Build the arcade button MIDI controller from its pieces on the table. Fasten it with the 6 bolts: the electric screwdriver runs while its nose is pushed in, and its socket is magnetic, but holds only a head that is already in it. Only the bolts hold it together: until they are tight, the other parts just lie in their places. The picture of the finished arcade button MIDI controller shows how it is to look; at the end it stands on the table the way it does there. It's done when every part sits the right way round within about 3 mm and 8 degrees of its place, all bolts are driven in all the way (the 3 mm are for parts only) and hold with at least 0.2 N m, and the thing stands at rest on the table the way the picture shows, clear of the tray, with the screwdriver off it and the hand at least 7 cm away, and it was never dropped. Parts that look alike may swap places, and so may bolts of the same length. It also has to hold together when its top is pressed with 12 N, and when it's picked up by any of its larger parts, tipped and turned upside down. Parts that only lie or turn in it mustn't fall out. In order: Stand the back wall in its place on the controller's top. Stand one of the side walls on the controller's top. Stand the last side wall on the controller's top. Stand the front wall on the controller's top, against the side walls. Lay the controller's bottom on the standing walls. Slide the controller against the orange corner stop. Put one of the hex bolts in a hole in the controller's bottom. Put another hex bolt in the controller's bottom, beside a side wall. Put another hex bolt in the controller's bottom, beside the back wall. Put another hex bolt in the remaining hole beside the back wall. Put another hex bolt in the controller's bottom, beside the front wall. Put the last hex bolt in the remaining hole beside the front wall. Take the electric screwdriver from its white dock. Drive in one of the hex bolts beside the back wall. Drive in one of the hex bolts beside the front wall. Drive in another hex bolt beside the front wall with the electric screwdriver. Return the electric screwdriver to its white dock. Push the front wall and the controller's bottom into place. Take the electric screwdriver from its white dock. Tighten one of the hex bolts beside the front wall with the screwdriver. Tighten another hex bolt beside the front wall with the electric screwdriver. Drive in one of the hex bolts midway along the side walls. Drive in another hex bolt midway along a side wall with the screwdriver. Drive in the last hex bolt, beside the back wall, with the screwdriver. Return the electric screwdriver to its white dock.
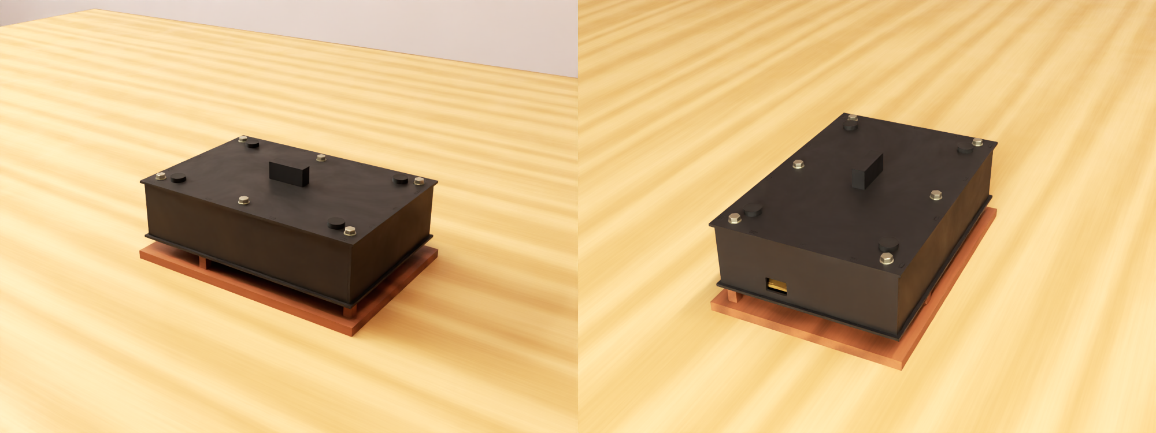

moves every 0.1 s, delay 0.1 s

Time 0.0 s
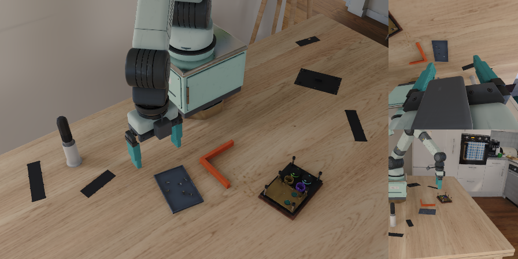C545 R481674400500600500419500441094e491572469

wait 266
R505501500500499500500
R511502499500497500500
R521503498500495500500
R531504497500493500495
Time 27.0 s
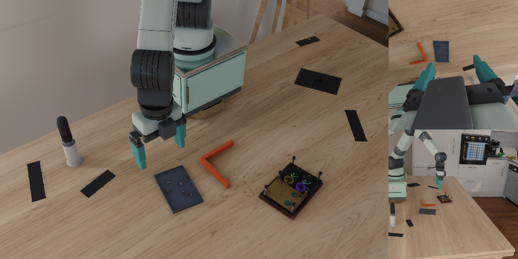C545 R486675400500600500422500438094e492572468

R542506496500491500500
R548508495500489500497
R552509495500488500500
R553509496500488500497
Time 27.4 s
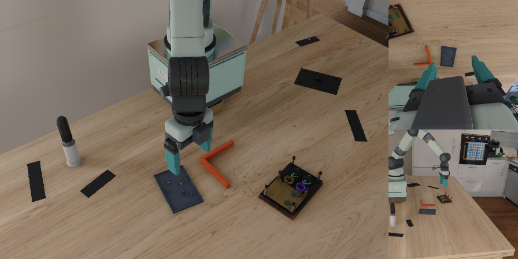C545 R502677398500600500431500428086e497573466

R553508499500489500500
R552508502500489500500
R552508506500489500500
R551508509500489499495
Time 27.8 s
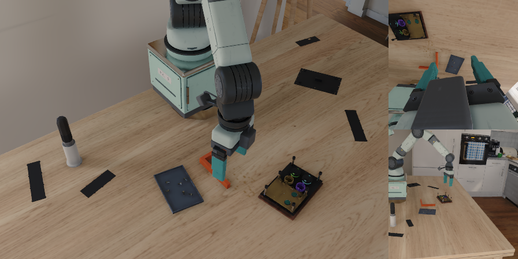C545 R525681398500600500444500417083e506576463

R552508511500488499500
R550508511500489500500
R552508514500488500500
R550508516500489500495
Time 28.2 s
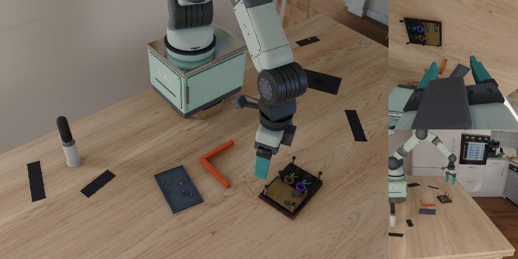C545 R550685403500600500461500408078e518579462

R549508520500489500500
R548508523500489500500
R545507524500489499500
R545507526500489499495
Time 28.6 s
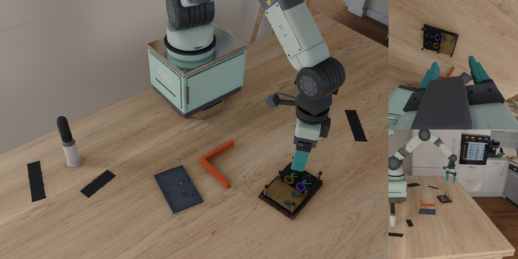C545 R570688412500600500476500403073e528581463

R545508527500489500500
R544508527500489500500
R543508529500489500500
R540508531500489500495
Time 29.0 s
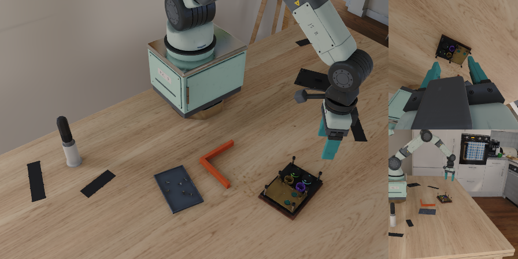C545 R587691423500600500491500400068e535584465

R539507534500489499500
R538507537500489499500
R536507538500489500500
R536508539500489500496
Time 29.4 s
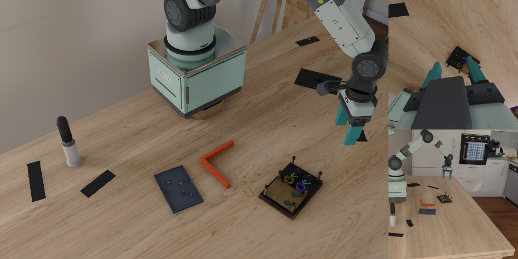C545 R604694437500600500507500400063e545586469

R535508540500490500500
R534507542500490500500
R531507543500490500500
R528507544500490500496
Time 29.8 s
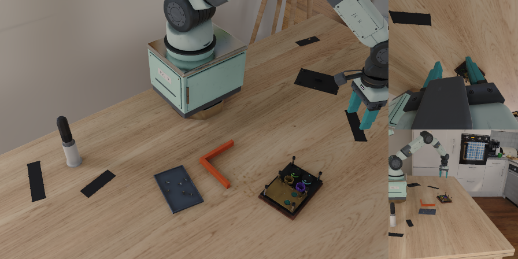C545 R618697455500600500522500403059e555590475

R524507544500491499500
R524507548500492499500
R522508548500492500500
R522507549500492500497
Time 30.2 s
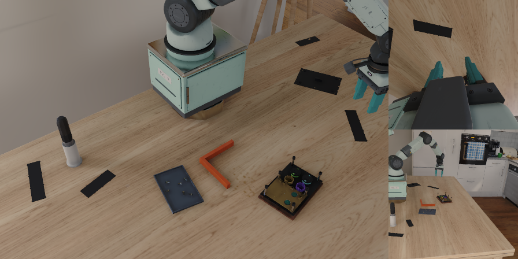C545 R629700474500600500535500406055e563593483

R519507548500493500507
R516507549500494500500
R513506549500496500500
R512506552
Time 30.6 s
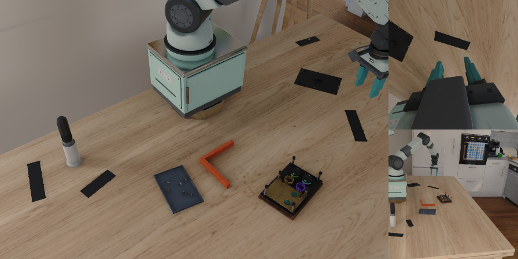C545 R637703496500600500544500410052e571596492

R508508551500499500500
R507508553
R506507552
R506507553
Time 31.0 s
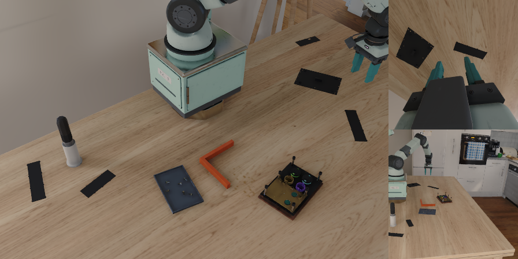C545 R641707521500600500545500411052e577599508

R503507552
R501506551
R497507553
R494508553
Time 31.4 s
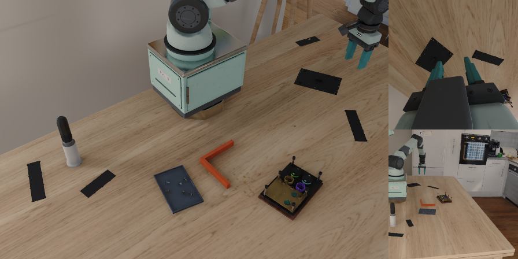C545 R642709540500600500545500411052e579602517

R493507552
R492507553
R491507550
R489508551
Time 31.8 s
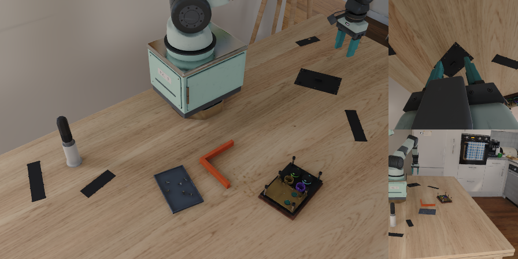C545 R638713566500600500545500411052e581606534

R487507549
R484507550
R481506548
R478506548
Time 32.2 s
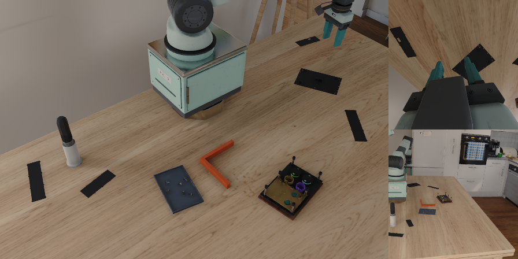C545 R633716584500600500545500411052e579609544

R476507548
R475508548
R476507545
R477507544
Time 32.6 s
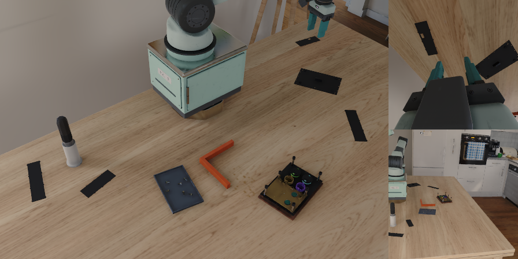C545 R621719607500600500545500411052e575612560

R479512538
R484517529
R490520519
R495520511
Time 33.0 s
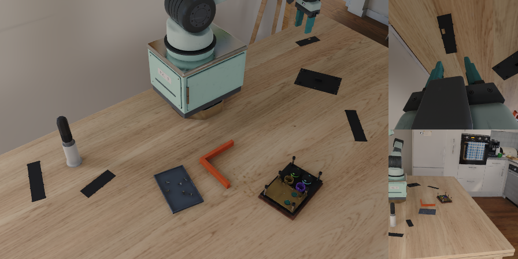C545 R614725620500600500545500411052e572619570

R498517504
R500512502
R501506501
R500502500
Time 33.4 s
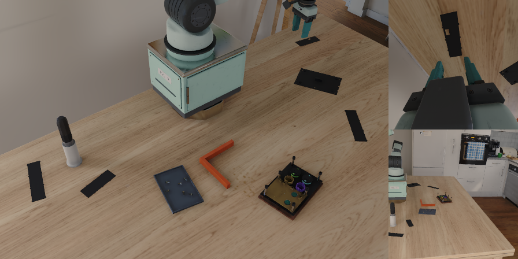C545 R614731621500600500545500411052e572623571

hold
hold
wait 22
R500502500
R501504499
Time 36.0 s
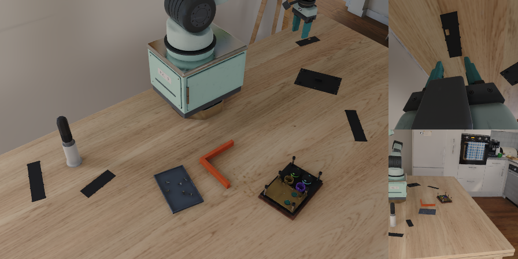C545 R614731621500600500545500411052e572623571

R501509498
R502514497
R502517497
R502517498500501499500
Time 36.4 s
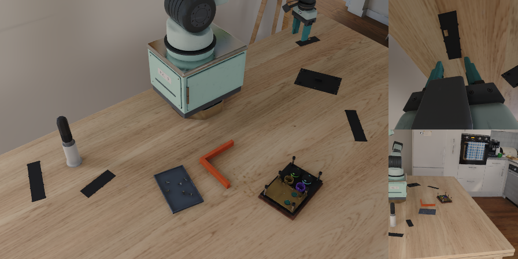C545 R614736620500600500545500411052e573627572

R501515499
R500512499
R500509499
R501504500
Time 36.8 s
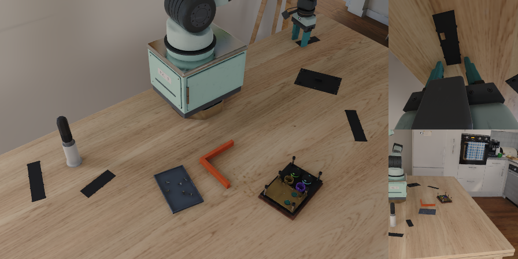C545 R615742619500600500544500410052e574631572

R501502500
R500501500
hold
hold
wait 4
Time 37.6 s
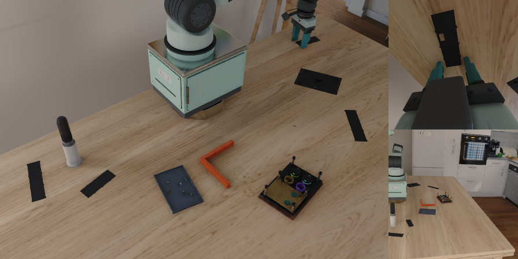C545 R615742620500600500544500410052e574631572

R500501500500500500496
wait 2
R500501500500500500496
hold
R500501500500500500496
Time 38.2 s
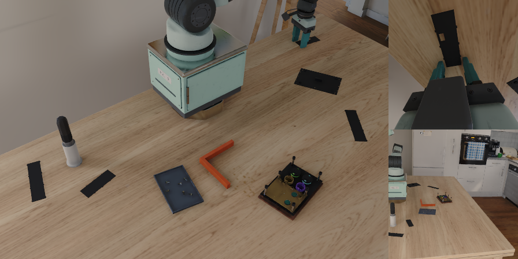C545 R615742620500600500544500410046e574631572

hold
R500501500500500500496
hold
R500501500500500500496
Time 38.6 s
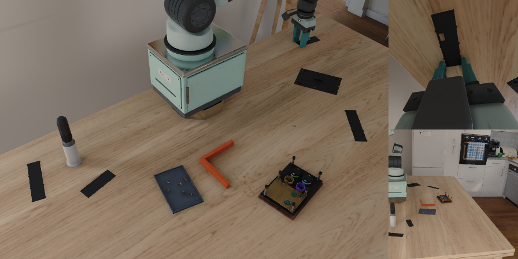C545 R615742620500600500544500410039e574631572

hold
R500501500500500500496
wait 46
R500499500
R500496499
R500490497500501500500
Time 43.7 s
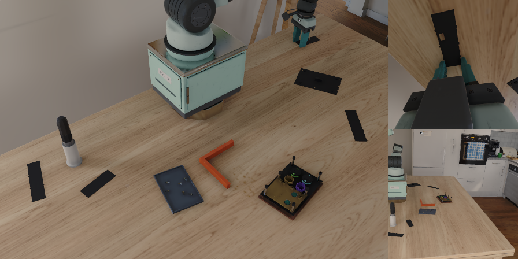C545 R615742620500600500544500410037e574631572

R501486493500502501500
R501482484499505501500
R501479474498507502500e504476482
R501477464497510503500
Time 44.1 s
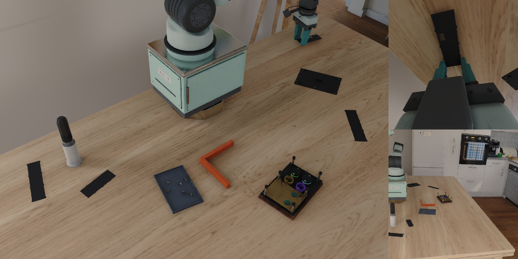C545 R615736615499600499540500408037e574622568

R501478455497513504500
R499480451496514504500
R499482448495515504500
R499484446495516504500
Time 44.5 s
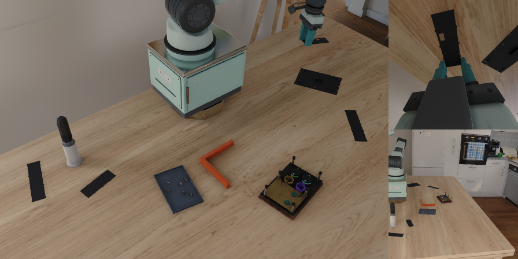C545 R615728598494600496525498403037e575613559

R499486447495515504500
R497488446494515503500
R496489448494515503500
R495490447494516503500
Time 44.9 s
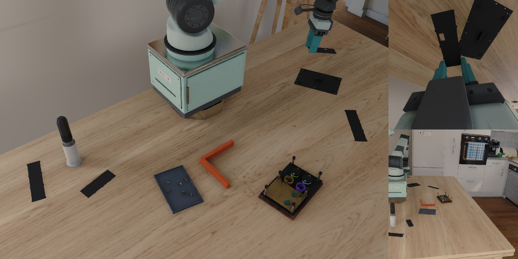C545 R614721575488599491502491400037e575604549

R494491447494517503500
R492492448493516503500
R489493446492517502500
R487493447492517502500
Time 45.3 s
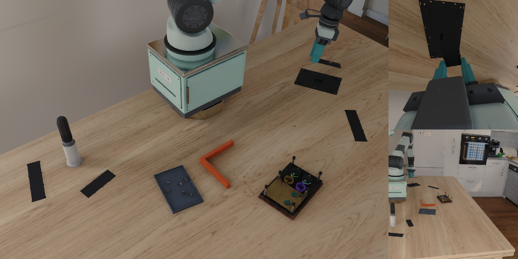C545 R611718553481597486479482404037e575598540

R485494448492517502500
R483495448491516502500
R480496450491516502500
R478497451491516501500
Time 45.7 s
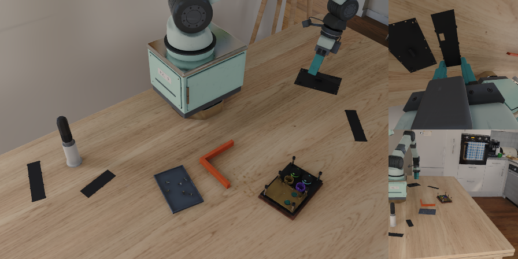C545 R605715530474594480457470415037e573594534

R475498451491516501500
R473499454492514501500
R470500454492513500500
R468501456492511500500
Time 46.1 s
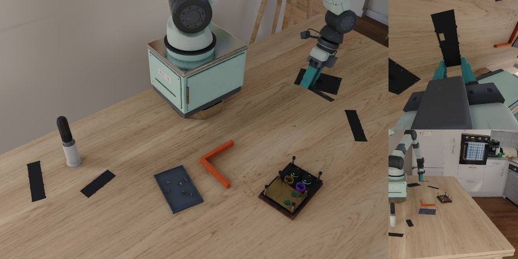C545 R594714510467591475439460432037e572591529

R467502458493509501500
R464503460496507501500
R462504462498504500500
R462504464
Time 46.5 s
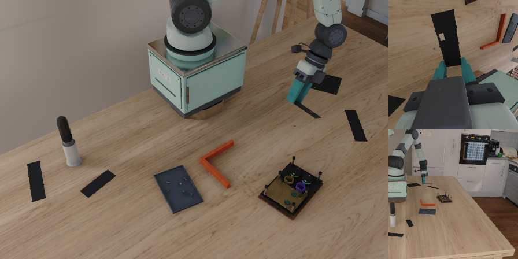C545 R578715489463589472430454445037e571589523

R461505465499500500500
R460506466
R458507468
R457508469
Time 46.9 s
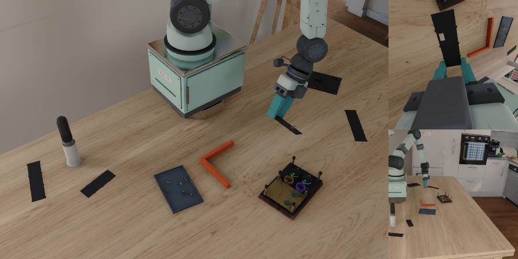C545 R560718475463588472430453446037e571589515

R457509470
R457511471
R457514473
R456516474
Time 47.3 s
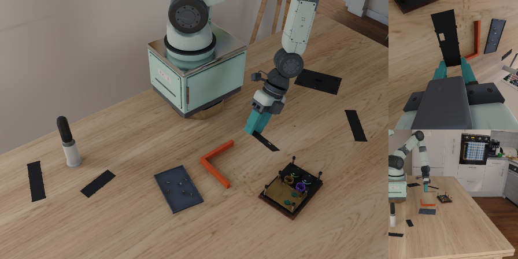C545 R544722463463588472430453446037e573593508

R457516474
R462515477
R467515480
R474512485
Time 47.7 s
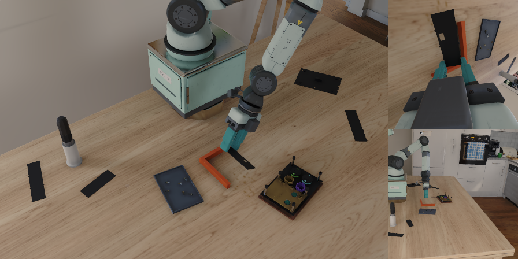C545 R524729452463588471430453446037e579609494

R483507490
R490504494
hold
hold
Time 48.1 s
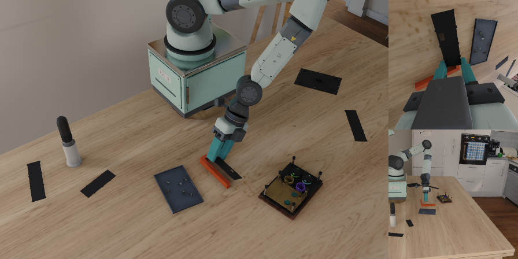C545 R518732448463588471430453446037e580614490

hold
hold
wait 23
R500502499
R500505499
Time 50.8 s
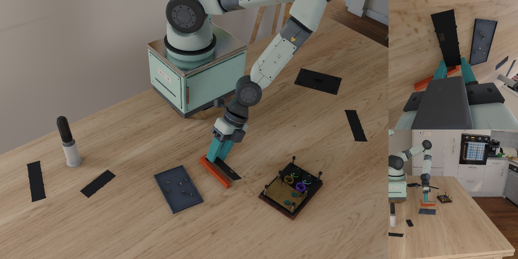C545 R518732448463588471430453446037e580614490

R500508498
R500511498
R500510498
R500508499
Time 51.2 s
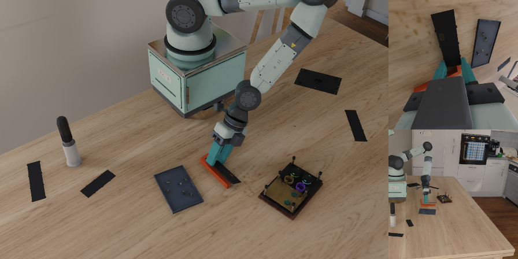C545 R518736447463588471430453446037e581618489

R500505499
R500503500
hold
hold
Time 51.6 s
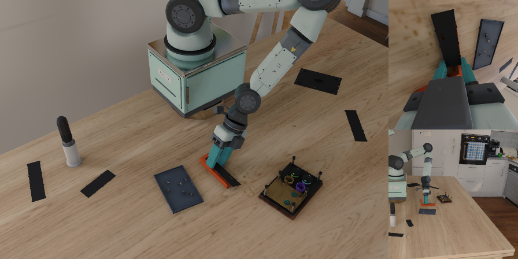C545 R518738447463588471430453446037e581621488

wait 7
R500501500500501500514
R500501500500501500507
hold
hold
hold
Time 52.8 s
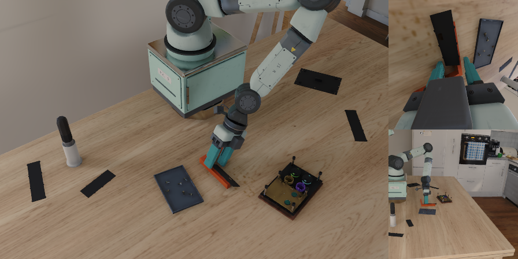C545 R518738447462588472430453447045e581620488

hold
R501500499501500499503e499500499
R502500497503500496500
R504499494505500493509
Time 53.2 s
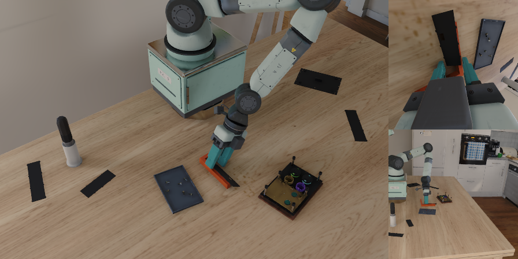C545 R518738447464589472429454446044e581620488

R505498491508500489500
R507499488510500487512
R508501488511500486500
R508503488510500487500
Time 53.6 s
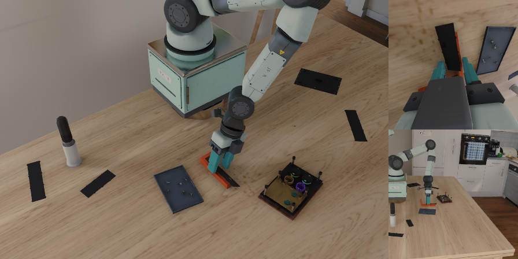C545 R521738442479596484423473442052e568610472

R506504491508500490500
R504504493506500492500
R504504494505500493500
R504504494505500493500
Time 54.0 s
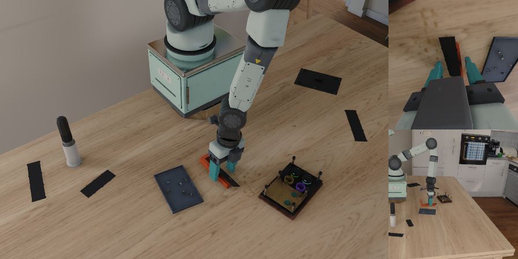C545 R523740439493600494421491440056e545602454

R503505495504500494500
R501505495503500496491
R499504497
R498502498500500499479
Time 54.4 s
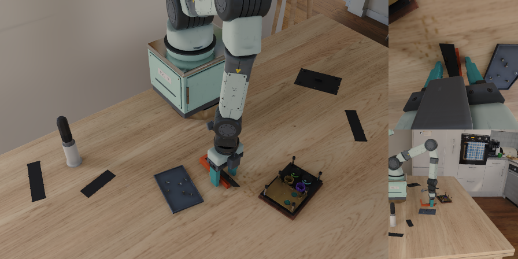C545 R524742436500600500420500439056e527602446

R498501499
R496500498500500500488
R496500497
R497500497500500500494
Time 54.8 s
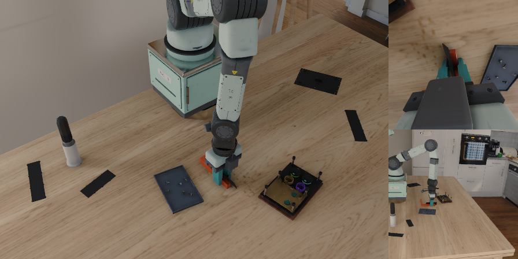C545 R523742436500600500421500439025e525602445

R497500498
R499498499
R499493500
R500488500
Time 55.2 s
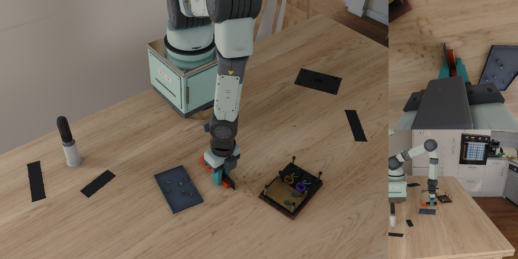C545 R522741435500600500421500439018e523602444

R500486500
R501487500
R502490501
R503495503
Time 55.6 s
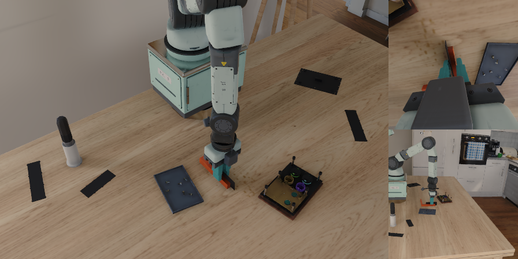C545 R522736435500600499421500439018e516597445

R503498503
R503499502
hold
hold
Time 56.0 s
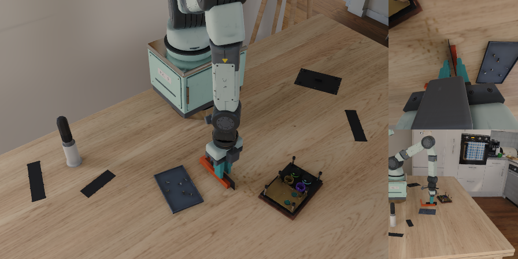C545 R523735436500600499421500439018e516595446

R500500500500500500482
hold
hold
hold
hold
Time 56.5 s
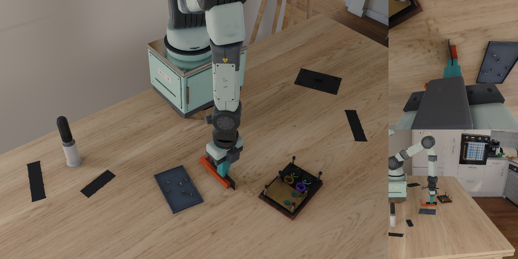C545 R523735436500600500421500439001e516595446

hold
hold
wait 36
R500499500
R500497500
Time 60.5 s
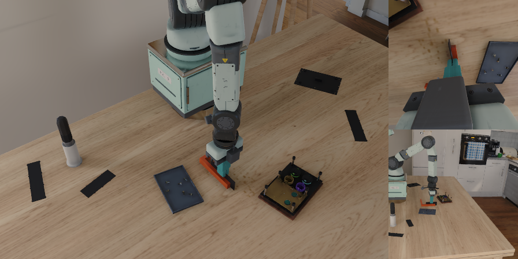C545 R523735436500600500421500439001e515595446

R500493500
R500489499500502500500
R501487497501505500500
R503486494501509500500
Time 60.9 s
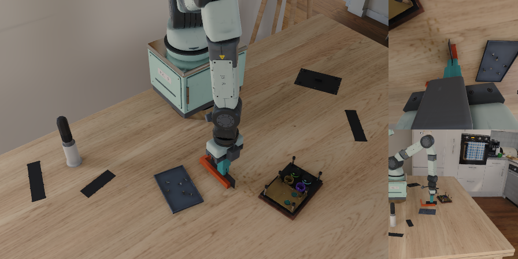C545 R523732436500600500420500440001e512593447

R503488491501512500500
R505490488500516500500
R506493487501518499500
R507493486501519499500
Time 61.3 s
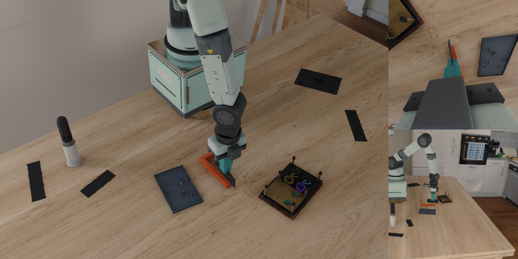C545 R525726432501600501409501458001e502591448

R506494487501519499500
R507494487501518500500e493502499
R507494487502518500500
R506494487502519500500
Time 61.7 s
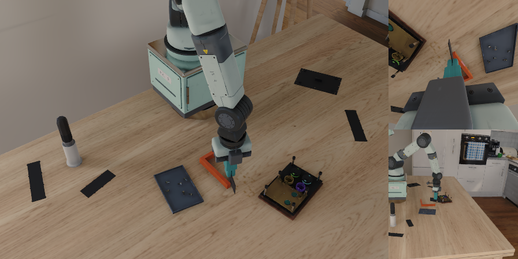C545 R528724426502600503401502484001e499592447

R506495488501519499500
R507496488501519499500
R507496488502519500500
R506496488502518500500
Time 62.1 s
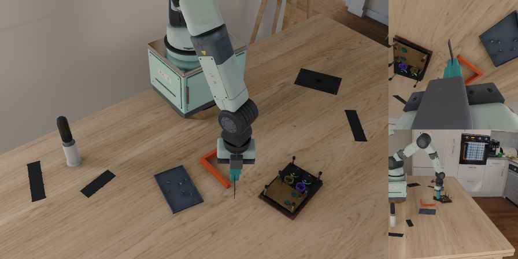C545 R531722421504600504401503513001e499592447

R506496488501518500500
R506497489501518500500
R507497489502519500500
R506497489502519500500
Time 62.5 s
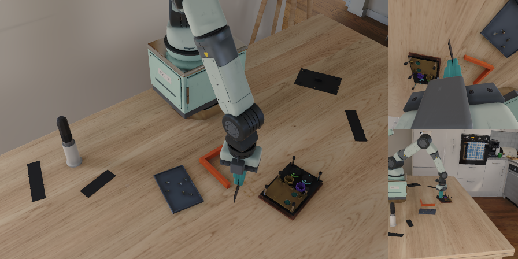C545 R533720417505600505407503536001e501593446

R506496490502519500500
R506497490502519500500
R506497490502519501500
R506498491502518501500
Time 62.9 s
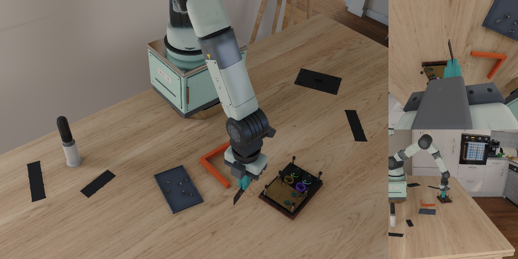C545 R536719412507600507423501564001e504594445

R507498491502518500500e504504498
R506497491502519500500
R506497491503519501500
R506497492503518501500
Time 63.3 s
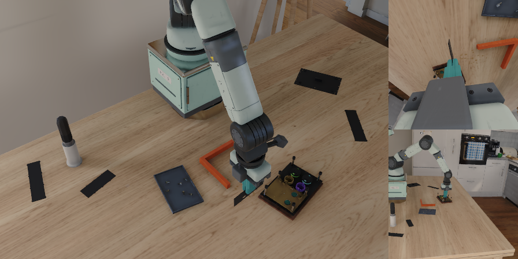C545 R538718408508599508441498581001e505595445

R506497492502518501500
R506497492502519501500
R506498493503519501500
R505498494503518501500
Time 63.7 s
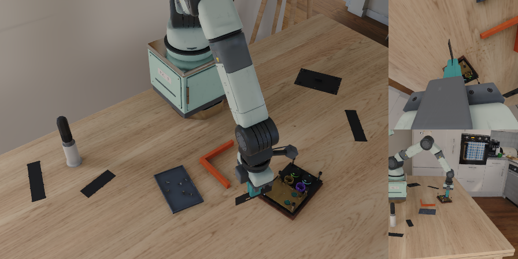C545 R541716405509599510465494594001e509596445

R505499494503518501500e504503498
R505498494502519501500
R505498495503519502500
R506498494503519502500
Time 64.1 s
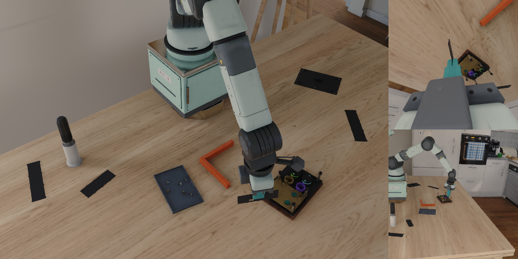C545 R543715402510599512496489599001e512598444

R505499495503518501500
R504499496503518501500
R505499497503519501500
R505498496503519502500
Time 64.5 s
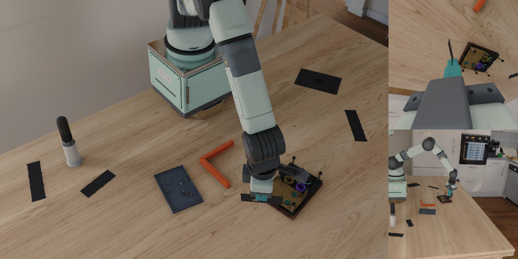C545 R545715400512598513520485597001e515599444

R506498497503518502500
R506499497504518502500e504503499
R506500499504517501500
R508501502505516500500
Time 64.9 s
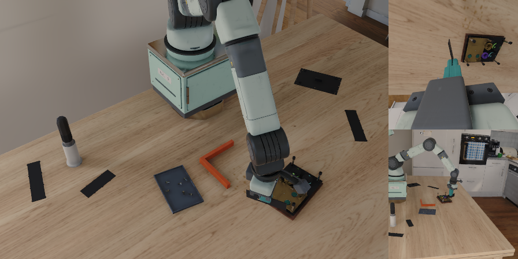C545 R548714399513598515546481587001e518600444

R511503506506514499500
R512508512508510497500
R512514517509506494500
R510520517510503492500
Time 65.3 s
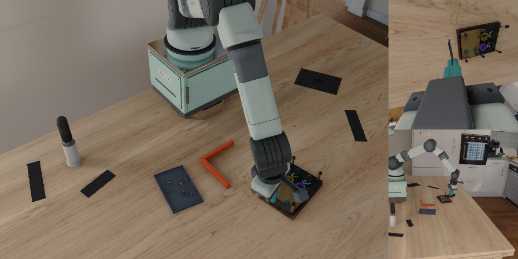C545 R552716401518596521562473574001e519602443

R508522515510501492500
R504522509509500493500
R502519503507500494500
R500514501505500495500
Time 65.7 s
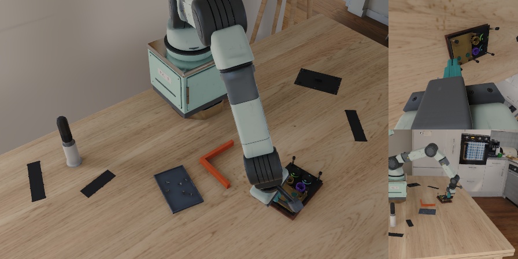C545 R555725407529590533560456567001e515612437

R500508500503500497500
R500503500
hold
hold
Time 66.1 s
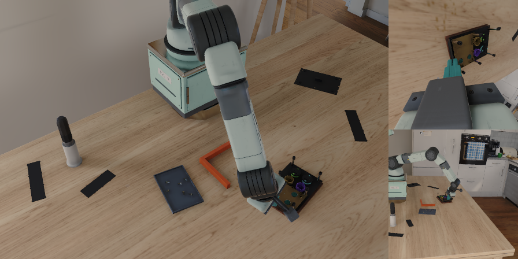C545 R556729407533587538558450564001e513617434

hold
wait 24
R501502501
R502504503
R503504504
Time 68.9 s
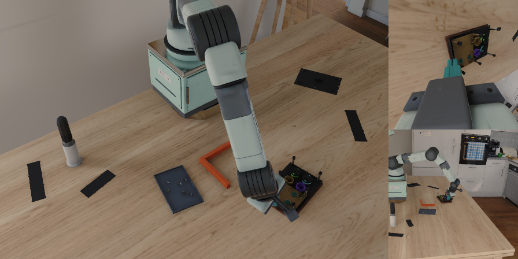C545 R556729408533587538558450564001e513617434

R502503503
R501503501
R500503500
R500503500
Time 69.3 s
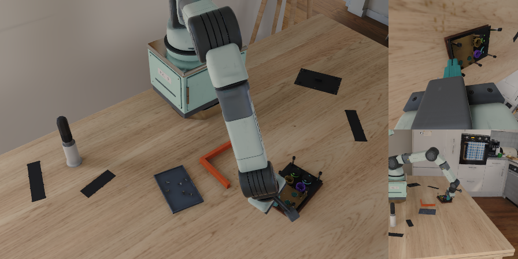C545 R557731409533587538558450564001e513618434

R500502500
hold
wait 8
R501501499
R502502499
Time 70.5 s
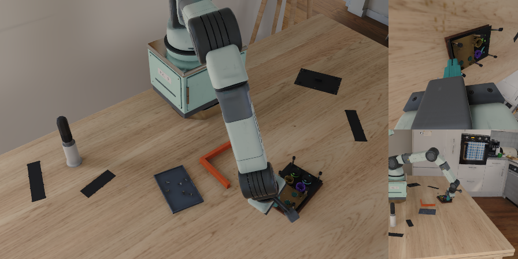C545 R556731409533587538558450564001e513619434

R503502498
hold
R501501499
R499501500
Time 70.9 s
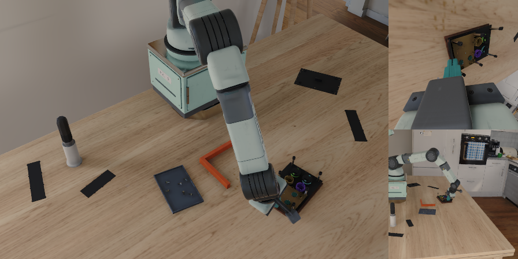C545 R557731408533586538558450564001e514619434

R498501501
R498501502
R498501501
R500501499
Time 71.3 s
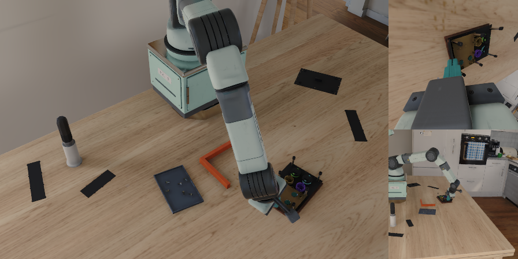C545 R557731408533586537558450564001e513619434

R501501498
R501501498
R500501499499500500500
hold
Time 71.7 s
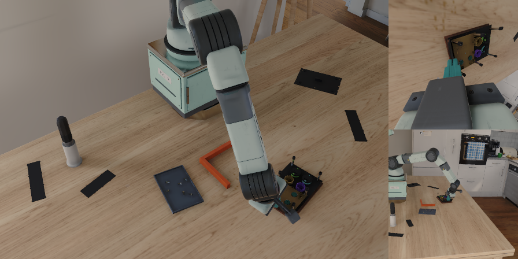C545 R557731408533586538558449564001e514620434

R498501500
R497501501
R498501500
R500502499
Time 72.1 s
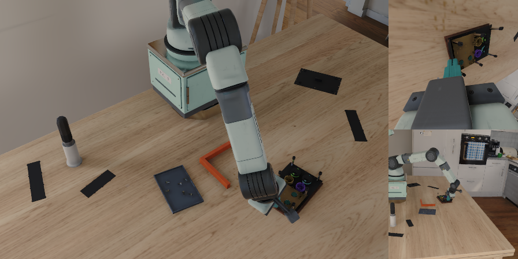C545 R557731408534586538558450564001e513619434

R501502498
R501501497499500501500
R501501498497500502500
R500501500495500504500
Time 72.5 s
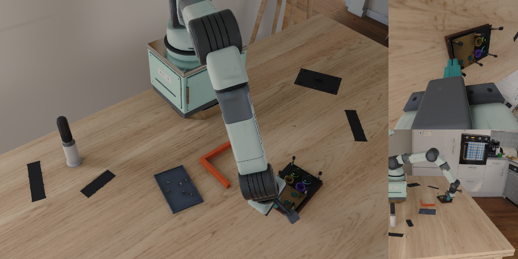C545 R557731408533587538558450564001e514619434

hold
R499501499498500501500
hold
hold
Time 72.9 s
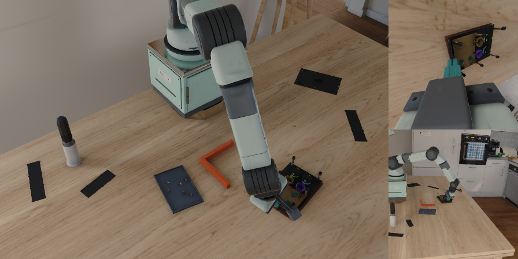C545 R557731408531589535559454566001e515617435

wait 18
R499501499498500501500
R501501501495500506500e509492505
R502501502492499510500
R502502503491499511500
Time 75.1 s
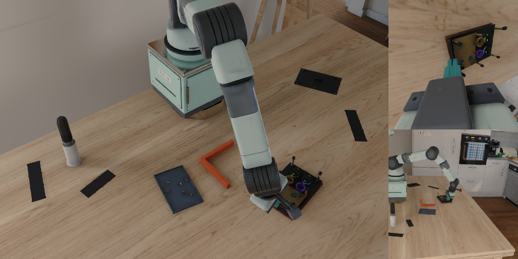C545 R557731408526591531561459568001e519614437

R502503503491500511500
R501504503494500508500
R500505502497500504500
R500504502
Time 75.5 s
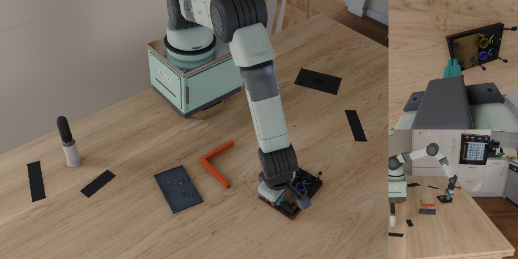C545 R558731409515596522565474571001e526610441

R500504502499500501500
R500504503498500499500
R499505503498500498500
R498506503497500499500
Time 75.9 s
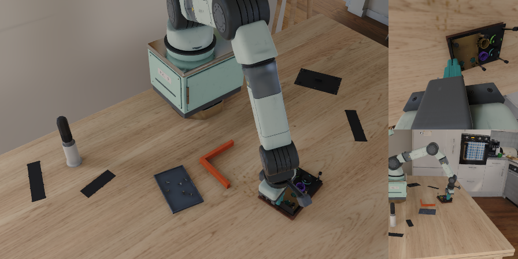C545 R558731409516597519565476572001e526608441

R497506503497500500500
R497506503497500501500
hold
R498506503500499503500
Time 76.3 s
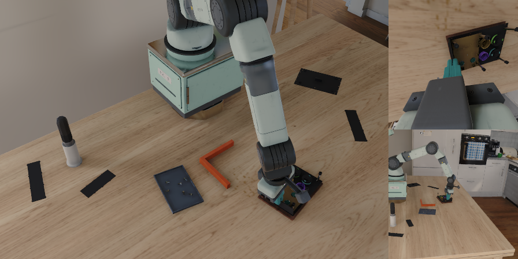C545 R558731409517597515565478573001e526607442

R499505503500499505500
R499506503500499505500
R499506502500499505500
R499506503497500506500
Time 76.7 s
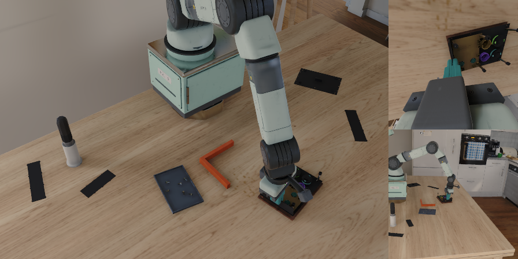C545 R558731410512598514566482573001e530607444

R500506504493500507500
R500506504492500507500
R500506504492500506500
R500503502495500504500
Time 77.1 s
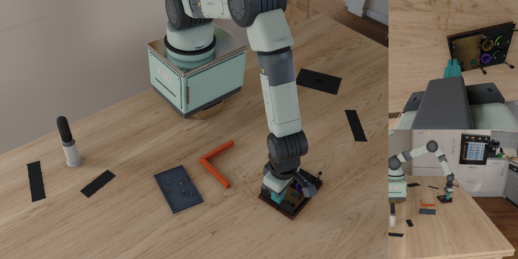C545 R559731410505600506567493574001e537605448

R500501501
R500500499
R501499499500500501500
R502500498
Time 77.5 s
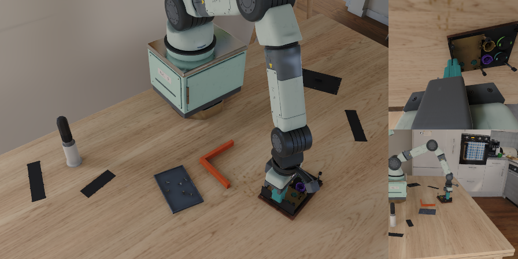C545 R559731411501600501567498574001e540604450

R502500498
R501501499
R501502500
hold
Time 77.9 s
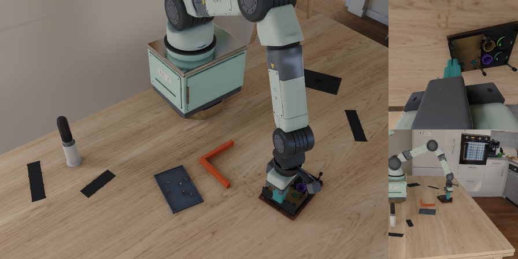C545 R560731410501600501567499574001e541604451

hold
hold
hold
R500502500500500500500
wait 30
R501502500500500500514
R501502500500500500509
hold
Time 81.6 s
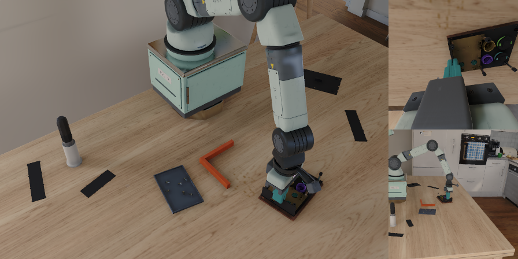C545 R560731410501600501567499574001e541604451

hold
hold
hold
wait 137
R500498500
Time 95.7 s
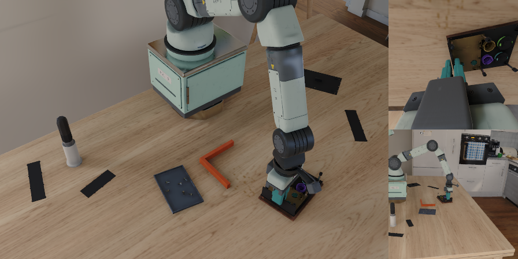C545 R560731410501600501567499574010e541604451

R500495500
R500490500
R500485501500499500504
R503483504500497500500
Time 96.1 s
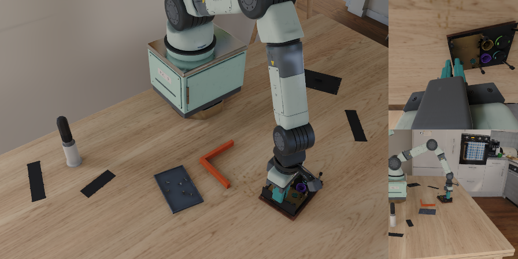C545 R560728410501600501567499575010e541603451

R507484508500494500509
R513486513500490500500
R517491518500487500504
R520495522500484500500
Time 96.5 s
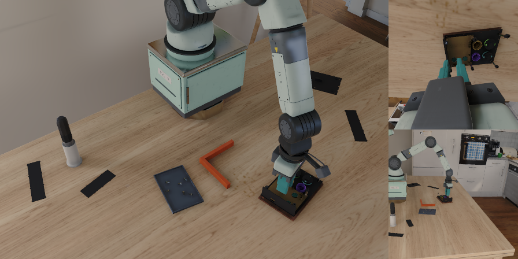C545 R564722415501600501558499582023e541597456

R521499523500482500504e507495509
R522500524500481500500
R523500525500480500504
R523500525500481500500
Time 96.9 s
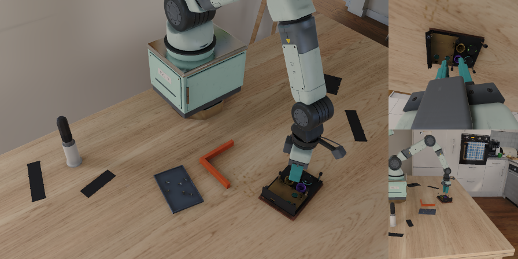C545 R574721426501600501530499595031e546595461

R523500525500481500504
R524500525500481500500
R523500525500481500504
R523500525500481500500
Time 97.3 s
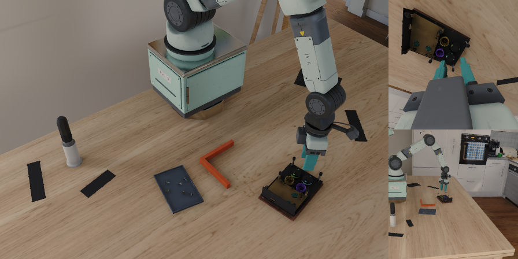C545 R583721435500600501506499600039e550594465

R523500525500481500504e509500508
R524500526500481500500
R523500525500481500504
R523500525500481500500
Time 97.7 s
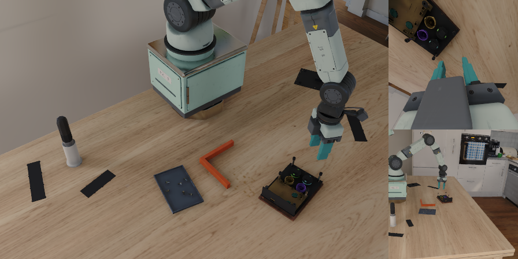C545 R593721446500600500477500597047e555594470

R523499525500481500503
R523499524500481499500
R523500525500481499500
R522500525500481500500
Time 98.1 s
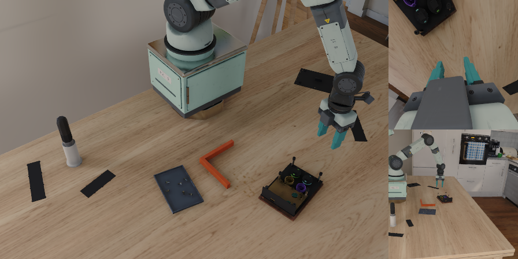C545 R603721457501600500450500587050e560595475

R523499525500481500500
R524499525500481500500
R524500526500481500505
R522501525500481500500e509508506
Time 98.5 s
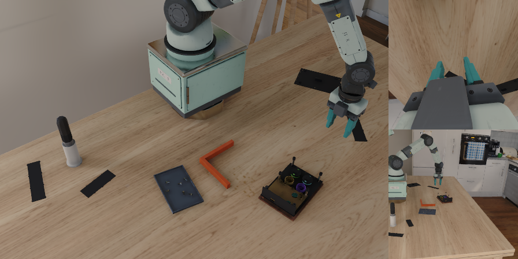C545 R613721468500600500428500569050e565597479

R522501525500481500500
R522500524500482500497
R523500525500481500500
R523499525500481500500
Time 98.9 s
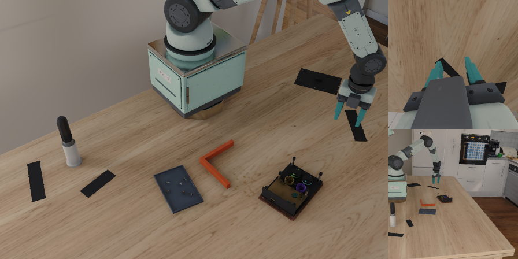C545 R623721478500600500411500546054e569600483

R523499525500481500500
R522501525500482500500
R522503523500482500500
R518508520500485500500
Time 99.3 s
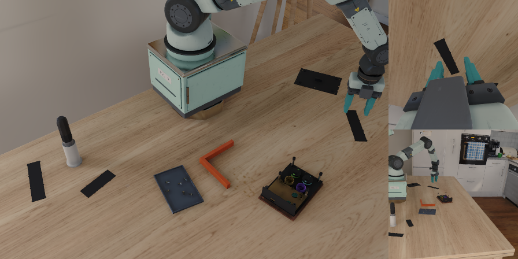C545 R633721489500600500402500520052e574604487

R514513515500489499500
R509517510500492499500
R505518505500496500500
R502515502
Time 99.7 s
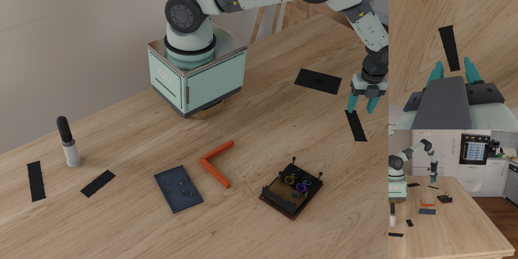C545 R638727495500600500400500505052e578611490

R501512500
R500506499
hold
hold
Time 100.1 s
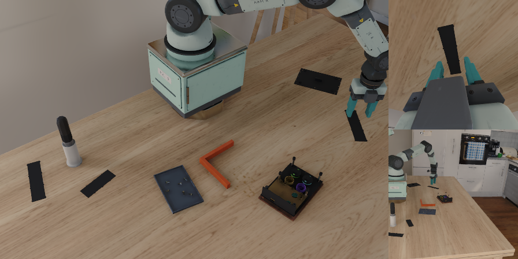C545 R638731495500600500400500504052e580615491

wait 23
R500503500
R501506500e501506496
R501511499
R501515498
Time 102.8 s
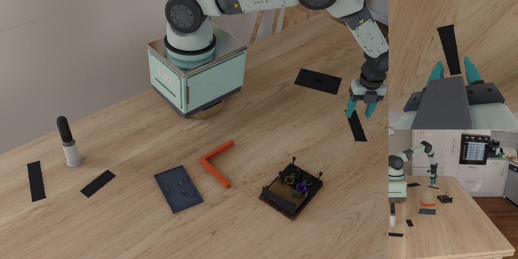C545 R638732495500600500400500504052e581616490

R502518498
R501517498
R501515499
R501511499
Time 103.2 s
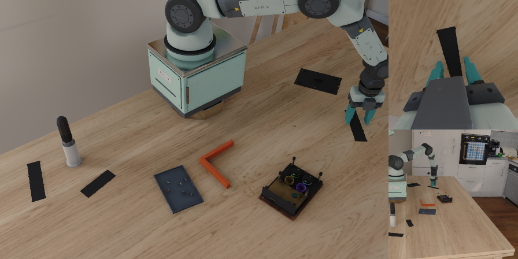C545 R639739494500600500400500505052e582622489

R500507500
R500503500
hold
hold
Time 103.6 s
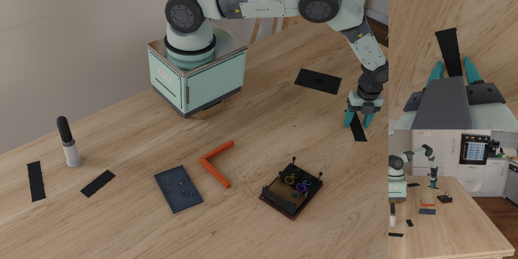C545 R639742494500600500400500505052e583624490

R500501500
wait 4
R500501500500499500496
hold
R500501500500500500500
hold
hold
hold
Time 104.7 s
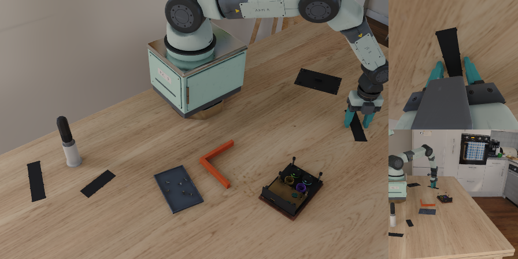C545 R639742494500600500400500504052e583624490

hold
R500501500500500500496
hold
R500501500500500500496
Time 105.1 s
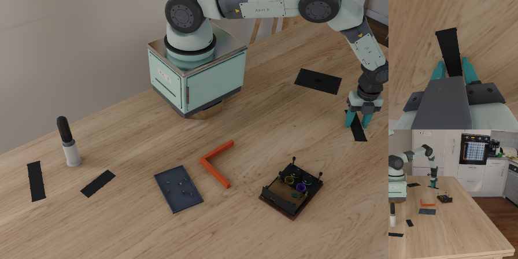C545 R639742494500600500400500504044e583624490

hold
R500501500500500500496
hold
R500501500500500500496
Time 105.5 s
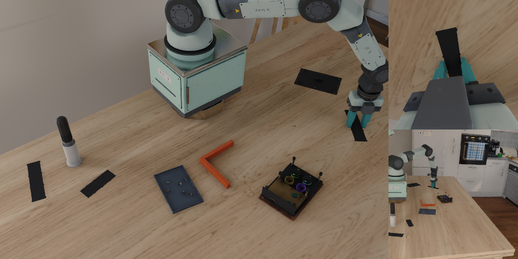C545 R639742494500600500400500504037e583624490

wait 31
R500499500
R499496500
R497491500
R492488499
R482487499
R473488499
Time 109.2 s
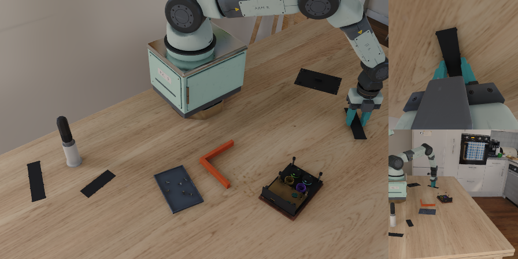C545 R637739494500600500400500504037e582621489

R462490499
R454493498
R449494495
R448494494
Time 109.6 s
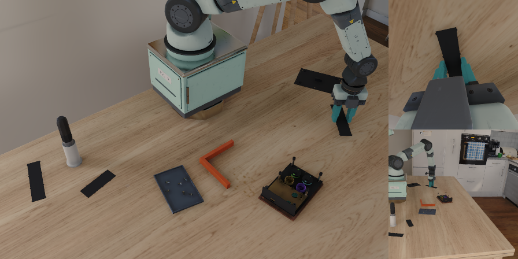C545 R619735493501600500400501504037e575605489

R448494492e484476495
R447495490500499501500
R449495488499497502500
R449495486498495503500
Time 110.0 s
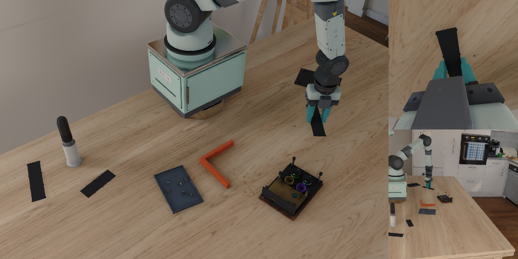C545 R600733490500600500400500504037e570598488

R451495483497493505500
R450495480496491507500
R451494477496488508500
R453494474496487508500
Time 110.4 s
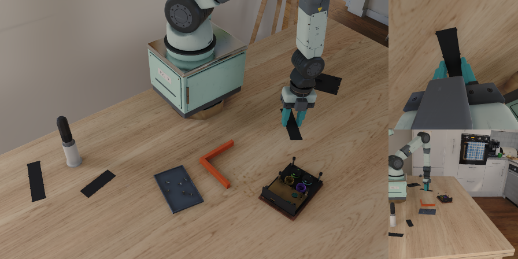C545 R578730483494600495400494493037e566592489

R455494471495487509500
R457495469495487510500e499499500
R458495466496486511500
R458496463497486511500
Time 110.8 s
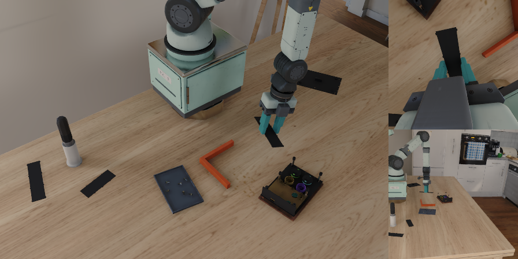C545 R558728471483598487405481475037e564590490

R461496462497487510500
R462495460497488510500
R464494461497488510500
R467496463498489510500
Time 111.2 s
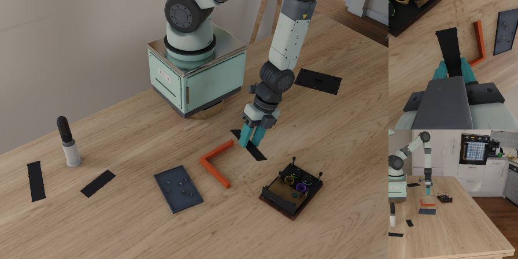C545 R541726455472594479416466458037e564592486

R472502468499490509500
R477509474499493507500
R485515483499495504500
R491520490499497502500e538550522
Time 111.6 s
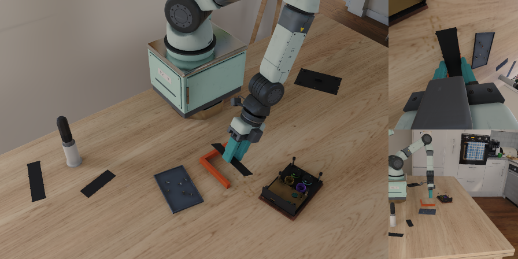C545 R528727441464589473428455448037e569600483

R496521494499499501500e531547520
R498519496
R499514499
R499510499
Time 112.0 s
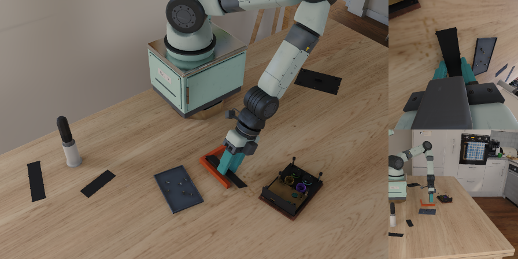C545 R525735438463588471430453446037e581618490

R499506500
R499504500
hold
hold
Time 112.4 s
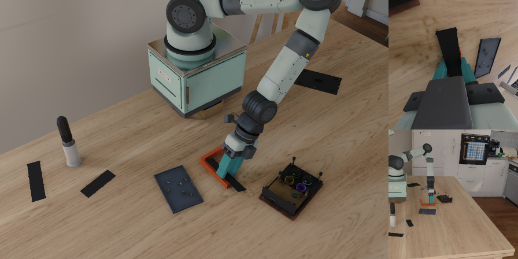C545 R525739437463588471430453446037e583623491

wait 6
R500500500500500500514
R500500500500500500507
hold
hold
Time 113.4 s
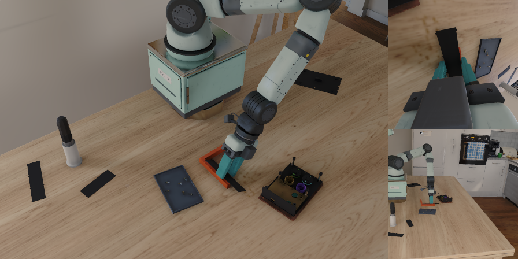C545 R525738437462588471430453447045e583623491

hold
hold
R500501501500500499503
R499501502502500497500
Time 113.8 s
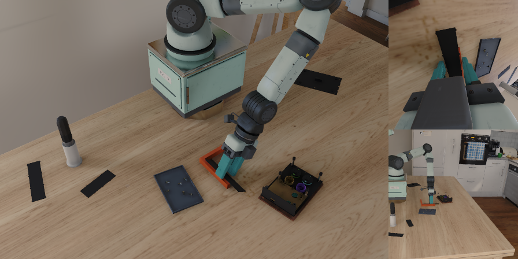C545 R525738437463588471430453446043e583623491

R498500503505500495510
R496499504508500491500
R495499506510500487503e488493477
R494500506511500486500
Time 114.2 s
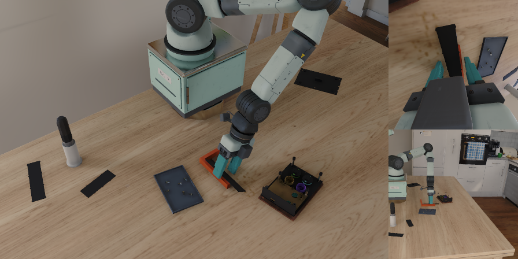C545 R524738439472594479426465443056e581621487

R494503505511500486500
R495506505510500486500
R495507505509500487500
R496507504508500490500e483505474
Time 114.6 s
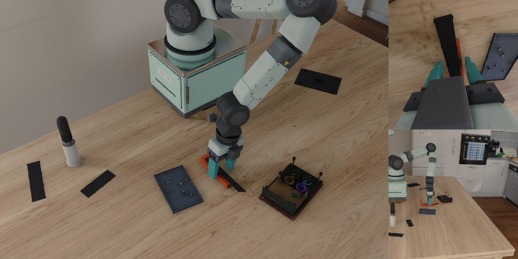C545 R522740441492599493421490439056e573619473

R497506502505500494490
R497505500
R497503498501500499479
R496501497
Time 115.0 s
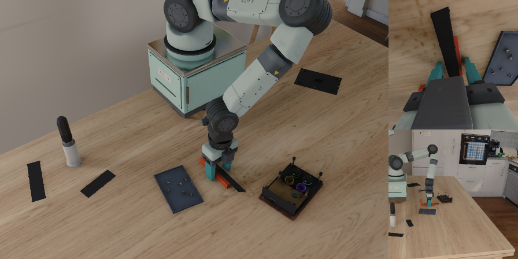C545 R520742442500600500421500439046e568621465

R496501497500501500486
R496501497
R497501498500500500495
R496501497
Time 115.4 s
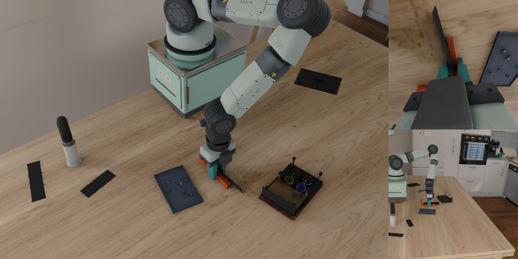C545 R519742441501600500421501439019e566621463

R498500498
R499495499
R499489500
R500485500
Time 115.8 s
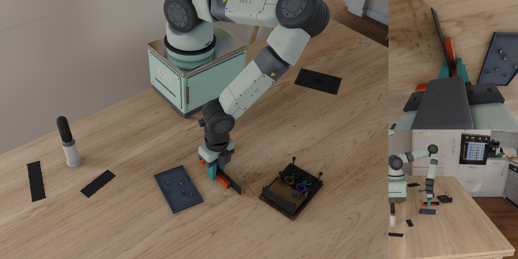C545 R518741440500600500421500439019e566621463

R501486501
R502490502
R503494502
R503497502
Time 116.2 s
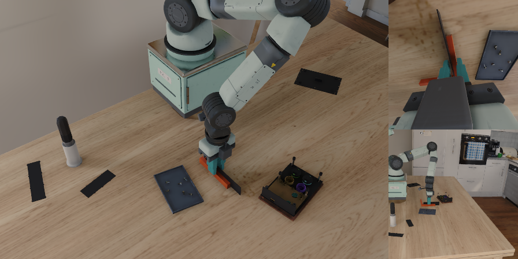C545 R519735441500600500421500439019e565614465

R503499502
hold
hold
R500500500500500500481
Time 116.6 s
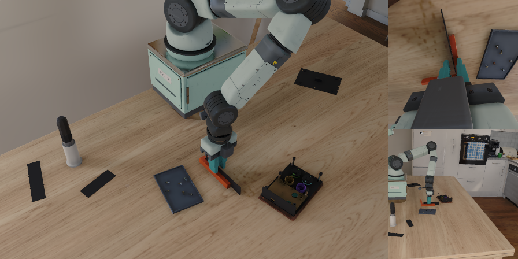C545 R519735441500600500421500439019e566614466

hold
hold
hold
hold
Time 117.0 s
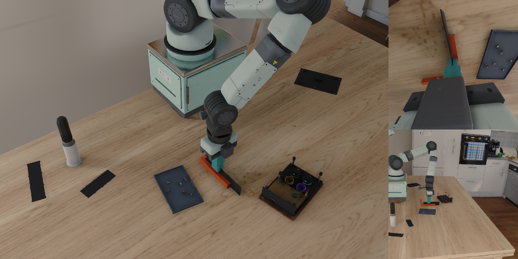C545 R519735441500600500421500439001e566614466

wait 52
R500499500
R500496500e503499504
R501493500
R502490500499502500500
R505488500499505499500
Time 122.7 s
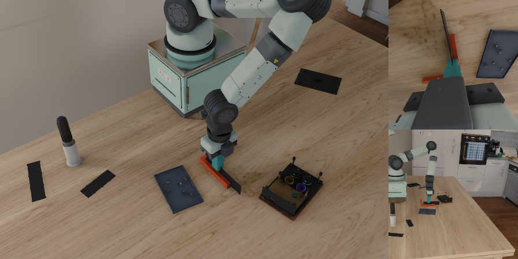C545 R520734441500600500421500439001e566613467

R508487501499508499500
R512489500499511498500
R516492500498515497500
R519495500498517496500
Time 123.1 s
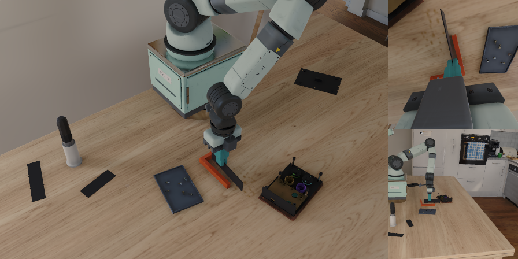C545 R523728441502600498414501449001e565607471

R520496500498518496500
R520496500498518495500e502491510
R520495500498518495500
R520495500498518495500
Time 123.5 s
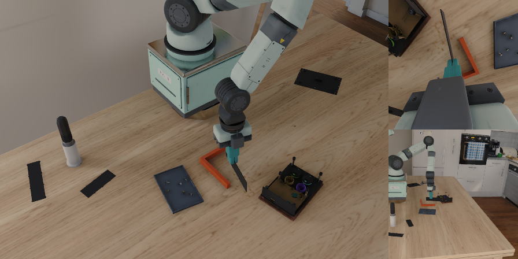C545 R532726441508599493403506475001e565601476

R520496500499518495500
R520496501499517495500
R521495500499518494500e500492509
R520495500499518494500
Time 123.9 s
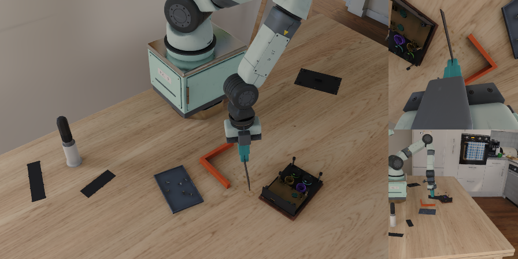C545 R540725441512599489401512498001e565598478

R520495500500518494500
R521495500500518494500
R519495500500517494500
R520495500500517493500e499494507
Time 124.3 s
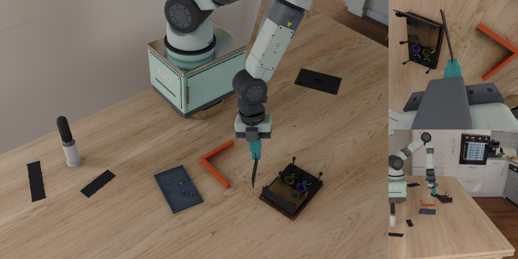C545 R550722441518597484406522528001e563593482

R520495500501517493500
R520496500501517493500
R518498500501516493500
R517502500500514493500e507504505
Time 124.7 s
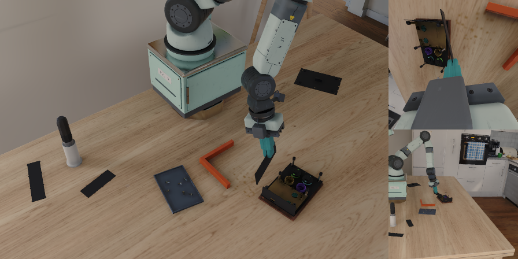C545 R558720441523595480419530550001e563591484

R513507499499511493500
R510513499498507494500
R506516499497504495500
R504516499497501496500
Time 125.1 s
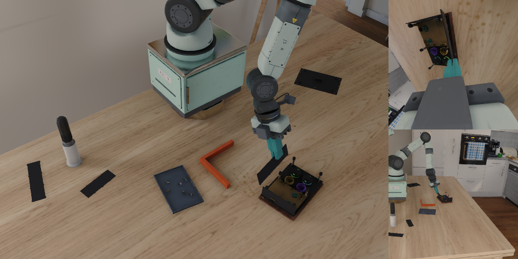C545 R563723441528593475430537561001e567595485

R502512499498500497500
R501508499499500498500
R500504500499500499500
hold
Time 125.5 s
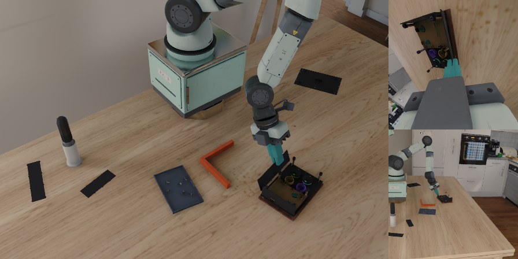C545 R564729440532591472432542560001e572603484

hold
hold
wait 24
R501501499e503503502
R503503499
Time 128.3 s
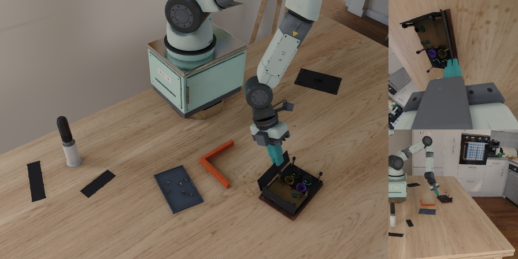C545 R564729441532590472432543560001e572603484

R504504499
R503504498
R502503499
R501503499
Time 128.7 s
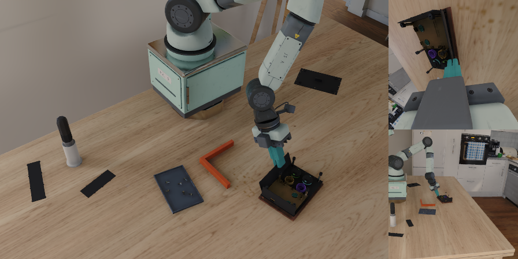C545 R565731440532590472432543560001e573605484

R500503500
R500503500
hold
hold
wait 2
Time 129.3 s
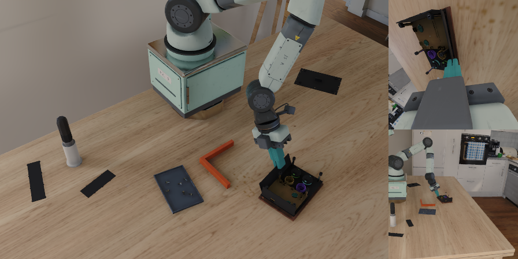C545 R565731440532590471432543560001e573606484

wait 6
R499501500
R498501499
hold
R498501499
hold
R499501501
R500501501
R500501502
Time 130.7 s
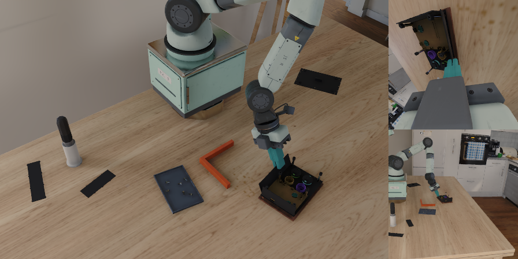C545 R565731440532590471432543560001e573606484

hold
R499501500
R498500499
hold
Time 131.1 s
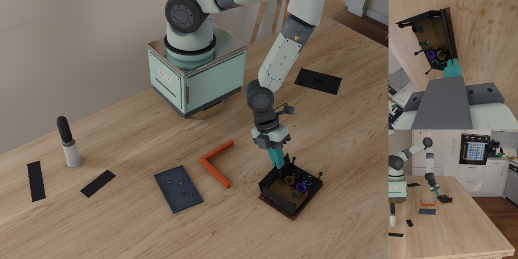C545 R565732440532590471432543560001e573606484

hold
R500501500
R500501501501500501500
hold
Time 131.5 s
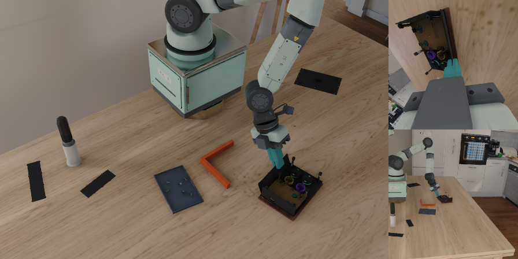C545 R565732440532590472432543560001e573606483

R501500501501500501500
R501500502501500501500
R501501501503500502500
R501501500504500504500
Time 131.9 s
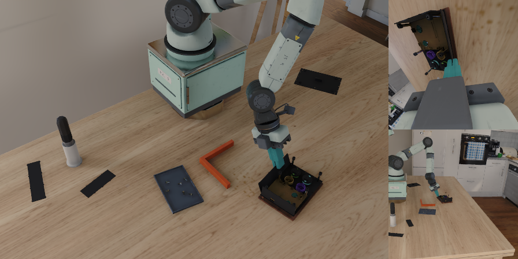C545 R565732440530592474431540561001e572605483

R501501499504500505500
R501501498504500505500e492493494
R501501498505500505500
R501501498504500505500
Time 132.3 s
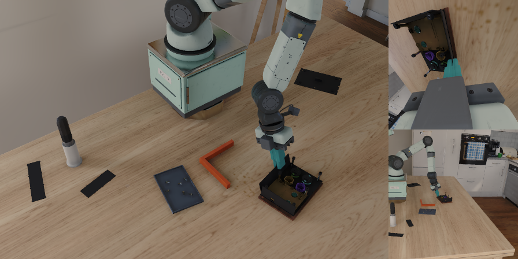C545 R565732440524595479429532563001e569602481

R501501498504500504500
R501501498503500504500
R501501498503500504500
R501501498503500503500
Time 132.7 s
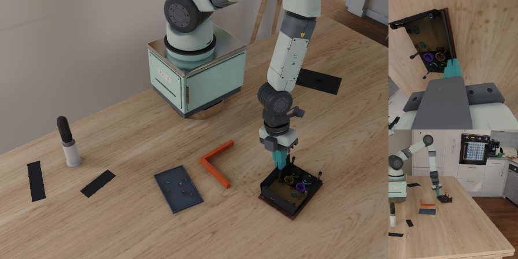C545 R566731440517597485427523565001e563598476

R501502499503500503500e481495481
R500503499503500503500e472495473
R498507502504500504500e457498458
R500504500504500503500e442502449
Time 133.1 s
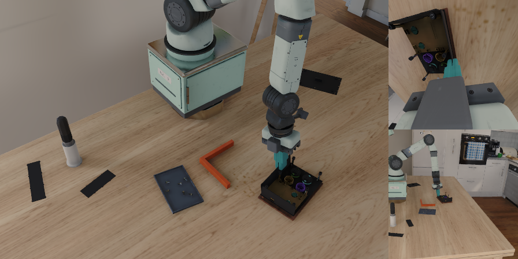C545 R566731439513598488426517565001e555595469

R501502497503500503500e443508452
R502502497503500503500
R501501497504501503500
R501501498504500504500
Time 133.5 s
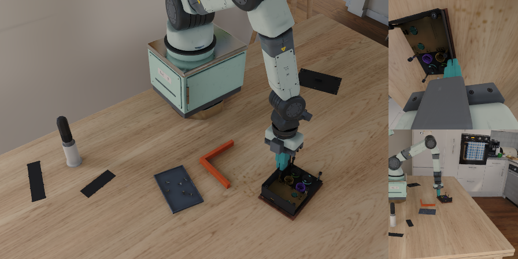C545 R566731439507599493426510566001e534596452

R500501498504500504500
R500501499504500503500
R500501499503500502500
R500501499502500501500
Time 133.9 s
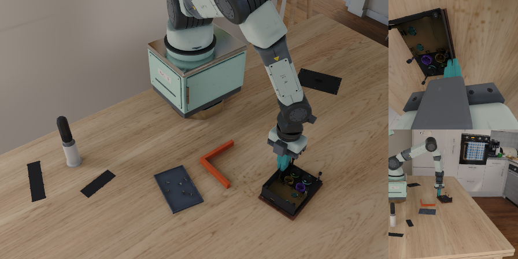C545 R567731438502600498425502566001e527601446

R500501499501500501500
R500501499501500501500
hold
hold
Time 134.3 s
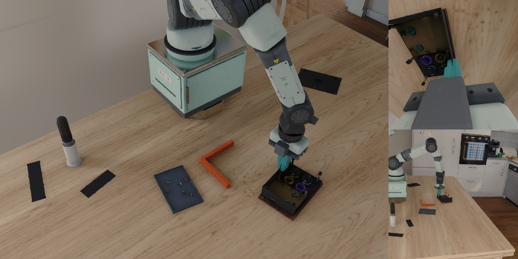C545 R567731438500600500425500566001e527602445

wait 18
R500501500501500500514
R500501500501500500506
R500501500500500499500
hold
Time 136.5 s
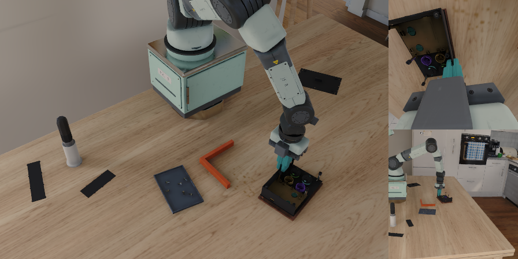C545 R567731438499600500425499566004e526602445

hold
hold
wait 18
R500500500500500500506
hold
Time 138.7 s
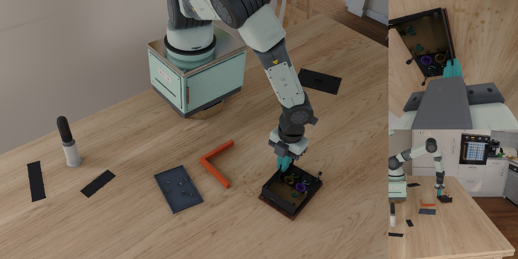C545 R567731438500600500425500566004e526602445

hold
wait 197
R500499500
R500497500
R500492499
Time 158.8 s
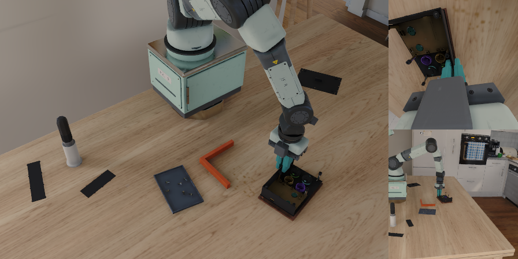C545 R567731438500600500425500566009e526602445

R500487499500500500505
R496483496
R491480492500498500509
R484481485500496500500
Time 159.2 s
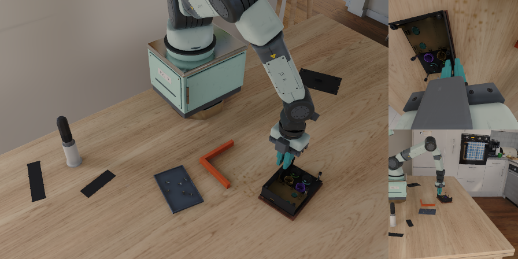C545 R566726437500600500425500566014e523599446

R477482477500494500504
R470485470500492500500e460498494
R463488466500491500504
R459492466500491500500
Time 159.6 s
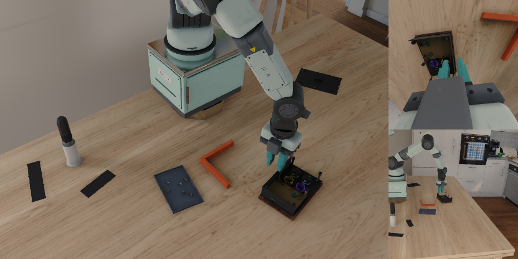C545 R555718427500600500419500558026e505595445

R457493467500491500504e459504497
R456494469500491501500
R454495470500491501504
R453496473500491500500e460507502
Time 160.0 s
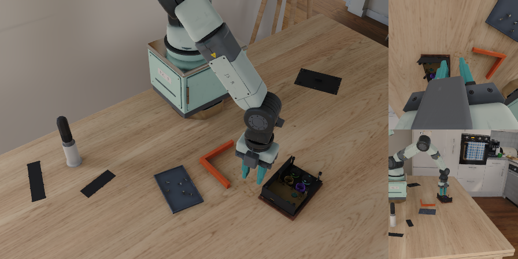C545 R536715413500600500412500547034e489597444

R452496476500491500504
R452496479500491500500
R450497481500491500503e464507507
R448499484500492500500
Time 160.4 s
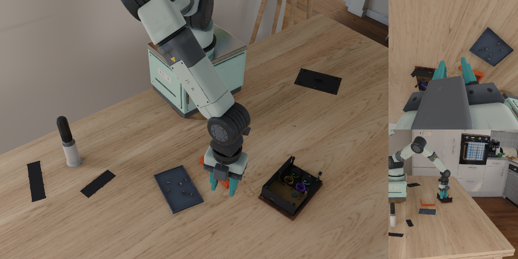C545 R516713403500600500406500534041e472599447

R447499486500492500504
R447499490500491500500e467507512
R447499493500491501503
R447500496500492501500
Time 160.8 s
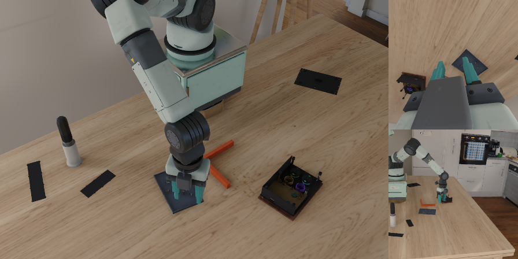C545 R496713398501600500403500524045e461602450

R447500497500492500500e469507516
R447500499500491500500
R447500501499492500503
R448501504499492500500e472508519
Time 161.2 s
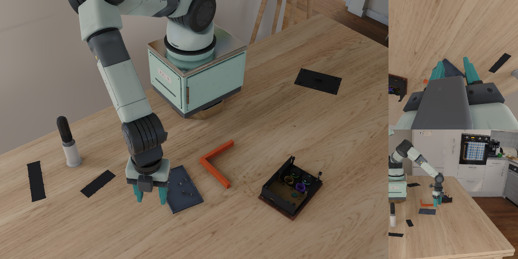C545 R473713397500600501401500511048e448605457

R445501507500492500500
R447502509500492500500
R448503511500492501500
R447503515500492501500e477509522
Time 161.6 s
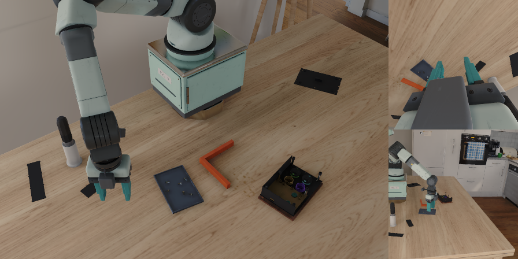C545 R447713401501600500400501498051e435609468

R448502517500493500500
R450503518500493500500
R452504520500492500500
R451505523500492501500e481511525
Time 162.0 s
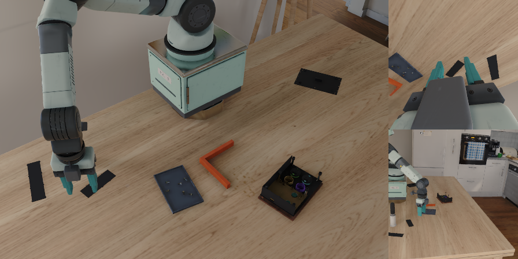C545 R428714407501600500401501488051e428611476

R452506525500493501500
R453506527500493500500
R456506529500492500500
R456508530500493500500e485512526
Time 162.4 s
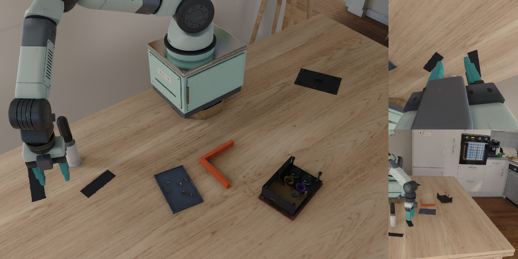C545 R405717419500600500403500475051e419617489

R459509530500493500500
R465513527500494500500
R470517523500495501500
R480521516500497501500e492518510
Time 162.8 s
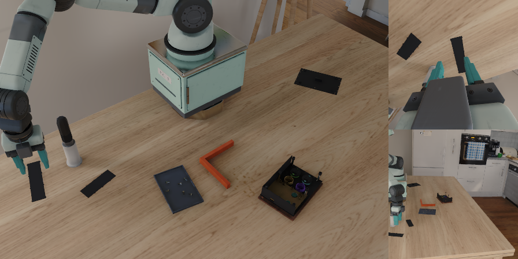C545 R389722431501600500406501466051e414623498

R489520509500498500500
R495518504
R499513501
R500508500
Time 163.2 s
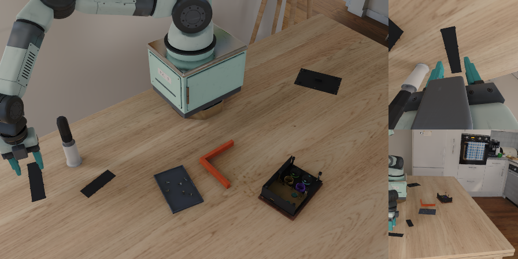C545 R384729435501600500407501463051e412628499

hold
hold
hold
hold
hold
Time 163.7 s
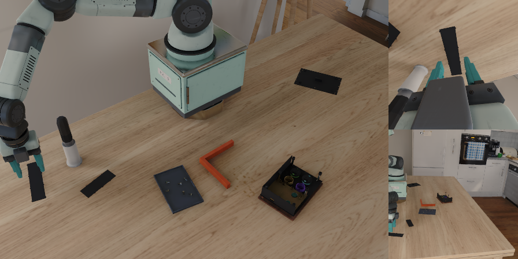C545 R384731435500600500407500463051e412629499

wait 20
R500502500
R500505500
R500510500
R500515501
R500517501
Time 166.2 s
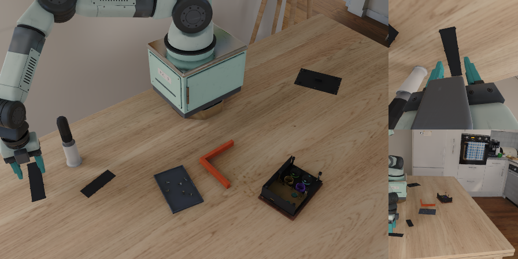C545 R384733435500600500407500463051e412631498

R501517501
R500514500
R500511500
R500507500
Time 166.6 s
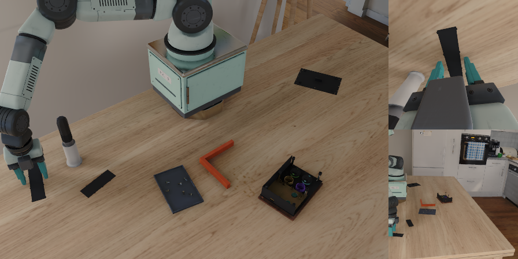C545 R384741435500600500407500463051e412636496

R500504500
R500502500
hold
hold
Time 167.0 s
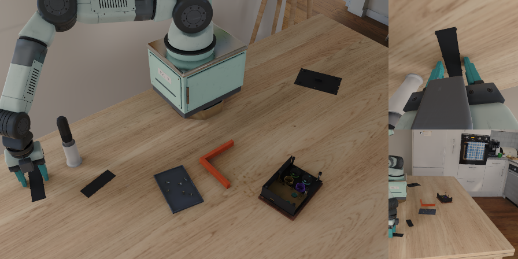C545 R384742436500600500407500463051e412636496

R501501500500500500500
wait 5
R500501500500500500496
hold
hold
R500501500500500500496
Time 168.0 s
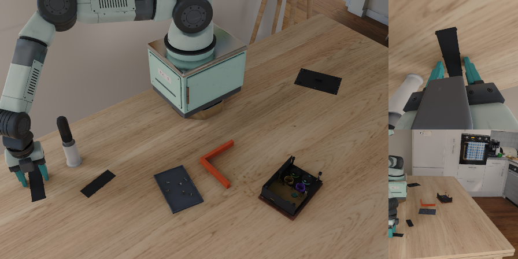C545 R384742436500600500407500463048e412636496

hold
R500501500500500500496
hold
R500501500500500500496
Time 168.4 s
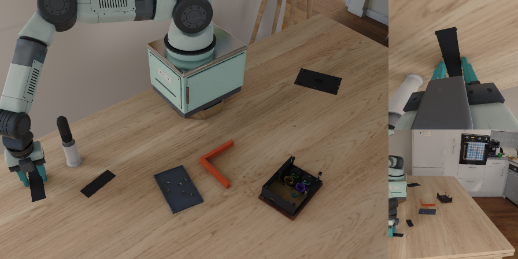C545 R384742436500600500407500463041e412636496

hold
R500501500500500500496
hold
hold
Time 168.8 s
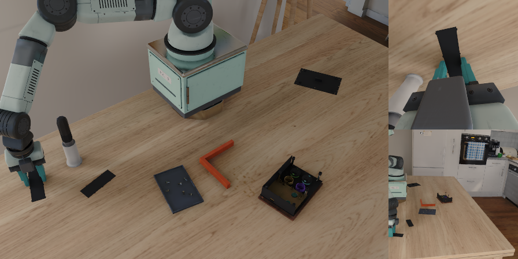C545 R384742436500600500407500463037e412636496

hold
R500501500500500500506
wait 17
R500498500
R500495500
R502489497e500494503
R505484493
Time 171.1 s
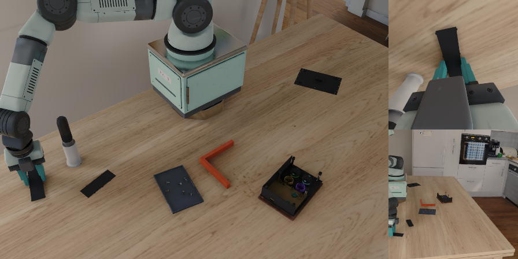C545 R385740435500600500407500463037e412635497

R510479486499499501500
R516476478499499502500
R523475471498499502500
R528475466498498503500e511481481
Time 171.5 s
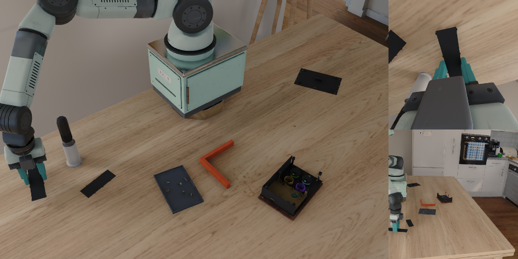C545 R390732428498600499407498462037e413629494

R531476463498497503500
R533479464498498503500
R537481464498498503500e515485476
R539484466498498503500
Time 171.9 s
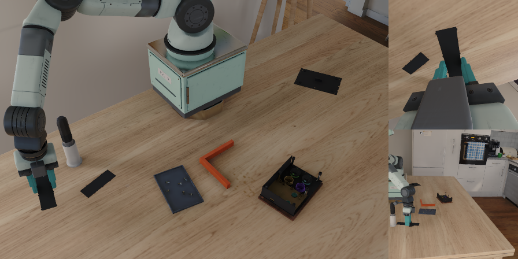C545 R403722413493600495409492460037e419621485

R540486470497498503500
R543487471497497503500
R545489474498497503500e519488478
R545490478498498503500
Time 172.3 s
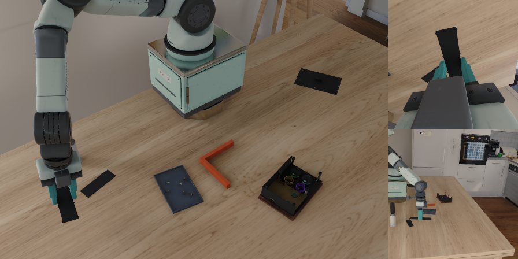C545 R421716400489599492411486457037e427615475

R548490480498498503500
R550491483498498503500e524487480
R551492487498498503500
R552493491498497503500
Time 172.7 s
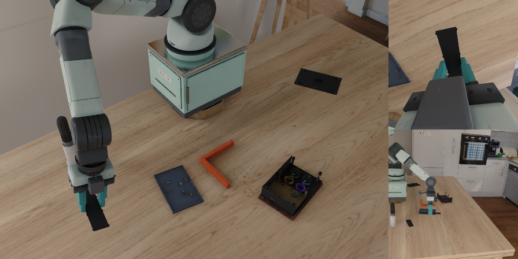C545 R441712392485598488413481455037e436609466

R553494495498497504500e527486483
R552496499498498504500
R552497503498498503500
R552498507498498503500e529488487
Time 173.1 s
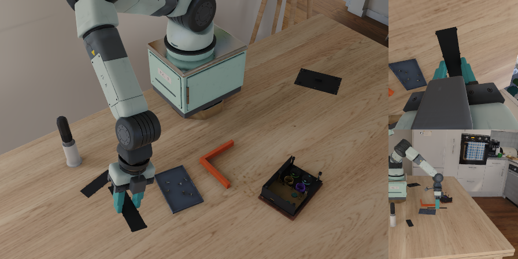C545 R464710390480597485416475452037e448604458

R550499512498498504500
R549500516498498504500e529491489
R548501520499497503500
R546502523499497503500
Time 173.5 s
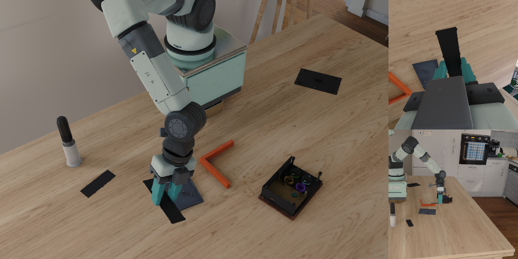C545 R486710395475595481419469450037e461599453

R544503527498498504500e530494491
R542505530498498504500
R541506534498498503500
R536508536499498503500e530501490
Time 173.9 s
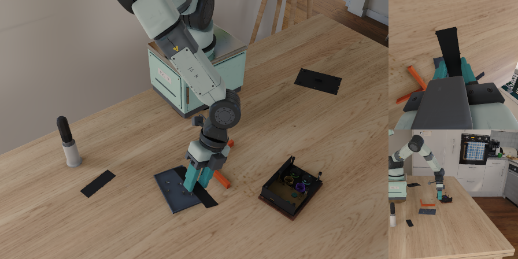C545 R505711407470593477423463449037e474596449

R533512539499498504500
R530515540499498504500e531511486
R526517540498498504500
R522519539499498503500
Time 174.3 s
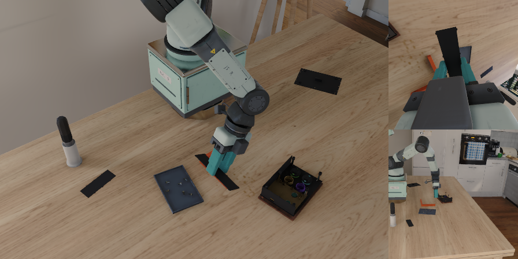C545 R518716424466590474427457447037e487598444

R518522535499498503500e531524485
R512524526
R507526516500500502500
R503527508500500501500
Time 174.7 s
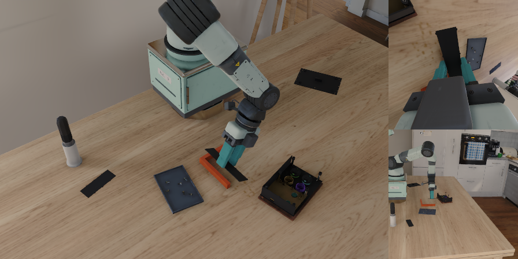C545 R525726437463589472429454446037e500607438

R499525501
R498521499
R498516499
R499510499e499512496
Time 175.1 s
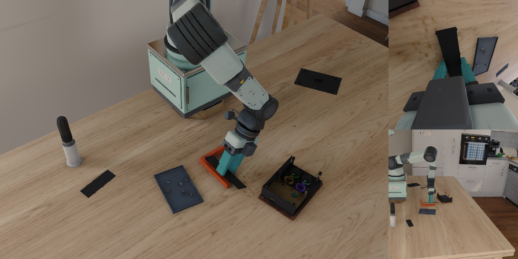C545 R525736438462588472430453446037e504617434

R500506499
R500503500
hold
hold
hold
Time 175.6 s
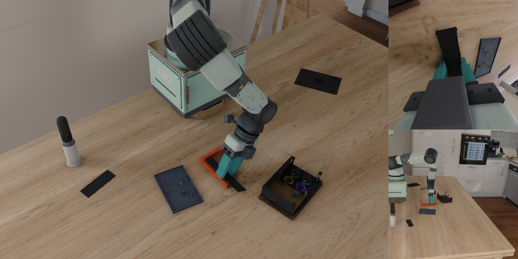C545 R525739438463588472430453446037e504621433

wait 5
R500500500500500500514
R500500500500500500507
hold
hold
R500501500500500499503
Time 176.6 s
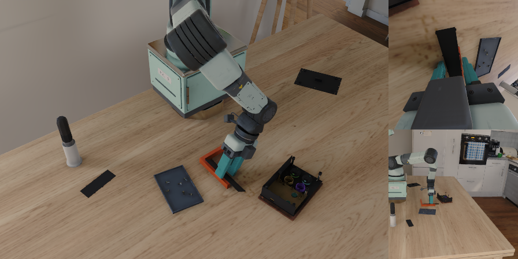C545 R525738438463588472430453446044e504620433

R499500501502500497500
R497500503505500494510
R495499504508500490500
R494499506510500487500
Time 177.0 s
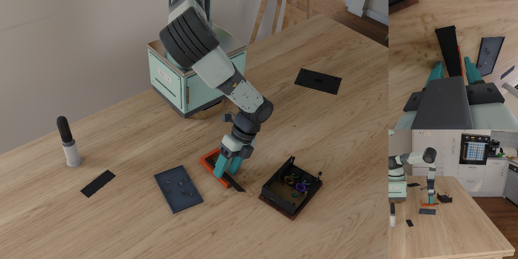C545 R524738438468592476427460444053e500619433

R494501506511500486500
R495503506511500486500
R495506505511500486500
R495507505509500487505
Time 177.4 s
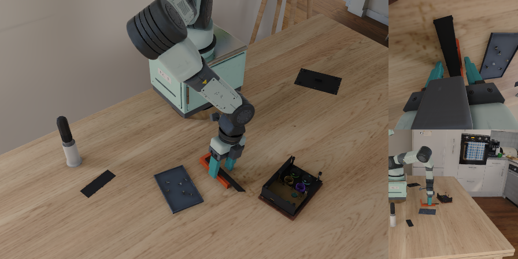C545 R522739441488599491421485440053e483616436

R496507503506500491500e474507505
R497506501504500495493
R497504499
R496502498501500499477
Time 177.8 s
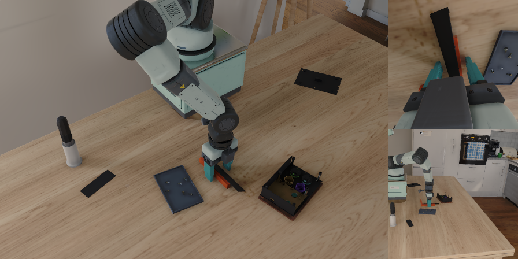C545 R520742442500600500420500439058e472618438

R497501498500500500500
R497501497500500500466
R497501497
R496501497500500500471
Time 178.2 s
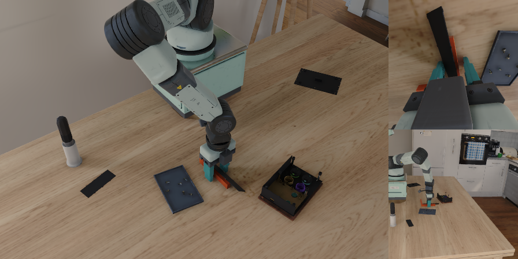C545 R518742441500600500420500439041e471618438

hold
R499499499
R499494499
R500488500
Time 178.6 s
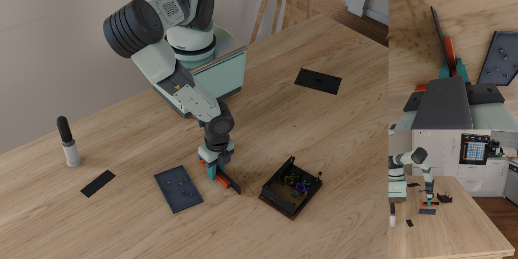C545 R518741440500600500420500439019e470616439

R501486501
R501487500
R501490501
R502494502
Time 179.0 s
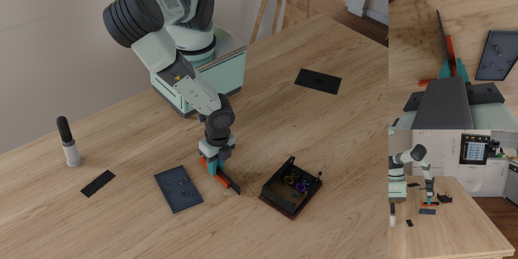C545 R518736440500600500420500439019e471611441

R503498503
R503500502
R502500501
hold
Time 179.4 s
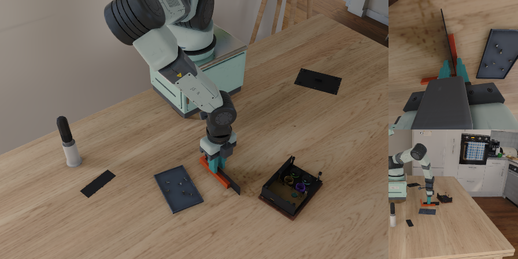C545 R519735441500600500420500439019e471610441

R500500500500500500481
hold
hold
hold
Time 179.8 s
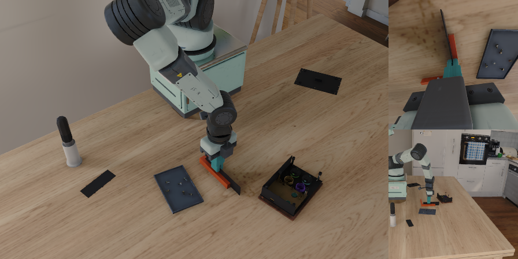C545 R519735441500600500420500439001e471610441

hold
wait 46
R500499500
R500496500
R501491500
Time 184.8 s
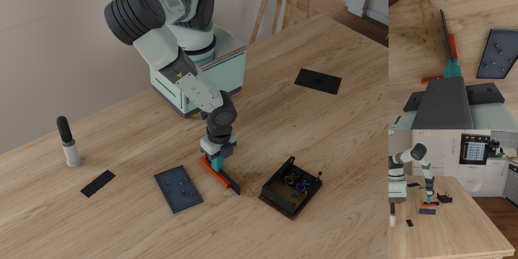C545 R519735441500600500420500439001e471610441

R503485499500502501500
R507478497500504501500e504483508
R513472496501507501500
R519468494502511502500
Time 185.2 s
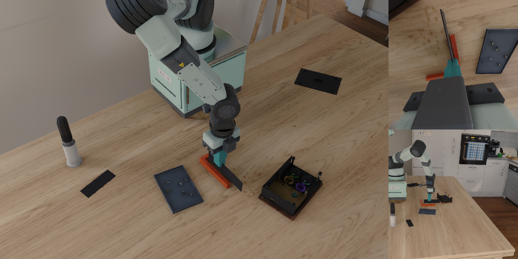C545 R521727441499600500418499443001e473605443

R525467491502514503500
R530469489502516504500e518488503
R532473489503518504500
R533478490503518504500
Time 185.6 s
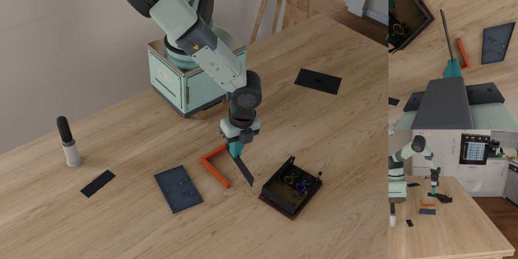C545 R532714437495600504408497462001e479596446

R532482489502518505500
R533485489501518505500
R532490489501518505500
R532493489501518505500e529509492
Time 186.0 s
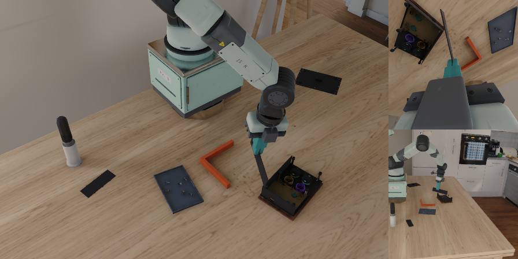C545 R548706431489599510401490491001e494596444

R533495489501518505500
R533497490500518505500
R533500490500518506500
R534503489500518506500e535519494
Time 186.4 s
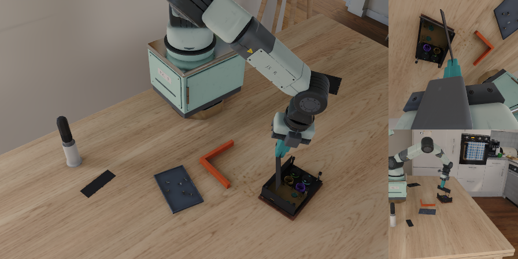C545 R561704428485598514403483514001e504600442

R533505489500518506500
R533509489499517507500
R533514489499517507500
R532519490499517506500
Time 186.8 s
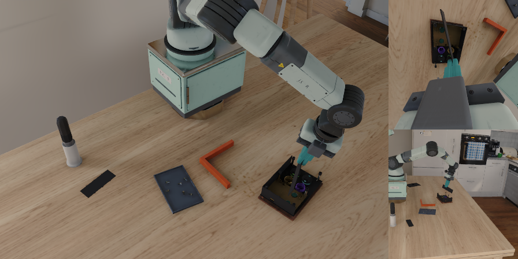C545 R577708422479596519413472542001e524611439

R530524490499516507500e536537499
R526527492499514507500
R519531494500511507500
R513530497501507506500
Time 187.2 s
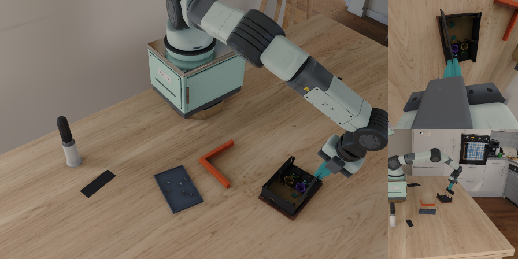C545 R588719419473593524427464559001e539628440

R506526499502504505500
R501520500502501503500
R499514500502500502500
R499508500
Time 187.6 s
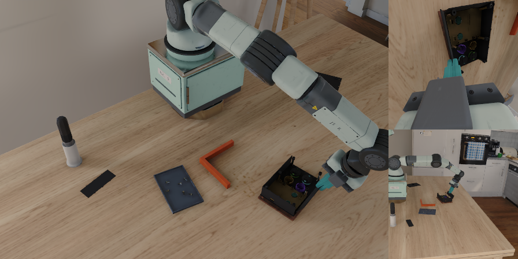C545 R589728418469591528431459560001e545637441

hold
hold
hold
hold
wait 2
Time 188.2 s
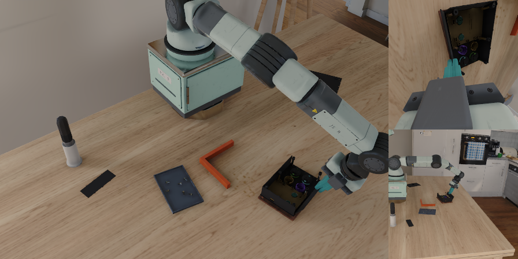C545 R589729418469591528432458560001e546640441

hold
hold
hold
R500500500500500501500
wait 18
R499502501
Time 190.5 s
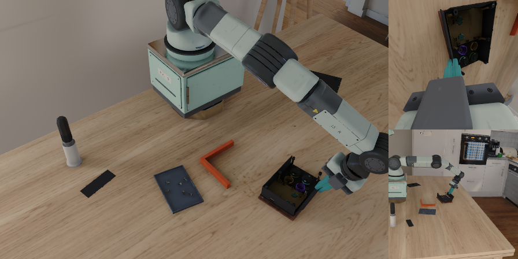C545 R589729418468591528432458560001e546640441

R499503502
R498504502
R498503501
R499503501
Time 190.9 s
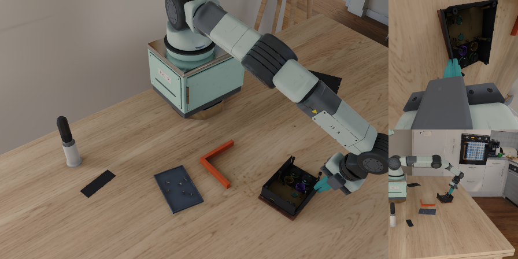C545 R588730419468591528432458560001e546640441

R500503501
R500503500
R500503500
hold
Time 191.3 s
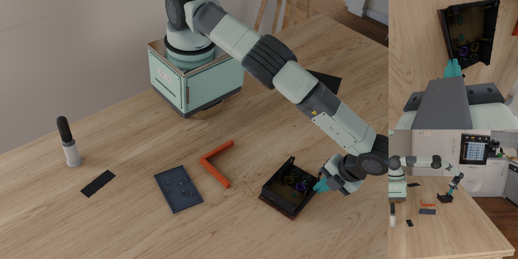C545 R588731419468591528432458560001e546640441

R500501500
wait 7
R499501500
R498501499
R498501498
hold
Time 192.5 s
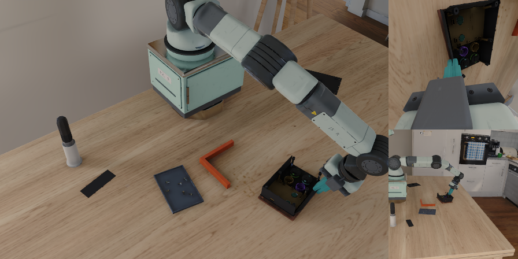C545 R588731419468590528432457560001e546641441

R499501499
R500501500
R501501501
hold
R501501500
R500501499
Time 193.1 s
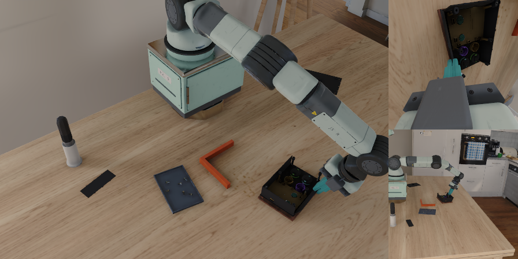C545 R588731419468590528432457560001e546641441

R499501498
hold
hold
R500501500
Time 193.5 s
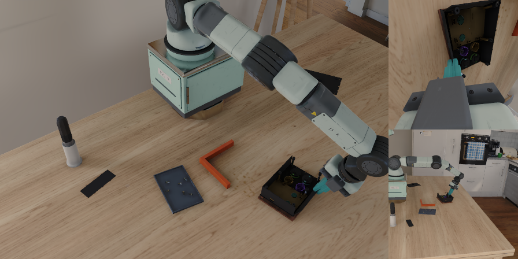C545 R588732419468590529432457560001e546641441

R501501501499500499500
R501501501497500497500e492493496
R500501501495500495500
R499501501494500493500
R498501501494500493500
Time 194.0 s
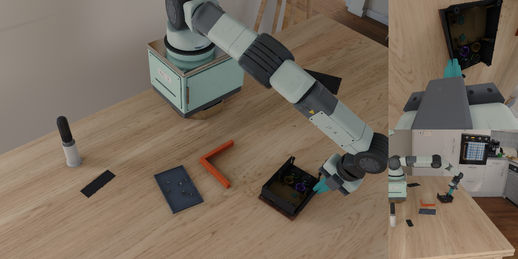C545 R588732419472593525431462561001e543638440

R497501501493500493500
R497500502493500493500
R497501502494500493500
R497501502494500493500
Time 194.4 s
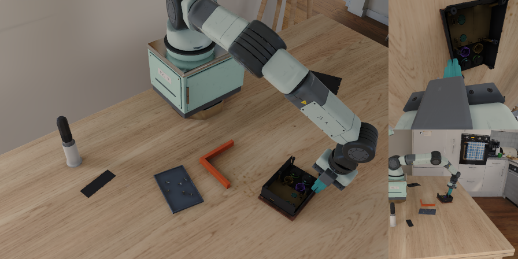C545 R587731420482597516428476565001e537629438

R497501502493500492500
R497502502491500490500
R497501502492500490500
R498501502495500494500e492490500
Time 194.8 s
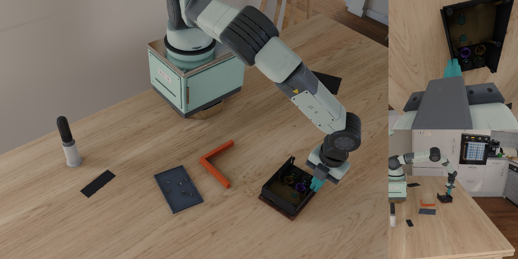C545 R587731420494600505426493566001e531620439

hold
R499501500
hold
hold
hold
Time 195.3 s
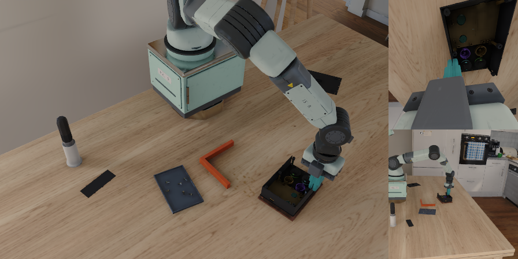C545 R586731421500600500425500567001e529617439

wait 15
R500501500500500500514
R500501500500500500506
hold
hold
R500500500
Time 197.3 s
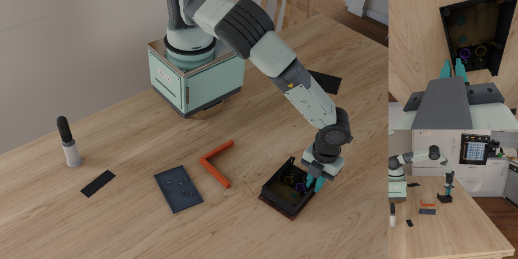C545 R586732421500600500425500567007e529617439

hold
hold
hold
hold
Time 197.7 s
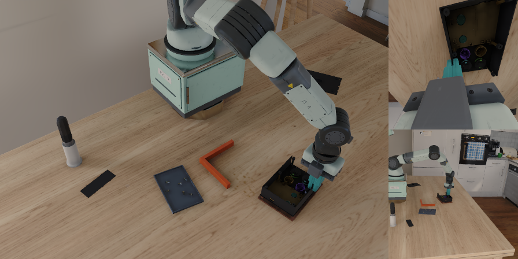C545 R586732421500600500425500567003e529617439

hold
hold
hold
hold
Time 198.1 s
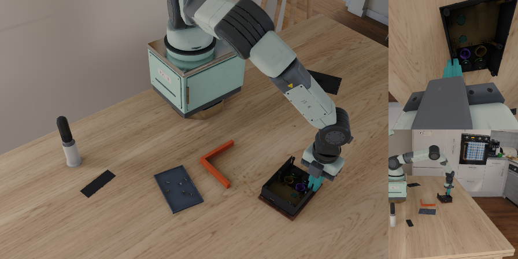C545 R586732421500600500425500567003e529617439

hold
hold
hold
hold
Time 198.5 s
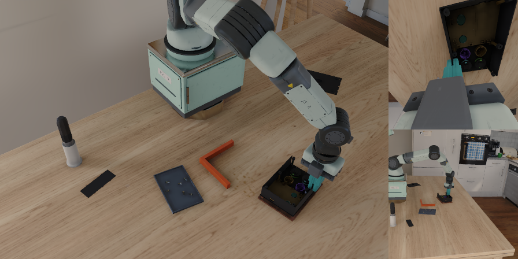C545 R586732421500600500425500567003e529617439

hold
hold
hold
hold
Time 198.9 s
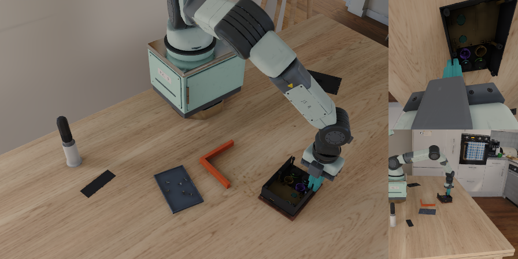C545 R586732421500600500425500567003e529617439

hold
hold
hold
R500500500500500500506
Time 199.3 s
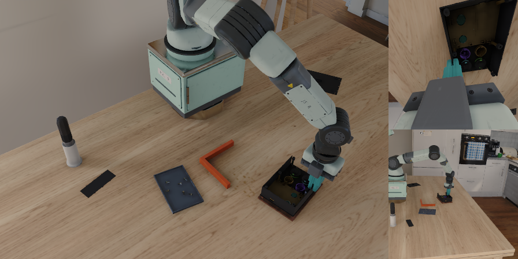C545 R586732421500600500425500567003e529617439

hold
hold
hold
hold
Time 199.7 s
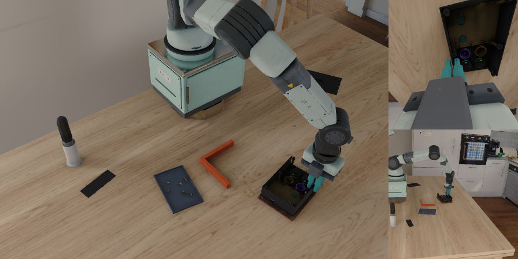C545 R586732421500600500425500567009e529617439

hold
hold
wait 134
R500498500
R500496500500500500505
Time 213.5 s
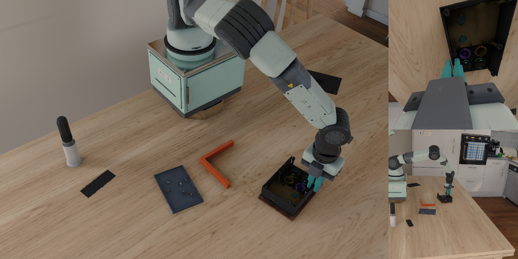C545 R586732421500600500425500567009e529617439

R500491500
R499487500
R494484500
R486483500500500500505
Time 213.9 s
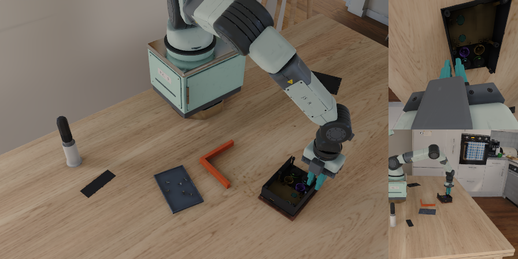C545 R586727421500600500425500567014e527613440

R476486501
R467489501500499500504
R458494501e469483501
R452498501500500500505
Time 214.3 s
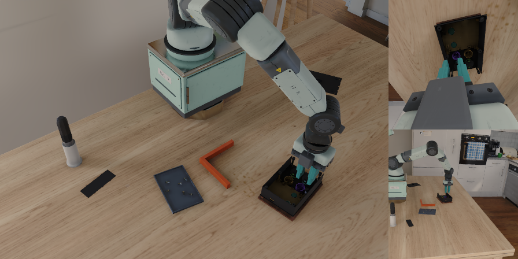C545 R574722421500600500425500566023e517605441

R448500501
R448500500500500500504
R447500500e464489503
R447500500501499501504
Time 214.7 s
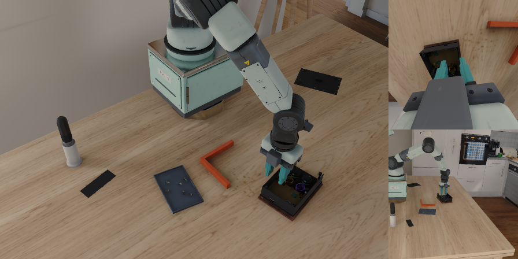C545 R552722421500600500425501566032e503599442

R448500500
R447500500500500500505
R448500500
R449500500500500500504e464495509
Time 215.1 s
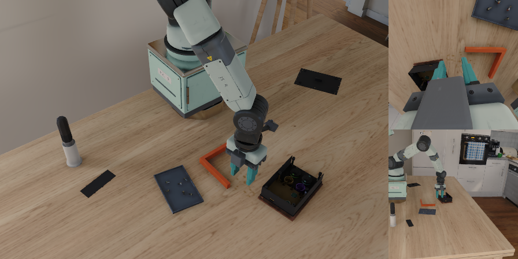C545 R532721422500600500425500566041e492596445

R447500500
R448499501500500500504
R448499501
R449500500e464499514
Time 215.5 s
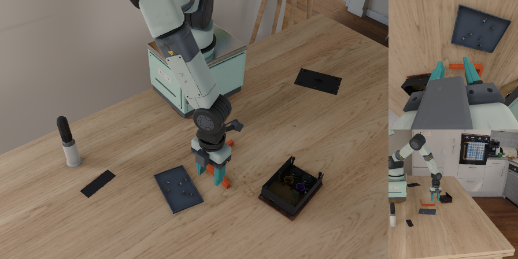C545 R507721422500600500424501566049e474593451

R449500501500499501500
R448499501500499501503
R448499501e464503519
R447500500
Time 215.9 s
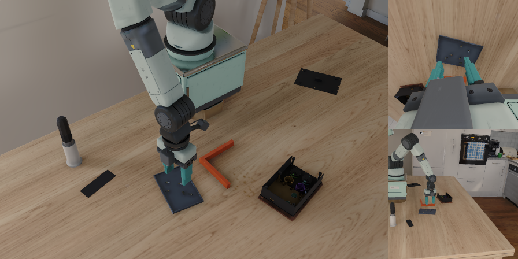C545 R488721422500600500424500565052e463593456

R447501500
R449501500
R449501501
R447500501e469511523
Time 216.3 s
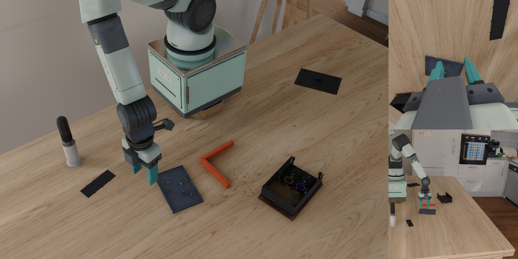C545 R466721423500600500424500565052e448595465

R449500501
R449500501
R449500500500499500500
R451502500
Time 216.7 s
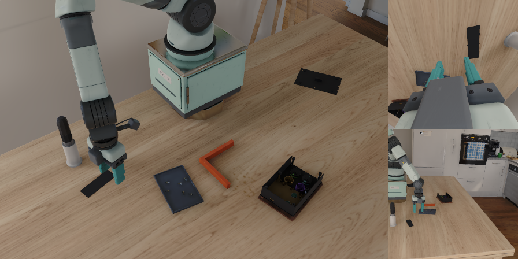C545 R443721423500600500424500565052e436599475

R460507500e481518512
R469513500
R481517500
R490518500
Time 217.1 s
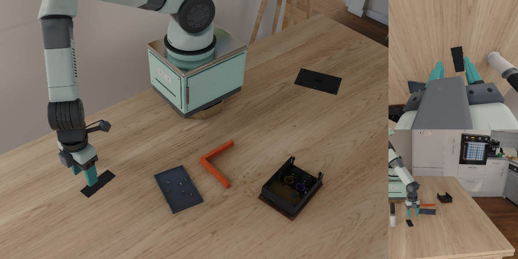C545 R426724423500600500423500564052e427607480

R496515500
R499511500
hold
R500502500
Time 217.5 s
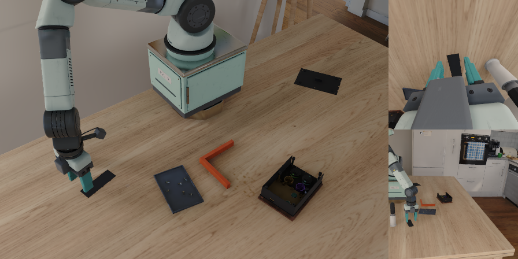C545 R423731423500600500423500564052e426611478

hold
R500500500
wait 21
R500501500
R500503500
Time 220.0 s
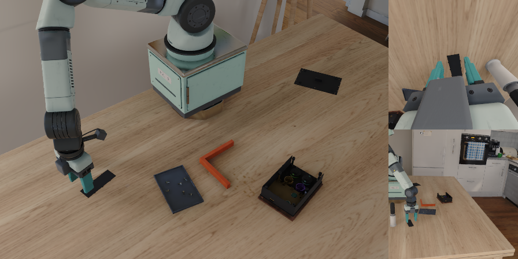C545 R423731423500600500423500564052e426612478

R500507500
R500512501
R501516501
R501518500e497514495
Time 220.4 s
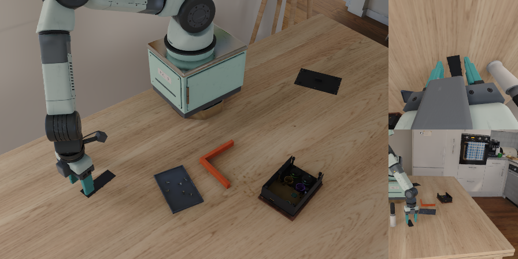C545 R423734424500600500423500564052e426614477

R501517500500501500500
R500514500
R500509500
R500506500
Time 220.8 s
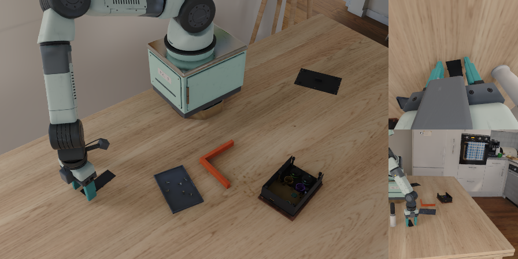C545 R423741424500600500424500565052e425619475

hold
hold
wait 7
R500501500500500500496
hold
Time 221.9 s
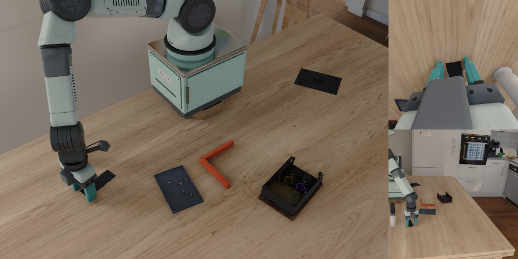C545 R423742424500600500424500565052e425619474

R500501500500500500496
hold
R500501500500500500496
hold
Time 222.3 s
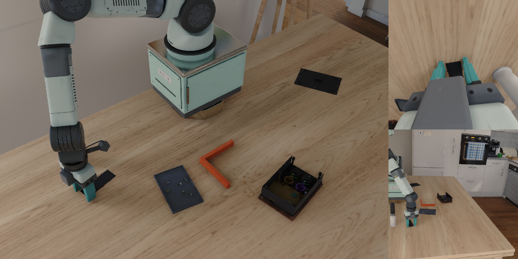C545 R423742424500600500424500565045e425620474

R500501500500500500496
hold
R500501501500500500496
hold
R500501501500500500496
hold
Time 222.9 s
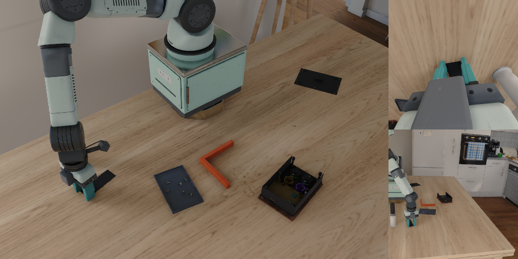C545 R423742424500600500424500565037e425619474

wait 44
R500499500
R500495501
R503490504501499499500
R507487508501497499500
R514487516502494498500
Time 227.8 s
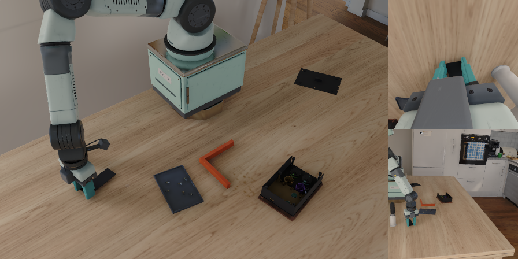C545 R424740424500600500423500564037e425618475

R522489525503491496500e498486515
R529491533504489494500
R535493539504487492500
R538494539504486491500e496491515
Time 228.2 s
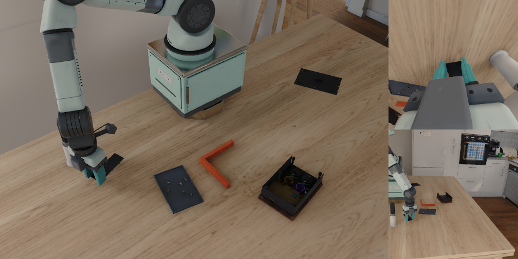C545 R433735434505600504416502555037e425611480

R540495538505485491500
R542495536504484490500e496498511
R542495533504484490500
R542495529503484489500e495504507
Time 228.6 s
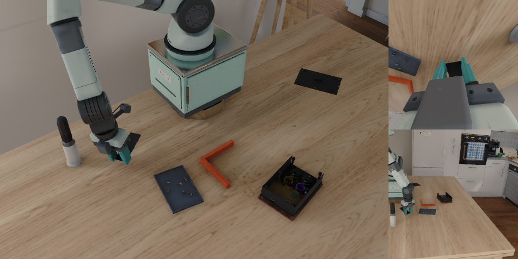C545 R450733450516598512407511535037e424608486

R542494523503484489500
R542494515502485489500e495511499
R543494508501485489500
R543494502500484489500
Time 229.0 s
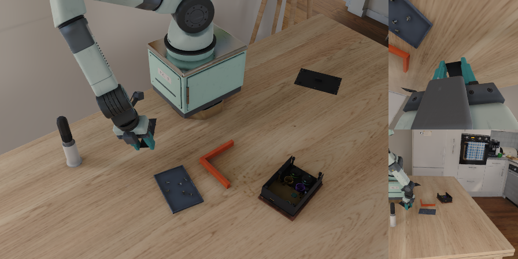C545 R468731460527594521404525514037e423610487

R544494495500484489500
R543495487498485490500e504519478
R544495479496484491500
R542495473495485493500e513517469
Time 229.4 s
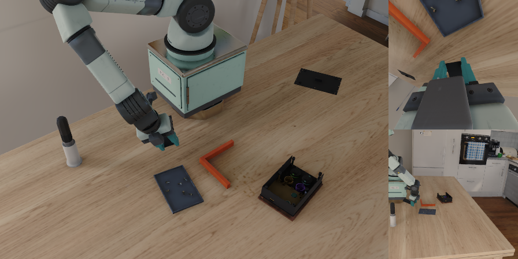C545 R486728458536589527408539491037e423616479

R542495468495485495500
R540495464494486495500e520516466
R538495463494487495500
R535497463494488496500e521517471
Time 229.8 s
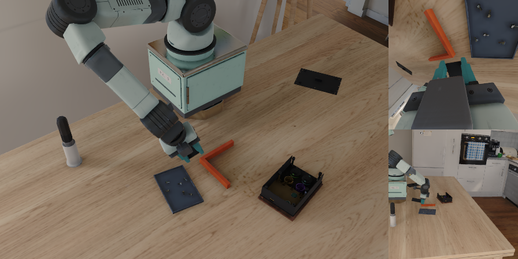C545 R504726445537588529417545468037e431623465

R534498462494488496500
R528503468495490496500
R522509476497493497500
R515516486498495499500
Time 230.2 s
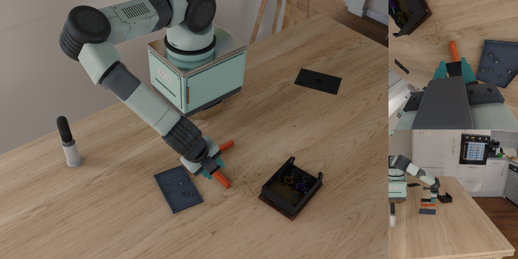C545 R518725430537588529427547451037e440630453

R509521493e508518490
R505523498499499500500
R503521501
R501515502
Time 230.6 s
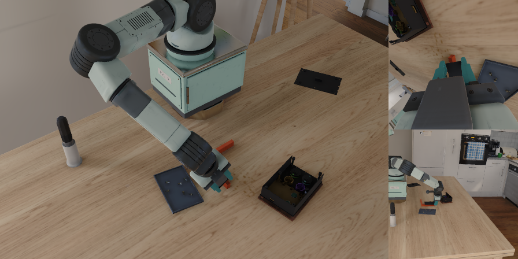C545 R523734426537588529430547446037e444638447

R501510501
R500505500
R500503500
hold
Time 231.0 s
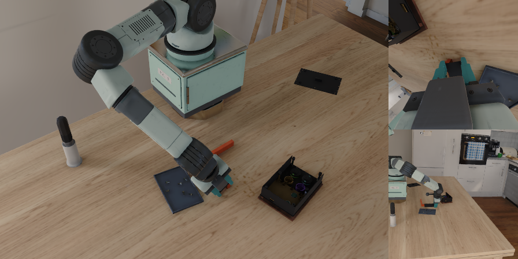C545 R523738426537588529430547446037e445641446

hold
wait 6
R500500500500500500515
R500500500500500500507
hold
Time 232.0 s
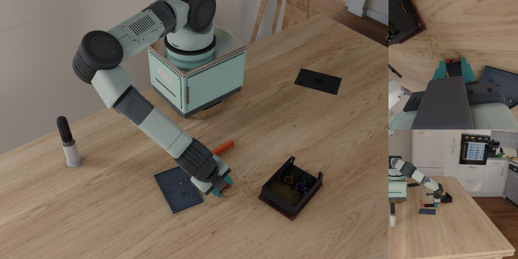C545 R523739426537588529430547446037e446641446

hold
R499501499
hold
R499501501499500501504
R497501503497500504500
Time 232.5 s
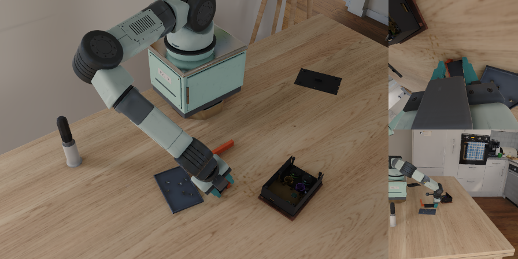C545 R524738426537588529430547446044e446641446

R495500506494500508509
R493499510492501511500
R492499513490501513503e524460494
R492501512489500514500
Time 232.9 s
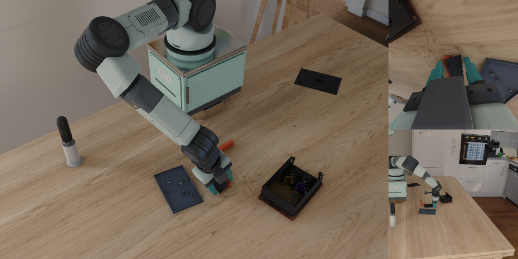C545 R521738429525595520425532443056e450631445

R492504512489500514500
R492506512490500514500
R493507511492500511500
R496507507494500508500
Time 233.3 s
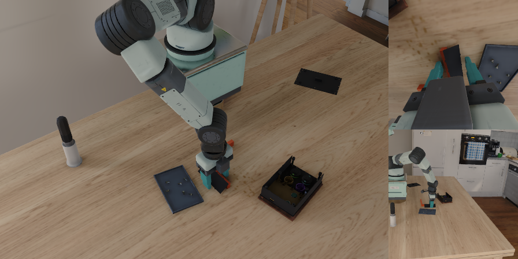C545 R518741435504600503421505439056e468615440

R498506504496500505491
R500503503
R503501502500500500480
R504501503
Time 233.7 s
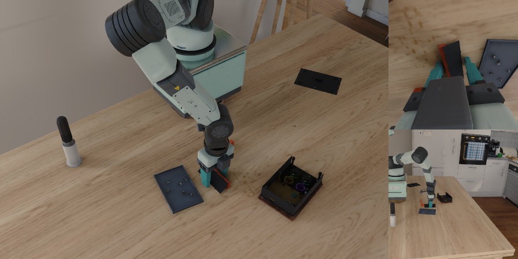C545 R517742436500600500421499439048e471616439

R503501503500500500483
R503501503
R503501502500500500494
R503501502
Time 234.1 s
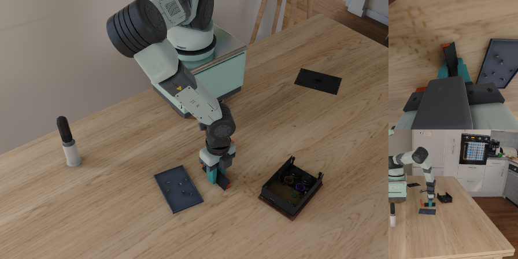C545 R519742437500600500421500439018e472616438

R502498501
R501493501
R500488500
R499486500
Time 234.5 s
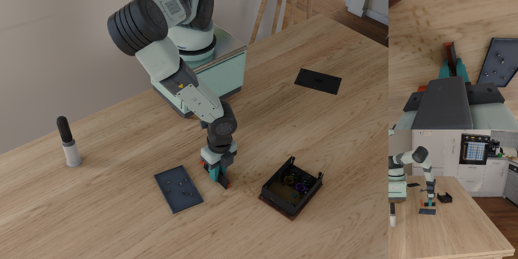C545 R519740438500600500421500439019e473615438

R499487499
R498491498
R497494498
R497498498
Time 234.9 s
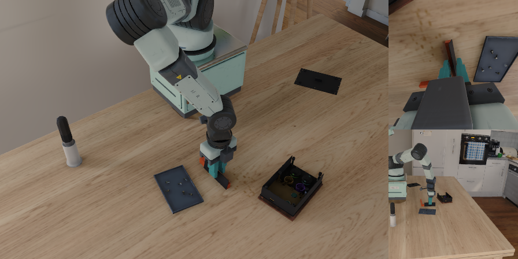C545 R518735437500600500421500439019e472609441

R498500498
hold
hold
R500500500500500500481
hold
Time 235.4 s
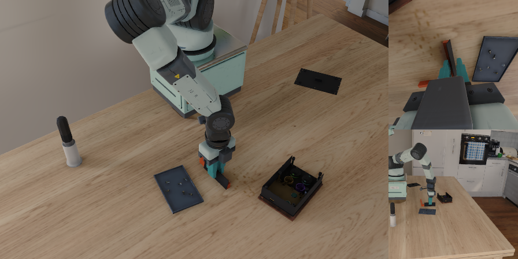C545 R518735437500600500421500439019e472609441

hold
hold
R500500500
hold
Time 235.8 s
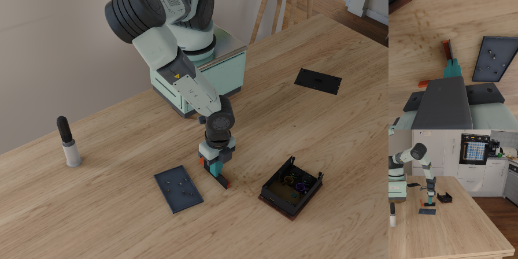C545 R518735437500600500421500439001e472609441

hold
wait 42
R500498500
R500496500
R501490499e498493504
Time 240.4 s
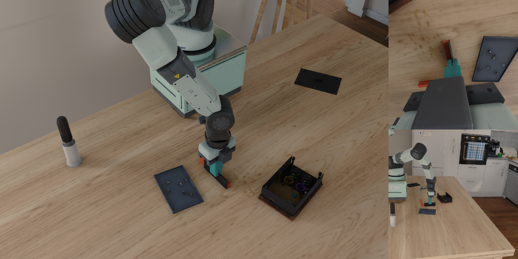C545 R518735437500600500421500439001e472609441

R503484499
R507478498499500501500
R513471496498499502500
R520467495498498502500e513477510
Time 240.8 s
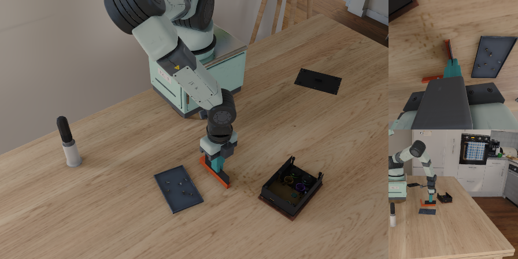C545 R519728436499600499421499439001e472604444

R528464494498497502500
R534466494497497503500
R538471494497497504500
R543476496496497504500e532492499
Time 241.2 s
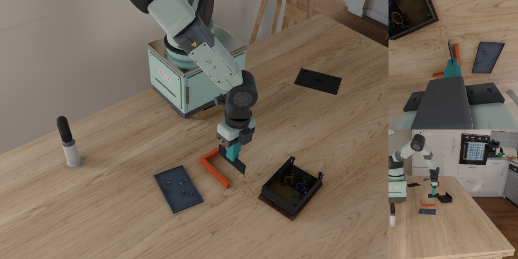C545 R530714434496600495423494436001e480594448

R546480497496497504500
R546488500496496504500
R548493503496496504500
R549499506496496504500e546510494
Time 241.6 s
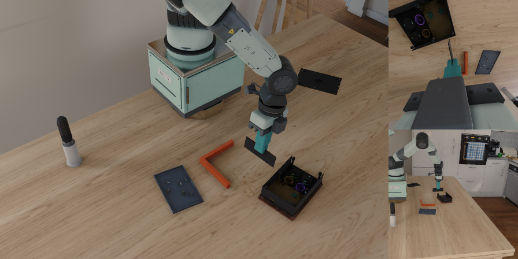C545 R549705433490599490427486433001e496592447

R546504507496497504500
R546511510496497504500
R544517513496497504500e548522497
R540523513497497503500
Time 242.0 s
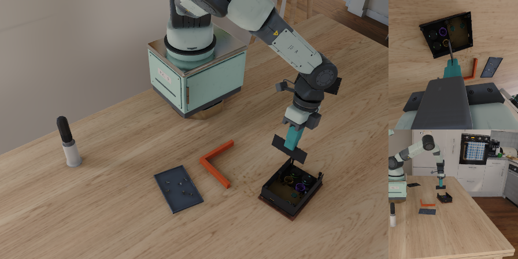C545 R570707436485597483431477431001e516597445

R534527512497497503500
R526529510496498503500
R518530508496499504500
R509527503496499504500
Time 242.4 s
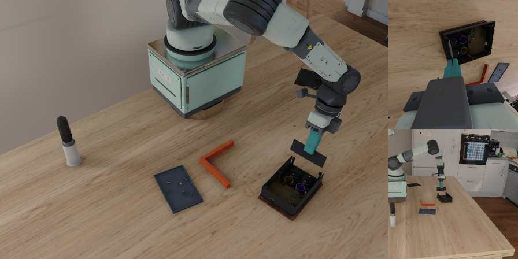C545 R585718441480596478436470429001e535608445

R504523501496499503500e517520501
R501516499497500502500
R500510499498500501500
R500506499
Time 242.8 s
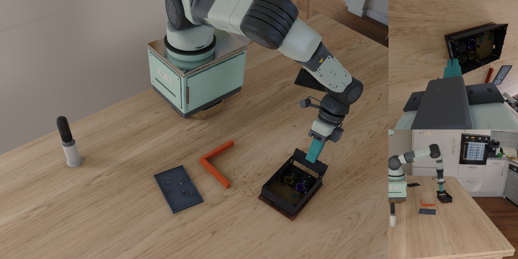C545 R587728441475593473438463431001e544617446

hold
hold
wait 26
R500501499
R500502499
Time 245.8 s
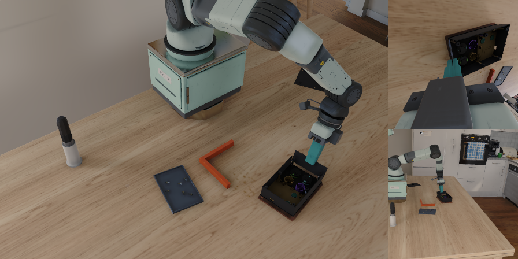C545 R587729441475593472438463431001e544618446

R500503498
R500503498
R500503499
R500503500
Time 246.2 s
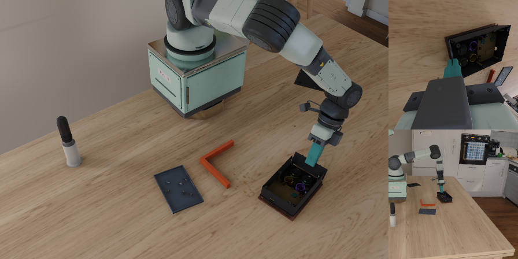C545 R587730441475593472438463431001e545618446

R500503500
R500503500
hold
hold
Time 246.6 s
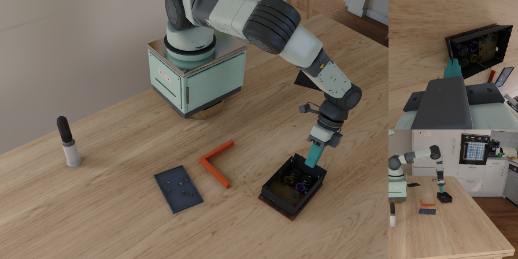C545 R587731440475593472438463431001e545619446

R500501500
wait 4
R500501500500500500500
hold
hold
R499501500
hold
R498500501
hold
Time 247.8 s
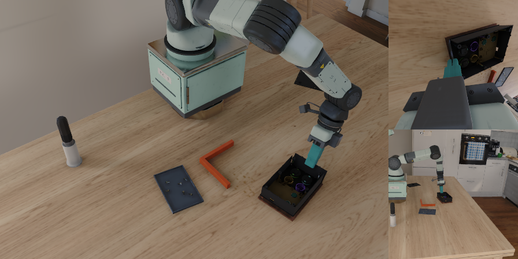C545 R587731441475593472438463431001e545619446

R498500501
R499500500
R500501499
R502501498
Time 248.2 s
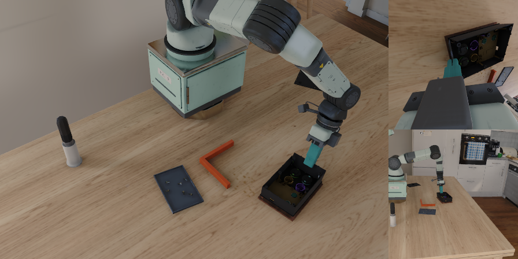C545 R587731441475593472438463431001e545619446

hold
R501501499
hold
hold
hold
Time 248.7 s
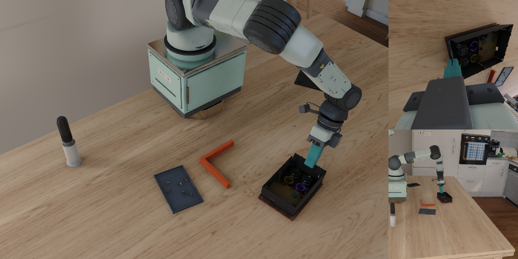C545 R587732441475593472438463431001e545619446

R500501500
hold
R499501500
R498500501
R498500500503500497500
R499500498507500494500
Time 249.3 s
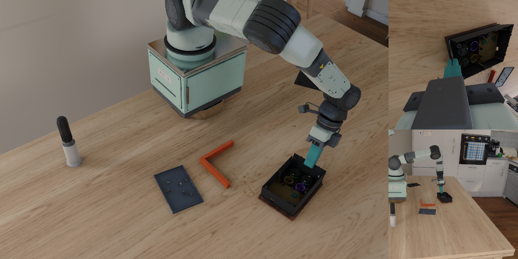C545 R587732441475593472438463431001e545619446

R499500497511500491500
R499500497513500489500e465503482
R498500497513500488500
R498501496513500488500
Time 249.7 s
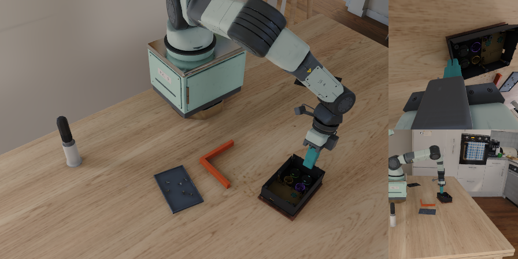C545 R586731440487598486435480427001e534619440

R499501497510500491500
R499501497505500495500
hold
hold
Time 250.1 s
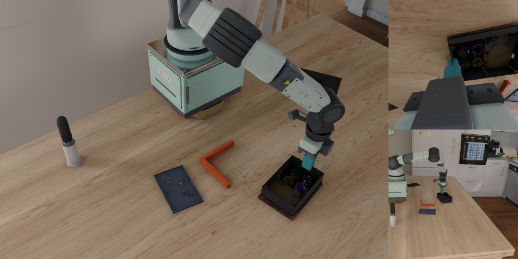C545 R585731439500600500434500425001e522621435

hold
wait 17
R501501499500501500514
R501501499500501500506
R500501499500500500500
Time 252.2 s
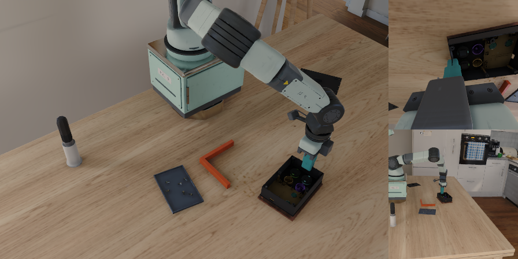C545 R585731439500600500433500426002e522621435

R500500500
hold
hold
hold
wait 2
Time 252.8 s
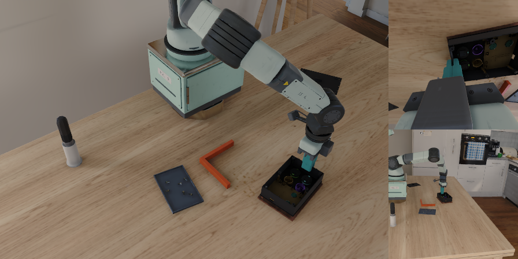C545 R585732439500600500433500426004e522621435

hold
hold
hold
hold
hold
hold
hold
hold
hold
hold
hold
hold
hold
hold
hold
R500500500500500500506
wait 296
R500498500
R500496500
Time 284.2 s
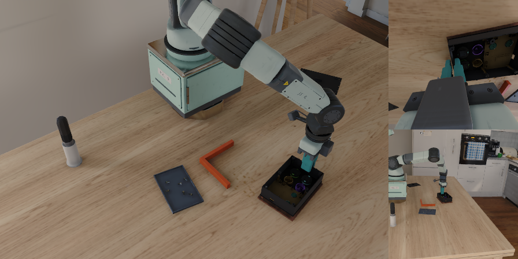C545 R585732439500600500433500426010e522621435

R500491500
R500487501500500500503e495493501
R502482505
R503480512500499500506
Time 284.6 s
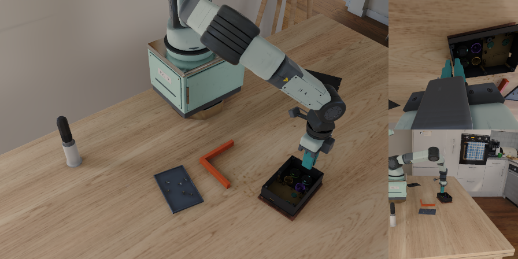C545 R585728439500600500433500426010e521619436

R506479523500498500500
R508480533500498500500e509483509
R511483541500497500500
R513487546500496500503
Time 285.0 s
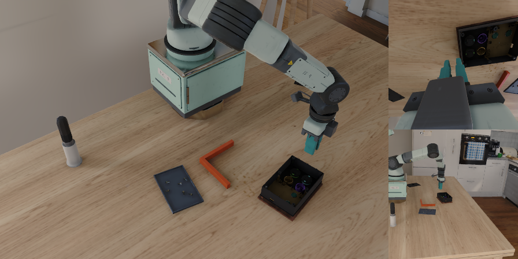C545 R588719448500600500435500424016e523612439

R514490550500496500500e524491513
R513493550500497500500
R513494550500497500500
R514495551501496500503
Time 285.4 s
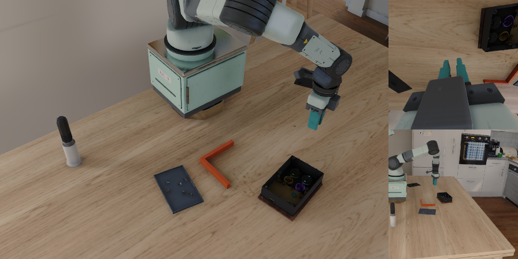C545 R593715468500600499439499421019e532607445

R514496552501496501500e530499517
R514497551500496500500
R514498551500496500500
R514499551500497500500e532504522
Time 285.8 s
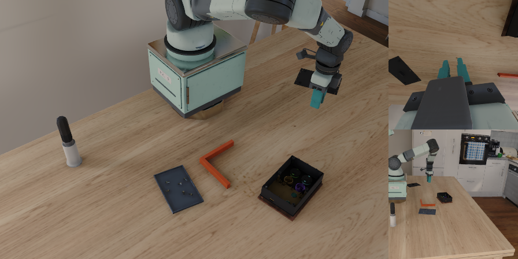C545 R599713490500600499444499417022e546605453

R514500550501497500500
R514501550501496500505
R514503551500496500500
R513505550500496500500e531511530
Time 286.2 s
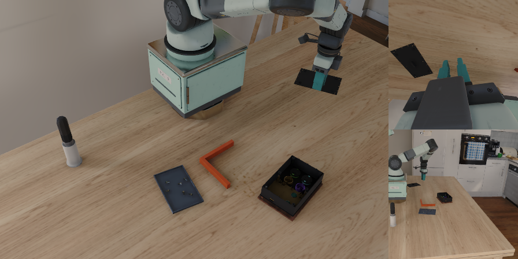C545 R606713512500600500448500415022e560607464

R513506551500496500497
R514507551500497500500
R514509551500497499500e528516536
R514511548500496499500
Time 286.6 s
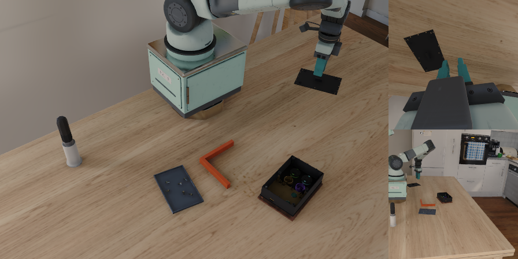C545 R612715534499600499453499412024e573612478

R512515543
R509519535501498500500
R506521523501498500500
R503521514
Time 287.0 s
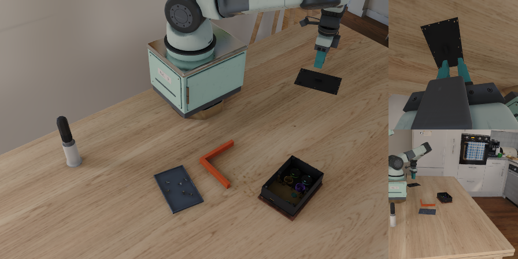C545 R617721552500600500456499410024e583620492

R502517507e506515507
R501513502
R500507500
hold
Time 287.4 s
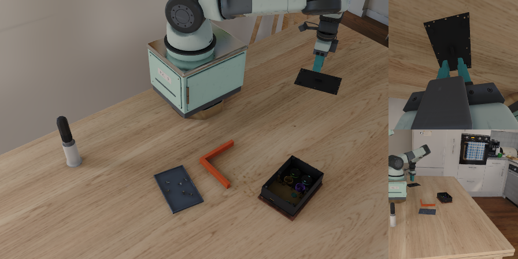C545 R618729556500600500457500410024e585626496

R500500500
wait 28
R500500500500500500503
R500503500
R500507500500500500493
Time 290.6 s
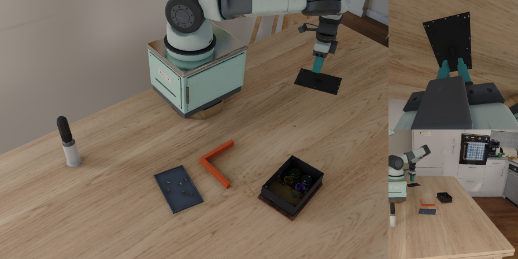C545 R618730556500600500457500410024e586627496

R500513500
R500518500500500500487
R500520500
R501518500
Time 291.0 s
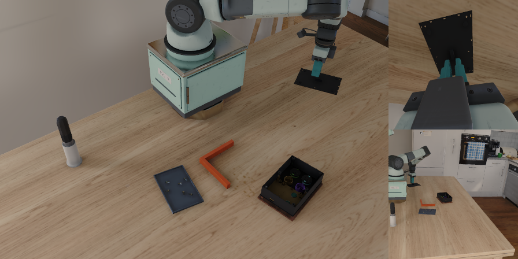C545 R617736556500600500457500410014e587629497

R500514500e502512501
R500510500
R500506500
R500504500
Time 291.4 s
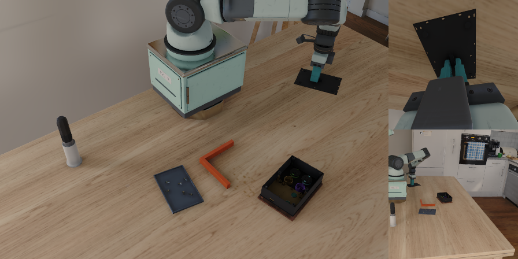C545 R618742556500600500457500410014e588635498

hold
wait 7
R500501500500499500494
hold
hold
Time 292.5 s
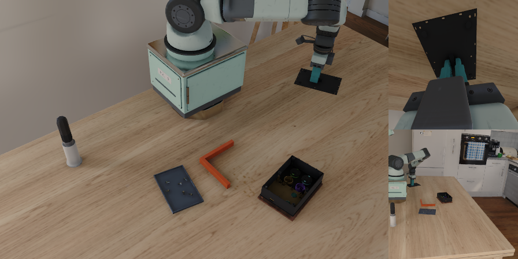C545 R618742556500600500458500409007e588635498

R500501500500500500497
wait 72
R500500500
R500498500
R500494499
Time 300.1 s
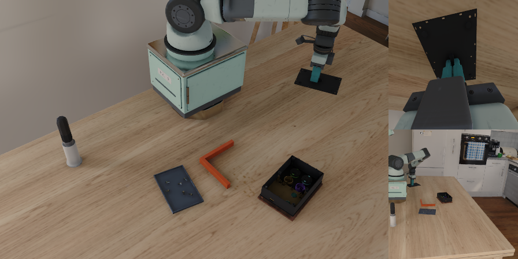C545 R618742556500600500458500409007e588634498

R498488497500499500500
R496485494500497500500
R492485488500493500500
R487486481500490500500
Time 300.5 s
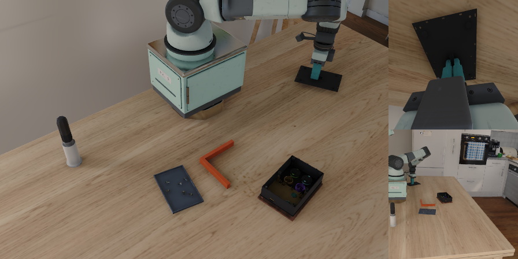C545 R617737554500600500461500408007e587631496

R482488473500486499500e487485472
R479492469501484499500
R477494467501483500500
R476494466500482500500
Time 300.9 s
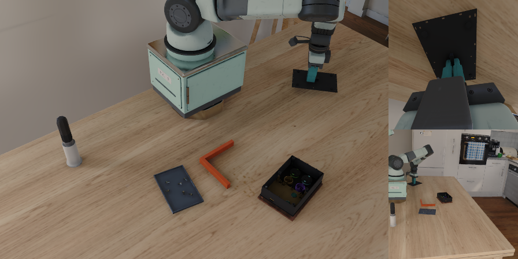C545 R608732543501600501482501402007e581624485

R477494465500481500500e480487470
R477495466500481499500
R476495465500481499500
R477494466500482499500e474487472
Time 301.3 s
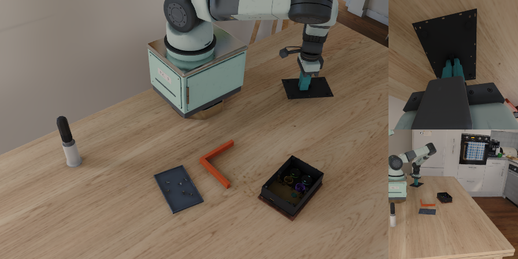C545 R597730526502600502514501401007e570616470

R477494465500482500500
R476495465500482500500
R476495465500482499500
R477494466500482499500
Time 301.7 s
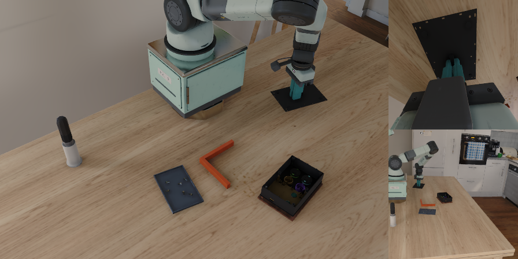C545 R588728513503600503536501407007e561612461

R476494464500482499500e465486479
R475494463500482499500
R474494462500482499500
R473493460500483499500
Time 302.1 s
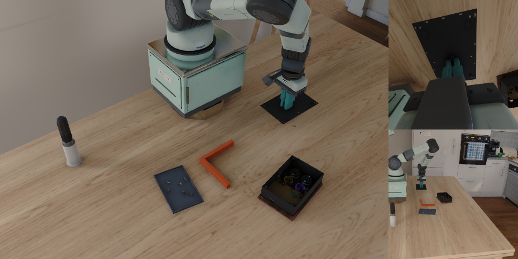C545 R577725497504600504560501420007e546606453

R471493458500487499500e454483487
R470493459500490499500
R470493459500494500500
R471492457501497500500
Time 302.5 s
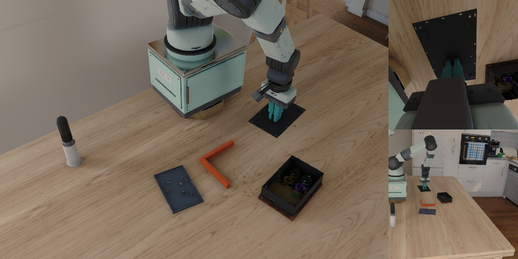C545 R563721478505600505574500433007e522596447

R471493456501499499500e453489497
R471494458
R471494458
R473494457501500499500e453502497
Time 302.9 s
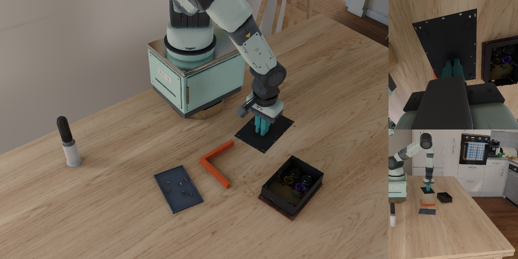C545 R552719462506600506575500434007e507593447

R477495459
R482497463501499499500
R488500469501499499500
R495502477502500498500
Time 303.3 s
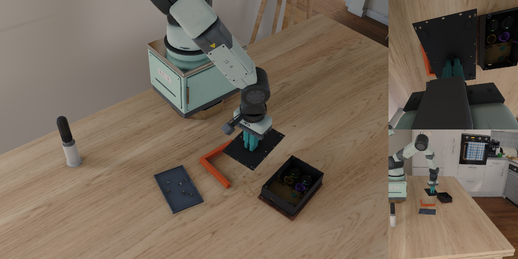C545 R543717445507599508575500434007e489595446

R500503485
R503504493501500499500
R503503497
hold
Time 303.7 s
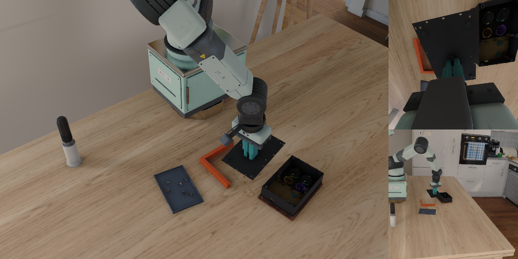C545 R543719439509599510575500434007e484599444

hold
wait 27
R502500499
R505500497501500500500
R510500493502500499500
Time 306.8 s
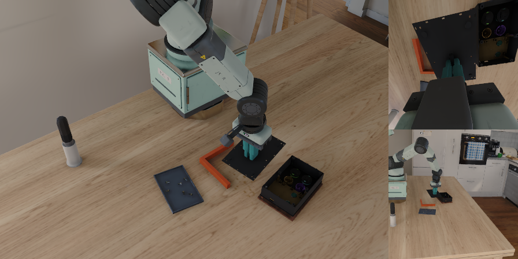C545 R543719439509599510575500434007e484600443

R516500489503499498500
R522500484504499498500e501522488
R526501482505500498500
R527501481505500498500
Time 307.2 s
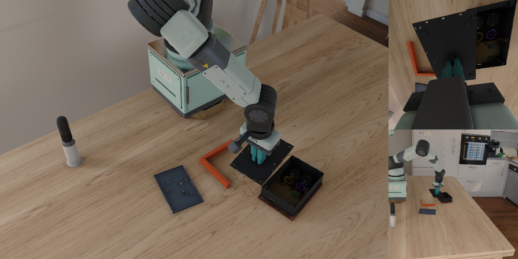C545 R549719434511598514575501434007e484606440

R527501480504499498500
R527501480504499497500
R526501481505500497500
R523502484505500497500
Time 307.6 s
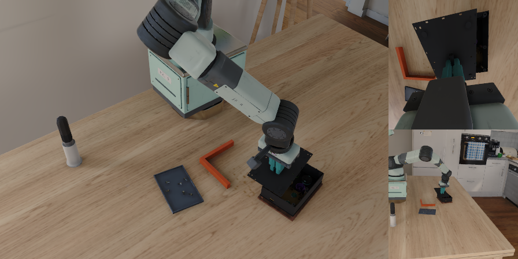C545 R562719425515596522576503435007e490618434

R517504489504500497500
R510505494503500498500
R505505497502500499500
R502504499501500499500
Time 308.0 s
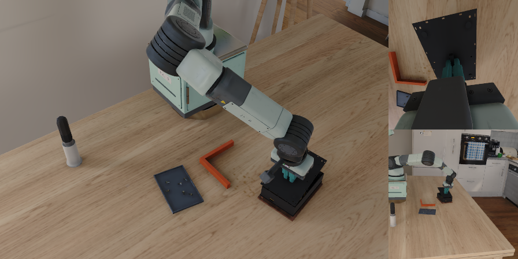C545 R568721421518594528576505435007e493624432

R500503500
R500503500
R500503500
R500503501
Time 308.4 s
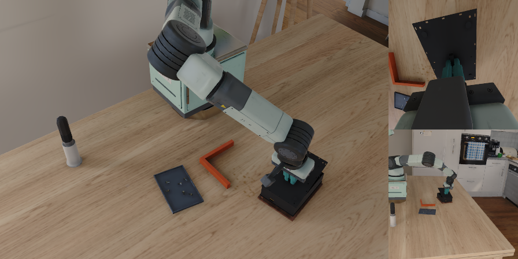C545 R569722421519594529576504435007e493626431

hold
R500502502
hold
R499501503
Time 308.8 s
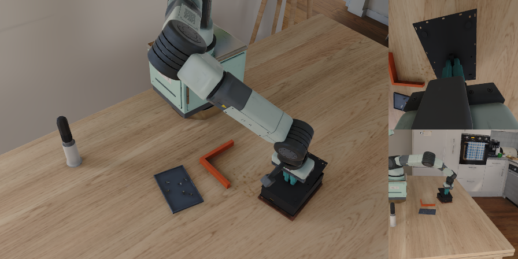C545 R569722421519594528576504435007e493626431

R499501504
hold
R501501501
R502501500
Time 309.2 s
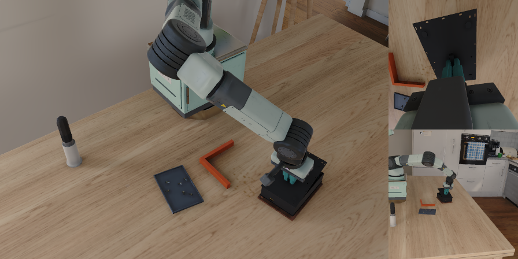C545 R569723421519594528576504435007e493625431

R503501500
hold
R502502501
R501502502
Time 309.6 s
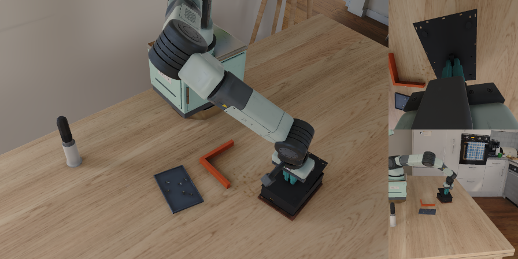C545 R569723421518594528576505435007e494625431

R500502503e496506499
R500503503
R500504503499499502500
R501506503498499504500
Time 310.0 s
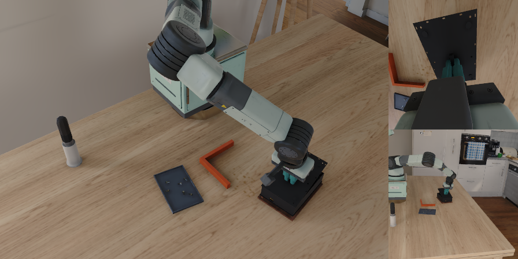C545 R569723421517595526576504435007e494625431

R503506502499499504500
R503506502499499503500
R501506503499499502500
R501506504499499501500
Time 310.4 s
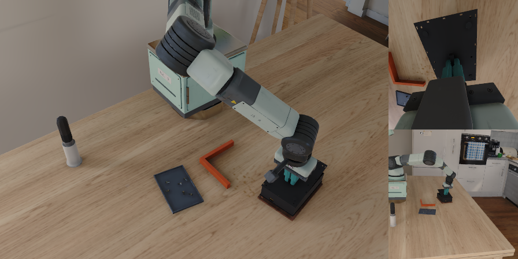C545 R569724422512597522576506435007e498623432

R502505502500499501500
R503505502
R502504502501500498500
R501504503501501497500
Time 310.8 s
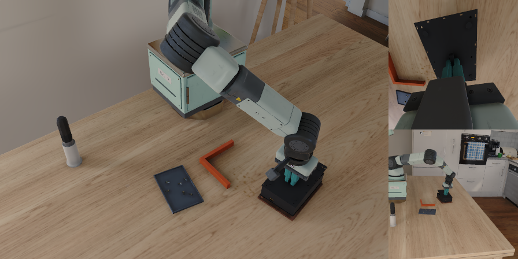C545 R570725422510598519576506435007e500622432

R502504502501501497500
R503503501501501498500
R502503502501501498500
R501503502501501497500
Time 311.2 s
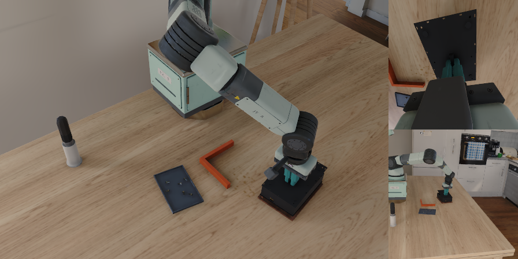C545 R570725422512598517574503433007e499621432

R502503501
R503503501501501498500
R502503502
R501503502501500497500
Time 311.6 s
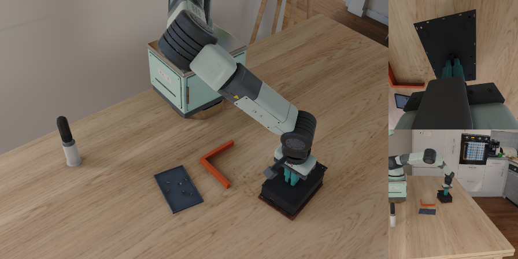C545 R570725422513598517574502433007e499621432

R501503501500500496500
R502503501
R501502501500499498500
R500501501
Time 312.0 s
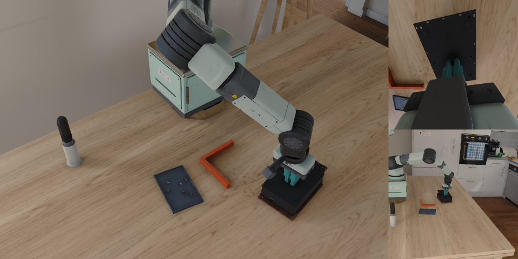C545 R570725422515598516574499433007e498620433

R500500500500499500500
hold
R500500500
hold
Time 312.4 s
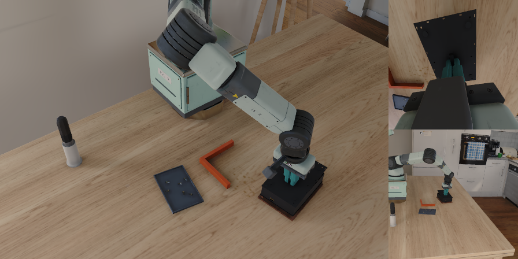C545 R570725422514598515574500433007e498620433

hold
hold
hold
hold
hold
hold
hold
hold
hold
hold
hold
hold
hold
hold
hold
hold
hold
hold
hold
hold
hold
hold
hold
hold
hold
hold
hold
hold
hold
hold
hold
hold
hold
hold
hold
hold
hold
hold
hold
hold
hold
hold
hold
hold
hold
hold
hold
hold
hold
R500500500
hold
hold
hold
R500500500500499500500
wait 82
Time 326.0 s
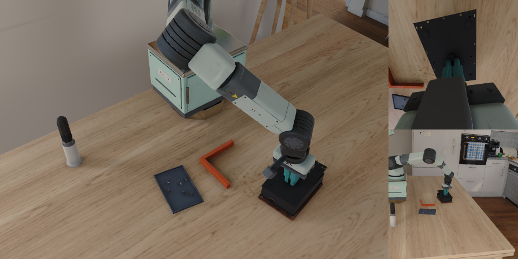C545 R570725422514598515575500434007e498620433

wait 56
R500502500499500501500
R501505500497500503500
R501506501495500504500
R501506501494500504500
R500506501495499504500
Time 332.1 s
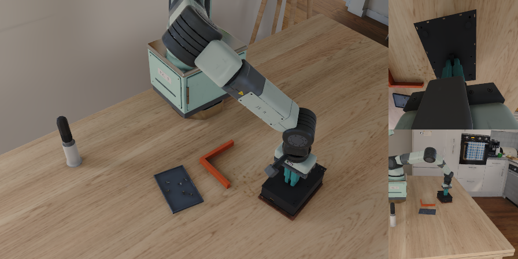C545 R570727422509599510575499434007e504617434

R500504501497499503500
R500504500498500502500
R501503500498500502500
R500503500
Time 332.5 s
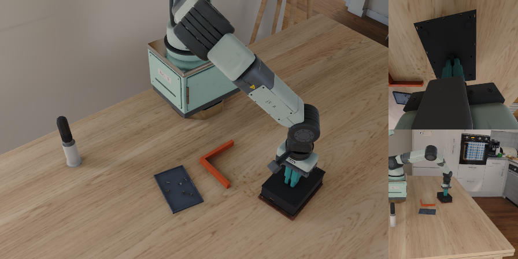C545 R570728422504600505575500434007e508615435

R499503500499500501500
hold
R499504499499500501500
hold
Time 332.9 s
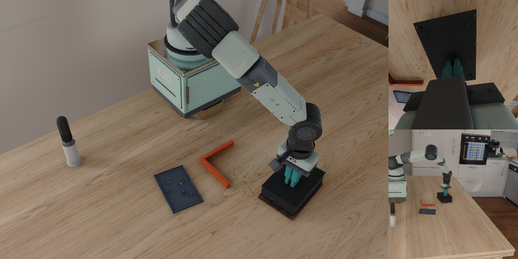C545 R570728422503600503575500434007e510614435

R498505499499500501500
R498505499498500501500
R499505499497500502500
R499504499
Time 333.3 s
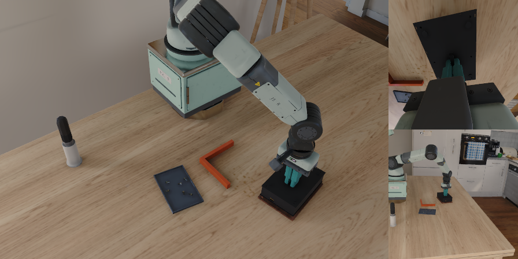C545 R570728422502600502575499434007e510614435

R500503500499500502500
hold
hold
hold
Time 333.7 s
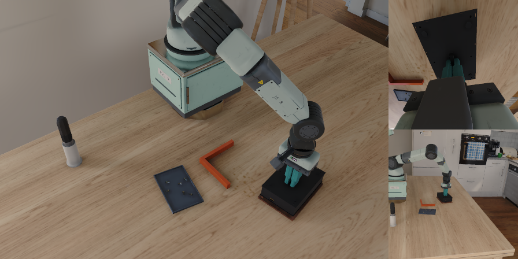C545 R570728422500600500575500434007e512613436

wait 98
R499502500
R499501500499500500513
hold
hold
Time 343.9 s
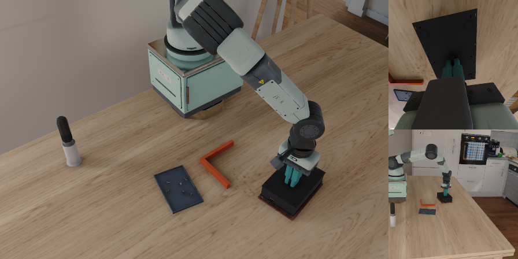C545 R570728422500600500575500434009e512613436

hold
hold
R501499502
R503498504
R509497510
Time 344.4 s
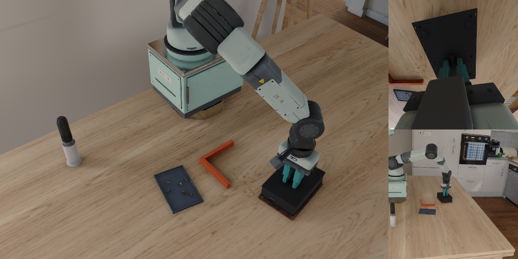C545 R570728422500600499575499434020e512613436

R516497517e512499503
R522498523
R524499527501500500500
R520499524
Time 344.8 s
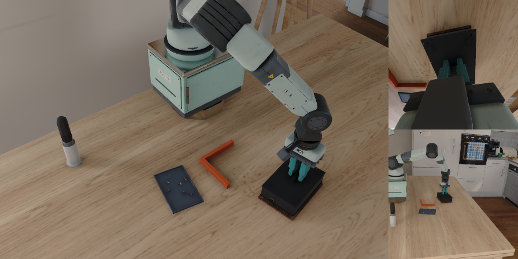C545 R577727430500600499575499434020e520612438

R514500516
R508502509
R502505504
R499505500
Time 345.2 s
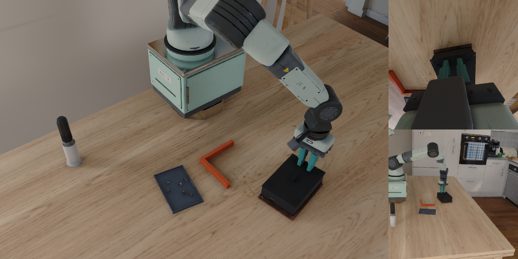C545 R583727436500600500575500434020e524612439

R498502499
R498502497
R497502496
R497503497
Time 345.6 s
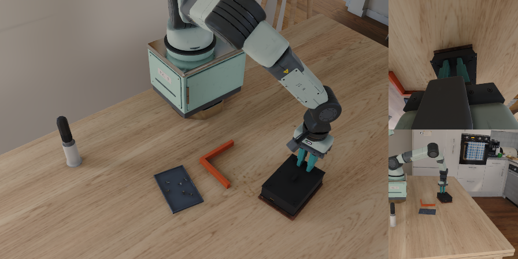C545 R582728436500600500575500434020e524612439

R497504499
R498506500
R500508500
R499508502
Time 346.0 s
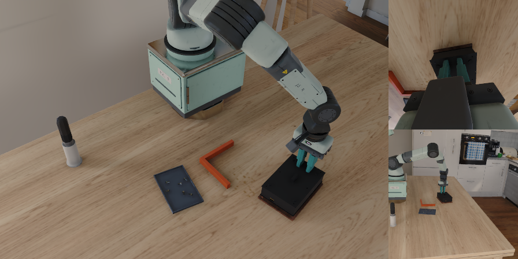C545 R582728436500600500575500434020e524612439

R498509503
hold
R499509502
R500506501
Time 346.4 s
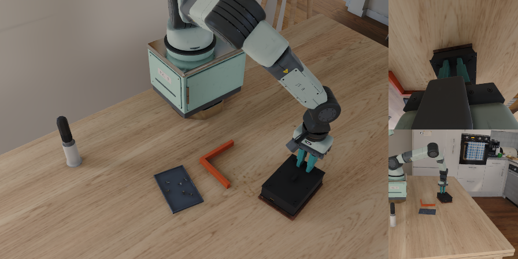C545 R582728436501600500575499434020e524612439

R500504501
R501500501
R501497501
R501496500
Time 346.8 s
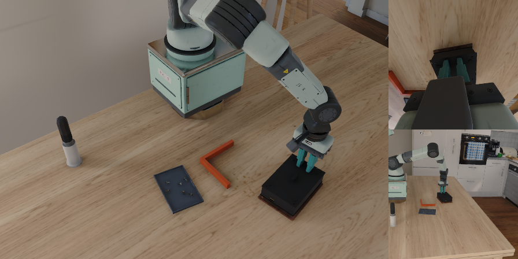C545 R582728436500600500575500434020e524612439

hold
hold
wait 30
R499500502
R497500504500501500500
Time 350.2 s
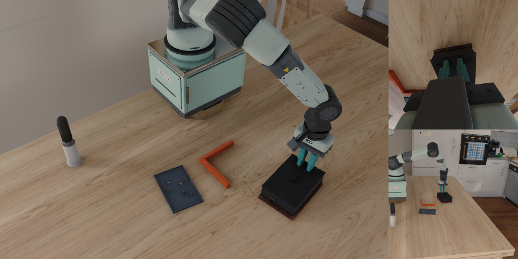C545 R582727436500600500575500434020e524611440

R496500504
R496500505e496499499
R497502504
R498505502
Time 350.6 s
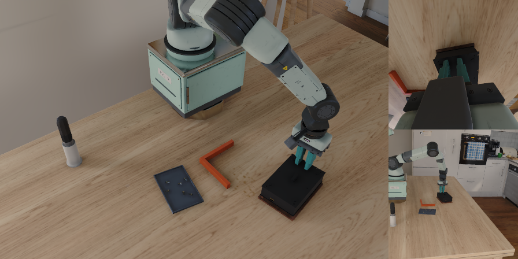C545 R581727438500600500574500433020e523610440

R498505500
R498503499
R497502498
R497503497
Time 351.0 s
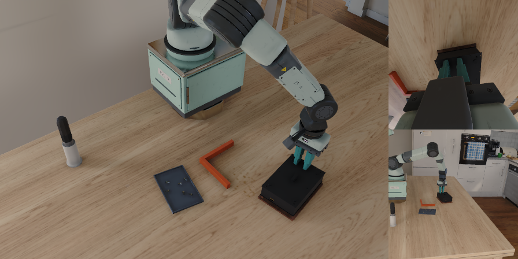C545 R580728438500600500574500433020e523611439

R496503497
R496504498
R497506498
R499508499
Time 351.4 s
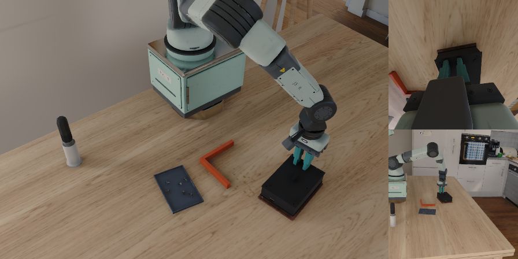C545 R580728438501600501574500433020e522611439

R498509501
R497509502
hold
R498509501
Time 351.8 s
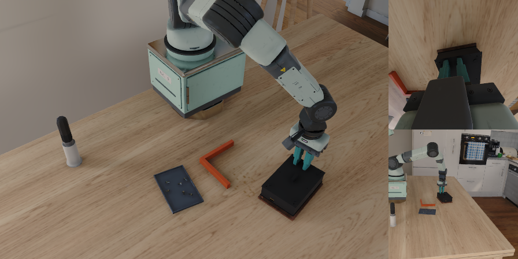C545 R580728438501600500574500433020e523611439

R499507501
R499504501
R500501500
R500498500
R500496500
R501497500
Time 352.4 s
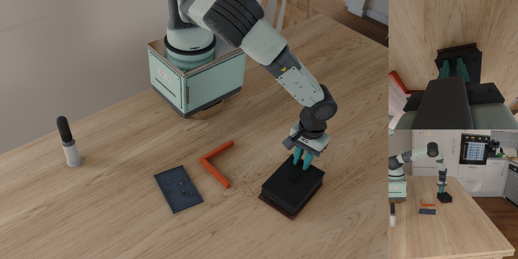C545 R580728438500600500574500433020e523610440

hold
hold
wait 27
R501500499
R503500497
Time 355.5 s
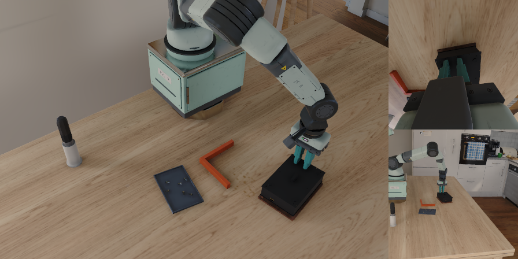C545 R580727438500600500574500433020e523610440

R507500495
R509500493
R508500493
R507500493
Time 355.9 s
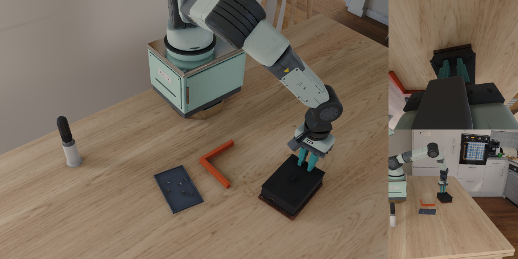C545 R583727436500600500574500433020e524611439

R505501496
R502504499
R499505500
R498503499
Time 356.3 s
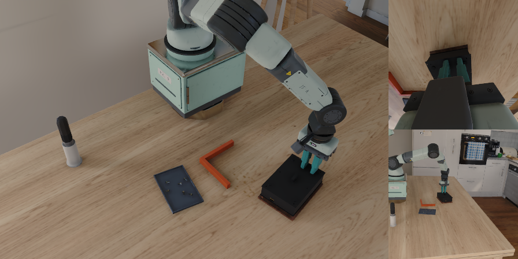C545 R585728434500600500574500433020e525613439

R497502498
R497503497
R497503497
R496504498
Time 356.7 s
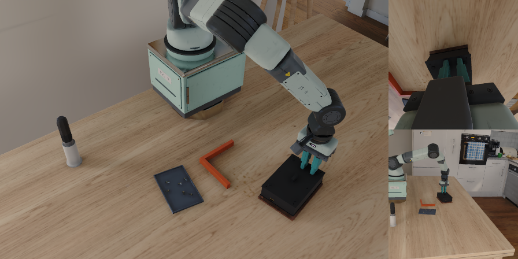C545 R585728434501600501574500433020e525613439

R497506499
R498508499
R498509500
R497509502
hold
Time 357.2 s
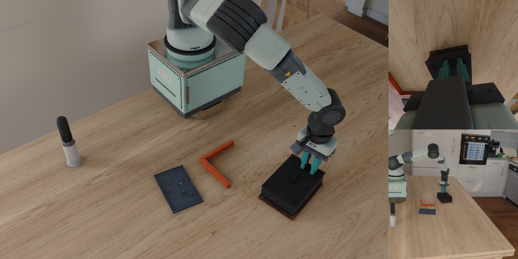C545 R584728434501600500574500433020e525613439

R498509501
R499507501
R499505501
R500501501
R500497500
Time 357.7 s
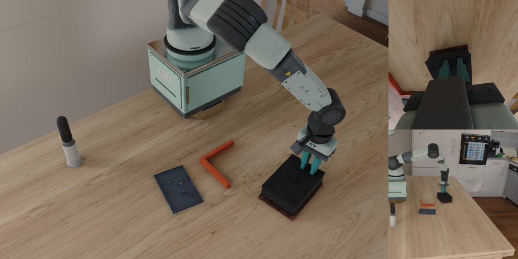C545 R584728434500600500574500433020e525613439

R500496500
hold
hold
hold
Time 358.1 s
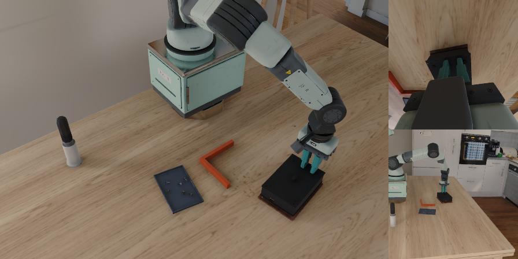C545 R584727434500600500574500433020e525612439

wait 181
R499500499
R496500497
R491500493500500500503e490502496
R485500489
R480501485
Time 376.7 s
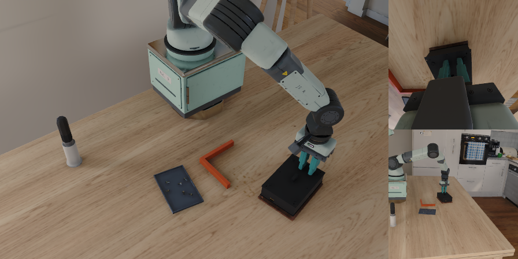C545 R582727432500600500574500433023e523613439

R479501484500500500494
R481501485
R486502489
R491503493500500500505
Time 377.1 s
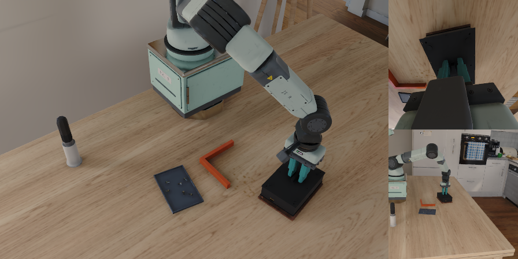C545 R574727426500600500574500433017e516612437

hold
R499501499
R500501500500500500492
hold
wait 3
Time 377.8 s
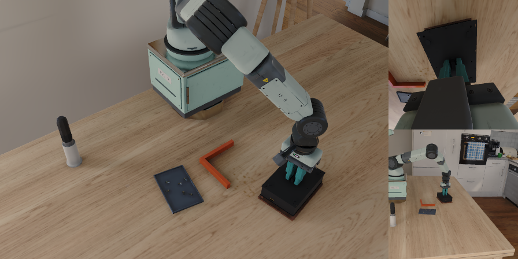C545 R572728425500600500574500433017e514613436

hold
R500501500500500500496
hold
hold
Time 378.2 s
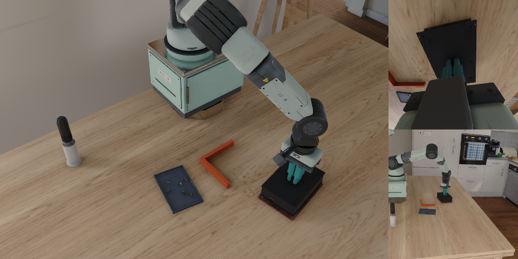C545 R572728425500600500574500433007e514613436

hold
R500501500500500500497
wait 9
R498501502
R496501503500501500500
R492501506500502500500
R487501509500503500500
R483501512500504501500
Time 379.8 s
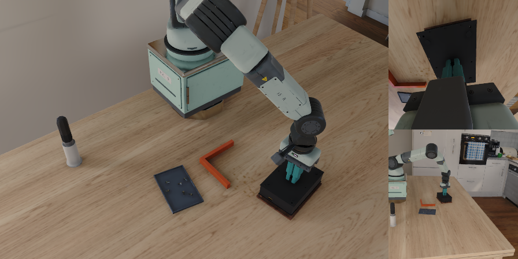C545 R571728426501600500573499432007e514612437

R480502513500505501500e491492502
R478502514500505500500
R477502515501505501500
R478502515501505501500
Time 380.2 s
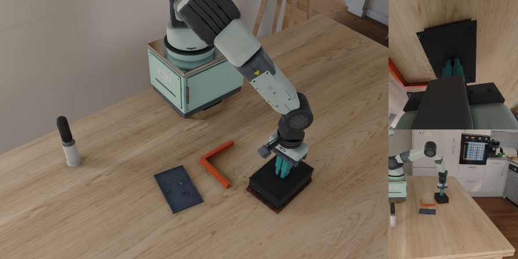C545 R563728431501600499569499428007e510607438

R478502515500505501500
R477502516500505501500
R478502517501504501500
R479502518501503501500
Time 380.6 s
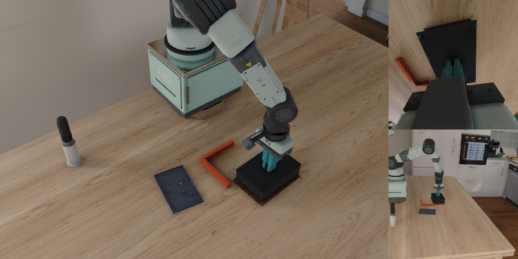C545 R554728437501600499563499422007e507601441

R481502519
R482502520500501501500
R483502521e500493504
R483501520
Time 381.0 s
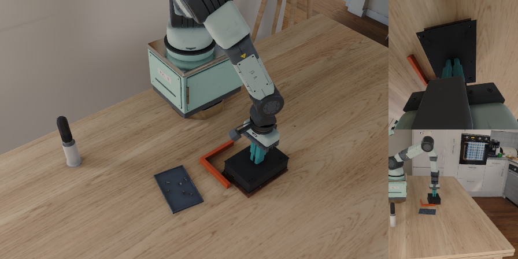C545 R547728444501600499561499421007e508598443

R484501518
R485501515
R487501513
R490501508
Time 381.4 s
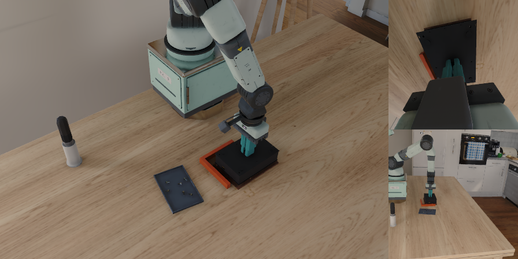C545 R541728451501600499561499421007e507595445

R491501504
R491501502
R492502501
R493502500
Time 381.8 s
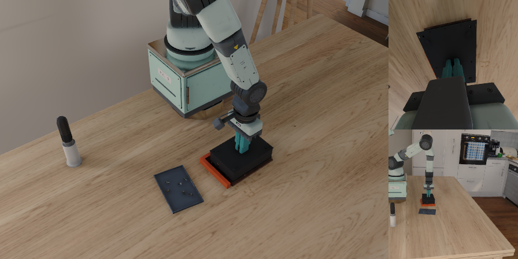C545 R537728453501600500561499421007e504595445

R493502500
R494502500
R495502500
R496502500
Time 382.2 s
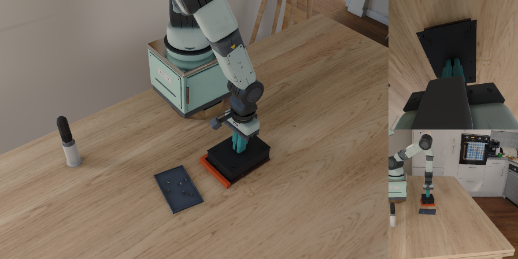C545 R536728454501600500561499421007e504594445

hold
R497502500
R499502500
hold
hold
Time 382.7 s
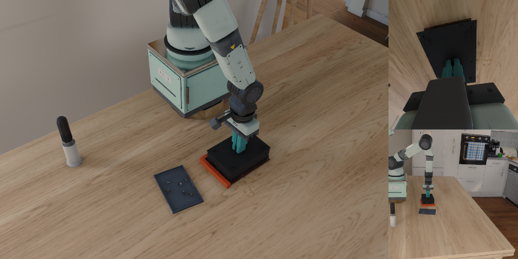C545 R536728454501600500561499421007e504594445

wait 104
R498502499
hold
R497502499
R496503499
hold
R497503498
hold
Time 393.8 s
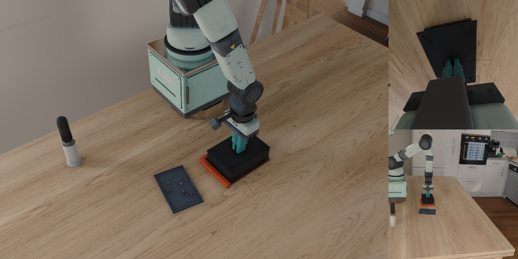C545 R536728454501600500561499421007e504594445

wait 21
R498503498
hold
hold
hold
hold
hold
hold
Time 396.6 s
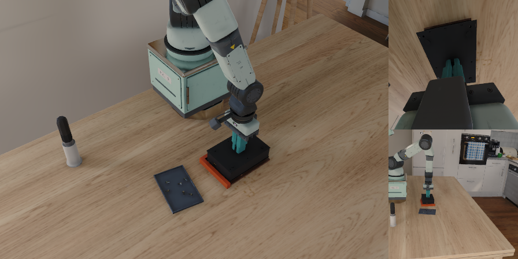C545 R536728453500600500561500421007e504594445

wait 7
R497504499
R496505500
R497506500
R497507499
R497507500
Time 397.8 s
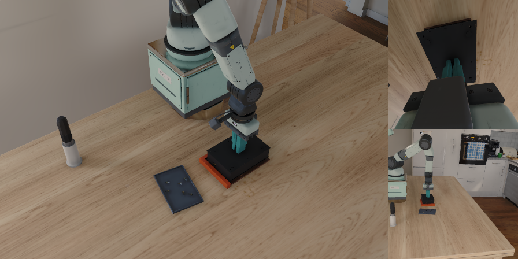C545 R536728453501600500561499421007e503594445

R497507501
R498507501
R499507501
R499505501
R499504500
R499502500
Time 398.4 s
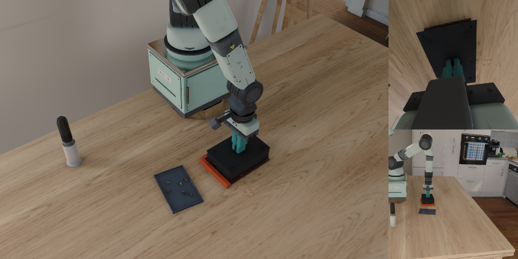C545 R536728453501600499561499421007e504594445

R500501500
hold
hold
hold
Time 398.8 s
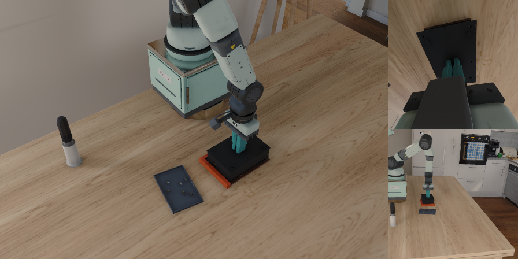C545 R536728453500600500561500421007e504594445

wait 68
R500500500
R500499500500500500513
hold
hold
hold
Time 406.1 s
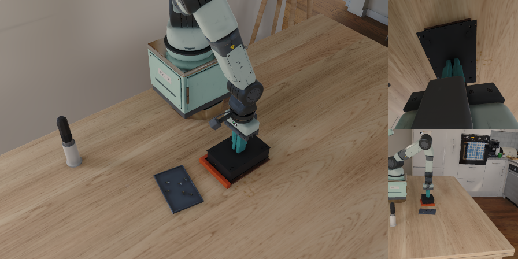C545 R536728454501600500561500421010e504594445

hold
R501498500
R504497502500500501500
R511497506501500502500
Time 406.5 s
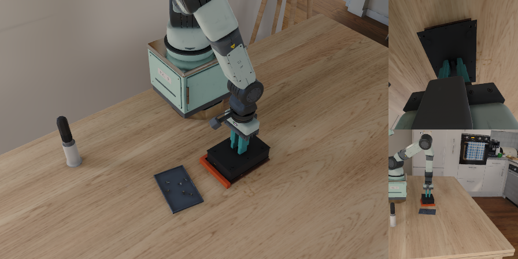C545 R536727454500600500561500421020e504594446

R519498510501500503500
R524499512502500503500
R526500514502500504500
R522500512
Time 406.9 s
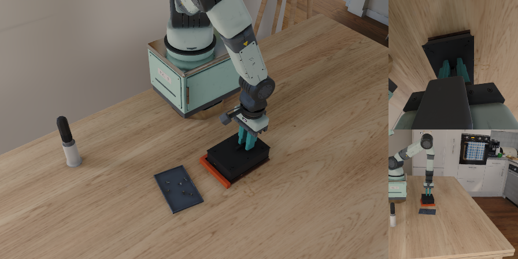C545 R544726458496600502561504421020e514595446

R515500508501500502500
R508502504
R503504502
R499504500
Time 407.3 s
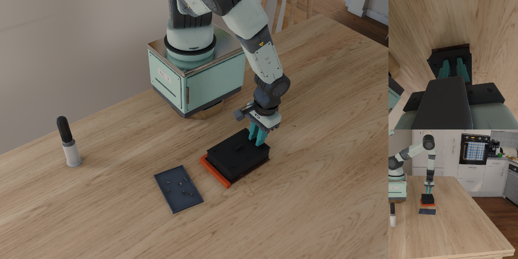C545 R550727461493600503561507421020e518596446

R497503498
R496503498
R494503498
R494504497
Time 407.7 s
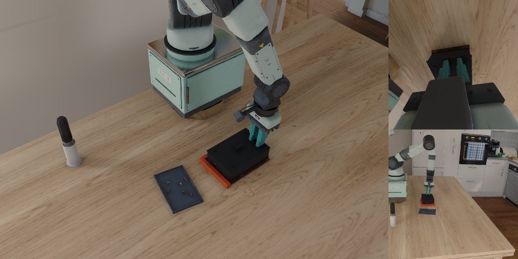C545 R550727461494600503561506421020e518596446

R495505497
R497507498
R497508498
R496509500
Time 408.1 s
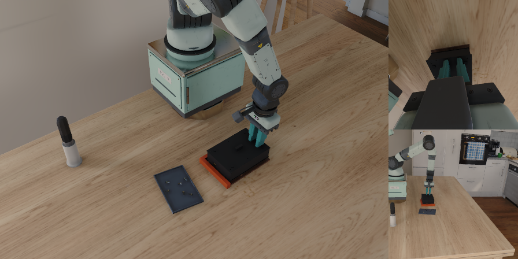C545 R549728461495600503561506421019e518596446

R495509502
R497509502
R500509500
R499509502
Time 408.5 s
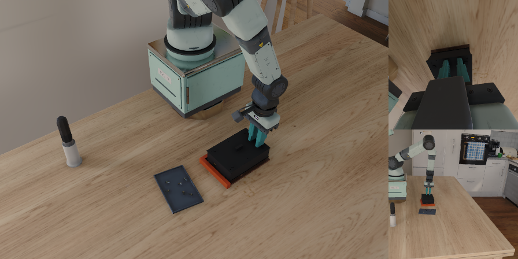C545 R549728461495600502561505421020e518596446

R497509504
R497509503498500500500e505507496
R498509502495500498500
R498509501495500497500
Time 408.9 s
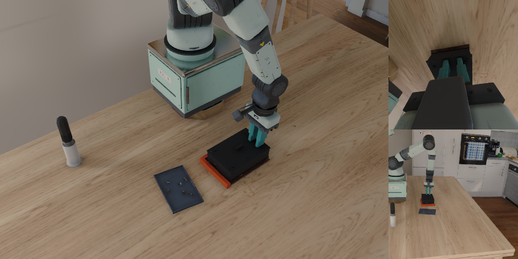C545 R549728461496600501561503421020e519596447

R498508501496500497500e503507496
R498506501499500500500
R500503500502500503500
R501500499e511496506
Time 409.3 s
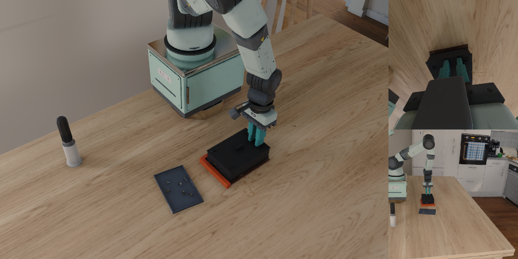C545 R549728461500600495561496421019e519595448

R501497499501500502500
R501497499
R500498499
hold
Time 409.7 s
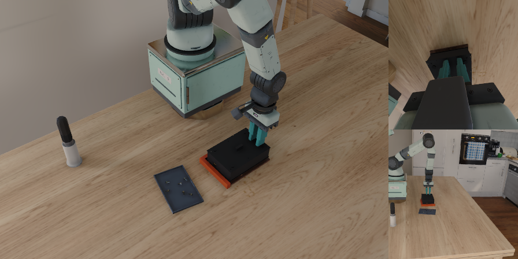C545 R550727461497600498561500421020e522593450

hold
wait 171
R500498500
R500496500500500500540
R500497500500500500540
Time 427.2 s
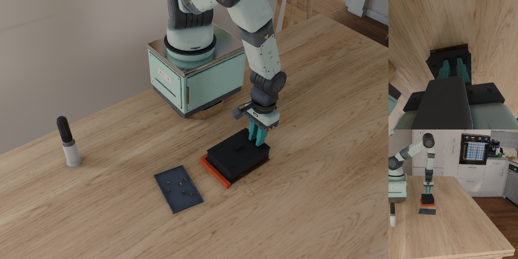C545 R550726461497600498561500421020e522592450

R500500500500500500540
R500500500500500500540
R500500500500500500536
hold
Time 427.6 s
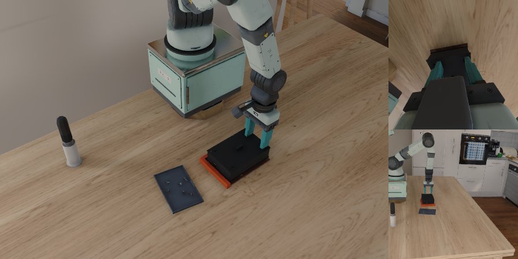C545 R550726461497600497561500421060e522592451

hold
hold
hold
hold
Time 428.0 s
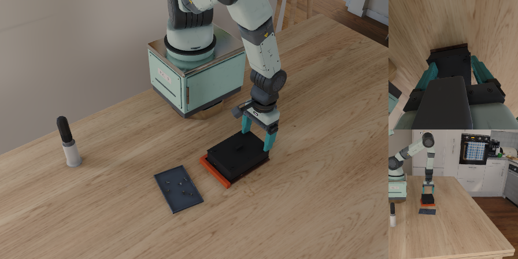C545 R550726461497600498561500421084e522592451

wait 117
R500499500500500500492
R500496499
R498493495502500501475
R495492489504501502500
R492494481506501504460
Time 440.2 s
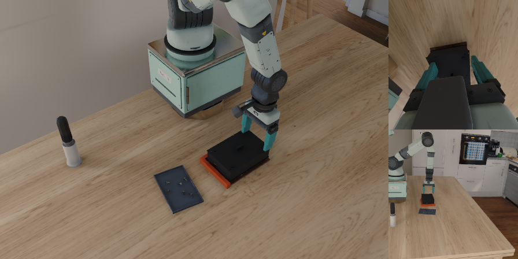C545 R549724459496600499561502421084e521590451

R489497473508500506500
R488500471510500506460
R486501469511500506461
R486501468511500507461
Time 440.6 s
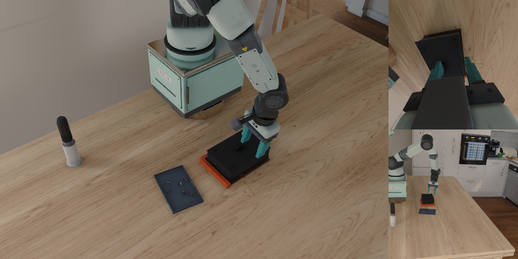C545 R544723448488599512559517421047e509595445

R487501468511500507500
R488502471510500507481
R488504472509500506500
R490508478507500505495
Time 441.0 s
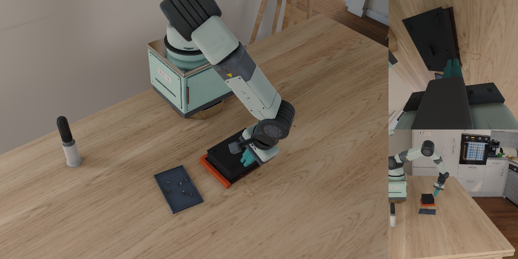C545 R539723435479594528557535425003e501606438

R492514487505500504500e499523490
R494518496
R495520501
R497518503
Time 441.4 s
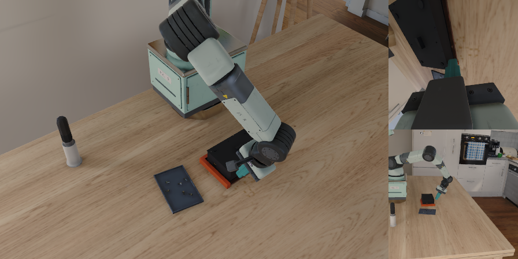C545 R535729431475591534555542428000e500615434

R497515504
R498509503
R498506503
hold
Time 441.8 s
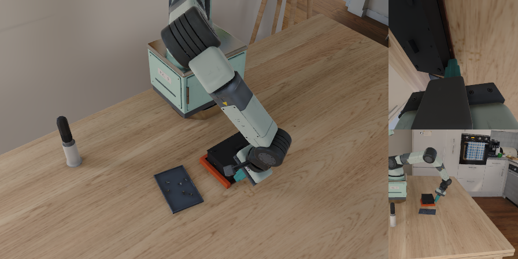C545 R534735432475591533555542428000e501619433

R500501500
hold
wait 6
R499500501
hold
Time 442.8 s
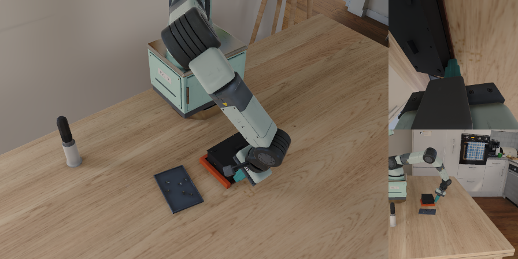C545 R534735432475591533555542428000e501619433

hold
R500501501
hold
R499500501
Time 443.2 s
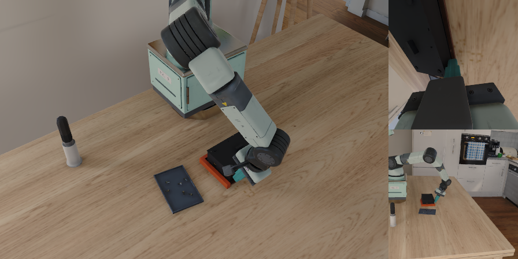C545 R534735433475591533555542428000e501619433

hold
hold
R500501501
hold
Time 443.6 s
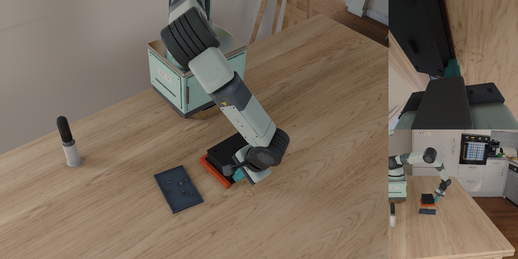C545 R534735433475591533555542428000e500619433

R499501501
hold
R499500502
hold
R500500500
hold
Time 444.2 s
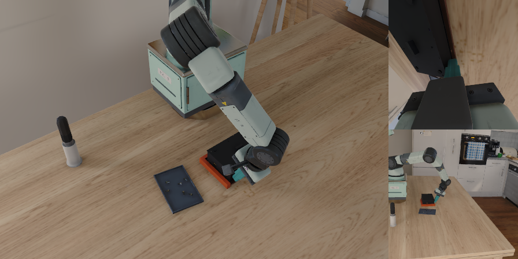C545 R534735433475591533555542428000e501619433

hold
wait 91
R500499499
R501498498
R503495497
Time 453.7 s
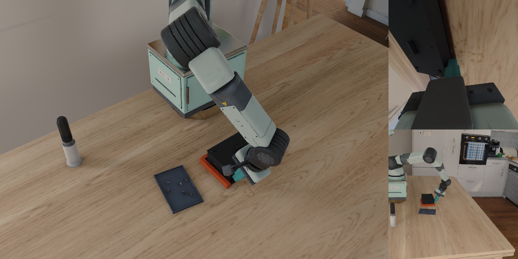C545 R534735433475591533555542428000e501619433

R504491496
R503485495
R503480496500500500514
R505479501499500499506
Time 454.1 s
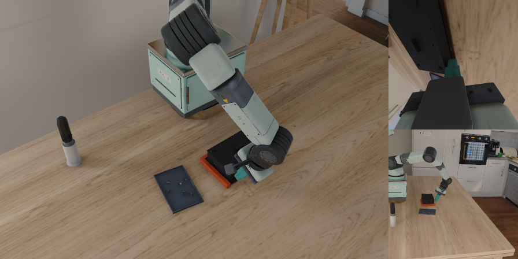C545 R535732431475591533555542428000e501617434

R507482508497500498508
R508489517494500495500
R510495525492500493508
R511499529490500493500
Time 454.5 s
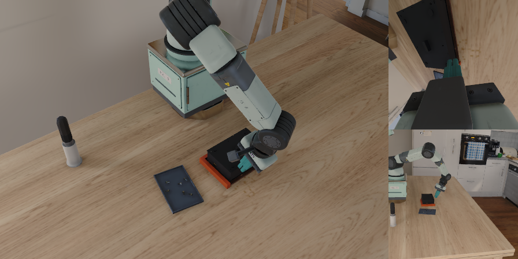C545 R538724435478593529556536426004e500608437

R511500531490500493500
R510500527492500493500e511481512
R508499522494500494505
R507500518495500495500
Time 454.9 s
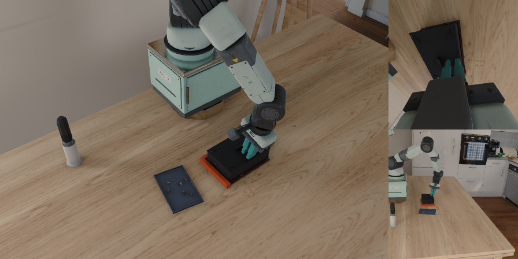C545 R543724448489598514560518422015e506597444

R506500517495500496500
R506500516495500496500
R505500514495500497503
R505501513496500497500
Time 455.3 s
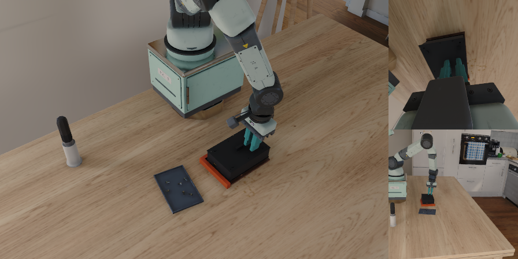C545 R545724454494600507560509421015e512592448

R505501514496500497500
R505503514496500497500
R504506514497500498500e517501505
R503506511
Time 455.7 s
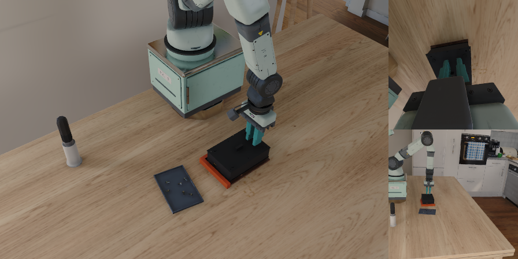C545 R547725460499600501561502421018e522589453

R502505506500500499505
hold
hold
R500500500500500500496
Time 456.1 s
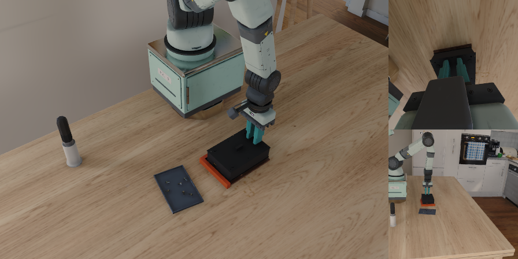C545 R548727463500600500561500421023e524591452

hold
hold
hold
hold
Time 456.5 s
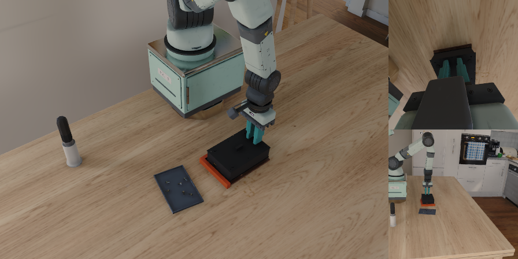C545 R548727463500600500561500421020e524591452

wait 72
R499500502
R496501505
R496502506
R498504503499501500500
R499504502
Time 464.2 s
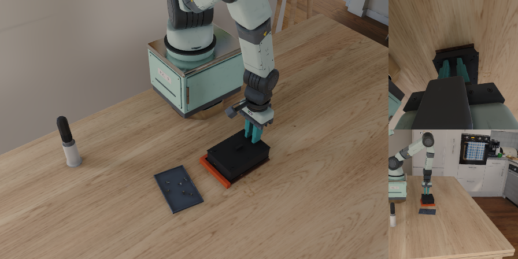C545 R547727465500600500561500421020e523592451

R499503502500500500500
R498504503
R497505504
R497506505
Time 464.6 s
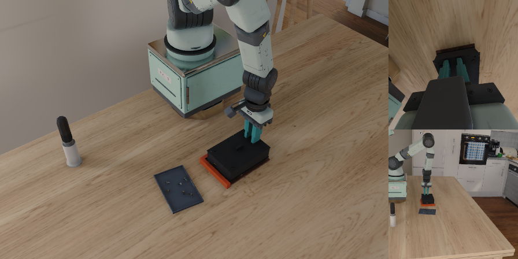C545 R547728465501600499560499420019e522592450

R496506506
R496507506
hold
hold
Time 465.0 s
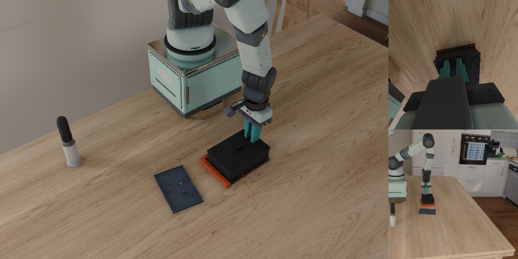C545 R547728465501600498560498420017e522593450

hold
hold
hold
hold
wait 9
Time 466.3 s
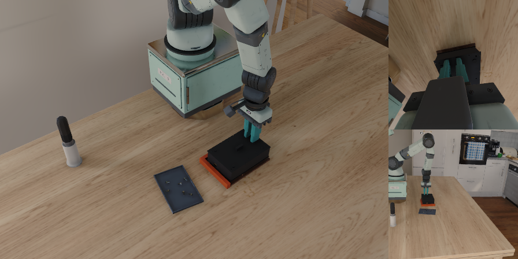C545 R547728466501600499561498420017e522593450

hold
hold
hold
hold
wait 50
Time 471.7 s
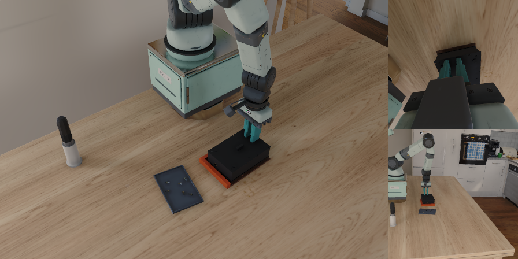C545 R547728466501600499561498421017e522593450

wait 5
R497508504
R497509504
R498510505
R497511504
R496511503
R497511503
R499511503
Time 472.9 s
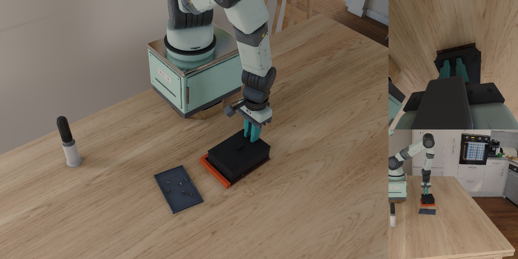C545 R547728466501600499561498421017e522593449

R499511502
R498511500
R499511499
R501511499
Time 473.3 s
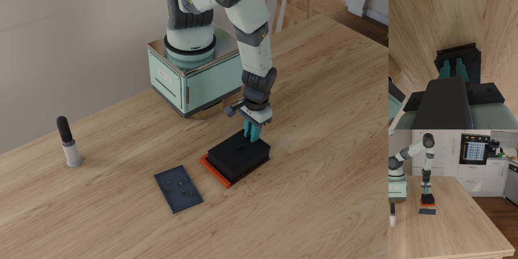C545 R547728466501600499561499421017e522593450

R500511500
R498511500
R498508500
R499505499
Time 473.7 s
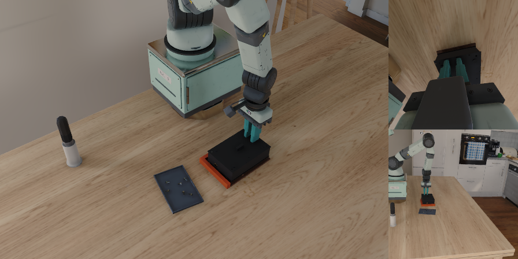C545 R547728466501600499561499421017e522593450

R500502499e505500502
R500498498
R501497498
R501497499
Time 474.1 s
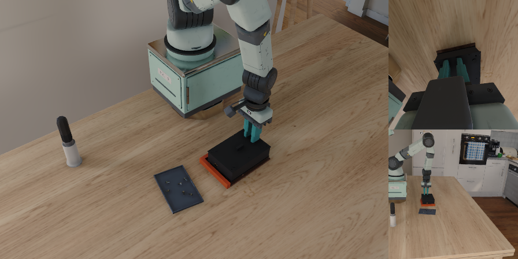C545 R547727465500600500560500420020e524591452

R500499500
hold
hold
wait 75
R501498500
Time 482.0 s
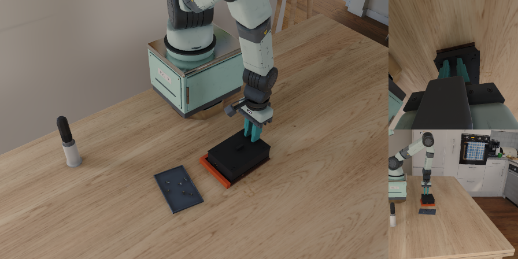C545 R547727465500600500560500420020e524591452

R502496501499500502500
R505496503496500505500
R509497504493499508500
R513499506491499511500
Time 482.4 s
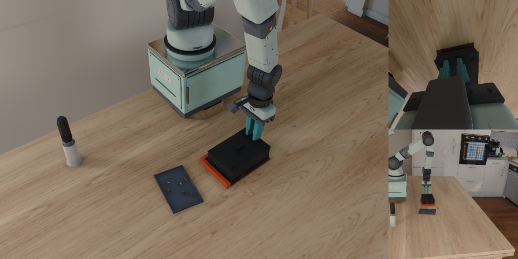C545 R549725466494600494561499421020e530589456

R514500507490498513500
R514502508491498512500
R512505507492499511500
R507510504494500507500
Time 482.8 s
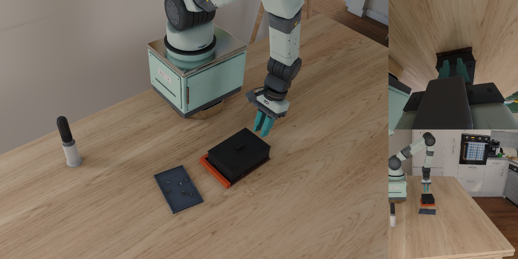C545 R554726469479596482563500422020e543592461

R503513501497500504500
R500514499
R498512498
R498508498
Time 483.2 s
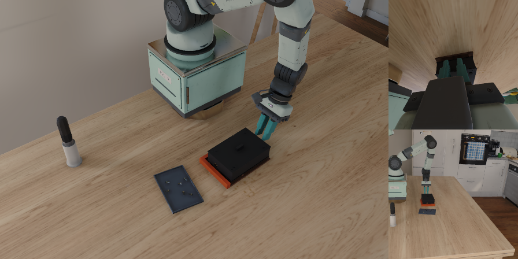C545 R555732469473594479563500422020e552600461

R498504499
hold
R500501500
hold
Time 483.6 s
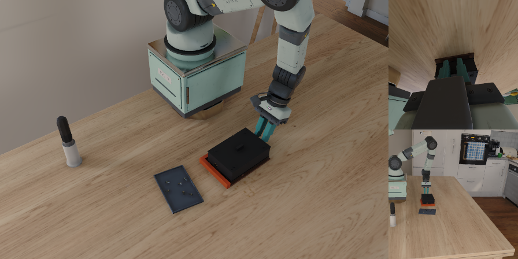C545 R554733469473594479563500422020e552601461

R500500500
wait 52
R500500499
R499500499
R499500499
R499500499
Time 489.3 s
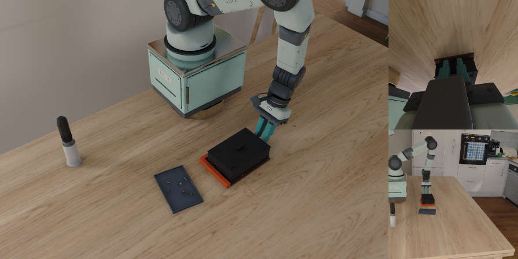C545 R554733469473594479562500422020e552601461

hold
R499500499
hold
hold
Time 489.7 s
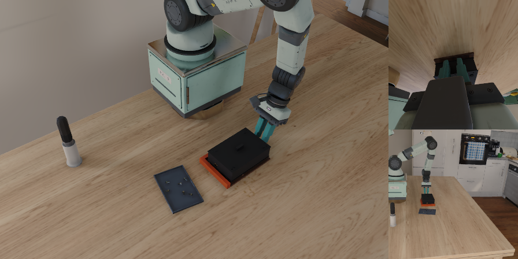C545 R554733468473594479562500422020e552601461

R499501500
hold
R499500499
R499500499
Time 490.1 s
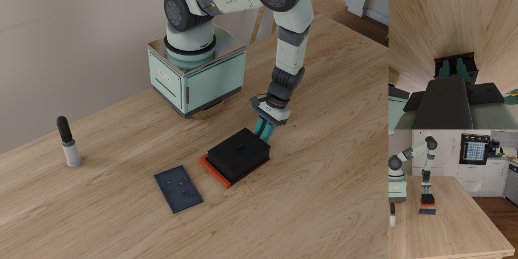C545 R554733468473594479563500422020e552601460

R499500499
R498500499
hold
R498501498
R500500500
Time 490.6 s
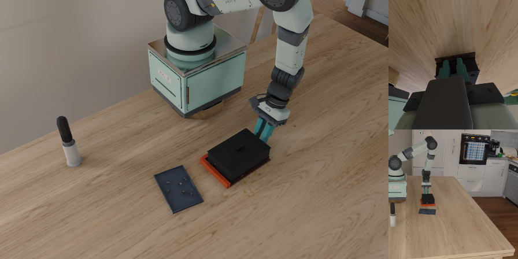C545 R553733468473594479563500422020e551601460

hold
hold
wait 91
R501500500
R503499500
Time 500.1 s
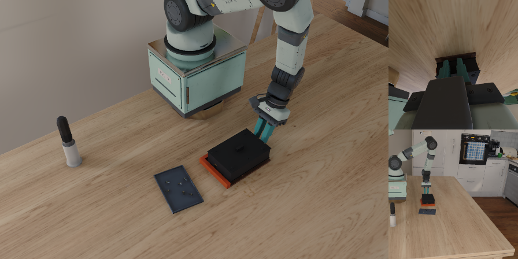C545 R553733468473594479562500422020e551601460

R504497500500501500500
R505494500
R504490500500501499500
R502486500501501498500
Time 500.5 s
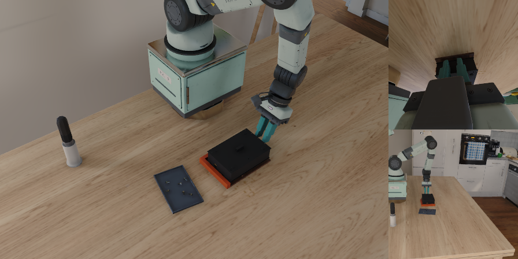C545 R555731468473594479562500421020e551600461

R498487497503501496500
R494490494506500492500
R489494491508500489500
R487497491510500488500
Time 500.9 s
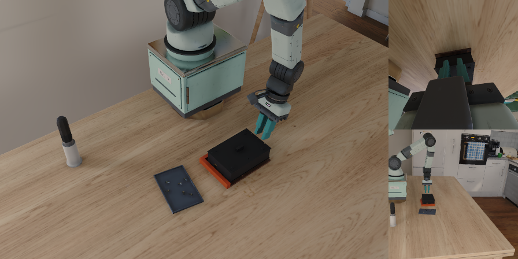C545 R554726466482597485561499421020e544593461

R488499491509500489500
R490501492507500491500
R494502495505500494500
R497503498
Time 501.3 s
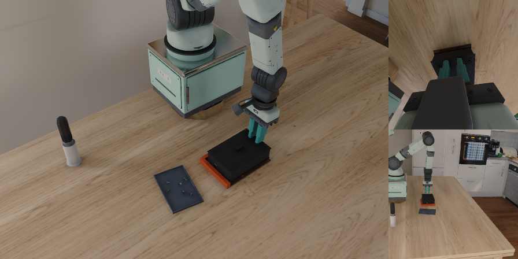C545 R549726463496600496561499421020e530590455

hold
R500502500
hold
R500500500
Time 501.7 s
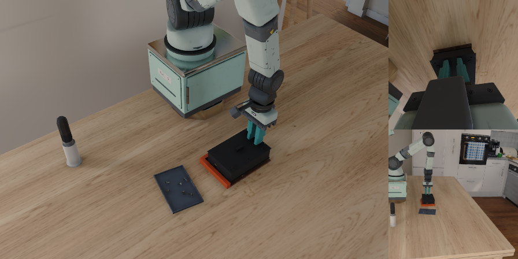C545 R549727462497600497561500421020e528591454

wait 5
R500502501
R499504501
R498503500
R497503499
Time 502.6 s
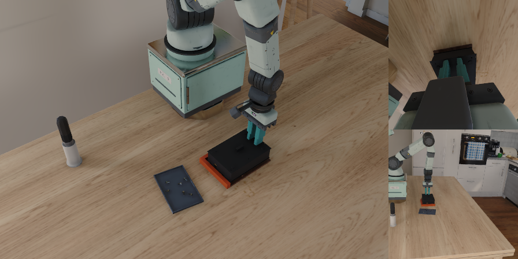C545 R549728463497600497561500421020e528591453

R497503498
R496503497
R496504497
R496505498
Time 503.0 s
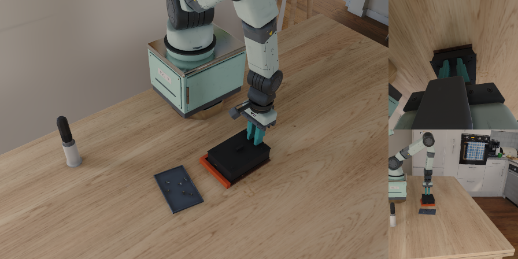C545 R548728463498600498561500421020e527591453

R498507498
R498509499
R497509502
R496509503
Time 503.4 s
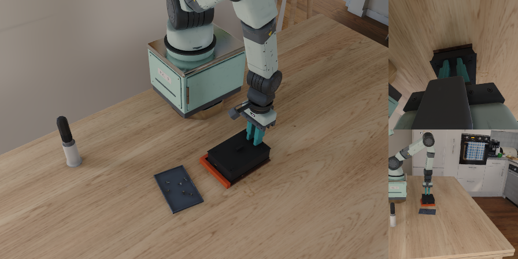C545 R548728462499600498561499421019e527591453

R498510500
R499510499
R498510501
R497510503
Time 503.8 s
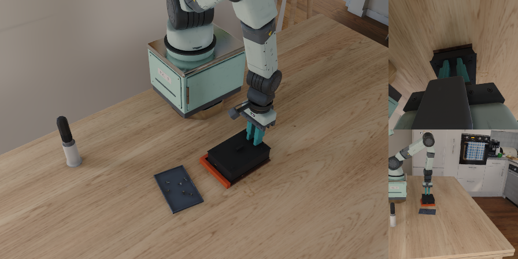C545 R548728462499600498561499421019e527591453

R500510502
R501510501
R499510501
R496509502
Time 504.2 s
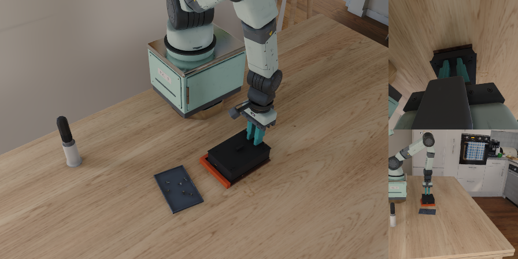C545 R548728463498600497561499421019e527591453

R497508501
R498508500
hold
hold
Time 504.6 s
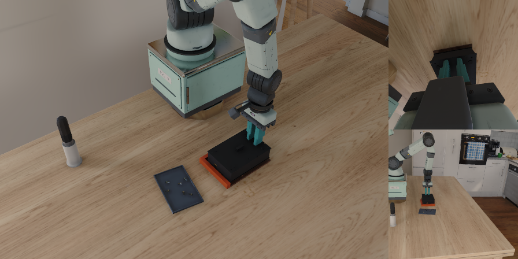C545 R548728463499600498561499421019e527591453

hold
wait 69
R499510501
R498511501
R497511502
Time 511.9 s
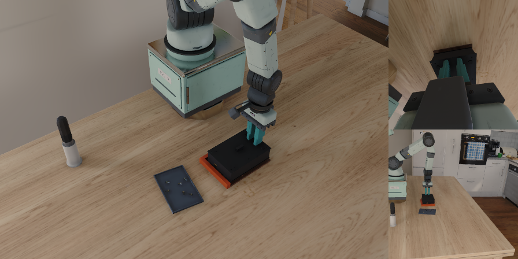C545 R548728463498600497561499421019e527591453

hold
R499511501
R500511500
R499511500
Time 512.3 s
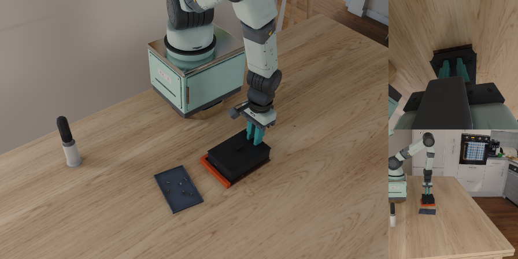C545 R548728463499600497561499421019e527591453

R498511500
R498511502
R498511503
R498511502
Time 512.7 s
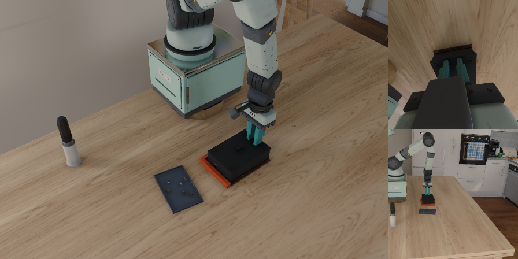C545 R548728463499600497561499421019e527591453

R498511501
hold
hold
hold
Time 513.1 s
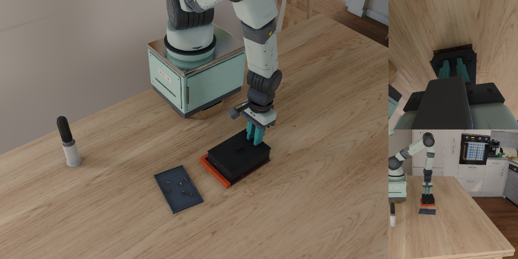C545 R548728463499600498561499421019e527591453

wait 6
R498509501
R499505500
R500501499500501501500
R500498499
R500496499
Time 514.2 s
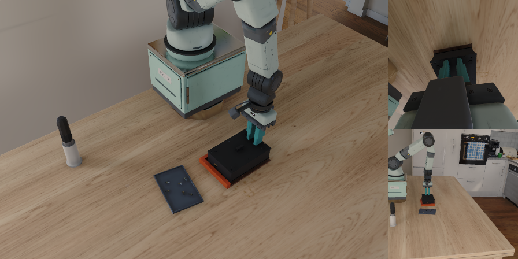C545 R548728463498600498561499420020e527591453

hold
hold
hold
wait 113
R500499499
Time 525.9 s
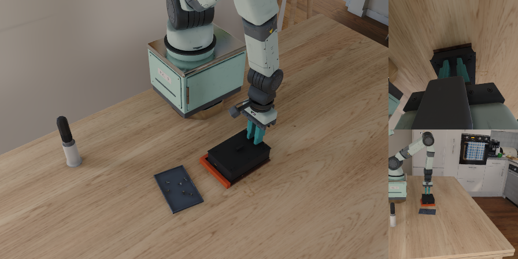C545 R548727462498600498560499420020e527590454

R500496499
R499491498500500500504
R496485494500502500500
R491480487500506500503
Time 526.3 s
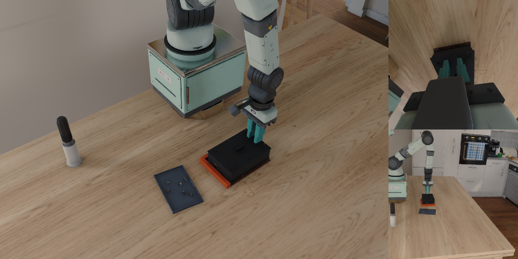C545 R548724462498600498560499420020e527588456

R483477479500510500500
R477478473500512499500
R470480468500515499500
R465484467501516499504
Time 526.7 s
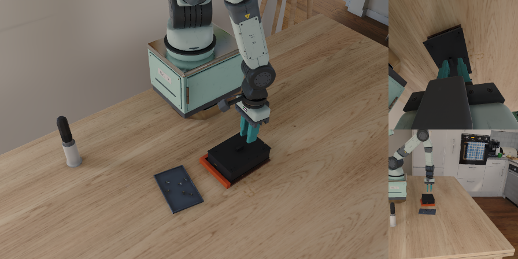C545 R540714452498600498547499412023e515580459

R461489467501517499500
R457493468500517500505
R456497472500517500500
R454501475500517499500
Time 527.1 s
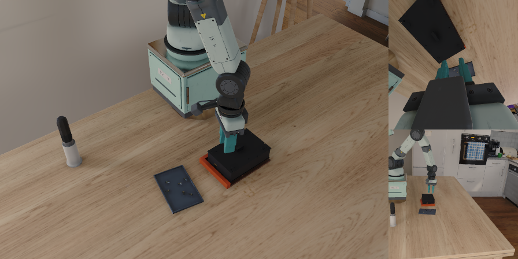C545 R523710438499600499524499403028e495578460

R451505478500517499500
R453508482500515500500e467509498
R456511485500514500500
R465511489500511500500
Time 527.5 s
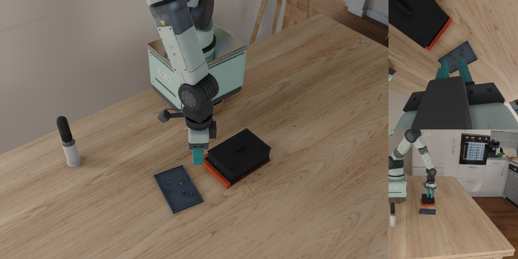C545 R502713430500600500500500400028e480581460

R476508493500507500500
R485506496500504500500
R493503499
hold
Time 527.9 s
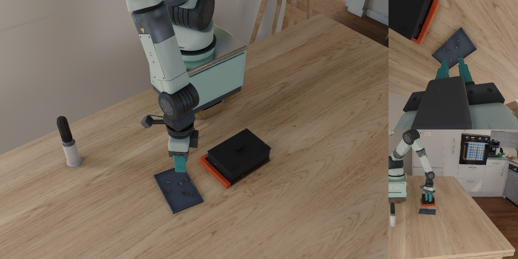C545 R493716427500600500490500400028e472585459

R500500500
hold
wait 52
R498501501500499501500
R494503502500496502500
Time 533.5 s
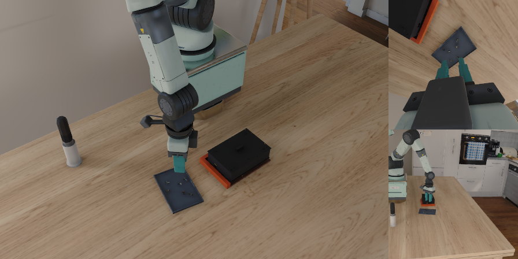C545 R493716427500600500491500400028e473585459

R490507503500492502500
R486510504499488503500
R482512506499485504500
R479513507500484505500
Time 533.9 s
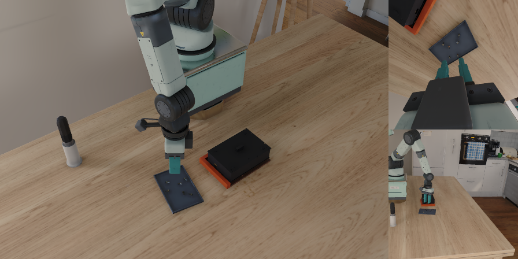C545 R487720429495600498507499400028e474586457

R480517506500485505500
R485519504500488504500
R491520503500492502500
R494520502500495501500
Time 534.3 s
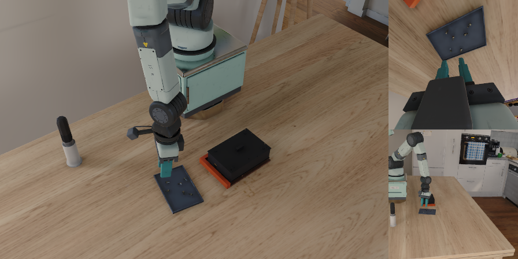C545 R481727431491600498524500403028e477589453

R498516501e515512487
R499511501
R500506501
hold
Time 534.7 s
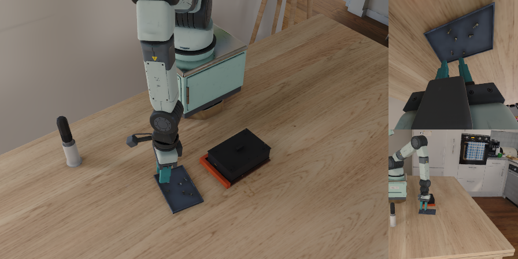C545 R480733432490599497527500404028e483594447

hold
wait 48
R500500500500500500497
R500503500
R500506499500499500488
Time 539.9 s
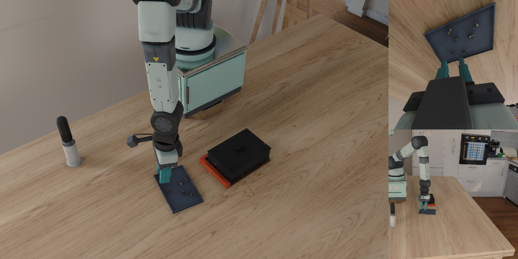C545 R480733432490599497527500404027e483594447

R499510499
R499513499500498500496
R499512500e490512495
R499510500
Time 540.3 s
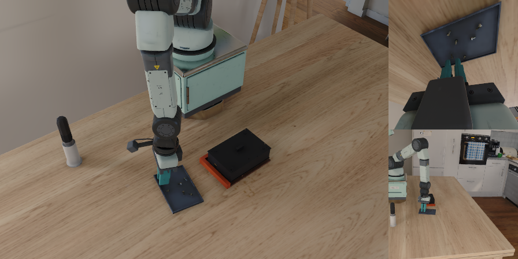C545 R479738431490599497529500404012e482598445

R500507499
R500505500
R500503500
R500502500
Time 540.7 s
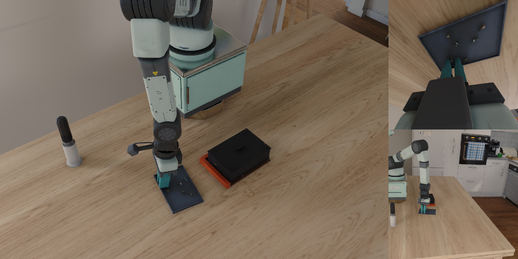C545 R479741431490599497529500404012e479601443

hold
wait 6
R500502500500499500495
hold
R500502500500500500500
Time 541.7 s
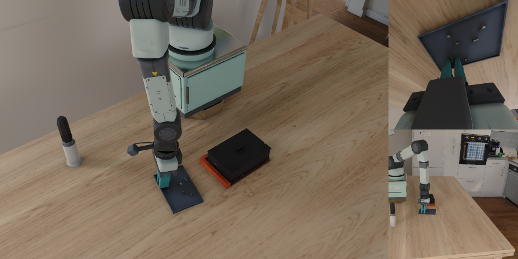C545 R479741431490599496530500405007e478602444

R500502501500500500497
hold
hold
hold
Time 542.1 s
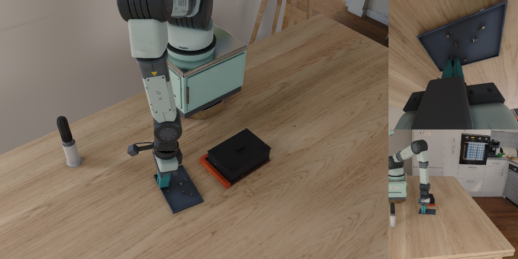C545 R479741431490599496530499405006e477602444

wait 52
R500501501
R500499501
R500495500
R504487499500500502500
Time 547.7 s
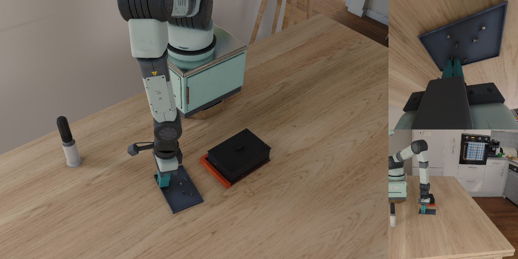C545 R479740431490599496530500405006e478601444

R510480498499501505500
R518475497498501508500
R525472497497501511500
R532472496496500514500
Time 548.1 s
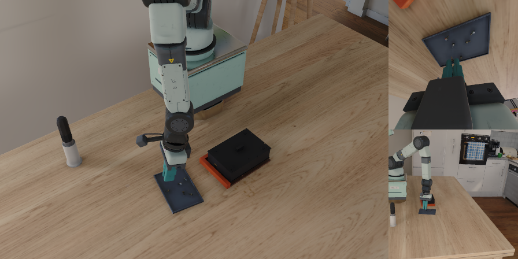C545 R485731430481598494529500404006e488594446

R537473497496501517500
R540475499495501518500
R541478501495501518500
R542480504495501519500
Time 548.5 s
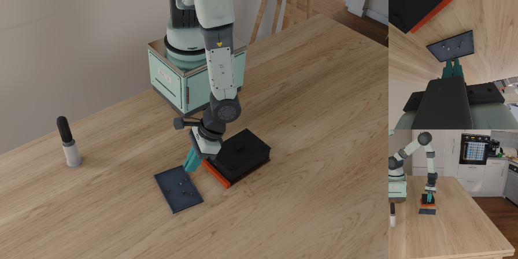C545 R501720429458590488528500404006e509588451

R541482506495501519500
R542485509495501518500
R540487511495501518500
R541490514495501519500
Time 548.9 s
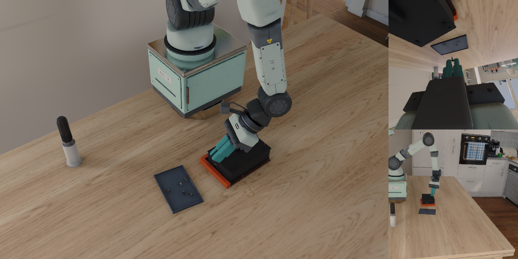C545 R518713432436575483526501403006e529591454

R540493516495500519500
R538496518495500518500
R533500517495501516500
R527507515495501514500
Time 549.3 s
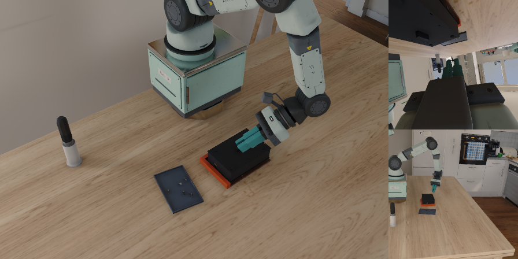C545 R535709440418554479525501403006e550601459

R518513511497500511500
R510516507498500507500
R503517503499500503500e508522497
R500514500
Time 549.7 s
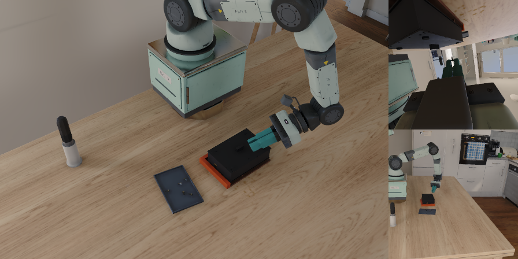C545 R542715444411541478524500403006e563615462

R499510500
R499506500
hold
hold
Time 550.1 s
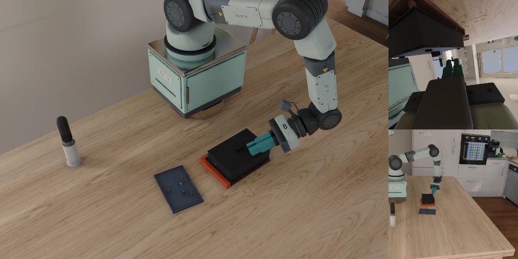C545 R542719444411541477525500403006e563619461

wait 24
R500501500
R500503500
R499506499
R498508499
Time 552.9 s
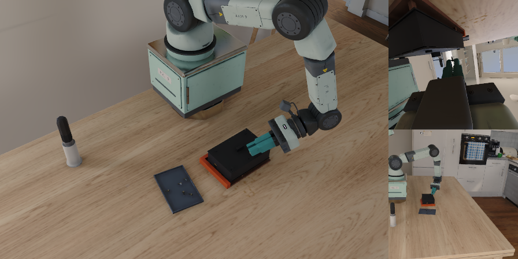C545 R542719444411541477525500403006e563619460

R498508499
R499506499
R499504499
R500503500
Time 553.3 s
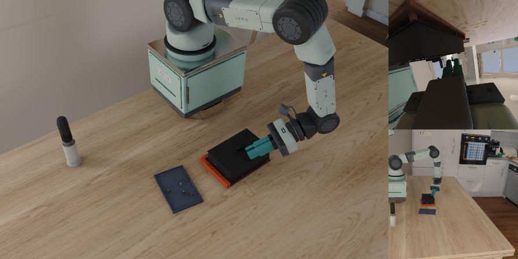C545 R541722443411541478525500403006e564622460

R500503500
R500503500
hold
R499501499
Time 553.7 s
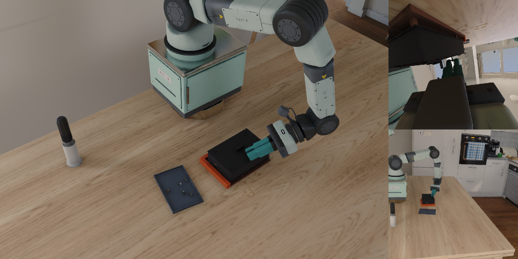C545 R541723443411540477525500403006e564623460

R498501500
R497501500
hold
R498501499
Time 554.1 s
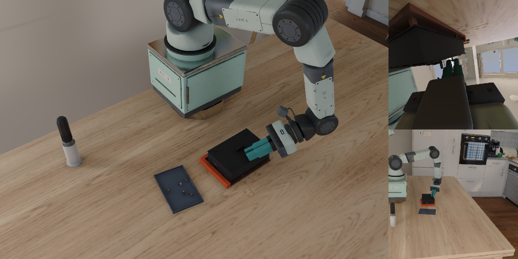C545 R540724443411541477525500403006e564623460

hold
R497500500
R498500500
R499501500500500501500
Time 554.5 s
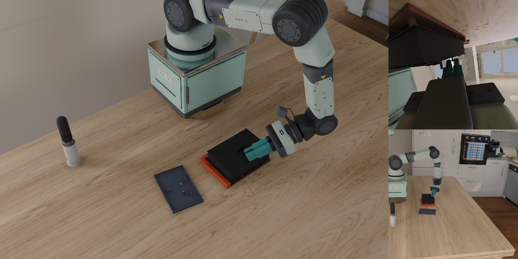C545 R540724443412541477525500403006e564623460

R501501500499500506500
R502500501497500512500
R503499501496500515500
R503499501496500516500
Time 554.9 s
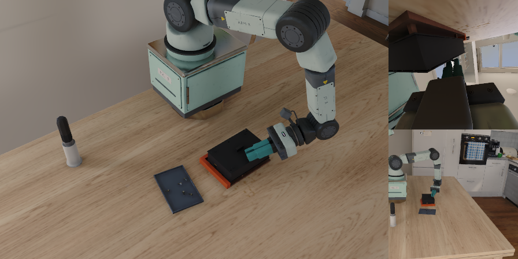C545 R541724443408530476525500403006e567628461

R502499501497500511500
hold
hold
hold
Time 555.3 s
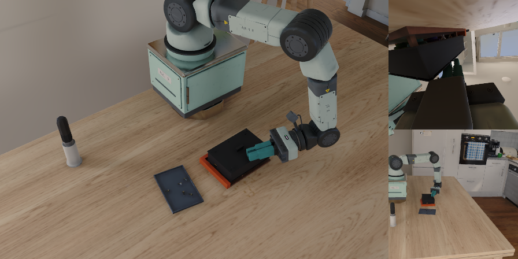C545 R541723443405517476525500403006e571636464

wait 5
R500501500
hold
R500501499
hold
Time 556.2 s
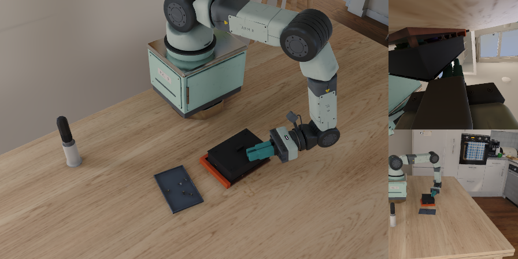C545 R541724443405517476525500403006e571636464

R500500500
hold
hold
hold
hold
R500500500500500500511
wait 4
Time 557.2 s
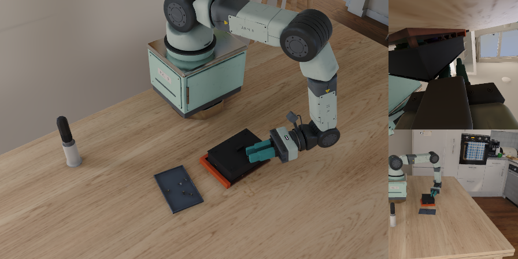C545 R541724443405517476525500403017e571637464

hold
hold
hold
hold
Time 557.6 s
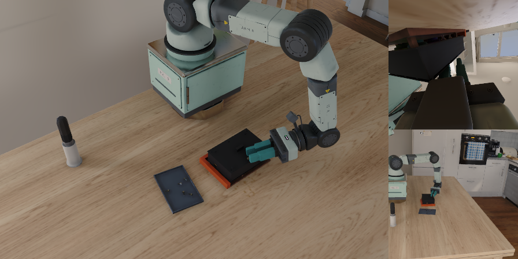C545 R541724443405517476525500403017e571637464

hold
hold
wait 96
R500499500
R500498500
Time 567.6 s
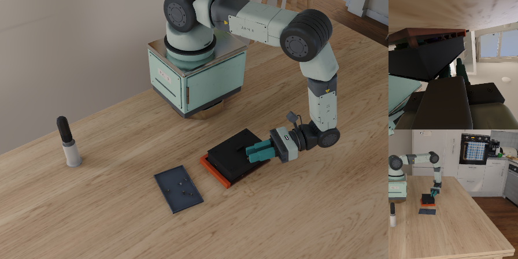C545 R541724443405517476525500403017e571636464

R500494500
R500489500
R498485500500500498500
R494482499501500495500
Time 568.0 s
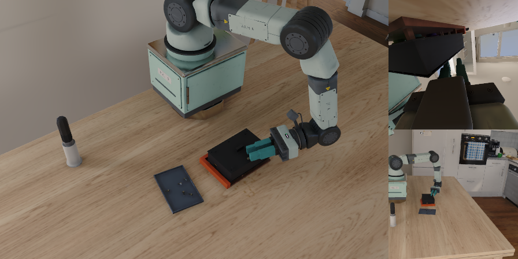C545 R541721443405518476525500403017e571634464

R489481498503500492505
R483484497504501488500e476459489
R480488497504501485504
R477492497505501483500
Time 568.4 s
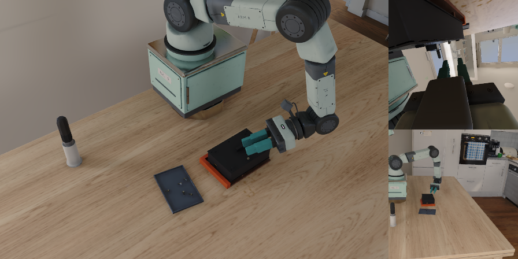C545 R537714443407529477525500403022e565620461

R478496498505501482500
R477498497505501482500
R478499496504501482503
R478501497503503482500
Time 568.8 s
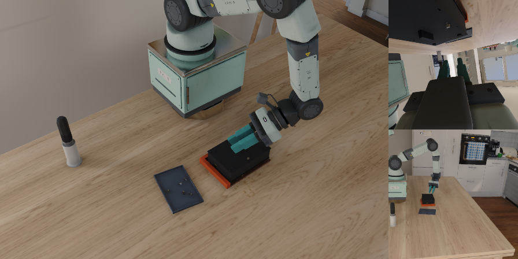C545 R527712441418554480524501403021e550603458

R479502498501505482505
R481502498499507482500
R483502497498508483500
R483503497497510484500
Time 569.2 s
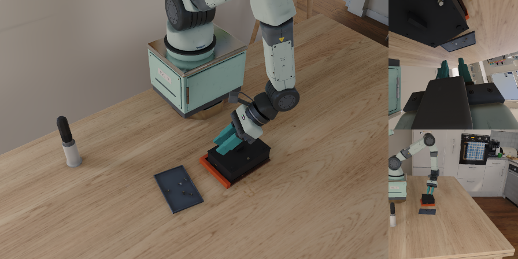C545 R518712440434574486517496402026e535591457

R482504498497511484500
R483504498498511485500
R484505498498512485505e466490499
R485505497498512485500
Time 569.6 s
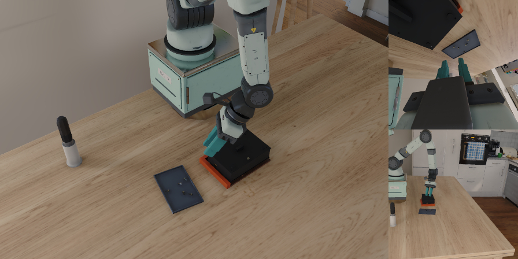C545 R511714439451587491500490400026e522584457

R484506498499512485500
R484506498500512485497
R484507498501513486500
R485508498501513486500
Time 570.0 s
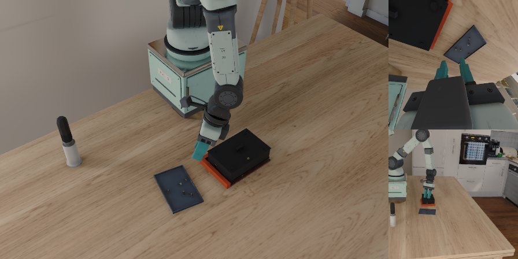C545 R504716438471596497480491403028e508581457

R484510498502513486500
R484512498503513486500
R486514498503512488500
R487519499503511490500
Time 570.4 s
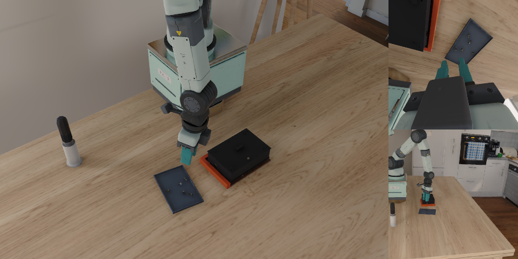C545 R496721437493600504458501409028e484586454

R491521499502508492500
R494521500501505495500
R497518500501502497500
R499514500
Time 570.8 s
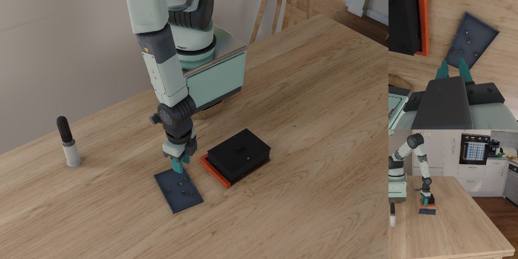C545 R493729437503600507450508414028e475592451

R500509499
hold
hold
hold
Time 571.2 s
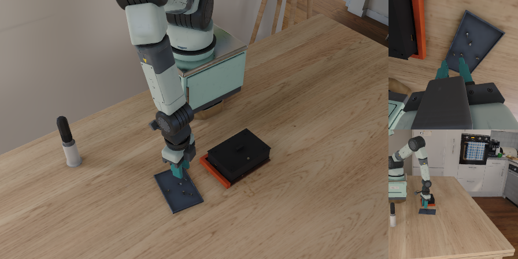C545 R493733437504600508450509414028e475596448

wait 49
R500501500500501500496
R500504500
R500507500500501500488
R499510500
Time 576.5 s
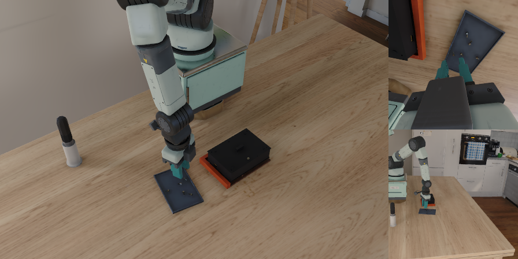C545 R493734437505600508449509415024e476596447

R500512500500500500496
R500512500
R500510500500501500500
R500507500
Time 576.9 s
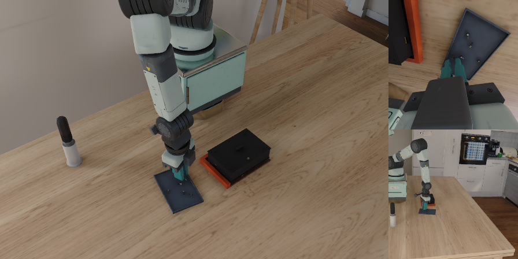C545 R493739437505600508448509415012e478600444

R500504500
R500503500
hold
hold
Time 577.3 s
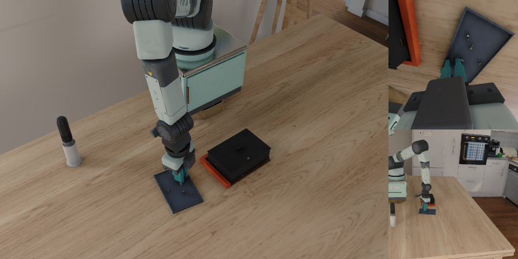C545 R493741437505600508448509415012e479602443

hold
hold
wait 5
R501501500
hold
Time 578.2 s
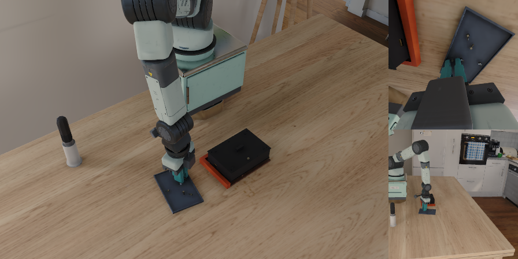C545 R493741437505600508448509415012e480602443

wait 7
R500501500500500500495
hold
R500501500500500500495
R501501501500500500497
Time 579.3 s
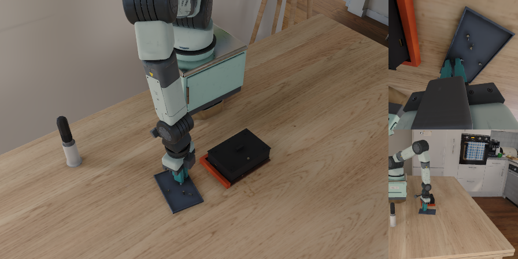C545 R492741437504600507447508415007e480602443

hold
R500501500500500500497
hold
hold
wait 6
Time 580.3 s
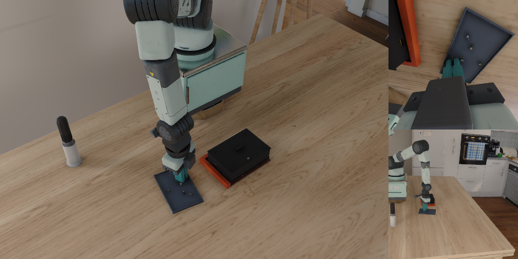C545 R493741437504600507448508415006e481602443

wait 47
R500500500
R500497500
R501492501500499501500
R503485502500498503500
R507479504500497506500
R510475507500496509500
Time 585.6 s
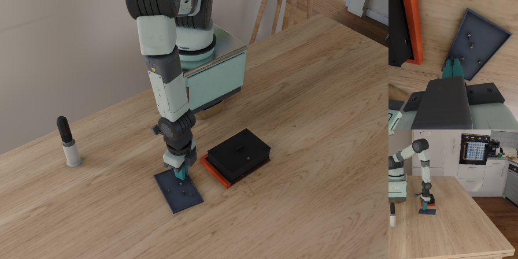C545 R493738437502600507449507415006e482599444

R514473509500494512500e544474514
R518472512501493514500
R520475513501492516500
R520478514502492517500
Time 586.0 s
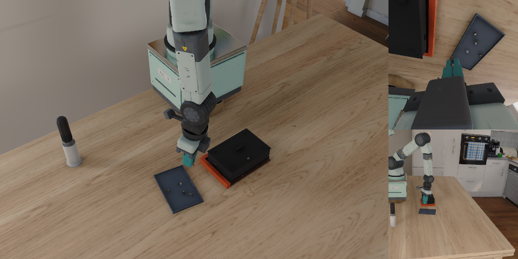C545 R499726441485599507455500411006e500588450

R519481513502492517500
R519483512503492517500
R520484513503493517500
R520485514504493517500
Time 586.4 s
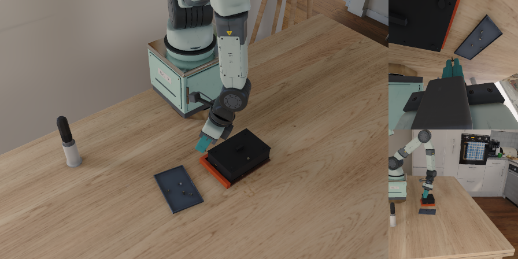C545 R509717447458590507469492405006e522584457

R519487513504493517500
R521489513505493517500
R520492513505494517500
R521493513505494517500
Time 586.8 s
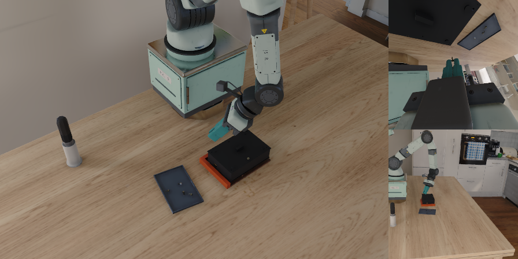C545 R517711453436577507480492402006e535589459

R520495513505494517500
R519498514506494516500
R517503513506495514500
R512510510504497511500
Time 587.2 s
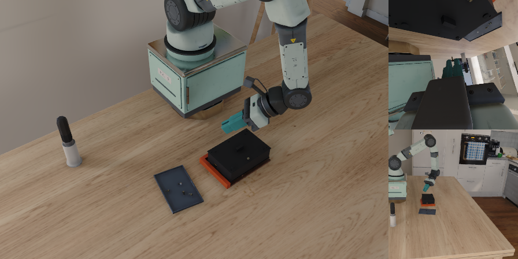C545 R525709458421561506489496401006e546596460

R507515506503498508500
R502517503502499505500
R499515501
R498512500
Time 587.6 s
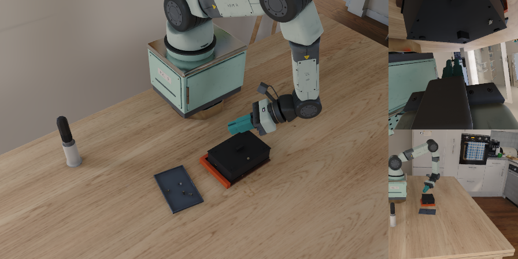C545 R529715461413550506493500400006e555608459

R499508500
hold
hold
hold
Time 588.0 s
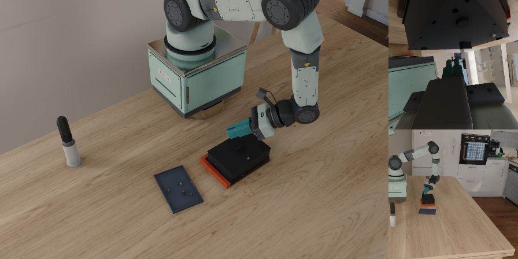C545 R528719461413549506493500400006e556611458

hold
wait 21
R500502500
R499504500
R498507500
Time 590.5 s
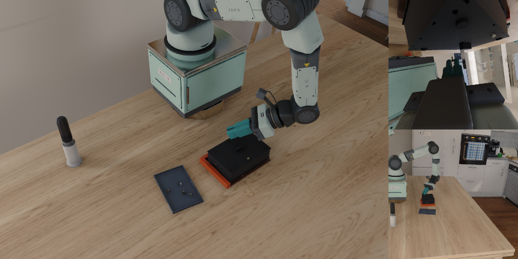C545 R528719461413550506493500400006e556611458

R498509500
R499508500
R499506500
R499504500
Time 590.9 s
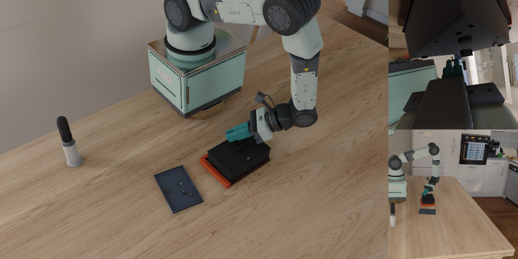C545 R527723461413550506493500400006e557614457

R499503500
R500502500
R500502500
R499501500
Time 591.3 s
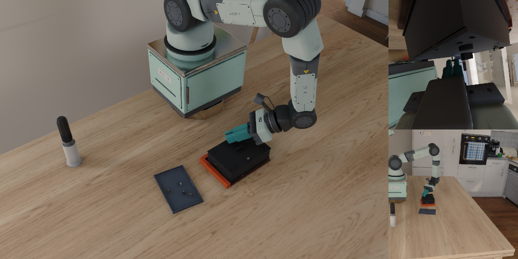C545 R527723461413550506493500400006e557615457

hold
R498501500
R498501501
R498501501
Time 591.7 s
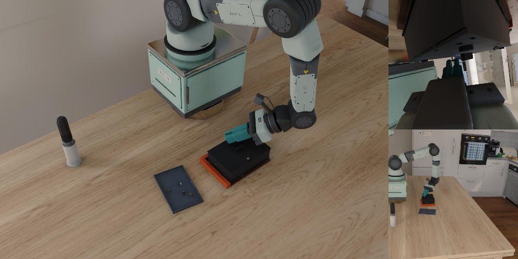C545 R527724461413550506493500400006e557615457

R498501500
R498501500
R498500500
R499500500
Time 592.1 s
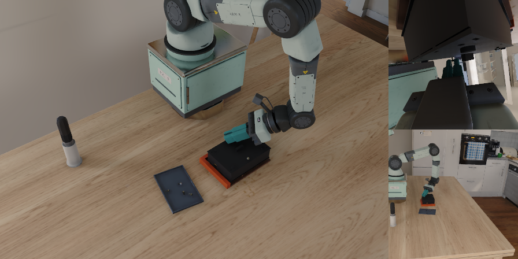C545 R526724461413550506493500400006e557615456

R500501500500500501500
R501501500500500504500
R502500500500500507500
R502499500501500509500
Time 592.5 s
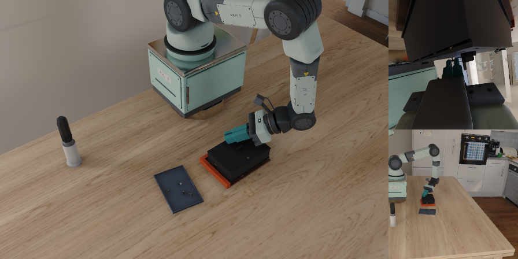C545 R527724461411545506493499400006e559618457

R502499500501499509500
R501499500500500506500
R501500500
hold
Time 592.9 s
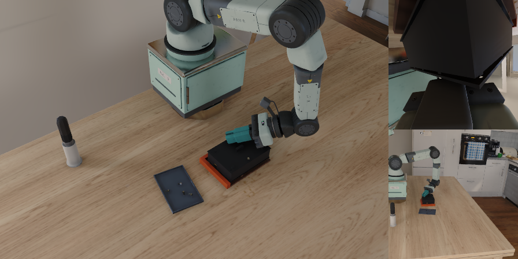C545 R527724461407537506493500400006e562623457

hold
hold
hold
hold
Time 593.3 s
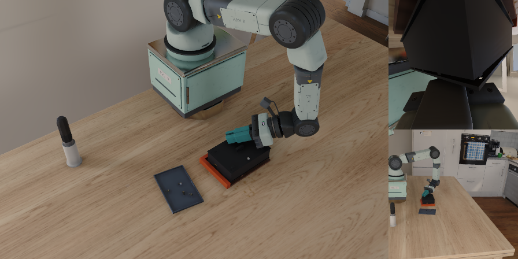C545 R527724461407537506493500400006e562623457

R500500500500500500511
hold
hold
hold
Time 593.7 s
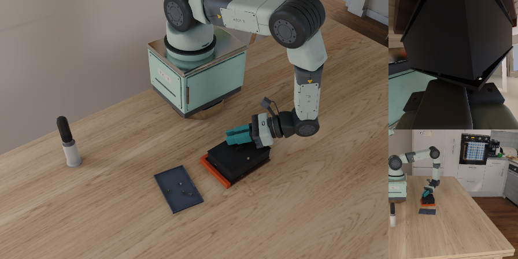C545 R527724461407537506493500400017e562623457

hold
hold
hold
hold
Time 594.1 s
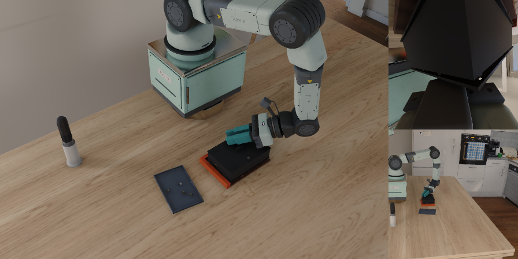C545 R527724461407537506493500400017e562623457

hold
hold
hold
hold
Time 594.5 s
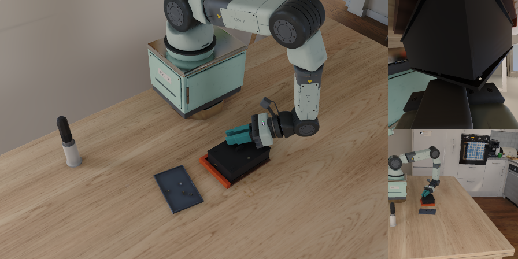C545 R527724461407537506493500400017e562623457

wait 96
R500498499
R500495499
R500490500
R499486500499500499500
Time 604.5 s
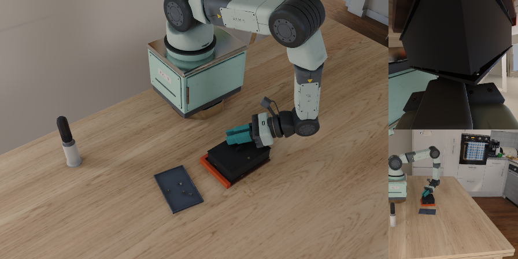C545 R527723461407537506493500400017e561622457

R497483497498501497500
R495482494496502496505e486474500
R492483492493503493500
R489487490490504491500
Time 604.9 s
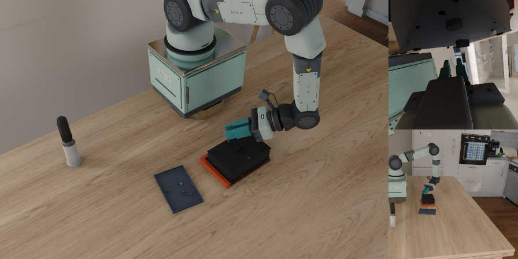C545 R526716460409541506492497400022e558613458

R487490488488506489500
R486493486488507488500
R487496486488508487500
R487498486489508487504
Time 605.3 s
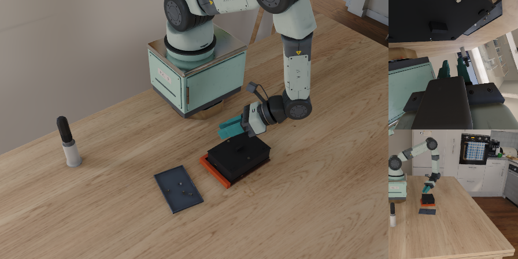C545 R521712455417555505482482403022e549600459

R486499486489509487500
R487500487489509487503
R487501487490509487500
R487502486490510488500
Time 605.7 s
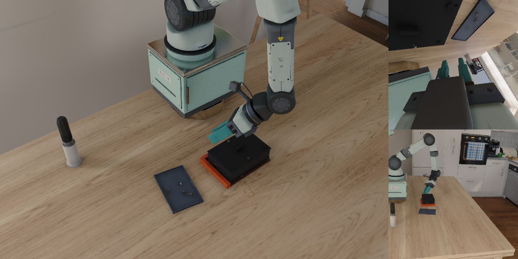C545 R515711449430571505466472410026e540591460

R487503485491511487500
R488504486491511487500
R488504487492511487505
R488504487493511487503
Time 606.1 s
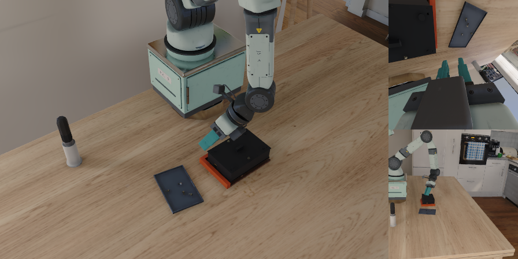C545 R509713443445583504447468422025e530585460

R487505486493512487500
R488506486493512487500
R488507486494512487500
R488508486495512487500
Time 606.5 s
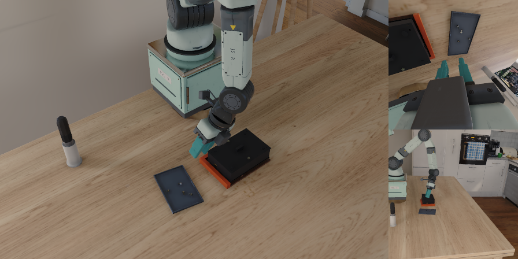C545 R503715437464593502426473438028e517582458

R488509486495513487500
R488510486496513487500
R488512486497513487500
R488515487498513487500
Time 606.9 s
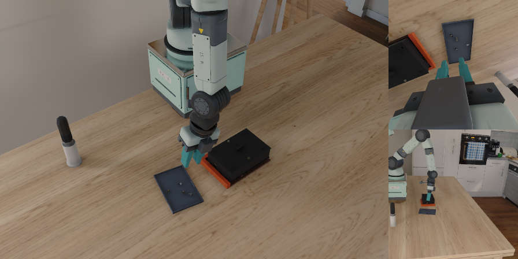C545 R499719431481598501414484452028e506583455

R490518489498510489500
R492521491498508492500
R495522495499506495500
R497521497500503497500
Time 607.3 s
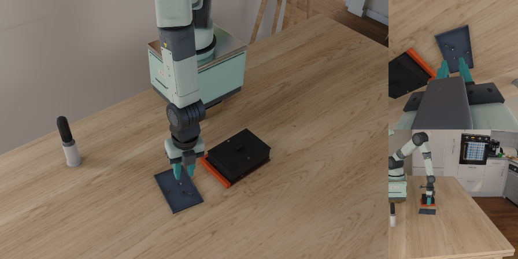C545 R494726426497600500406497467028e490589450

R498516499500501498500
R499510500
R500505500
hold
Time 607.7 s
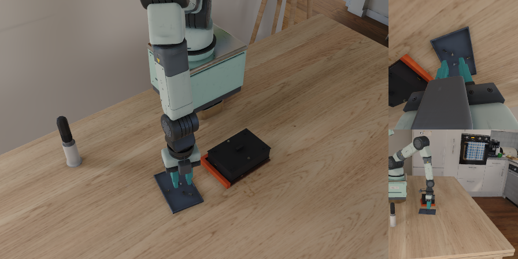C545 R493733426500600500405500470028e488595445

R500500500
hold
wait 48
R500501500500500500496
R500504500
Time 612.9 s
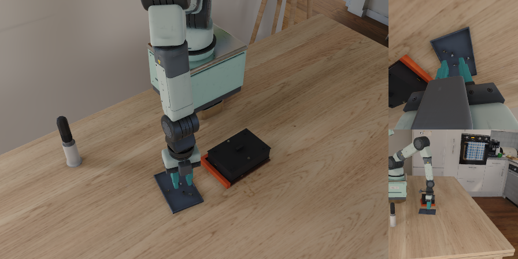C545 R493734426500600500405500470028e488596445

R500508500500501500490
R500511500500502500500
R500513500500502500496
R500512500
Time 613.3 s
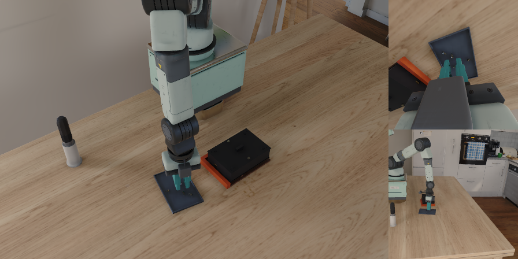C545 R493737426500600500404500472016e489598443

R500509500500501500500
R501506500
R501504500
R500503500
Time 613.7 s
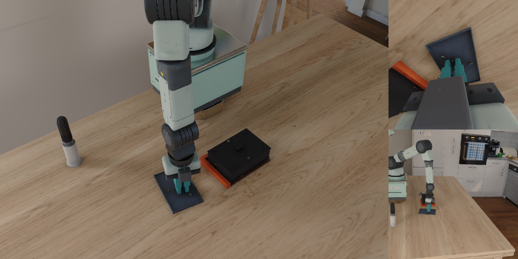C545 R494741426500600500404500473012e490602441

hold
hold
hold
hold
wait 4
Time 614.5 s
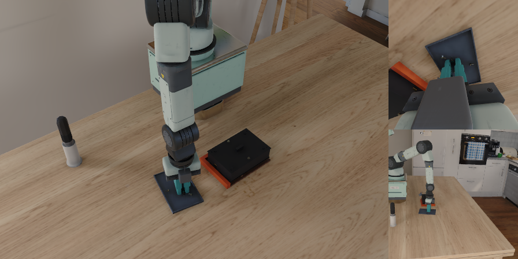C545 R494741426500600500404500473012e491602441

R500500500500500500495
hold
hold
R500500500500500500497
hold
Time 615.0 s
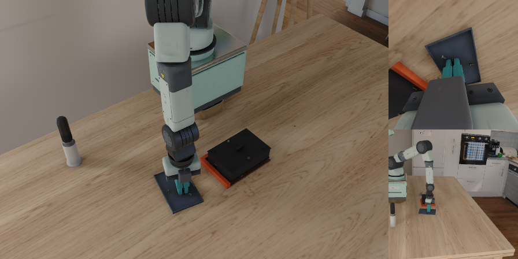C545 R494741426500600500404500473007e491602441

hold
hold
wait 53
R500497500
R501493501500500501500
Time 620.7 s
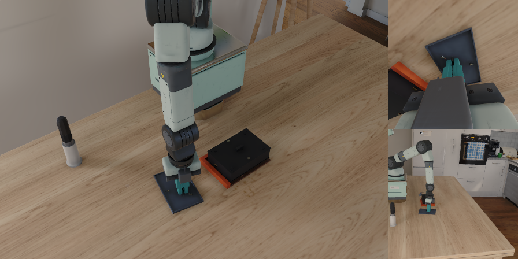C545 R494741426500600500404500473006e491602441

R502489501500498502500
R504487501501496504500
R507486501502493506500
R511486502503491509500
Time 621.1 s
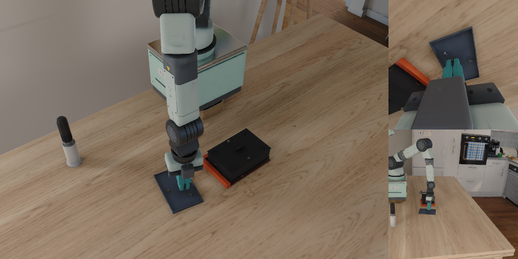C545 R495736426494600501406495467006e496597443

R513488503503488511500e537492506
R514490503504487512500
R515490503505487512500
R515489503506487512500
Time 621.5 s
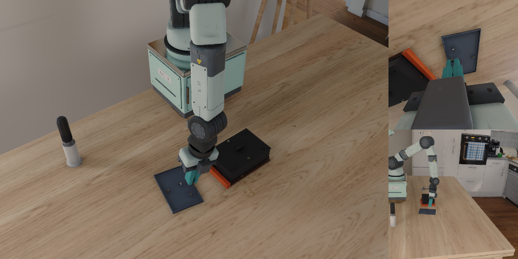C545 R501731427479598504414484452006e508595445

R515489503507487513500
R516490503507487512500
R516490504508487512500
R516489504509487512500
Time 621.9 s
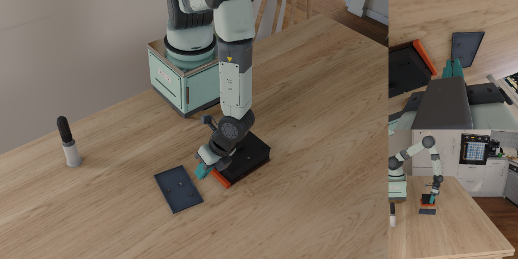C545 R508726429459591508431475433006e522595448

R515489503509488512500
R516488503509488512500
R516488503510489512500
R516489503511489512500
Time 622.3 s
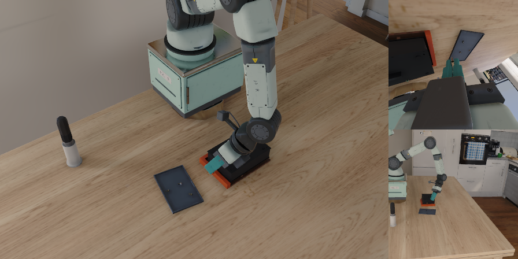C545 R514722430444582511446474420006e529597449

R515489503511490511500
R516489503512490511500
R516489503512490511500
R515489504513491511500
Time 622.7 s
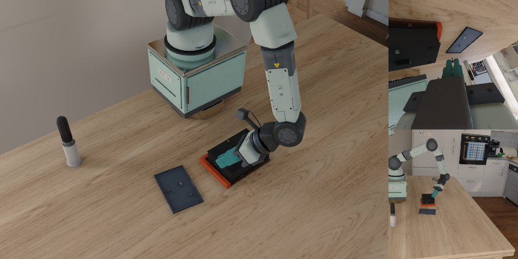C545 R521717431429569515463482409006e536602449

R515489504513492511500
R514491503512492510500
R511498502510494508500
R507505502508496506500
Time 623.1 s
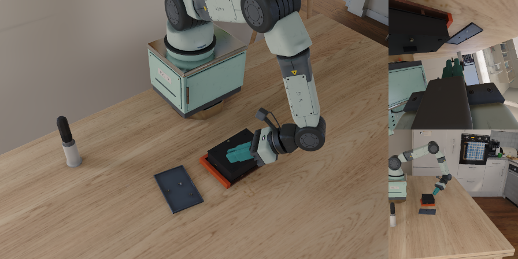C545 R527713433418555517476495403006e544608450

R502511502505497504500
R499513501
R498512500
R498509500500500500500
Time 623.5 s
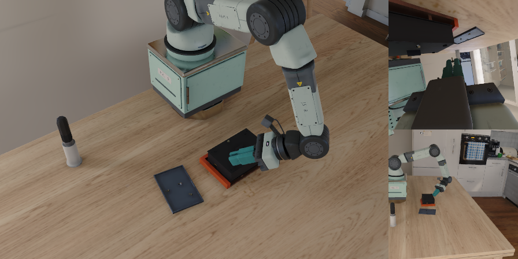C545 R528718433415550517480500402006e547617448

R499505500
hold
hold
hold
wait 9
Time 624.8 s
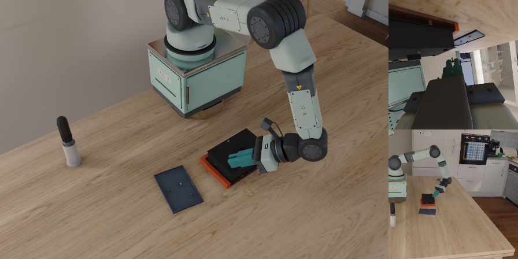C545 R527719433415550517480500402006e548618448

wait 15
R499502500
R499505500
R499508500
R499509501
R499507500
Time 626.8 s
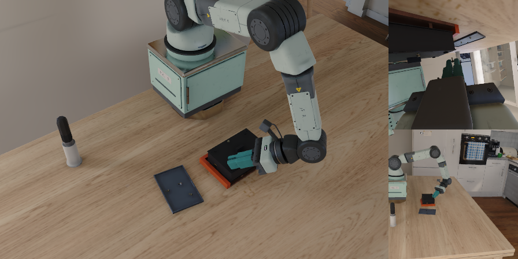C545 R527721434415550517480500402006e548619447

R499505500
R499504500
R500504500
hold
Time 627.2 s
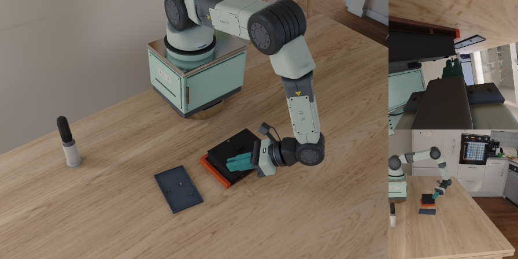C545 R527723434415550517480500402006e548621447

R500502500
R499501500
hold
R498501501
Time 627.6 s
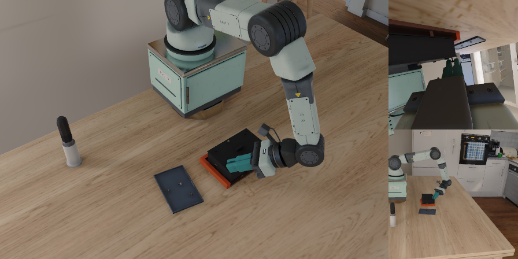C545 R527724434415550517480500402006e548622447

hold
R498500500
R498500500
R498500500
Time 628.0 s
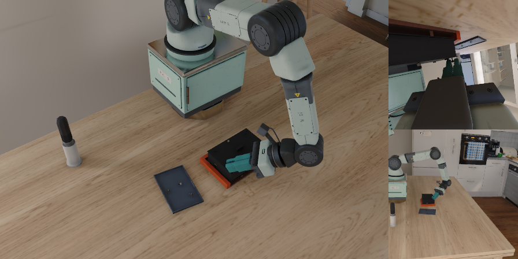C545 R526724434415550517480500402006e548622447

R498500501
R499501501
R500501500501500502500
R502501500502500508500
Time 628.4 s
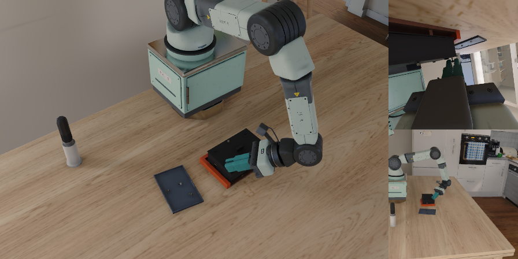C545 R526724434415550517480500402006e548621447

R503501500503500514500
R504500500503500516500
R503500500503500514500
R501500500502500508500
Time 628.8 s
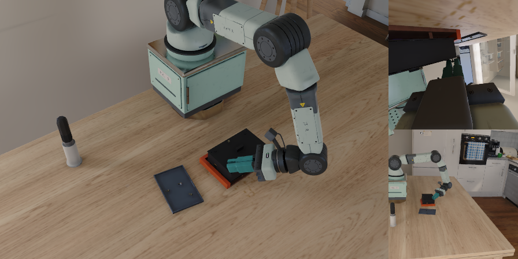C545 R527724434407532519480500402006e554634448

R501500500
hold
hold
R500500500
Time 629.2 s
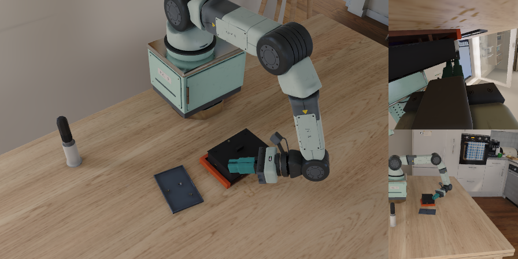C545 R527724434406527520480500402006e555636448

hold
hold
R500500500500500500504
hold
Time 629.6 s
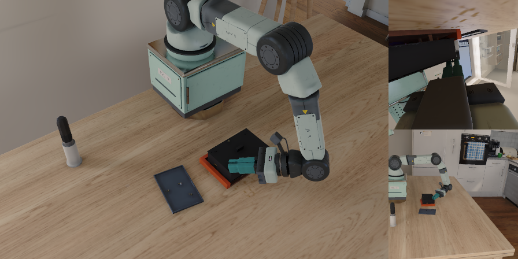C545 R527724434406527520480500402006e555636448

R500500500500500500506
R500499500
R500498500500500500505
hold
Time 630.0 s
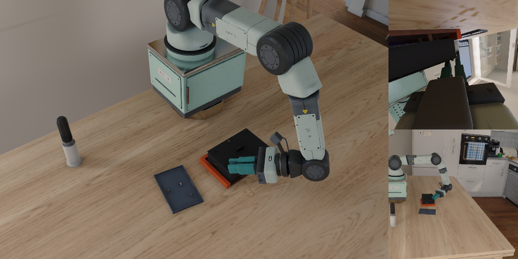C545 R527724434406527520480500402012e555636448

hold
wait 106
R500498500
R500496499
R500492499
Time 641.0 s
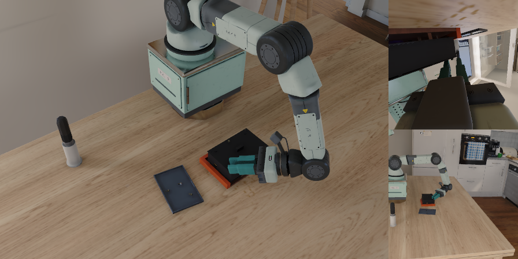C545 R527723434406527519480500402017e555635448

R499488500499500500500
R499486500497501499500
R498486500494502499504
R495489499491503498500
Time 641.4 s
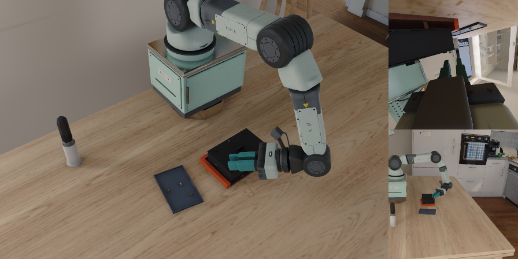C545 R527718433406529519479497402017e554628449

R493493499488504497500e493481500
R492497498485505496500
R491501499483506496500
R491503499483507496500
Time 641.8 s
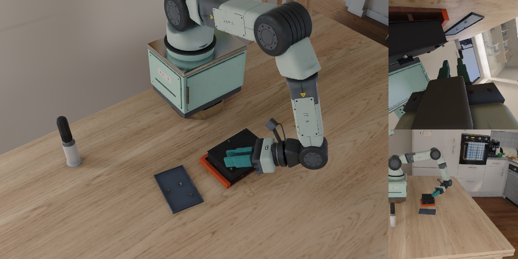C545 R524716433408535519474482405021e552622449

R491503498483507495500
R491502498483507495500
R491502498483508495500
R492503498483509495500
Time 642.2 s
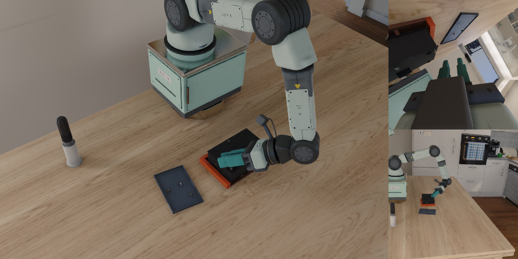C545 R520717432413546518462461416021e550616450

R491503498484509495504
R491502498484509495500
R491502498485510495500
R491502499485510495500
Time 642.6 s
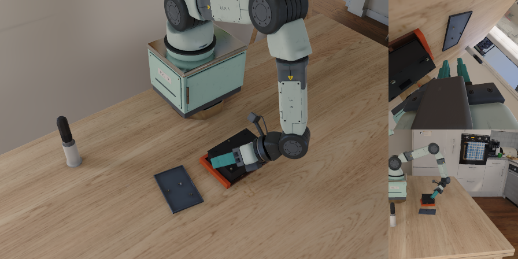C545 R516718432419556516449445434025e548611451

R491502498485511495500
R492502498485511495500
R491502498485512495500
R491502498486512495500
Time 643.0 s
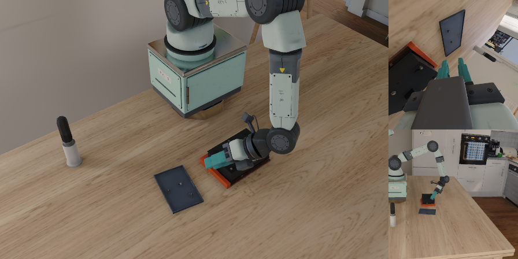C545 R512719431427566515434437459025e545605453

R491503498487512494500e489490500
R492502498487513494500
R492502498487513495504
R492502498487513495500
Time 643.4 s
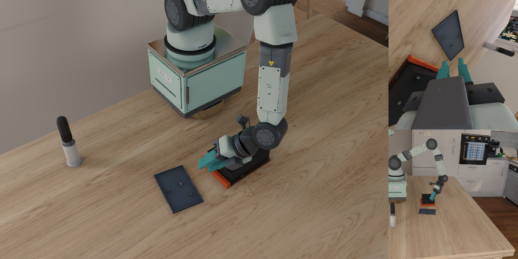C545 R508720430435575514424437486025e541601453

R492502498487513494500
R492502498488514494500
R491503498489514494500
R491503498489515494500
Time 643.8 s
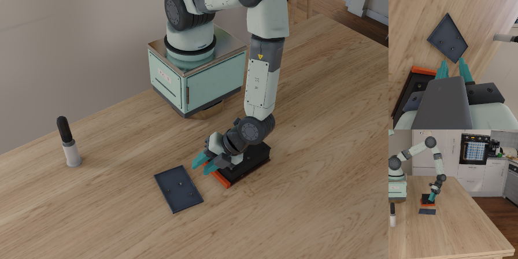C545 R505721429443581512419442510029e539598454

R491502498489515494503
R492502498490515494500
R492501498491515494497
R492501498491515494500
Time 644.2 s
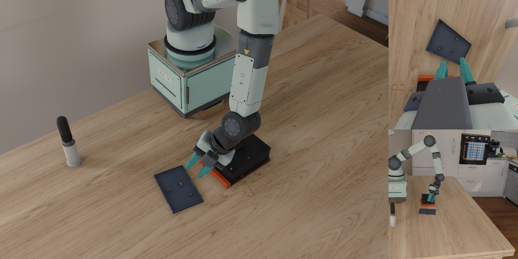C545 R501722428453588510420453536032e535595453

R492502498491516494500
R492502498491516494500
R492501498492516494500
R491501498493517493500
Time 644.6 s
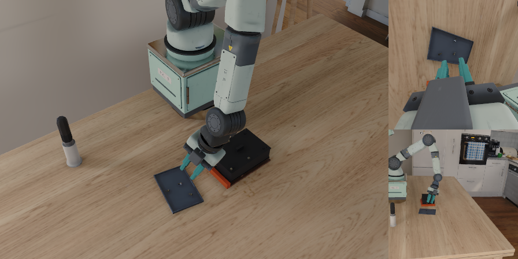C545 R498723427463592508428466560028e529593452

R491502498493517493500
R492502498493516493500
R492501498494516493500
R492501498495517493500
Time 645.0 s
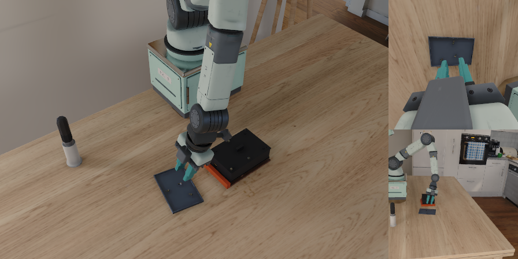C545 R494723427474596505442480579028e520591451

R492502498495518493500
R492502498495517493500
R492501498496517493500
R492501498496517493500
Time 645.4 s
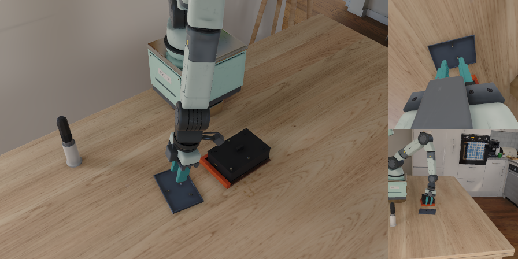C545 R491724426485599503463491592028e509589450

R492501497497517493500
R493505498498516493500
R494510499498513494500
R496515500498509496500
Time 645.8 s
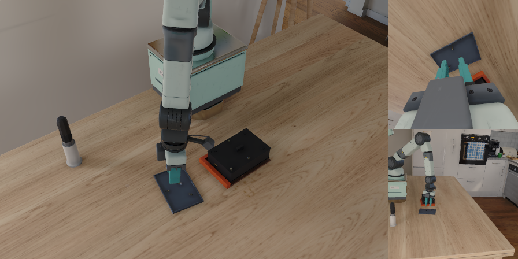C545 R487725425495600501487498599028e496589449

R498517499499505497500
R499516500
R500512500500501500500
R500507500
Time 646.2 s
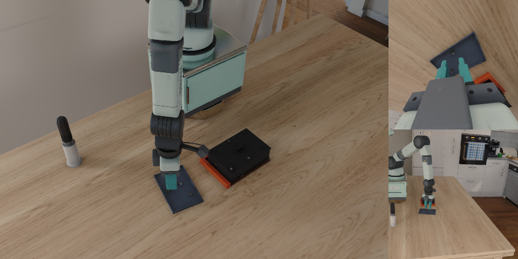C545 R486732425500600500495500600028e490594446

R500503500500500500500
hold
hold
hold
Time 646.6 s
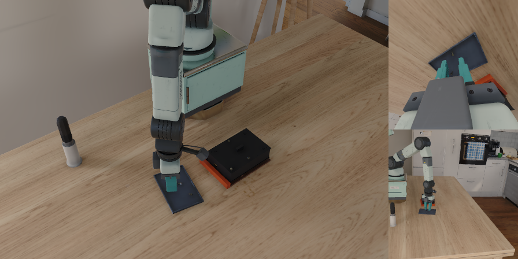C545 R486734425500600500496500600028e490596445

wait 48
R500501500500500500497
R500504500500500500507
R500507500500499500490
R500511501500499500491
R499513501500499500487
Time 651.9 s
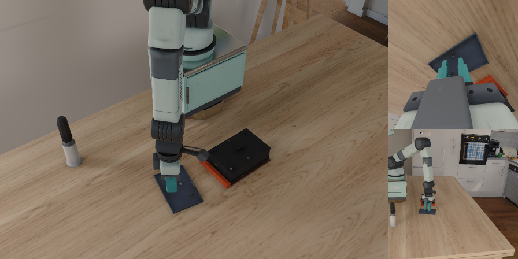C545 R486735425500600500495500600025e490597444

R499512501
R499510500
R500507500
R500504500
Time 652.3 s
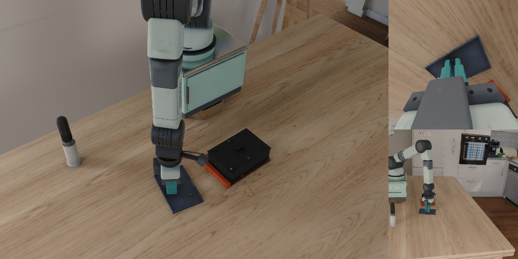C545 R486740425500600500494500600012e489602441

R500503500
hold
R500501500
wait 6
R500501500500500500495
hold
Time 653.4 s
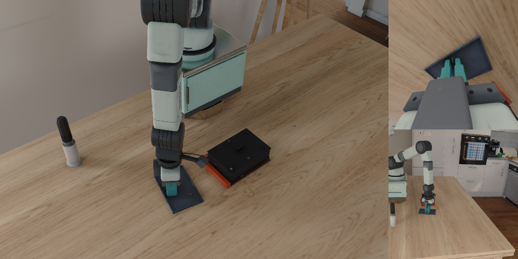C545 R486741425500600500494500600012e489603441

hold
R500501500500500500497
hold
hold
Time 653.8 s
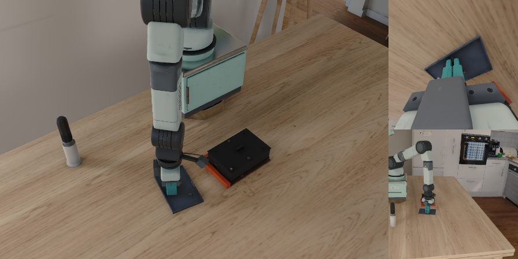C545 R486741425500600500494500600006e489603441

hold
hold
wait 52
R500499500
R500496500
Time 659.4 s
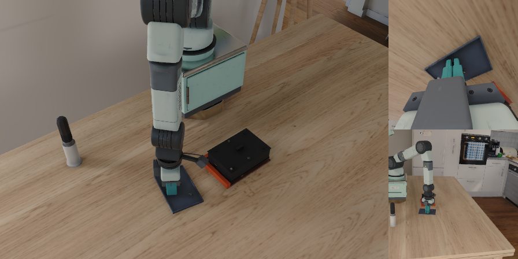C545 R486741425500600500494500600006e489603441

R501491501501499499500
R503487503502497497500
R506485506504495495500
R510485509507494493500e479490510
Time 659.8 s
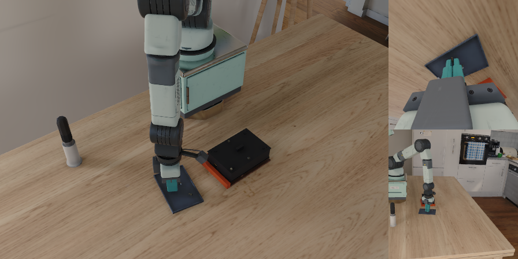C545 R487737426503600502491498600006e487600443

R512485511508492490500
R514486513509491488500
R515487514509490486500
R516487514509490486500
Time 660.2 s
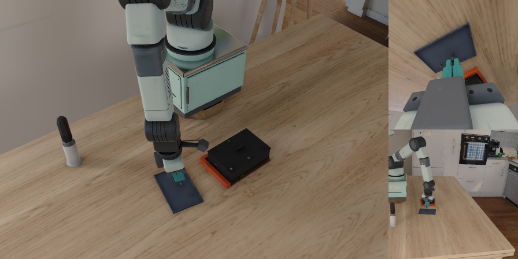C545 R493731431517597515478489597006e477597447

R516486514509490485500
R516486514509490485500
R516486514508490484500
R516486514507491484500
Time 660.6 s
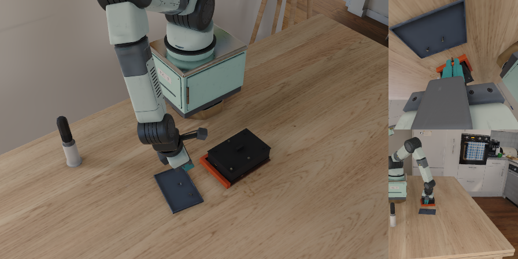C545 R499725437534589531461483590006e466598450

R515486513507492484500
R515486513507492484500
R515486514507492483500
R515485513506492483500
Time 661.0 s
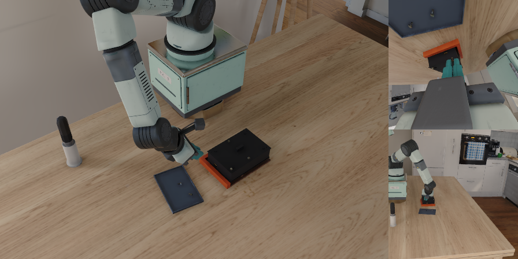C545 R506719442548575544446486583006e457603452

R514486513505493483500
R514487513505494483500
R513492511505495485500
R512499510504496488500
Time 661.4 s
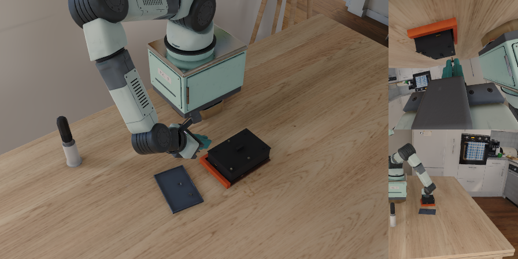C545 R512713448560558555436495576006e450610452

R509507509502497491500
R506512506501498495500
R504513504
R503511502
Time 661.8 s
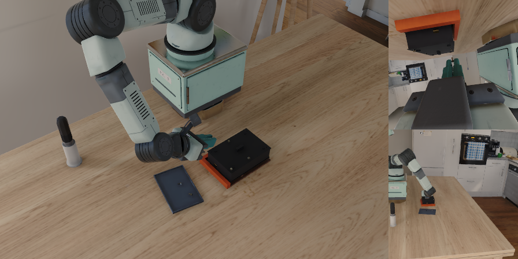C545 R515716451564550559432500574006e447618450

R501507501
R500503500500500500500
hold
hold
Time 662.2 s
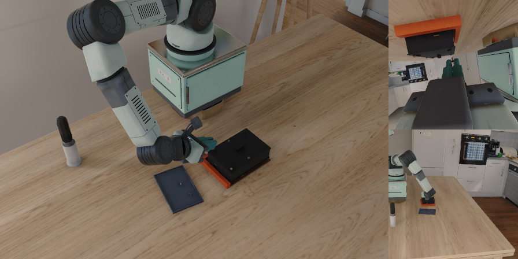C545 R516719451564550559432500574006e448621449

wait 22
R500501500
R500503501
R501506501
R502509502
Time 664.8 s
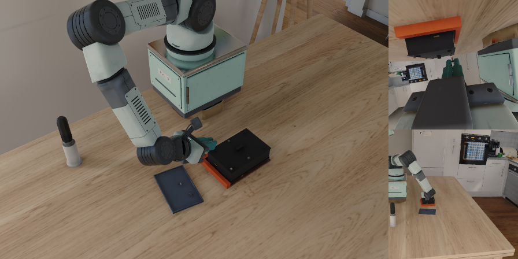C545 R516720452564550559432500574006e448622449

R502509502
R501507501
R500504500
R500503500
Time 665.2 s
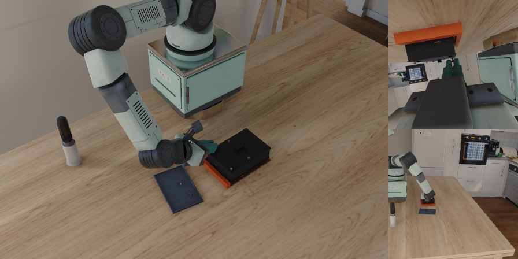C545 R517723452564550559432500574006e448624448

R501503500
hold
R500501501
R500501501
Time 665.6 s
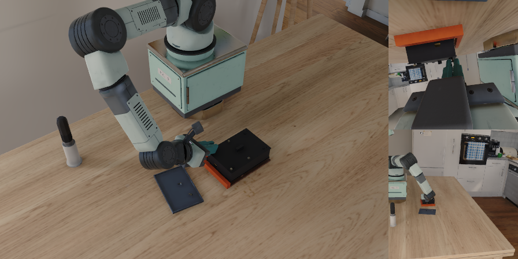C545 R517724452564550559432500574006e448625447

R501501501e496503502
R502500500
R502500501
R501500502
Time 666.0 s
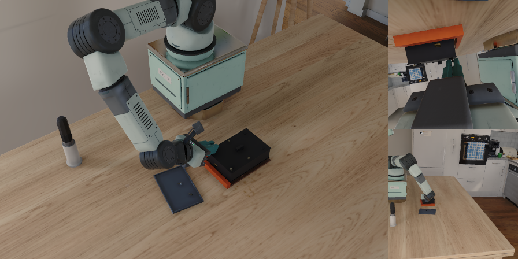C545 R517724453564550559432500574006e447626448

hold
R501500501
R501501501
R500501500
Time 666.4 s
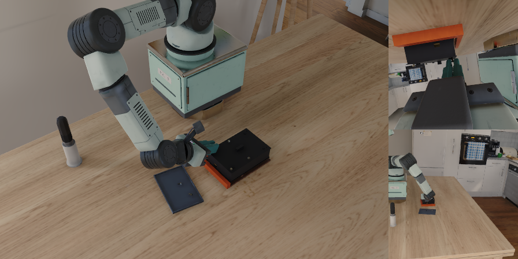C545 R518724453564550559432500574006e447626448

R498501499503500496500
R497501498507500492500
R498500498510500489500
R498499498511500488500
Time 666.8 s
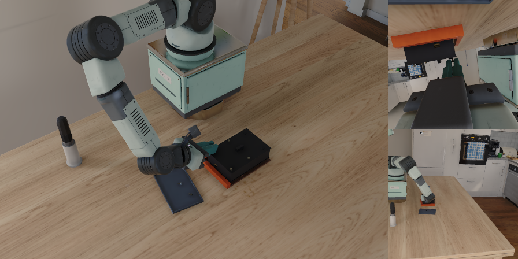C545 R517724452567541562432500574006e446630448

R498500498509500491500
R499500499
hold
hold
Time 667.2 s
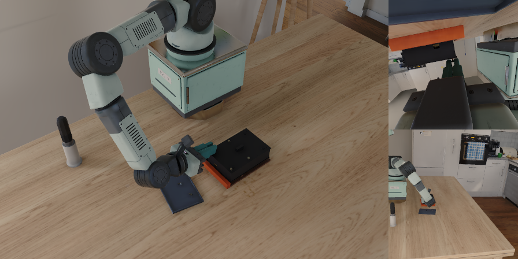C545 R516724452571527565432500574006e444640447

hold
hold
hold
hold
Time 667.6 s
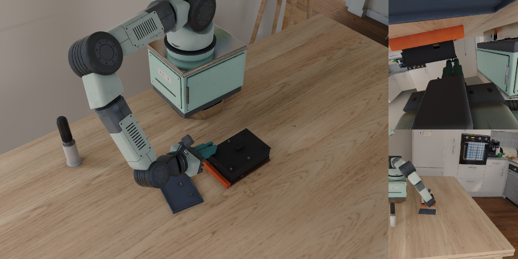C545 R516724452571527565432500574006e444640447

R500500500500500500511
hold
hold
hold
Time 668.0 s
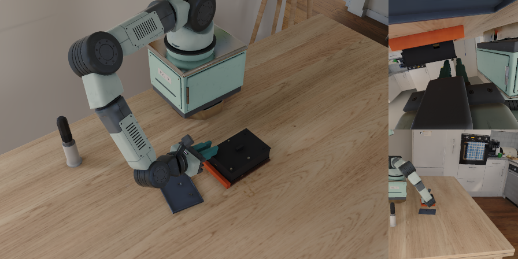C545 R516724452571527565432500574017e444640447

hold
hold
hold
hold
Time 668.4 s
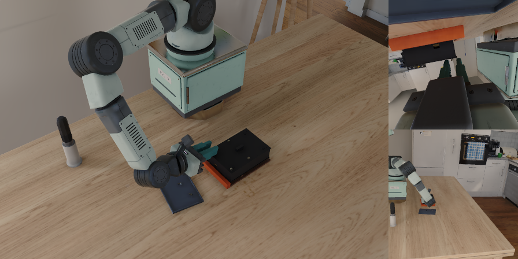C545 R516724452571527565432500574017e444640447

hold
hold
hold
hold
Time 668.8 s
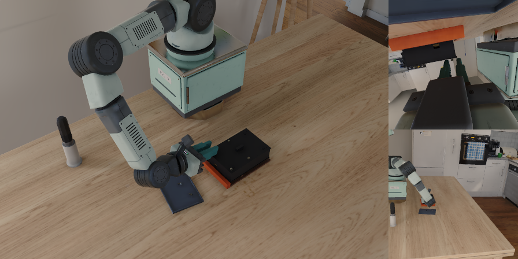C545 R516724452571527565432500574017e444640447

hold
hold
hold
hold
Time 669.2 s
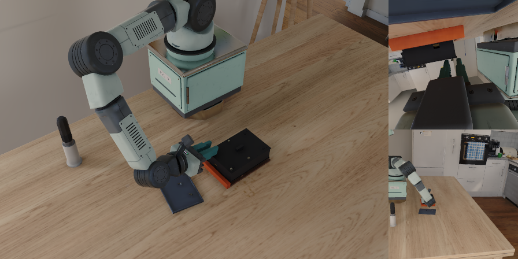C545 R516724452571527565432500574017e444640447

hold
hold
hold
hold
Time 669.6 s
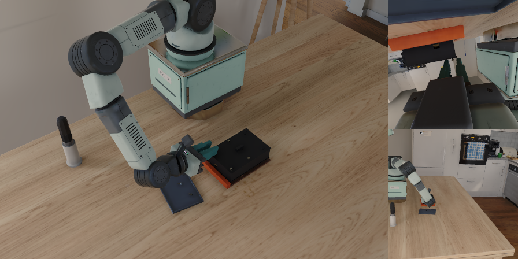C545 R516724452571527565432500574017e444640447

hold
hold
hold
hold
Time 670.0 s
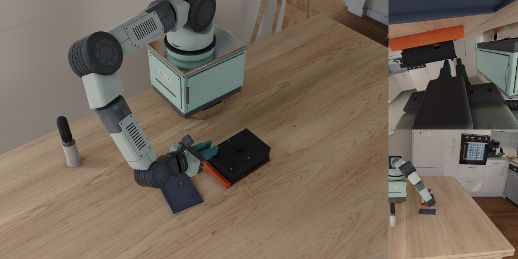C545 R516724452571527565432500574017e444640447

hold
hold
hold
hold
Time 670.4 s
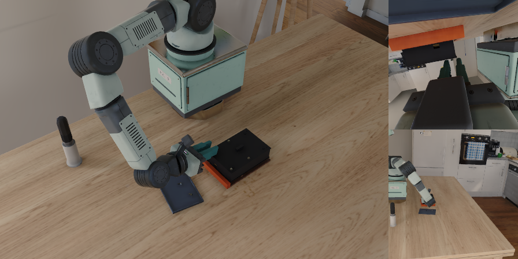C545 R516724452571527565432500574017e444640447

hold
hold
hold
hold
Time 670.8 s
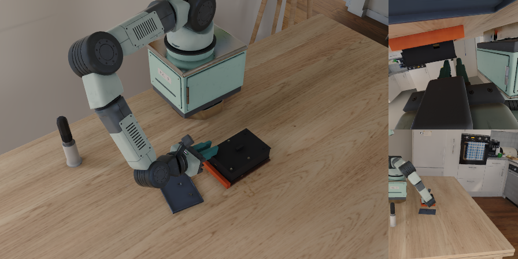C545 R516724452571527565432500574017e444640447

hold
hold
hold
hold
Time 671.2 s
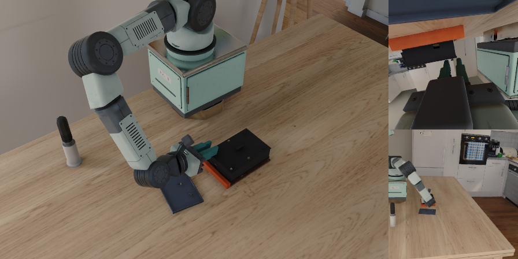C545 R516724452571527565432500574017e444640447

hold
hold
hold
hold
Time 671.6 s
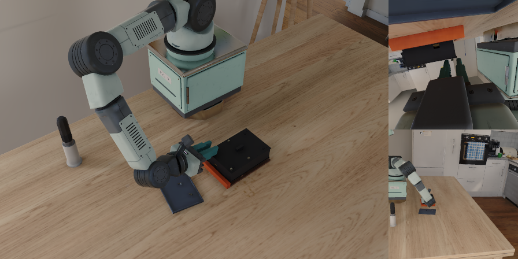C545 R516724452571527565432500574017e444640447

hold
hold
hold
hold
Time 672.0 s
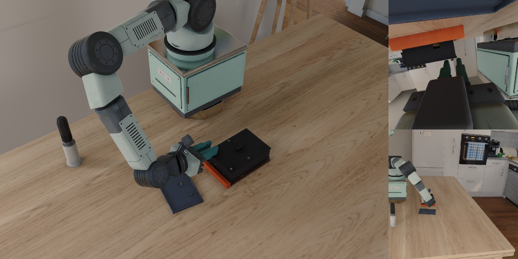C545 R516724452571527565432500574017e444640447

hold
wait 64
R500499500
R500498500
R500494500
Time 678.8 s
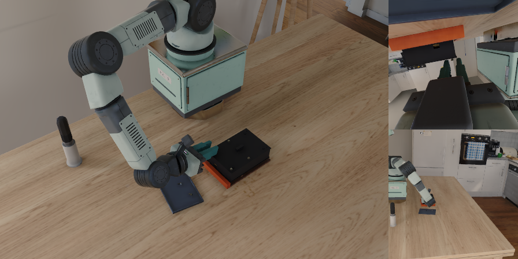C545 R516724452571527565432500574017e444640447

R500489500
R499487499500501502500
R498487498499501504500
R496489497498501508505
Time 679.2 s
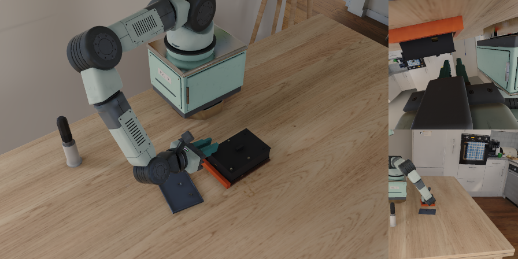C545 R516719452571529564433499574017e444633448

R495493495498502511500
R494498493497503514500
R492502493496504516500e509472502
R492505492495505518500
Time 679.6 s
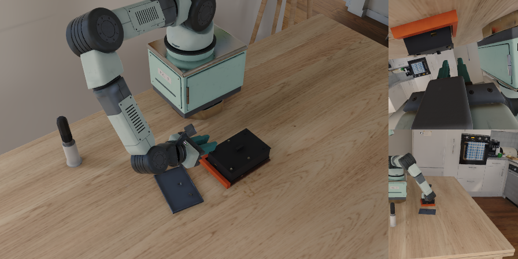C545 R514717450567541562436492576022e447625449

R492506491495505517500
R491505491495505517500
R491505491495506517505
R491505492495507517503
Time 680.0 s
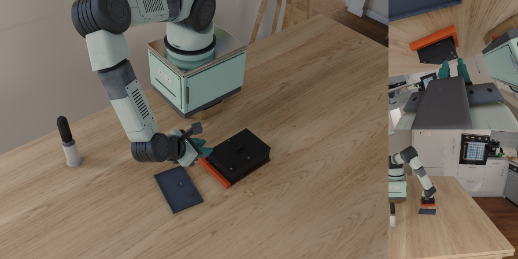C545 R510719446557563552447481582022e455610449

R491504491494507517500
R491504491494507516505
R491504491494508516500
R491504491493508516500e520481503
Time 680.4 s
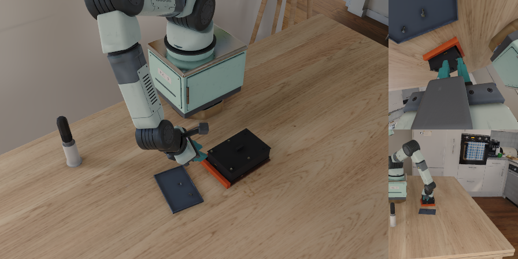C545 R507721442546578542459476588022e461602450

R490504490492508516500
R490504491492508515500
R491503491492509514500
R491503490492509514500
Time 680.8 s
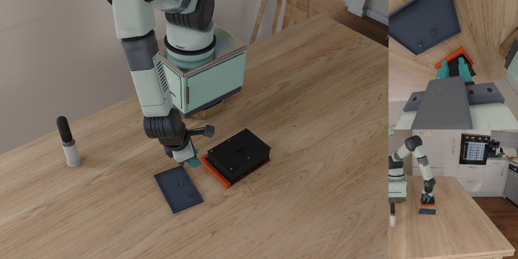C545 R502723438529592526478480595027e473593451

R490503490492509514500
R491503491491509513500
R491503491491509513500
R491505491491509511500
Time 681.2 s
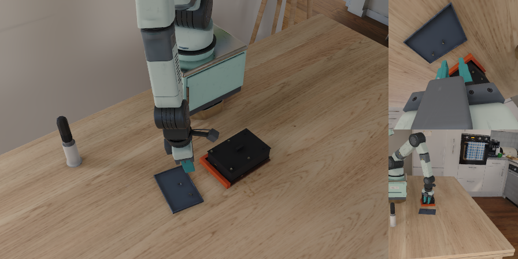C545 R498724434515598513493488599027e483589451

R493509492492507509500
R495514495494505507500
R497517497497503504500
R498516499498502502500
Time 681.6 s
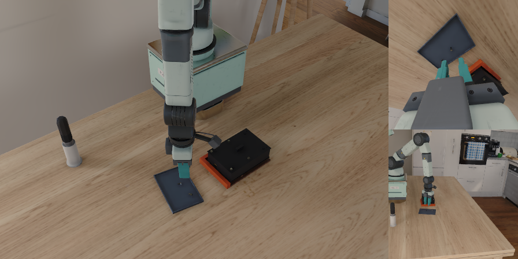C545 R495728431502600501505498600027e494590449

R500512500
R500508501
hold
hold
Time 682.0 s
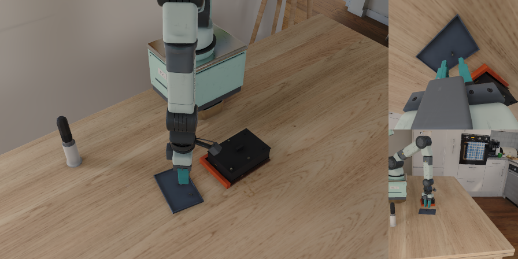C545 R495733431500600500507500600027e496594445

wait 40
R500501500500500500497
R500503499
R500506499500500500492
R500510500
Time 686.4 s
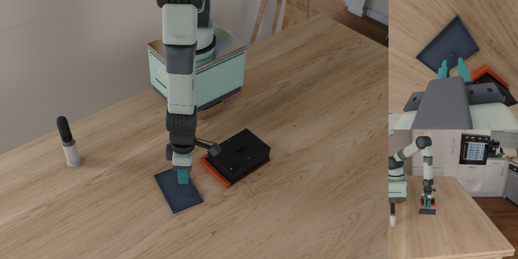C545 R495734431500600500507500600024e495595445

R500513500500501500496
R500512500
R500510500
R500507500
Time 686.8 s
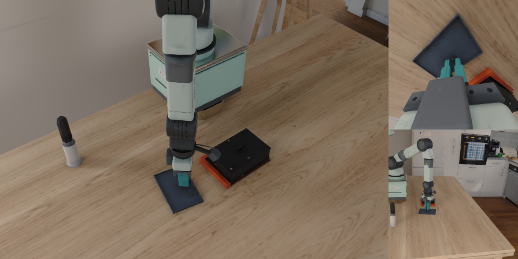C545 R495739431500600500507500600012e495600442

R500505500
R500503500
R500502500
R500501500
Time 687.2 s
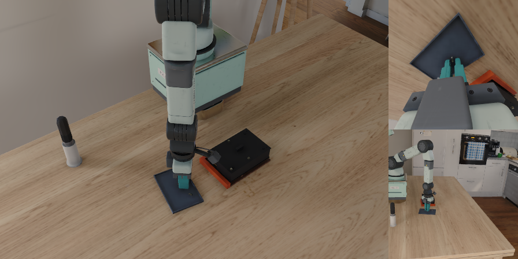C545 R495741431500600500507500600012e495601441

R500501500
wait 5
R500501500500500500495
hold
R500501500500500500495
R500501500500500500497
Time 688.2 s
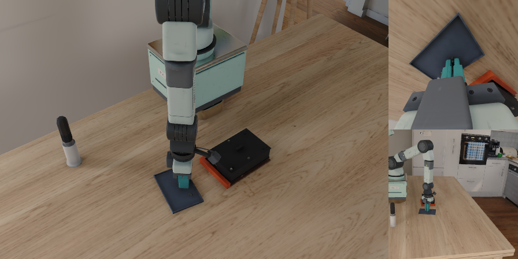C545 R495741431500600500507500600006e495602441

hold
hold
hold
hold
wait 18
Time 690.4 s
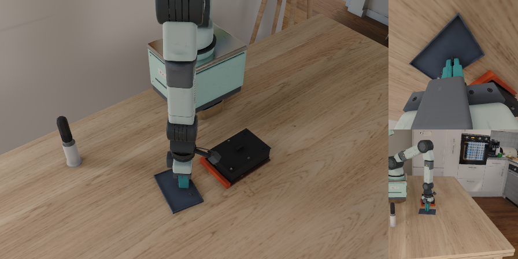C545 R495741431500600500507500600006e495602441

hold
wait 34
R500499500
R500495500
R503488503501500498500
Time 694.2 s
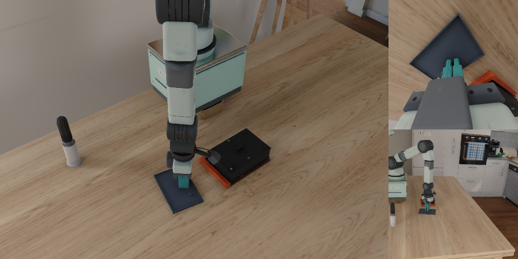C545 R495741431500600500507500600006e495601441

R507480506502500496500
R513474512504500493500
R519471517506500489500
R525470521508500486500
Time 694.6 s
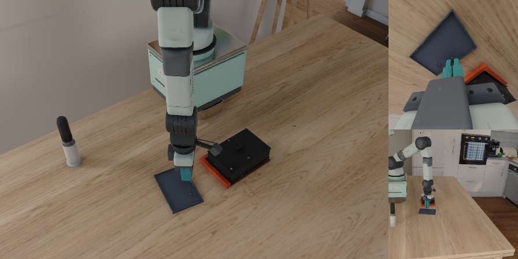C545 R498734434506600503507497600006e492594446

R529471524509499484500
R530475526508498483500
R530478526508497483500e460500514
R528482525507494483500
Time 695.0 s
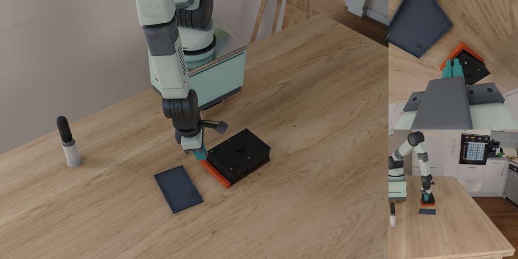C545 R510721443527595514504484599006e478588454

R527485523505492483500
R526486522503491482500
R524488521501490483500
R523489521501490482500
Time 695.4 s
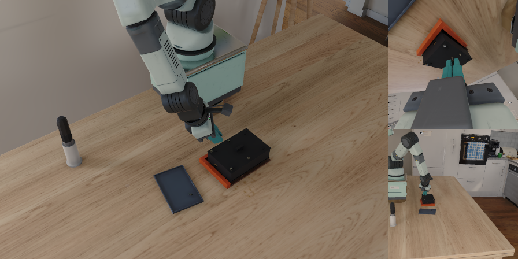C545 R521715453547585525489478597006e463591457

R523491520500490483500
R522493520499491483500
R522494521499491482500
R522497520499492482500
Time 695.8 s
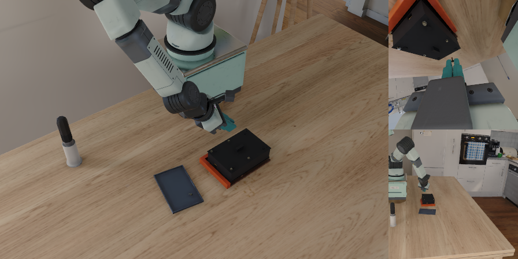C545 R531711462562571533470484594006e451601457

R522500518499492483500
R519505516498494485500
R516510513498496488500
R512515510499497492500
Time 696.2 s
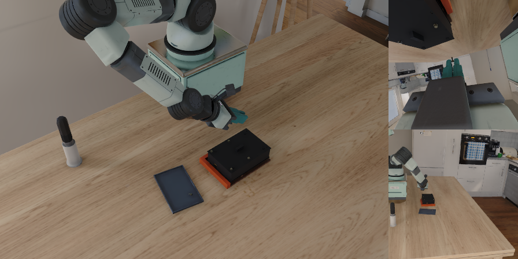C545 R540711470574555539456495590006e442618455

R509517507500498496500
R505516504
R503512502
R501506501
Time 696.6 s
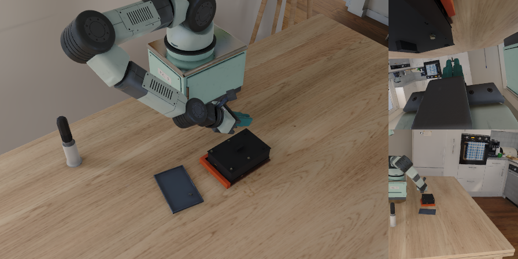C545 R544717473577549541453499588006e441631451

R500502500
hold
hold
hold
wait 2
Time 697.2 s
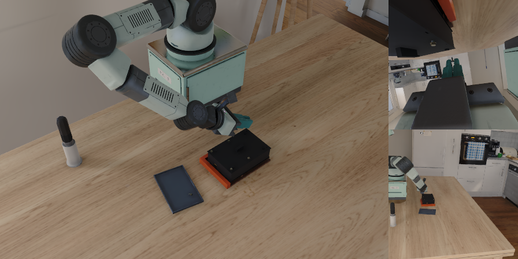C545 R544719473577550541453499588006e441632451

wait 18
R500501500
R500502500
R501504500
R502507500
R502508501
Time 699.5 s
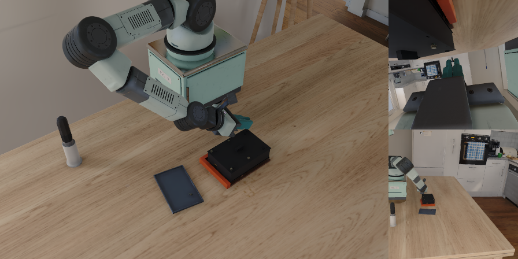C545 R545721473577550541453499588006e442634450

R501507501
R501505500
R501504500
R500503500
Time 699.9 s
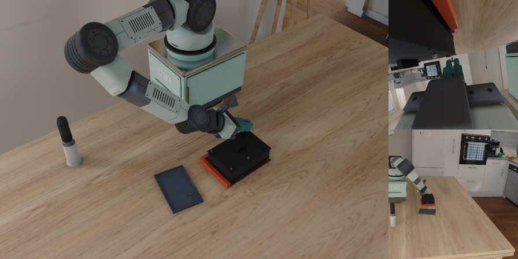C545 R545723474577550541453499588006e442636449

R500503500
R500503500
hold
R501501501
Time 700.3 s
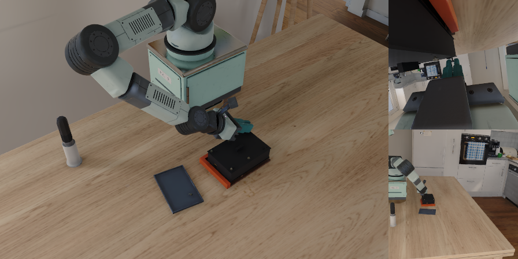C545 R545724474577549541453499588006e442637449

hold
R502501500
R502501501
R501501502
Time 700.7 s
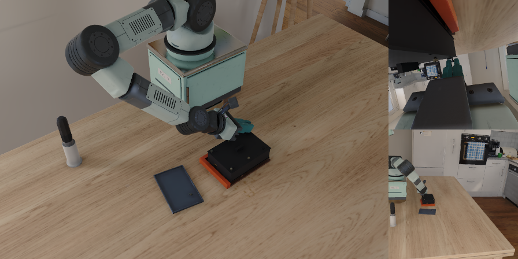C545 R546724474577550541453499588006e443638449

R501500501
R502500501500500499500
R501500500
R499501499
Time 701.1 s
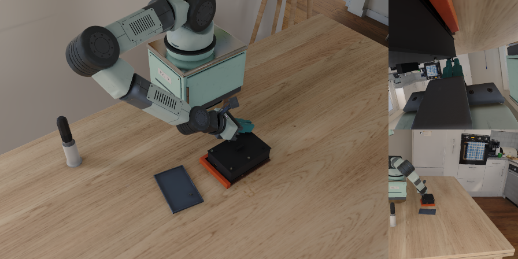C545 R546724474577549541453500588006e443638449

R498500499502500496500
R498500499503500493500e485521511
R498500499504500492500
R498500498504500493500
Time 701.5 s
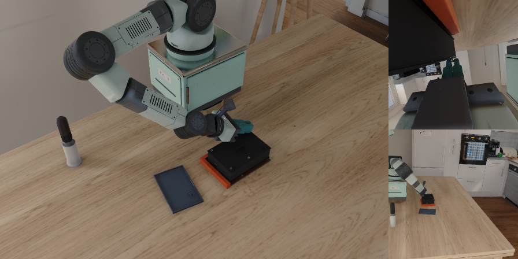C545 R546724474580542542453500588006e439643451

R499499499502500496500
hold
hold
hold
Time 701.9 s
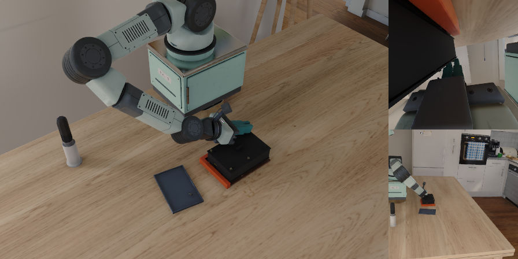C545 R545724474582537543453500588006e436648454

hold
hold
hold
hold
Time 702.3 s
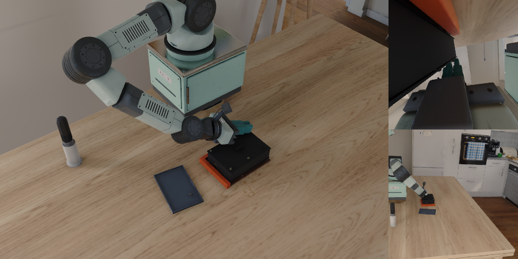C545 R545724474582537543453500588006e436648454

R500501500
R500502500
hold
hold
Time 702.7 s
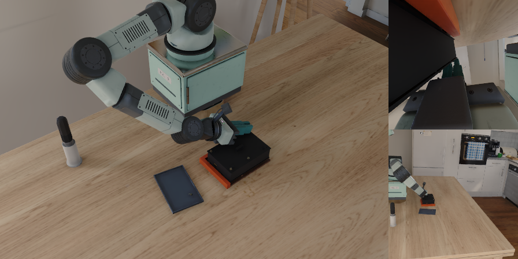C545 R545724474582537543453500588006e437648453

hold
hold
hold
hold
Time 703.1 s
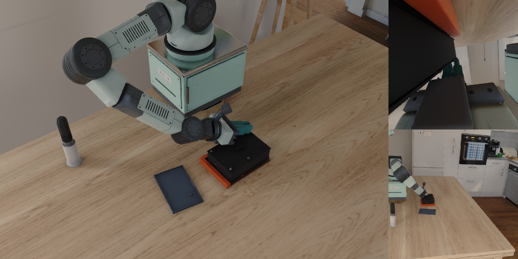C545 R545724474582537543453500588006e437648453

hold
hold
R500500500501500500511
hold
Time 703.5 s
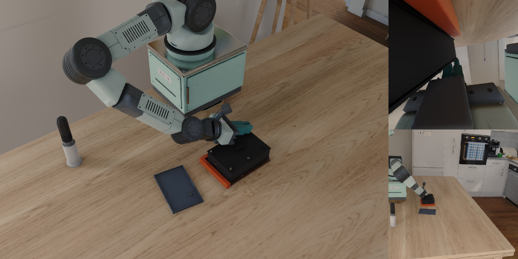C545 R545724474582537543453500588006e437648453

hold
hold
hold
hold
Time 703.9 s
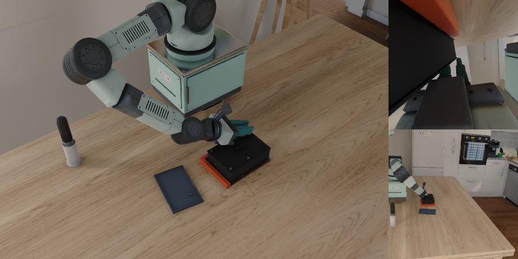C545 R545724474582537544453499588017e437648453

hold
hold
hold
hold
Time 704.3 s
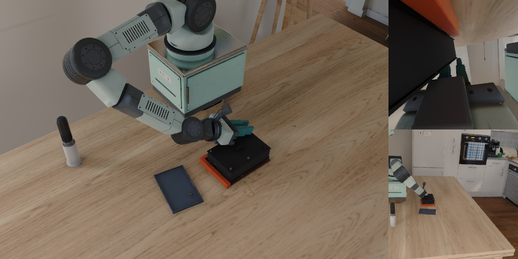C545 R545724474582537544453499588017e437648453

hold
hold
hold
hold
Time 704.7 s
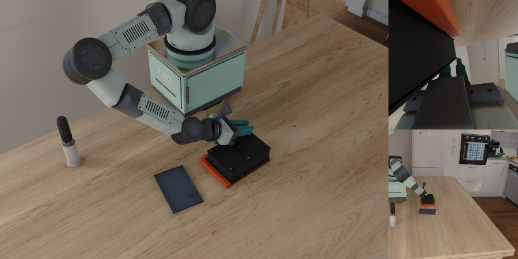C545 R545724474582537544453499588017e437648453

hold
hold
hold
hold
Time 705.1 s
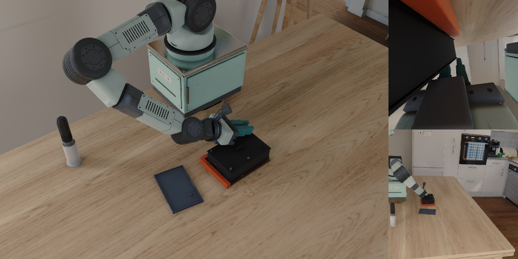C545 R545724474582537544453499588017e437648453

hold
hold
hold
hold
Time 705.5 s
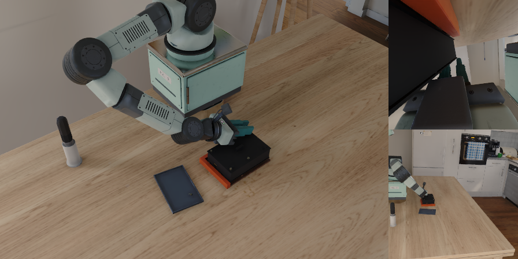C545 R545724474582537544453499588017e437648453

hold
hold
hold
hold
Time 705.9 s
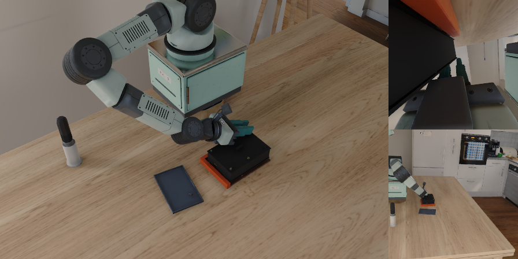C545 R545724474582537544453499588017e437648453

hold
hold
hold
hold
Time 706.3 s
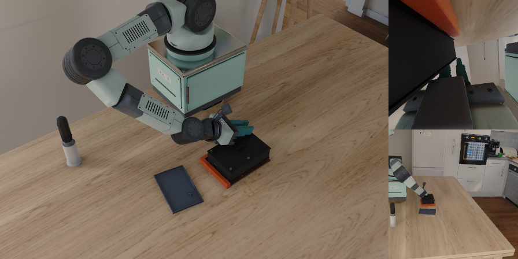C545 R545724474582537544453499588017e437648453

hold
hold
hold
hold
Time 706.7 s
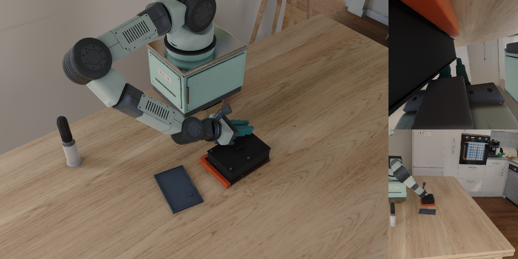C545 R545724474582537544453499588017e437648453

hold
hold
hold
hold
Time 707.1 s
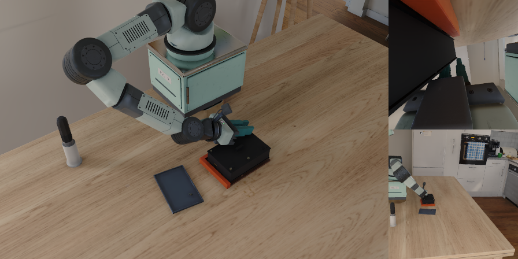C545 R545724474582537544453499588017e437648453

hold
hold
hold
hold
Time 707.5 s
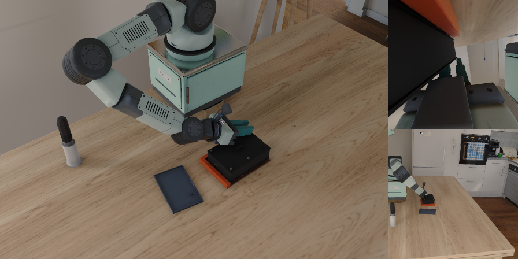C545 R545724474582537544453499588017e437648453

hold
hold
hold
hold
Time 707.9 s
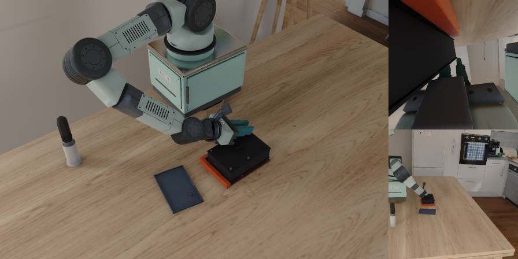C545 R545724474582537544453499588017e437648453

hold
hold
hold
hold
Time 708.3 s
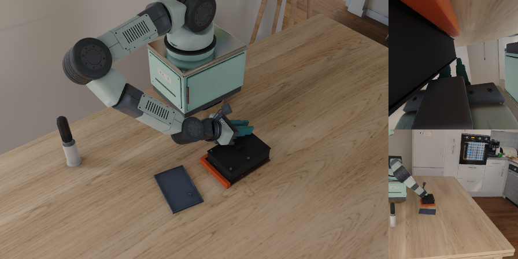C545 R545724474582537544453499588017e437648453

hold
hold
hold
hold
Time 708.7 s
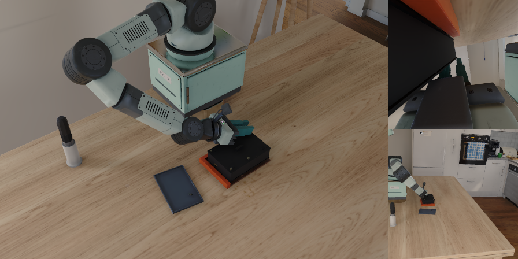C545 R545724474582537544453499588017e437648453

hold
hold
hold
hold
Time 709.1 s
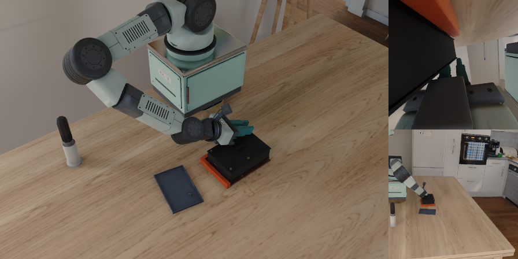C545 R545724474582537544453499588017e437648453

hold
hold
hold
hold
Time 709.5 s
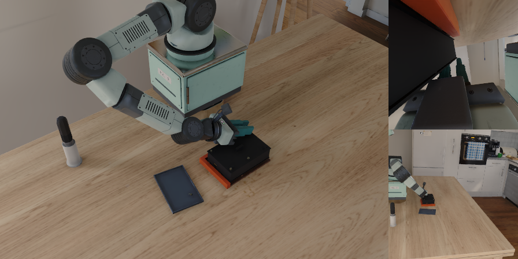C545 R545724474582537544453499588017e437648453

hold
hold
hold
hold
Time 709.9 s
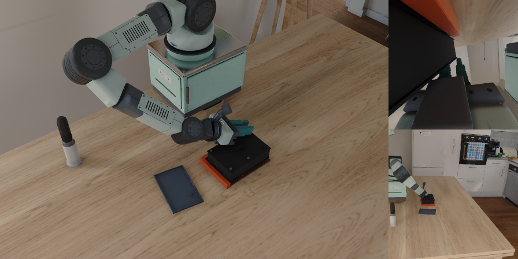C545 R545724474582537544453499588017e437648453

hold
hold
hold
hold
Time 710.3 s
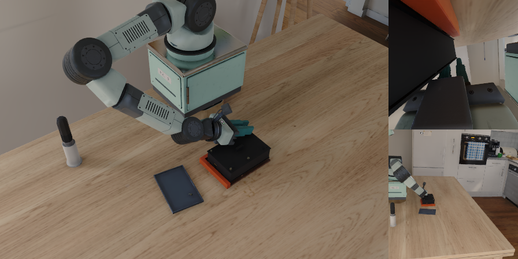C545 R545724474582537544453499588017e437648453

hold
hold
hold
hold
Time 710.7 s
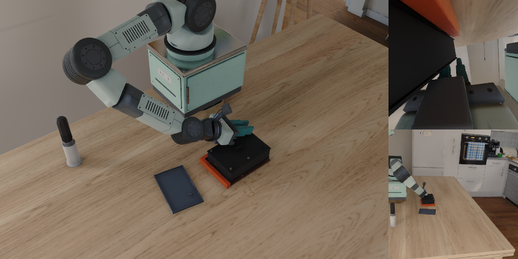C545 R545724474582537544453499588017e437648453

hold
hold
hold
hold
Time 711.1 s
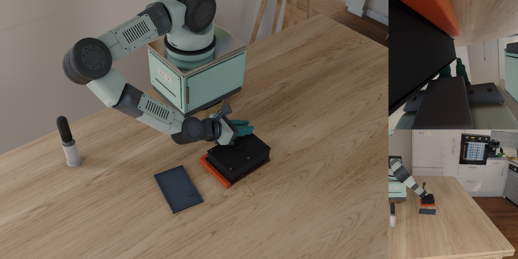C545 R545724474582537544453499588017e437648453

hold
hold
hold
hold
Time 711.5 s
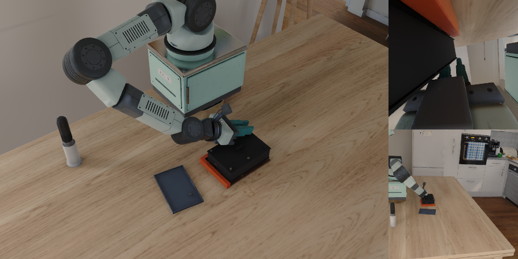C545 R545724474582537544453499588017e437648453

hold
hold
hold
hold
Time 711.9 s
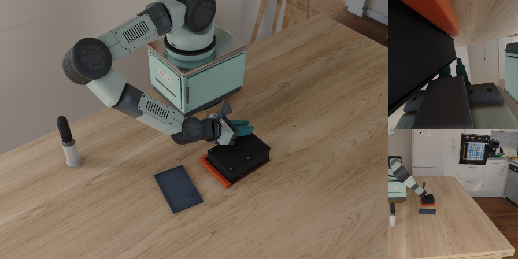C545 R545724474582537544453499588017e437648453

hold
hold
hold
R500498500
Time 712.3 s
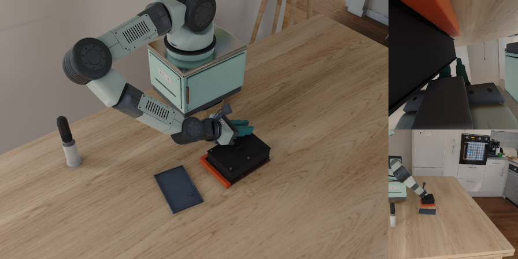C545 R545724474582537544453499588017e437648453

R500496500
R500492500
R499488500
R498484497500501502500
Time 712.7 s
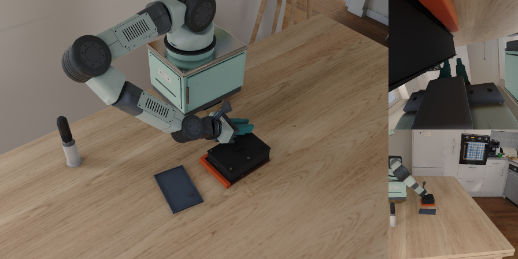C545 R545722474582537544453499588017e436647454

R496482493501502505505
R492482489502503509500
R488484485502504512503
R485488481502505514500
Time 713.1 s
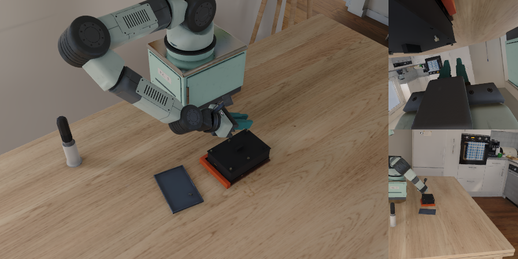C545 R543715470580544541457494590022e437635454

R483492479503505516500
R482496477503506517500
R482498477502507516504
R483499477502508516500
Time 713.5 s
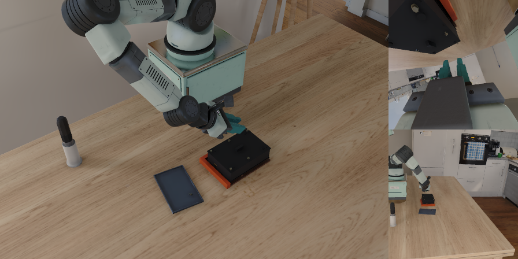C545 R535712461571560537467481593020e445614454

R482500477501508516505e524467503
R482501477501509516500
R481503478500509516500
R482504477500509516500
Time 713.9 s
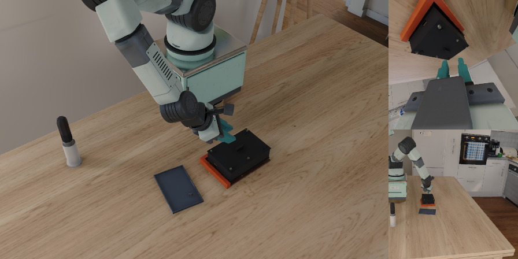C545 R527712450557577529487473595025e458596456

R482504476500510516503
R482505477499510515500
R481506476498511515500
R481507476498511515500
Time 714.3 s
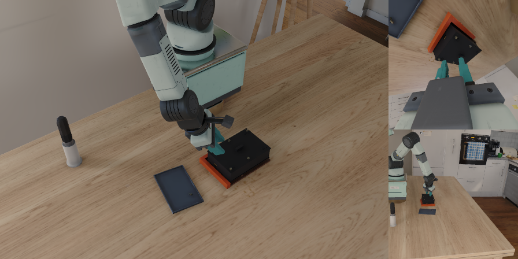C545 R520714441544587522505473596028e468590456

R482508476498511515500
R482509476497511515500
R481511477497512514500e526499494
R481512478496512513500
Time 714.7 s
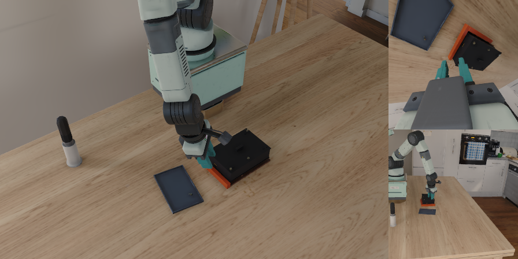C545 R512717431528595513527479594028e481587454

R481515477496511513500
R485518481496509511500
R488522485496508509500
R492523491497505506500
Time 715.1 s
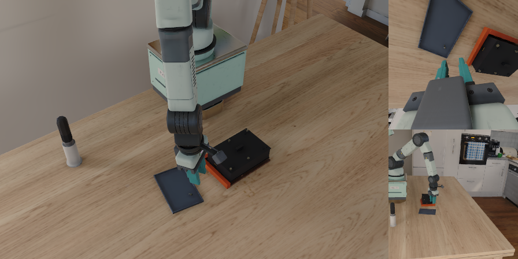C545 R504724422512599505544490589028e491589450

R495521495499503503500
R498517498
R500511499
R500505500
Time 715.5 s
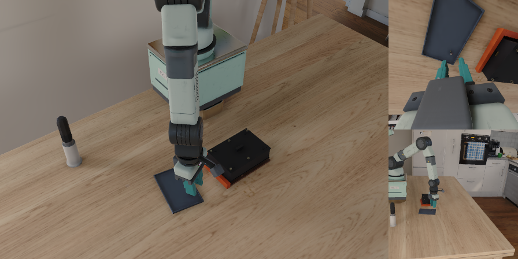C545 R503732420509600503548493588028e495596444

R500502500
hold
hold
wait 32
R500500500499500500496
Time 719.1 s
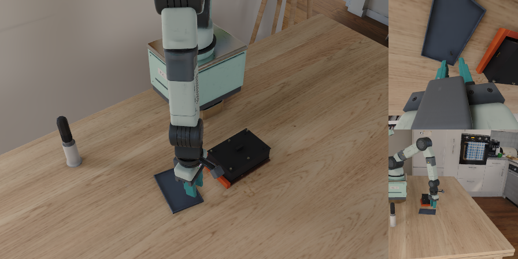C545 R503733420509600503548493588028e495597443

R500501500
R500504500500500500488
R500508499
R500512499500500500496
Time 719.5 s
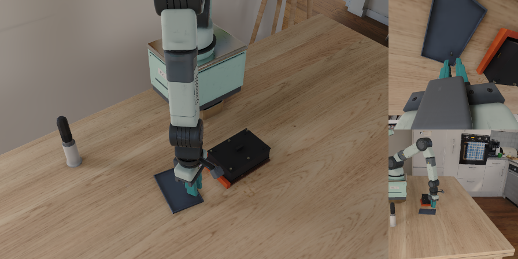C545 R503734420509600502548494588016e494598443

R500512500500501500500
R500511500
R500508499
R500506500
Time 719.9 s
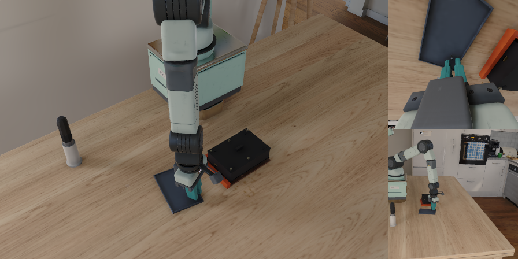C545 R503740420509600502548494587012e494602440

R500504500
R500503500
hold
hold
hold
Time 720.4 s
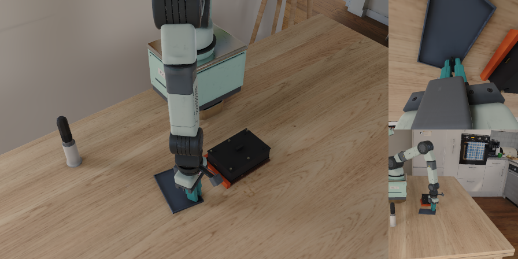C545 R503741420509600502548494587012e494603440

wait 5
R500501500500500500495
hold
R500501500500500500495
R499502498499500501497
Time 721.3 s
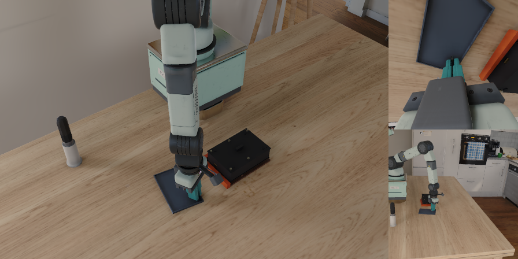C545 R503741420509600503548493587007e494603440

R499501499
hold
hold
hold
hold
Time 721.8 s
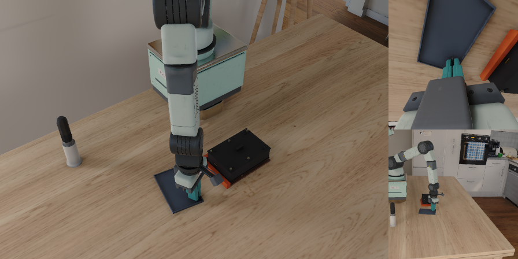C545 R503741420508600502548494587006e494603440

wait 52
R500500500
R500497500
R500492500500499501500
R501488501500497502500
R503486502499493503500
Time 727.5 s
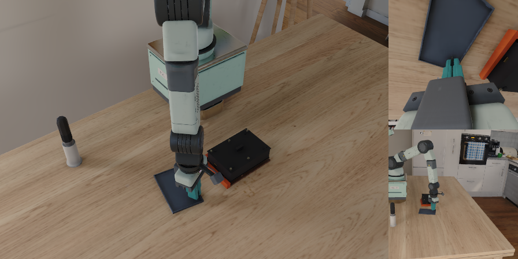C545 R503738420507600502547495588006e495602440

R505486503498490505500
R506487505498487507500
R507489505499484508500
R507490505499483508500
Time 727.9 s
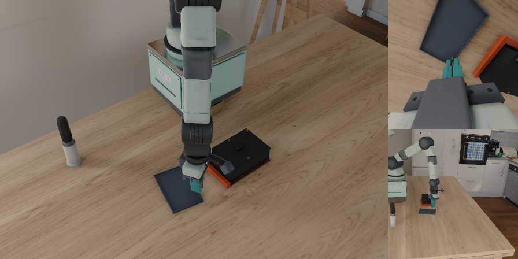C545 R505733422499600500533500594006e504596444

R508490505499483509500
R507491506500483509500
R508491505500483509500
R508492505501483510500
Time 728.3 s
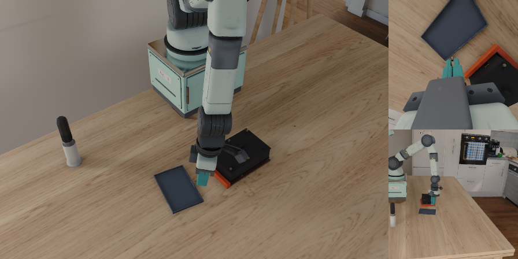C545 R508728424485599497504503600006e524593450

R507493505502483510500
R507493506502483510500
R508493506502483510500
R508493505503484510500e529502517
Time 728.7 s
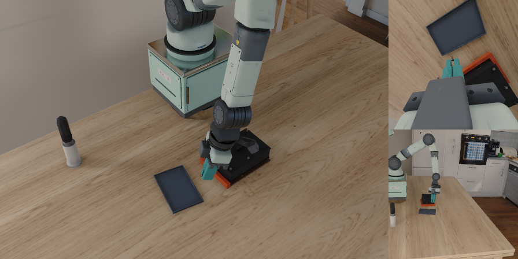C545 R511726426474596495482500598006e535593456

R507493505504484510500
R508494505504484510500
R508494506504485510500
R507494505505485510500
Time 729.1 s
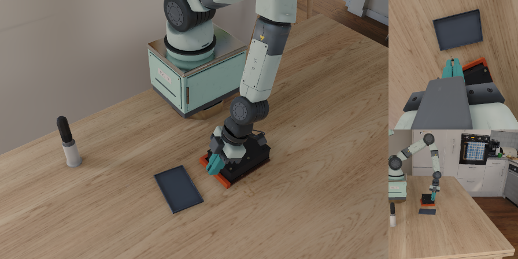C545 R515723428461592492459490591006e548594463

R507494505506485510500
R508494505506485510500
R508494506507485511500
R508494506507485511500
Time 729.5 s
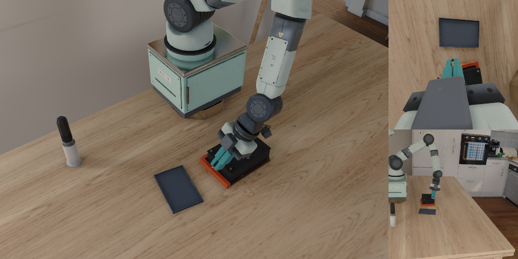C545 R518720431450586490443476578006e557596470

R508494506507486511500
R508494505508486511500
R508494505509487511500
R508494505509487511500
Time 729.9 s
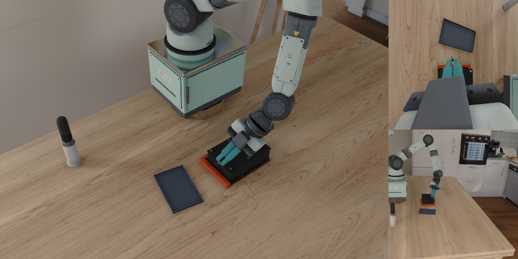C545 R521717433439578488433458561006e563598476

R508495505509487511500
R509495505510487511500
R508494506510488511500
R508495505510489511500
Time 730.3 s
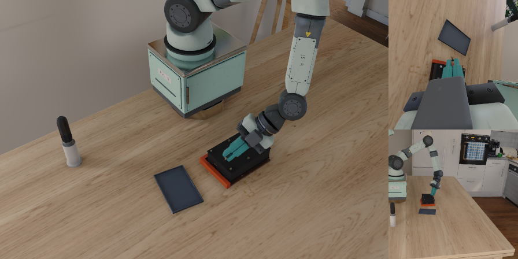C545 R525715435429569486432437538006e568601480

R508495506511489511500
R508495506512489511500
R509495506512489511500e504506500
R509496506512490511500
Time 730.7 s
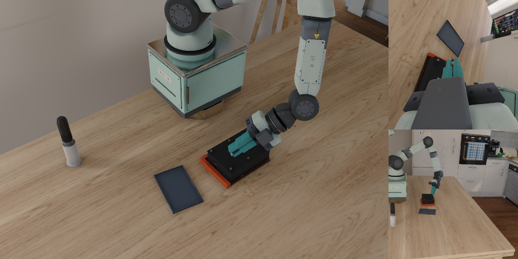C545 R528713438422560484438424518006e570603481

R508495505513490511500
R509495506513490510500
R509496506513491510500
R509496506514492510500
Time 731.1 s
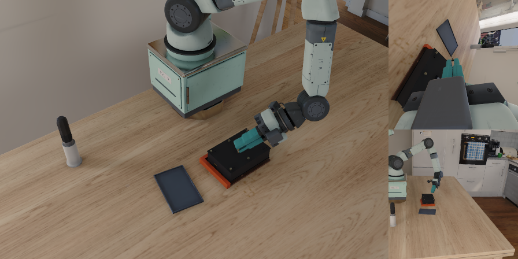C545 R532711440416551483449414494006e572606481

R509496506515492508500
R510497507515492507500
R511497507516491506500
R511498506517491504500
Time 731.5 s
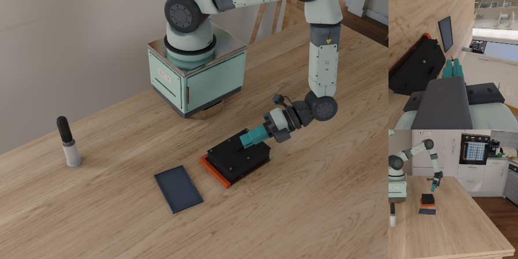C545 R537709443412544482462413469006e573608481

R510498506517492503500
R511498506517492504500
R511499506517492504500
R511499506516492503500
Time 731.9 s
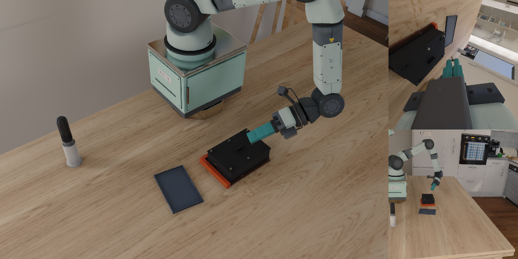C545 R541708445412544482472422443006e572607480

R511498507516491503500
R511499507516491504500
R510500506517492504500
R510500506517492504500
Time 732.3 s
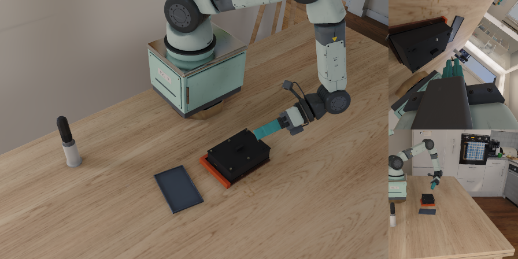C545 R546708448412544482485438423006e571607479

R511500507517492503500
R512500507517492503500
R511501507517492504500
R511502507517491504500
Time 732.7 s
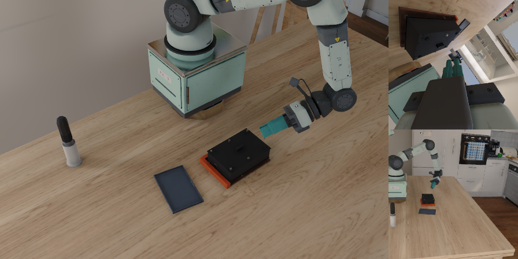C545 R551708451412544483497459409006e571608478

R510503506517491503500
R510503505516492503500
R510504505516492504500
R508507505514493503500
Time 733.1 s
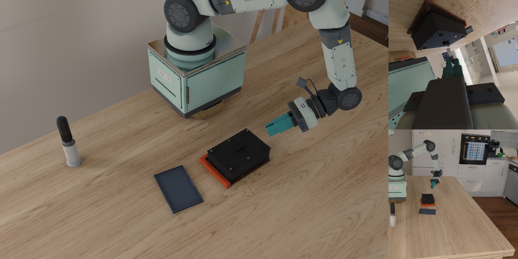C545 R555709454412544482511483402006e571610477

R506512504511494502500
R502515503508496502500
R499517502505498501500
R498515500502499500500
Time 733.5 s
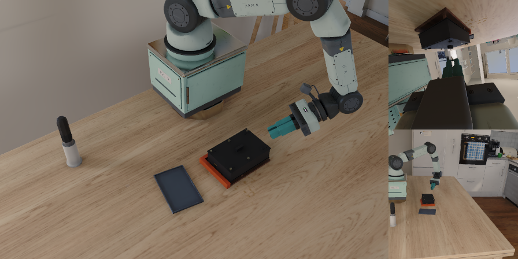C545 R557714455412544482519499402006e573615475

R498512499
R498507499
hold
hold
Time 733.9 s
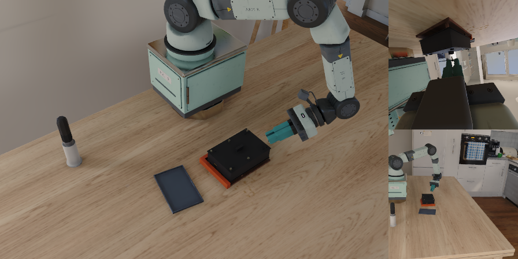C545 R556718455412544482520500402006e574619474

R500500500
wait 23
R500502500
R499504500
R498507499
R498508499
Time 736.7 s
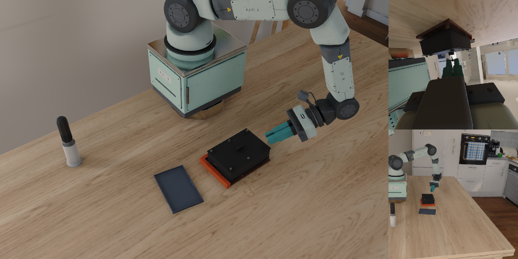C545 R556719455412544482520500402006e574620474

R498507500
R499505500
R500504500
R500503500
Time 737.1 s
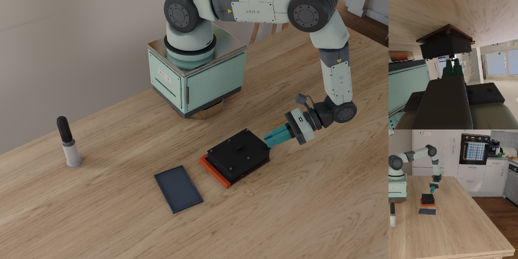C545 R555722455412544482520500402006e574622473

R500502500
R500502499e498503496
hold
R499501499
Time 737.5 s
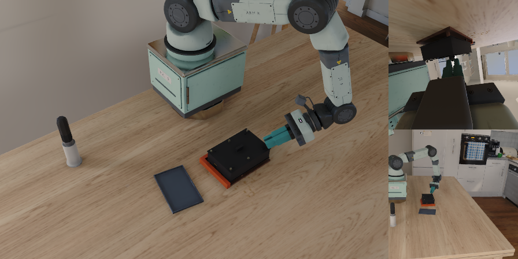C545 R555723455412544482520500402006e574623473

R498501500
R497501500
hold
R498500499
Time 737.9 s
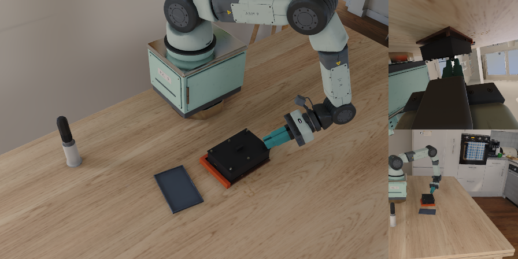C545 R555723455412544482520500402006e574623472

R498500499
R498500500
R499501500
R500501500500500503500
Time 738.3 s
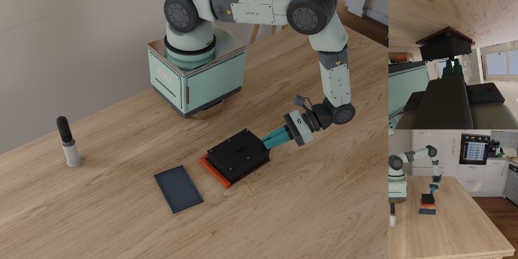C545 R555723455412545482520500402006e574623472

R501500500499500509500
R502500501497500514500
R503500501496500516500
R503499501497500514500
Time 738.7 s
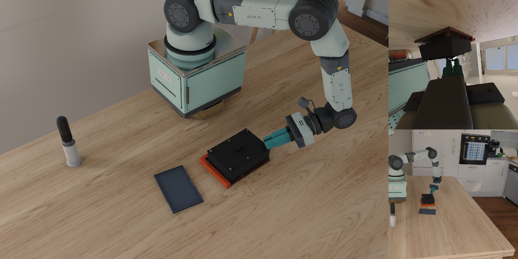C545 R555723455408534482520500402006e577629474

R501499501498500508500
hold
R500500500
hold
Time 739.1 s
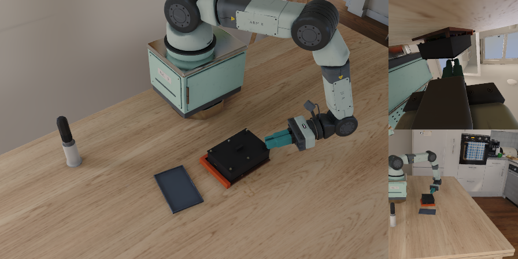C545 R556723455404521481520500402006e579637476

hold
hold
hold
hold
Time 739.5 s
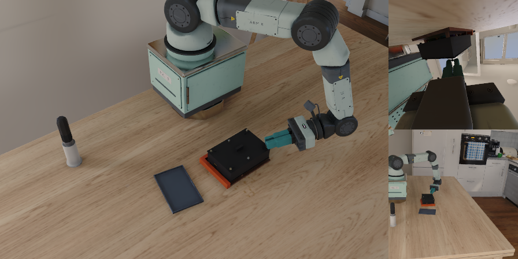C545 R556723455404521481520500402006e579637476

hold
R500501500
hold
hold
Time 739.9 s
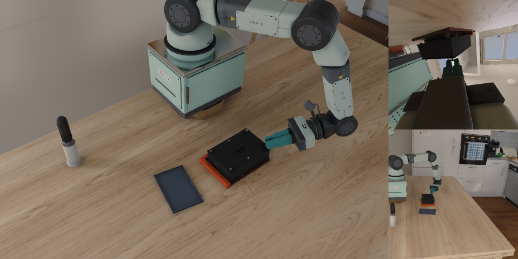C545 R556723455404521481520500402006e579637476

hold
hold
hold
hold
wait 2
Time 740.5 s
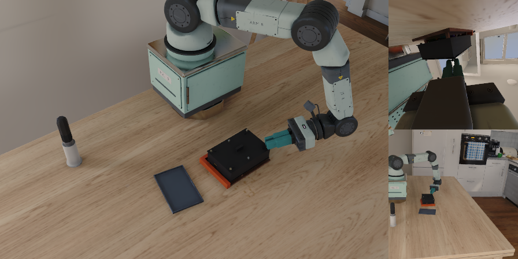C545 R556723455404521481520500402006e579637476

R500500500500500500511
hold
hold
hold
hold
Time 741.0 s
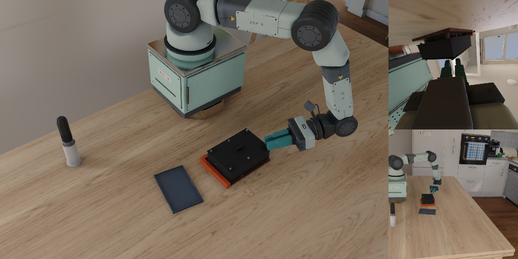C545 R556723455404521481520500402017e579637476

hold
hold
hold
hold
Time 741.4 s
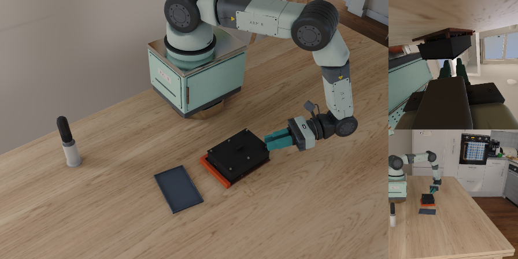C545 R556723455404521481520500402017e579637476

hold
hold
hold
hold
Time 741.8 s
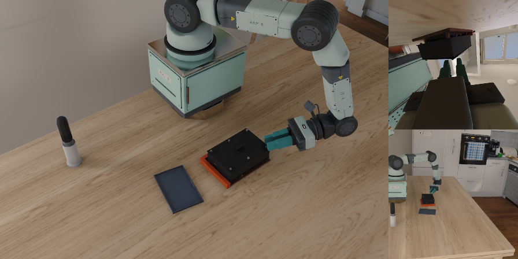C545 R556723455404521481520500402017e579637476

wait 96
R500498500
R500495500
R500490500
R499484498500500500504
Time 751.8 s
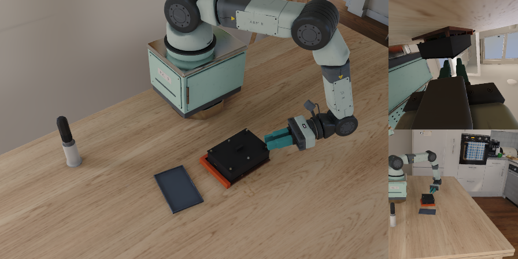C545 R556723455404521481520500402017e579636476

R495478494498500498500
R490474488496501495500
R484471481494502492500
R478470476493503491503
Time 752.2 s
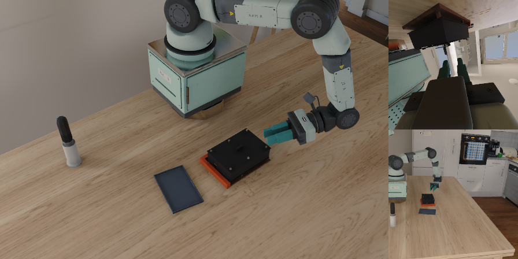C545 R553712451405525481519495402021e575621474

R473471473492504489500
R470472471490505487504
R468475471490505487500
R465476472490505487503
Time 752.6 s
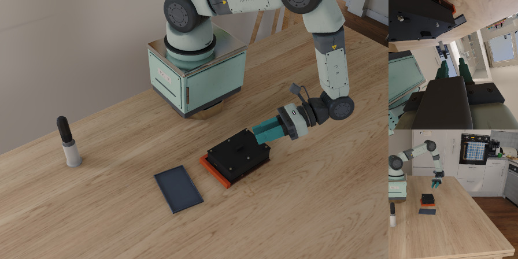C545 R543702441409537482512482402028e566607472

R463479474490506487500
R461481475490507486504e461465495
R459483477491508486500
R458484480491508486504
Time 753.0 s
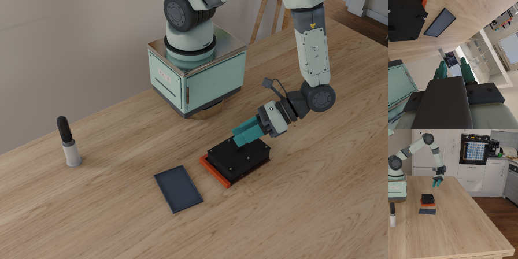C545 R526692430416552483498466406035e551590470

R455484482491508486500
R454485485492508486504
R453487487492509487500
R452488490492510487503
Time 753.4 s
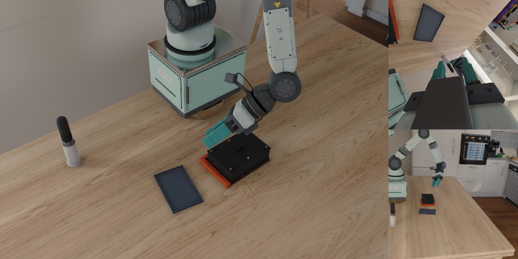C545 R505685421428568485476456413043e530576471

R453489493493510487500
R450489496493511486503
R450491499494511487500
R451492501494511487500
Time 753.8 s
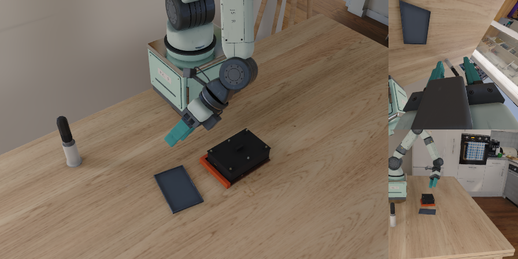C545 R484681419440579488454454424049e514568476

R450493504495512487500
R451495507495512487503
R450496510496512488500
R451496512496512488500
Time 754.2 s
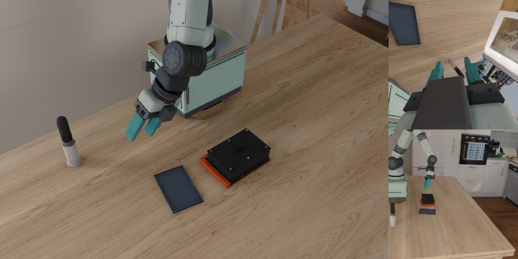C545 R466678421453588490436459435052e503565479

R452497515497513488500
R454499518498513488500
R455500520498513488500
R456501523498513488500
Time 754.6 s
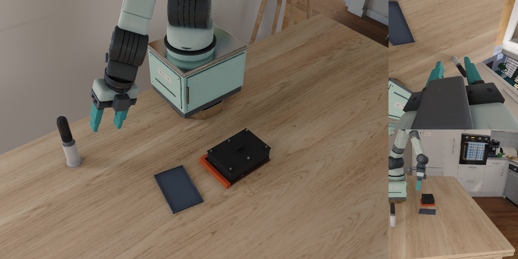C545 R445677427468594494418469451052e489564483

R456503526499513489500
R459506527500512489500
R460510530500513489500
R463512530500513490500
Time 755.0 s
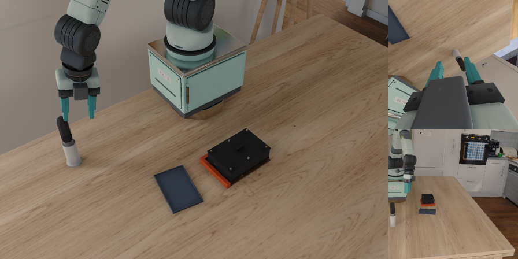C545 R426679438484599497407484468052e475566485

R467516529501511491500
R474518523501509493500
R480520518501507495500
R487519511501504497500
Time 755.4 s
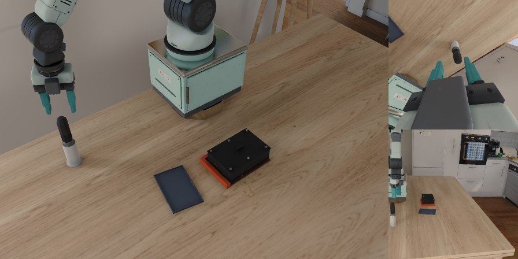C545 R413685450497600499401497484052e462570486

R494514505501502498500
R498509502
R500505501
hold
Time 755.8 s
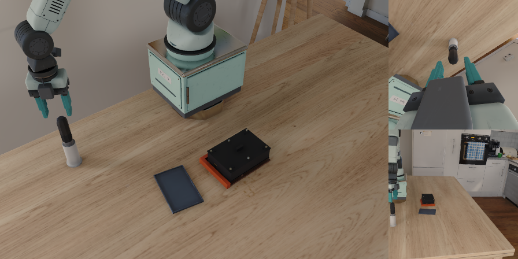C545 R409691453500600500401500489052e456574485

hold
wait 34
R500500500500500500497
R500502500500498500500
R500505501500496500490
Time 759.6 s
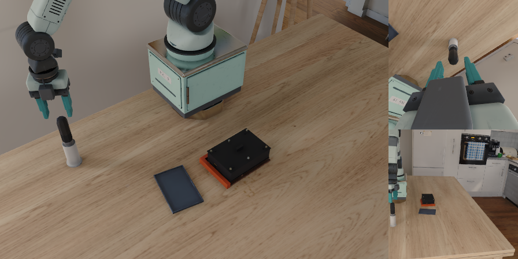C545 R409692453500600500401500487051e456575485

R500511502500494500500
R500519503500493500500
R500526502500495500500
R501532501500497500500
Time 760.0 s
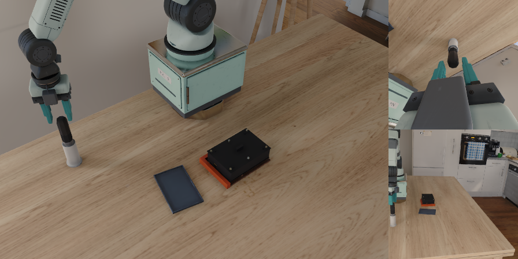C545 R409700454500600500402500479042e452578483

R501533501
R500532501500499500505
R499526501
R500520501
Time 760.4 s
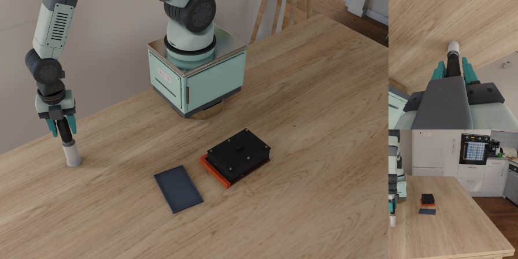C545 R409712454501600500403501477042e447584480

R500513500
R500508500500501501497
R499503500
R500501500500500500500
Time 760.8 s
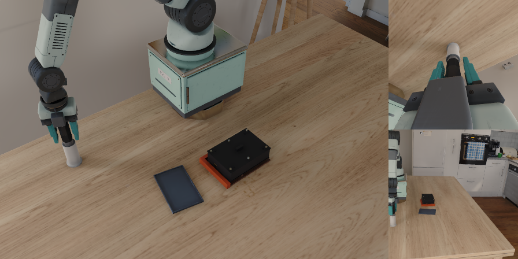C545 R409717454500600500402500478045e444588478

R500500500500500500460
R500500500500500500460
R500500500500500500470
hold
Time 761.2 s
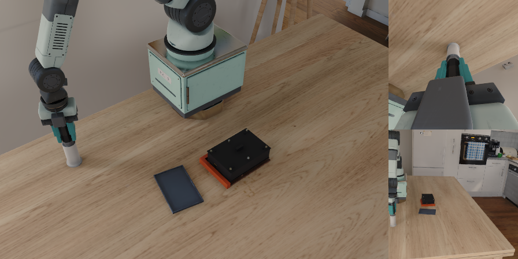C545 R409717454500600500402500478029e444588477

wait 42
R500498500
R500494500
R500488500
R500479500
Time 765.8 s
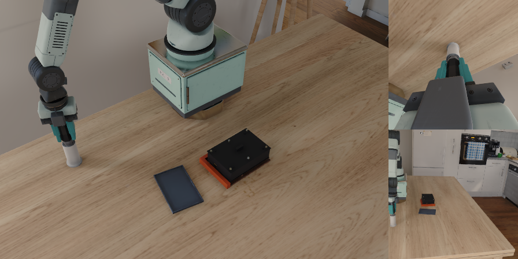C545 R409715454500600500402500478029e444587478

R500472500
R500466499
R503465498
R508467495
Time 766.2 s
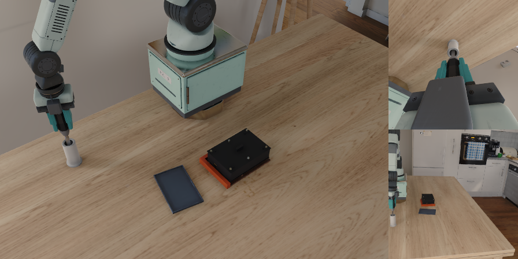C545 R409703454500600500402500478029e450581481

R515473491
R524480486500501500500
R533486481499502499500
R541491478
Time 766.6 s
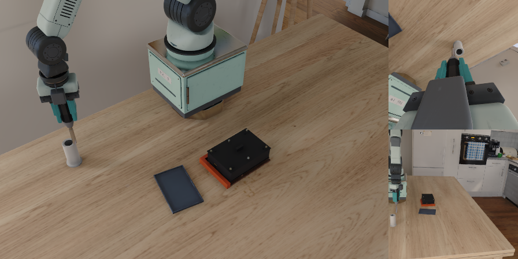C545 R418692449500600500402500479029e459573484

R546493478500502500500
R549493480
R550493483500502500500
R551492486500502499500
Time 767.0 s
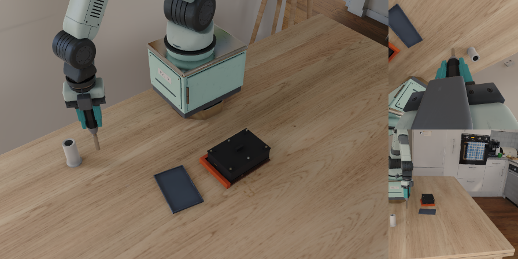C545 R440689439500600500402500482029e473568481

R551492489500502499500
R552493491500502500500
R553493494500502500500
R554493498500502500500
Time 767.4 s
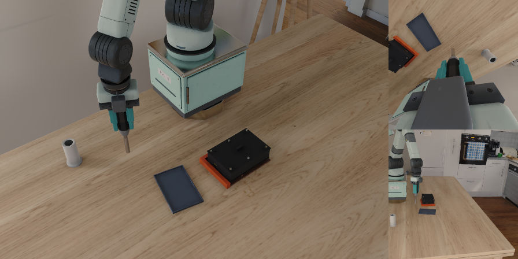C545 R463686435500600500401500485029e485565483

R552492501500502499500
R552492505500502499500
R552492509500503500500
R551492513500503500500
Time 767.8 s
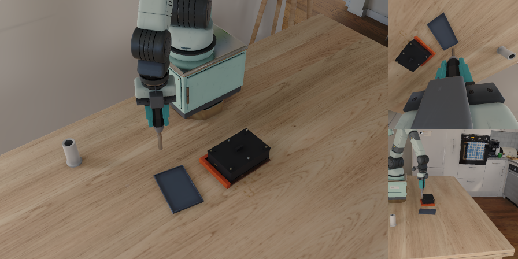C545 R482684437500600500401500488029e492562486

R549491516
R547491520500502499500
R544493521500503499500
R537498520
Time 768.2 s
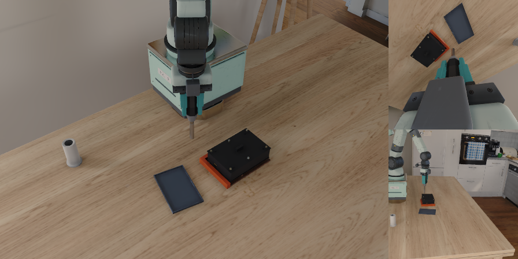C545 R505680445500600499400500492029e501558497

R531503518501502500500
R521509513
R512512508
R505511504
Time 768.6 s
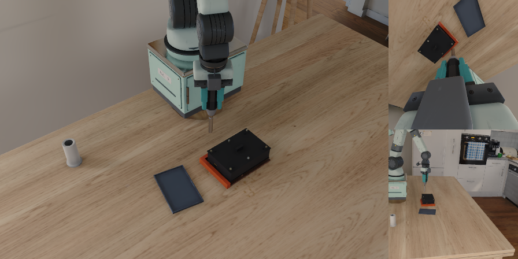C545 R514683450500600500400500494029e504558498

R501507501
R500504500
hold
hold
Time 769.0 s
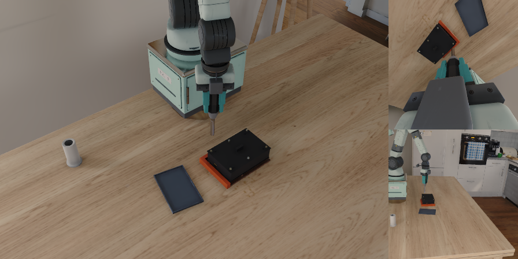C545 R515686451500600500400500494029e505559495

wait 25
R500500500
R500503500
R500507500
R500512500
R500517500
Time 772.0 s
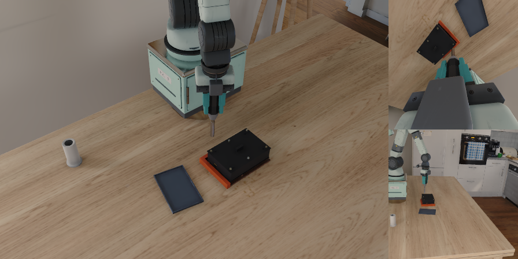C545 R515687451500600500400500494029e505560493

R499520500
R499521499
R500519499
R500516500
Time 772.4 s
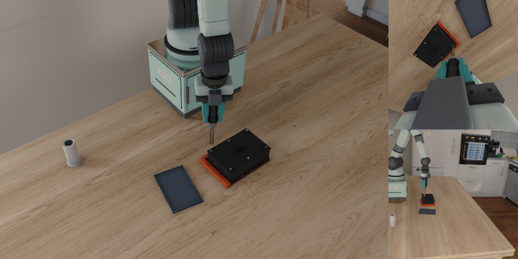C545 R515697451500600500400500494029e507564482

R500511501
R500507501
R499504500
R499503500
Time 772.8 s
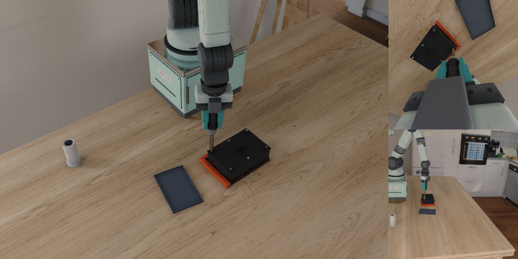C545 R515701451500600500400500494029e508566478

R500502500
hold
hold
R501500500
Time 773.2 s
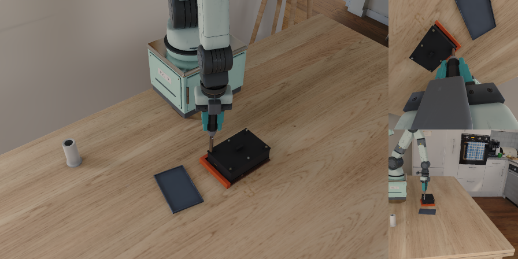C545 R515703451500600500400500494029e508567477

hold
hold
hold
hold
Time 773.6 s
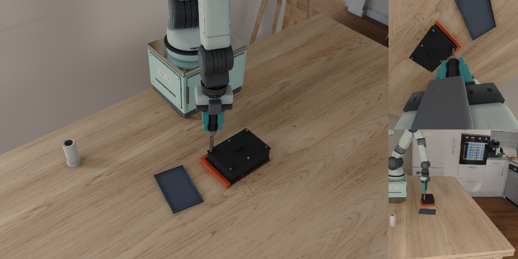C545 R515703451500600500400500494029e509567477

hold
hold
hold
hold
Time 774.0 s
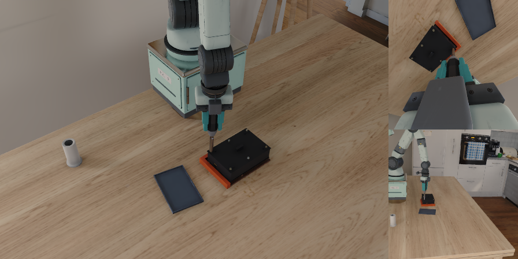C545 R515703451500600500400500494029e509567477

hold
hold
hold
hold
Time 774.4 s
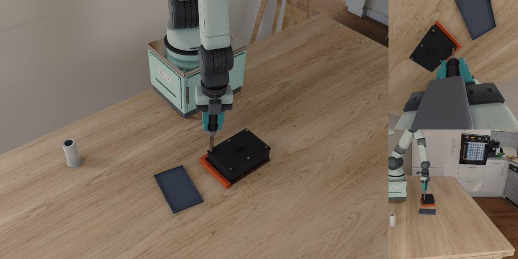C545 R515703451500600500400500494029e509567477

hold
hold
R500503500
R500504500
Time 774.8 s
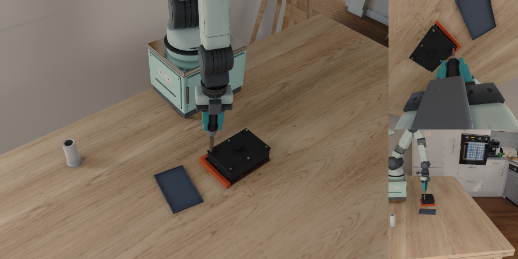C545 R515703451500600500400500494029e509567477

R500505500
hold
R500504500
R500505500
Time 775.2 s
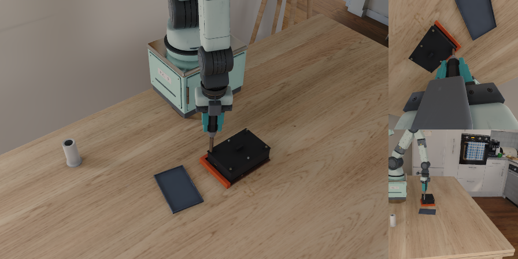C545 R515703451500600500400500494029e509567476

R500505500
R501505501
R501506501
hold
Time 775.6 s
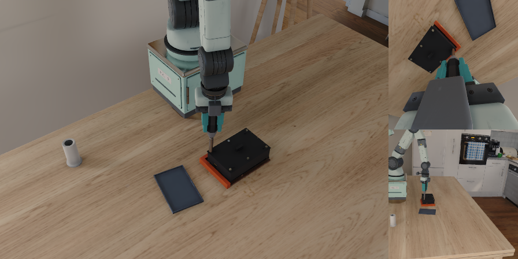C545 R515704451499600500400499494029e509567476

hold
hold
hold
hold
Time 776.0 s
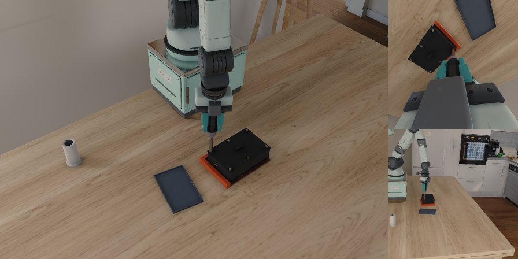C545 R515704451499600500400499494029e510567476

hold
hold
R501507501
hold
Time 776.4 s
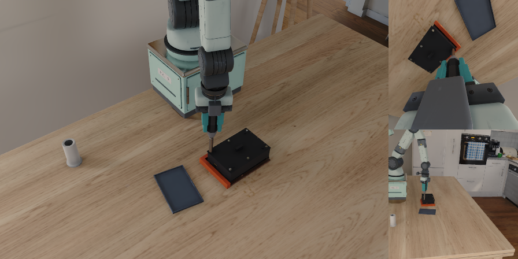C545 R515704451499600500400499494029e510567476

R501506501
hold
hold
hold
hold
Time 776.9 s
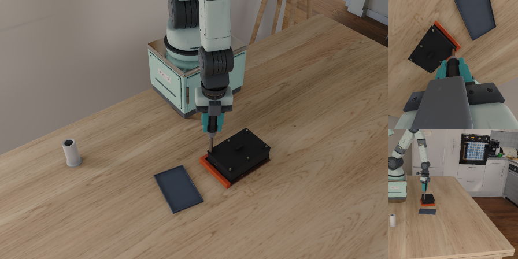C545 R515704451499600500400499494029e510567476

R501507501
hold
R501506501
hold
hold
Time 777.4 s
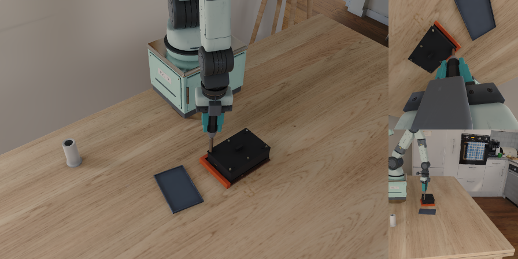C545 R515704451499600500400499494029e510567476

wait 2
R501507501
hold
R501506501
hold
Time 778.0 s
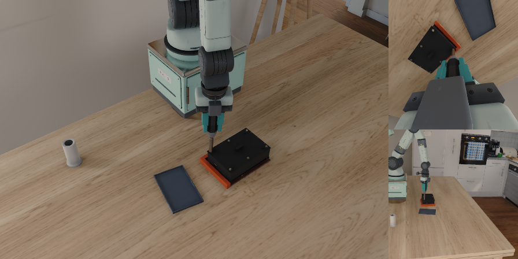C545 R515704451499600500400499494029e510567476

hold
hold
hold
hold
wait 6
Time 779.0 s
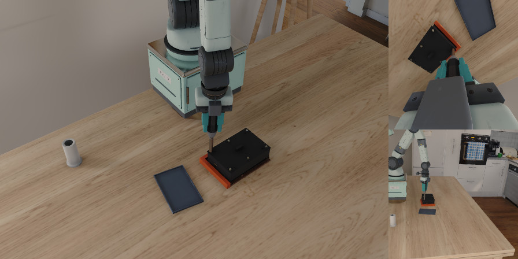C545 R515704451499600500400499494029e510567476

R501505501
R501501501
R501497501e500499503
R501497501
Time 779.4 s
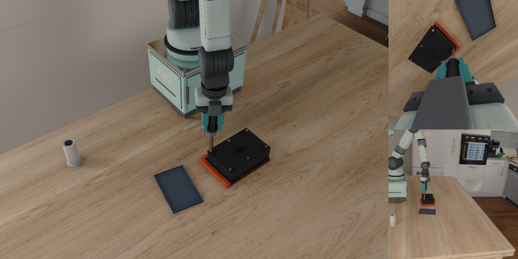C545 R515703451499600500400499494029e510567477

R501498501
R501498501
hold
hold
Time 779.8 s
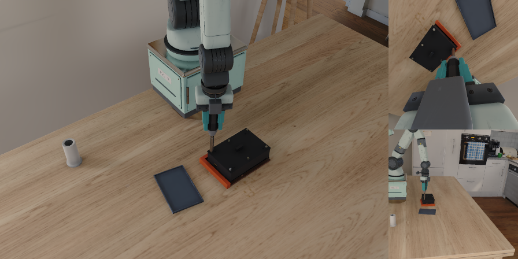C545 R515702451500600500400500494029e510566478

hold
hold
hold
hold
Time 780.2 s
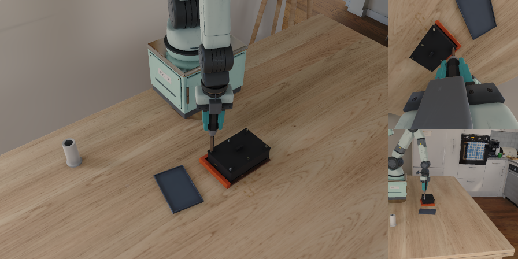C545 R515702451500600500400500494029e510566478

hold
hold
hold
hold
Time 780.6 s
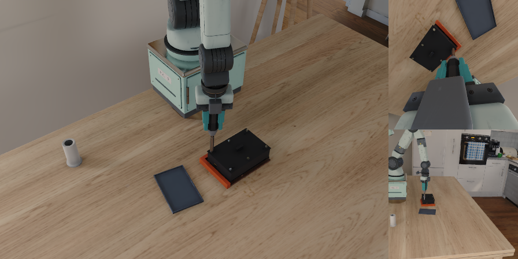C545 R515702451500600500400500494029e510566478

hold
R500502500
R500505500
R500506500
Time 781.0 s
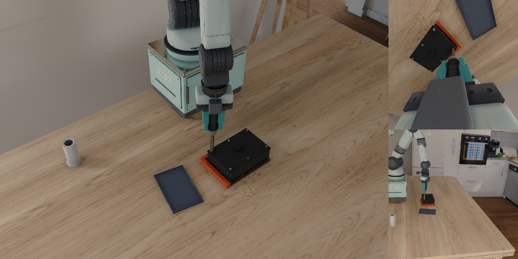C545 R515703451500600500400500494029e510567477

R500506500
hold
R501504501
R501505501
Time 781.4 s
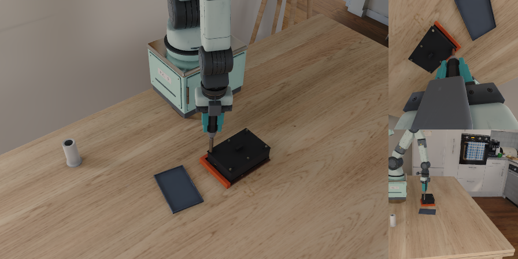C545 R515704451500600500400500494029e510567476

R500505500
R500505500
hold
R500506501
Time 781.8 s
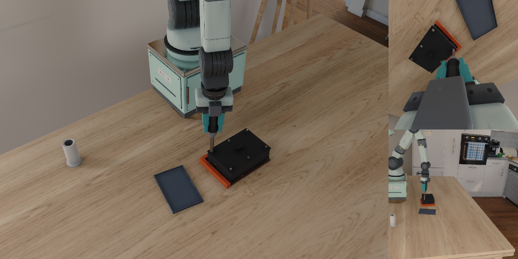C545 R515704451500600500400500494029e510568475

hold
hold
R500506500
hold
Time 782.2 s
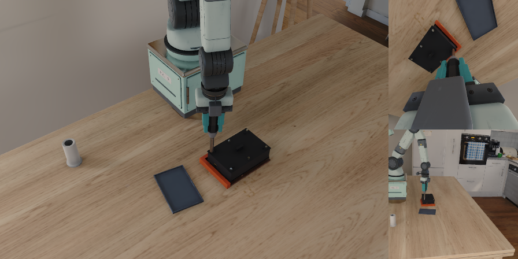C545 R515704451500600500400500494029e510568475

hold
hold
R500506500
hold
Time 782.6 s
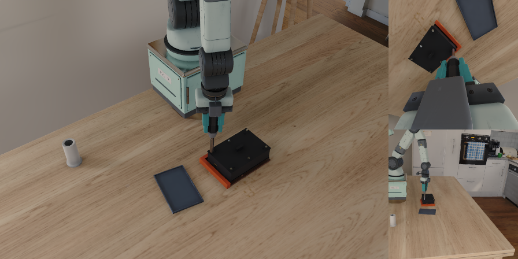C545 R515704451500600500400500494029e510568475

R500506501
hold
hold
R500506500
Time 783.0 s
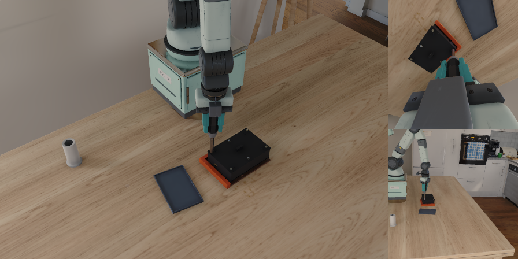C545 R515705451500600500400500494029e510568475

hold
hold
R500506500
hold
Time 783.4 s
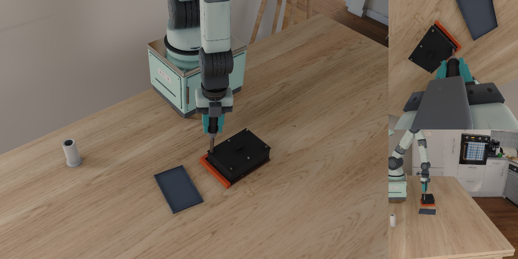C545 R515705451500600500400500494029e510568475

hold
R500506501
hold
hold
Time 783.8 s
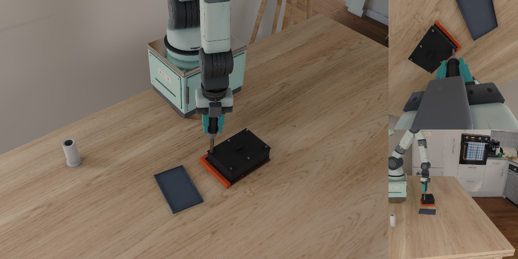C545 R515705451500600500400500494029e510568475

R500506500
hold
hold
hold
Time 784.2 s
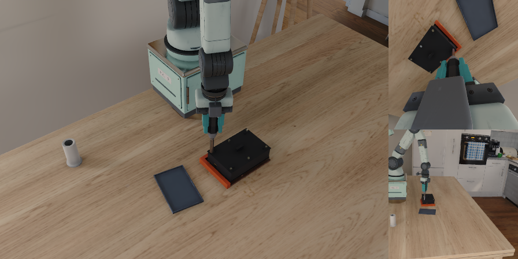C545 R515705451500600500400500494029e510568475

hold
hold
hold
hold
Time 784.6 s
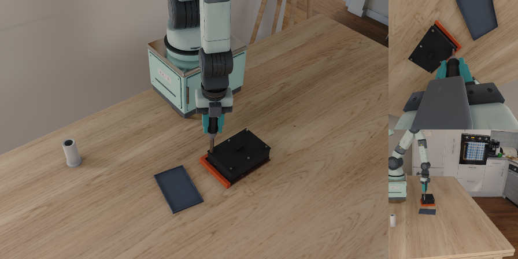C545 R515705451500600500400500494029e510568475

hold
hold
hold
hold
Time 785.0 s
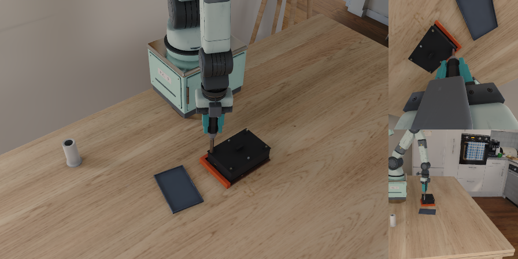C545 R515705451500600500400500494029e510568475

hold
hold
hold
hold
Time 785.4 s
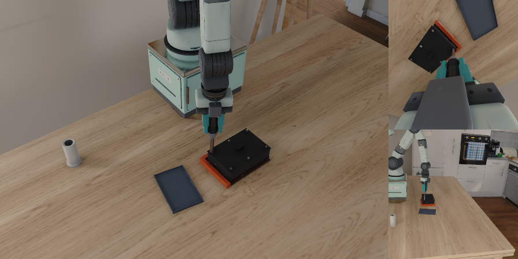C545 R515705451500600500400500494029e510568475

hold
hold
hold
hold
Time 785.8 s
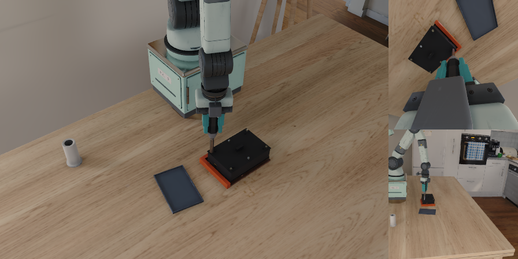C545 R515705451500600500400500494029e510568475

hold
R500503501
R500497501
R504495498503500504500
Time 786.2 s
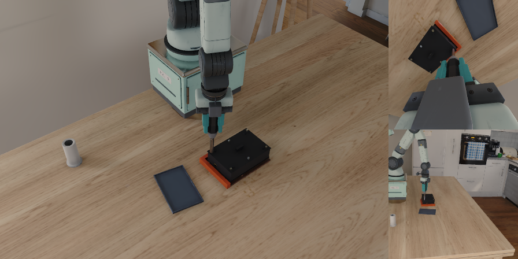C545 R515705451500600500400500494029e510568475

R510499495506500511500
R515500492508500517500
R517501492508500517500
R516503492507500517500
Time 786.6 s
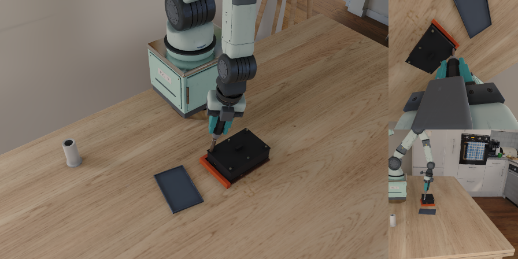C545 R520704449481598510402482493029e524571476

R514505493507500516500
R512504494506500513500
R509502496504499508500
R505499498502500504500
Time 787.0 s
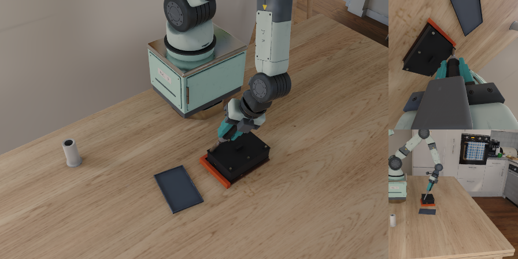C545 R525706446460589520408461490029e541580473

R502496499
R503490500500500499500
R506483502499500497500
R512478504498500495500
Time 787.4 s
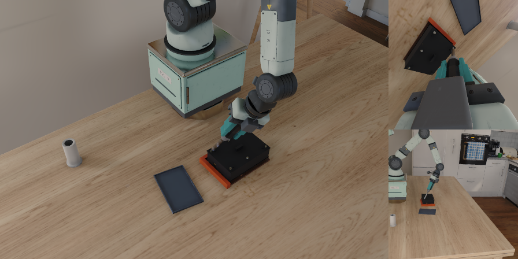C545 R527702446460589521408461490029e541579474

R519474506496500492500
R526473509495500490500
R532475510493500487500
R536483511493500485500
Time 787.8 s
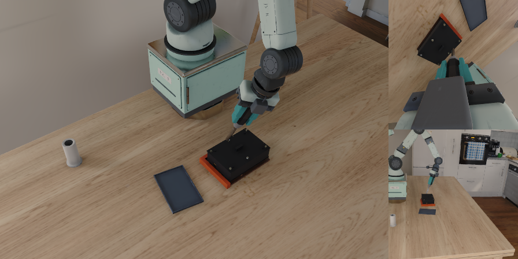C545 R536692449471594515404472492029e535571482

R539491512492500484500
R536499512493500486500
R530504510494500487500
R523507506495500490500
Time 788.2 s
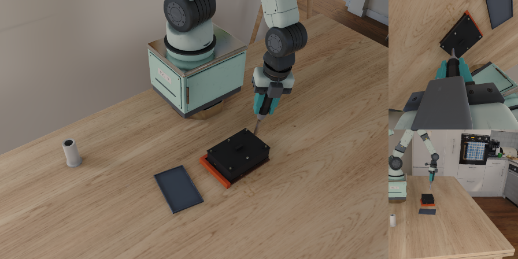C545 R551689454492600504401492494029e529565491

R515507504497500494500
R508505503498500496500
hold
hold
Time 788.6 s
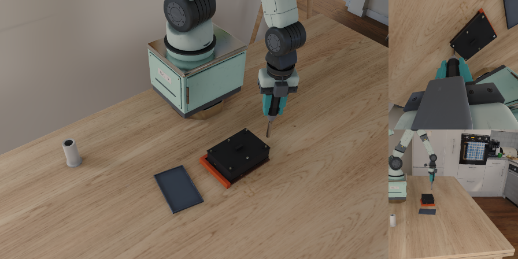C545 R557692456501600499400501494029e530565492

R500499499
hold
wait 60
R500500500
R500503500
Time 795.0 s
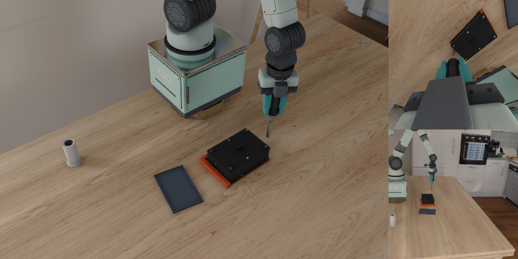C545 R557692455501600499400501494029e530565492

R500507500
R499511500
R499514500
R499515500
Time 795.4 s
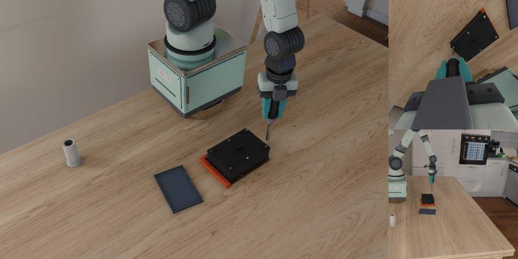C545 R556696455501600499400501494029e531566490

R500513500
R500510500
R500506500
R500504500
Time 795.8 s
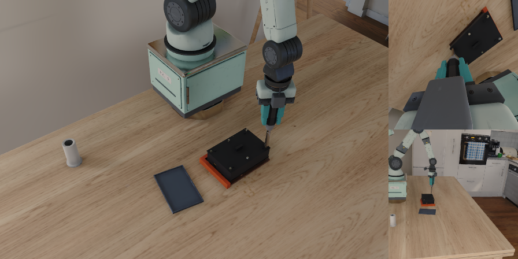C545 R556702455501600499400501494029e534570486

R500503500
hold
R500500500
hold
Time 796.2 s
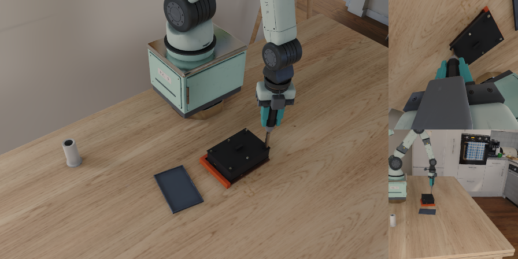C545 R556703455501600499400501494029e535570485

R500500501
R501500501
hold
hold
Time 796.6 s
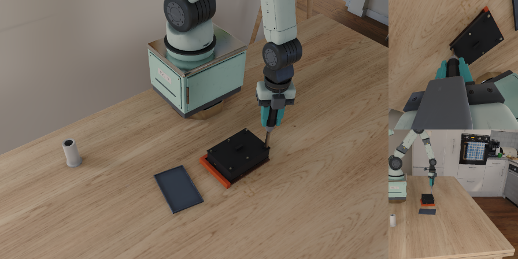C545 R557703455501600499400500494029e536570485

hold
hold
R500499500
hold
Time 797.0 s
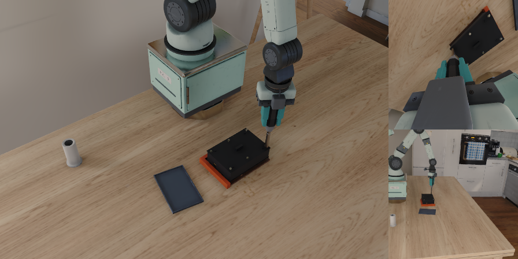C545 R557703455501600499400500494029e536570485

hold
hold
hold
hold
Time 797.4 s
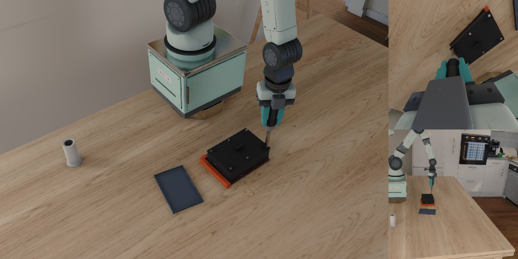C545 R557703455501600499400501494029e535570485

hold
hold
hold
R500501500
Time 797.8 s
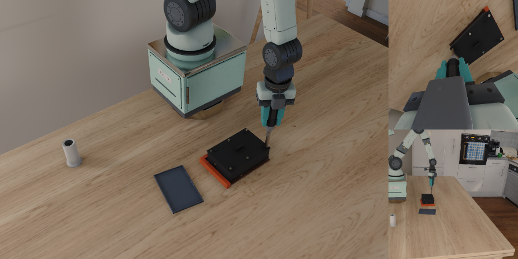C545 R557703455501600499400501494029e535570485

R500503500
R500506500
R500506500
R500505500
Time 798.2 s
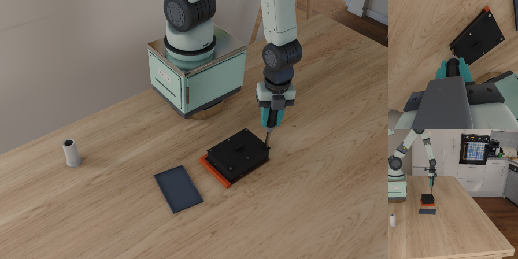C545 R557704455501600499400500494029e536571484

hold
R500505500
R500506499
hold
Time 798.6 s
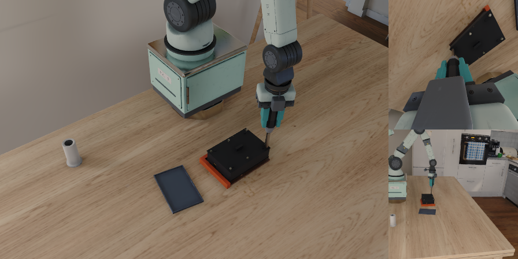C545 R557704456500600500400500494029e536571484

R500506500
hold
hold
hold
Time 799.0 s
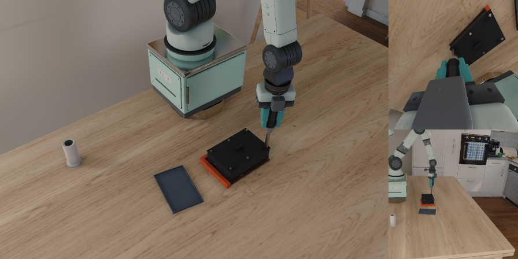C545 R557704456500600500400500494029e536571484

R500506499
hold
R500507500
hold
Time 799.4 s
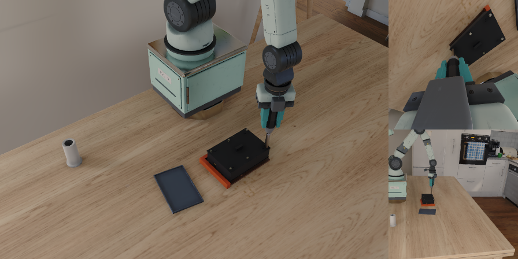C545 R557704455501600500400501494029e536572483

R500506500
hold
hold
R500506499
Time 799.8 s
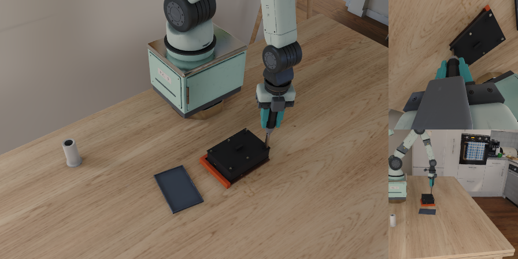C545 R557704456500600500400500494029e536572483

R500507499
hold
R500506500
hold
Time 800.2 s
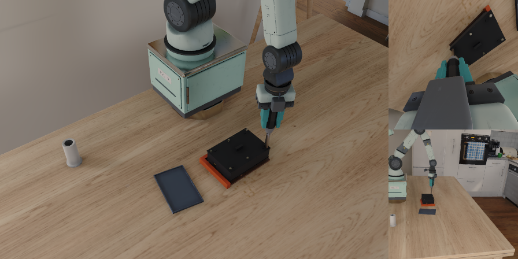C545 R557705455501600500400501494029e536572483

hold
hold
R500507500
hold
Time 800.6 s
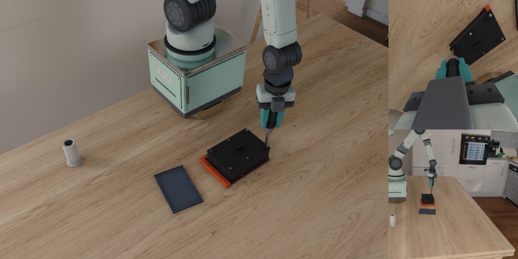C545 R557705456501600500400501494029e536572483

hold
R500506500
hold
hold
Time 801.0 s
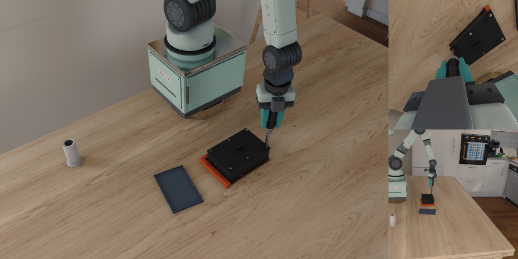C545 R557705456500600500400500494029e536572483

R500507500
hold
hold
R500506500
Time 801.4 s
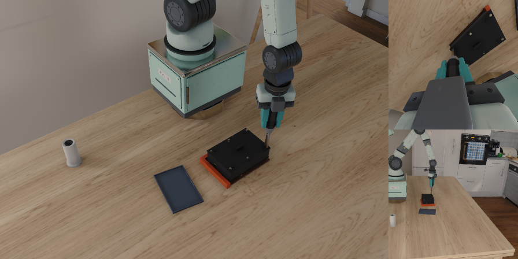C545 R557705456500600500400500494029e536572483

hold
hold
hold
hold
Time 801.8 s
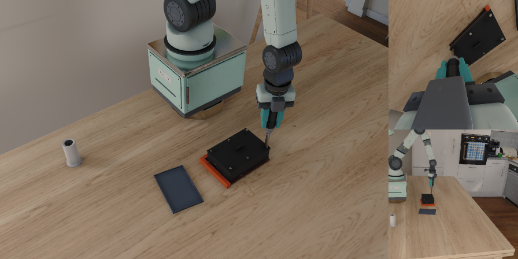C545 R557705456500600500400500494029e536572483

Re507504499
hold
hold
hold
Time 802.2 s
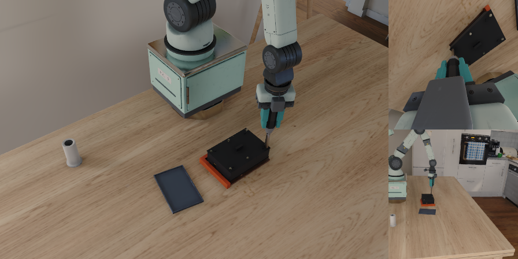C545 R557705456501600500400501494029e537572484

hold
hold
hold
hold
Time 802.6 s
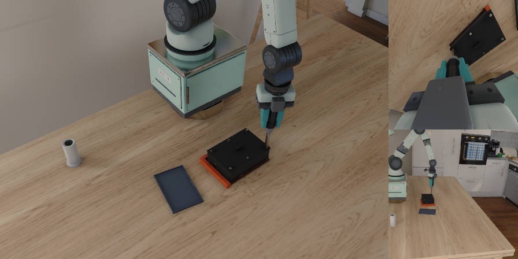C545 R557705456501600500400501494029e537572484

hold
hold
hold
hold
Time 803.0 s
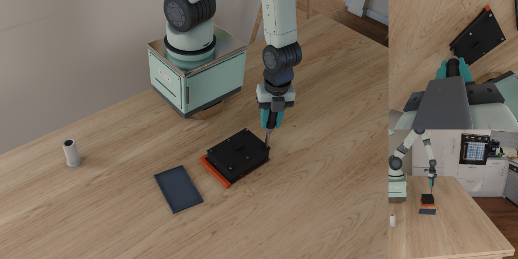C545 R557705456501600500400501494029e537572484

hold
hold
hold
hold
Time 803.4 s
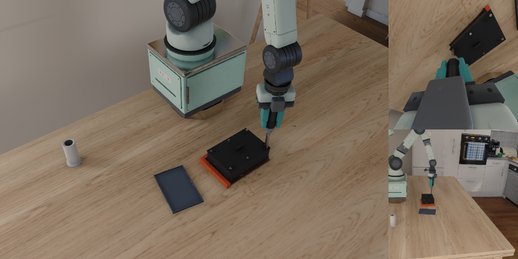C545 R557705456501600500400501494029e537572484

hold
hold
hold
hold
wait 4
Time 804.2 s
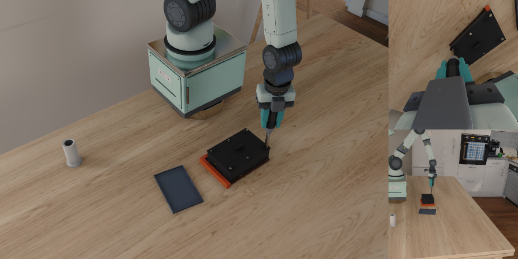C545 R557705456501600500400501494029e537572484

hold
hold
hold
hold
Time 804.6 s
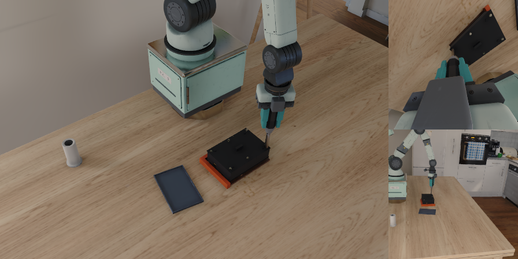C545 R557705456501600500400501494029e537572484

hold
hold
hold
hold
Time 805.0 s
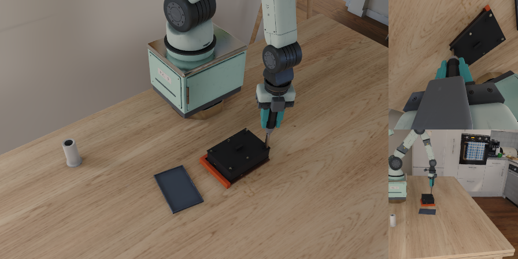C545 R557705456501600500400501494029e537572484

hold
hold
hold
hold
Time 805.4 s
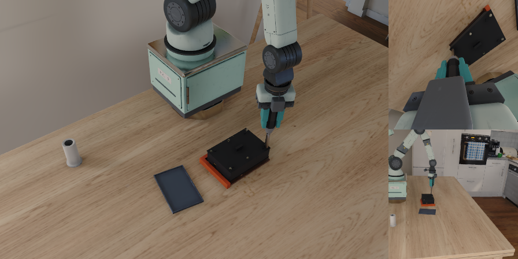C545 R557705455501600500400501494029e537572484

hold
hold
hold
hold
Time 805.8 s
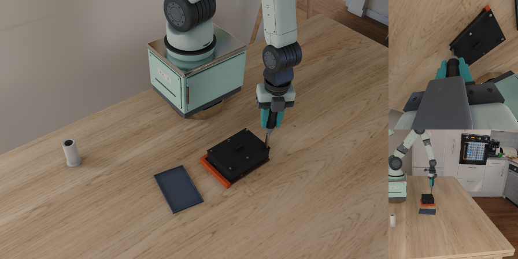C545 R557705455501600500400501494029e537572484

hold
hold
hold
hold
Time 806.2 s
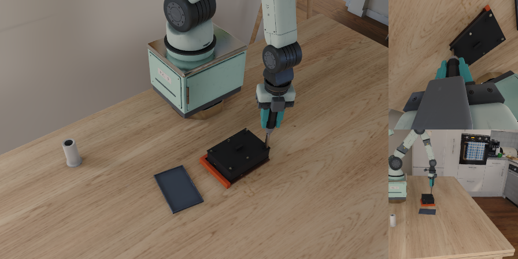C545 R557705455501600500400501494029e537572484

hold
hold
hold
hold
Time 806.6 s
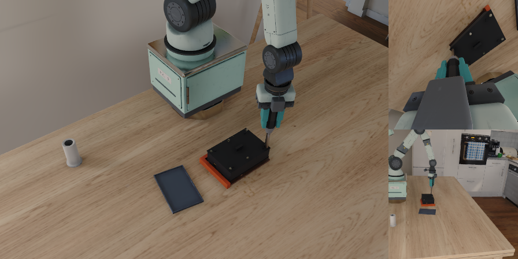C545 R557705455501600500400501494029e537572484

hold
hold
hold
hold
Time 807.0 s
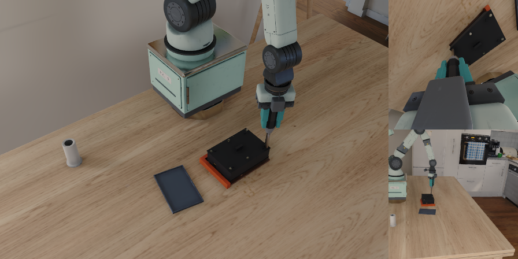C545 R557705455501600500400501494029e537572484

hold
hold
hold
hold
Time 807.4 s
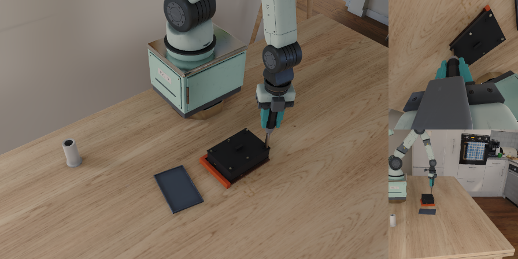C545 R557705455501600500400501494029e537572484

hold
hold
hold
hold
hold
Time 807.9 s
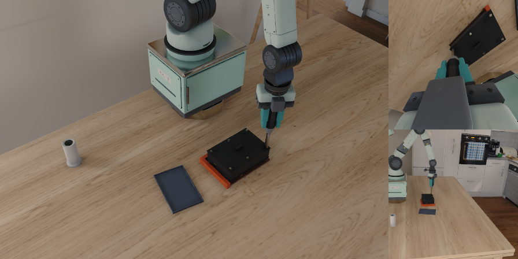C545 R557705455501600500400501494029e537572484

hold
hold
hold
hold
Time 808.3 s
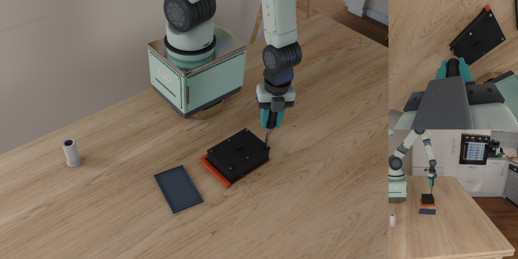C545 R557705455501600500400501494029e537572484

hold
hold
hold
hold
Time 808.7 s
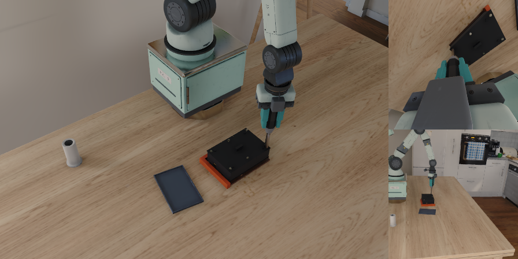C545 R557705455501600500400501494029e537572484

hold
hold
hold
hold
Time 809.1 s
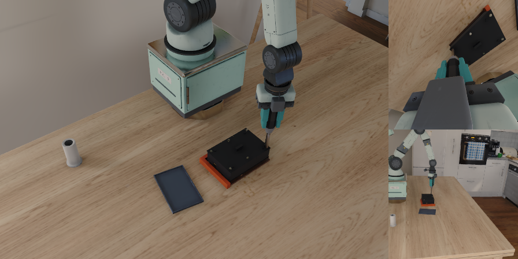C545 R557705455501600500400501494029e537572484

hold
hold
hold
hold
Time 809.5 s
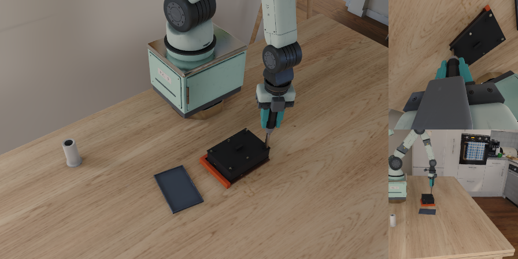C545 R557705455501600500400501494029e537572484

hold
hold
hold
hold
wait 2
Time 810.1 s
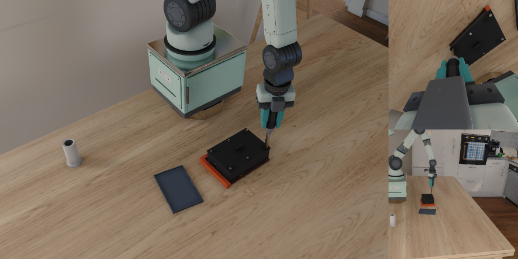C545 R557705455501600500400501494029e537572484

hold
hold
hold
hold
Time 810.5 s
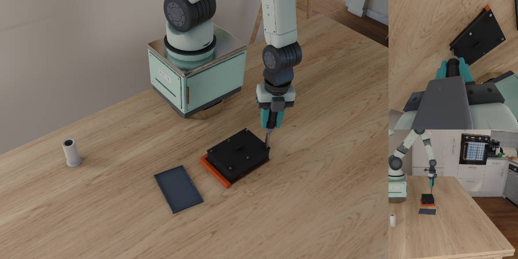C545 R557705455501600500400501494029e537572484

hold
hold
hold
hold
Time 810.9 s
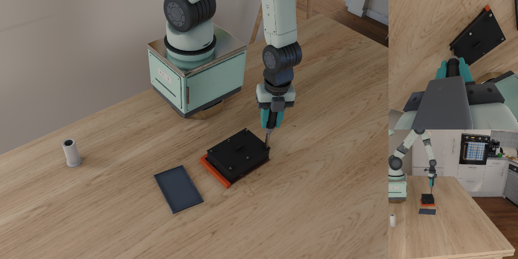C545 R557705455501600500400501494029e537572484

hold
hold
hold
hold
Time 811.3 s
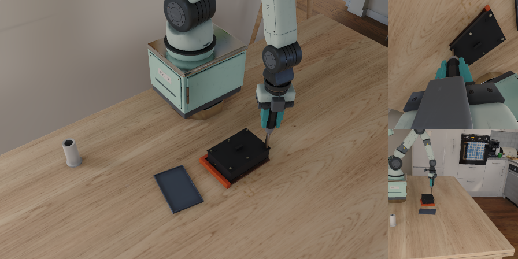C545 R557705455501600500400501494029e537572484

hold
hold
hold
hold
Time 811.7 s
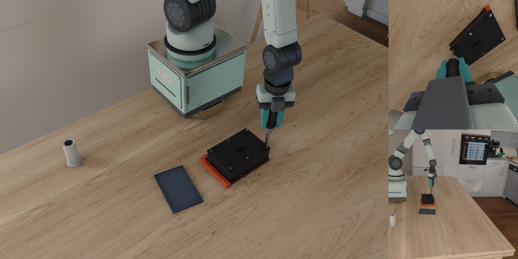C545 R557705455501600500400501494029e537572484

hold
hold
hold
hold
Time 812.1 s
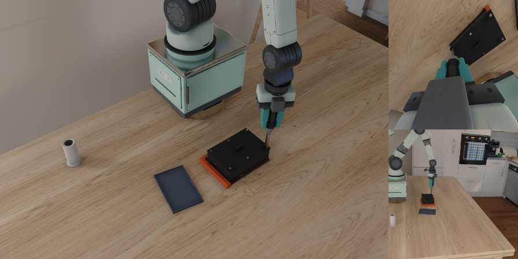C545 R557705455501600500400501494029e537572484

hold
hold
hold
hold
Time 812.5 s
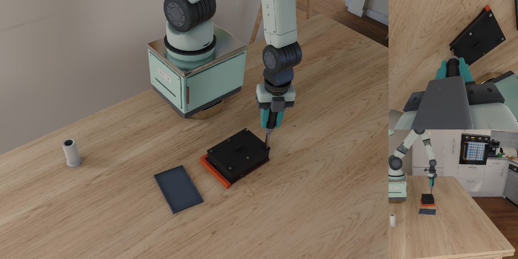C545 R557705455501600500400501494029e537572484

hold
hold
hold
hold
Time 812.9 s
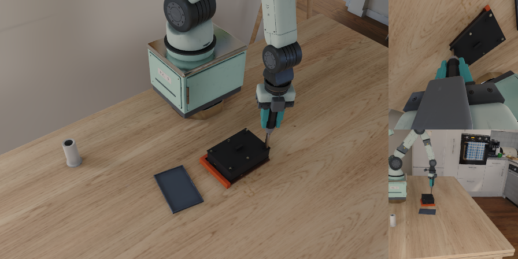C545 R557705455501600500400501494029e537572484

hold
hold
hold
hold
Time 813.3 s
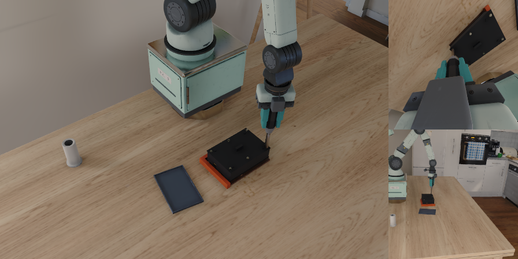C545 R557705455501600500400501494029e537572484

hold
hold
hold
hold
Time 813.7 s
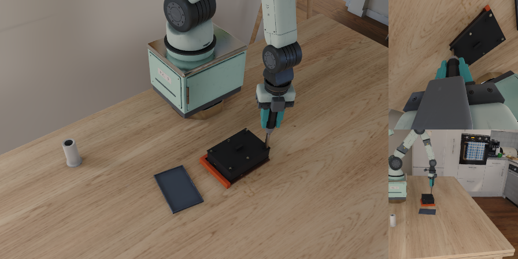C545 R557705455501600500400501494029e537572484

hold
hold
hold
hold
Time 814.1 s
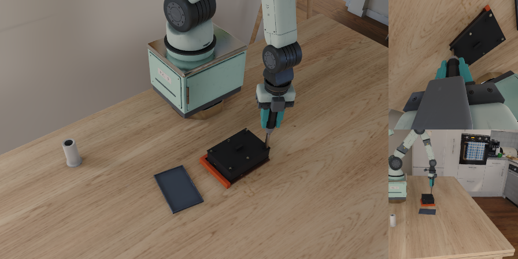C545 R557705455501600500400501494029e537572484

hold
hold
hold
hold
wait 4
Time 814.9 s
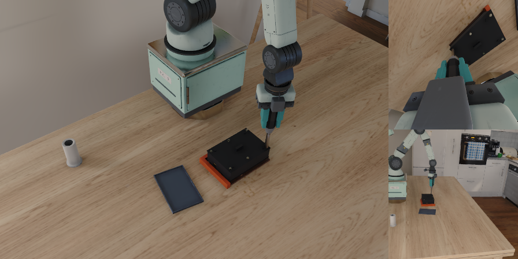C545 R557705455501600500400501494029e537572484

hold
hold
hold
hold
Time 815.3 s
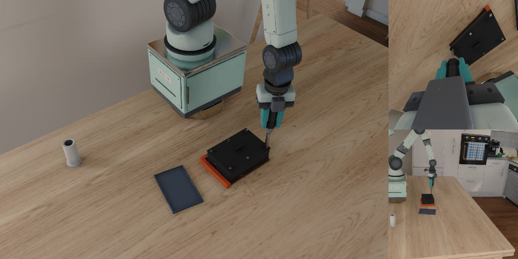C545 R557705455501600500400501494029e537572484

hold
hold
hold
hold
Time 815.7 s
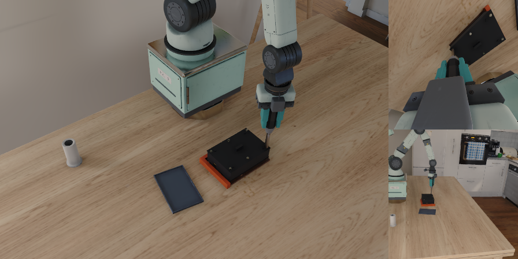C545 R557705455501600500400501494029e537572484

hold
hold
hold
hold
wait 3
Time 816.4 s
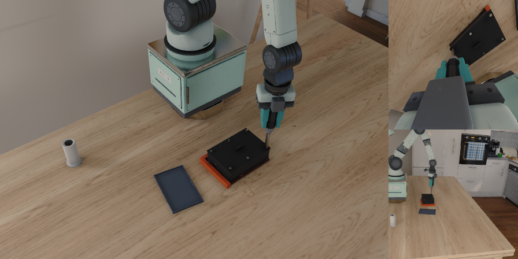C545 R557705455501600500400501494029e537572484

R500505500
R500499500500500500500
R502496500500500502500
R509498501500500510500
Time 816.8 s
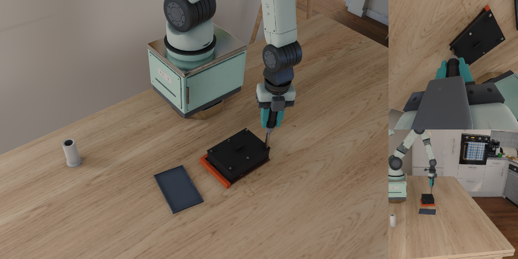C545 R557704455500600500400500494029e537571484

R516500501499500517500
R518501501498500519500
R518502501498500518500
R517503501499500518500
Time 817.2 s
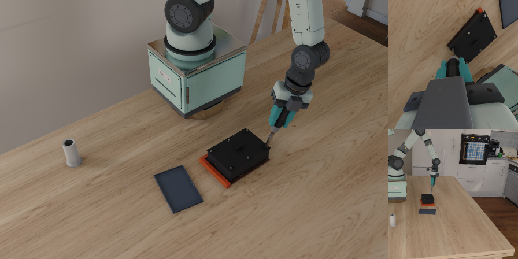C545 R563704456476597499403476495029e552577493

R515504501499500517500
R510502501499499513500
R506500500499499508500
R503497500
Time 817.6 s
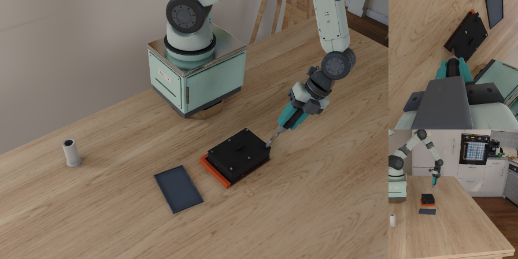C545 R568705456454589498411454495029e566588498

R499493501
R494489504500501497500
R488487508501501494500
R480485512502500490500
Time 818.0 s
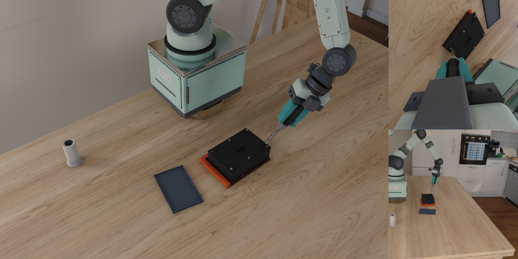C545 R566701458458591498409458495029e562583499

R473485516503500487500
R468485520503501484500
R467486521503501482500
R470488519503500484500
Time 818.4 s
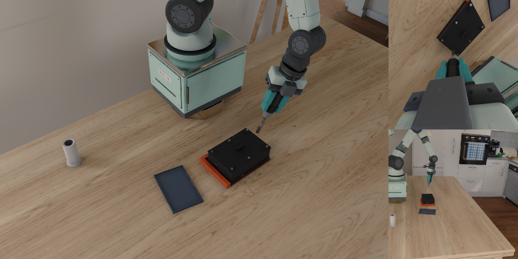C545 R555696465476597501403476494029e547572499

R473490516503500487500
R481493512502501491500
R489495507501501495500
R495497503501500498500
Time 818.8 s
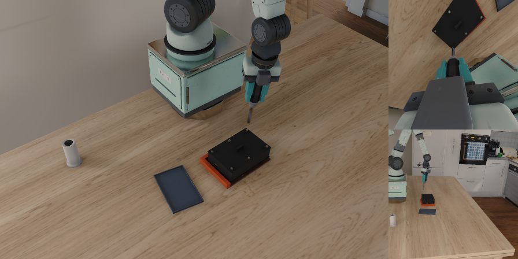C545 R545693471494600504400494495029e527562500

hold
hold
hold
hold
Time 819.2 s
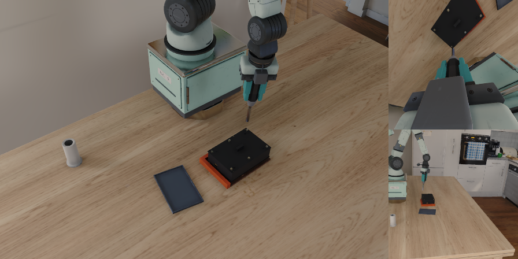C545 R544692471495600505400495495029e527562500

hold
hold
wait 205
R500500500
R500502501
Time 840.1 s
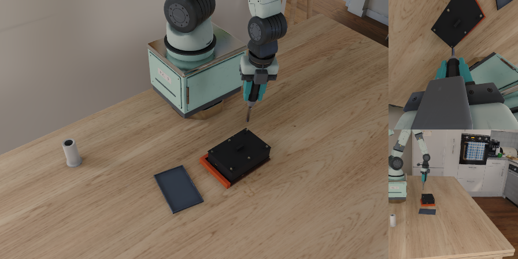C545 R544692471495600505400495495029e527562500

R500505501
R501509501
R502513501
R502514501
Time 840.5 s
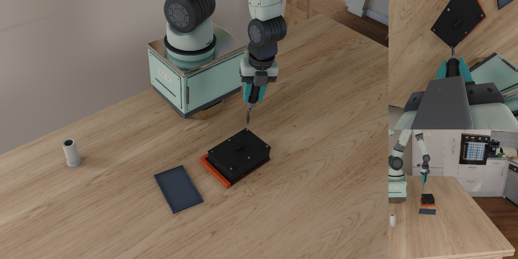C545 R545696472495600505400495494029e530564497

R501513501
R501510501
R501507501
R500504500
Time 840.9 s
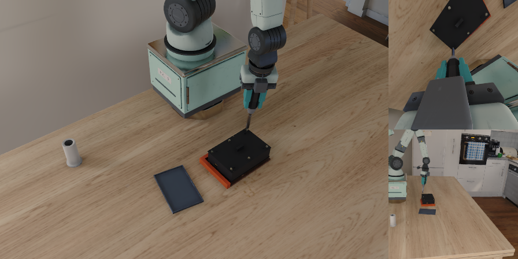C545 R545701472495600505400495494029e534566494

R500503500
hold
R500501500
hold
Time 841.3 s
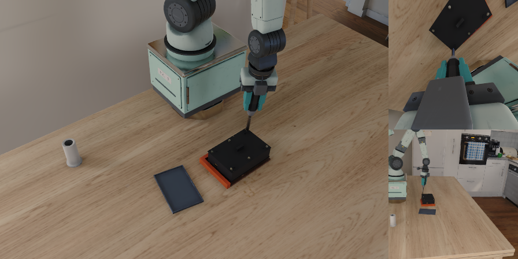C545 R545703472495600505400495495029e535567493

hold
hold
hold
hold
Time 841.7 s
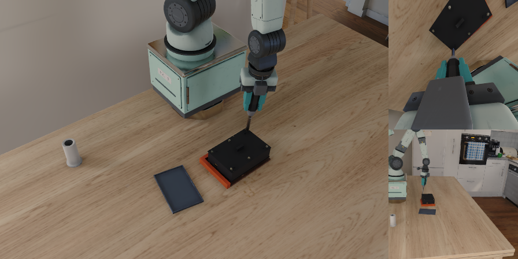C545 R545703472495600505400495495029e535567493

hold
hold
hold
hold
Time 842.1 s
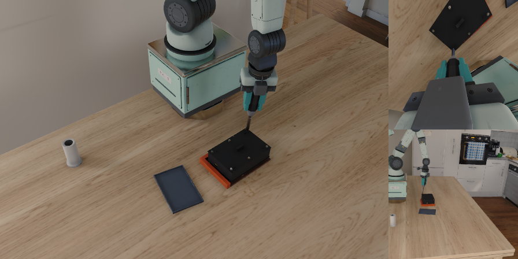C545 R545703472495600505400495495029e535567493

hold
R500502501
R500504501
R499505501
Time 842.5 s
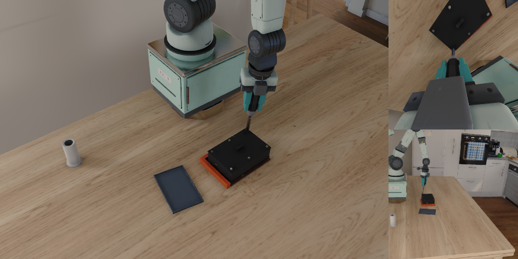C545 R545703472495600505400495495029e535567492

R499505500
hold
R500504500
R500505501
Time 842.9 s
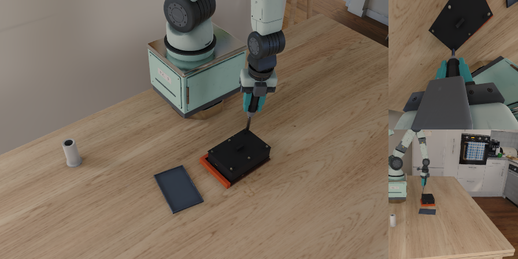C545 R545704472495600505400495495029e535568492

R499506501
hold
hold
hold
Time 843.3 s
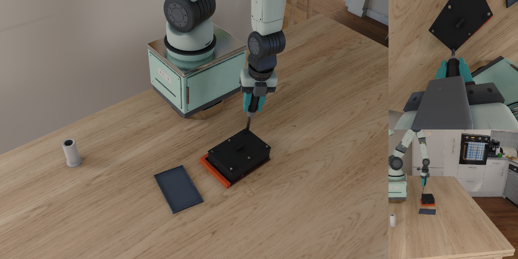C545 R545704472495600505400495495029e536568492

hold
hold
hold
hold
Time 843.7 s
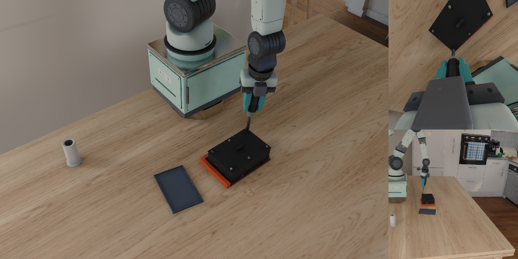C545 R545704472495600505400495495029e536568492

hold
hold
hold
hold
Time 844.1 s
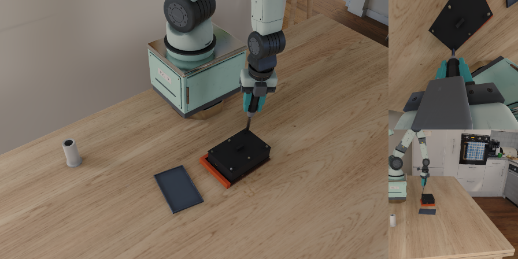C545 R545704472495600505400495495029e536568492

hold
hold
hold
hold
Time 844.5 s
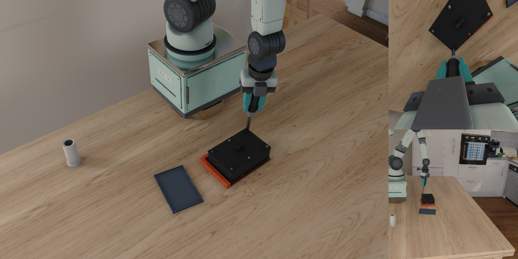C545 R545704472495600505400495495029e536568492

hold
hold
hold
hold
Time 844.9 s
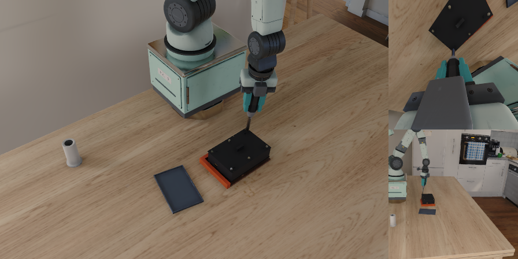C545 R545704472495600505400495495029e536568492

hold
hold
hold
hold
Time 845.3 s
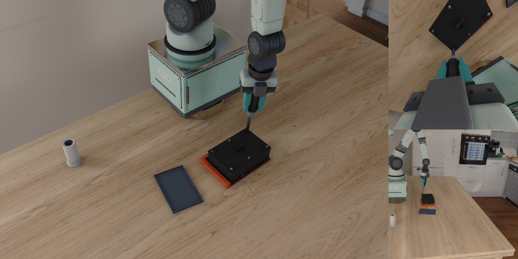C545 R545704472495600505400495495029e536568492

hold
hold
hold
hold
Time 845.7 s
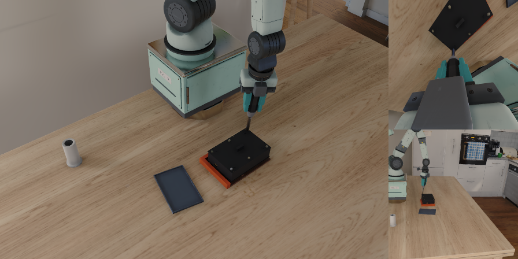C545 R545704472495600505400495495029e536568492

hold
hold
hold
hold
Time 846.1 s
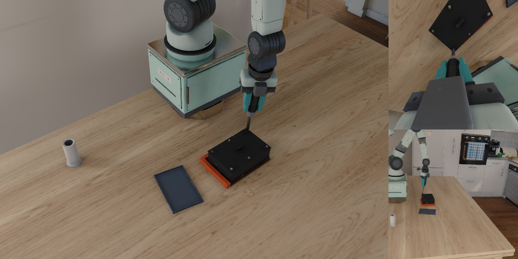C545 R545704472495600505400495495029e536568492

hold
hold
hold
hold
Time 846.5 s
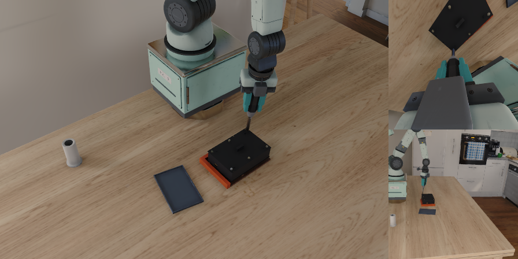C545 R545704472495600505400495495029e536568492

hold
R499503501
R499498501
R499496501
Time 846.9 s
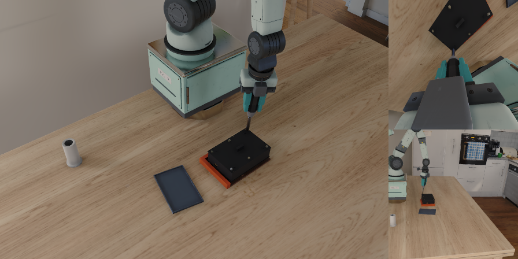C545 R545704472495600505400495495029e535568492

R499496501
R499497500
R499497499
hold
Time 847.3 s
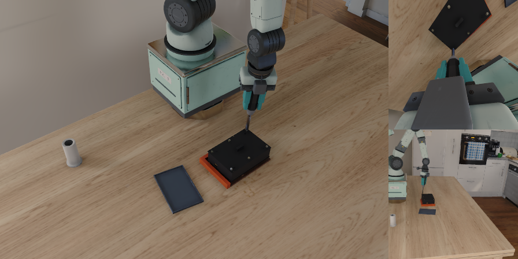C545 R545702472495600505400495495029e534566493

R501499500
hold
hold
hold
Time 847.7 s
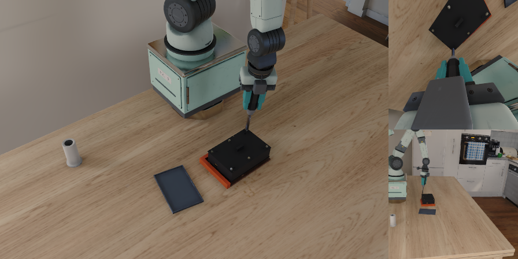C545 R545702472495600505400495495029e534566493

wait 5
R500501500
R500504500
R500506500
R499506500
R499506501
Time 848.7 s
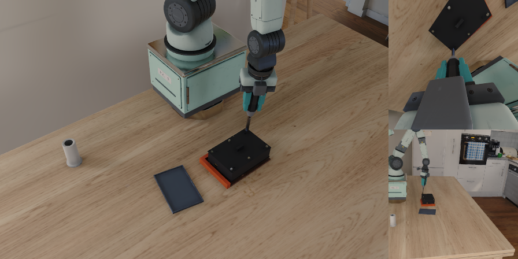C545 R545703472495600504400495495029e535567492

hold
R499504501
R499505501
hold
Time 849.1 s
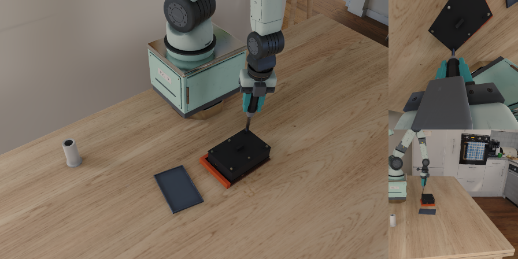C545 R545704472495600504400495495029e535568491

R499506501
hold
hold
hold
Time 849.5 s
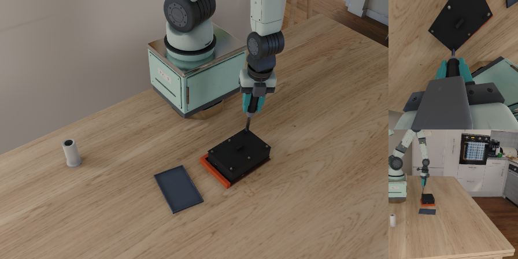C545 R545704472495600505400495494029e536568491

hold
hold
R499506501
hold
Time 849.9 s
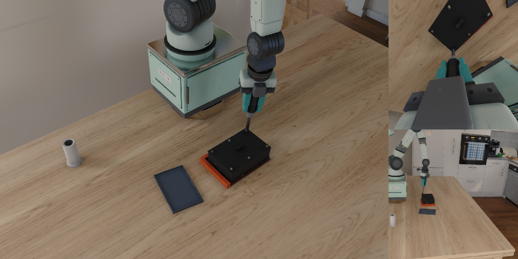C545 R545704472495600505400495494029e536568491

hold
hold
hold
R500506501
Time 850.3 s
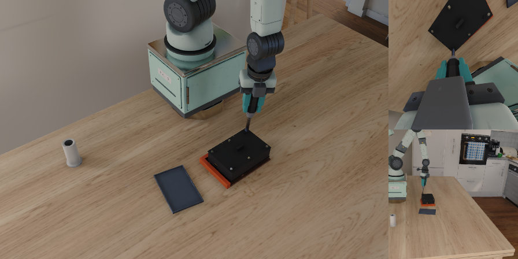C545 R545704472495600505400495494029e535568491

hold
hold
hold
hold
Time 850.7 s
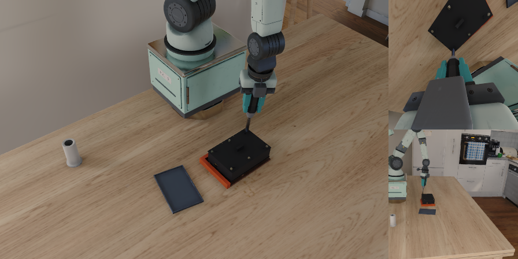C545 R545705472494600505400495494029e536568491

R499506501
hold
hold
hold
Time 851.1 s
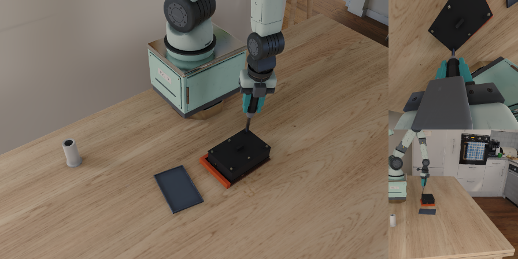C545 R545705472495600505400495494029e536568491

hold
hold
hold
hold
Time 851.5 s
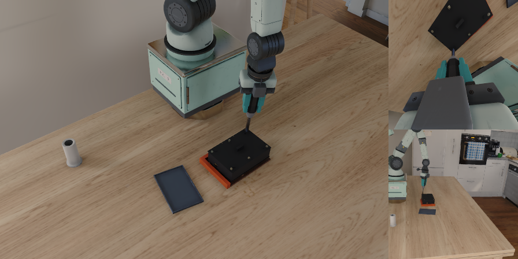C545 R545705472495600505400495494029e536568491

R499505501
hold
R499506501
hold
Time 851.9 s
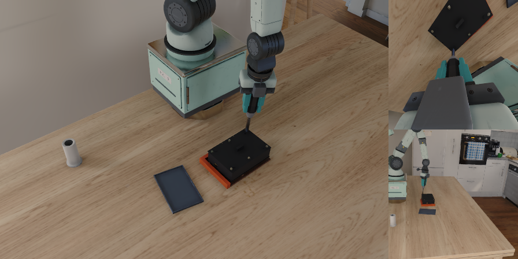C545 R545705472495600505400495494029e536568491

hold
hold
hold
hold
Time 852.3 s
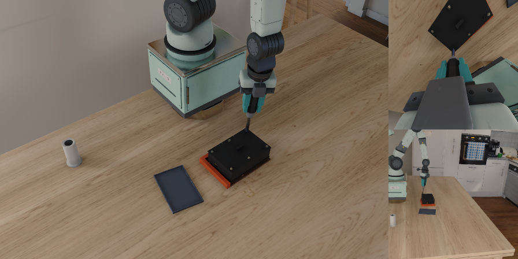C545 R545705472495600505400495494029e536568491

hold
hold
hold
hold
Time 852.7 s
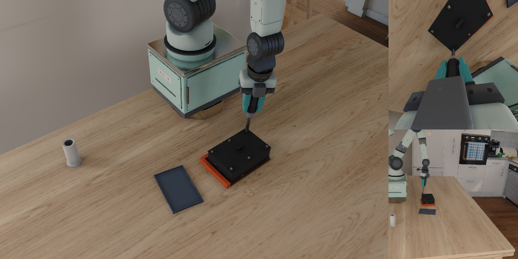C545 R545705472495600505400495494029e536568491

hold
hold
hold
hold
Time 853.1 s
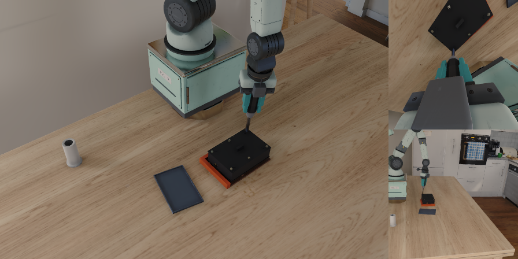C545 R545705472495600505400495494029e536568491

hold
hold
hold
hold
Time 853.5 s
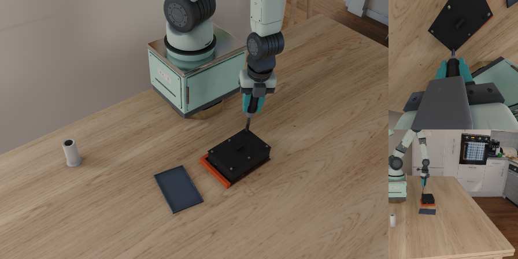C545 R545705472495600505400495494029e536568491

hold
hold
hold
hold
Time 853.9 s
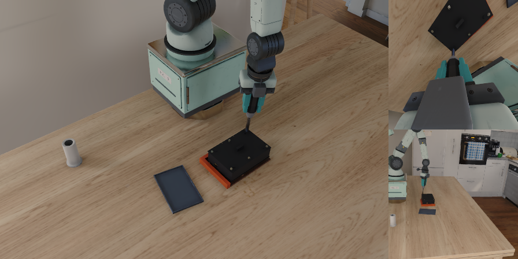C545 R545705472495600505400495495029e536568491

hold
hold
hold
hold
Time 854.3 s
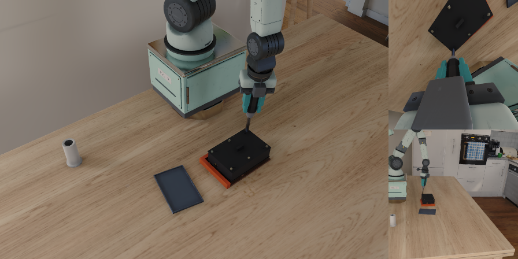C545 R545705472495600505400495495029e536568491

hold
hold
hold
hold
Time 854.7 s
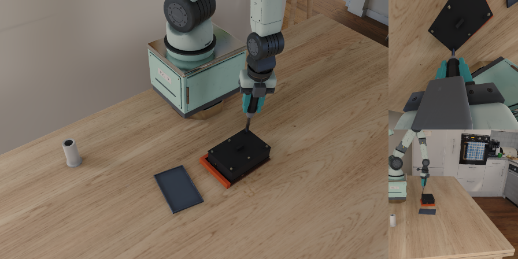C545 R545705472495600505400495495029e536568491

hold
hold
hold
hold
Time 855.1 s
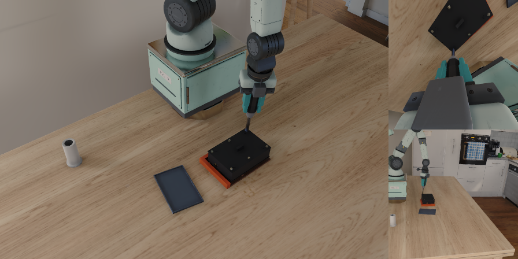C545 R545705472495600505400495495029e536568491

hold
hold
hold
hold
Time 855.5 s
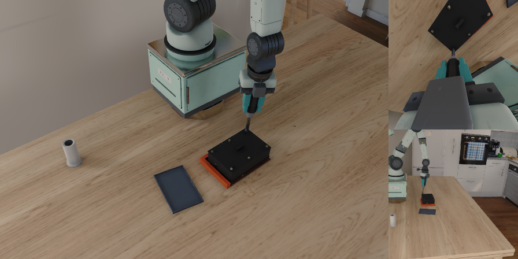C545 R545705472495600505400495495029e536568491

hold
hold
hold
hold
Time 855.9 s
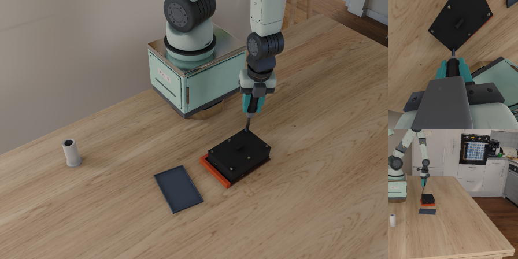C545 R545705472495600505400495495029e536568491

hold
hold
hold
hold
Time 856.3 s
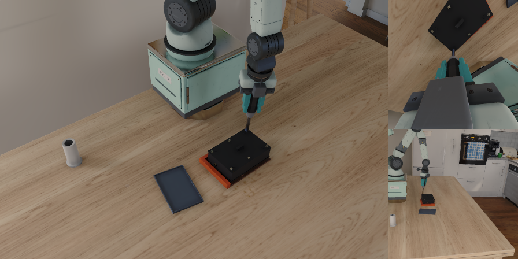C545 R545705472495600505400495495029e536568491

hold
hold
hold
hold
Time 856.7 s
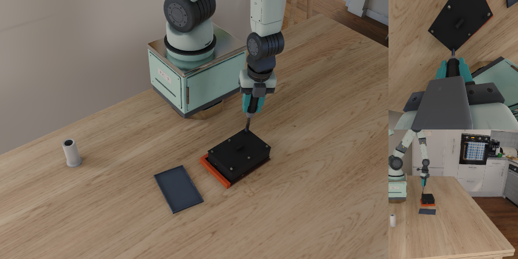C545 R545705472495600505400495495029e536568491

hold
hold
hold
hold
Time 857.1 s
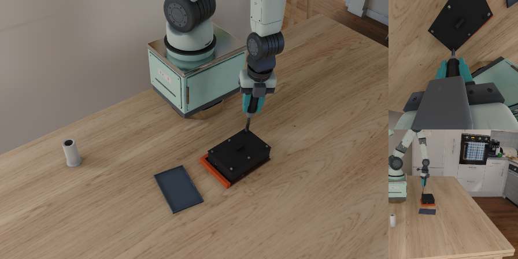C545 R545705472495600505400495495029e536568491

hold
hold
hold
hold
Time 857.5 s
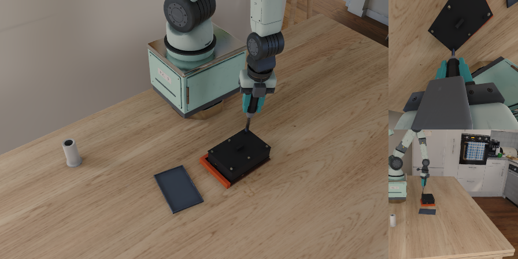C545 R545705472495600505400495495029e536568491

hold
hold
hold
hold
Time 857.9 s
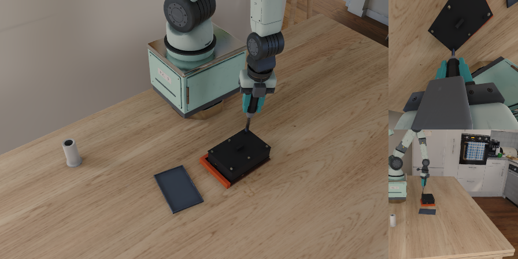C545 R545705472495600505400495495029e536568491

hold
hold
hold
hold
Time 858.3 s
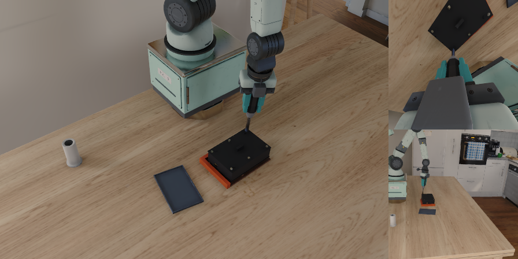C545 R545705472495600505400495495029e536568491

hold
hold
hold
hold
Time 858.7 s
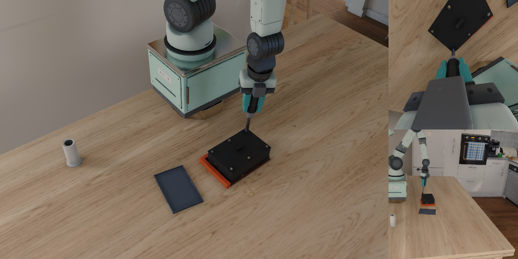C545 R545705472495600505400495495029e536568491

hold
hold
hold
hold
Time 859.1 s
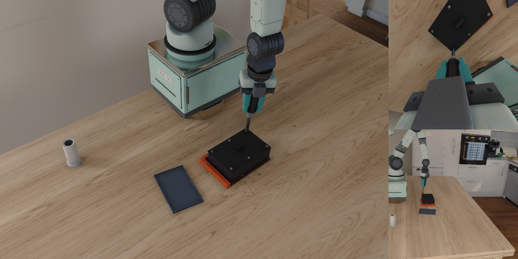C545 R545705472495600505400495495029e536568491

hold
hold
hold
hold
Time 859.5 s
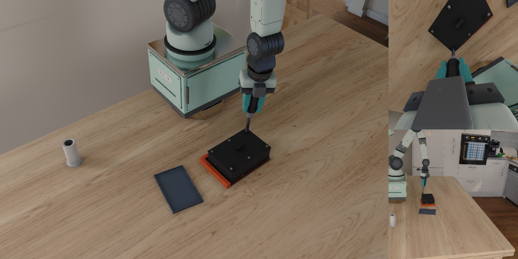C545 R545705472495600505400495495029e536568491

hold
hold
hold
hold
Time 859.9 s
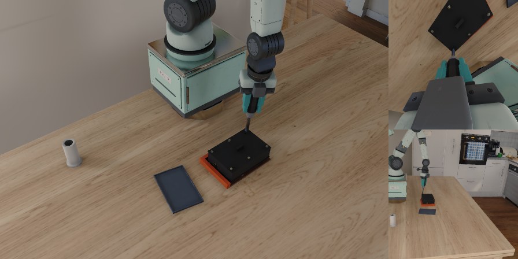C545 R545705472495600505400495495029e536568491

hold
hold
hold
hold
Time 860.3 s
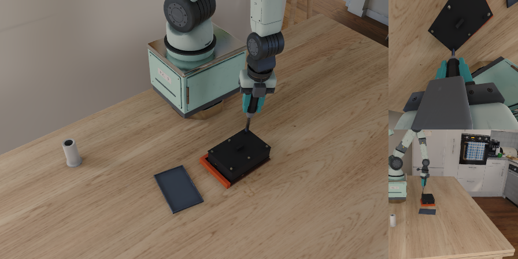C545 R545705472495600505400495495029e536568491

hold
hold
hold
hold
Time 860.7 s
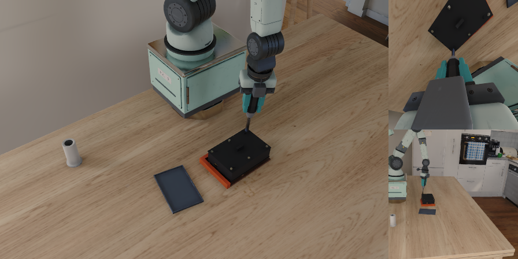C545 R545705472495600505400495495029e536568491

hold
hold
hold
hold
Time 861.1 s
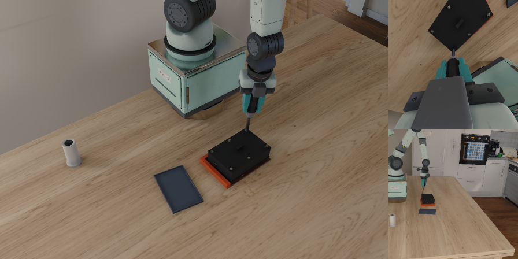C545 R545705472495600505400495495029e536568491

hold
hold
hold
hold
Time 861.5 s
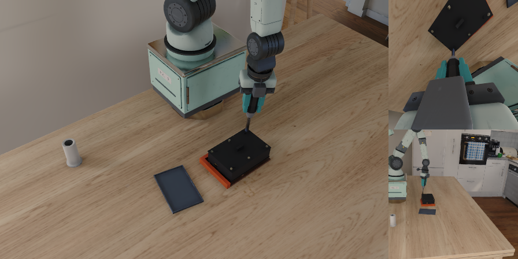C545 R545705472495600505400495495029e536568491

hold
hold
hold
hold
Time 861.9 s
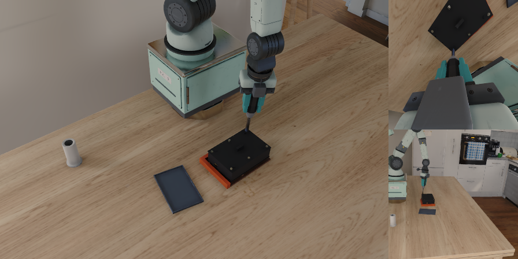C545 R545705472495600505400495495029e536568491

hold
hold
R499503501
R499497502
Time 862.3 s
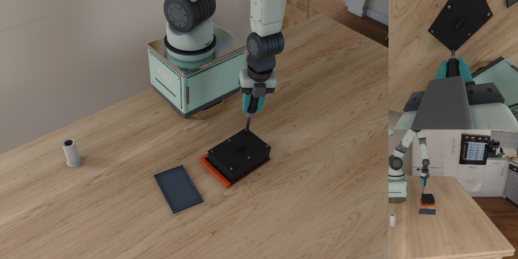C545 R545705472495600505400495495029e536568491

R502495500502500504500
R508498497506500511500
R514501493509500516500
R515502492509500518500
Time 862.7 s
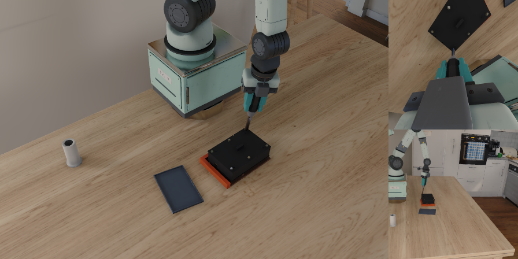C545 R546703472488599508401488494029e540569493

R514504493508500517500
R514506494508500517500
R512505495507500514500
R508502496505500510500
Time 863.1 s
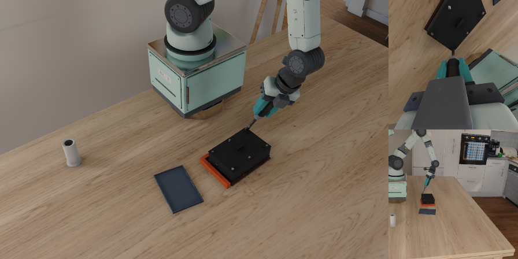C545 R552705469463591521407464491029e555580491

R505499498503500506500
R502496499
R498492496
R494489491
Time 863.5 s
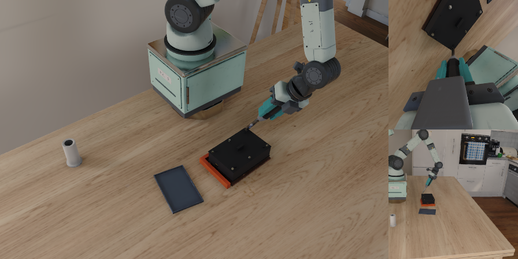C545 R555705468454585526411455489029e561586489

R487488483
R480488474501499500500
R474489467501498500500
R468492464501498500500
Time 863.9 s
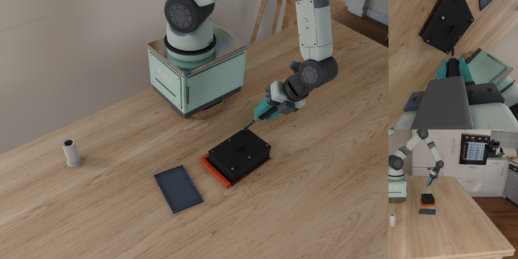C545 R548700459454585526411456488029e555583485

R462493463
R460493466500499499500
R458492468500498499500
R457493470501498500500
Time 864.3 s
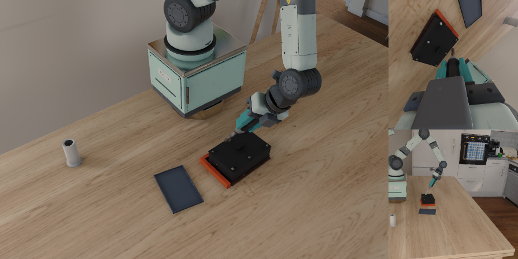C545 R532697444455585526411457486029e547582476

R454493472501498500500
R453494476500498499500
R453494480499499498500
R450494482499499496500
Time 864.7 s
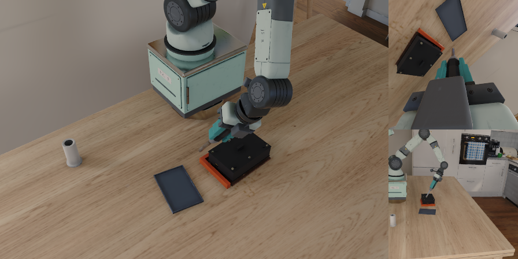C545 R515695434455585525411458483029e541582471

R450495486498498495500
R448495488497498494500
R448495491497499494500
R449494495497499493500
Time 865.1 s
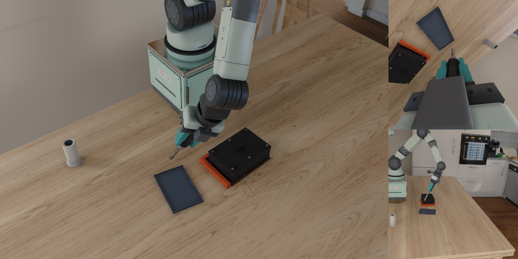C545 R493693427461589522408464482029e527578466

R448493498496498493500
R450494502496498493500
R449495505496499493500
R450495507496499493500
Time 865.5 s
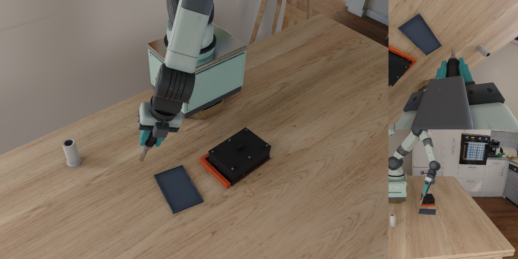C545 R470691427470594517406473482029e511574466

R449494510497499493500
R451494513497498493500
R452494515496498494500
R452494518496499494500
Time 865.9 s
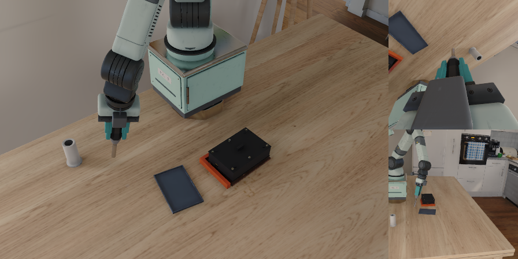C545 R447689432481598510403483481029e489571470

R455495520496499493500
R454495524496499493500
R456495526497498494500
R457495528497498494500
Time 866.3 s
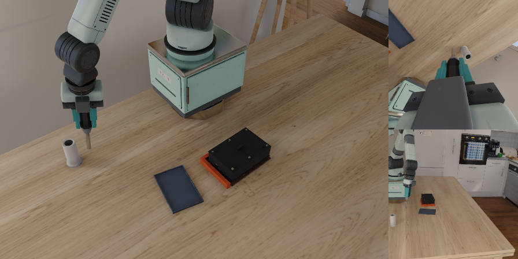C545 R429687439490599505402491480029e477570475

R462498528497499494500
R469503524497499495500
R476508519498499497500
R484513512498499498500
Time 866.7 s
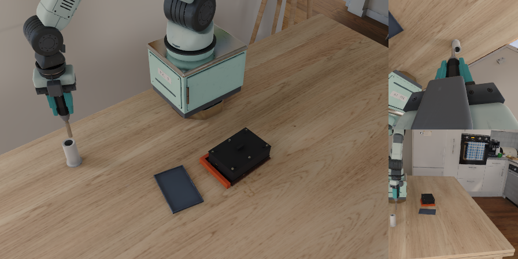C545 R413686451498600500402498478029e464571482

R492514507499500499500
R497511503
R500507500
hold
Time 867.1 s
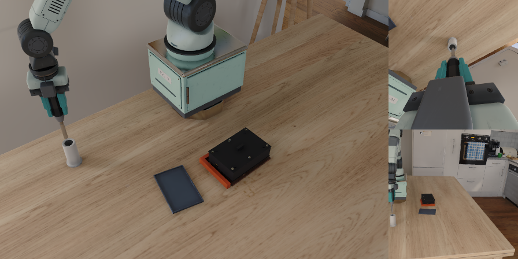C545 R409692454500600498402500478029e458574482

hold
hold
hold
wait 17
R500501500
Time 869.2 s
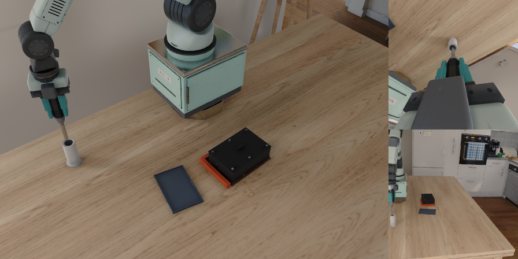C545 R409693454500600498402500478029e458575482

R500503500
R501508499
R502514499
R502520500
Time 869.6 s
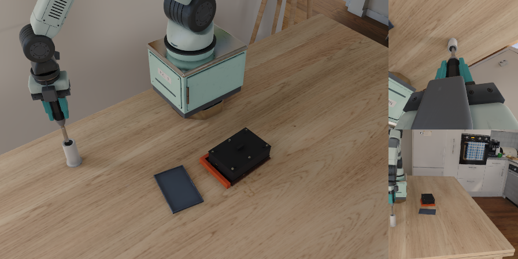C545 R409695454500600498402500478029e457576481

R500525500
R500527500
R500528499
R500526500
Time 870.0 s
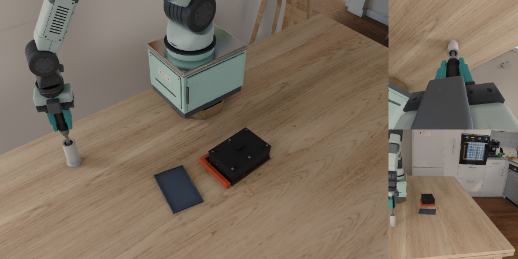C545 R409708454500600499402500478029e451583477

R500520500
R501514500
R501509500
R500505500
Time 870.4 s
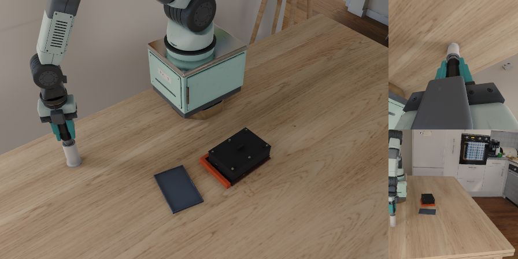C545 R409715454500600499402500478029e448586475

R500503500
hold
R500500500
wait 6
R500500500500500500521
hold
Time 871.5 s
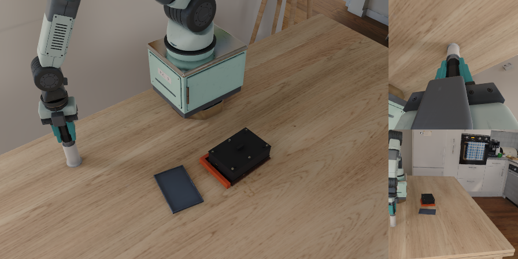C545 R409716454500600499402500478029e447588474

hold
hold
hold
hold
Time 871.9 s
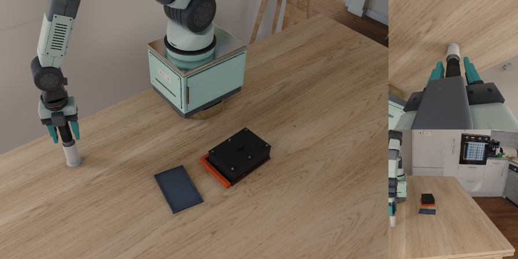C545 R409716454500600499402500478050e447588474

R500495500500500500462
R500481500
R500469500500500500480
R500463500
R500461500500500500509
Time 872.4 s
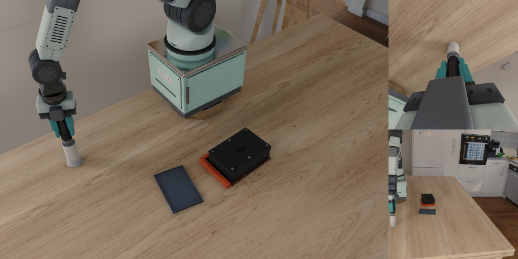C545 R409708454500600499402500478029e452581478

R500461499
R499464499500500500518
R499469499
R500477500500500499509
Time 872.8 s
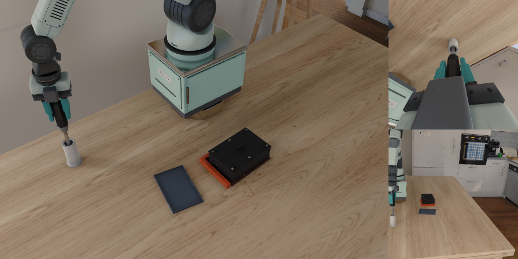C545 R409693454500600498402499478041e458575482

R501484500
R500490500
hold
R500499500
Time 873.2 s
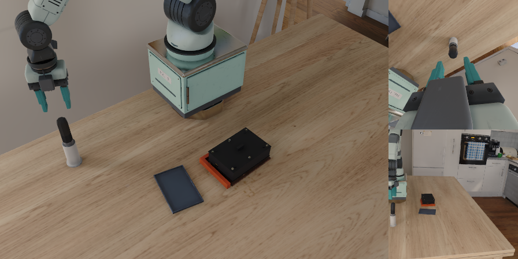C545 R409685454500600498402500478050e461571485

hold
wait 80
R503500498500499501500
R508500494500497501497
R516499488500494501507
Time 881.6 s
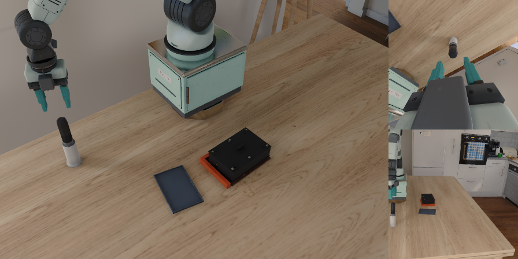C545 R410685454500600498403500477050e462571485

R524499482499491501504
R533499476499488502500
R539499471499486502504
R543500471499485502500
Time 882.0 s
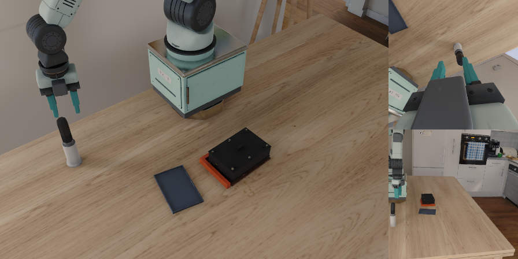C545 R422685445498600497407497463041e469569483

R547501472499484502497
R549502474499484503500
R548504478499484503497
R549505481499484503500
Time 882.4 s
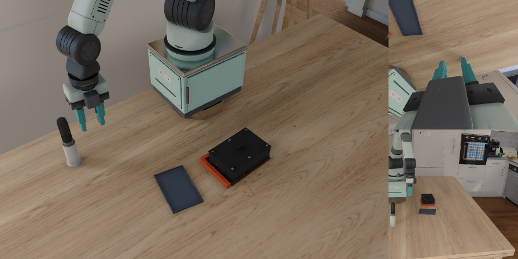C545 R439685434495600495417493445038e477567481

R549505484499484503497
R552506486499484503500
R553507490500484503497
R553507493500483503500
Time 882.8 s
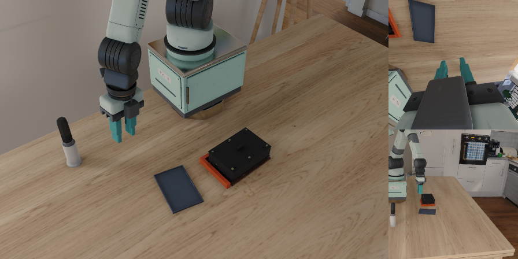C545 R460688427492599493433489427032e486566479

R552507496500483503497
R553508499500483504500
R553509502500483504497
R553509506500483504500
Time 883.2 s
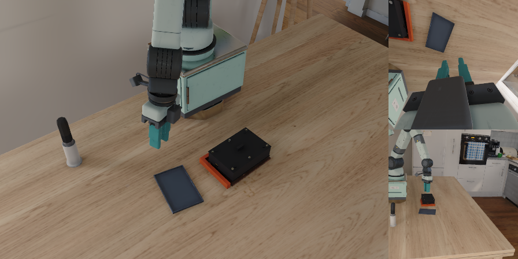C545 R483691425488599490454486413026e497566477

R550509509501483504500
R549510511501483504500
R549511515501482504497
R549512518501482505500
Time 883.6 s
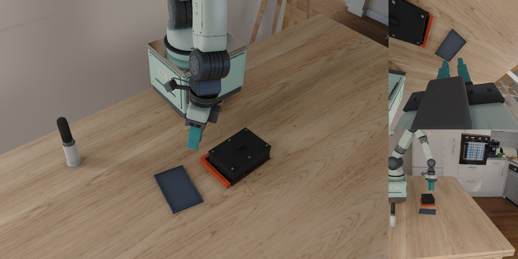C545 R505695428485598488478485404023e511567477

R547513521501483505500
R546513523501482505500
R544513526502482505500
R542514530502482505500
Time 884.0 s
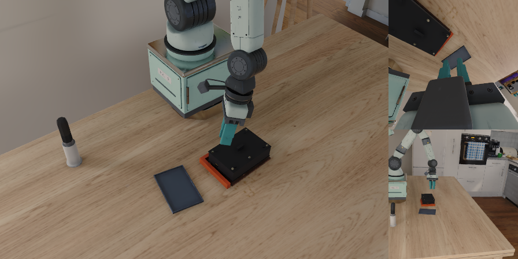C545 R528701438481597484510486401020e532571481

R538515531502482505500
R536517533502482505500e539512520
R534519535503482506500
R530519536503483506500
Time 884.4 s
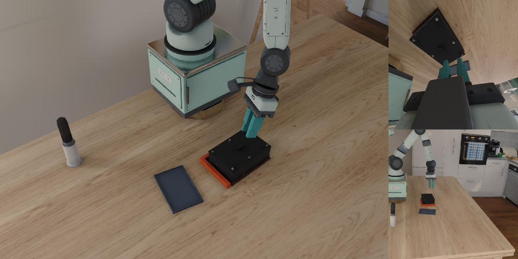C545 R542707450478596482533490406020e544574487

R527520536503483505500
R522523532502485505500
R516525525502488504500
R511525518502492503500
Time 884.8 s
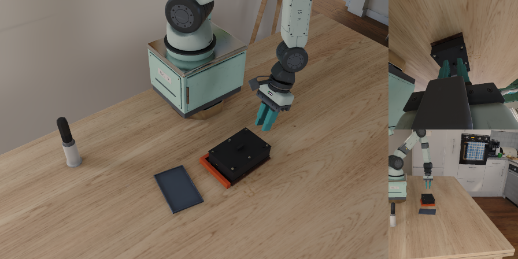C545 R554716464474594480555497417020e559581496

R506522510501496501500
R502518504500498500500
R500513501
R500507500
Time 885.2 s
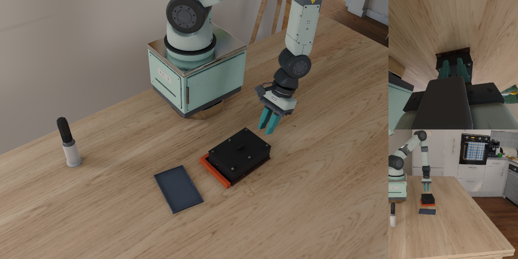C545 R557726470473594479562500422020e570592500

hold
hold
hold
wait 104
R499503500
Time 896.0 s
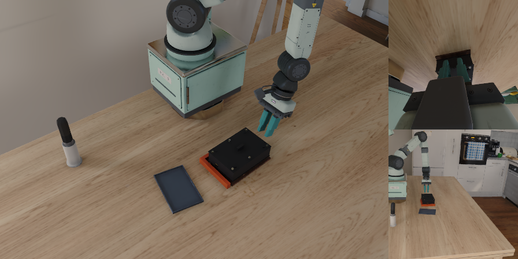C545 R557727470473594479562500422020e570592500

R498506500500499500500
R497508499500498500500
R496508499500498500500
R496507499
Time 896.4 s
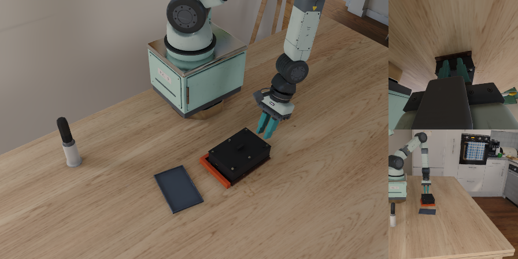C545 R556730470474594478564500423020e572594501

R497504499
R499502499
hold
hold
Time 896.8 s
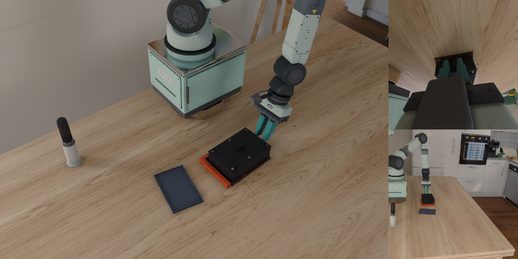C545 R555731469474594478564500423020e574597501

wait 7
R499500500
hold
R499500499
R499500499
R498500499
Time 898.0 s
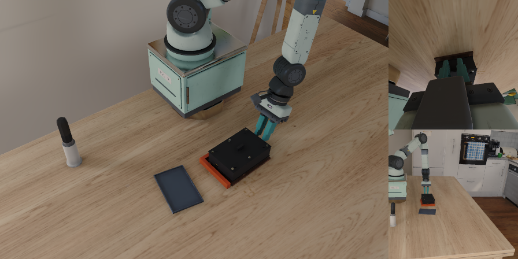C545 R555731469474594478564500423020e574597501

R498501499
hold
R499500498
R499500498
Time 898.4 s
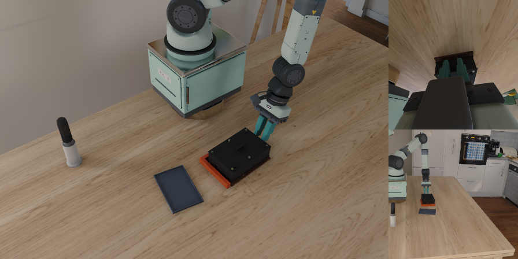C545 R554731469474594478564500423020e574597501

R498500498
hold
R497500498
hold
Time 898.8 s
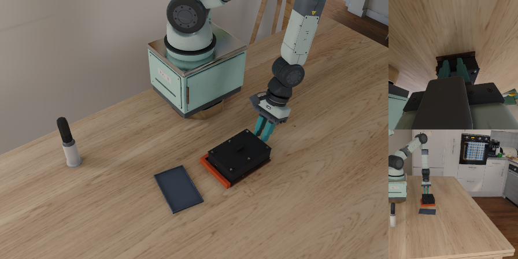C545 R554732468474594478564500423020e574597501

hold
R500500500
hold
hold
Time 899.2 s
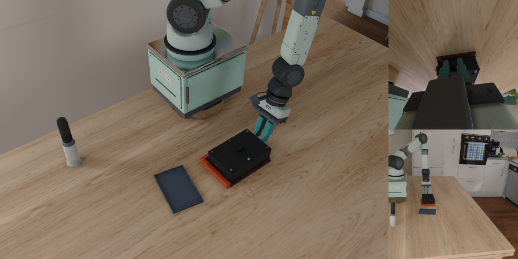C545 R554732468474594478564500423020e574597501

hold
hold
hold
hold
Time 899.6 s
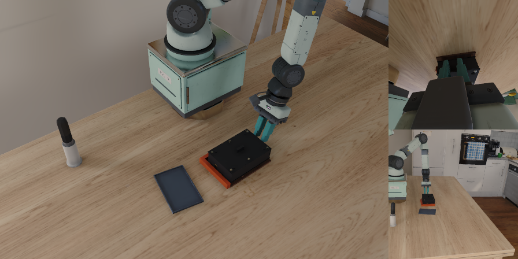C545 R554732468474594478564500423020e574597501

hold
hold
hold
hold
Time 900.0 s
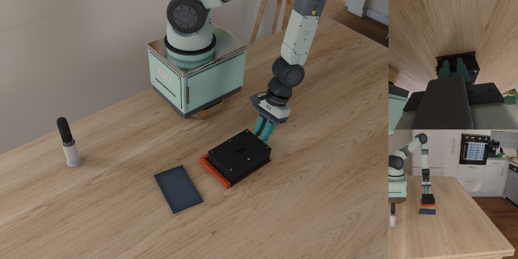C545 R554732468474594478564500423020e574597501

hold
hold
hold
hold
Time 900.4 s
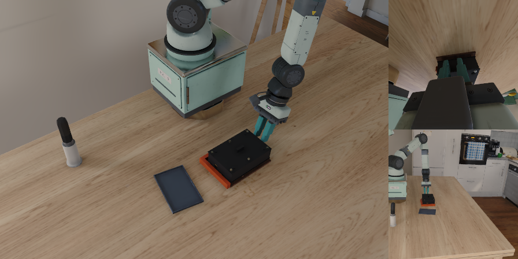C545 R554732468474594478564500423020e574597501

hold
hold
hold
hold
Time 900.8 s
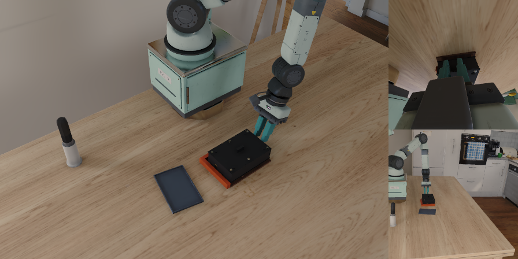C545 R554732468474594478564500423020e574597501

hold
hold
hold
hold
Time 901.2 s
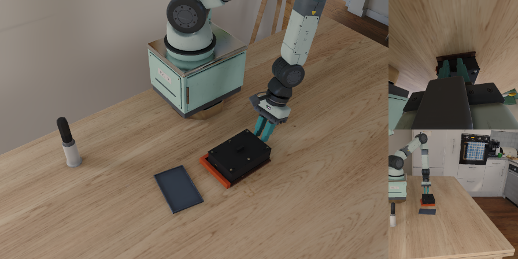C545 R554732468474594478564500423020e574597501

hold
hold
hold
hold
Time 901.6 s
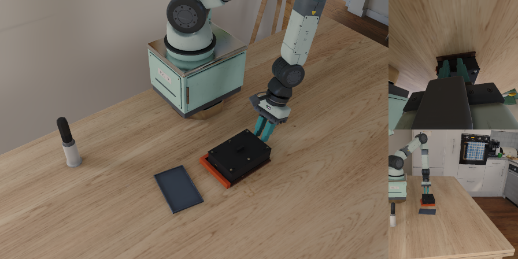C545 R554732468474594478564500423020e574597501

hold
hold
hold
hold
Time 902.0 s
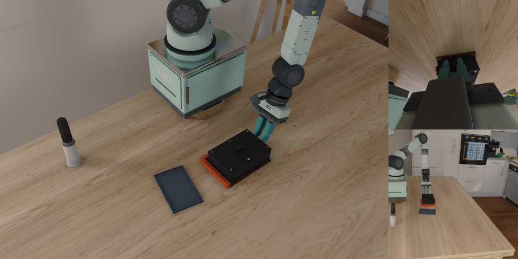C545 R554732468474594478564500423020e574597501

hold
R499500499
R498501499
R497501498
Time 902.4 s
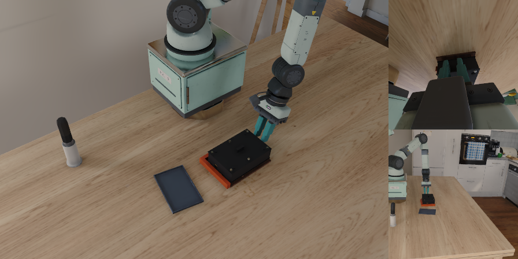C545 R554732468474594478564500423020e574597501

R496501497
R496500497
R496500497
hold
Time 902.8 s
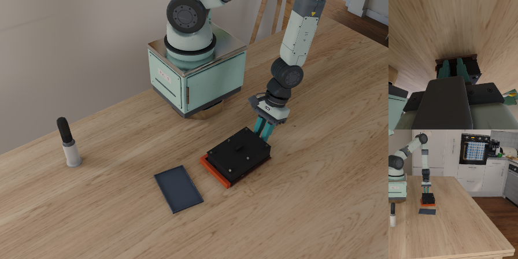C545 R553732468474594478564500423020e574598500

R497501498
hold
hold
hold
hold
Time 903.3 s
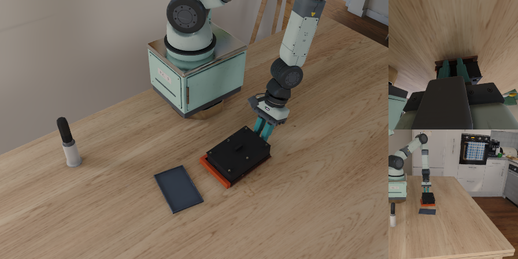C545 R553732467474594478564500423020e574598500

hold
hold
hold
hold
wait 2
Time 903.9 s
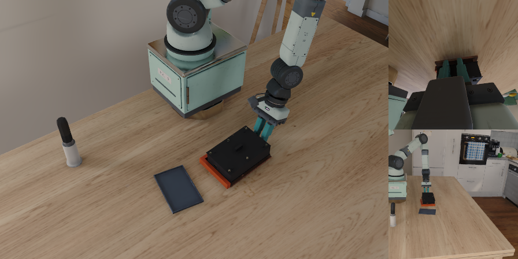C545 R553732467474594478564500423020e574598500

hold
hold
hold
hold
hold
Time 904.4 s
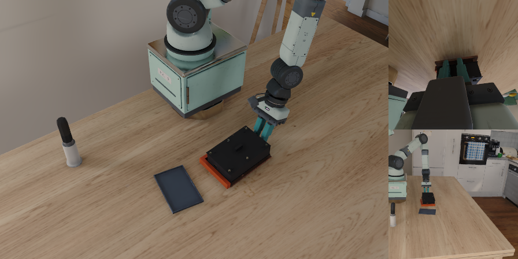C545 R553732467474594478564500423020e574598500

hold
hold
hold
hold
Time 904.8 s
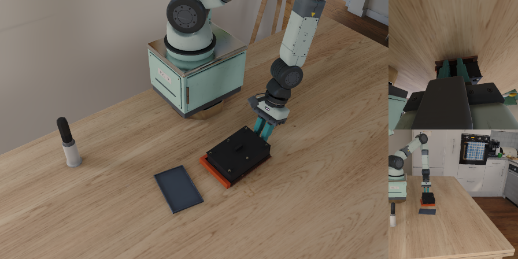C545 R553732467474594478564500423020e574598500

hold
hold
hold
hold
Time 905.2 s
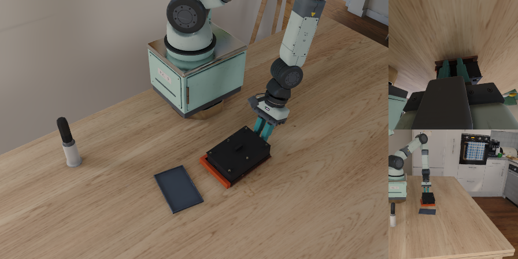C545 R553732467474594478564500423020e574598500

hold
hold
hold
hold
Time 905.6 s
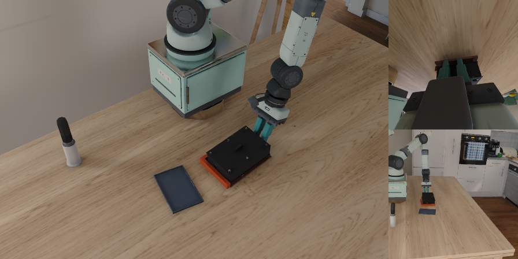C545 R553732467474594478564500423020e574598500

hold
hold
hold
hold
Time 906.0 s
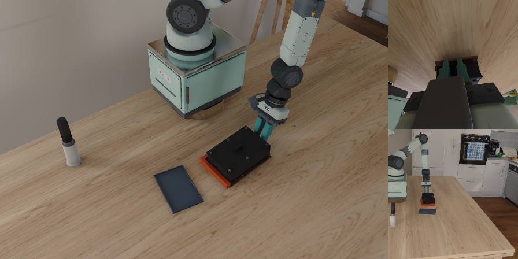C545 R553732467474594478564500423020e574598500

hold
hold
hold
hold
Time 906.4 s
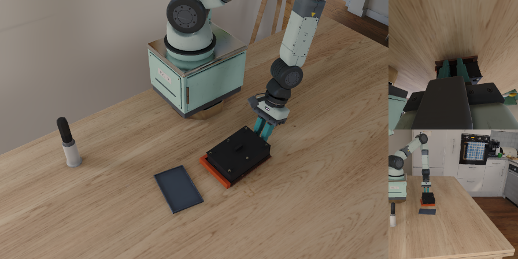C545 R553732467474594478564500423020e574598500

hold
hold
hold
hold
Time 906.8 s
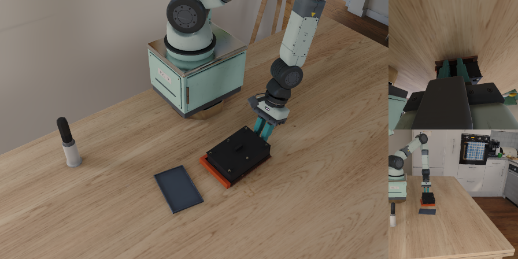C545 R553732467474594478564500423020e574598500

hold
hold
hold
hold
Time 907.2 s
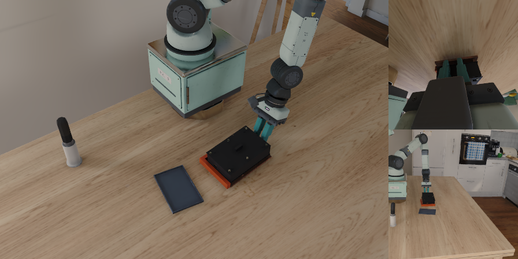C545 R553732467474594478564500423020e574598500

hold
hold
hold
hold
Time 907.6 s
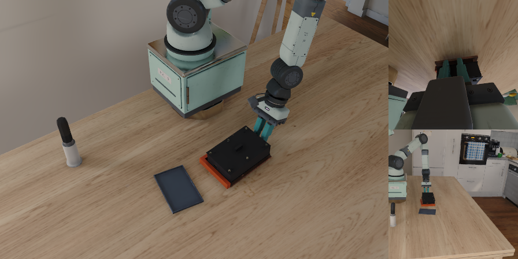C545 R553732467474594478564500423020e574598500

hold
hold
hold
hold
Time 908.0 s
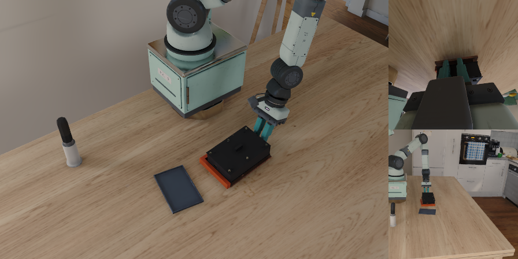C545 R553732467474594478564500423020e574598500

hold
hold
hold
hold
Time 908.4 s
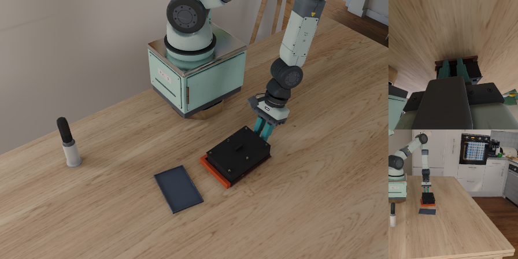C545 R553732467474594478564500423020e574598500

hold
hold
hold
hold
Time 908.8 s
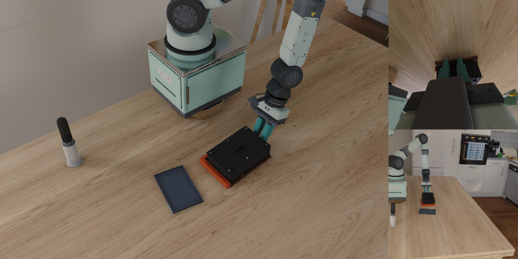C545 R553732467474594478564500423020e574598500

hold
hold
R498500499
hold
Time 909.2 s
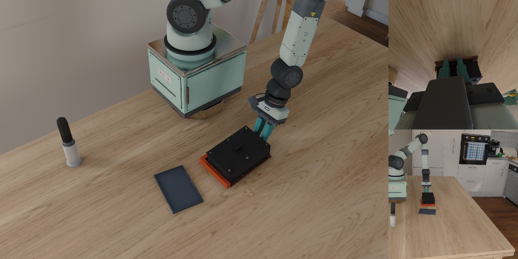C545 R553732467474594478564500423020e574598500

R499500499
hold
hold
R499500500
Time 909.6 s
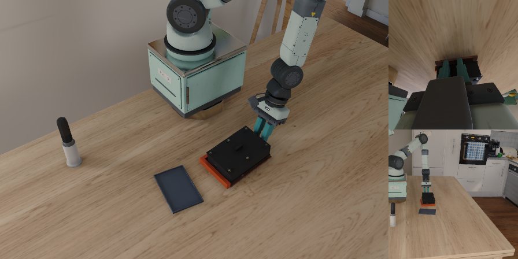C545 R553732467474594478564500423020e574598500

R499499500
hold
hold
R500500500
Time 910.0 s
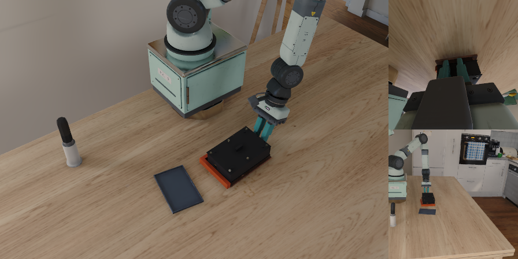C545 R553732468474594478564500423020e574597500

hold
hold
hold
hold
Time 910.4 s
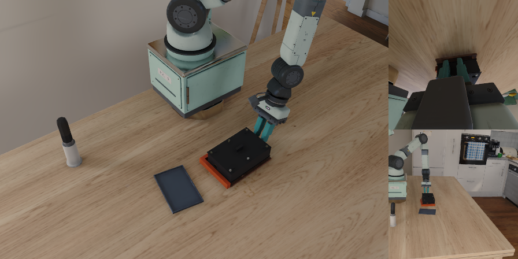C545 R553732468474594478564500423020e574597500

hold
R500500500
hold
R500499500
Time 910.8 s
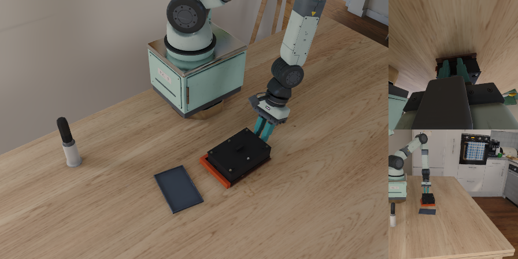C545 R553732468474594478564500423020e574597500

hold
hold
R499500500
R500500500
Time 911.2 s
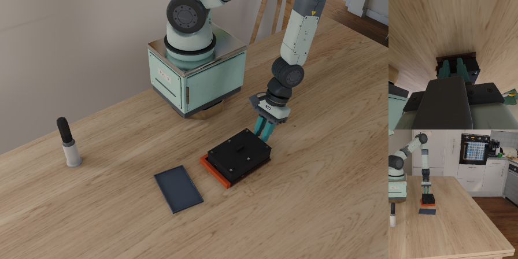C545 R554732468474594478564500423020e574597500

hold
R500500500
R501500501
hold
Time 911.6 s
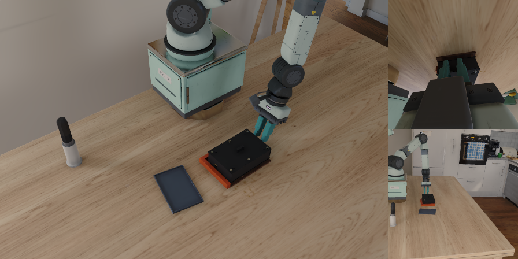C545 R554732468474594478564500423020e574597501

R502500501
hold
hold
hold
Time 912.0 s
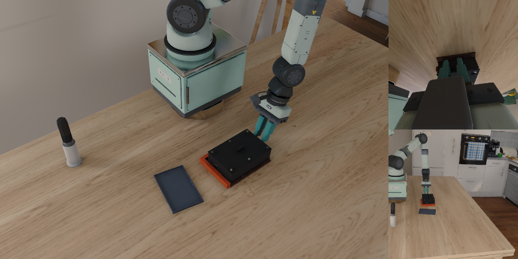C545 R554732469474594478564500423020e574597501

hold
hold
hold
hold
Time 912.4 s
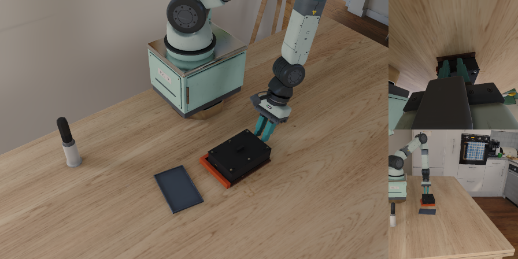C545 R554732469474594478564500423020e574597501

hold
hold
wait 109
R500498500
R501495501500499500500
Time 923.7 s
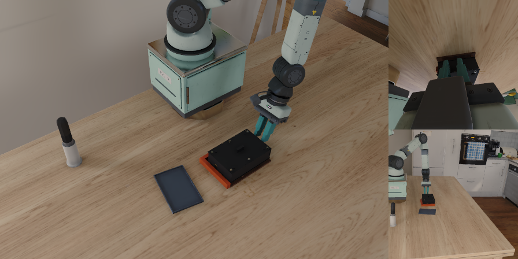C545 R554731469474594478564500423020e574597501

R501493501501496501500
R501492501502493503500
R501494500503489504500
R501497499503485504500
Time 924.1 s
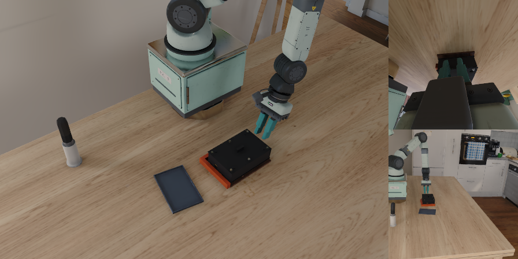C545 R555728469473594478570503428020e572594500

R500499499504484505500
R500499499504484506504
R500498498504483506500
R499498498504483505500
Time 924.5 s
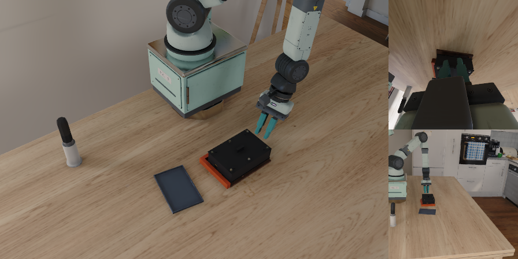C545 R555728468471593477584513447021e571593499

R499499498505483505497
R500499499505484506500
R500499499505484506500
R500499499504483505500
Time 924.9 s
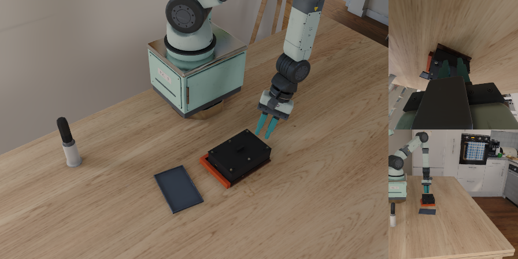C545 R555727468469592476593524474021e569592495

R500499499504484505500
R500498499505484506500
R499498498505484506500
R499499498505484506504
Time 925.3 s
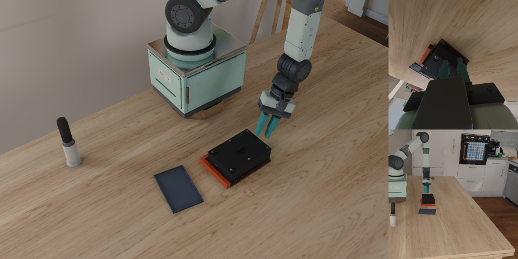C545 R554727467468591475595532496021e568592493

R500499499505483506500
R500499499505484506500
R500499499505484506500
R499499499505484506500
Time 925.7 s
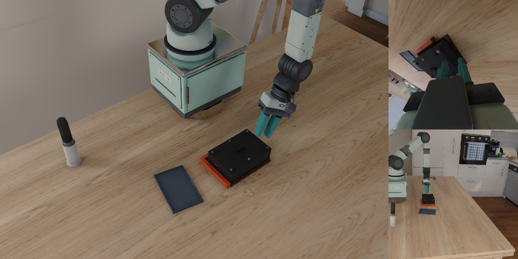C545 R554726467466590473589540522025e566592490

R500499499505484506500
R500499499506484506500
R498500497505486506503
R495502496504488505500
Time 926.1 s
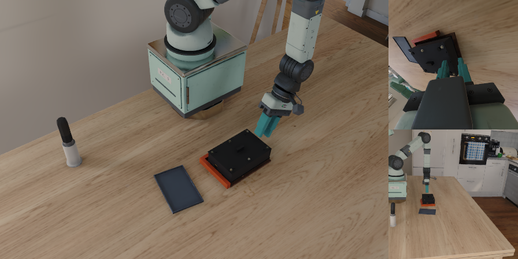C545 R554726466465589472577544545025e565592487

R493504495503492503500
R492506494502496501496
R493507495
R496505497
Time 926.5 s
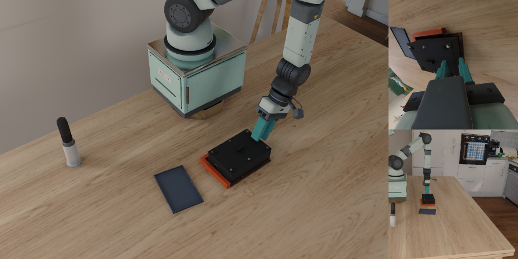C545 R551728464464589472571545554024e565594484

R499503499
hold
hold
hold
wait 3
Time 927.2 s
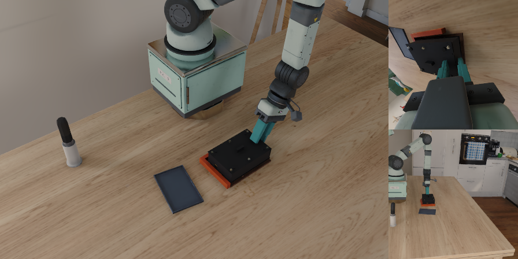C545 R551729463464589472571545554024e566595484

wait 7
R500502500
R500503500
R500503501
R499504501
R499504501500500500492
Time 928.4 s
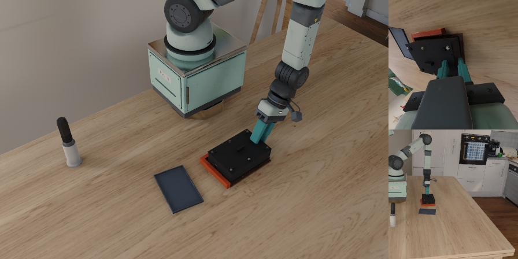C545 R551729463464589472571546554025e566596484

hold
R499504501501500500492
R500504502501500499492
hold
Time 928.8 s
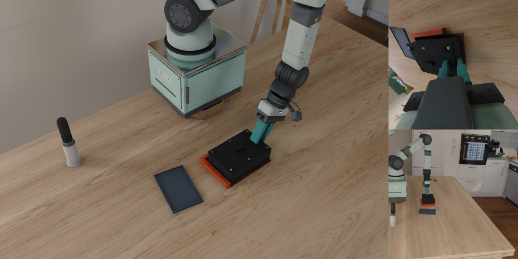C545 R550729463463588471570547554021e567596484

R500504502502500499492
hold
hold
R500504502501500499500
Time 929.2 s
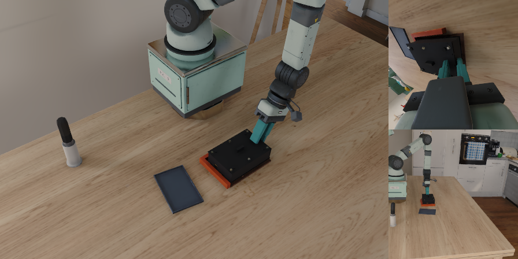C545 R550729463463589471570547554021e567596484

hold
hold
hold
hold
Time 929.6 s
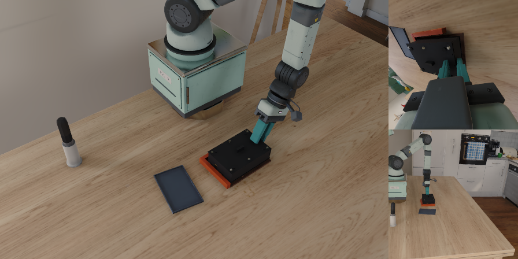C545 R550729463463588471570547554021e567596485

hold
hold
hold
hold
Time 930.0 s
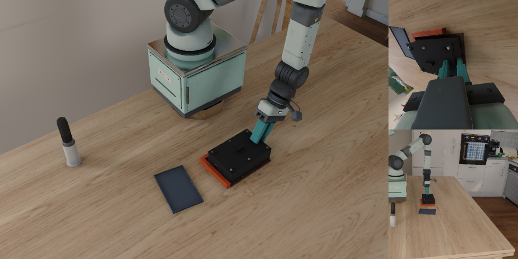C545 R550729463463588471570547554021e567596485

hold
hold
hold
hold
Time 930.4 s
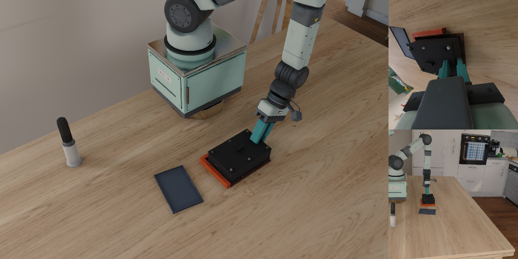C545 R550729463463588471570547554021e567596485

hold
hold
hold
hold
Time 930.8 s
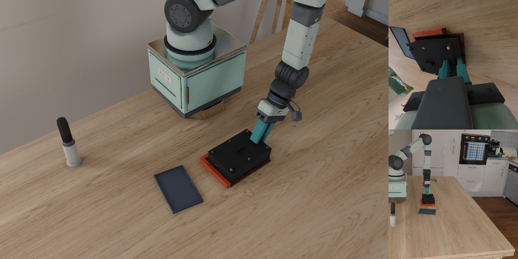C545 R550729463463588471570547554021e567596485

hold
hold
hold
hold
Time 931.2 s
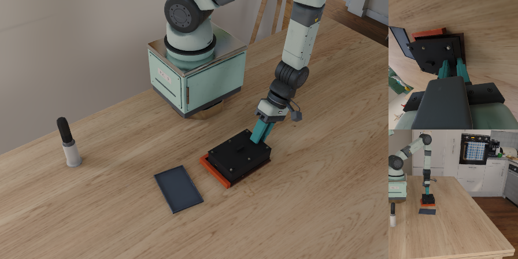C545 R550729463463588471570547554021e567596485

hold
hold
hold
hold
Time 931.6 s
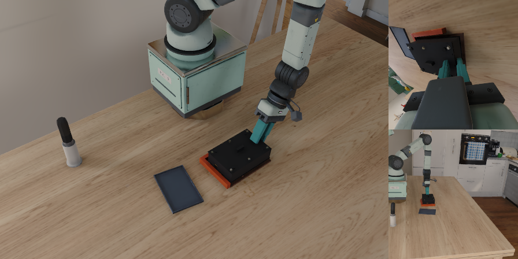C545 R550729463463588471570547554021e567596485

hold
hold
hold
hold
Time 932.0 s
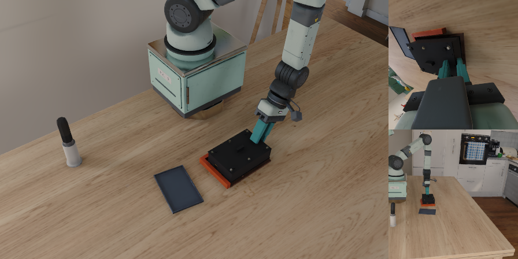C545 R550729463463588471570547554021e567596485

hold
hold
hold
hold
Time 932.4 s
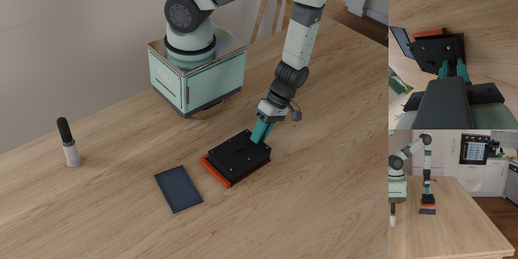C545 R550729463463588471570547554021e567596485

hold
hold
hold
hold
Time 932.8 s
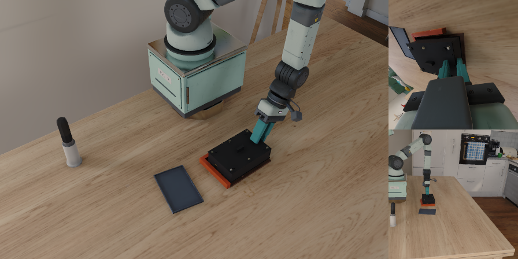C545 R550729463463588471570547554021e567596485

hold
hold
hold
hold
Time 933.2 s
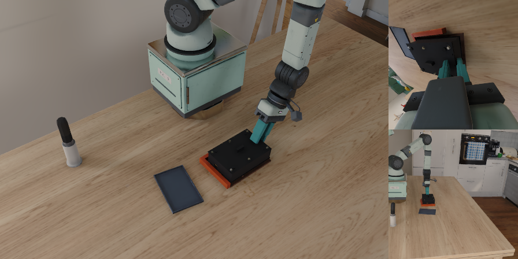C545 R550729463463588471570547554021e567596485

hold
hold
hold
hold
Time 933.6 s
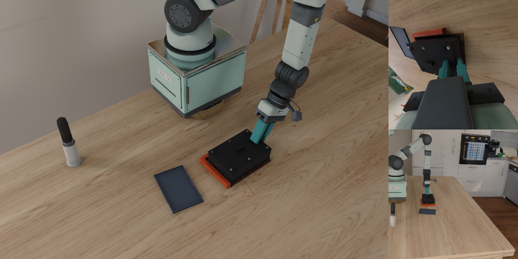C545 R550729463463588471570547554020e567596485

hold
hold
hold
hold
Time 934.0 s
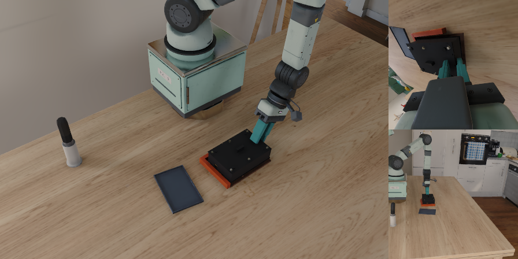C545 R550729463463588471570547554020e567596485

hold
hold
R500505501
R499505500
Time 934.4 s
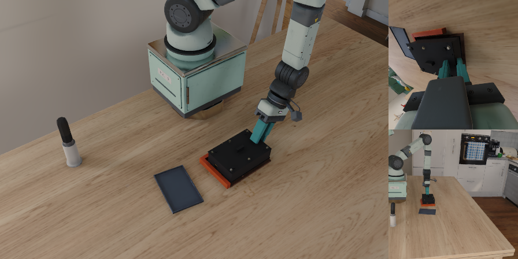C545 R550729463463588471570547554020e567596485

R497505500
R496506499
R496506498
hold
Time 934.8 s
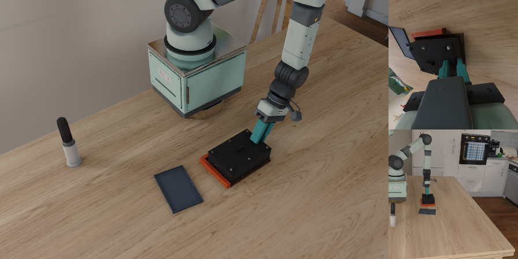C545 R550729463464589471570546554020e567596485

hold
hold
hold
hold
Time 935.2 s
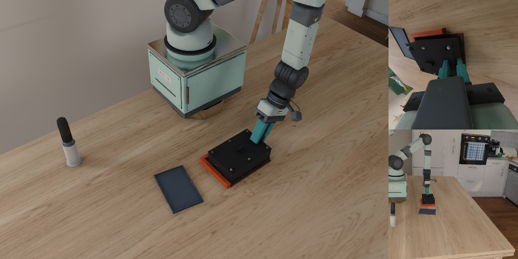C545 R550729463464589471570546554020e566596484

hold
hold
hold
hold
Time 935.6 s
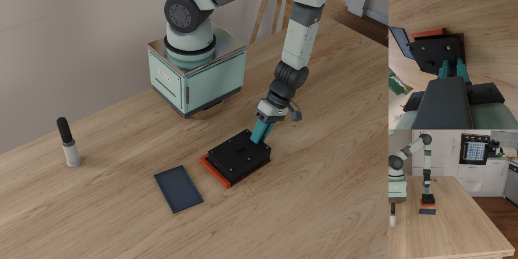C545 R550729463464589471570546554020e567596484

hold
hold
hold
hold
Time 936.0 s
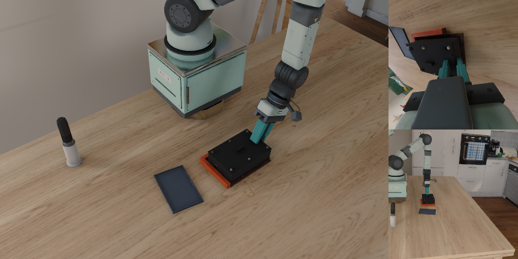C545 R550729463464589471570546554020e567596484

hold
hold
hold
hold
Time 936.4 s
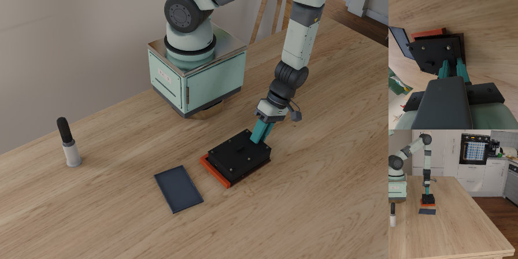C545 R550729463464589471570546554020e567596484

hold
hold
hold
hold
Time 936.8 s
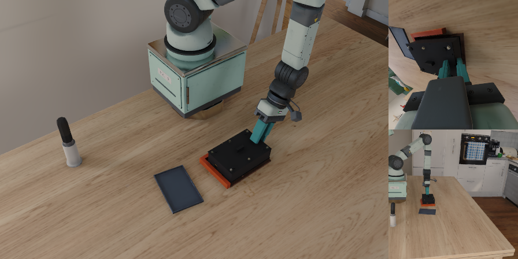C545 R550729463464589471570546554020e567596484

hold
hold
hold
hold
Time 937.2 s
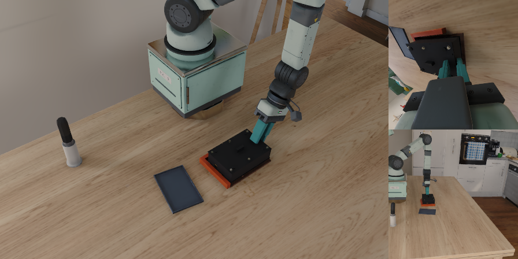C545 R550729463464589471570546554020e567596484

hold
hold
hold
hold
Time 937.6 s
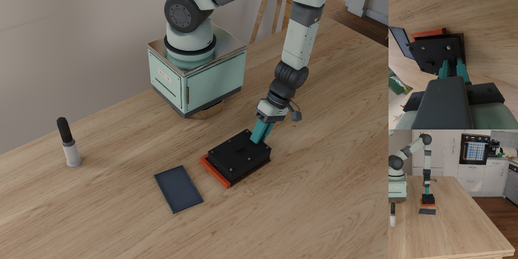C545 R550729463464589471570546554020e567596484

hold
hold
hold
hold
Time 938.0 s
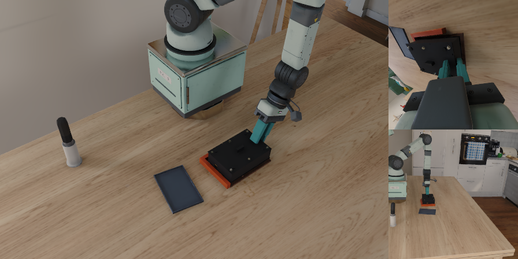C545 R550729463464589471570546554020e566596484

hold
hold
hold
hold
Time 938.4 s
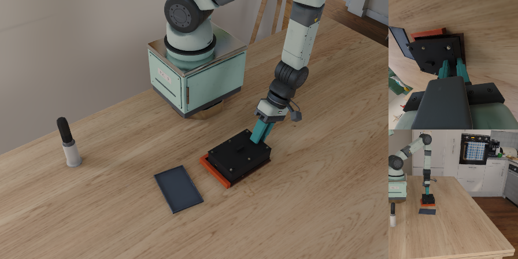C545 R550729463464589471570546554020e566596484

hold
hold
hold
hold
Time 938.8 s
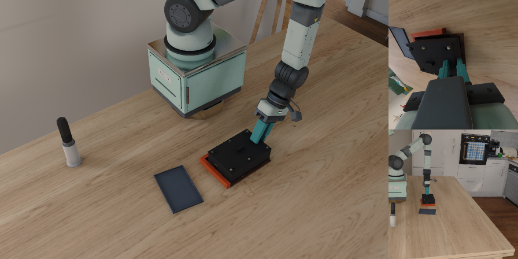C545 R550729463464589471570546554020e566596484

hold
hold
hold
hold
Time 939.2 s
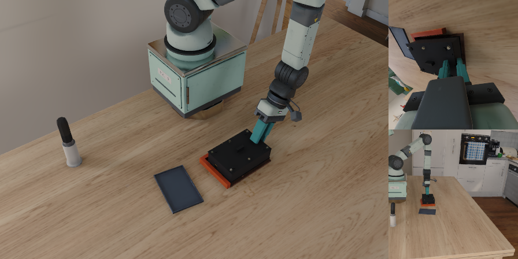C545 R550729463464589471570546554020e566596484

hold
hold
hold
hold
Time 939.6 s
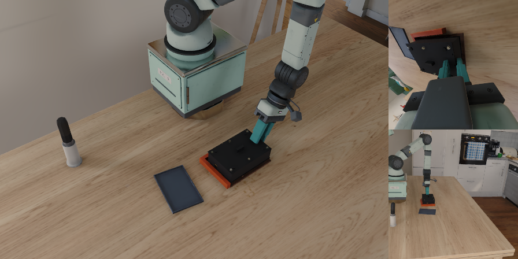C545 R550729463464589471570546554020e566596484

hold
hold
hold
hold
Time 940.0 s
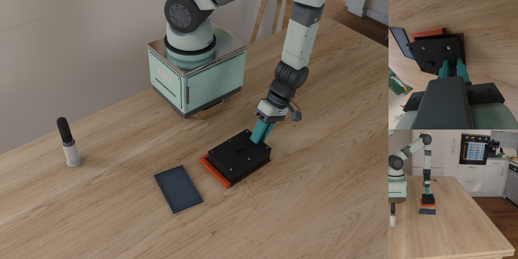C545 R550729463464589471570546554020e566596484

hold
hold
hold
hold
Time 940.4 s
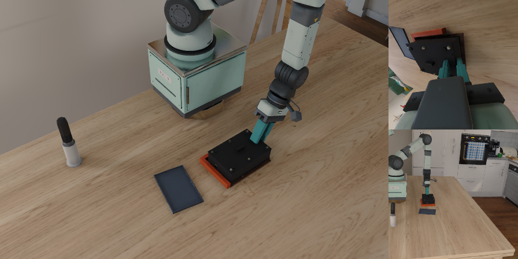C545 R550729463464589471570546554020e566596484

hold
hold
R495506498501500500489
hold
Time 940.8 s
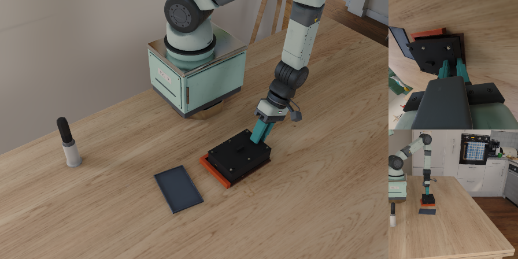C545 R550729463464589471570546554020e566596484

R494506497
R493506496
hold
hold
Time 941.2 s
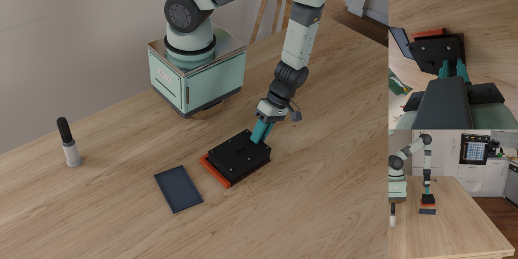C545 R550729463464589472571545555020e566595484

hold
hold
hold
hold
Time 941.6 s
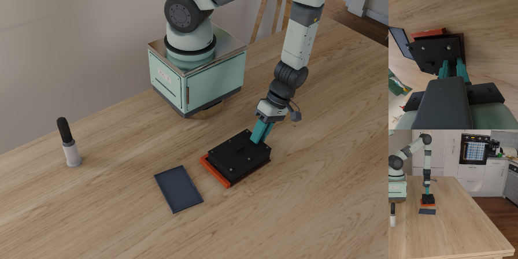C545 R550729463465589472571545555020e566595484

hold
hold
hold
hold
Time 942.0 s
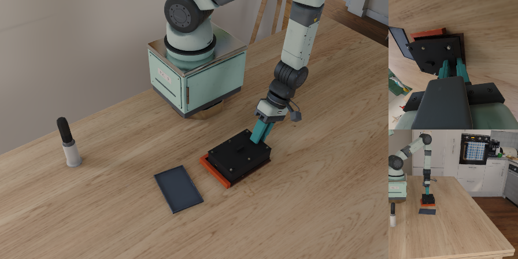C545 R550729463465589472571545555020e566595484

hold
hold
hold
hold
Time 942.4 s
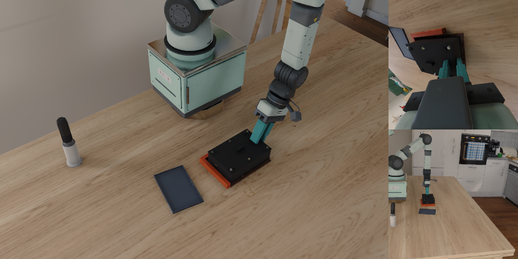C545 R550729463465589472571545555020e566595484

R492505495
R491505494
R490505493
R490504493
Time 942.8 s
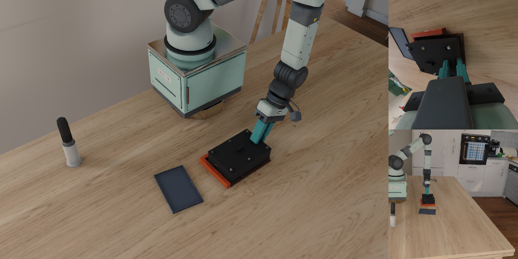C545 R550729463465590473571544555019e566595484

R489504492
hold
hold
hold
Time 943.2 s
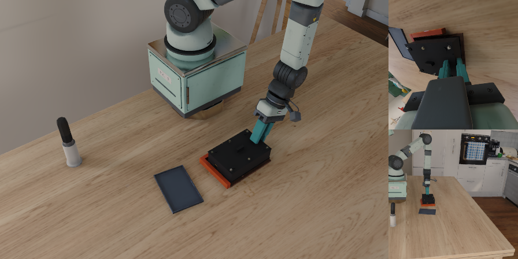C545 R550729463466590473571543555019e565595484

hold
hold
hold
hold
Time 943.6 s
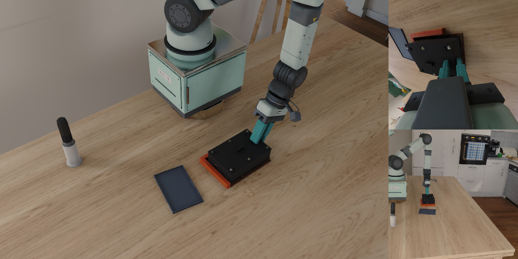C545 R550729463466590473571543555019e565595484

hold
hold
hold
hold
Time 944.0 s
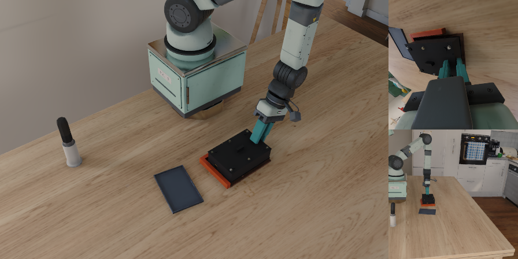C545 R550729463466590473571543555019e565595484

hold
hold
hold
hold
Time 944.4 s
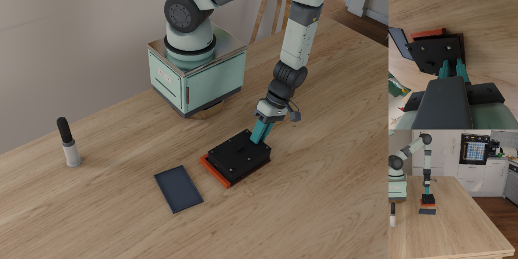C545 R550729463466590473571543555019e565595484

hold
hold
hold
hold
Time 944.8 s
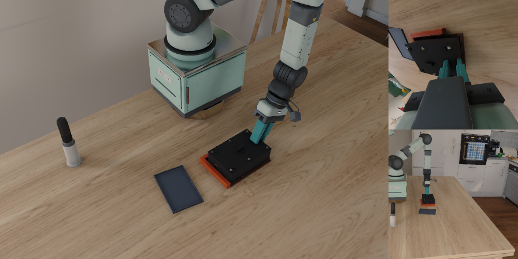C545 R550729463466590473571543555019e565595484

hold
hold
hold
hold
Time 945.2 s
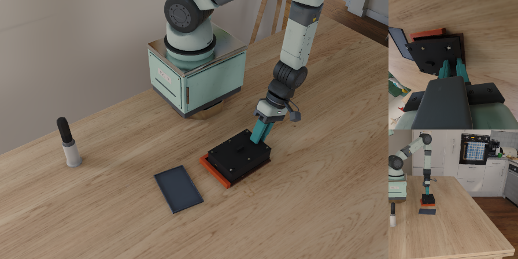C545 R550729463466590473571543555019e565595484

hold
hold
hold
hold
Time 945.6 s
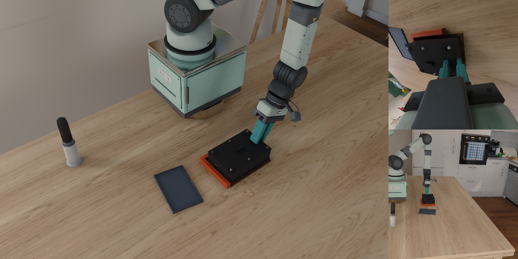C545 R550729463466590473571543555019e565595484

hold
hold
hold
hold
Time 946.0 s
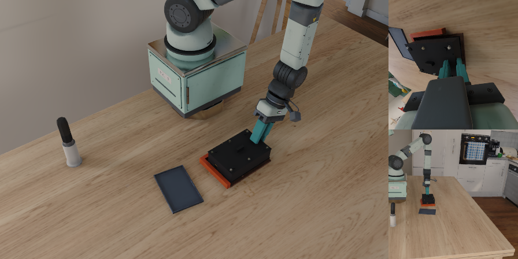C545 R550729463466590473571543555019e565595484

hold
hold
hold
hold
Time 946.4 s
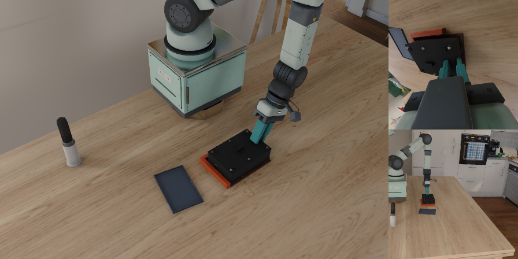C545 R550729463466590473571543555018e565595484

hold
hold
hold
hold
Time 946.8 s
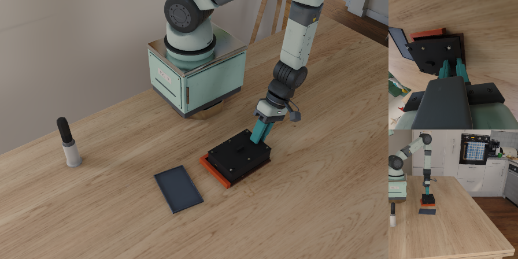C545 R550729463466590473571543555018e565595484

hold
hold
hold
hold
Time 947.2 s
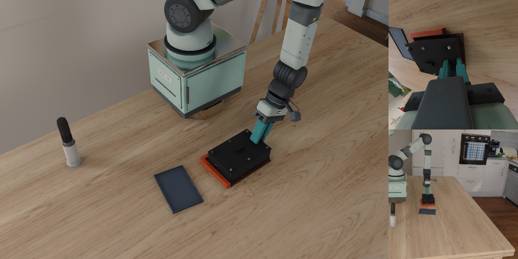C545 R550729463466590473571543555018e565595484

hold
hold
hold
hold
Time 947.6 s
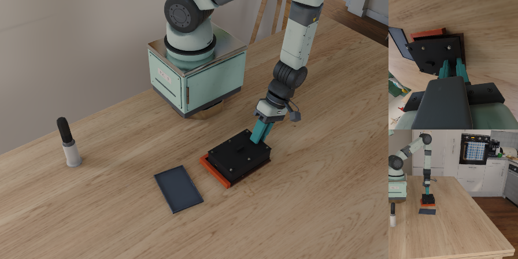C545 R550729463466590473571543555018e565595484

hold
hold
hold
hold
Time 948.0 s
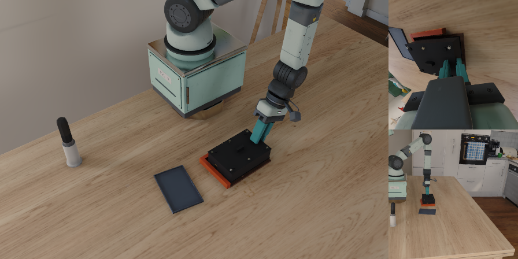C545 R550729463466590473571543555018e565595484

hold
hold
hold
hold
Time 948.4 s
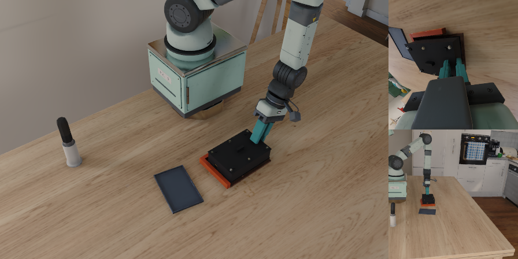C545 R550729463467590474571543556017e565594483

hold
hold
hold
hold
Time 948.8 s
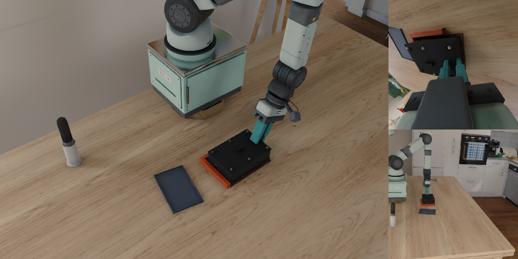C545 R550729463467591474571542556017e565594483

hold
hold
R490504493497500503483
hold
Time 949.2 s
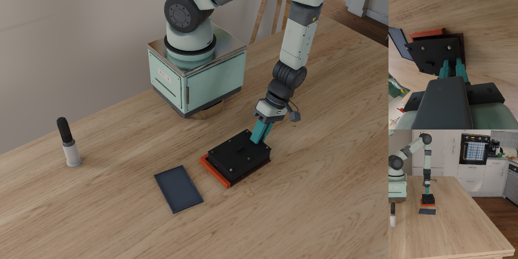C545 R550729463467591474571542556017e565594483

hold
R489504493498501503500
hold
hold
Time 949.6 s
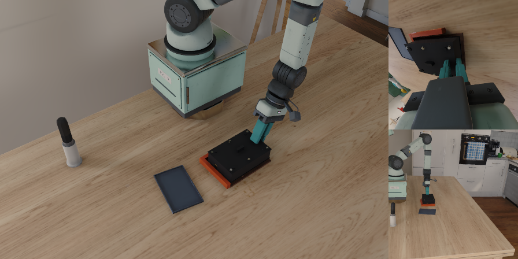C545 R550729463467591473571543556016e565594484

hold
hold
hold
hold
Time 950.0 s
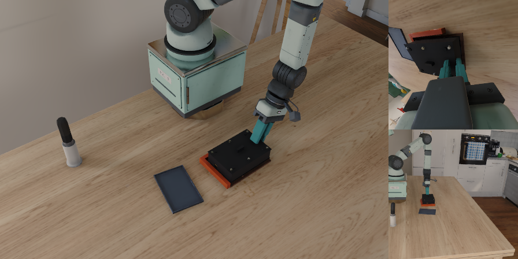C545 R550729463467591474572542556016e565594484

hold
hold
hold
hold
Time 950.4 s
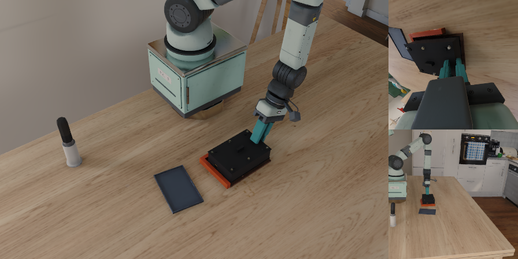C545 R550729463467591474572542556016e565594484

hold
hold
hold
hold
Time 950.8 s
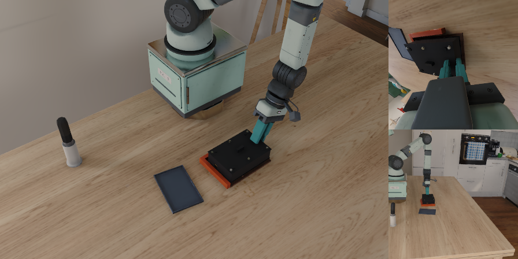C545 R550729463467591474572542556016e565594484

hold
hold
hold
hold
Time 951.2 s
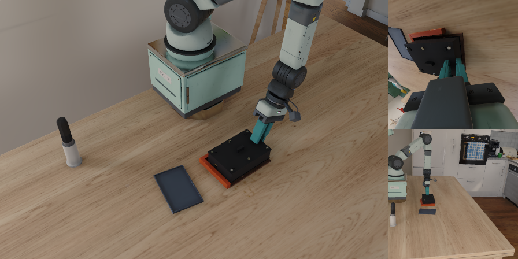C545 R550729463467591474572542556016e565594484

hold
hold
hold
hold
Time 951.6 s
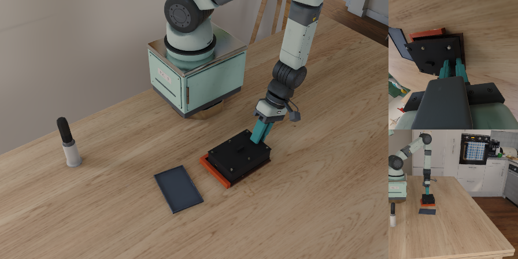C545 R550729463467591474572542556016e565594484

hold
hold
hold
hold
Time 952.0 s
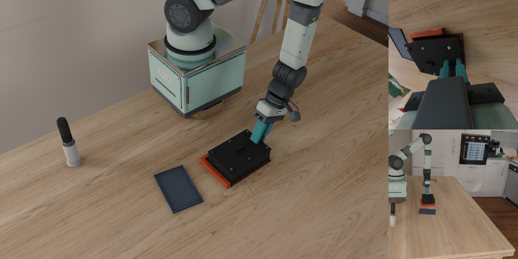C545 R550729463467591474572542556016e565594484

hold
hold
hold
hold
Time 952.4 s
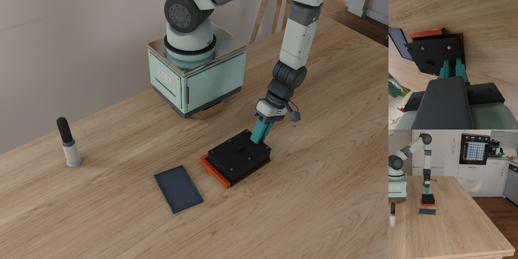C545 R550729463467591474572542556016e565594484

hold
hold
hold
hold
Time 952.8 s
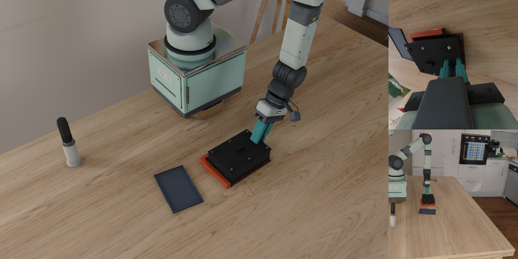C545 R550729463467591474572542556016e565594484

hold
hold
hold
hold
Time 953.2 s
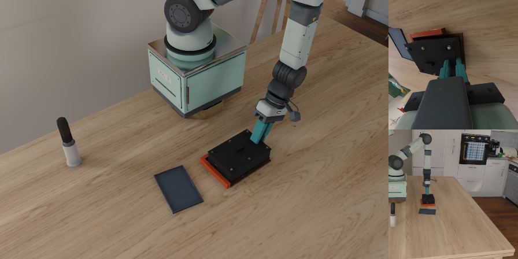C545 R550729463467591474572542556016e565594484

hold
hold
hold
hold
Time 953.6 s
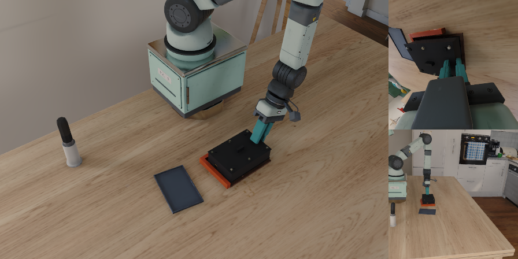C545 R550729463467591474572542556016e565594484

hold
hold
hold
hold
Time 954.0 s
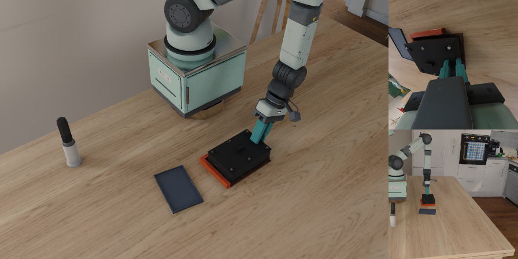C545 R550729463467591474572542556016e565594484

hold
hold
hold
hold
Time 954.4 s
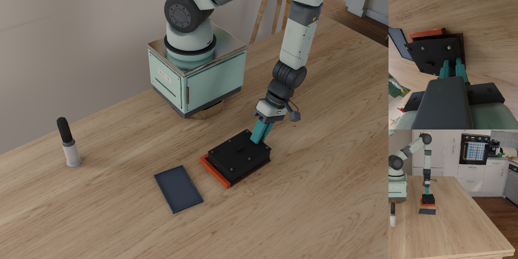C545 R550729463467591474572542556016e565594484

hold
hold
hold
hold
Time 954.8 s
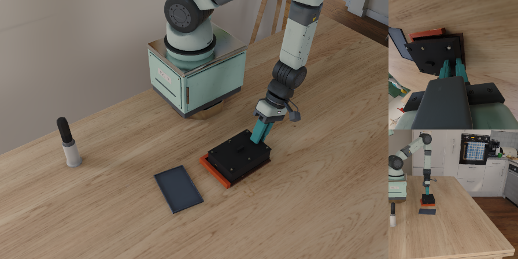C545 R550729463467591474572542556016e565594484

hold
R489504493498500504505
R490504494
R492504495498500503508
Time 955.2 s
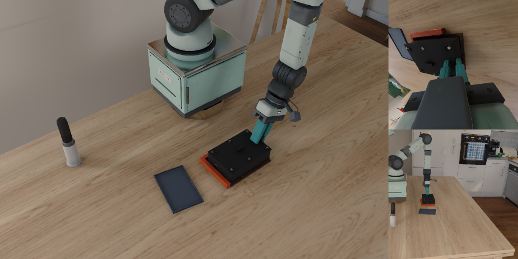C545 R550729463467591473571543556016e565594484

R493504496
R495504497498501503515
R496504498
R502501501499500501489
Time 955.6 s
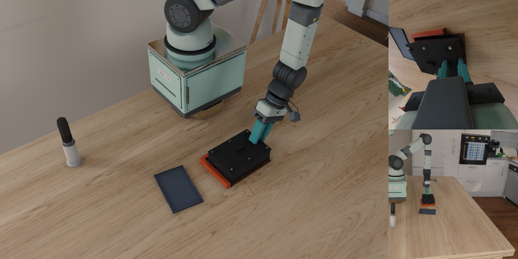C545 R549730463465589473571545554031e566596483

R504499502
R504498502500499500492
R503497502
R503497501
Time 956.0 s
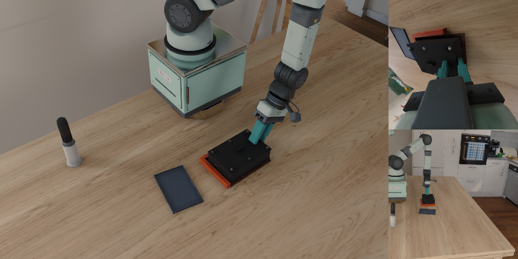C545 R550729463463589472570546554022e566596484

R502495501
R501493501
R501493501
R501494500
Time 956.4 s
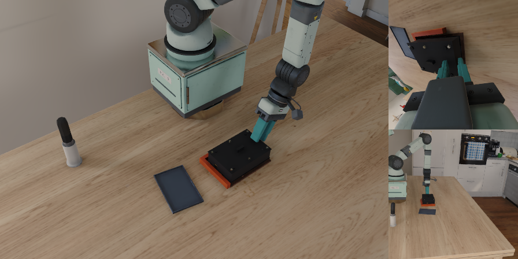C545 R551727464464589472570546555024e565594484

R500496500
hold
hold
hold
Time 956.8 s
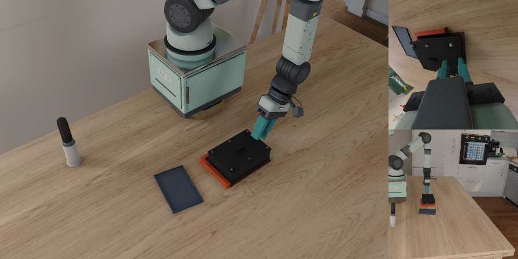C545 R551726464464589472570546555024e564592484

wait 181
R500496500
R500492499500501500500
R498489497499503499500
R496487494498505498505
R492486490497508497500
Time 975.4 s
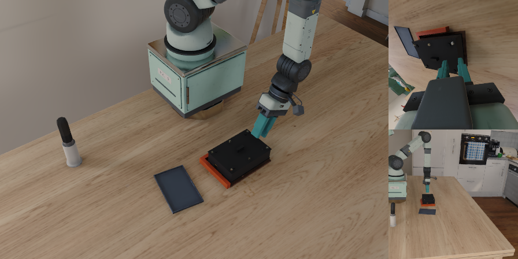C545 R551722463464589472572546552024e560588484

R489488487495511497503
R487490483494515496500
R486493481494516495500
R485494480493517494500
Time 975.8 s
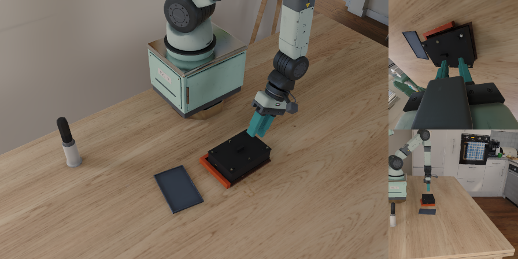C545 R546717457464589472583544535027e555584483

R483493480493517495504
R482493481493517495500
R482493482493517495505
R481493482493517494500
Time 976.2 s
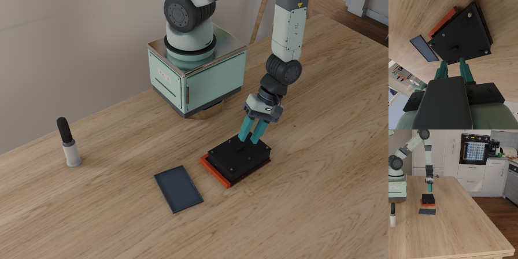C545 R539715449464589472591540512031e552583482

R480493483493517495500
R480494483493517495500
R479494483493517495504
R478493484493517495500
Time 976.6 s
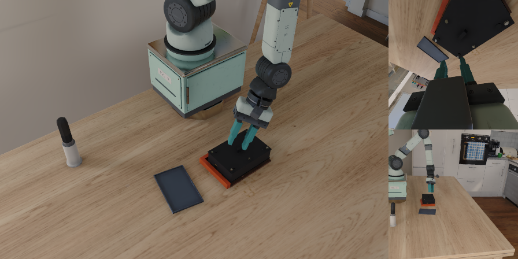C545 R531712442464589472593533484033e549581480

R478493485493517494500e498498501
R477493486492517494500
R476494487493517495503
R474493487493517495500
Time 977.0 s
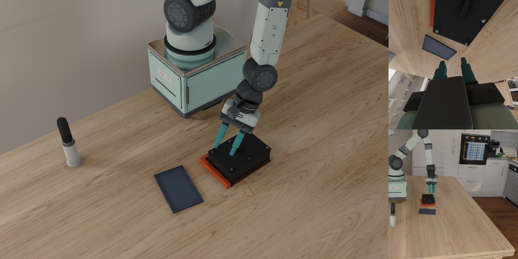C545 R521709435465589472588522458037e548580480

R475493487493517495500
R475494489494517495500
R475494489494517494504
R474493491494517493500
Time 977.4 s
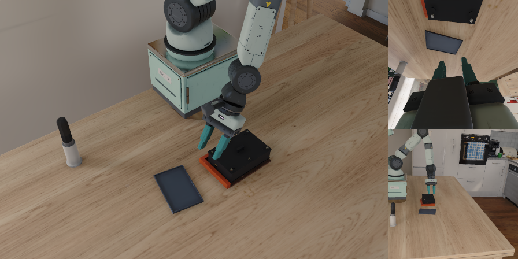C545 R510706430464589472575510435040e545580477

R473493492495517493500
R473494493496517493500
R473494493496517493503
R473494494496517493500
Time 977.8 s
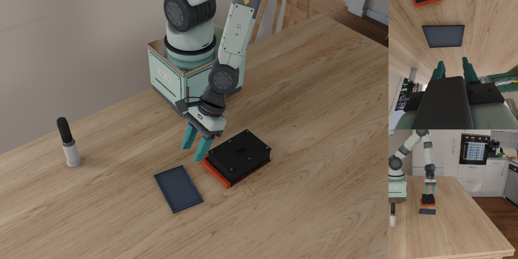C545 R499704427467591474557498418044e535577473

R473493494496517493500
R472493496496517493500
R471494498496517492503
R471495500497517492500
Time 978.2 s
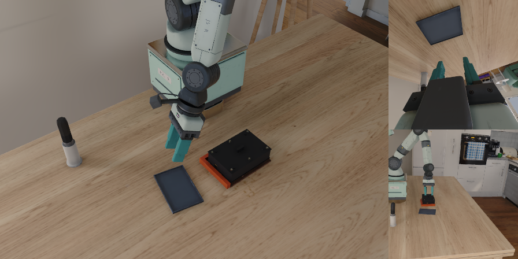C545 R487701424470593477533487407047e520573470

R471495500498517493500
R470494500498518493500
R471494501498518493500
R471494502498518494500
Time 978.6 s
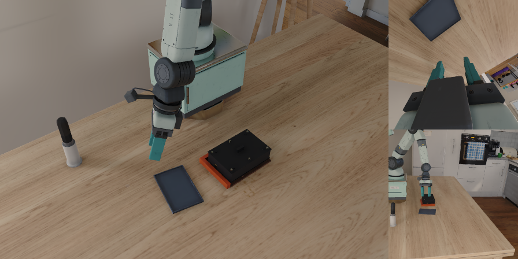C545 R474699424475595480506481402050e502570471

R470494504498518494505
R471494505498518494500
R470494506499518494500
R470494506499518494497
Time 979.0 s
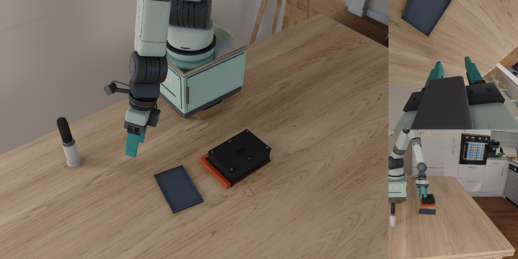C545 R462696426479596484478479405055e488569474

R470494507499518494500
R470494509499518494500
R471493510500518494500
R471493512500518495500
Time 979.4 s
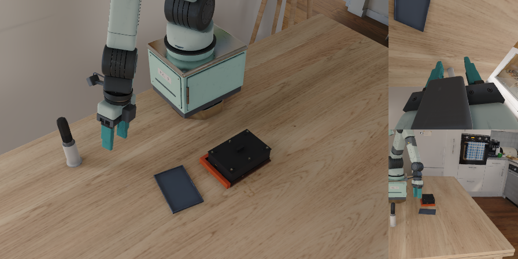C545 R449693429484598487452481414052e476568479

R471494513500519495500
R472495514500519495500
R471495515500518495500
R470494515501518496500
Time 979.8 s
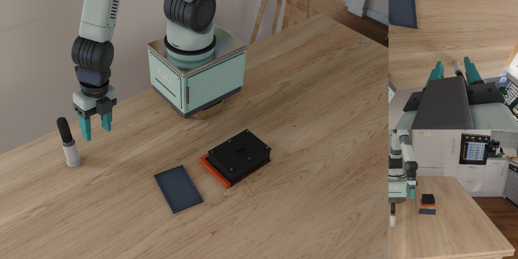C545 R437691435489599491429486431052e469569484

R472494516501518496500
R472494518501519496500
R472494519502519496500
R474494519502518496500
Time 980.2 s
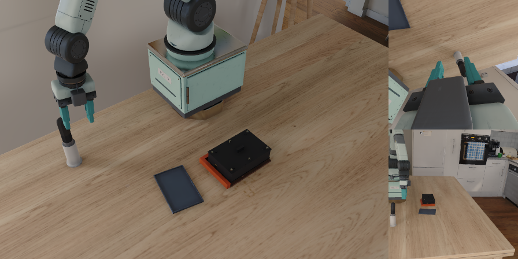C545 R423688443494600495410492456052e462569488

R474495520502518496500
R476498519502517497500
R480503516502514498500
R486509512501511498500
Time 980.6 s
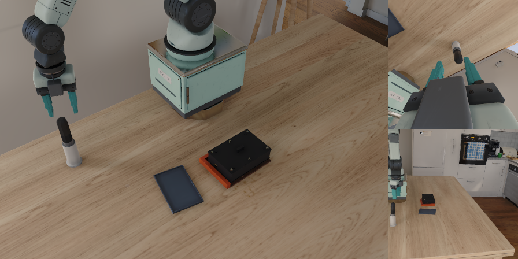C545 R414686450498600498403498478052e459571490

R490512508501508499500
R495512504
R498510501
hold
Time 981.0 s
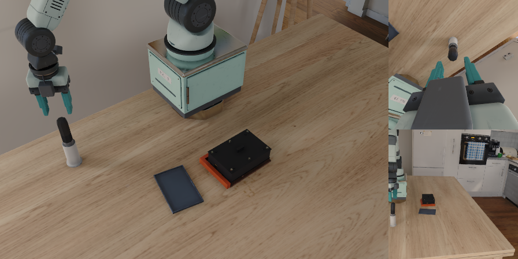C545 R409690454500600500401500489052e455573489

hold
hold
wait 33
R500501500500498500500
R501502500500494500497
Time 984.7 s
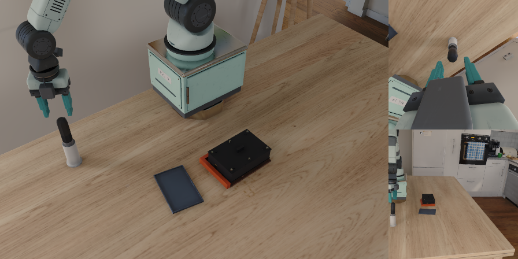C545 R409692454499600500401500489052e454574488

R501503500500489500507
R500504499500486500504
R500506499500484500500
R500508499500484500505
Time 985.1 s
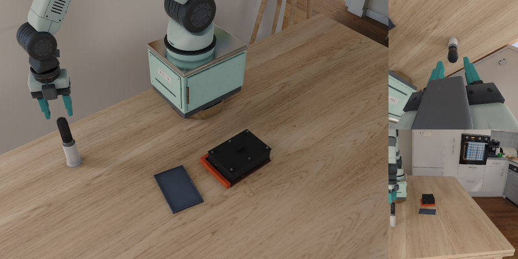C545 R409693454500600500403500475049e453574489

R501512499500487500500
R501519500500490500500
R500527500500494500500
R500531500
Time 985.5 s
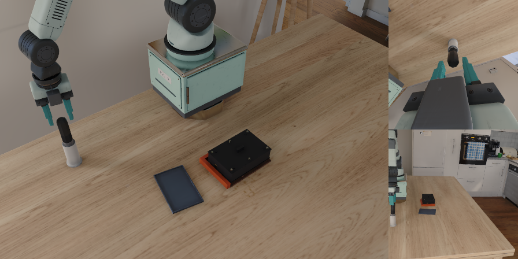C545 R409698453500600500410500457044e449577488

R500531500
R500529500
R500523500
R500517500
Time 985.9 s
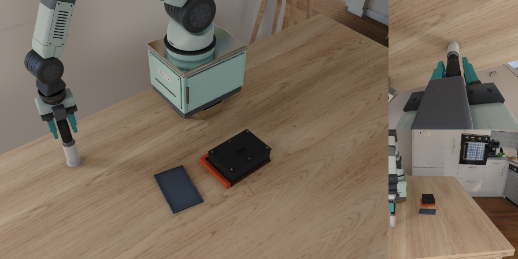C545 R409711453500600500411500455044e443585483

R500510500
R500505500
hold
hold
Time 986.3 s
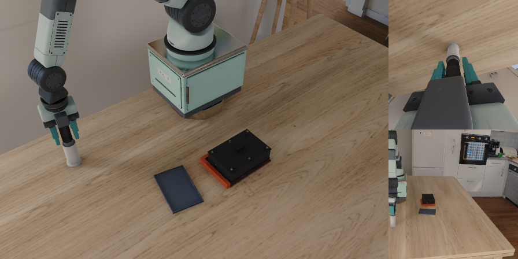C545 R409717453500600500411500455044e441588481

R500500500500500500460
R500500500500500500460
R500500500500500500460
R500500500500500500463
hold
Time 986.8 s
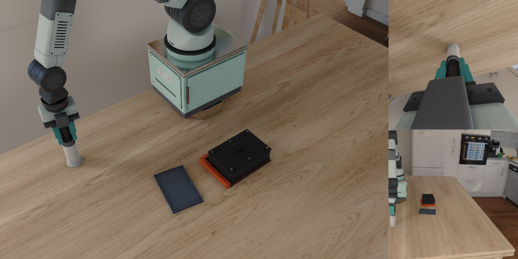C545 R410717454500600500411500455029e441588481

hold
hold
R500500500499500500500
hold
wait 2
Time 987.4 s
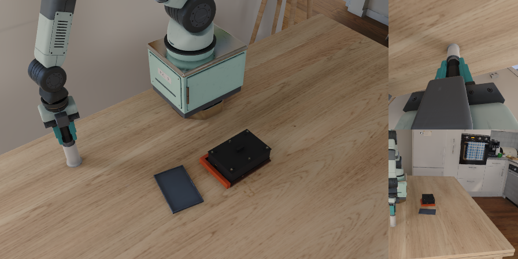C545 R410717454500600499411500455029e441588482

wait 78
R500499500
R500495500
R500489500
R499480500
R499473500
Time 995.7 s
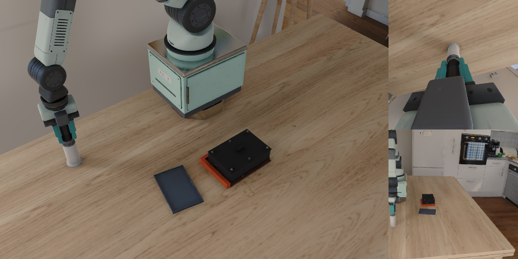C545 R410715454500600499411500455029e442587482

R499467500
R502465498
R506468494
R513473489
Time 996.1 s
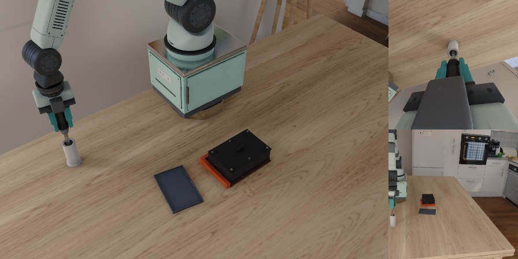C545 R410700453500600499411499455029e449577488

R520479483
R528485478
R534491473
R540494470500499499500
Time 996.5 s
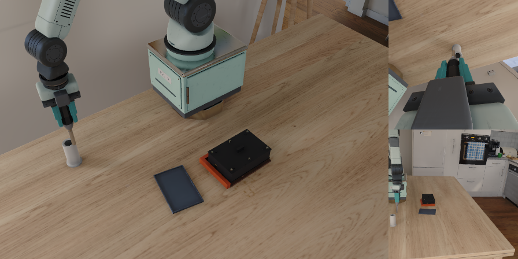C545 R418693447500600499411499455029e456574487

R543496471
R544496473
R547495475499500500500
R547495479
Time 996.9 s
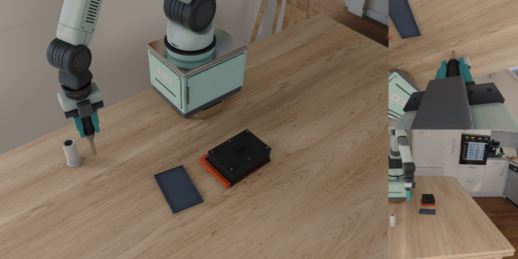C545 R436691434500600499411500454029e465572481

R548495481499500499500
R548496484
R550496487
R550495489
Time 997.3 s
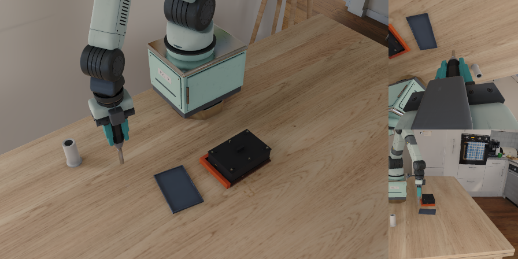C545 R456689426501600498411500454029e475570478

R551495492
R552495494499499499500
R552495497
R551495501e519495503
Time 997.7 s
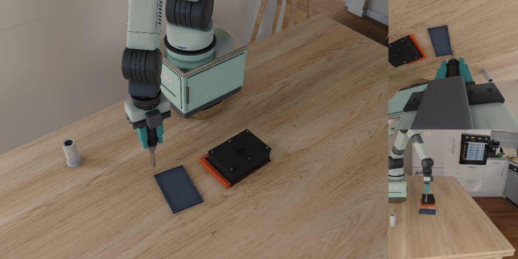C545 R478688422501600498411500454029e485568477

R552494503
R552494505
R551495508
R551495511499500500500
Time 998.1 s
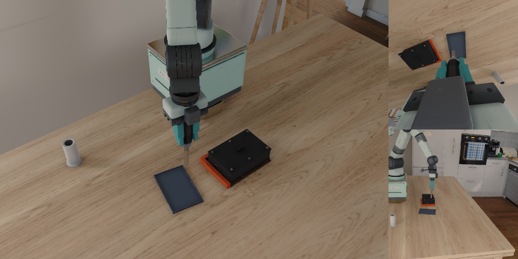C545 R500686423501600497411500454029e494566478

R548495514
R548495517499499499500
R548495520
R545495523
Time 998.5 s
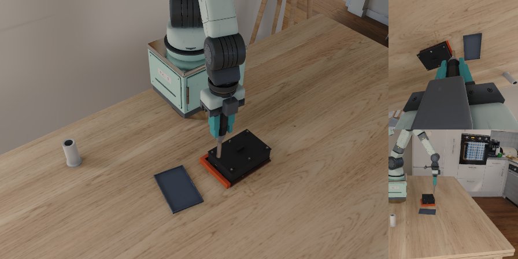C545 R522684429502600496412499453029e503564482

R543494526
R541494529
R541495532500500499500
R538497532
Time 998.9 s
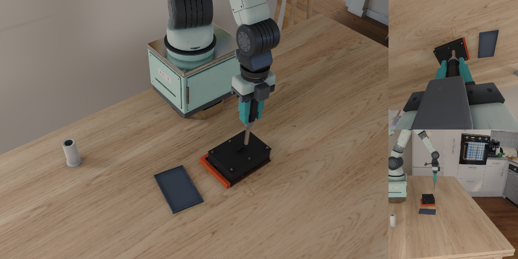C545 R543681441502600496412500453029e512561489

R531501529
R525506524500499500500
R518510517
R510512510
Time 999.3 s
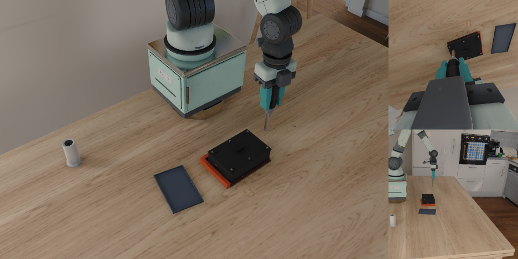C545 R555682452502600495412500453029e516561492

R504511505
R501508501
R500503500
hold
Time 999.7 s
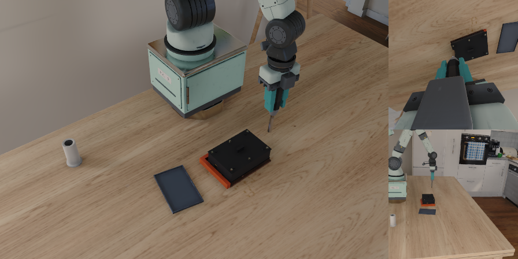C545 R557687454502600495412500452029e519563489

hold
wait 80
R500500500
R501502500
R501505500
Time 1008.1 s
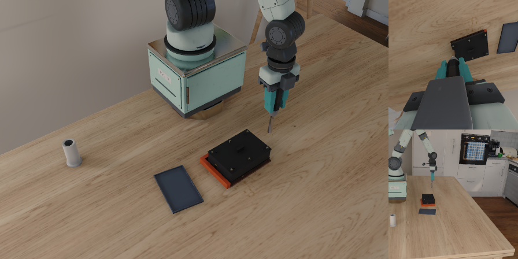C545 R557688454502600495412500452029e520563489

R500510500
R500515500
R501518500
R501520500
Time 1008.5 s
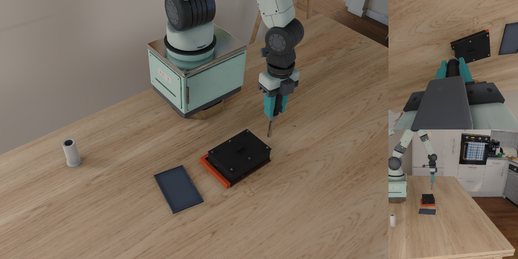C545 R558693454502600495412500452029e522565486

R500519499
R500516500
R500512500
R500508500
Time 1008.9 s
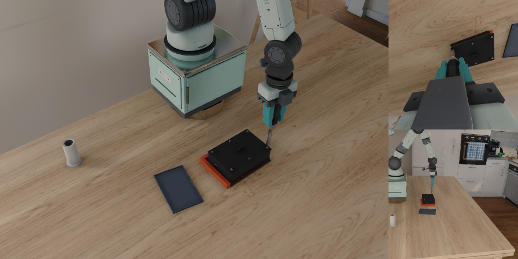C545 R558701454502600495412500452029e527569481

R500505500
R500503500
R500502500
hold
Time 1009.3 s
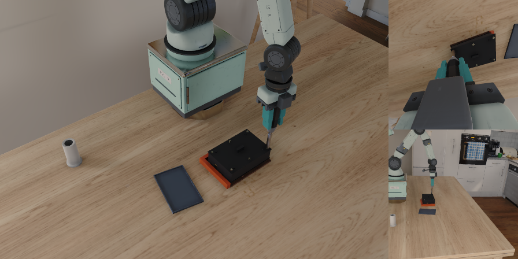C545 R558703454502600495412500452029e529571479

R501500500
hold
hold
R500500499
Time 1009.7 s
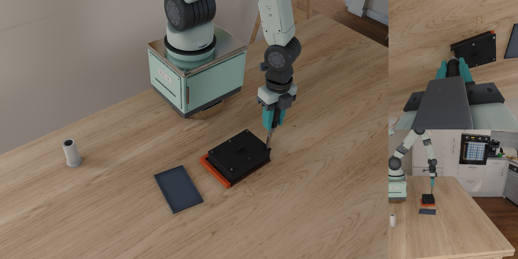C545 R558703454502600495412499452029e530571479

hold
hold
hold
hold
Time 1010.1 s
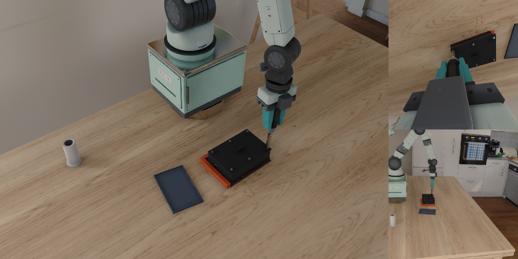C545 R558703454502600496412500452029e530571479

hold
hold
R500502500
R500504500
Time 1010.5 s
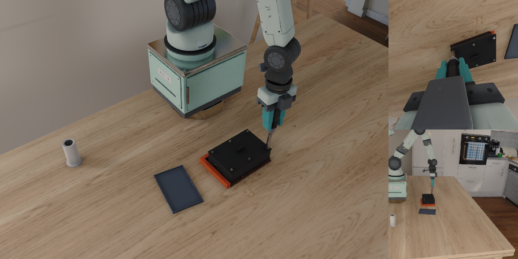C545 R558704454502600495412500452029e530571479

R500506500
R500506500
R500505500
R500505500
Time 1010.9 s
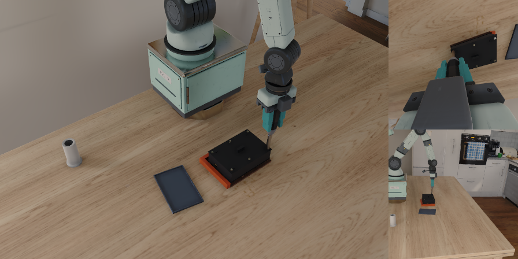C545 R558705454502600496412500452029e531572478

hold
R500506500
hold
R500506500499500499500
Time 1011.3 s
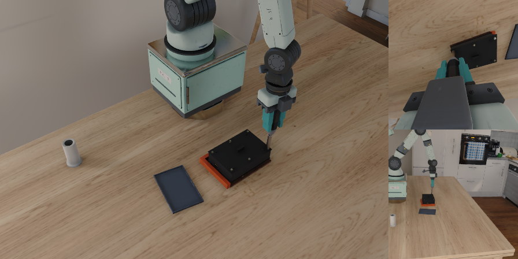C545 R558705454502600496412500452029e531572478

hold
hold
R500506499
R500507499
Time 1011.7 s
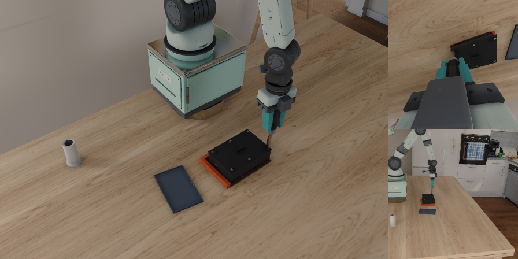C545 R558705454502600495413499452029e531572478

hold
R500506500
hold
hold
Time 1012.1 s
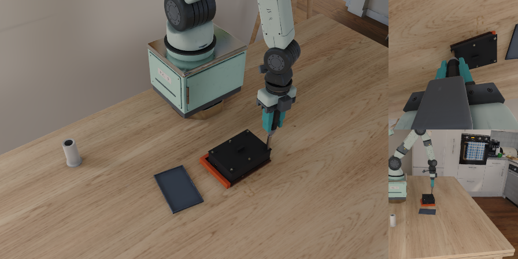C545 R558705454502600495412500452029e531572478

hold
hold
R500507499
hold
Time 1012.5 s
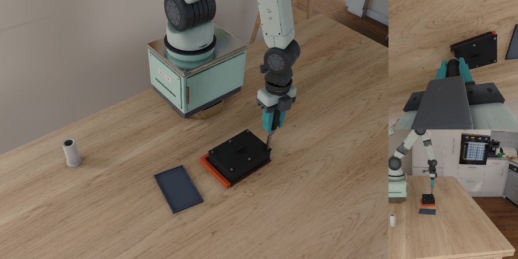C545 R558705454502600495412500452029e531572478

hold
R500506500
hold
hold
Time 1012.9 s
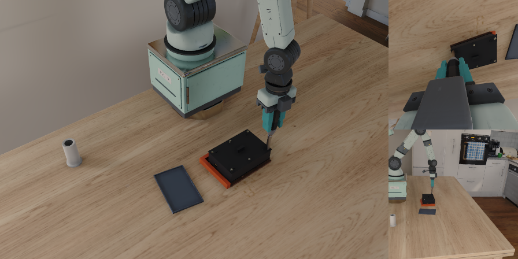C545 R558705454502600495412500452029e531572478

hold
hold
R500507499
hold
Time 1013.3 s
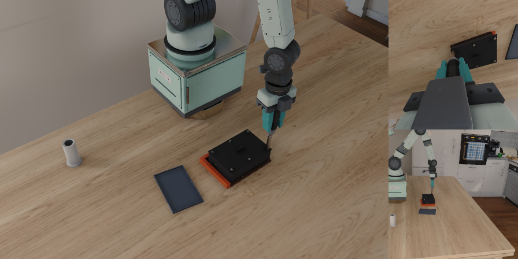C545 R558705454502600495412500452029e531572478

hold
R500506500
hold
hold
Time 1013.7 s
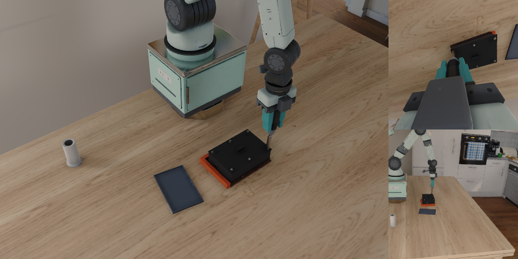C545 R558705454502600495412500452029e531572478

hold
hold
R500507499
hold
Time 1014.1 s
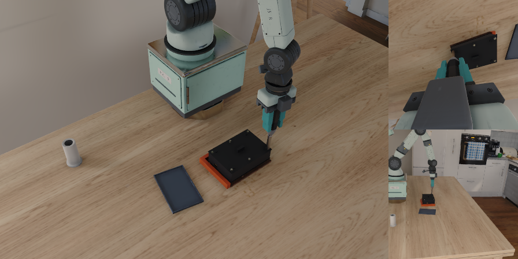C545 R558705454502600495412500452029e531572478

hold
hold
Re515504505
hold
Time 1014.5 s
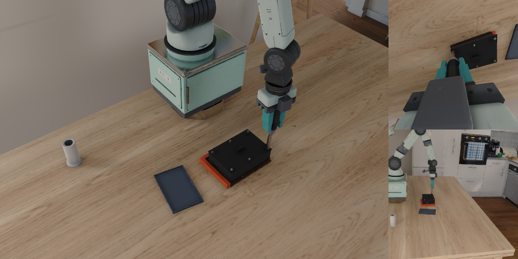C545 R558705454502600496412500452029e531572478

hold
R500507500
hold
hold
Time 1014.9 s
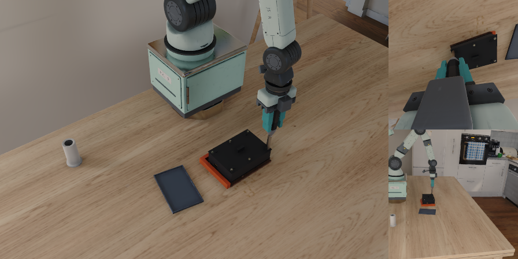C545 R558705454502600495412500452029e533572480

hold
hold
hold
hold
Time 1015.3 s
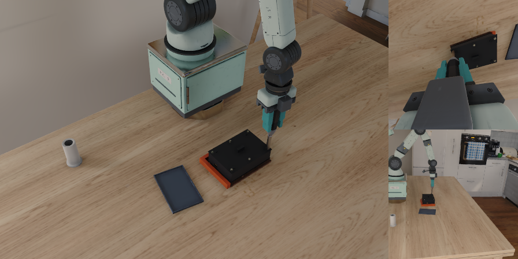C545 R558705454502600495412500452029e534572480

hold
hold
hold
hold
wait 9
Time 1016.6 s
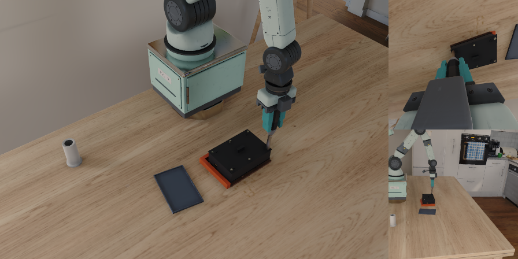C545 R558705454502600495412500452029e534572480

hold
hold
hold
hold
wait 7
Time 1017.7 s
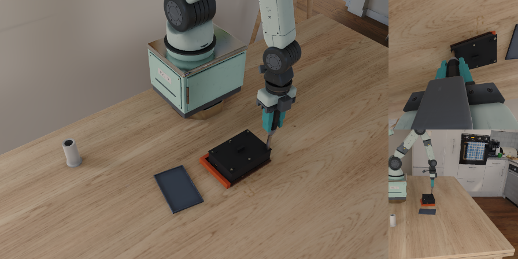C545 R558705454502600495412500452029e534572480

hold
hold
hold
hold
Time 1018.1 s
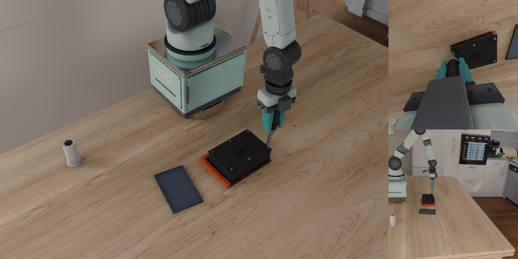C545 R558705454502600495412500452029e534572480

hold
hold
hold
hold
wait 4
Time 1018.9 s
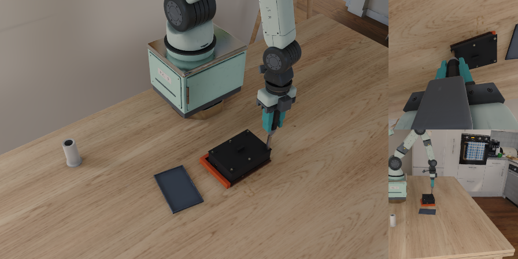C545 R558705454502600495412500452029e534572480

hold
hold
hold
R500503500
R501497499500500500500
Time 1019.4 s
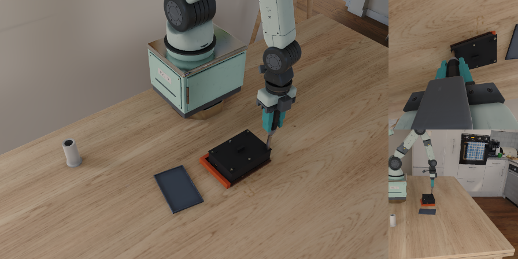C545 R558705454502600495412500452029e534572480

R498495498502500497500
R493498495505500491500
R487499493508500486500e453502469
R486501492508500485500
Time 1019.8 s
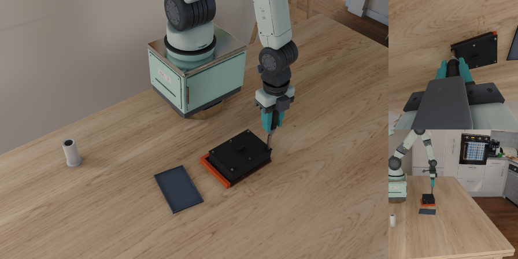C545 R556704452512599500413510452028e521572473

R485502492508500485500
R486503493509500485500e439518468
R486503493509500485500
R490502494506500489500
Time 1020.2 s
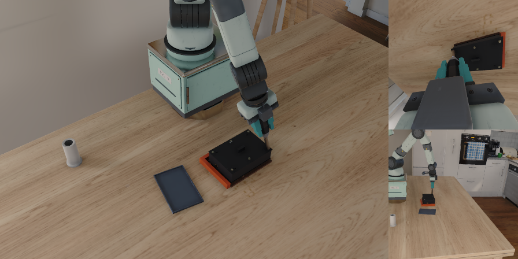C545 R550705449535593513418537456029e494579459

R493500496504500493500
R497497498
R499494500
R499491503499500501500
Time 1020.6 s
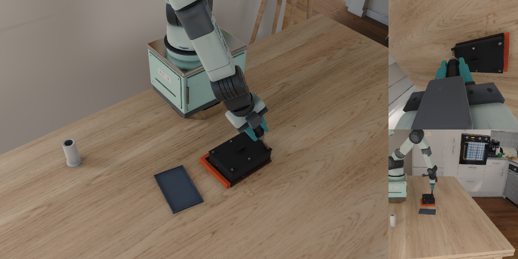C545 R548705448543589518422546458029e487582457

R499489507499500504500
R499487512498500507500
R498486516496500510500
R498487522495499514500
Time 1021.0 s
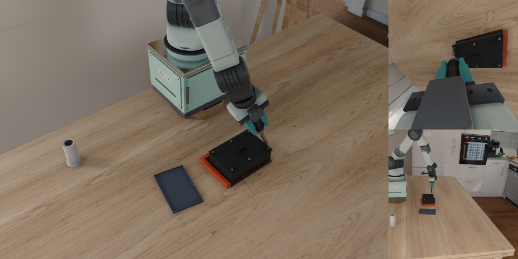C545 R548701451538591516420541457029e492576463

R497490524495499516500
R498490525494499516500
R498490525494500516500
R498490522495500515500
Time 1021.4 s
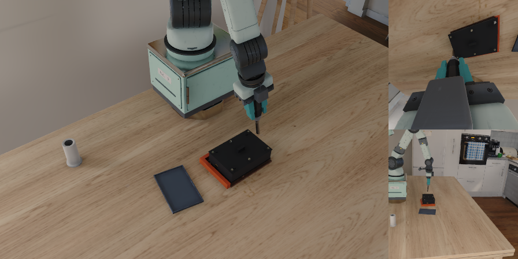C545 R547696461517598509414519453029e510565480

R498490519496500512500
R498493513497500508500
R499495508497500506500
R500497504
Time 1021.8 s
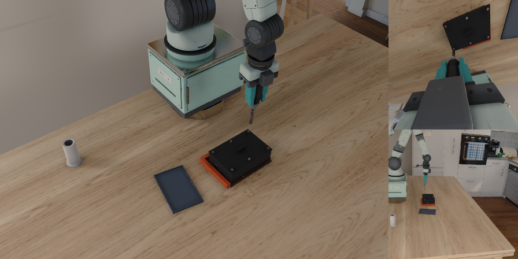C545 R546693469499600502412500453029e520561495

hold
hold
R500500500
hold
hold
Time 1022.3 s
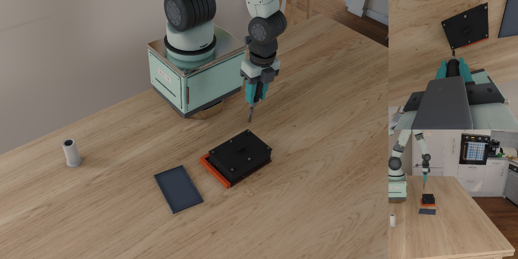C545 R546692470497600501412498453029e520561495

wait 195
R500501500
R500504501
R500510501
R500514501
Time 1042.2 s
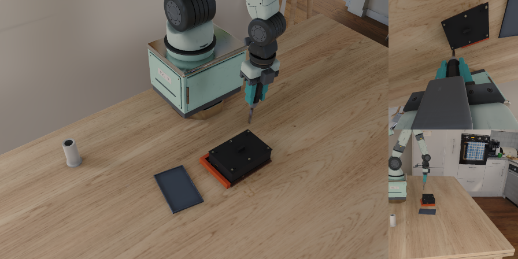C545 R546694470497600501412498453029e521562494

R501516500
R501516500
R501512500
R500508501
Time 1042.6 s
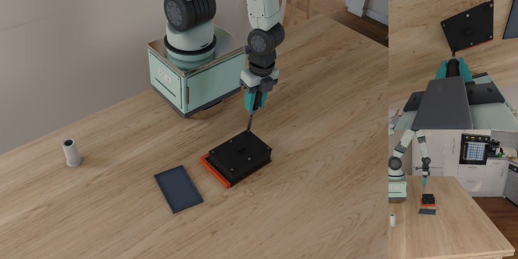C545 R546701470497600501412498453029e527565489

R500505500
R500504500
hold
R500501500
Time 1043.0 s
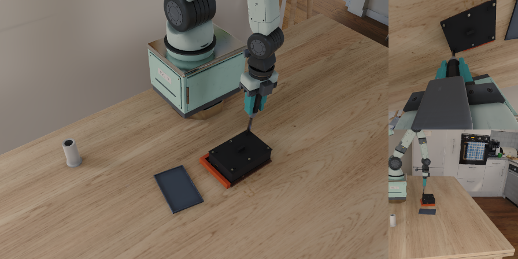C545 R546703470497600501412498453029e529567487

hold
hold
hold
hold
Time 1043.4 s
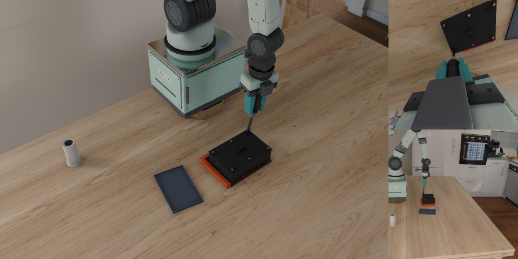C545 R546703470497600501412498453029e529567487

hold
hold
hold
hold
hold
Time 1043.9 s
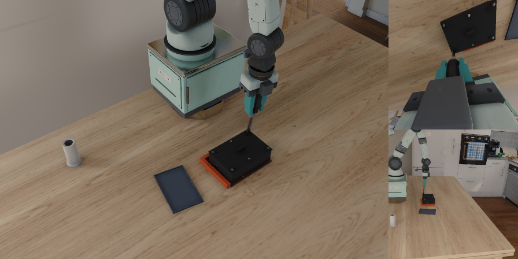C545 R546703470497600501412498453029e529567487

R500501500
R500502500
R500504500
R500505500
R500505500
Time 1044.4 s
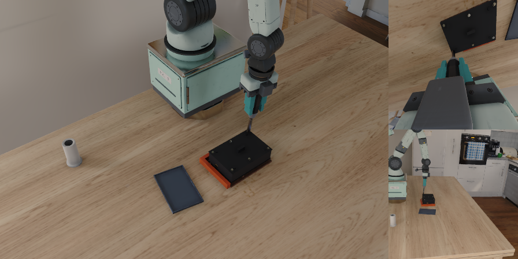C545 R546704470497600501412498453029e530567486

R500504500500499501500
R500504500
R500505500500500500500
R499505500
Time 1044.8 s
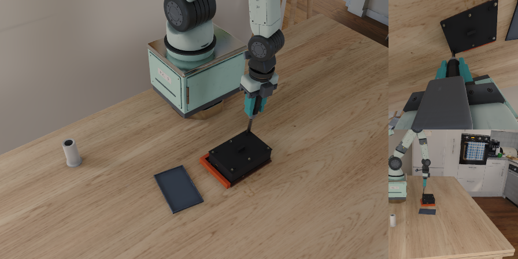C545 R546705470497600501412498452029e531568486

hold
R499505500
R500506500
hold
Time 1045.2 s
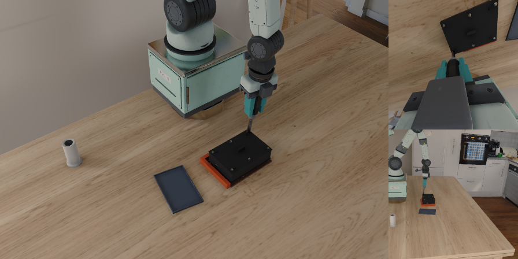C545 R546705470497600501412498452029e531568485

hold
hold
hold
R499506500
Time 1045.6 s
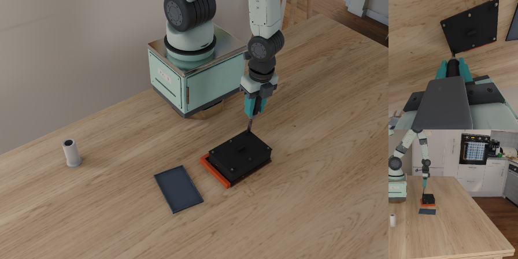C545 R546705470497600501412498452029e531568485

hold
hold
hold
hold
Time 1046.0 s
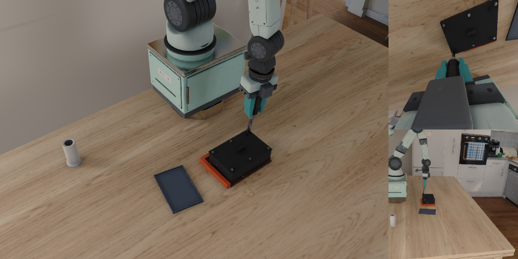C545 R546705470497600501412498452029e531568485

hold
hold
hold
hold
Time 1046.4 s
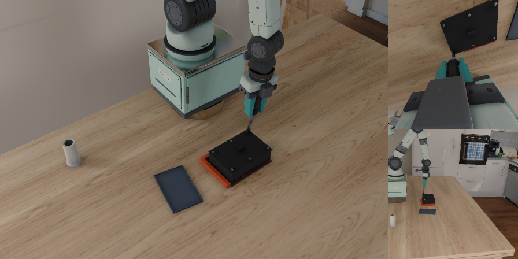C545 R546705470497600501412498452029e531568485

hold
hold
hold
hold
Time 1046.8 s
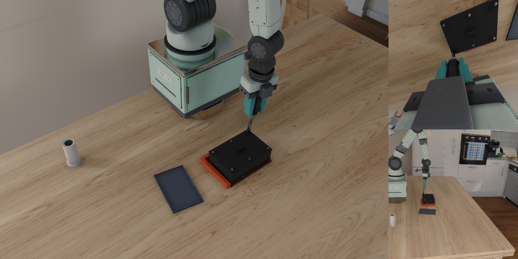C545 R546705470497600501412498453029e531568485

hold
hold
hold
hold
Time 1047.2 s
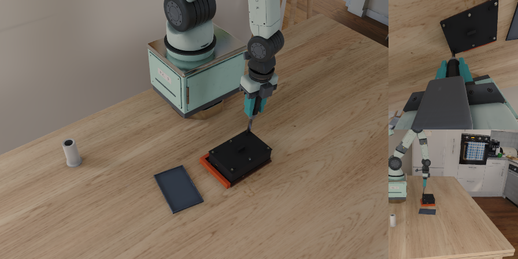C545 R546705470497600501412498453029e531568485

hold
hold
hold
hold
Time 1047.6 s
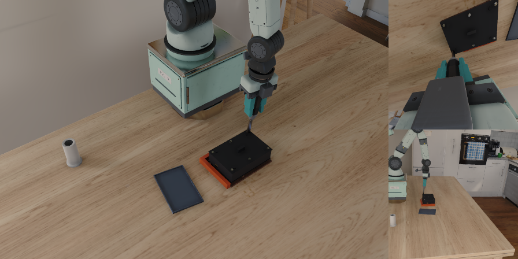C545 R546705470497600501412498453029e531568485

hold
hold
hold
hold
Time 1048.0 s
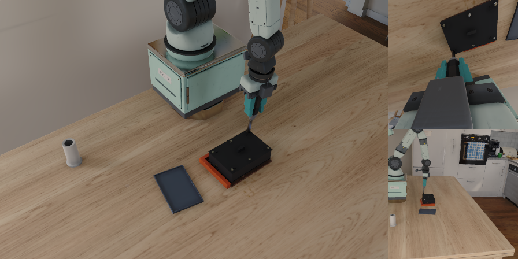C545 R546705470497600501412498453029e531568485

Re512505501
hold
hold
hold
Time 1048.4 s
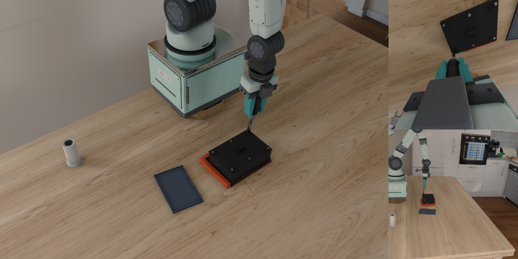C545 R546705470497600502412498453029e532568486

hold
hold
hold
hold
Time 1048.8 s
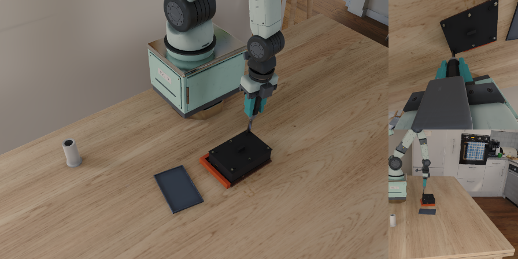C545 R546705470497600502412498453029e532568486

hold
hold
hold
hold
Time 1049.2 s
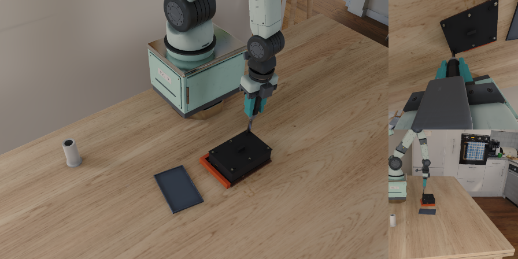C545 R546705470497600502412498453029e532568486

hold
hold
hold
hold
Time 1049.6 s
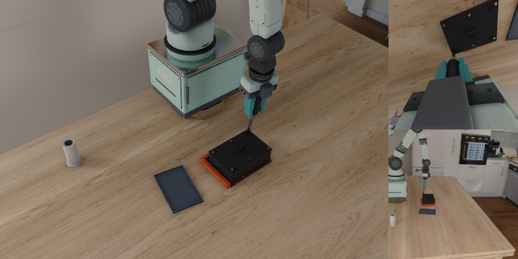C545 R546705470497600502412498453029e532568486

hold
hold
hold
hold
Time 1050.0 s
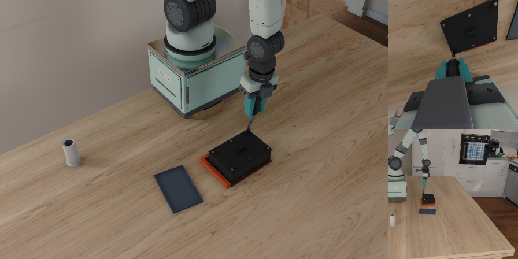C545 R546705470497600502412498453029e532568486

hold
hold
hold
hold
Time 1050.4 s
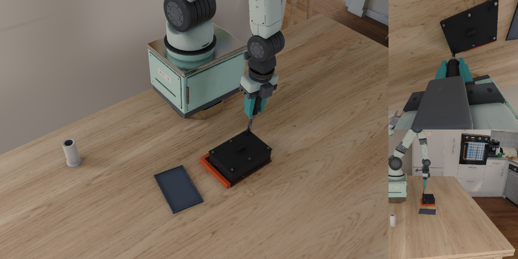C545 R546705470497600502412498453029e532568486

hold
hold
hold
hold
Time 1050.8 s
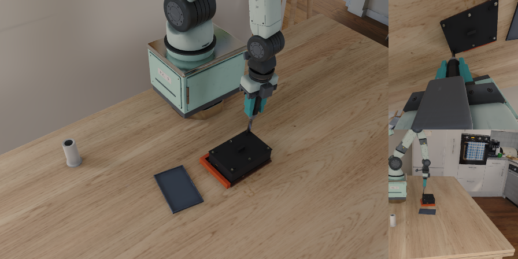C545 R546705470497600502412498453029e532568486

hold
hold
hold
hold
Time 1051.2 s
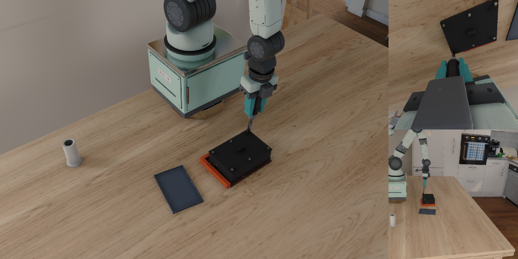C545 R546705470497600502412498453029e532568486

hold
hold
hold
hold
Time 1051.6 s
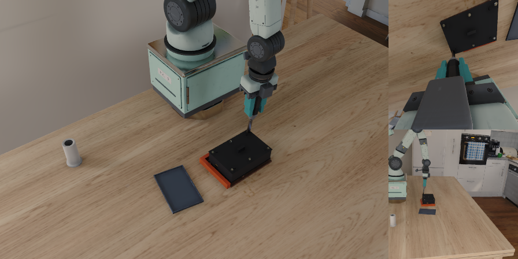C545 R546705470497600502412498453029e532568486

hold
hold
hold
hold
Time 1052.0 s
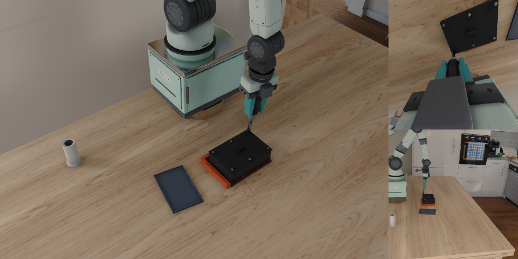C545 R546705470497600502412498453029e532568486

hold
hold
hold
hold
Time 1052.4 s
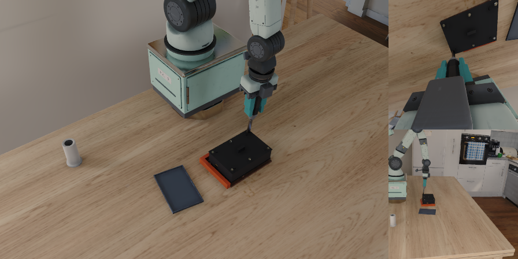C545 R546705470497600502412498453029e532568486

hold
hold
hold
R500500501500500500500
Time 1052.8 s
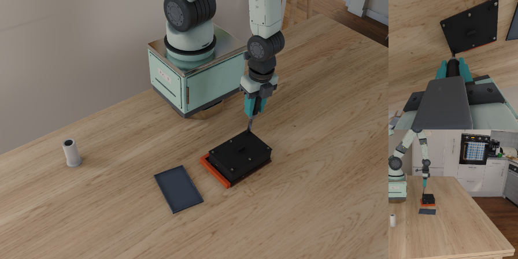C545 R546705470497600502412498453029e532568486

R500495500502500501500
R503497494508499504500
R506501488514500508500
R508502485516500509500
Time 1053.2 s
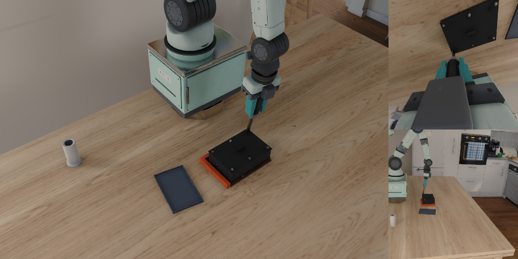C545 R547704468493599510412498452029e531568485

R508504485515500509500
R508506486515500509500
R507507487515500508500
R505504490510499506500
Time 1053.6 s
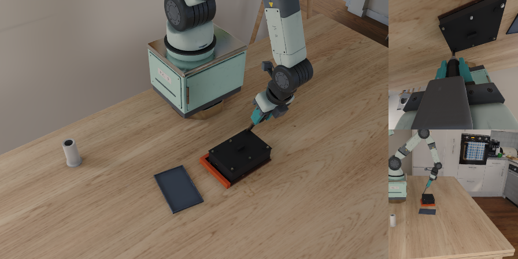C545 R551706463479592535412498452029e536579471

R503501494507500504500
R502498497504500502500
R500495499
R498491500498500499500
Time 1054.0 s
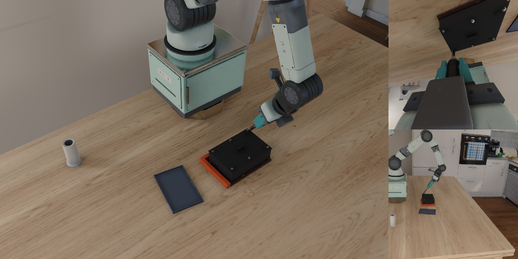C545 R552706460474587543413498451029e538585465

R494488500496500498500
R489486499493500496500
R484485498490500494500
R480486499488500493500
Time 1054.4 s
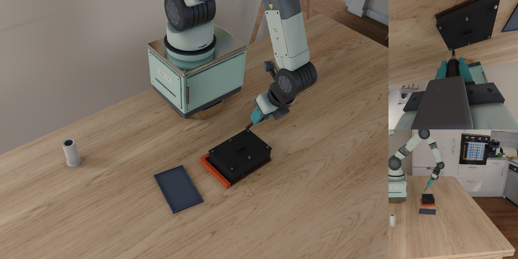C545 R547701460480592534413499452029e532576472

R476487499486500492500
R475487499485500491500
R475487498486500491500
R478489498487500492500
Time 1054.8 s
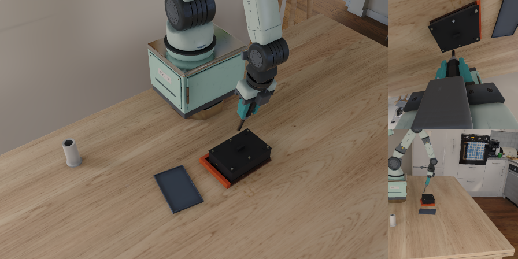C545 R537695459492599514412500452029e520565484

R483491499490500494500
R487493500493500496500
R492495499495500497500
R496497499
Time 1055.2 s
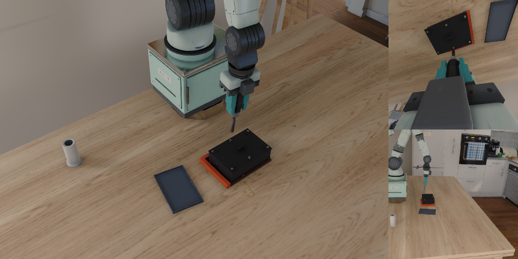C545 R531693459499600501412500452029e514561491

hold
hold
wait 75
R500500500
R500503501
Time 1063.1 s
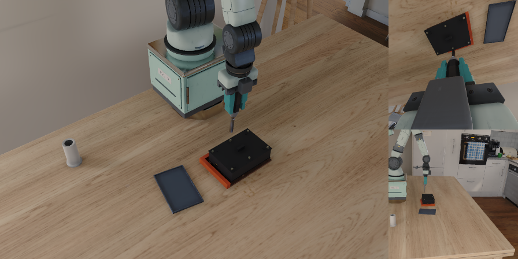C545 R531692459500600501412500452029e513561491

R500507501
R500511501
R501513501
R501514501
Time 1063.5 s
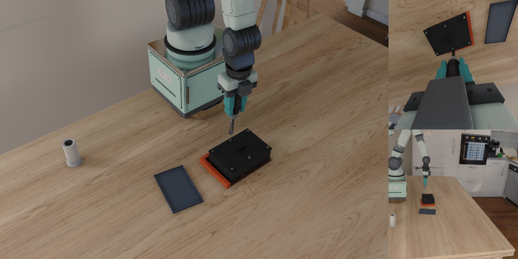C545 R531695459500600501412500452029e515562488

R501513502
R500510502
R500506501
R500504500
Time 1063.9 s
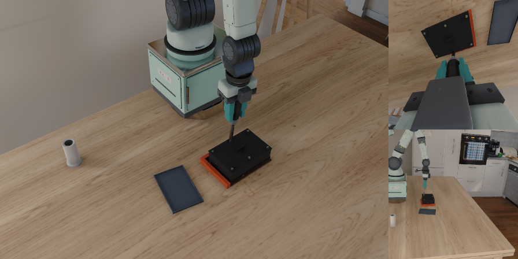C545 R531701460500600501412500452029e518565483

R500502500
R500501500
R499501500
hold
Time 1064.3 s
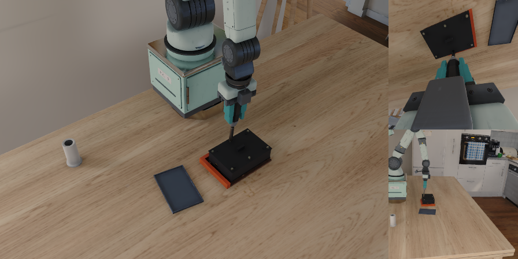C545 R531703460500600501412500452029e519566481

R498500499
hold
R499499499
R499499499
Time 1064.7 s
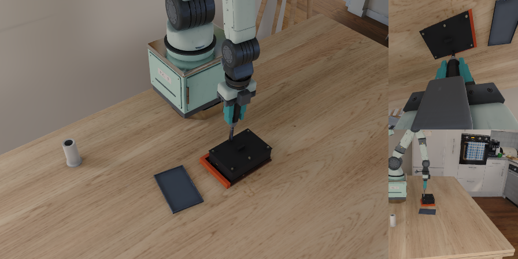C545 R531703460500600501412500452029e519566481

hold
R500499500
hold
hold
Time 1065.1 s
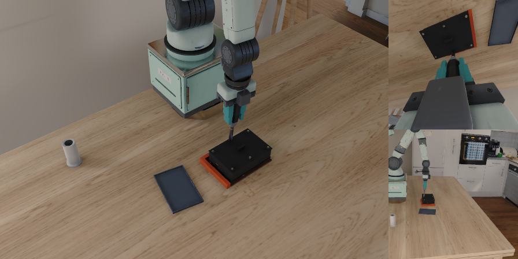C545 R531703460500600501412501452029e518566481

hold
hold
hold
hold
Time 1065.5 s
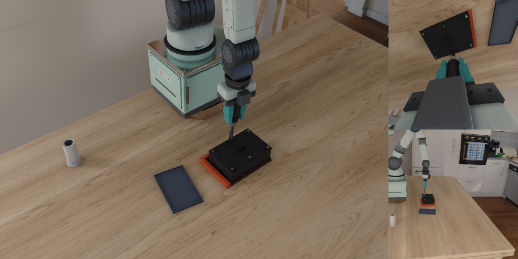C545 R531703460500600501412501452029e519566481

hold
R500499500
R500500500
R500502500
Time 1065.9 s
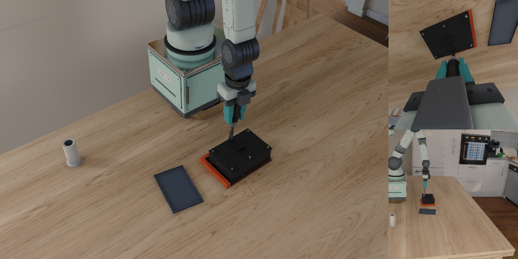C545 R531703460500600501412500452029e519566481

R500505500
R499506500
R499506500
hold
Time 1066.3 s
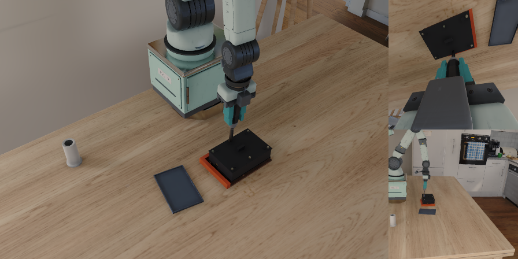C545 R531704460500600501412501452029e519567480

R500504500
R500505500
R499506500
hold
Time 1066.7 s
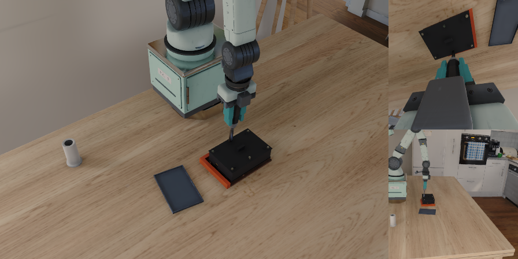C545 R531704460500600501412500452029e520567480

hold
hold
hold
R500506500
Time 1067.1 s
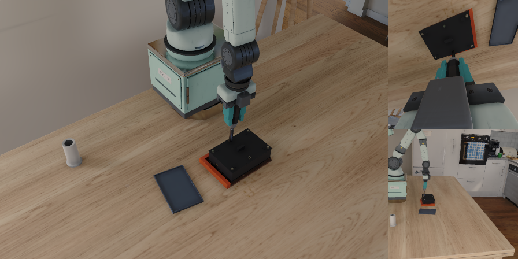C545 R531704460500600502412501452029e519567479

hold
hold
hold
R499506500
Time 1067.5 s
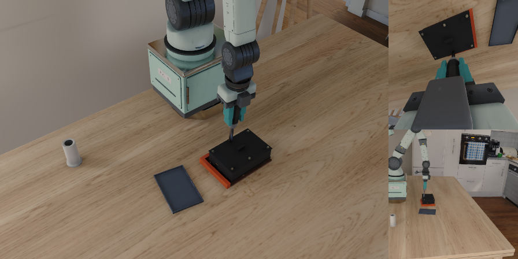C545 R531704460500600502412500452029e520567479

hold
hold
R500506500
hold
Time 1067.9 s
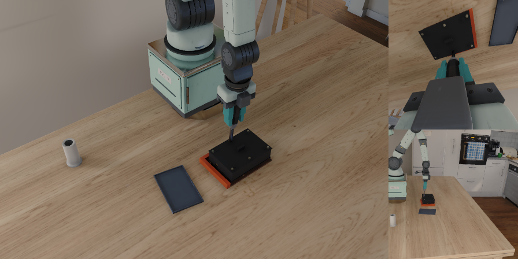C545 R531705460500600501412501452029e519568479

hold
R499506500
hold
R499506500
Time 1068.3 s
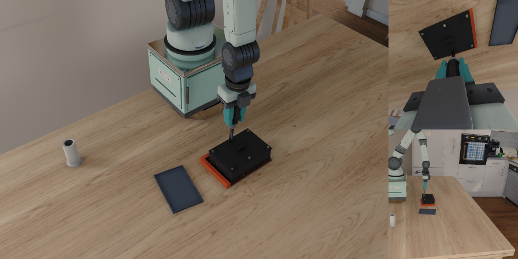C545 R531705460500600501412500452029e520568479

hold
R500506500
hold
R500507500
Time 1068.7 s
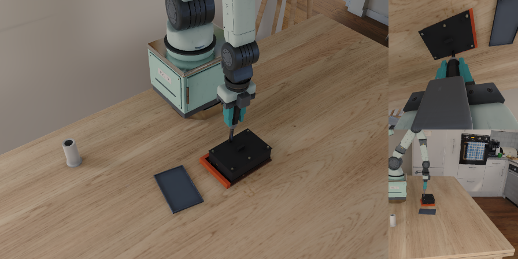C545 R531705460500600502412501452029e520568479

R499506500
hold
hold
hold
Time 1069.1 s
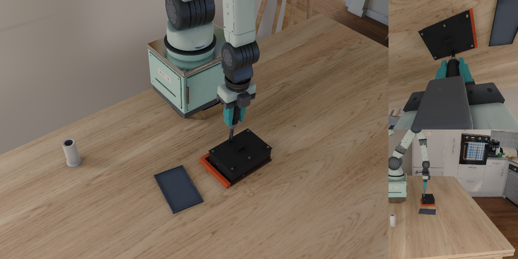C545 R531705460500600501413501451029e520568479

hold
R500507500
hold
hold
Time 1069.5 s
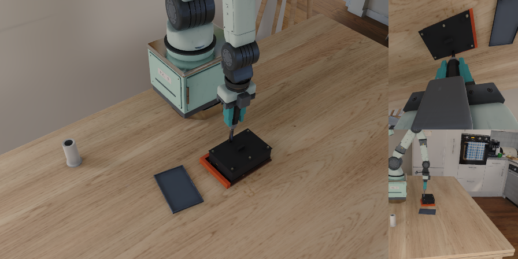C545 R531705460500600502412500452029e520568479

hold
hold
hold
hold
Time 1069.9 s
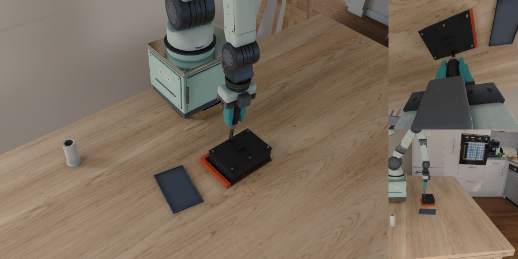C545 R531705460500600501412500452029e520568479

hold
hold
hold
hold
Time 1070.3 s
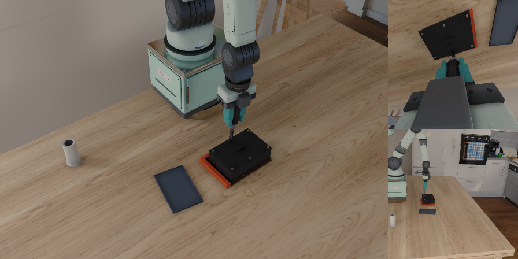C545 R531705460500600501412500452029e520568479

hold
hold
hold
hold
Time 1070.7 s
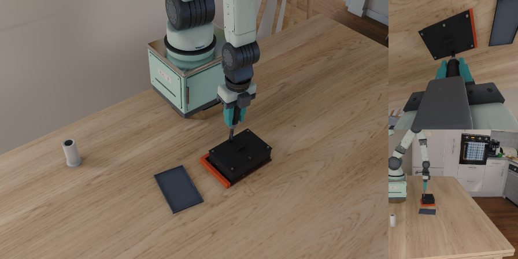C545 R531705460500600501412500452029e520568479

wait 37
R500502500
R500496500
R500495496505500501500
R500498489513500500500
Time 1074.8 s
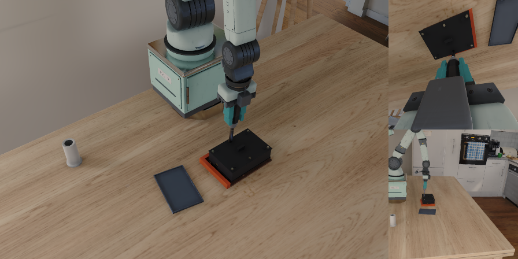C545 R531704459499600504412501452029e519567479

R500501484518500500500
R500503482519500499500
R500505483518500499500
R500506484517500499500
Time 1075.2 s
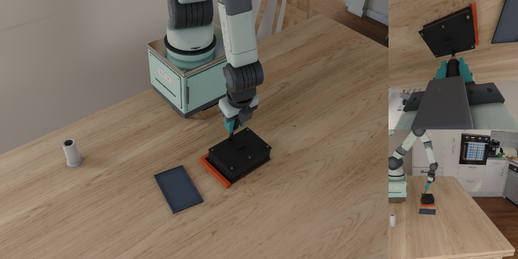C545 R531704453499595530412514454029e514573468

R500505487513500499500
R500502491510501499500
R500499495506500500500
R500496498
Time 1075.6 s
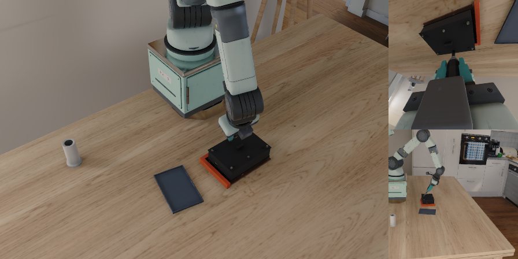C545 R531706448500588548412523458029e512582456

R499492500499500500500
R497489501496501500500
R494487501493501500500
R490486502490500500500
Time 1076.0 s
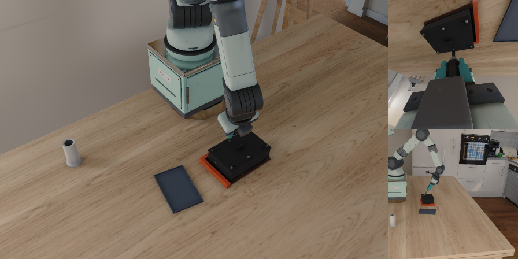C545 R530703449500589545412522457029e511581458

R487486502486500499500
R484487502484500499500
R483487502482500499500
R483488502482501499500
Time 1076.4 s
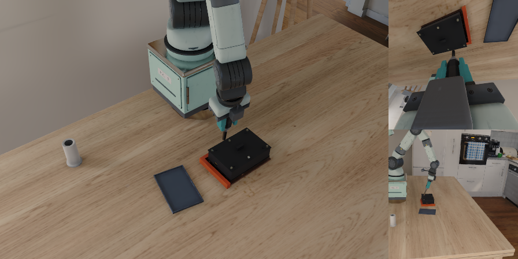C545 R523697450502598521412512453029e507568475

R484489502484501500500
R486490502486500500500
R490492502489500500500
R493494501493500500500
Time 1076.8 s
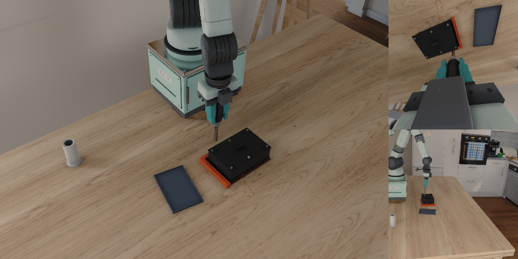C545 R517693450502600500412502453029e505562487

R496496501496500500500
hold
R500499500
hold
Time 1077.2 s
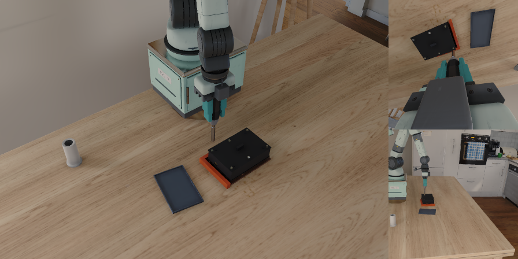C545 R516692451502600496412500452029e505561489

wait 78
R500502500
R500505500
R500510501
R500514501
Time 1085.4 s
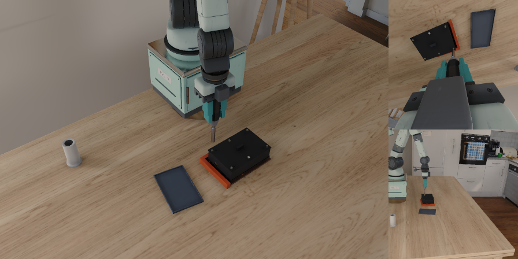C545 R516693450502600496412500452029e505561488

R499516501
R499516501
R500513501
R500509501
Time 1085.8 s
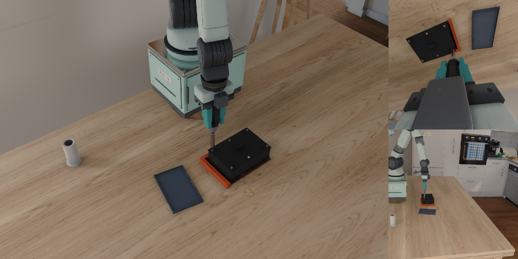C545 R516700451502600496412500453029e506565481

R500506500
R500504500
R500502500
R500501500
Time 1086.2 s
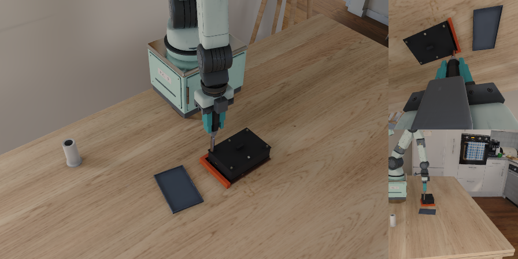C545 R516703451502600496412500452029e507567477

hold
R500502500
hold
hold
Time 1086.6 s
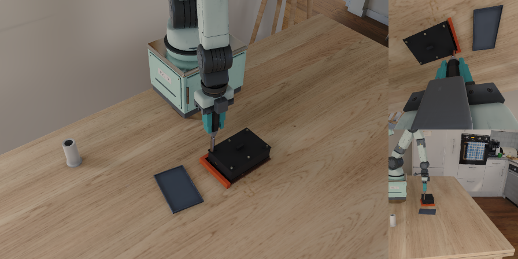C545 R516703451502600497412500452029e508567477

hold
hold
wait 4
R500502500
R500504500
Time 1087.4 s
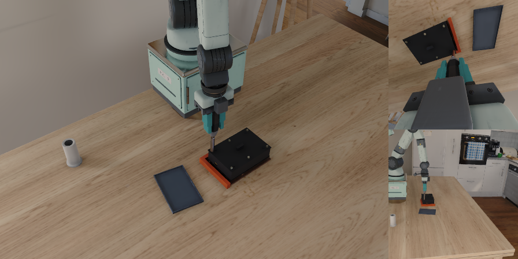C545 R516703451502600497412500452029e508567476

R500505500
hold
R500504500
R500505499
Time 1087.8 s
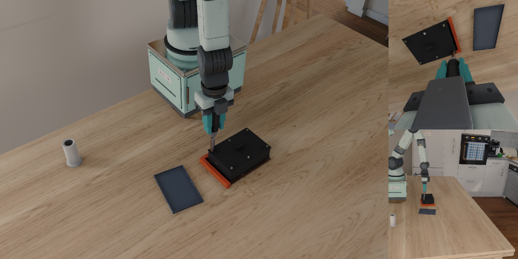C545 R516704451502600497412501452029e508568475

hold
R500504499
R500505499
hold
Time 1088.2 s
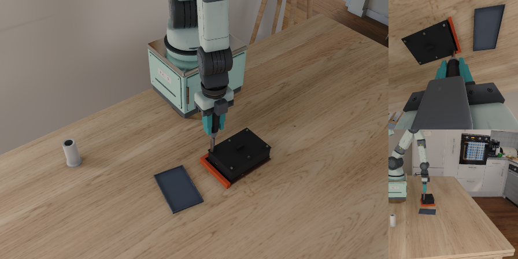C545 R516705451502600497412500452029e508568475

R500506499
hold
hold
hold
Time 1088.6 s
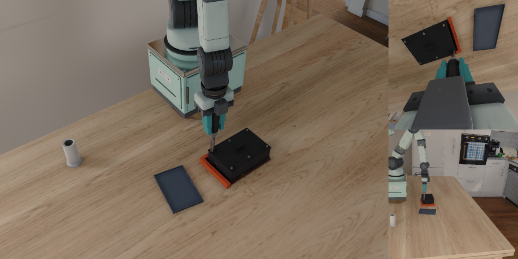C545 R516705451502600497412501452029e508568475

hold
hold
hold
hold
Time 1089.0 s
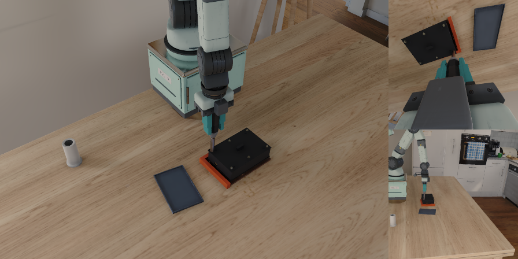C545 R516705451502600497412501452029e508568475

hold
hold
hold
hold
hold
hold
hold
hold
hold
hold
R500505499
hold
R500506499
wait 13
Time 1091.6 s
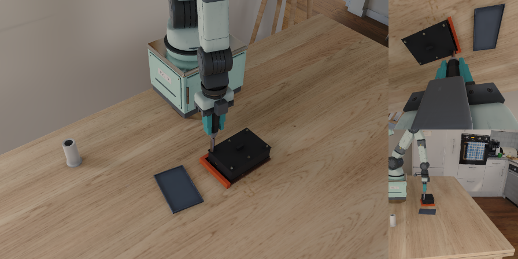C545 R516705451502600497412501452029e508568475

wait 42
R500505499
R500500499
R500495498500500500500
R503496493506500503500
R506500487513501507500
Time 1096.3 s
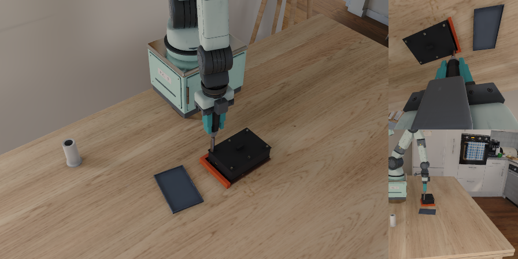C545 R516704451502600498412501452029e507567476

R509501484516500509500
R509502485516500509500
R508504486516500508500
R507506487515500508500
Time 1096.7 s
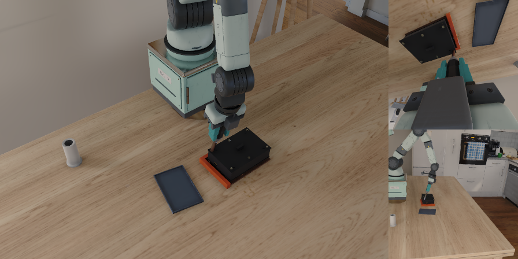C545 R520705444486596526412500453029e517576465

R506505490512500506500
R505502493508500504500
R502498496
R501495499
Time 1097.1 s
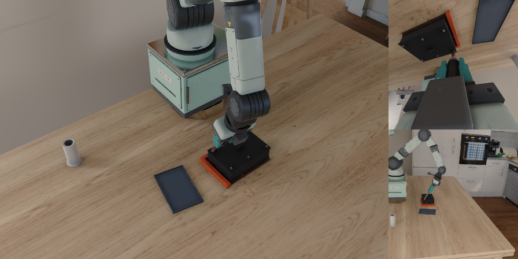C545 R522706441480590538412500453029e521583458

R503490501498500499500
R506486502496500498500
R511483502494500496500
R516482503491500495500
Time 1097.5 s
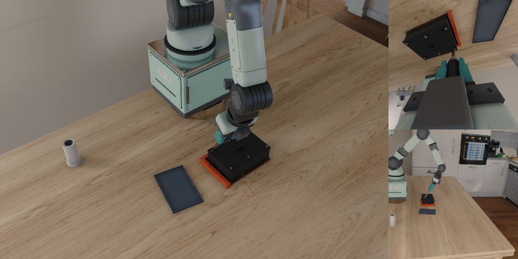C545 R524701441483593533412501453029e520578464

R521481503487500493500
R524481504486500492500
R525481505485501492500
R525482505485500492500
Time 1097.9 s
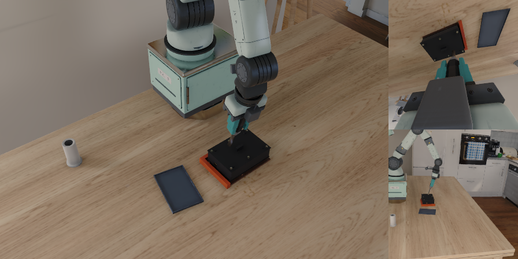C545 R533694443492598516412500453029e518570474

R521484504487500492500
R519486503489500493500
R513489502492500495500
R508493501494500497500
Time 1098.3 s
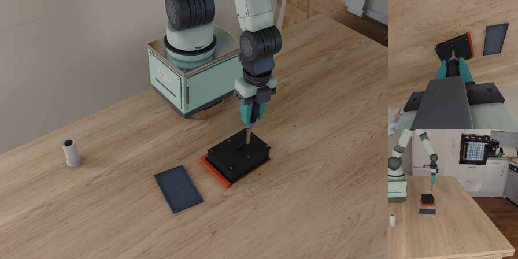C545 R541688444502600498412501453029e516563486

R504496500
hold
hold
hold
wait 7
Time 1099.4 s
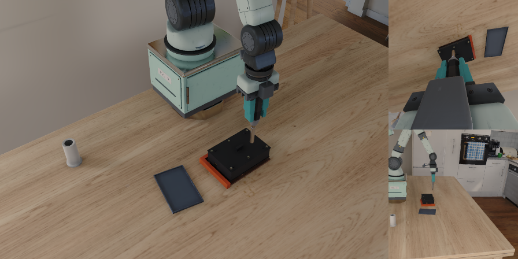C545 R543686444504600494412500453029e516562490

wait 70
R500502500
R500506501
R499511501
R499515501
R499519500
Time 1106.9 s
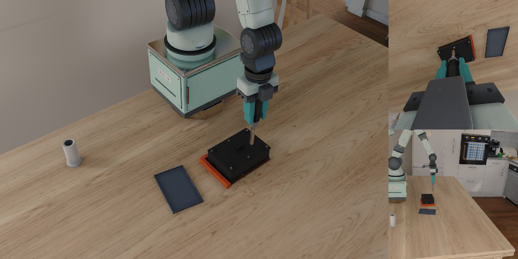C545 R543689445504600494412500453029e517563488

R499520500
R499519501
R499516501
R499513500
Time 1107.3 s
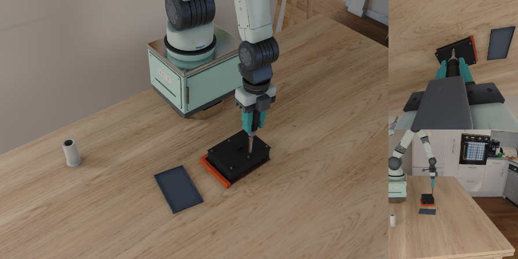C545 R542698445504600494412500453029e521567481

R499509500
R500504500
R500503500
R500502500
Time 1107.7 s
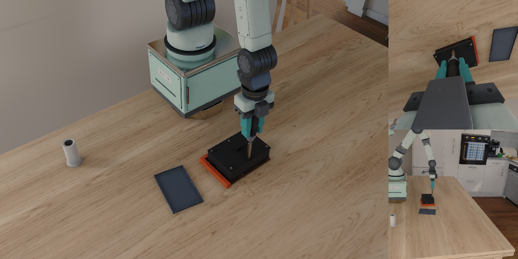C545 R542702445504600494412500453029e523569477

R500501500
R500501500
hold
R500499499
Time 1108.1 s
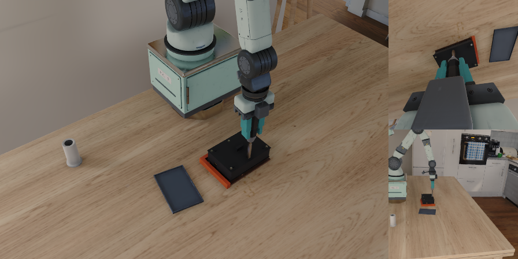C545 R542703445504600494412501453029e523570477

hold
hold
hold
R500499500499500500500
hold
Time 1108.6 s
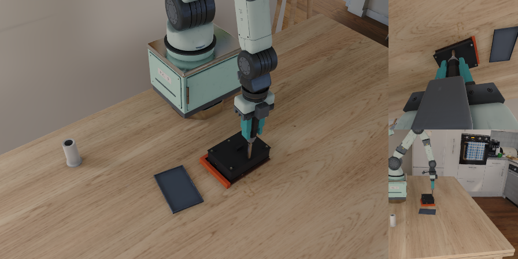C545 R542703444504600494412501453029e523570476

hold
hold
hold
hold
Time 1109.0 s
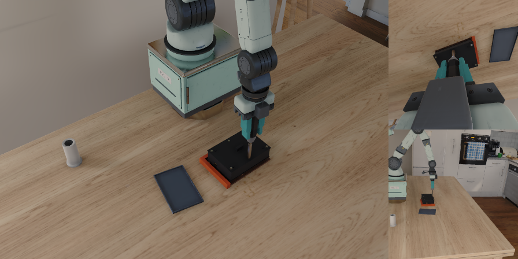C545 R542703445504600494412500453029e523570477

hold
hold
hold
hold
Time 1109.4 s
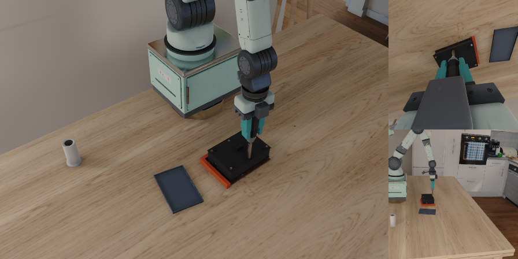C545 R542703445504600494412500453029e523570477

hold
R500502499
R500505499
R500507499
R500506499
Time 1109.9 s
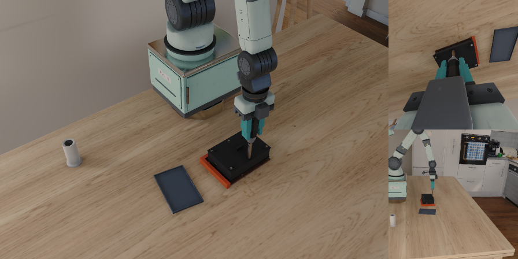C545 R542704444504600494412501453029e523570476

R500505499
R500505499
R500506499
hold
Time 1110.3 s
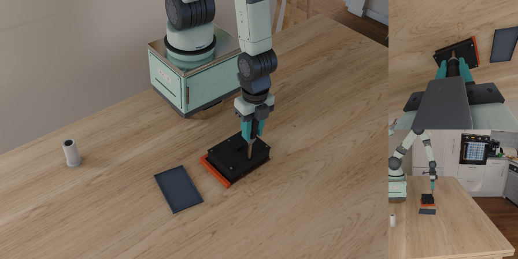C545 R542704444504600495412501453029e523571475

hold
R500506500
R500507500
hold
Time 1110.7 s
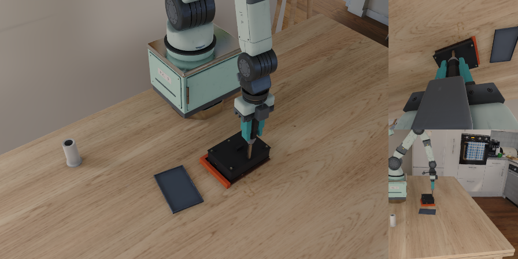C545 R542704444504600495412501453029e523571475

hold
hold
hold
hold
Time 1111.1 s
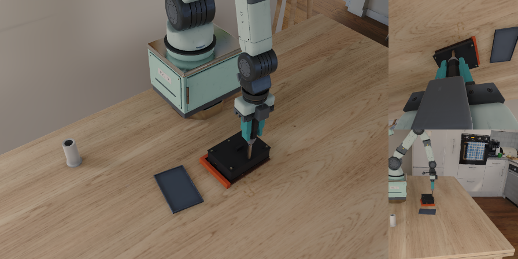C545 R542704444504600494412501453029e524571475

R500507499
hold
hold
hold
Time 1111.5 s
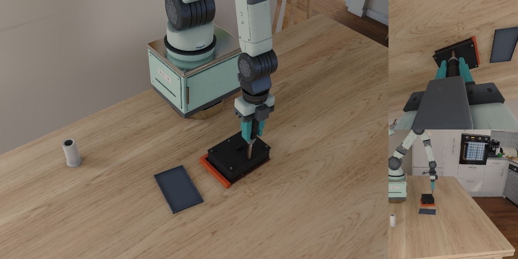C545 R542705444503600495412501453029e524571475

hold
hold
hold
hold
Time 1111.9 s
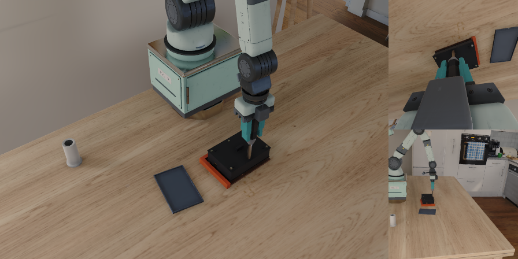C545 R542705444504600495412501453029e524571475

R500507499
hold
hold
hold
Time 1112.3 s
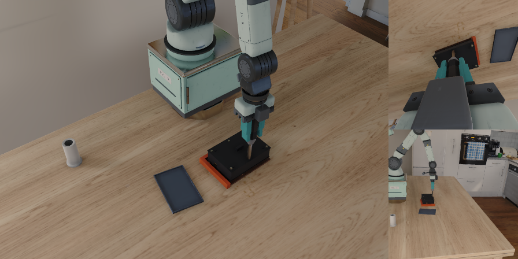C545 R542705444504600495412501453029e524571475

hold
hold
hold
hold
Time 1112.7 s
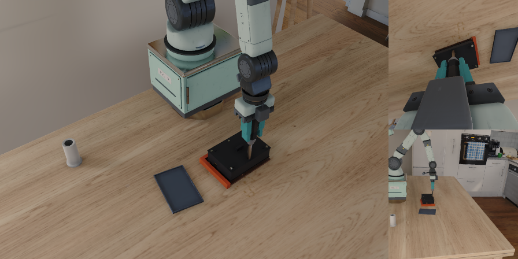C545 R542705444504600495412501452029e524571475

hold
hold
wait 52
R500504499
R500498499499500500500
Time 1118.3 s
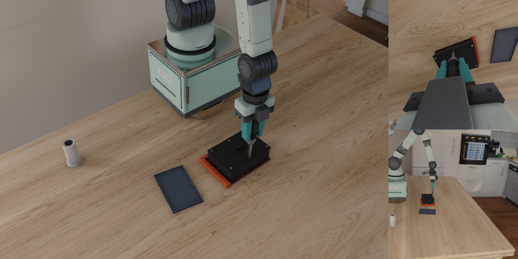C545 R542705444504600495412501453029e524571475

R497496498501500497500
R492498495504500491500e469501485
R488500494507500487500
R486502492509500485500e445510473
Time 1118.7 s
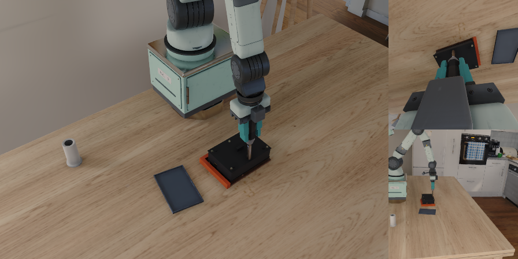C545 R540704442515599500413513453029e511571470

R485503493510500484500
R485504493510500484500
R486504493508500486500
R489503495506500489500
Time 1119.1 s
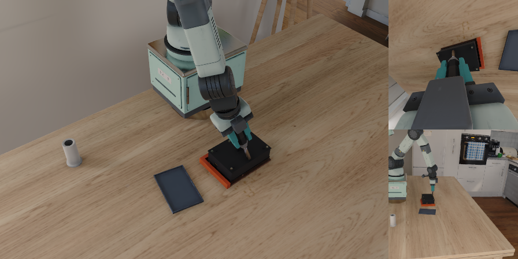C545 R535705440536593512418537456029e491577461

R492501497505500492500
R497497499
R500493499
R500490499499500502500
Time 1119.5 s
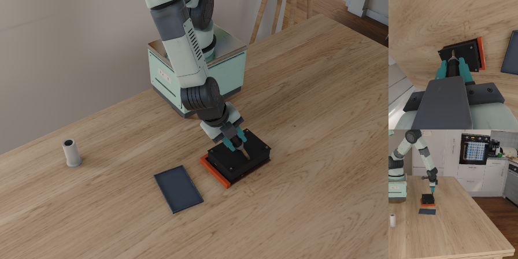C545 R532705438544588517422547459029e479582458

R499488499497500505500
R498487498495500508500
R497486497494500511500
R496487496493500514500
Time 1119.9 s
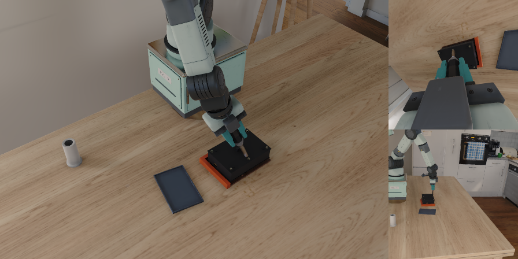C545 R531699438534593511418535456029e489574466

R496488496492500516500
R496486495492500516500
R496484494492500514500
R497482494493500512500
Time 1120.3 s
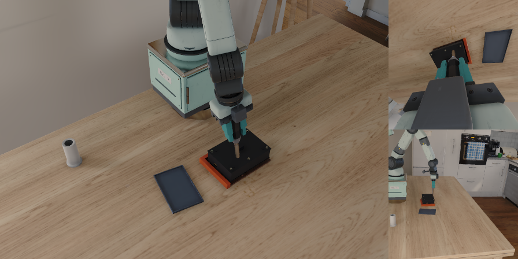C545 R530695436515599501413514453029e501568474

R498482495495500509500
R498485496497500505500
R499488497499499503500
R500493498
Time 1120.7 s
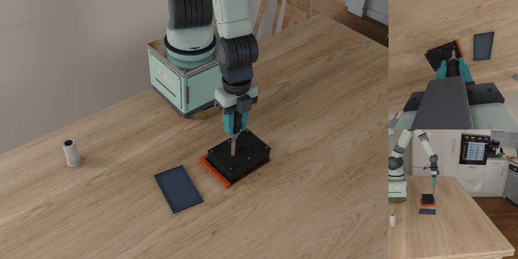C545 R529688434504600494412501453029e509564482

R500497500500500500500
hold
hold
hold
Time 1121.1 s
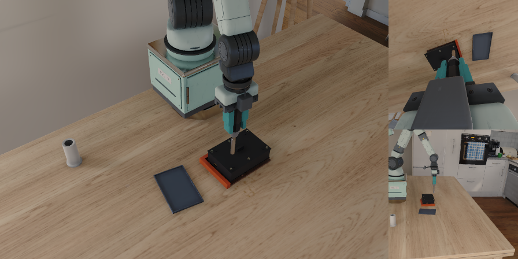C545 R529687434503600494412500453029e509563484

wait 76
R500500499
R500502499
R500506500
R500511500
R500515500
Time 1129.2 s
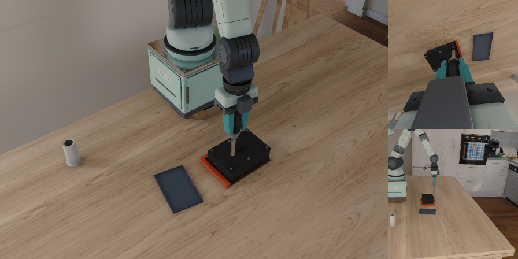C545 R529689434503600494412500453029e509564482

R500518500
R500520500
R500518500
R500515500
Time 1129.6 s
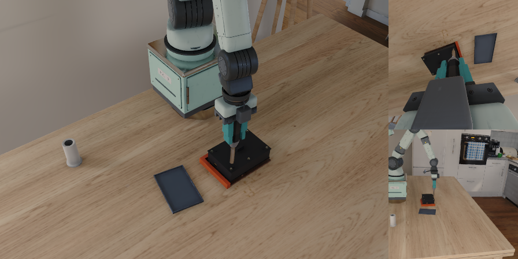C545 R529697433503600494412500453029e511568476

R500511500
R500508500
R500505500
R500503500
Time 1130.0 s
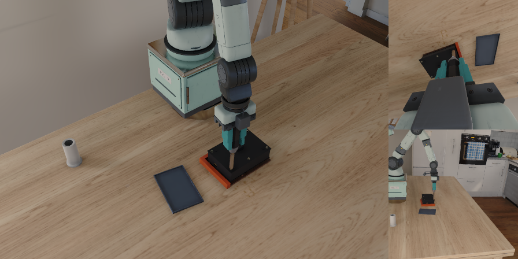C545 R529702433503600494412500453029e513571471

R500502500
hold
R500500499
hold
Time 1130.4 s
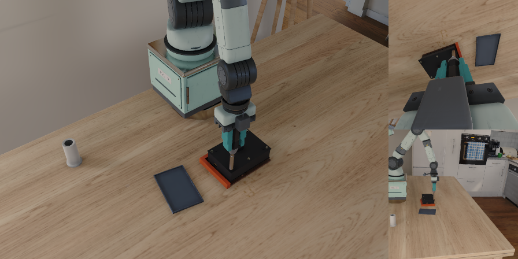C545 R529703433503600495412500453029e513571471

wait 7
R500501500
R500503500
R500505499
R500506499
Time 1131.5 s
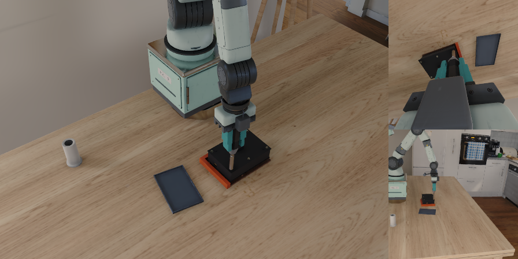C545 R529703433503600495412500453029e513572470

R500505499
R500505500
R500505500
R500506500
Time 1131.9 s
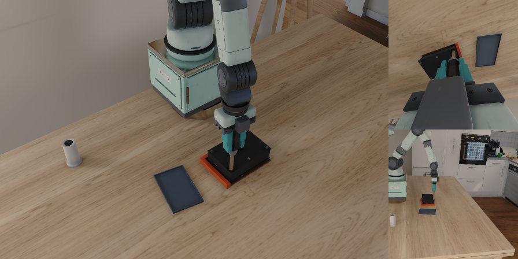C545 R529704433503600495412501453029e513572469

R500506499
R500507499
hold
R500507500
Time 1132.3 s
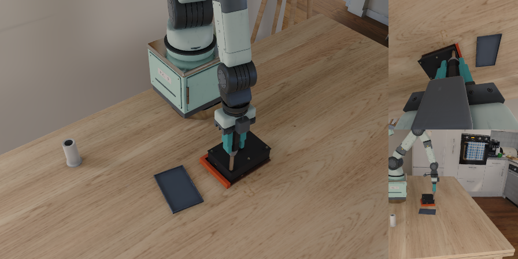C545 R529704433503600495412501453029e513572469

R500508500
hold
hold
hold
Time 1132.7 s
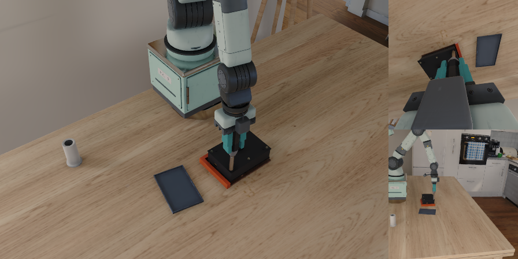C545 R529704433503600495412500453029e514572469

hold
hold
R500508500
hold
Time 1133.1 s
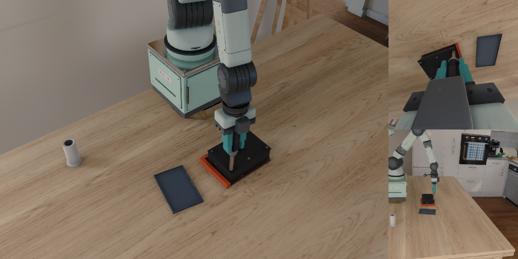C545 R529705433503600495412500453029e514572469

hold
hold
hold
R500508499
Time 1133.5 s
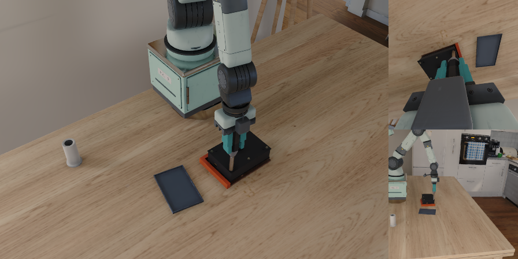C545 R529705433503600495412500453029e514573469

hold
hold
hold
hold
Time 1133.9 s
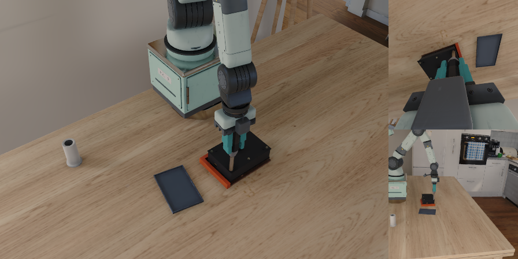C545 R529705433503600495413500452029e514573468

hold
hold
R500508500
hold
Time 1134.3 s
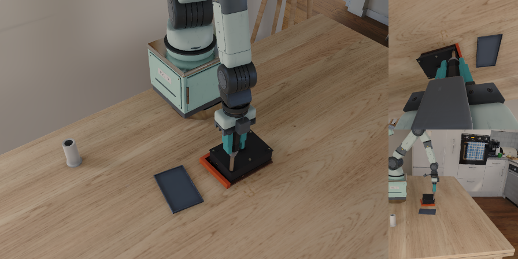C545 R529705433503600495412501452029e514573468

hold
R499508500
hold
hold
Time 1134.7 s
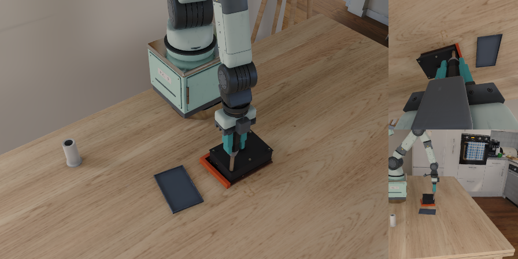C545 R529705433503600495412501453029e514573468

hold
hold
hold
hold
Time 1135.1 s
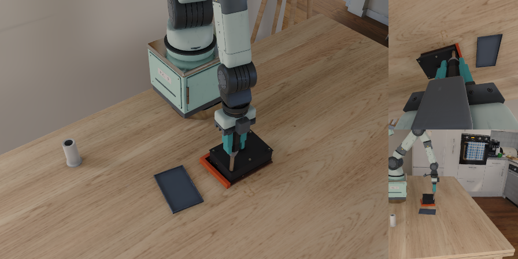C545 R529705433503600495412501453029e514573468

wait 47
R500503500
R500496499
R496495496503500495500e484499497
R489499493506500488500
R485501492508500484500
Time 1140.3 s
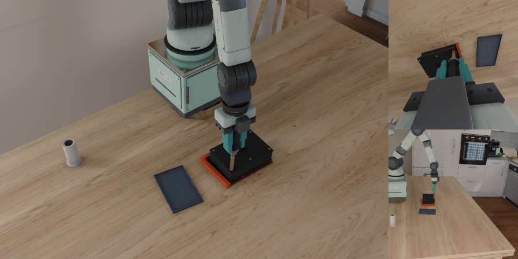C545 R528704432506600497412504453029e511572468

R484501492509500483500
R485502492510500483500
R486503492509500483500
R489502494507500486500
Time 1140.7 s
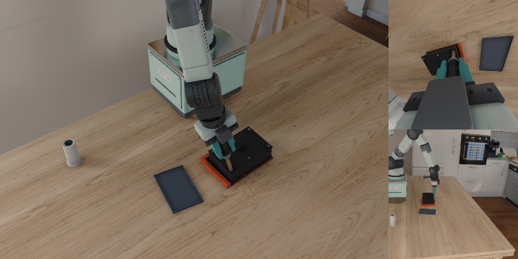C545 R522704429530595510416531455029e486579461

R492501496505500490500
R496498498503500494500
R498495499
R495491501501500500500
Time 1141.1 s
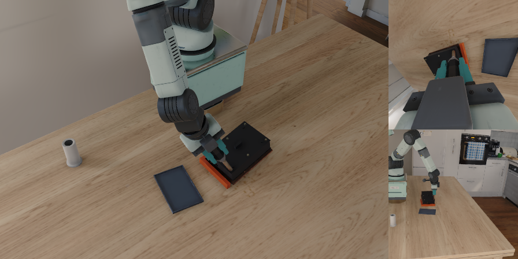C545 R519705427544588517422547458029e473585458

R488489503500500502500
R477488505498501504500
R468488507497500506500
R459489509496500507500
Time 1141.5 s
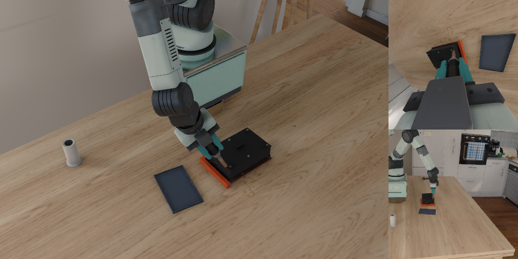C545 R514701428542590515421544458029e473581462

R451491510495500509500
R448492511495501510500
R447492511495501510500
R448492510495500510500
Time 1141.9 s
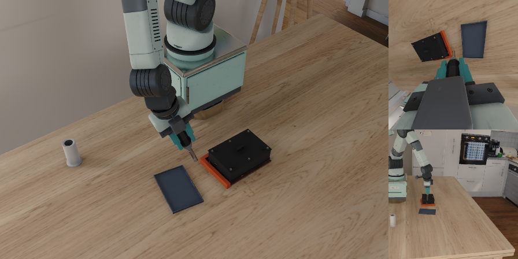C545 R494697433530595509416531455029e472573473

R446492511495500510500
R445492511494500510500
R447493511495500510500
R449492511496501509500
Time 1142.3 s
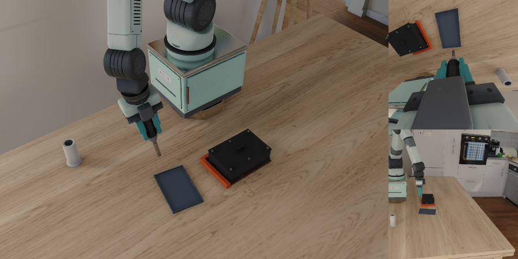C545 R471694437516599501412515454029e471569482

R449491511496501508500
R448492511497500506500
R449492512498500504500
R448492513
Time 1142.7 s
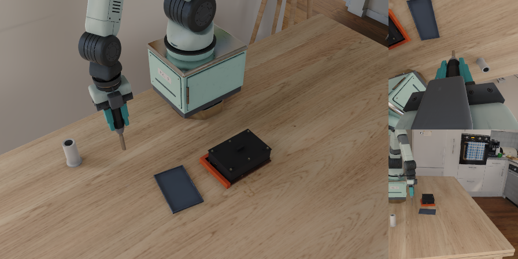C545 R449691442505600495411502454029e468567488

R450492512
R450492512
R451492512
R456496511
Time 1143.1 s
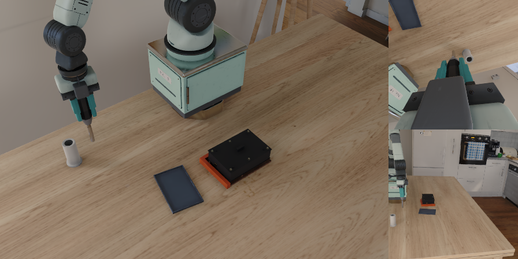C545 R425687449504600494411501454029e458569494

R464503509
R476508507
R484512505
R492512502
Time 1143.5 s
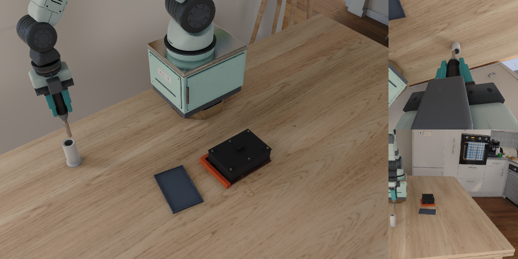C545 R411689452504600494411501454029e451573494

R497510500
R500506500
R500502500
hold
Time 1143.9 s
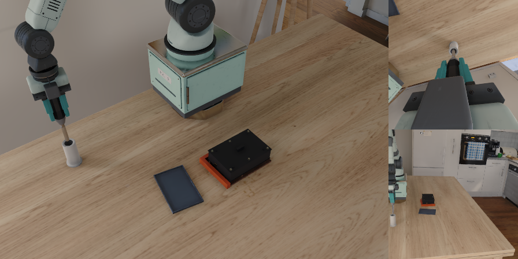C545 R410693453504600494411500454029e449575493

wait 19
R500500500
R500502500499500501500
R500506500
R500512501499501500500
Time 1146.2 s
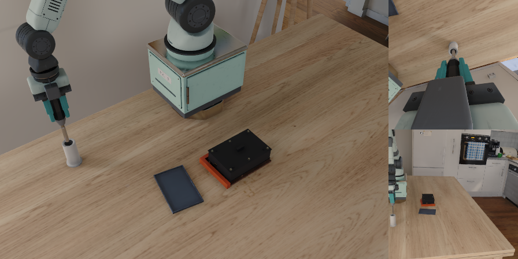C545 R410694453503600493411499454029e449575493

R500519501
R500524501
R500526500
R500527500
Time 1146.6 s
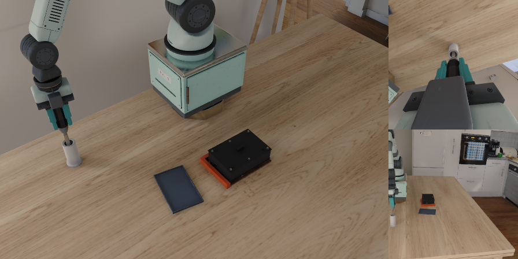C545 R410703453503600493411499455029e445579492

R500526500
R500521500
R500515499
R500509499
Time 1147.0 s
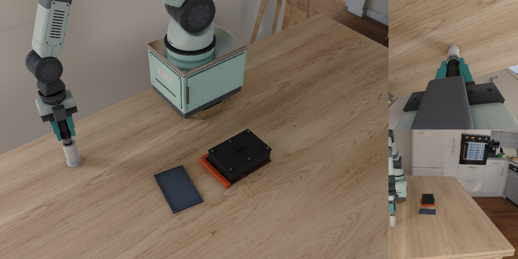C545 R409713453503600493411499455029e440585488

R500506500
R500506501
R500507500
hold
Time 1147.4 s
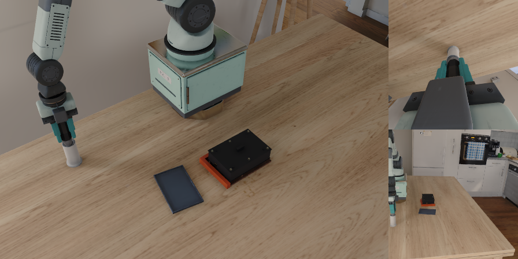C545 R409714453503600492411499455029e439586487

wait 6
R500508500500500500521
hold
hold
hold
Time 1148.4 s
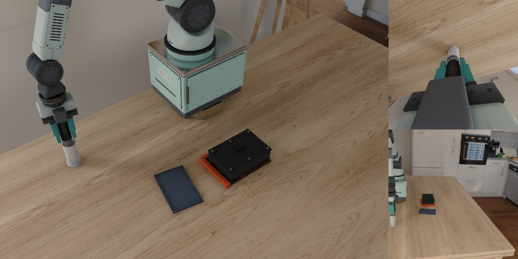C545 R409715453503600492411499455040e439587487

R502506500500500500462
R502495500
R502481500500500499475
R500468500
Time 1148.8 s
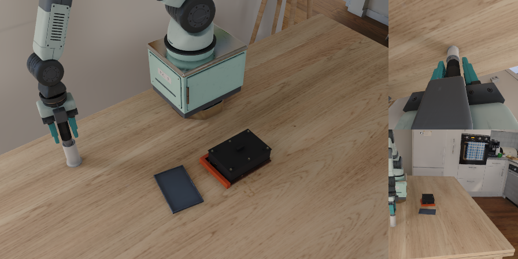C545 R410714453502600492411499455036e439586488

R500462500500500500509
R500459500
R500462501501500500509
R500466500
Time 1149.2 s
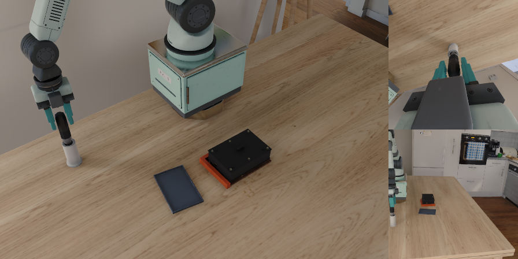C545 R410699453503600492411499455038e447577493

R500471499500500500503
R500479500
R500486500
R500494500
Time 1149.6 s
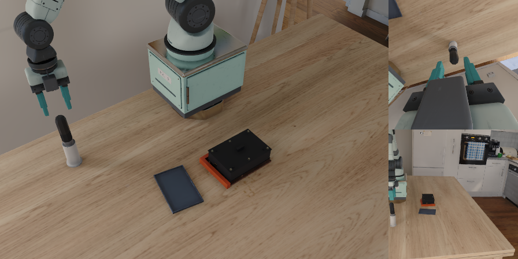C545 R410686453502600492411499455050e453572496

hold
R500500500
hold
hold
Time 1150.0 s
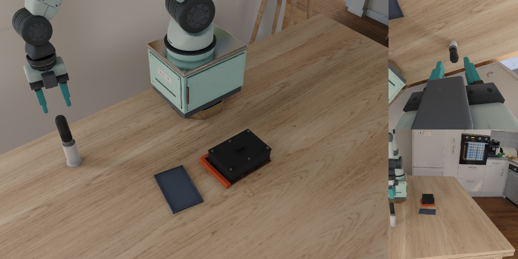C545 R410685453503600493411499455050e454571497

hold
hold
hold
hold
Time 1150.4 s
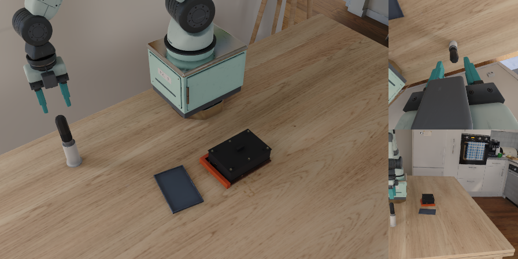C545 R410685453503600493411499455050e454571497

hold
hold
hold
hold
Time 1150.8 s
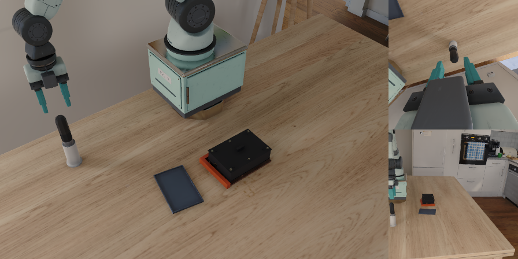C545 R410685453503600493411499455050e454571497

done
